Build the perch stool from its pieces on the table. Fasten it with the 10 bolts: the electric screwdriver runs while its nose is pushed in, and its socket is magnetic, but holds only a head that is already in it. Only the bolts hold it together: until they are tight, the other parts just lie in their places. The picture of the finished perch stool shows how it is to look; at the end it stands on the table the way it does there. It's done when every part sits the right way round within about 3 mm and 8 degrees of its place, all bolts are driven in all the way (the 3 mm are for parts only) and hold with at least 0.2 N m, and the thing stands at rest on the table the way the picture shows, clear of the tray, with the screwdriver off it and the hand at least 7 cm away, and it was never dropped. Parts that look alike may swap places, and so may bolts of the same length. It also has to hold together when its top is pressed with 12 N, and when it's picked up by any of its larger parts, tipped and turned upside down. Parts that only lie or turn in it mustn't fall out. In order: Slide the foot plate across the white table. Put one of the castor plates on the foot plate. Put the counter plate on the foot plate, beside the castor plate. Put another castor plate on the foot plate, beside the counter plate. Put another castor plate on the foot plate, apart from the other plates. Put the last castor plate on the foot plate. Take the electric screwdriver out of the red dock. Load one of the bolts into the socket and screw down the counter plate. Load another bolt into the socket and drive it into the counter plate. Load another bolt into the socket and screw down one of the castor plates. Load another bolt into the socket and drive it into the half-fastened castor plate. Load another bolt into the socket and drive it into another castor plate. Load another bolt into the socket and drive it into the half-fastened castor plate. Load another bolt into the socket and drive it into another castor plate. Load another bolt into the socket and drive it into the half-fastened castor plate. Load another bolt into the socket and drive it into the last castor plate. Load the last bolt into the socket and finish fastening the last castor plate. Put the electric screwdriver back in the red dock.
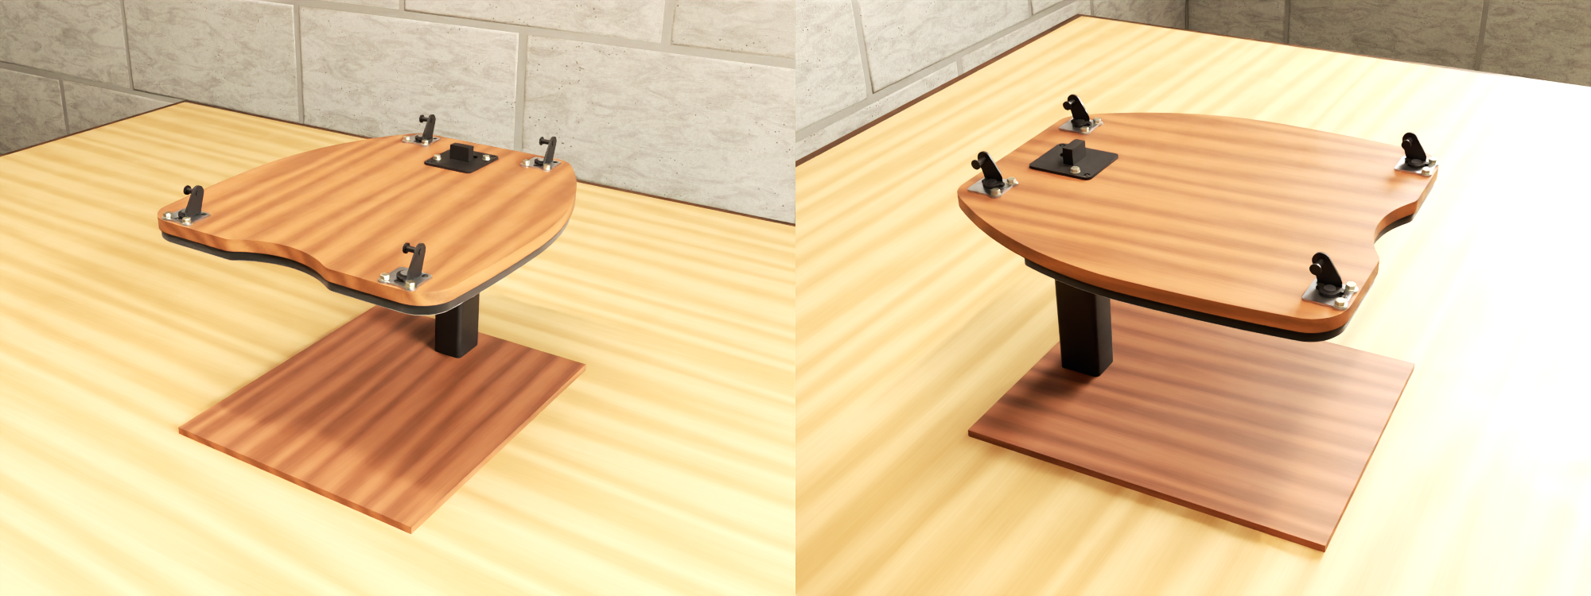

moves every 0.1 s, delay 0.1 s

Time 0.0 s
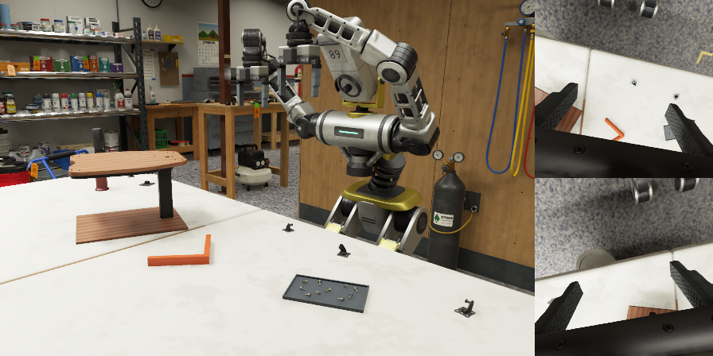C513 R490524616500600500570500428110e500490684 L524512547500600500569500428110e586490534

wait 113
R500498500 L500498500
R500493500e500493500 L500493500e500493500
R500487500e500486500 L500487500e500486499
R500482500e500481500 L500482500e500481499
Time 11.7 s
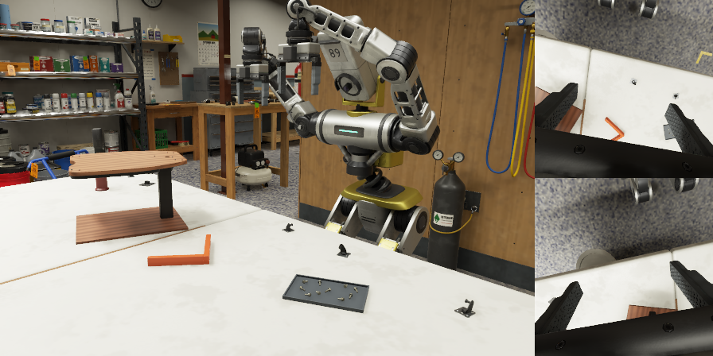C513 R490520616500600500570500428110e500487684 L524509547500600500569500428110e586487534

R500478500e500478500 L500478500e500477499
R500474500e500473500 L500474500e500473500
R500470500e499469501 L500470500e500469499
R500467500e498465501 L500467500e500465497
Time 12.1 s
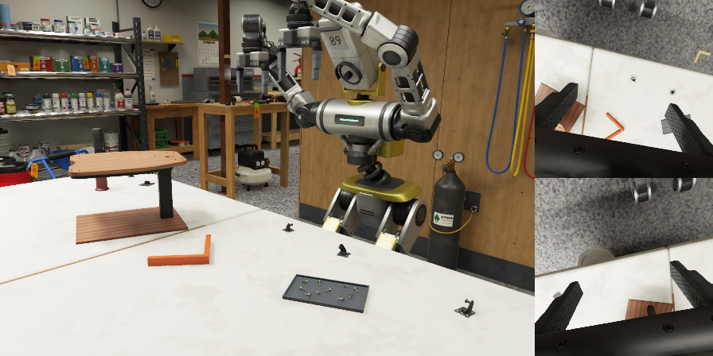C513 R490509616500600500570500428110e501477683 L524497547500600500569500428110e586477535

R500465500e497461502 L500465501e500461495
R500465500e495457503 L500464500e500457492
R500465500e493454505 L499464500e499455487
R500465500e490452507 L499464500e498454483
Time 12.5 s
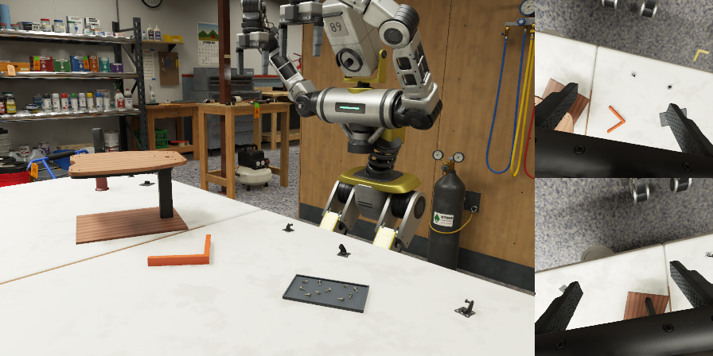C513 R490493615500600500570500428110e503464682 L524482547498600501569502428110e587464539

R500467500e488450508 L498465500e497453478
R500469500e486449510 L498467500e496453474
R500472500e485449511 L498470500e495454471
R500477500e484451513 L498474500e494456468
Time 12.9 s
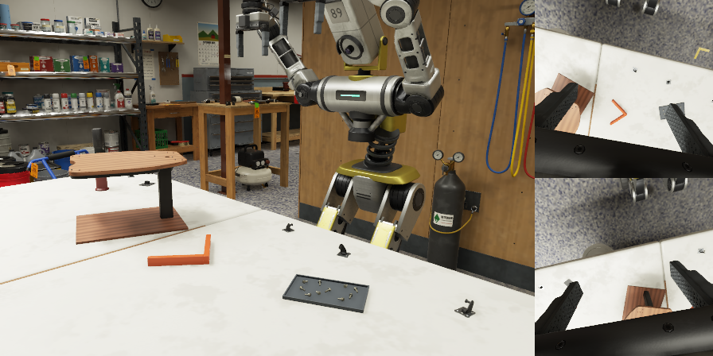C513 R490479616500600500570500428110e504453681 L524469547496600501569503428110e588452542

R500482500e483455513 L498478501e494460467
R500486500e482461513 L498483500e494465467
R500491500e483467512 L498489500e494472469
Re485475511 L498494500e495479472
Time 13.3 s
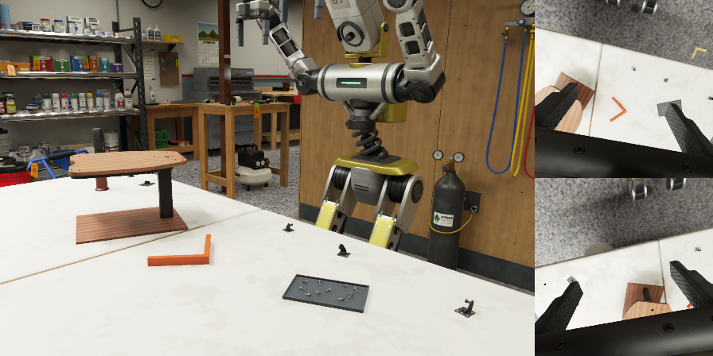C513 R490473616500600500570500428110e503444682 L524462547498600501569502428110e587443539

Re488482509 L498498500e496485478
Re491488506 Le498490485
hold
hold
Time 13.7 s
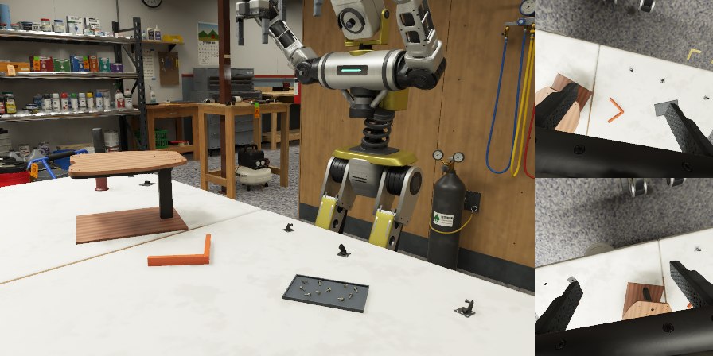C513 R490473615500600500570500428110e500440684 L523462547500600500569500428110e586439533

hold
hold
hold
hold
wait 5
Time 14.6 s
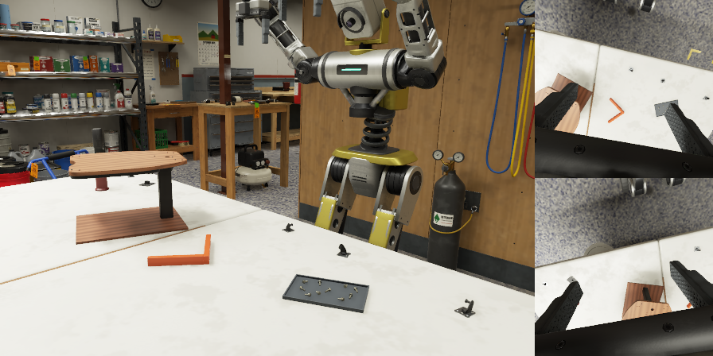C513 R490473616500600500570500428110e500440684 L523461547500600500569500428110e586440534

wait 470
B500500497
R499500504500501500500 L497500503500501500500 B500500485
R499500512500503500500 L492500508500503500500 B500500469
R499500520500505500500 L486500515500506500500 B500500453
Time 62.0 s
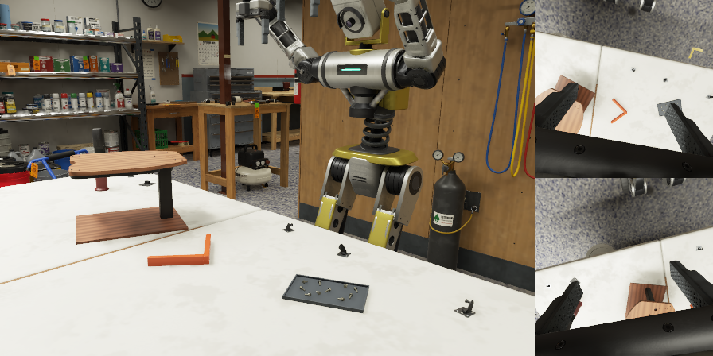C513 R490473622500600500565500424110e503441690 L519461551500600501565501424110e581440535

R500500523500507500500 L484500518500507500500 B500500442
R502500521500506500500 L487500516500505500500e488499518 B500500435
R503500514500504500500 L492500512500504500500 B500500434
R503500507 B500500438
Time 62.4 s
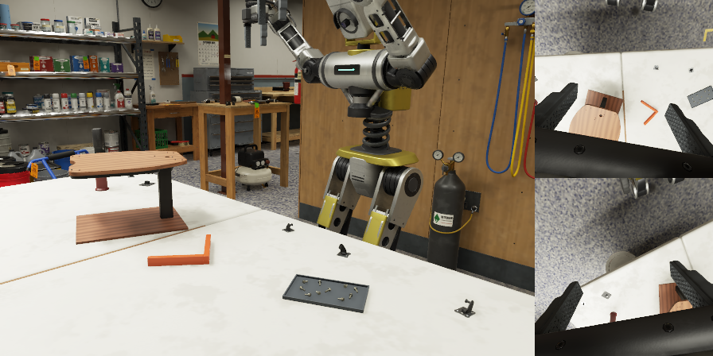C513 R493473649500600499542499409110e519445711 L502461573501600501542500409110e560440546

R500500499 L500500499500500500500 B500500448
R497500491500498500500 L503500491500498500500 B500500461
R495499484500495500500 L506500485500496501500 B500500477
R493500480501494500500 L509500481500494501500 B502500490
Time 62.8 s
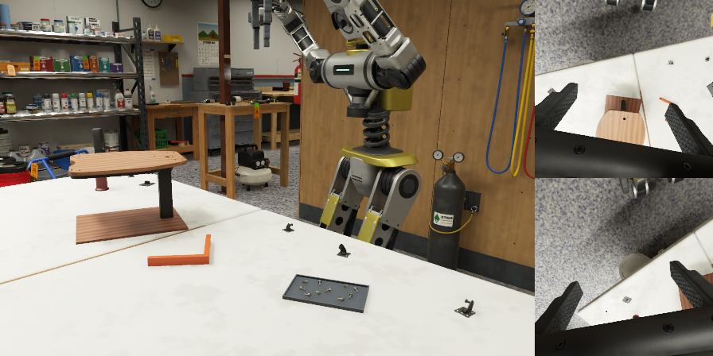C513 R496473659500600499533499406110e530444717 L498461582500600500532500405110e552440548

R494500481501495500500 L509500481500494500500 B512500492
R496500489500497500500 L504500489 B527500484
R497501500499500500500 L496501500500500499500 B542499474
R499502508500502499500 L493502508500502499500 B552498467
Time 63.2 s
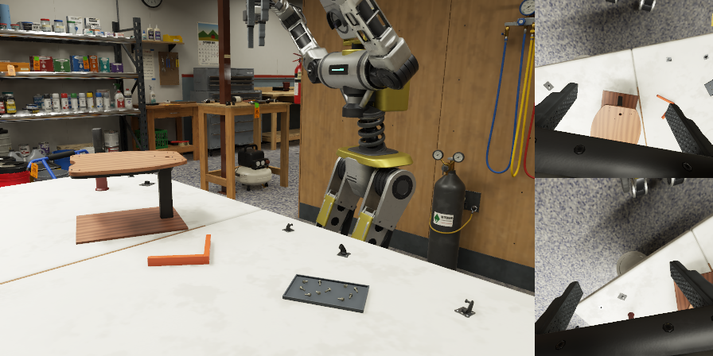C513 R487473654500600500533500406110e523441713 L489461578500600500532500405110e541440541

R502501509500503499500 L495501509500503500500 B556498465
R503500506500502500500 L497500506 B554498466
R502499501 B547499470
R499499498 L502500498 B535499477
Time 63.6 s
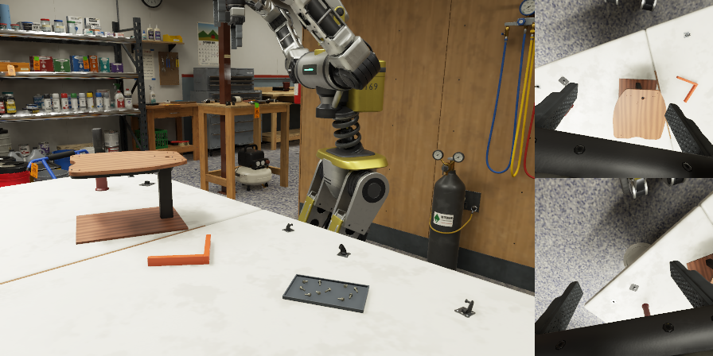C513 R470473659500600500520500402110e512443713 L461462583500600500520500402110e510440541

R498499494500498500500 L504499493500498500500 B519500487
R497499491500496501500 L506499489500496500500 B506500499
R496499487500495501500 L508499485500495500500 B503500513
R492500483500495500500 L508499482500495500500 B508500527
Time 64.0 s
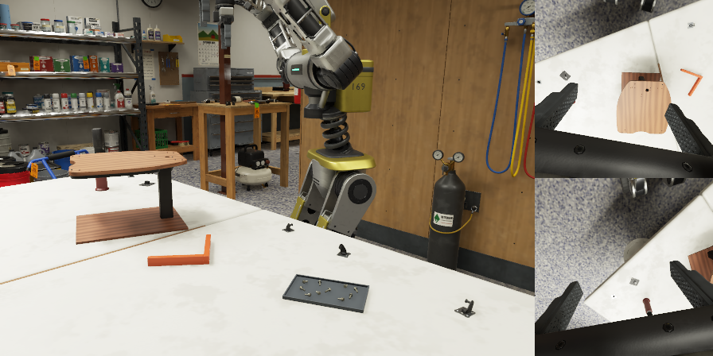C513 R463473655500600500524500403110e505440709 L458461578500600500524500403110e505440536

R488501479500494500500 L505500479500494500500 B514501541
R489501479500494500500 L505501478500494500500 B519501554
R493500480500494500500 L509500481500494500500 B523501563
R496500484500495500500 L509499486500495500500 B525501569
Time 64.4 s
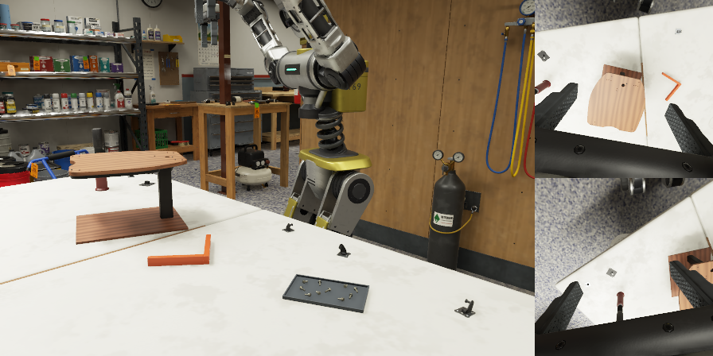C513 R447473629500600500547500412110e480437690 L461461553500600500547500412110e515440519

R497500488500496500500 L506500490500496500500 B526502571
R498500492 L504500493 B525502571
B523501566
R501500503 L499500503 B521501559
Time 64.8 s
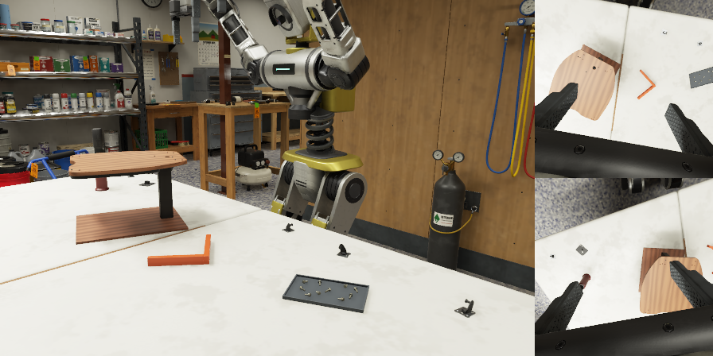C513 R435473598500600500567500426110e454436666 L467461528500600500567500426110e527440507

R501500510500502500500 L495500508500502500500 B517501549
R500500513500504500500 L491500509500504500500 B512501536
R500499517499505500500 L489500511500505500500e489497511 B507500521
R499500521499506500500 L486499514500506500500
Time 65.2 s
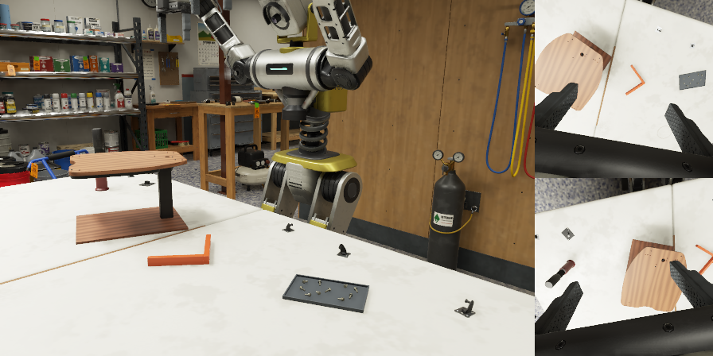C513 R432473587500600500572500431110e443437657 L468462520500600501572500430110e530440506

R498500522500506500500 L484499515500506500500
R499500517500504500500 L488500511500504500500
R501500508500502500500 L494500505500502500500
R501500502
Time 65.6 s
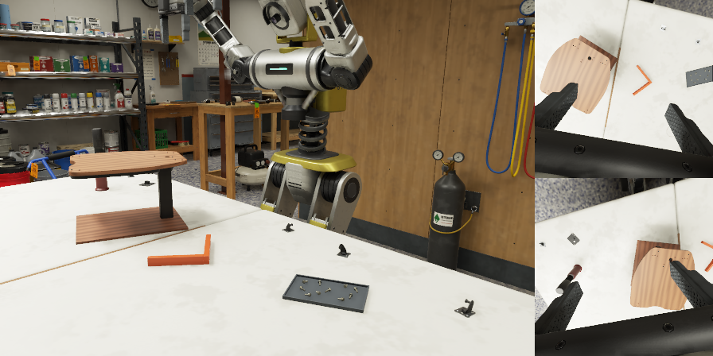C513 R431473595500600499568499426110e443440663 L463461525500600501567500426110e525440510

hold
hold
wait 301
R500500500498501499500
R499501499496502497500
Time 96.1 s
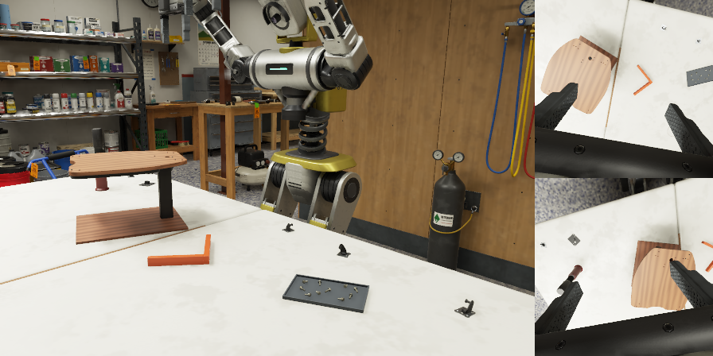C513 R431473595500600499567499426110e443441663 L463461525500600501567500426110e525440510

R499501498493504494500e499505507
R498501497490506491500
R497500496488508489500e498511513
R496499495485509487500e499513515
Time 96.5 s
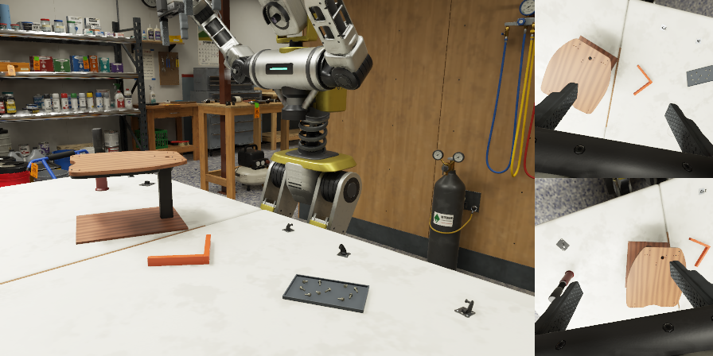C513 R431473594510599487561483423110e442444668 L463461525500600501567500426110e525440510

R495497493482510485500e498517518
R493494492479512482500e496522519
R489491491477514479500e495526520
R485488490475515476500e494529520
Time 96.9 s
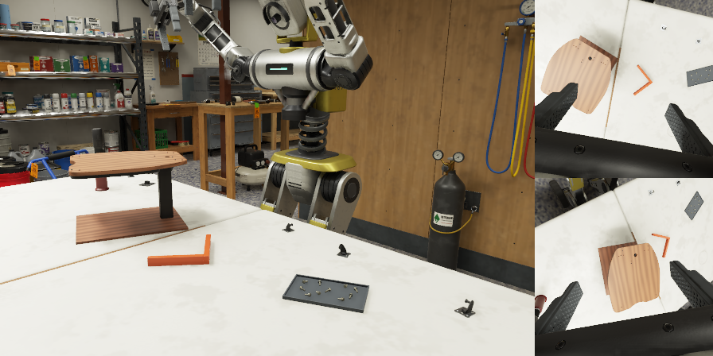C513 R428471591529585457539448424110e441453676 L463461525500600501567500426110e525440510

R480485490473517473500e493533519
R473483492472518470500e492537517
R465482494472518467500e491541514
R458483495472518465500e490544510
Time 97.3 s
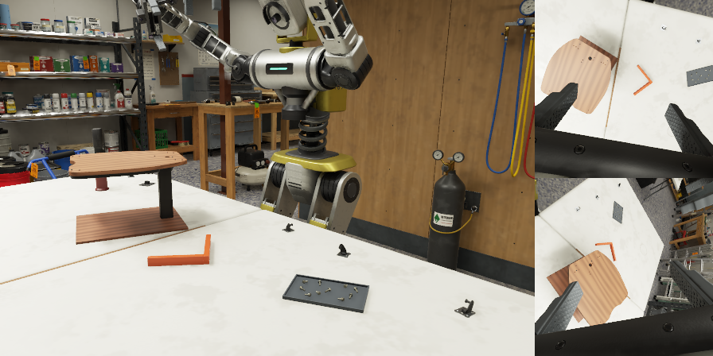C513 R418464587541544420491415449110e437469683 L463461525500600501567500426110e525440510

R450487497472518462500e490546506
R442494499473517458500e489548501
R435504498475516455500
R430515494478515454500e486549489
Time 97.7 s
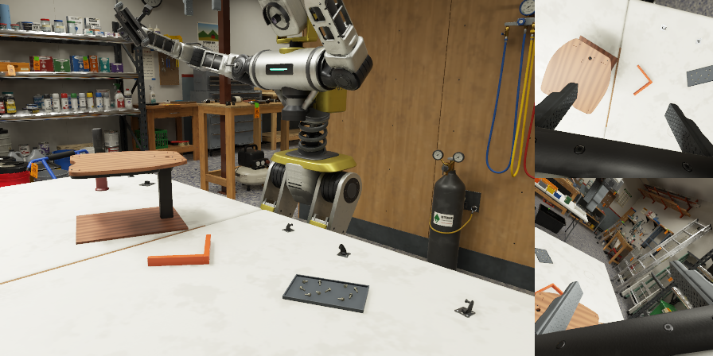C513 R395460586526485405432427493110e432490684 L463461525500600501567500426110e525441510

R427527488481515454500e486544483
R429538479484515455500e485540476
R433549469489514456500e484537470
R441554459495513458500e483529465
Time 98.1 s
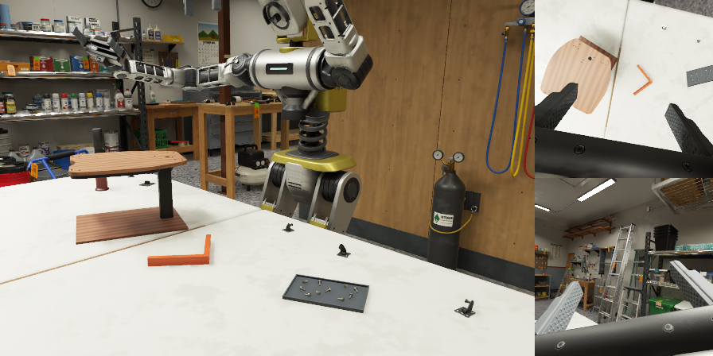C513 R364474579483456412403490524110e426508673 L463461525500600501567500426110e525440510

R453556450501511462500e482522461
R466554443506509467500
R479550439510507470500
R491546438513505474500
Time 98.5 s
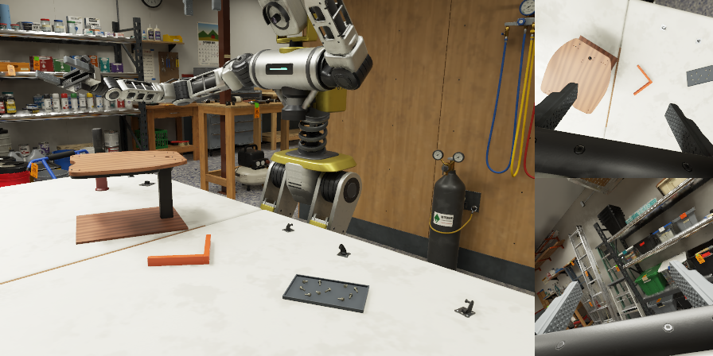C513 R346498556451478416417540538110e418515655 L463461525500600501567500426110e525440510

R502541439516504477500e485490456
R511537443519503480500
R518532448521501484500
R521524457522502488500
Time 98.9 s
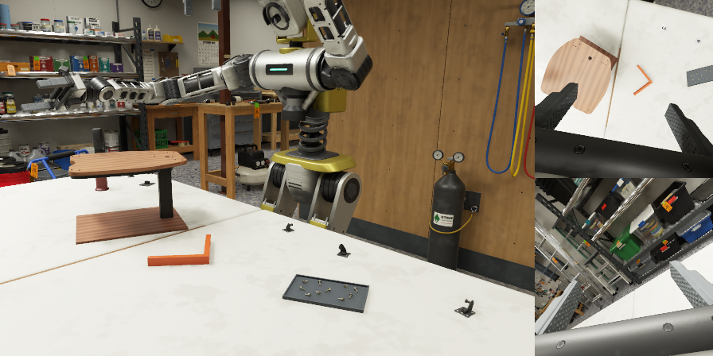C513 R348516529446517418435554554110e413510635 L463461525500600501567500426110e525440510

R522518465522502490500e496476461
R521513474522502492500e498471464
R519507483522503495500e501470468
R518503489521504498500e503472471
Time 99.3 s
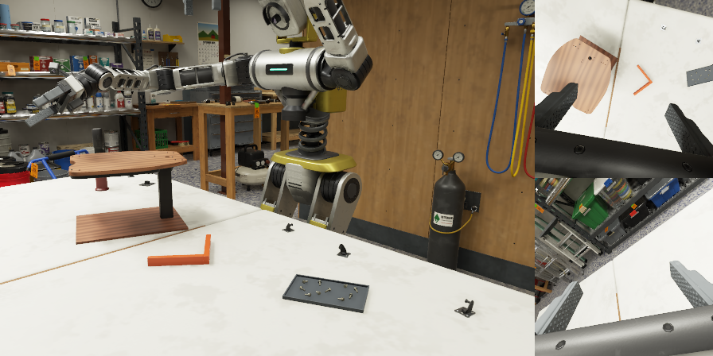C513 R357524515448550430443541571110e412499619 L463461525500600501567500426110e525440510

R515499495519505499500e504473474
R512495500517505500500e506475477 Le499503502
R509492502515505501500
R507491505514505502500e507479483
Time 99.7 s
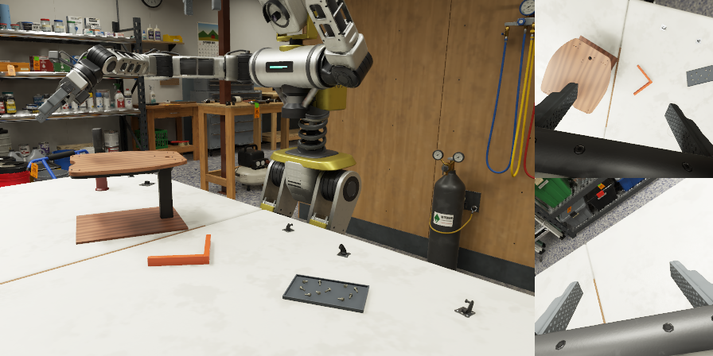C513 R364523514444566450449520584110e414488609 L463462525500600501567500426110e525440510

R505489505512505502500
R504490506509504502500e506483489
R503493505507503501500
R502494504505502501500
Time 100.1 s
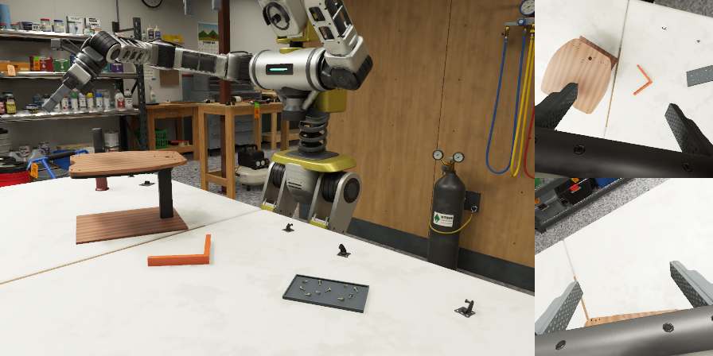C513 R366519516439571466454504589110e417481604 L463461525500600501567500426110e525441510

R501497502503502501500
R500498501
hold
R500500500
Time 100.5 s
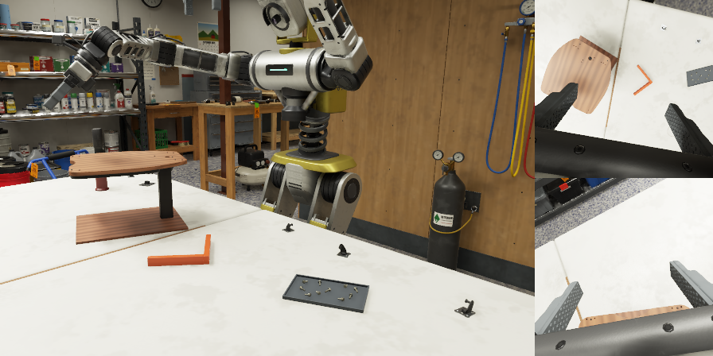C513 R366517517438572470457500590110e417480604 L463461525500600501567500426110e525440510

hold
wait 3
R500504500
R500510500500500500470
R500519500
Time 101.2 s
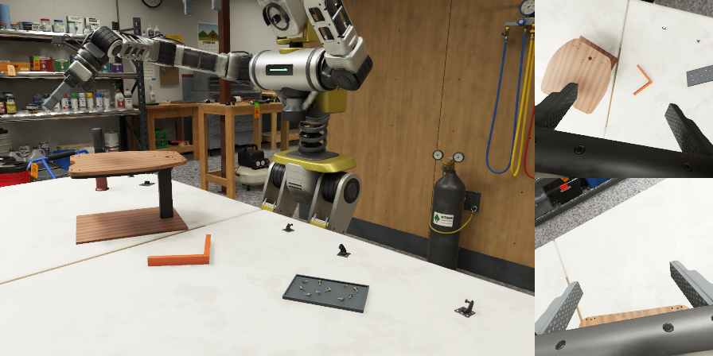C513 R366518517438572470456500590110e417481604 L463461525500600501567500426110e525440510

R500528500
R501536501e498513501
R502541501 Le501498499
R501537500
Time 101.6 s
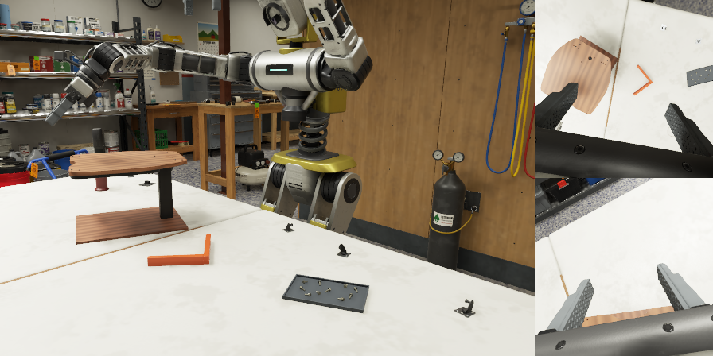C513 R366532517438572470456500590080e416486604 L463461525500600501567500426110e525440510

R500530500500499499500
R500521500
R500513500500500500500
R500507500
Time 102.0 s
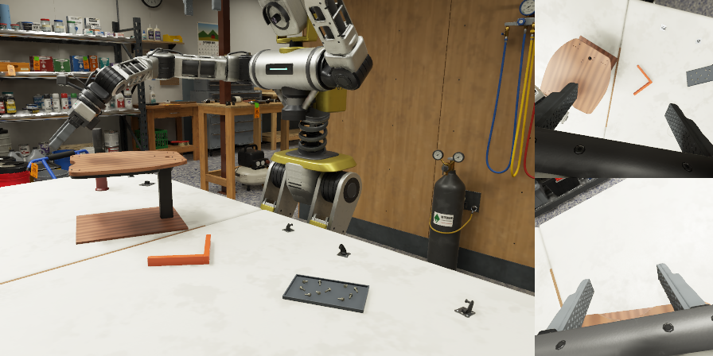C513 R366543517438573469456500590080e416491603 L463461525500600501567500426110e525440510

R500502500
hold
hold
hold
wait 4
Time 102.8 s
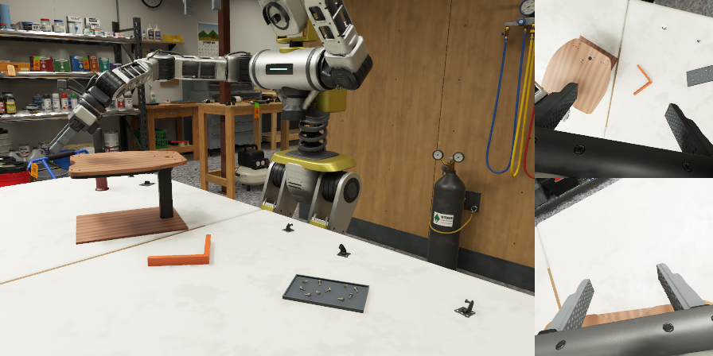C513 R366544517438572469456500590080e416491603 L463461525500600501567500426110e525440510

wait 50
R500502500
R500506500
R500512500
R500518500
R501520501
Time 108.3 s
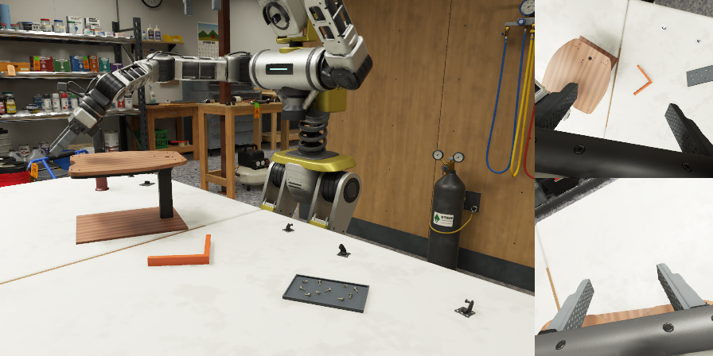C513 R366548517438572469456500590080e416494602 L463461525500600501567500426110e525440510

R503518502
R506514503
R506508503
R509504504
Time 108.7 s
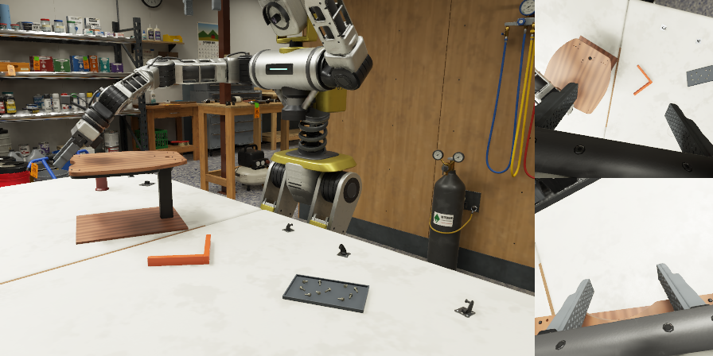C513 R368555518438572469456500590080e416497603 L463461525500600501567500426110e525440510

R512501505
R515500505
R521501505
R527503506
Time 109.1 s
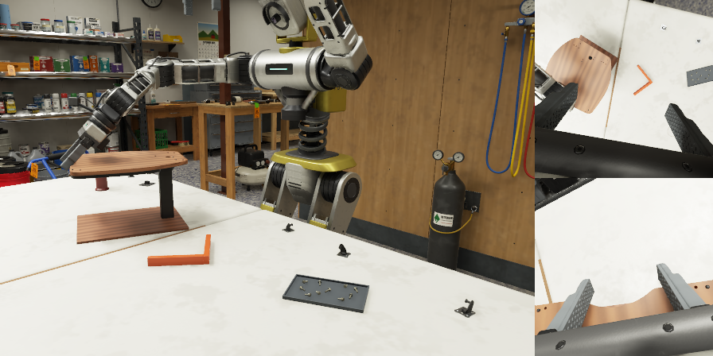C513 R372555520437571469456500590080e415496606 L463461525500600501567500426110e525440510

R528503507
R528504509
R528503510
R528503510
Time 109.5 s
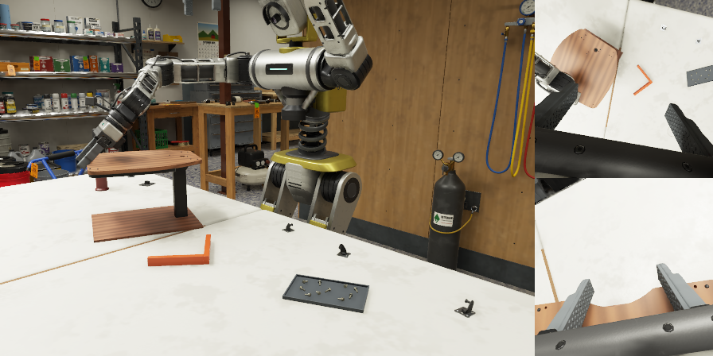C513 R383555523437571469456500590080e414495610 L463461525500600501567500426110e525440510

R528504509e499496504
R529505510 Le500500500
R528505509
R528505509
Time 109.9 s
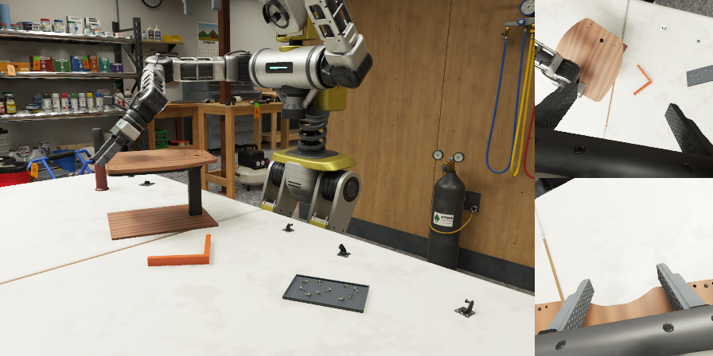C513 R393555527437571469457500590080e413494612 L463462525500600501567500426110e525440510

R528504509
R527504509
R526505509
R524505508
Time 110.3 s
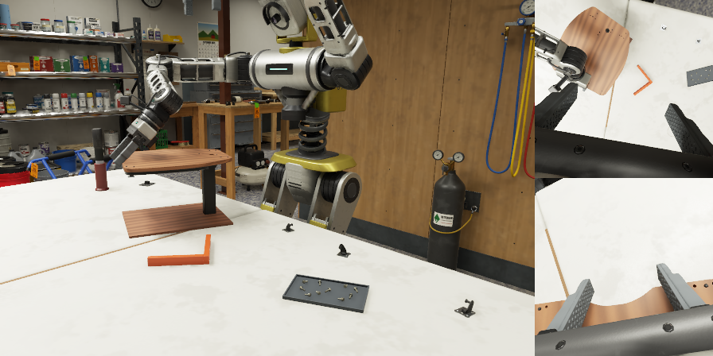C513 R402555531437571469457500590080e413494612 L463461525500600501567500426110e525440510

R519505506
R514505504
hold
hold
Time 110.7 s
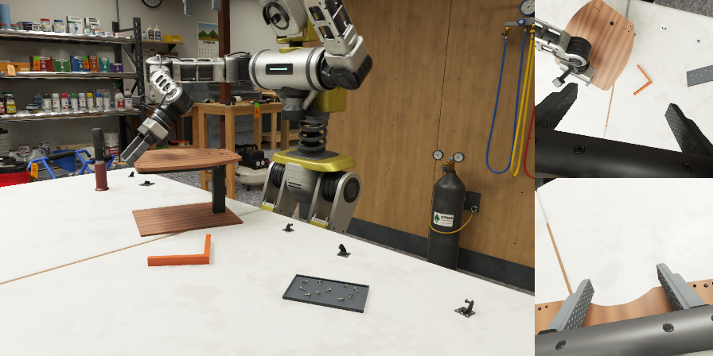C513 R407555532437571469457500590080e413495612 L463461525500600501567500426110e525440510

hold
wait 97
L500500500500500500460
R505503501e500497499 L502504500500502500460
R503499500 L505510499500504500460e508500493
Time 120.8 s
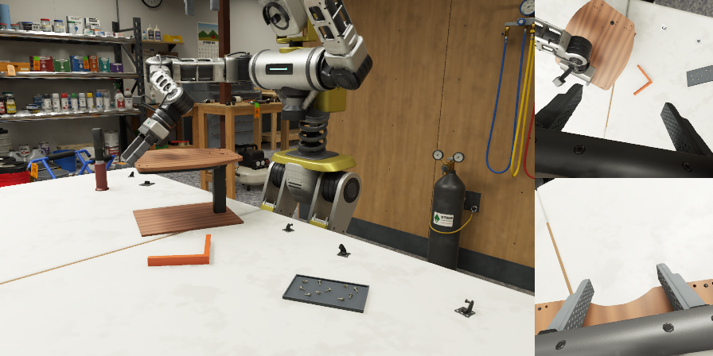C513 R407555532437571469457500590080e413494612 L463462525500600501566500425071e525440510

R500492500 L509518499500507500460e515499487
R496483499500499499460 L513527500500511500465
R491481503500501498460 L515536499500514500500
R490483508500502497460 L516541497500516500500e518514475
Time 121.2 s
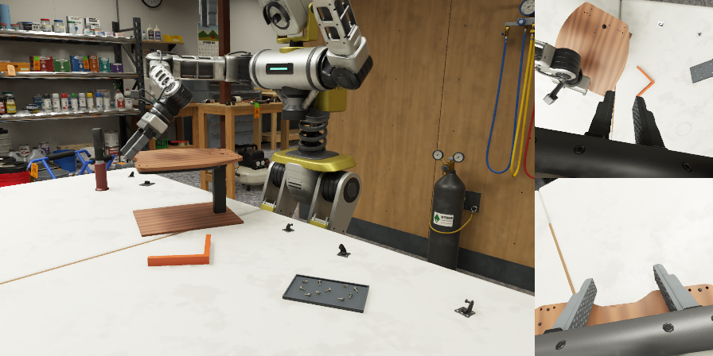C513 R406549533438573470457501590042e413490614 L468473525500600500554500416024e532443501

R491487519499503495480 L518542497500517500500
R493492532499505493500 L520542497500518500500
R494497542499506491500 L519543498501518500500
R494500549499507490500 L518544499501517499500e514520481
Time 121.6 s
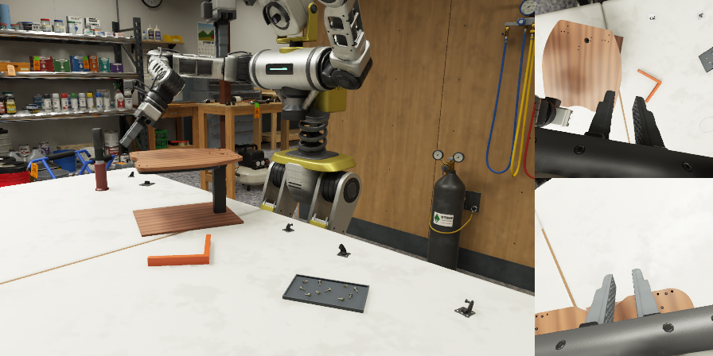C513 R402545546444578473463506593022e411488628 L476492523500600500530500405024e539451491

R494501551499508489500 L520544499500517499500
R494501551499509489500 L522544498500517500500
R492501550499509489500 L521544496500517500500
R491501550500509489500 L519544495500518500500e513521486
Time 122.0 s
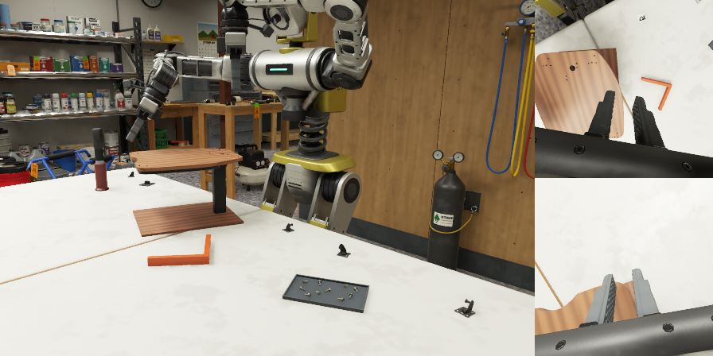C513 R400545568455586477476513596022e413489651 L485512523500600500505500400024e546461483

R491504551500509490500 L519544496500518500500
R492508550500509490500 L520544497500517500500
R494516547501509490500 L520545498500517499500
R495523545501509490500 L519544499500517500500
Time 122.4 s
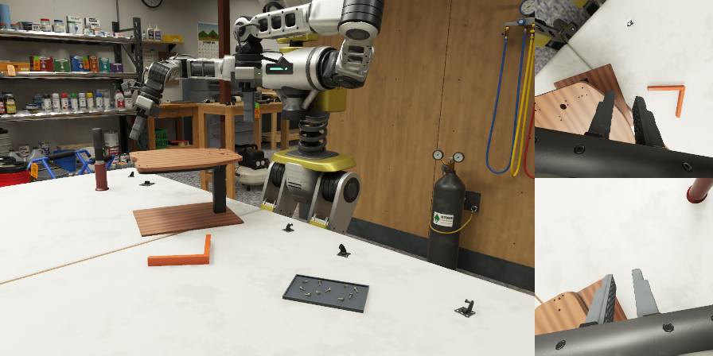C513 R396549589466592483492515598022e422492670 L494531521501600500478500402024e551471478

R495529545501509490500 L519544498500517500500e512521493
R496531545502510490500 L519543498500517500500
R495530544502510490500 L519542497500517500500
R494528543502509491500 L519541496500517500500
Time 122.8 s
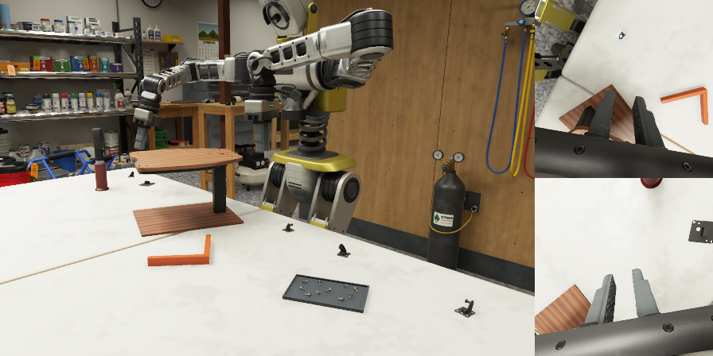C513 R394562609478597489508513599022e430494681 L502551520500600500453501412024e557481475

R494528543502509491500 L521541496500517500500
R495528544503510491500 L522541497500517500500e514519498
R493528544503510491500e508502507 L522541498500517500500
R492529542503510492500 L521542498499517500500e511519500
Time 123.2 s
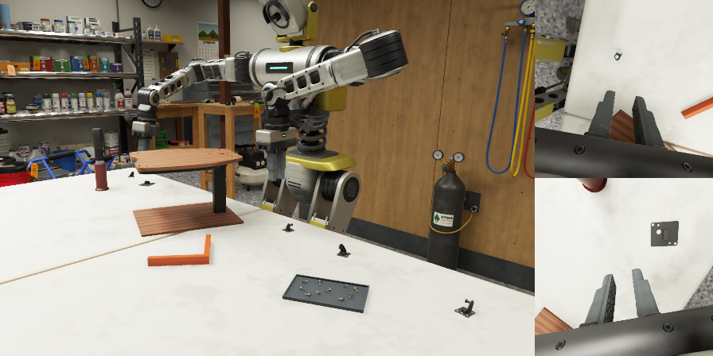C513 R391574628490599494524508597022e435494686 L511569519500600500432501427024e563490474

R493530537503509492500e500505500 L518541498499515500500
R495528530503507493500 L513536499500512500500e505519501
R497527521502505496500 L508532499500508500500e506524502
R499525513502503498500e493503493 L505527498500504500500
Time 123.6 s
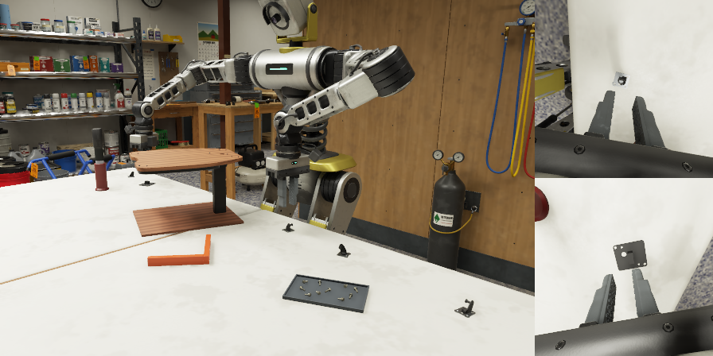C513 R389587641500600499535501594022e433494685 L517585519501600500420500441024e565499475

R499518506 L502517498
R500511502500501500500 L501509499
R501504500 L500503500
hold
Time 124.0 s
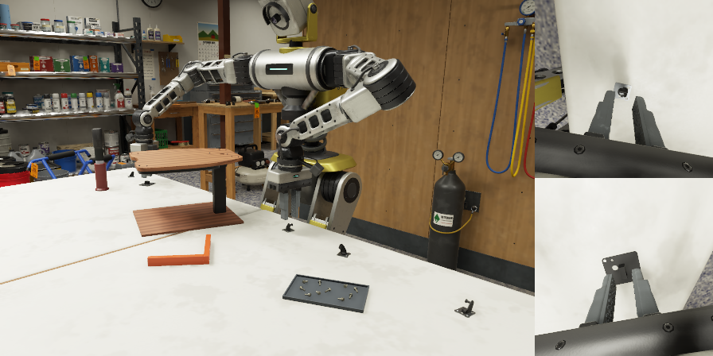C513 R389592643501600499537500593022e432496683 L518590518500600500419500442024e566503475

R500500500
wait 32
L500501500
L500503501
L500505502
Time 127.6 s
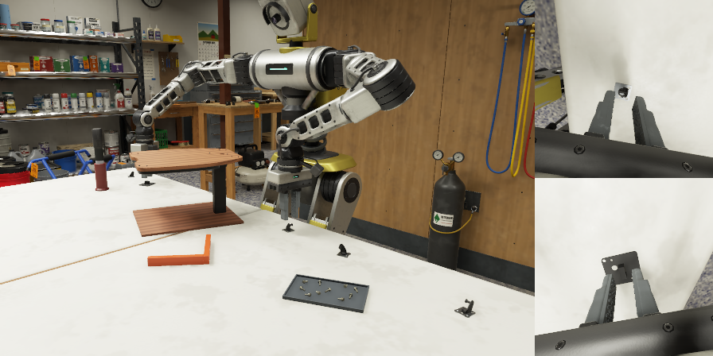C513 R389592643501600499537500593022e432496683 L518591518500600500419500441024e565503475

L499507501
L499509501
L500510501
L500509501
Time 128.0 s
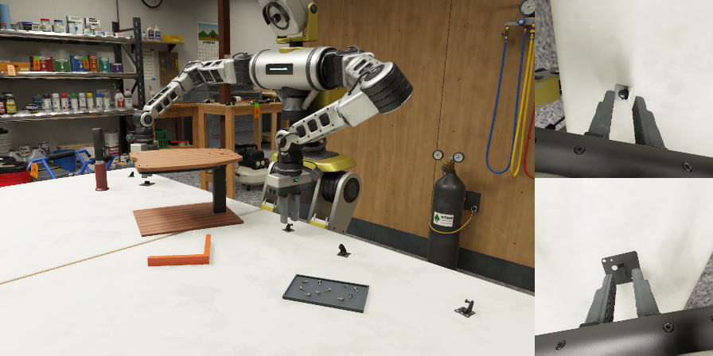C513 R389592643501600499537500593022e432496683 L518594519500600500419500441024e564505475

L499506500
L500503500
L500501500
hold
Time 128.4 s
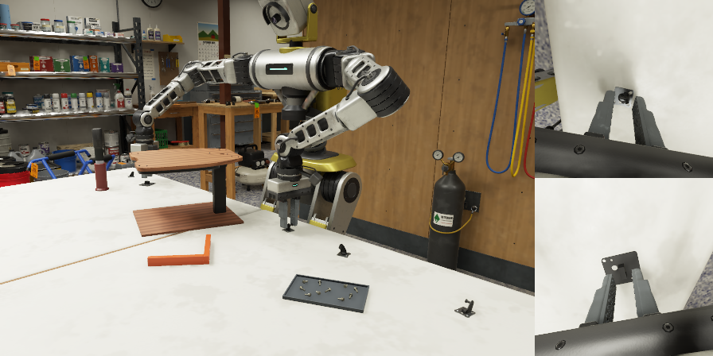C513 R389592643501600499537500593022e432496683 L518596519500600500419500441024e563506476

L500500500500500500485
hold
hold
hold
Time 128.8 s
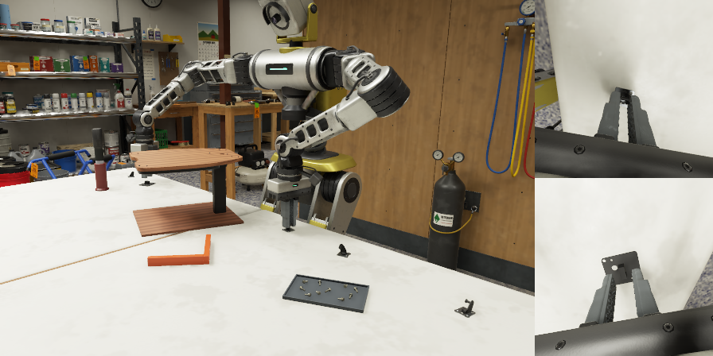C513 R389592643501600499537500593022e432496683 L518596519500600500419500441011e563506476

hold
L500500500500500500496
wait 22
L500498500
L500495500
L499488501
L498481501500499500500
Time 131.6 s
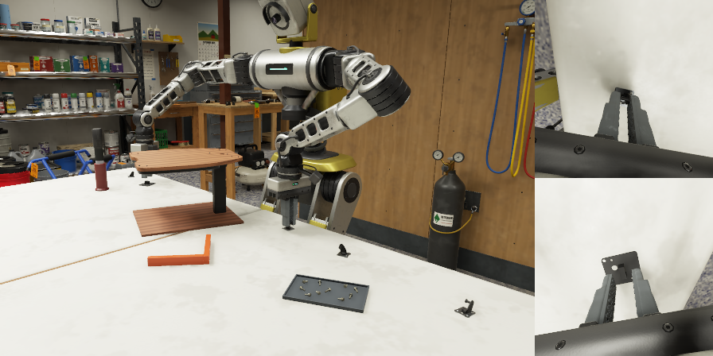C513 R389592643501600499537500593022e432496683 L517594519500600500419500441011e564505475

L495475505500495500500e497488498
L492470511500491500500
L487464517500486500500
L484461519500482500500
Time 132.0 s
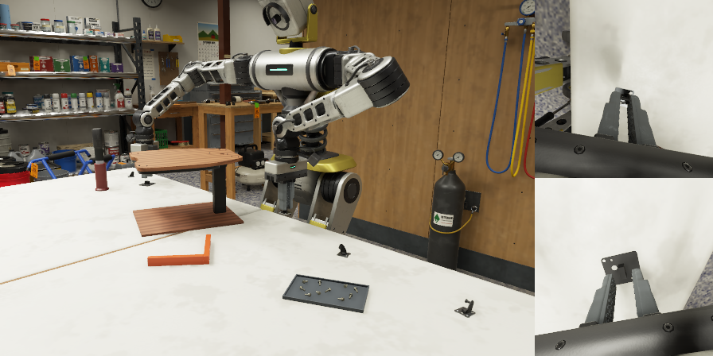C513 R389592643501600499537500593022e432496683 L514580523500600500427500431011e561500475

L483460520500481499500
L482460522500480499500
L481460523500480500500e465481504
Re499498499 L481460524501480500500
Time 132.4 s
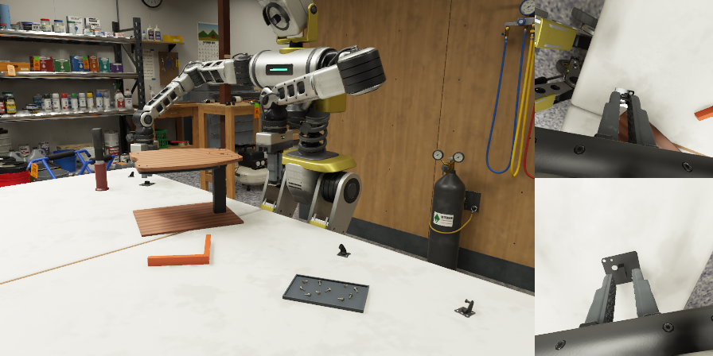C513 R388592643501600499537500593022e432496683 L506563533501600499451500413011e547494475

L480461524501479500500
L480463524500479500500e465478512
L477466525500480500500
L474472526500480500500
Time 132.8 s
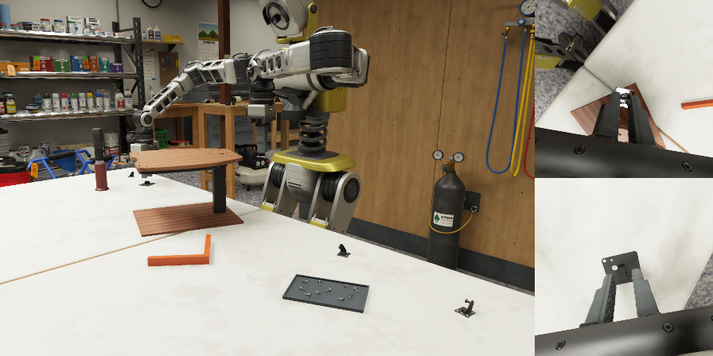C513 R389592643501600499537500593022e432496683 L497546543501600500480500402011e531484481

L471479529501479500500
L468487531501479500500
L466494535500480500500
L464499538500480500500
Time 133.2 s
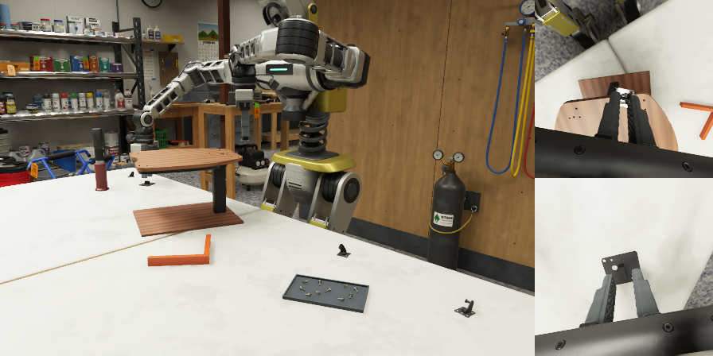C513 R389592643500600499537500593022e432496683 L483540557502600500511500401011e514480492

L466503535500481501500e466496534
L470506530500483501500
L478509522500487501500
L485513514501492501500
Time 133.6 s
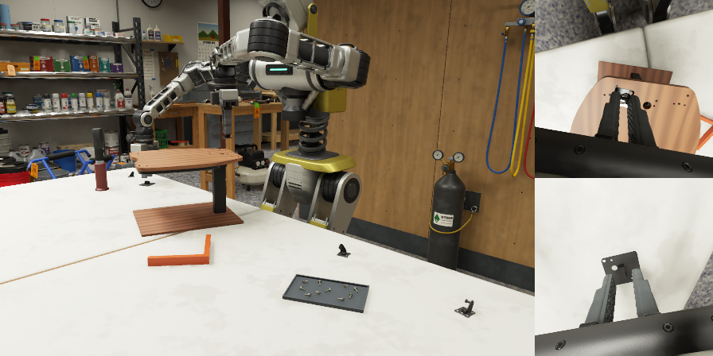C513 R389592643501600499537500593022e432496683 L471542570502600500535499406011e501479505

L492512507501496501500
L498510502
L500506500
hold
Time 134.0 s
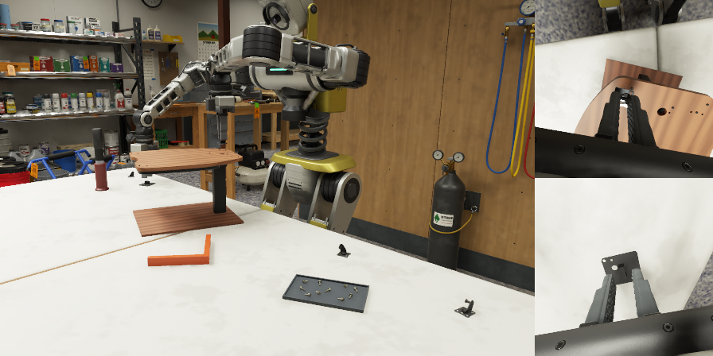C513 R389592643501600499537500593022e432496683 L469546572501600501539500408011e499482507

hold
hold
L500500500
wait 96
L500501500
L500502499499500500500
L500504498
L500506498498499500500
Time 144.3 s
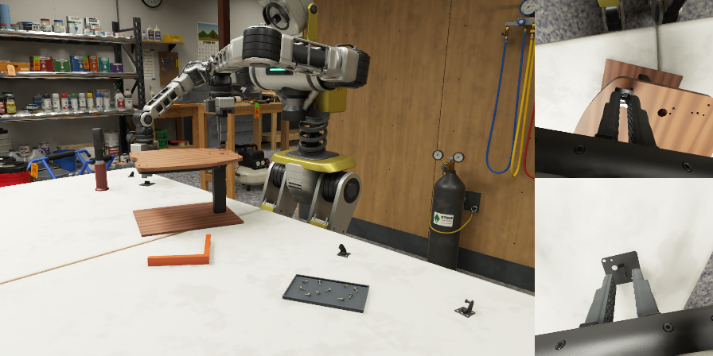C513 R389592643501600499537500593022e432496683 L469547572501600500539500408011e499482507

L500508498
L500507499
L500506499
L500504499
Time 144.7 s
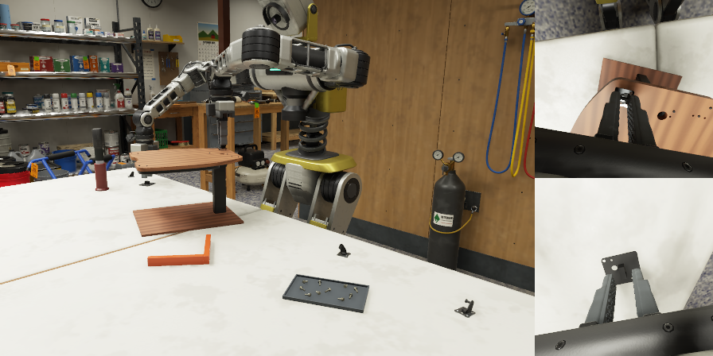C513 R389592643501600499537500593022e432496683 L469550571501600499539498408011e499483507

L500503500
hold
hold
hold
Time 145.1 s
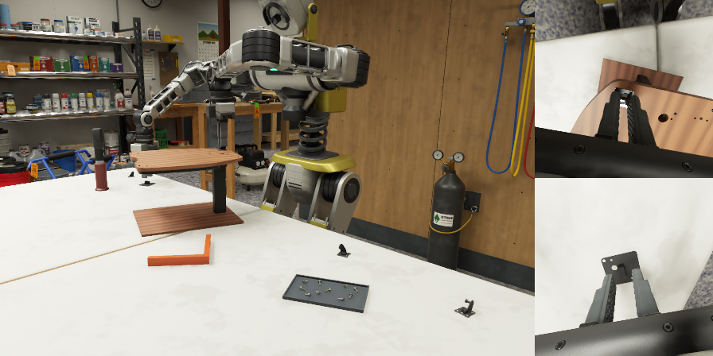C513 R389592643501600499537500593022e432496683 L469551571501600499539498408011e499484507

hold
hold
L500501499499500500514
L500501499499500500513
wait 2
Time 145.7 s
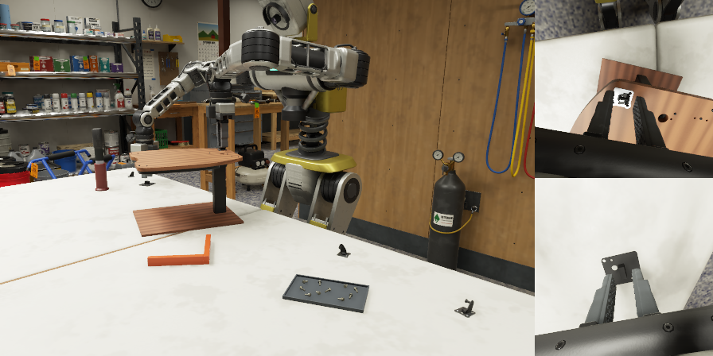C513 R389592643501600499537500593022e432496683 L469551571501600498539498408024e499484508

hold
L500496500
L500492500
L500487500
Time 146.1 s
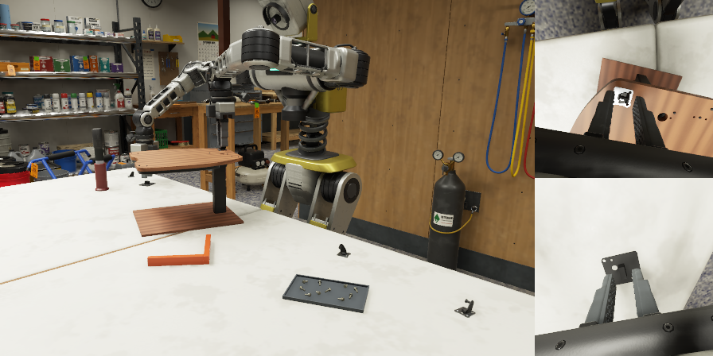C513 R389592643501600499537500593022e432496683 L469549571501600498539498408024e499483508

L500484500
L500486500
L500491500
L500495500
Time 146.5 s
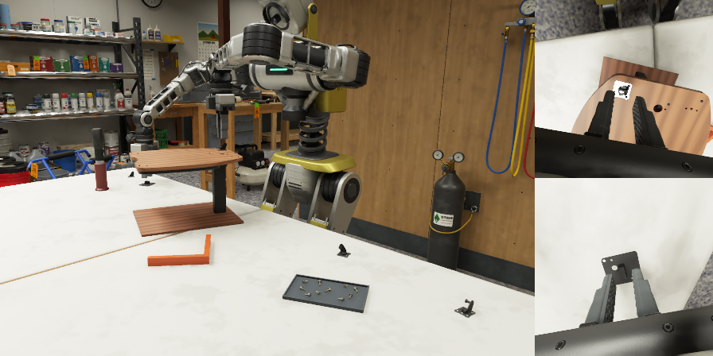C513 R389592643501600499537500593022e432496683 L469544571501600498539498408024e499480507

hold
hold
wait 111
R500501500
R500504499501499500500
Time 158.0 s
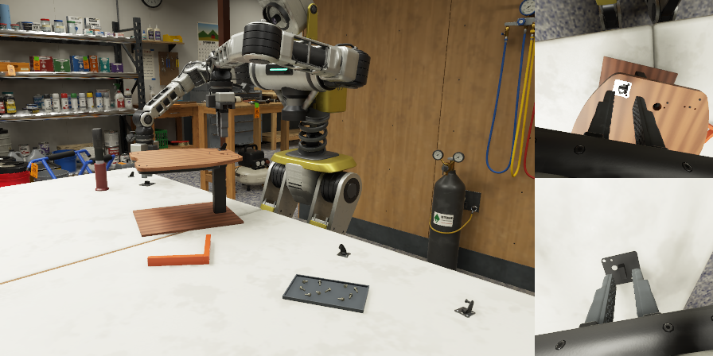C513 R388592643500600499537501593022e432496683 L469543571501600498539498408024e499480507

R500508498
R499511499
R499512500
R500509500
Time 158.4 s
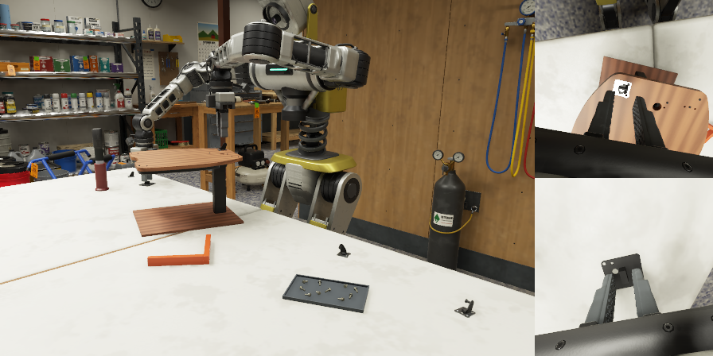C513 R388597642501600500536499593022e430497681 L469543571501600498539498408024e499480507

R500505499
R500502499
R500501500
hold
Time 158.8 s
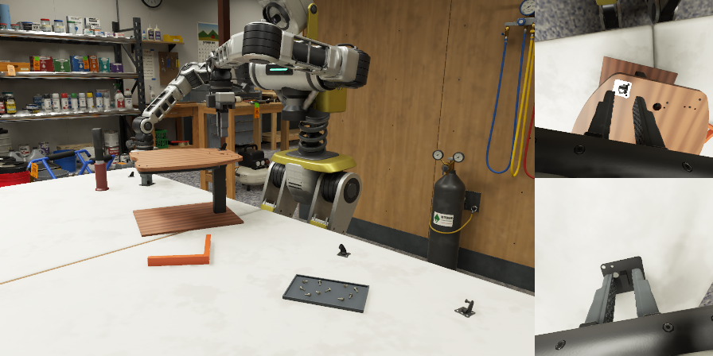C513 R388598642501600500536500593022e429498680 L469543571501600498539498408024e499480507

R500500500500500500485
hold
hold
R500500500500500500497
hold
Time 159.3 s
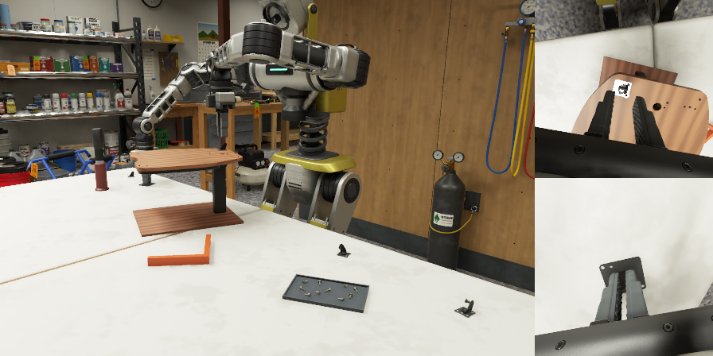C513 R388598642501600500536500593007e429498680 L469543571501600498539498408024e499480507

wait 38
R500496500 L501500498
R501492500 L502499494500501500500
R502485499500498500500 L506499489500502500500
R504479496500496500500 L509500483500504500500
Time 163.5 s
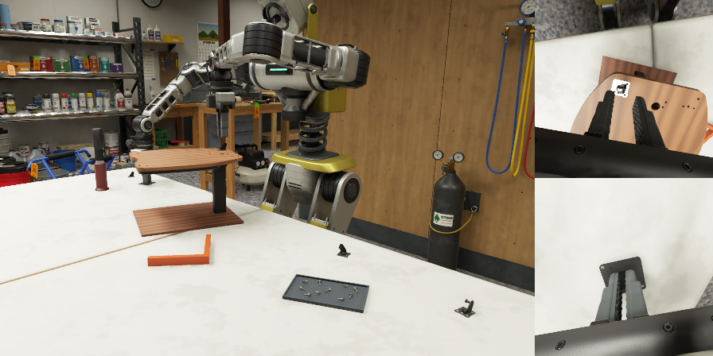C513 R389596642501600500536500593007e431497682 L470543569501600498539498408024e501480505

R509474491500492500500 L511500477500505500500e517497480
R514471485500487500500 L513500472500506500500
R520468479500481500500 L515500470500506500500
R525467473500477500500 L516500469501506499500
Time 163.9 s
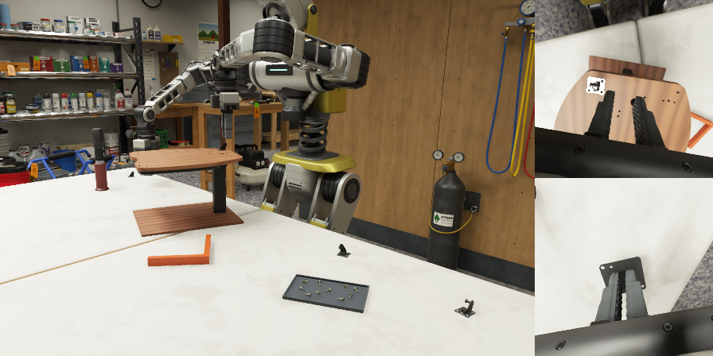C513 R393584637500600500520500598007e435495686 L475543559501600498531498405024e510480495

R527467470500475499500 L516499468500507499500
R527467469500474499500 L516498467500507500500
R528467470500474499500 L516498466500507500500
R528466470500474500500 L516499466500507500500e535500480
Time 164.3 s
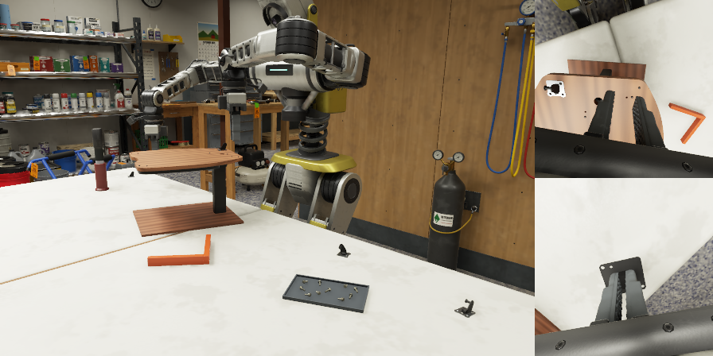C513 R405569624500600500482500598007e435495686 L482543545501600499521499402024e524481485

R527467469500474500500 L515498466500507500500
R527468469500475499500 L514496466500507499500
R527468469500475499500 L514497467500506499500
R527468470500474499500e481493478 L514497469500506500500
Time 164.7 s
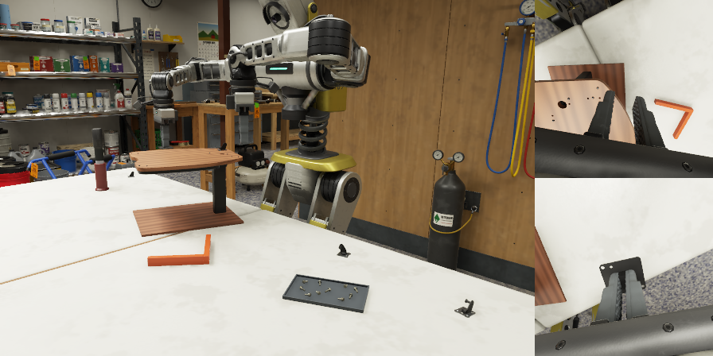C513 R417555611500600501446500584007e429493681 L489541530501600499511499401024e540482478

R528472470500474499500 L515498469500507500500
R529477468500474499500e478488468 L516499468500507500500
R531485466500474499500e477487461 L516500467500507500500e536506496
R533491464500475500500 L516499467499507500500
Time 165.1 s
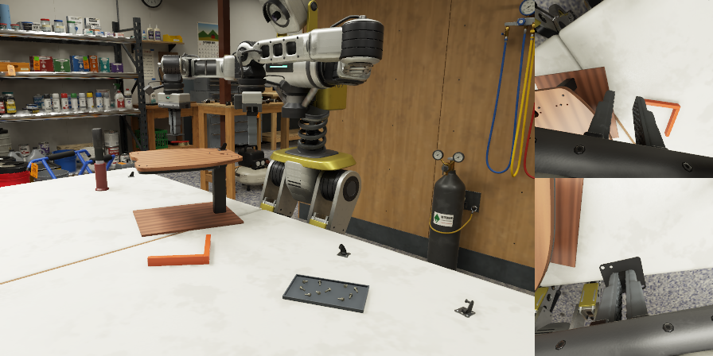C513 R430543598500600501417500556007e420488666 L495540516500600500500500400024e557483475

R534496462500475500500e479489448 L516499466500506499500
R534498459500474499500 L515498466500506500500
R533500459500474499500 L516499467500507500500
R534500459499474499500 L516499468500507500500e528500504
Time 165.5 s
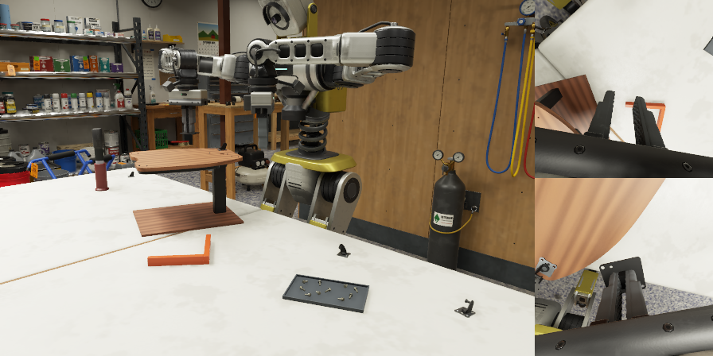C513 R445541581500600502402500520007e412484641 L502540501500600500490500400024e571486476

R534501459499474499500 L516499468500507500500
R533501459499475500500 L515498468499507500500
R530502463499477500500 L515499470500506499500
R526503469500479500500e510499456 L515499472500506500500
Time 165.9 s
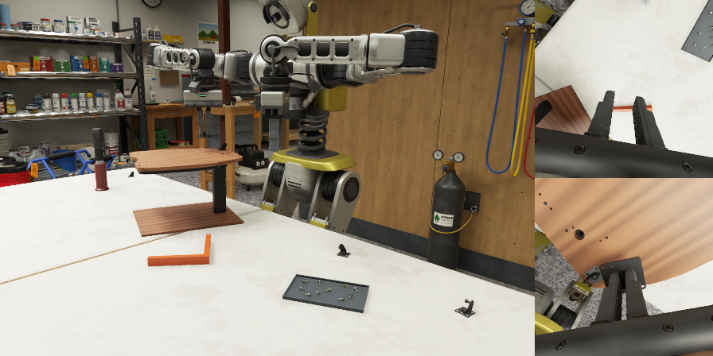C513 R459542563500600501402500482007e413483615 L509540487500600500480500402024e581487478

R519508477500484500500 L512499475500506500500
R514512485499490499500 L510499479500504500500e510500503
R507513493499495499500 L506499485499503500500
R502510498 L505501491499502500500
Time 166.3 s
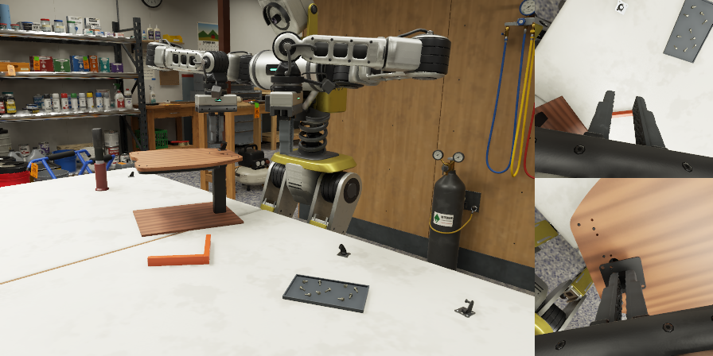C513 R467546554500600501408501462007e416484604 L514539477500600501473501404024e587488479

R499506500 L503501495
R499501500
hold
hold
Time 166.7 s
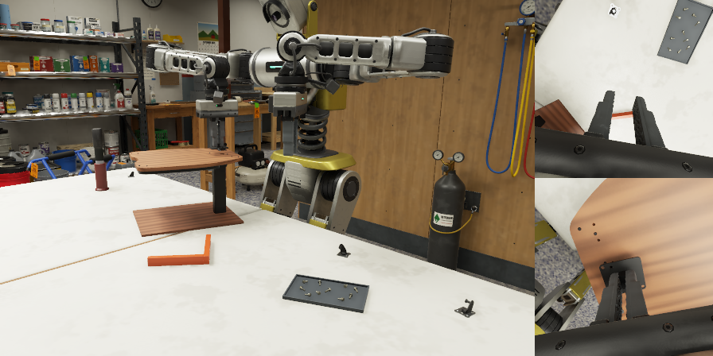C513 R467548554500600501408501461007e416485604 L515539475500600500472500404024e587488480

hold
hold
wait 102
R500503501
R500506501
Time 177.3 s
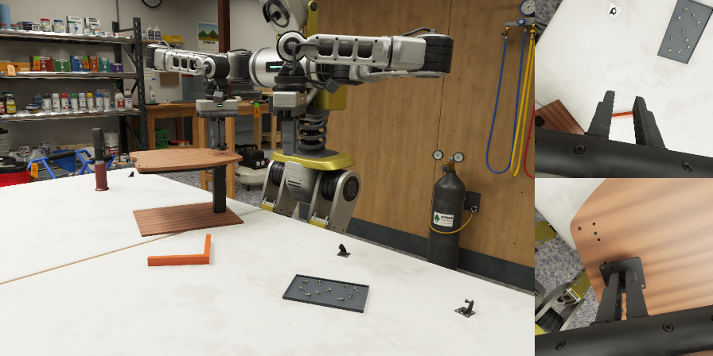C513 R467548554500600501408500461007e416485604 L515539475500600500472500404024e587488480

R499508501
R499509501
R499507501
R500505500
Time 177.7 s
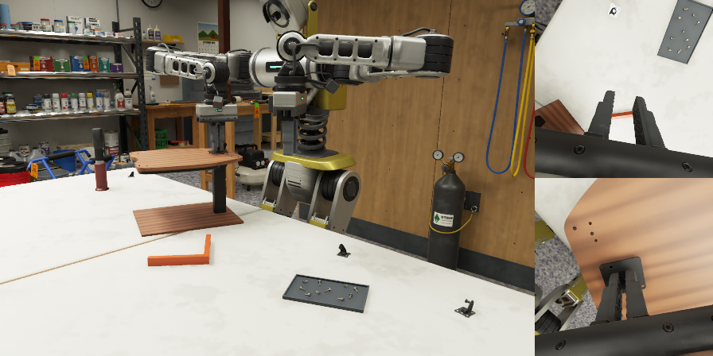C513 R467552555500600501408501461007e416487605 L515539475500600500472500404024e587488480

R500504500
R500504499
hold
hold
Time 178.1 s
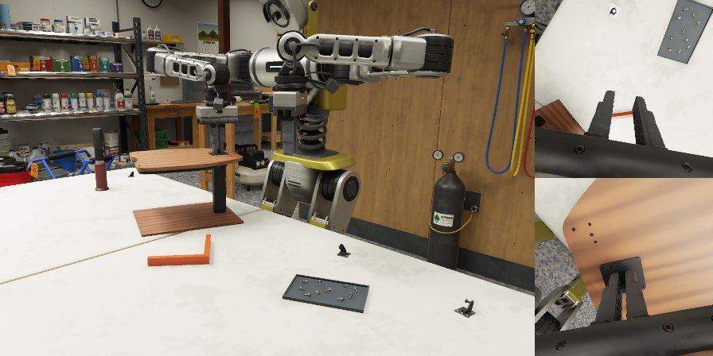C513 R467553555500600501408501461007e416488604 L515539476500600500472500404024e587488480

hold
hold
hold
R499502500500500500515
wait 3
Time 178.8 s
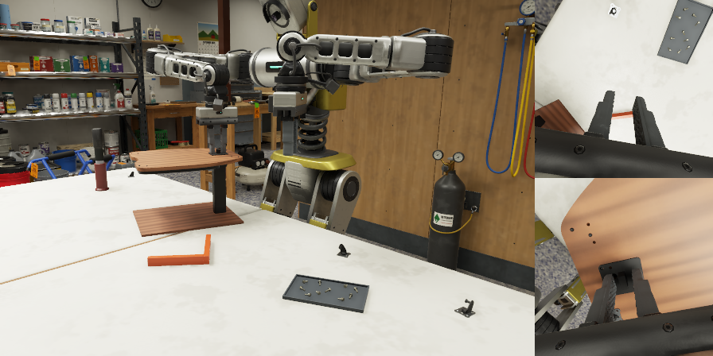C513 R467553555500600501408501461022e416488604 L515539475500600500472500404024e587488480

R500499500
R500496500
R500491501
R500486501
R500484500
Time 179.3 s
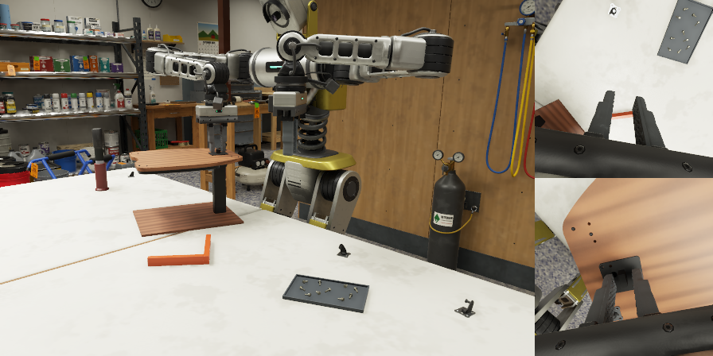C513 R467550555500600501408501461022e416486605 L515539475500600500472500404024e587488480

R500487500
R501491500
R500495500
hold
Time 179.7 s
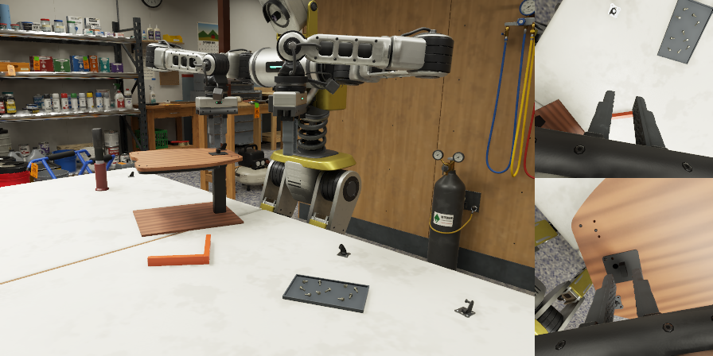C513 R467545555500600501408500461022e416484605 L515539475500600500472500404024e587488480

hold
hold
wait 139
R500500500500501500505
R496500504500505500500 L502503500500501500500
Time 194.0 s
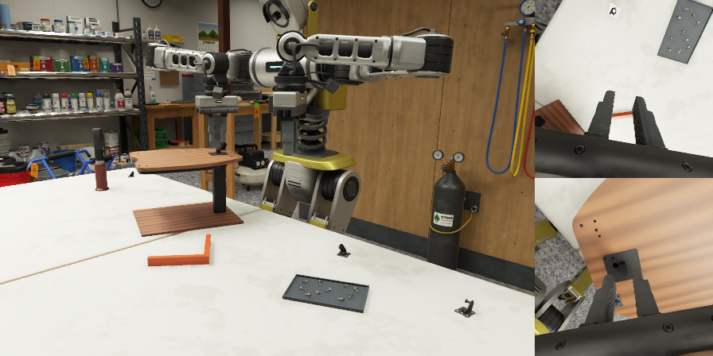C513 R467545555500600501408501462026e416484605 L515539475500600500472500404024e587488480

R491500510500511500500 L504506501
R485501520500520500497 L508511502500502500500
R479502528500529500500e491498537 L512516502500502500500
R473501533500536500500 L516521502500503500500
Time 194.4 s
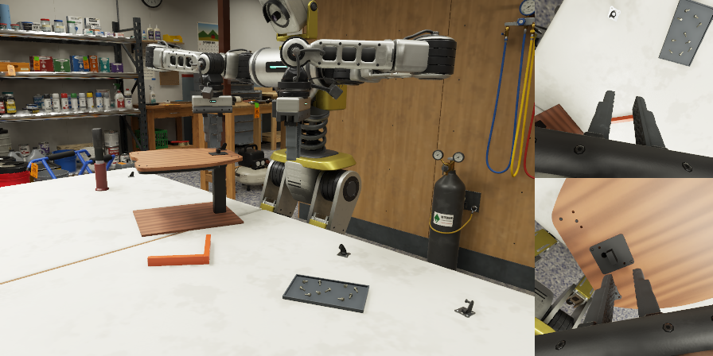C513 R461546563501600501401501490024e412484616 L519544476500600500469500405024e591489481

R470500536500540500500 L518525503500504500500
R468499538501541500500 L520528504500504500500
R467498539501541500500 L520528504500504500500
R468501539501542500500 L521528504500505500500
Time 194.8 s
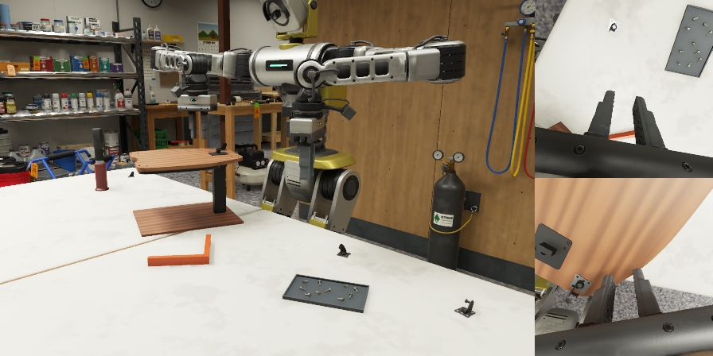C513 R447545579501600500413501549024e412485642 L527556478500600500463500407024e598491485

R469505538501542500500 L521528503500505500500
R471509537501541500500 L521529503500504500500
R471513536500541501500 L521530502500504500500
R469515535500541501500 L521530501500505500500
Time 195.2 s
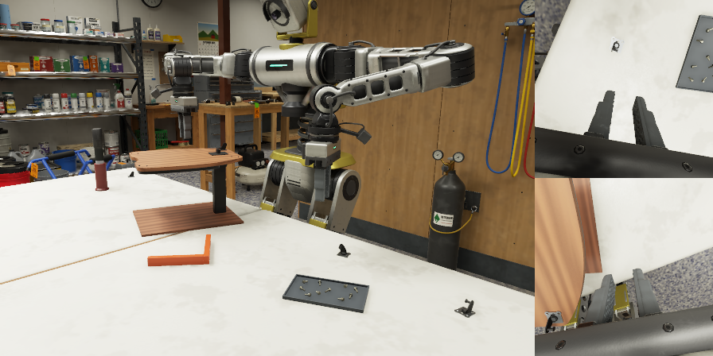C513 R433549595501600500459501591024e419489666 L536569479500600500457500410024e604493489

R468517535501541500500 L520529501500504500500e510504508
R467516535501542500500 L518528501500503500500
R468514535500542500500 L515527501500503500500
R468513536500541501500 L511524501500503500500
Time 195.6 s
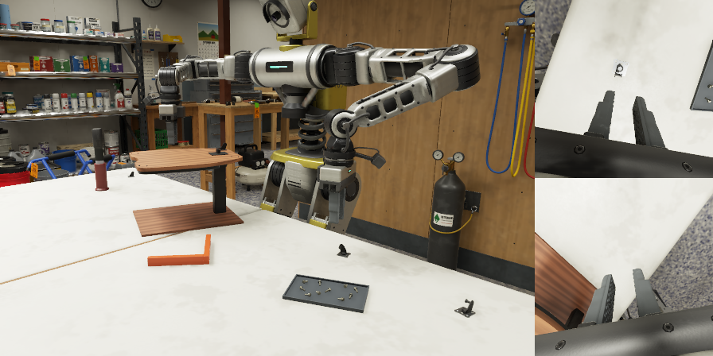C513 R419556610501600499522500598024e430492681 L544581479500600500452500412024e607494491

R468515538501541501500 L508521502
R467515538501541500500e519504517 L504516501499501500500
R466515537500541500500 L502513501
R467515537500541500500 L500508501500500500500e496500497
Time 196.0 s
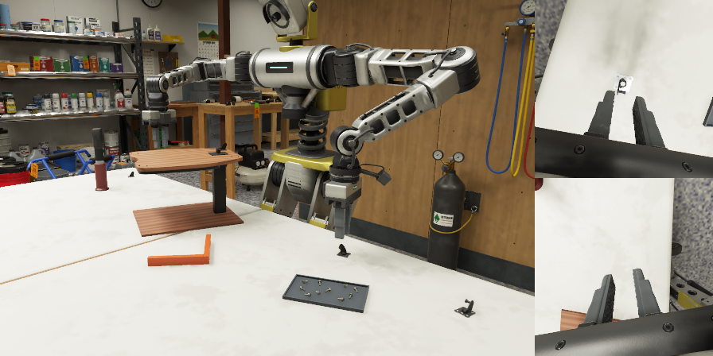C513 R405562627501600499575500566024e438493689 L546589480500600500450500413024e606496491

R468515536500541501500e508501506 L499505500
R468516536501542501500 L500503499e497499498
R467515537501542500500e501503501
R467515537500541500500 Le499498499
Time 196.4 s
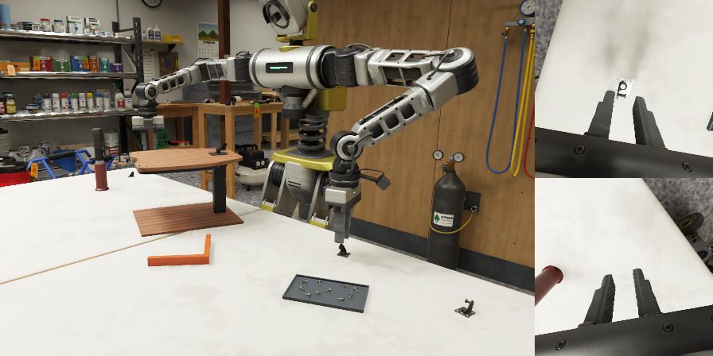C513 R390569643500600500600500508024e440493690 L546590480500600500451500413024e606496490

R469515536500541500500e496503497
R470514536500541501500 Le499497499
R471515537501541501500e491503493
R471515537501541501500
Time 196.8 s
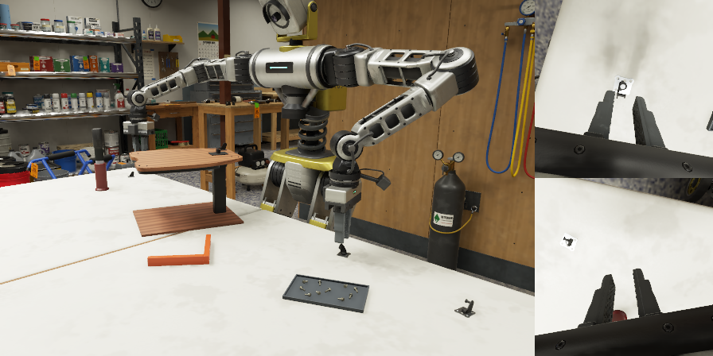C513 R377575659500600499585500448024e437493688 L546590480500600500451500413024e605495490

R473516536500540500500
R475516532500535500500e482500482
R479518526500529500500
R486519517501519501500
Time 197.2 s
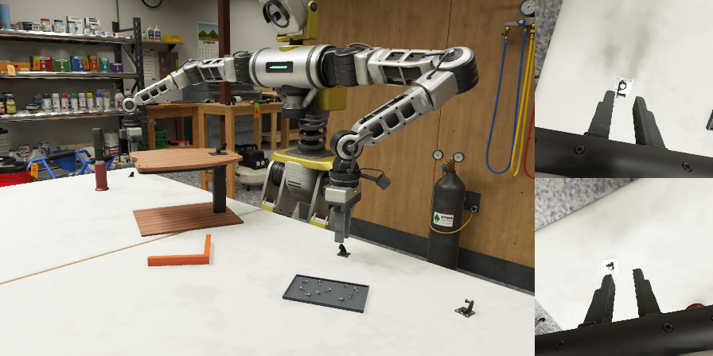C513 R366583672501600499547499412024e429495680 L546590480500600500451500413024e605495490

R493519510501510501500
R497515504500504501500e492503490
R499511501
hold
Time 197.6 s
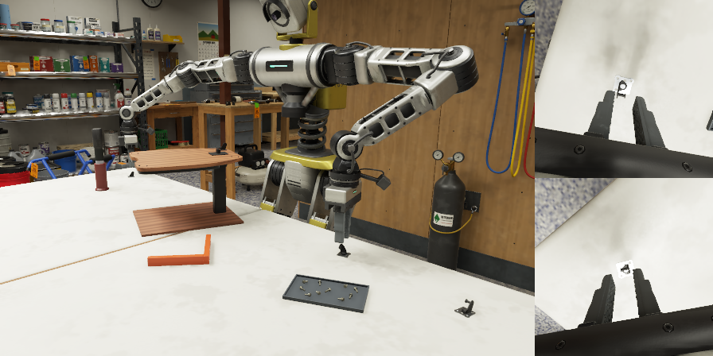C513 R364590675499600499538500407024e426497676 L546590480500600500451500413024e605494490

hold
hold
hold
hold
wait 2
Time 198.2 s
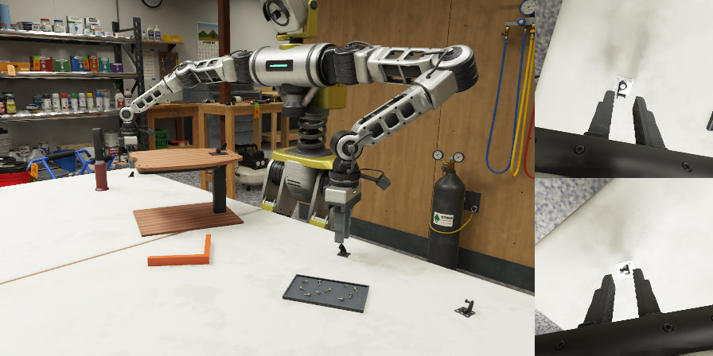C513 R364590675499600500538500408024e426497676 L546590480500600500451500413024e605495490

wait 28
L500501501
L500502502
L501504502
L501507501
L501509501
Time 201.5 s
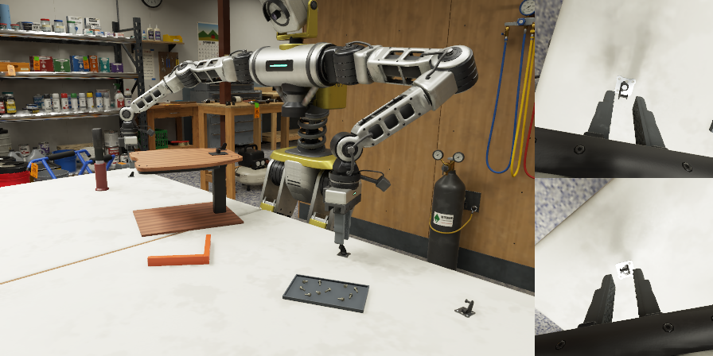C513 R364590675499600500538500408024e426497676 L546592481500600500451500413024e604495489

L500510500
L500509500
L500506501
L500503501
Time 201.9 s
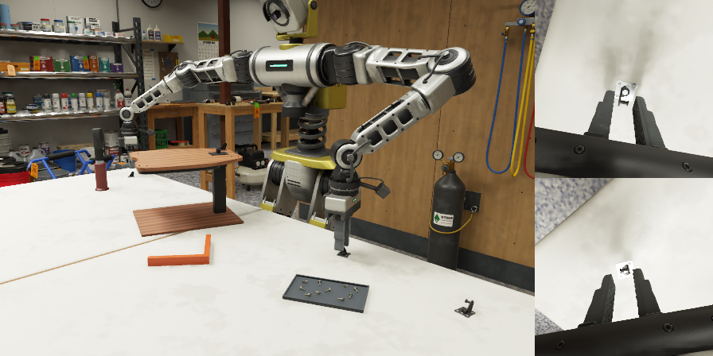C513 R364590675499600500538500408024e426497676 L546596481500600500451500413024e603496488

hold
L500501500
L500501500500500500485
L500500500
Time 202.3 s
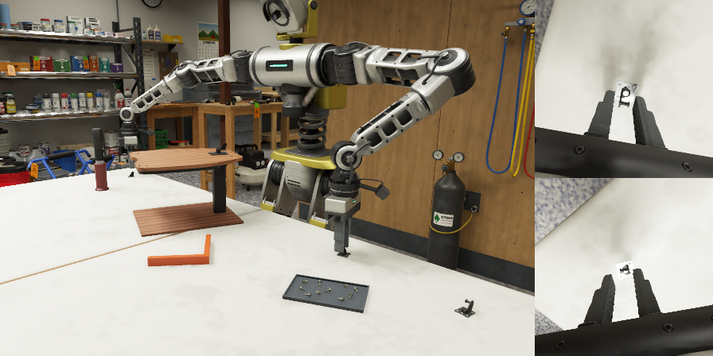C513 R364590675499600500538500408024e426497676 L546596481500600500451500413013e602496488

hold
L500500500500500500496
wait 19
L500499500
L500496500
L499492500
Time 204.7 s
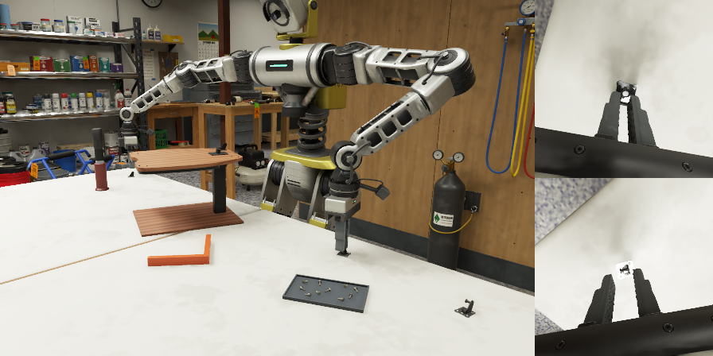C513 R364590675499600500538500408024e426497676 L546596481500600500451500413011e603496488

L498485501500502500500
L496479503500504500500
L492473507500509500500
L487469510500515500500
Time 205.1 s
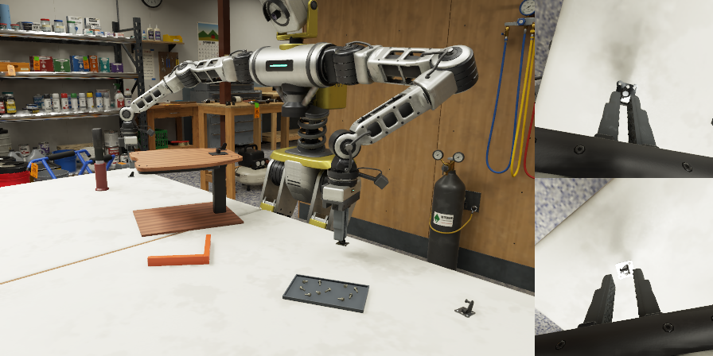C513 R364590675499600500538500408024e426497676 L544587482500600500444500417011e606494490

L481466513500522500500
L477465517500527500500
L475466520500529500500
L474468523500530500500
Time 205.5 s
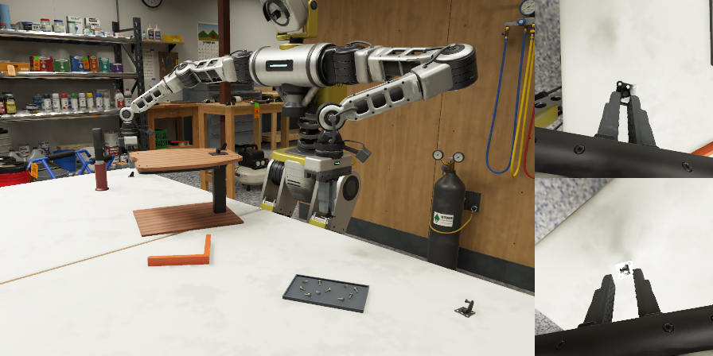C513 R364590675499600500538500408024e426497676 L535572489500600499417499444011e604493489

L473472527500530500500
L471475530500530500500
L467479531501530500500e458497479
L465482532501530499500
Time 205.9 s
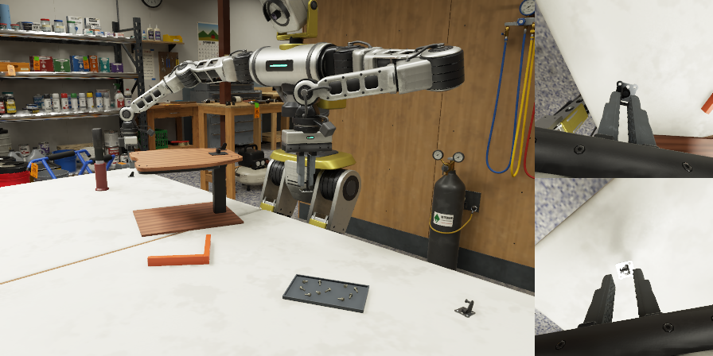C513 R364590675499600500538500408024e425497675 L522560502500600500401499486011e590494481

R500501500 L466484533500530500500
L467484535500530500500e444494487
Re500502501 L468483536500530500500
L468484536500530500500e441490496
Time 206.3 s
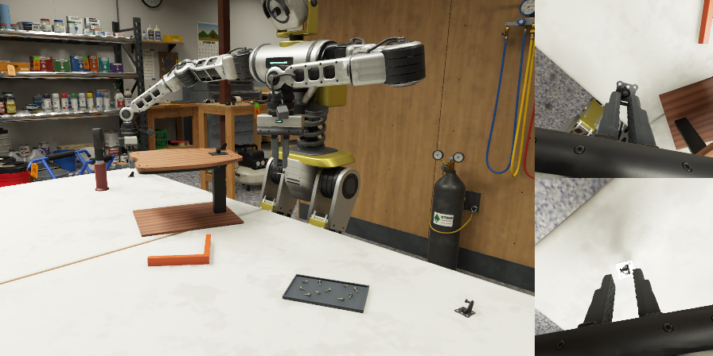C513 R364590675499600499538500408024e425496675 L507553517500600499405500532011e565492475

Re502504503 L469484535501530500500
L466484534501530501500e443487507
L467486535501530500500
L467484534500529501500
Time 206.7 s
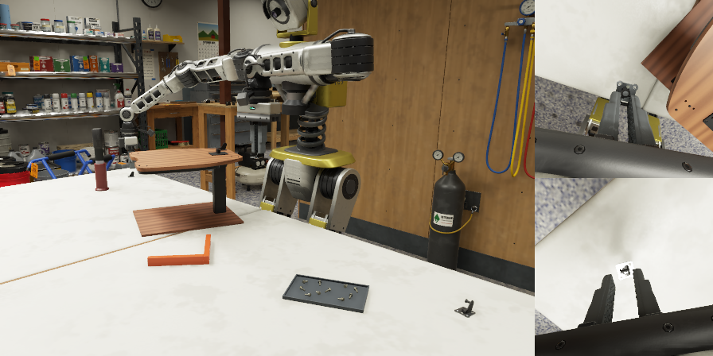C513 R364590675499600499538500408024e425496675 L493546532500600500429500571011e540487477

L472489531500527501500
L476494525500523500500
L483501517500516500500
L490506511501509501500
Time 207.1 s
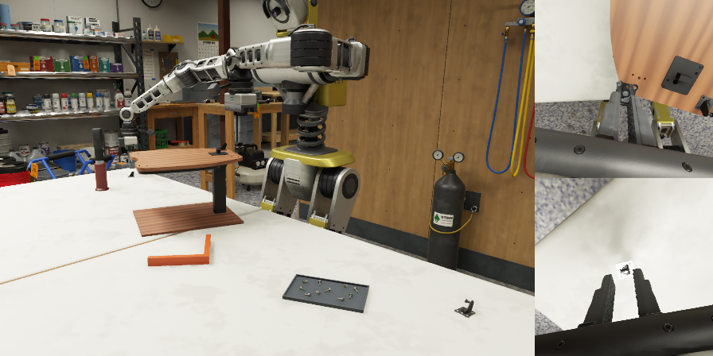C513 R364590675499600500538500408024e425496675 L483543543500600499457500590011e524486484

L496508505501504501500
L499507501500501500500
L500504500
hold
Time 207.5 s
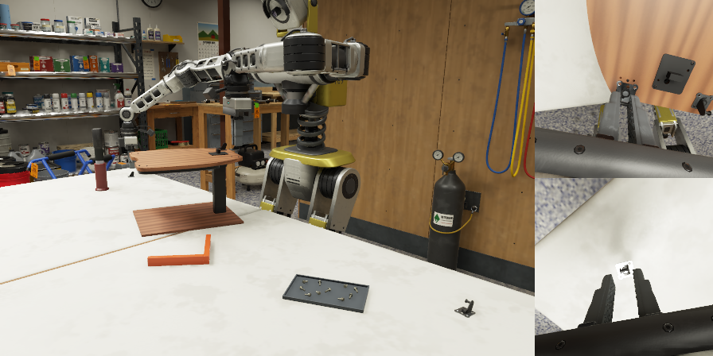C513 R364590675499600500538500408024e425496675 L481546544499600500461500592011e522487485

hold
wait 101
L500502500
L499505500499500501500
L499507500498499501500
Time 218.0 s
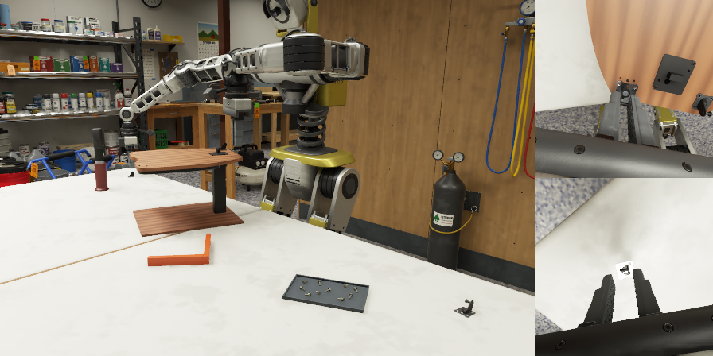C513 R364590675499600500538500408024e425496675 L482547544499600500460500592011e522488485

L499508499
L499508499
L499506500500500501500
L499504500
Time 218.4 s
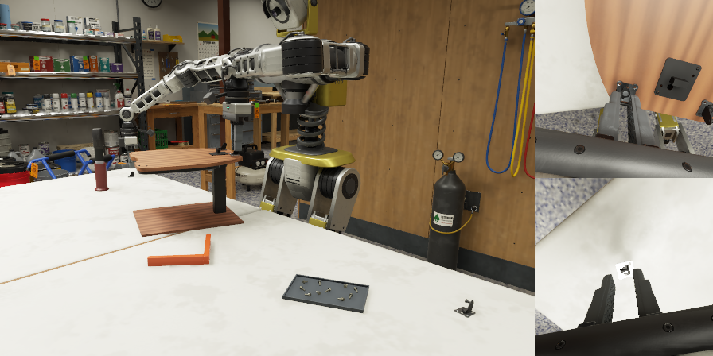C513 R364590675499600500538500408024e425496675 L481550544498600498460501592011e521489485

L500503500
hold
hold
hold
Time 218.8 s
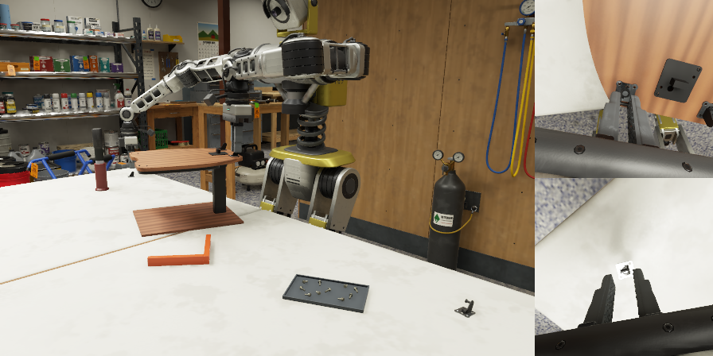C513 R364590675499600500538500408024e425496675 L481550544497600498460501592011e521490485

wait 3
L499501499
L499499499
L500500499
L500501500
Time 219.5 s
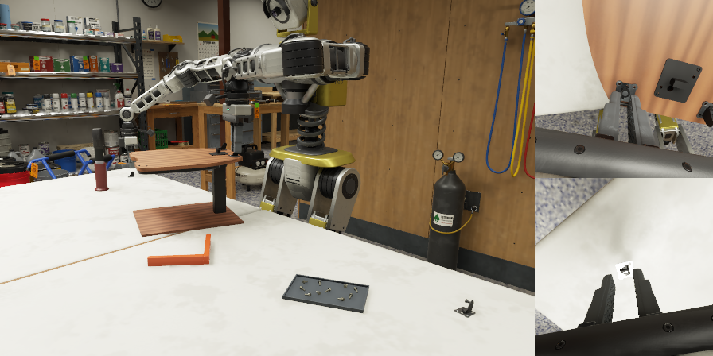C513 R364590675499600500538500408024e425496675 L481550544498600498460501592011e522490485

L501503500
L501504500
hold
hold
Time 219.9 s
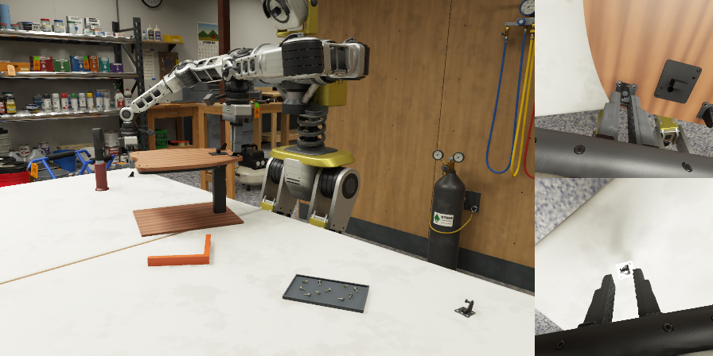C513 R364590675499600500538500408024e425496675 L481550544497600498460501592011e522490485

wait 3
L501503500500500499515
L501503500500500499513
hold
hold
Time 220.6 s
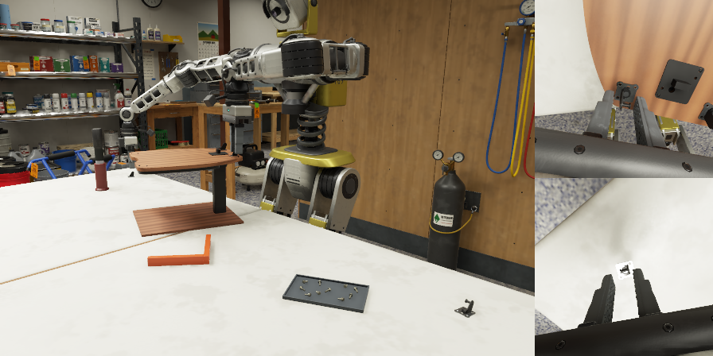C513 R364590675499600500538500408024e425496675 L481551544498600498460501591024e521490485

hold
L500496500
L500491500
L500486500
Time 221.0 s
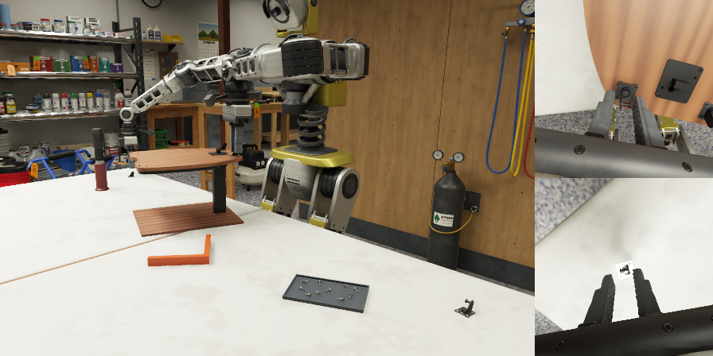C513 R364590675499600500538500408024e425496675 L481549544498600498460501592024e521489485

L500483500
L501486500
L500490500
L500495501
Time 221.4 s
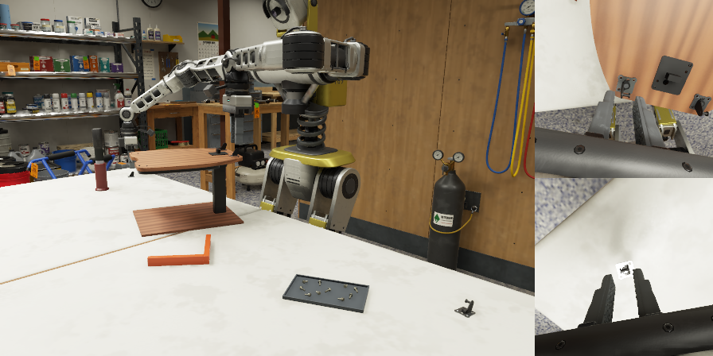C513 R364590675499600500538500408024e425496675 L481543544498600498460501592024e522486485

hold
hold
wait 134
L500501500
L499504500501499499500
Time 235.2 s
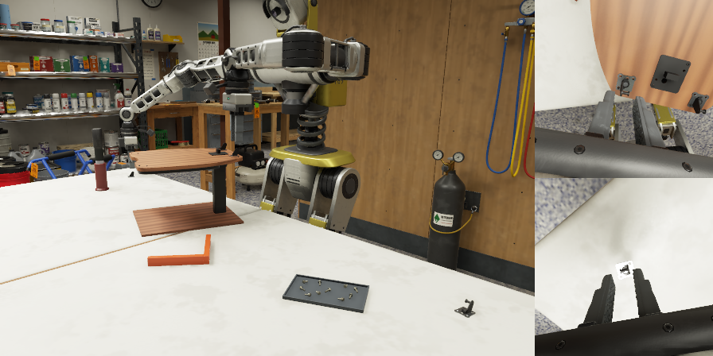C513 R364590675499600500538500408024e425496675 L481543544498600498460501592024e522486485

L498507500501499498500
L498509499501499497500
L498510499501499498500
L498511499501499499500
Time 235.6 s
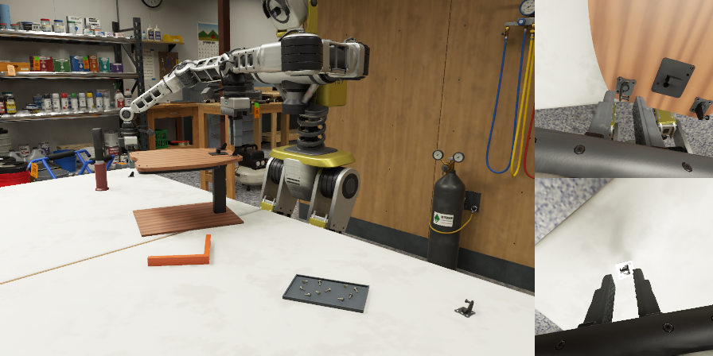C513 R364590675499600500538500408024e425496675 L480547544501600500458501591024e521488485

L499510500
L500506500
L500503500
hold
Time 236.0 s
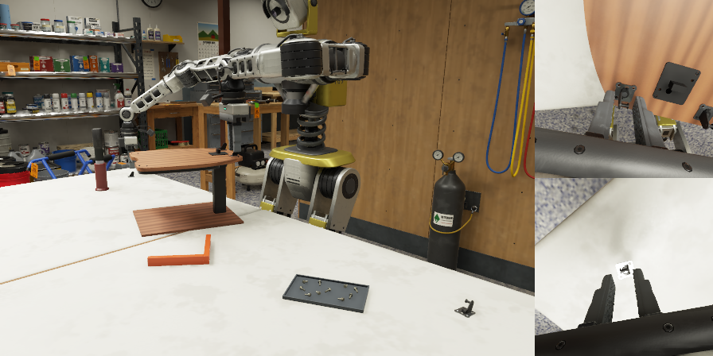C513 R364590675499600500538500408024e425496675 L480550544502600500458501591024e521490485

hold
L500500500500500500485
hold
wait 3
L500500500500500500497
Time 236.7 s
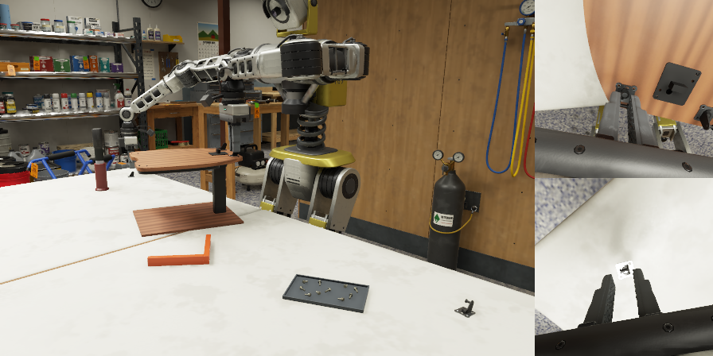C513 R364590675499600500538500408024e425496675 L480550544502600500458501591011e521490485

hold
L500500500500500500497
L500500500500500500497
L500500500500500500504
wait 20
L500497500
L500494500
L501489500
L501485500500501500500
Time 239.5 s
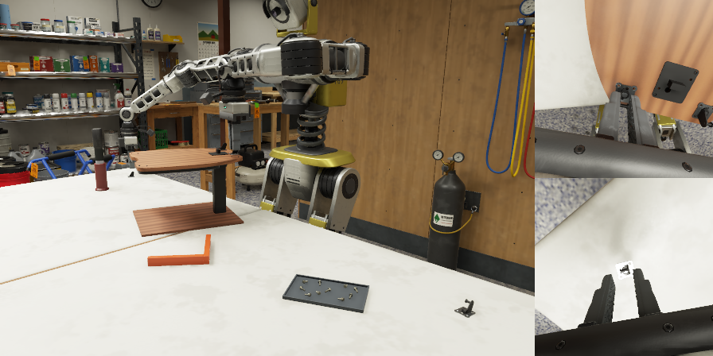C513 R364590675499600500538500408024e425496675 L480547544502600500458501591011e521489485

L501486500500502501500
L501492500
L501499499500501501500
L500504499500501501500
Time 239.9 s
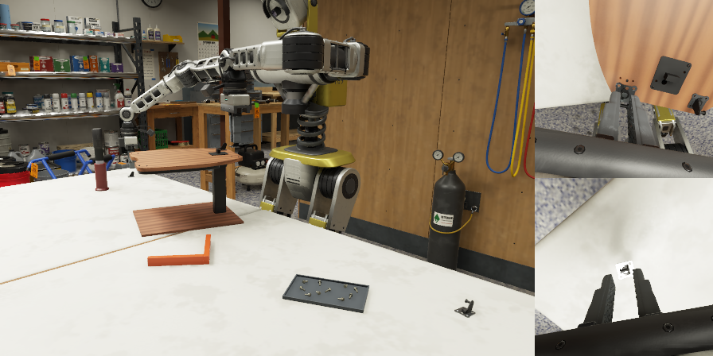C513 R364590675499600500538500408024e425496675 L481544544500600500460500592011e522487485

L500507500500501501500
L501506500
hold
L500501500
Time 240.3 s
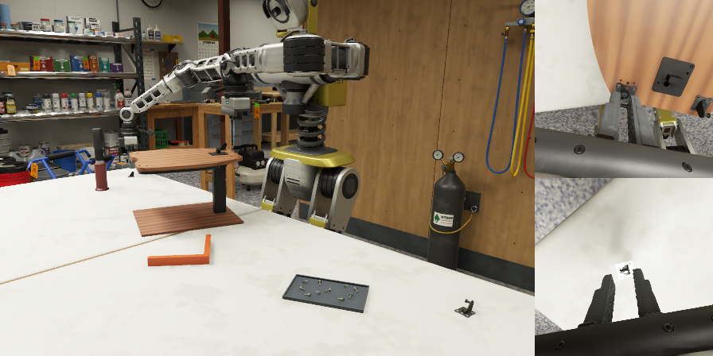C513 R364590675499600500538500408024e425496675 L481546544499600500461500592011e522488484

hold
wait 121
L500503500501500499500
L499506500502500498500
L499508500502500498500
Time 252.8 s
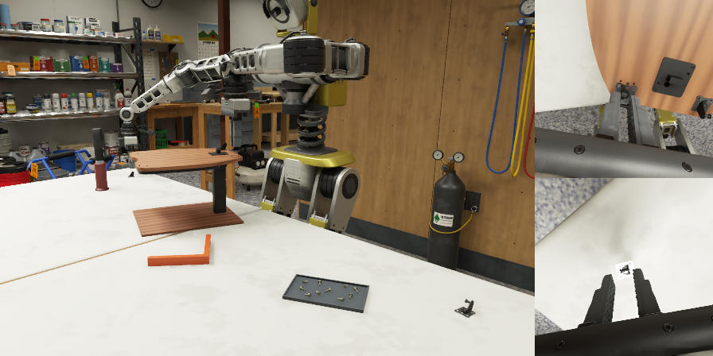C513 R364590675499600500538500408024e425496675 L481547544501600502461499592011e522489484

L499508500502500499500
L499507501
L499506501
L499504501
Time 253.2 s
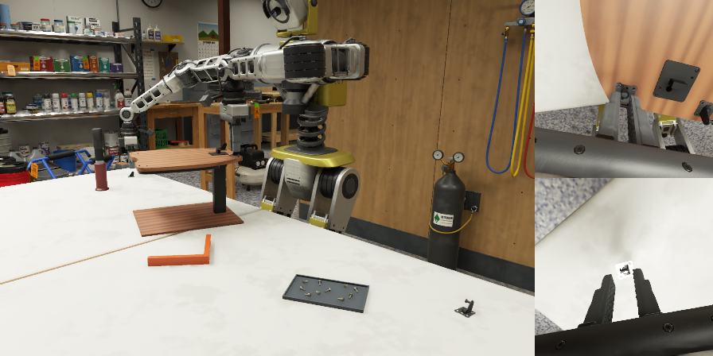C513 R364590675499600500538500408024e425496675 L480550544502600503461498592011e522491485

L500503500
hold
hold
hold
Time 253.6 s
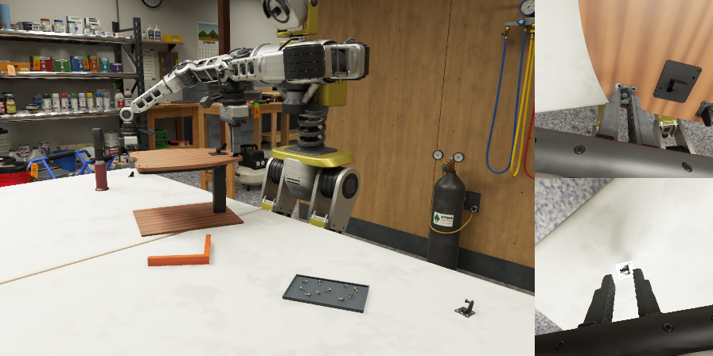C513 R364590675499600500538500408024e425496675 L480551544502600503461498592011e522492485

L499502500
hold
L499502500501500500514
L499502500501500500513
L500501499500500500500
L501496500
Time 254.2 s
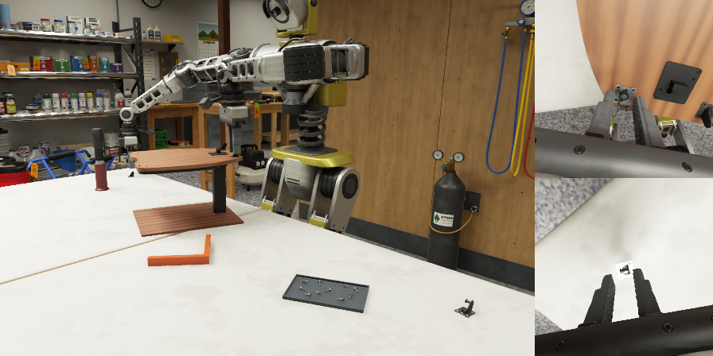C513 R364590675499600500538500408024e425496675 L480551544502600504461497592024e522492484

L501492500e500491500
L500487499
L500483498
L501485499
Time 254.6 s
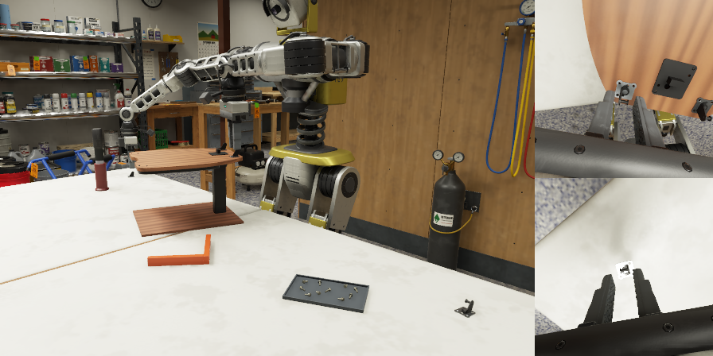C513 R364590675499600500538500408024e425496674 L480546544502600504461498592024e523488484

L501489500
L500495499
L500498500
hold
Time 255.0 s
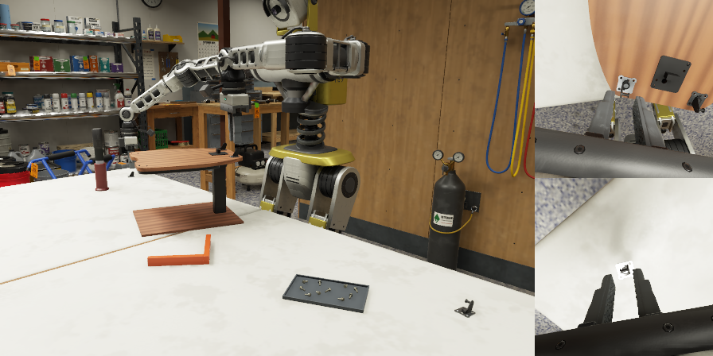C513 R364590675499600500538500408024e425496674 L481543543502600504461498592024e523487484

hold
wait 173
R499502499
R499505498501499499500
R499509498
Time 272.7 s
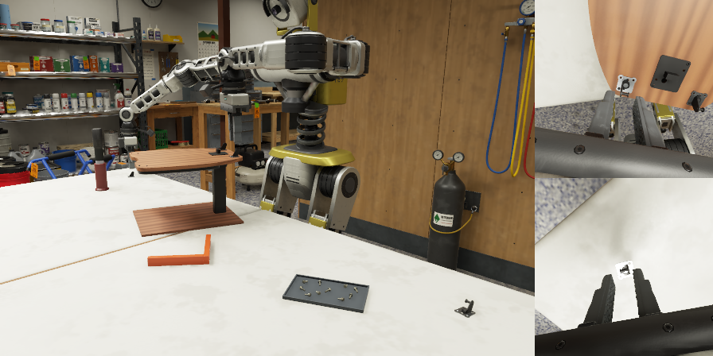C513 R364591674500600500539500408024e424497673 L481543544502600504461498592024e523487484

R499511499500499499500
R500510500500499500500
R500508500
R500506500
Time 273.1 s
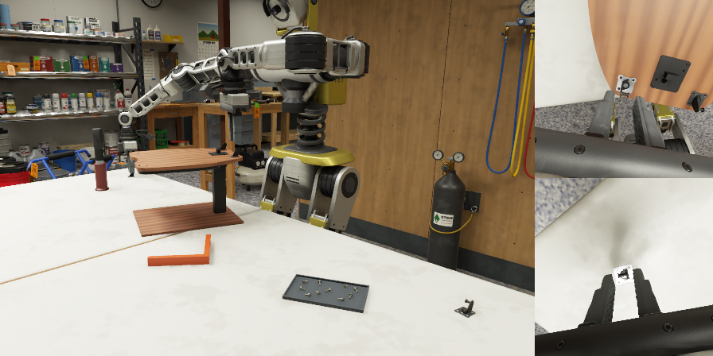C513 R364595674500600500540500408024e423500670 L481543544502600504461498592024e523487484

hold
R500501500
R500500500500500500485
hold
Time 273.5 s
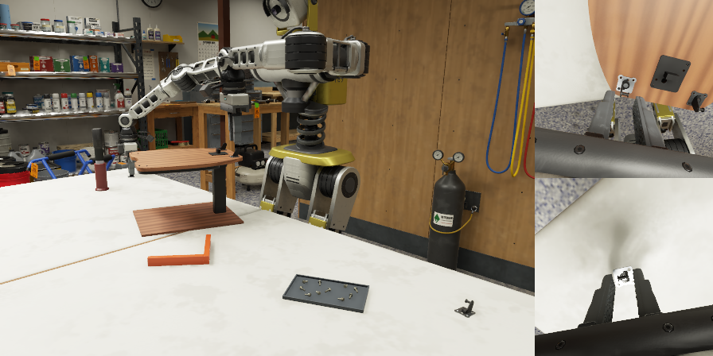C513 R364596674500600500540500408019e423500670 L481543544502600504461498592024e523487484

R500500500
R500500500500500500496
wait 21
R500497500
R501493499
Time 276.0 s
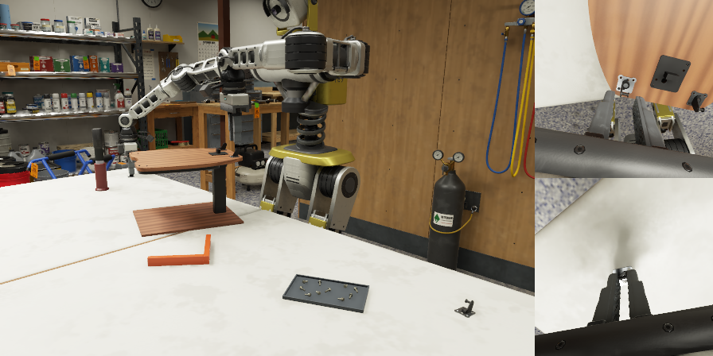C513 R364596674500600501540500408011e423500670 L481543544502600504461498592024e523487484

R501488497
R501483495
R504479488
R508478479
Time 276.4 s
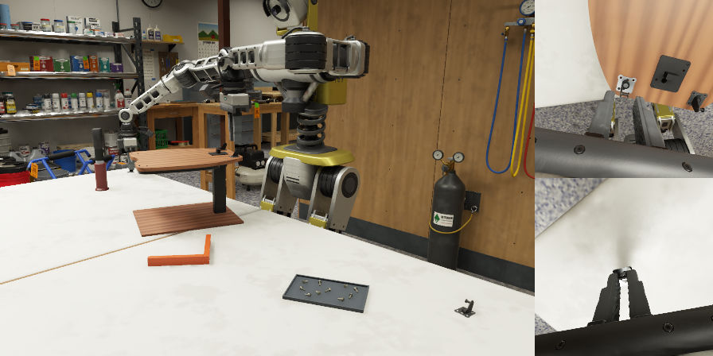C513 R365589671500600501540500408011e425495675 L481543544502600504461498592024e523487484

R511480469
R513482461
R515484456
R516485455
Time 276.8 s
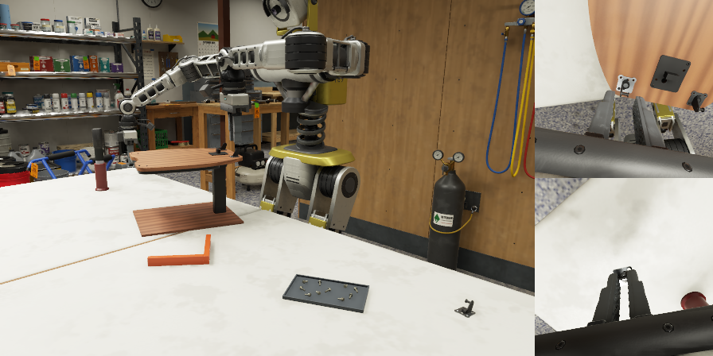C513 R370581656500600501540501408011e429491680 L481543544502600504461498592024e523487484

R515484456
R515483457
R515483457
R515482456
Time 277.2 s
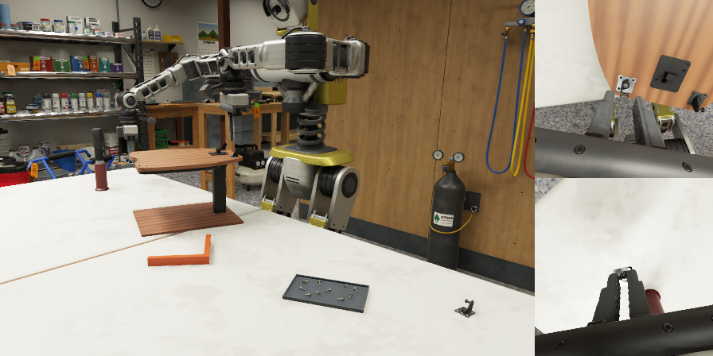C513 R377573637500600501540501408011e428490679 L481543544502600504461498592024e523487484

R516482456
R517482456499501500500
R517482456e489496485
R516483455
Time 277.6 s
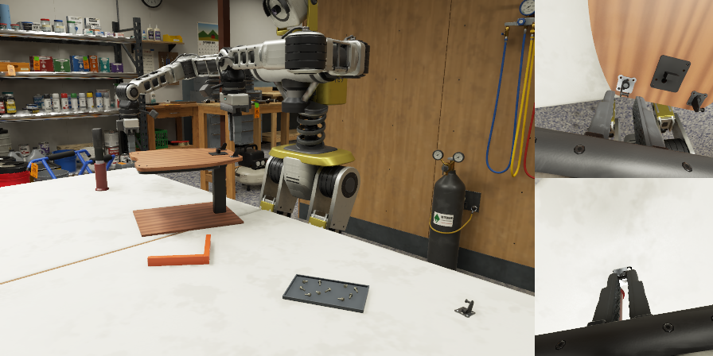C513 R385565618500600500539500408011e424490674 L481543544502600504461498592024e523486484

R515483456
R514483458e486497477
R515482459
R517482458
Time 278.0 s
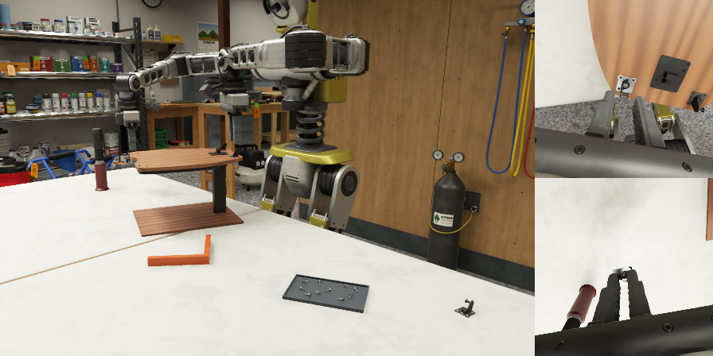C513 R391557599500600500539500408011e418488664 L481543544502600504461498592024e523486484

R517482458e487494470
R515481457 Le500503500
R514482458e489493466
R513483459
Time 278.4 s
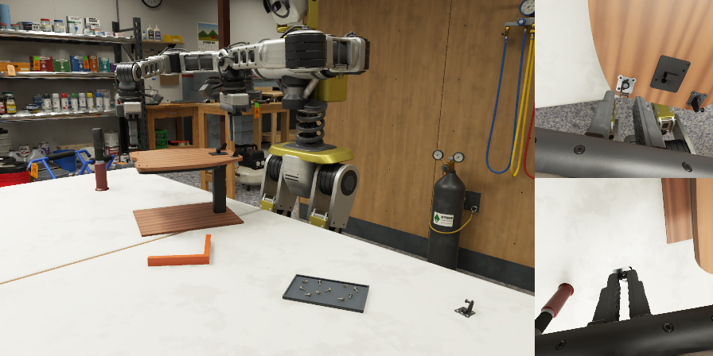C513 R398549580500600501539500408011e413486650 L481543544502600504461498592024e523486484

R513483457
R513485456e495493459
R512488458 Le500503500
R512494465e499495467
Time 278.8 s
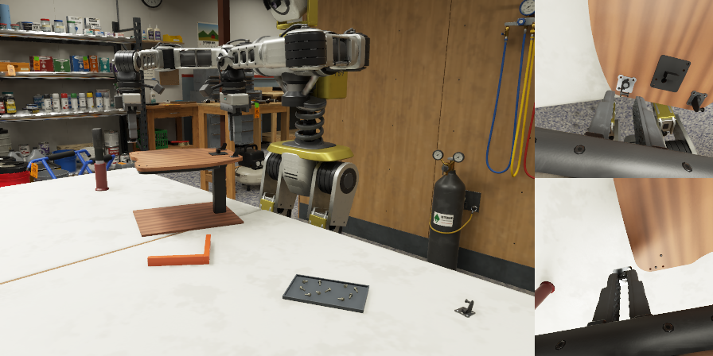C513 R404543562500600501539500408011e411484633 L481543544502600504461498592024e523486484

R509501477 Le500504500
R506503486e501498487
R504509495 Le500503500
R501507498e500500498
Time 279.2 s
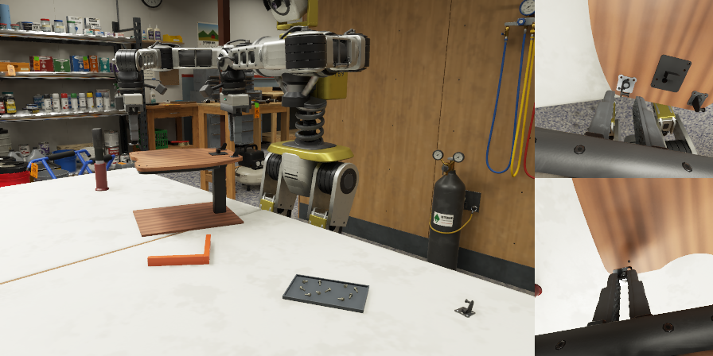C513 R407544554500600500539500408011e411484626 L480543544502600504461498592024e523486484

R500507501
hold
L500501500
hold
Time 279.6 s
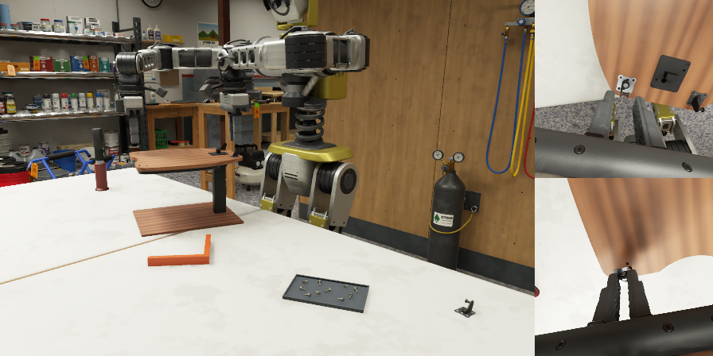C513 R407546555500600500539500408011e411484626 L481543544502600504461498592024e523486484

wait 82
R500501500
R501504500
R501507501
R500508501
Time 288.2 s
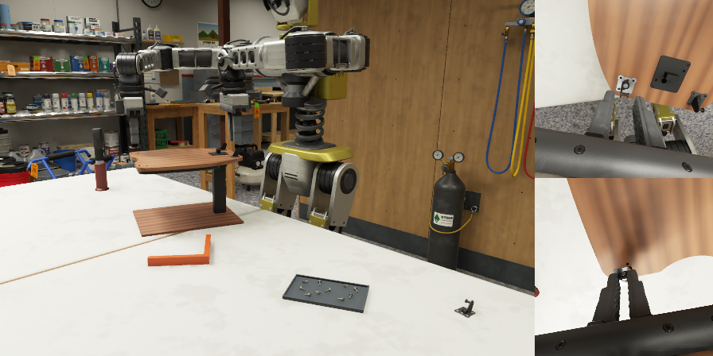C513 R407547555500600500539500408011e411485626 L481543544502600504461498592024e523486484

R500508501
R500508500
R500506500
R500504500
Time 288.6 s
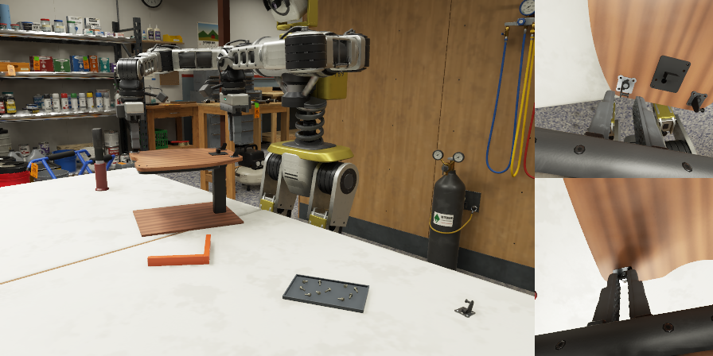C513 R407550555500600500539500408011e411486626 L481543544502600504461498592024e523486484

hold
hold
hold
hold
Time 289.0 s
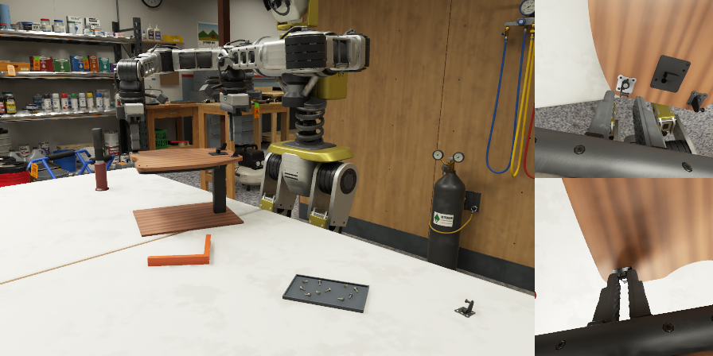C513 R407550555500600500539500408011e411486626 L481543544502600504461498592024e523486484

hold
R501502500500500500515
R501502500500500500513
hold
hold
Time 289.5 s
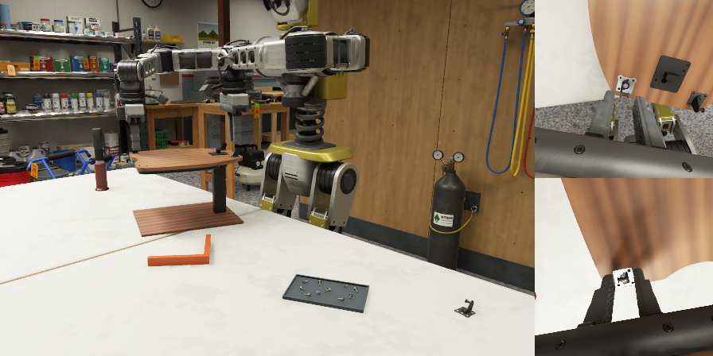C513 R407551555500600500539500408024e411486626 L481543544502600504461498592024e523486484

hold
R499497500
R499494500
R500489500
R500485500
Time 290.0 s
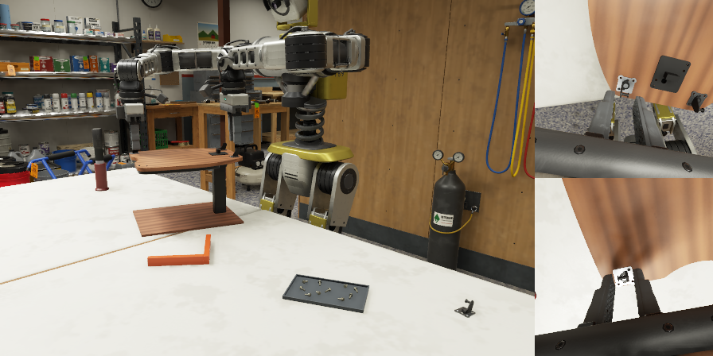C513 R407549555500600500539500408024e411485627 L481543544502600504461498592024e523486484

R499485500
R499488501
R500492501
hold
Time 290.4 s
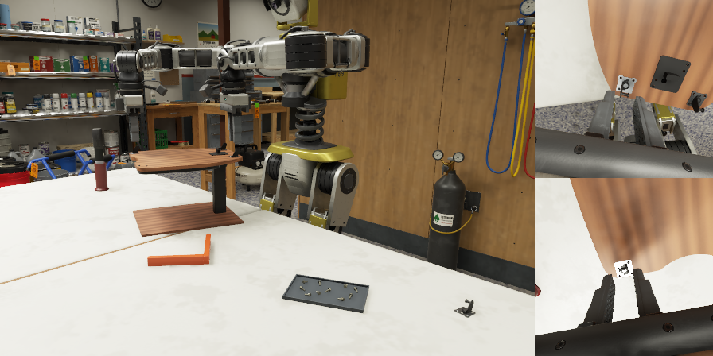C513 R407543555500600500539500408024e411483627 L481543544502600504461498592024e523486484

hold
hold
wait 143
L501500499500499500500
R498500503 L505500495500496500500
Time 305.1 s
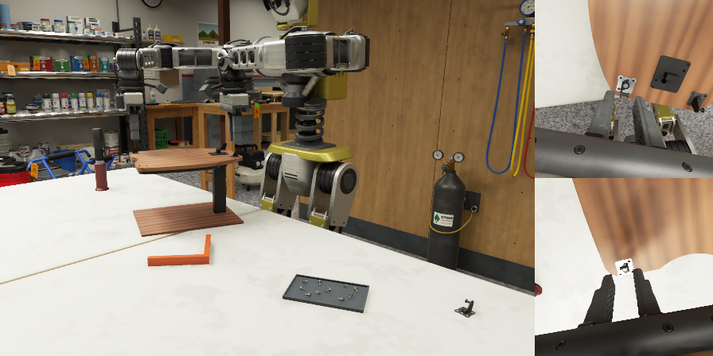C513 R407543555500600500539500408024e411483627 L481543543502600504460498592024e523486484

R495499506500498500532 L510500489500492500500
R492498510500497500500 L517500480499485499500
R490498514500496500500 L523500472499479499500
R486498519500494500500 L529500465499475499500
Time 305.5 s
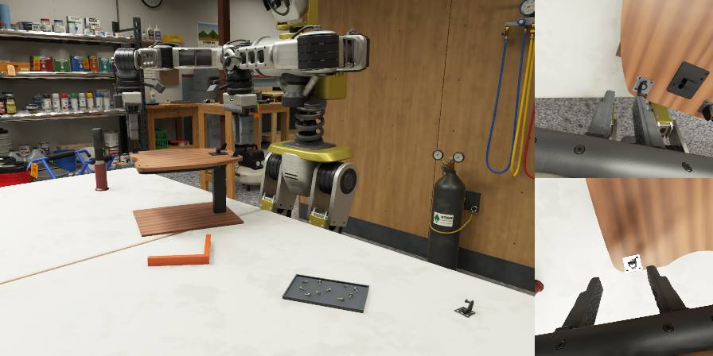C513 R404543560500600500543500410056e411483631 L488543535502600503442499581024e534486479

R482497523500493500500 L533500461499472499500
R479497526500493500500e502496522 L535500460499471499500
R478496527500492500500 L536501461499472499500
R478495526500492500500 L535503462499472499500
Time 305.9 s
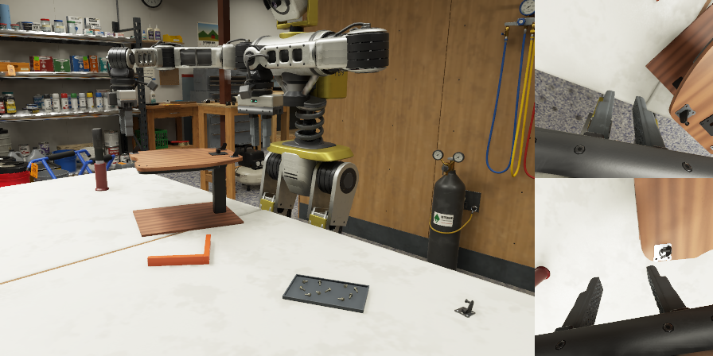C513 R395541570500600500553500415056e411482641 L503543518502600503413500550024e560485474

R478494526500492500500 L534505463499472499500
R478493527500492500500 L532509462498471499500
R478495528501492500500 L531513462498471499500
R479495527501493500500 L531515462499472499500
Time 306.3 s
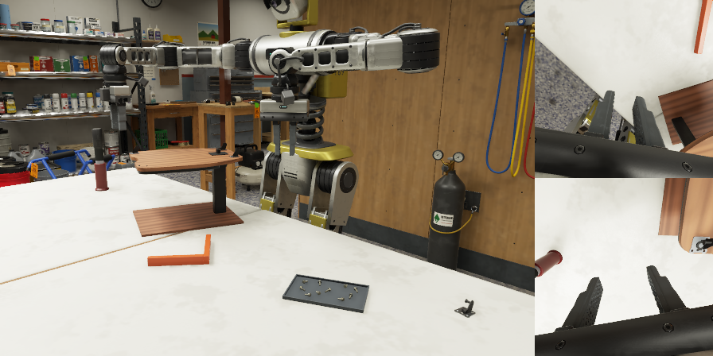C513 R385539582500600500563500422056e413482649 L517547502501600502400501508024e585486479

R480495527500493500500 L531516461499472499500
R480495527500492501500 L532516461499472499500
R479496527500492501500 L532515461499472500500
R478495527500492500500 L532515462499471500500
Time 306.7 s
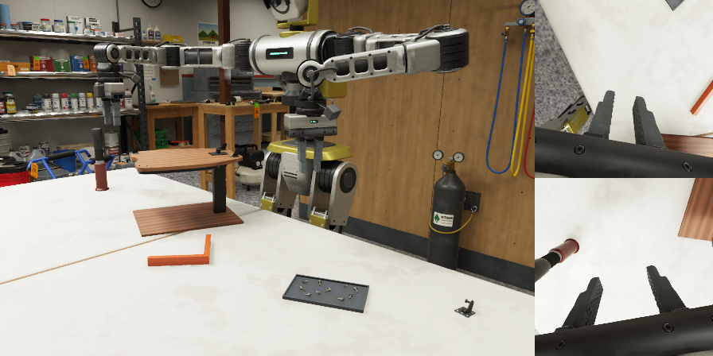C513 R376536594500600500572500430056e415482655 L531554485501600502406502466024e601484487

R478495529500492500500 L532514464499471499500e522500515
R478495529500492500500e503496508 L532515464499472499500
R478495528500493500500 L532515463499472500500e514499512
R477495527500493501500e502496504 L534517462499472500500
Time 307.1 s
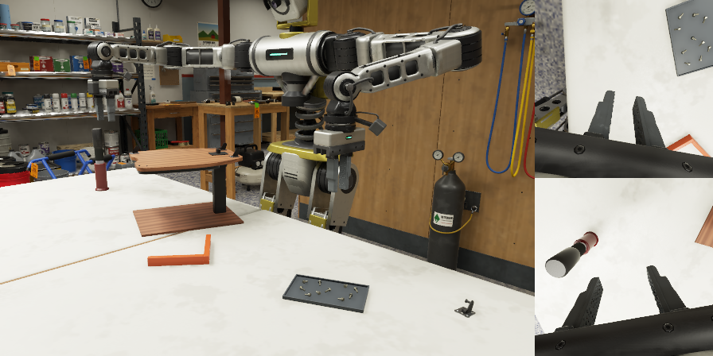C513 R366534606500600499579499439056e416481659 L545560469501600502430502429024e609483493

R478497528501492500500 L534517463499471500500
R479494527500492500500 L531514463499471500500
R481496525500493501500 L530515463499472499500
R483497520500494501500 L530514463499472499500
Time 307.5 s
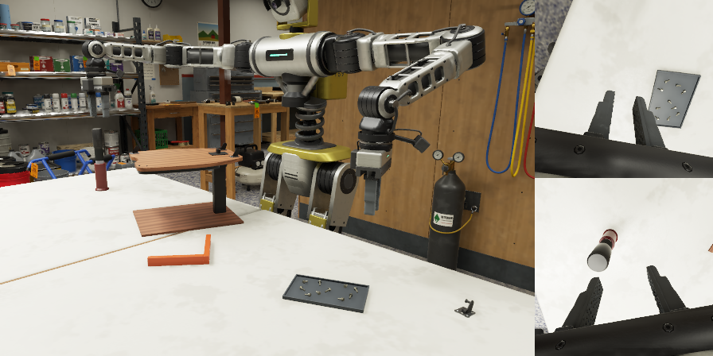C513 R357532618500600499586499449056e416480660 L559567452501600501467502406024e610483494

R487497515501495500500 L532514465499472500500
R492497510501497500500 L532515464499472500500
R495497506 L533515463499471500500
R497499503500499501500 L534515462499471500500
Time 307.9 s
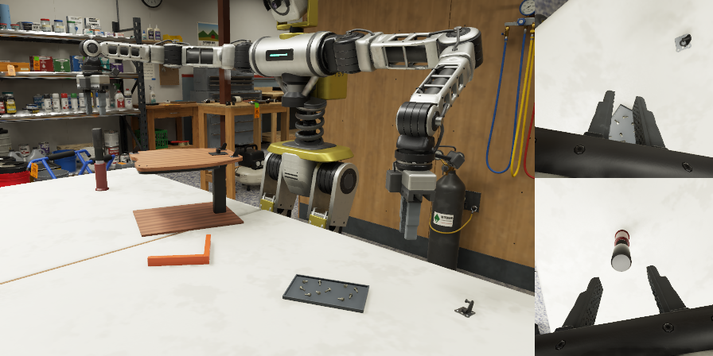C513 R353531623500600500588500453056e416480658 L574574437500600501510501400024e606485491

R499500501 L534514462499472500500
R500500500500500500500 L531513466499475500500e476511485
R500500500 L525512472499478500500
L517508480499484499500
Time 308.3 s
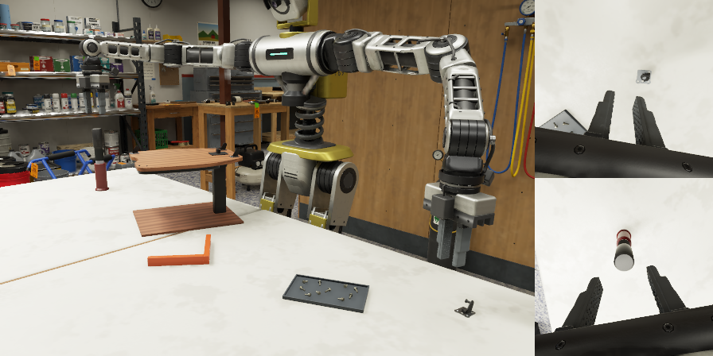C513 R353531623500600499589500454056e416479658 L587580422500600501547501412024e597490485

L511504487500490499500
L505501494
L501501498499499500500
hold
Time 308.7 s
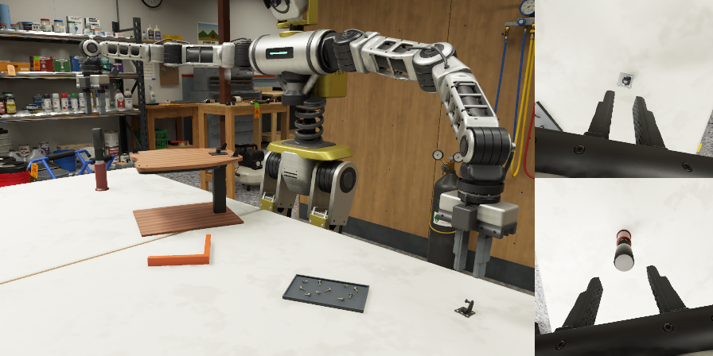C513 R353531623500600499589500454056e416479658 L590581419500600500555500416024e593494483

hold
hold
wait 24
R500501500 L500501500
R500506500e500506500 L500506500e500506500
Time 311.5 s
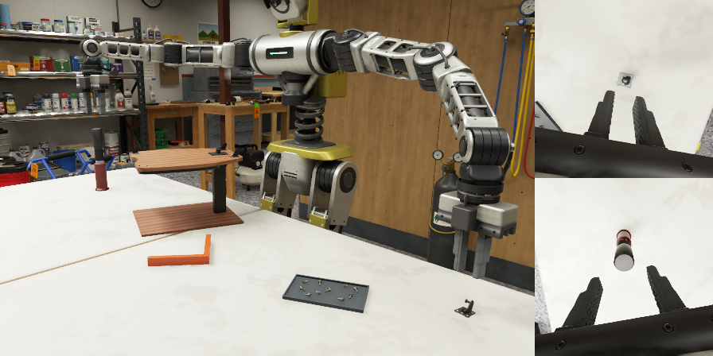C513 R353531623500600499589500453056e416479658 L590581419500600500555500416024e593494483

R500514500e500514500 L500514500e500514500
R500520500e500521500 L500520500e500521500
R500520500e500521500 L500520500e500521500
R500516500 L500516500e500517500
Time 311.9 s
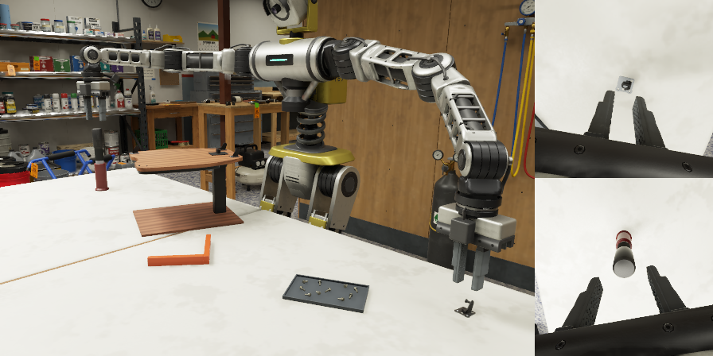C513 R353539623500600500589500453056e416487658 L590589419500600500555500416024e593501483

R500508500 L500508500
hold
hold
hold
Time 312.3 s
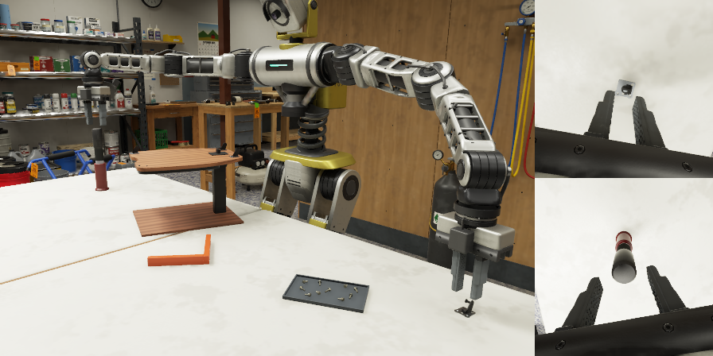C513 R353541623500600499589500453056e416489658 L590591419500600500555500416024e593503483

R500501500
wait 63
L500501500
L501502500
L501504500
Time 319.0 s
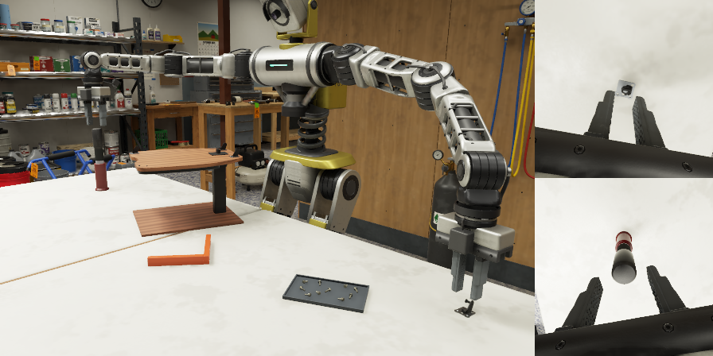C513 R353541623500600499589500453056e416489658 L590591419500600500555500416024e592504483

L502507499
L503509499
L502510500
L501509500
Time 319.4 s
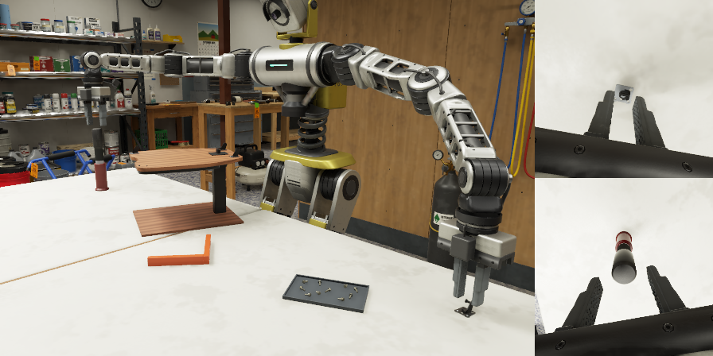C513 R353541623500600499589500453056e416489658 L591595418500600500555500416024e590506483

L500506500
L499503500
L500501500
hold
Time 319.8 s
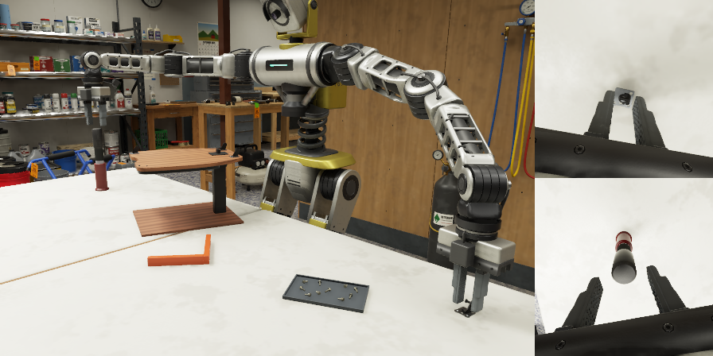C513 R353541623500600499589500453056e416489658 L591596418500600500555500416024e589508483

hold
L500500500500500500485
hold
L500500500500500500496
hold
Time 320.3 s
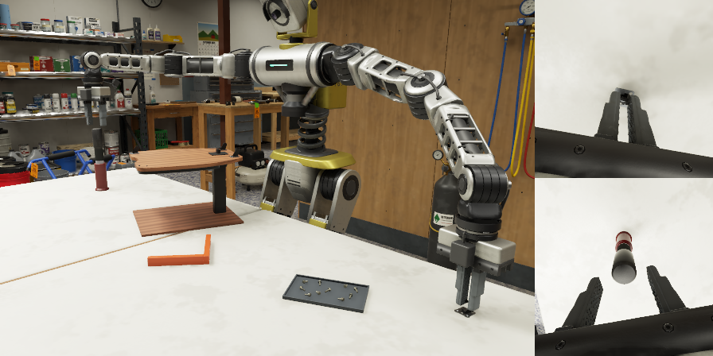C513 R353541623500600499589500453056e416489658 L591596418500600500555500416011e589508483

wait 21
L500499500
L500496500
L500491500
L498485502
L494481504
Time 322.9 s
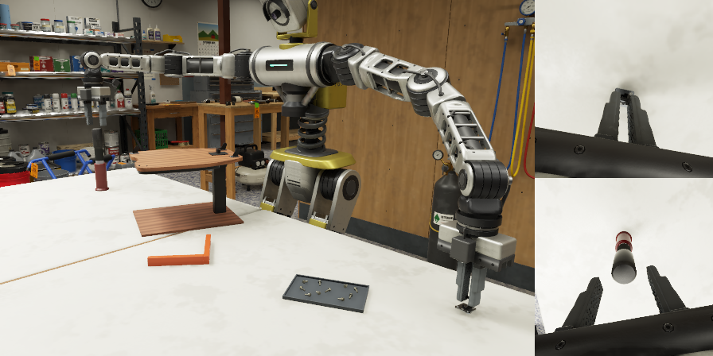C513 R353541623500600499589500453056e416489658 L591593419500600500555500416011e592505483

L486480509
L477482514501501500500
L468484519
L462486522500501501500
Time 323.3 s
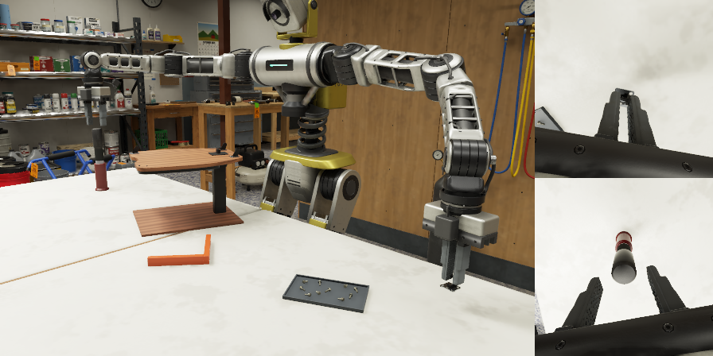C513 R353541623500600499589500453056e416489658 L581585424500600500554500416011e600497486

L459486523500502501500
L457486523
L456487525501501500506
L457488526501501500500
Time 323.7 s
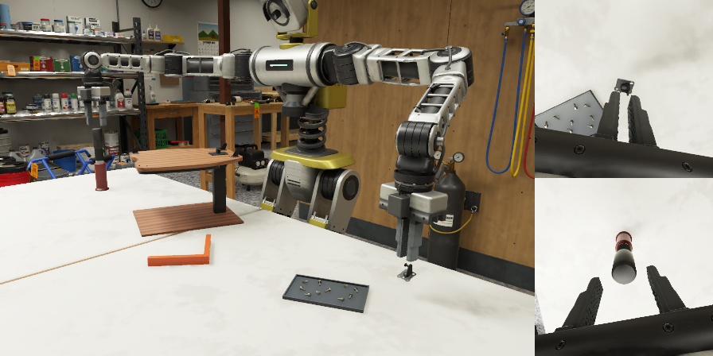C513 R353541623500600500589500453056e416489658 L563579435500600500552500415008e602495488

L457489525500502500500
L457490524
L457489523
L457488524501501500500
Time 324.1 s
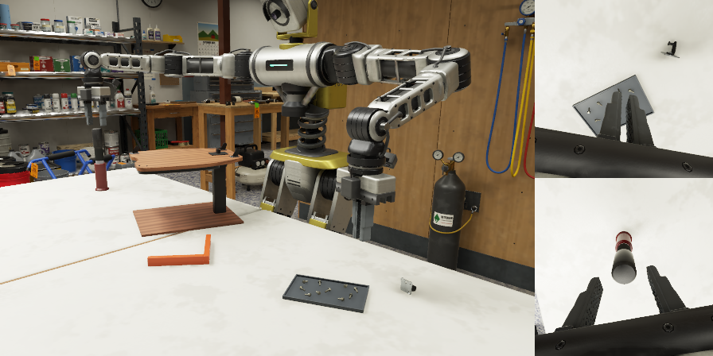C513 R353541623500600500589500453056e416489658 L544574445500600500551500414008e599496486

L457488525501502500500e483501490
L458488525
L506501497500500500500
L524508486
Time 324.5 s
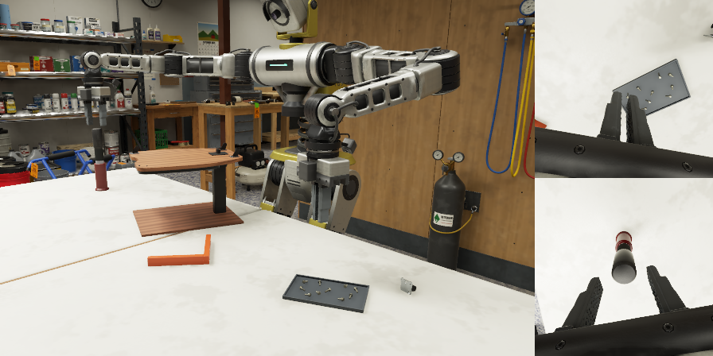C513 R353541623500600499588500453056e416489659 L532570452501600500549500413008e594496483

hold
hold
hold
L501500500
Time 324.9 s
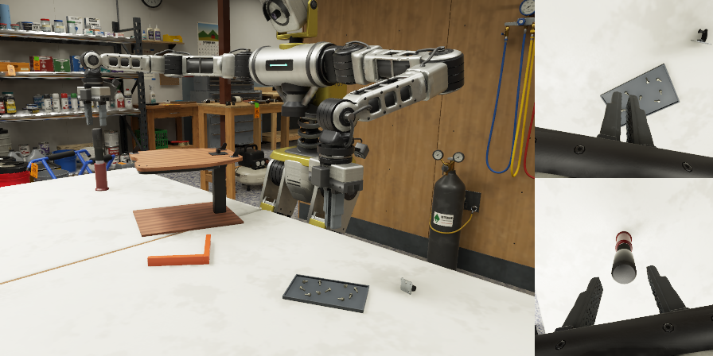C513 R353541623500600499589500453056e416489658 L536571450500600500549500413008e596496484

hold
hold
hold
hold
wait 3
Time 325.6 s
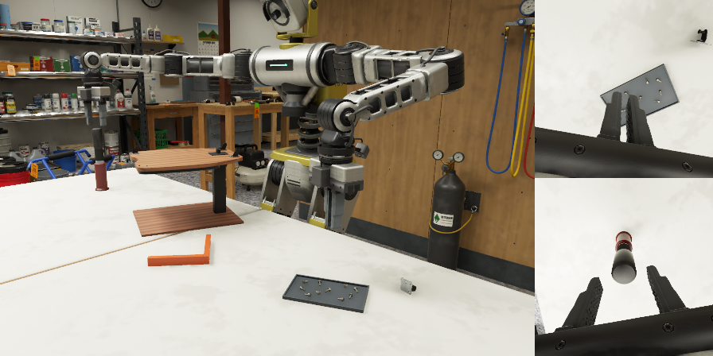C513 R353541623500600499589500453056e416489658 L536571450500600500549500413008e596496484

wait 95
L503501499500500500534
L508503497
L515505494500499500500
L523508490
L530511486
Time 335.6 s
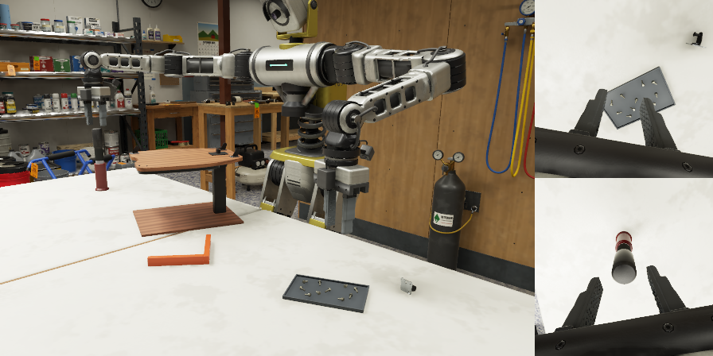C513 R353541623500600499589500453056e416489658 L541573448500600500550500413042e599495485

L535514482
L538515482500499500500
L539514482
L535514484
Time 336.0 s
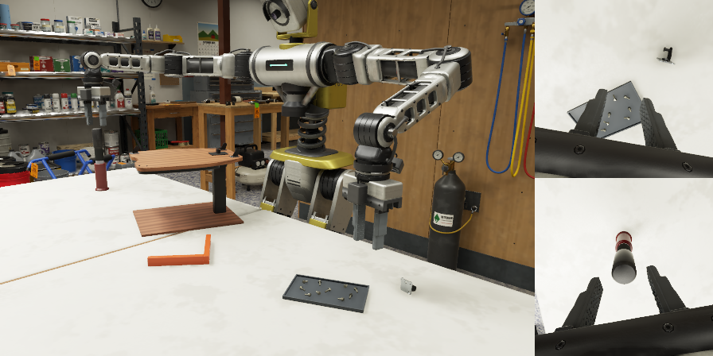C513 R353541623500600499589500453056e416489658 L556579441500600501551500414042e602495488

L529517487
L520518490
L511518495500499500500
L505514498
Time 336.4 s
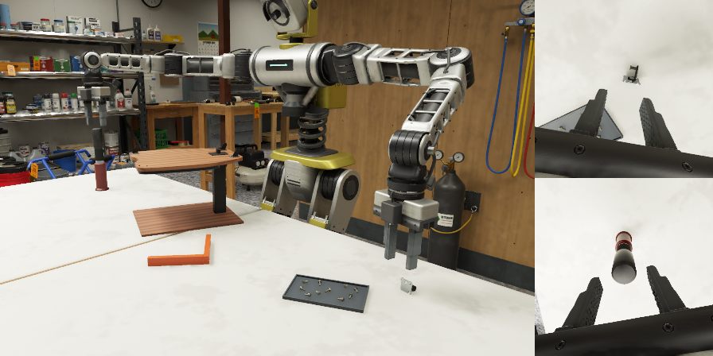C513 R353541623500600499589500453056e416489658 L567586435500600501551500414042e602496487

L501510500
L500507501
hold
hold
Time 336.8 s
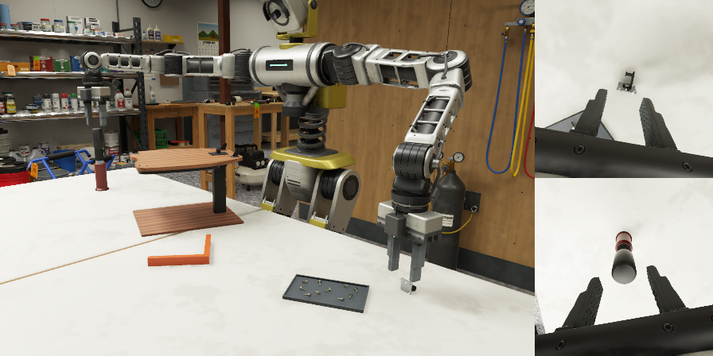C513 R353541623500600499589500453056e416489658 L568590436500600501552500414042e601497487

hold
hold
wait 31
L501502500
L502505500
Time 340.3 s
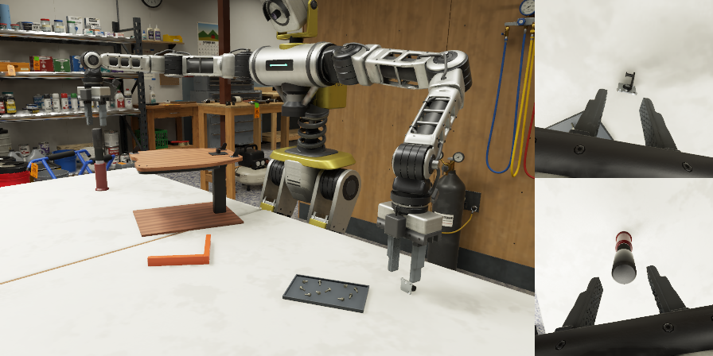C513 R353541623500600499589500453056e416489658 L568591435500600500552500414042e601497487

L503509500
L503512499
L502514500
L500514500
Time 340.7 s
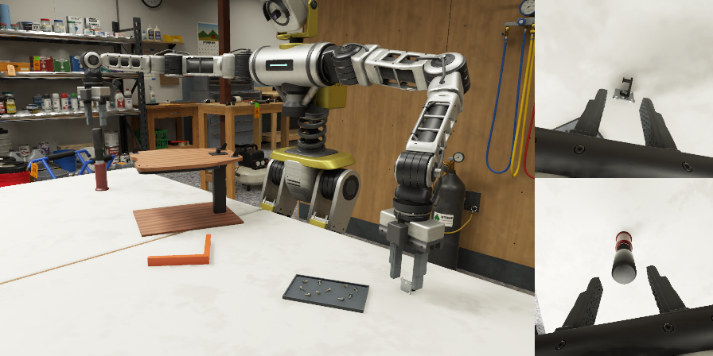C513 R353541623500600499589500453056e416489658 L569596435500600501552500414042e599499486

L500510500
L500506501
L500503500
hold
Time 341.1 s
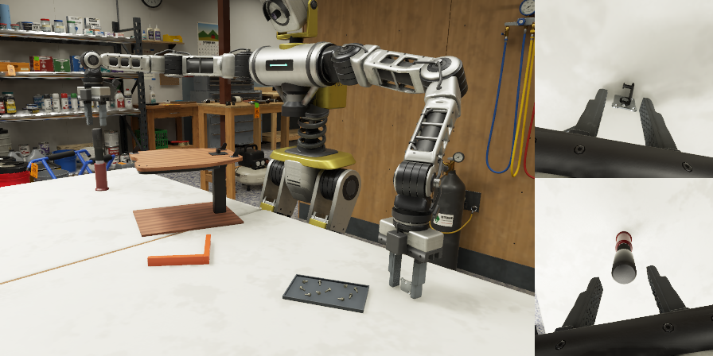C513 R353541623500600499589500453056e416489658 L569599436500600501552500414042e598501486

L500500500
L500500500500500500480
hold
L500500500
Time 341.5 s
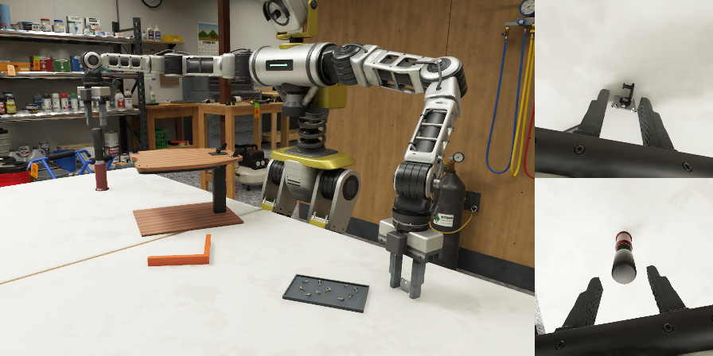C513 R353541623500600499589500453056e416489658 L569599435500600501552500414027e598501486

hold
hold
L500500500500500500492
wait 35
R503499498499497500500 L500496500
R508497495499493500468 L500492500
R515495490497486501500 L499486501
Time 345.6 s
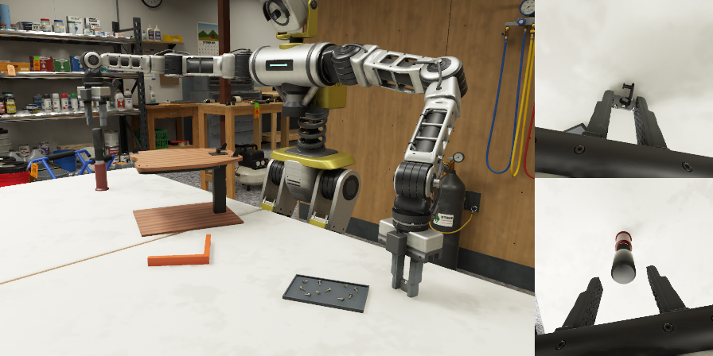C513 R354541622500600499590500456056e416489660 L569598435500600501552500414027e599500486

R522493485496480501500 L496482503
R529492481495475502500 L489479509502498499500
R533491478494470502500 L482479515504495498500
R535490476494468503500 L472480521506494497500
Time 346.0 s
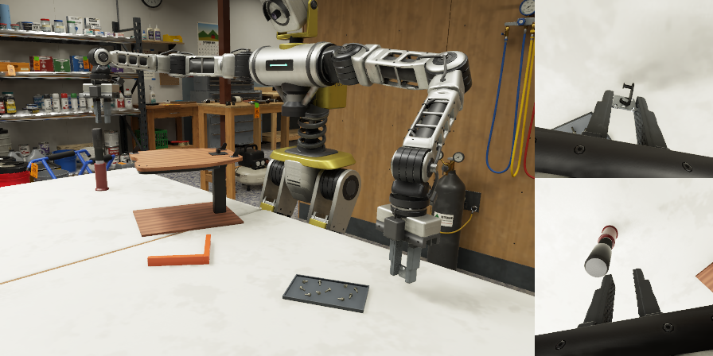C513 R364538615498600492599501488024e420489668 L566590438501600502554501416027e601497487

R536489476494468504500 L466481526507493497500
R537488475494468505500 L463482529508492496500
R537489474494468505500 L463484531508492496500
R536490473494468506500 L463485532508492496500
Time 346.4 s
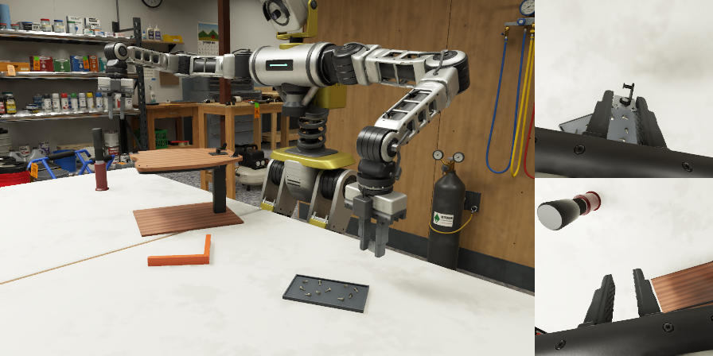C513 R380533605497598482593509535024e423489673 L551581450505599513563507423027e598498485

R536492473494468506500 L463485532507492495500
R534494472494469507500 L462484532507492495500e479502490
R533495470493469508500 L461483532507492495500
R534494469493469510500 L461482532507492495500
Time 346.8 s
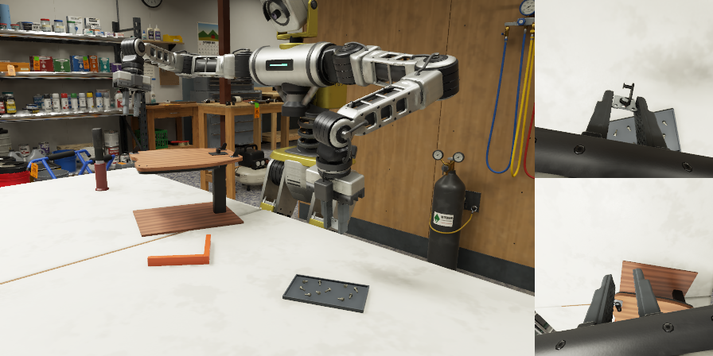C513 R396529593498596473565522573024e424489674 L535574464510596524572510432027e589499481

R535493470494470511500 L461483532508492494500
R535493470494470511500 L461483531507492494500
R533493470494470511500e493496489 L462482530507492494500
R533494470494470512500 L462483530507493494500
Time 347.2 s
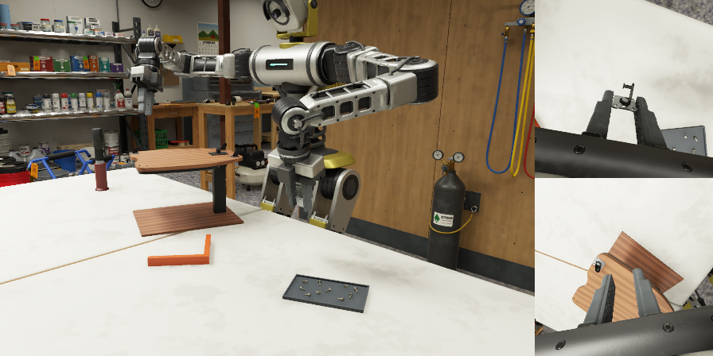C513 R411526579497593462521537590024e421488670 L518567477515592536581509442027e575501477

R534495470494471514500 L462484530506493494500
R533496470494471515500 L463484530506493494500
R533494470494472515500e489496478 L463481530506493494500e463500498
R534493470494472515500 L464481531506493493500
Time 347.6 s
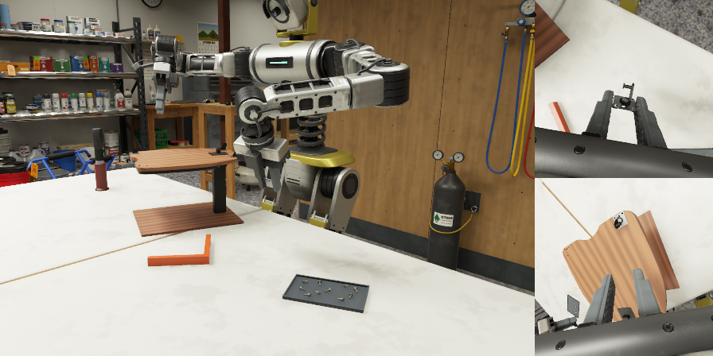C513 R426524566497588453472544585024e417487661 L501559490519587546587506452027e559502476

R534491470494472516500 L465481531506493493500
R534492469494473517500 L463482531506493493500
R533495469494474518500e491493464 L462482530506493492500
R532497471495475518500 L461482530506493492500e458497510
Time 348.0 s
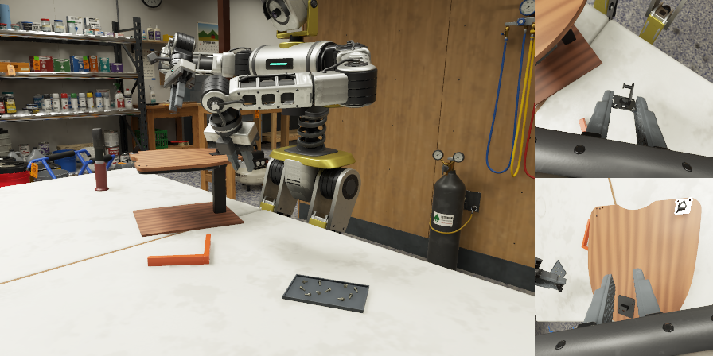C513 R441521553496583444430538561024e412485647 L485551504524579556592500461027e542503478

R531497472495476517500 L461482531506493492500
R526500474496480514500 L461481531506494493500
R520505477496485511500 L462481532506494492500
R511507481497491507500 L465481529505495493500
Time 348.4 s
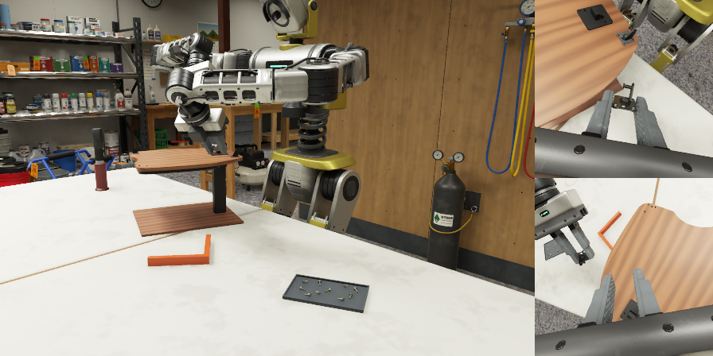C513 R453521541497578438407521531024e411484631 L468543517527571565595491470027e523502485

R504508486499495504500 L470483524504495494500
R501507491 L478488517503496495500
R500506494 L485493511502498496500
L492497506
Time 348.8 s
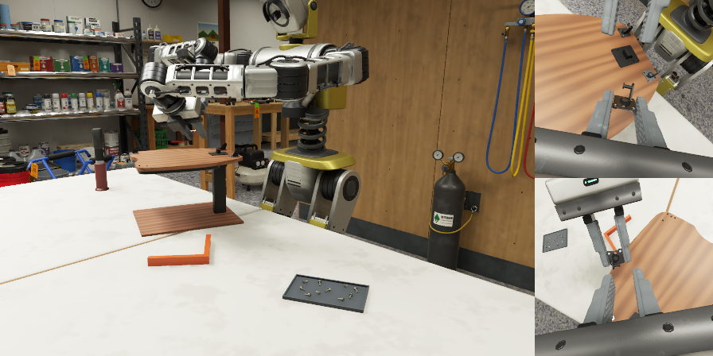C513 R455524536497577436404516525024e411485626 L456536527529564571595484475027e511500493

L497499502
R500500500
hold
hold
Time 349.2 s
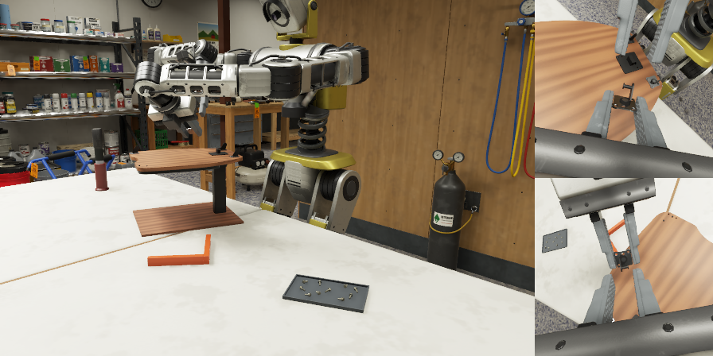C513 R455525535497577436405517525024e411486626 L455536527530564571595483475027e510500494

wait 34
R500501499
R500504497
R499507494
R499509491
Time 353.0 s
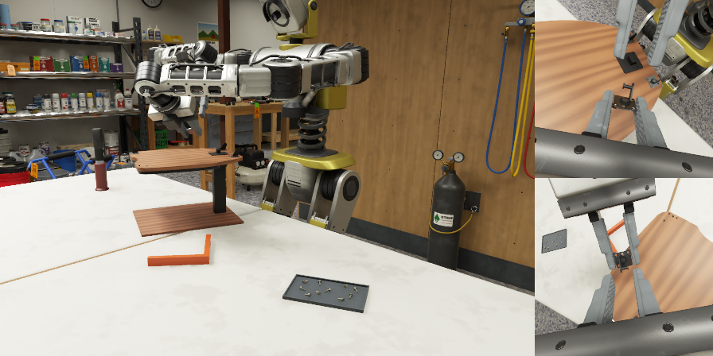C513 R455526534497577436405517525024e411487625 L455536527530564571595483475027e510500494

R500510491
R500511492
R499510493
R500508494
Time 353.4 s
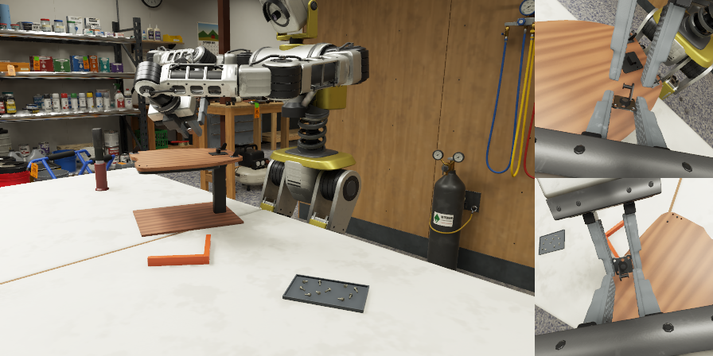C513 R455531530497577436405517525024e411489622 L455536527530564571595483475027e510500494

R500505495
R500503496
R500502498
hold
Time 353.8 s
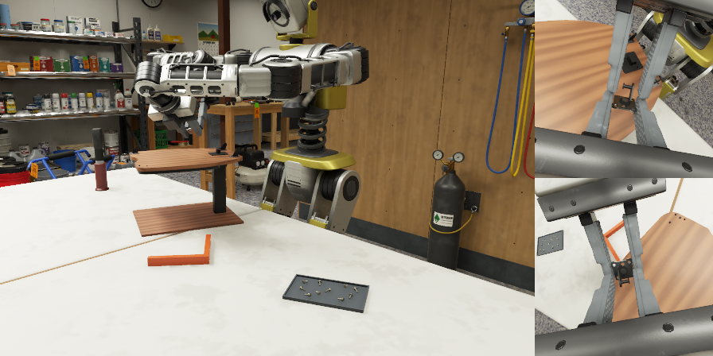C513 R455532529497577436405517525024e411490620 L455536527530564571595483475027e510500494

hold
R500500500500500500485
hold
hold
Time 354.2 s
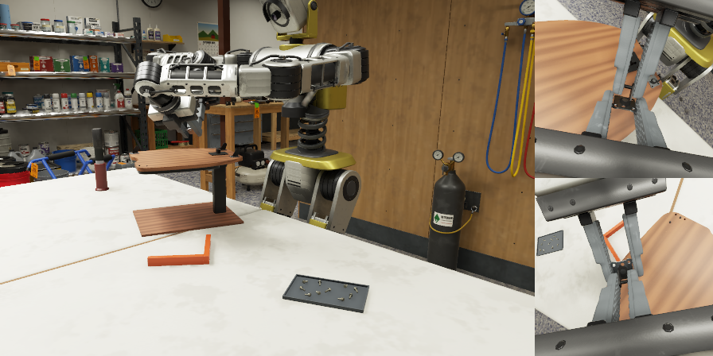C513 R455532529497577436405517525011e411490620 L455536527530564571595483475027e510500494

R500500500500500500497
R500500500500500500496
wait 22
L500500500500499500515
hold
hold
hold
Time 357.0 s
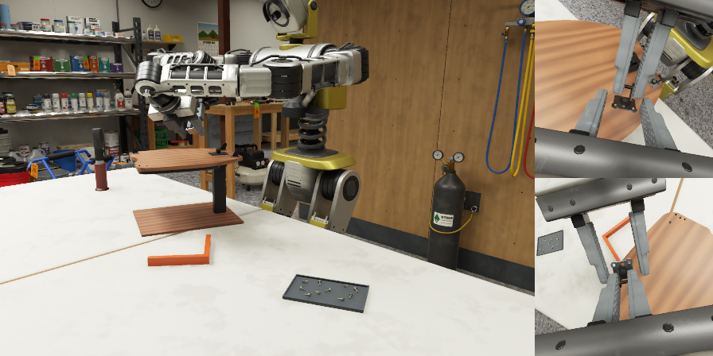C513 R455532529497577436405517525011e411490620 L455536527529564571596483476042e511500494

hold
R500498502
R500496503
R500493505
R499491507
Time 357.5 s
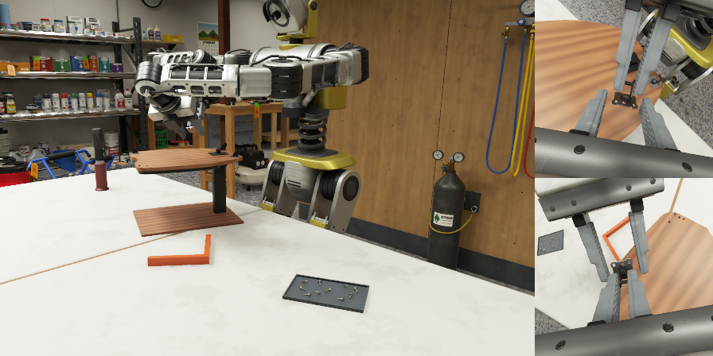C513 R455531530497577436405517525011e411489621 L455536527529564571596483476042e511500494

R498491508501501499500 L501498498500501501500
R496492507503503498500 L502497493499503503500
R492496502506506496500 L509498484498506508500e510492490
R487499497508509493500 L517500475496510513500
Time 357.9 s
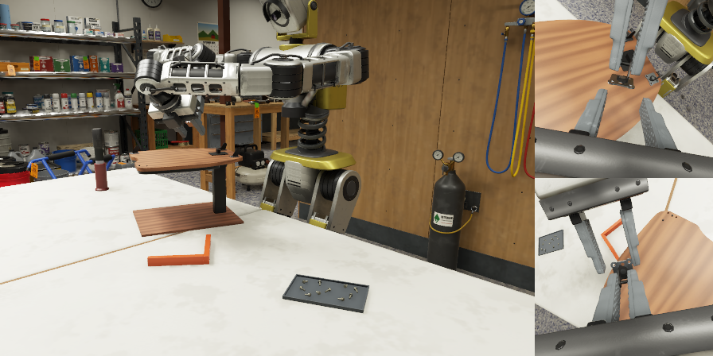C513 R453528533496580440406519530011e411486623 L456535524529566569595488471042e513499492

R483505490511513491500 L526503468494514517500
R479509484514516490500 L532505465492518520500
R476511481516518490500 L535504462491521521500
R476512480517520491500 L535504461491522520500
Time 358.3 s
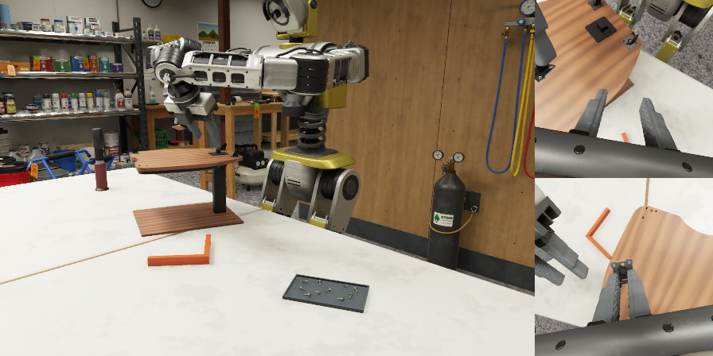C513 R444531526497591458419523554011e413485614 L470537509523581554585510448042e529497481

R476513480517521492500 L535503461491523519500e544493483
R475514480517521493500 L535502461490524518500
R475514481516520495500 L536502461489525516500
R477515482515519496500 L536502461488526514500
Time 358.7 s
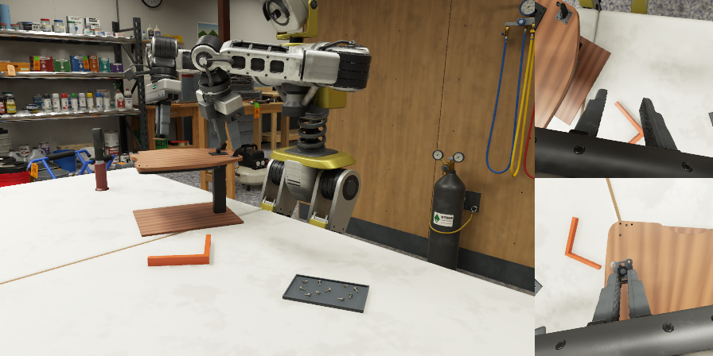C513 R433537518499599484443513581011e419486597 L485538492514593533556520420042e549495475

R481516484512516498500 L534502461488526513500
R485517487509512499500 L532502462487526512500
R490515492506508500500 L531502465487525510500
R494513496503504500500 L529501468488522507500
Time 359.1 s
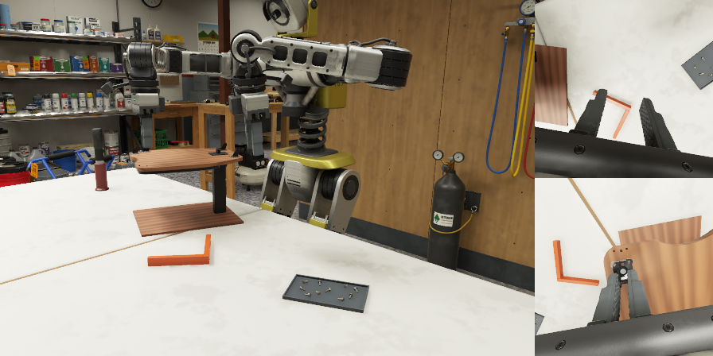C513 R427544512500600499459501591011e427489585 L500539476504599510518509402042e569494475

R497509498501502500500 L521501475491516505500
R499506499 L513502484494511503500
R500504499 L506501492497506501500
L502500497
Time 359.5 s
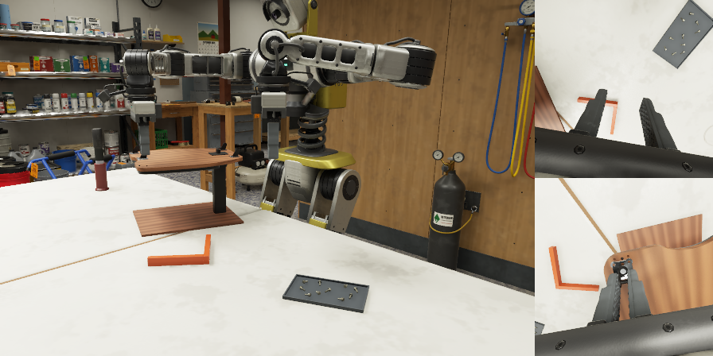C513 R427547511500600500461500592011e428490584 L507539468500600500500500400042e578494477

hold
hold
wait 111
R499502500
R499504500
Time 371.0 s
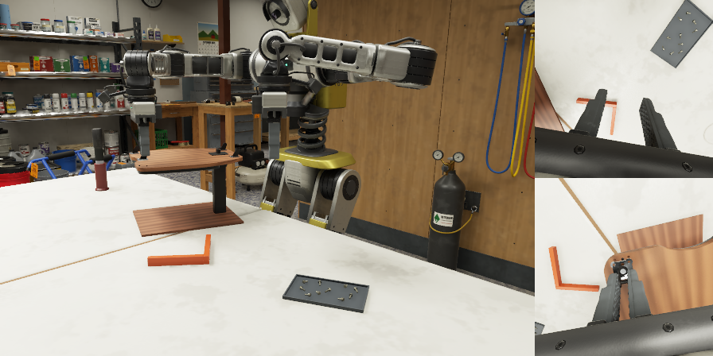C513 R427547511500600500461500592011e428490584 L506539468500600500500500400042e577493477

R499506500
R500507500
R500507500
R500506500
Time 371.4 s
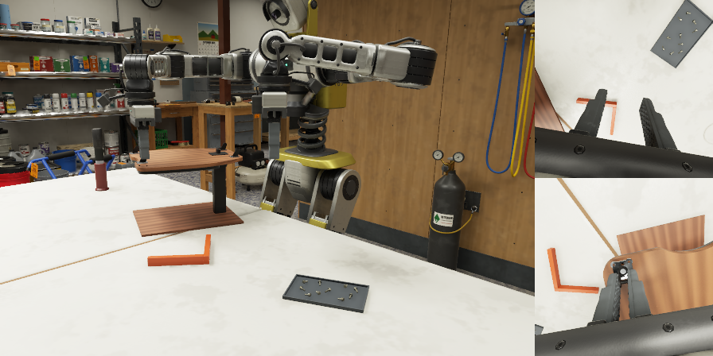C513 R426550511500600500461500592011e428492583 L506539468500600500500500400042e577493477

R500504500
R500503499e501497499
hold
hold
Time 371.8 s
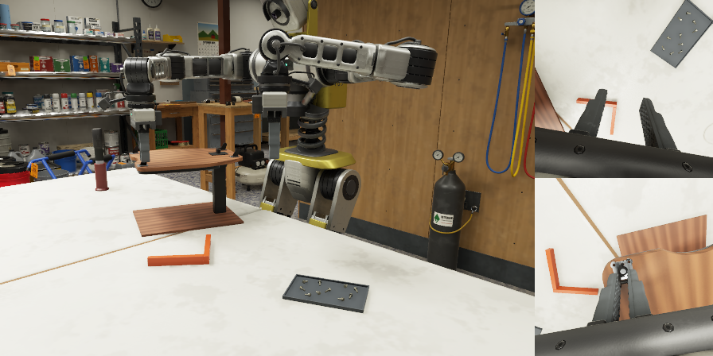C513 R426551511500600500461500592011e428491583 L507539468500600500500500400042e577493477

hold
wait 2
R499501499500500500514
R499501499500500500513
hold
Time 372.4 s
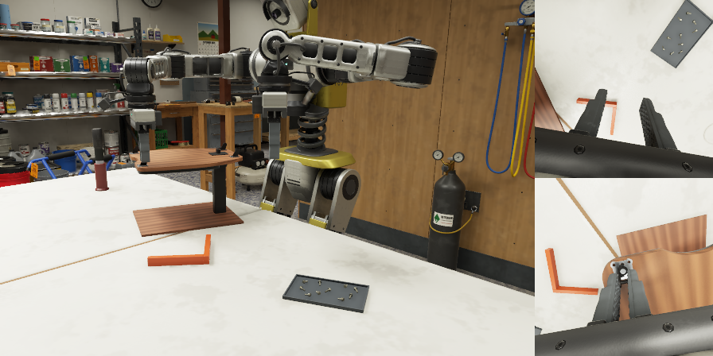C513 R426551511500600500461500592025e428491583 L507539468500600500500500400042e578493477

hold
R501499501
R501496501
R500491500
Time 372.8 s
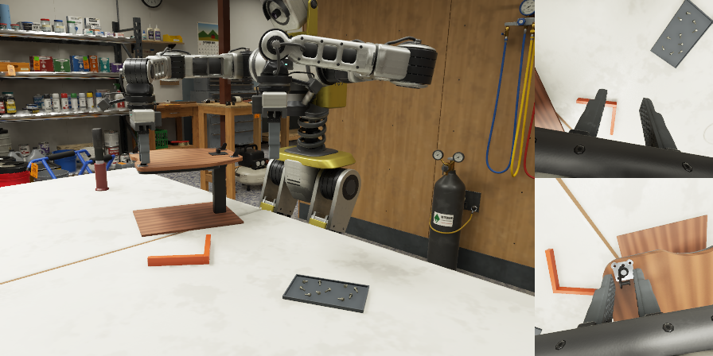C513 R426551511500600500461500592024e428491583 L506539468500600500500500400042e578493477

R499486501
R499483501
R500486501
R500490500
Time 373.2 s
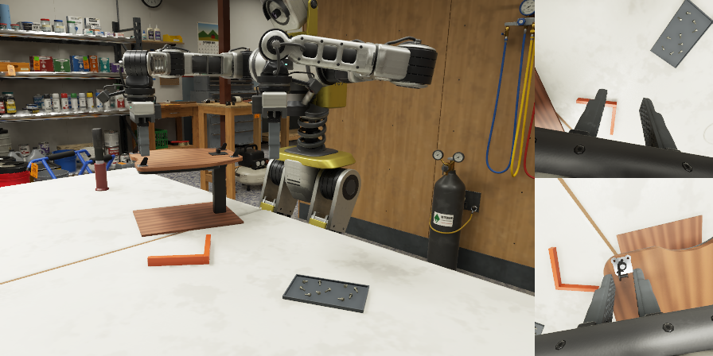C513 R426545512500600500461500592024e428488584 L506539468500600500500500400042e578493477

R500495500
hold
hold
hold
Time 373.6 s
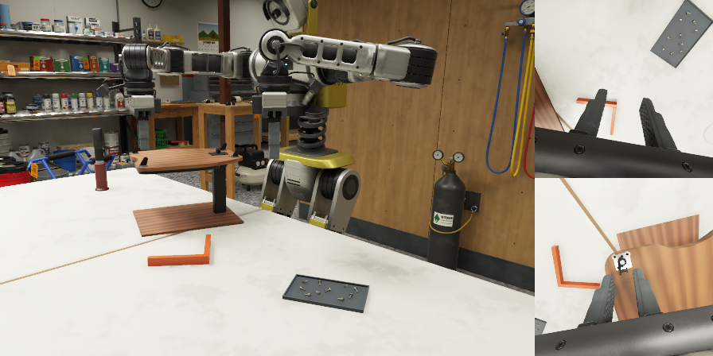C513 R426543512500600500461500592024e428488584 L506539468500600500500500400042e578493477

hold
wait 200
R498500503500502500532 L500501499500499500500
R495499509500505500500 L501504497500497500500
R490498517500510500500 L503507495500494500467
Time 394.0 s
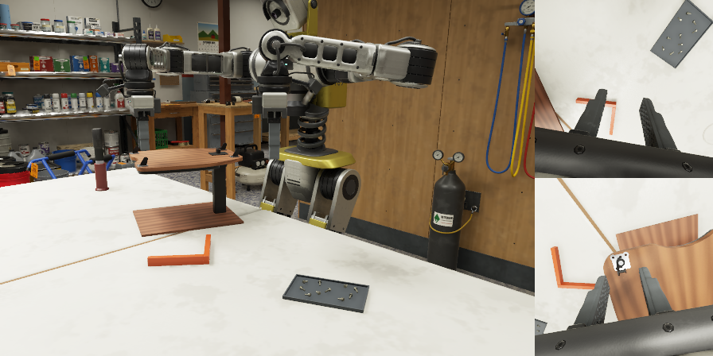C513 R425543513500600500464500593056e426488586 L507540467500600500502500400042e578493477

R484497526500516500500 L505509493500491500500
R478497534500521500500 L507514491500487500500
R474498539500524500500e480495539 L508519489499483500500
R472497542500526500500 L510523487499481500500e508502502
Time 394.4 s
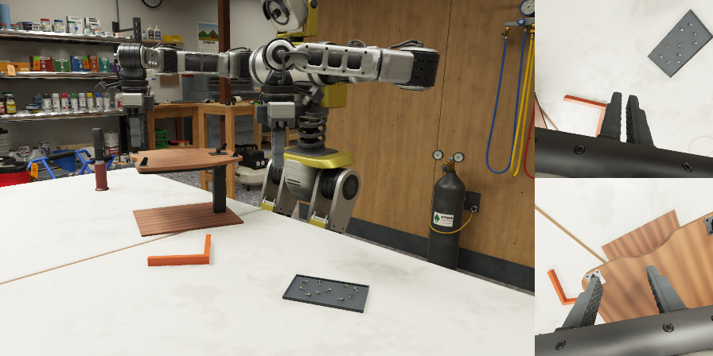C513 R416542527500600500493500600056e418487599 L509546463500600500521500402008e580495477

R472496544501527500500 L511526486500479500500
R473495544501526499500 L512525485499477501500
R474496543500526499500 L512526485499477501500
R474496542500527500500 L512525485499478501500
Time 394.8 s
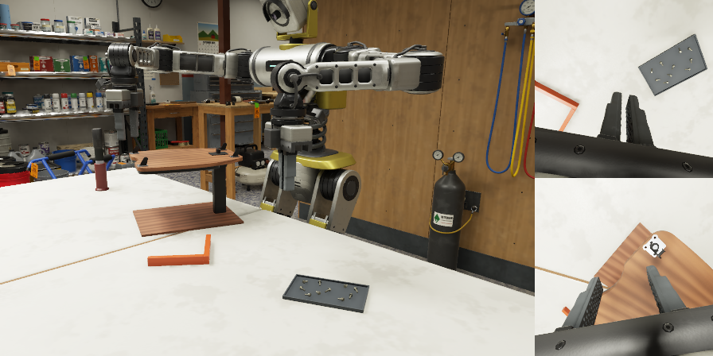C513 R404540546500600500533500594056e412486618 L514557457500600499552499415008e583497478

R474496543501527500500 L512525486500478500500
R474496543501526500500e498497537 L513525485500477500500
R473497542500526500500 L512524485499477501500
R473498541500526500500 L512524485499478501500
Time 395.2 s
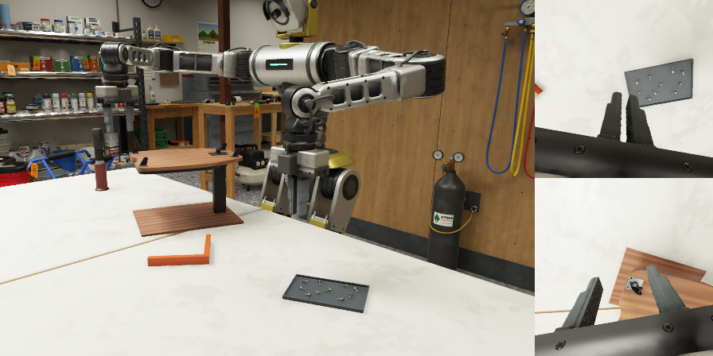C513 R392538565500600500568500574056e411485634 L520568451500600499578499437008e585498479

R472499541501526500500 L511525485499478501500
R472498540501527500500 L511523485499479501500
R473498540500527500500 L512523485499480500500
R473498541500526500500 L511522486500482500500
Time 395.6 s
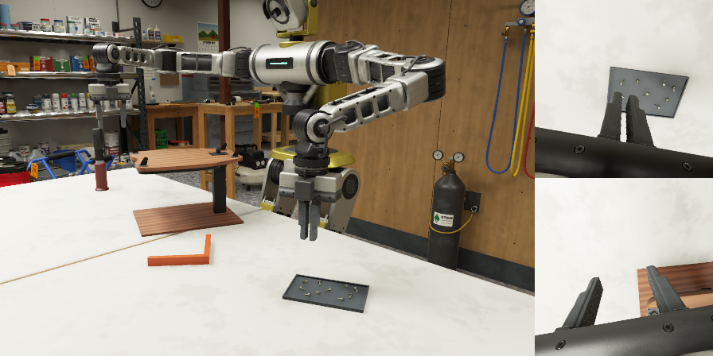C513 R380538582500600500591500541056e412486647 L525579444500600498594500466008e585501480

R472499541500526500500 L509522488500485501500
R473498542500526500500e506497519 L506521491499488501500
R474496542501527500500 L503519494499492500500
R474494542500527500500 L502515497500496500500
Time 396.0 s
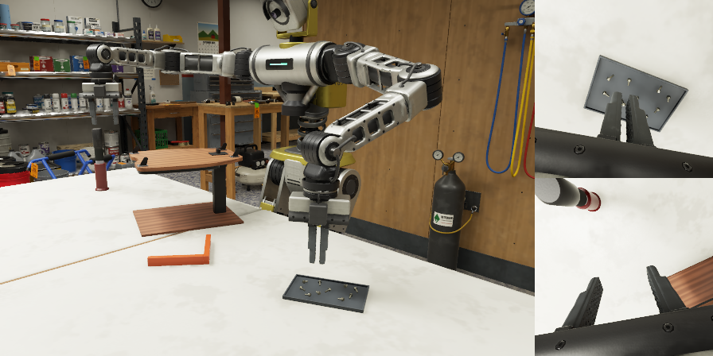C513 R368536600501600500600499501056e415486655 L528588440500600497599500484008e583505480

R472495542500526500500 L501512498
R473497539500525500500 L500509500
R476500533501522500500 L499506500
R481504526501518500500
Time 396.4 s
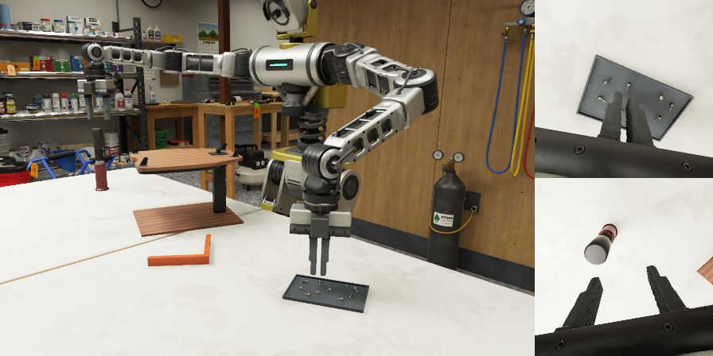C513 R357535617501600500593499464056e416486658 L528592440499600498599500485008e581507480

R488510518500512501500 L500501500
R493512511500506501500
R497511505
R499507501
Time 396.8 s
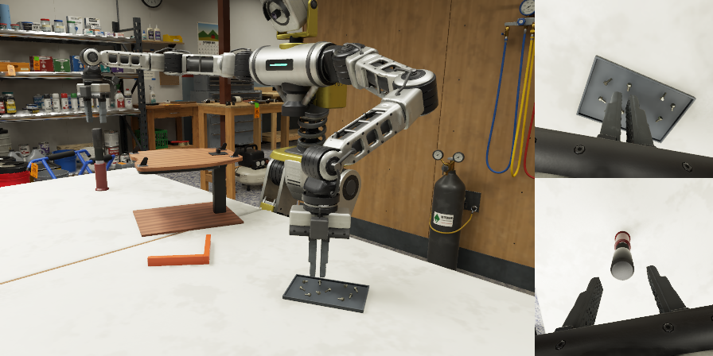C513 R353540623501600500589499453056e416488658 L528592440499600497599500485008e581507480

L500500499500499500500
hold
L500500500
R500500499500501500500
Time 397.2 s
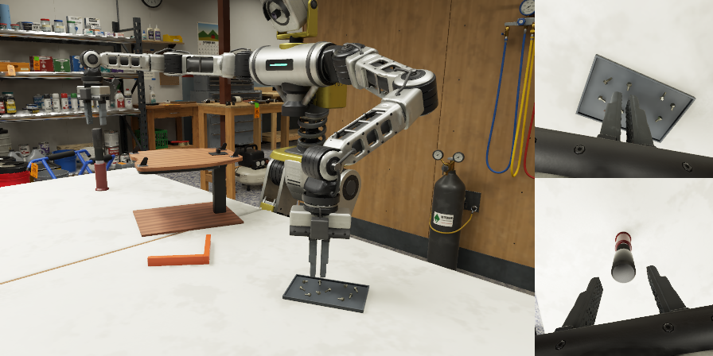C513 R353540623501600500589499454056e416488658 L528592439499600497599500486008e581507479

hold
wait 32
R500501500
R500504501
R499509502
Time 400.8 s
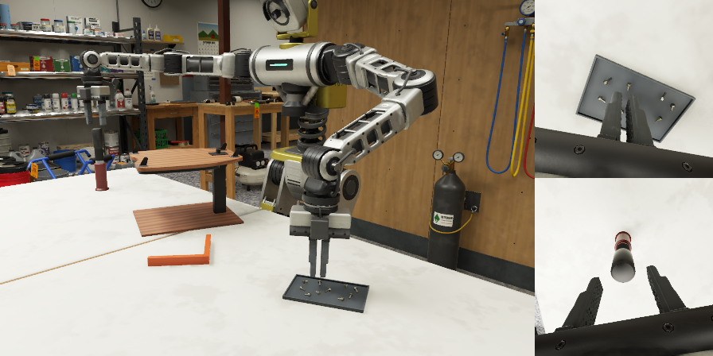C513 R353541622500600500588499453056e416488658 L528592439499600497599500486008e581507480

R499517502
R499524501
R500529500e499506498
R500531499
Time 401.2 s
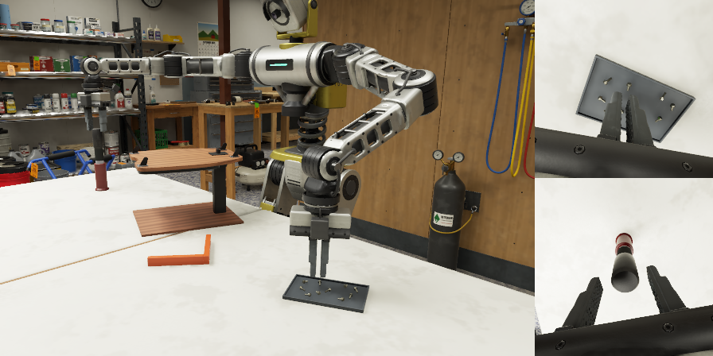C513 R353549623501600500588499453056e415491658 L528592439499600497599500486008e581506479

R500529499
R501524500
R501515500
R500508501
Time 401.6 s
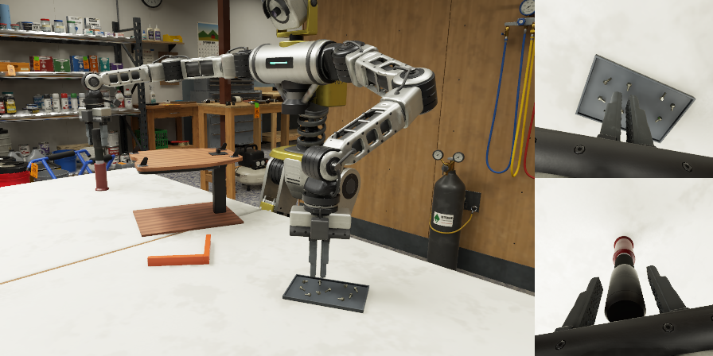C513 R353561623501600500588499453056e415494657 L528593439499600498599500486008e581506479

R499503501
R500501500
hold
R500500500500500500460
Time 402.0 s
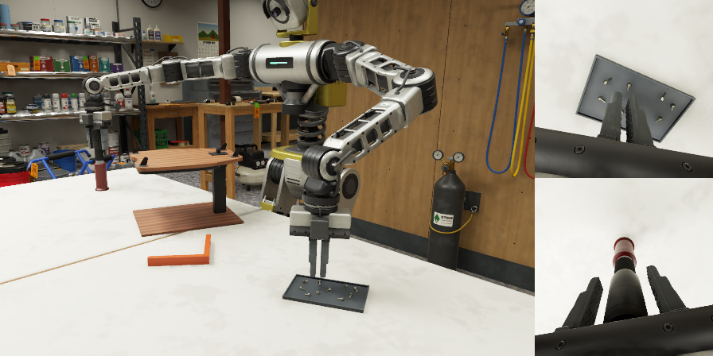C513 R353562623501600500588499453056e415494656 L528592439499600497599500486008e581506480

R500500501500500500460
R500500500500500500460
R500500500500500500490
R500500500500500500490
R500500500500500500490
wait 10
R500497500
R500492501
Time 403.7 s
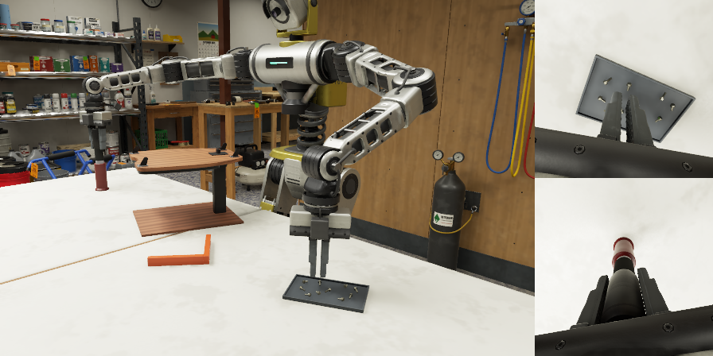C513 R353562623501600500588499453034e415494656 L528592439499600497599500486008e581506479

R500482501
R500474500
R500468500
R501465500
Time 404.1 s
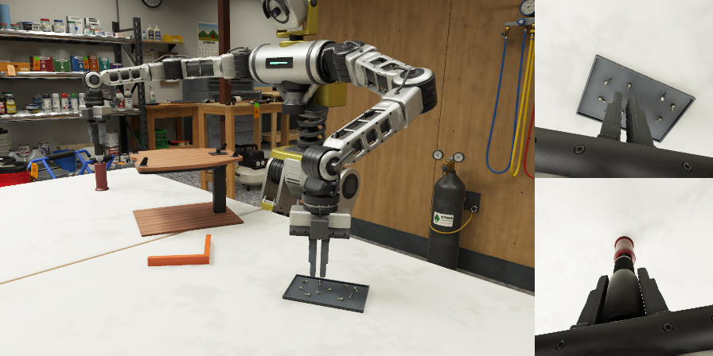C513 R353554623501600500588499453034e416491658 L528592439499600497599500486008e581506479

R501463500
R501463500
R500467500
R500473500
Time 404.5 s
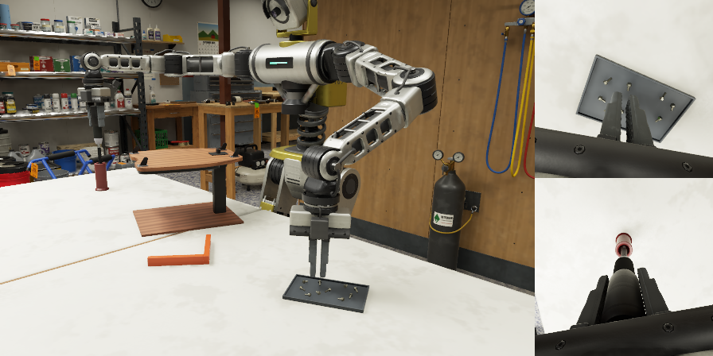C513 R353538623501600500588499453034e416487658 L528592439499600497599500486008e581506479

R500480499
R500487499
R500493500
hold
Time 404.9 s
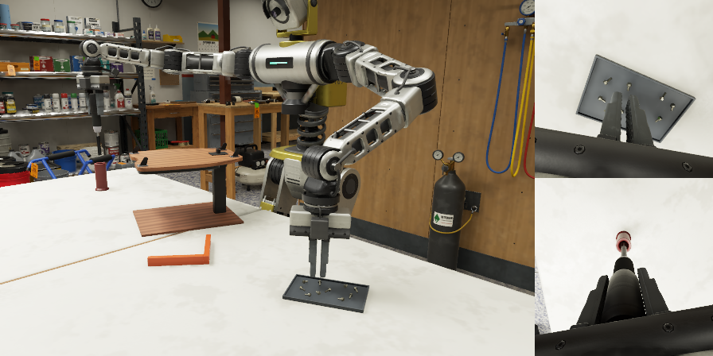C513 R353531623501600500588499453034e416485658 L528592439499600497599500486008e581506479

hold
hold
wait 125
L501502500500499500500
L503507500499496500500
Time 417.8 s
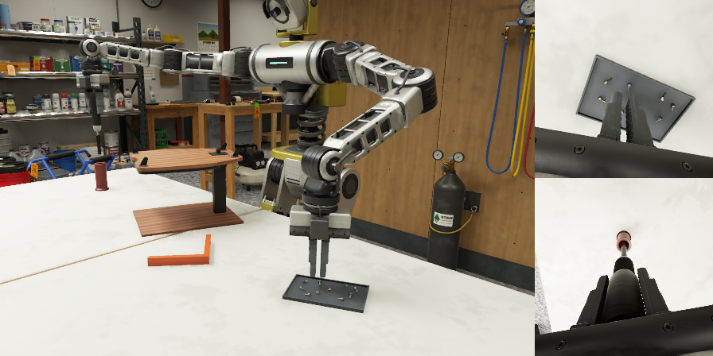C513 R353531623501600500588499453034e416485658 L528593439499600497599500486008e581506480

L504511499499496500500
L503513499500497500500
L502510499
L501506500
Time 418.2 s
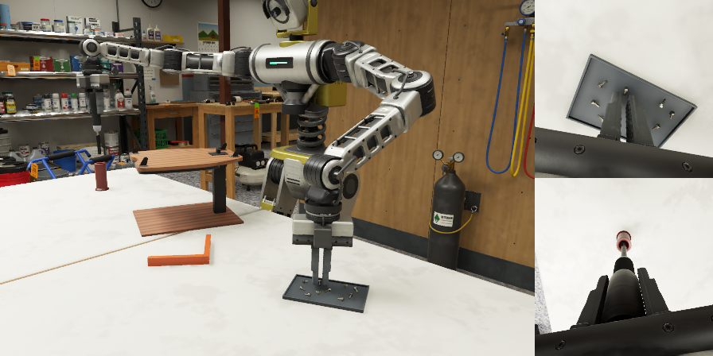C513 R353531623501600500588499453034e416485658 L529598439500600497600500491008e580508480

L500503500
hold
hold
L500500500500500500492
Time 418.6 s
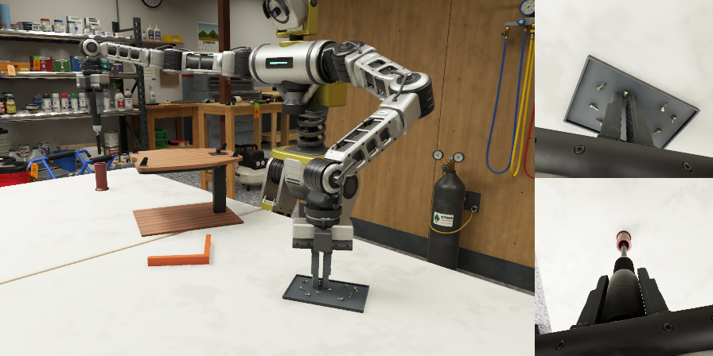C513 R353531623501600500588499453034e416485658 L529598439500600497600500491008e580509480

hold
hold
hold
L500499500
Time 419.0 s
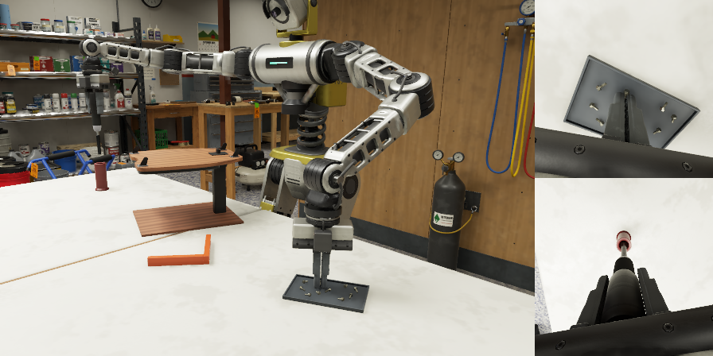C513 R353531623501600500588499453034e416485658 L529598439500600497600500491002e579509480

L500493500
L500487499
L500485499
L500486501
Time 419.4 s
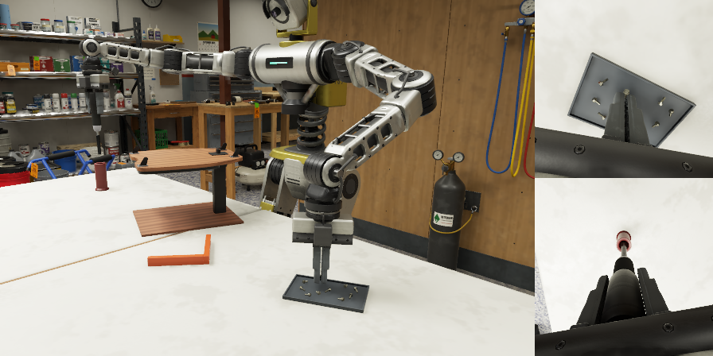C513 R353531623501600500588499453034e416485658 L529594439499600497600500491002e581507480

L500491501
hold
L501500500
hold
hold
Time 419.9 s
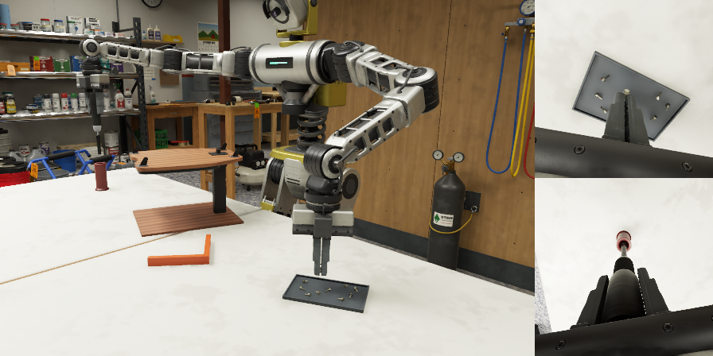C513 R353531623501600500588499453034e416485658 L529592439500600497600500491002e582506480

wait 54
R501499499
R504498496 L499498500
R509496492 L499496500
R518493487 L498493503501499501500
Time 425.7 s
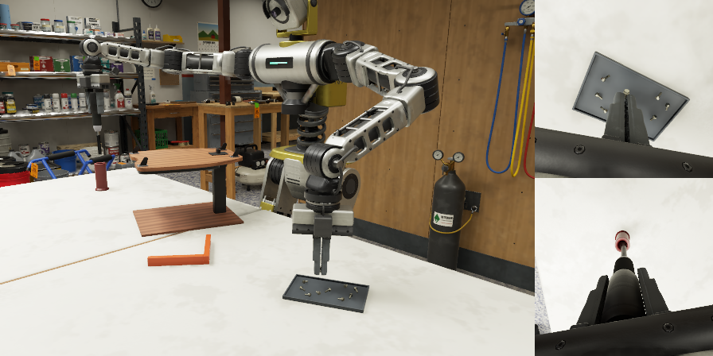C513 R355530622501600500588499453034e416486658 L529591439500600497600500491002e582505480

R526491483e505496512 L497490507503498502500
R533488478 L494486514505496504500
R538487474 L490484519507495505500
R540487471 L488484526509494506500
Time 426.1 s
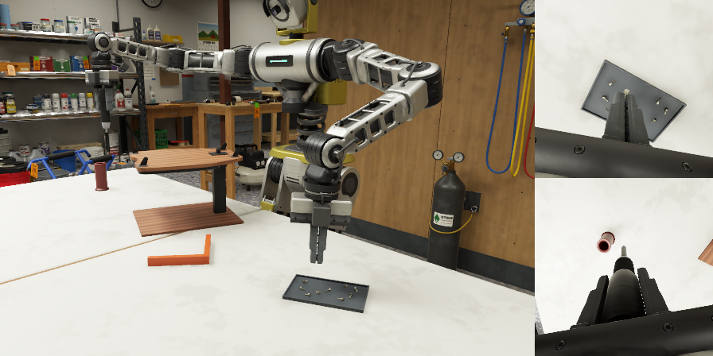C513 R369526613500600500588500453034e418484663 L526585445494600504600506496002e585503480

R540487470 L485483530511493507500
R541487470 L485483534513493507500
R541486471e498494494 L485483535513493507500
R541486470 L486483534513492507500
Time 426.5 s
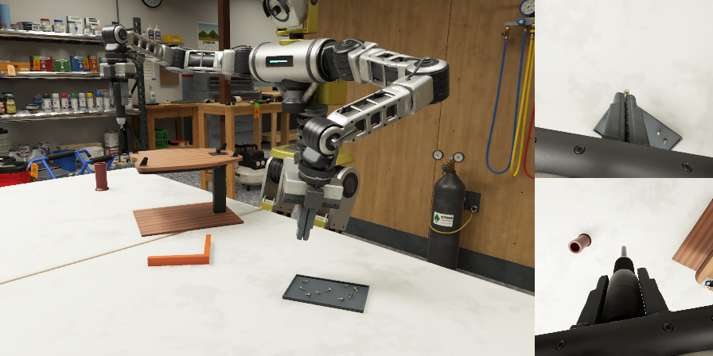C513 R386521600500600500588500453034e418483663 L519578459483597519598516509002e589501481

R540487469 L486482534514492507500
R539487469 L486481532514493507500
R538486470 L485481532514493506500
R539484471e494488477 L485481531514493506500
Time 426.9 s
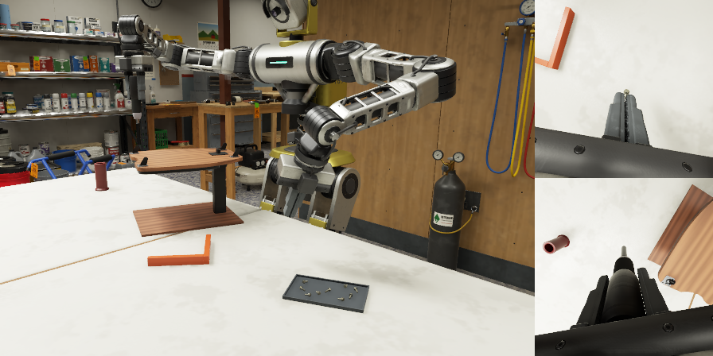C513 R403515587500600500588500453034e415481655 L513569473470589536595522524002e592500483

R540483471 L485482531514493506500e504496501
R540484470 L485482532514494505500
R539486470 L485481532515494505500
R538486471 L484481532515494505500
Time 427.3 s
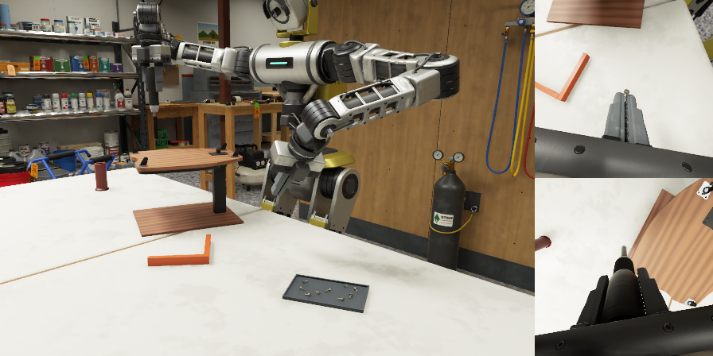C513 R421509574500600500588500453034e413475643 L506561487460576550590522538002e594499483

R538485472e501481468 L484479530515494504500
R539486472e504474468 L485479531515495504500
R539487471 L486481532515495504500
R539487470 L486481534516495504500
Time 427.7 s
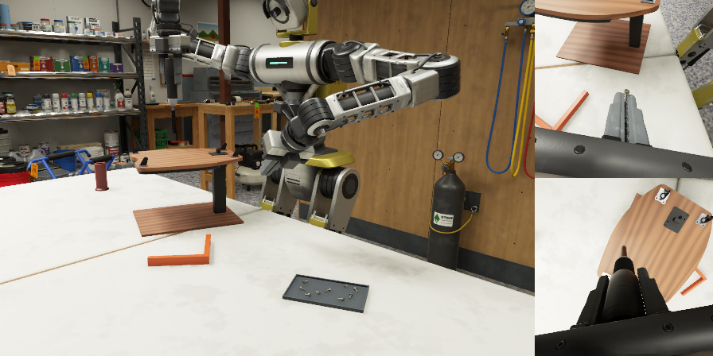C513 R438503562500600500588500453034e414466628 L499552501451561562585518550002e594499484

R540487469e511483460 L485481533516496504500
R541487470 L486480531516496503500
R541487471 L486480530516496503500
R541486471 L486481530515497503500
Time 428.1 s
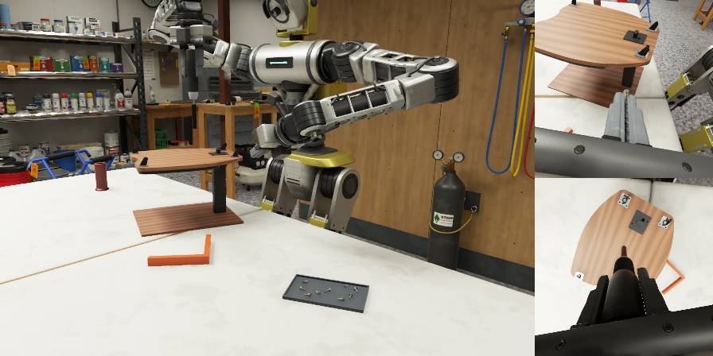C513 R456498549500600501588500453034e420459610 L493544515444542571581508559002e593501483

R541485470e525483461 L487482529513498503500
R540486470 L488483526511498502500
R539488471 L488484522508499501500
R536490474 L490487516505499501500
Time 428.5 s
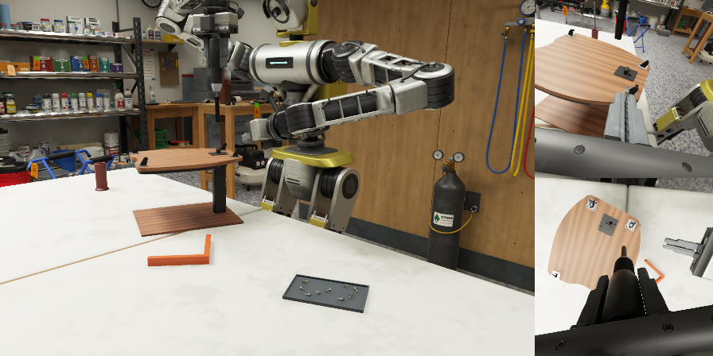C513 R473492536500600501588500453034e432453593 L487536526441528576579501561002e590504483

R531491477 L493490510503499501500
R523493483e521493483 L496493507
R514495490 L496496504
R506496496 L497498502
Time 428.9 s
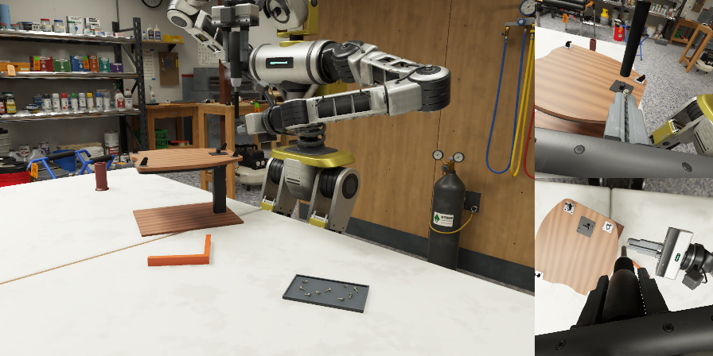C513 R484489529500600500588500453034e441450585 L485533529440526576578500562002e589505482

hold
R500499500
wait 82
L500498500
L500494498
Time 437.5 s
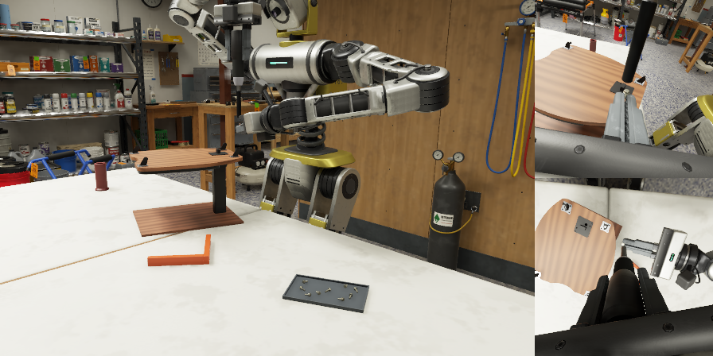C513 R484489528500600500588500453034e442450585 L485533530440526576578500562002e588505482

L500490497
L500491497
L499493498
L499495499
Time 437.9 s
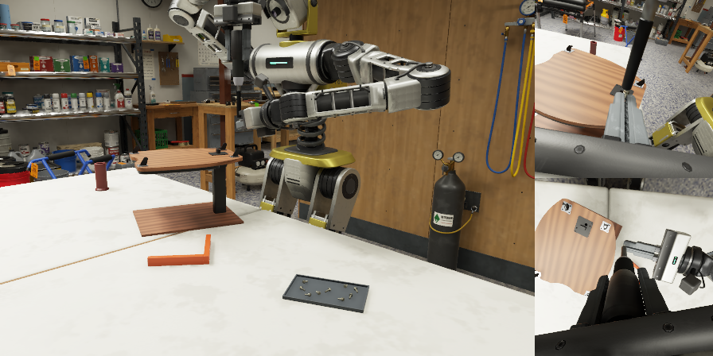C513 R484489528500600500588500453034e442450585 L485529528440526576578500562002e589503482

L500497500
hold
hold
hold
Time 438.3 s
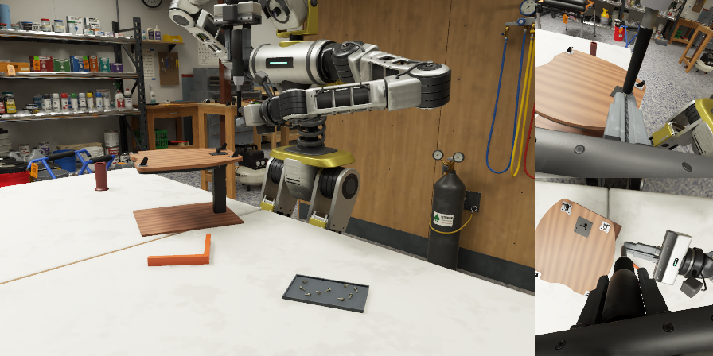C513 R484489528501600500588499453034e442450585 L484528528440526576578500562002e589503482

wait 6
L500499500
hold
hold
R500500501500507501500
R500500501500517501500
R500500501501522500500
R500499501501523500500
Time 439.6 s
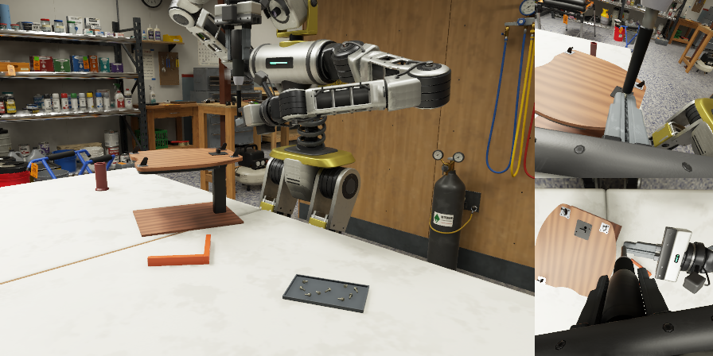C513 R484489529501600500579500439034e442449585 L484528528440526576578500562001e589503482

R500499501500523500500e504492504
R500499501500523500500
R500499501501523500500
R500499500501523500500
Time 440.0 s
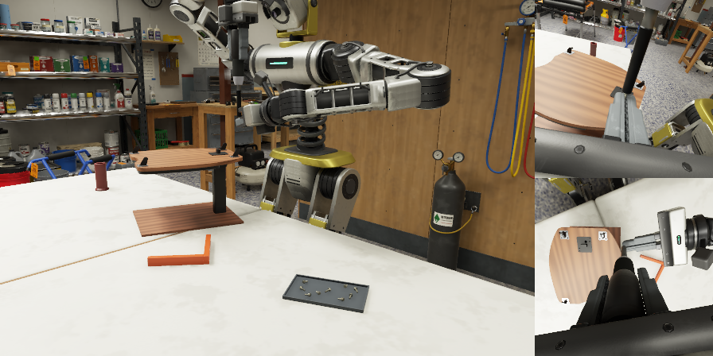C513 R484488529501600500554499416034e443446587 L484528528440526576578500562002e589503482

R500499500501523500500
R501499501501523501500
R501500501501522500500e505492503
R500500500500521500500
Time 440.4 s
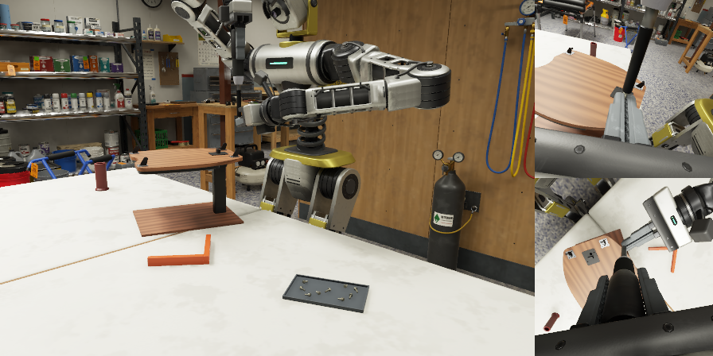C513 R485488529501600500521500402034e445443588 L484528528440526576578500562002e589503482

L500498500
R500499500500499500500
R499500500501492500500
R499501500500489500500 L501499500
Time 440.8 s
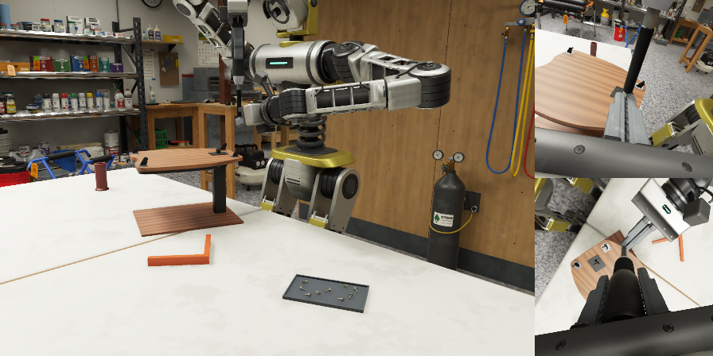C513 R484488529501600500510500401034e445443588 L484528528440526576578500562002e589503482

R499501500500488501500
R500500501501488501500
R500500501501492501500
hold
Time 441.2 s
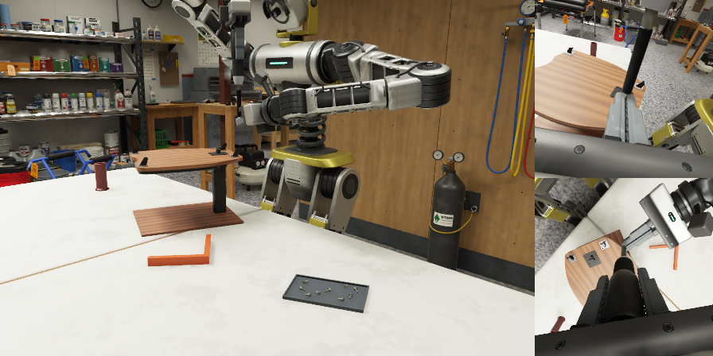C513 R484488528501600500527500404034e444444588 L485528528440526576578500562001e589503482

hold
R499500500
hold
hold
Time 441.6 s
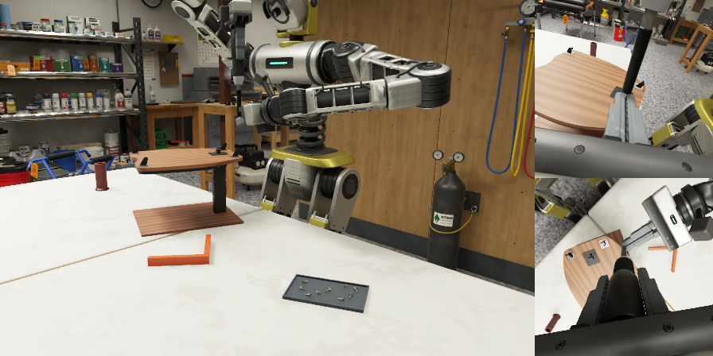C513 R484488528501600500528500404034e444445588 L484528528440526576578500562001e589503482

hold
L500501500
L500504500
L500508500
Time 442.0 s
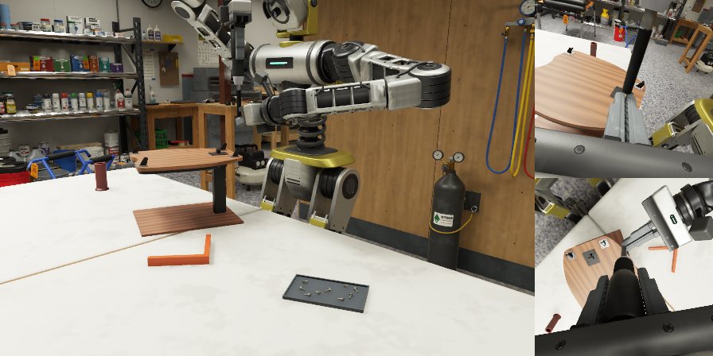C513 R484489528501600500528500404034e444445588 L484528528440526576578500562002e589503482

L502511501501500500500
L503512501501500501500
L503511500501500501500
L502507500
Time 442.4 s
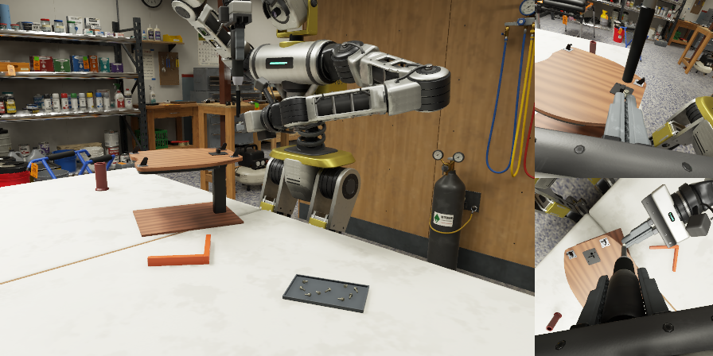C513 R484489528500600501528501404034e444444587 L485533529440524576578500562002e589505482

hold
hold
hold
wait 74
L500498500
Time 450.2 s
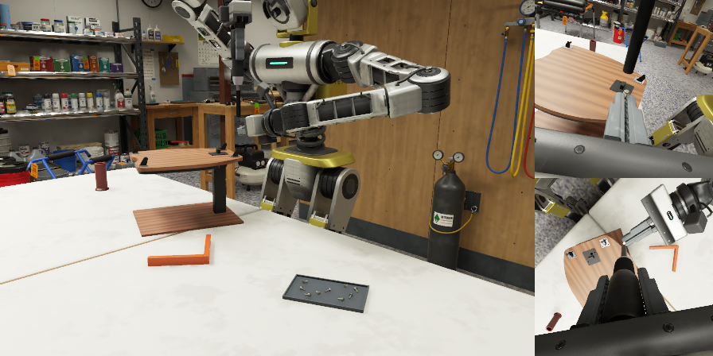C513 R484489528500600501528500404034e444444588 L486534529440524576578499562002e589506482

L500493501
L499489501e499493498
L497488500
L497490500
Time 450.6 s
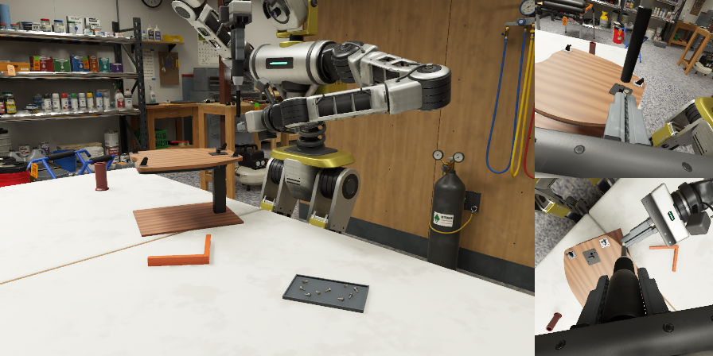C513 R484489528500600501528500404034e444445588 L485530529440524576578499562002e589503482

L498493500
L499495500
L499496500
hold
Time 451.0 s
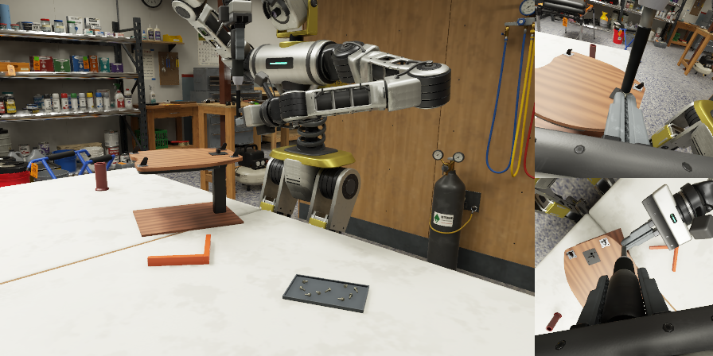C513 R484488528500600501528500404034e444444588 L484528529440525576578499562002e589503482

hold
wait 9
L499500500
L499501499
L500500499
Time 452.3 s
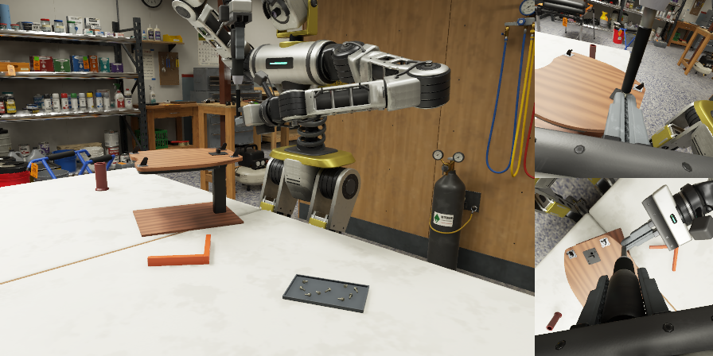C513 R484488528500600501528501404034e444444587 L484528529440524576579500562002e588503481

L500498500
hold
L500498500
hold
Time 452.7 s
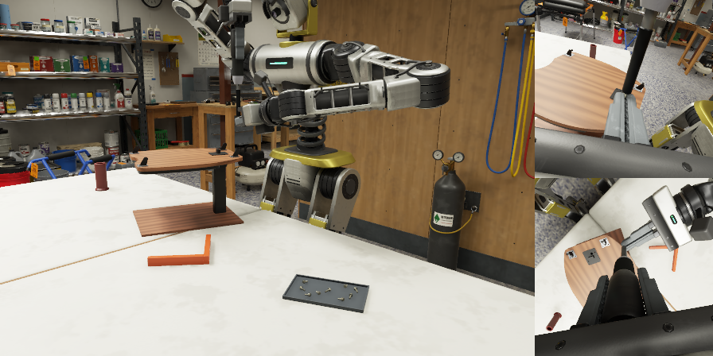C513 R484488528500600500528500404034e444444588 L484528529440525576578499562002e588503481

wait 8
R500501501500505500500
R501501500500515500500
R501501500500521500500
R500501500500523500500e504492504
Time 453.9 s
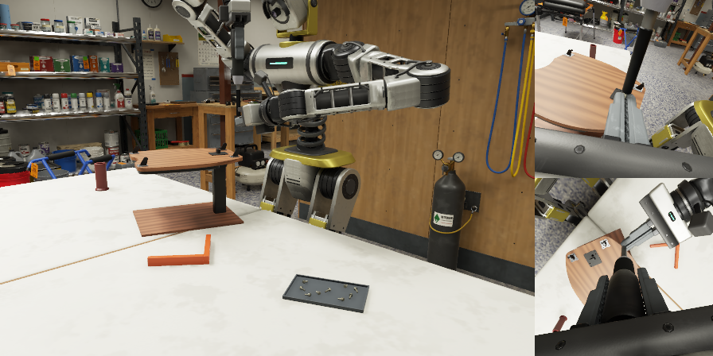C513 R484488528500600500514500401034e445443588 L484528529440525576579499562002e588503481

R500501500500523499500
R500501500500523499500
R501501500500523500500
R501500500500523500500
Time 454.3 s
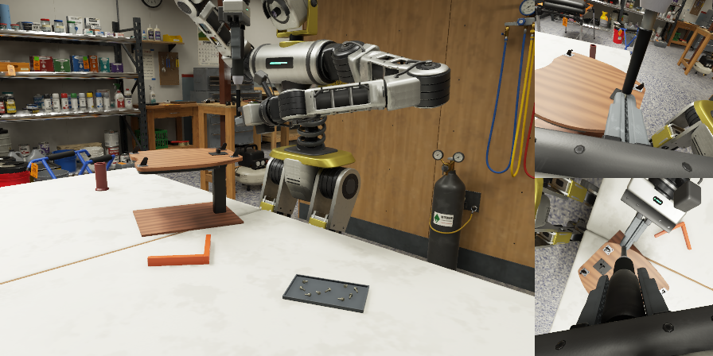C513 R484488528500600500479500402034e447440590 L484528529440525576579499562001e588503481

R500500500500523500500
R500500500500523499500e505493504
R500500500500523500500
R501500500500523500500
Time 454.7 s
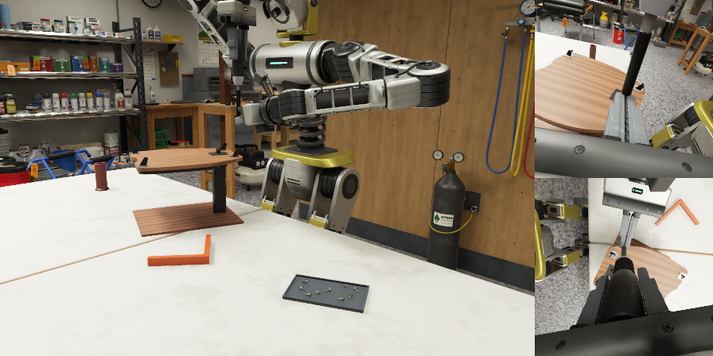C513 R484489528500600500447500415034e449437591 L484527529440524576579499562002e588503481

R501500500500515500500
R500499500500502500500 L500499500
R500499500500493499500
R500500500500490499500
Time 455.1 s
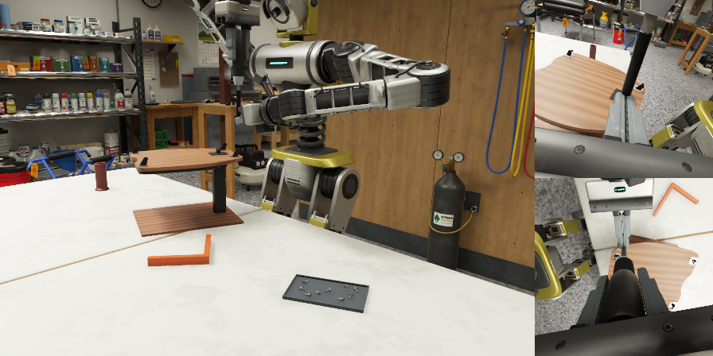C513 R484488528500600500435500424034e449437591 L484527529440524576578499562001e588503481

R500500500500489500500 L500499500
R501499500500488500500
R501499500500491500500
R500500500
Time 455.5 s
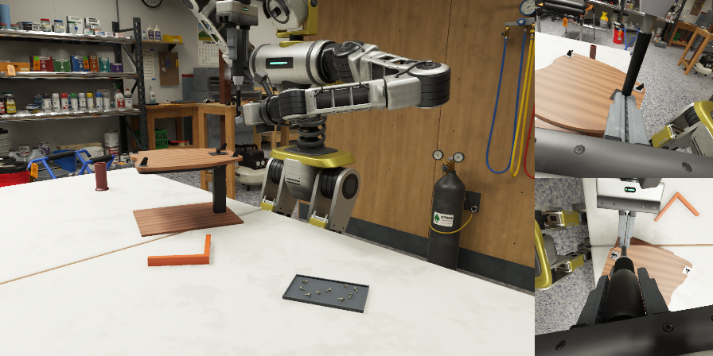C513 R484488528500600500448500414034e448438591 L484527528440524576578499562001e588503481

R500500500500499499500
hold
hold
hold
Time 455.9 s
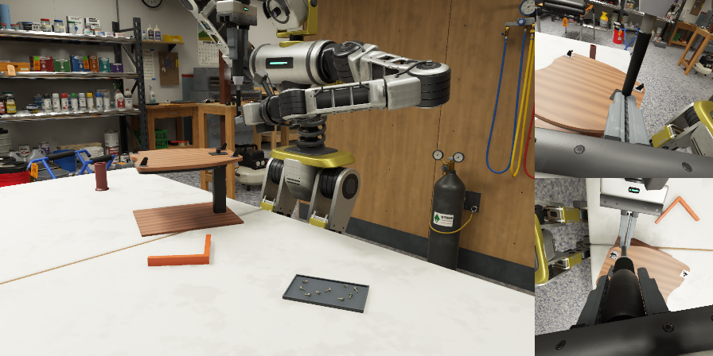C513 R484488528500600500450500413034e448439590 L484527529440524576579499562002e588503481

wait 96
L500500500500500500514
L500500500500500500510
hold
hold
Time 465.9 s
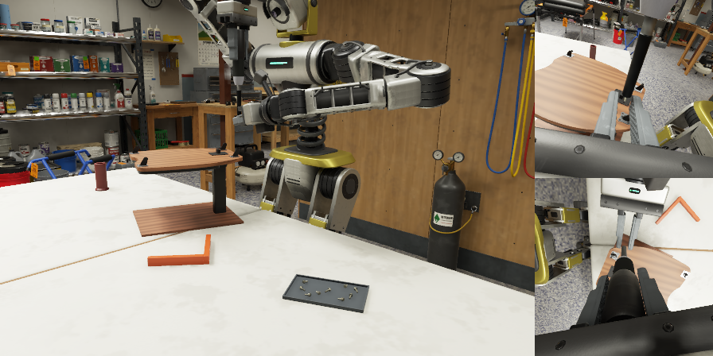C513 R484489528501600500450501413034e448439590 L484527528440524576579499562012e588503481

hold
R500498500 L502500498
R500497501 L504501494
R499497503 L509504488497501502500
R497498506 L514508481493502504497
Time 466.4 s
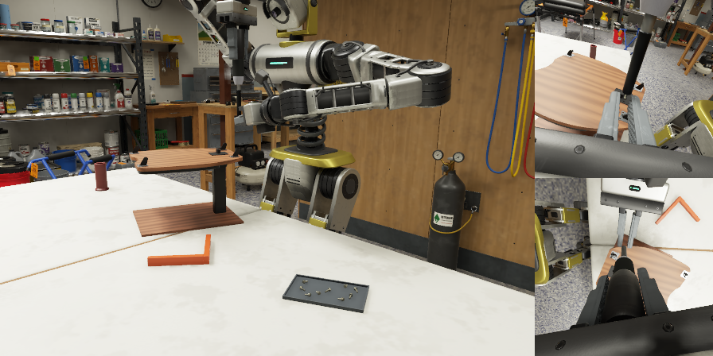C513 R484488528501600500450501413034e448438591 L485528527440525576579500562012e590502482

R495501509 L517513473486505507507
R493504513 L518518466479508511500
R490508516e488498515 L520523461472512515500
R489512519 L522526458467516517500
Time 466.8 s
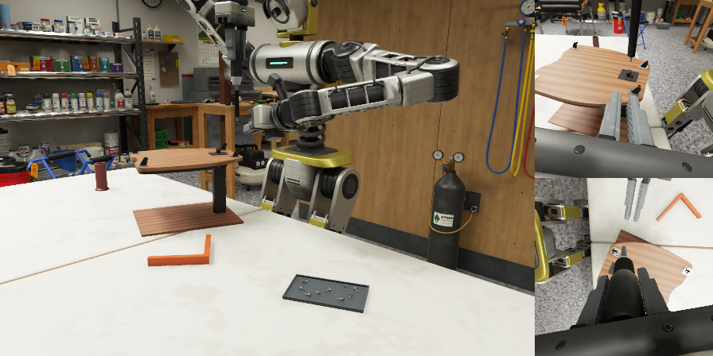C513 R482490533501600500450500413034e443438596 L493534514443536574582526551009e595499484

R488516522 L522527458465519517500
R487518524 L520527458465520516500
R488518524 L520527457466523515500
R490518523 L520528456467525514500
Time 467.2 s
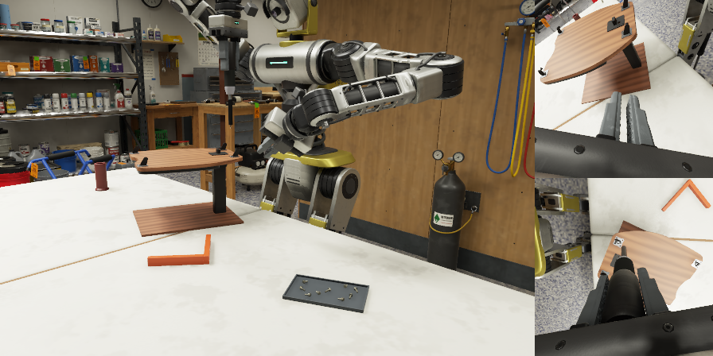C513 R476497543501600500450500413034e435440604 L502546495451559564579562504009e596499484

R491519521 L520529456469527513500
R491519518 L521530456470529512500
R492518513e493504510 L521528456470531510500
R495516508 L521526456471532508500
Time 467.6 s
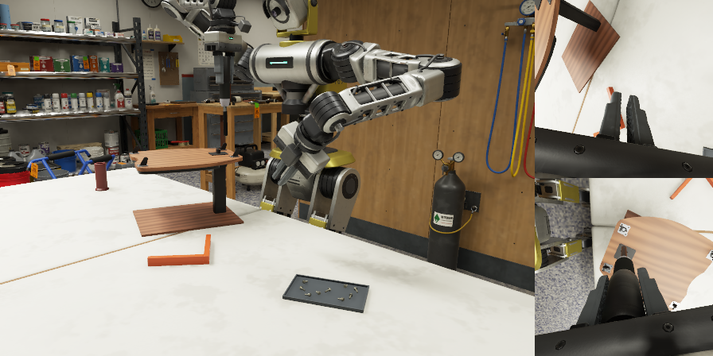C513 R472506551501600500450500414034e430443610 L512558476462577550555563445009e594501483

R498513504 L520525455473533506500e490503495
R499510501 L519525454474535505500
R499506500 L520525454476536503500
R500503500 L522526457477537501500
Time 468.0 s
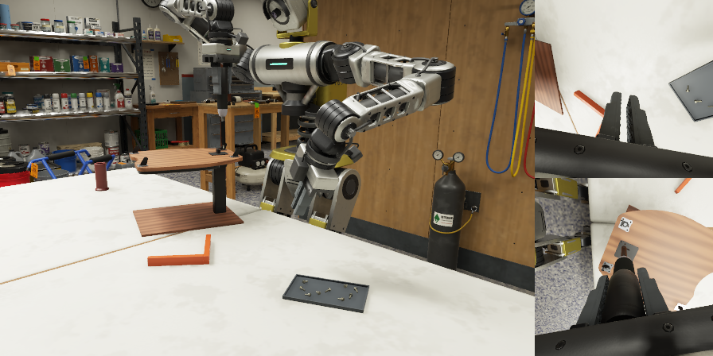C513 R471511553501600500450500414034e429445611 L521569456475591532511536407009e589503482

L523528456478538499500
R500500500 L523528455480538497500
L520527459483535496500
L516525465486530496500
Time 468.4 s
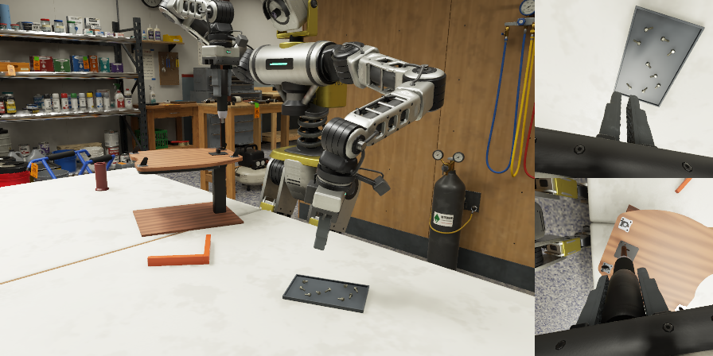C513 R471512553501600500450500413034e429445610 L531581437490599513458508410009e583507480

L510523475491521496500
L505520485494512498500
L502516494497506499500
L501510499
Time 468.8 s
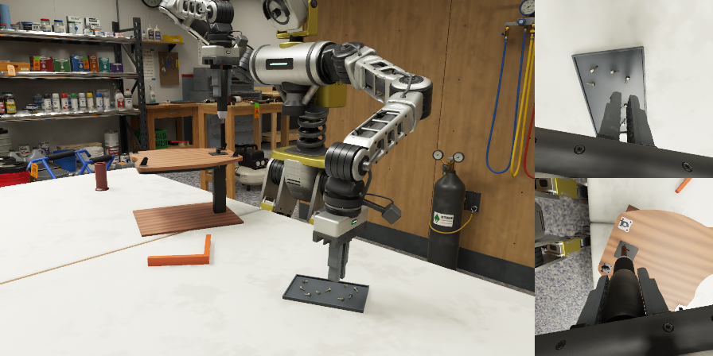C513 R471512553501600500450500413034e429445610 L535591428497600503435500424009e578511480

L499505500
hold
hold
hold
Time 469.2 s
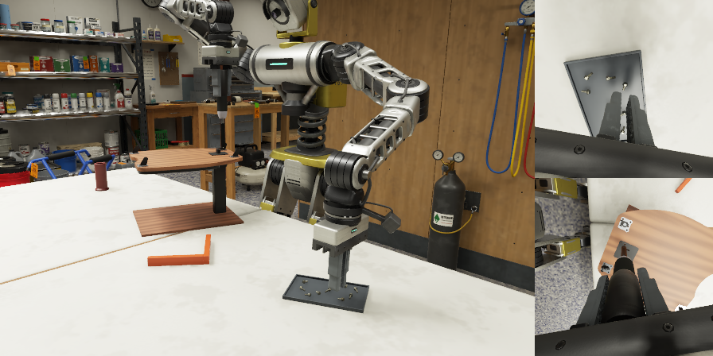C513 R471512553501600500450500413034e429445610 L535593428497600502434500424009e577511480

hold
hold
hold
hold
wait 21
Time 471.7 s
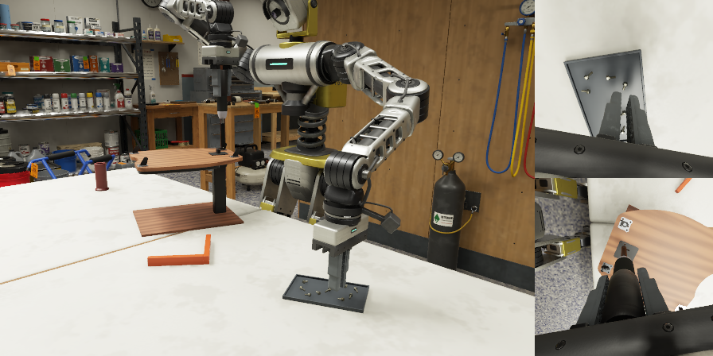C513 R471512553501600500450500413034e429445610 L535592428497600502435500424009e577511480

hold
hold
hold
hold
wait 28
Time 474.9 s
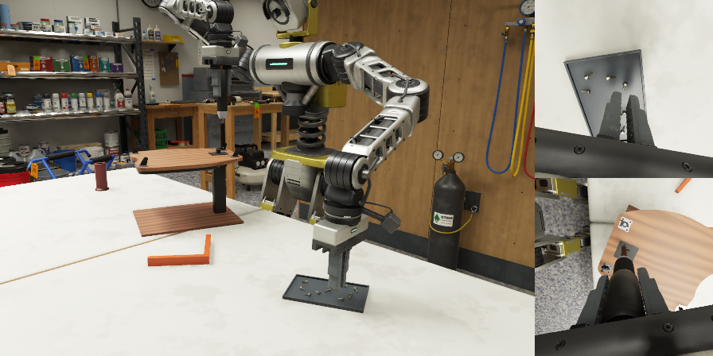C513 R471512553501600500450500413034e429445610 L535592428497600502435500424009e577511480

hold
hold
hold
hold
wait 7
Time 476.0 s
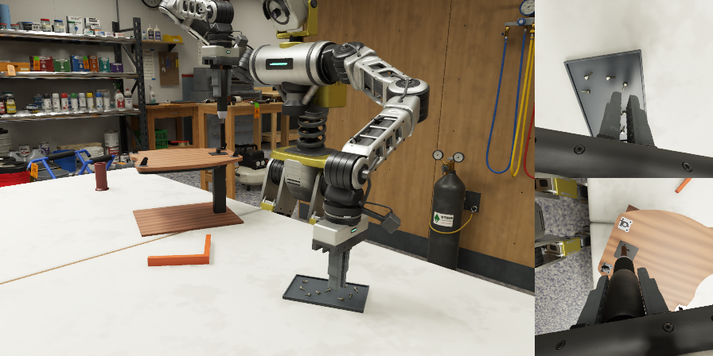C513 R471512553501600500450500413034e429445610 L535592428497600502435500424009e577511480

hold
hold
hold
hold
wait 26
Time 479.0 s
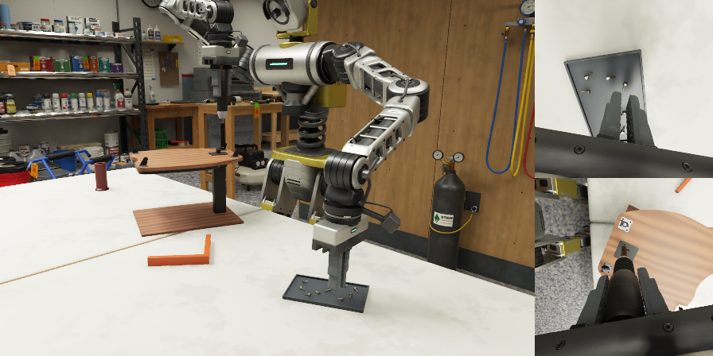C513 R471512553501600500450500413034e429445610 L535592428497600502435500424009e577511480

hold
hold
hold
hold
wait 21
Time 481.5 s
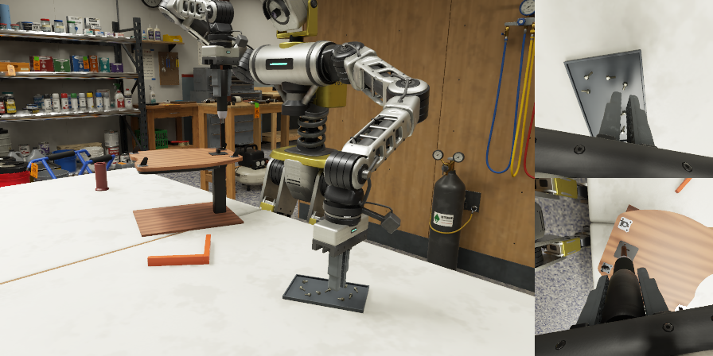C513 R471512553501600500450500413034e429445610 L535592428497600502435500424009e577511480

hold
hold
hold
hold
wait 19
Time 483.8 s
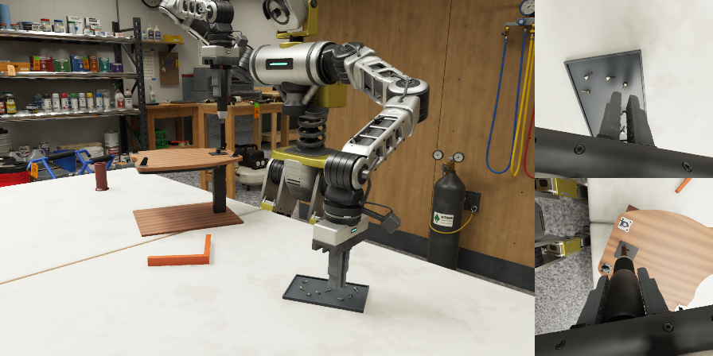C513 R471512553501600500450500413034e429445610 L535592428497600502435500424009e577511480

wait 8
R501500499
R501502498
R501504498
R501504498
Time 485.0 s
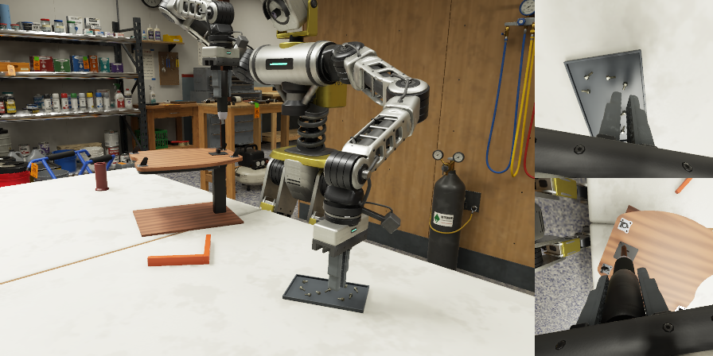C513 R471513552501600500450500413034e429445609 L535592428497600502435500424009e577511480

R501503499
R500502499
hold
R500501500
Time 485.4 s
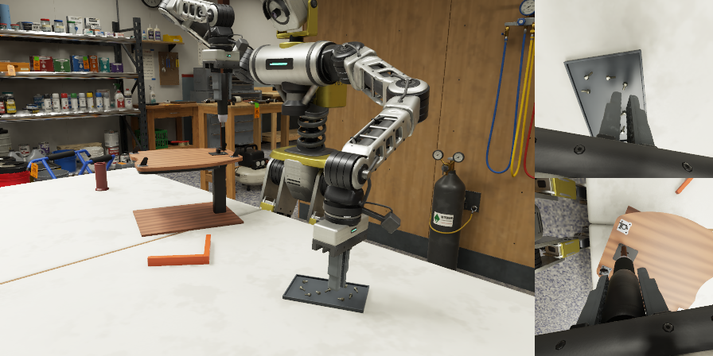C513 R471515552501600500450501413034e429446609 L535592428497600502435500424009e577511480

R501501500
R501502499
hold
hold
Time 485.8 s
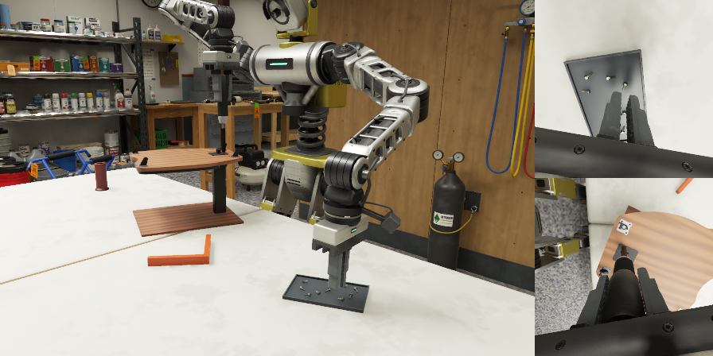C513 R472516551500600501450501413034e429446608 L535592428497600502435500424009e577511480

hold
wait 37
R500500500 L501501500
R500502500 L501505501500501500500
R500504500 L501510501500503500500
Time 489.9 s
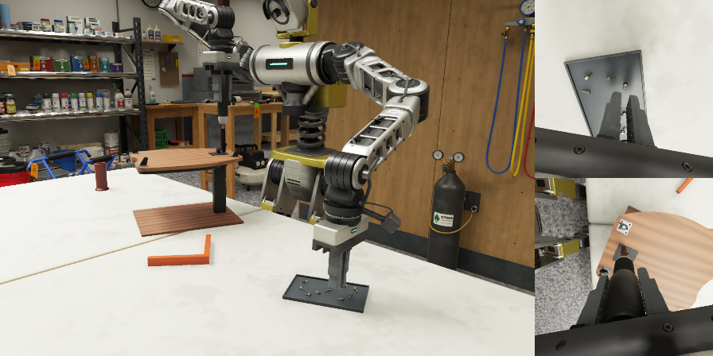C513 R471516551500600501450501413034e429446608 L535593428497600502434500425009e577512480

R500505499 L500512501
R500506499 L500511500e496502501
R500505499 L500508500
R500505500 L499504499
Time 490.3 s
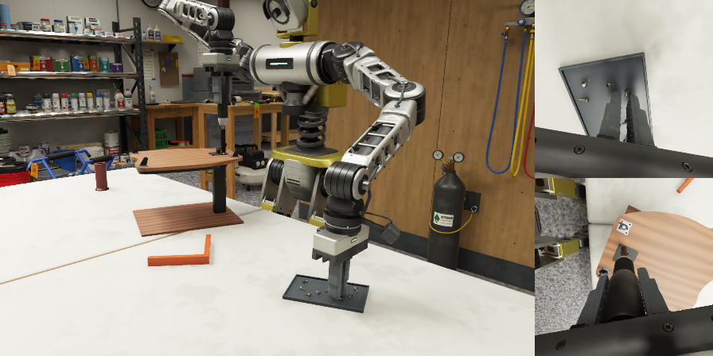C513 R471517551500600501450501414034e429446607 L535598428497600502433500426009e575513480

hold
hold
L500500500499501500491
R500504499
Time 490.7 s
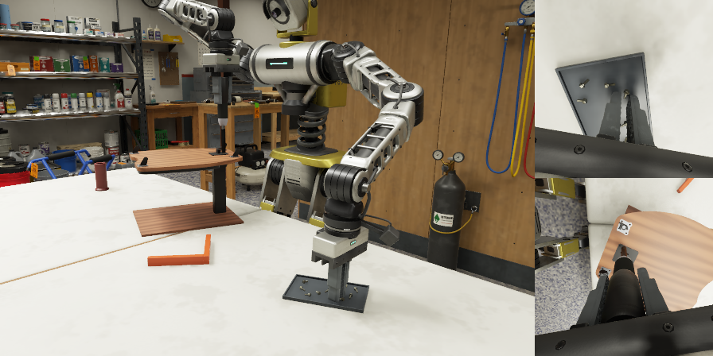C513 R471517551500600501450501414034e429446607 L535598428497600502432499427002e575513480

L500500500500500500500
hold
hold
hold
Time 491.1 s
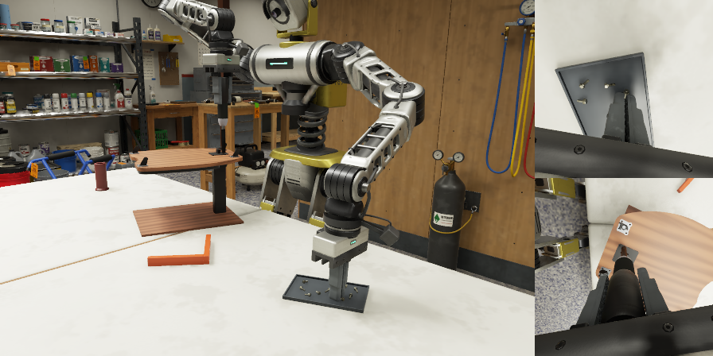C513 R472517551500600501450501413034e429446607 L535598428497600502432499427002e576513480

hold
hold
hold
hold
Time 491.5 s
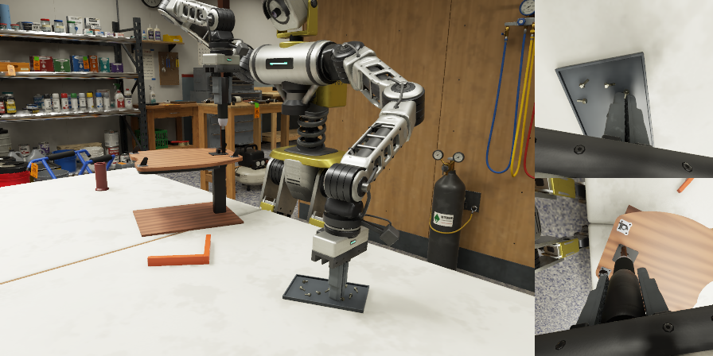C513 R472517551500600501450501413034e429446607 L535598428497600502432499427002e576513480

hold
L500494500
R500504500 L501488500
L501484500
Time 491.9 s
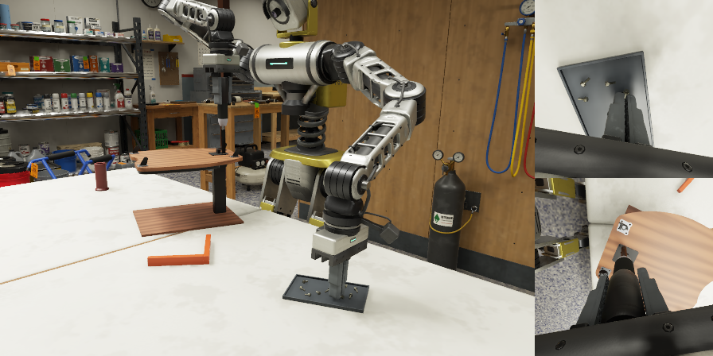C513 R472517551500600501450501413034e429446607 L535596428497600502432499427002e577512480

L500484499
L499490499
R499504499
L500500500
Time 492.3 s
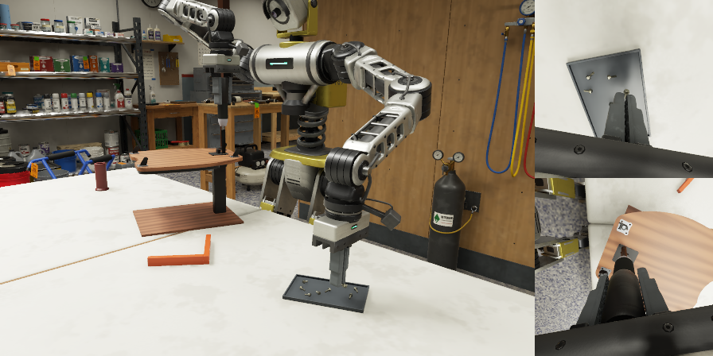C513 R471518551500600501450501413034e429446607 L535591428497600502432499427002e579510480

hold
hold
hold
R500504500
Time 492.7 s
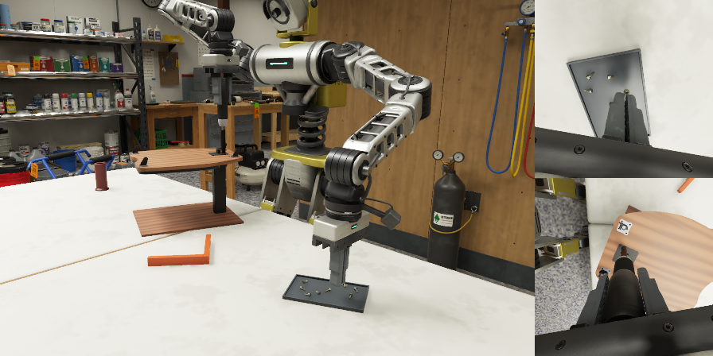C513 R471518551500600501450501413034e429447607 L535591428497600502432499427002e579510480

hold
hold
hold
R500504500
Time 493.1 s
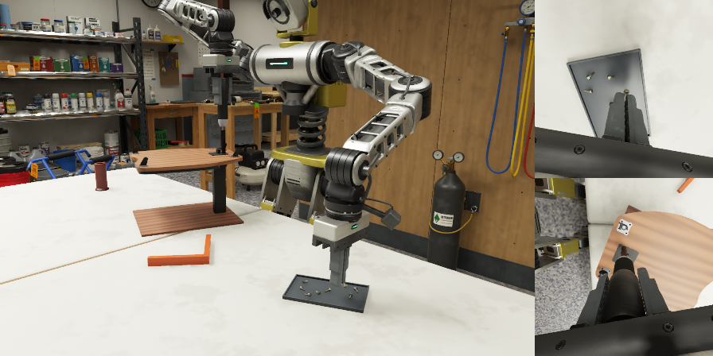C513 R471518551500600501450501413034e429447607 L535591428497600502432499427002e579510480

hold
hold
R499504500
hold
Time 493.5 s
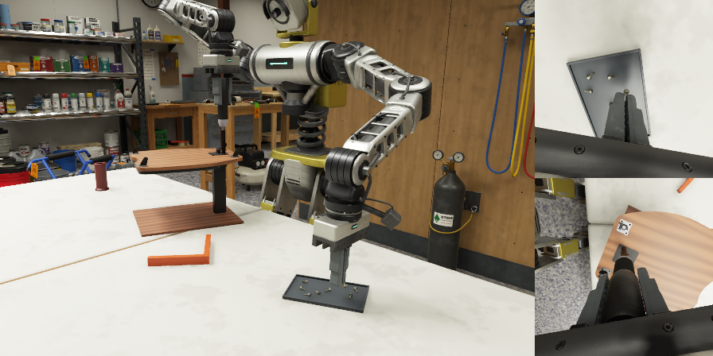C513 R471518551500600501450501413034e429447607 L535591428497600502432499427002e579510480

hold
R500504500
hold
hold
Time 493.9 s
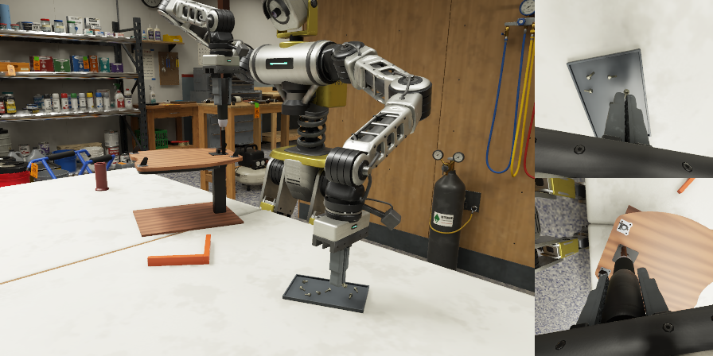C513 R471518552500600500450501413034e429447607 L535591428497600502432499427002e579510480

R500504499
hold
hold
hold
hold
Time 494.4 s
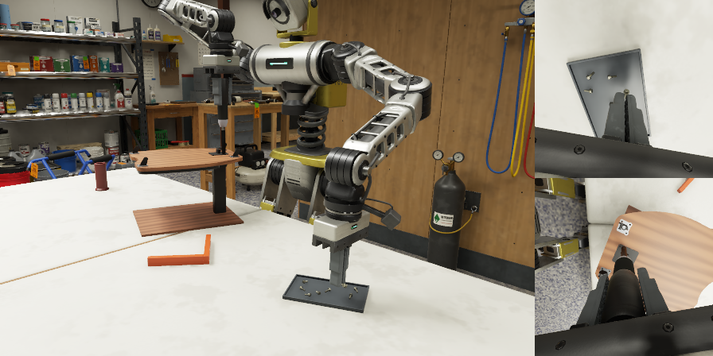C513 R472518551500600501450501414034e429447607 L535591428497600502432499427002e579510480

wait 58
L500499500
R500502500 L499496502501499501500
R500499500 L497492506502495501500
R500494500 L493487513505487502500
R499490500 L488482523509479503500
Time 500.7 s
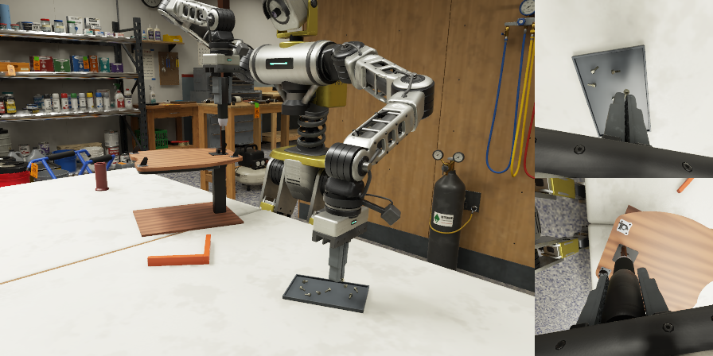C513 R471517551500600501450501414034e429446608 L534588431495600505439501421002e581509480

R500485500 L484478534513470504500
R501481500499499500500 L480477543517464504500
R501480499500498500500 L478478546520462503500e513490503
R502480496500496500500 L476479547522461501500
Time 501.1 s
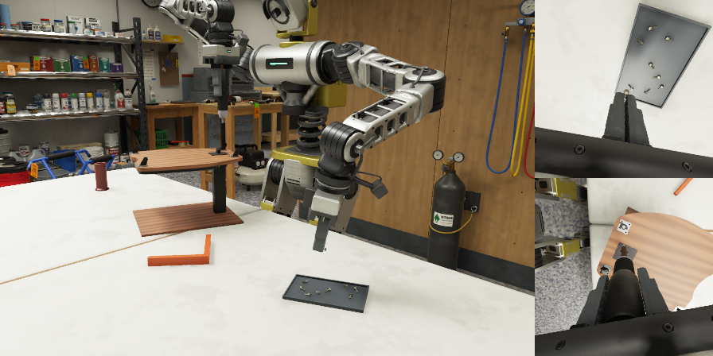C513 R472510551501600500451500413034e430444609 L526578448483596523484520403002e587505481

R504480492500493500500 L476478546523461499500
R507480488500489500500 L477477547525463497500
R510480484500485501500 L477476547526464495500
R512481480500482500500 L478476548528465493500
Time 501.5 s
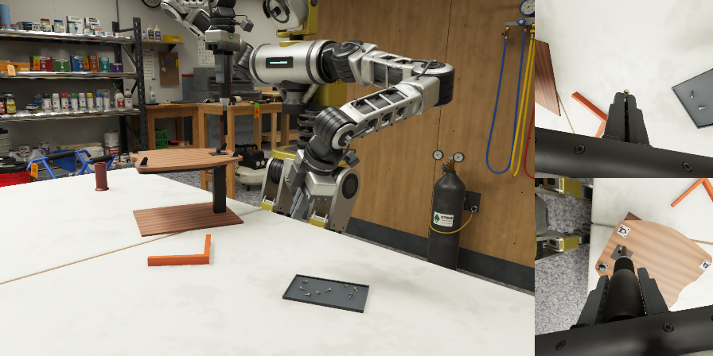C513 R474501546500600500466500406034e433442605 L515568468468585541538551423002e592502483

R514481476500480500500e515498477 L478475549529467492500
R514482475500479500500 L478475548530468490500
R513483476500479500500 L478476548532470488500
R511485478499481500500 L478477547533472487500
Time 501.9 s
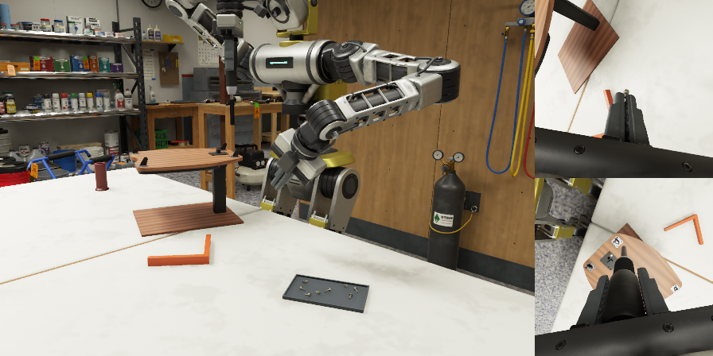C513 R480493536501600501496501400034e439443595 L506557489456568558572566477002e595501484

R509488481499484500500 L478476547534474486500
R508491485500488500500 L479475547535476484500
R507494490500492500500 L480474546535479482500e497500499
R505496494499495500500 L479474544535481482500
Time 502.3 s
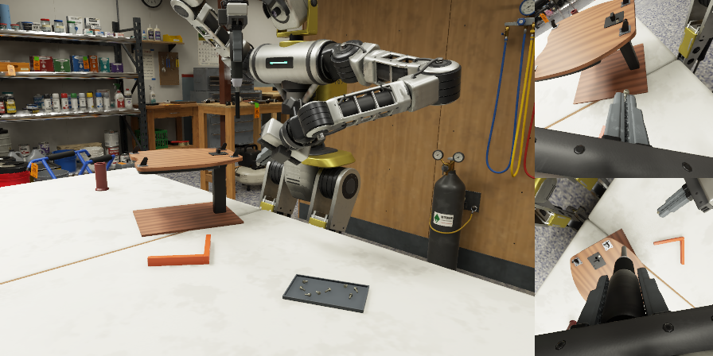C513 R484489529501600501516500401034e444443588 L497546509447547571584542535002e594501484

L479475542533484483500
R500499500 L481478538528488486500
L484481529520492490500
L487485521512496494500
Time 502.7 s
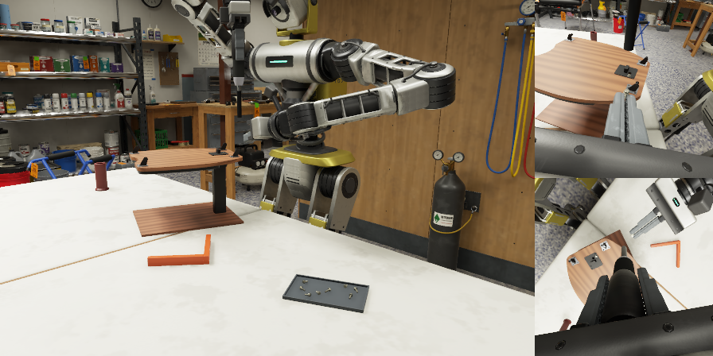C513 R485489529501600500518500402034e444443588 L488536525441528576579504561002e591504483

L491490512505498497500
L495494506
hold
R500499500
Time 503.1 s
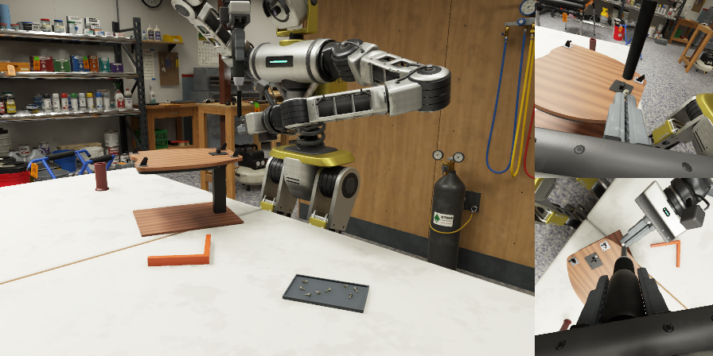C513 R485489529501600500517500402034e444443588 L486533529440526576578499562002e589505483

hold
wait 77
L500499500
L499496499
L498492499
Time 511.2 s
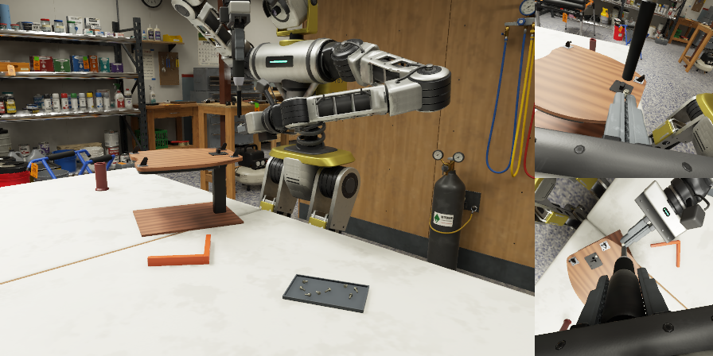C513 R485489529501600500517500402034e444443588 L485532529440526576578499562002e589504482

L499491499
L499492499
L499494499
L500496499
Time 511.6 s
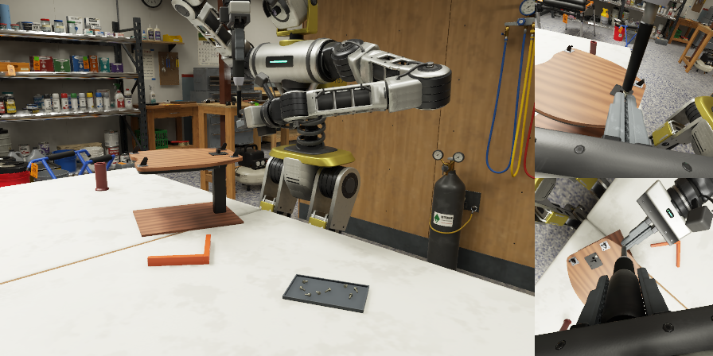C513 R485489529501600500517500402034e444443588 L485529528440526576578499562002e589504482

hold
L500499500
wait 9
R500500500501500500500 L500501501
L500502501
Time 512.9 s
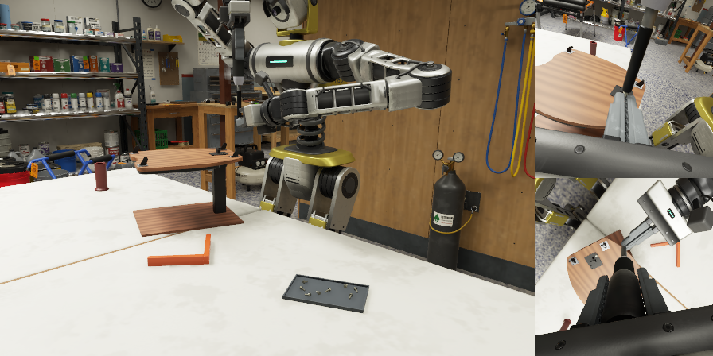C513 R485489529501600500517500402034e444443588 L485528528440526576578499562002e589503482

L500501501
L500498500
hold
hold
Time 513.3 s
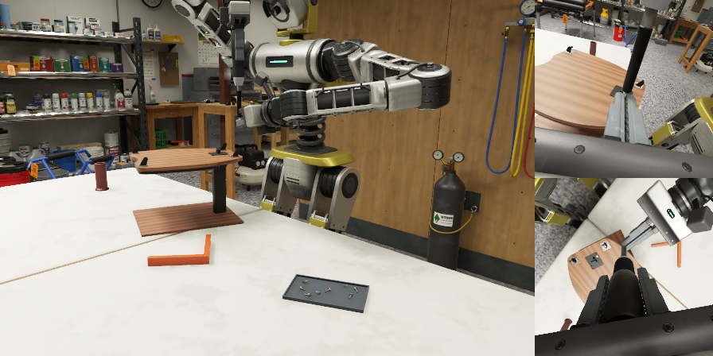C513 R484489528501600501517500402034e444443588 L485529528440526576578499562002e589503482

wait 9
L500500501
L500501501
hold
L501499500
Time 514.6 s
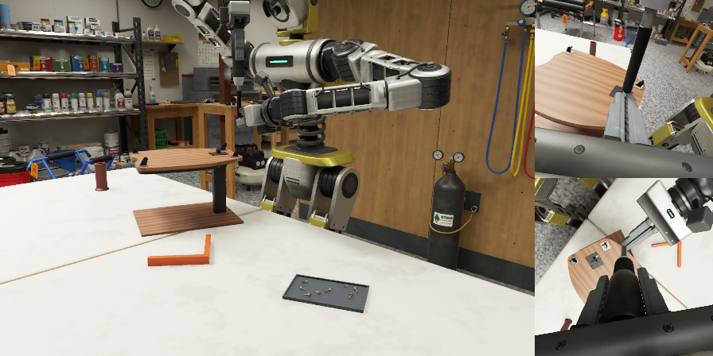C513 R484489528501600501517501402034e444443588 L485529529440526576578499562002e589504482

hold
hold
L500499500
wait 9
L499501500
L498502501
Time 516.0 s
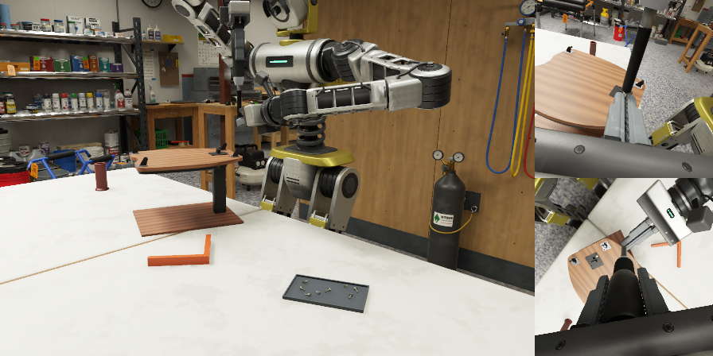C513 R484489528501600501517500402034e444443588 L485528529440526576578499562002e589504482

L499501501
L500499500
L501498500
hold
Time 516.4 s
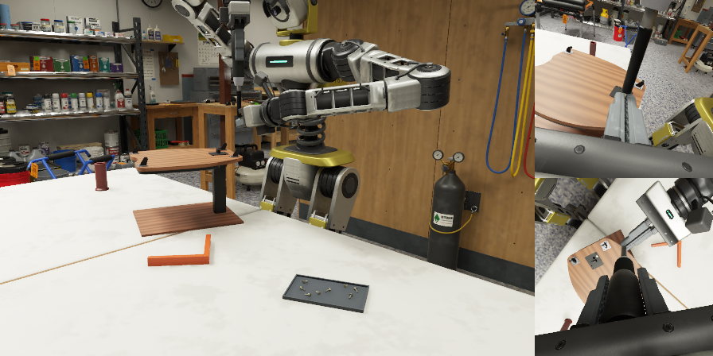C513 R484489528501600501517500402034e444443588 L485529529440526576579499562002e589504482

hold
hold
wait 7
R500499500500507501500
R500499500500516501500
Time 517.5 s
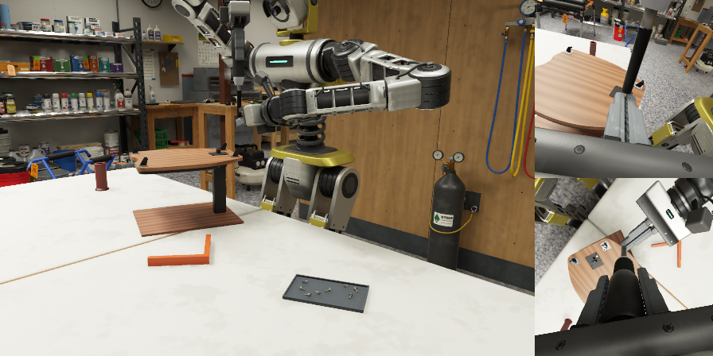C513 R484489529501600501513501401034e445443588 L485528529440526576578499562002e589504482

R501499499499521500500
R500498499499523500500e507493505
R500498499499523500500 Le499498498
R501498500499523500500
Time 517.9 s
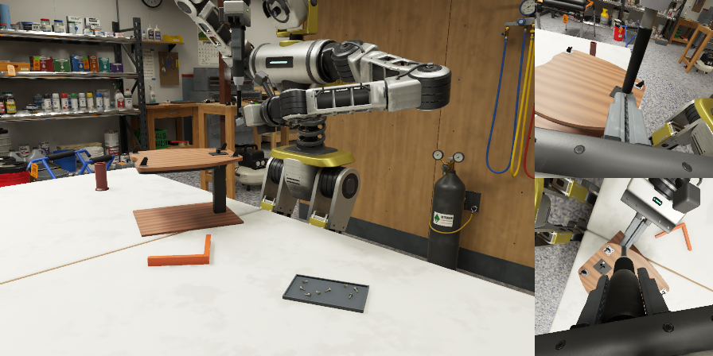C513 R485489528501600500480500402034e447441590 L485528529440526576579499562002e589504482

R500498500500523500500
R500499500500523500500
R500499500500523500500
R500499500500522500500e506491503
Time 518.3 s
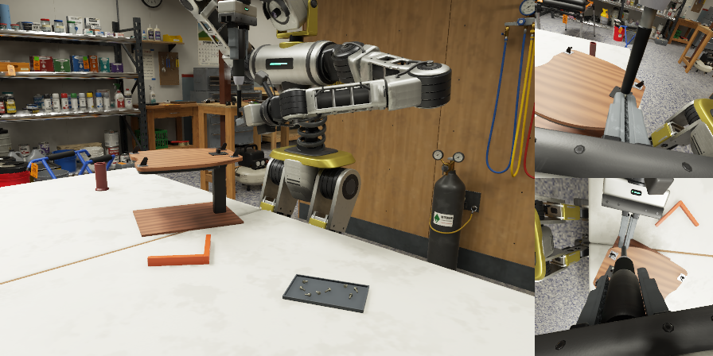C513 R485488528501600500447500415034e449438591 L485528529440526576578499562002e589503482

R499499500500522500500
R500499500500522500500 L500500500
R500499500500513500500 L500499500
R501498500500500500500
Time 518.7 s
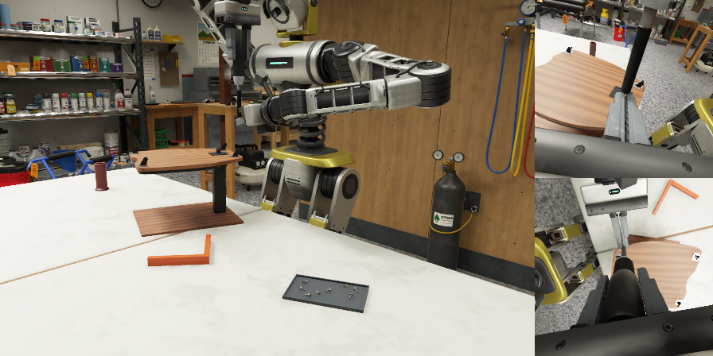C513 R485488528500600500426500433034e450436592 L485528529440526576578499562002e589503482

R500498500500492500500 L500499500
R500499500500489500500
R500499500500489500500
R500499501500489500500
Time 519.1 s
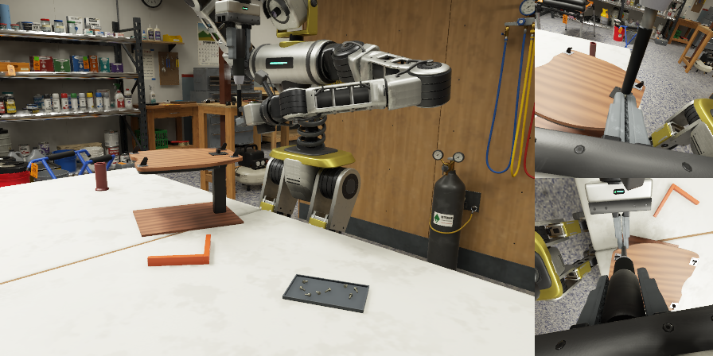C513 R485488528500600500436500423034e450437591 L485528529440526576578499562002e589503482

R500499501500492500500
R500499500
R500499500500499500500
hold
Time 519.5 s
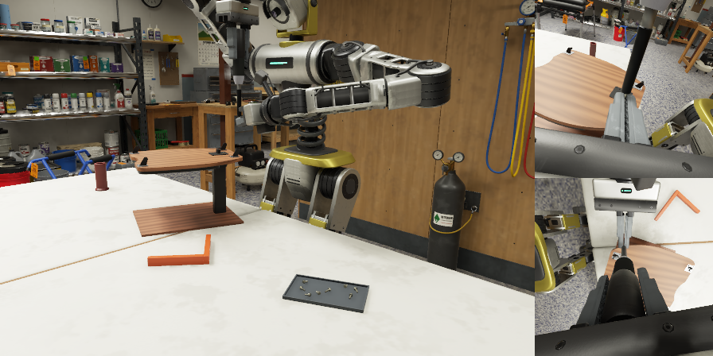C513 R485488528500600500442500419034e449438591 L485528529440526576578499562002e589503482

hold
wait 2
R500499500500506500500
R501499499500516500500
R501499499500521500500e508492503
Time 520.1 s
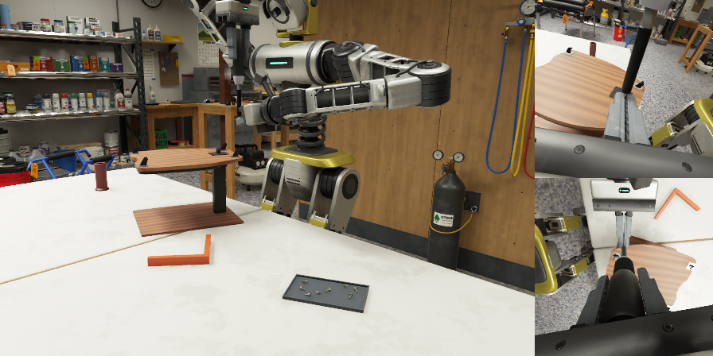C513 R485488528501600500433500426034e450437591 L485528529440526576578499562002e589503482

R500500500500522500500e514486507 L500501500
R500500501500523500500e529475513
R500499501500523501500e543470515
R499498500500520501500e543475512
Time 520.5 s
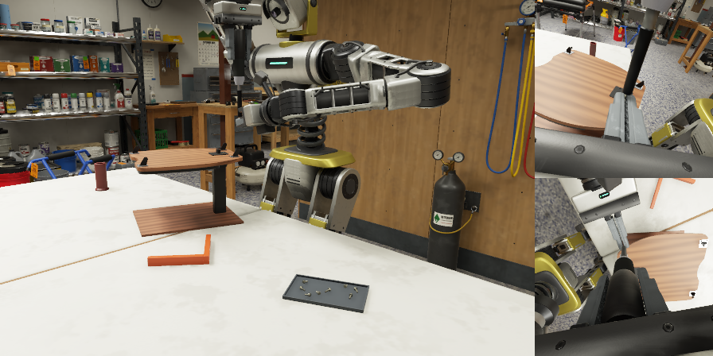C513 R485489528500600500412501453034e461428596 L485528529440526576579499562002e589503482

R499498499499512500500
Re509496502
R499499500500500500500
hold
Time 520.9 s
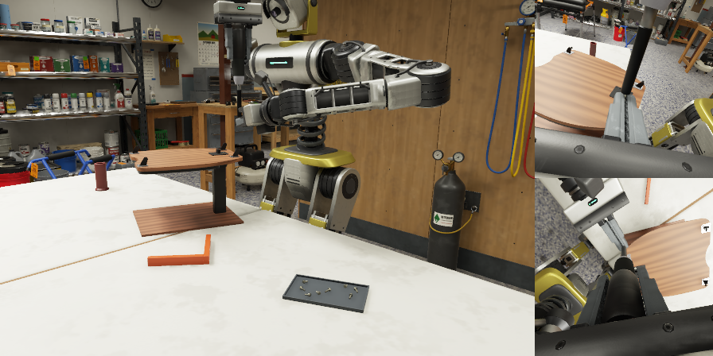C513 R484488528500600500407500463034e468424598 L484528529440526576578499562002e589503482

hold
hold
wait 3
L500502500
L500504500
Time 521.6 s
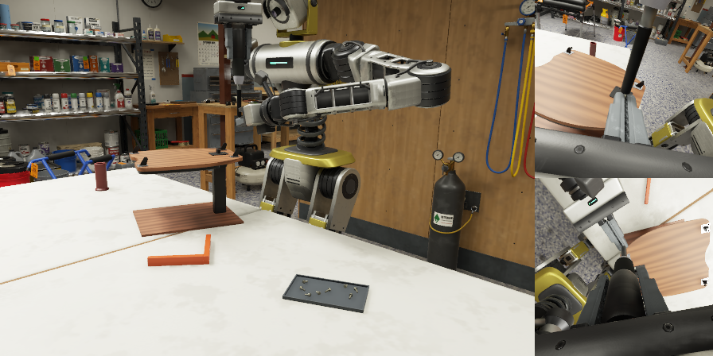C513 R485488528500600500407500462034e468424598 L485528529440526576578499562002e589503482

L500508499
L500510497501500501500
L500510496
L500508497501500501500
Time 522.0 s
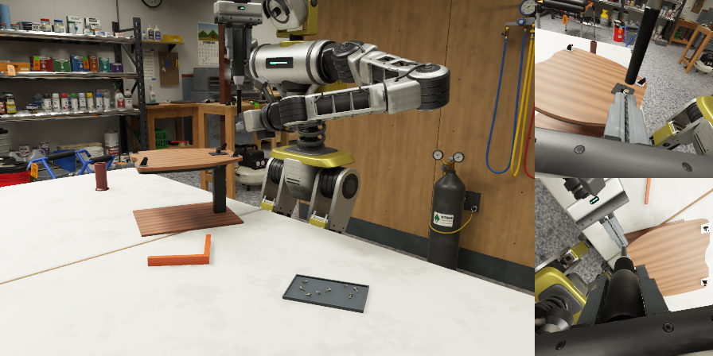C513 R485488528500600500407500462034e468424598 L485532528440525576579500562002e588504482

L501504498501500501500
L501501499
hold
hold
hold
L500500500
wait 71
L500499500
L499496501
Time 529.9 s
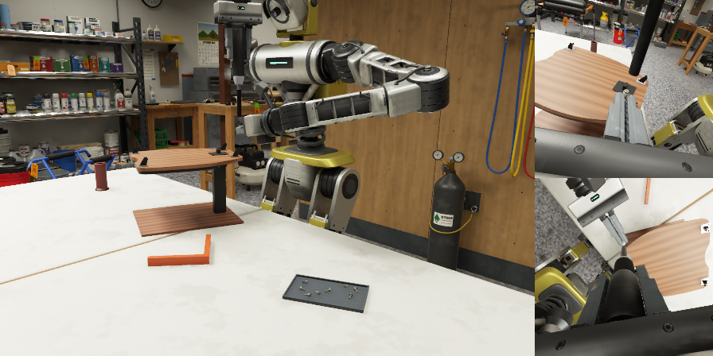C513 R485488528500600500407500462034e468424598 L485533527440524576579500562002e588505482

L499493502
L499491503
L500490503
L500492501
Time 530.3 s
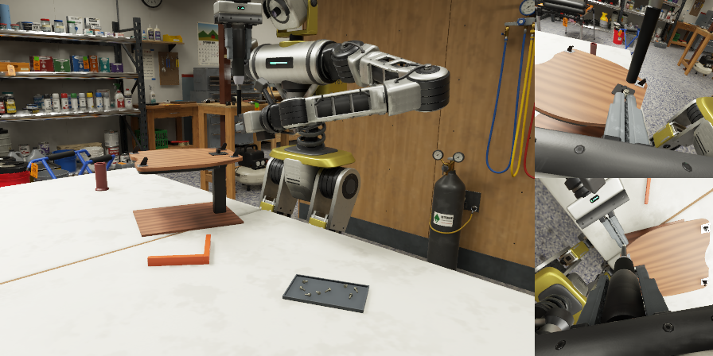C513 R485488528500600500407500462034e468424598 L484530528440524576579500562002e589504482

L500494500
L500496500
hold
L500499500
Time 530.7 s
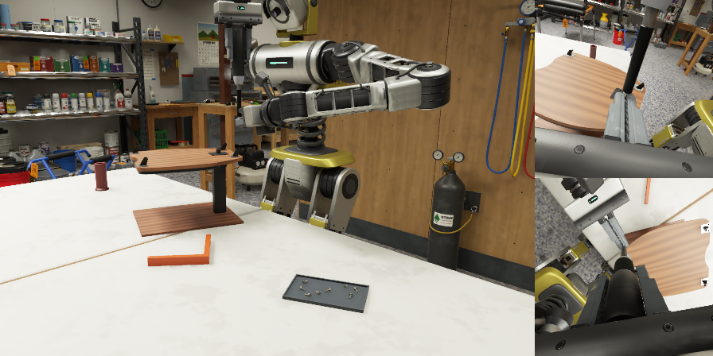C513 R485488528500600500407500462034e468424598 L484528528440524576579500562002e589503482

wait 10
L501500500
L501502499
L501501499
L500499499
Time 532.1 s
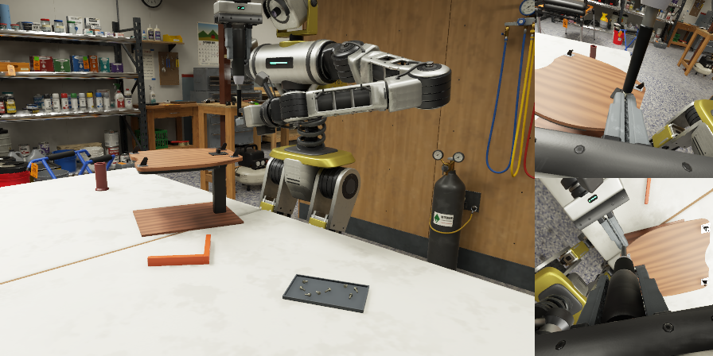C513 R485488528500600500407500462034e468424598 L485528528440524576578500562002e589503482

L500498500
hold
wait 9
L500501500
hold
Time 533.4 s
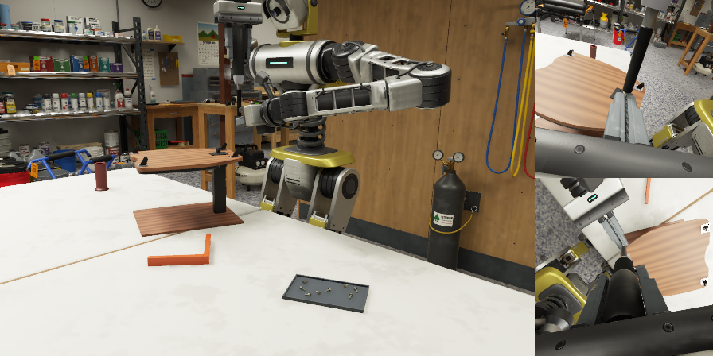C513 R485488528500600500407500462034e468424598 L485528528440524576579500562002e589503482

L500500501
L501499501
hold
hold
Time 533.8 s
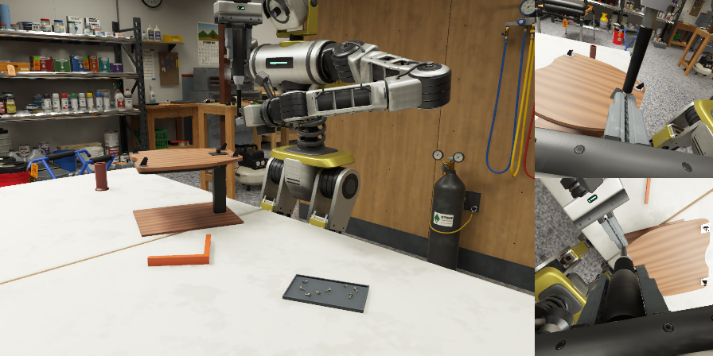C513 R485488528501600500407500462034e468424598 L485528528440524576578500562002e589503482

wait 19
L500499501500501500500
hold
L500499501
hold
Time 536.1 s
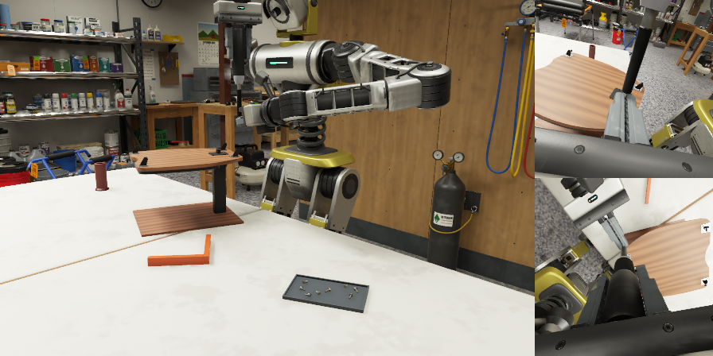C513 R485488528501600500407501462034e468424598 L485528528441524577579500561002e589503482

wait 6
L500499500500499500500
hold
hold
hold
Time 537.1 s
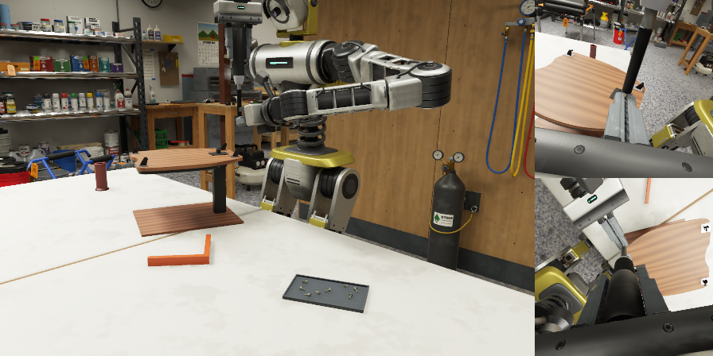C513 R485488528501600500407501462034e468424598 L485528528440524576578500562002e589503482

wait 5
L501500500
L501503500
L501507500
L501510498
L501510497
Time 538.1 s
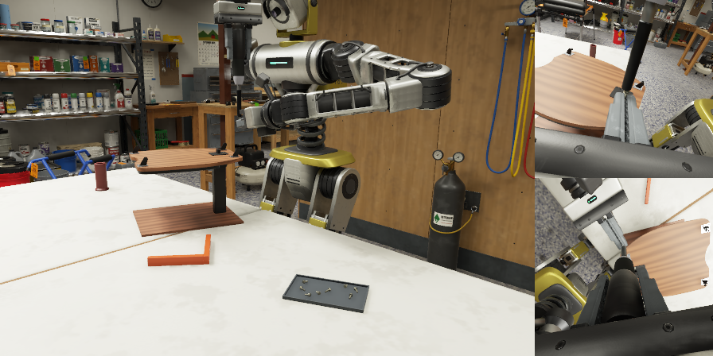C513 R484488528500600500407500462034e468424598 L485530528440524576578500562002e589504482

L501508496500501500500
L500506497
hold
L500501500
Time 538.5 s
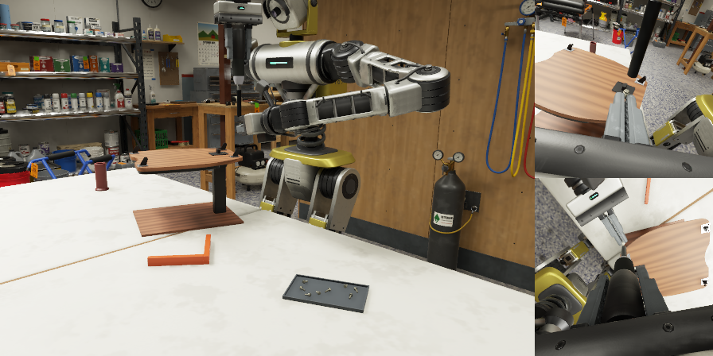C513 R485488528500600500407500462034e468424598 L485533527441524577579500561002e589505482

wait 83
L500499501
L499494502
L499490503
L499489503
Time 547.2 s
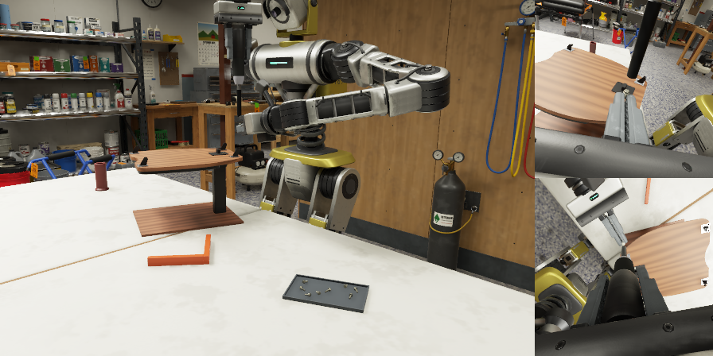C513 R485488528500600500407500462034e468424598 L485531527441524577579500561002e589504482

L499491502
L500494501
L500497501
hold
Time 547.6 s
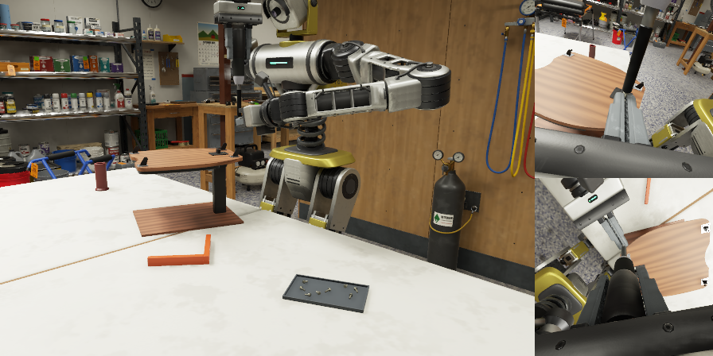C513 R485488528501600500407500462034e468424598 L485528528440524577579500561002e589504482

L500499500500500500500
hold
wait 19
L499500500
hold
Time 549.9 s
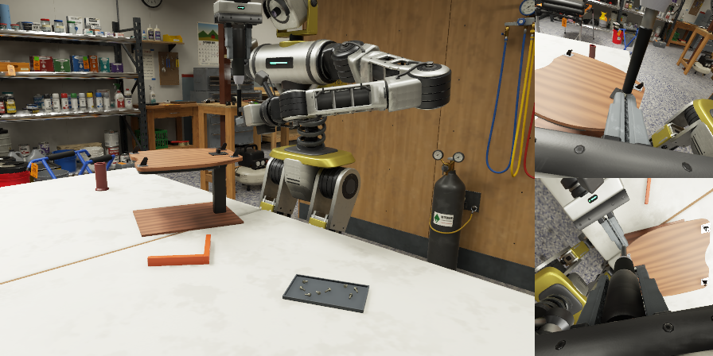C513 R484488528500600500407500462034e468424598 L485528528440524577579500561002e589504482

L499500500500499499500
hold
L500499501500500500500
hold
hold
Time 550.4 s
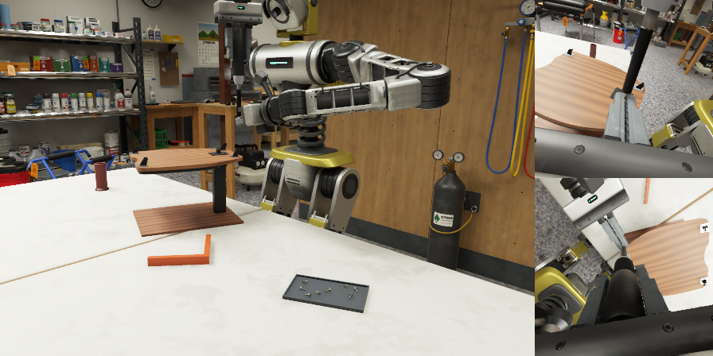C513 R484488528500600500407500462034e468424598 L484528528440525576579499562002e589503482

L500500500
hold
L500499500
hold
L500498500500500501500
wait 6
L500500500
L500502500
L500505500
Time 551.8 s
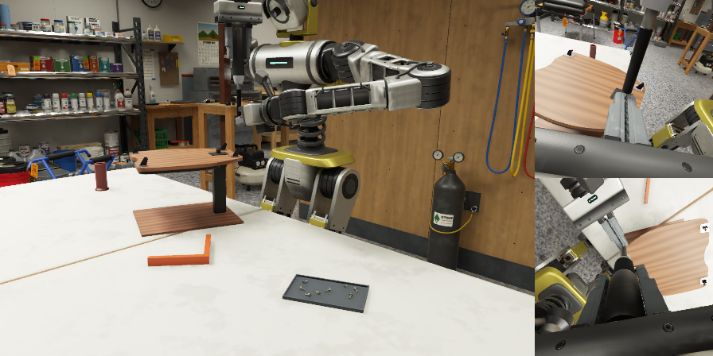C513 R484488528500600500407500462034e468424598 L484528528440524576579500562002e589504482

L501508499
L501510498
L501509497
L501508497
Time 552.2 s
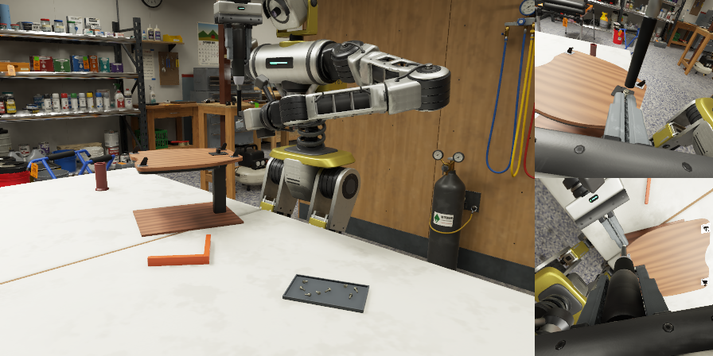C513 R485488528500600500407500462034e468424598 L485531527440524576579500562002e589505482

L501506497
hold
hold
hold
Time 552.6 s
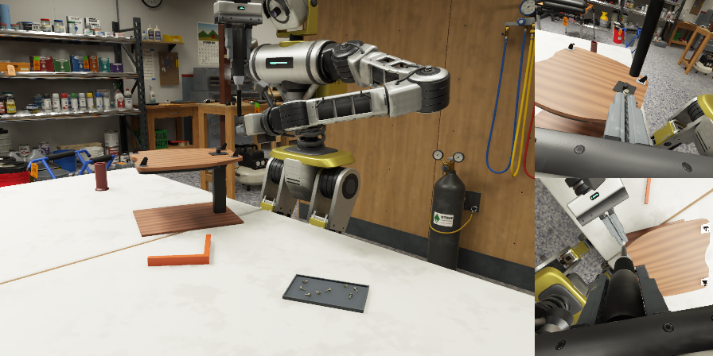C513 R485488528500600500407500462034e468424598 L485533526440524576579500562002e589505482

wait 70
L500499501
L500495503
L500491504
L499490504
L499491503
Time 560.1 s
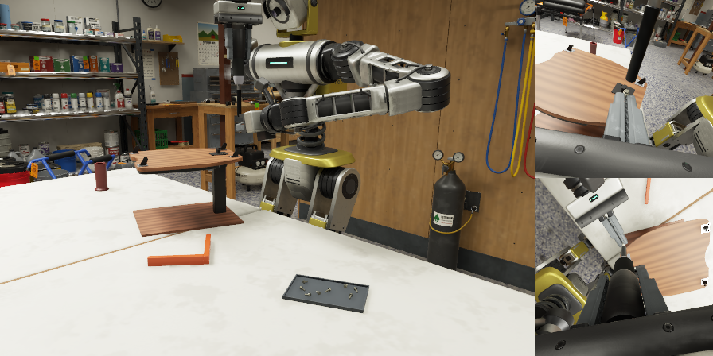C513 R485488528500600500407500462034e468424598 L485530528440524576579500562002e589504482

L499493501
L499495499
hold
L500499500500500500500
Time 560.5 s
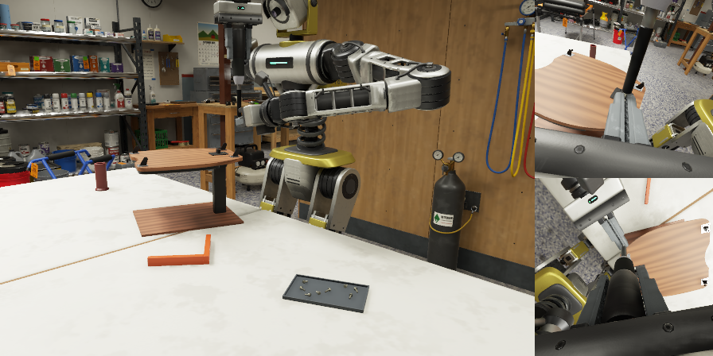C513 R485488528500600500407500462034e468424598 L484528528440524576579500562002e589504482

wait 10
L501501500
hold
L500499500
L500498500
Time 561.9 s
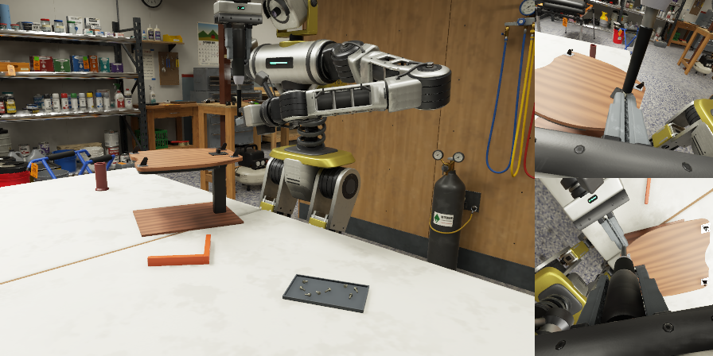C513 R485488528500600500407500462034e468424598 L485528528440524576579500562002e589504482

L500498501
hold
hold
hold
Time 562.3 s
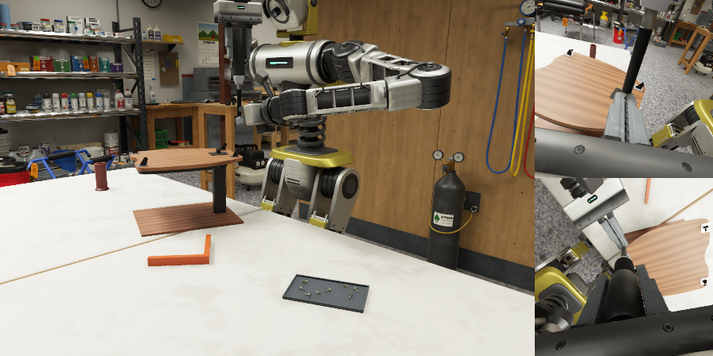C513 R485488528500600500407500462034e468424598 L485528528440525576579500562002e589504482

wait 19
L500499499
hold
hold
hold
hold
hold
hold
hold
hold
L501500500
hold
hold
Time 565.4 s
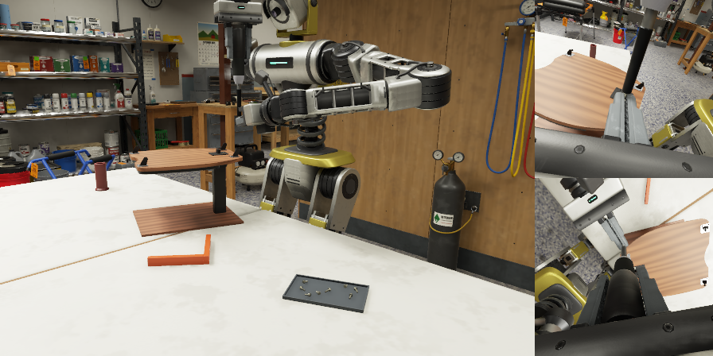C513 R485488528501600500407500462034e468424598 L485528528440525576579500562002e589504482

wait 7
L500500501
L500502500
L500506500
L500509499
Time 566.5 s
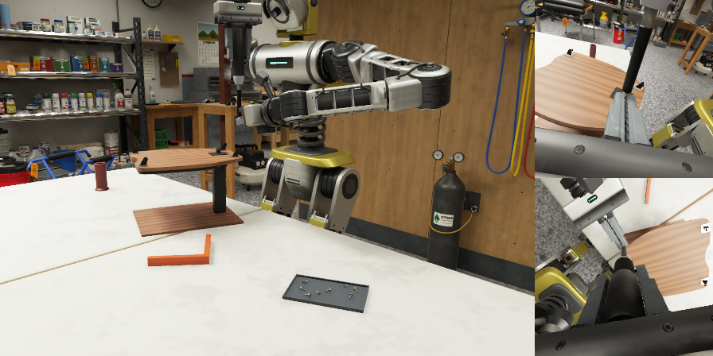C513 R485488528500600500407500462034e468424598 L485529528440524576579500562002e589504482

L501511498
L501510497
L500507497
L500504498500500499500
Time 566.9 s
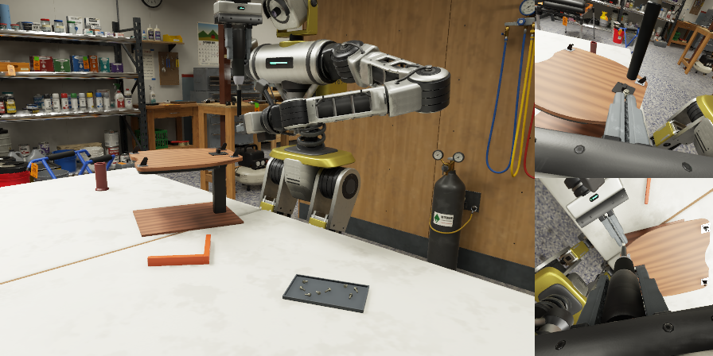C513 R485488528500600500407500462034e468424598 L485533527440524576579500562002e589505482

hold
hold
hold
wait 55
R500499500500496500500 L500499500
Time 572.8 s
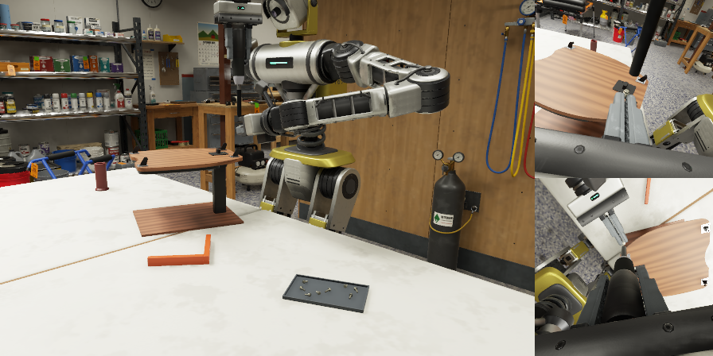C513 R485488528500600500407500462034e468424598 L485533527440525576579499562002e589505482

R500499500500490500500e488505497
R500499500500482500500
R499499500500475500500 L500500501
R500499501500469500500 L501500502
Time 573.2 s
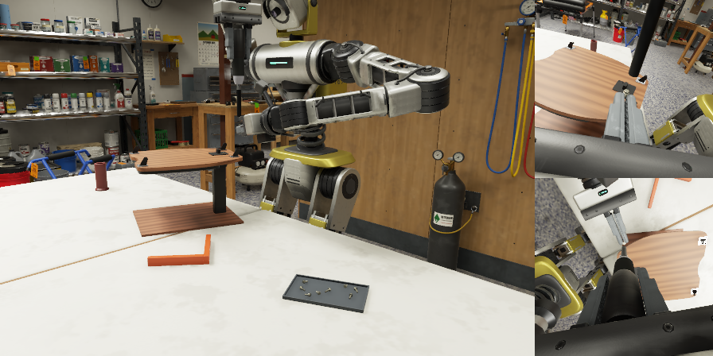C513 R484488528500600500420500440034e462427596 L485533527440525576579499562002e589505482

R501499501500465500500
R500499500501464500500e481513493 L501500502
R500499500501464500500
R499499500500463500500 L500500501
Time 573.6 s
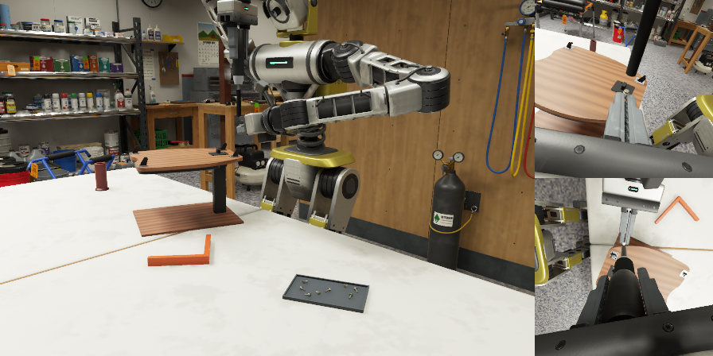C513 R484488528500600500462500407034e455432594 L485533528440525576579499562002e589505482

R500499501500463500500 L501500502
R500499501500463500500 L500500503
R500499501500463500500e491509496 L500500502
R500500501500463499500 L500500502
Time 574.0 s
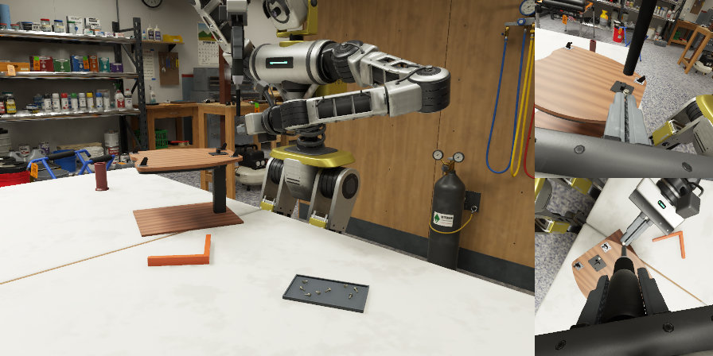C513 R484488528500600500518500402034e450436592 L485533528440525576579499562002e589505482

R500500501501463500500e493509496 L501500502
R500499500500463500500 L501500502
R501499500500463500500 L501500502
R500499501500467500500e494507496
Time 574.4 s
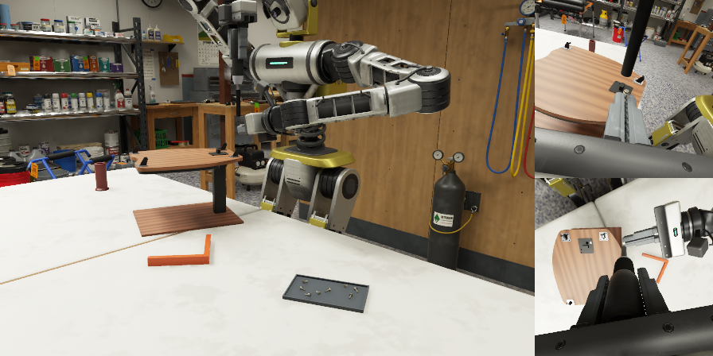C513 R484488528500600500567500426034e446441590 L486533529440525576579499562002e589505482

R500500501500472500500e498501499 L500500501
R500500501500480500500 L500500501
R500500501500487500500
R500499500500493500500 L500500501
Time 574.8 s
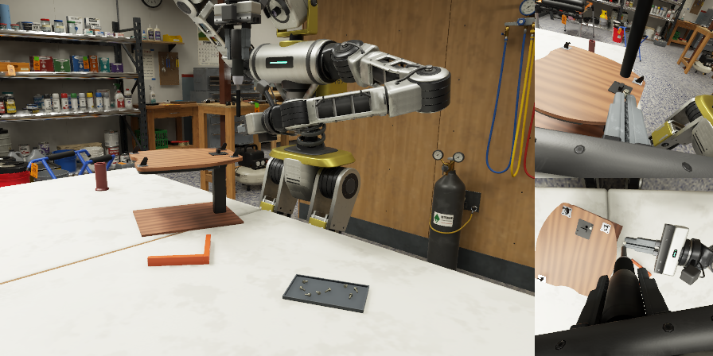C513 R484488529500600500587500451034e445442589 L486533530440525576579499562002e589505482

R500499500
hold
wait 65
L500499500
L499494498
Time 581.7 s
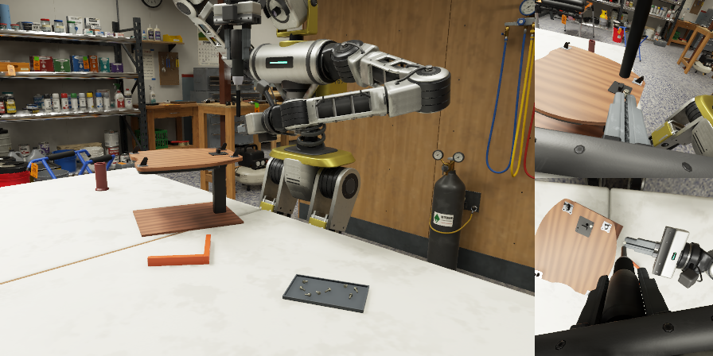C513 R484488529500600500588500453034e445442589 L486533530440525576579499562002e589505482

L497490497
L497489498
L497491499
L499493499
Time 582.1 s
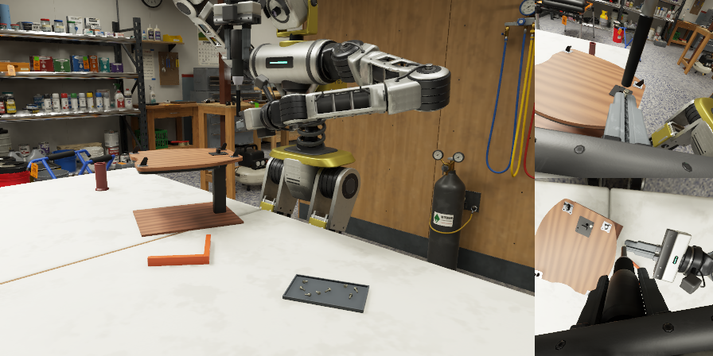C513 R484488529500600500588500453034e445442589 L484529529440525576579499562002e589504482

L500496500
L500497500
hold
hold
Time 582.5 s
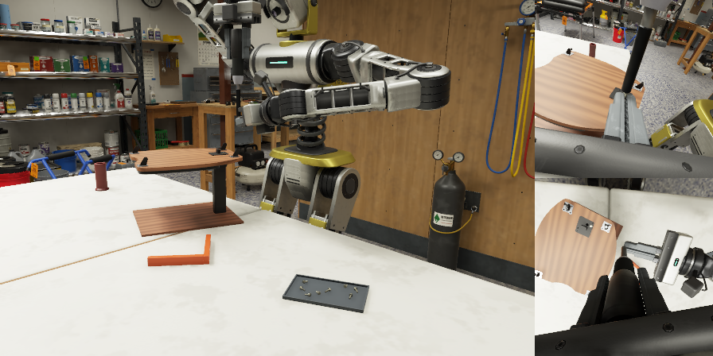C513 R484488529500600500588500453034e445442589 L484528529440525576579499562002e589504482

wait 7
L500499500
L499501500
hold
hold
L500498500
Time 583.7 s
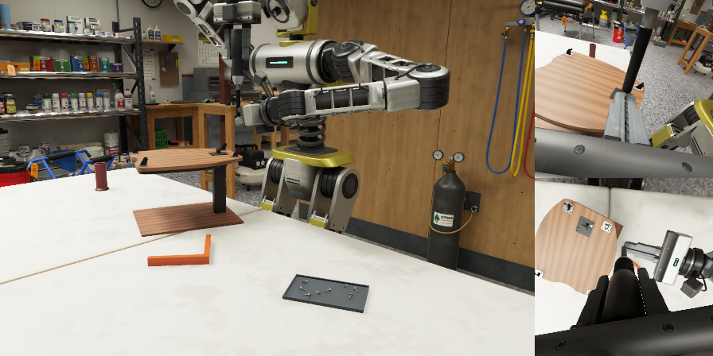C513 R484488529500600500588500453034e445442589 L484528529440525576579499562002e588504482

hold
hold
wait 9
L499501500
L499502499
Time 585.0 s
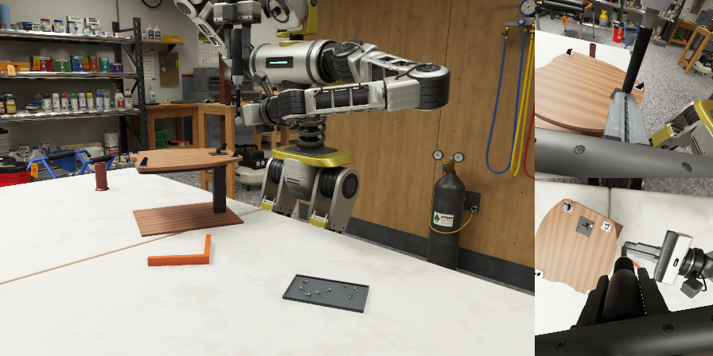C513 R484488529500600500588500453034e445442589 L484528529440525576579499562002e588504482

L500501500
L500498500
hold
hold
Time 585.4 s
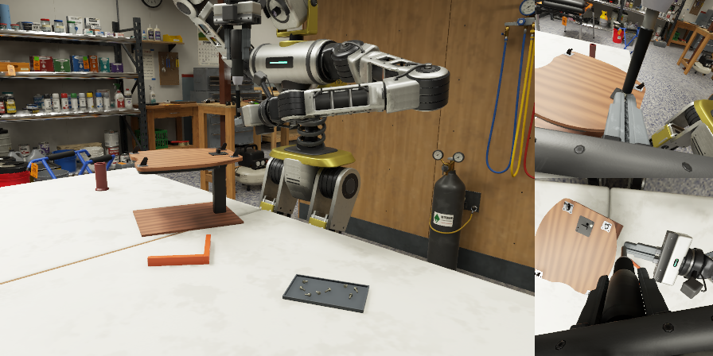C513 R484488529500600500588500453034e445442589 L484528528441525576579499562002e588504482

L500499500
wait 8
R500500500500499499500
R500500500500491499500
R500500500501482499500e498504499
R500500500501478500500
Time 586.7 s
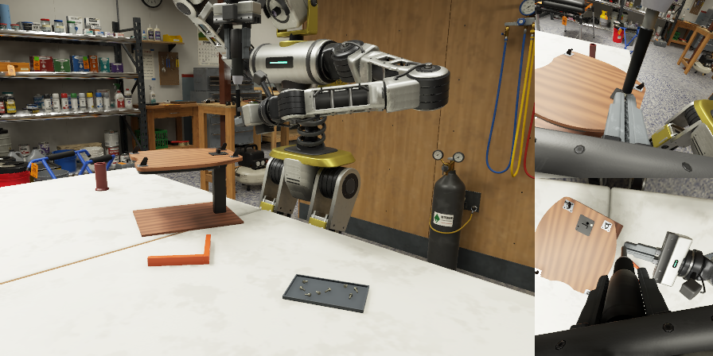C513 R484488529500600500592500462034e445442589 L484528528440525576579499562002e588504482

R501499500500477500500
R500499501500477500500
R500500501500477499500
R500500500500477499500
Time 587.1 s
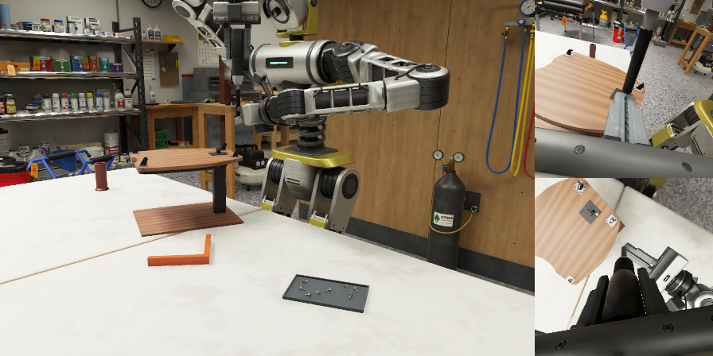C513 R484488529500600500600500495034e443445587 L484528528440525576579499562002e588504482

R501500500501477500500e499504497
R501499500501478500500
R500499500500478499500
R500499500500477499500
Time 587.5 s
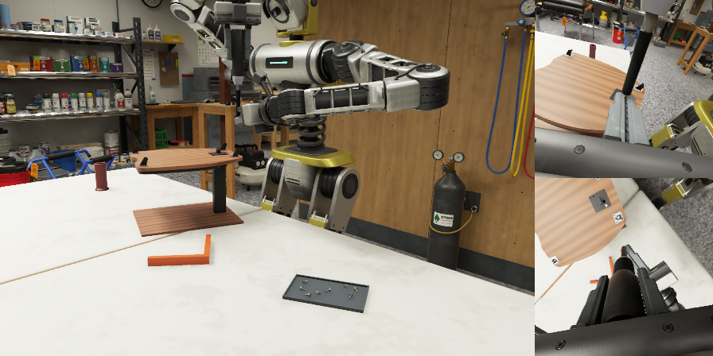C513 R484488529500600500596500530034e442448586 L484527529440525576579499562001e588504482

R500499500500478499500
R501499500501490500500 L500500501
R501499500501502500500 L500499501
R501499501500509499500 L500499500
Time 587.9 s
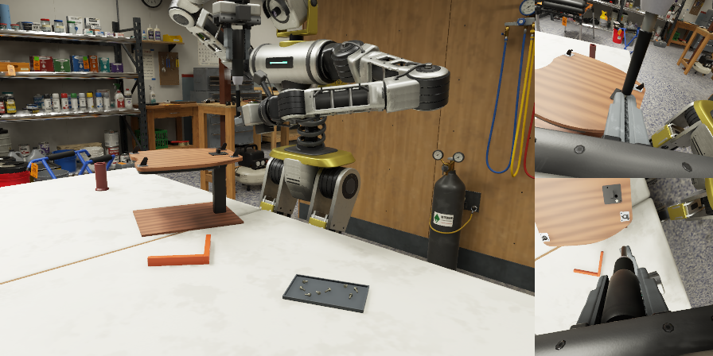C513 R484488528500600501587500550034e442449585 L484528529440525576579499562002e588504482

R501500501500511499500e501495504
R500500501500512499500 Le499497499
R500500501500511500500
R500500501500507499500
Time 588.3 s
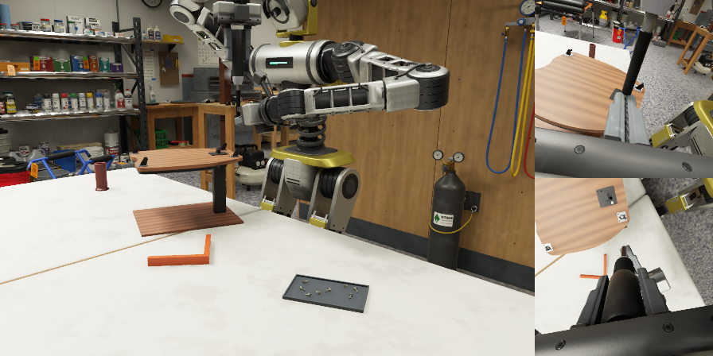C513 R484488529500600500594500535034e443447586 L484527529441525576579499562002e588503481

hold
hold
R501500500501500500500
hold
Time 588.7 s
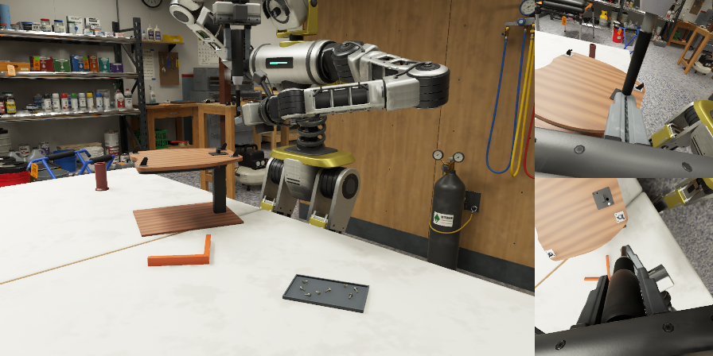C513 R484488529500600500595500531034e443447586 L484527529441525576579499562001e588503481

hold
hold
hold
hold
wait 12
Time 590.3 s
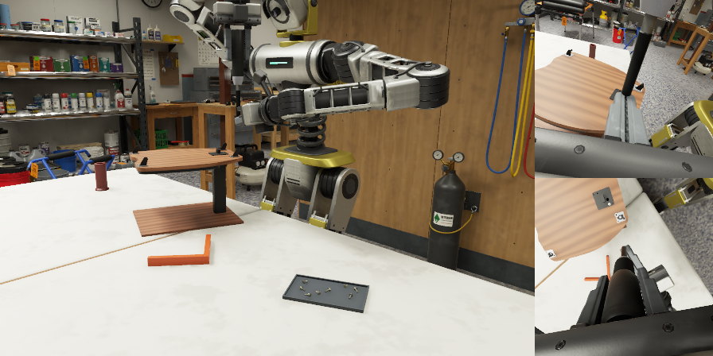C513 R484489529500600500595500531034e443447586 L484527529441525576579499562001e588503481

hold
hold
hold
hold
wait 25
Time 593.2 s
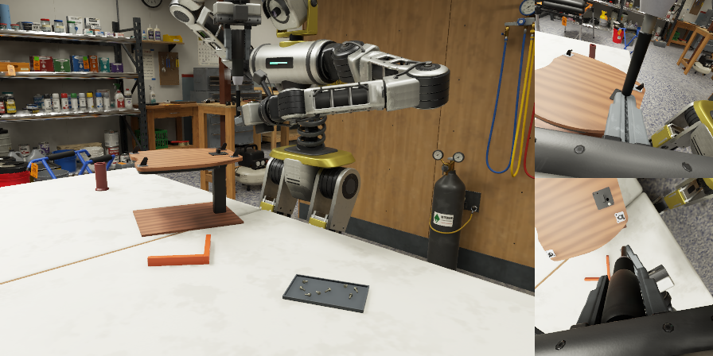C513 R484489529500600500595500531034e443447586 L484527529441525576579499562001e588503481

hold
hold
hold
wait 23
L500500500500500500515
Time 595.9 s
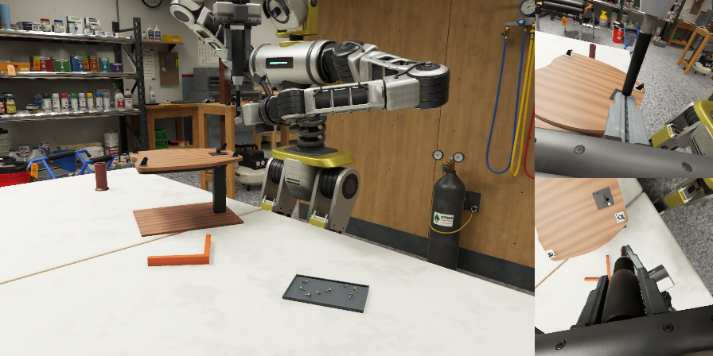C513 R484489529500600500595500531034e443447586 L484527529441525576579499562001e588503481

L500500500500500500511
L500500500
hold
R500498500 L501500499
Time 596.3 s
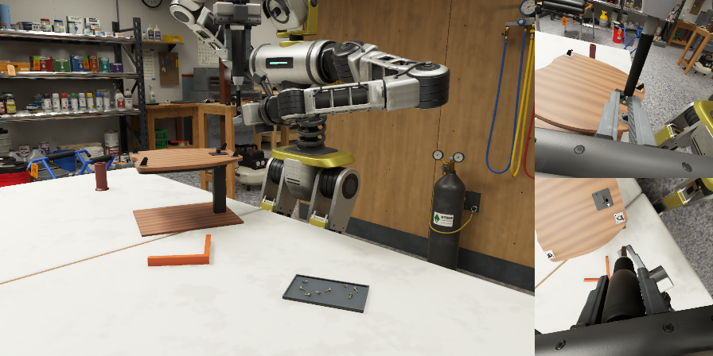C513 R484489529500600501595499531034e443447586 L484527528440525576579499562012e588503481

R500497500 L502500497
R500496501 L505501493
R498497503 L509503487498501500500
R495499506 L513507480495501500497
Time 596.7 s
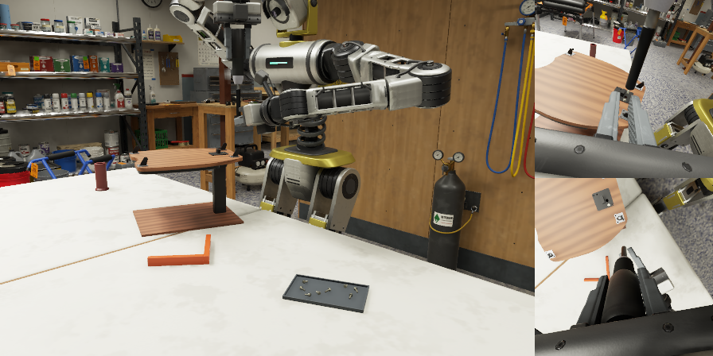C513 R484488529500600501595500531034e442447586 L486528525441526576579500561012e590502482

R492501509 L516512474491502500506
R490504513 L519517470487503501500
R487508518 L520522465483504501500
R485511522 L521526461480505500500
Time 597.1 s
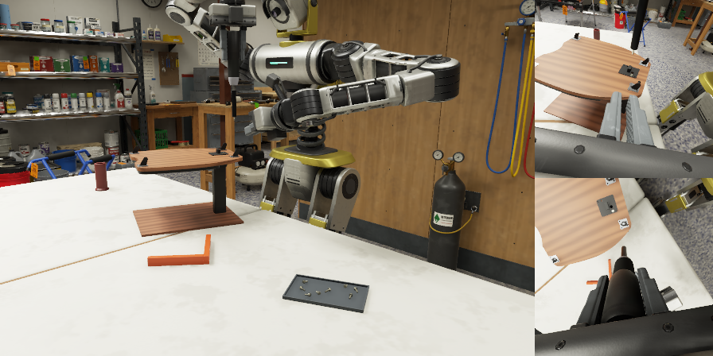C513 R479490535500600501595500531034e437448591 L494535512443539573581512557008e595499484

R483513525 L521526461479506499500
R482515526e480506525 L523526461479507499500
R482516525 L523525459480508499500
R482515524 L522525458480508499500
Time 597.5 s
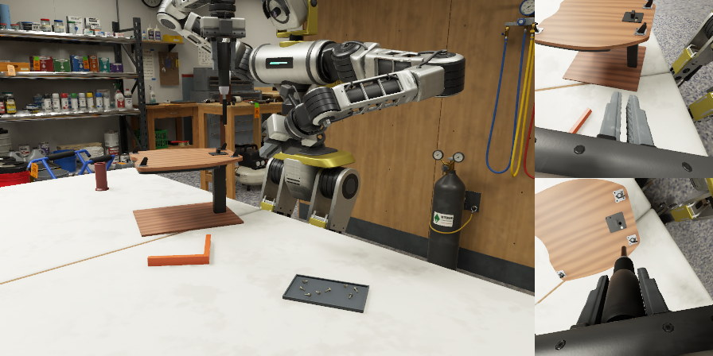C513 R471497546500600501595500531034e427452602 L504546495451561562587527542008e597497485

R483515524 L522525459480509498500
R485515522 L523525459480510497500
R487516518 L523525459481510497500
R489516513 L523525458481510497500
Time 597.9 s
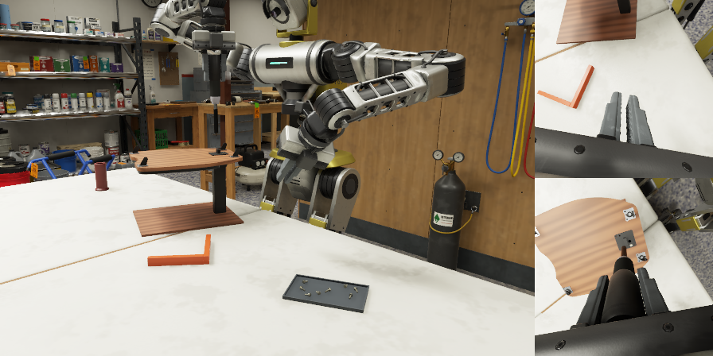C513 R465504555500600501595500531034e421457611 L514557477461579548592533520008e597498485

R493515509 L523524458481511496500
R496513506e496504507 L523523458482512495500e494500497
R498511503 L523523459483512494500
R499509501 L522522458483512494500
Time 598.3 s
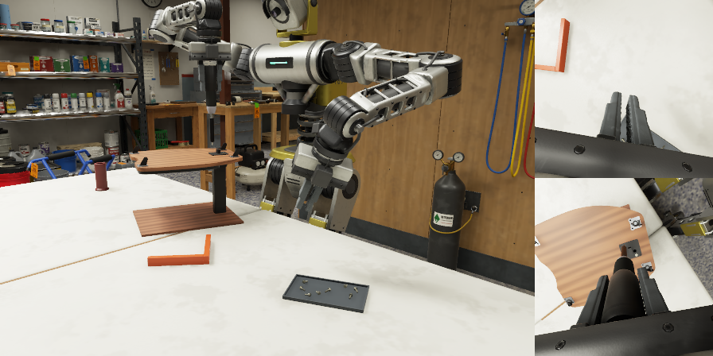C513 R462510558500600501595500531034e418460615 L524568458474592531596529495008e594498483

R500506500 L522523457483513493500
R501503500 L523523456484513493500
L523522458484513492500
L521522460485513492500
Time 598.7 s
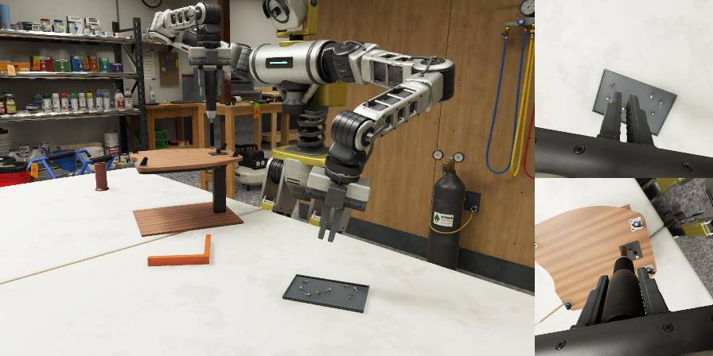C513 R462513558500600501595500531034e418461614 L534578439488599511595514471008e590501482

R500499500 L517523466488511493500
L513524474491508494500
L508523483493505496500
L504520491496503498500
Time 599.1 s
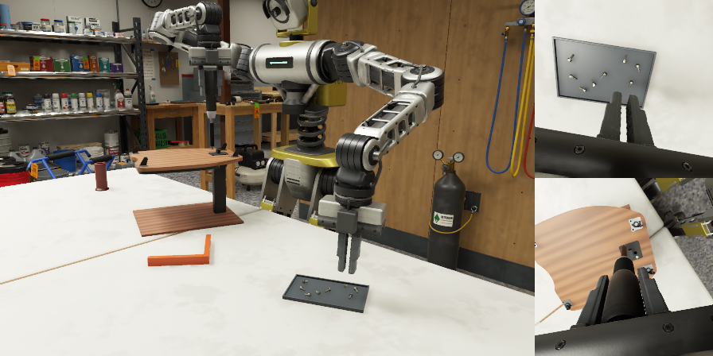C513 R462513558500600501595500531034e418461614 L540588428498600498591501458008e584506481

L502515497
L501509500
L500504501
L500501500
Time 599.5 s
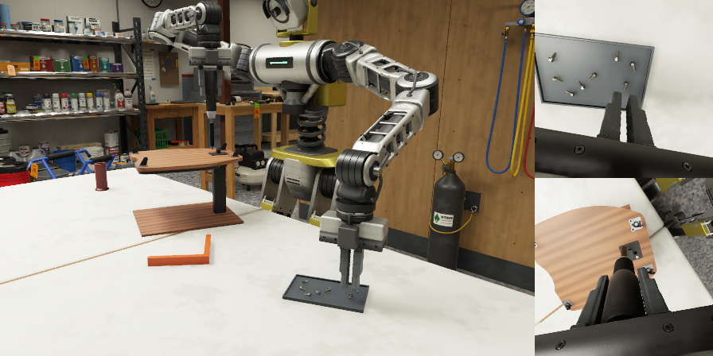C513 R462513558500600501595500531034e418461614 L541592427498600497590500456008e583508481

hold
hold
hold
hold
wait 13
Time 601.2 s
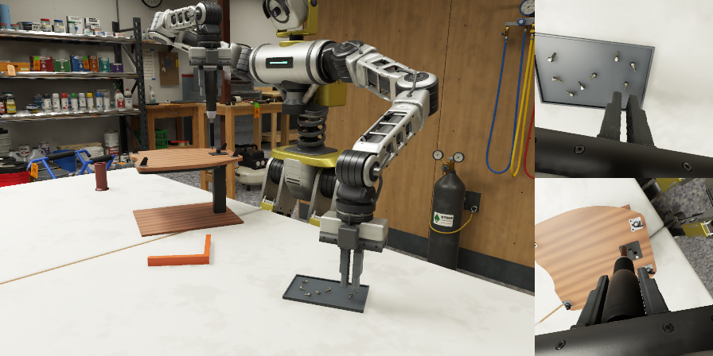C513 R462513558500600501595500531034e418461614 L541592427498600497590500457008e583508481

hold
hold
hold
hold
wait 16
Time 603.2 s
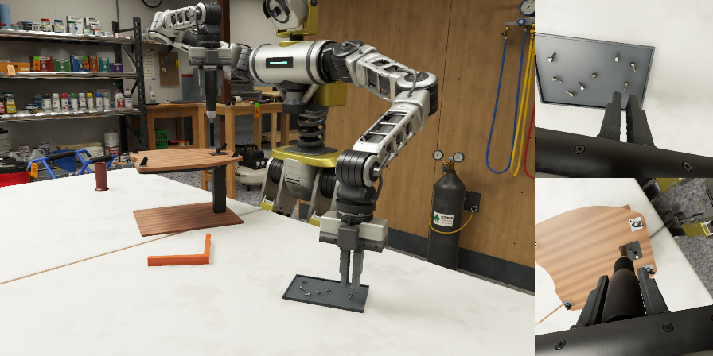C513 R462513558500600501595500531034e418461614 L541592427498600497590500457008e583508481

hold
hold
hold
hold
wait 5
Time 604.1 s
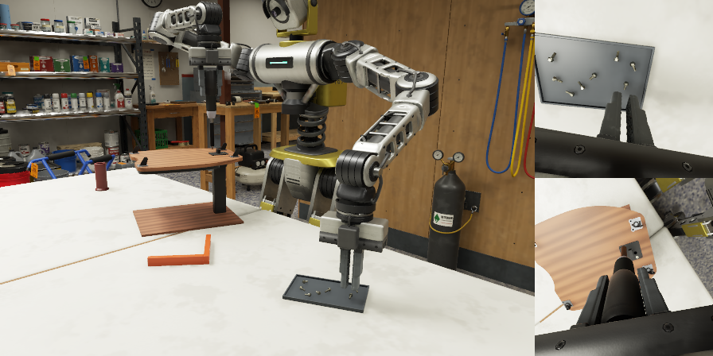C513 R462513558500600501595500531034e418461614 L541592427498600497590500457008e583508481

hold
hold
hold
hold
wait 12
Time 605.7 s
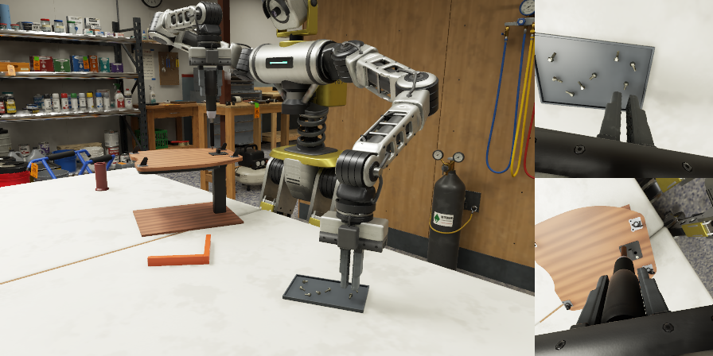C513 R462513558500600501595500531034e418461614 L541592427498600497590500457008e583508481

hold
hold
hold
hold
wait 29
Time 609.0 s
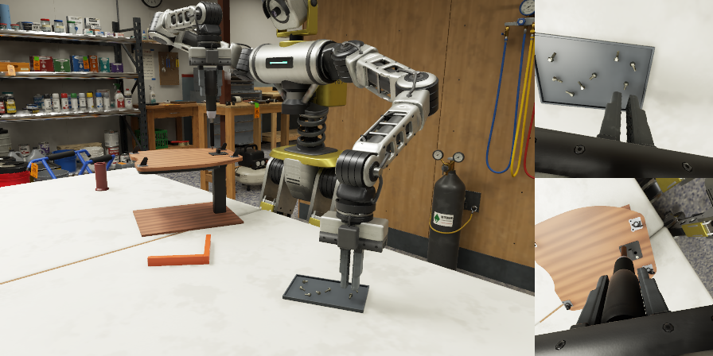C513 R462513558500600501595500531034e418461614 L541592427498600497590500457008e583508481

hold
hold
hold
hold
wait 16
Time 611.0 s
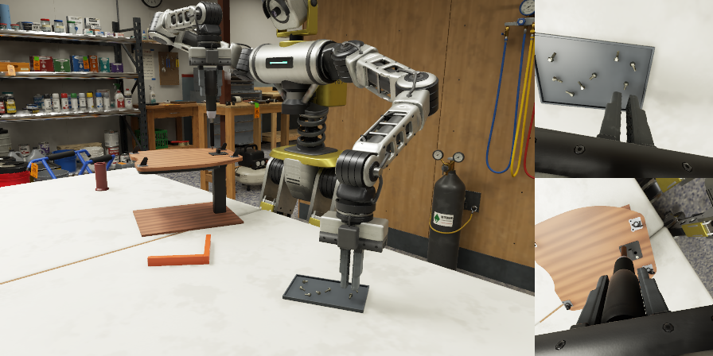C513 R462513558500600501595500531034e418461614 L541592427498600497590500457008e583508481

hold
hold
hold
hold
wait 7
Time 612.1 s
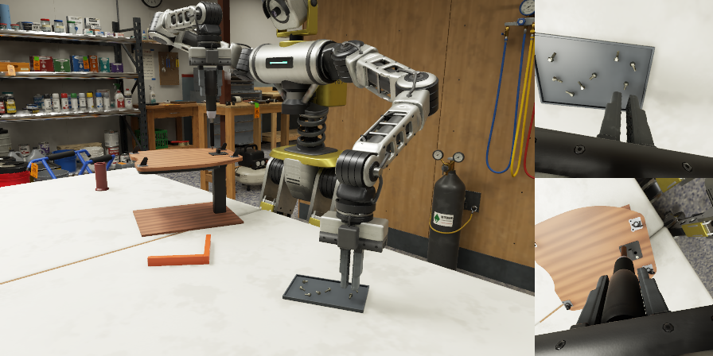C513 R462513558500600501595500531034e418461614 L541592427498600497590500457008e583508481

hold
hold
hold
hold
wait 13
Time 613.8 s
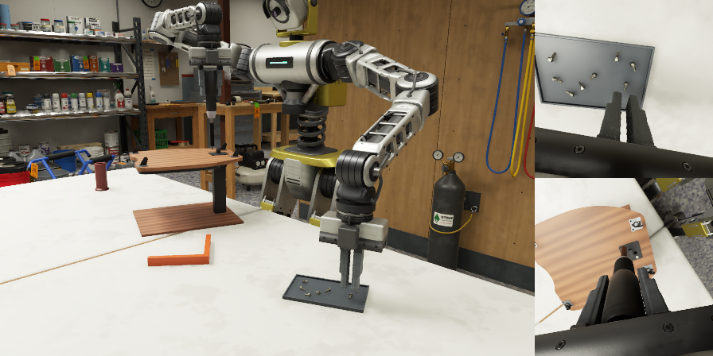C513 R462513558500600501595500531034e418461614 L541592427498600497590500457008e583508481

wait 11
R500500500
R501502500
R502504499
R502504498
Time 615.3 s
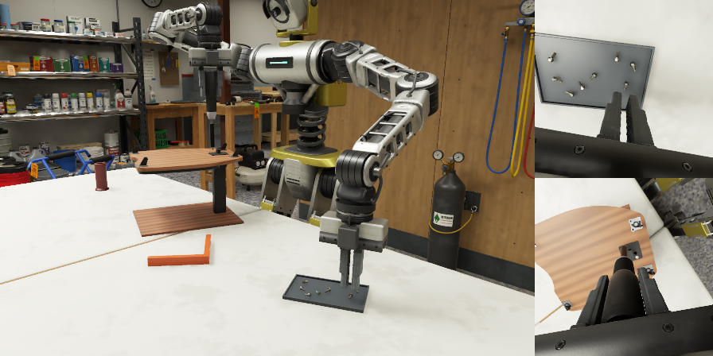C513 R463514558500600501595500531034e418461614 L541592427498600497590500457008e583508481

R501503499
R500502500
R500501500
R500501500
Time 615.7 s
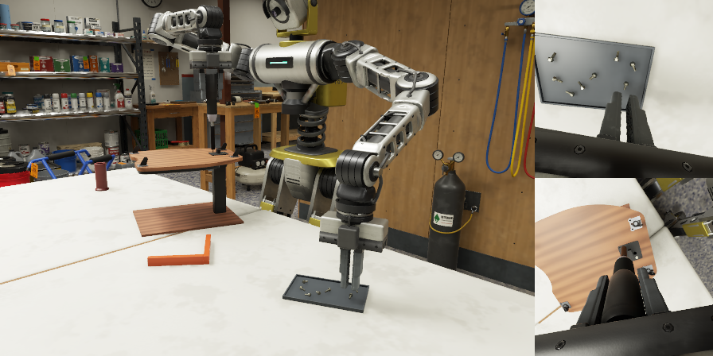C513 R463515557500600501595500531034e418462613 L541592427498600497590500457008e583508481

R501501499
hold
R501500500
R500500500
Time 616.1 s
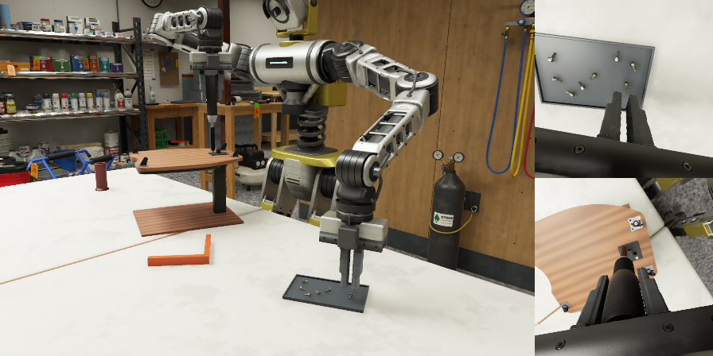C513 R463516557500600501595500531034e418462613 L541592427498600497590500457008e583508481

hold
hold
hold
hold
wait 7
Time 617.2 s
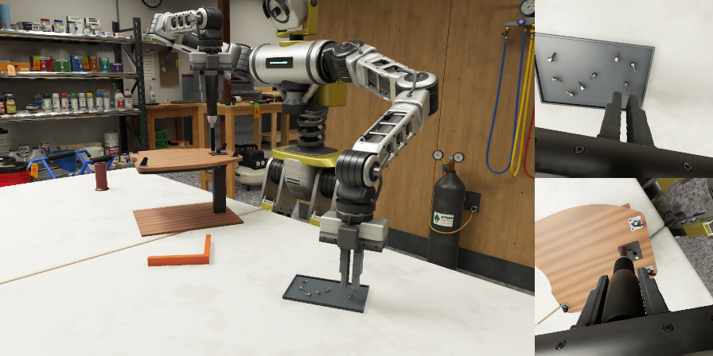C513 R463516557500600501595500531034e418462613 L541592427498600497590500457008e583508481

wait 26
L500501500
R500501500 L500506500
R500503500 L500511500
R501504500 L500513500
R501506500 L499512501
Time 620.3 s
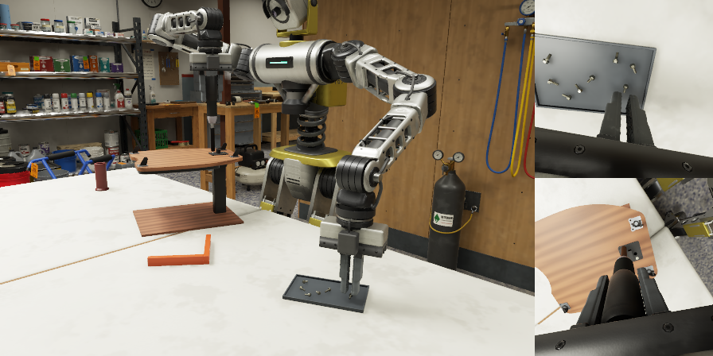C513 R463516557500600501595500531034e418462613 L541596427498600497590500457008e581510481

R500506500 L500509500
R500505499 L500505500
hold
hold
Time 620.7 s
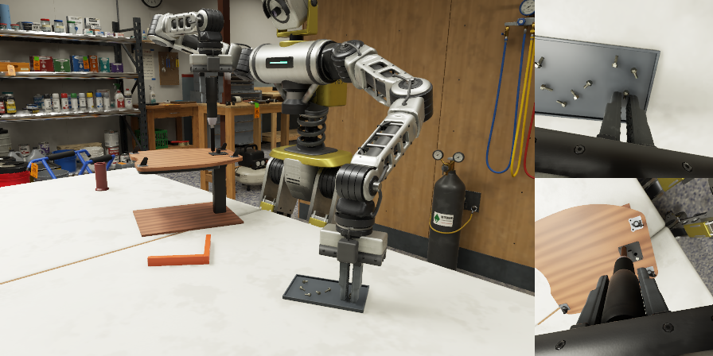C513 R463517557500600501595500531034e418463612 L541598427498600497590500457008e580511481

R500504500499500499500 L499501500500500500492
Le498497498
R500504499
hold
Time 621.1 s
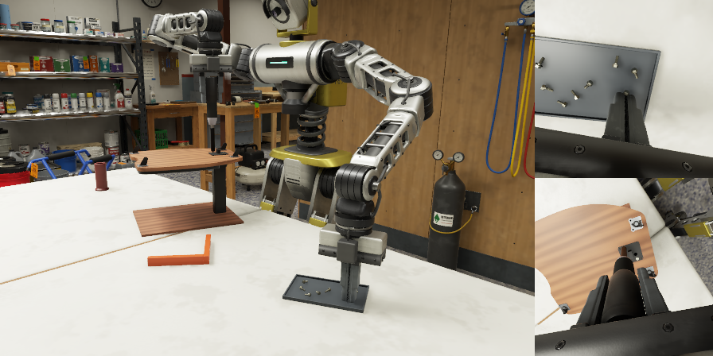C513 R463517557500600501595500531034e418463613 L541598427498600497590500457002e580510480

hold
hold
R500505499
hold
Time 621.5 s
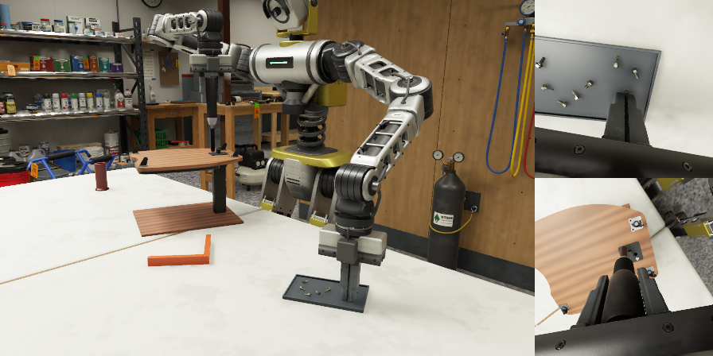C513 R463517557500600501595500531034e418463613 L541598427498600497590500457002e580510480

hold
hold
R500505500 L500497499
L500492499
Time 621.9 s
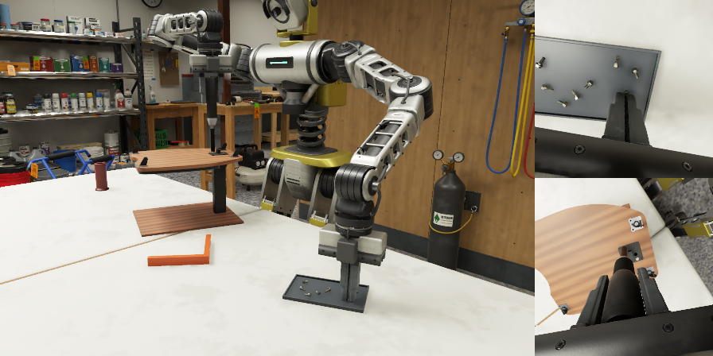C513 R463517557500600501595500531034e418463613 L541598427498600497590500457002e580510480

L500486499
L500484500
L501488500
L500495499
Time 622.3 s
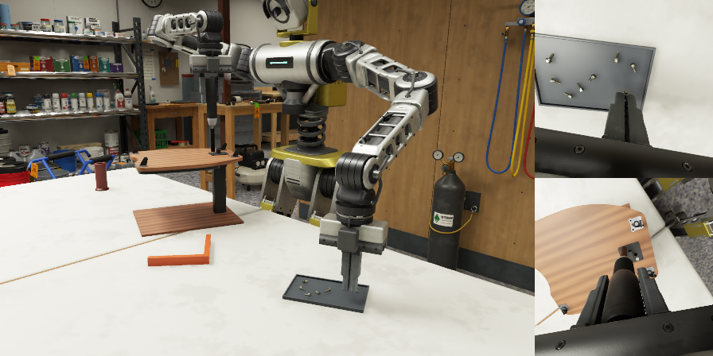C513 R463518557500600501595500531034e417463613 L541592427498600497590500457002e582507480

L500499499
hold
hold
R500505499
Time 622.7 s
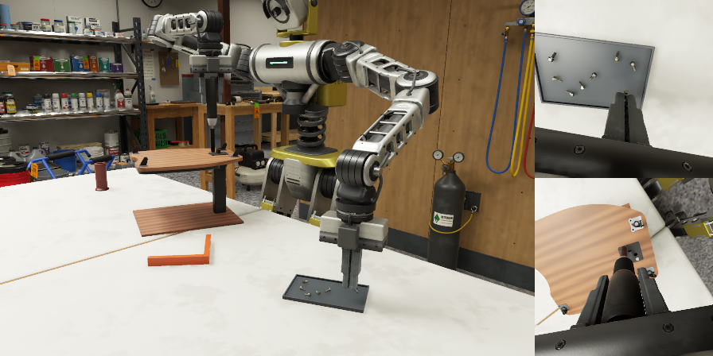C513 R463518557500600501595500531034e417463613 L541592427498600497590500457002e582507480

hold
R500504499
hold
hold
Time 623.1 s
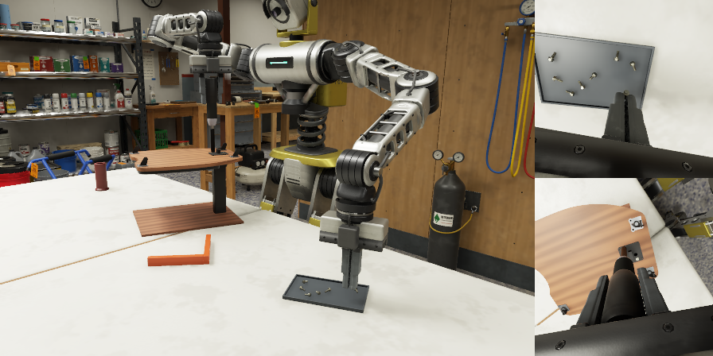C513 R463518557500600501595500531034e417463613 L541592427498600497590500457002e582507480

hold
hold
hold
hold
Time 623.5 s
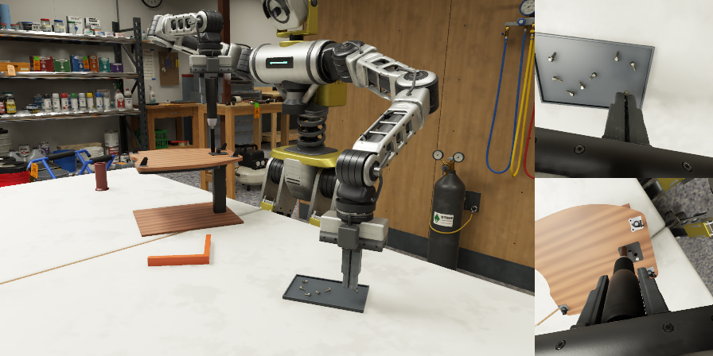C513 R463518557500600501595500531034e417463613 L541592427498600497590500457002e582507480

hold
hold
hold
hold
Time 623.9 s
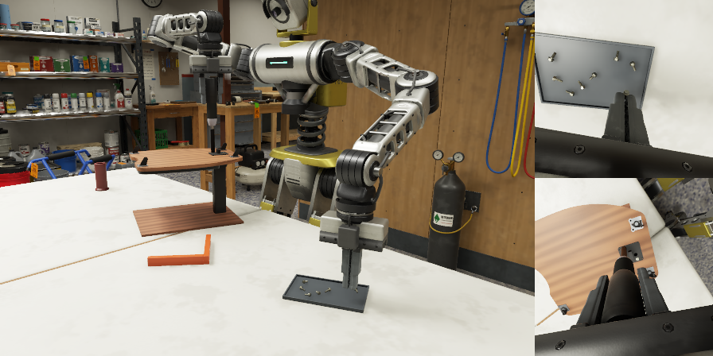C513 R463518557500600501595500531034e417463613 L541592427498600497590500457002e582507480

hold
R500504500
hold
hold
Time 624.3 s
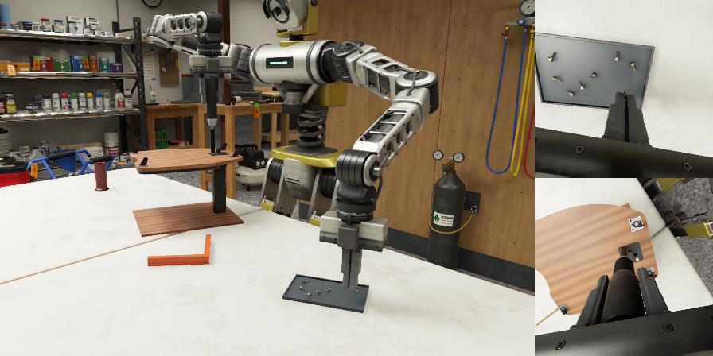C513 R463518557500600501595500531034e417463613 L541592427498600497590500457002e582507480

hold
hold
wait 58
R500503499 L500499500
R500501499 L499496501
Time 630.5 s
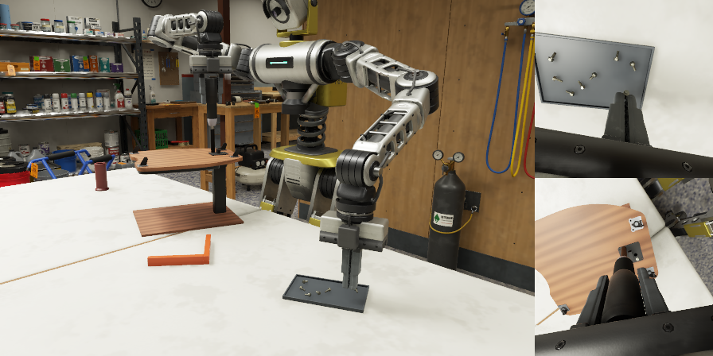C513 R463518557500600501595500531034e417463613 L541592427498600497590500457002e582507480

R500498499 L497493505502498501500
R500495499 L493492514504496503500
R500491500 L488492523507493504500
R501484500 L483491534511490506500
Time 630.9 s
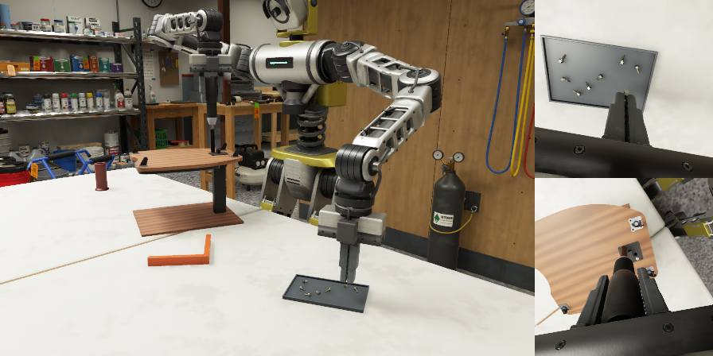C513 R463517557500600501595499531034e418463613 L539589431496600501592504461002e585506481

R502480499 L479489541513488508500
R502480497e506488499 L476484544514487508500
R503481495 L474480545516487508500
R506482492 L474478544517487507500
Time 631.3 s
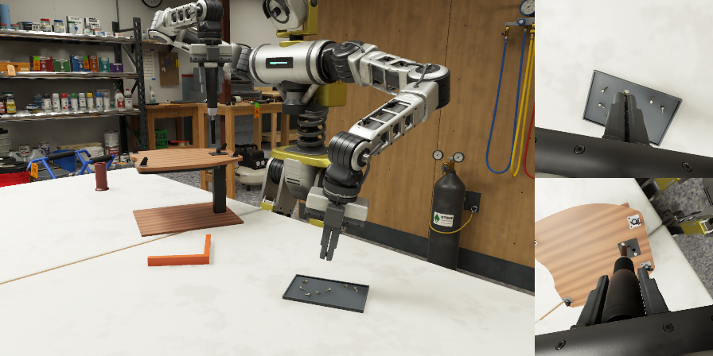C513 R463509556500600501595499531034e420458613 L529583449483597518596520480002e591503482

R510482488 L475477544517487506500
R514483484 L476477545517487506500e507492502
R516485480 L477477545518488505500
R517486477 L477476545518488505500
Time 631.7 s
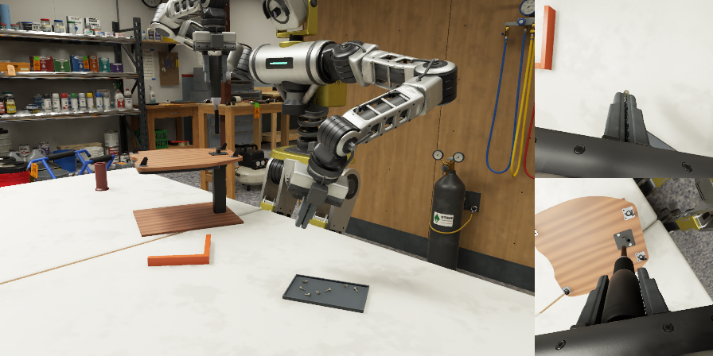C513 R468501551500600501595499531034e425454605 L518573468469588537595531506002e594500484

R517486476 L477476545519489504500
R518484476 L477475544519489503500
R519484476 L477476543519490503500
R519485476e523490478 L478475543520491503500
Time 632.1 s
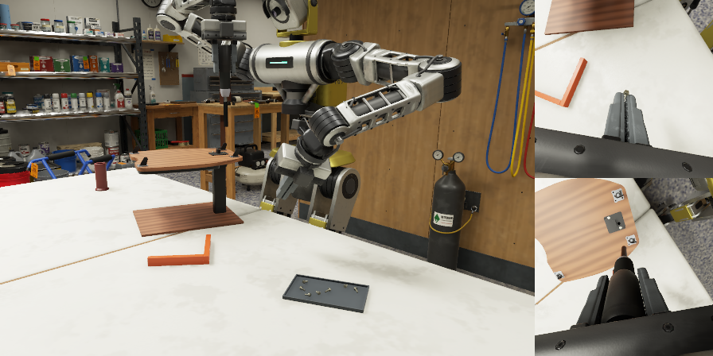C513 R476495540501600501595499531034e433450594 L508562487458573553590530530002e595500484

R517487477 L478473543520491502500
R513489481 L478472542520492501500
R509491486 L479471541521493501500
R506493490 L479471541521493500500
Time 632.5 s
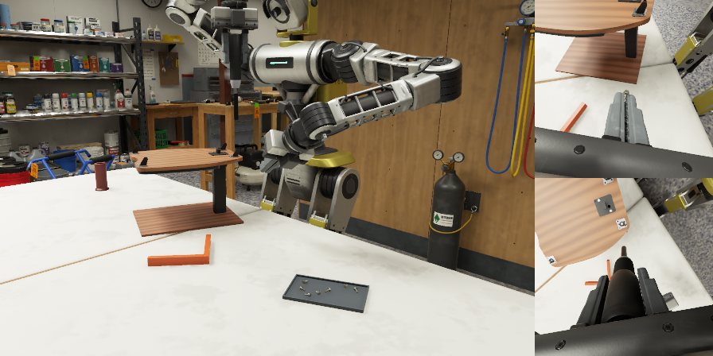C513 R483490531500600501595499531034e441448587 L498550506448554566585520549002e595501484

R504496493 L480471540520494500500
L480473537518495500500e491504496
R500499500 L481476532515496500500
L484480527511498500500
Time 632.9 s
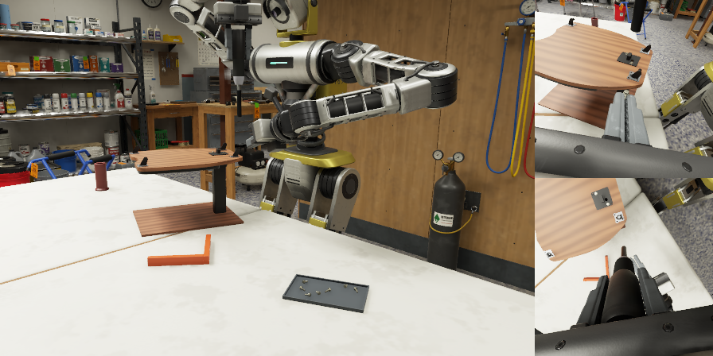C513 R484489529500600501595499531034e443448586 L489538522442534574580504560002e591503483

L489485521507499500500
L493491512
L496496506
hold
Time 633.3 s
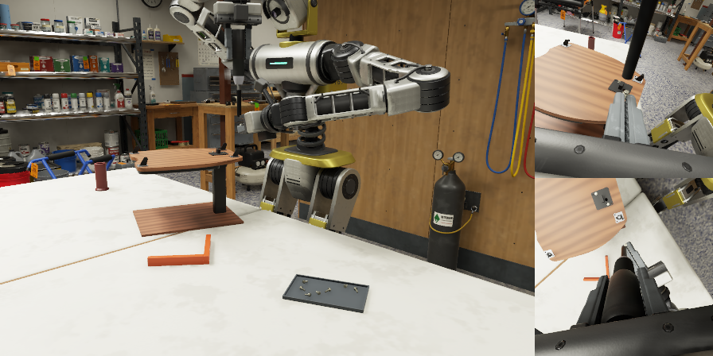C513 R484488529500600501595499531034e443448586 L485532530441528576579499561002e588505482

hold
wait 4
L500499500
hold
hold
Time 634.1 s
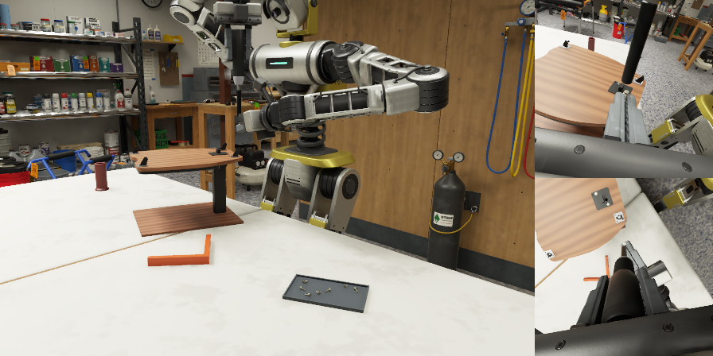C513 R484488529500600501595499531034e442448586 L485532530441528576579499561002e588505482

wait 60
L500499499
L500495497
L500492496
L499492497
L499493499
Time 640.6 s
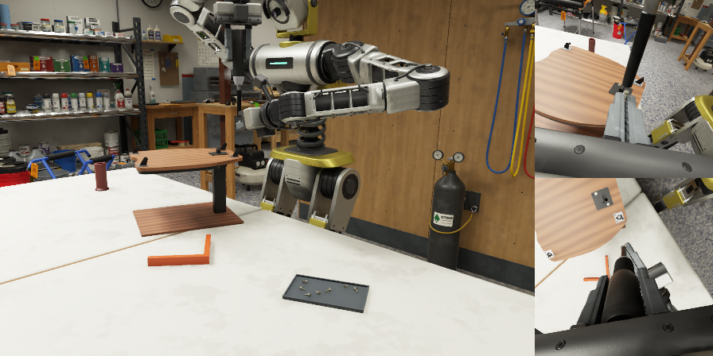C513 R484488529500600501595499531034e442448586 L485530529441528576579499561002e588504482

L500495500
L500497501
hold
hold
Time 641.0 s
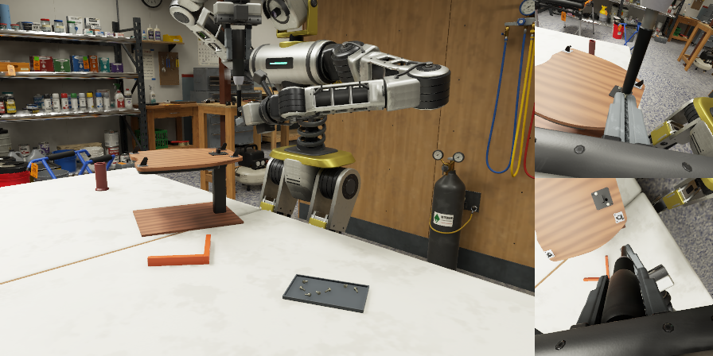C513 R484488529500600501595499531034e442448586 L484528529441528576579499561002e588504482

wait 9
L500501500
L500502499
L500501499
L500498500
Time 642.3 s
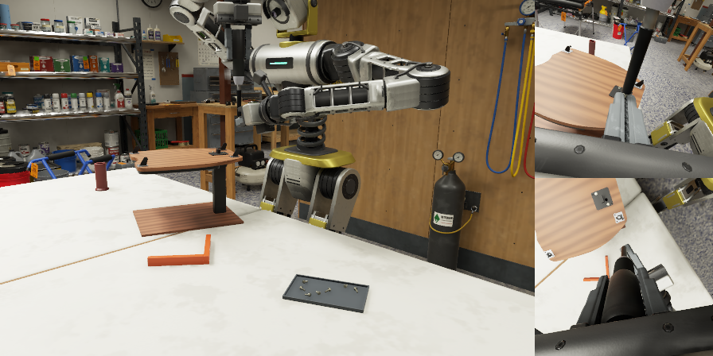C513 R484488529500600501595499531034e443448586 L484528529441528576579499561002e588504482

R500499500
hold
hold
hold
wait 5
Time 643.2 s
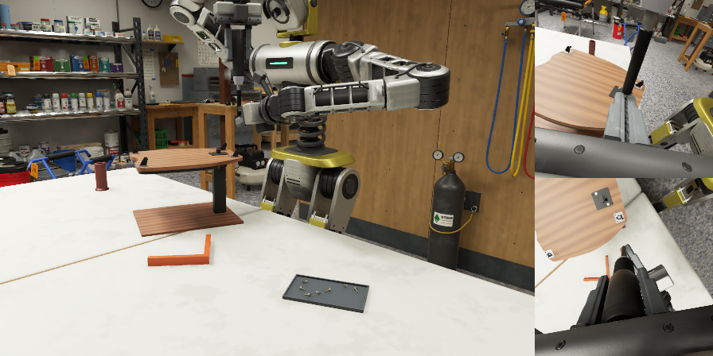C513 R484488529500600501595499531034e443448586 L484528529441528576579499561002e588504482

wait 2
R500499500500496500500
R500499499500487500500
R500499499500479500500e500502498
R500499499500477500500
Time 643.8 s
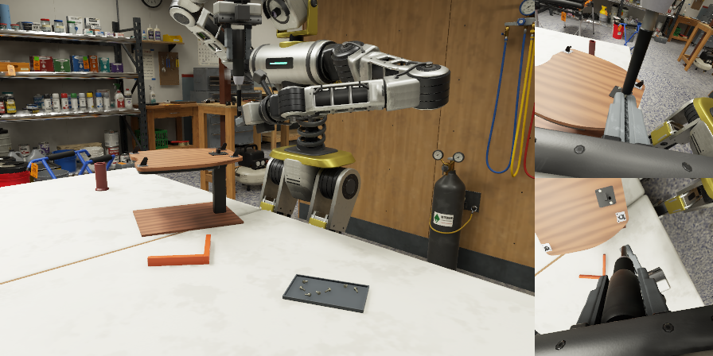C513 R484488528500600501588499547034e442449585 L484528529441528576579499561002e588504482

R500499500499477500500
R499499500499477500500
R499499500500478500500
R500499499500478500500 L500499500
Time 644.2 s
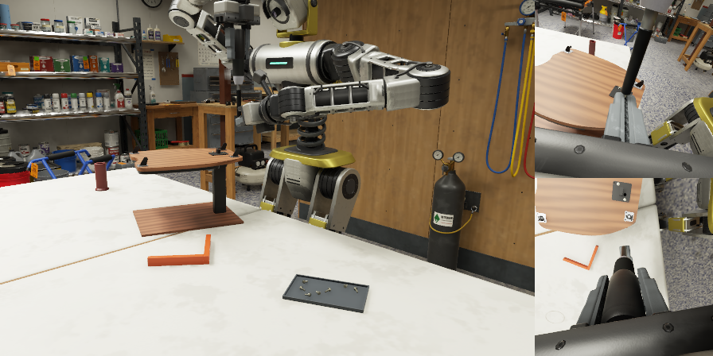C513 R484488528500600501567499574034e441451584 L484528529441528576579499561002e588504482

R501499499500477500500e500502497
R500499500500477501500e501496501
R500500500500477501500e502494503
R500500500500477500500
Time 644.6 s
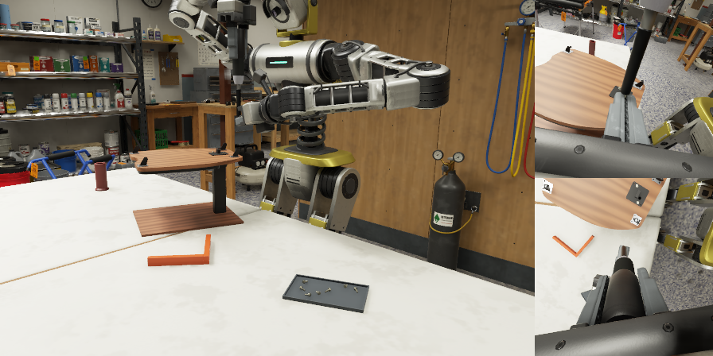C513 R484488528500600500537500593034e442451583 L484528529441528576579499561002e588503482

R500500500500484500500 L499499500
R500500501500496500500
R501500501500506500500
R501500500500511500500 L500499501
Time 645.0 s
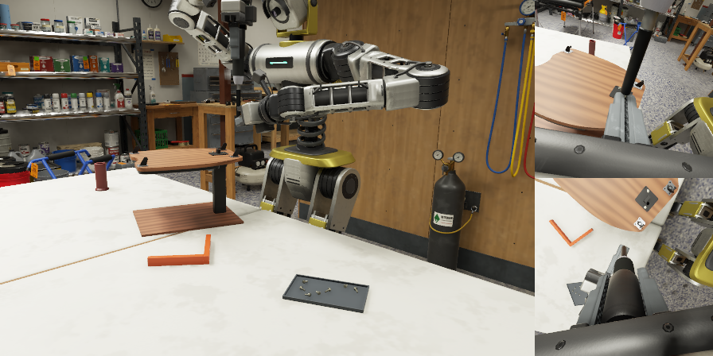C513 R484488528499600500528500596034e442451583 L484528529441528576579499561002e588504481

R501500500500512500500
R500500500500511499500e501496503
R500500500500509499500
R500499500500505500500
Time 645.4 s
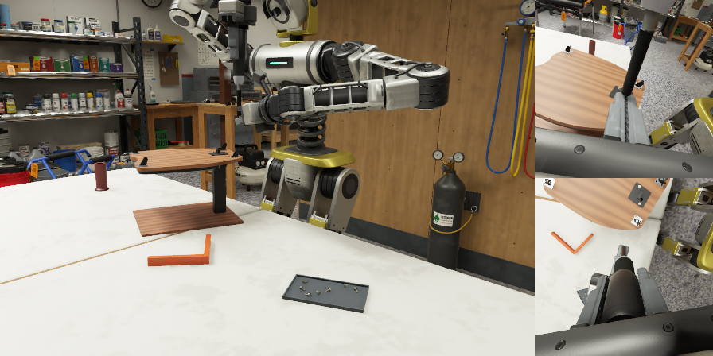C513 R484488528500600501543499590034e442450584 L484528529441528576579499561002e588504481

hold
R500500500
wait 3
L500500500
L501502500
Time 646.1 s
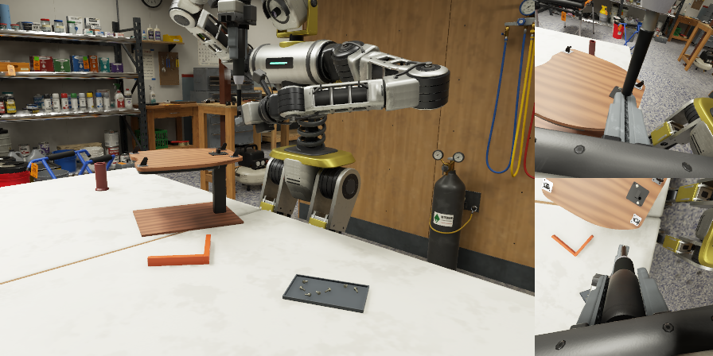C513 R484488528500600501544499590034e442450584 L484528529441528576579499561002e588504481

L501505500
L500509500501500501500
L498510502
L497509503502500501500
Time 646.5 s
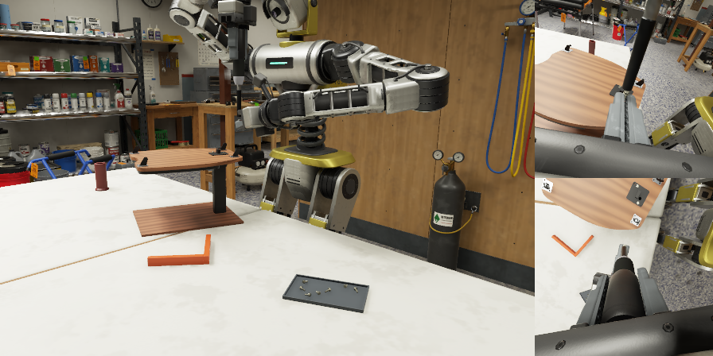C513 R484488528500600501544499590034e442450584 L484531529441526576579499561002e588505482

L497507503
hold
hold
hold
hold
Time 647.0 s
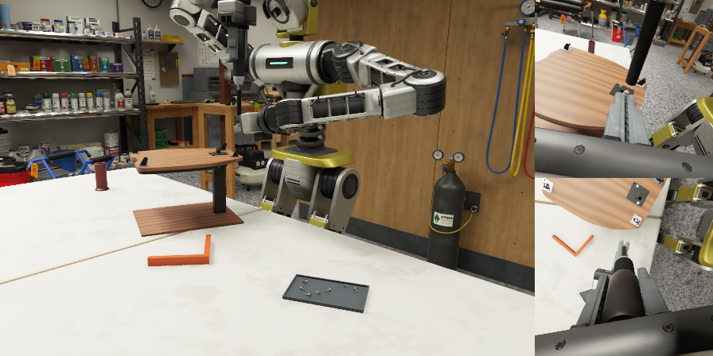C513 R484488528500600501544499590034e442450584 L483533530441525577579499561002e587507482

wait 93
L502496499
L504491498
L504489496
L502490496
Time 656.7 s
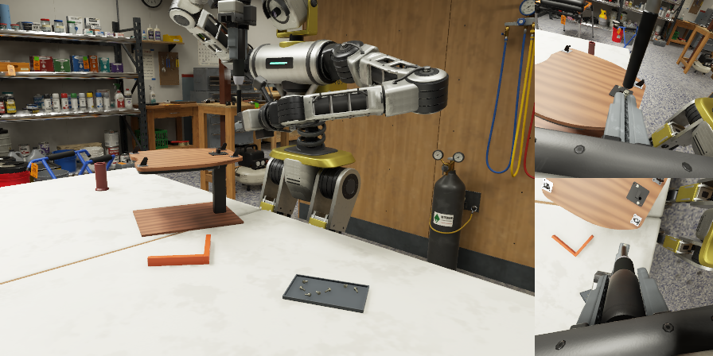C513 R484488528500600501544499590034e442450584 L484530529441525577579499561002e588505482

L501492497
L500495499
hold
hold
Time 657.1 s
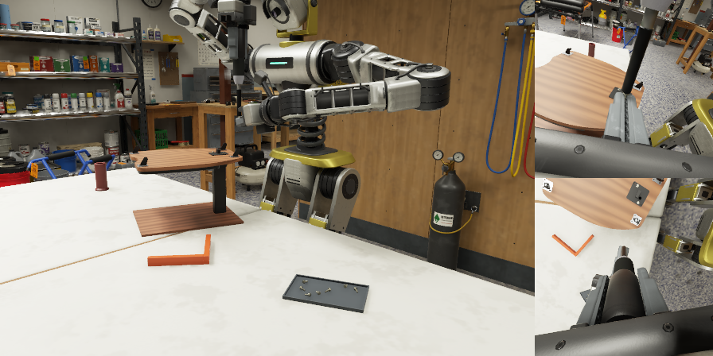C513 R484488528500600501544500590034e442450584 L484528528441525577579499561002e589504482

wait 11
L499501500
hold
L500500500
L500498500
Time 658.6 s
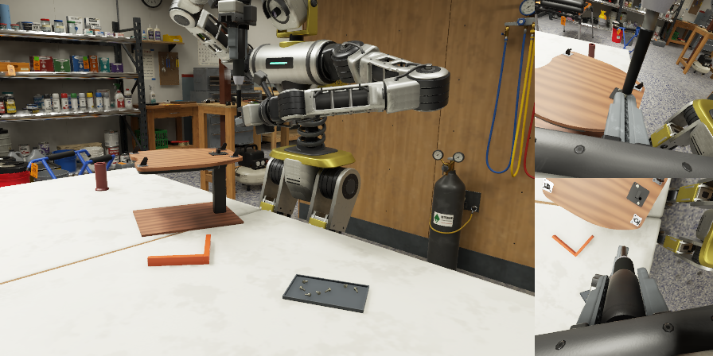C513 R484488528500600501544500590034e442450584 L484528528441525577579499561002e588505482

hold
L500499500
L500499500501500501500
hold
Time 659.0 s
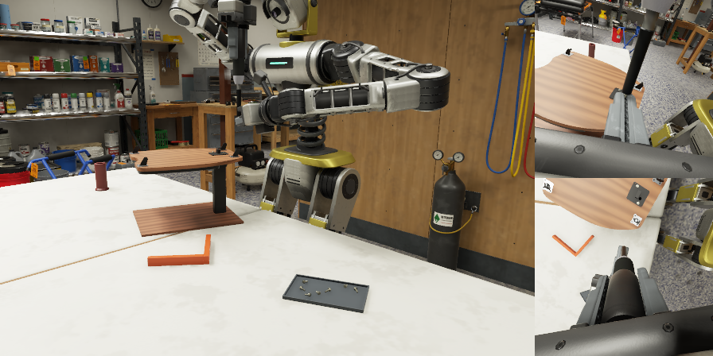C513 R484488528500600501544500590034e442450584 L484528528441525577579499561002e588505482

hold
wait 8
R500500500500508500500
R500500500500517500500
R500500500500522500500
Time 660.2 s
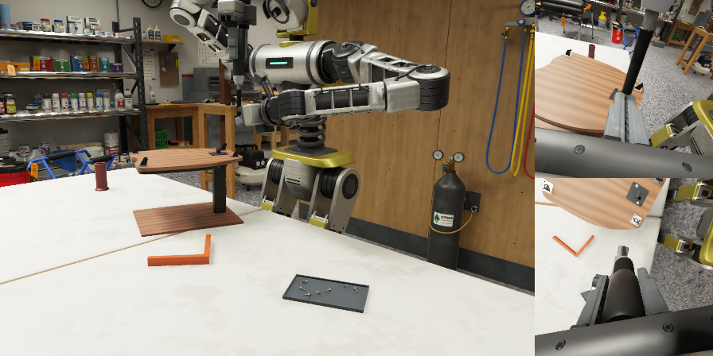C513 R484488528500600501551500586034e443449584 L484528528441524577579499561001e588505482

R500500501500523500500
R499500501500523500500e501493505
R499501501500523500500
R500500501500523500500
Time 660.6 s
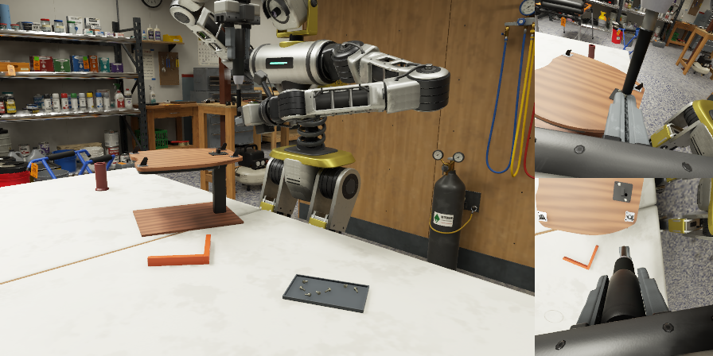C513 R484488528500600500577499563034e443447586 L484527528441524577579499561002e588505482

R501500500500523500500
R501500500500523500500
R501500500500523500500e505492503
R501500500500522500500
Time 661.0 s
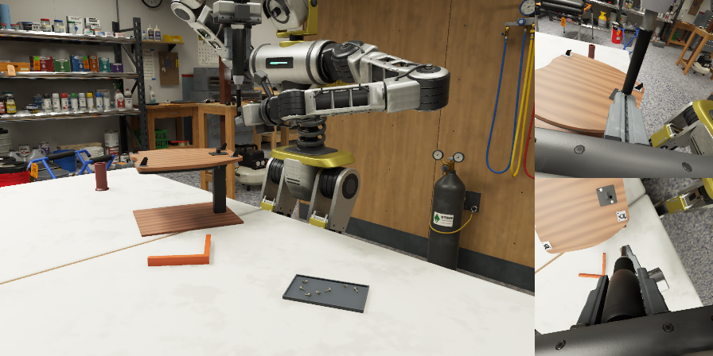C513 R484488528500600500595500533034e444444587 L484528528441524577579499561001e588505482

R500499500500521500500
R500500501 L500499499
R500500501500499500500
R500500501501492500500 L500498500
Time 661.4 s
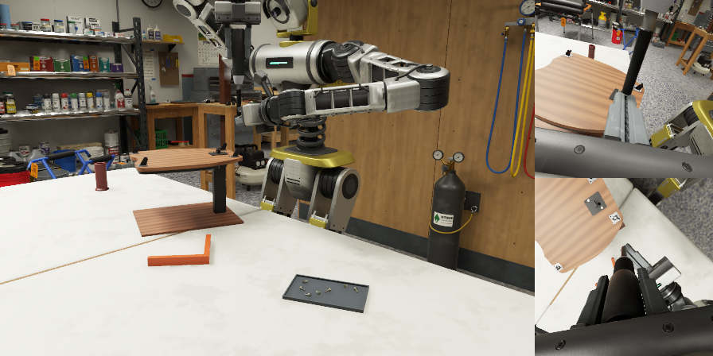C513 R484488528500600500599500511034e445443588 L484527528441524577579499561002e588505482

R500500501501489500500 L500498500
R500500500501488500500
R500501500501489500500
R500501500501492500500
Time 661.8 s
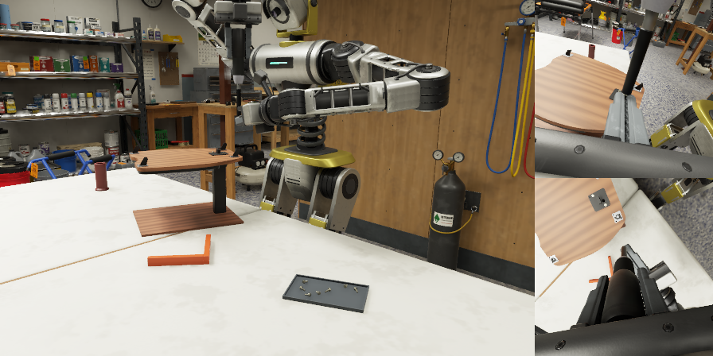C513 R484488528500600500596500526034e444445587 L484527528441524577579499561002e588504482

hold
hold
hold
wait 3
R501500500500493500500e500499500
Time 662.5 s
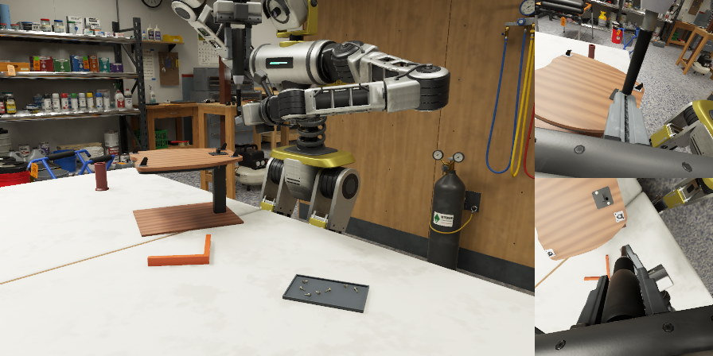C513 R484488528500600500595500531034e444445587 L484527528441525577579499561002e588504482

R501500500500484500500 L499499500
R500501500501479500500
R500502500501477499500 L500500501
R500501501500477499500
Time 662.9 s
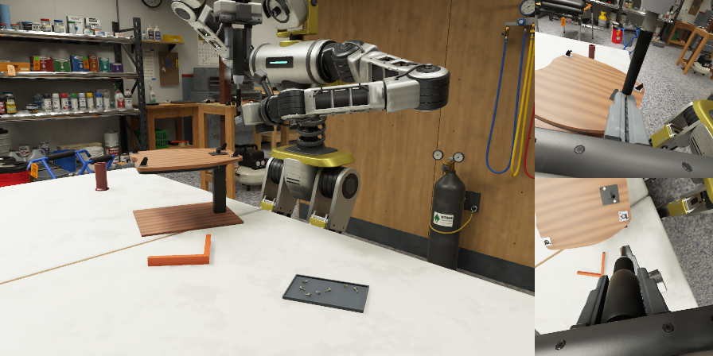C513 R484488528499600501585500553034e443447586 L484527528441524577579499561001e588504482

R500501501500477499500e497505499 L500499500
R500500500500477499500
R500500500500477500500
R500500500500477500500
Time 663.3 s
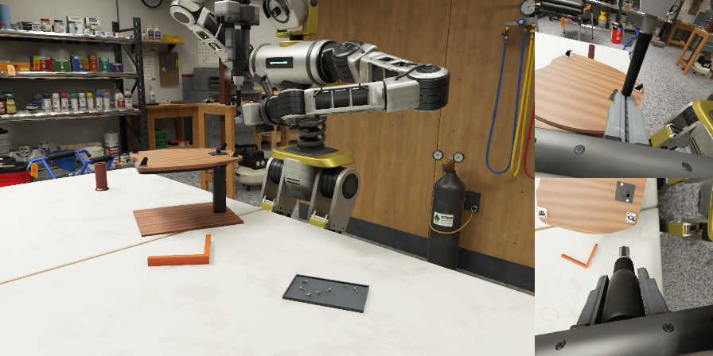C513 R484488528500600500561500579034e442449585 L484527529441524577579499561001e588504482

R500500500500477500500
R500500500501477500500e499504498
R501500500500478500500
R501500500500487500500
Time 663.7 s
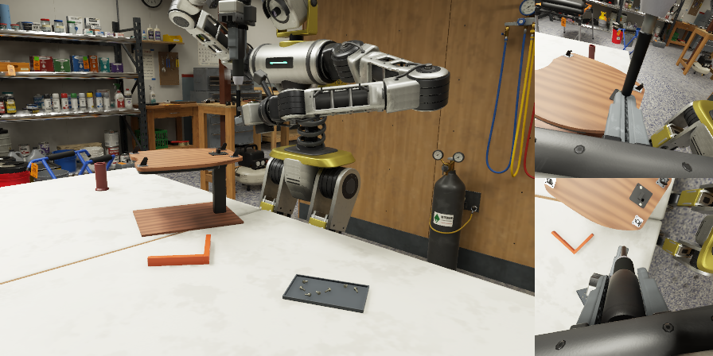C513 R484488528499600500530500595034e442451584 L484527528441524577579499561001e588504482

R500500500500500499500
R500500500500508499500 L500499500
R501499500500511500500
R501499500500512500500
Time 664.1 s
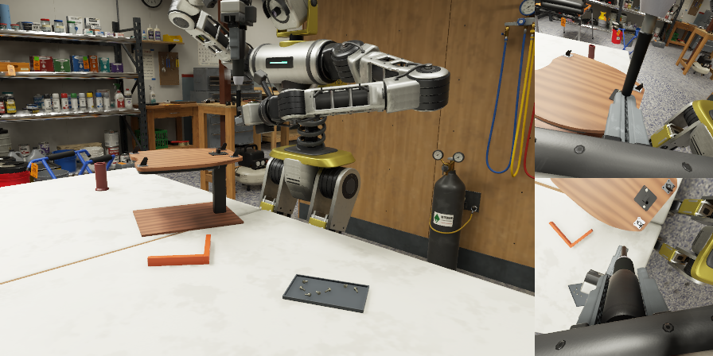C513 R484488528499600500531500595034e442451583 L484527529441524577579499561001e588504482

R500500500500512499500
R500500500500508499500
hold
hold
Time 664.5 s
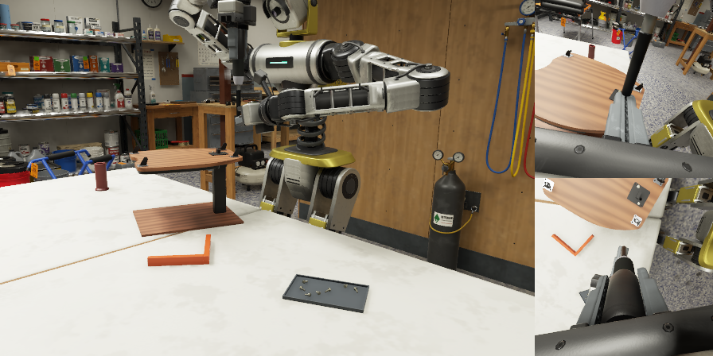C513 R484488528499600501544500590034e442451584 L484527529441524577579499561001e588504482

hold
hold
hold
hold
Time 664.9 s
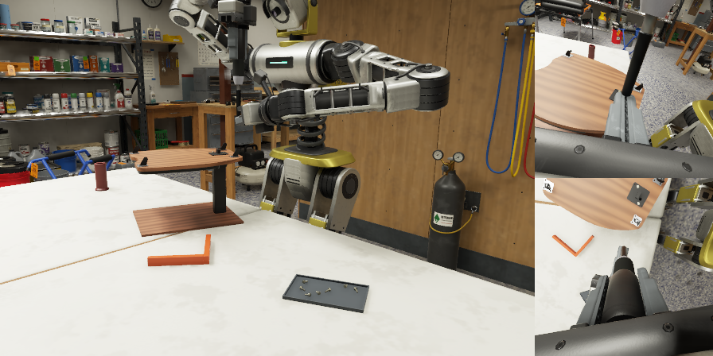C513 R484488528499600501543500590034e442451584 L484527528441524577579499561001e588504482

hold
hold
hold
hold
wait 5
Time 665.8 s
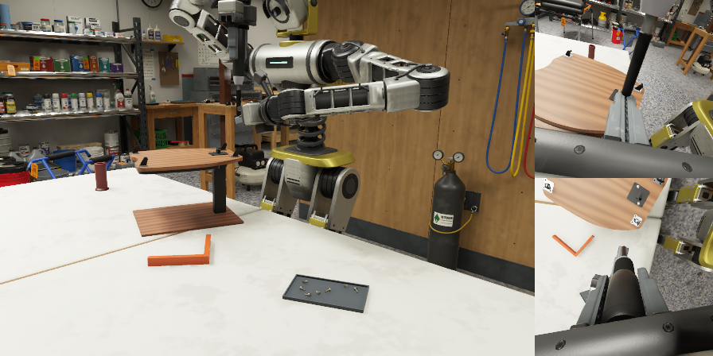C513 R484488528499600501543500590034e442451584 L484527528441524577579499561001e588504482

hold
hold
hold
hold
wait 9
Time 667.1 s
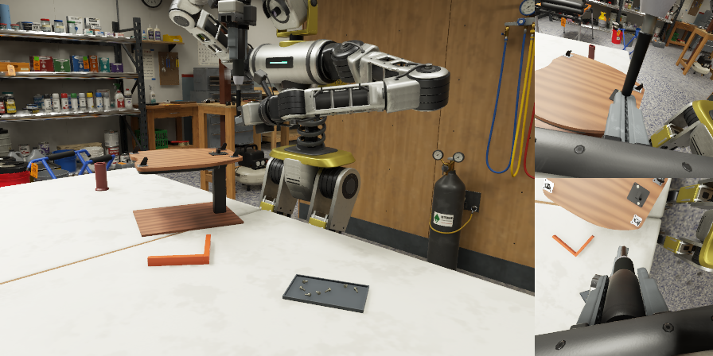C513 R484488528499600501543500590034e442451584 L484527528441524577579499561001e588504482

hold
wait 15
L500500501500500500514
L499500501500500500511
hold
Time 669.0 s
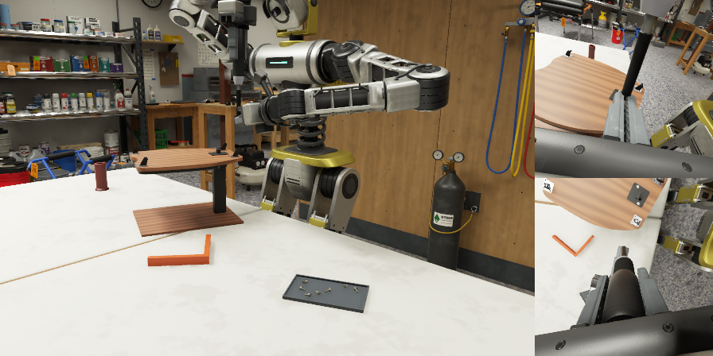C513 R484489528500600501543499590034e442451584 L484527529441524577579499561013e588505482

hold
R500498501 L501500498
R500497501 L504501496
R499497501 L507502491499499499500
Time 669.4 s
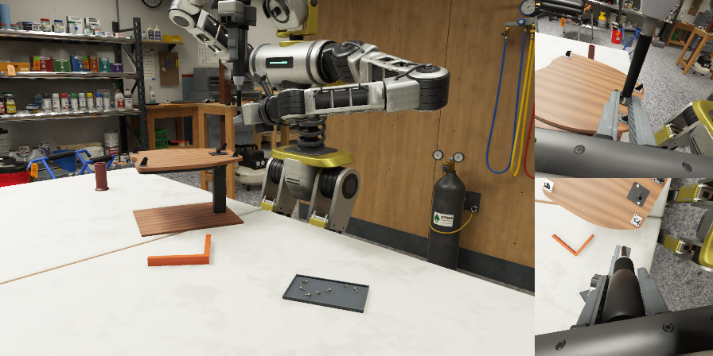C513 R484488528500600500543500590034e442451584 L484527528441524577579499561012e589504482

R499499502 L510505484498500498500
R498502504 L513510477496500497500
R497506507 L515516469493500494500
R496511510e491502508 L515522463489500490500
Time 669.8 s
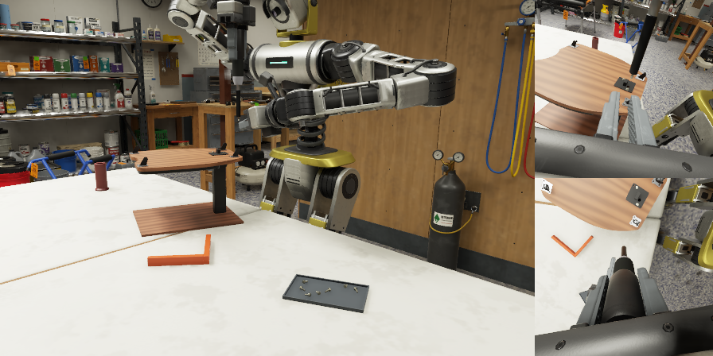C513 R483489530500600500543500590034e440451585 L490531518442532575579499562012e593501483

R494516512 L514528459487499488500
R494520514 L514531457485499487500
R494523515 L514532456484500486500
R494524514 L515532456484500486500
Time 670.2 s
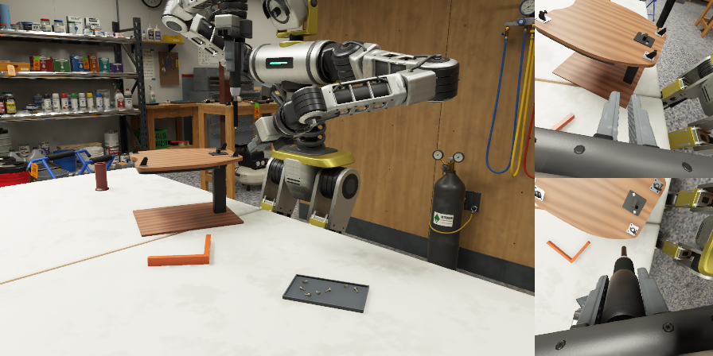C513 R481498536500600500543500590034e434455589 L496544499450558565578497563012e592500483

R495523510 L516532456485499486500
R496521508e492507505 L516530455485499487500
R497519505 L516529454484499487500
R498515504 L516528454483499487500e489499495
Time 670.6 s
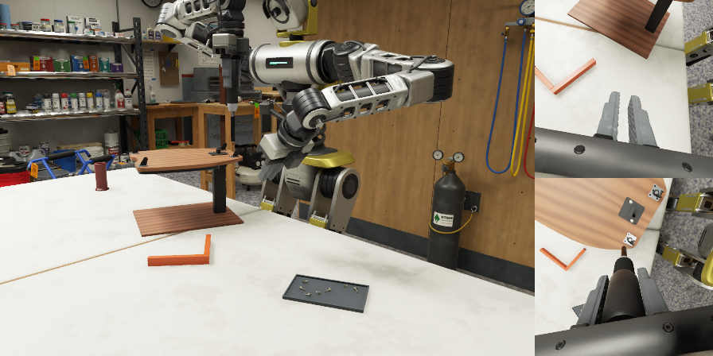C513 R479508539500600500543500590034e429459592 L503558480463579548576496564012e589501481

R499512502 L517529454484499487500
R500508500 L516528454484498487500
R500506500 L516528454484498487500
R500503500 L516527455483499487500
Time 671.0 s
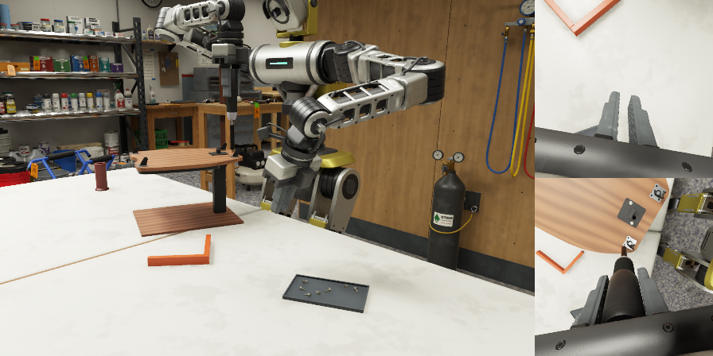C513 R479513540500600501543500590034e429461592 L511570460480594527574496567012e583502479

L516527456483499487500
R500499500 L515527460484499488500
L513527467486499490500
L510526475490499492500
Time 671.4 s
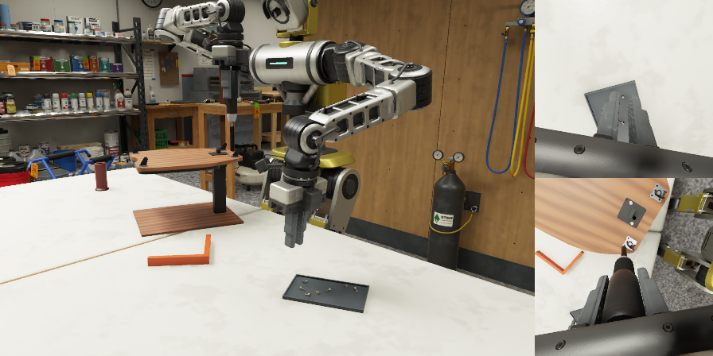C513 R479513540500600501543500590034e428461592 L518582442497600505573498569012e576505478

L507524483493499495500e487506499
L504521490496500498500
L501514496
L500508499
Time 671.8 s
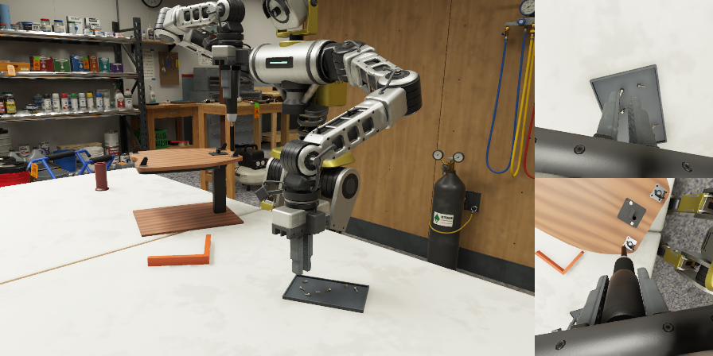C513 R478513540500600501543500590034e428461592 L520591437502600499572499569012e572508478

hold
L499501500
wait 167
R500500501
R500503503
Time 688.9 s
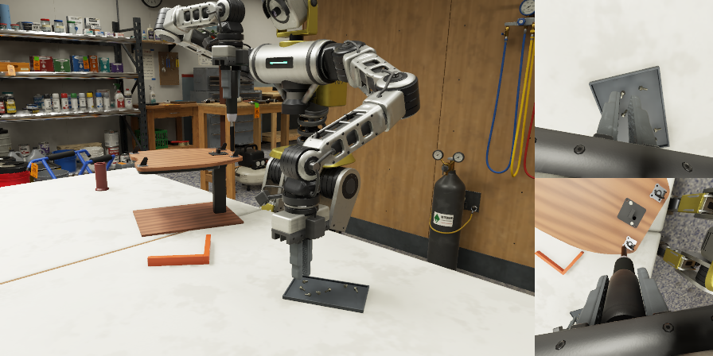C513 R478513540500600501543500590034e428461592 L519592437502600499572499569012e571508478

R500504503
R500503502
R500502500
R500502500
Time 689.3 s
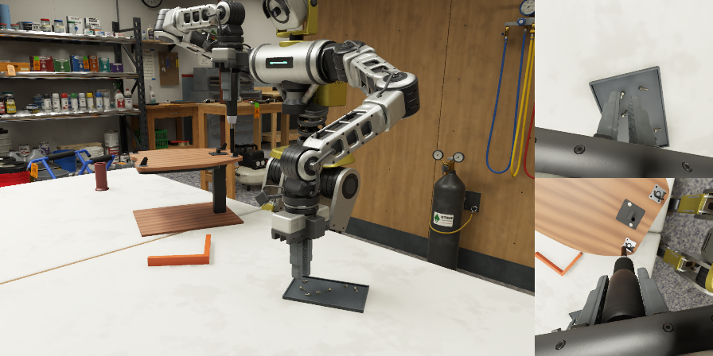C513 R478515541500600501543500590034e428462592 L519592437502600499572499569012e571508478

R500502500
R500503501
hold
L500500500
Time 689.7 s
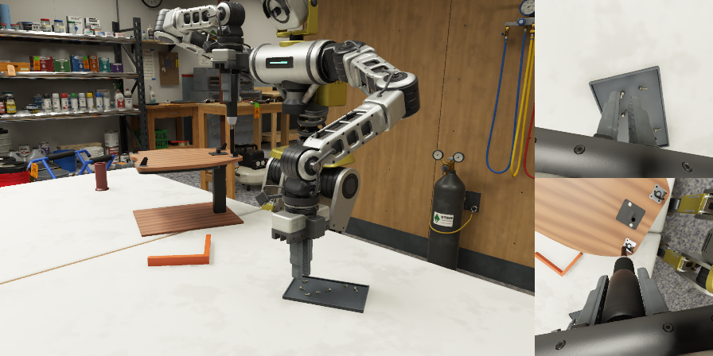C513 R478515541500600500543500590034e427462592 L520592437502600499572500569012e571508478

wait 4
R500500500
R500497501
R500497500
R500498499
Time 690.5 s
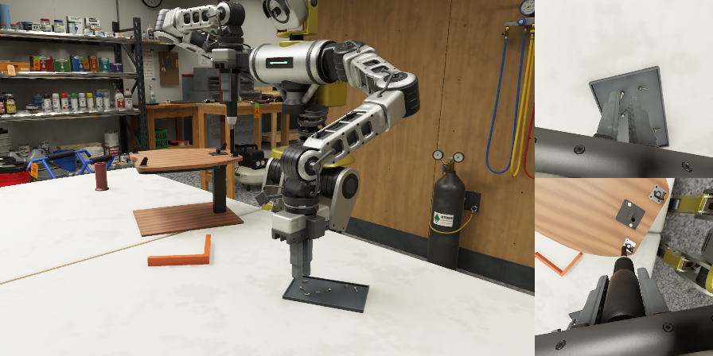C513 R478515541500600501543499590034e428462592 L520592437502600499572499569012e571508478

R500500499
R500501500
R500502500
R500502500
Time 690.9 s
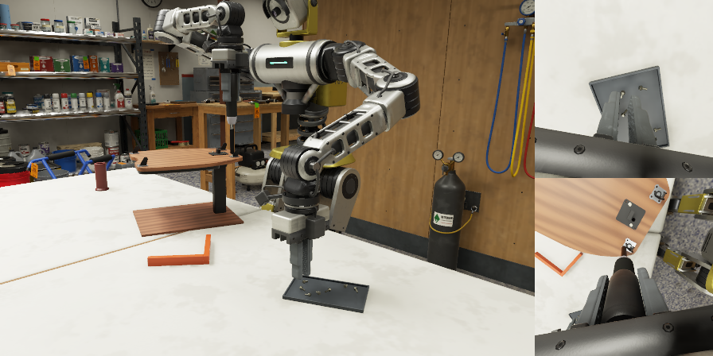C513 R478515541500600501543500590034e428462592 L520592437502600499572500569012e572508478

hold
R500503500
hold
R500502500
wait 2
R500500500
R500497500
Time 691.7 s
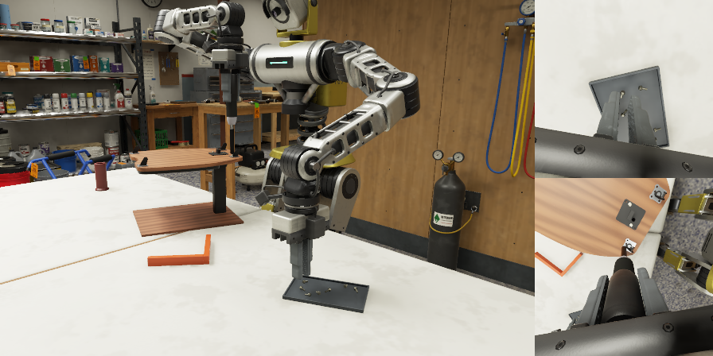C513 R478515541500600501543500590034e428462592 L520592437502600499572499569012e571508478

R500497500
R499498499
R499500500
R500502500
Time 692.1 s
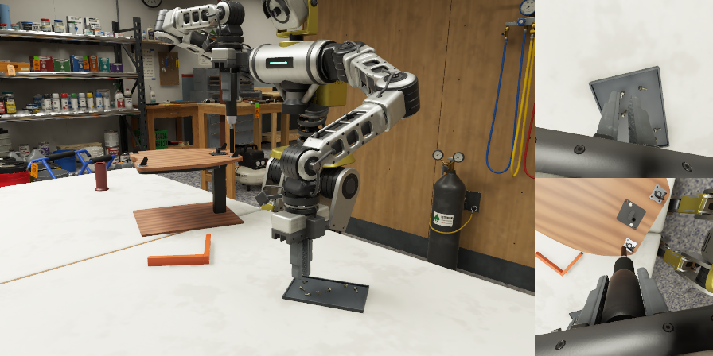C513 R478515541500600501543500590034e428462592 L520592437502600499572499569012e571508478

R501502500
R501502500
hold
hold
R500502500
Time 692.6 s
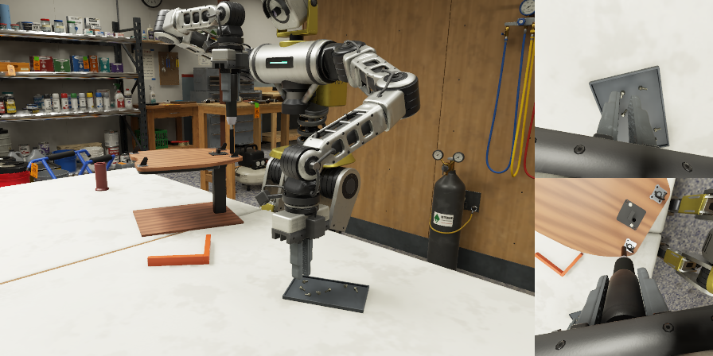C513 R478515541500600501543500590034e428462592 L520592437502600499572499569012e571508478

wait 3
R500500500
R500497499
R500494499
R501491500
R501493500
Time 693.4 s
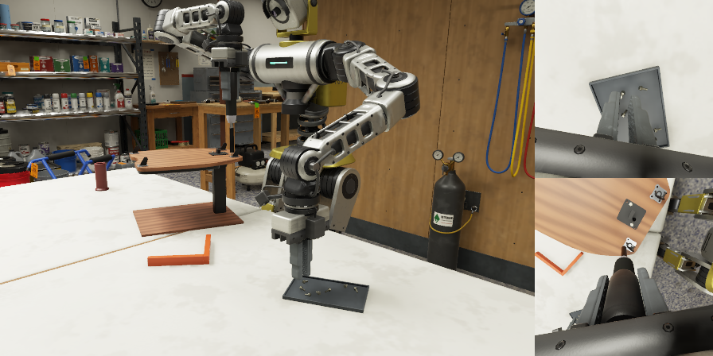C513 R478513541500600501543499590034e428462592 L520592437502600499572499569012e571508478

hold
hold
hold
hold
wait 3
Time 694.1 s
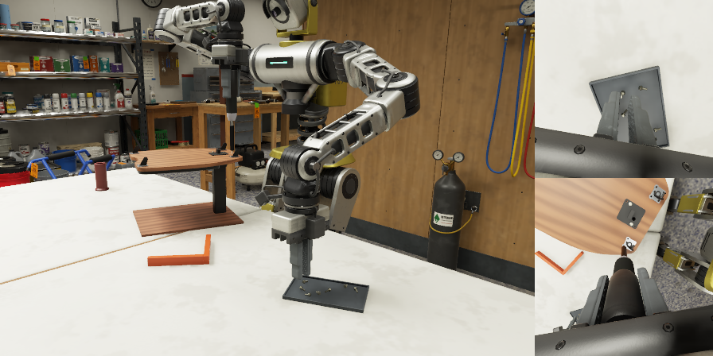C513 R478513540500600501543500590034e428461592 L520592437502600499572499569012e572508478

hold
hold
hold
hold
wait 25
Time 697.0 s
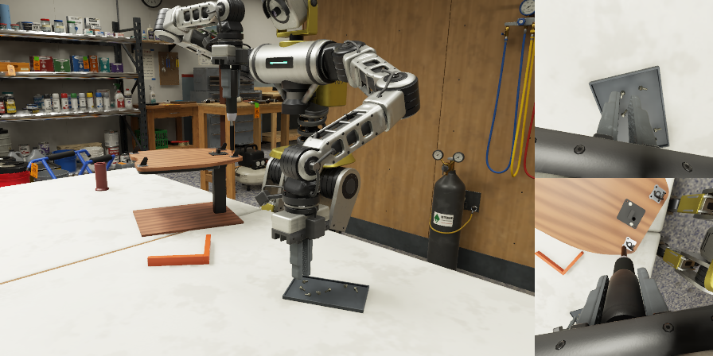C513 R478513540500600501543500590034e428461592 L520592437502600499572499569012e571508478

hold
hold
hold
hold
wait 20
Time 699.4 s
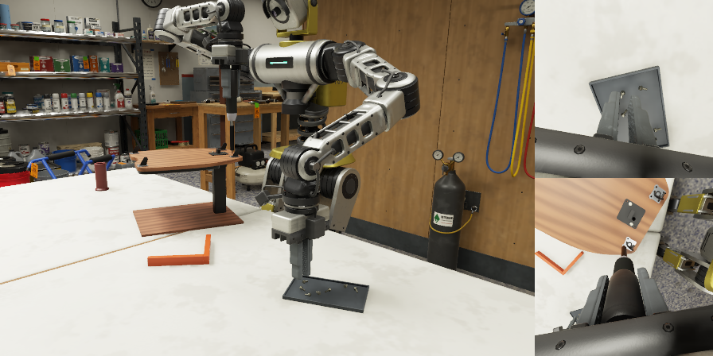C513 R478513540500600501543500590034e428461592 L520592437502600499572499569012e571508478

hold
hold
hold
hold
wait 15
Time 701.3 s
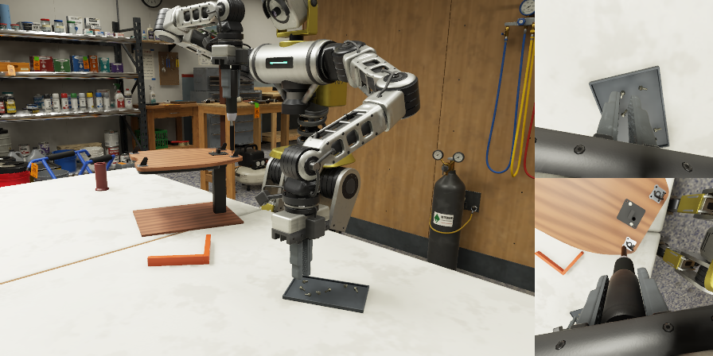C513 R478513540500600501543500590034e428461592 L520592437502600499572499569012e571508478

hold
hold
hold
hold
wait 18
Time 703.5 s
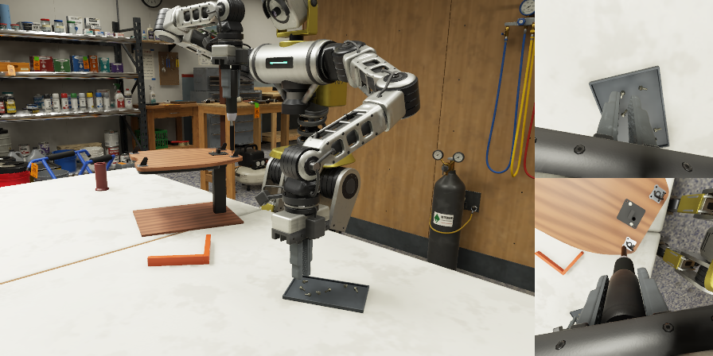C513 R478513540500600501543500590034e428461592 L520592437502600499572499569012e571508478

hold
hold
hold
hold
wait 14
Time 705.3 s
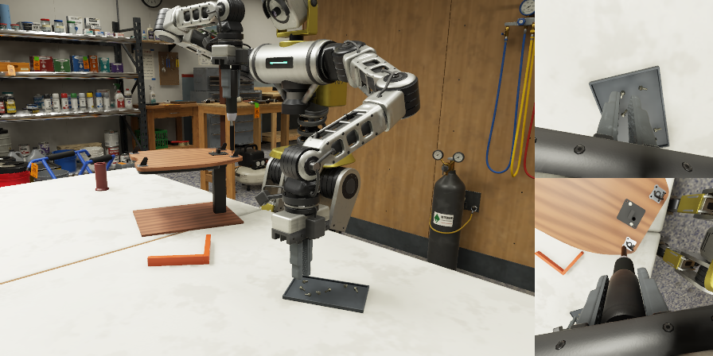C513 R478513540500600501543500590034e428461592 L520592437502600499572499569012e571508478

hold
hold
hold
hold
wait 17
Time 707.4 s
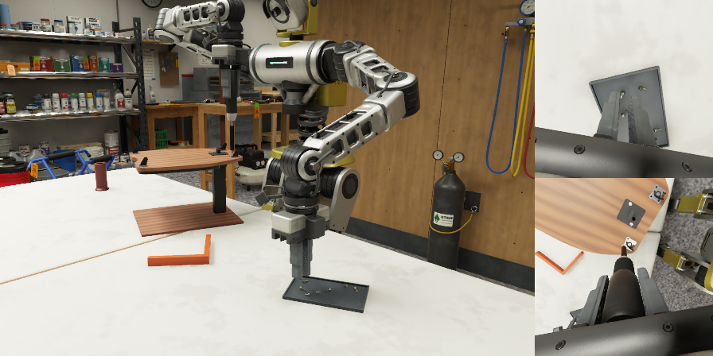C513 R478513540500600501543500590034e428461592 L520592437502600499572499569012e571508478

hold
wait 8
R500501500e501497501
R500503500
R500503501
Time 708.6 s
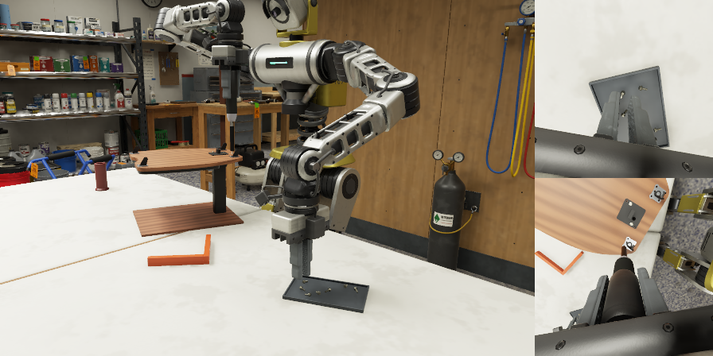C513 R478513540500600501543500590034e428461592 L520592437502600499572499569012e572508478

R500503501
R500502501
R500501501
R500501501
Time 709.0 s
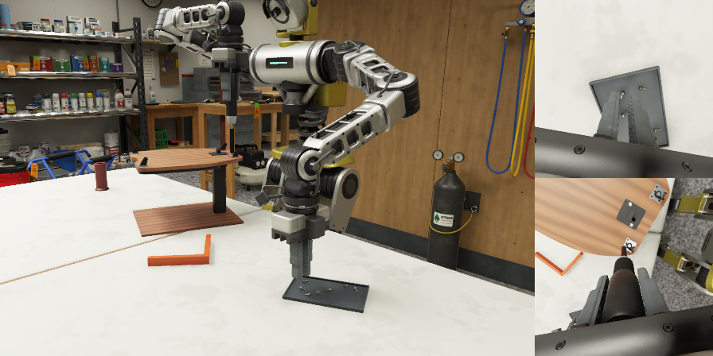C513 R478515541500600501543500590034e428462592 L520592437502600499572499569012e572508478

R500501500
R500501500
hold
R500502500
hold
hold
R500501500
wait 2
R500498500
R500496500
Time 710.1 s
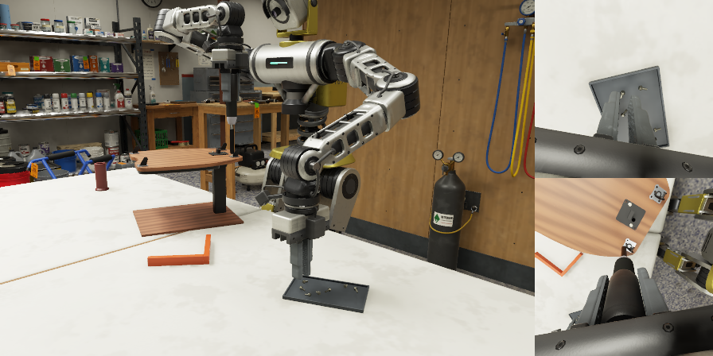C513 R478515541500600501543500590034e428462592 L520592437502600499572499569012e572508478

hold
R500499500
R500502499
R501503499
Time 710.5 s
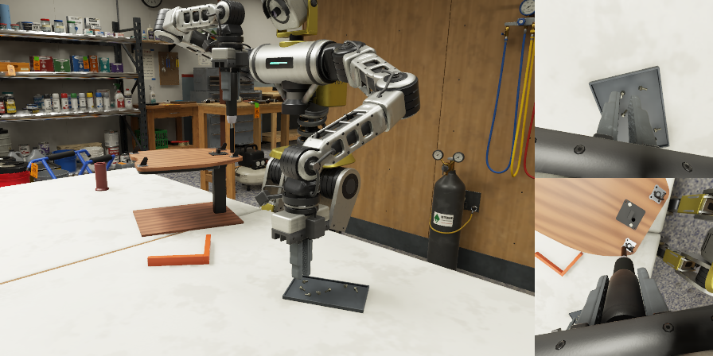C513 R478515541500600501543500590034e428462592 L520592437502600499572499569012e572508478

R501502499
R500501500
hold
R500500500
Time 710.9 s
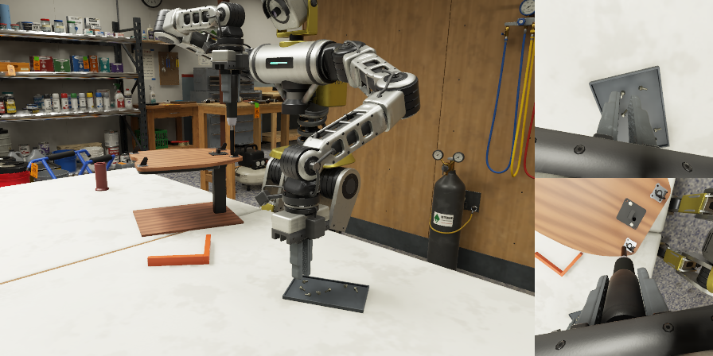C513 R478516540500600501543499590034e428462592 L520592437502600499572499569012e572508478

hold
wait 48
R500500500 L501502500
R500503500 L501505499
R500504500 L501509499
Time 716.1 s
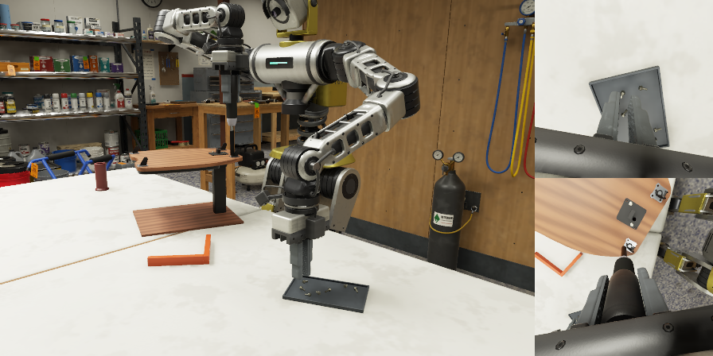C513 R478516540500600501543499590034e428463592 L520592437502600499572499569012e571509478

R499506500 L501513499
L501513499
L501509499
L500505500
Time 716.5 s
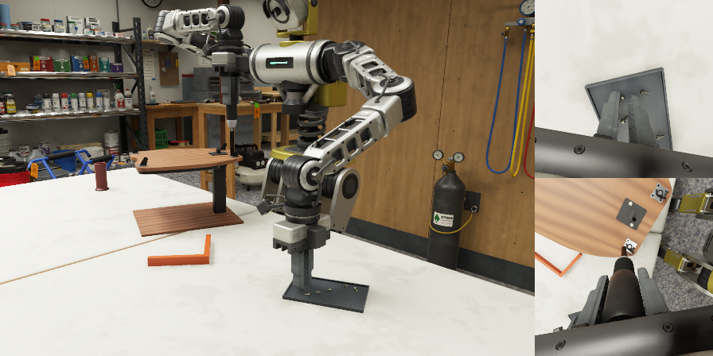C513 R478517541500600501543499590034e427463592 L520597437502600499572499569012e570511478

L499503500500500500495
L499502500
L500501500500500500497
hold
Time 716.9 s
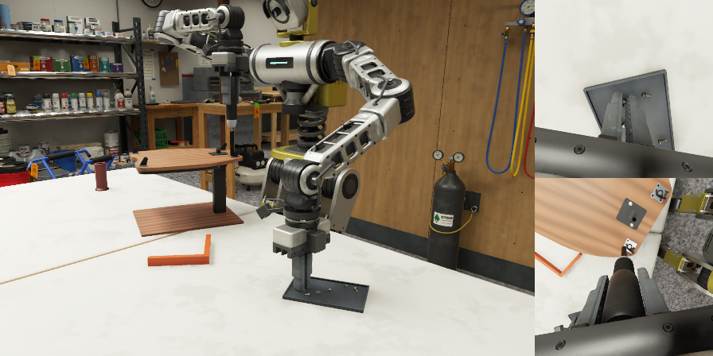C513 R478517541500600501543499590034e427463592 L520598437502600499572499569006e569512479

hold
hold
hold
L500501500500498500500
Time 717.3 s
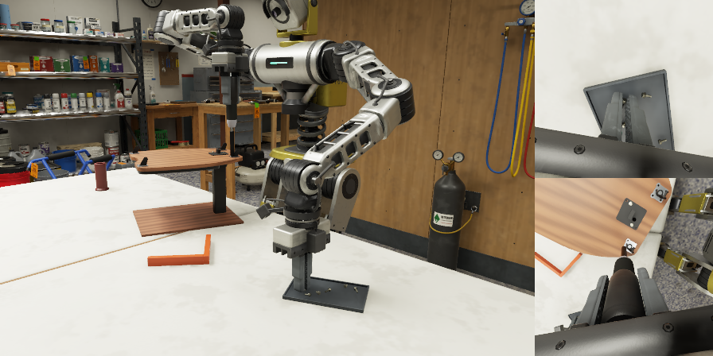C513 R478517541500600501543499590034e427463592 L520598437502600499572500569006e569512479

L500501500500494500500
L501500501500484500500
L502500502500474499500
L501500502500473500500
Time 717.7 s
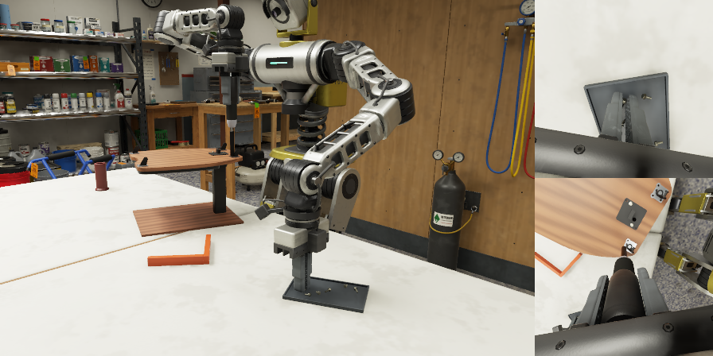C513 R478517541500600501543499590034e427463592 L520598437502600499559499581006e570512479

L500500502500479500505
L500500501500488500500
hold
L499500500500499500500
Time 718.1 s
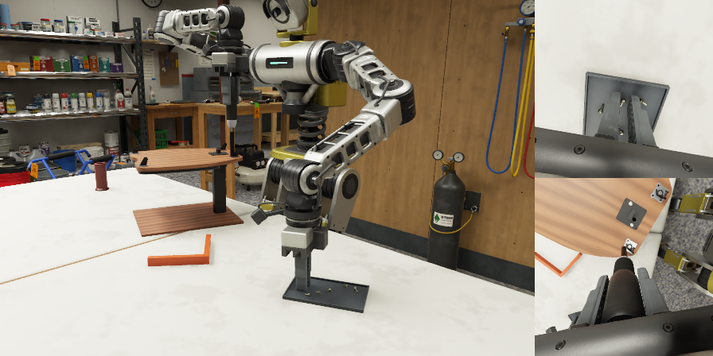C513 R478517541500600501543499590034e427463592 L521598438503600500536499593011e570512479

hold
L500499499
L501498499500500500503
L502496499500500500503
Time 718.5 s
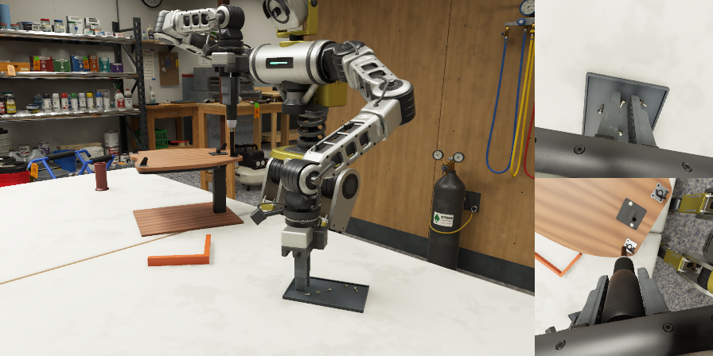C513 R478517541500600501543499590034e427463592 L521598438503600500536499593011e570512479

L504495498500501500503
L506495496500501500503
L506496496500500500503
L504498498500500500496
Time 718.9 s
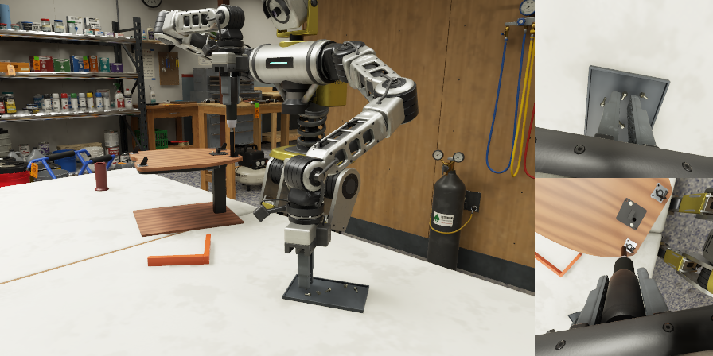C513 R478517541500600501543499590034e427463592 L523596436503600500536499593014e572511479

hold
hold
hold
hold
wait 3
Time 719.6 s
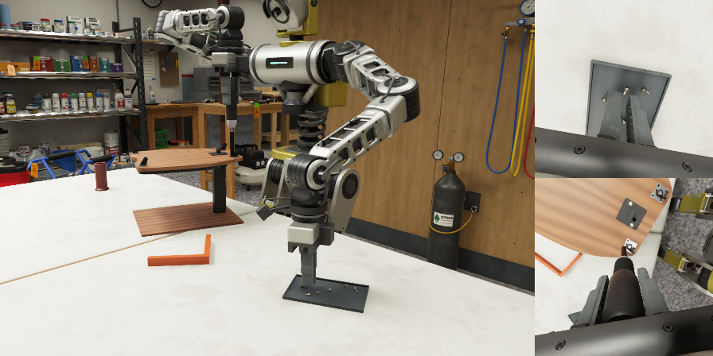C513 R478517541500600501543499590034e427463592 L523596436503600500536499593008e572511479

hold
hold
hold
hold
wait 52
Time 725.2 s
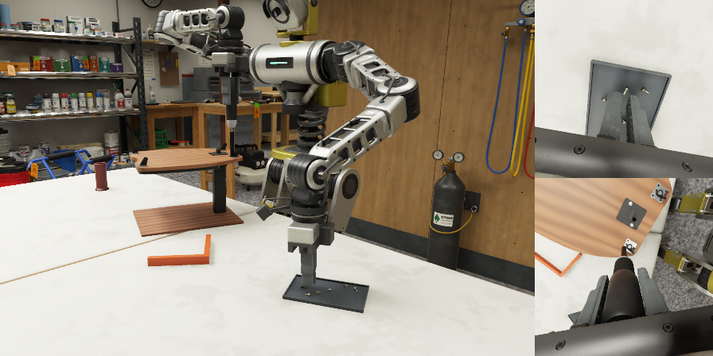C513 R478517541500600501543499590034e427463592 L523596436503600500536499593008e572511479

hold
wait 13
L501501500
R500504500 L501504500
R500505500 L501507500
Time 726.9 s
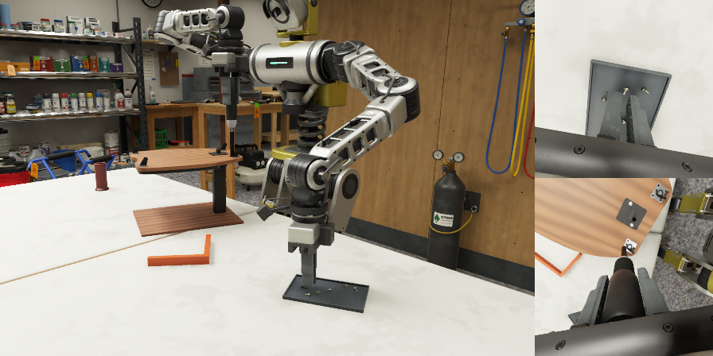C513 R478517541500600501543499590034e427463592 L524596436503600500536499593008e572511479

L500507500e496500499
L500506500
R500504500
L500502500
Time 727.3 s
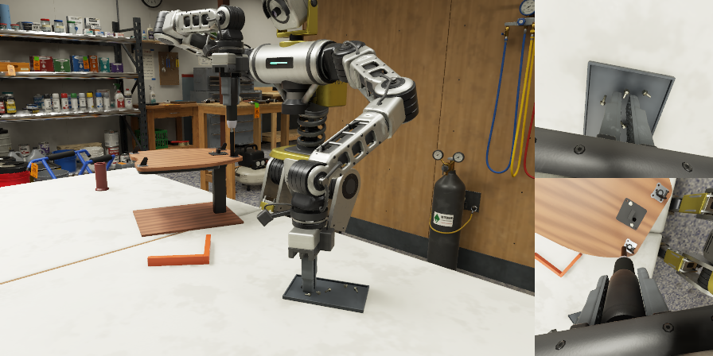C513 R478518541500600501543500590034e427463591 L524598436503600499536499593008e571511479

L500502500500500500491
hold
R499505500
hold
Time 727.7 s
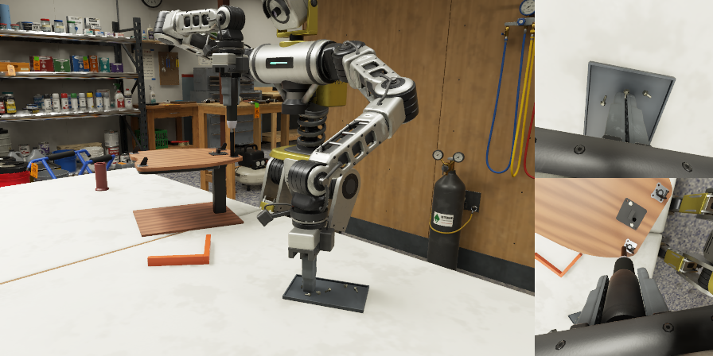C513 R478518541500600500543500590034e427463591 L523598436503600499536500593001e571511479

hold
hold
hold
hold
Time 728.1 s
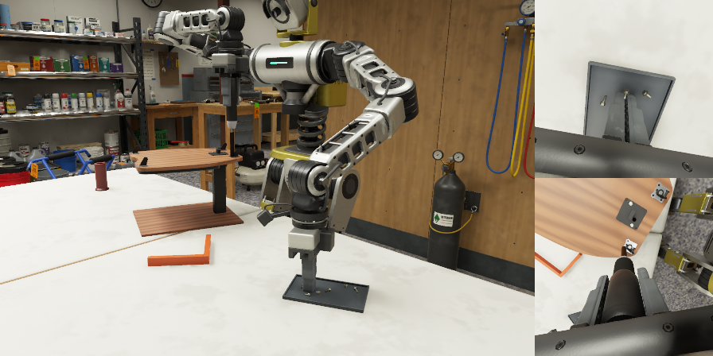C513 R478518541500600500543500590034e427463592 L524598436503600499536500593002e571511479

hold
L500502500
L500501500
R500505499 L500495501
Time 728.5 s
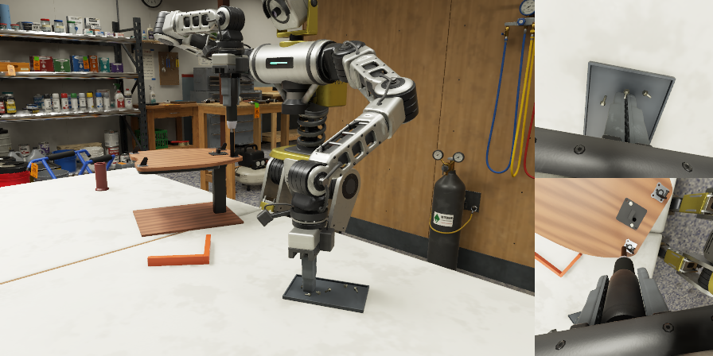C513 R478518541500600500543500590034e427463592 L524598436503600499536500593002e571511479

L500488501
R500504500500502500500 L500484500
L500485500
L500491499
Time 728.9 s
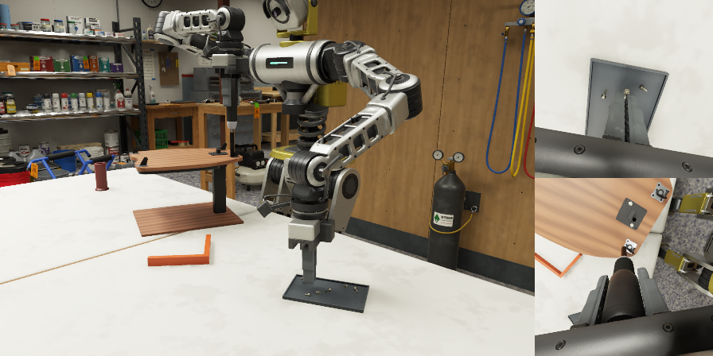C513 R478518541500600500544500590034e427463591 L524593437503600499536500593002e574508478

hold
hold
hold
hold
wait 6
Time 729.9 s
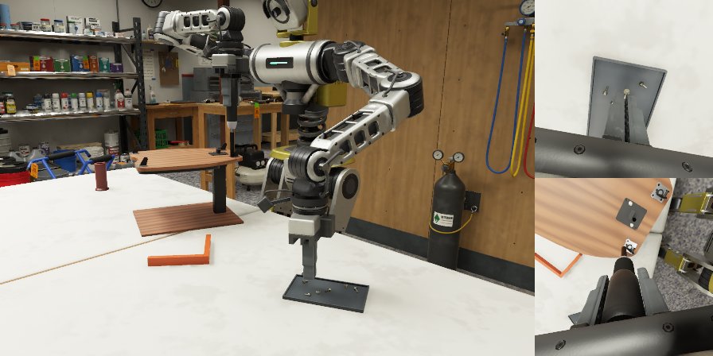C513 R478518541500600500544500590034e427463591 L524592436503600499536499593002e574508478

hold
hold
L500500500
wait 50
L499499500
R500502500 L499496500501500500500
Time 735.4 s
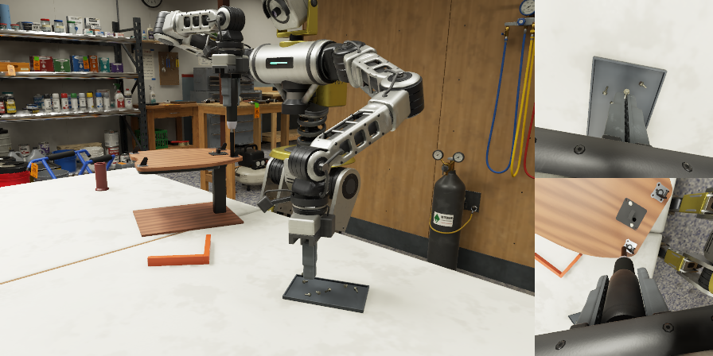C513 R478518541500600500544500590034e427463591 L524592437503600499536499593002e574508478

R499499500 L496491505502501502500
R499495500 L492487514505502504500
R500491500 L486484525508504506500
R500486500 L481484534510505509500
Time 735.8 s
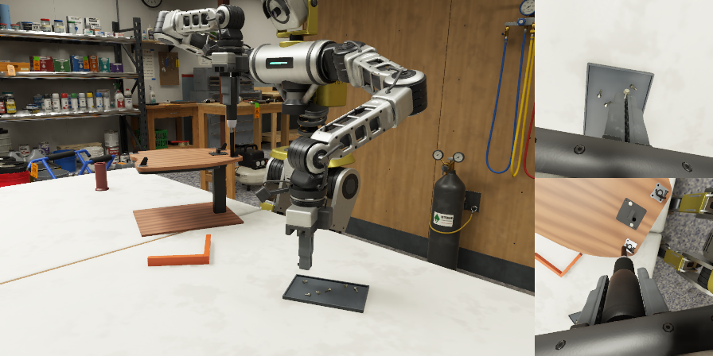C513 R478516540500600501544499590034e427463592 L520586442497600506540495592002e577506478

R501482500 L478484541512506511500
R502480499 L477485544514507512500
R501479497e506488500 L475485545514507512500e505498501
R502479494 L474484545514507513500
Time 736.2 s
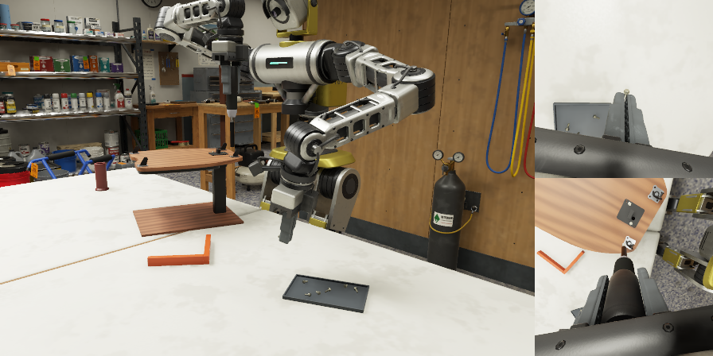C513 R479508540500600501544499590034e429459592 L510580461482595526550486586002e580505479

R503477491 L473482545513507514500
R506475488 L474482545513506515500
R507474486 L475481545513506515500
R508475485 L475480544513506515500
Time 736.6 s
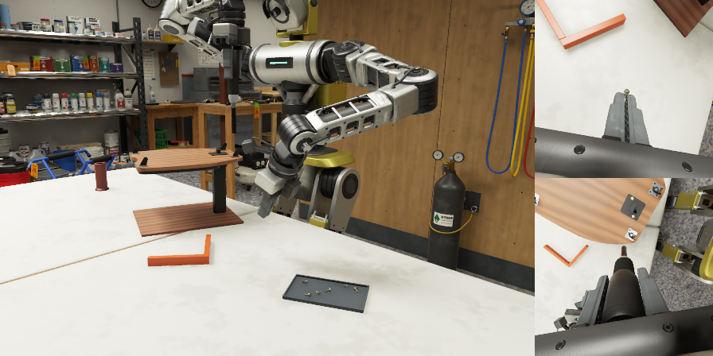C513 R481498535500600501544499590034e434454589 L498571481466583545562483577002e582507480

R507478484 L475479544512505515500
R506482486 L477477546512505515500e501503501
R504486490 L482473546511505516500
R503490494e508493497 L488469543511505516500
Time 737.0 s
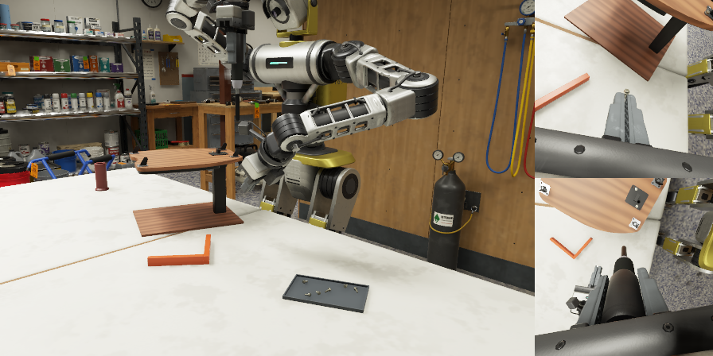C513 R483490529500600501544499590034e441451584 L488561500453564561571486569002e583508481

R502494497 L494466541511504516500
L499463540511503517500
L501463539510503516500
L498465536509503514500
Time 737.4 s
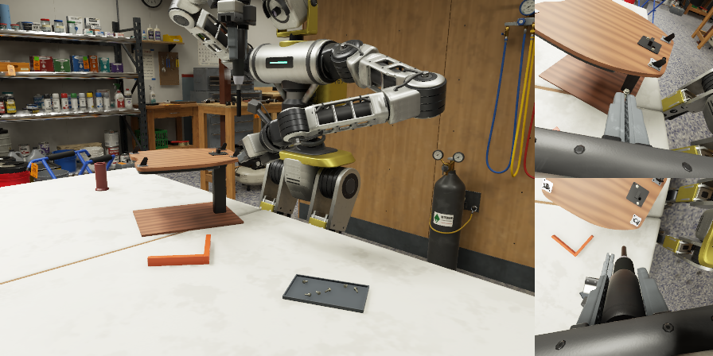C513 R484488528500600501544499590034e442450584 L487545518444541572577494564002e588508483

L495469531508502512500
L493476524506501508500
L493482517503501505500
L495489511
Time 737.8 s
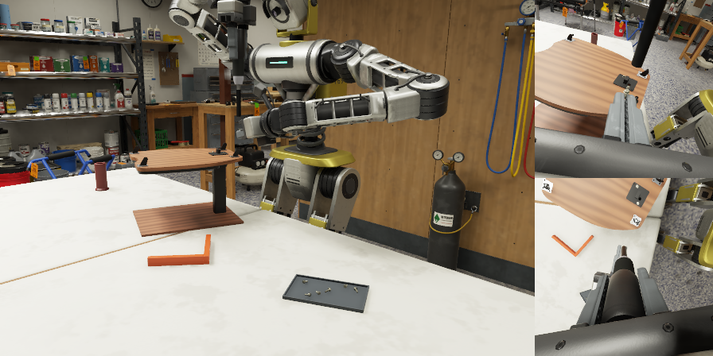C513 R484488528500600501544500590034e442450584 L484534529441527576579499562002e588509483

L497495505
L498498502
hold
hold
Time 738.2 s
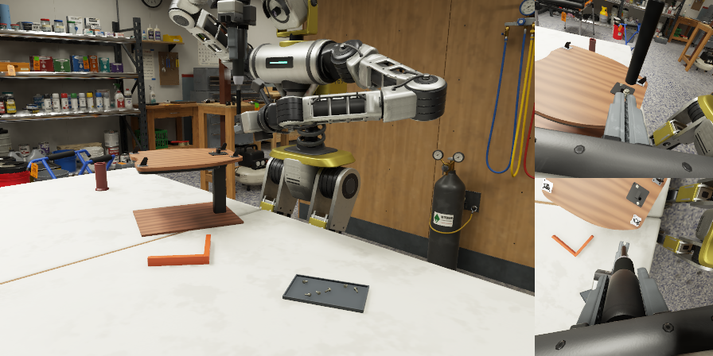C513 R484488528500600501544500590034e442450584 L483533530441527576579499561002e587509483

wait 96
L501498499
L502494498
L502490497
L501490496
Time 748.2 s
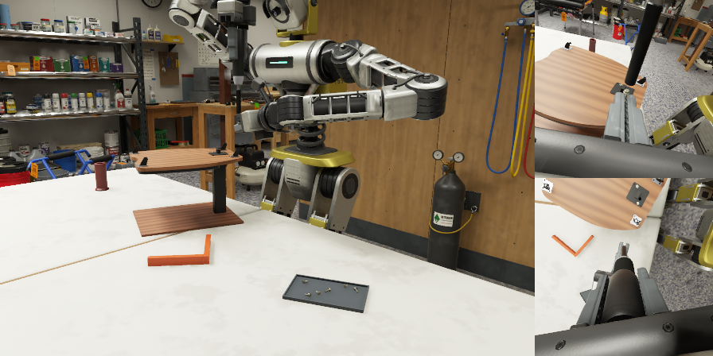C513 R484488528500600501544500590034e442450584 L484531530441527576579499561002e588508483

L501492496
L501494498
L500496500
hold
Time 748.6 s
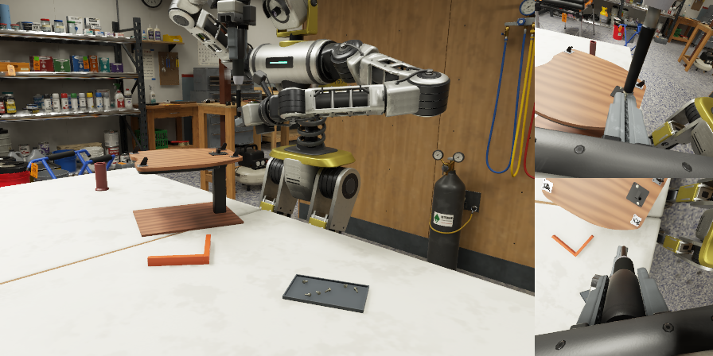C513 R484488528500600501544499590034e442450584 L484528528441527576579499561002e589507483

hold
hold
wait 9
L501501501
L501502501
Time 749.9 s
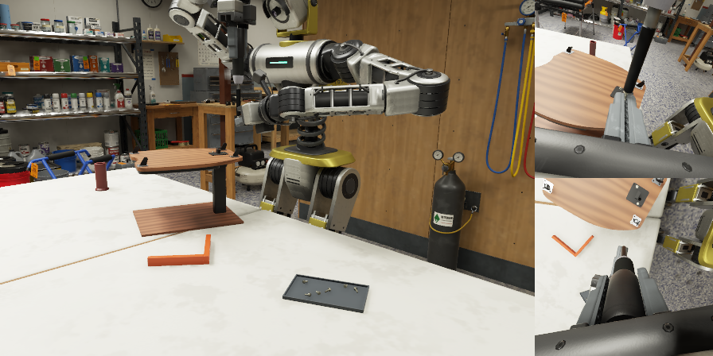C513 R484488528500600501544499590034e442450584 L484528529441527576579499561002e588507483

L501500501
L500498500
hold
hold
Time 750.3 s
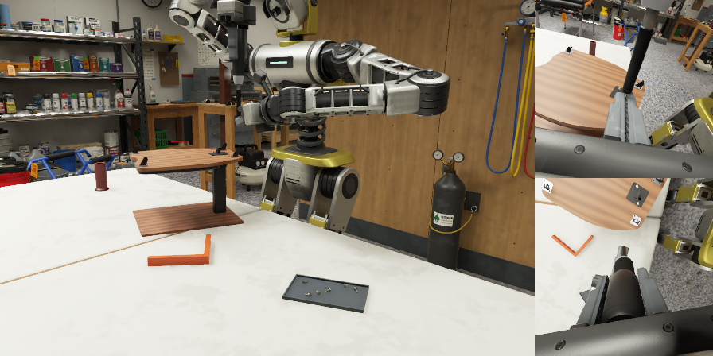C513 R484488528500600501544499590034e442450584 L484528529441527576579499561002e589507483

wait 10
R500500500500502500500
R500500500500511500500
R501500500500519500500
R501499500500522500500
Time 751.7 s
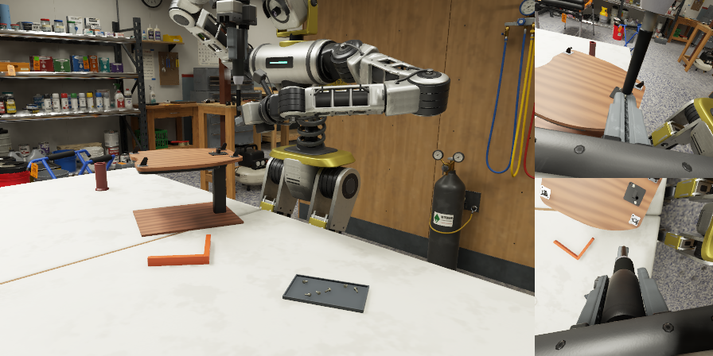C513 R484488528500600501557499582034e442449585 L484528529441527576579499561001e589507483

R501499500500523500500e503493504
R501499501500523500500
R501499501500523500500
R500499501500523499500
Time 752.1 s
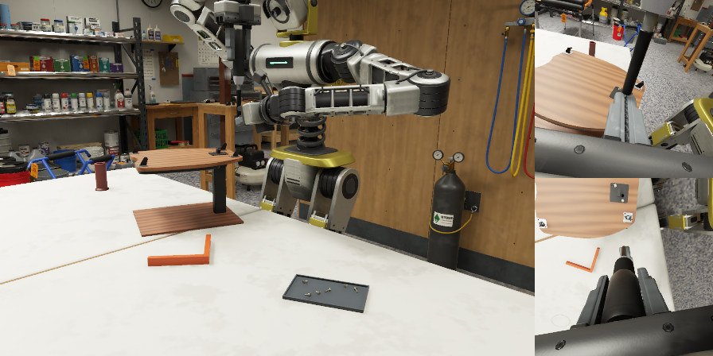C513 R484488529499600501582500558034e443447586 L484528529441527576579499561002e589507483

R500499500500523499500
R500499500500522499500e503493505
R500499501500522500500
R501499501500523500500
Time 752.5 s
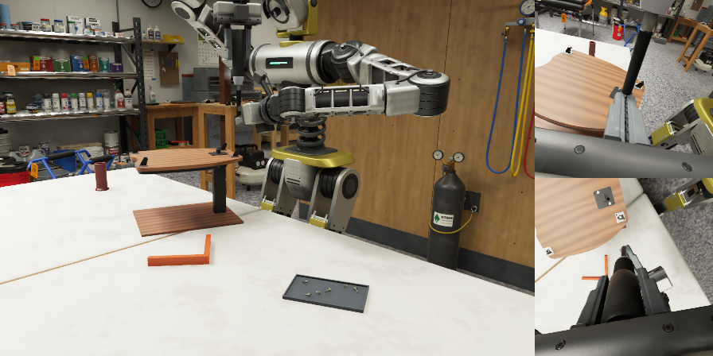C513 R484488529500600501596500527034e444444588 L484528529441527576579499561002e589507483

R500499501500520500500
R500499500501508499500
R500499500501496499500
R501499500500490500500 L500500500
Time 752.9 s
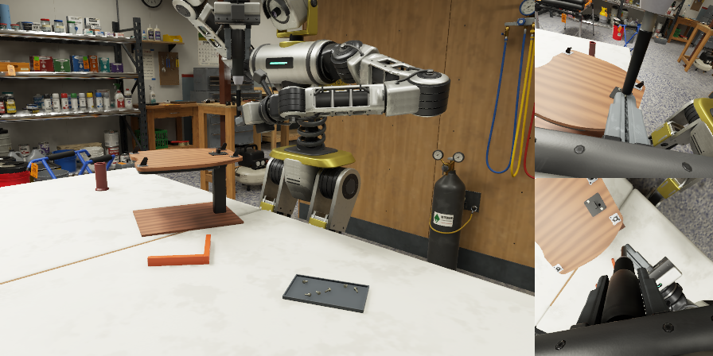C513 R484488529500600501599499513034e445444588 L484528529441527576579499561001e589507483

R501499500500489500500
R500499500500488499500
R500499500500489499500
hold
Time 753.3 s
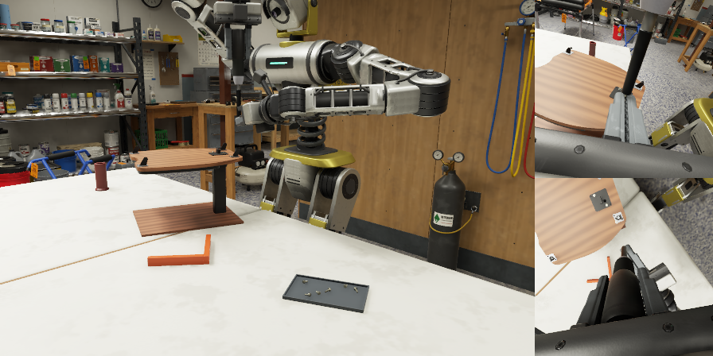C513 R484488529500600501596499529034e444445587 L484528529441527576579499561002e589507483

R501499500500498500500
hold
R500499500
Re501497502
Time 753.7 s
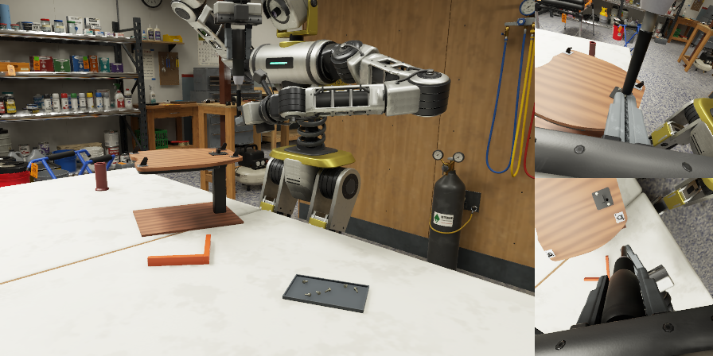C513 R484488529500600501595500531034e444445587 L484528529441527576579499561002e589507483

hold
hold
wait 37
L500500500500500500515
L500500500500500500510
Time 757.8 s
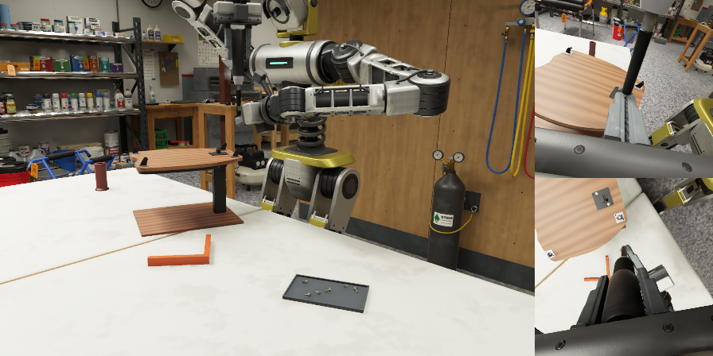C513 R484488529500600501595500531034e444445587 L484528529441527576579499561002e589507483

hold
hold
hold
R500498500 L502500497
L505501494
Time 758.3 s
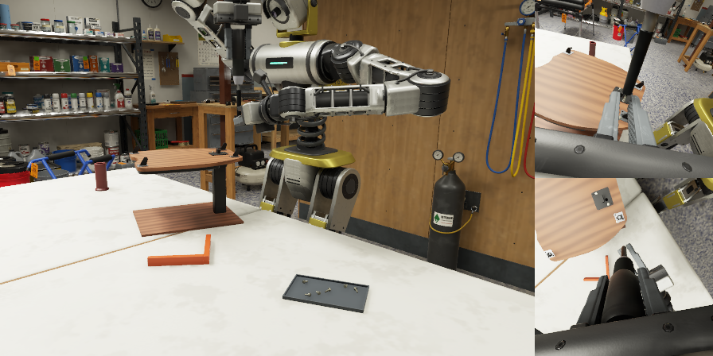C513 R484488529500600501595499531034e444445587 L484528529441527576579499561012e589507483

R499499503 L507503488498501501500
R498501506 L510506483494502503497
R496504509 L513512475487505507507
R495509512 L515518467480508510500
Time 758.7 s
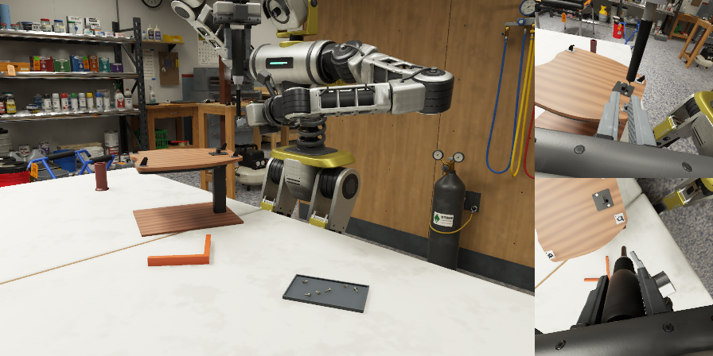C513 R483489530500600501595500531034e442445589 L488530523442530576580506559008e592505484

R494514515 L515523462473511513500
R493518517 L514527460468515515500
R492521520 L513528457466518516500e497497498
R491522521 L513528456466521516500
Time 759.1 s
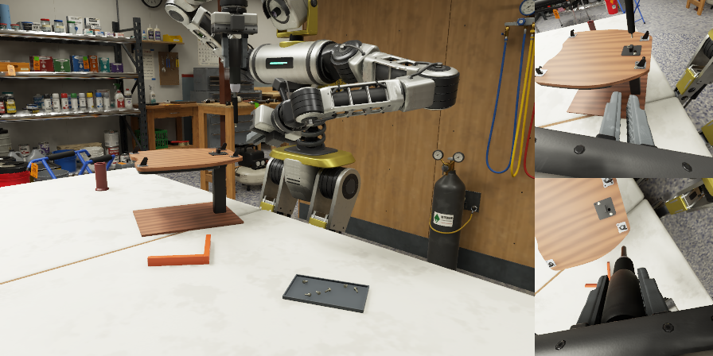C513 R481496537500600500595500531034e435447594 L494540506447549569584544533009e593504484

R492523518 L514527457467523514500
R494523514e489506510 L515527459468525513500
R495520510 L516527458469527512500
R496517506 L516528457470528510500
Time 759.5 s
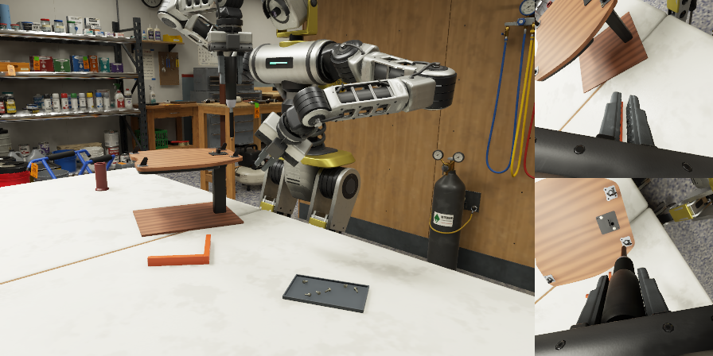C513 R477506544500600501595500531034e430451599 L501552487457570556573564476009e591505483

R499514502 L514528457471530508500
R500511500 L514527458472531507500
R500506500 L514527457474533506500
R500503501 L514528456475534504500
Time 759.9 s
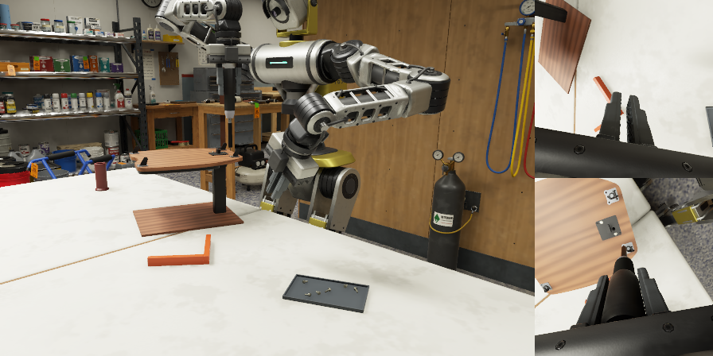C513 R477512545500600501595500531034e428453598 L508564468469587539543549424009e586508482

R500501500 L515527456476535501500
R500500500 L517526456477536500500
L517525457479537498500e485502496
L516524458481537496500
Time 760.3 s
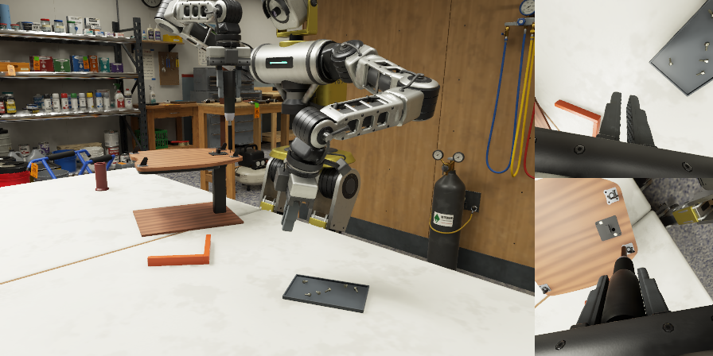C513 R477513545500600501595500531034e428453598 L515576449484597520494519402009e580510480

L512523462484532496500
L510524469488525496500
L506523479492517497500
L503520489495510498500
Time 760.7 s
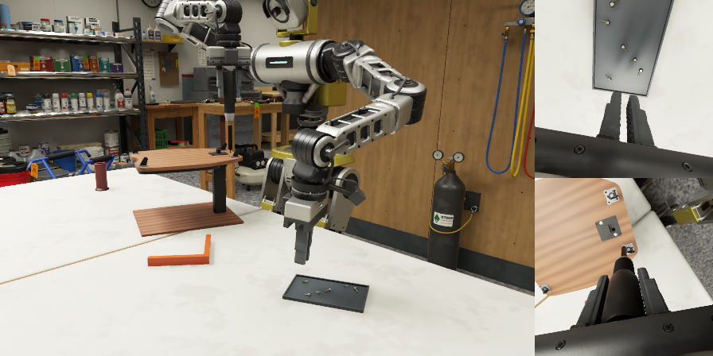C513 R477513545500600501595500531034e428453598 L521586434495600504453501412009e573513480

L501515496
L500510499
L499505500
hold
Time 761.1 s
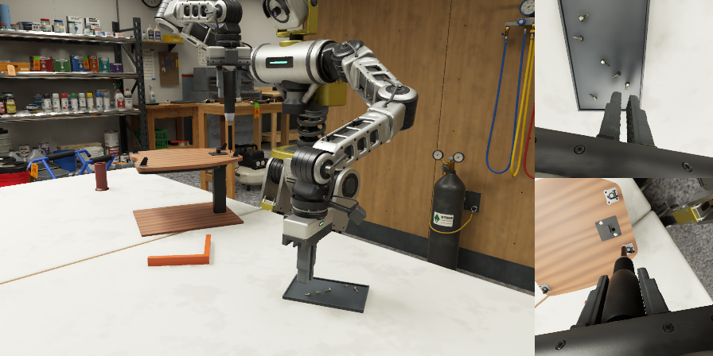C513 R477513545500600501595500531034e428453598 L521592432497600502448500415009e571515480

hold
hold
hold
hold
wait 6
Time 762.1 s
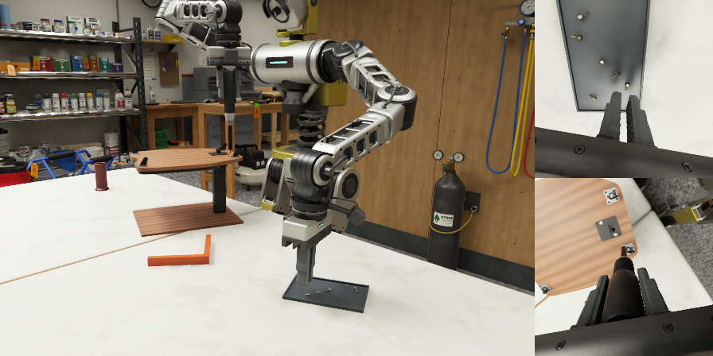C513 R477513545500600501595500531034e428453598 L521592432496600501448499415009e571515480

hold
hold
hold
hold
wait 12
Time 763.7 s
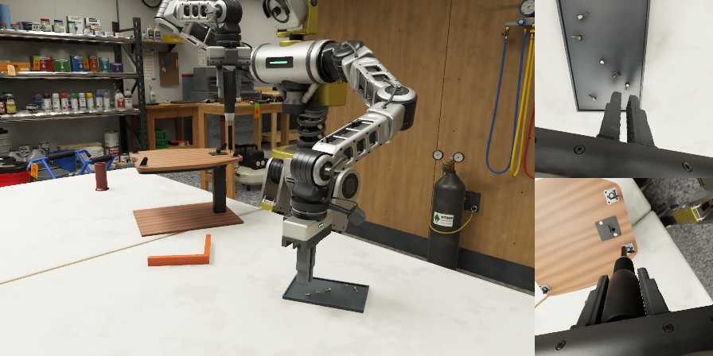C513 R477513545500600501595500531034e428453598 L521592432496600501448499415009e571515480

hold
hold
hold
hold
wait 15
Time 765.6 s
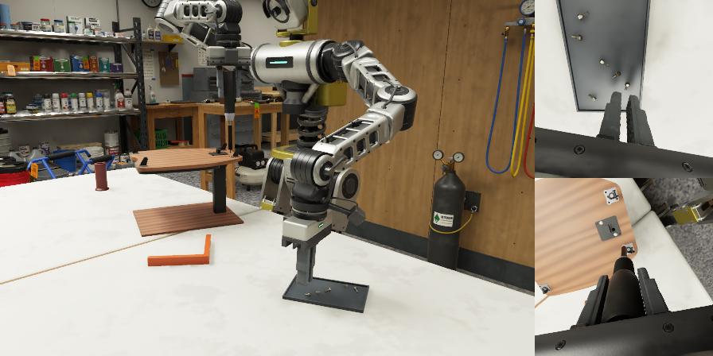C513 R477513545500600501595500531034e428453598 L521592432496600501448499415009e571515480

hold
hold
hold
hold
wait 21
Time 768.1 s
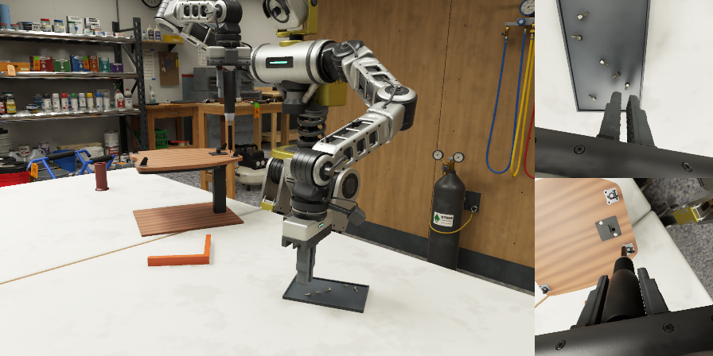C513 R477513545500600501595500531034e428453598 L521592432496600501448499415009e571515480

hold
hold
hold
hold
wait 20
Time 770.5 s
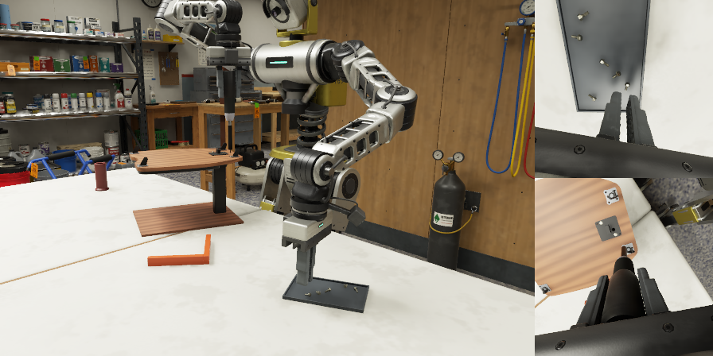C513 R477513545500600501595500531034e428453598 L521592432496600501448499415009e571515480

hold
hold
hold
hold
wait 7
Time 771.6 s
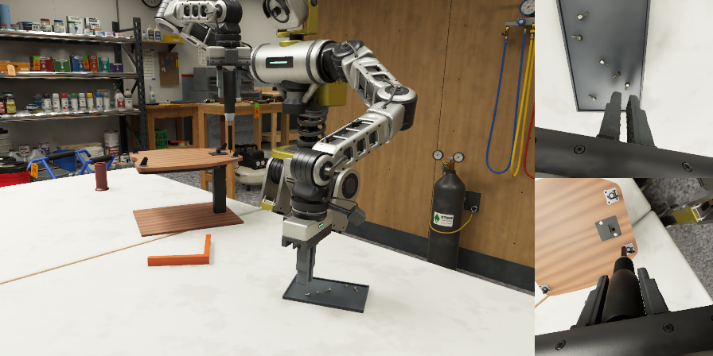C513 R477513545500600501595500531034e428453598 L521592432496600501448499415009e571515480

hold
hold
hold
hold
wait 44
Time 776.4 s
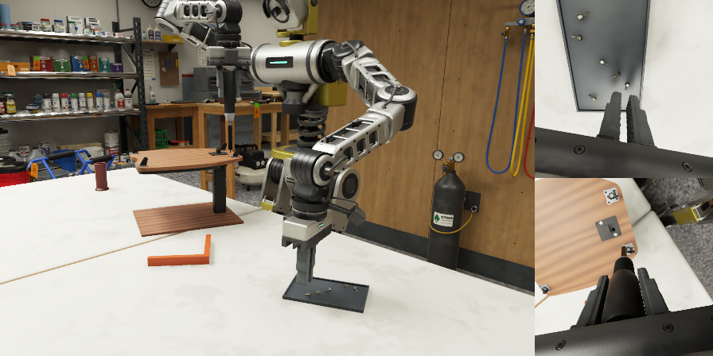C513 R477513545500600501595500531034e428453598 L521592432496600501448499415009e571515480

hold
hold
hold
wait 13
R500500500
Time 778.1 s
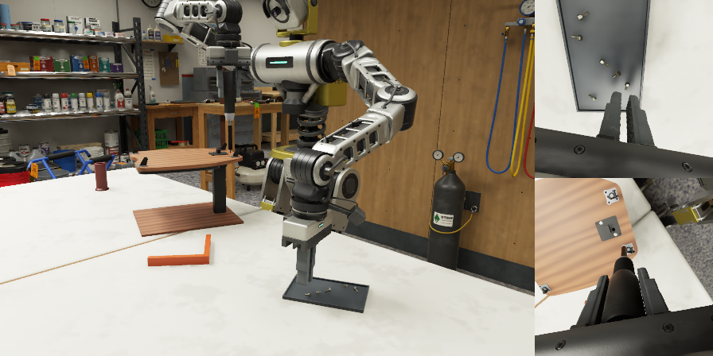C513 R477513545500600501595500531034e428453598 L521592432496600501448499415009e571515480

R500503499
R499505499
R499504500
R500502500
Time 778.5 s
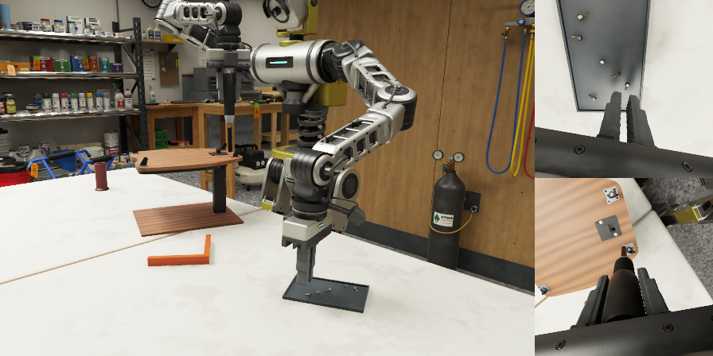C513 R476515545500600501595500531034e428454598 L521592432496600501448499415009e571515480

R500501500
R500502500
R500502500
R500501499
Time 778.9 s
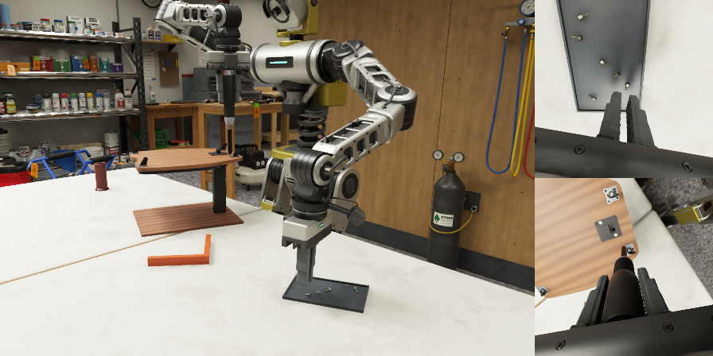C513 R476516545500600501595499531034e428455598 L521592432496600501448499415009e571515480

hold
hold
hold
hold
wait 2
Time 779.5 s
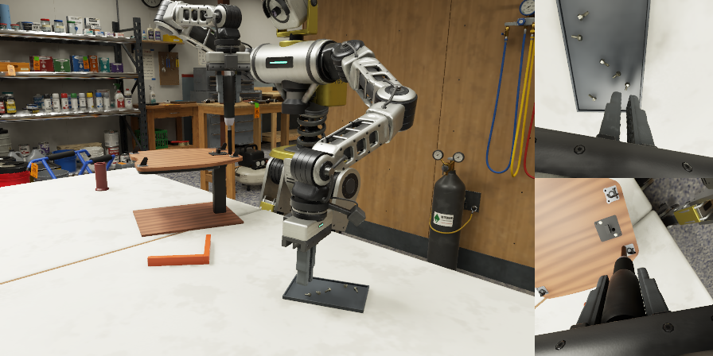C513 R476516545500600501595499531034e428455597 L521592432496600501448499415009e571515480

hold
hold
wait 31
R500501500 L500505499
R499503500 L499511499
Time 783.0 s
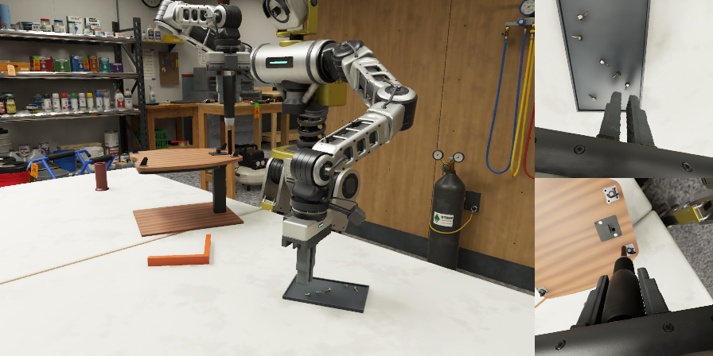C513 R476516545500600501595499531034e428455597 L521593432496600501448499415009e570515480

R499504500 L498514499
R500506500 L498513499
R500506500 L499510499
R500505500 L499506499
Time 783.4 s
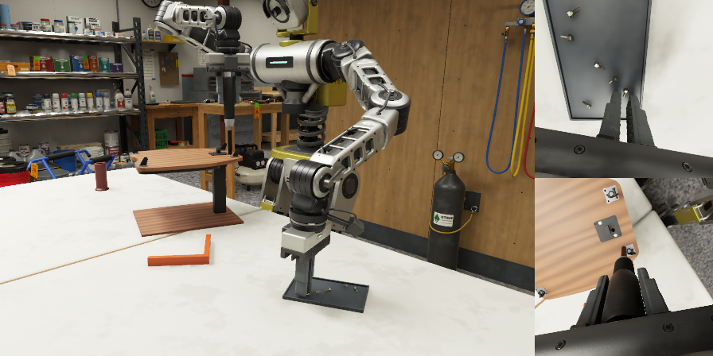C513 R476517545500600501595499531034e428455597 L520598431496600501448499415009e567518481

R500505500 L500503499
hold
hold
L500502499500500500491
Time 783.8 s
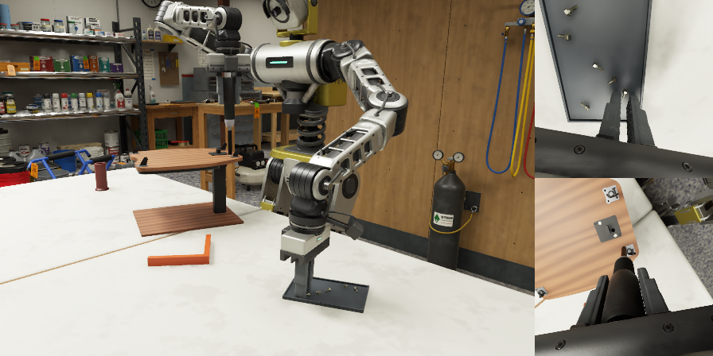C513 R476517545500600501595500531034e428455597 L520598431496600501448499415009e567518481

hold
hold
hold
hold
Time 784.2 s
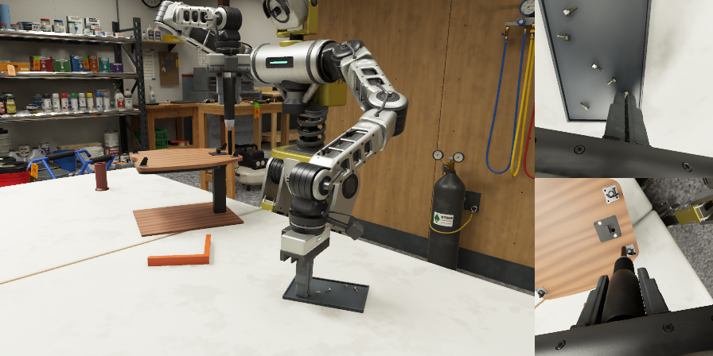C513 R476517545500600501595500531034e428455597 L520598431496600501448499415002e567518481

hold
hold
hold
hold
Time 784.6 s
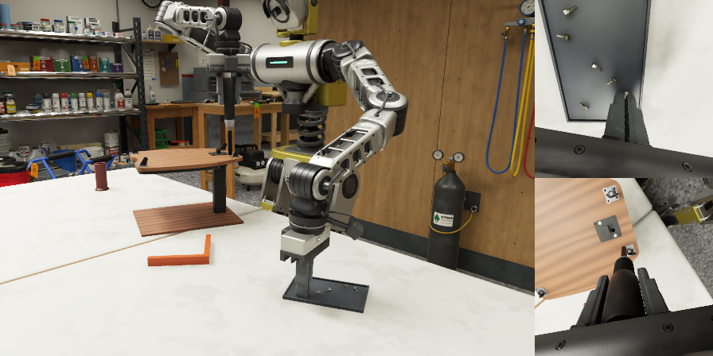C513 R476517545500600501595500531034e428455597 L520598431496600501448499415002e567518481

hold
R500504499 L500500500
L500494500
R500504500 L500487500
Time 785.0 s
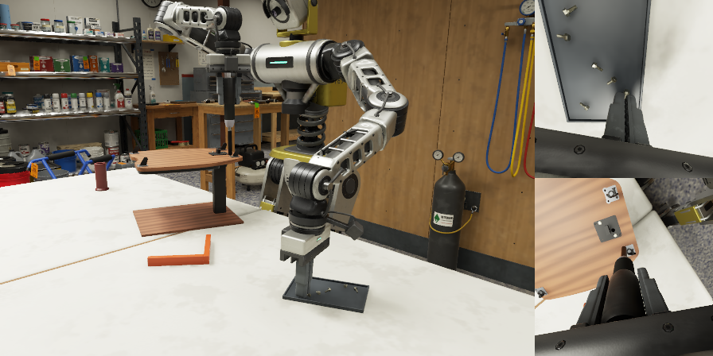C513 R476517545500600501595499531034e428455597 L520598431496600501448499415002e567518481

L500484500
R500504501 L499487500
R500505500
hold
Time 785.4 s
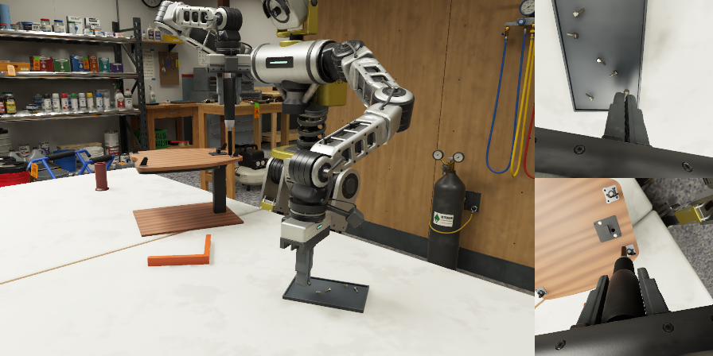C513 R477518545500600501595500531034e428455597 L520592431496600501448499415002e569516480

L500500500
hold
hold
hold
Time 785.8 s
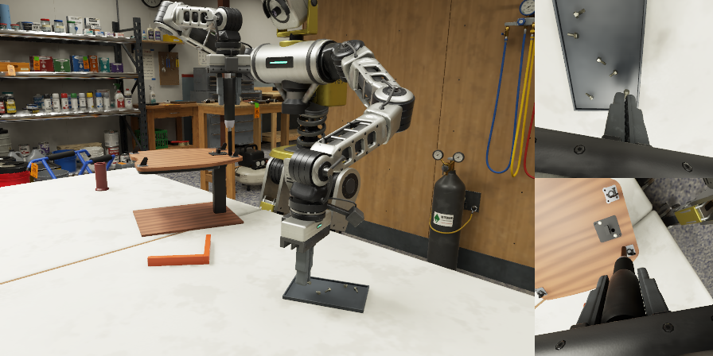C513 R477518545500600501595500531034e428455597 L520592431496600501448499415002e569516480

hold
hold
R499504500
hold
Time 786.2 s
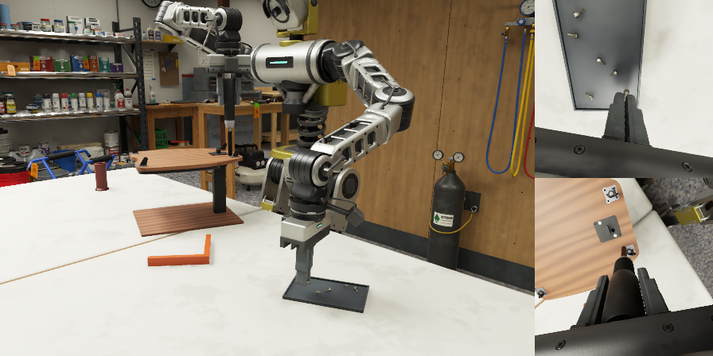C513 R476518545500600501595500531034e428456597 L520592431496600501448499415002e569516480

hold
R500504500
hold
hold
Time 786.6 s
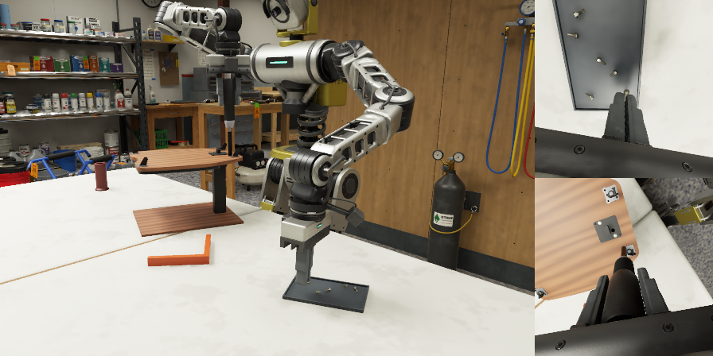C513 R476518545500600501595499531034e427456597 L520592431496600501448499415002e569516480

hold
hold
hold
hold
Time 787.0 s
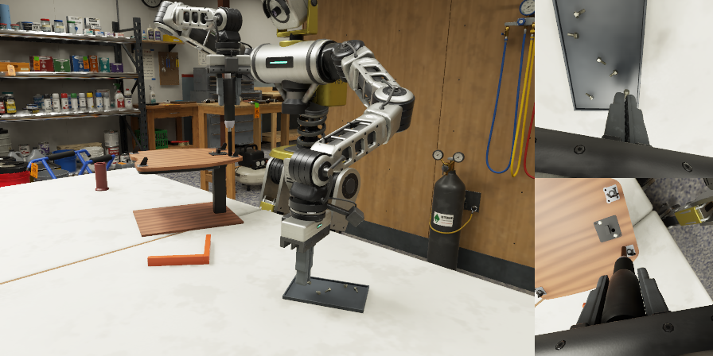C513 R476518545500600501595500531034e427456597 L520592431496600501448499415002e569516480

hold
hold
hold
hold
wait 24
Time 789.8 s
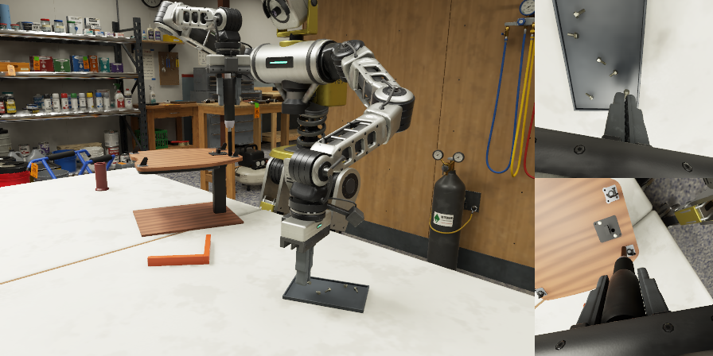C513 R476518545500600501595500531034e427456597 L520592431496600501448499415002e569516480

hold
hold
hold
hold
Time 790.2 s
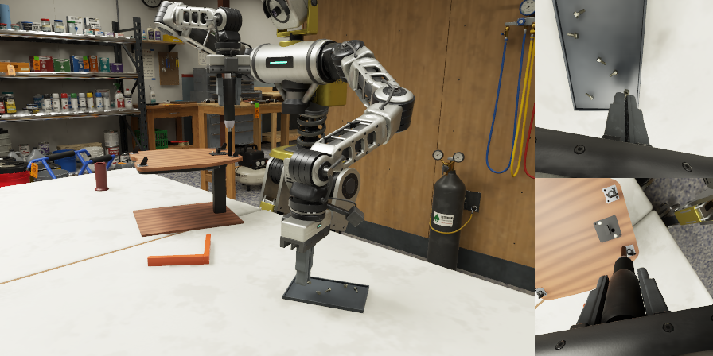C513 R476518545500600501595500531034e427456597 L520592431496600501448499415002e569516480

hold
hold
hold
hold
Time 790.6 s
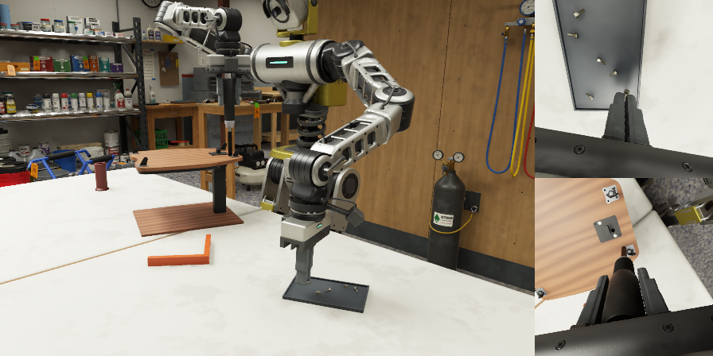C513 R476518545500600501595500531034e427456597 L520592431496600501448499415002e569516480

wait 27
L500500500
R500502500 L499496502
R500500500 L499491505501497501500
R500497500 L497486511504490502500
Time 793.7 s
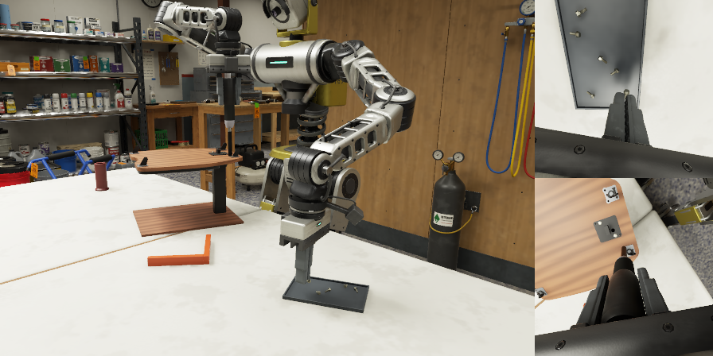C513 R476517545500600501595500531034e428455597 L520590432496600502449499414002e571515480

R500494500 L494482520508483503500
R500489501 L489478531512474504500
R501484501e504490504 L486476539516467505500e517491500
R500483500 L484476543519465504500
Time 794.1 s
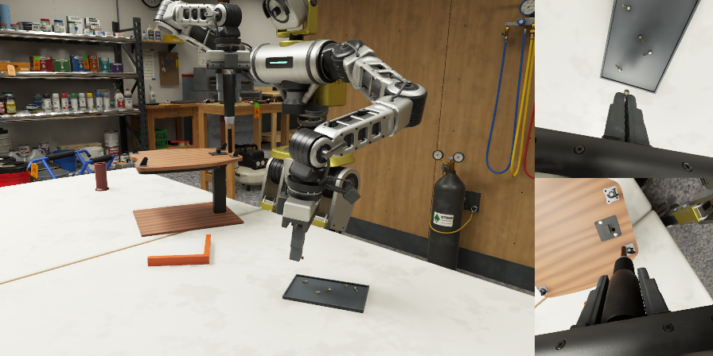C513 R477513545500600501595499531034e428453598 L515581445487598515484513402002e578512480

R500483497 L483476545521464502500
R501481496 L484476546523464500500
R502480494 L485476547524464499500
R504479491 L485476548526465497500
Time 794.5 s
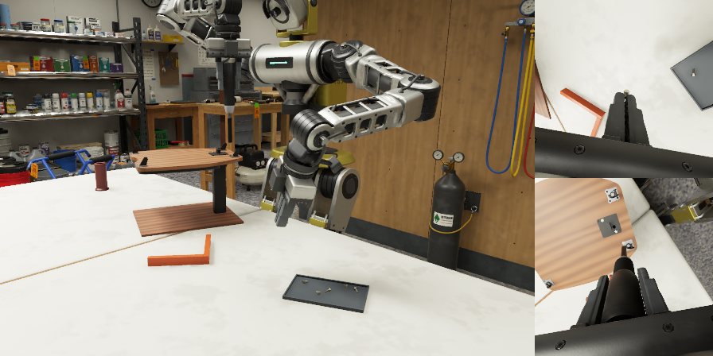C513 R477506543500600501595499531034e430450598 L508571464472590535534543417002e585509482

R506479487 L483476548527467495500
R507479482 L483476547528468493500
R509479480 L484476547530470491500
R509479482 L484475547531471490500e508494502
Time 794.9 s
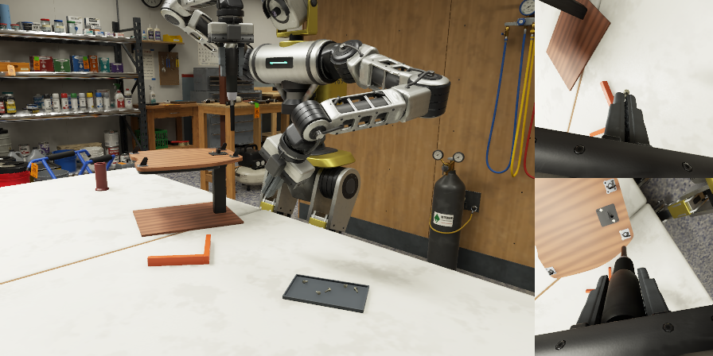C513 R480496536500600501595499531034e436448593 L501560485460575553570562465002e589508483

R508481484 L484474548532473489500
R507484486 L483473547533475487500
R506488488 L483473546533477486500
R504491491e511495495 L483474546534479485500
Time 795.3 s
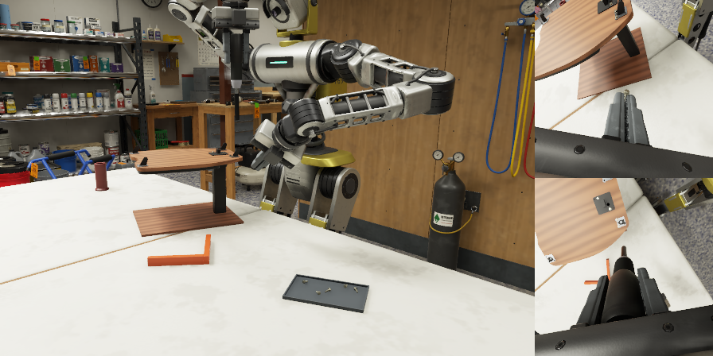C513 R483490530500600501595499531034e442446588 L494548506449554567584550524002e592507484

R503494494 L485475546534482484500
L486475542532485485500
L486477537528488487500
L488481529520493490500
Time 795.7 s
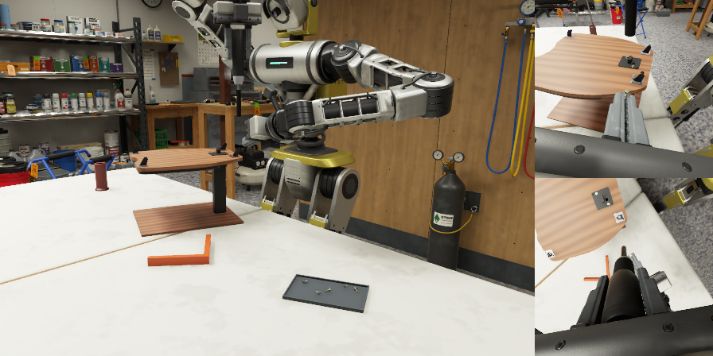C513 R484488528500600501595500531034e444445587 L488538524442532575581511558002e591509484

R500499500 L489485521512496494500
L492489513506498497500
L496494507
hold
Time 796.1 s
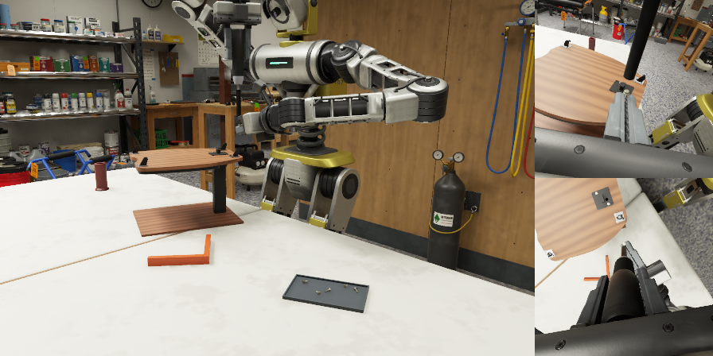C513 R484488528500600501595499531034e444445587 L484533530441527576579499561002e588510484

L499500501
hold
hold
hold
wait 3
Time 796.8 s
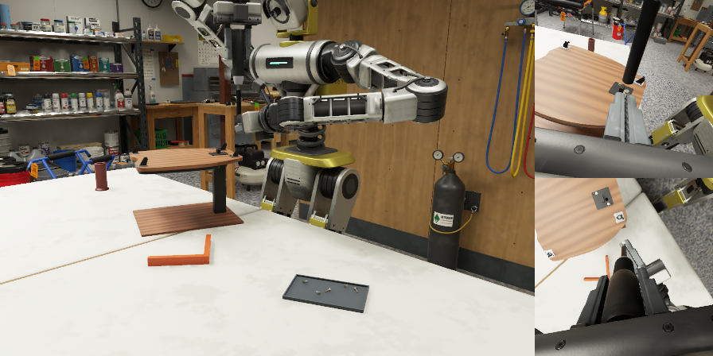C513 R484488528500600501595499531034e444445587 L484533531441527576579499561002e588511483

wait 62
L501496498
L501491495
L501490495
L501491497
L500492498
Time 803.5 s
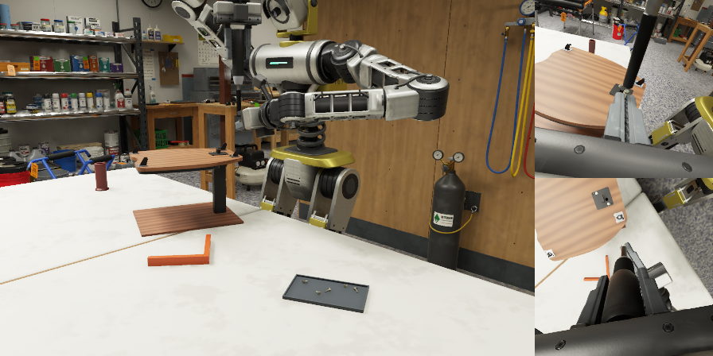C513 R484488528500600501595499531034e444445587 L484530529441527576579499561002e589509483

L500494499
hold
hold
hold
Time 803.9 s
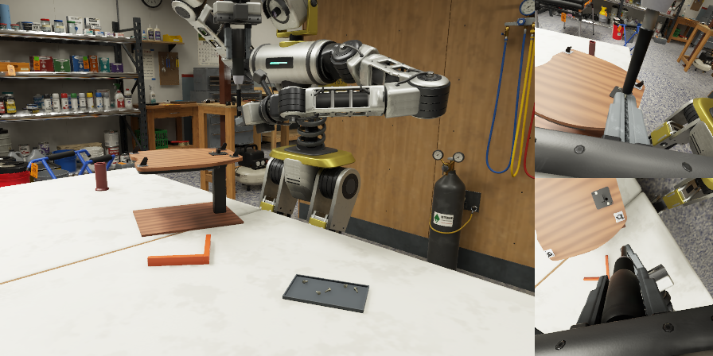C513 R484488528500600501595499531034e444445587 L484528529441527576579499561002e589508483

L500499500
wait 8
R500500501500497500500
R500500501500489500500
R500500501500481500500
R500501500501477500500
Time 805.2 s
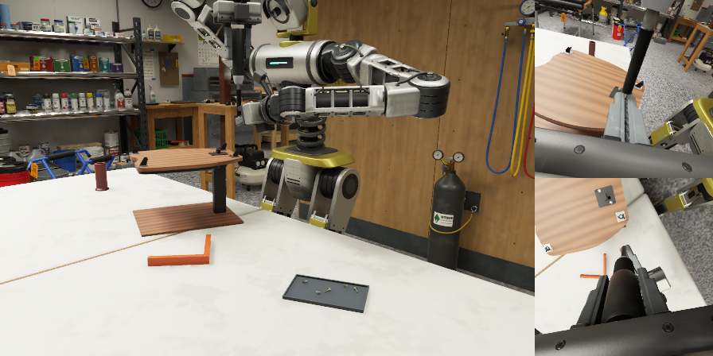C513 R484488529500600500589500545034e443446587 L484528529441527576579499561002e589508483

R500501500501477500500
R500500500500477500500e499504497
R500500500500477500500 Le500496499
R500500500500477500500
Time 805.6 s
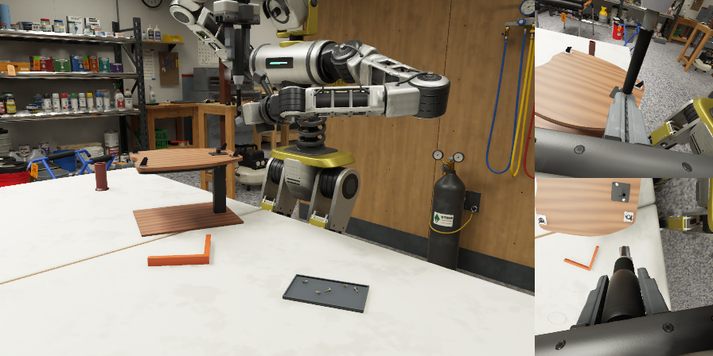C513 R484488528500600500568499574034e442448585 L484528529441527576579499561002e589508483

R500501500500477501500
R500501500500477501500
R500500501500477500500
R500500500500478500500
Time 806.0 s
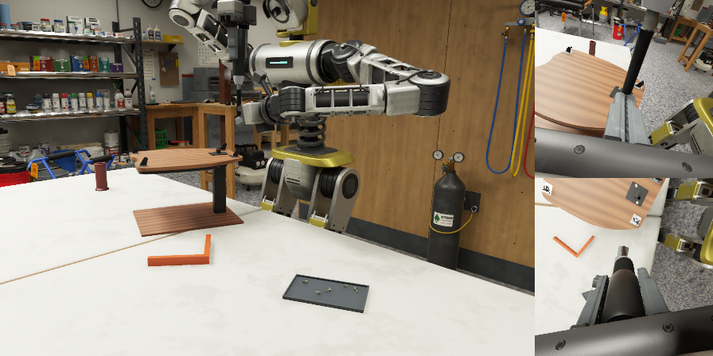C513 R484488528500600500538500592034e441451584 L484528528441527576579499561001e589507483

R500499500500482500500e501502499
R501499500501493500500 L501500500
R501499500500504500500
R500500500500510500500
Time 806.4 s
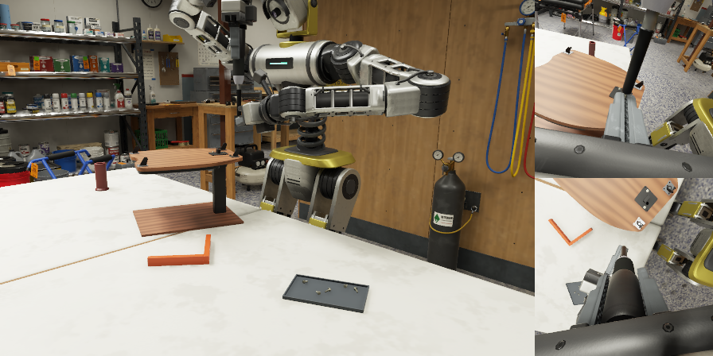C513 R484488528500600500526500596034e442451584 L485528529441527576579499561002e589508483

R500500500500512500500
R500500500500512500500 L500499500
R500500500500510500500
R500499500500506500500
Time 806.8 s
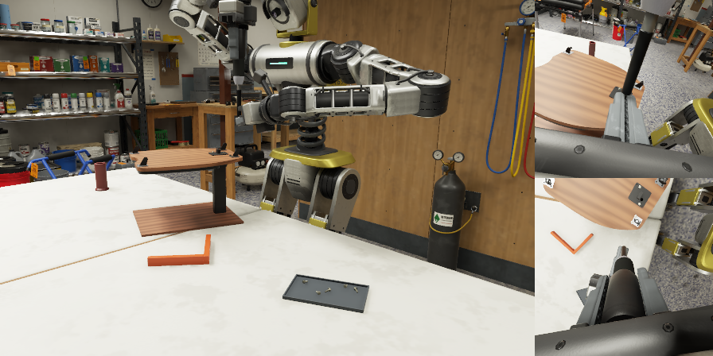C513 R484488528500600501542500591034e442451584 L485528528441527576579499561002e589508483

hold
hold
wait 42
L500501500500500500514
L500501500500500500510
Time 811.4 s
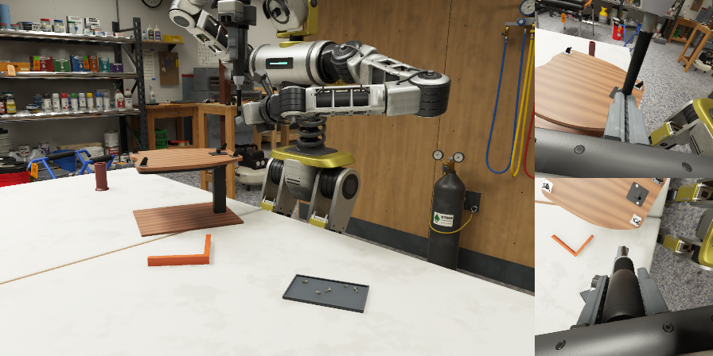C513 R484488528500600501544499590034e442451584 L484528528441527576579499561002e589508483

hold
hold
L501500499
R500497501 L503501496
R499497503 L507503491498500501500
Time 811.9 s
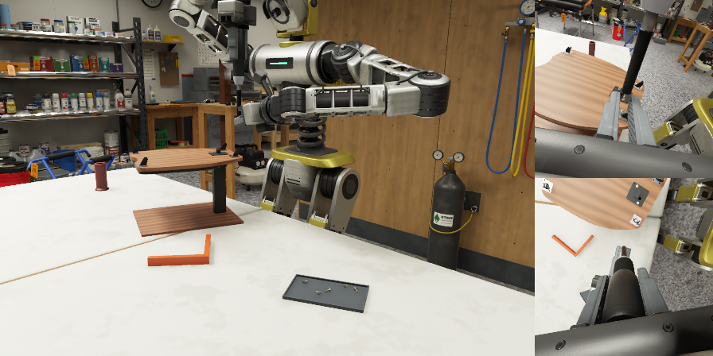C513 R484488528500600501544499590034e442451584 L485528528441527576579499561012e589508483

R498498506 L511505485495501503500
R496500511 L514508478489504507497
R494502515e488498512 L514513472482508511507
R491505521 L514519468475512515500
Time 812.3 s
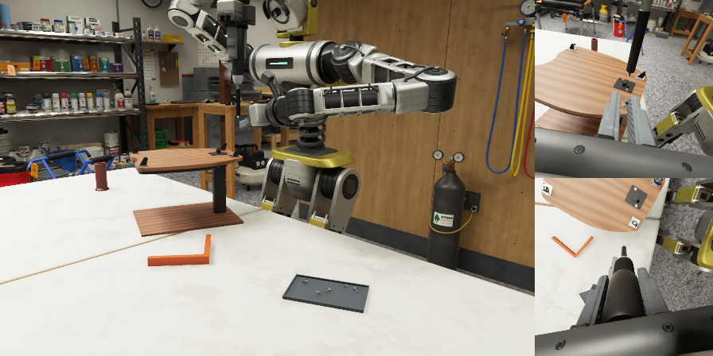C513 R483488532500600500544500590034e439450587 L490531520442532575581512557008e594504484

R489509526 L514523466469515518500
R488513529 L515525465466518520500
R486514529 L516525462466521520500
R486514530e481507526 L517525461466524519500
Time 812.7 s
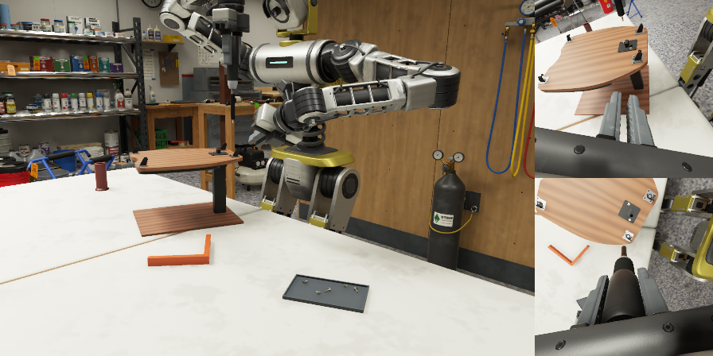C513 R478493543500600500544500590034e429453597 L496541505448550569581555521009e595504485

R487514530 L516525462467525518500
R487514531 L515524464468527516500
R486515530 L514524465469529515500
R486515527 L514524464470531514500
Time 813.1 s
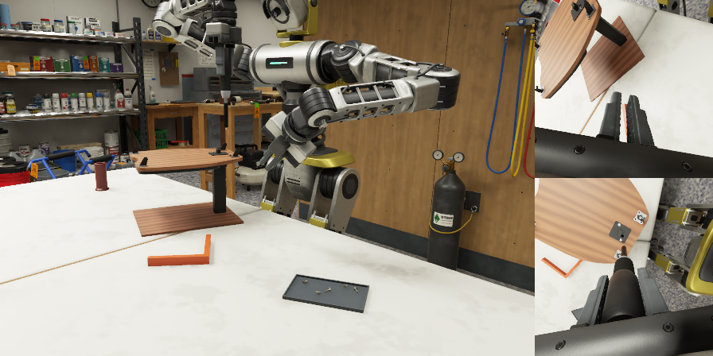C513 R472500556500600500544500590034e421458609 L503551489457570558560570461009e593505484

R489515524 L516525462471532513500e493502497
R493515519 L516524461473534511500
R495516514e494507515 L514523463474536509500
R497514509 L514523464475537508500
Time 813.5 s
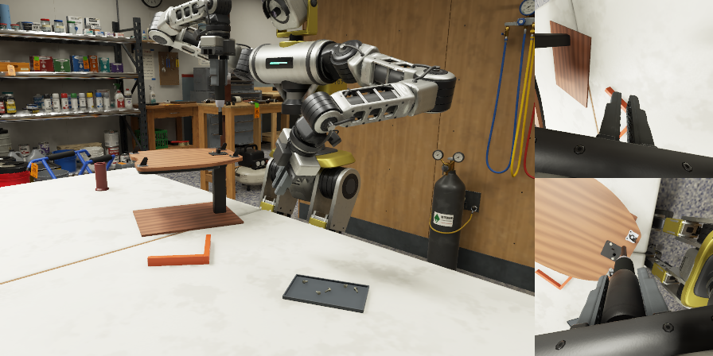C513 R467507566500600500544500590034e417462617 L510562472468584544517550415009e590507483

R499512505 L516523464476538506500
R500509502 L518523464478539504500
R500506500 L518523462479539503500
R500503500 L516522461480540501500
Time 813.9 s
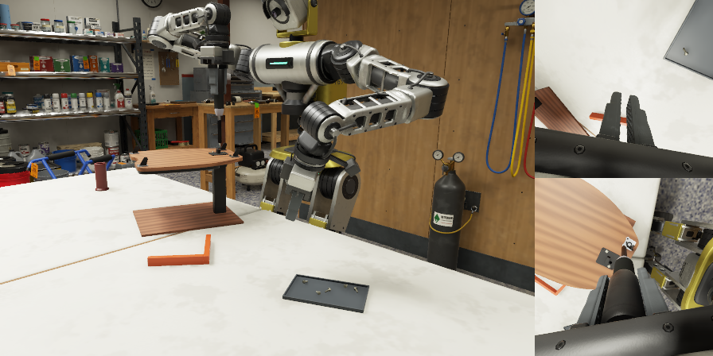C513 R467512568500600501544500590034e416464618 L517572456481594527461518410009e586510482

L514522460482541499500e485504496
L513524463485539498500
L512524468487534497500
L510524478490526497500
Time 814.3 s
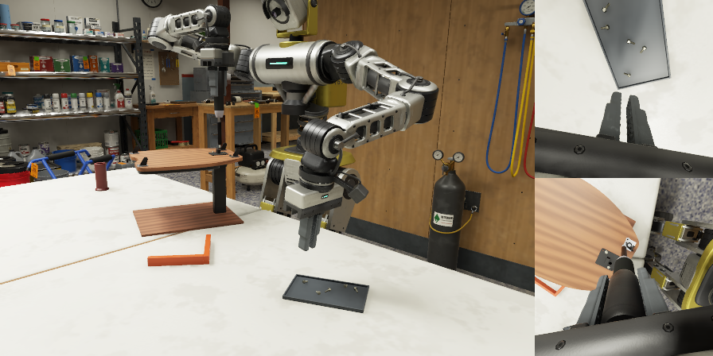C513 R467513568500600501544500590034e416465618 L524582440494599510417500445009e580512481

L506522487494516498500
L503518494497508499500
L501512498
L499507500
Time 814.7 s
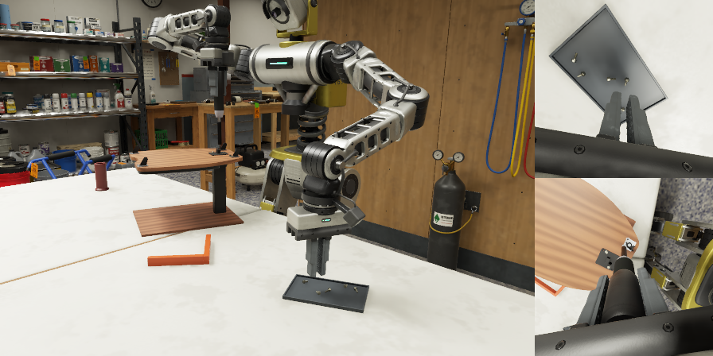C513 R467513568500600501544500590034e416465618 L526591435498600504407499464009e577515481

L499503501
hold
L500500500
hold
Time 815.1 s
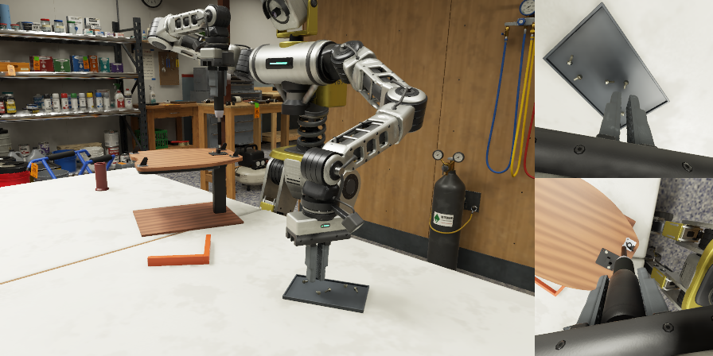C513 R467513568500600501544500590034e416465618 L526592435498600503407499464009e577516481

hold
hold
hold
hold
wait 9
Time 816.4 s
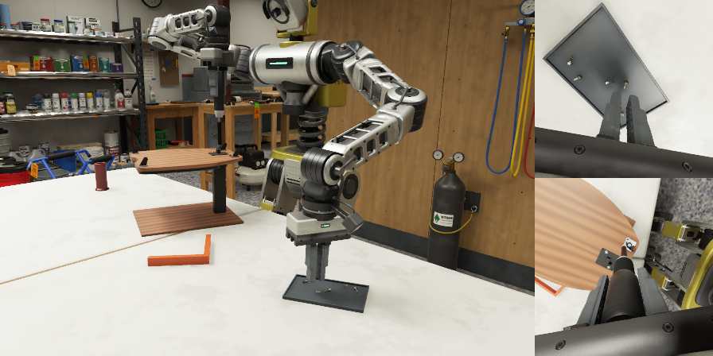C513 R467513568500600501544500590034e416465618 L526592435498600503407499464009e577516481

hold
hold
hold
hold
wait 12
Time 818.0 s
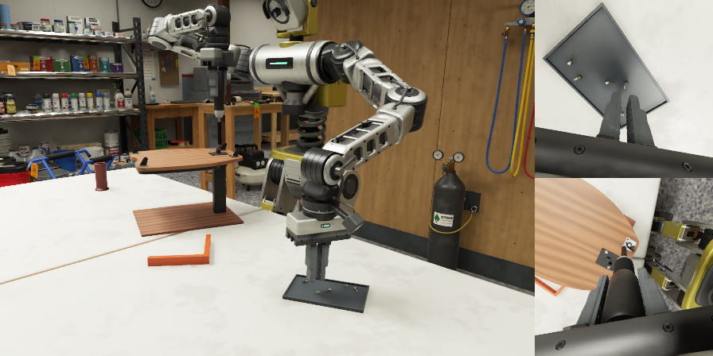C513 R467513568500600501544500590034e416465618 L526592435498600503407499464009e577516481

hold
hold
hold
hold
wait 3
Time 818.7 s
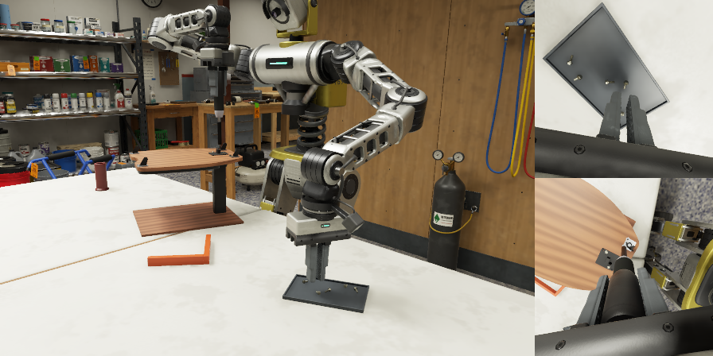C513 R467513568500600501544500590034e416465618 L526592435498600503407499464009e577516481

hold
hold
hold
hold
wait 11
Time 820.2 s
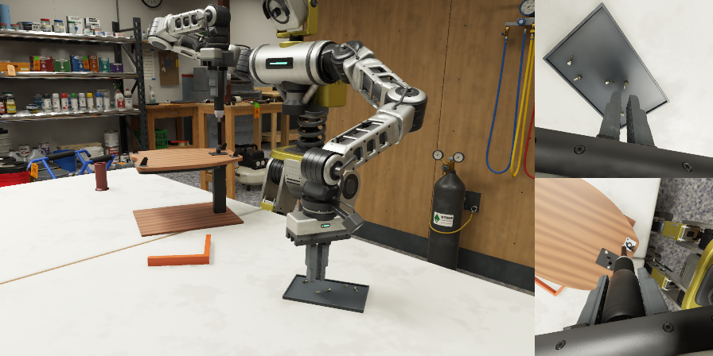C513 R467513568500600501544500590034e416465618 L526592435498600503407499464009e577516481

hold
hold
hold
hold
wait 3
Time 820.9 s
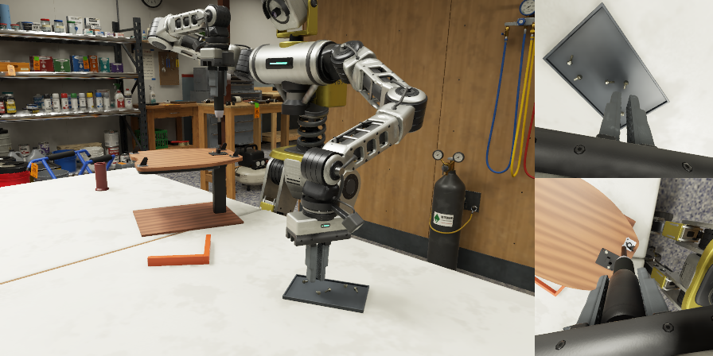C513 R467513568500600501544500590034e416465618 L526592435498600503407499464009e577516481

hold
hold
hold
hold
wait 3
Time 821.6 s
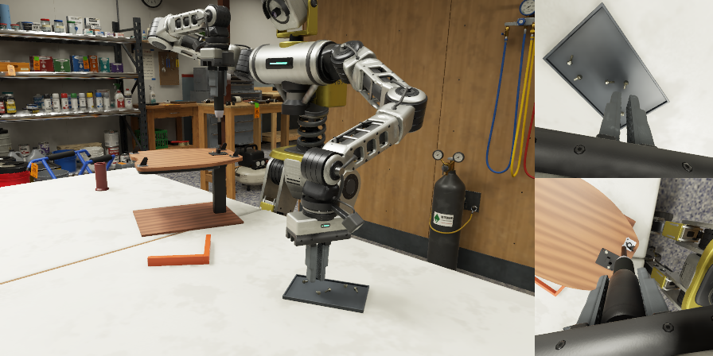C513 R467513568500600501544500590034e416465618 L526592435498600503407499464009e577516481

hold
hold
hold
hold
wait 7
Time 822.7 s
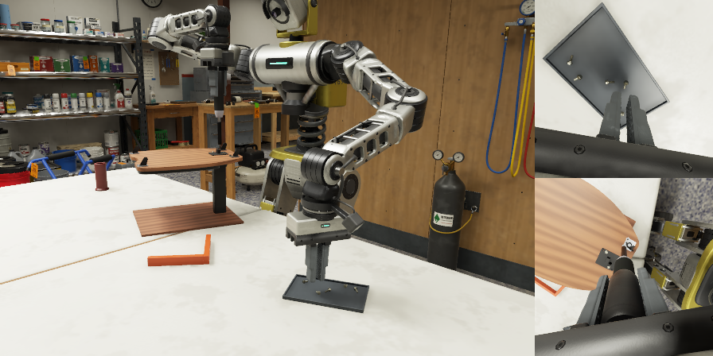C513 R467513568500600501544500590034e416465618 L526592435498600503407499464009e577516481

hold
hold
hold
hold
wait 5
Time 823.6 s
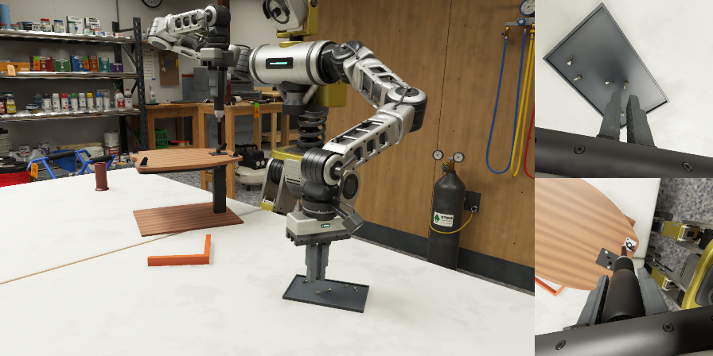C513 R467513568500600501544500590034e416465618 L526592435498600503407499464009e577516481

hold
hold
hold
hold
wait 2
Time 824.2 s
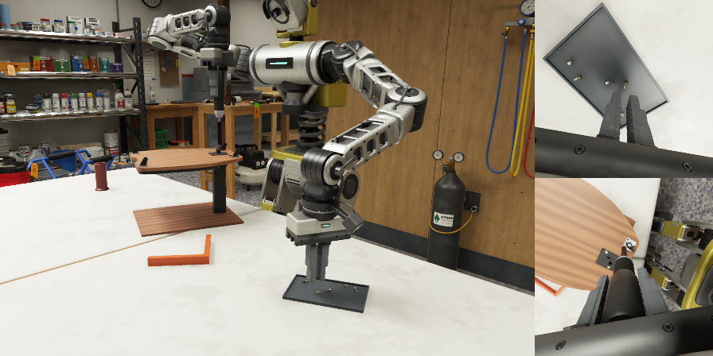C513 R467513568500600501544500590034e416465618 L526592435498600503407499464009e577516481

hold
hold
hold
hold
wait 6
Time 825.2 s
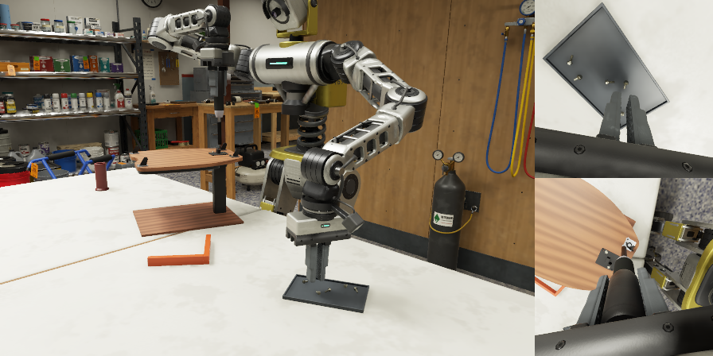C513 R467513568500600501544500590034e416465618 L526592435498600503407499464009e577516481

hold
hold
hold
hold
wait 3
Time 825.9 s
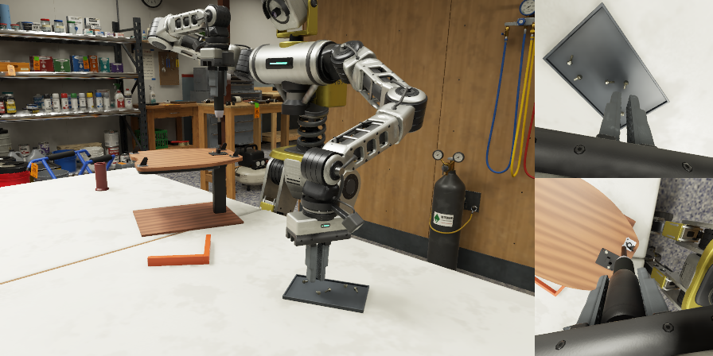C513 R467513568500600501544500590034e416465618 L526592435498600503407499464009e577516481

hold
hold
hold
hold
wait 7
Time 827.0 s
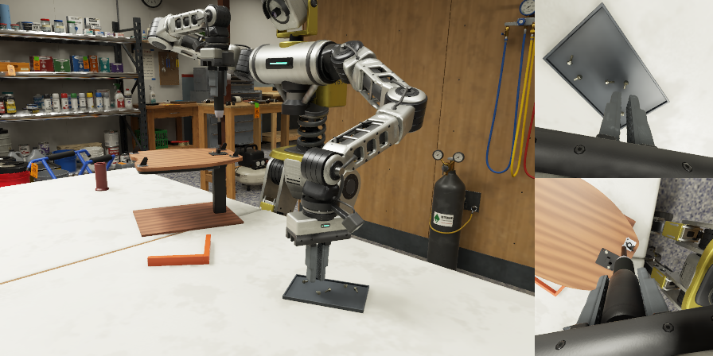C513 R467513568500600501544500590034e416465618 L526592435498600503407499464009e577516481

hold
hold
hold
hold
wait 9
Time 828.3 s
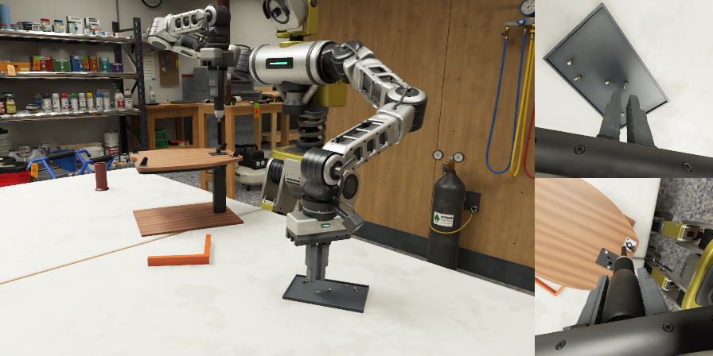C513 R467513568500600501544500590034e416465618 L526592435498600503407499464009e577516481

hold
hold
hold
hold
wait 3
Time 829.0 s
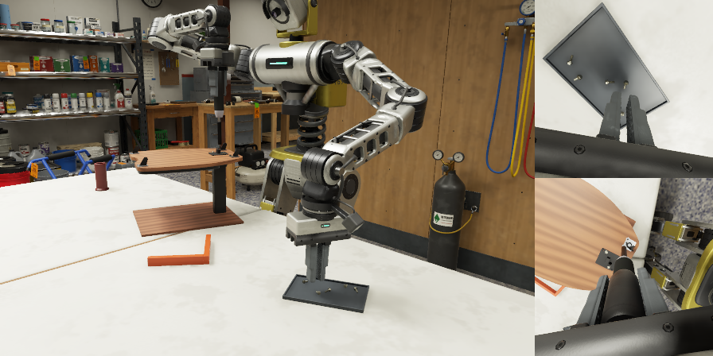C513 R467513568500600501544500590034e416465618 L526592435498600503407499464009e577516481

hold
hold
hold
hold
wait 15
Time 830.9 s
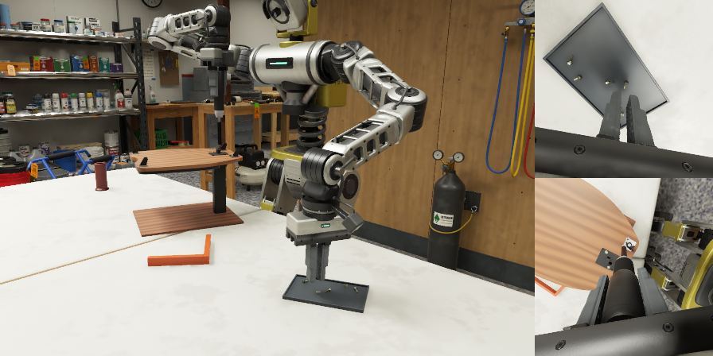C513 R467513568500600501544500590034e416465618 L526592435498600503407499464009e577516481

hold
hold
hold
hold
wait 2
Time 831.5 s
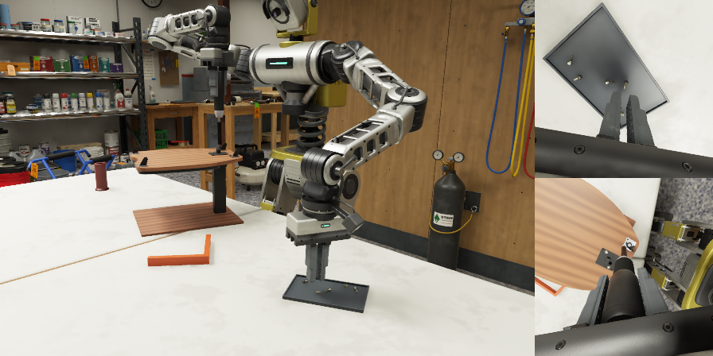C513 R467513568500600501544500590034e416465618 L526592435498600503407499464009e577516481

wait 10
R500500500
R501502500
R502505501
R501504501
R500502500
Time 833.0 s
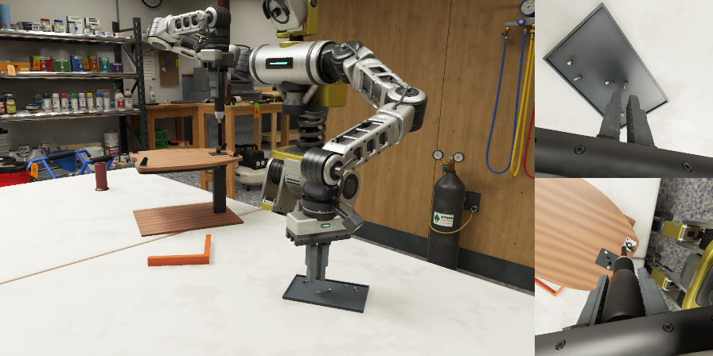C513 R467515568500600501544500590034e416465618 L526592435498600503407499464009e577516481

R500502499
R500502500
R500503500
hold
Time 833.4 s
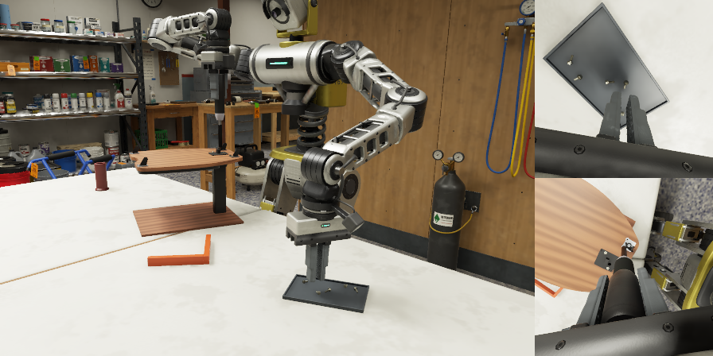C513 R467515568500600501544500590034e416466618 L526592435498600503407499464009e577516481

R500503500
hold
hold
hold
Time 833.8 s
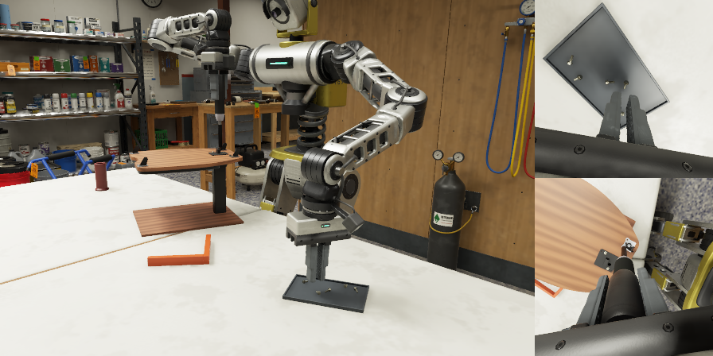C513 R467515568500600501544499590034e416466618 L526592435498600503407499464009e577516481

hold
R499501500
R499497500
R499495500
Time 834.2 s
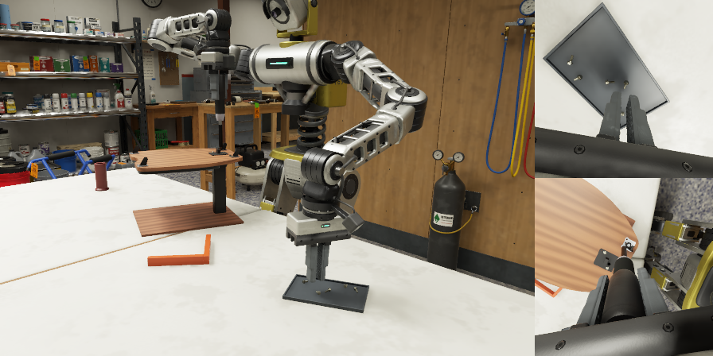C513 R467515568500600501544499590034e416466618 L526592435498600503407499464009e577516481

R499498500
hold
R499501500
R499502500
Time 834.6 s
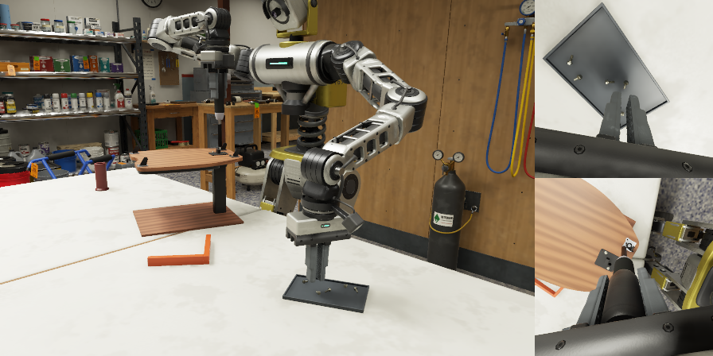C513 R467515568500600501544500590034e416466618 L526592435498600503407499464009e577516481

R500503500
R500503500
hold
hold
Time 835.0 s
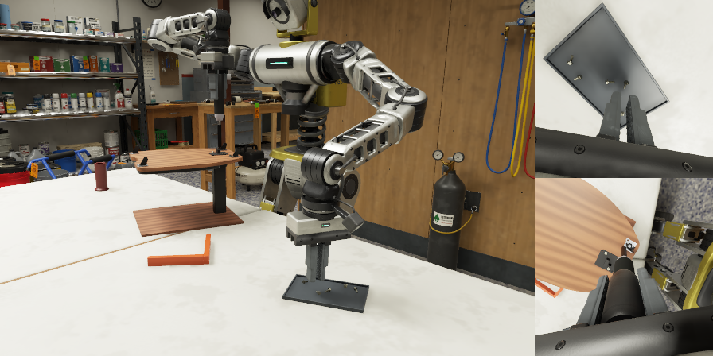C513 R467515568500600501544500590034e415466618 L526592435498600503407499464009e577516481

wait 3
R500500500
R499497500
R499497500
R500498500
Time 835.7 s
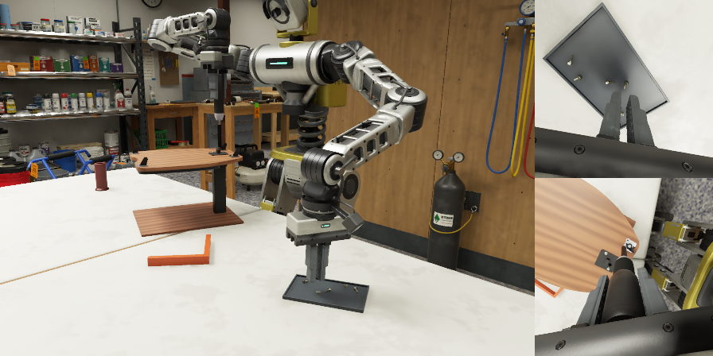C513 R466515568500600501544499590034e415466618 L526592435498600503407499464009e577516481

R501500500
R501501499
R500502499
R500502500
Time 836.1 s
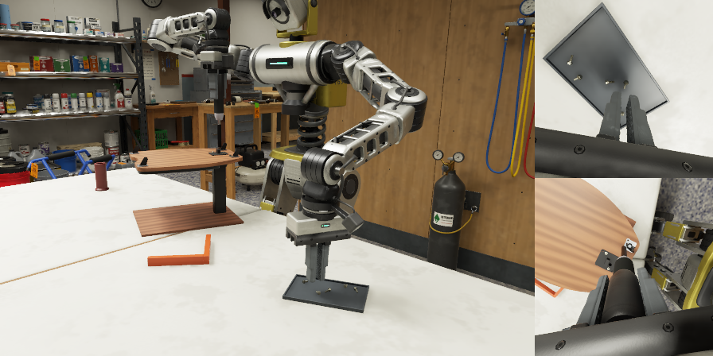C513 R467515568500600501544499590034e416466618 L526592435498600503407499464009e577516481

R500503500
hold
hold
hold
hold
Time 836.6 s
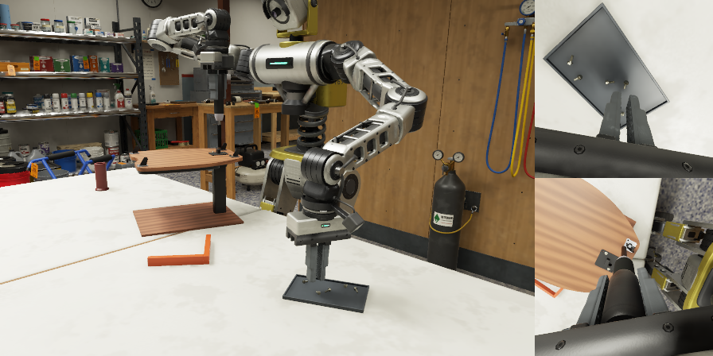C513 R467515568500600501544499590034e415466618 L526592435498600503407499464009e577516481

hold
R500500500
R500498500
R500496500
R500493500
R500493501
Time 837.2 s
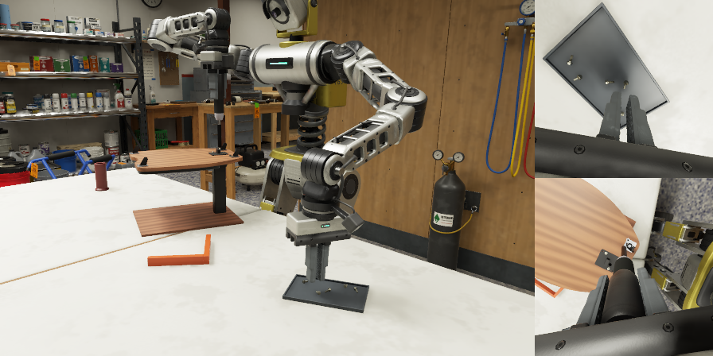C513 R467514568500600501544499590034e416466618 L526592435498600503407499464009e577516481

R501496501
hold
hold
hold
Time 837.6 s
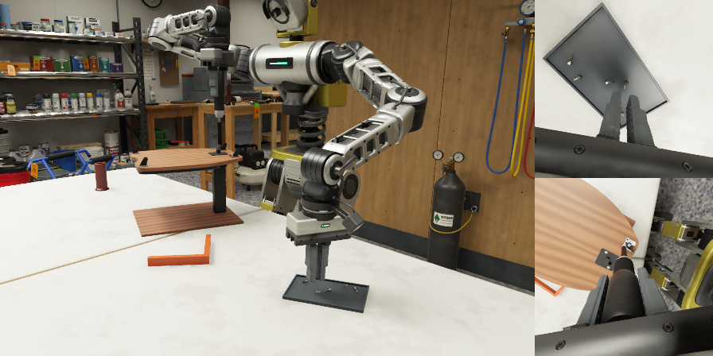C513 R467513568500600501544500590034e416465618 L526592435498600503407499464009e577516481

hold
hold
hold
hold
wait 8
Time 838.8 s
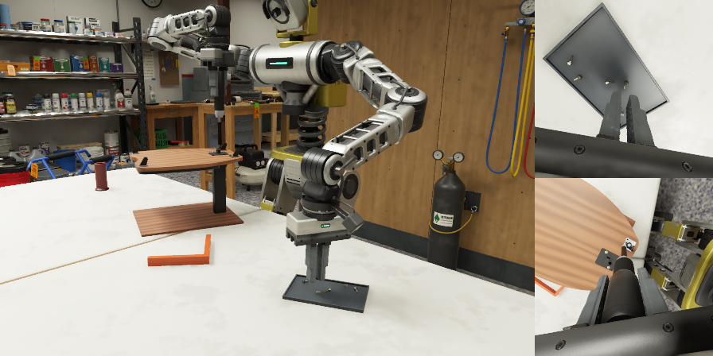C513 R467513568500600501544500590034e416465618 L526592435498600503407499464009e577516481

hold
hold
hold
hold
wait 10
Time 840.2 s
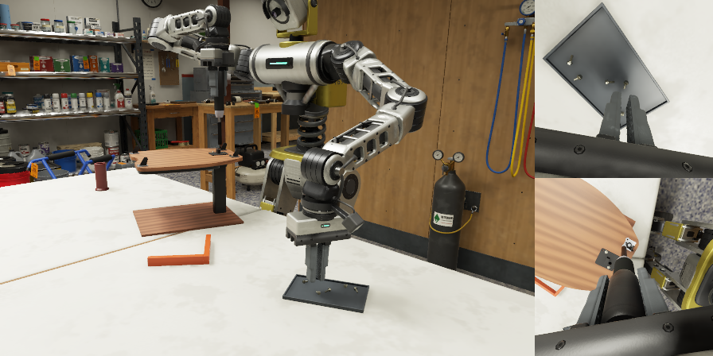C513 R467513568500600501544500590034e416465618 L526592435498600503407499464009e577516481

hold
hold
hold
hold
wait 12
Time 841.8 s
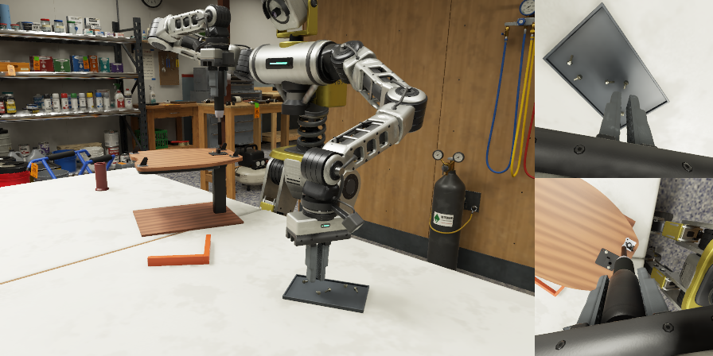C513 R467513568500600501544500590034e416465618 L526592435498600503407499464009e577516481

hold
hold
hold
hold
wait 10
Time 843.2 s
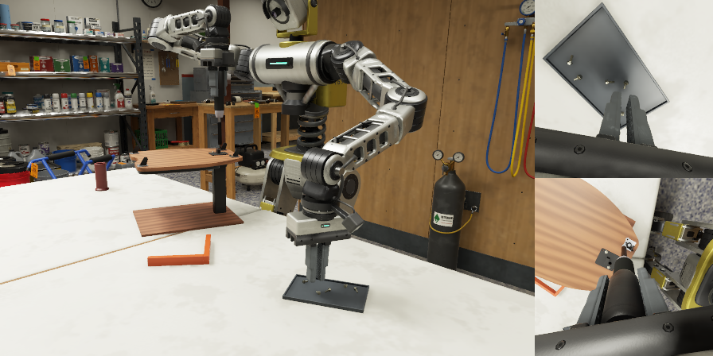C513 R467513568500600501544500590034e416465618 L526592435498600503407499464009e577516481

hold
hold
hold
hold
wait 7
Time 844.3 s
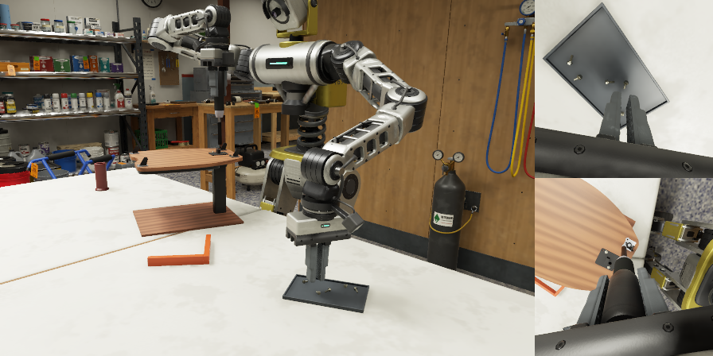C513 R467513568500600501544500590034e416465618 L526592435498600503407499464009e577516481

hold
hold
hold
hold
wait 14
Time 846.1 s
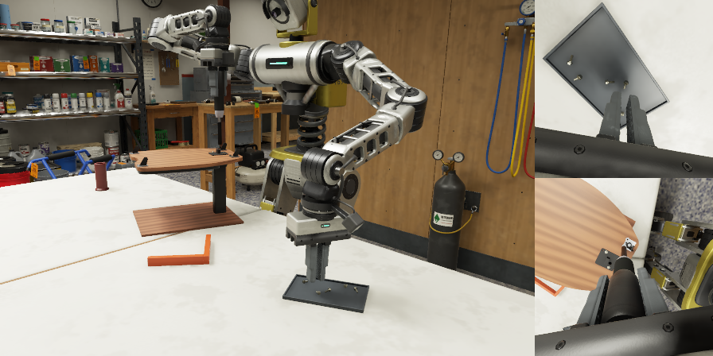C513 R467513568500600501544500590034e416465618 L526592435498600503407499464009e577516481

hold
hold
hold
hold
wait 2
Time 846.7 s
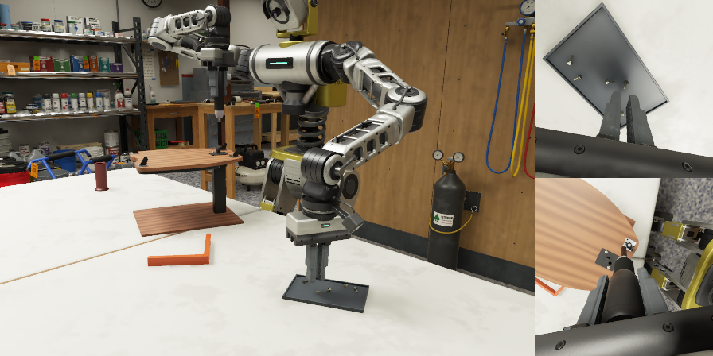C513 R467513568500600501544500590034e416465618 L526592435498600503407499464009e577516481

hold
hold
hold
hold
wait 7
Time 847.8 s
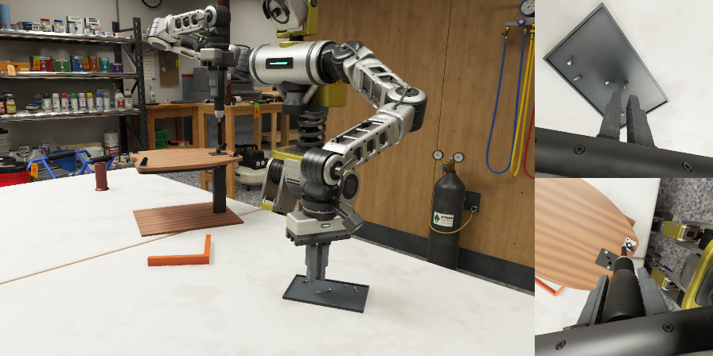C513 R467513568500600501544500590034e416465618 L526592435498600503407499464009e577516481

hold
hold
hold
hold
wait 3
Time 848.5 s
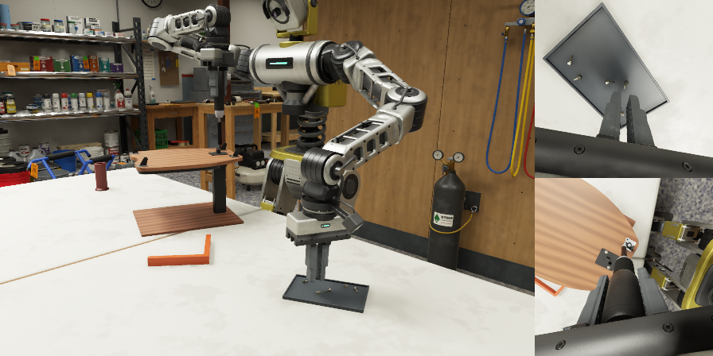C513 R467513568500600501544500590034e416465618 L526592435498600503407499464009e577516481

hold
hold
hold
hold
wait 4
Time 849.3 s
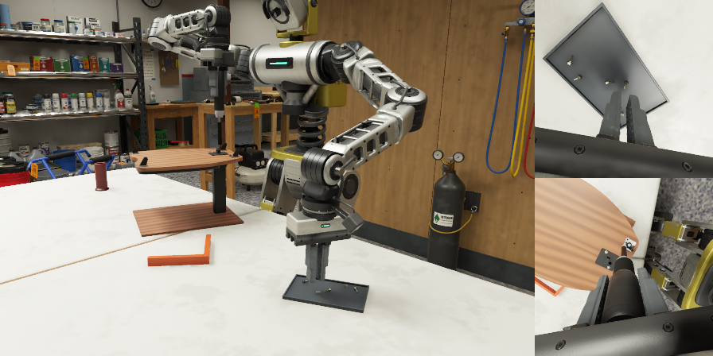C513 R467513568500600501544500590034e416465618 L526592435498600503407499464009e577516481

hold
hold
hold
hold
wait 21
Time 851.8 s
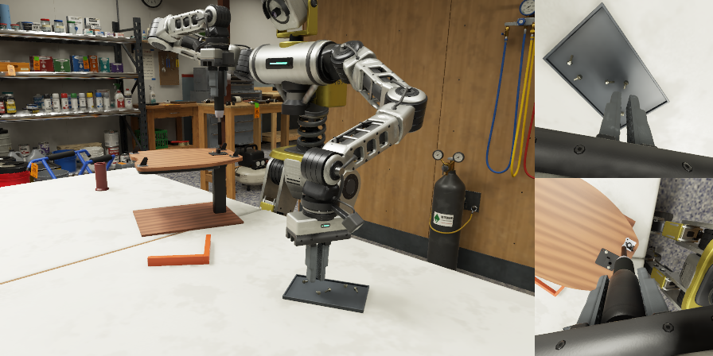C513 R467513568500600501544500590034e416465618 L526592435498600503407499464009e577516481

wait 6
R500500500
R500503500
R500504499
R501504499
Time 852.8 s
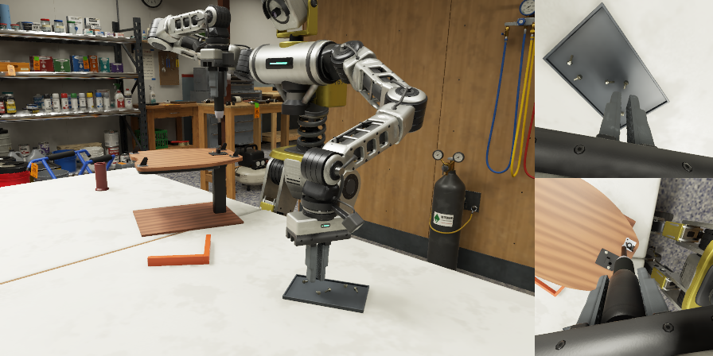C513 R467514568500600501544500590034e416466618 L526592435498600503407499464009e577516481

R500503499e500498500
R499502500
hold
R500502500
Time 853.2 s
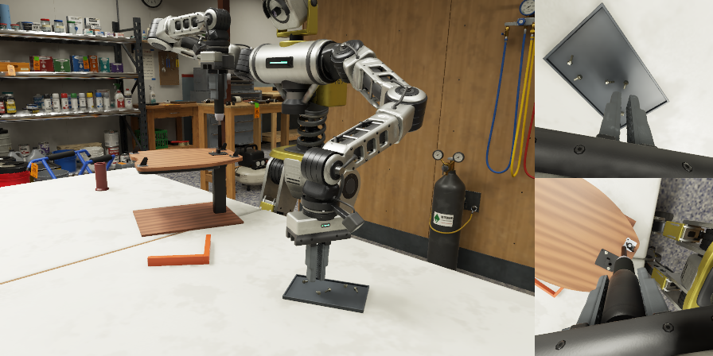C513 R467515568500600501544499590034e416465618 L526592435498600503407499464009e576515481

hold
hold
hold
hold
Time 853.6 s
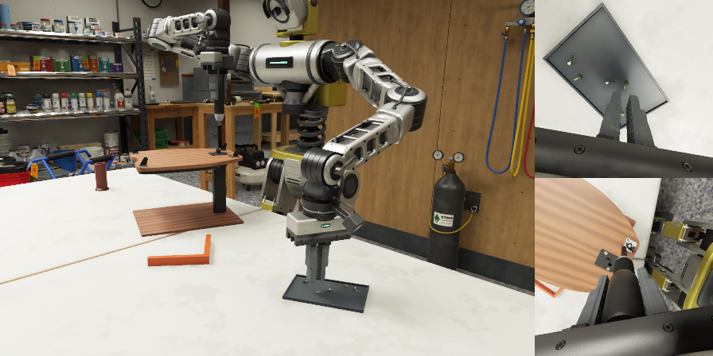C513 R467516568500600501544499590034e415466618 L526592435498600503407499464009e576515481

hold
hold
hold
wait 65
R500500500 L500502500500498500500
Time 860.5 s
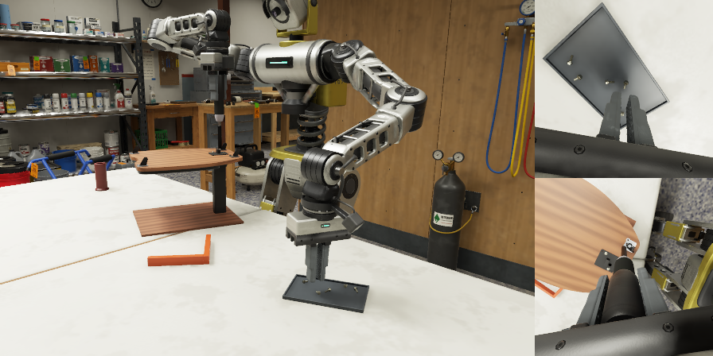C513 R467516568500600501544499590034e415466618 L526592435498600503407499464009e576515481

R501502501 L500508499500493500500
R501504501 L500512499500491499500
R501505500 L500513499500493499500
R500506500 L500511499500496500500
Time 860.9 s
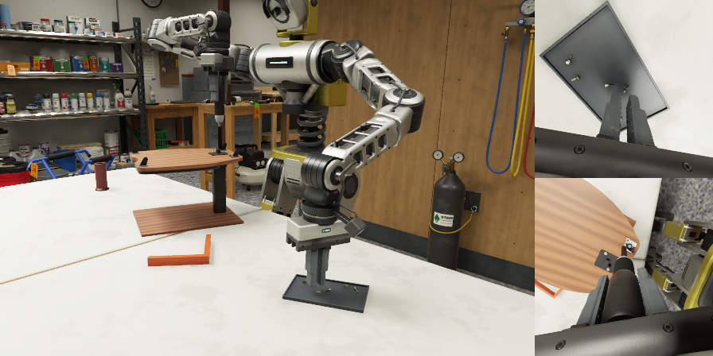C513 R467517568499600501544500590034e415466618 L526596435498600503411500455009e574517482

R500505500 L500508499
L500504499
R500504500
hold
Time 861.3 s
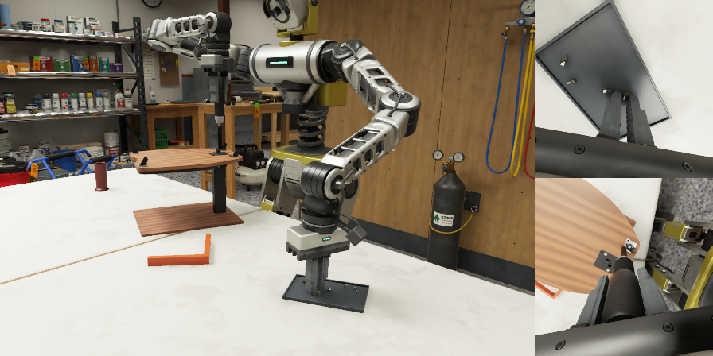C513 R467517568499600501544500590034e415466618 L526598434498600503412499453009e573518482

L500502500500500500491
hold
R500503499
hold
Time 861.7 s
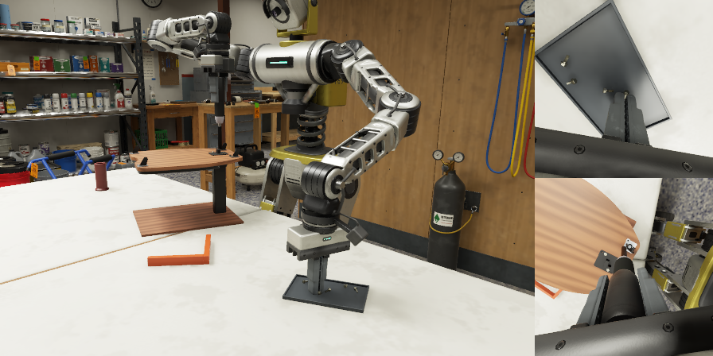C513 R467517568499600501544500590034e415466617 L526598434498600503412499453002e574518482

hold
hold
hold
R500504500
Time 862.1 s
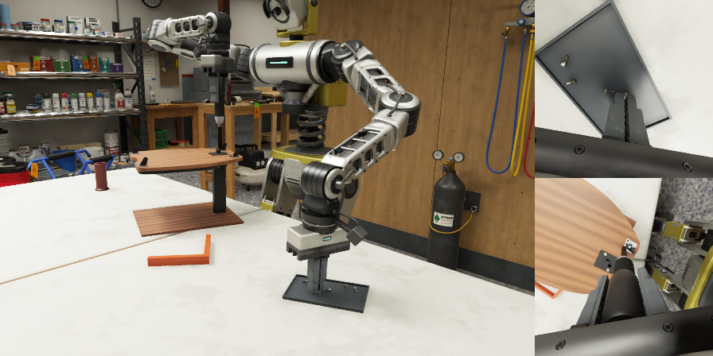C513 R467517568499600501544499590034e415466617 L526598434498600503412499453002e574518482

hold
hold
R500504499 L499499500
L500493500
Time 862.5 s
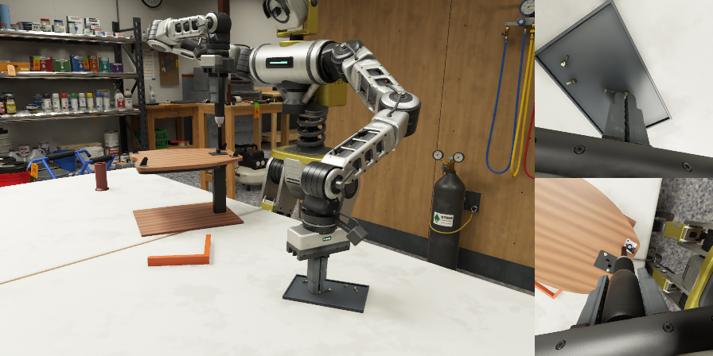C513 R467517568499600501544500590034e415467617 L526598434498600503412499453002e574518482

L500486499
L500483499
L499486500
R499504500 L500493500
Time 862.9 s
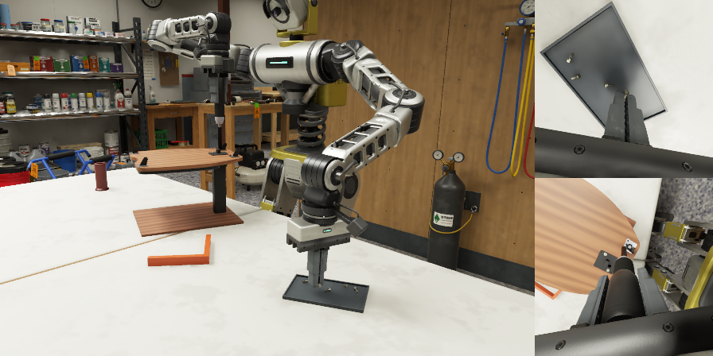C513 R467518568499600501544499590034e415467617 L526593434498600503412499453002e576516481

L499498500
R500504500
hold
R500504500
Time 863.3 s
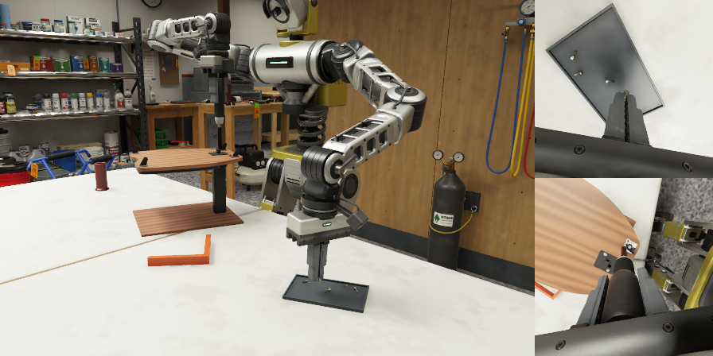C513 R467518568500600501544499590034e415467617 L526592434498600503412499453002e576516481

hold
R500504500
hold
R500505500
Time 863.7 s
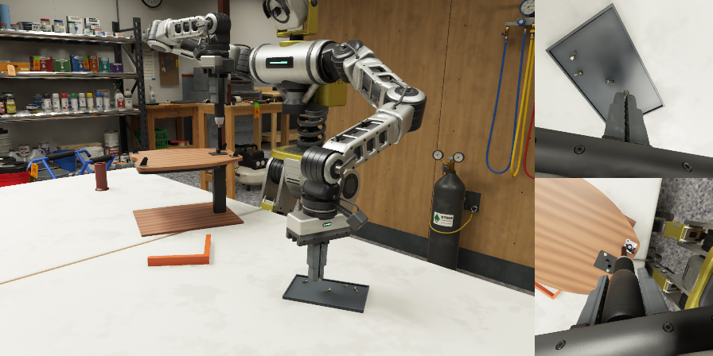C513 R467518568500600501544499590034e415467617 L526592434498600503412499453002e576516481

hold
hold
hold
hold
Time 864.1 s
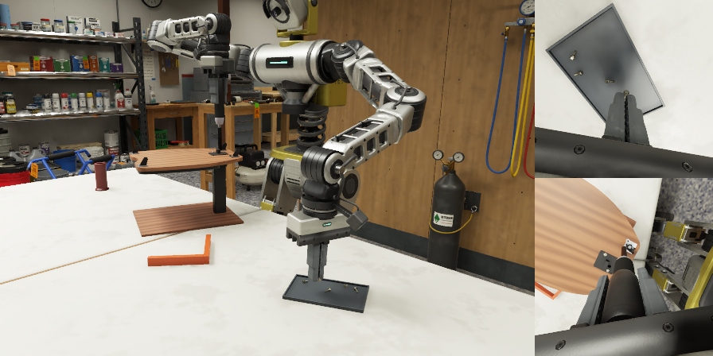C513 R467518568500600501544499590034e415467617 L526592434498600503412499453002e576516481

hold
R499504500
hold
hold
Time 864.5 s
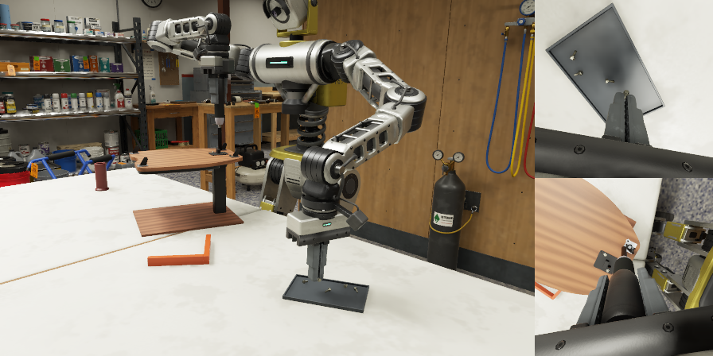C513 R467518568500600501543499590034e415467618 L526592434498600503412499453002e576516481

hold
hold
hold
hold
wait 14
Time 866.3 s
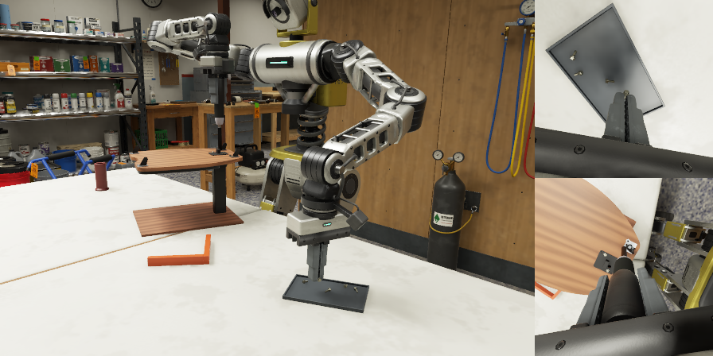C513 R467518568500600501544499590034e415467618 L526592434498600503412499453002e576516481

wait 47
L500499500
R500502500 L500496501500499500500
R500500500 L500491504501496500500
R500496500 L499483511504489502500
R500492500 L499476518507480503500
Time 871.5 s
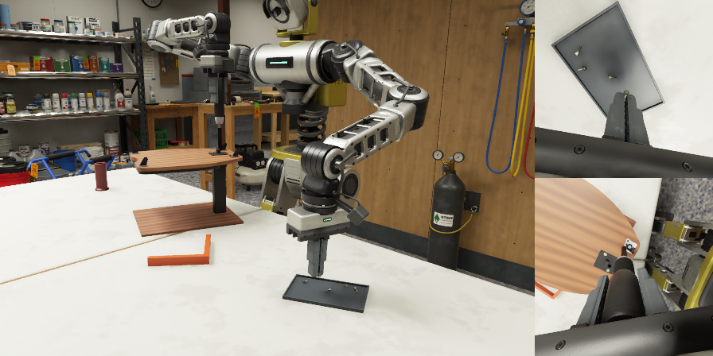C513 R467517568500600501544499590034e415467618 L526587436496600505416500446002e579514481

R500488500 L497471528511471503500
R500484500 L496468534515465503500
R500483499 L496466536517461502500
R501482497 L495466537519460501500e522482504
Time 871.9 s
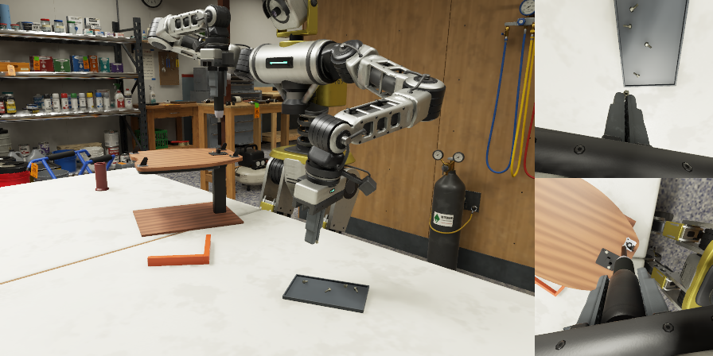C513 R467511568500600501544500590034e416464618 L524574450486597520452511413002e588508483

R503482494 L493470538521460499500
R505484490 L490476538522461497500
R506485485 L484479539523462495500
R508486481e510488483 L480481540525463494500
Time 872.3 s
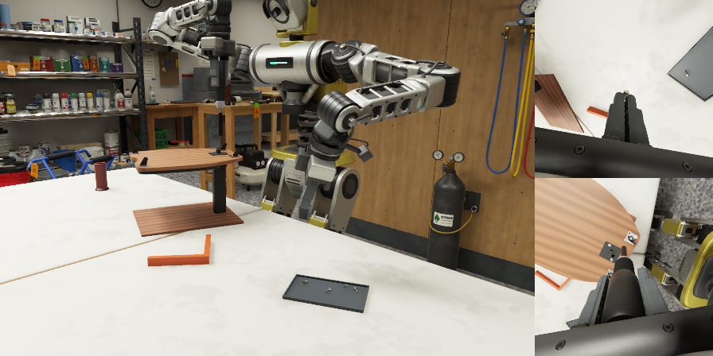C513 R469504563500600501544499590034e418460614 L520562466473589537508541409002e595503485

R509488477 L478483542527464492500
R510489474 L477485543528466491500
R510488472 L476485543528467489500
R511486472 L476484543529469487500
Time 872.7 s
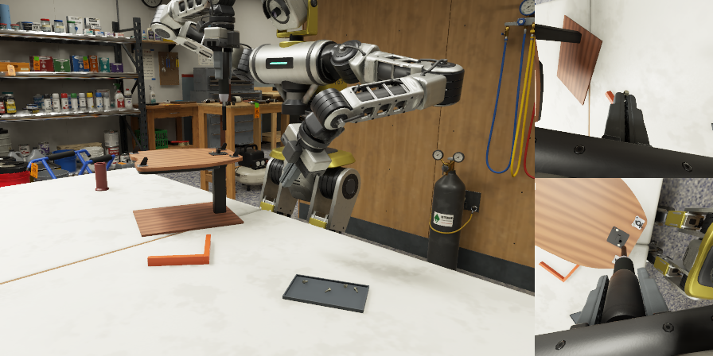C513 R473499552500600501544499590034e424456604 L510555485460575553555566448002e597502485

R512486474 L476484542531471486500
R513487475 L476484542532472485500
R513488473e518491479 L476482542533474483500e496503498
R512489473 L476481541533477482500
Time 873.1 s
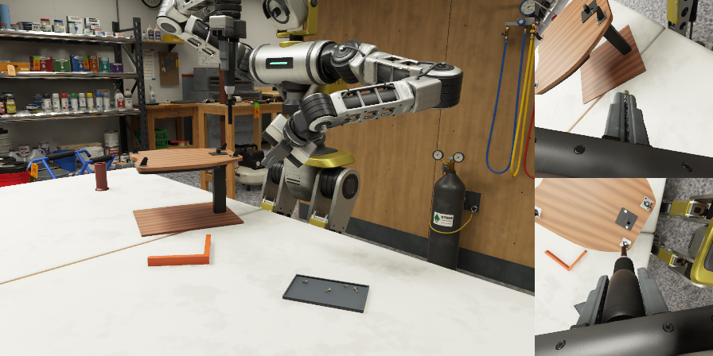C513 R478494541500600501544499590034e432453594 L500548503451556566580560509002e596504485

R510489475 L476481540534479481500
R509490478 L477483540534481481500
R509491482 L480483537531484482500
R508493486 L483483532527488484500
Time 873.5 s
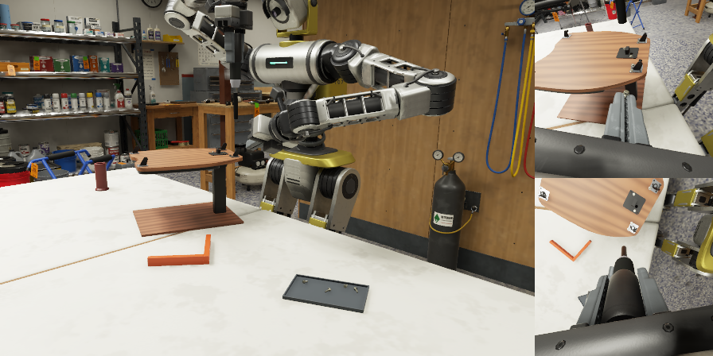C513 R483490531500600501544499590034e439451586 L490540520444536574582520553002e592508484

R505495490 L484484526519492489500
R502497494 L486487520511495494500
R501498498 L491491512505498497500
L495495507
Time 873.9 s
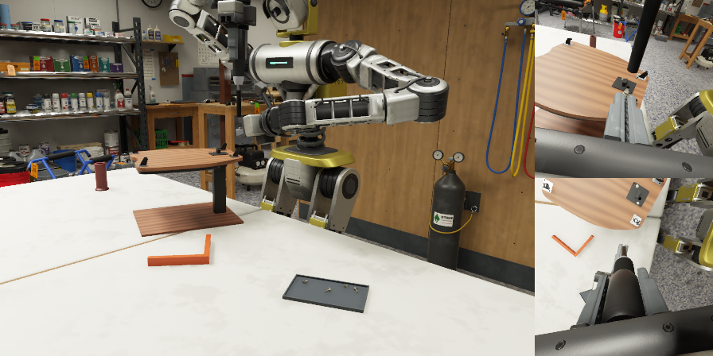C513 R484488528500600501544499590034e442451584 L484534529441527576579499561002e588511484

L498498503
hold
hold
hold
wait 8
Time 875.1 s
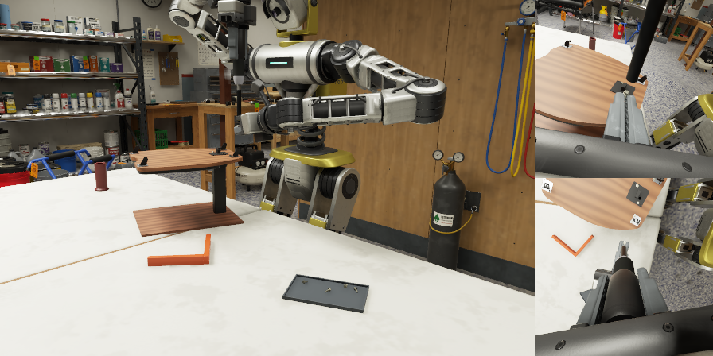C513 R484488528500600501544500590034e442451584 L483534530441527576579499561002e587511483

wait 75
L501498499
L502494499
L502490498
L502489497
L501490497
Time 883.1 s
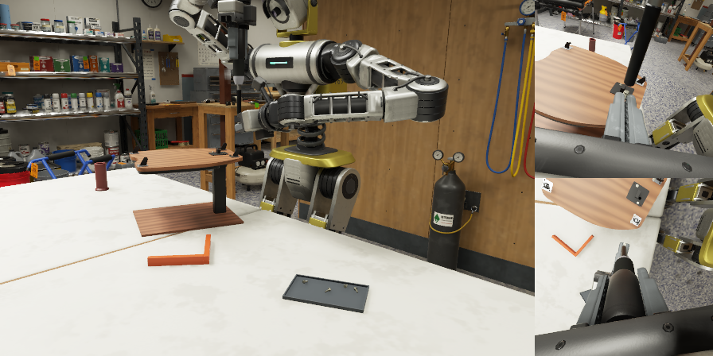C513 R484488528500600501544500590034e442451584 L484531529441527576579499561002e589509483

L500491498
L500494499
L500496500
hold
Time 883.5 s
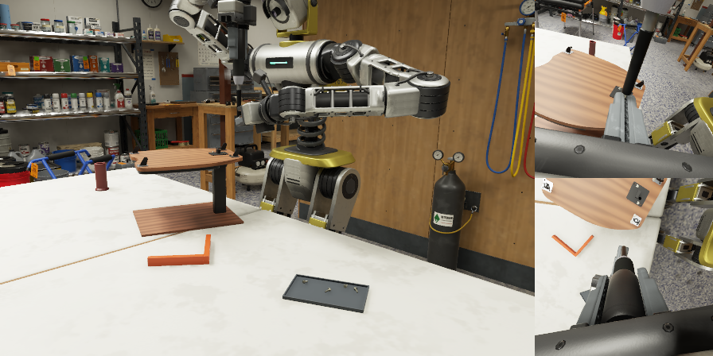C513 R484488528500600501544500590034e442451584 L484528528441527576579499561002e589508483

hold
hold
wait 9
R500501500500502500500
R500501500500510500500
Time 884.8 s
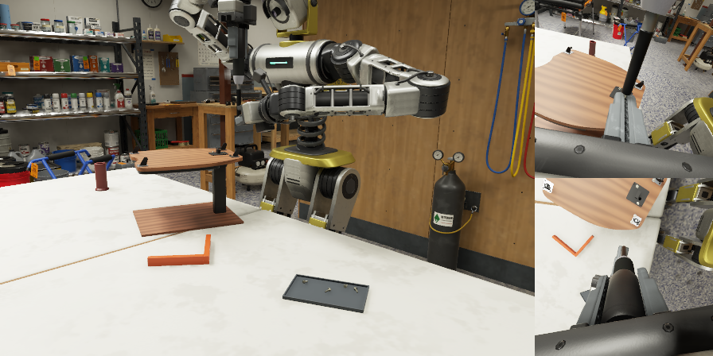C513 R484488528500600501545500589034e442451584 L484527528441528576579499561002e589508483

R500500500500519500500e501494504
R500499500500523500500
R499500501500523500500
R499500501500523500500
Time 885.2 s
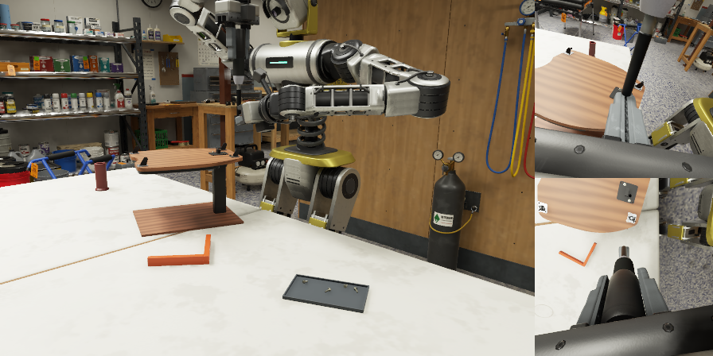C513 R484488528500600501570500571034e443448585 L484527529441527576579499561001e589508483

R499499501500523500500e502493505
R500499501500523500500
R501500500500523500500
R500500500500523500500
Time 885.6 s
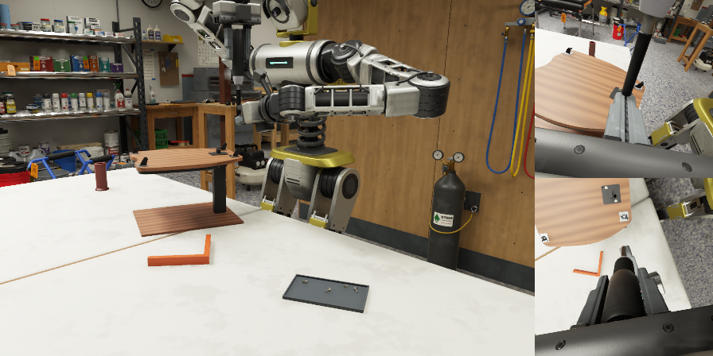C513 R484488528500600501591499542034e443446587 L484527529441527576579499561001e589508483

R500500500500522500500
R499499501500522500500e504492504 L500499500
R499499500500520500500
R500500500500508500500 L501498500
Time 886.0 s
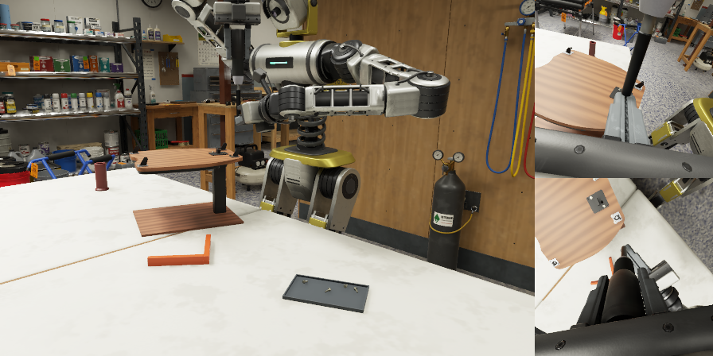C513 R484488528501600500599499511034e444443588 L484527529441527576579499561001e589508483

R500500500500496501500
R500500500500490501500 L500498500
R500501500500489501500
R500501500501488501500
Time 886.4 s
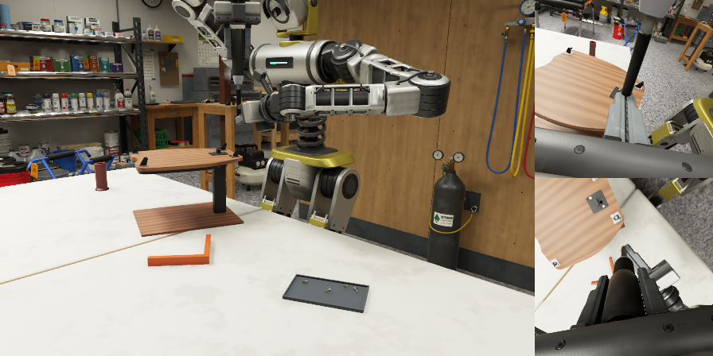C513 R484488528501600500598499521034e444444588 L484527528441528576579499561001e589508483

R501501500500489500500
R501501500500494500500
hold
hold
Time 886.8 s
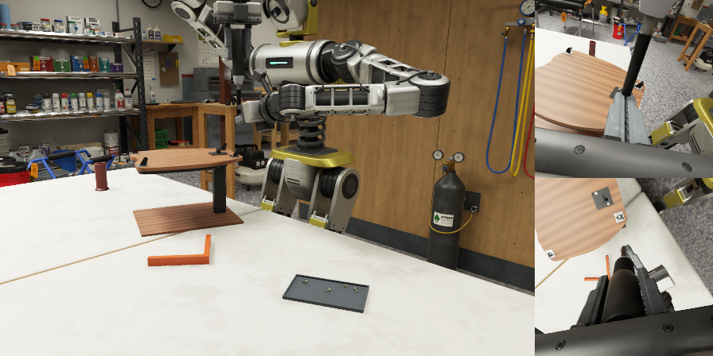C513 R484488528500600501595500531034e444445587 L484527528441528576579499561002e589508483

R500501500
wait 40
L500499500501500500514
L500499500501500500510
hold
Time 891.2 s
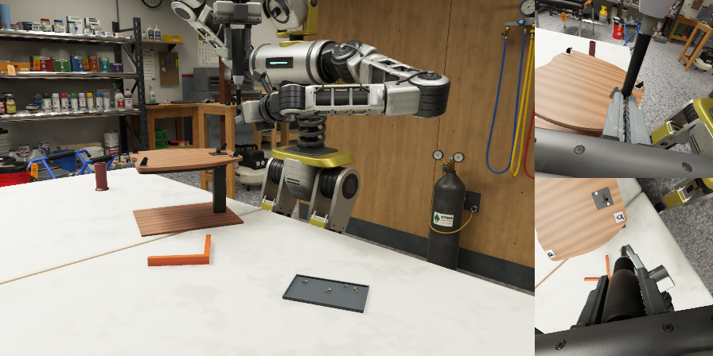C513 R484488528500600501595500531034e444445587 L484526529441527576579499561013e589508483

hold
R500498500
R500497500 L503501497
R500496500 L505502493499500500500
R499496503 L509505488498500501500
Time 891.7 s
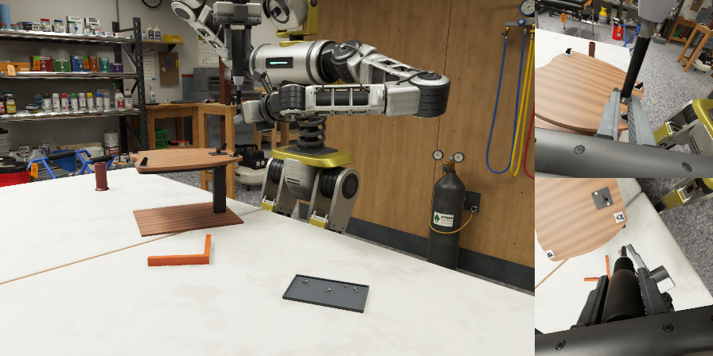C513 R484488528500600501595499531034e444445587 L485527528441527576579499561012e590507483

R498497506 L513508482495501502497
R496499511 L517514474490503503507
R495501515e491497513 L518519468484505504500
R493504519 L520523464479507505500
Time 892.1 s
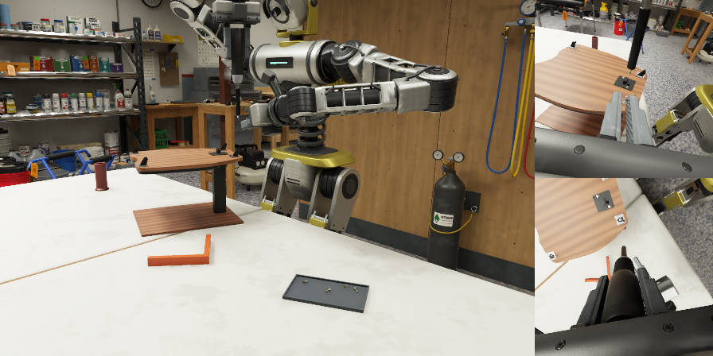C513 R483488532500600501595500531034e441445591 L491532518442534574581509559009e595504485

R491506522 L521526460475509505500
R489510526 L520528459473511505500
R488513528 L518528459473513505500e500494499
R489512528 L517528459474514504500
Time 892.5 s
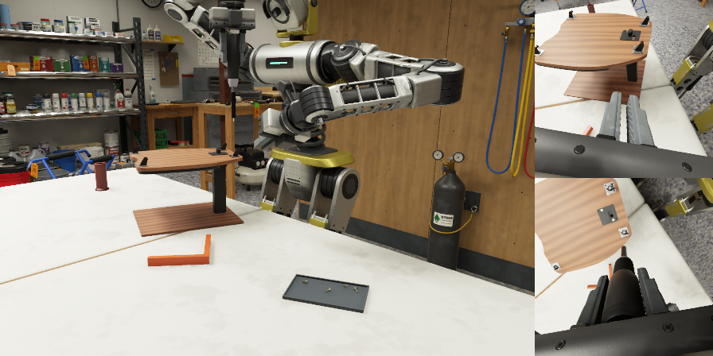C513 R479492542500600500595500531034e433446599 L500543501449556565586534538009e597501485

R490511527 L518528458475515503500
R489511527e486505525 L518527458475516502500
R487510528 L517526457476517502500
R487510528 L518526458477518501500
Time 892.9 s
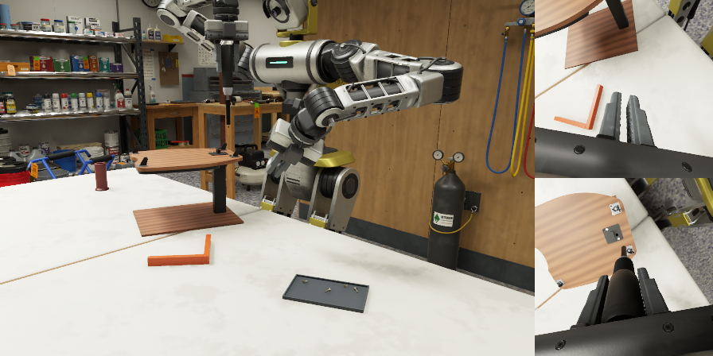C513 R473497554500600500595500531034e426449610 L508555482459576551589546502009e595502484

R488511526 L519526458477519499500
R489512525 L519526457477519498500
R489512524 L519525457479520497500
R491513521e493507522 L518525458480521496500
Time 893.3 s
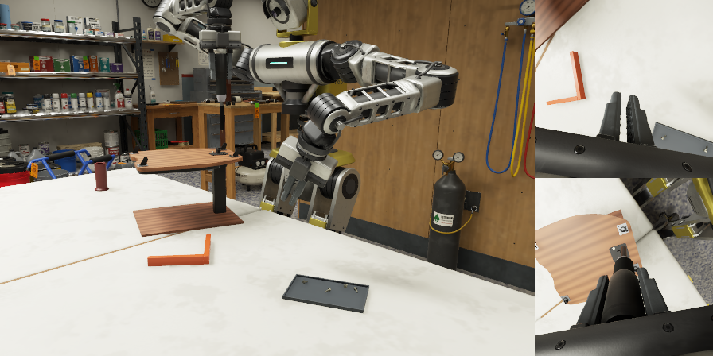C513 R468503565500600500595500531034e420453621 L516566464472591532584539462009e591505483

R493513517 L518526458480522495500
R496512512 L520526459481523494500
R497512507 L521525459483522493500
R499511503 L518525464485519493500e489505497
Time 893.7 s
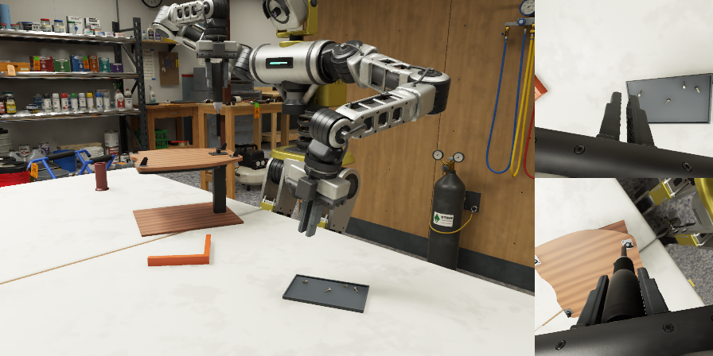C513 R465509572500600501595500531034e418456627 L525577446488598512567517428009e587508482

R500509501 L513526471488516494500
R500506500 L507525480492510496500
R500504499 L503523490496505498500
L501517496498502499500
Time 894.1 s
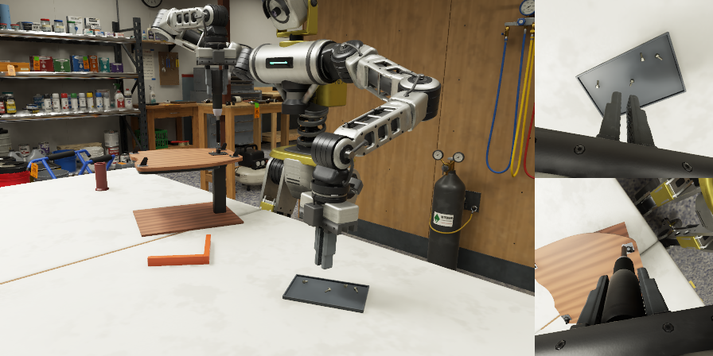C513 R465512572500600501595500531034e417458626 L530588434497600499552501415009e582511481

L500511498499501500500
L499505500
hold
hold
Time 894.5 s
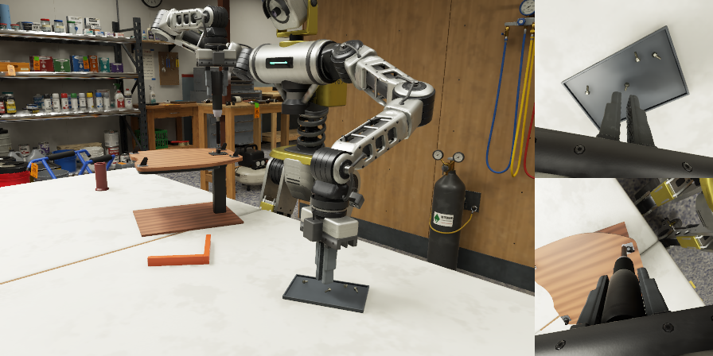C513 R465513572500600501595499531034e417458626 L530592434497600498551500414009e581513482

hold
hold
hold
hold
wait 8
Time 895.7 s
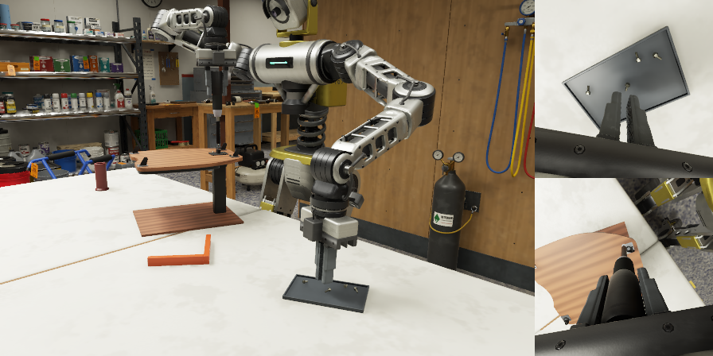C513 R465513572500600501595500531034e417458626 L530592434497600498551500414009e581513482

hold
hold
hold
hold
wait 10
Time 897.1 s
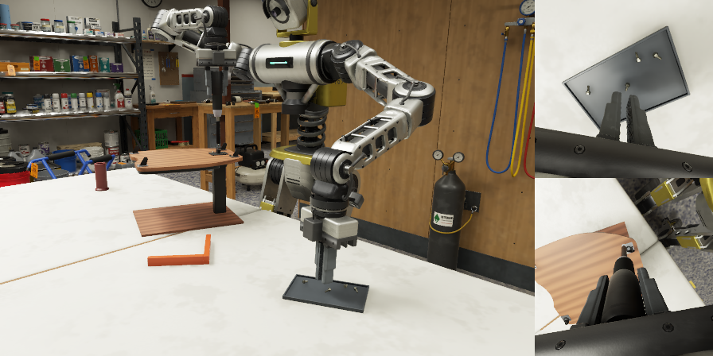C513 R465513572500600501595500531034e417458626 L530592434497600498551500414009e581513482

hold
hold
hold
hold
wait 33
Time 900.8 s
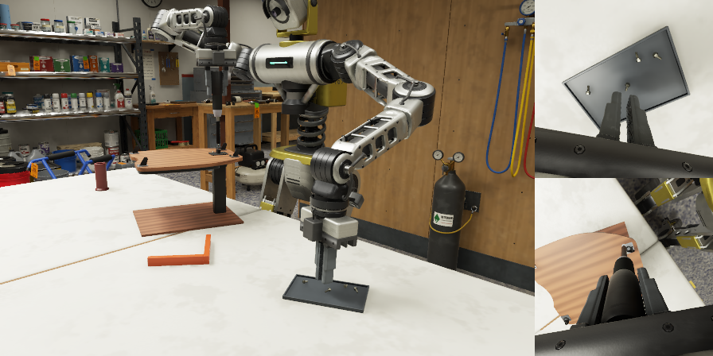C513 R465513572500600501595500531034e417458626 L530592434497600498551500414009e581513482

hold
hold
hold
hold
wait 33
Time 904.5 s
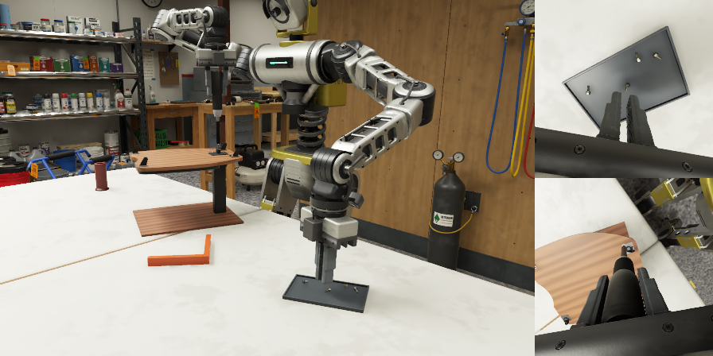C513 R465513572500600501595500531034e417458626 L530592434497600498551500414009e581513482

hold
hold
hold
hold
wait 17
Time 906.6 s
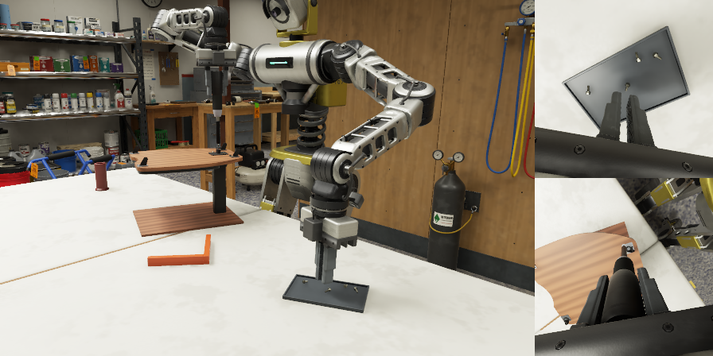C513 R465513572500600501595500531034e417458626 L530592434497600498551500414009e581513482

hold
hold
hold
hold
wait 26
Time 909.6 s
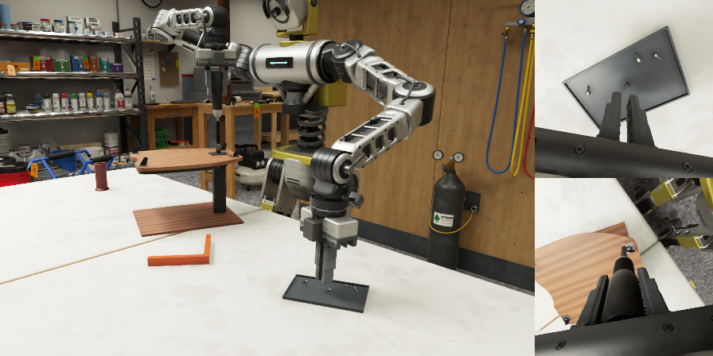C513 R465513572500600501595500531034e417458626 L530592434497600498551500414009e581513482

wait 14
R500500500
R500502500
R500504501
R500504501
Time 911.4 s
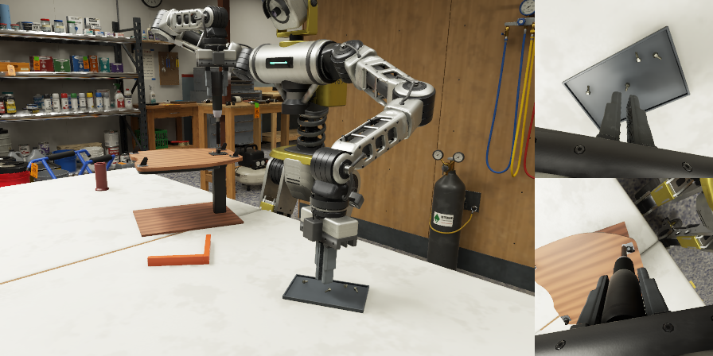C513 R465514572500600501595500531034e417458626 L530592434497600498551500414009e581513482

R501503501
R501503501
R500502500
R499503500
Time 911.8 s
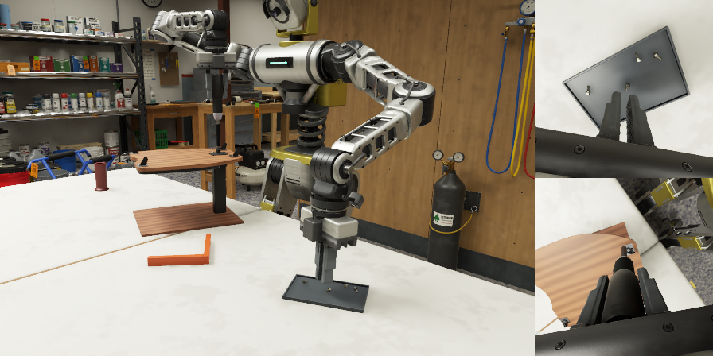C513 R465515573500600501595500530034e417459626 L530592434497600498551500414009e581513482

L500501500
hold
hold
hold
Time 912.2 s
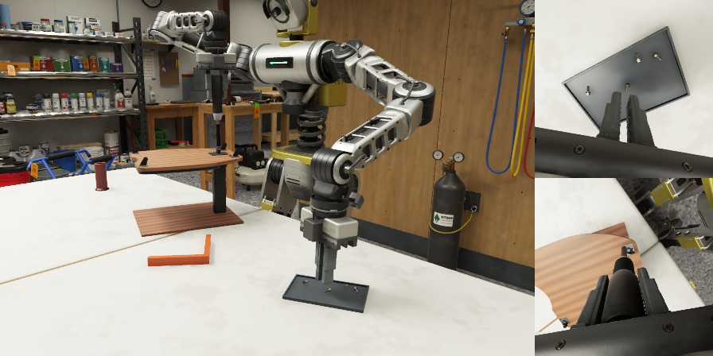C513 R465515573500600501595499530034e417459626 L530593434497600498551500414009e581513482

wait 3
R499499500
R499496500
R499498501
R500500500
R500501500
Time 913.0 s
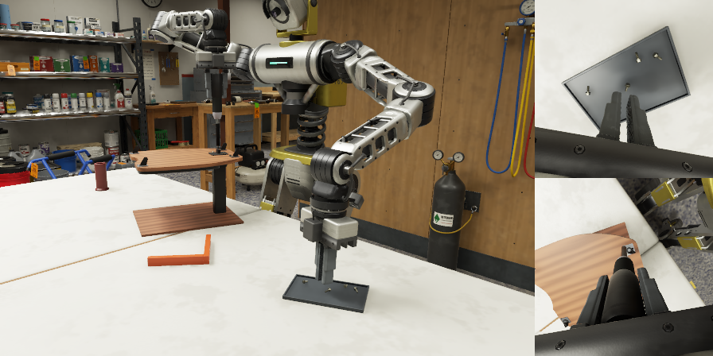C513 R465515573500600501595500531034e417459626 L530593434497600498551500414009e581513482

R500501499
R500502499
R500503500
R500503500
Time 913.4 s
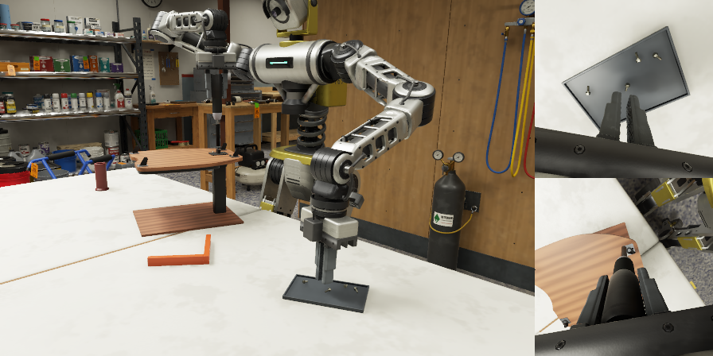C513 R465515572500600501595500530034e417459626 L530592434497600498551500414009e581513482

L500500500
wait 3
R500501500
R500498500
R500496500
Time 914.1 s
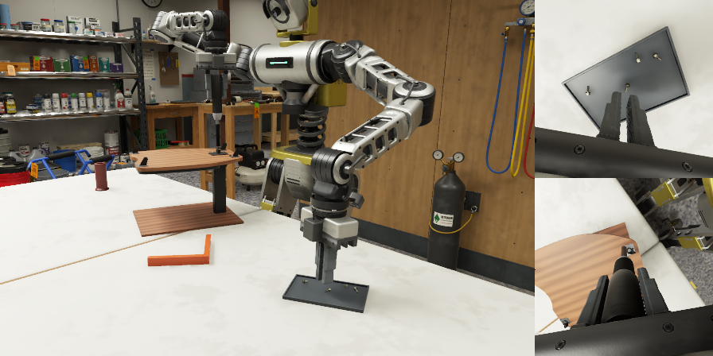C513 R465515572500600501595500531034e417459626 L530593434497600498551500414009e581513482

R500498500
R500500500
R500501500
R500502500
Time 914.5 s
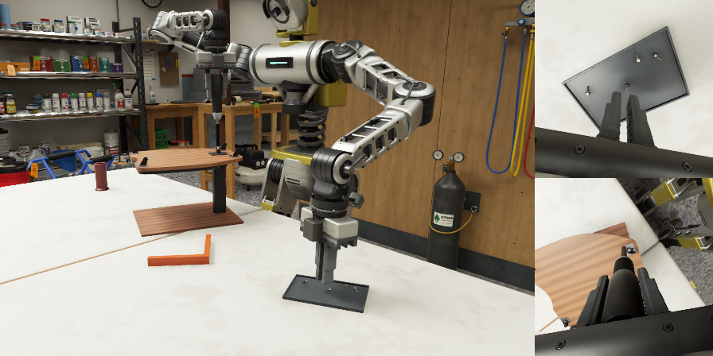C513 R465515572500600501595500531034e417459626 L530592434497600498551500414009e581513482

R500502500
R500502500
hold
hold
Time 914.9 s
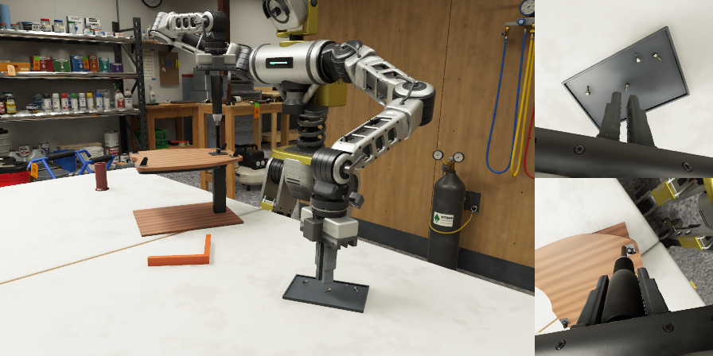C513 R465516572500600501595499531034e417460626 L530592434497600498551500414009e581513482

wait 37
R500500500 L500502500
R500502500 L500508499500501500500
R501504500 L500513498500502500500
R500506500 L500514498500502500500
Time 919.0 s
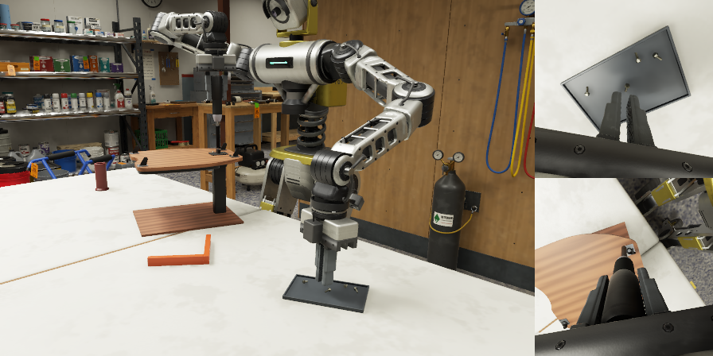C513 R465516572500600501595500530034e417460626 L530595434497600498550500413009e580514482

R500506500 L500512499
R499505499 L500507499
R499505499 L500504499
hold
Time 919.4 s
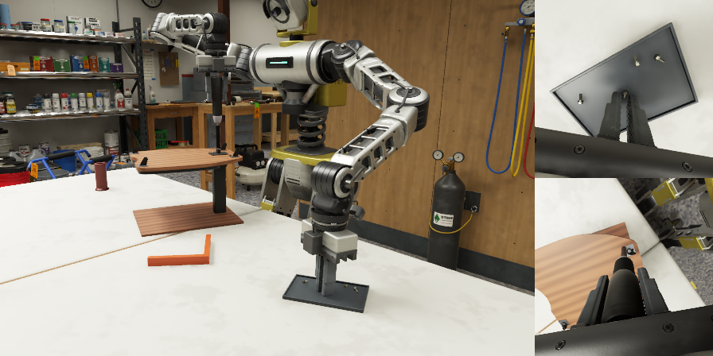C513 R465517572500600501595499530034e416460625 L530598433497600498549500413009e578516482

hold
L500503499500500500491
hold
hold
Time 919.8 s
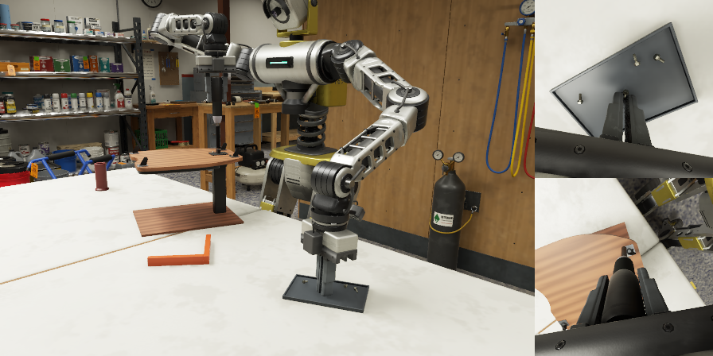C513 R465517572500600501595499530034e416460625 L530598433497600498549500413002e578516482

hold
hold
R500505499
hold
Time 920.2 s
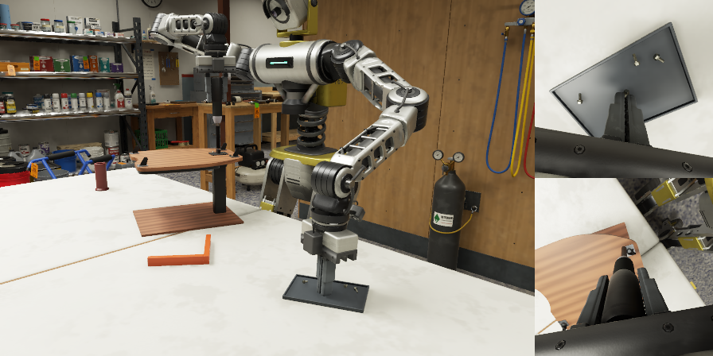C513 R465517572500600501595499530034e416460625 L530598433497600498549500413002e578516482

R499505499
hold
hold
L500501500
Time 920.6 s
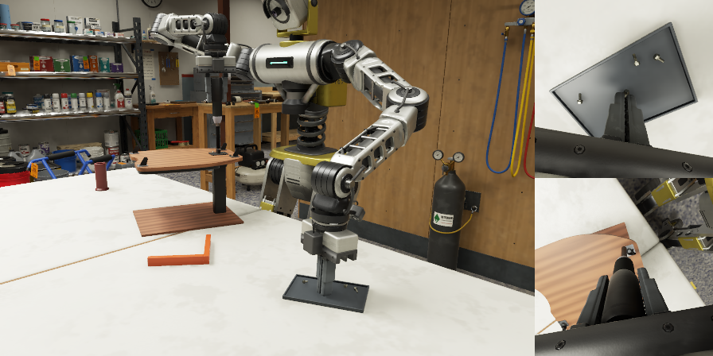C513 R465518572501600501595499531034e416461625 L530598433497600498549500413002e578516482

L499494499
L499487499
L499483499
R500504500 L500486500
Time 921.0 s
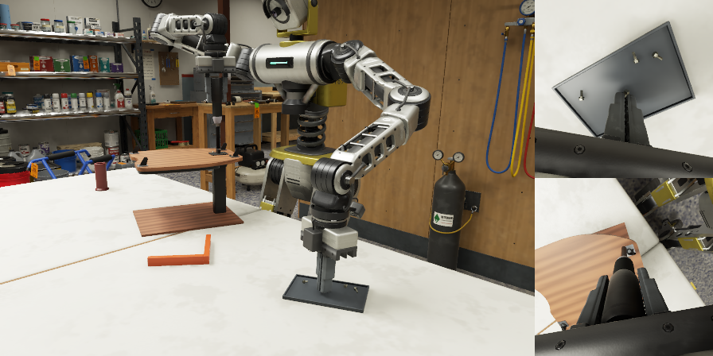C513 R465518572501600501595499531034e416461625 L530595433497600498549500413002e580514482

L499493500
L499498500
hold
hold
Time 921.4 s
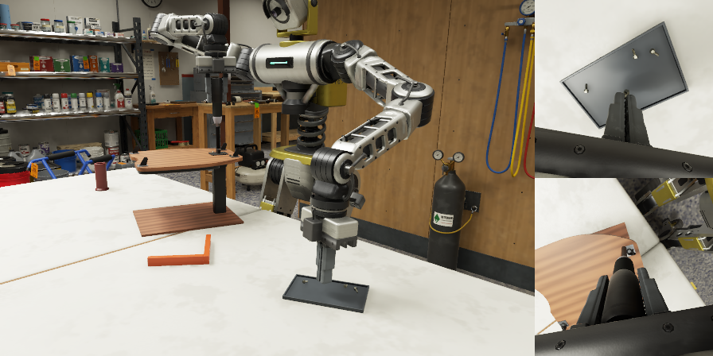C513 R465518572500600501595499531034e416461625 L530592433497600498549500413002e580513481

hold
hold
R500504499
hold
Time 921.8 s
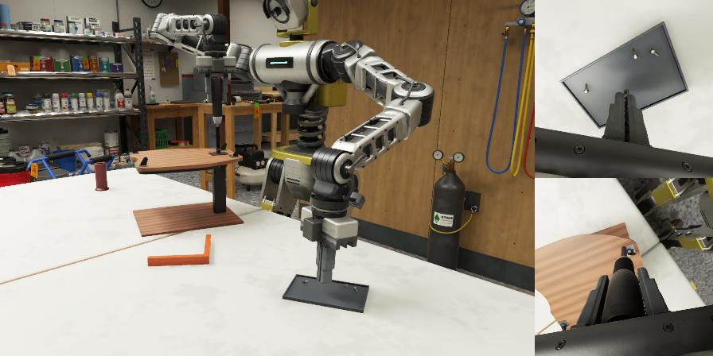C513 R465518572500600501595499531034e416461625 L530592433497600498549500413002e580513481

hold
R500504500
hold
hold
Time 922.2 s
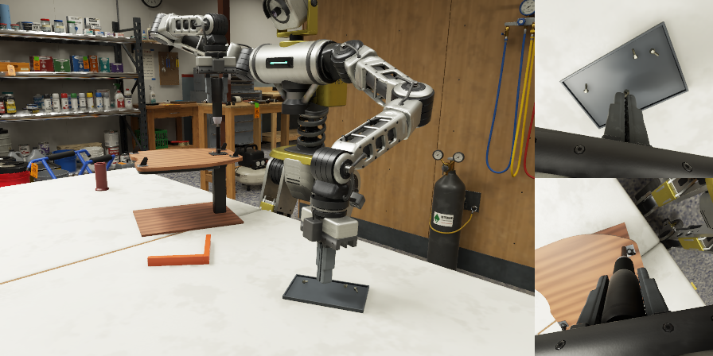C513 R465518572500600501595500531034e416461625 L530592433497600498549500413002e580513482

R499505499
hold
hold
hold
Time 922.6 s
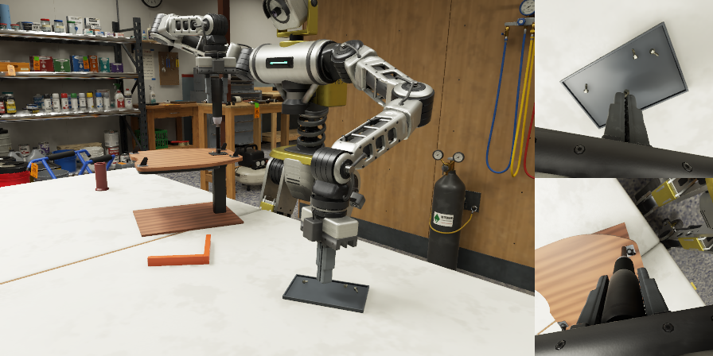C513 R465518572500600501595499531034e416461625 L530592433497600498549500413002e580513482

hold
hold
hold
hold
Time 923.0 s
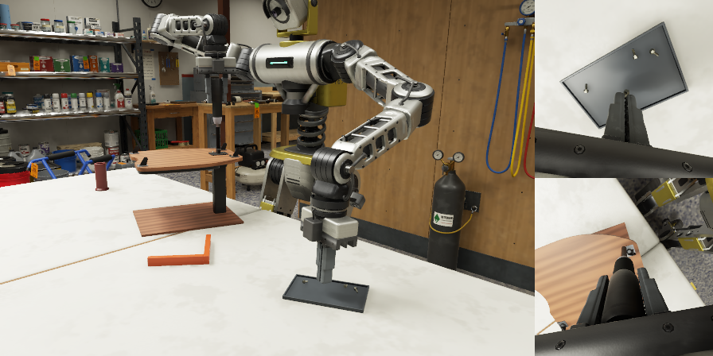C513 R465518572500600501595499531034e416461625 L530592433497600498549500413002e580513482

hold
hold
hold
hold
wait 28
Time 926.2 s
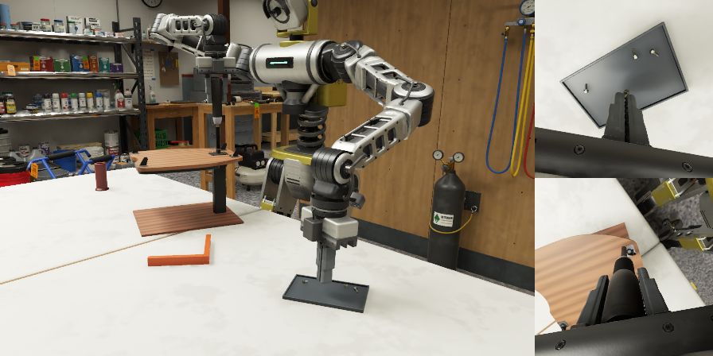C513 R465518572500600501595499531034e416461625 L530592433497600498549500413002e580513482

hold
hold
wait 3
R499503500 L500498501
R500501500 L499495502501500500500
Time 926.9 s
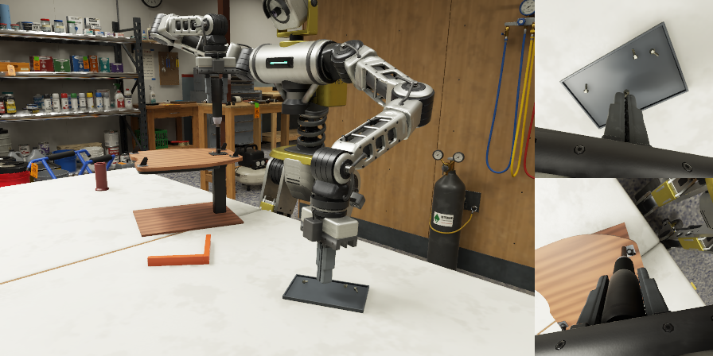C513 R465518572501600501595499531034e416461625 L530592433497600498549500413002e581513482

R500498500e502496502 L497489508503496501500
R499495500 L493483516506492503500
R499490500 L489479526509487505500
R500484500 L483476535513481507500e513488501
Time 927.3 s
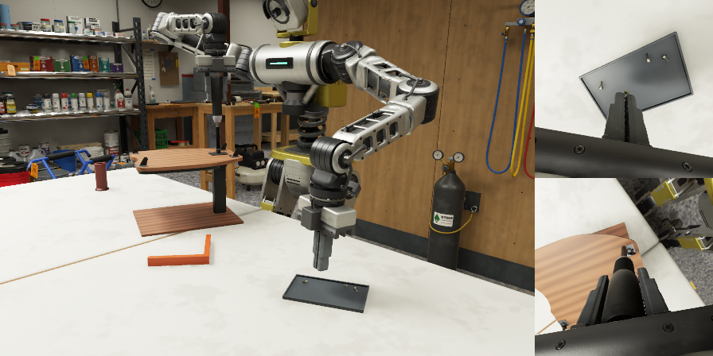C513 R465516572501600501595499531034e417459626 L527585440492600506558509419002e584510482

R502481499 L480476541516478507500
R503480498 L479478544518478507500
R503481494 L479480546520478506500
R505483489 L480479546521478504500
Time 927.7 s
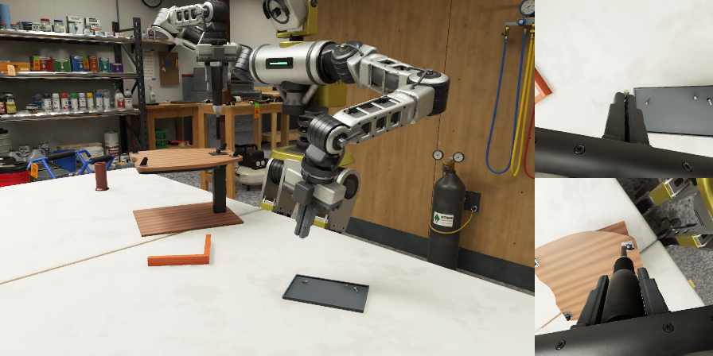C513 R466508571500600501595500531034e419456626 L518575458477594526579533448002e589507483

R507485484 L480477546522478503500
R509486480 L481475547522479502500
R510487477e510488477 L480475547523480501500
R511489474 L479476546524481500500
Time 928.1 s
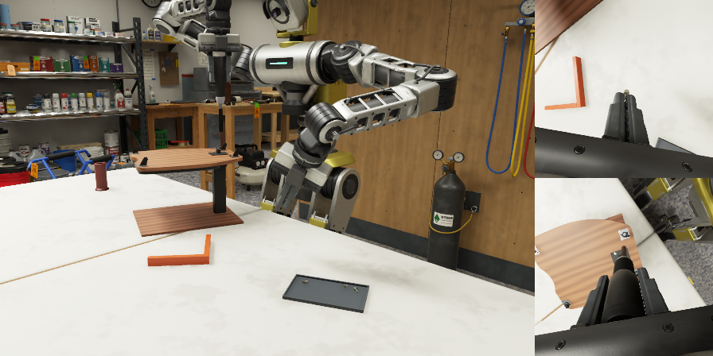C513 R469501563500600501595499531034e422451617 L510564479464582545588546488002e593504484

R511490471 L478476546525482499500
R512491471 L479476546525483498500
R512490472 L480475545526484497500
R512489472e517492477 L480473544526485496500
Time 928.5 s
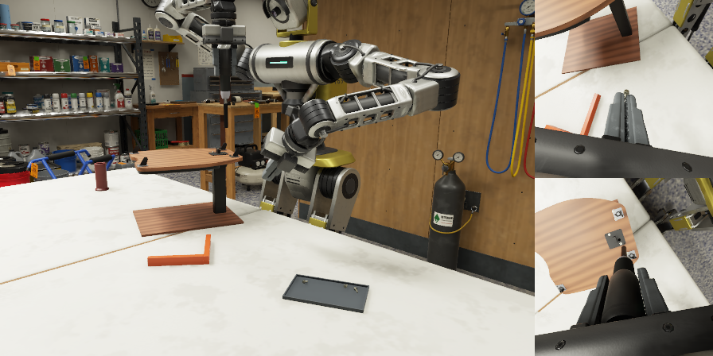C513 R474497550500600501595499531034e428449605 L500553498452563562587540528002e595505485

R512488472 L481473544526487495500
R512487471 L483473543527488495500
R512487472 L483474541526490495500
R511488474 L483476539524492495500e493506498
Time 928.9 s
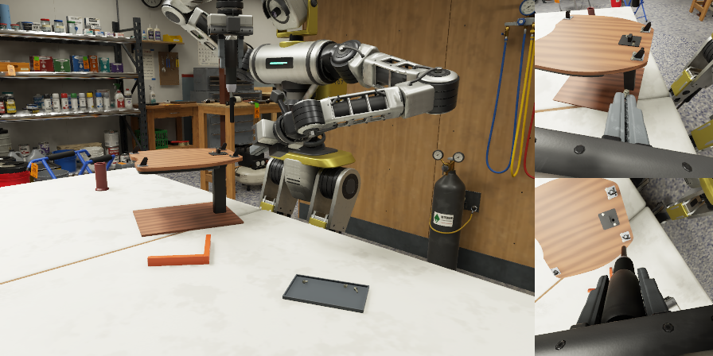C513 R480492538500600501595499531034e436446594 L492542517444540573582516555002e594507485

R510490478 L484479534519494495500
R508492482 L485483527512496497500
R506494487 L488487519507498499500
R505496491 L492492510
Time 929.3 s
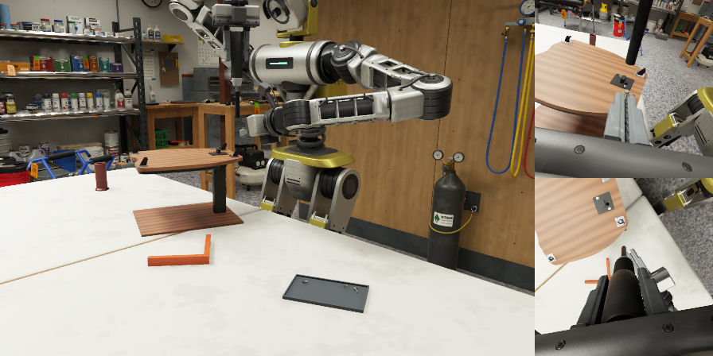C513 R483489530500600501595499531034e443446588 L486534529441527576579500562002e590510484

R503498495 L496496504
L499499501
hold
hold
hold
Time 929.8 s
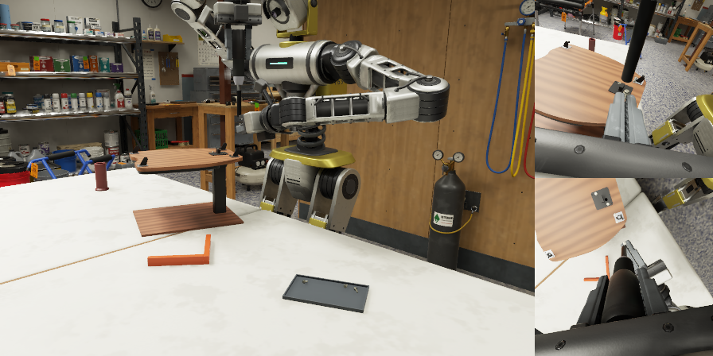C513 R484489529500600501595499531034e444446587 L485533530441527576579500562002e589510484

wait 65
L499496499
L499491497
L498489496
L498491497
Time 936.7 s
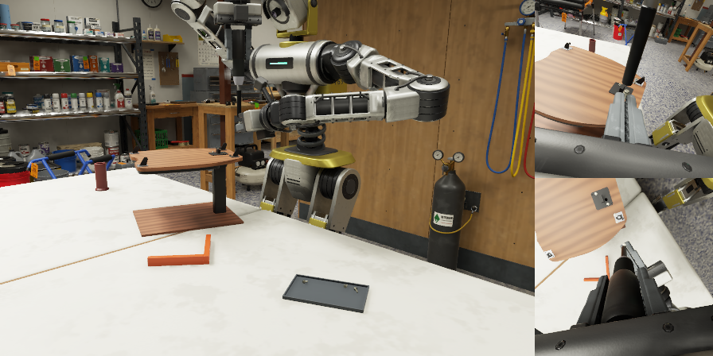C513 R484489529500600501595499531034e444446587 L484531529441527576579500562002e589509483

L499493498
L500495500
hold
hold
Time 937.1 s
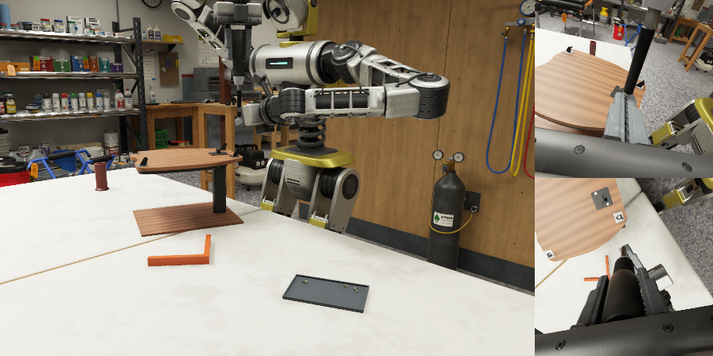C513 R484488529500600501595499531034e444446587 L484528529441527576579499562002e589509483

L500498500
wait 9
L501501500
L501502501
L501500501
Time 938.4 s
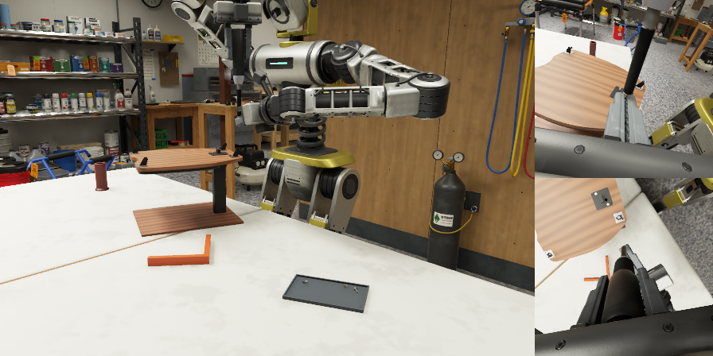C513 R484488529500600501595499531034e444446587 L484528529441527576579500562002e589509483

hold
L500498500
hold
hold
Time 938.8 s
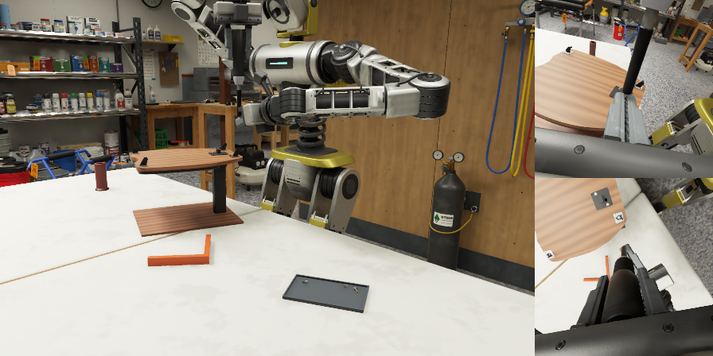C513 R484488529500600501595499531034e444446587 L484528529441527576579500562002e589509483

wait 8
L500500500
L501501500
L501501499
L501499499
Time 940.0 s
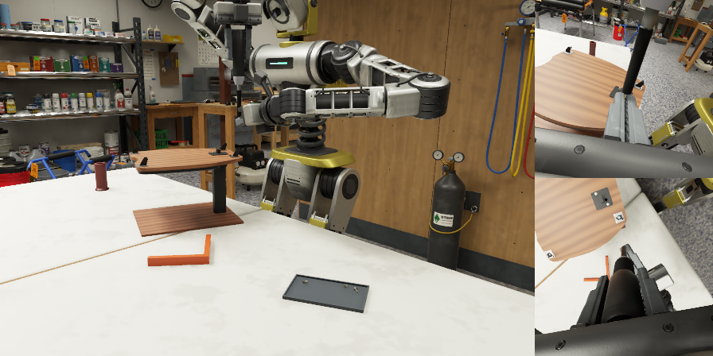C513 R484489529500600501595499531034e444446587 L484528529441527576579500562002e589509483

L500498500
hold
hold
hold
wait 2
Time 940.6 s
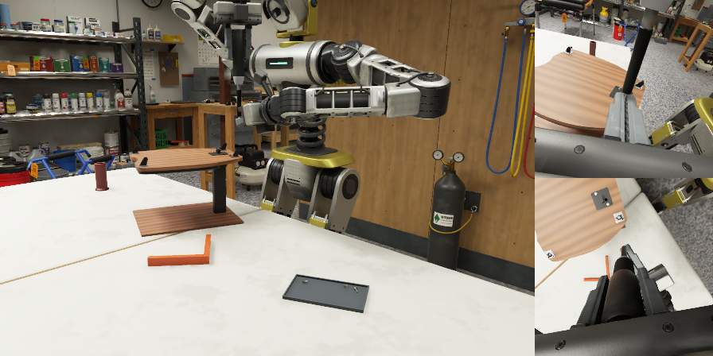C513 R484488529500600501595499531034e444446587 L484528529441527576579500562002e589509483

L500499500
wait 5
R500500500500497500500
R500500500500488500500e500500499
R500500500500480500500
R500500500500477500500
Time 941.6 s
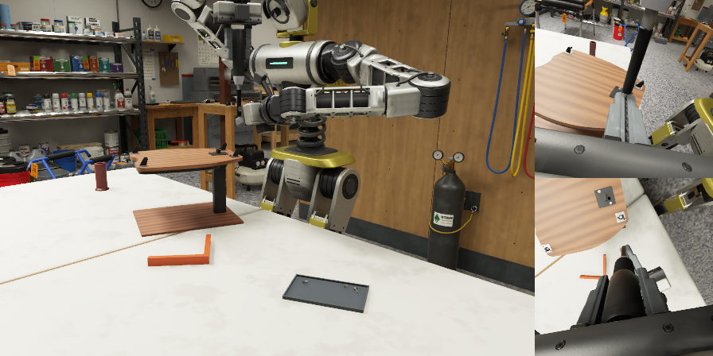C513 R484488528500600501589499546034e444446586 L484528529441527576579500562001e589508483

R500500499500477500500
R500500499500477500500
R500500500499477500500e498503499
R500500501499478500500
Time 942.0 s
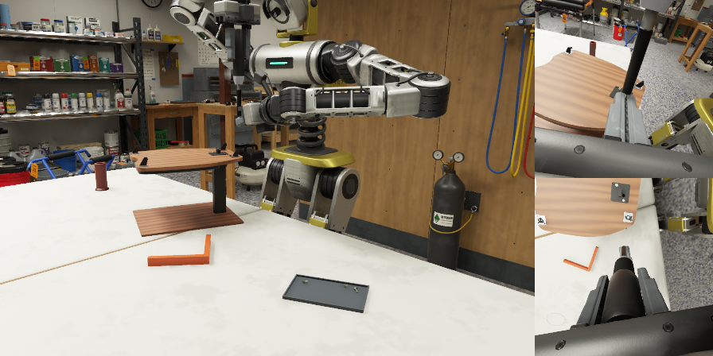C513 R484488528500600501567499574034e443449585 L484528529441527576579500562001e589508483

R500500500500478500500
R500500499500477500500
R500500499500477500500
R499500499499477500500 L500499500
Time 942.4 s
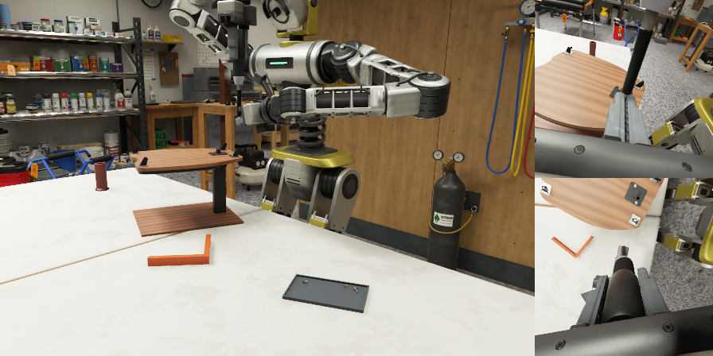C513 R484488528500600501538499592034e442451583 L484528529441527576579500562002e589508483

R499499500499481500500e499502500
R499500500499494500500
R500499500499505501500 L501499500
R500498500499510501500
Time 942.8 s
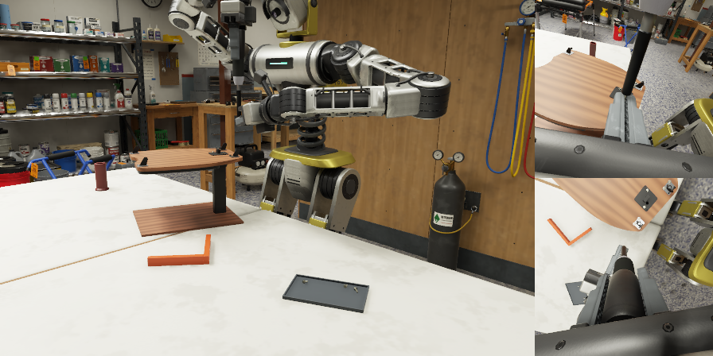C513 R484488528500600501527499596034e442452583 L484528529441527576579500562002e589508483

R500499500500512501500
R499499499500512501500
R499499499500510501500
hold
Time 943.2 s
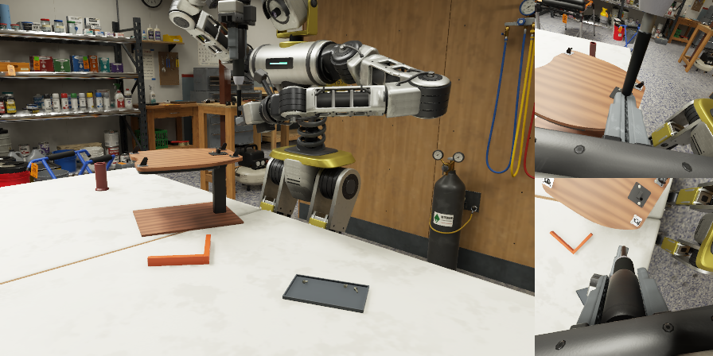C513 R484488528501600501542499591034e442451584 L484527529441527576579500562001e589508483

R500499500499502501500
hold
hold
hold
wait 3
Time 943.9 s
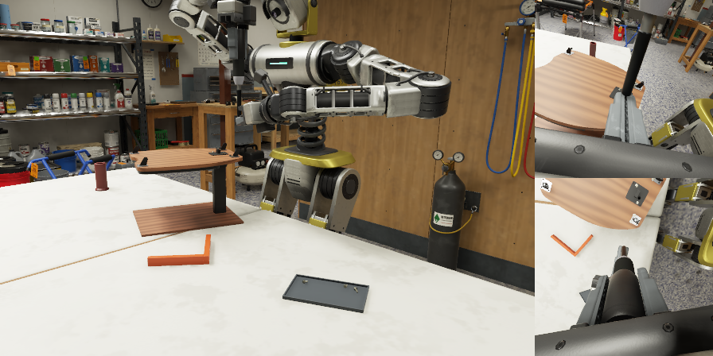C513 R484488528501600501544499590034e442451584 L484527529441527576579500562001e589508483

hold
hold
hold
hold
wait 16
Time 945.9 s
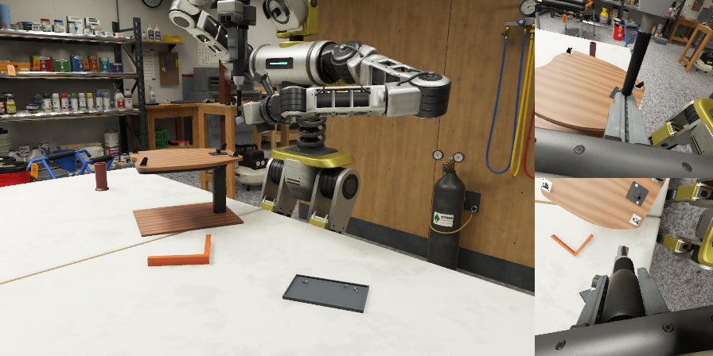C513 R484488528501600501544499590034e442451584 L484527529441527576579500562001e589508483

hold
hold
hold
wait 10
L500500501500500500514
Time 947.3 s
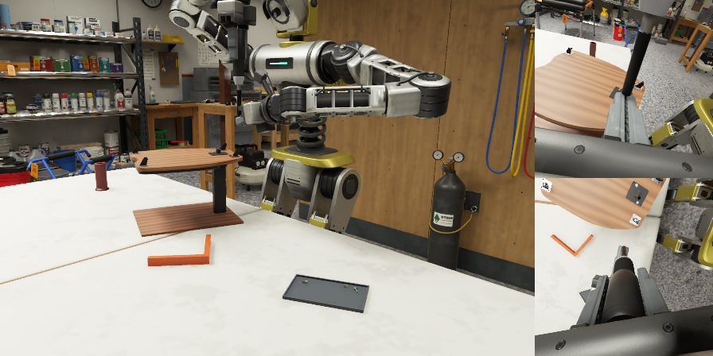C513 R484488528501600501544499590034e442451584 L484527529441527576579500562002e589508483

L500500501500500500510
L500500500
R500498501 L501501497
R499497501 L503502494
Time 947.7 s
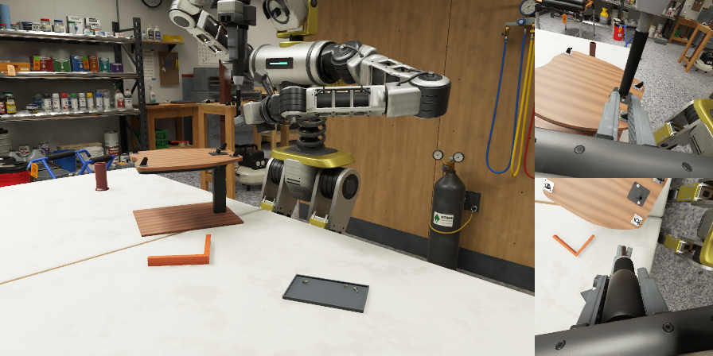C513 R484488528500600500544500590034e442451584 L485528528441527576579500562012e589508483

R495496502 L508504489499500499500
R490496504 L513507483497501498500
R482498506 L517512476494501497500
R475501508e485502513 L520516470491501496500
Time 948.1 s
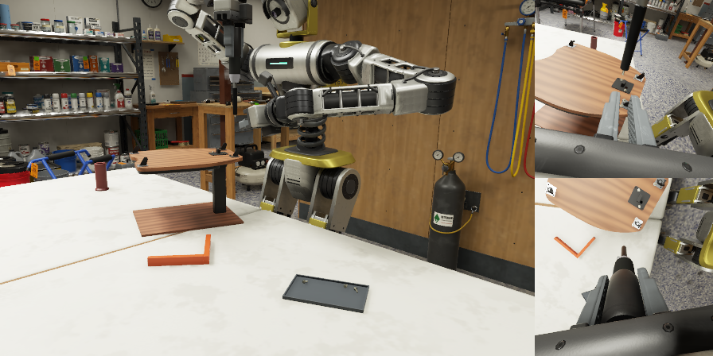C513 R479487530500600500544500590034e439451586 L490531521442532575579500561012e594505484

R469504509 L522521464487501494500
R465508510 L525525461485501493500
R463510511 L525527459484502492500
R462509511e481508521 L524526459483503491500
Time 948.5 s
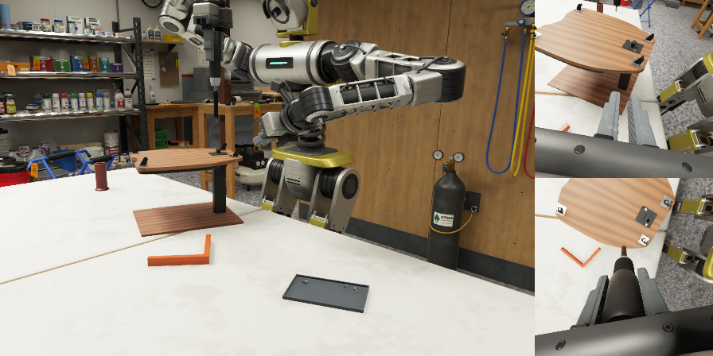C513 R465490534500600500544500590034e430455594 L500541505448552567581505559012e598500486

R461509510e485501523 L524525459483503491500
R461509509e488500523 L525524459483502492500
R462509510 L526526460484502492500
R462508511 L527528460484503491500
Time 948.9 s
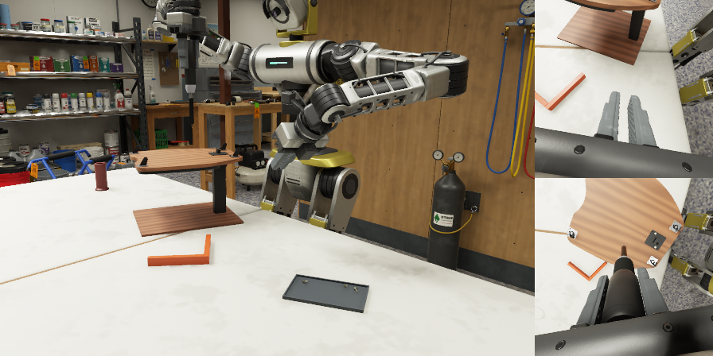C513 R448495538500600500544500590034e424457604 L511552487458573553584509554012e600498486

R461508512 L527528460484504490500
R461508513e489508519 L525527460484504490500
R462509513 L525526460484503491500
R463510513 L528525460484503491500
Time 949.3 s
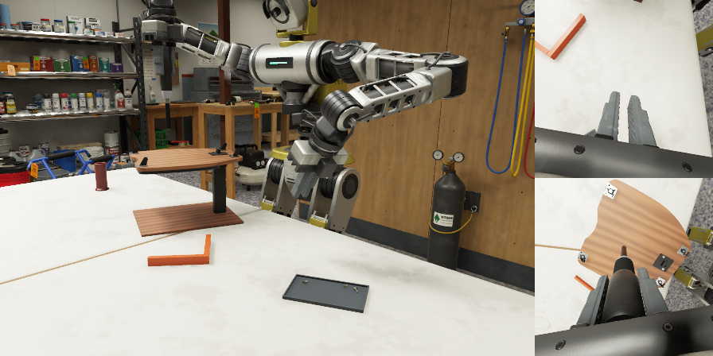C513 R431499543500600500544500590034e418461612 L523564469472589536588509548012e599498486

R463509513 L529525459485504490500
R463507513e495506514 L529526459485504490500
R465507512 L527526458485504490500
R468508510 L525525458485504489500
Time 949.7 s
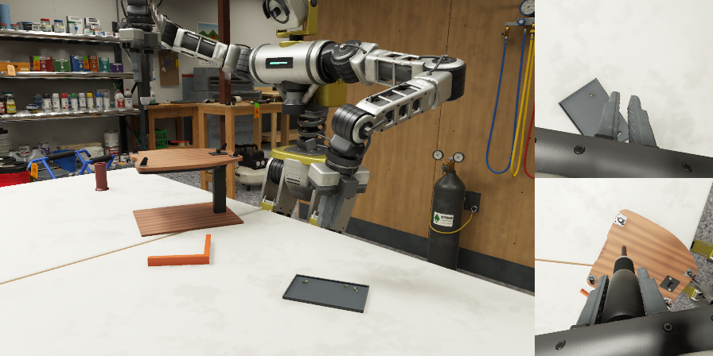C513 R415503549500600500544500590034e416465619 L536576451487598516591505541012e597501485

R473511508 L523525462486504490500
R479514506 L520524468488503492500
R487515504 L514523477492502495500e492506497
R494514502 L508522486495501497500
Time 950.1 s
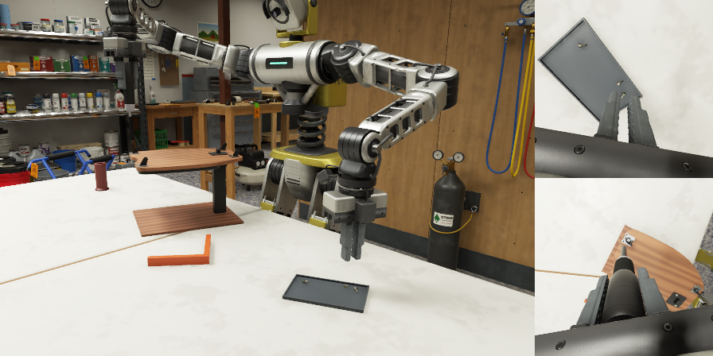C513 R405509551500600500544500590034e414469621 L545586437500600500593500536012e593505484

R498511500e499502502 L504517493
R500507500 L502512498
R501502500 L501506499
hold
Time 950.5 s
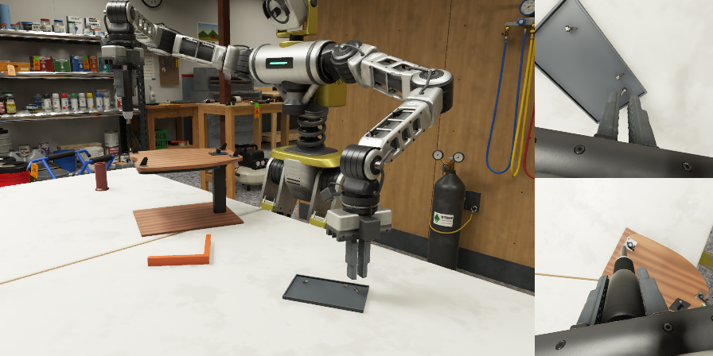C513 R404513551500600500544500590034e414470622 L546592435501600498593500536012e591507484

L499500501
hold
R500499500 L500500500
hold
hold
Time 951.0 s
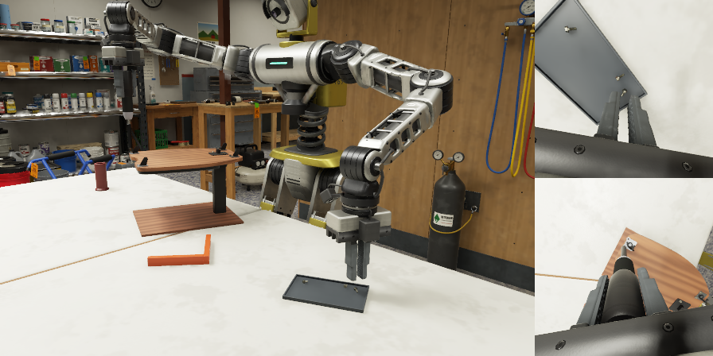C513 R404513551500600500544500590034e414470622 L546592435501600498593500536012e591507484

hold
hold
hold
hold
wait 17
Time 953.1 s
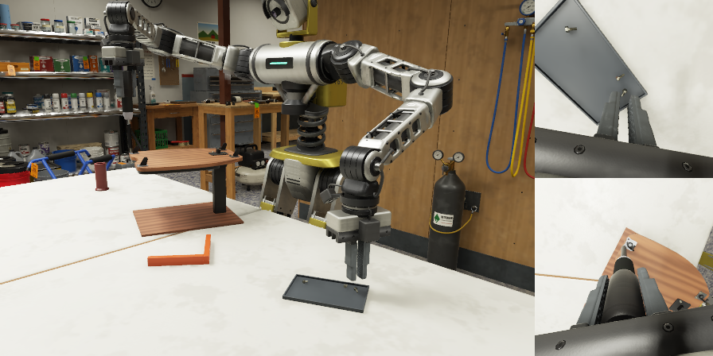C513 R404513551500600500544500590034e414470622 L546592435501600498593500536012e591507484

hold
hold
hold
hold
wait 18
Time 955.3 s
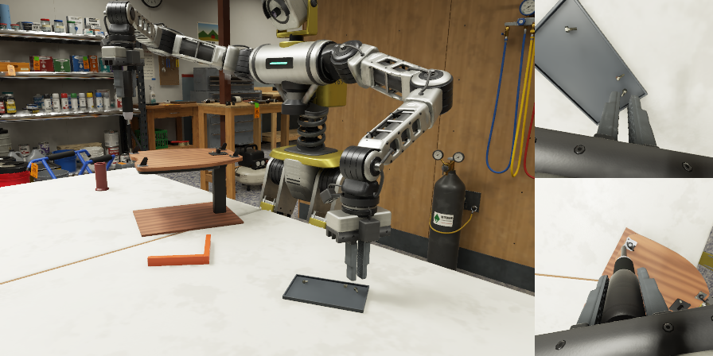C513 R404513551500600500544500590034e414470622 L546592435501600498593500536012e591507484

hold
hold
hold
hold
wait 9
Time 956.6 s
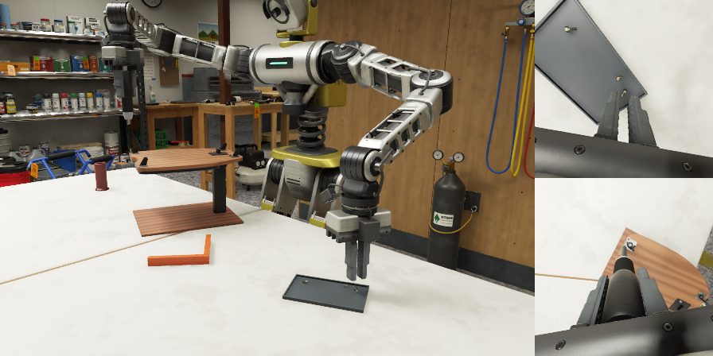C513 R404513551500600500544500590034e414470622 L546592435501600498593500536012e591507484

hold
hold
hold
hold
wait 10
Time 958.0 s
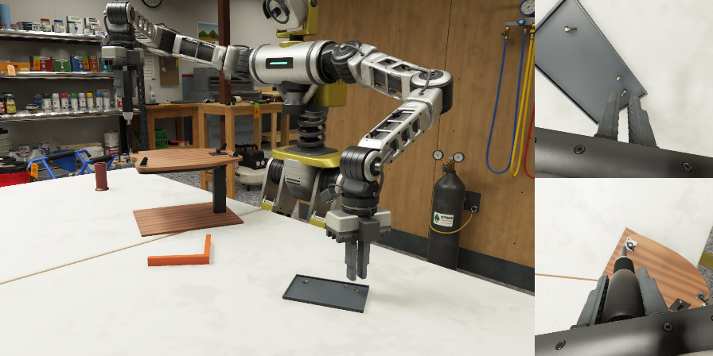C513 R404513551500600500544500590034e414470622 L546592435501600498593500536012e591507484

hold
hold
hold
hold
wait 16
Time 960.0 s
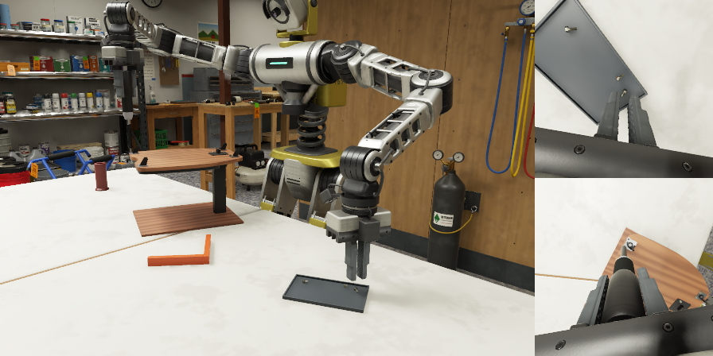C513 R404513551500600500544500590034e414470622 L546592435501600498593500536012e591507484

hold
hold
hold
hold
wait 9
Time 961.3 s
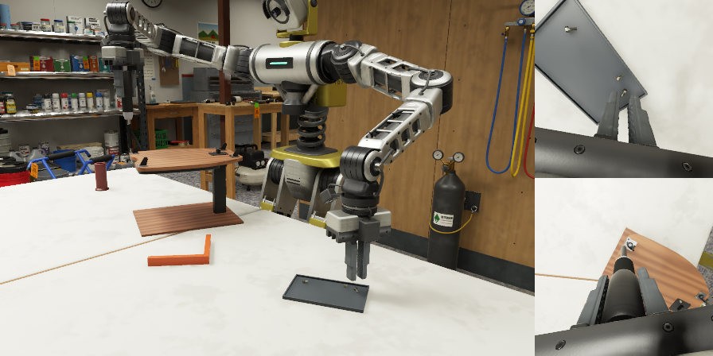C513 R404513551500600500544500590034e414470622 L546592435501600498593500536012e591507484

hold
hold
hold
hold
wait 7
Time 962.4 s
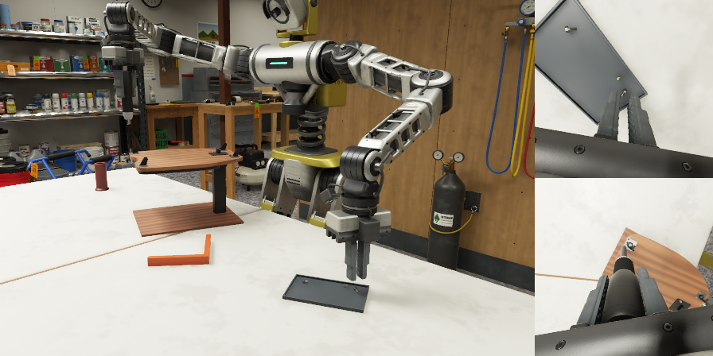C513 R404513551500600500544500590034e414470622 L546592435501600498593500536012e591507484

hold
hold
hold
hold
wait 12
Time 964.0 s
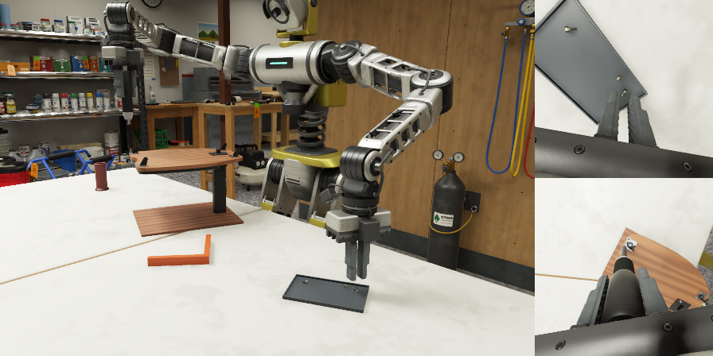C513 R404513551500600500544500590034e414470622 L546592435501600498593500536012e591507484

hold
hold
hold
hold
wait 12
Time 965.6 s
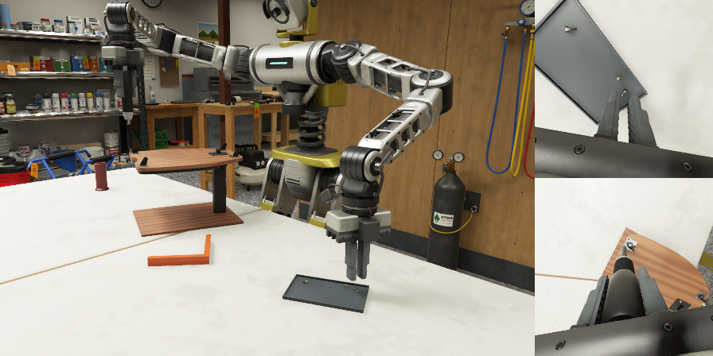C513 R404513551500600500544500590034e414470622 L546592435501600498593500536012e591507484

hold
hold
hold
hold
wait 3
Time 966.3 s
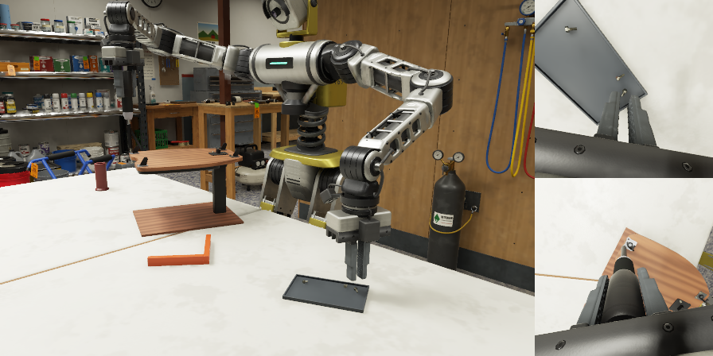C513 R404513551500600500544500590034e414470622 L546592435501600498593500536012e591507484

hold
hold
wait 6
R501500500
R501502501
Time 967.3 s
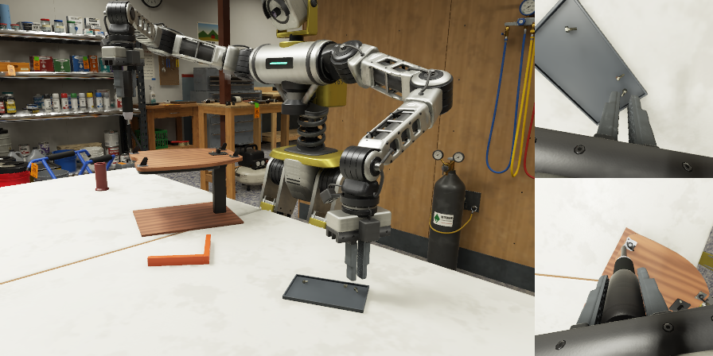C513 R404513551500600500544500590034e414470622 L546592435501600498593500536012e591507484

R501504502
R500503501
R500502500
R500501500
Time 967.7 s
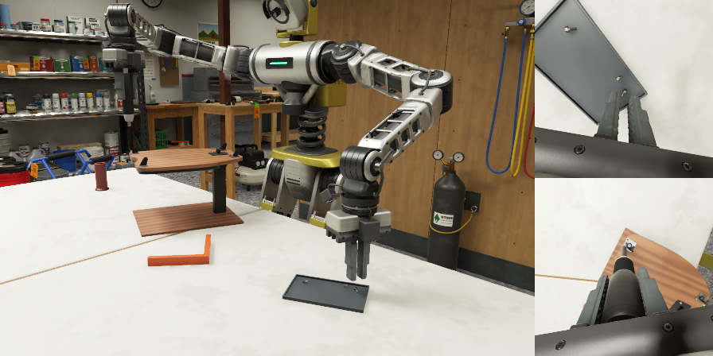C513 R405515552500600500544500590034e413471622 L546592435501600498593500536012e591507484

R501501500
R500501500
hold
hold
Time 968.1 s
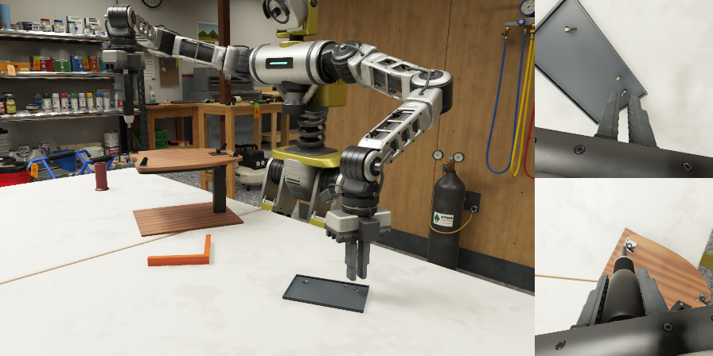C513 R405516552500600500544500590034e413471623 L546592435501600498593500536012e591507484

hold
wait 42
R501500500 L500502500
R500502500 L501505501
R500504500 L501509501
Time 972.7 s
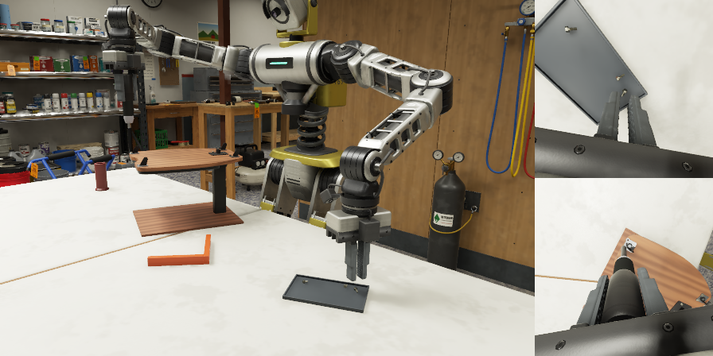C513 R405516552500600500544500590034e413472623 L546592435501600498593500536012e591507484

R500504500 L501512501
R500506500 L501512501
L500510501
L499507500
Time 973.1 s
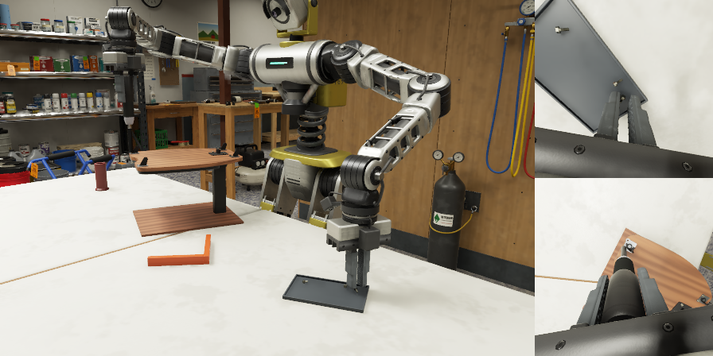C513 R405517552500600500544500590034e413472623 L546597436501600498593500536012e590509484

L500504499
L500502499
L500501500
hold
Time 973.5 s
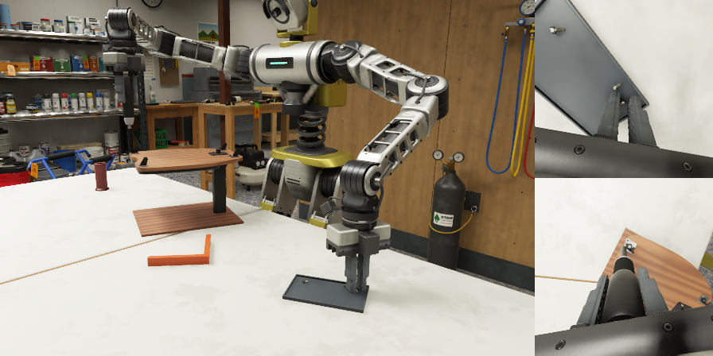C513 R405517552500600500544500590034e413472623 L546598436501600498593500536012e589510484

L500501500500500500495
hold
hold
hold
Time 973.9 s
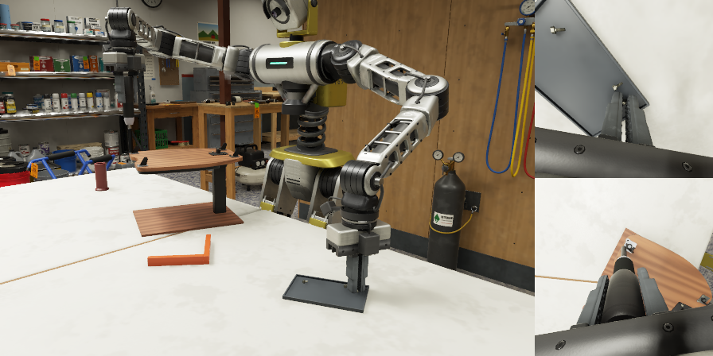C513 R405517552500600500544500590034e413472623 L546598436501600498593500536006e589510484

hold
hold
hold
hold
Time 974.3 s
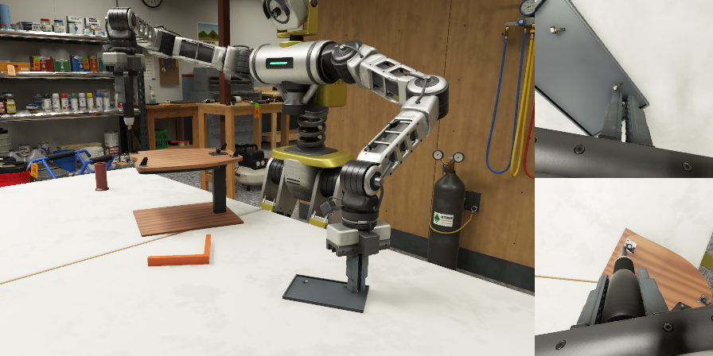C513 R405517552500600500544500590034e413472623 L546598436501600498593500536006e589510484

L499501500
L497501499
L494501497
L493501496
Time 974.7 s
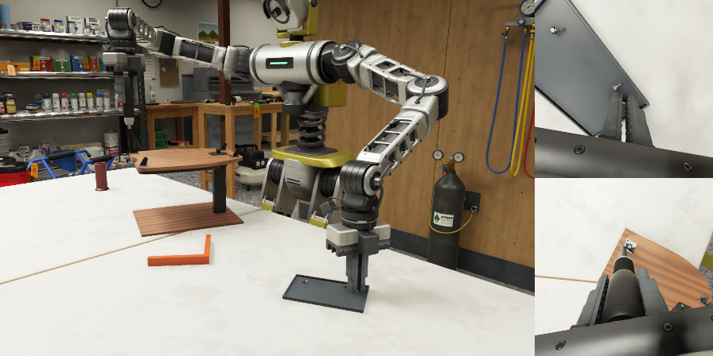C513 R405517552500600500544500590034e413472623 L545598436501600498593500536006e588511483

L494502497500500500505
hold
hold
hold
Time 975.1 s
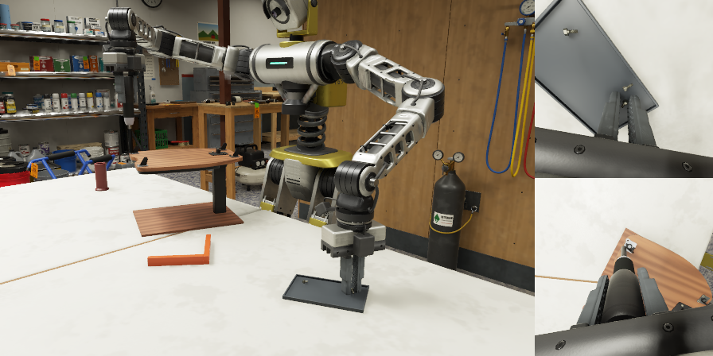C513 R405517552500600500544500590034e413472623 L543598435501600498593500536011e587511483

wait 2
L501501500
L501499500
L501497498500502499503
L502495495499506499503
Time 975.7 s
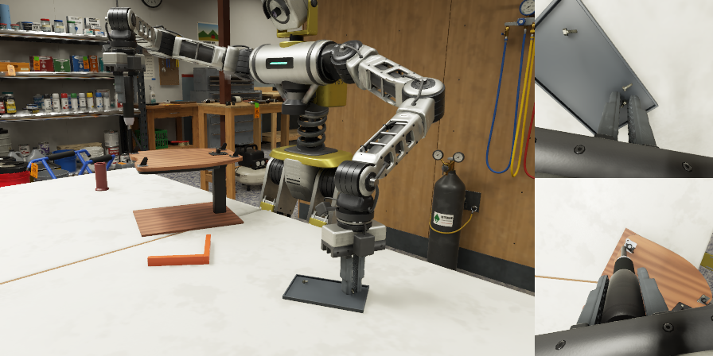C513 R405517552500600500544500590034e413472623 L544598434501600498594499535013e587511483

L502495493500510500496
L502496493500511500500
L501497494500510500500
hold
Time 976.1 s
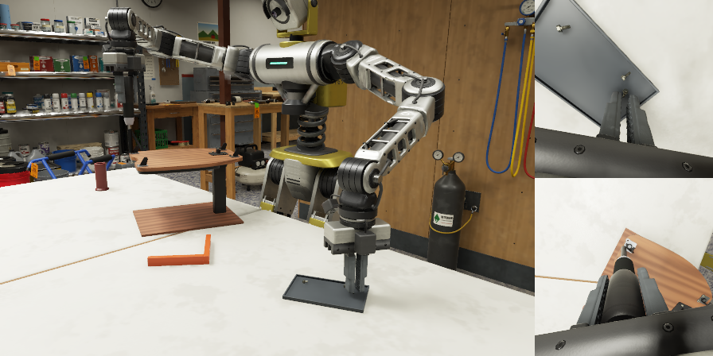C513 R405517552500600500544500590034e413472623 L544596432501600497598499520009e587511483

hold
hold
hold
hold
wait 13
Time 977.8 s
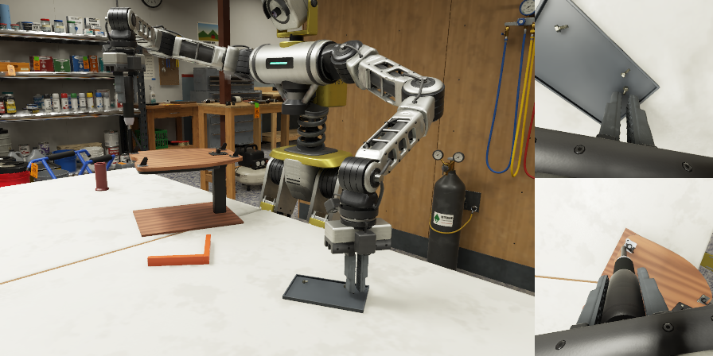C513 R405517552500600500544500590034e413472623 L544596431501600497598499519009e587511483

hold
hold
hold
hold
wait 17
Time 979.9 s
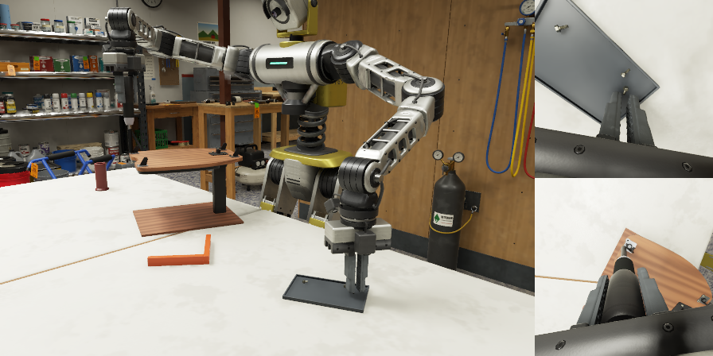C513 R405517552500600500544500590034e413472623 L544596431501600497598499519009e587511483

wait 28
L500501499500501500500
R500504500 L499503499500502501500
R500505500 L498504500500503501500
L498505501500503500500
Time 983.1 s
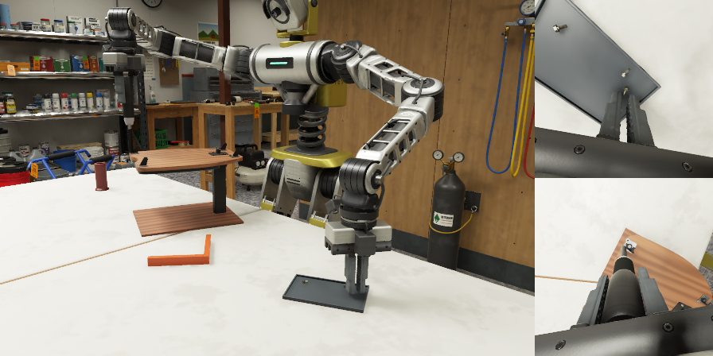C513 R405517552500600500544500590034e413472623 L544597431500600497599500517009e586511483

R500505501 L499505501
R500506501 L500504500
L500503500
hold
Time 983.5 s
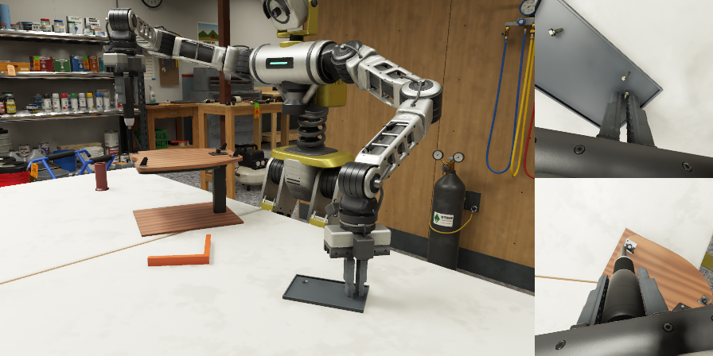C513 R405517552500600500544500590034e413472623 L544598431500600497599500515009e586512483

L500502500500500500491
R500505500
hold
hold
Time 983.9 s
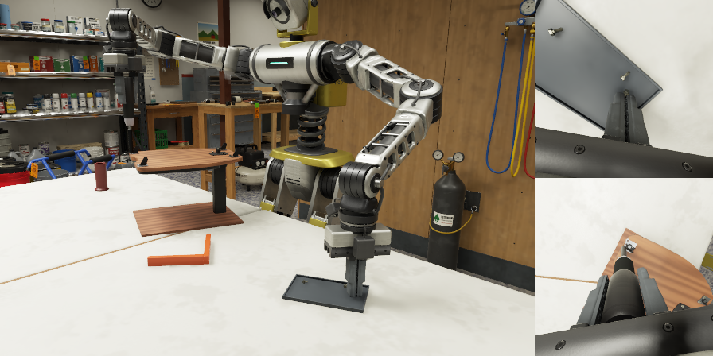C513 R405518552500600500544501590034e413472623 L544598431500600497599500515002e586512483

hold
R500505500
hold
hold
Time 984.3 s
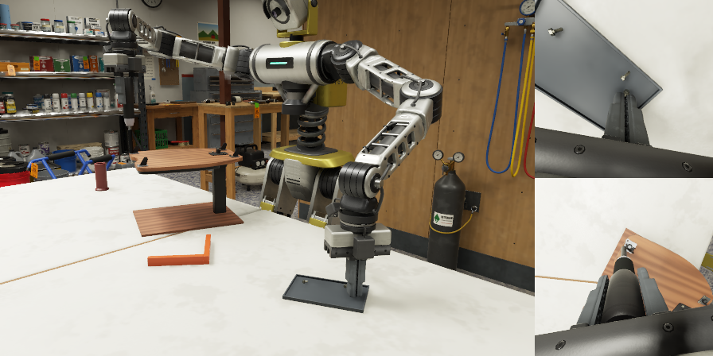C513 R405518552500600500544500590034e413473623 L544598431500600497599500515002e586512483

hold
hold
L499500500
L499495500
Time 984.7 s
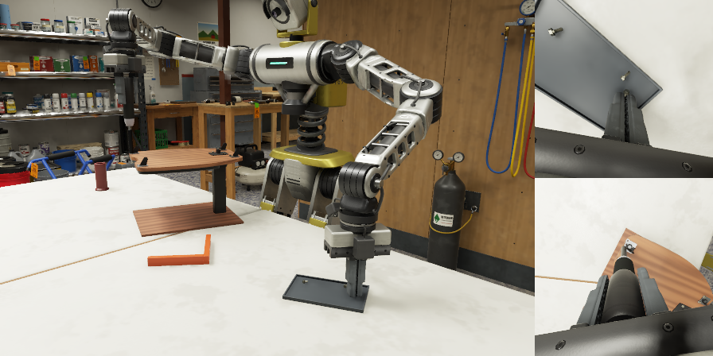C513 R405518552500600500544500590034e413473623 L544598431500600497599500515002e586512483

L500488499
L500484499
L500485500
L500491500
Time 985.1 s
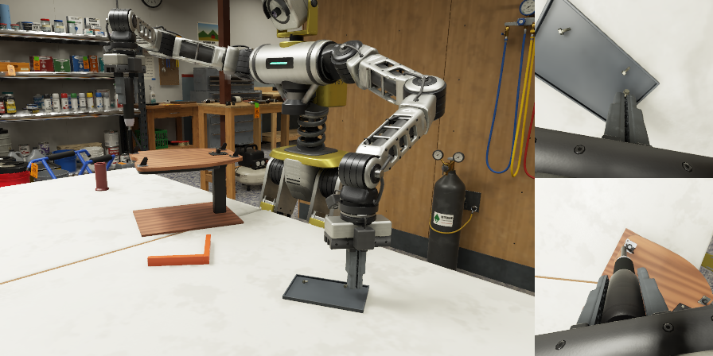C513 R405518552500600500544500590034e413473623 L544593431500600497599500515002e588509483

hold
L499500500
hold
hold
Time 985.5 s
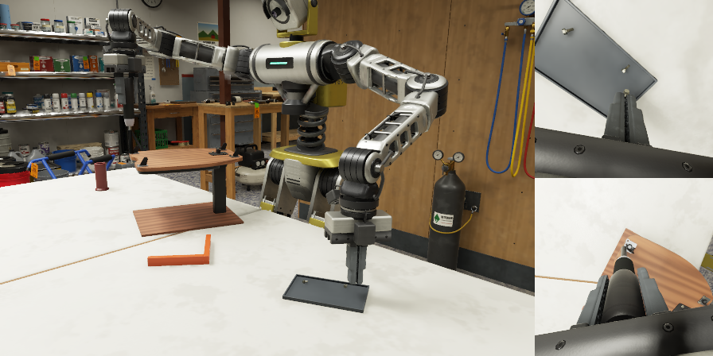C513 R405518552500600500544500590034e413473623 L544592431500600497599500515002e588509483

hold
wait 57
R500503500 L500499500
R500501500 L499496502
R500496500 L497491506502499501500
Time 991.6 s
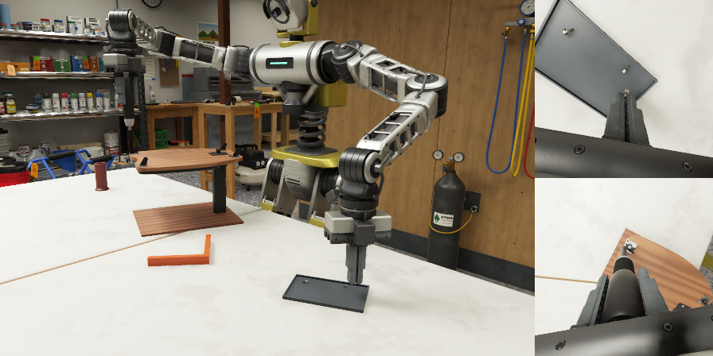C513 R405518552500600500544500590034e413472623 L544591432500600497599500515002e589509483

R500491500 L492487513504498503500
R500484499 L486484522507497506500
R501477500 L481481532510495507500
R505477499 L477479538513494508500
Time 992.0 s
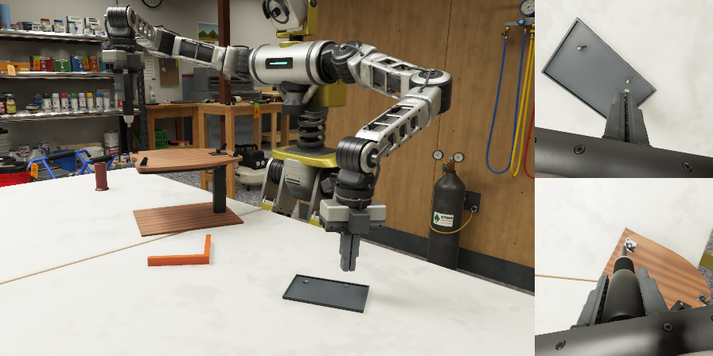C513 R405513552500600500544500590034e414470622 L539585439494600504598505519002e592505484

R510478497 L475478540514494509500
R517482495e504488494 L475479541515494509500
R526486493 L474480542515494509500
R533489492 L473480543515494509500
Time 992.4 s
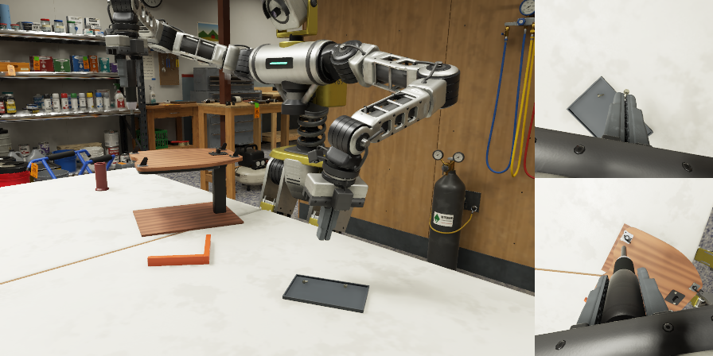C513 R410505550500600500544500590034e415466620 L528576456480595523595512530002e595503485

R537491490 L474478543516494509500
R540491489 L475476543516495508500
R540491489e507489486 L476475542516495508500
R540491489 L476476542516495507500
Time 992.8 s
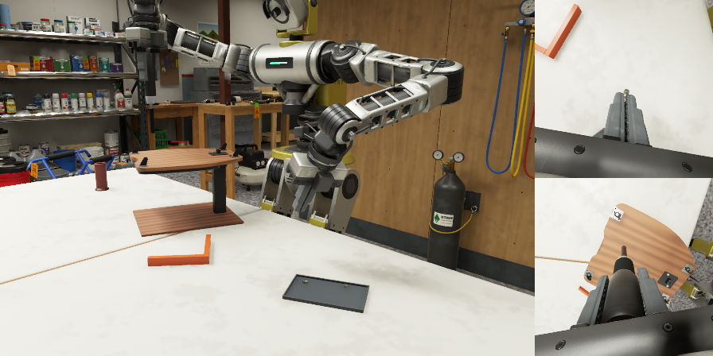C513 R427501546500600500544500590034e417462614 L517566475466584542590516541002e597501486

R540491489 L475477543516495507500
R540491489 L475478544516495507500
R539490488e513488480 L476479542517496507500
R539490487 L477478541517496507500e497503498
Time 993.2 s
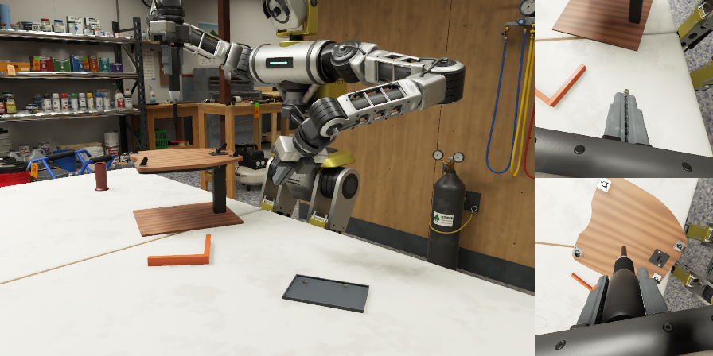C513 R444497541500600500544500590034e422458606 L506556494455568557585514551002e597502486

R540491487e516488478 L475476539517496506500
R541491487 L475475539517497506500
R540490487 L476477541517497506500
R539491487 L477479540516497505500
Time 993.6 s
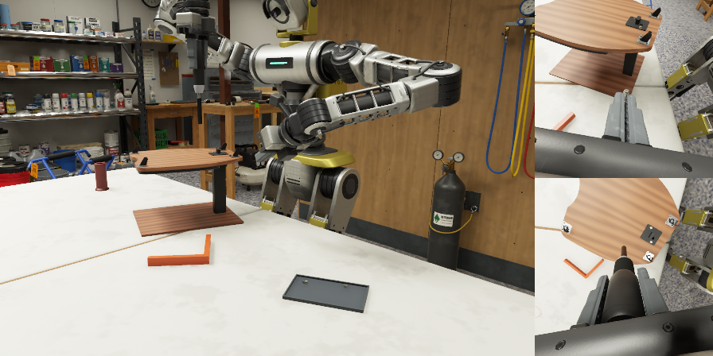C513 R462493536500600500544500590034e430453596 L495545511446547570581507558002e594505485

R538491487e522489479 L478478536514498505500
R535492489 L481479531511499504500
R530492490 L485482525508499503500
R523494492 L488486518505499502500
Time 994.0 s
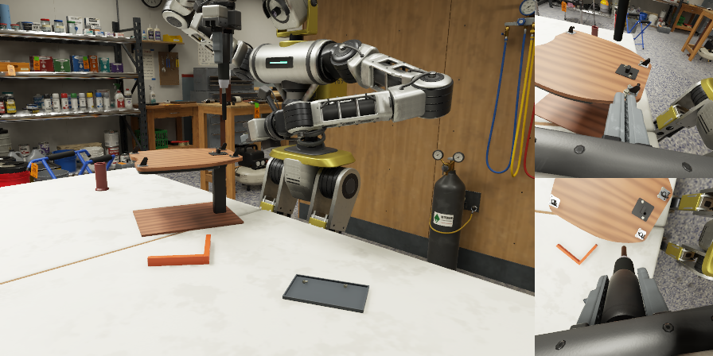C513 R478490530500600500544500590034e439449588 L486536526442530576579500561002e589510484

R516495495 L492491510
R509497498 L496495505
hold
R501499500
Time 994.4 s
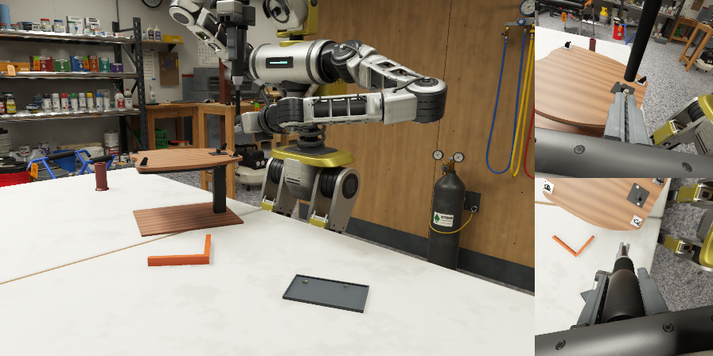C513 R484488528500600500544500590034e442448585 L483533530441527576579499561002e588511483

R500499500
hold
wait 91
L501496499
L501491497
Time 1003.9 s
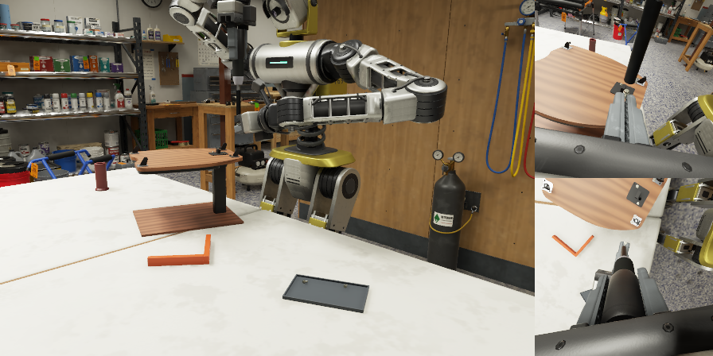C513 R484488528500600500544500590034e442448585 L484532530441527576579500561002e588510483

L502490496
L502491497
L502492498
L501494499
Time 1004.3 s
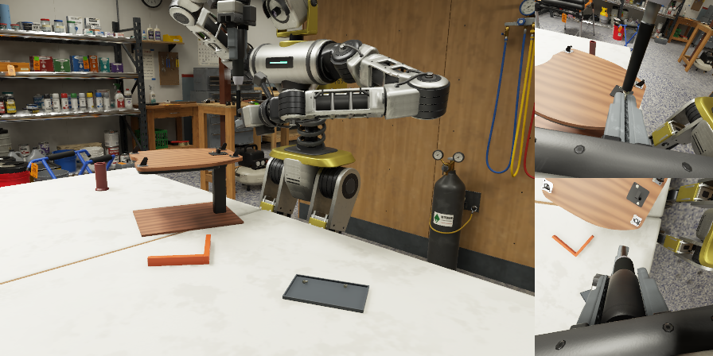C513 R484488528500600500544500590034e442448585 L484528529441527576579500561002e589508483

hold
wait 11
L500501499
L499501499
L499499499
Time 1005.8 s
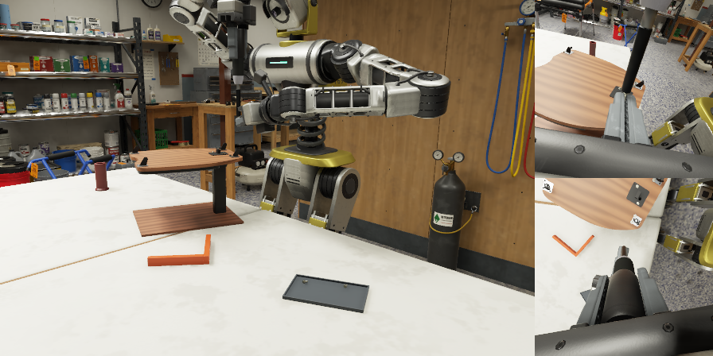C513 R484488528500600500544500590034e442448585 L484528528441527576579500561002e589508483

hold
L500498500
hold
hold
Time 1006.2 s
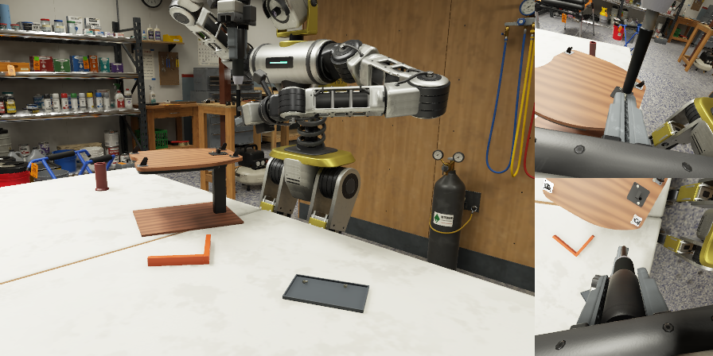C513 R484488528500600500544500590034e442448585 L484528528441527576579500561002e589508483

hold
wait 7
R500500500501504500500
R501500500501513500500e503495502
R501500501500520500500
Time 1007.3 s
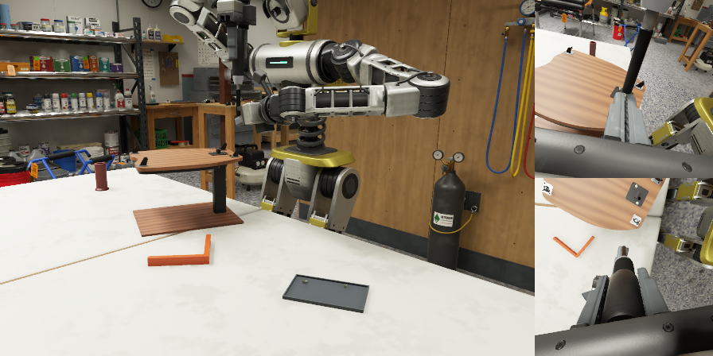C513 R484488528500600501552500586034e443447586 L484528528441527576579500561002e589508483

R501500501500523500500
R500500500500523499500
R500500500501523499500
R501500500500523499500e504493504
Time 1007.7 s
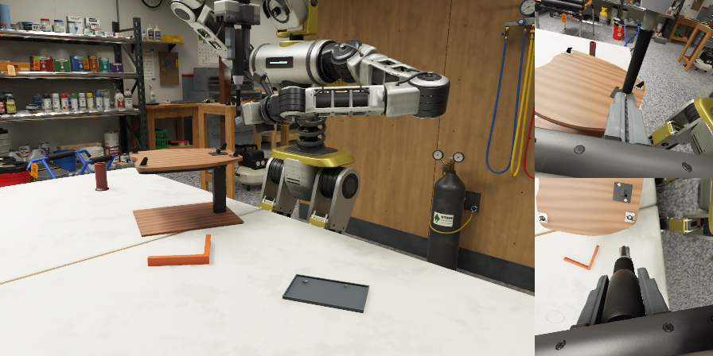C513 R484488528500600501578500563034e444445587 L484528528441527576579500561002e589508483

R501500501500523500500
R501499501500523500500
R501499501500523499500
R501500501501523499500
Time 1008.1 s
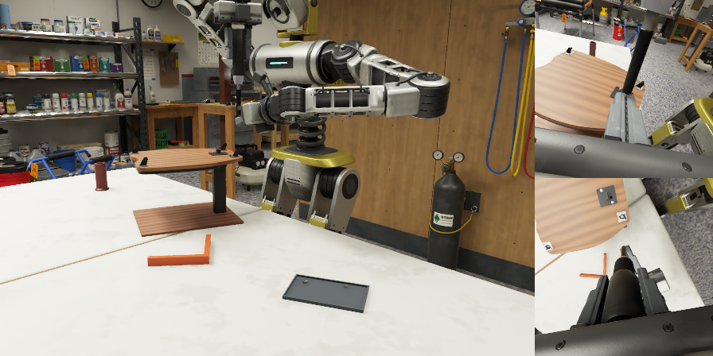C513 R484488529499600500595501532034e445442589 L484528528441527576579500561000e589508483

R501500501501522499500e504493503
R501500501501516499500
R501500501501504499500 L500499499
R501500500501494499500
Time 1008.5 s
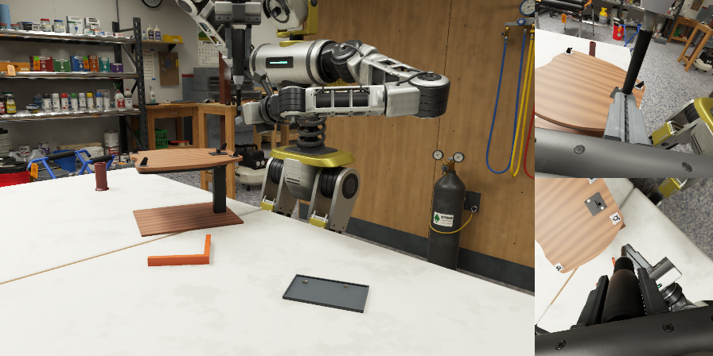C513 R484488529500600500599500510034e446440589 L484528528441527576579500561002e589508483

R501499500501489499500 L499499500
R501499501501488499500
R501499501501488499500 L500499500
R500499501501491499500
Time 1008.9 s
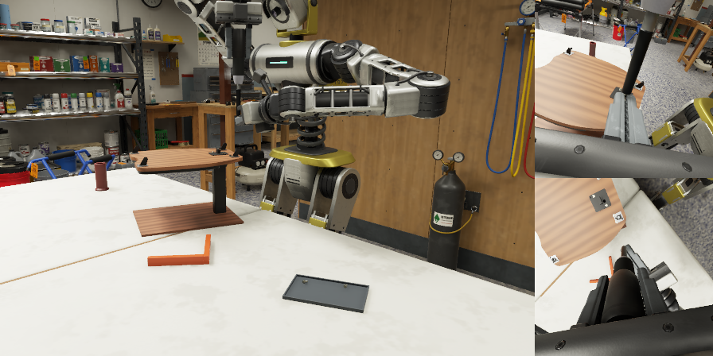C513 R484488529499600500596501527034e446442589 L484527528441527576579500561002e589508483

R500500501501495499500
hold
hold
hold
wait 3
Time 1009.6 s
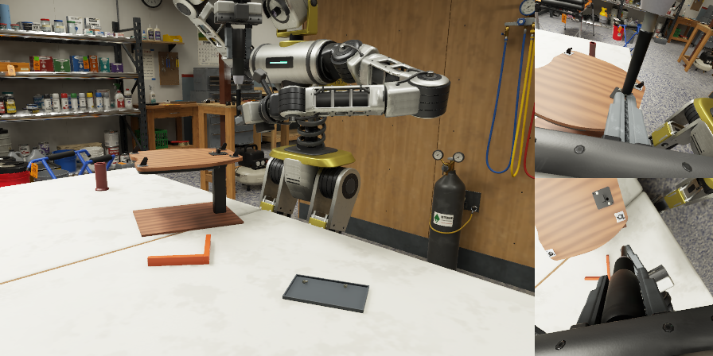C513 R484488529499600500595501531034e445442588 L484527528441527576579500561002e589508483

hold
hold
hold
hold
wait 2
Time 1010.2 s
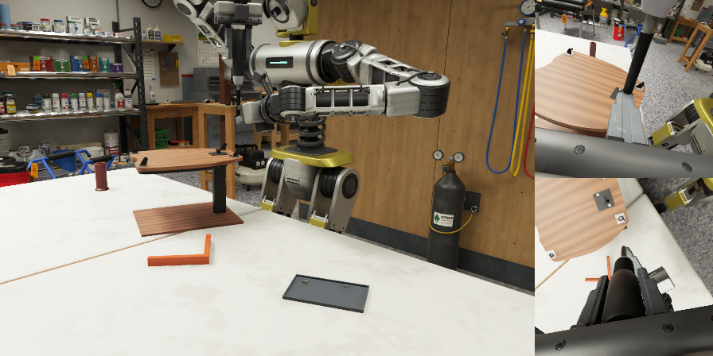C513 R484488529499600501595500531034e445442588 L484527528441527576579500561000e589508483

hold
hold
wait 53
L499500501500500500514
L499500501500500500512
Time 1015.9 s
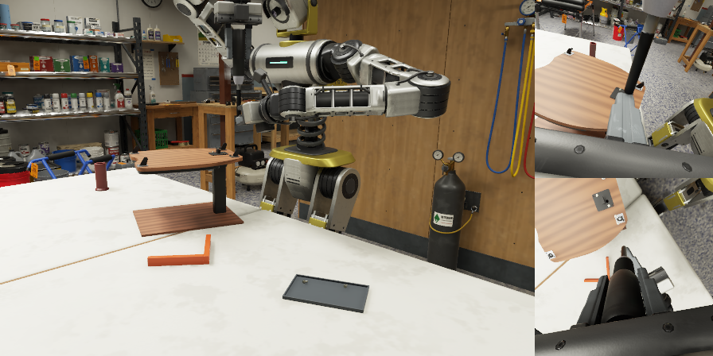C513 R484488529500600502595500531034e445442588 L484527528441527576579500561000e589508483

hold
R500499500 L500500500
L502501498
L504501495
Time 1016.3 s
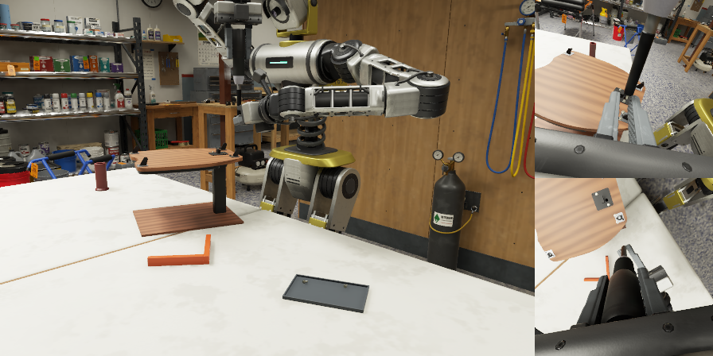C513 R484488529500600501595500531034e445442588 L484527528441527576579500561012e589508483

L506502491
L508502489
L509502489
L507502491
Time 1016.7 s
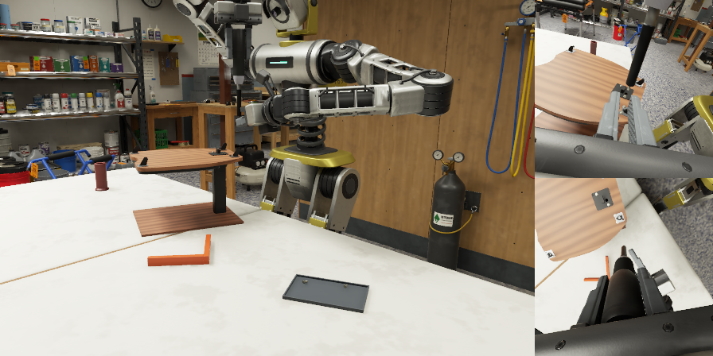C513 R484488529500600501595500531034e445442588 L487528524441527576579500562012e592506484

L504501495
L502500498
hold
hold
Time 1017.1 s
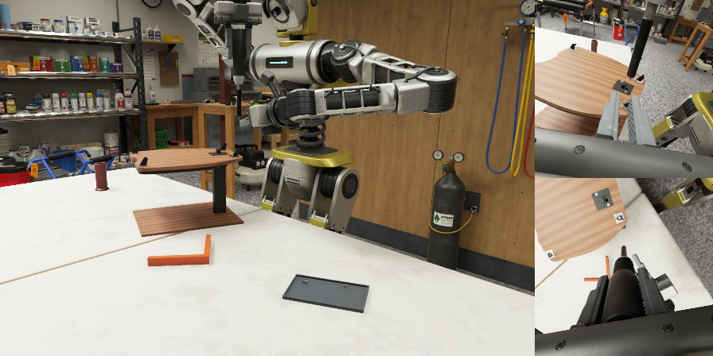C513 R484488529500600501595500531034e445442588 L489528522441527576579500561012e593506484

hold
hold
hold
hold
hold
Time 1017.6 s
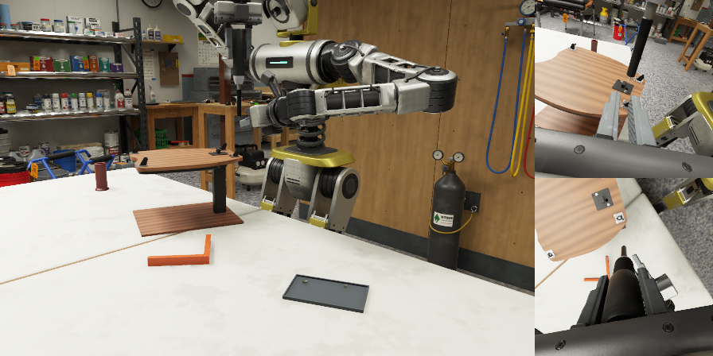C513 R484488529500600501595500531034e445442588 L489528522441527576579500561012e593506484

hold
hold
hold
hold
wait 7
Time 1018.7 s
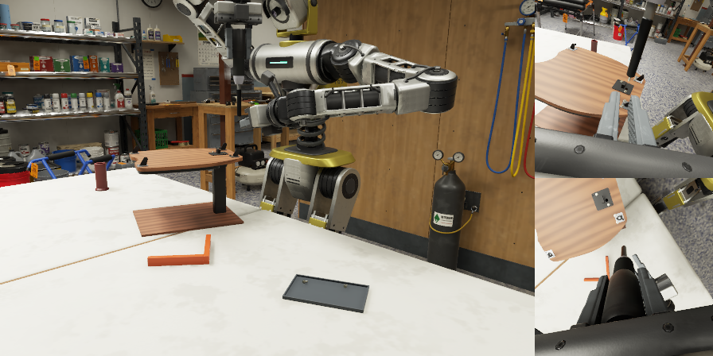C513 R484488529500600501595500531034e445442588 L489528522441527576579500561012e593506484

hold
hold
hold
hold
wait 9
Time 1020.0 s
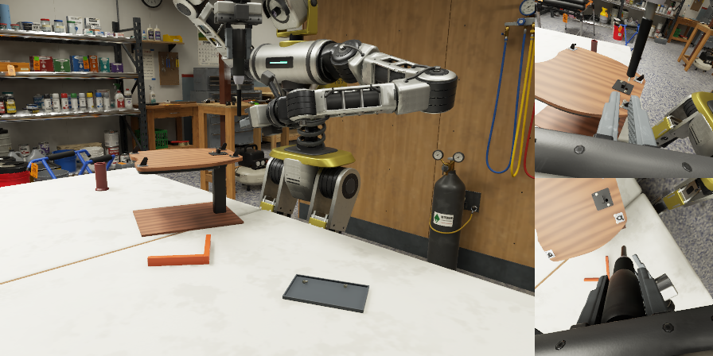C513 R484488529500600501595500531034e445442588 L489528522441527576579500561012e593506484

hold
hold
hold
hold
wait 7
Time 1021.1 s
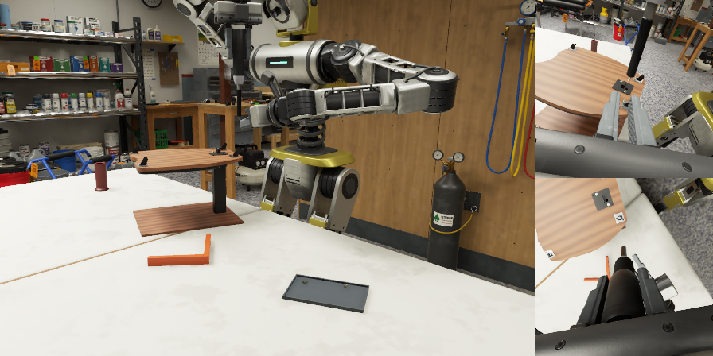C513 R484488529500600501595500531034e445442588 L489528522441527576579500561012e593506484

hold
hold
hold
hold
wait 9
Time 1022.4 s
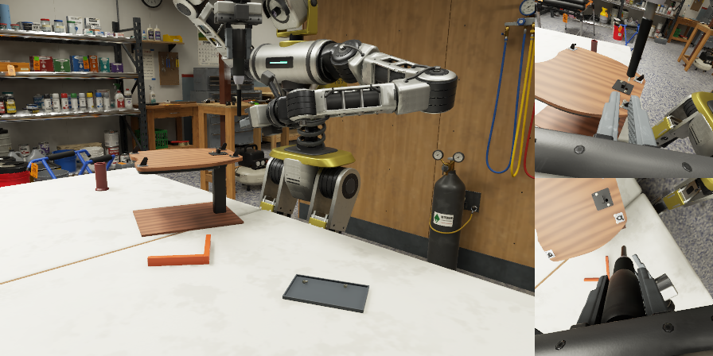C513 R484488529500600501595500531034e445442588 L489528522441527576579500561012e593506484

hold
hold
hold
hold
hold
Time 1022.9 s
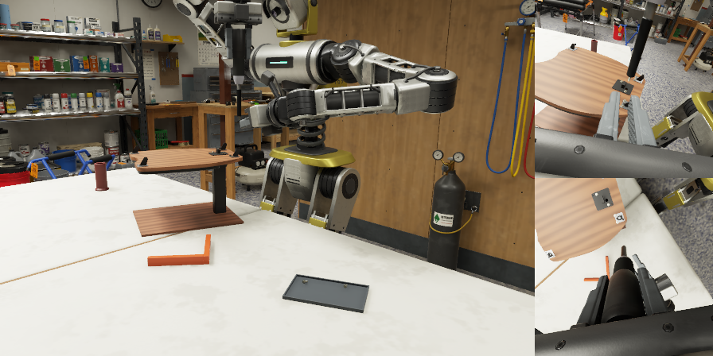C513 R484488529500600501595500531034e445442588 L489528522441527576579500561012e593506484

hold
hold
hold
hold
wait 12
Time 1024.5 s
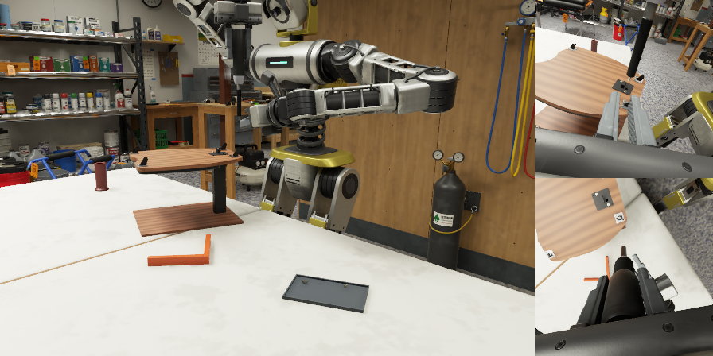C513 R484488529500600501595500531034e445442588 L489528522441527576579500561012e593506484

hold
hold
hold
hold
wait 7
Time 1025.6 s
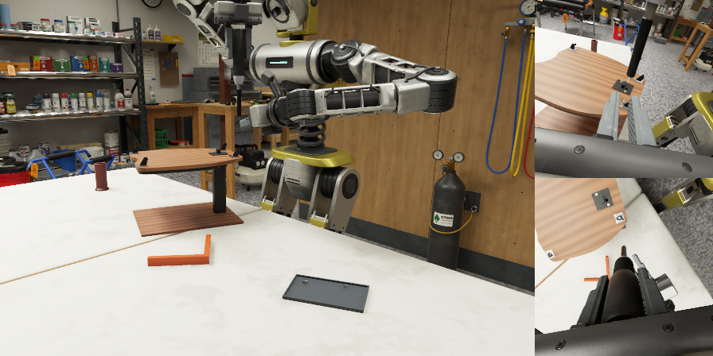C513 R484488529500600501595500531034e445442588 L489528522441527576579500561012e593506484

hold
hold
hold
hold
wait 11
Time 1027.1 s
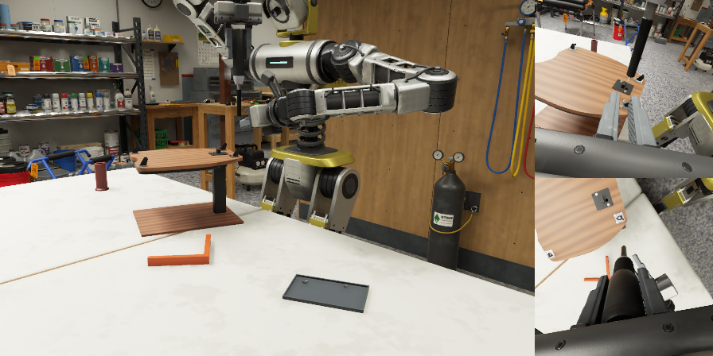C513 R484488529500600501595500531034e445442588 L489528522441527576579500561012e593506484

hold
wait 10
L500501499499500500500
R500497500 L501505496495502503500
R499496501 L503510491490504507500
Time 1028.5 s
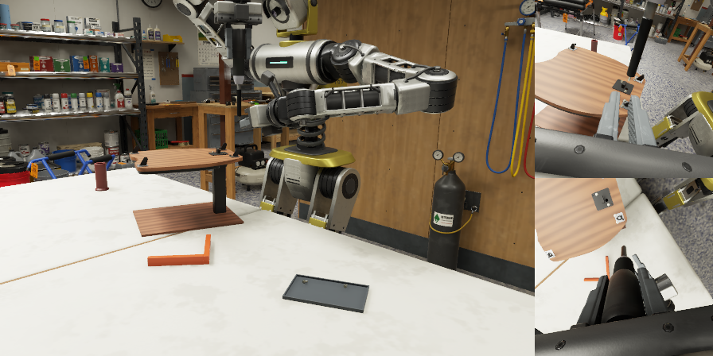C513 R484488529500600501595500531034e445442588 L489529522441528576579501561012e593506484

R495496502 L505516484482508513500
R490497503 L507522477475512517500
R484498505 L507528473470515521500
R478500507e488501513 L507531471467518523500
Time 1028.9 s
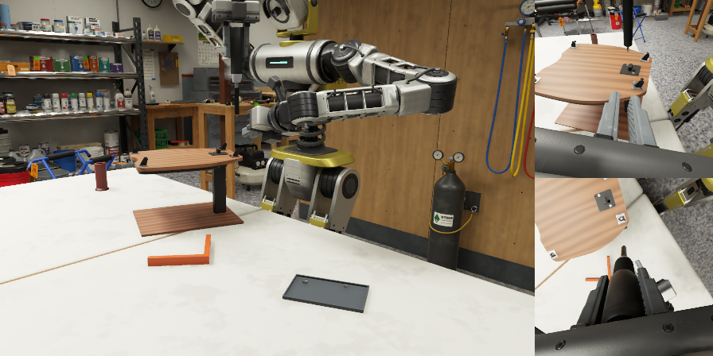C513 R481487530500600501595500531034e443443590 L491537514445538574583535544012e592507485

R473504510 L506530470467520523500
R469506512 L506530469467522521500
R467507513 L507530468468524521500
R467506513e481506520 L508529467469526520500
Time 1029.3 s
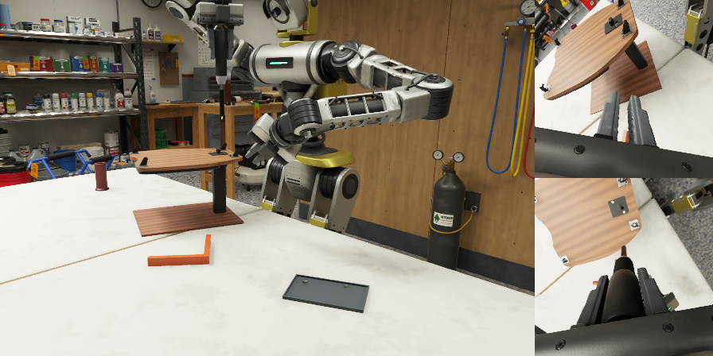C513 R469489534500600501595500531034e435445598 L494550501451556567570571492012e590511484

R467506512 L510530466470527519500
R466506511500500500500 L510531466470529518500
R466506512 L510532467471531517500
R466507513e487508520 L508530468472532516500
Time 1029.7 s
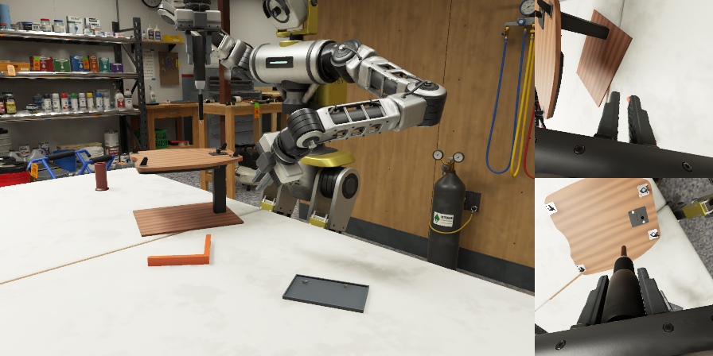C513 R454492539500600501595500531034e427449606 L498564486459571557533570436012e586514484

R466507511 L507529469474534515500
R466508509 L507529469474535514500e486505497
R467509509 L510528470475536512500
R467509511 L514524471476537511500
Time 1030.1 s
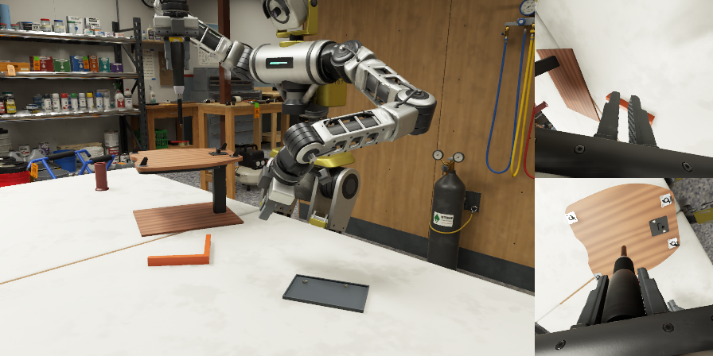C513 R439496544500600501595499531034e422453613 L502577472468583545479540411012e580517483

R467507513 L520519472478539509500
R466507514e493507517 L525513473479540508500
R466507513 L531507473480540506500
R467507512 L535503473482541505500
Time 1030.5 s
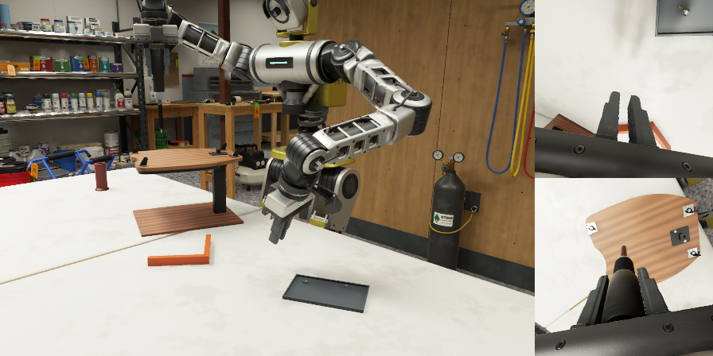C513 R424500549500600501595499531034e418457620 L511584460479592532428507431012e581516483

R468509511 L537502473483542503500
R469510509 L538501474484542502500
R472510509 L538501474486543500500
R476510508 L536501474487542499500
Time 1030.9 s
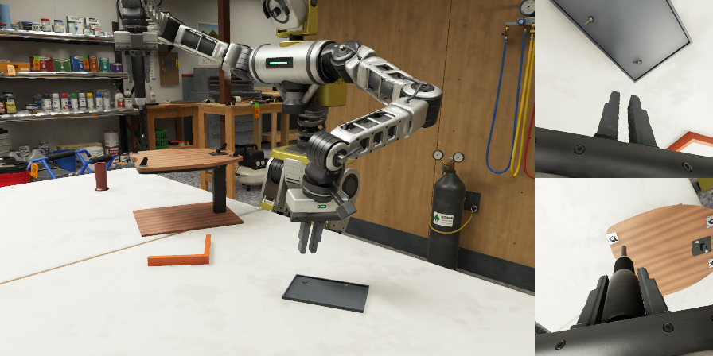C513 R410504553501600501595499531034e416462624 L527585448490598517401492488012e587512484

R482511506 L531504477489537498500
R488512504e498503505 L525508481492530497500
R494511503 L516513488495520497500
R499509501 L509515495497511499500
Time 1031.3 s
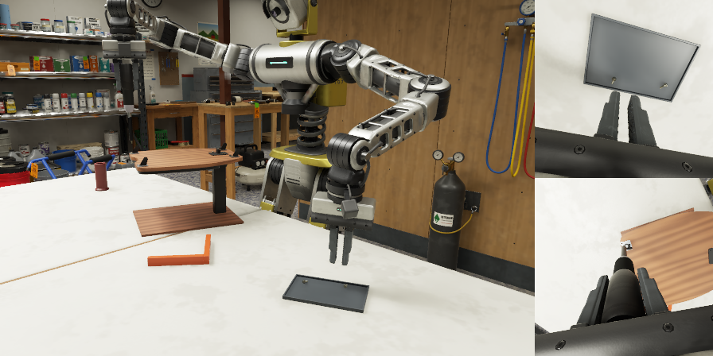C513 R403510556500600501595499531034e415464626 L540587439499600505408497538012e589510484

R501507500 L503513499499505500500
R501504500 L501508500
L500504500
hold
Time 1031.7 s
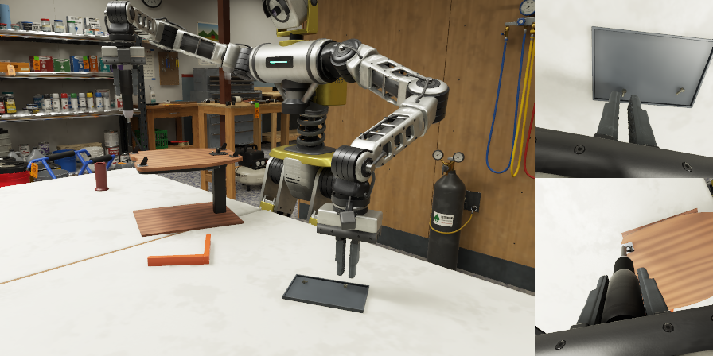C513 R403513556500600501595499531034e414465627 L541592439500600504411498545012e589512484

hold
hold
hold
hold
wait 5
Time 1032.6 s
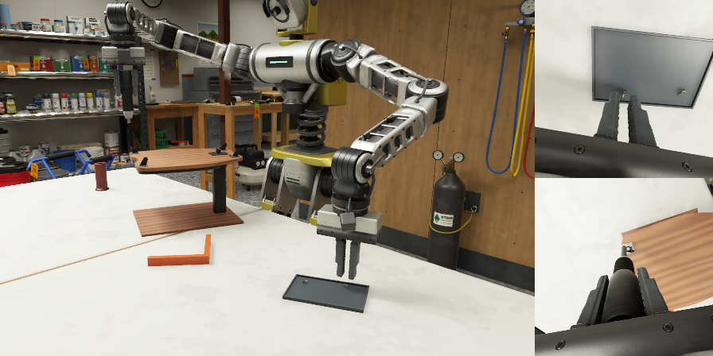C513 R403513556500600501595499531034e414465627 L541592438500600504410498544012e589512484

hold
hold
hold
hold
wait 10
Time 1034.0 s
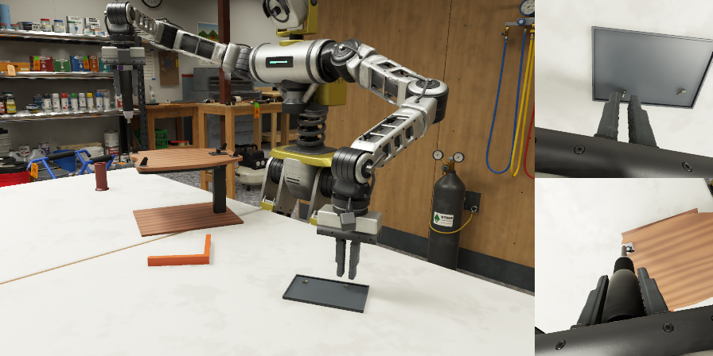C513 R403513556500600501595499531034e414465627 L541592439500600504410498544012e589512484

hold
hold
hold
hold
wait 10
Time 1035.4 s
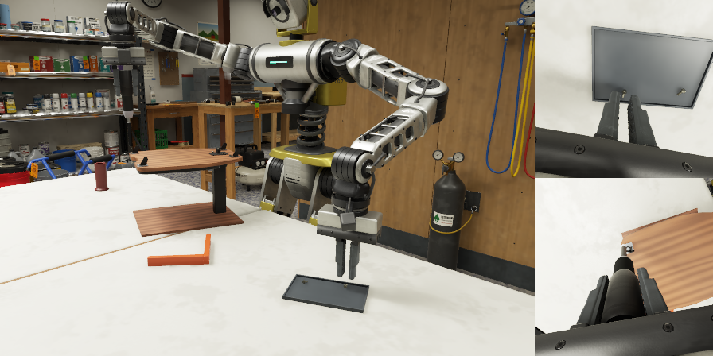C513 R403513556500600501595499531034e414465627 L541592439500600504410498544012e589512484

hold
hold
hold
hold
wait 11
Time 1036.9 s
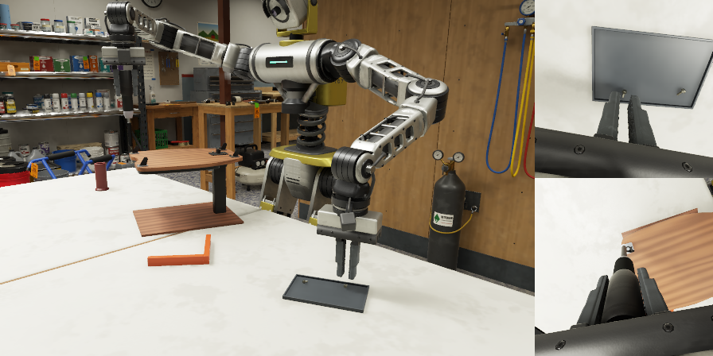C513 R403513556500600501595499531034e414465627 L541592439500600504410498544012e589512484

hold
hold
hold
hold
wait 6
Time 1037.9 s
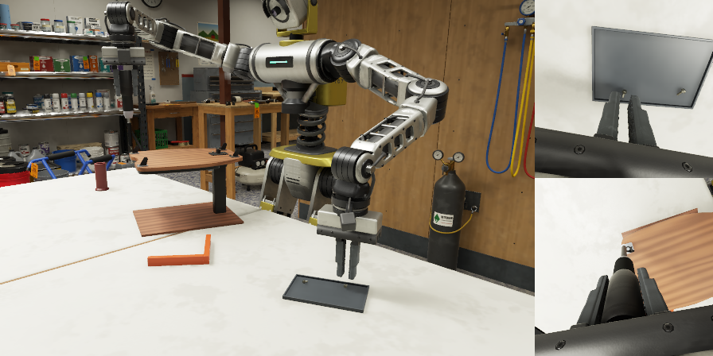C513 R403513556500600501595499531034e414465627 L541592439500600504410498544012e589512484

hold
hold
hold
hold
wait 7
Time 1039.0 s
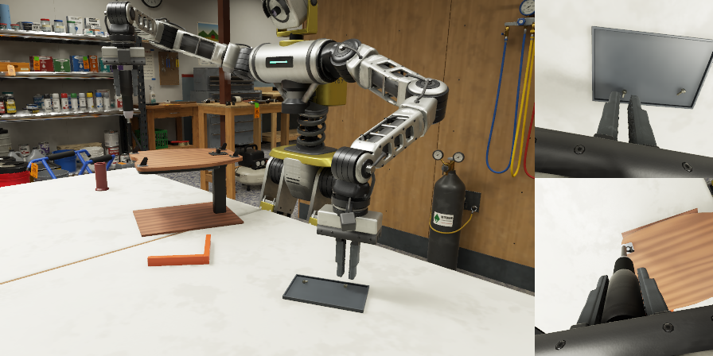C513 R403513556500600501595499531034e414465627 L541592439500600504410498544012e589512484

hold
hold
hold
hold
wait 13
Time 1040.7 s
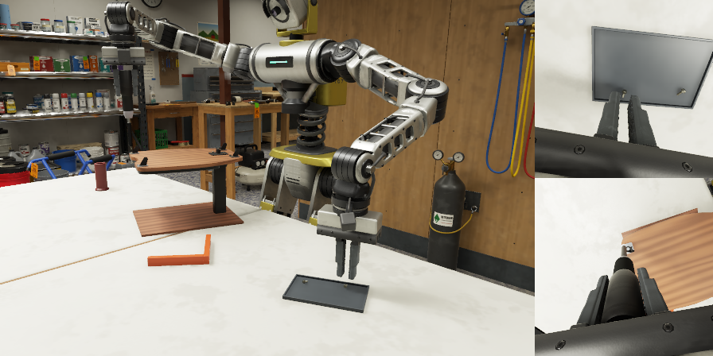C513 R403513556500600501595499531034e414465627 L541592439500600504410498544012e589512484

hold
hold
hold
hold
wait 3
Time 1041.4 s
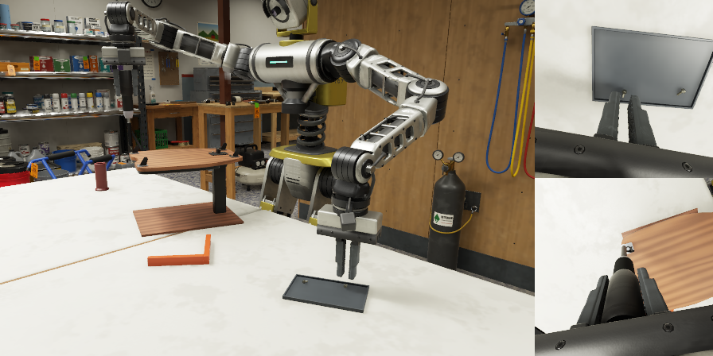C513 R403513556500600501595499531034e414465627 L541592439500600504410498544012e589512484

hold
hold
hold
hold
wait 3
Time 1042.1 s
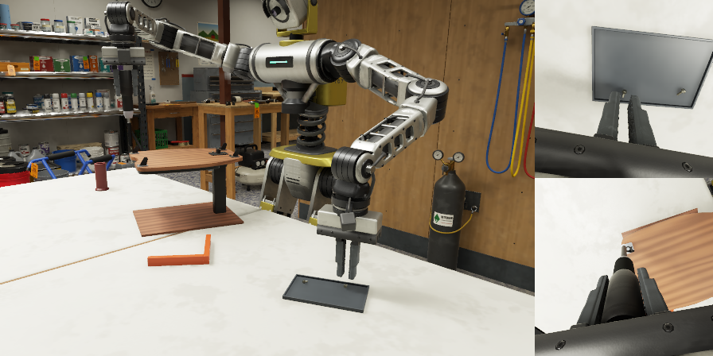C513 R403513556500600501595499531034e414465627 L541592439500600504410498544012e589512484

hold
hold
hold
hold
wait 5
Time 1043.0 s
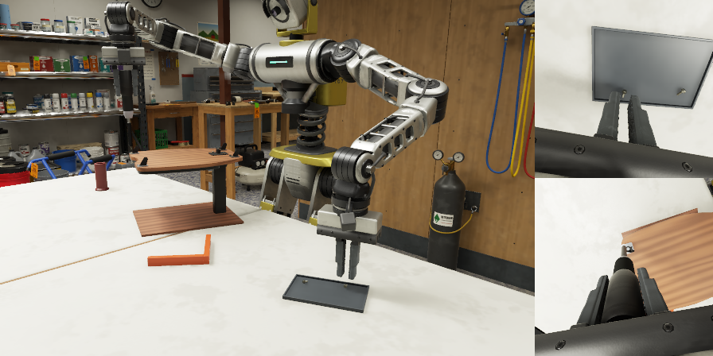C513 R403513556500600501595499531034e414465627 L541592439500600504410498544012e589512484

hold
hold
hold
hold
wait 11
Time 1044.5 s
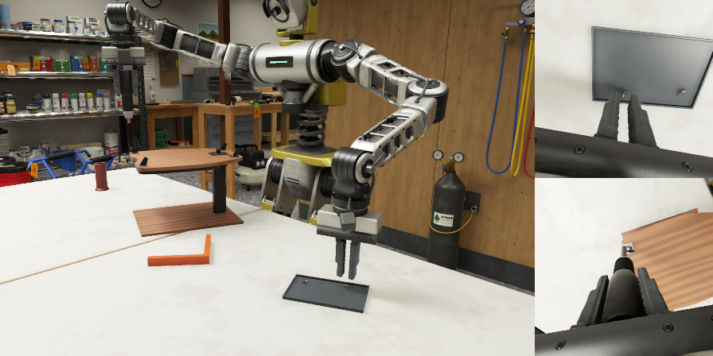C513 R403513556500600501595499531034e414465627 L541592439500600504410498544012e589512484

hold
hold
hold
hold
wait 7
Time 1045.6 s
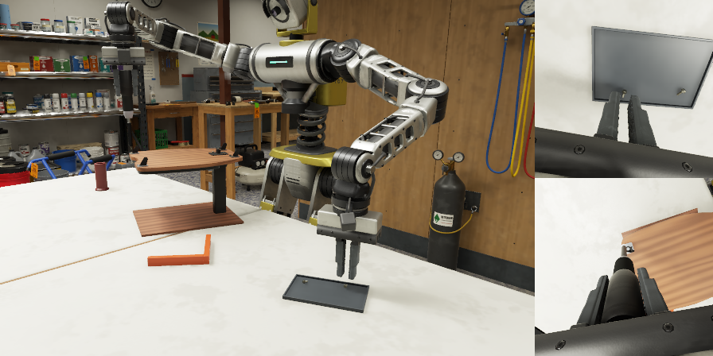C513 R403513556500600501595499531034e414465627 L541592439500600504410498544012e589512484

hold
hold
hold
hold
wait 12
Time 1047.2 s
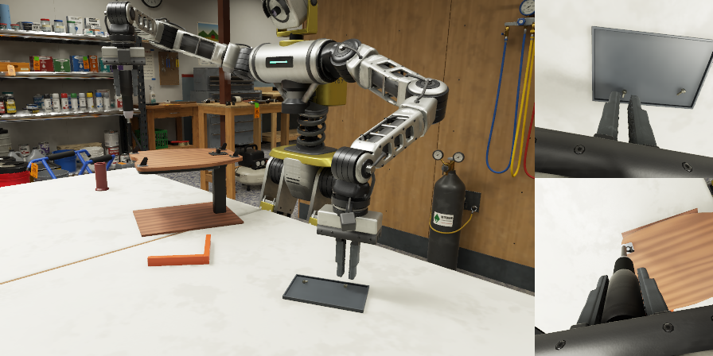C513 R403513556500600501595499531034e414465627 L541592439500600504410498544012e589512484

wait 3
R500500500
R499502499
R499503499
R499503499
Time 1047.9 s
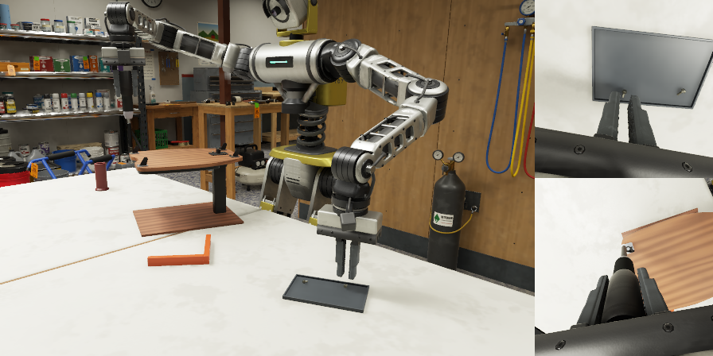C513 R403513556500600501595499531034e414466626 L541592439500600504410498544012e589512484

R500502500
R500502500
hold
R500501500
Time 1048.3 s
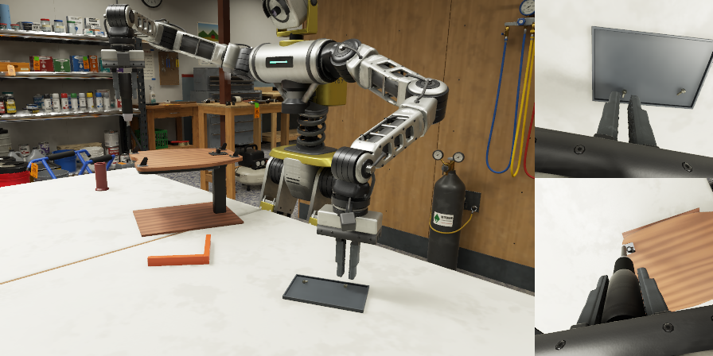C513 R403515556500600501595499531034e414466626 L541592439500600504410498544012e589512484

R500502500
R500503501
hold
R500503500
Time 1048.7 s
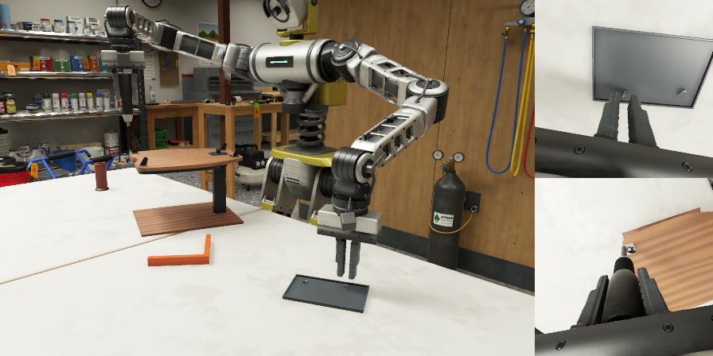C513 R403515556500600500595500531034e414466627 L541592439500600504410498544012e589512484

R500503500
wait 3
R500502500
R500498500
R500497500
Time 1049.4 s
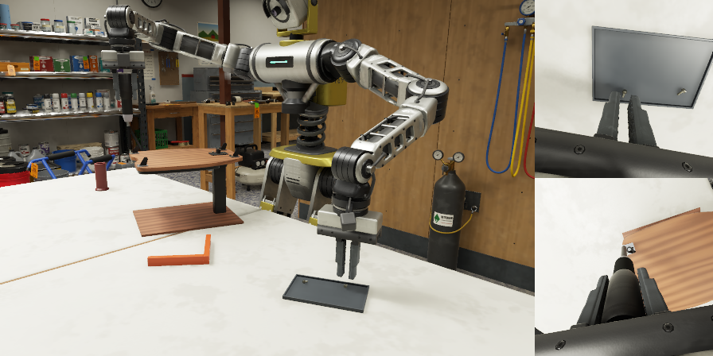C513 R403515556500600501595500531034e414466626 L541592439500600504410498544012e589512484

hold
R501499501
R501500501
R500501500
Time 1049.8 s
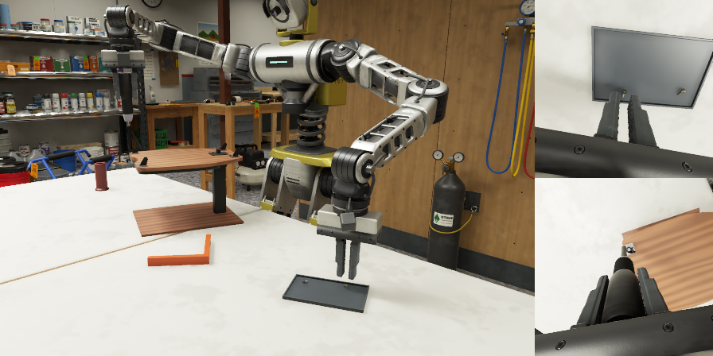C513 R403515556500600501595500531034e414466627 L541592439500600504410498544012e589512484

R500502500
R500502500
hold
hold
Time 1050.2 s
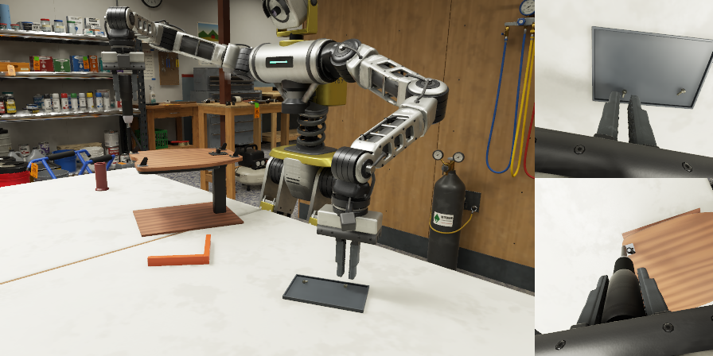C513 R403516556500600501595499531034e414467627 L541592439500600504410498544012e589512484

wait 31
R500500500 L500502500
R500502500 L500507500
R499503500 L500512500
R499506500 L500513500
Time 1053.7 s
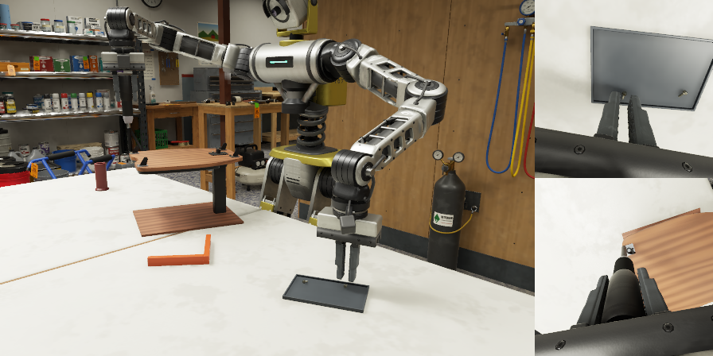C513 R403516556500600501595499531034e414467627 L542595438500600504410498544012e588513484

R499507500 L499511500
L499506499
L499503499
hold
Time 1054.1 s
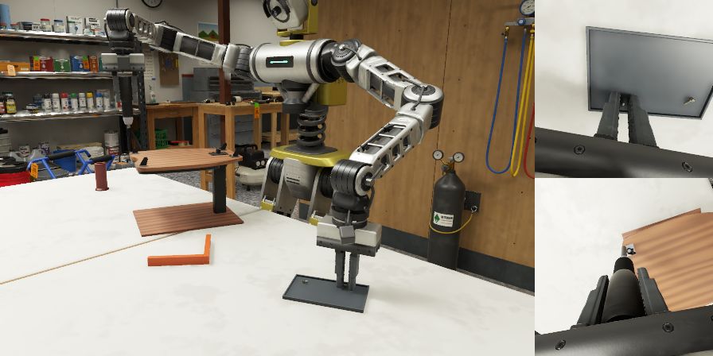C513 R403517556501600501595499531034e414467627 L541598438500600504410498544012e586515485

hold
L500500500500500500495
hold
hold
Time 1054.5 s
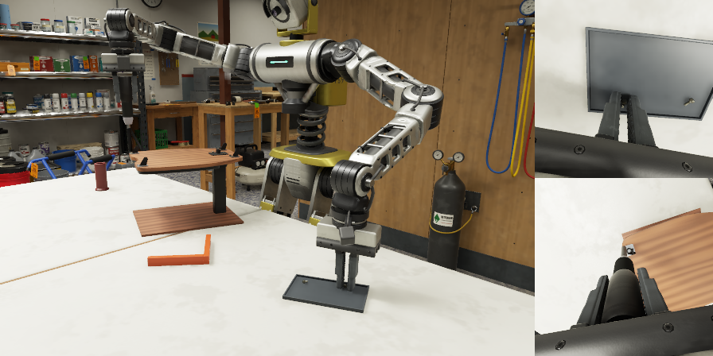C513 R403517556501600501595499531034e414468627 L541598438500600504410498544006e587515485

hold
hold
L499500500500500500497
hold
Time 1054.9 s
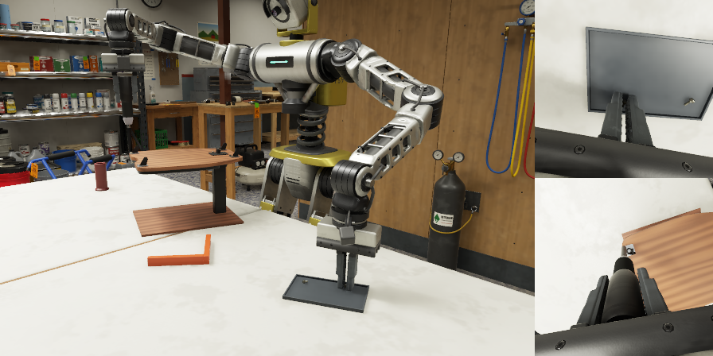C513 R403517556501600501595499531034e414468627 L541598438500600504410498544006e587515485

hold
R499504500
L499499498
L499499495
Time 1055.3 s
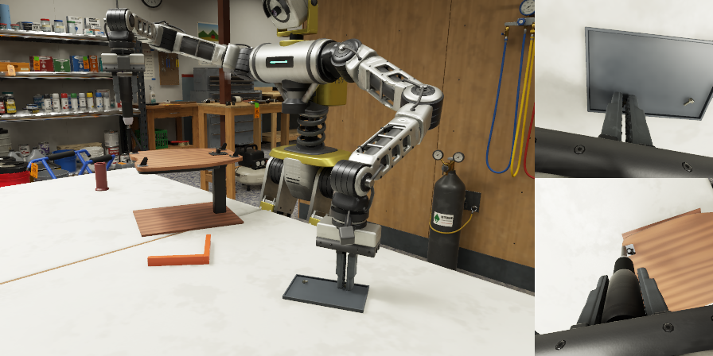C513 R403517556501600501595499531034e414468627 L541598438500600504410498544006e586515485

L498499493
L497500493500500500505
hold
L499500499
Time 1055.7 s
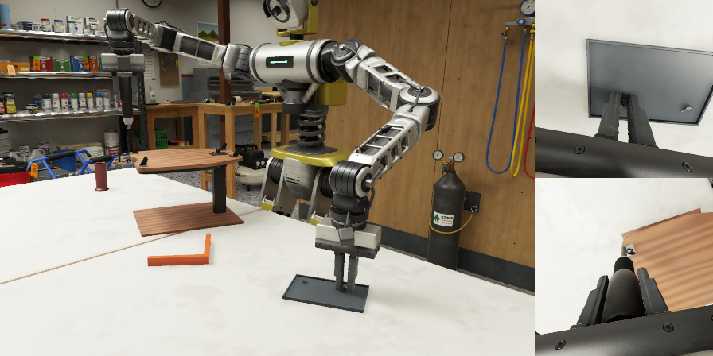C513 R403517556501600501595499531034e414468627 L540598436500600504410498544011e584516484

hold
hold
L500499500
L500498500500500500503
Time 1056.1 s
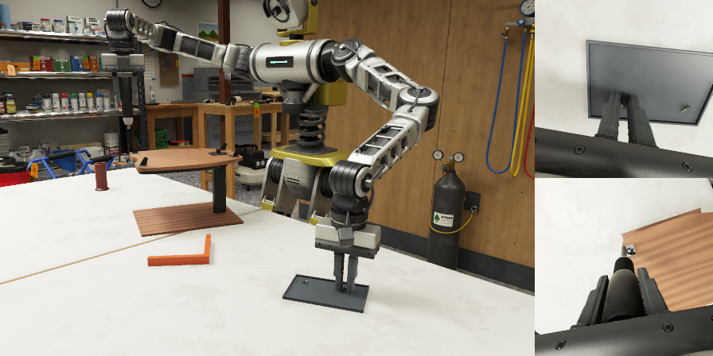C513 R403517556501600501595499531034e414468627 L540598436500600504410498544011e584516484

L501496503
L502494505500500500495
L503495506
L503497506
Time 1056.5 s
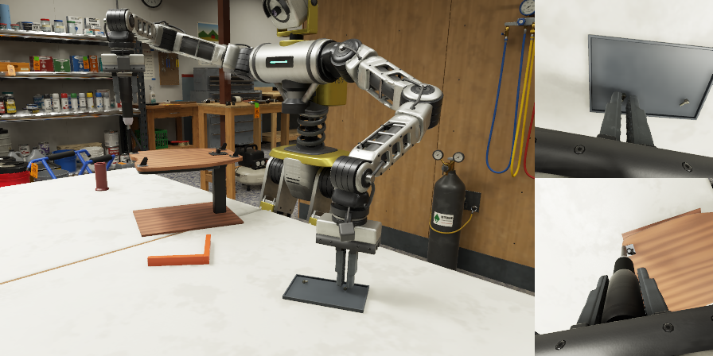C513 R403517556501600501595499531034e414468627 L541596437500600503410498544008e587514484

L502499504
hold
L500500500
hold
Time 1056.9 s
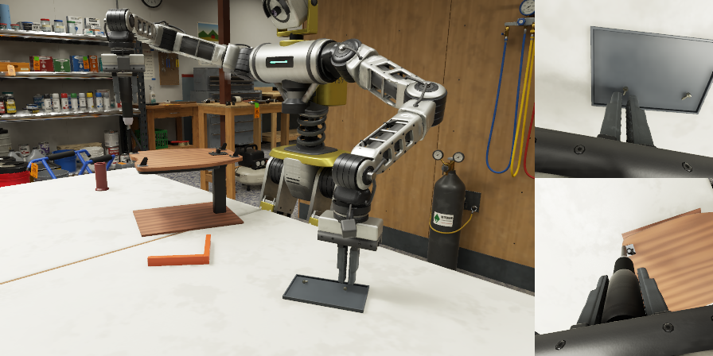C513 R403517556501600501595499531034e414468627 L542595438500600504410498544008e588513485

hold
hold
hold
hold
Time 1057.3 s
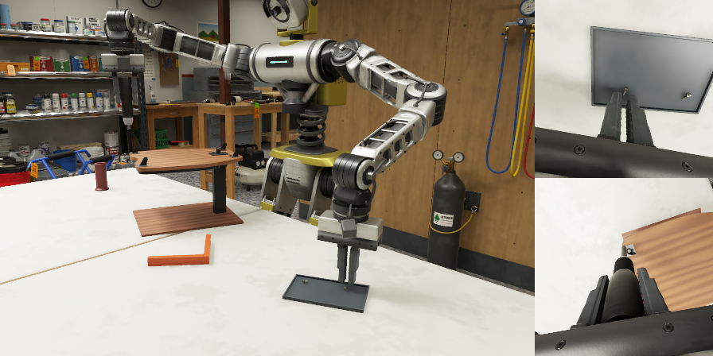C513 R403517556501600501595499531034e414468627 L542595438500600504410498544008e588513485

hold
hold
hold
hold
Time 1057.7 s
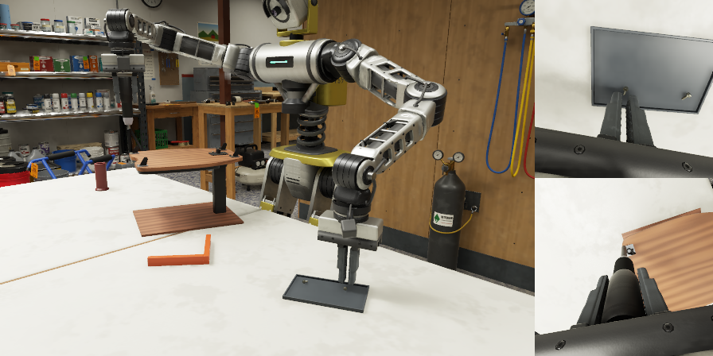C513 R403517556501600501595499531034e414468627 L542595438500600504410498544008e588513485

hold
hold
hold
hold
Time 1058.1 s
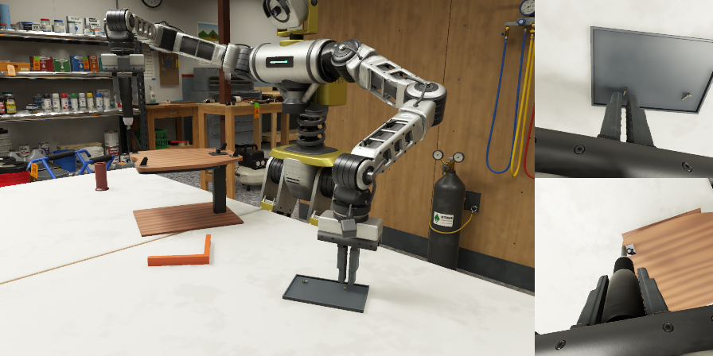C513 R403517556501600501595499531034e414468627 L542595438500600504410498544008e588513485

hold
hold
hold
hold
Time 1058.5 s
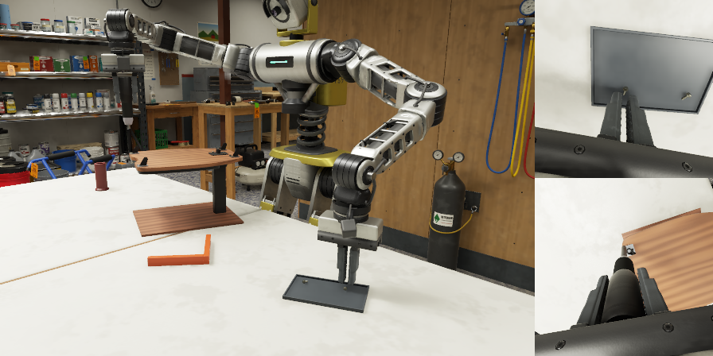C513 R403517556501600501595499531034e414468627 L542595438500600504410498544008e588513485

hold
hold
hold
hold
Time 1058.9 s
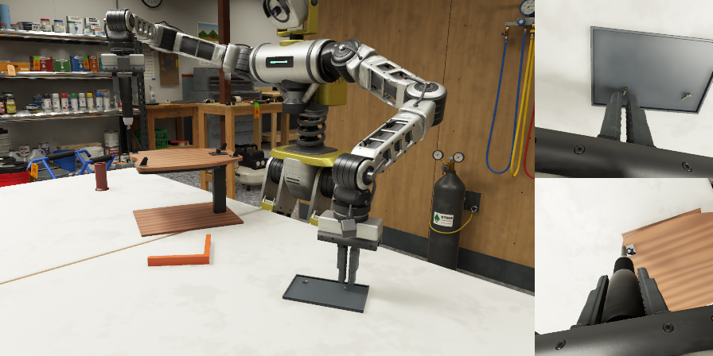C513 R403517556501600501595499531034e414468627 L542595438500600504410498544008e588513485

hold
hold
hold
hold
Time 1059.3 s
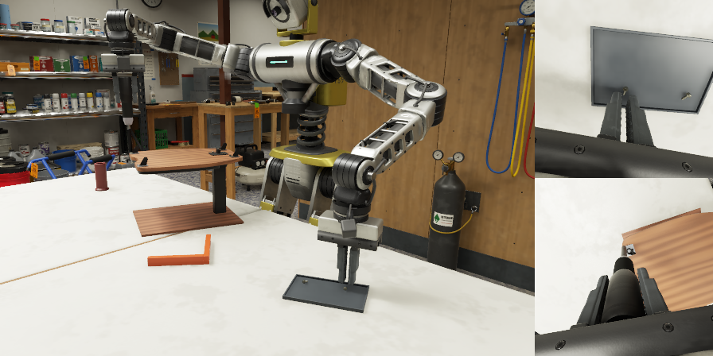C513 R403517556501600501595499531034e414468627 L542595438500600504410498544008e588513485

hold
hold
hold
hold
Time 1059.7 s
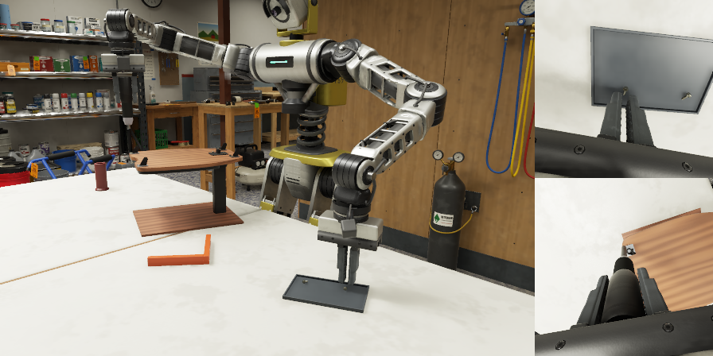C513 R403517556501600501595499531034e414468627 L542595438500600504410498544008e588513485

hold
hold
hold
hold
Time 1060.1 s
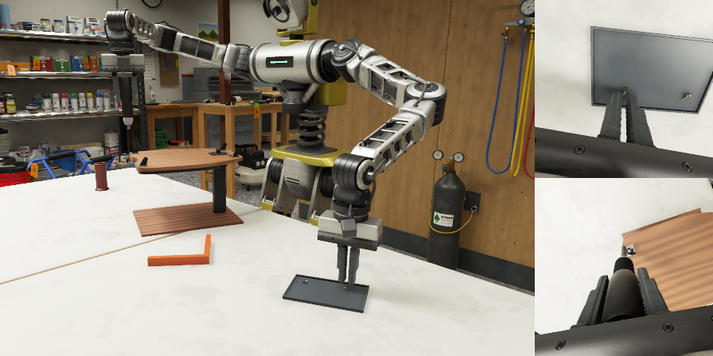C513 R403517556501600501595499531034e414468627 L542595438500600504410498544008e588513485

hold
hold
hold
hold
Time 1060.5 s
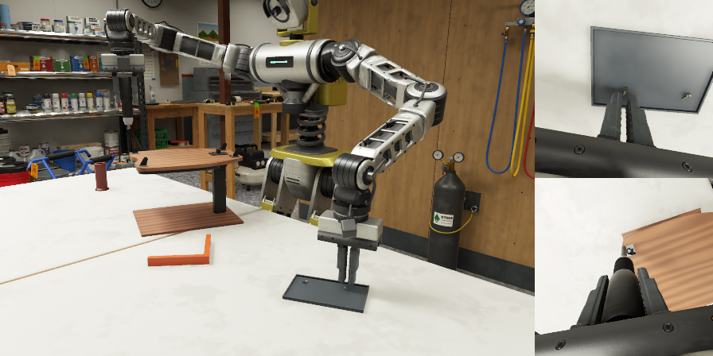C513 R403517556501600501595499531034e414468627 L542595438500600504410498544008e588513485

hold
hold
hold
hold
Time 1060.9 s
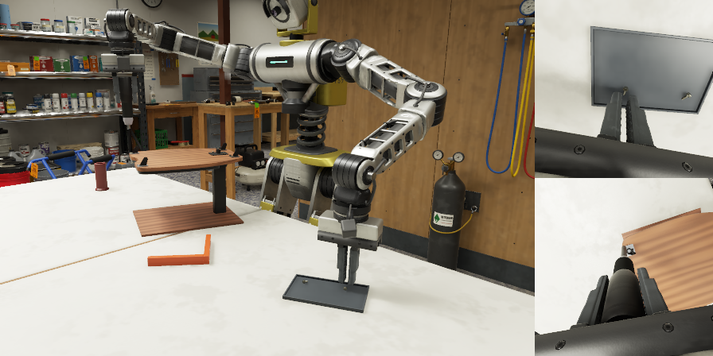C513 R403517556501600501595499531034e414468627 L542595438500600504410498544008e588513485

hold
hold
hold
hold
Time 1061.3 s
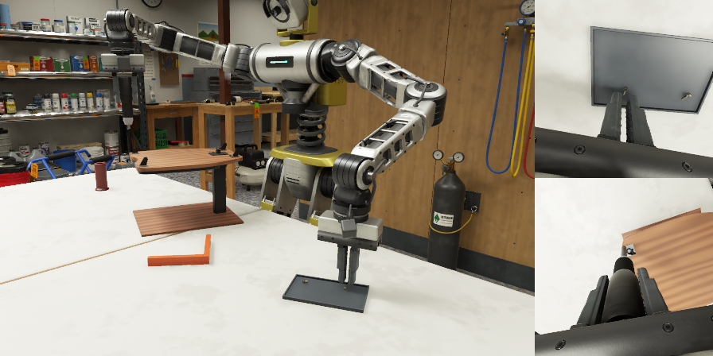C513 R403517556501600501595499531034e414468627 L542595438500600504410498544008e588513485

hold
hold
hold
hold
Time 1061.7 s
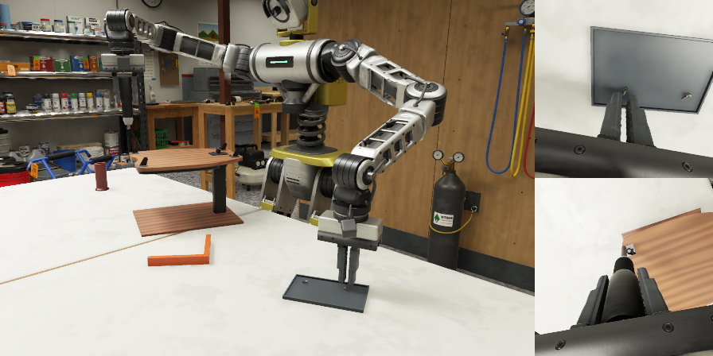C513 R403517556501600501595499531034e414468627 L542595438500600504410498544008e588513485

hold
hold
hold
hold
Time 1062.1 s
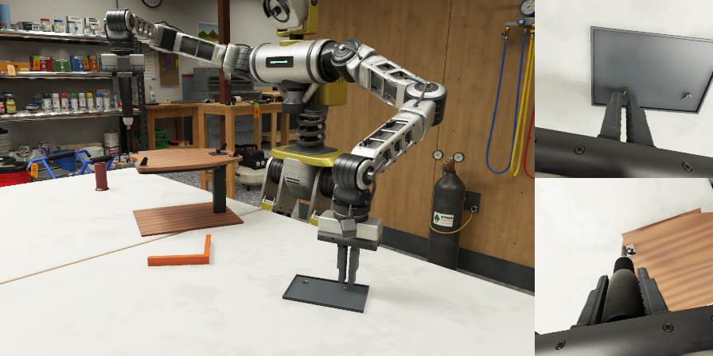C513 R403517556501600501595499531034e414468627 L542595438500600504410498544008e588513485

L500501500500499499500
R499504500 L500504501500498499500
R500505500 L500506502500498499500
R500506500 L500506501
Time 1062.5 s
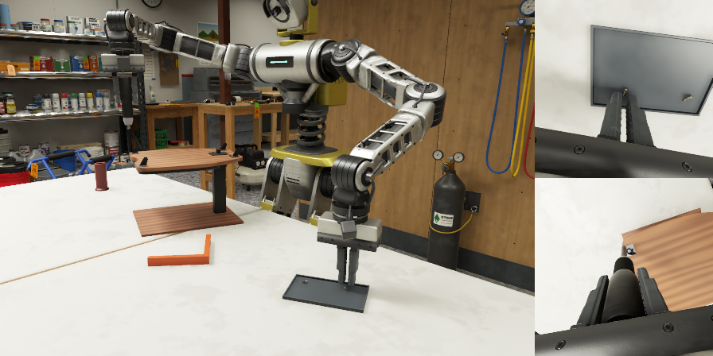C513 R403518556501600501595499531034e414468627 L542597439501600504410499543008e588514485

L500505500
R499505500 L500504500
L499503500
hold
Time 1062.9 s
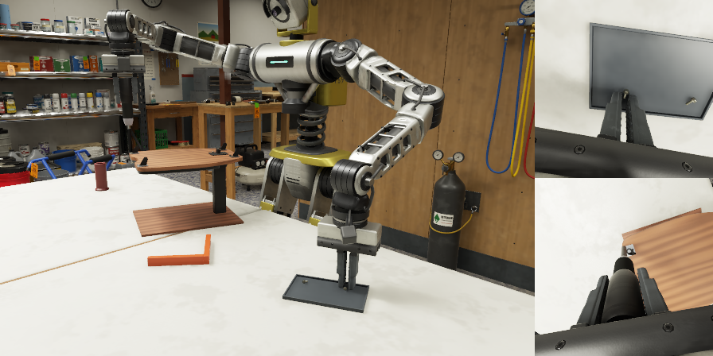C513 R403518556500600501595499531034e414468627 L542598439501600504409500542008e587515485

hold
L500500500500500500492
hold
hold
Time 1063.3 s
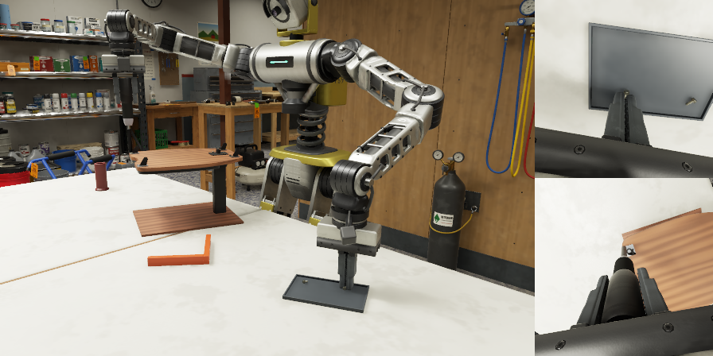C513 R403518556500600501595499531034e414468627 L542598439501600504409500542002e587515485

hold
hold
R500504499
hold
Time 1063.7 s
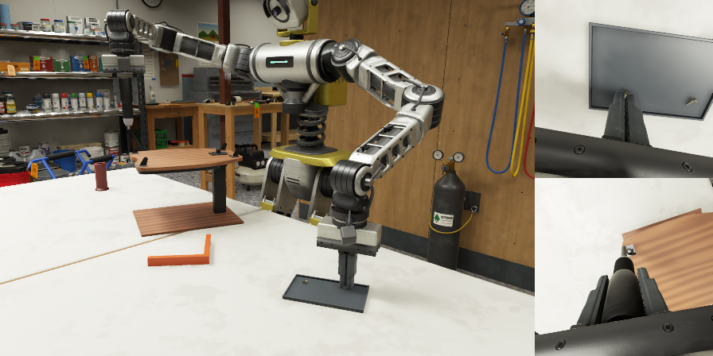C513 R403518556500600501595499531034e414468626 L542598439501600504409499542002e587515485

R500505499
hold
R499505500
L499499500
L500493500
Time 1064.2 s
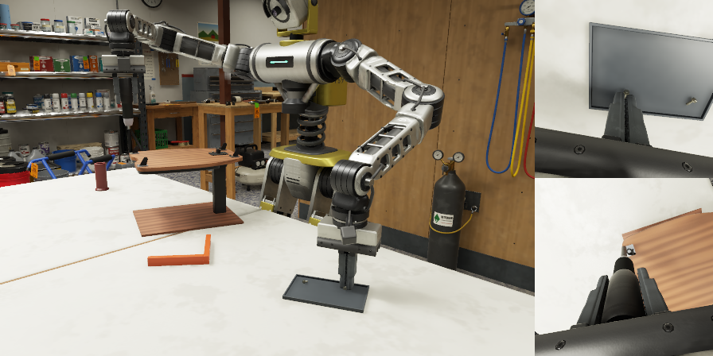C513 R403518556500600501595499531034e414468626 L542598439501600504409499542002e587515485

L500486499
R500505500 L500484499
L499487499
hold
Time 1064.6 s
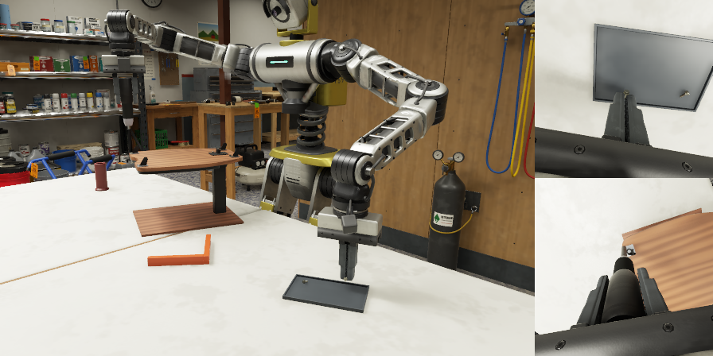C513 R403518556500600501595500531034e414468627 L542592439501600503409500542002e589512484

R499504501 L500498499
L500500500
hold
hold
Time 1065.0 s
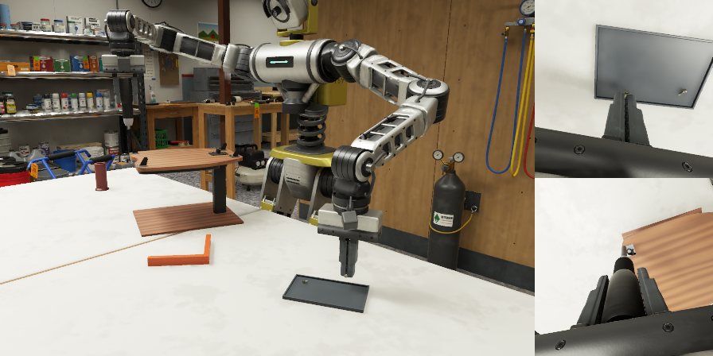C513 R403518556500600500595500531034e413468627 L542592439501600504409499542002e589512484

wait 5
R499505500
hold
hold
hold
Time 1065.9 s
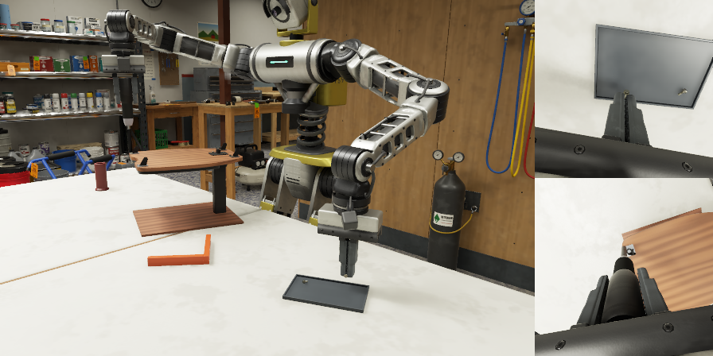C513 R403518556501600500595499531034e413468627 L542592439501600504409500542002e589512484

hold
hold
hold
hold
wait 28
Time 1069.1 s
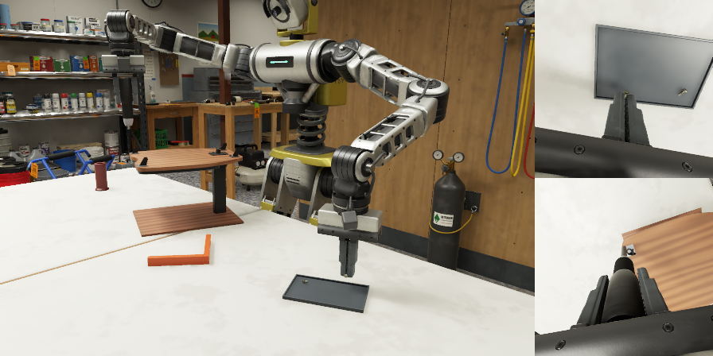C513 R403518556501600501595499531034e413468627 L542592439501600504409499542002e589512484

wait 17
L499499500500499500500
R500502501 L499496501
R500499501 L498491503501496500500
R500496500 L497485507503489501500
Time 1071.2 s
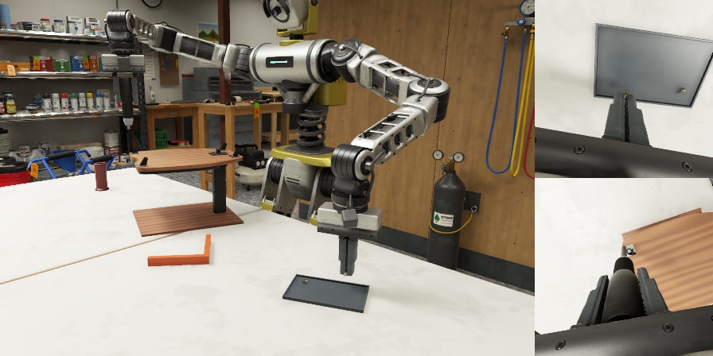C513 R403517556500600500595500531034e414468627 L542590439501600504408499539002e590511484

R500491500 L496481513505481502500
R500485499e504491498 L494478520507471503500
R501480499 L491476525510464503500e512485501
R503480499 L489474527512461502500
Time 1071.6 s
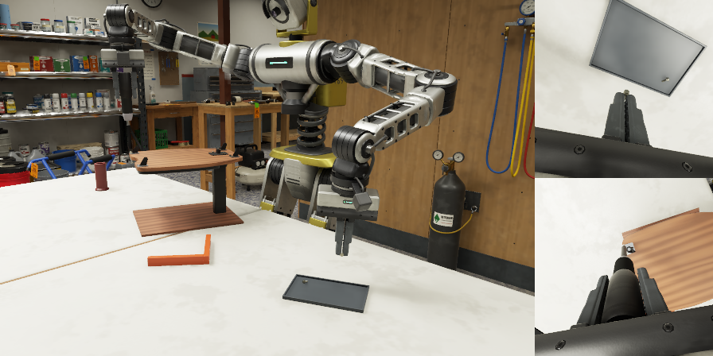C513 R403512556500600501595499531034e415465626 L539581447494599513400494500002e595506485

R506481497 L487472527514460500500
R511484495 L488474529515460499500
R518486494 L488476529516460498500
R525489492 L487479529517460496500
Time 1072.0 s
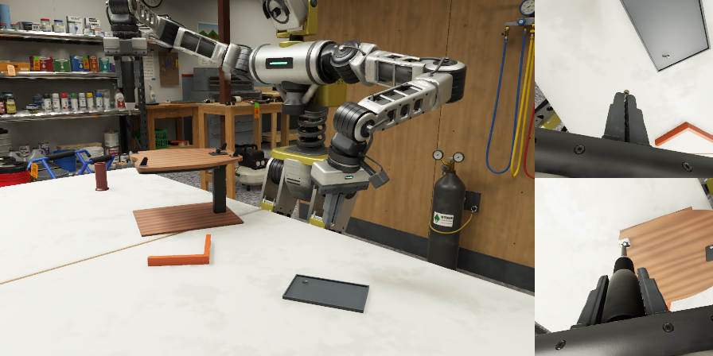C513 R408505554500600501595499531034e416462624 L533569459482595527418501442002e599500487

R529490490 L484482530519461494500
R529491489 L481484530520462493500
R530491489e506489490 L479486530521462492500
R532491490 L478487530522463491500
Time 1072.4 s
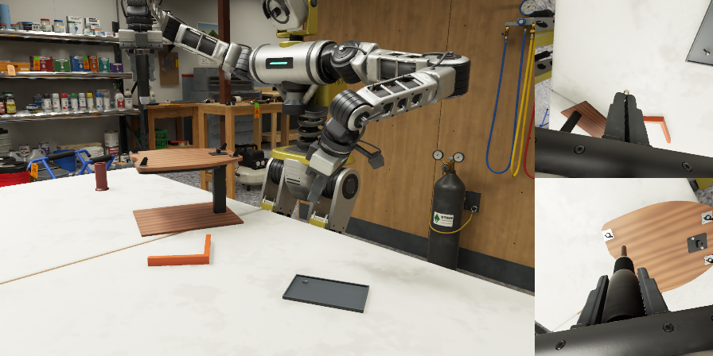C513 R420501549500600501595500531034e418458620 L525562472472587541464530411002e601498487

R533491490 L479487531523465489500
R534493489 L478486531524466488500
R535493488 L477486531524467487500
R534493489 L478487530525468485500
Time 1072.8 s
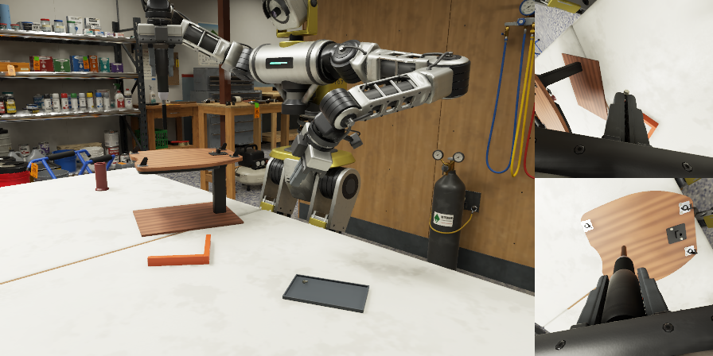C513 R435498545500600501595500531034e421455614 L515555486462576553517562423002e600499487

R533492490e510489486 L478488530527469484500
R533492489 L478487530528471484500
R532493488 L478486530528473483500
R532494488 L479485531529474481500
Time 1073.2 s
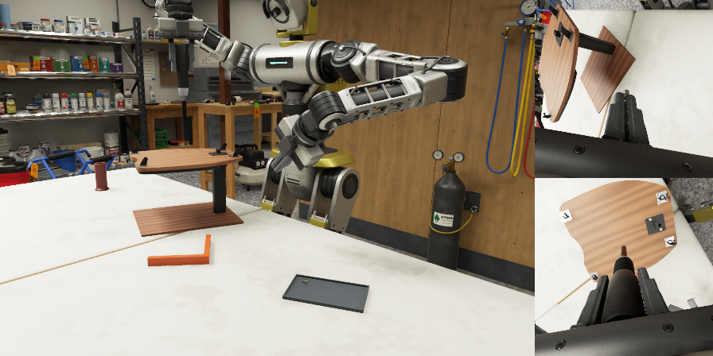C513 R450495540500600501595500531034e426451607 L506550499454562563559575470002e598501486

R533493489e514490483 L479484532530475481500
R533492489 L480484531531477480500
R532492489 L480485529532479479500
R533493488 L480486528532481478500e491506496
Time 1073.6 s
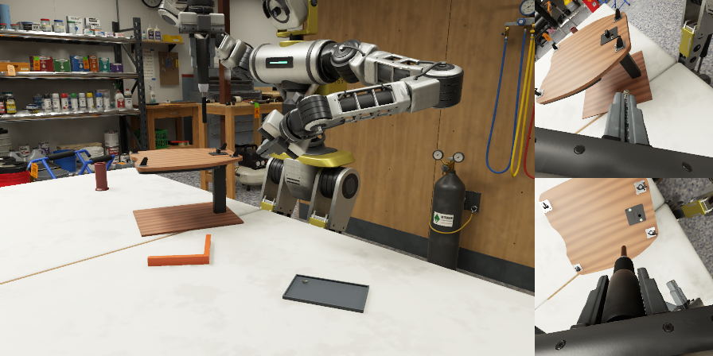C513 R464493535500600501595500531034e432447599 L497543513447545572581553526002e596504486

R533492488 L480486529531483478500
R532492490e520491484 L482486528528485480500
R528492491 L484486527524489484500
R523494493 L486486522517493489500
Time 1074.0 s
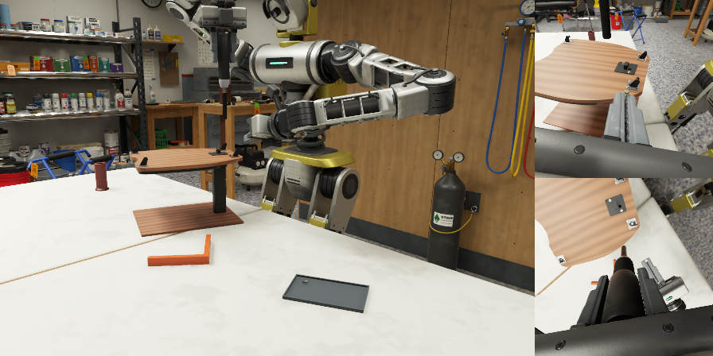C513 R478490531500600501595500531034e441444592 L488537525442530576581510558002e591507484

R517496494 L487488517510496493500
R512497496 L491492511505498497500
R508498498 L496496506
R504498500 L499498503
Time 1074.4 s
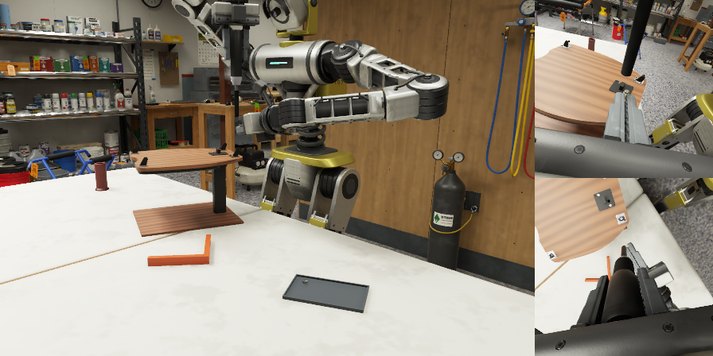C513 R483489529500600501595500531034e444443589 L484533530441526576579499561002e588509483

hold
R500499500
hold
hold
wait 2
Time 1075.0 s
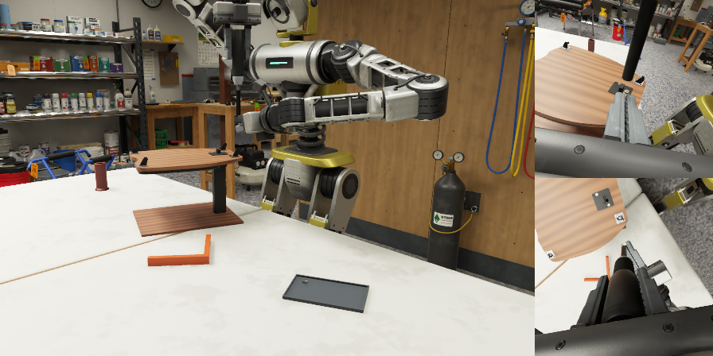C513 R484488529500600501595500531034e445443588 L484533530441526576579499561002e588509483

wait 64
L500498499
L499493498
L498490497
L499490498
L500492499
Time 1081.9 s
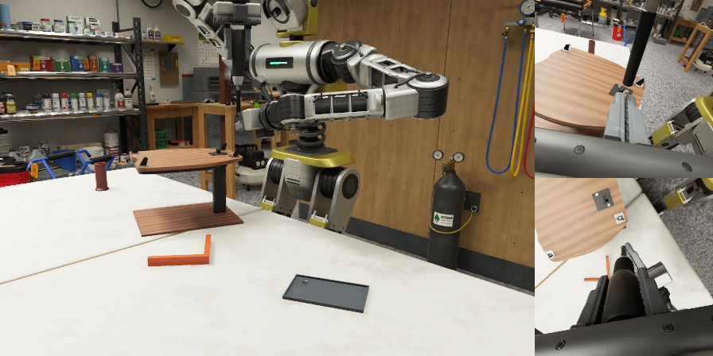C513 R484488529500600501595500531034e445443588 L484530529441526576579499561002e588508483

L500494500
L500496500
hold
L500499500500500500500
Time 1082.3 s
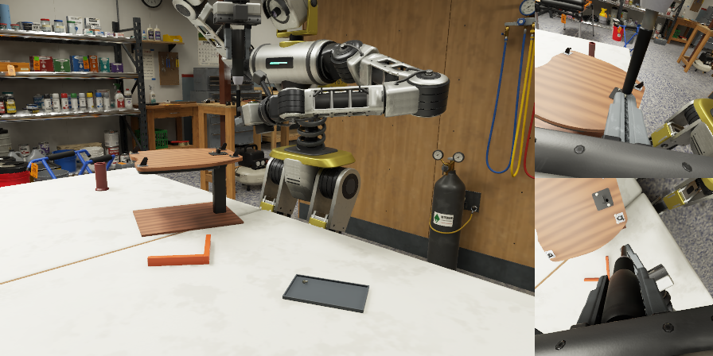C513 R484488529500600501595499531034e445443589 L484528529441526576579499561002e588507483

hold
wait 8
R500500500500496500500
R500500500500487500500
R500500500500479500500e498503498
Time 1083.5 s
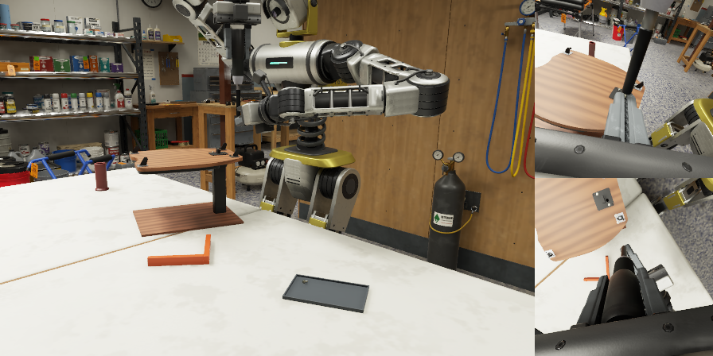C513 R484488529500600501593500536034e444444588 L484528529441527576579499561002e588507483

R500499500500477500500
R501499500500477500500
R501500500500477500500
R500500500500477500500
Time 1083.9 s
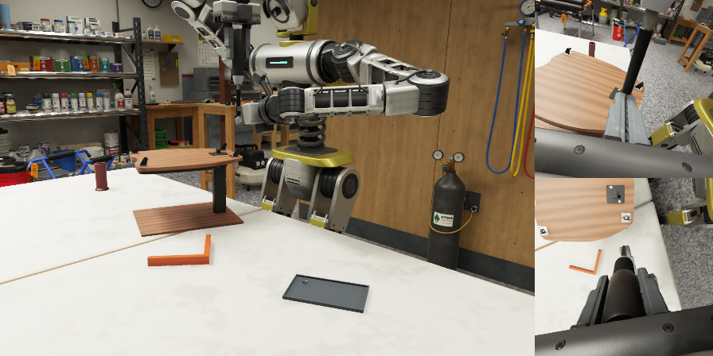C513 R484488529500600501576500565034e443446587 L484528529441527576579499561001e588507483

R500499500500477500500
R500499499500477500500e499504498
R501499499500478500500
R501500500500478500500
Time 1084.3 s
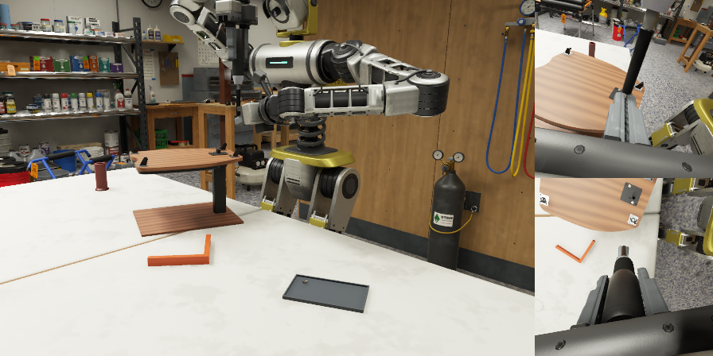C513 R484488529500600501549499587034e443448585 L484528529441526576579499561002e588507483

R501500501499477500500
R500499500499483500500
R501499500500496499500 L499499501
R501499499500507499500e501496502
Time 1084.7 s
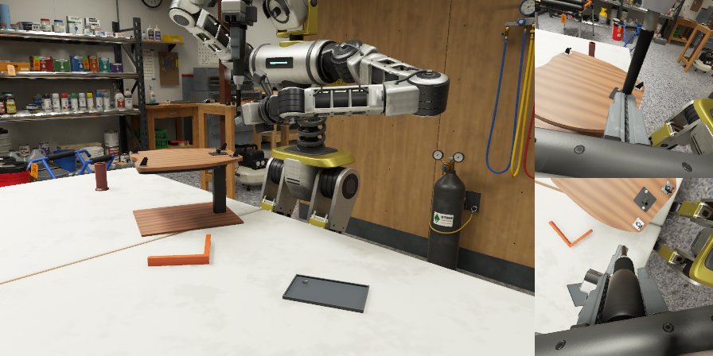C513 R484488529499600501523499597034e442450584 L484528529441527576579499561002e588507483

R501499500499511500500 L499498500
R501499500499511499500
R500500499499511499500
R500500499500510499500
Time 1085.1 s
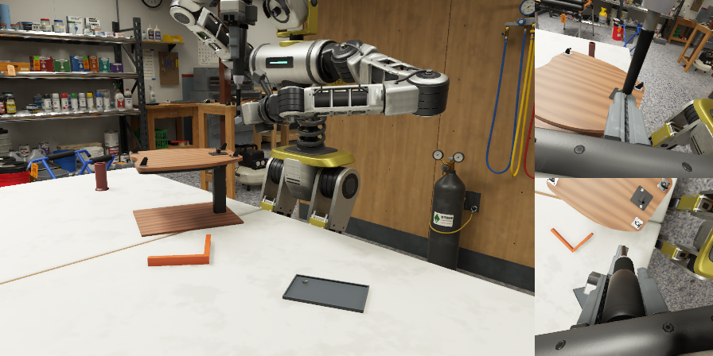C513 R484488529499600501538500593034e443448585 L484527529441527576579499561002e588507482

R501500499
hold
hold
hold
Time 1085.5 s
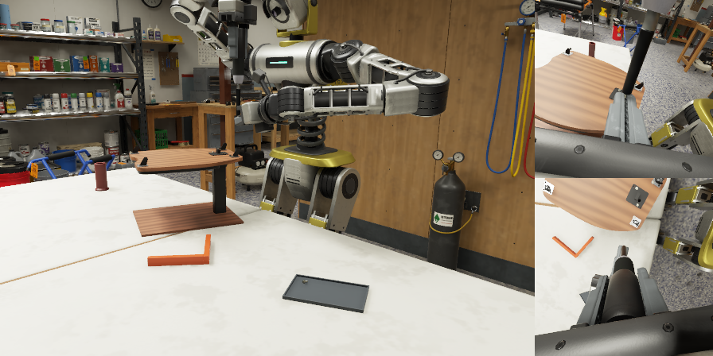C513 R484488529499600501544499590034e443448585 L484527529441527576579499561002e588507482

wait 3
R501500500499504499500 L500500501
R501500500499514499500
R500500500499521499500 L500501501
R500499499499523499500e501494505
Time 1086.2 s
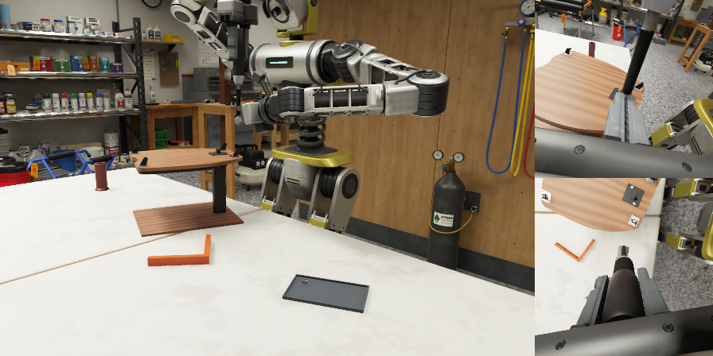C513 R484488529499600501559500581034e443447585 L484528529441527576579499561001e588507483

R500499499499523499500
R500499500499523499500
R500500501500523500500
R500500500500522500500e504493504
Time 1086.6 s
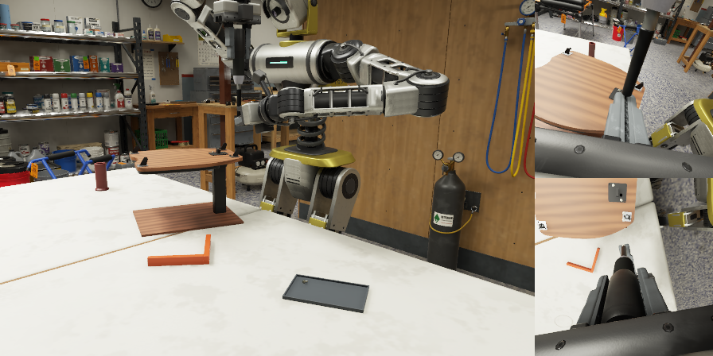C513 R484488529500600500583500555034e444445587 L484528530441526576579499561002e588508483

R500500500500522500500
R500499500500523500500
R500499500500523500500
R500500500500523500500 L500499499
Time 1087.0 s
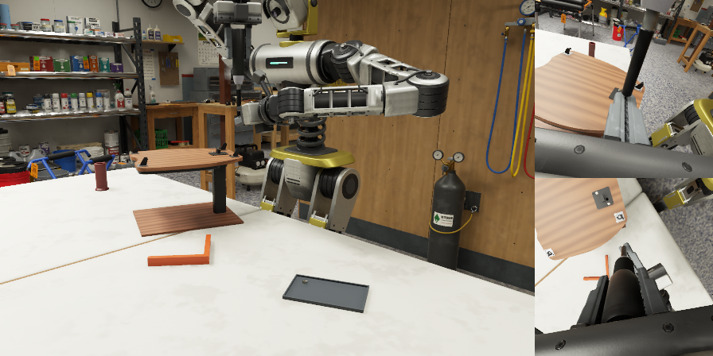C513 R484488528500600501597500524034e445442588 L484528530441526576579499561002e588508483

R500500501500516500500e504494503
R499500501500504500500
R500500501500494500500 L500498500
R500500500501489500500
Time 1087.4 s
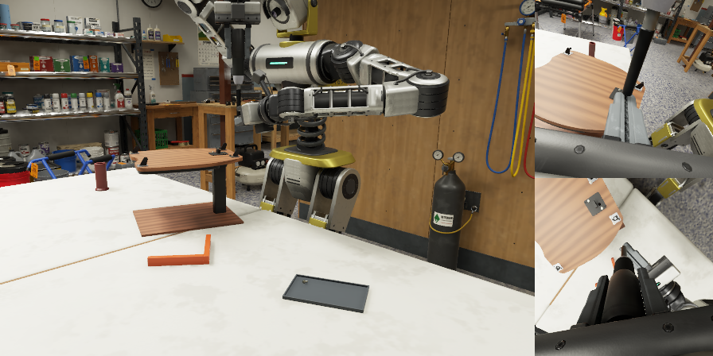C513 R484488529500600500599500514034e446441589 L484528529441527576579499561002e588508482

R500500500501488500500
R500500500500488500500
R500500500500491500500
hold
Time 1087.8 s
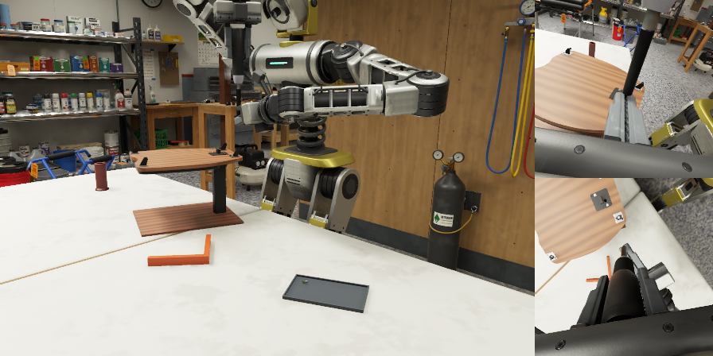C513 R484488529500600501595499530034e445443588 L484527529441527576579499561002e588508482

R501501500500499500500
hold
hold
R500500500
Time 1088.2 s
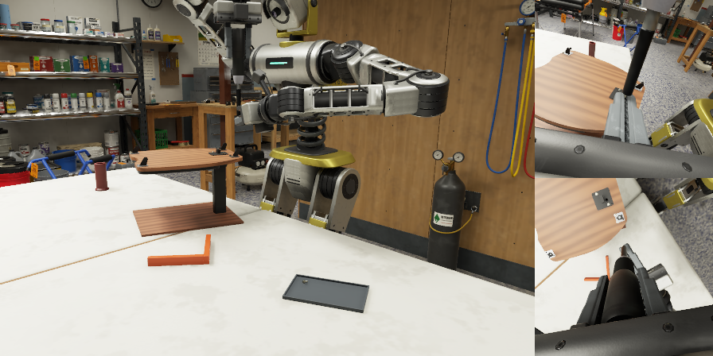C513 R484488529500600501595500531034e445443588 L484528529441527576579499561002e588508482

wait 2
L500500500
L500502500
L501506500
L501509503501500501500
L500511505
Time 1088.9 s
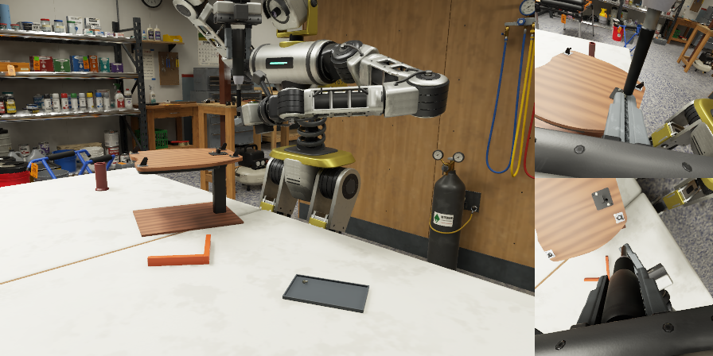C513 R484488529500600501595499531034e445443588 L484529529441526576579499561002e588509483

L500511504501500501500
L499508502501500501500
L500504501
R500499500 L500501501
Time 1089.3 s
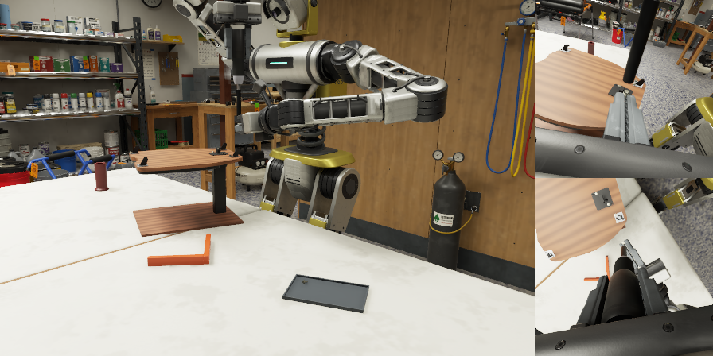C513 R484488529500600501595499531034e445443588 L484533531441524577579499561002e588511483

hold
hold
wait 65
L500496498
L501493496
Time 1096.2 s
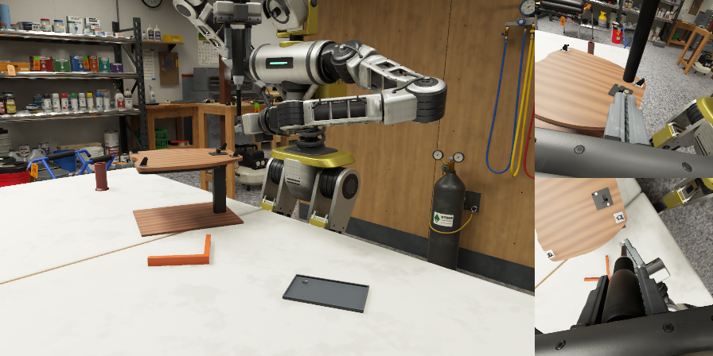C513 R484488528500600501595499531034e445443588 L484533531441524577579499561002e588510483

L501491496
L501490497
L501492498
L500494498
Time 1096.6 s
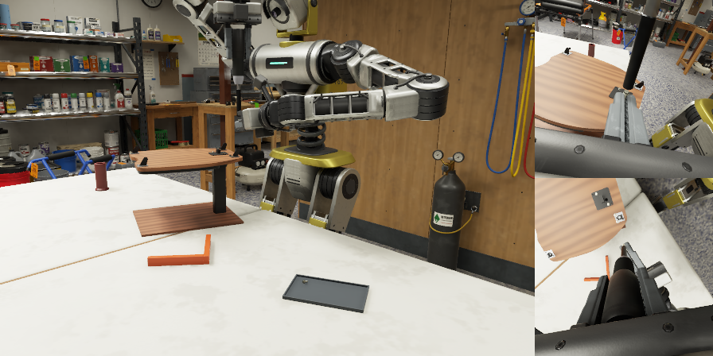C513 R484488528500600501595499531034e445443588 L484529529441524577579500561002e589509483

L500495499
L500497500
hold
L500499500
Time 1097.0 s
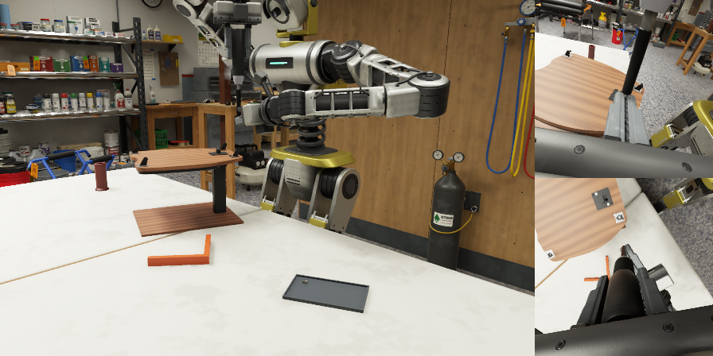C513 R484488529500600501595499531034e445443588 L484527529441524577579500561002e589508483

hold
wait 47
L500500501500500500514
L500500501500500500510
hold
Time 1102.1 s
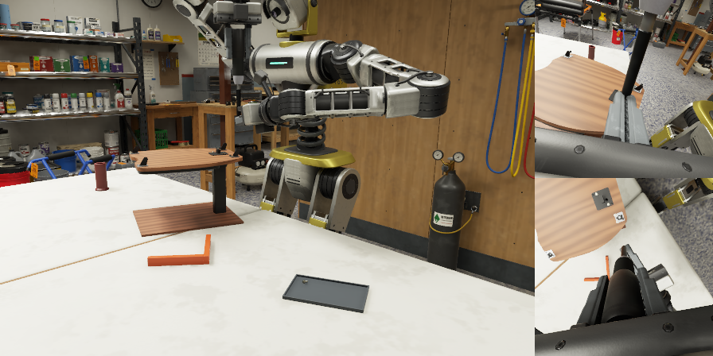C513 R484488528500600501595499531034e445443588 L484527529441524577579500561016e589508483

hold
L501501498
R500497500 L503501495
R499496500 L506502491499500501500
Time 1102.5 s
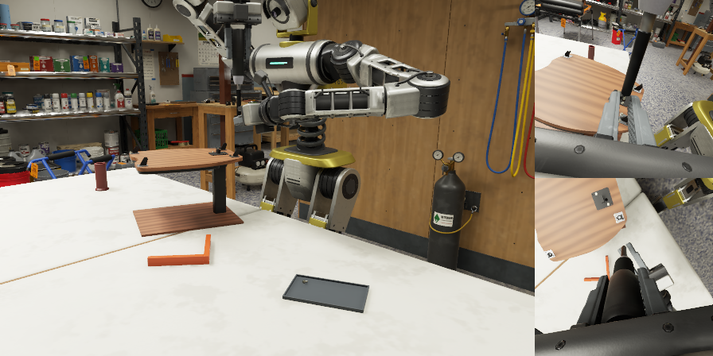C513 R484488529500600501595499531034e445443588 L484527529441524577579500561012e589508483

R496496499 L510504487496501503500
R490497498 L512506483491503506500
R485499496 L512509479484506512500
R480501494e495502502 L512514476476510517500
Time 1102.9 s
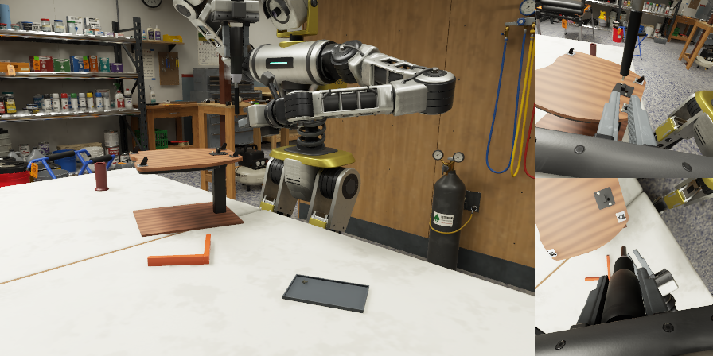C513 R481487528500600501595499531034e444444588 L489529522441527576581511558012e593505484

R475504492 L511517475470514521500
R471507491 L511519476467517524500
R469510489 L510520476466519524500
R468510488 L510520475466521524500
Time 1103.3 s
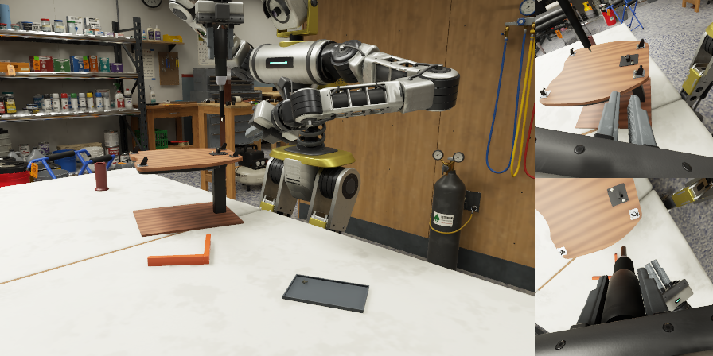C513 R470490524501600501595499531034e440447588 L494537512446543572578558524012e594505485

R468510490e493509499 L511521474467523523500e499498499
R468510490 L512521474468525522500
R467510489 L511518473469526521500
R467510488 L510517474470528520500
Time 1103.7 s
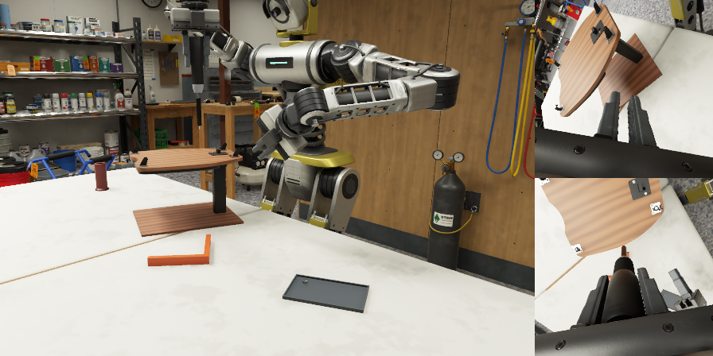C513 R456494519501600501595499531034e437452587 L499546500452560565551578465012e594505484

R467509488 L510519475470530519500
R469509489e501508493 L510520475471531518500
R471510490 L510521474473533517500
R471510490 L511520474474534516500
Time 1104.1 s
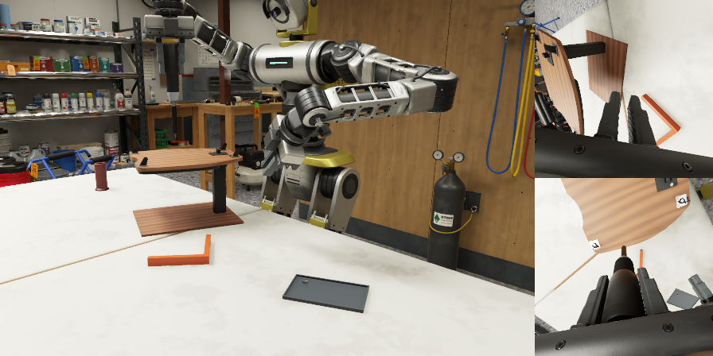C513 R442499514501600501595499531034e437457584 L503554489460574554504561420012e592507484

R471511490 L510519474474535514500
R472511491 L511518473475536513500
R476511493 L511517473477538512500
R482511494 L511517474478539511500
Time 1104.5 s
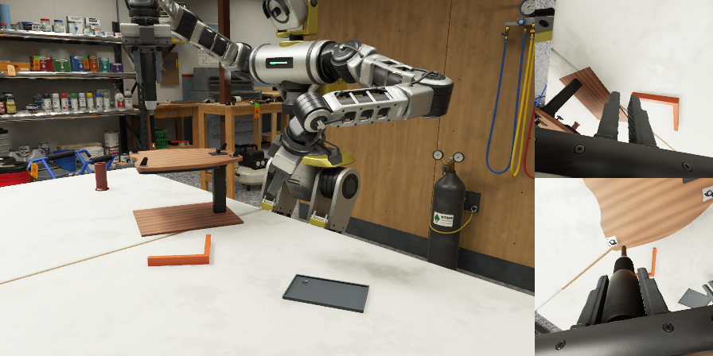C513 R429504510501600501595499531034e438463579 L508563477470585543449524417012e589509484

R487512495 L511518473479540509500e494501497
R491512496 L512518473480541507500
R495511498 L512516474481542506500
R498508499e497500501 L512516475482542505500
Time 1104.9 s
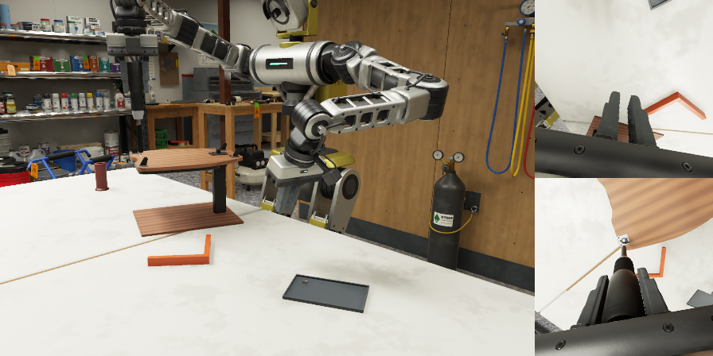C513 R424510507501600501595499531034e439467577 L513571465481593530409494460012e586510482

R499506501 L512517474484543503500
R500503501 L512518474485544501500
L513518474486544500500
L513517475488542499500
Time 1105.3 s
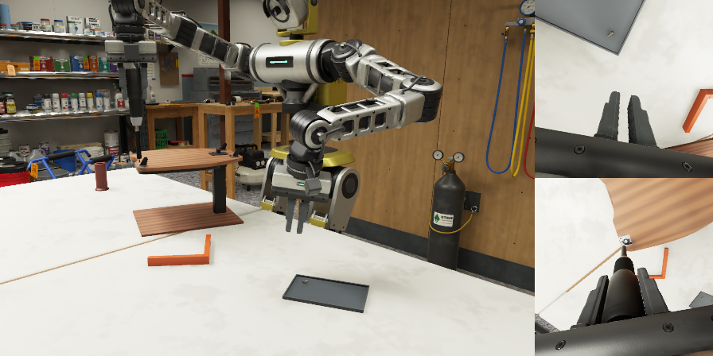C513 R424513508501600501595499531034e438467577 L518578454492598516404488526012e583511482

L511517478490537498500
R500499500 L508518482493530497500
L505520488496520498500
L503519493497510499500
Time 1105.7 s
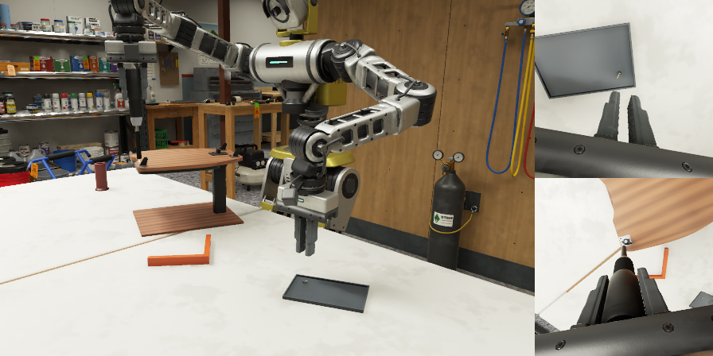C513 R424513508501600501595499531034e438467577 L522586445501600505429497570012e580514482

L502514498
L500508500
L500504501500500500500
hold
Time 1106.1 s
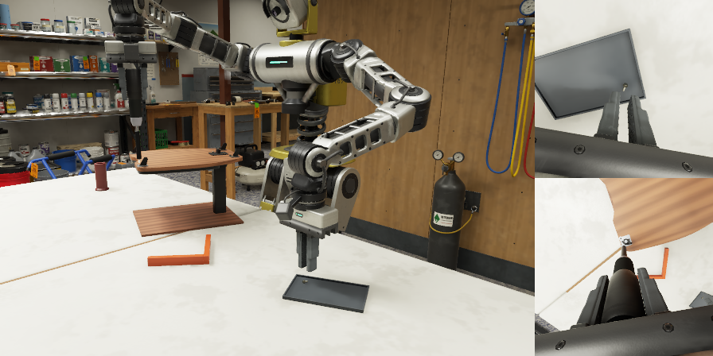C513 R424513508501600501595499531034e438467577 L523592444502600503433499574012e579516482

hold
hold
hold
hold
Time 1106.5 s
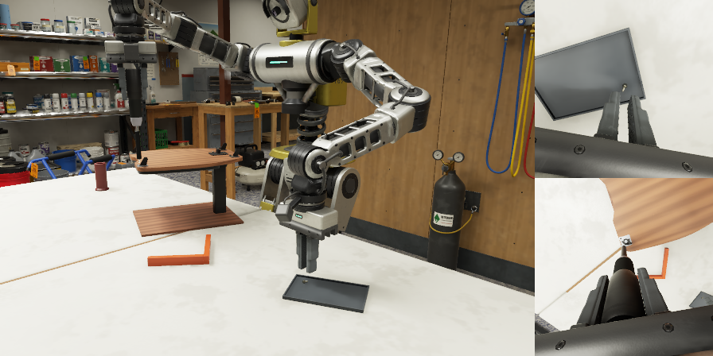C513 R424513508501600501595499531034e438467577 L523592444502600503433499574012e579516482

hold
hold
hold
hold
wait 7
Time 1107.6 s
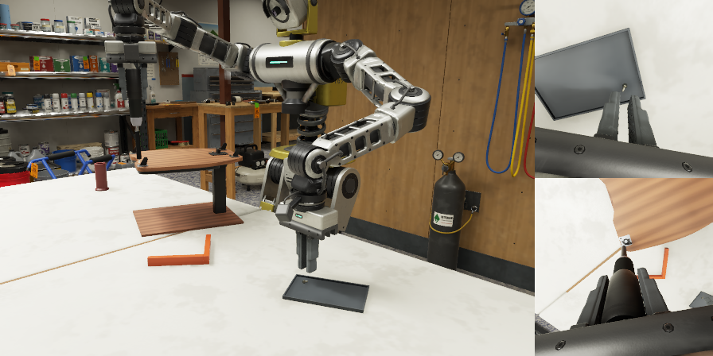C513 R424513508501600501595499531034e438467577 L523592444502600503433499574012e579516482

hold
hold
hold
hold
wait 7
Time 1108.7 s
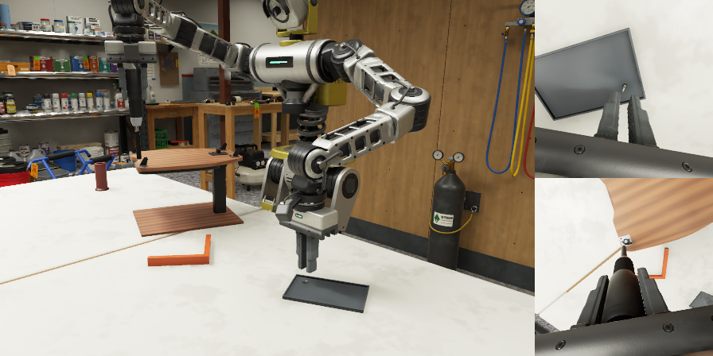C513 R424513508501600501595499531034e438467577 L523592444502600503433499574012e579516482

hold
hold
hold
hold
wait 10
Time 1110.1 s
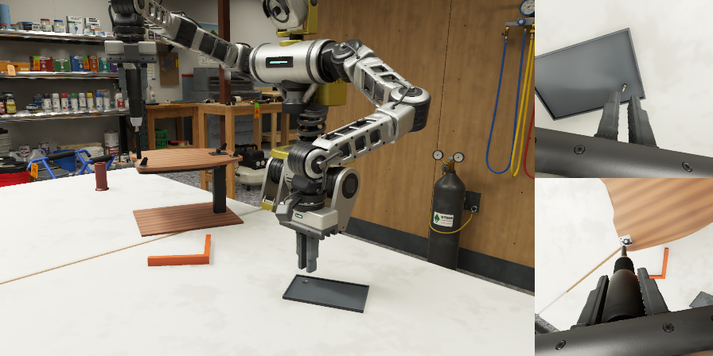C513 R424513508501600501595499531034e438467577 L523592444502600503433499574012e579516482

hold
hold
hold
hold
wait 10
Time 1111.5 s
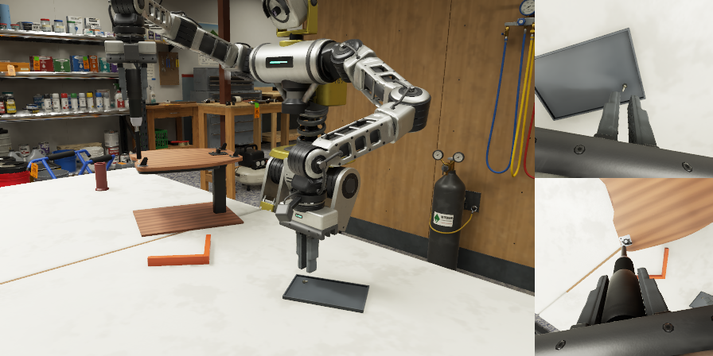C513 R424513508501600501595499531034e438467577 L523592444502600503433499574012e579516482

hold
hold
hold
hold
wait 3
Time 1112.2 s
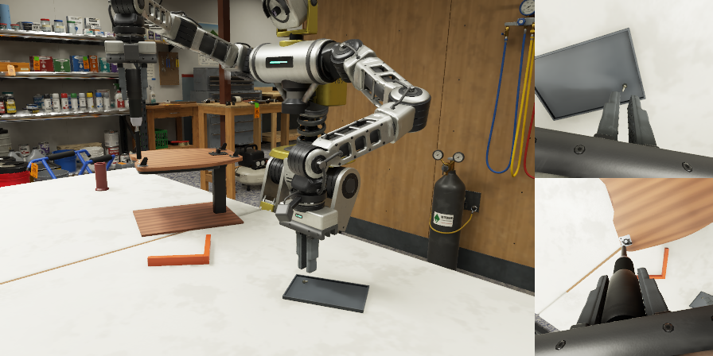C513 R424513508501600501595499531034e438467577 L523592444502600503433499574012e579516482

hold
hold
hold
hold
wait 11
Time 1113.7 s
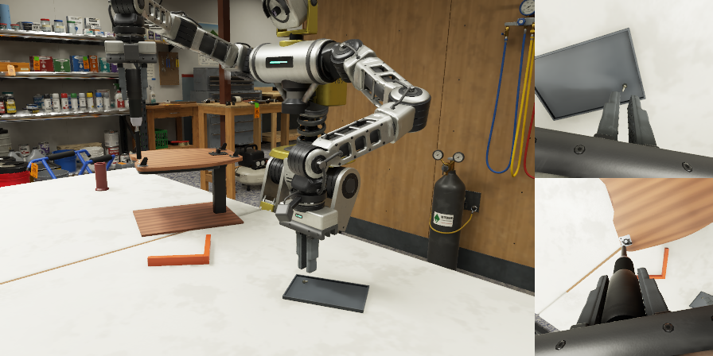C513 R424513508501600501595499531034e438467577 L523592444502600503433499574012e579516482

hold
hold
hold
hold
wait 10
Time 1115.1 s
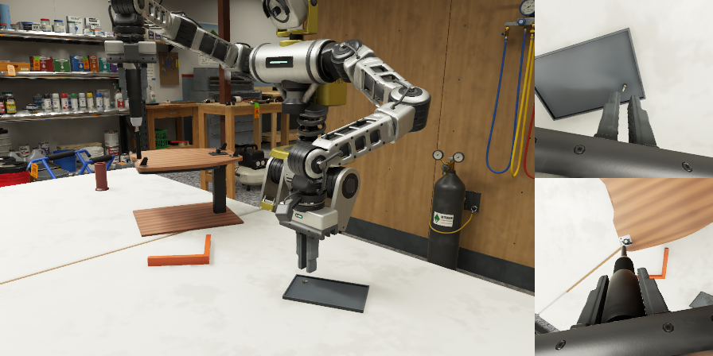C513 R424513508501600501595499531034e438467577 L523592444502600503433499574012e579516482

hold
hold
hold
hold
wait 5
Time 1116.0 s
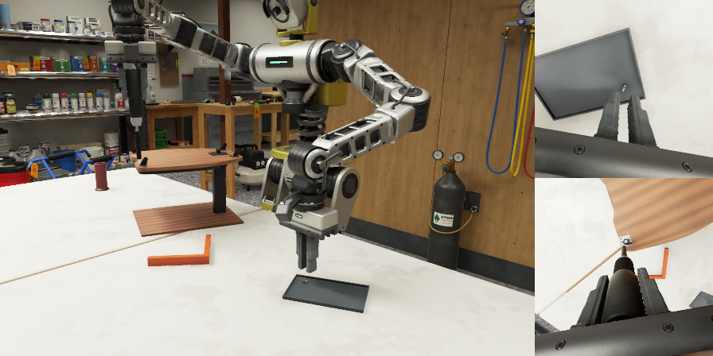C513 R424513508501600501595499531034e438467577 L523592444502600503433499574012e579516482

hold
hold
hold
hold
hold
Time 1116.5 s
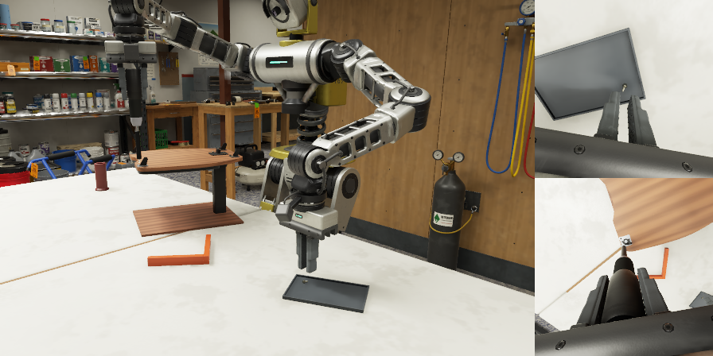C513 R424513508501600501595499531034e438467577 L523592444502600503433499574012e579516482

hold
hold
hold
hold
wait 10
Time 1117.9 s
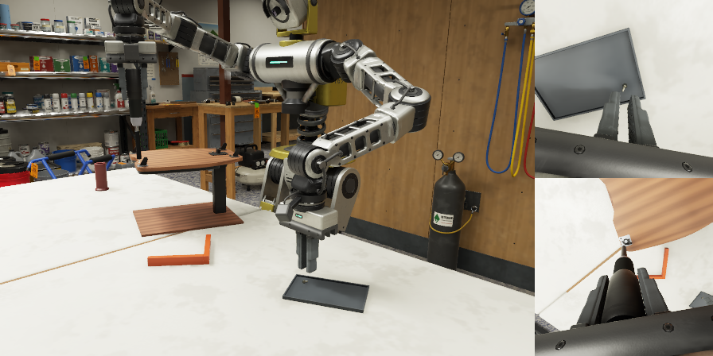C513 R424513508501600501595499531034e438467577 L523592444502600503433499574012e579516482

hold
hold
hold
hold
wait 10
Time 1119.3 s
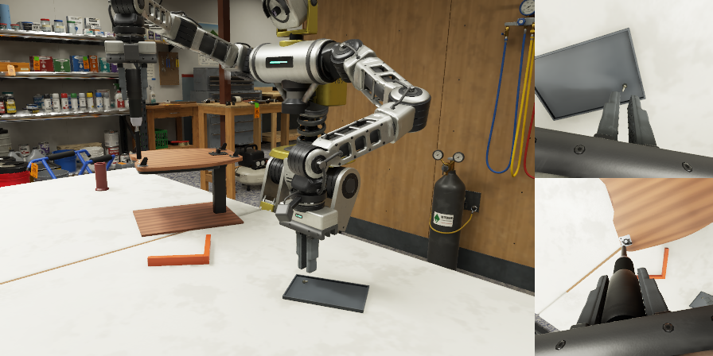C513 R424513508501600501595499531034e438467577 L523592444502600503433499574012e579516482

hold
hold
hold
hold
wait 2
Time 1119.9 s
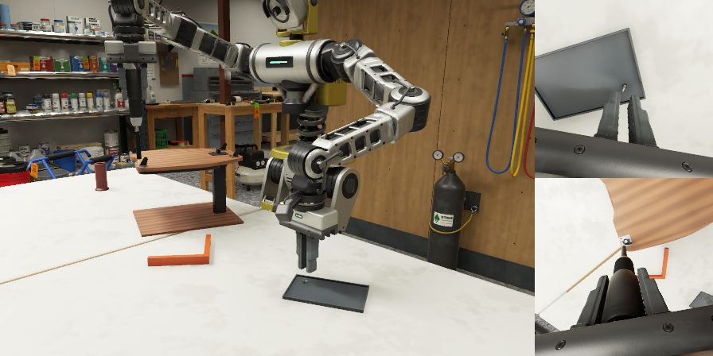C513 R424513508501600501595499531034e438467577 L523592444502600503433499574012e579516482

hold
hold
hold
hold
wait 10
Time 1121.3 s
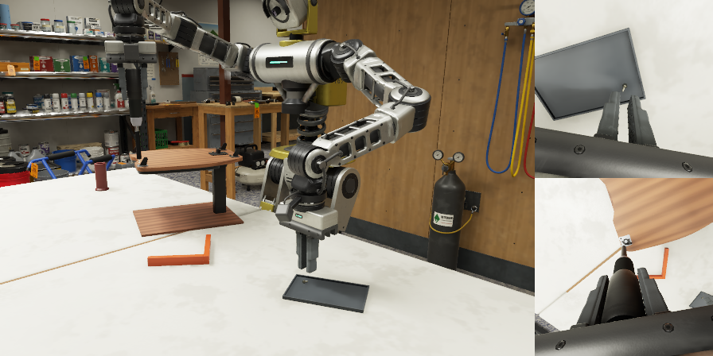C513 R424513508501600501595499531034e438467577 L523592444502600503433499574012e579516482

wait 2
R500500500
R500502500
R500504499
R500504499
R500503500
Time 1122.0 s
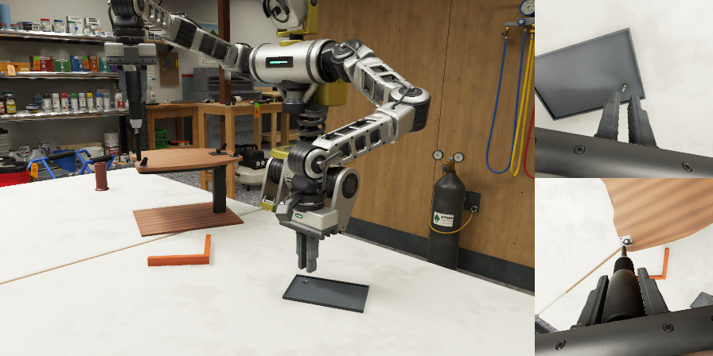C513 R424514507501600501595499531034e438468577 L523592444502600503433499574012e579516482

R500503501
R499502501
R500501500
R500501500
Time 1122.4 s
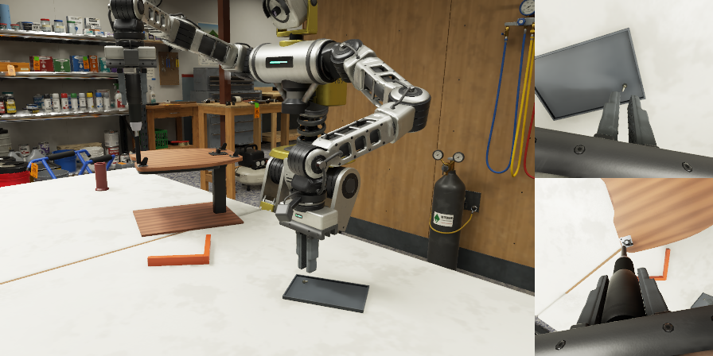C513 R423516507501600501595499531034e437468578 L523592444502600503433499574012e579516482

hold
R500500501
hold
R500499500
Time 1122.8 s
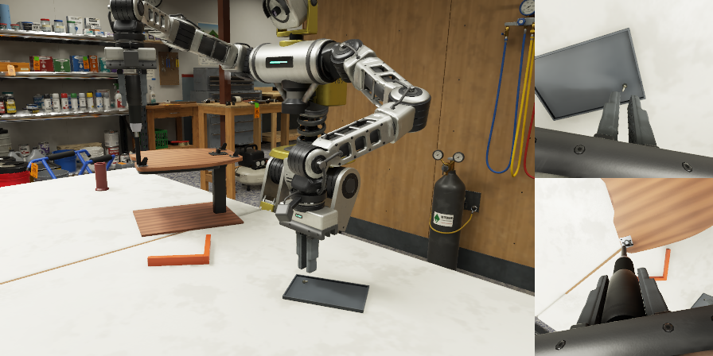C513 R423516508501600500595499531034e437469578 L523592444502600503433499574012e579516482

hold
hold
hold
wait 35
Le500494497
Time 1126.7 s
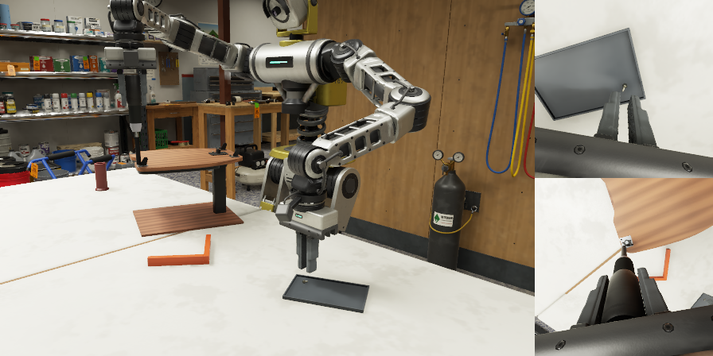C513 R423516507501600501595499531034e437469578 L523592444502600503433499574012e579516482

Le499489495
Le499489495
Le498490496
L500501500500501500500
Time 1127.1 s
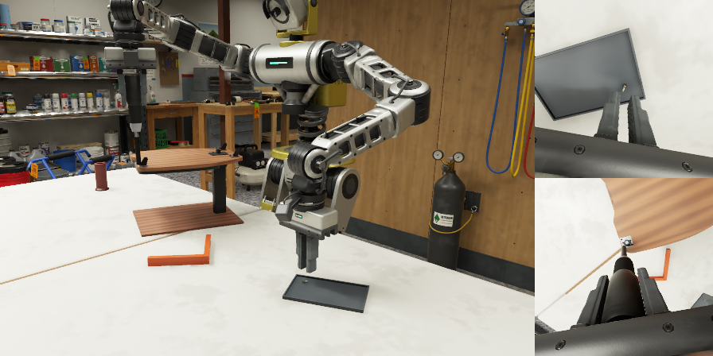C513 R423516507501600501595499531034e437469577 L523592444502600503433499574012e578511480

R500501500 L499504499500504500500e496495497
R500502500 L498507500500507500500e492491495
R500502500 L497507500500507500500e489482493
R500504500 L499509500499505500500e486479492
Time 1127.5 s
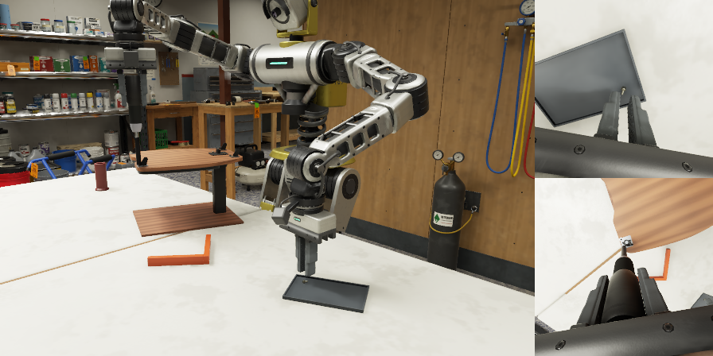C513 R423516507501600501595499531034e437469577 L522594444502600503439499579012e575507478

R500506500 L502510499e487483494
R500506500 L503508499499501499500
hold
hold
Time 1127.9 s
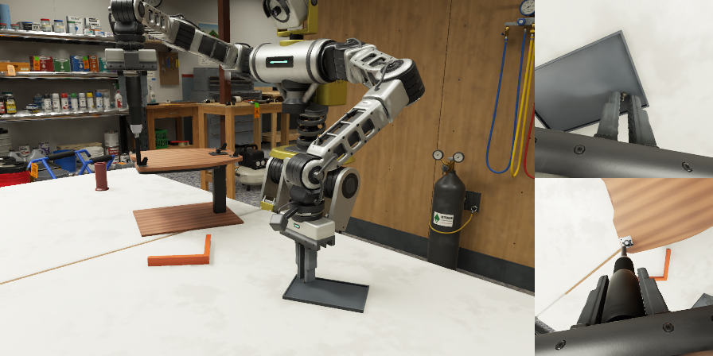C513 R423517508500600500595500531034e437469578 L523597444503600501441501581012e571502477

hold
hold
hold
hold
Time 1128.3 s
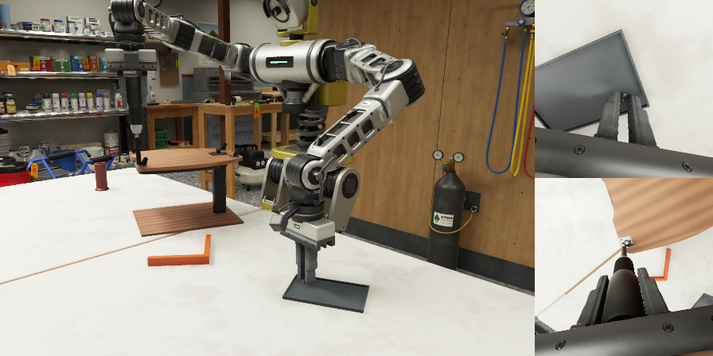C513 R423517508500600500595499531034e437469578 L523597444503600501441501581012e571502477

hold
hold
R499505500
R499506499
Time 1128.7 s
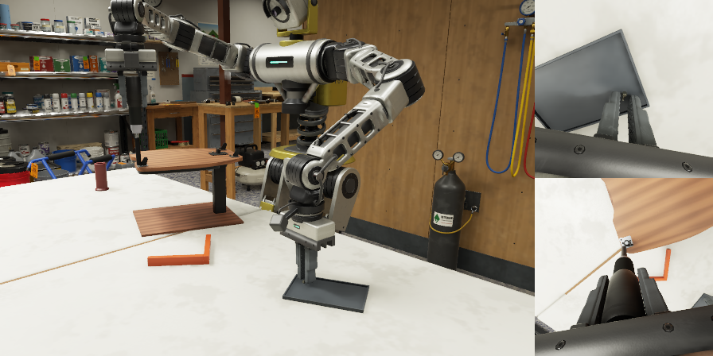C513 R423517508501600500595499531034e437469578 L523597444503600501441501581012e572502477

R499507500
R500507500
R500507499501499500500
R500508499
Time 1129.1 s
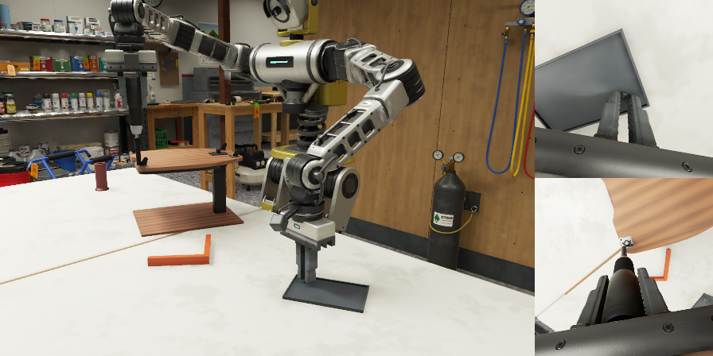C513 R423518507501600500595499531034e437469577 L523597444503600501441501581012e572502477

hold
R500509500
hold
hold
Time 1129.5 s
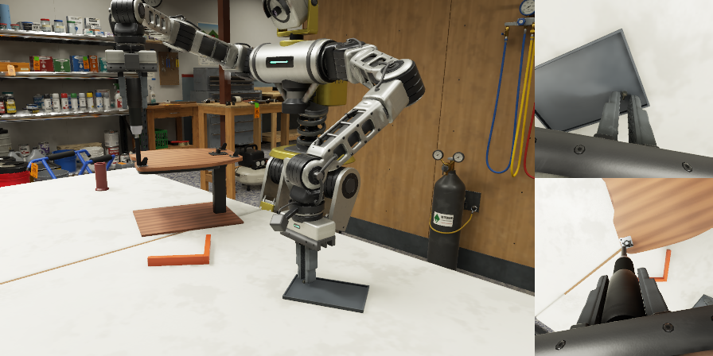C513 R423518507500600501595500531034e437470577 L523597444503600501441501581012e572502477

hold
hold
R500509499
hold
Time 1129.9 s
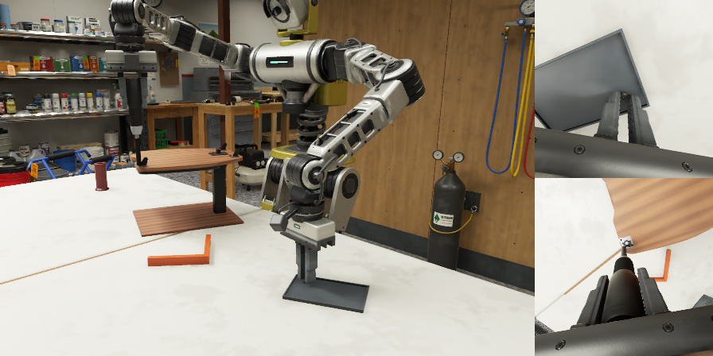C513 R423518507500600501595499531034e437470577 L523597444503600501441501581012e572502477

hold
R500509500
hold
hold
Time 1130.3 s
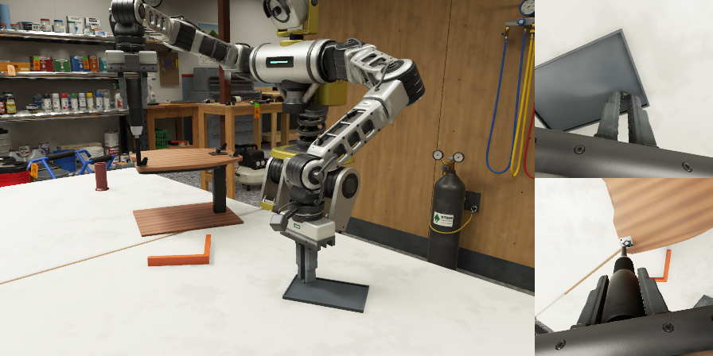C513 R423518507500600501595500531034e437470577 L523597444503600501441501581012e572502477

R500509499
R500510499
hold
hold
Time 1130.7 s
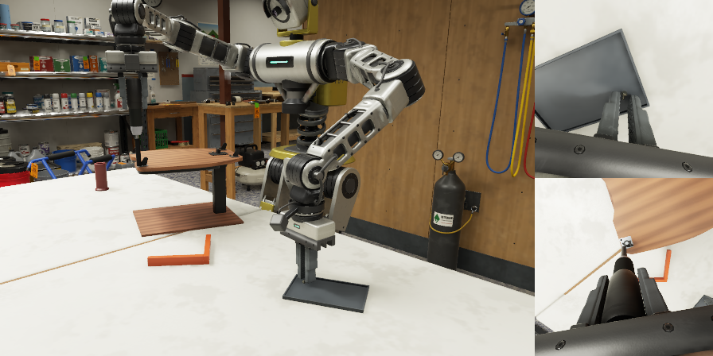C513 R424518507500600501595500531034e437470577 L523597444503600501441501581012e572502477

R500510499
hold
hold
hold
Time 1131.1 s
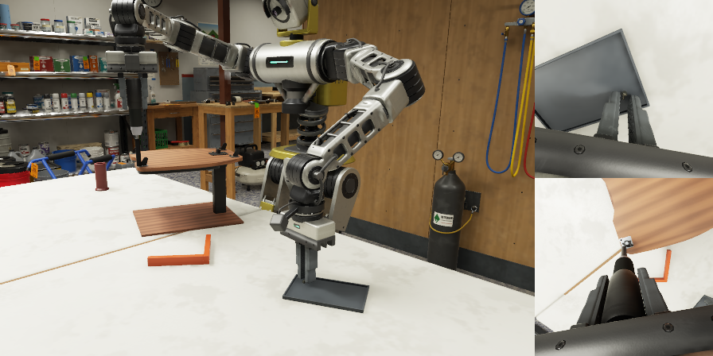C513 R424518507500600501595500531034e437470577 L523597444503600501441501581012e572502477

hold
hold
hold
hold
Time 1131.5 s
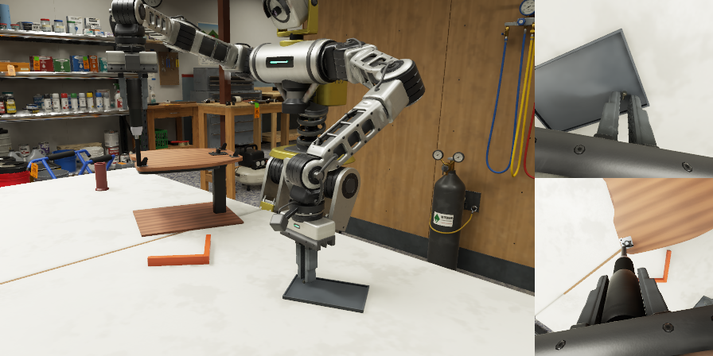C513 R423518507500600501595500532034e437470577 L523597444503600501441501581012e572502477

hold
hold
hold
hold
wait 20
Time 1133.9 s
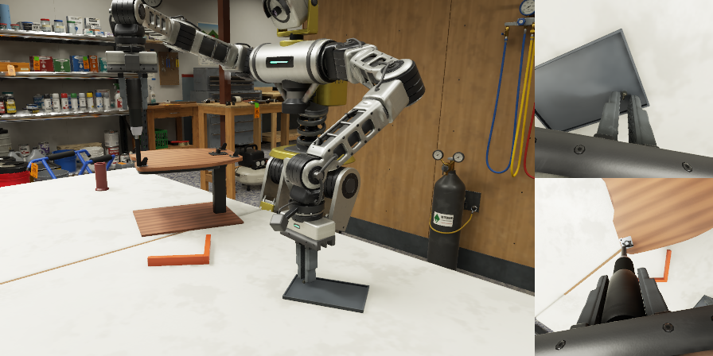C513 R424518507500600501595500531034e437470577 L523597444503600501441501581012e572502477

hold
hold
hold
hold
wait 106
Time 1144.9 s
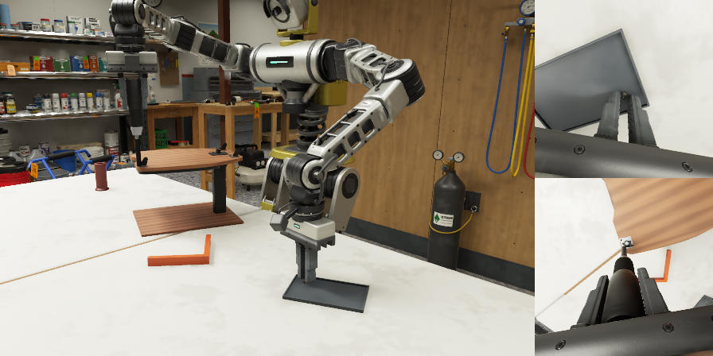C513 R424518507500600501595500531034e437470577 L523597444503600501441501581012e572502477

hold
hold
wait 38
L500501500500499500500
L500502499501496500500
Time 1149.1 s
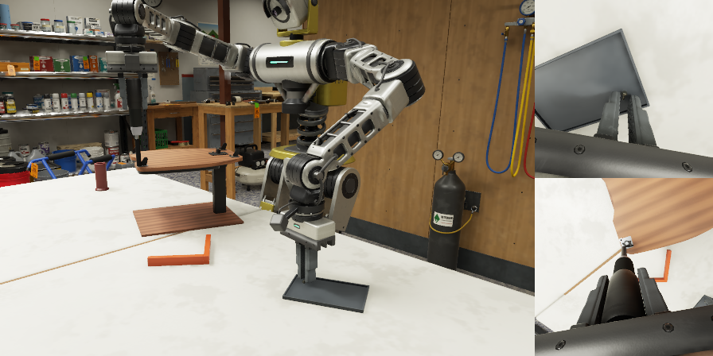C513 R424518507500600501595500531034e437470577 L523597444503600501441501580012e572502477

L500503499502494500500
L499504499501495500500
L499504499500497500495
hold
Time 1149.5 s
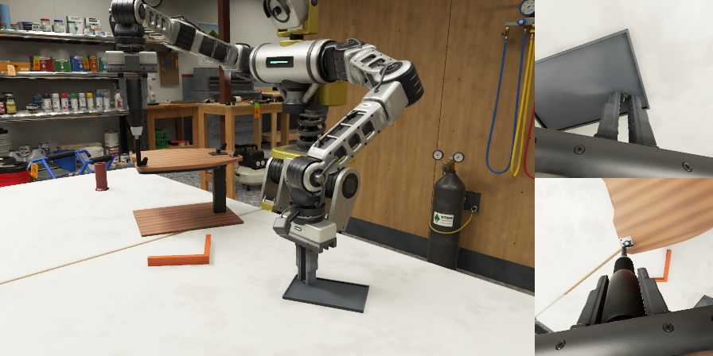C513 R424518507500600501595500531034e437470577 L523598444502600503435500576007e571503477

hold
hold
hold
L499500499500497500500e498497499
L499500498500492500500
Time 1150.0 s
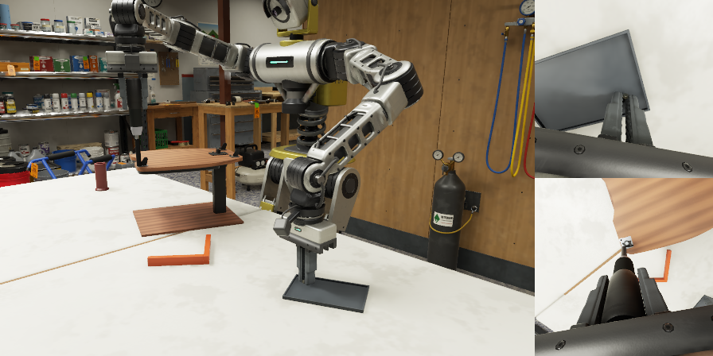C513 R424518507500600501595500531034e437470577 L523598444502600503434500575006e571503477

L497500496500486500500
L497501496501481500500
L497501496500479500500
L497501496500481500500
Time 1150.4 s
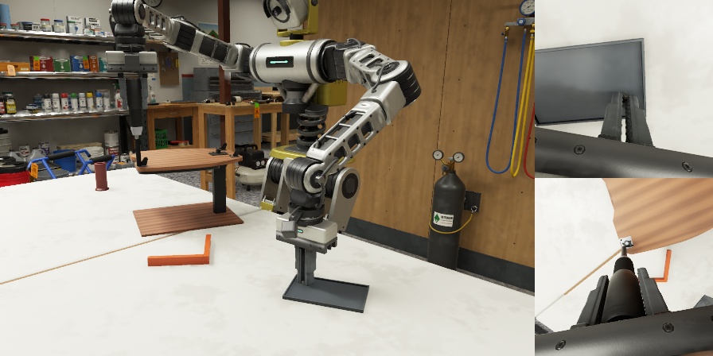C513 R424518507500600501595500531034e437470577 L522598442501600503417499555006e569503477

L497500496500486500500
L498501497500491500505
L499501499500495500500
hold
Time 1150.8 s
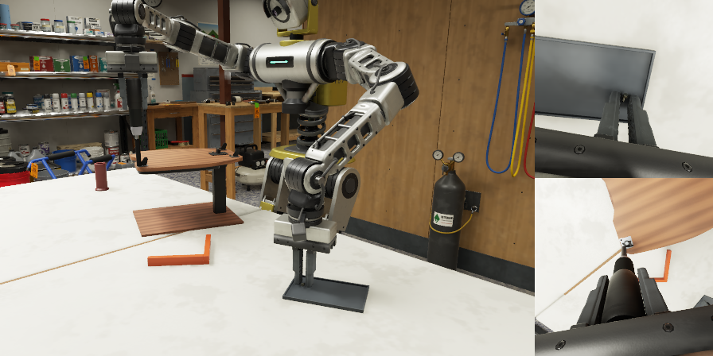C513 R424518507500600501595500531034e437470577 L521598441501600504409499541011e568504477

hold
hold
L500498500500501500500
L501495501500502500503
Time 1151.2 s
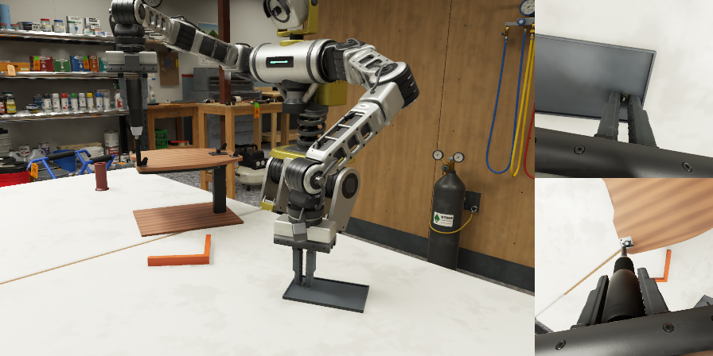C513 R424518507500600501595500531034e437470577 L521598442501600503409499542011e569504477

L502495502500503500500
L502496502500504500497
L501499502
L500500501501501499500
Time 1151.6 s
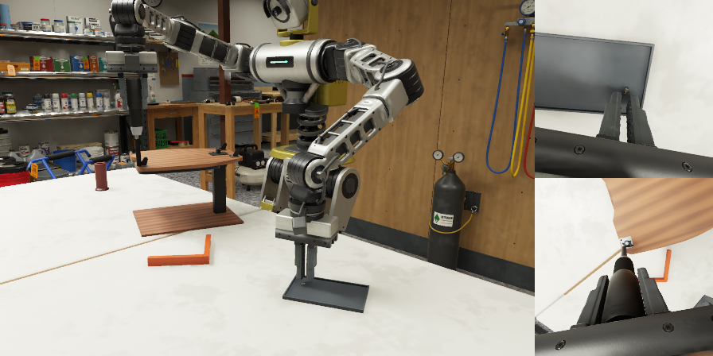C513 R424518507500600501595500531034e437470577 L522596442500600503411499546009e571502477

L500501500
L499501499500500500500
hold
hold
hold
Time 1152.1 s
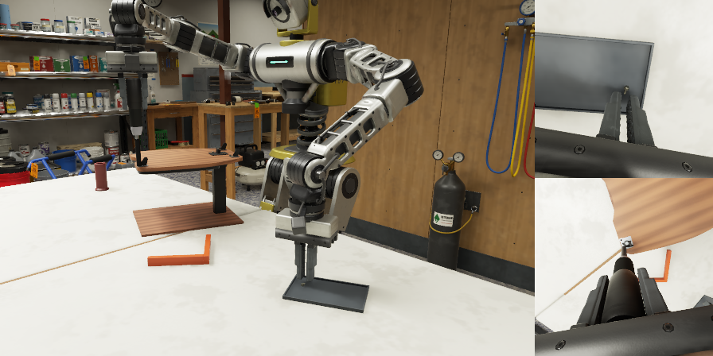C513 R424518507500600501595500531034e437470577 L522596443501600503411499546009e571502477

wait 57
L500502500
L500504500
L500506500
L499506500
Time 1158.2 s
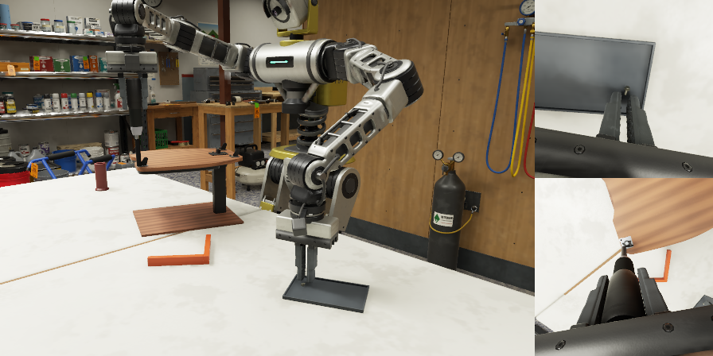C513 R424518507500600501595500531034e437470577 L522597443501600503411499546009e571503477

L499505499
L499504498
L499504499
hold
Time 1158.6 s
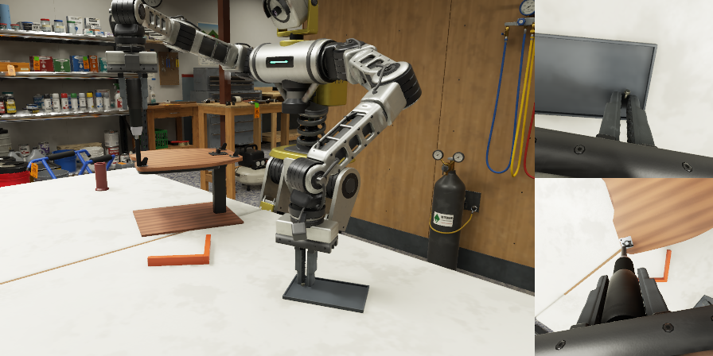C513 R424518507500600501595500531034e437470577 L522598442501600503411499546009e570504477

hold
R500510499 L500502500500501500491
hold
L499502500
hold
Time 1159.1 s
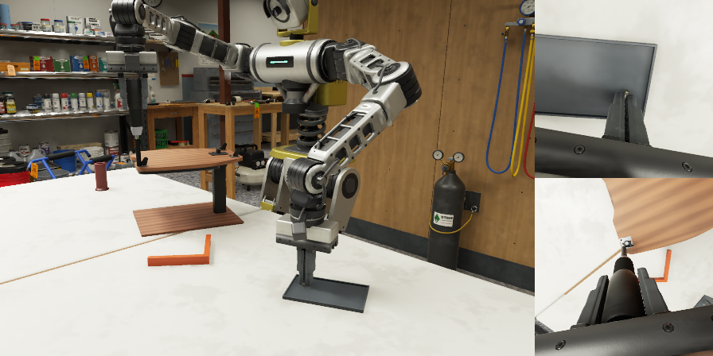C513 R424518507500600501595500531034e437470577 L522598442501600503411499546002e570504477

hold
L499496500e500494498
L500489500
L500484499
L499485499
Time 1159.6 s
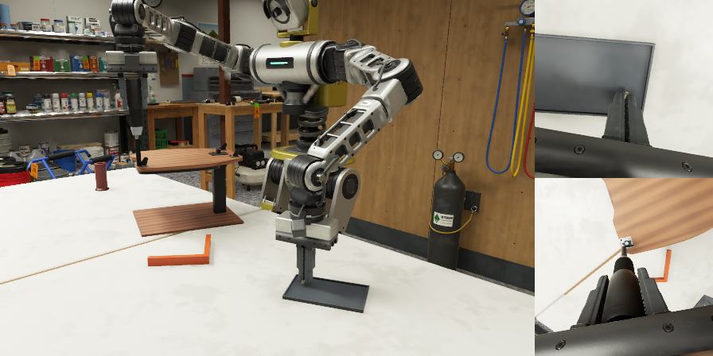C513 R424518507500600501595500531034e438470577 L522595443501600503412499547002e572501476

L499491499
hold
hold
hold
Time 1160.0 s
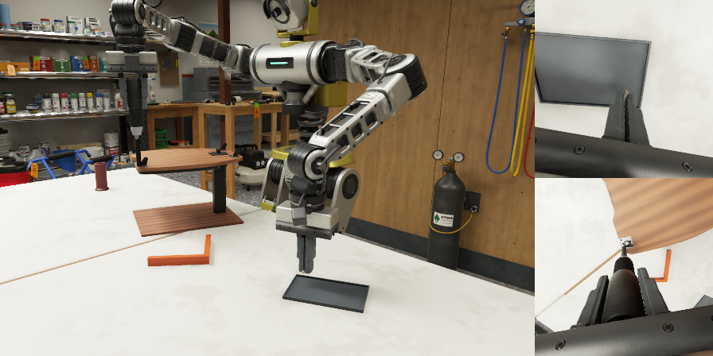C513 R424518507500600501595500531034e438470577 L522592442501600503412499547002e572500476

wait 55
Le501505501
Le504509502
Le505511503
Le505512503
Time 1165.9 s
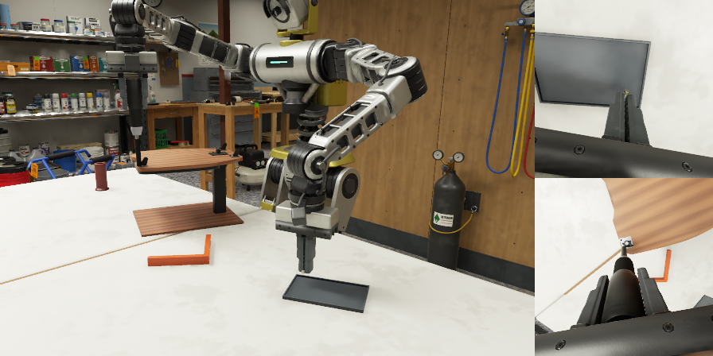C513 R424518507500600501595500531034e437470577 L522592442501600503412499547002e574503477

Le504512503
Le504512503
Le503512504
Le503512504
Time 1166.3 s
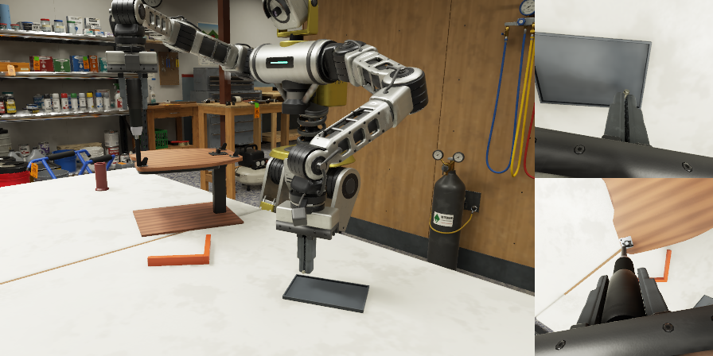C513 R424518507500600501595500531034e437470577 L522592442501600503412499547002e576508479

hold
hold
hold
hold
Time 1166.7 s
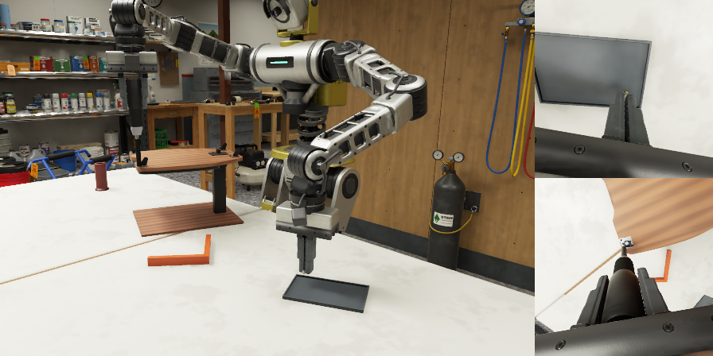C513 R424518507500600501595500531034e437470577 L522592442501600503412499547002e576510479

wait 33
R500509499 L498499500501499500500
R500507499 L497497500501498500500
R500503499 L493494501501495500500
R500498500 L487493504503488501500
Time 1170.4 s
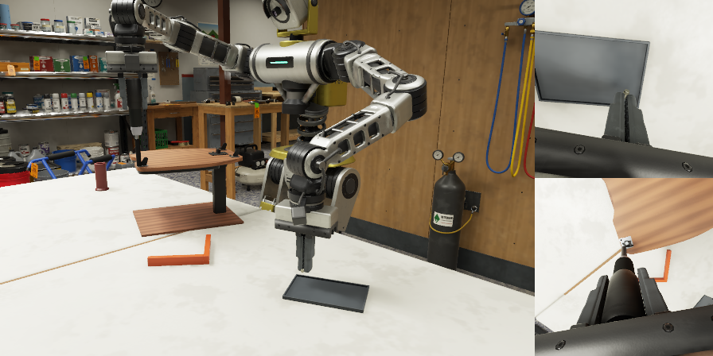C513 R423518507500600501595499531034e438470577 L521590443500600504410499543002e576509479

R501492500 L479494507506479502500
R501486500 L470496509508470503500
R502479500 L464497511510463502500
R503479501 L462499513512460501500
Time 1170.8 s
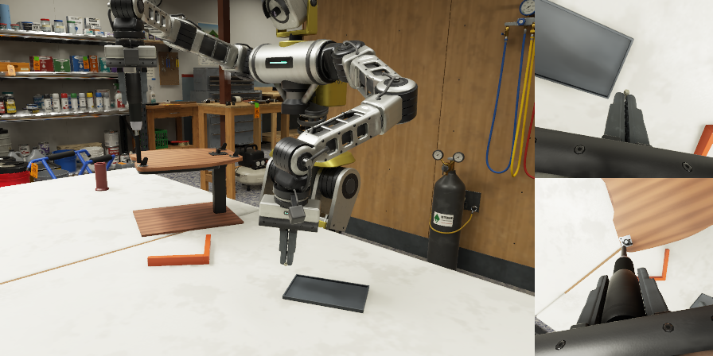C513 R424512507501600501595499531034e439468576 L509588446493599515400493501002e568512479

R507482502 L460501515513459500500
R513483505e498485509 L458501515515459499500
R520485508 L459499516516460497500
R526487510 L463496519517461495500
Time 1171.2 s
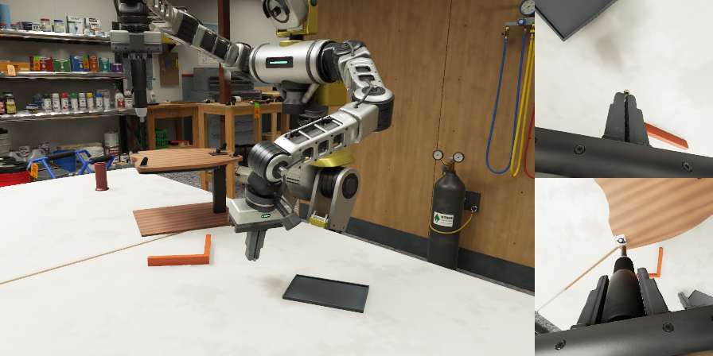C513 R429505509500600501595499532034e439462579 L491588453481594529418502443002e555516480

R530489512 L471492523518461494500
R532490512 L480487526519461493500
R533490512e499487511 L490482529521463492500e516499497
R534491512 L498477532522464490500
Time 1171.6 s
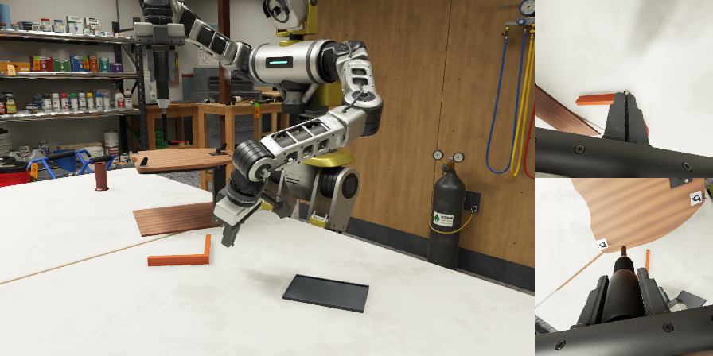C513 R443501514500600501595499532034e436457585 L481583464470586542463530412002e556518480

R535490512 L503474534523465488500
R535489511 L504475536525466487500
R533489511e505487504 L504476536526467486500
R533490511 L504475536526468485500
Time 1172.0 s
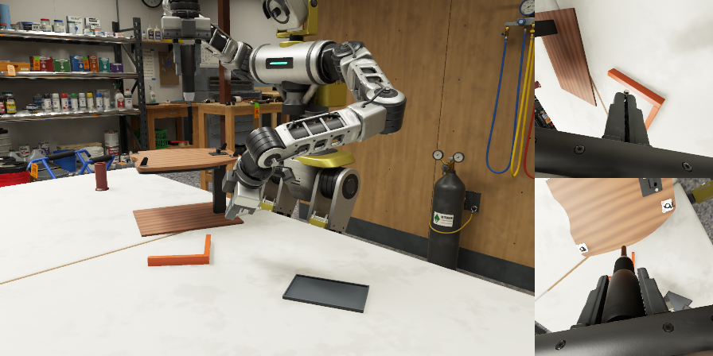C513 R458497519500600501595499532034e437452587 L482572479461575553517563424002e568516480

R533490511 L503473536527469484500
R533490508 L503474536529471483500
R533490507 L504474536530473482500e520491501
R533491509 L505475535530474481500
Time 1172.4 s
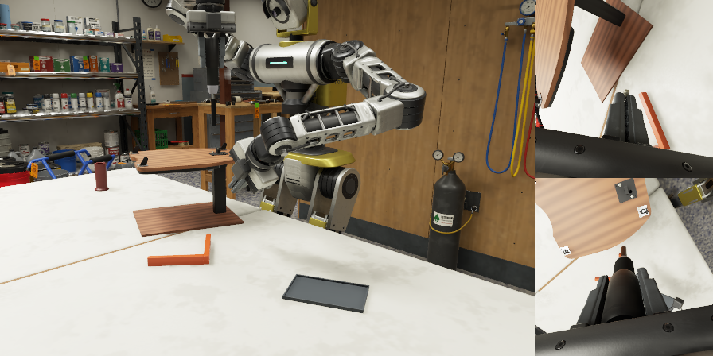C513 R472493523500600501595499531034e441448587 L484560495453561563559575472002e578513481

R530492510e511489500 L505475535530476480500
R524492508 L505475536531478479500
R518494506 L504475536532479478500
R512495505 L505474536533481478500
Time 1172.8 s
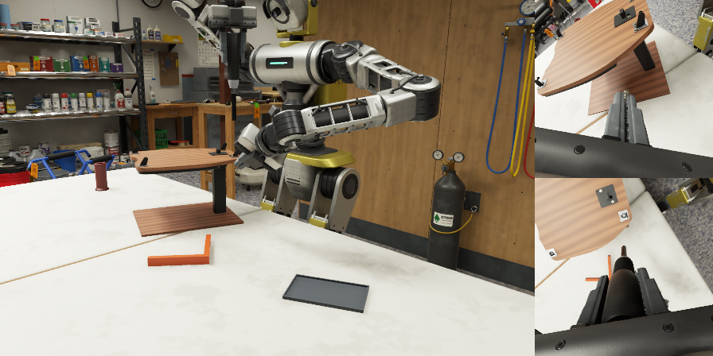C513 R483490527500600501595499531034e445444587 L486549510446545571581552528002e585509482

R507497504 L505473535532483479500
L502474532528486480500
L499477528523490484500
L496481523516494490500
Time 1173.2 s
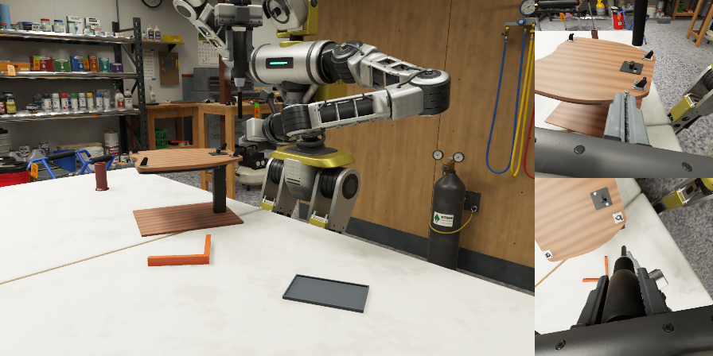C513 R485490528500600501595499532034e445444587 L486538525441531575580510559002e590506483

L495486518509497494500e497496498
L495491511504499497500
L496495506
hold
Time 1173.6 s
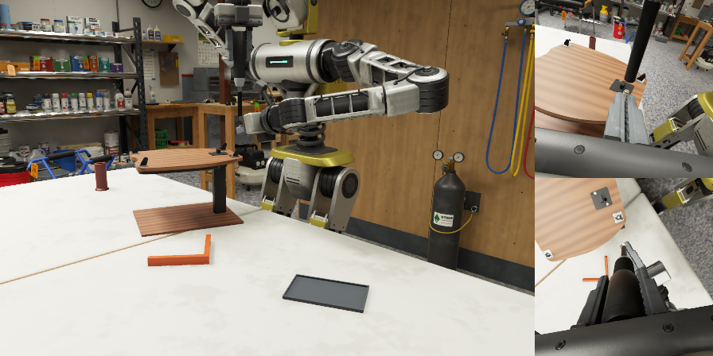C513 R485490528500600501595499532034e445443587 L484533530441527576579499561002e588506482

hold
hold
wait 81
L501497498
L501492496
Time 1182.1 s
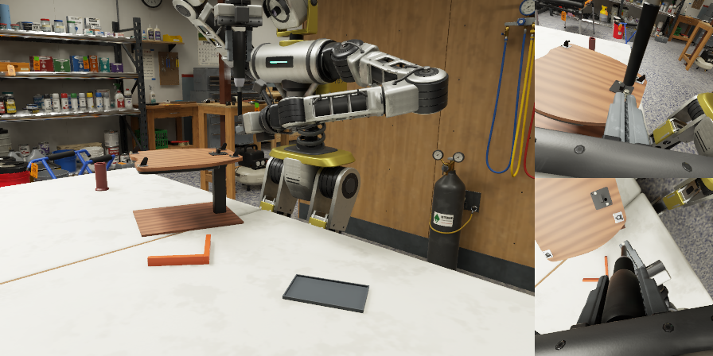C513 R485490528500600501595499532034e445443587 L484533530441527576579500561002e588505482

L501490496
L501491497
L500494498
L500496499
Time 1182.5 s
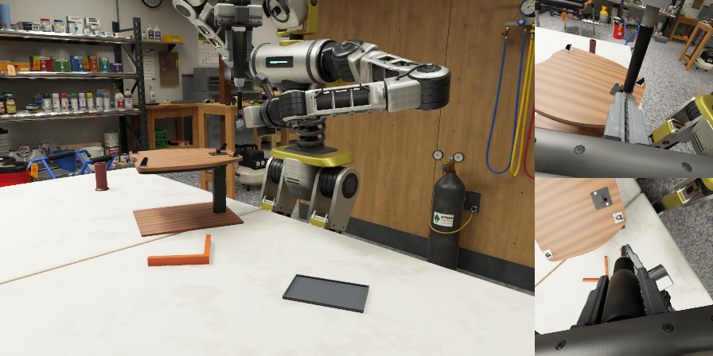C513 R485489528500600501595499531034e445443587 L485529528441528576579500561002e589504482

hold
R500500500
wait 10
L500500501
L500502501
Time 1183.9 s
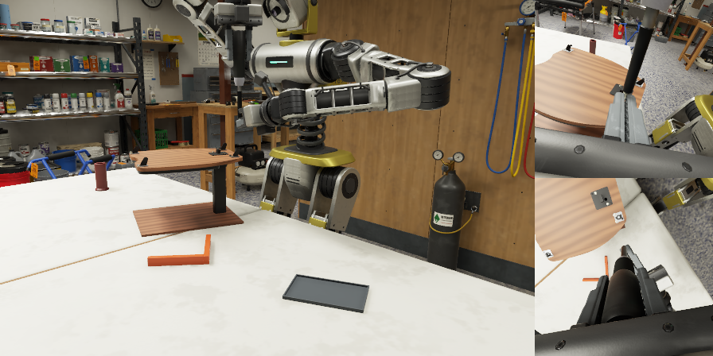C513 R485489528500600501595499532034e445443587 L485529528441528576579500561002e589504482

L500501501
L500499500
hold
hold
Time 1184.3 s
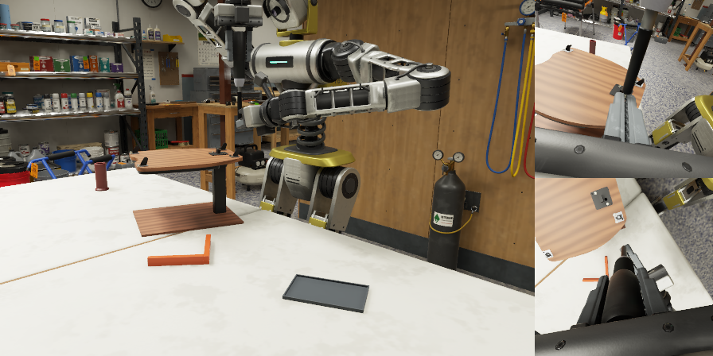C513 R485489528500600501595499532034e445443587 L485529529441527576579500561002e589504482

hold
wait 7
R500499500500498500500
R500499500500490500500
R500499500500482500500
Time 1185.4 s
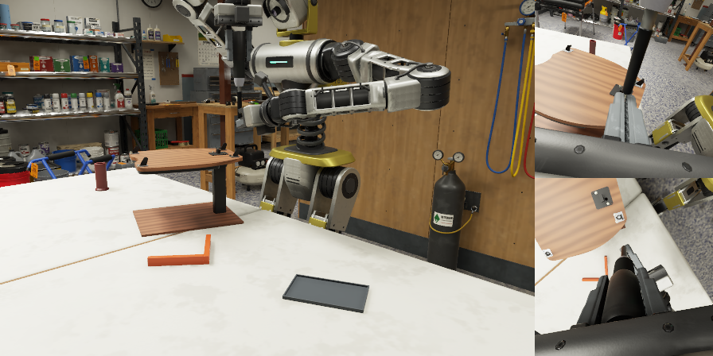C513 R485489528500600501593499538034e445444587 L485529529441527576579500561002e589504482

R500499500500478500500
R500499500500477500500
R500499501500477500500e499504499
R500500501500477500500
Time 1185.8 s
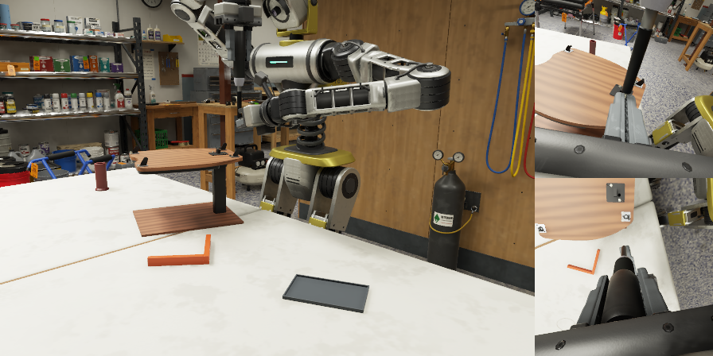C513 R485489528500600501575499567034e444446586 L485529529441527576579500561001e589504482

R500499500500478500500
R499499500500478500500
R500499500500477500500
R500499501500477501500e499503499
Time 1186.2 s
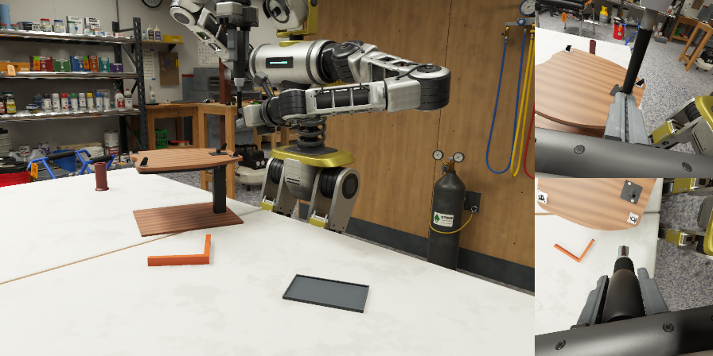C513 R484489528500600501548499588034e442449584 L485529529441527576579500561002e589504482

R500499501500477501500
R500499500500480500500 L500499501
R500500499500491500500
R500500500500503500500
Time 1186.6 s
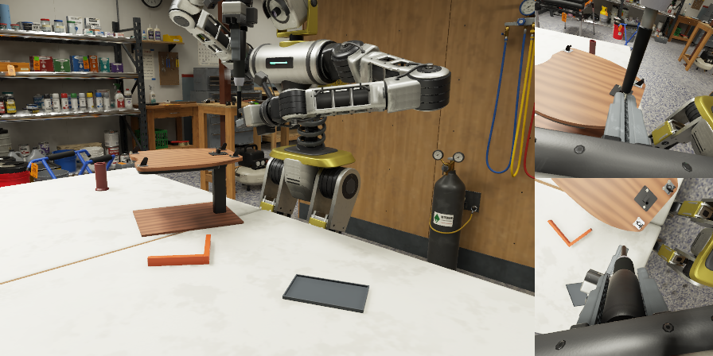C513 R484489528499600501523499597034e442451583 L485529529441528576579500561002e589504482

R500500500500509500500 L500498500
R500500500500511500500
R500500500500512500500
R500501500500511500500e502495503
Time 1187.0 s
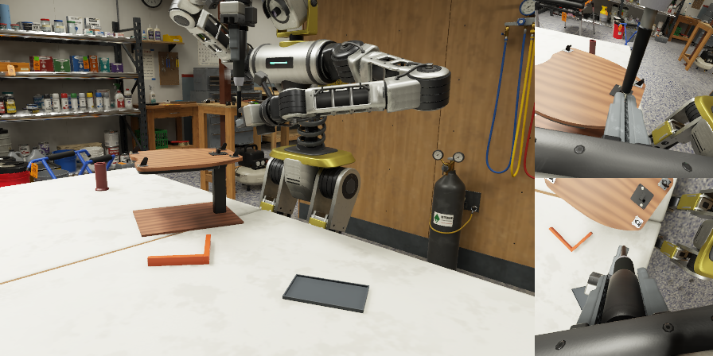C513 R484489528499600501538499593034e442450584 L485529529441528576579500561002e589504482

R500501500500507500500
R500500500
hold
hold
hold
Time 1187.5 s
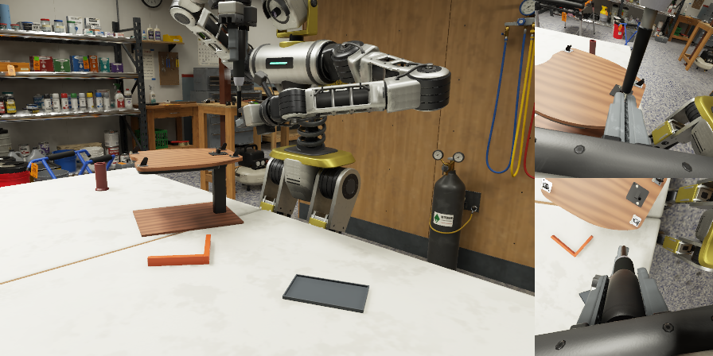C513 R484489528500600501543499590034e443449584 L485529529441528576579500561002e589504482

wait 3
L500502501
L500505501
L499509501501500501500
L498512502502499501500
L497511502502499502500
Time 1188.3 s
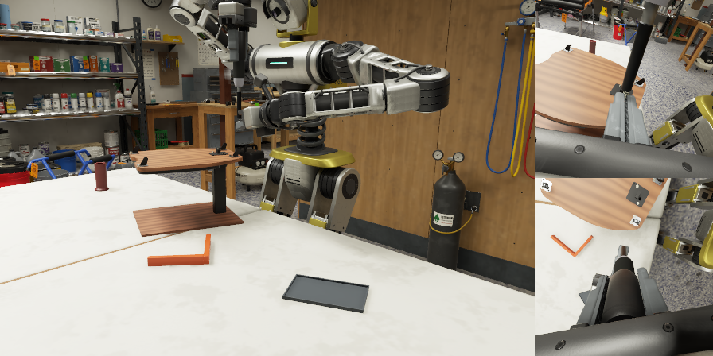C513 R484489528499600501543499590034e443449584 L484531529441526576579500561002e588506482

L497509501502500502500
L499506500
L500502500
hold
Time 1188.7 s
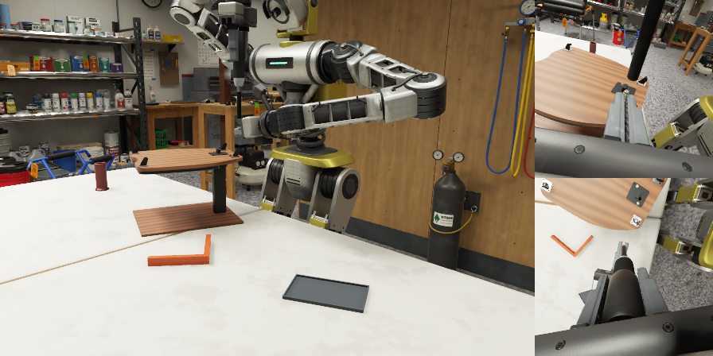C513 R484489528500600501543499590034e443449584 L483535529440523577579500562002e587508482

hold
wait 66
L501496499
L502492499
L502489498
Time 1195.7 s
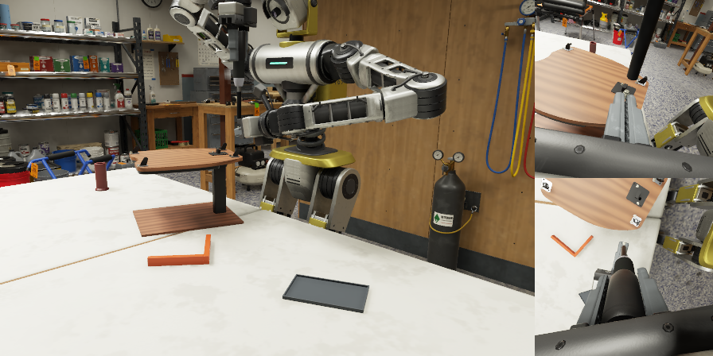C513 R484489528500600501543499590034e443449584 L484534529440523576579500562002e588508482

L501489498
L501492499
L501495500
L500497500
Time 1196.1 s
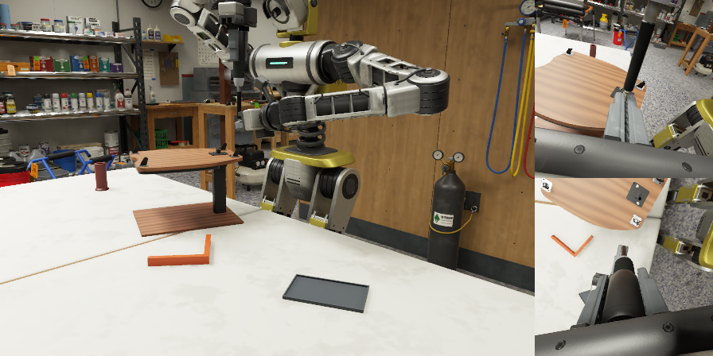C513 R484489528500600501543499590034e443449584 L484530529440523576579500562002e589506482

L500498501
hold
L500499500
hold
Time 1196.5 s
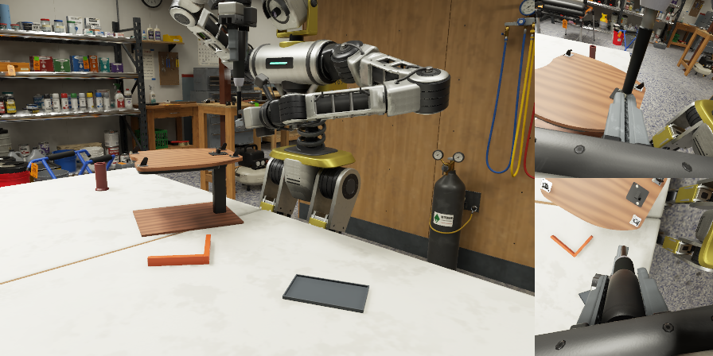C513 R484489528499600501543499590034e443449584 L484529529440523576579500562002e589506482

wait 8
R500500500500501500500
R500500500500509500500
R501500500500518500500
R501500501500522500500
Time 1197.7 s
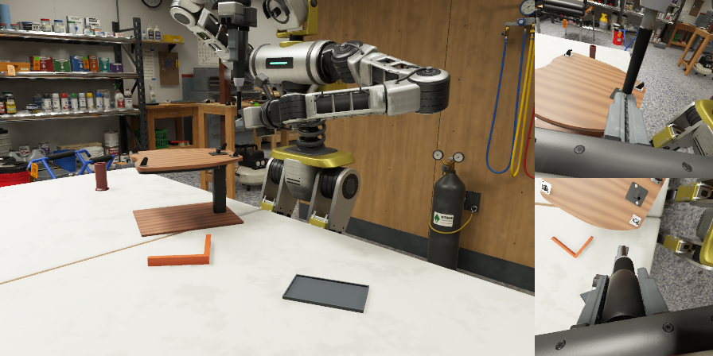C513 R484489528500600501552499586034e443448585 L484529529440523576579500562002e589506482

R501500501500523500500
R500500501500523500500
R500500500500523500500e503493504
R500500500500522499500
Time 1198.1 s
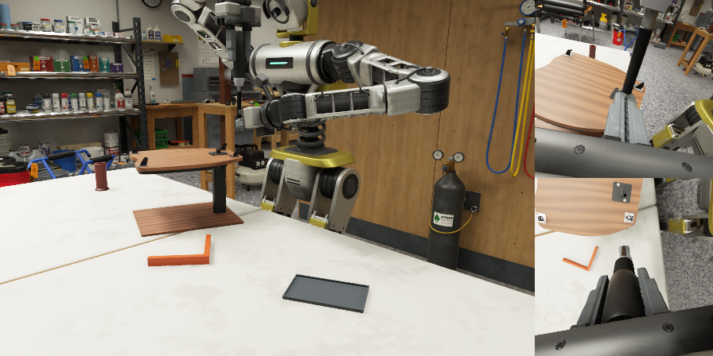C513 R484489528499600501578500563034e444446586 L484529529440523577579500562002e589506482

R500500500500522499500
R500500500500523500500
R500500500500523500500e503493504
R501499500500523500500
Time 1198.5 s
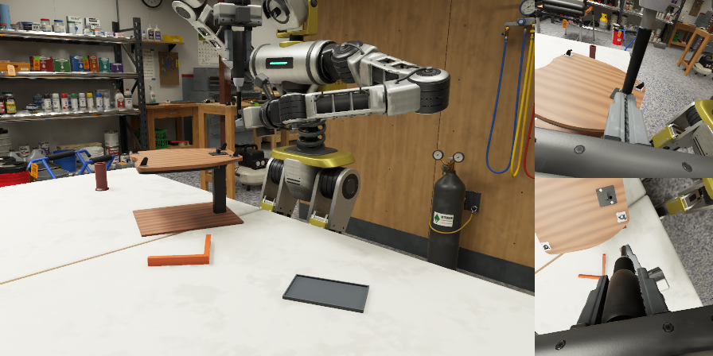C513 R484490528500600501595500533034e445444587 L484529529440523577579500562002e589506482

R501498500500521500500
L500500500
R500499500500498499500 L500499500
R499499500500491499500
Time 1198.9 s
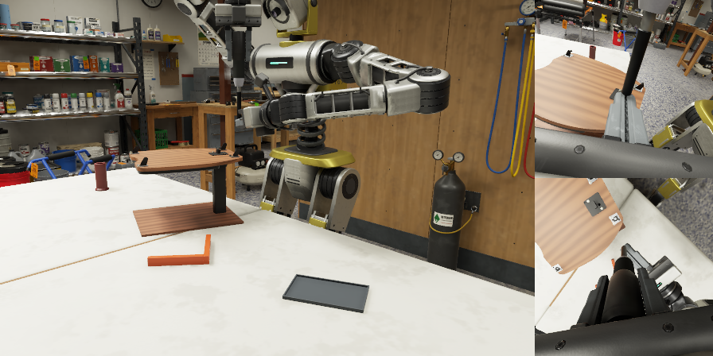C513 R484489528500600501599500511034e446442588 L484529529440523577579500562001e589506482

R499499500500488499500 L500499500
R500499500500488500500
R500499501500489500500e500500500
R500500501500493500500
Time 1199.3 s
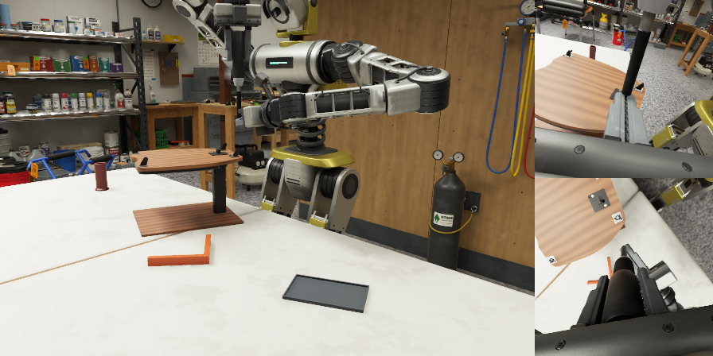C513 R484489528500600501596499527034e445444588 L484528529440523576579500562002e589506482

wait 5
R500499500
hold
hold
hold
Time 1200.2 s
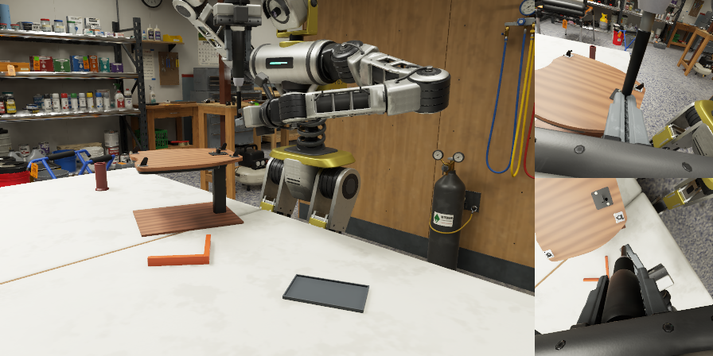C513 R484489528500600501595499531034e445444588 L484528529440523576579500562002e589506482

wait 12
L500500500500500500514
L500500500500500500510
hold
hold
L501500500
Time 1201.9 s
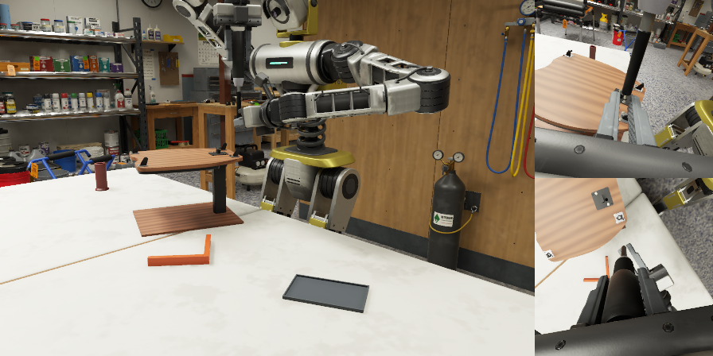C513 R484489528500600501595499531034e445444588 L484528529440523576579500562012e589506482

R499497500 L503501498
R496495499 L505501494
R488497497 L508502489498500500500
R478501495 L511503485494501500500
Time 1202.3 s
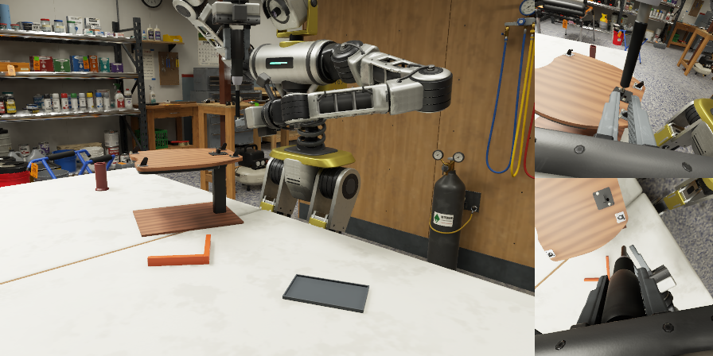C513 R482488528500600501595499531034e444444588 L486529526440524576579501562012e591504483

R467506493 L513504481488504501500
R460510492 L514506476481506502500
R456513490e486511504 L515508472474509503500
R455514489 L516509470468512503500
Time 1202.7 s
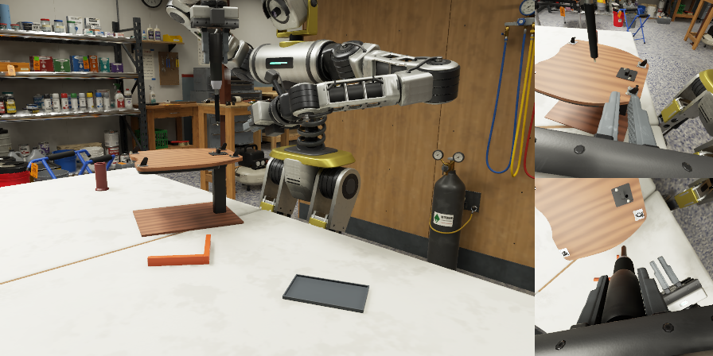C513 R465493524501600501595499531034e438449589 L493531516445543572583519552012e594500484

R455514489 L517509469466515502500
R454514489 L517509468466517501500
R453513490e493512499 L517508466467519500500
R453513491 L518507465468522499500
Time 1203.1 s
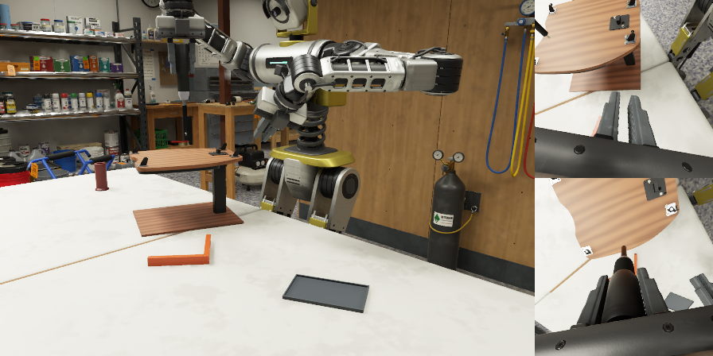C513 R445499519501600502595499531034e434455589 L500535502460575553591539514012e594496483

R455512488 L519506465469524497500
R458513486 L520505466470525494500e491494495
R464516488 L520506466472526492500
R471519492 L519506468475526491500
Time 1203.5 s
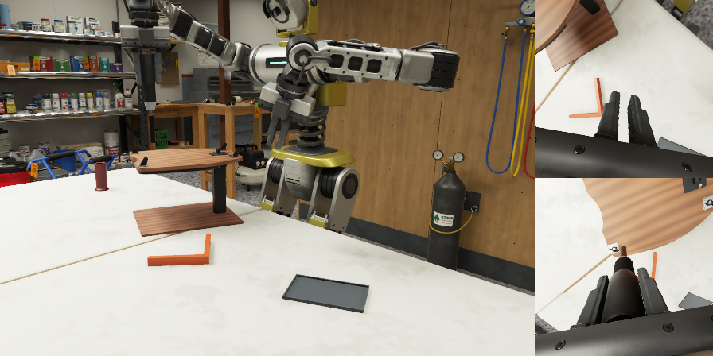C513 R427506514501600501595499531034e434462584 L509538487482595525589527464012e590495481

R481520495 L516505472479523490500
R491517497 L513504478483519491500
R497512498 L509502485488514494500
R499507499 L505501491493509496500
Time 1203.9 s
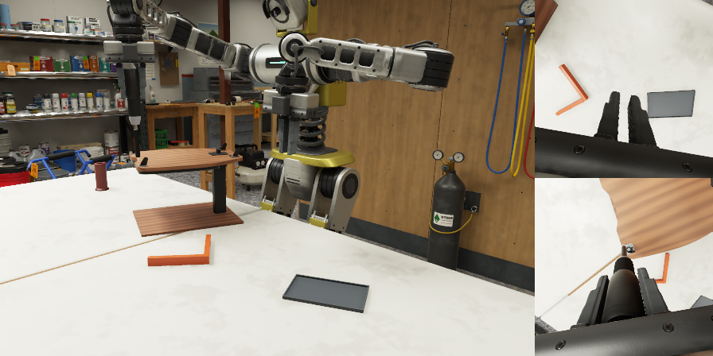C513 R421514512501600501595499531034e433467582 L515540476498600503576503436012e587495480

R500502499 L502501496
hold
hold
hold
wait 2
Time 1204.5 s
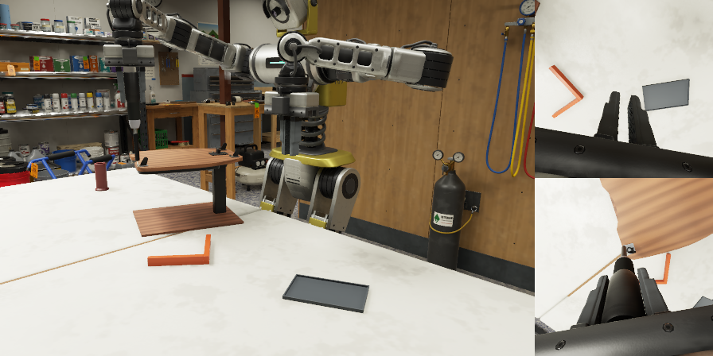C513 R421514512501600501595499531034e434468582 L515540475500600501574501433012e587495480

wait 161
R500501500
R501503499
R501504499
R501504500
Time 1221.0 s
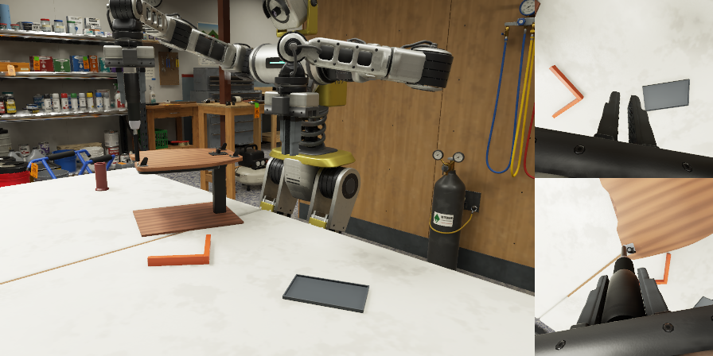C513 R421515511500600501595499531034e434468581 L515540475500600500574501433012e587495480

R500505500 L500500500
R500506500
R500506500
R500506500
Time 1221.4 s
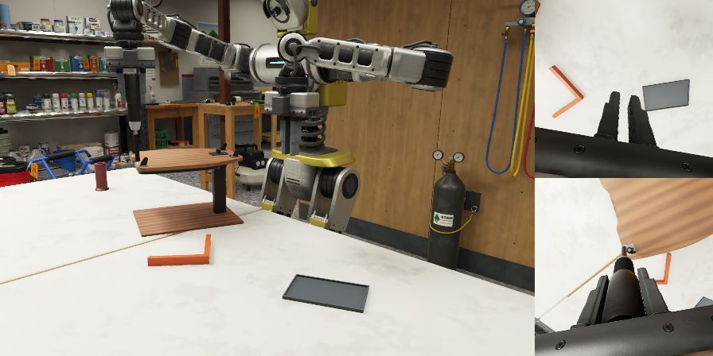C513 R422516512500600501595499531034e433469582 L515540476500600500574501433012e587495480

R500503500
hold
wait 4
R500504500
R500506500
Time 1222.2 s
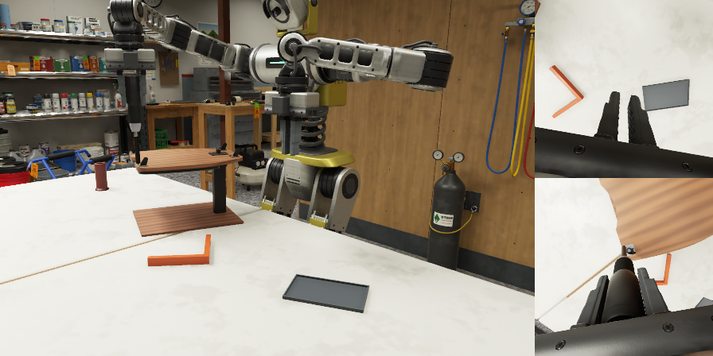C513 R422517512500600501595499531034e433469582 L515540476500600500574501433012e587495480

R500508500e500500500
R500509499
R500509499
hold
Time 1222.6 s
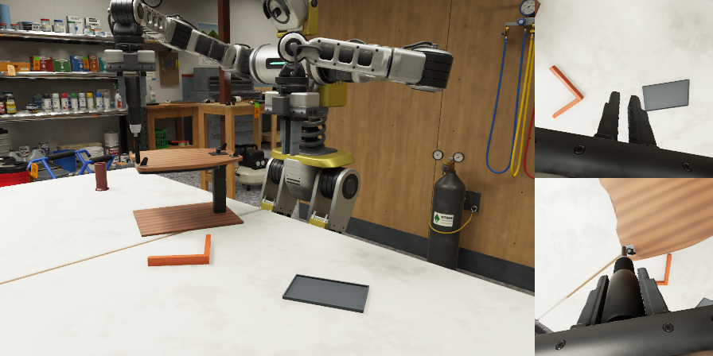C513 R422517512500600501595500531034e433468582 L515540476500600500574501433012e587495480

hold
hold
R499509499
hold
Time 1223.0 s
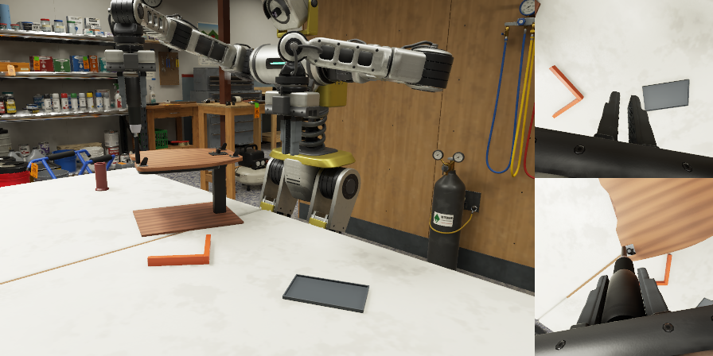C513 R422517512500600501595499531034e433468582 L515540476500600500574501433012e587495480

hold
R500509499
hold
hold
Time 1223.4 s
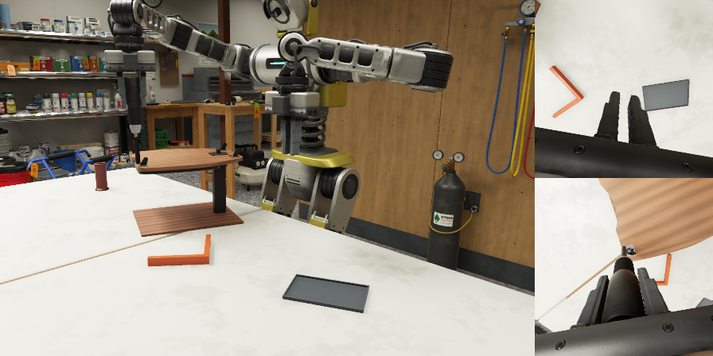C513 R422517512500600501595499531034e433468582 L515540476500600500574501433012e587495480

R499509500
hold
hold
R499509499
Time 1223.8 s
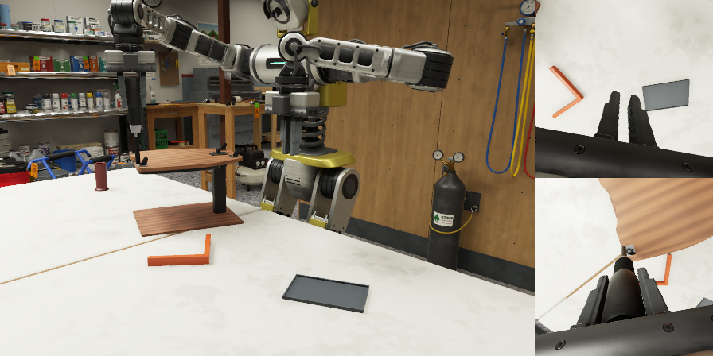C513 R422518512500600501595499531034e433468582 L515540476500600500574501433012e587495480

hold
R499509499
hold
hold
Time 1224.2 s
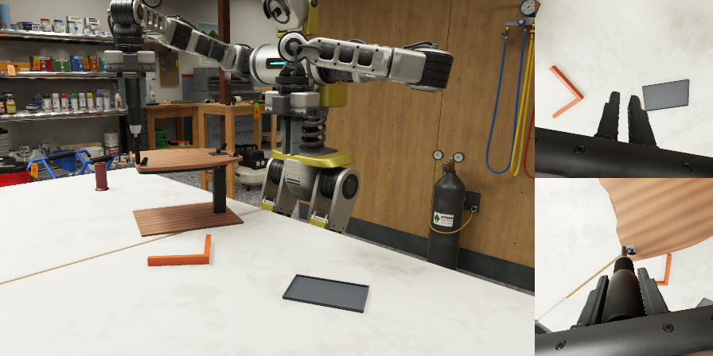C513 R421518512501600501595499531034e433469582 L515540476500600500574501433012e587495480

hold
hold
hold
hold
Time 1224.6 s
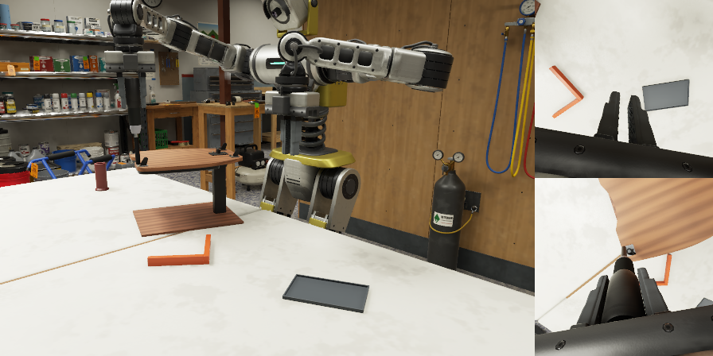C513 R421518512501600501595499531034e433469582 L515540476500600500574501433012e587495480

hold
R500509499
hold
hold
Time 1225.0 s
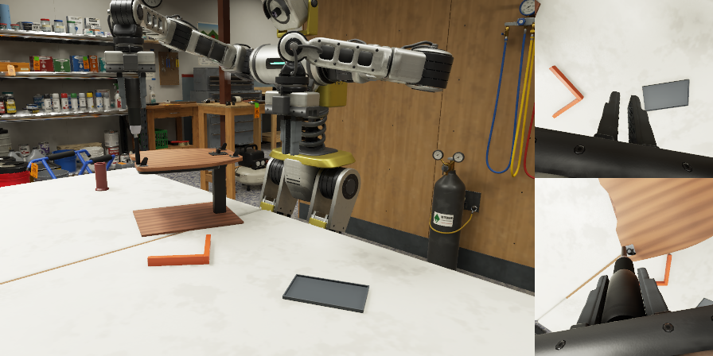C513 R422518512500600501595499531034e433469582 L515540476500600500574501433012e587495480

R499509499
hold
hold
R500509499
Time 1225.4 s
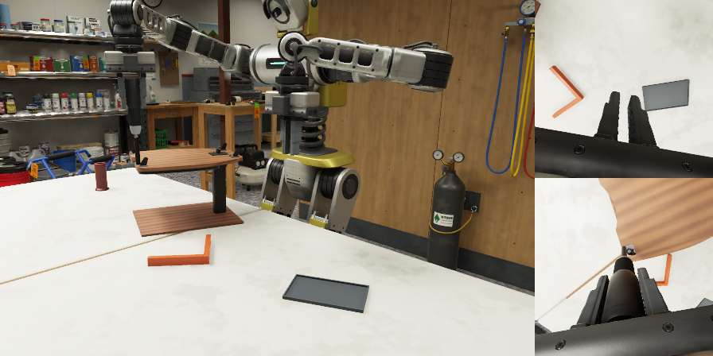C513 R422518512500600501595499531034e433469582 L515540476500600500574501433012e587495480

hold
hold
hold
hold
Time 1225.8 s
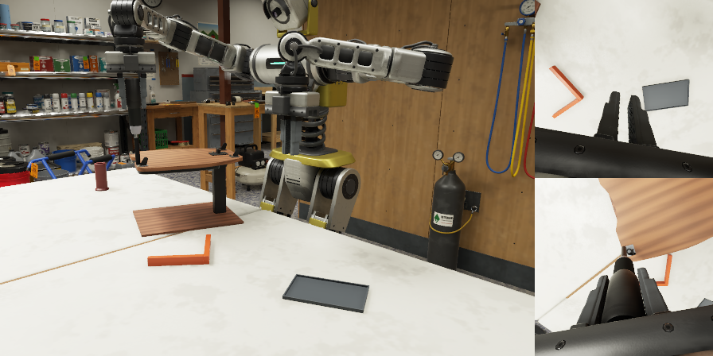C513 R422518512500600501595499531034e433469582 L515540476500600500574501433012e587495480

hold
hold
hold
hold
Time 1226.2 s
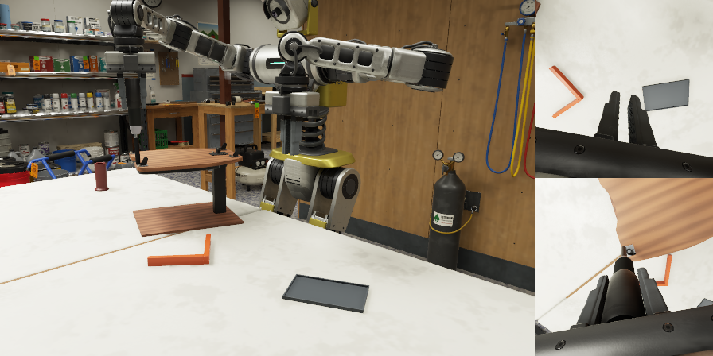C513 R422518512500600501595499531034e433469582 L515540476500600500574501433012e587495480

hold
hold
hold
hold
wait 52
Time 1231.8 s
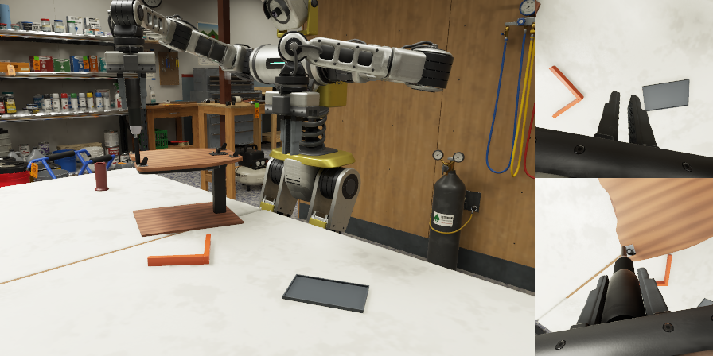C513 R422518512500600501595499531034e433469582 L515540476500600500574501433012e587495480

hold
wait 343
R499506499
R499503499
R499496499
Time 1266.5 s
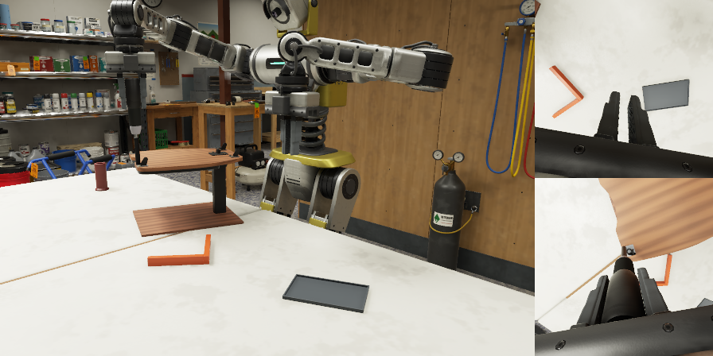C513 R421518511501600501595499531034e433469582 L515540476500600500574501433012e587495480

R500487499
R499480500
R498472502
R495478508
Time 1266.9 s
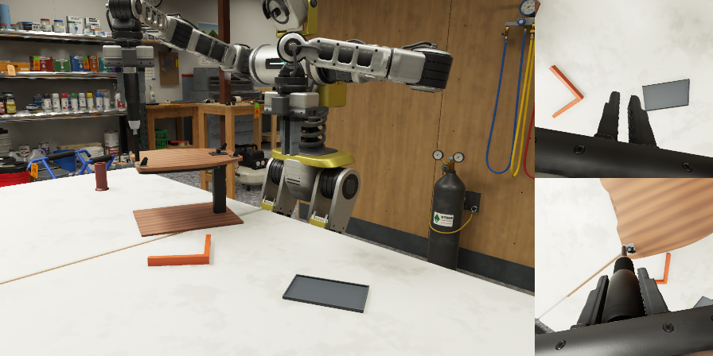C513 R421512511501600501595499531034e435466581 L515540475500600501574501433012e587495480

R491487517
R484495527e480491528
R479502534
R476506539
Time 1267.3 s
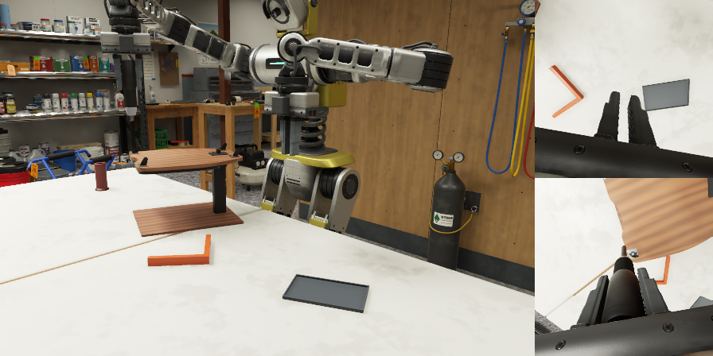C513 R416507520500600501595500531034e427463592 L515540475500600501574501433012e587495480

R476507542
R475506544e480500543
R475505545
R474505546
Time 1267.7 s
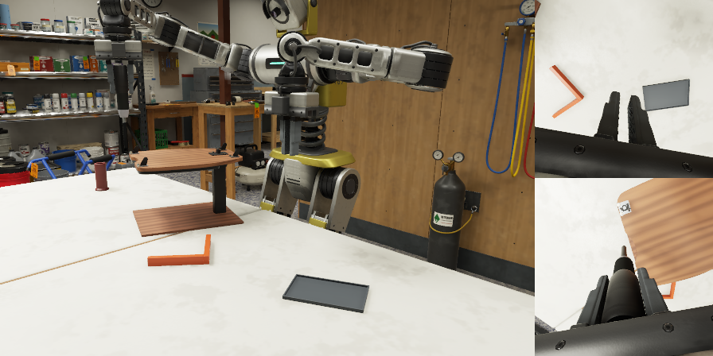C513 R405511538500600501595499531034e418464611 L515540475500600501574501433012e587495480

R473507546
R472508545e493505538
R472508544
R472507543
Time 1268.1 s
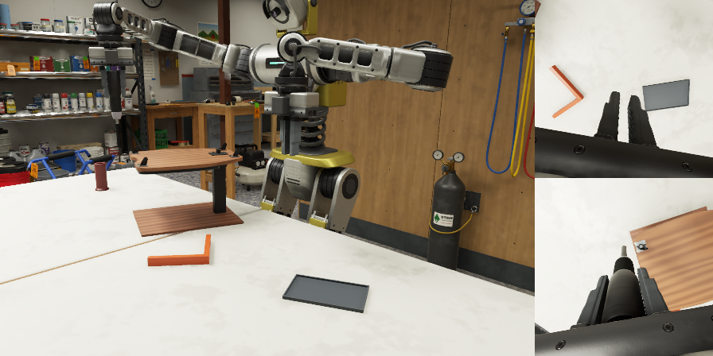C513 R392514558501600501595499531034e414467628 L515540476500600501574501433012e587495480

R473508544
R473508543e500507530
R473508541
R474509541
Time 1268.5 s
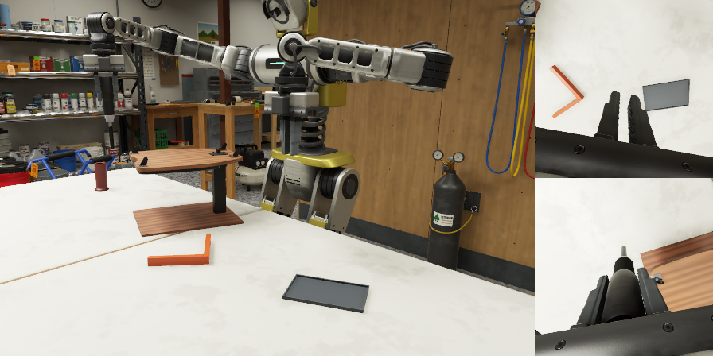C513 R380518577501600501595499531034e414470641 L515540476500600501574501433012e587495480

R476510543
R476509543
R476507542e504505519
R475507541
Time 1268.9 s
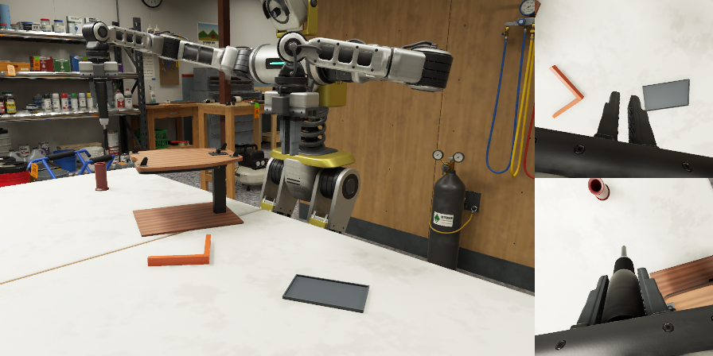C513 R369522596501600501595499531034e415475651 L515540476500600501574501433012e587495480

R475507542
R476509543
R478510541
R482512533
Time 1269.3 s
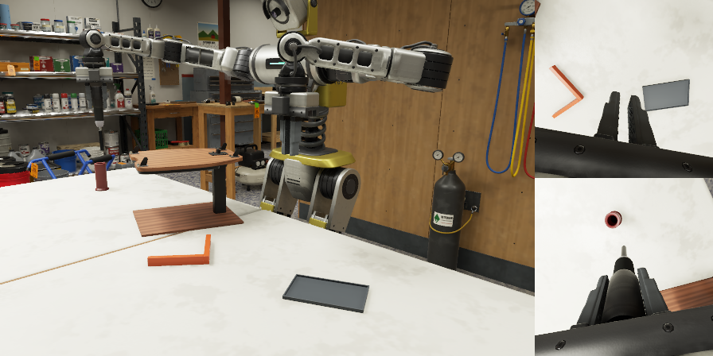C513 R358526614501600501595499531034e416478657 L515540476500600501574501433012e587495480

R487513522e500502502
R492512512
R496508504
R499505500
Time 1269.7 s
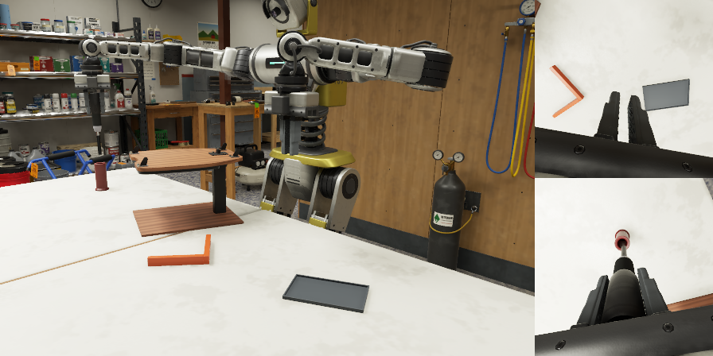C513 R353532623501600501595499531034e416479657 L515540476500600500574501433012e587495480

hold
hold
hold
hold
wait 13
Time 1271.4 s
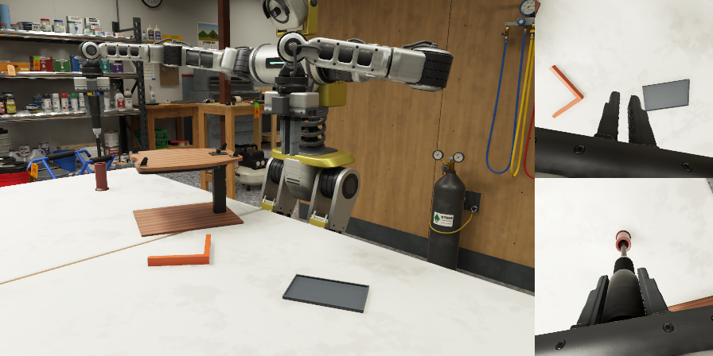C513 R353533622500600501595499531034e416479657 L515540475500600501574501433012e587495480

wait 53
R499501500
R499504501
R499508501
R499513502
R500520501
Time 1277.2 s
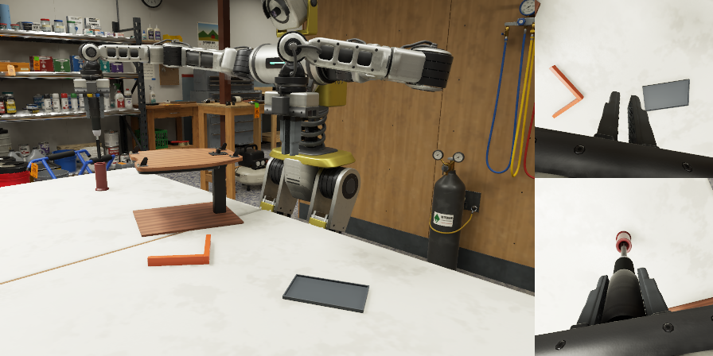C513 R352536623500600501595499531034e416481657 L515540476500600501574501433012e587495480

R501525499
R501526499
R500525499
R499525500
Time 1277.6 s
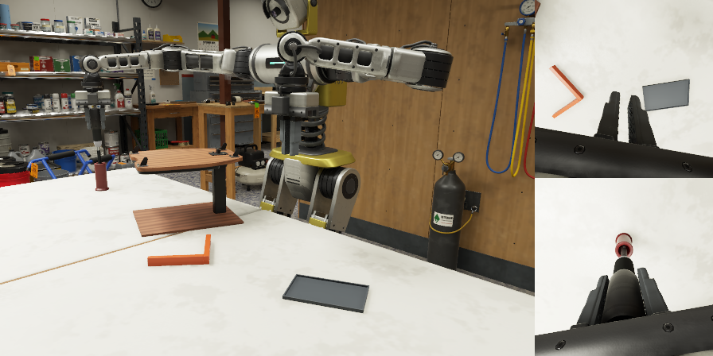C513 R353547623500600501595499531034e415485656 L515540475500600501574501433012e587495480

R499524500
R500520500
R500515500
R500511500e499501496
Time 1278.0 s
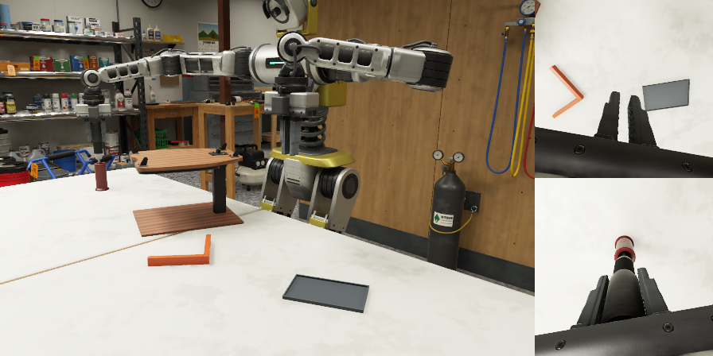C513 R352557623501600501595499531034e415488655 L515540476500600500574501433012e587495480

R500508500
R500505500
R500504500
hold
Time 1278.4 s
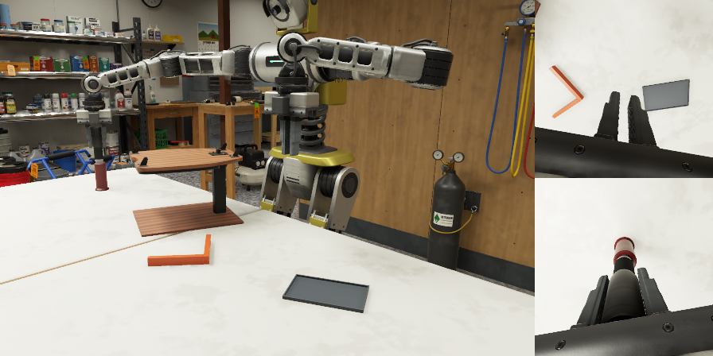C513 R352561623501600501595499531034e414488654 L515540476500600501574501433012e587494480

hold
hold
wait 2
R499501500500500501522
hold
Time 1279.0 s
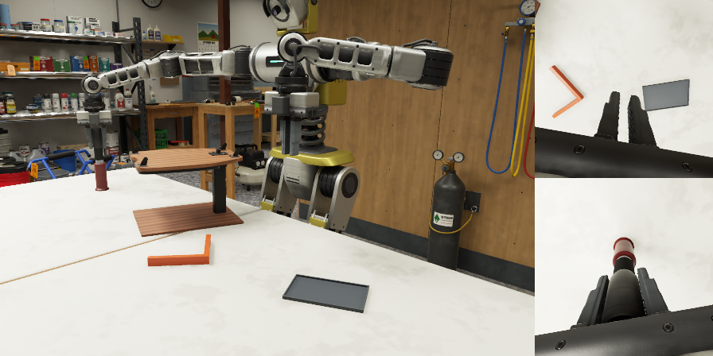C513 R352561623501600501595499531042e414488654 L515540476500600500574501433012e587494480

hold
hold
R501499500
R500495500
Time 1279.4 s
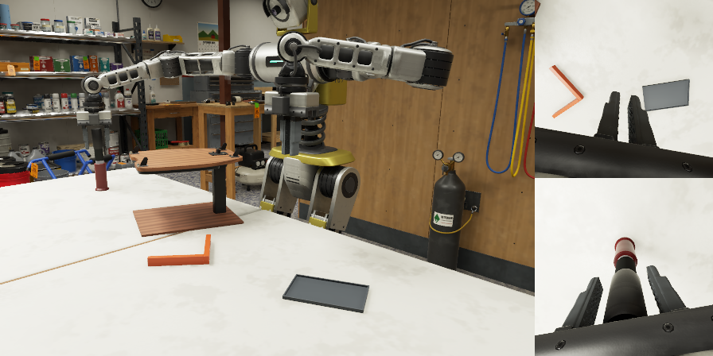C513 R352561622500600501595499531056e414488654 L515540475500600500574501433012e587494480

R500489501
R500482501
R500475500
R500467500
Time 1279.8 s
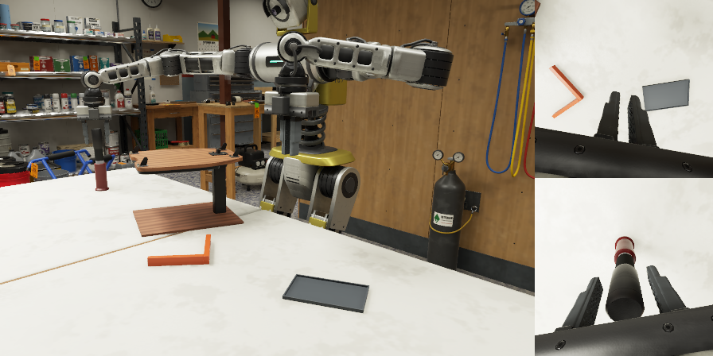C513 R352554623500600501595500531056e415486656 L515540476500600501574501433012e587494480

R500464500
R500467501
R500474501
R500481500
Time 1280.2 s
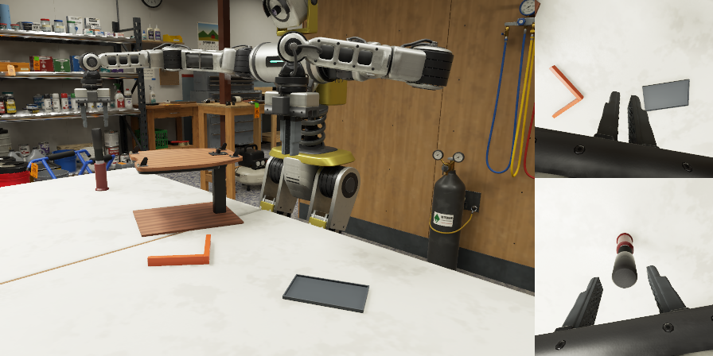C513 R352540623500600501595500531056e415482657 L515540475500600501574501433012e587494480

R500487500
hold
hold
R500500500
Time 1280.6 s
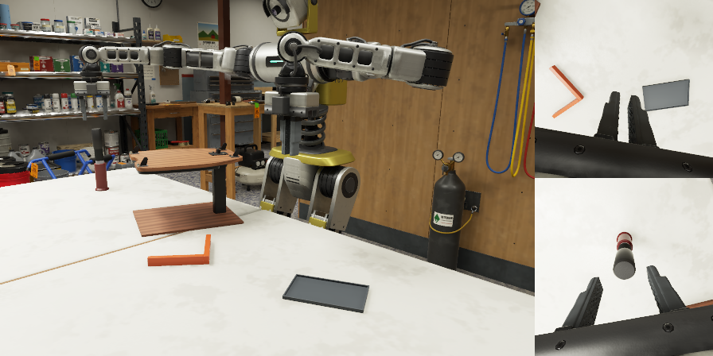C513 R352536623500600501595500531056e415481657 L515540475500600501574501433012e587494480

hold
hold
hold
hold
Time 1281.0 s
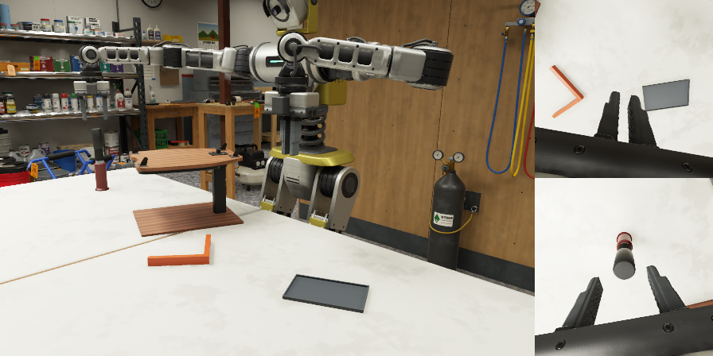C513 R352536623500600501595499531056e415481657 L515540475500600501574501433012e587494480

hold
hold
hold
hold
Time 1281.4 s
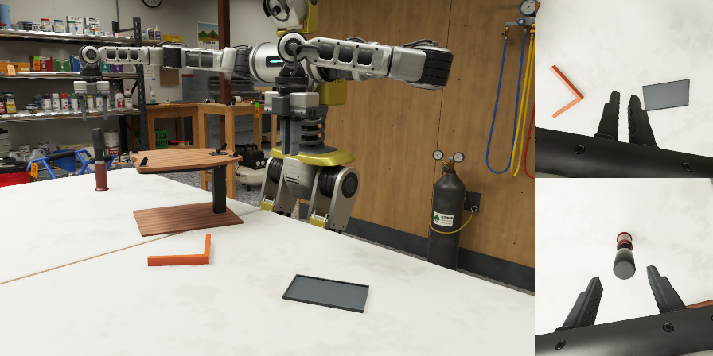C513 R352536623500600501595499531056e415481657 L515540475500600501574501433012e587494480

done
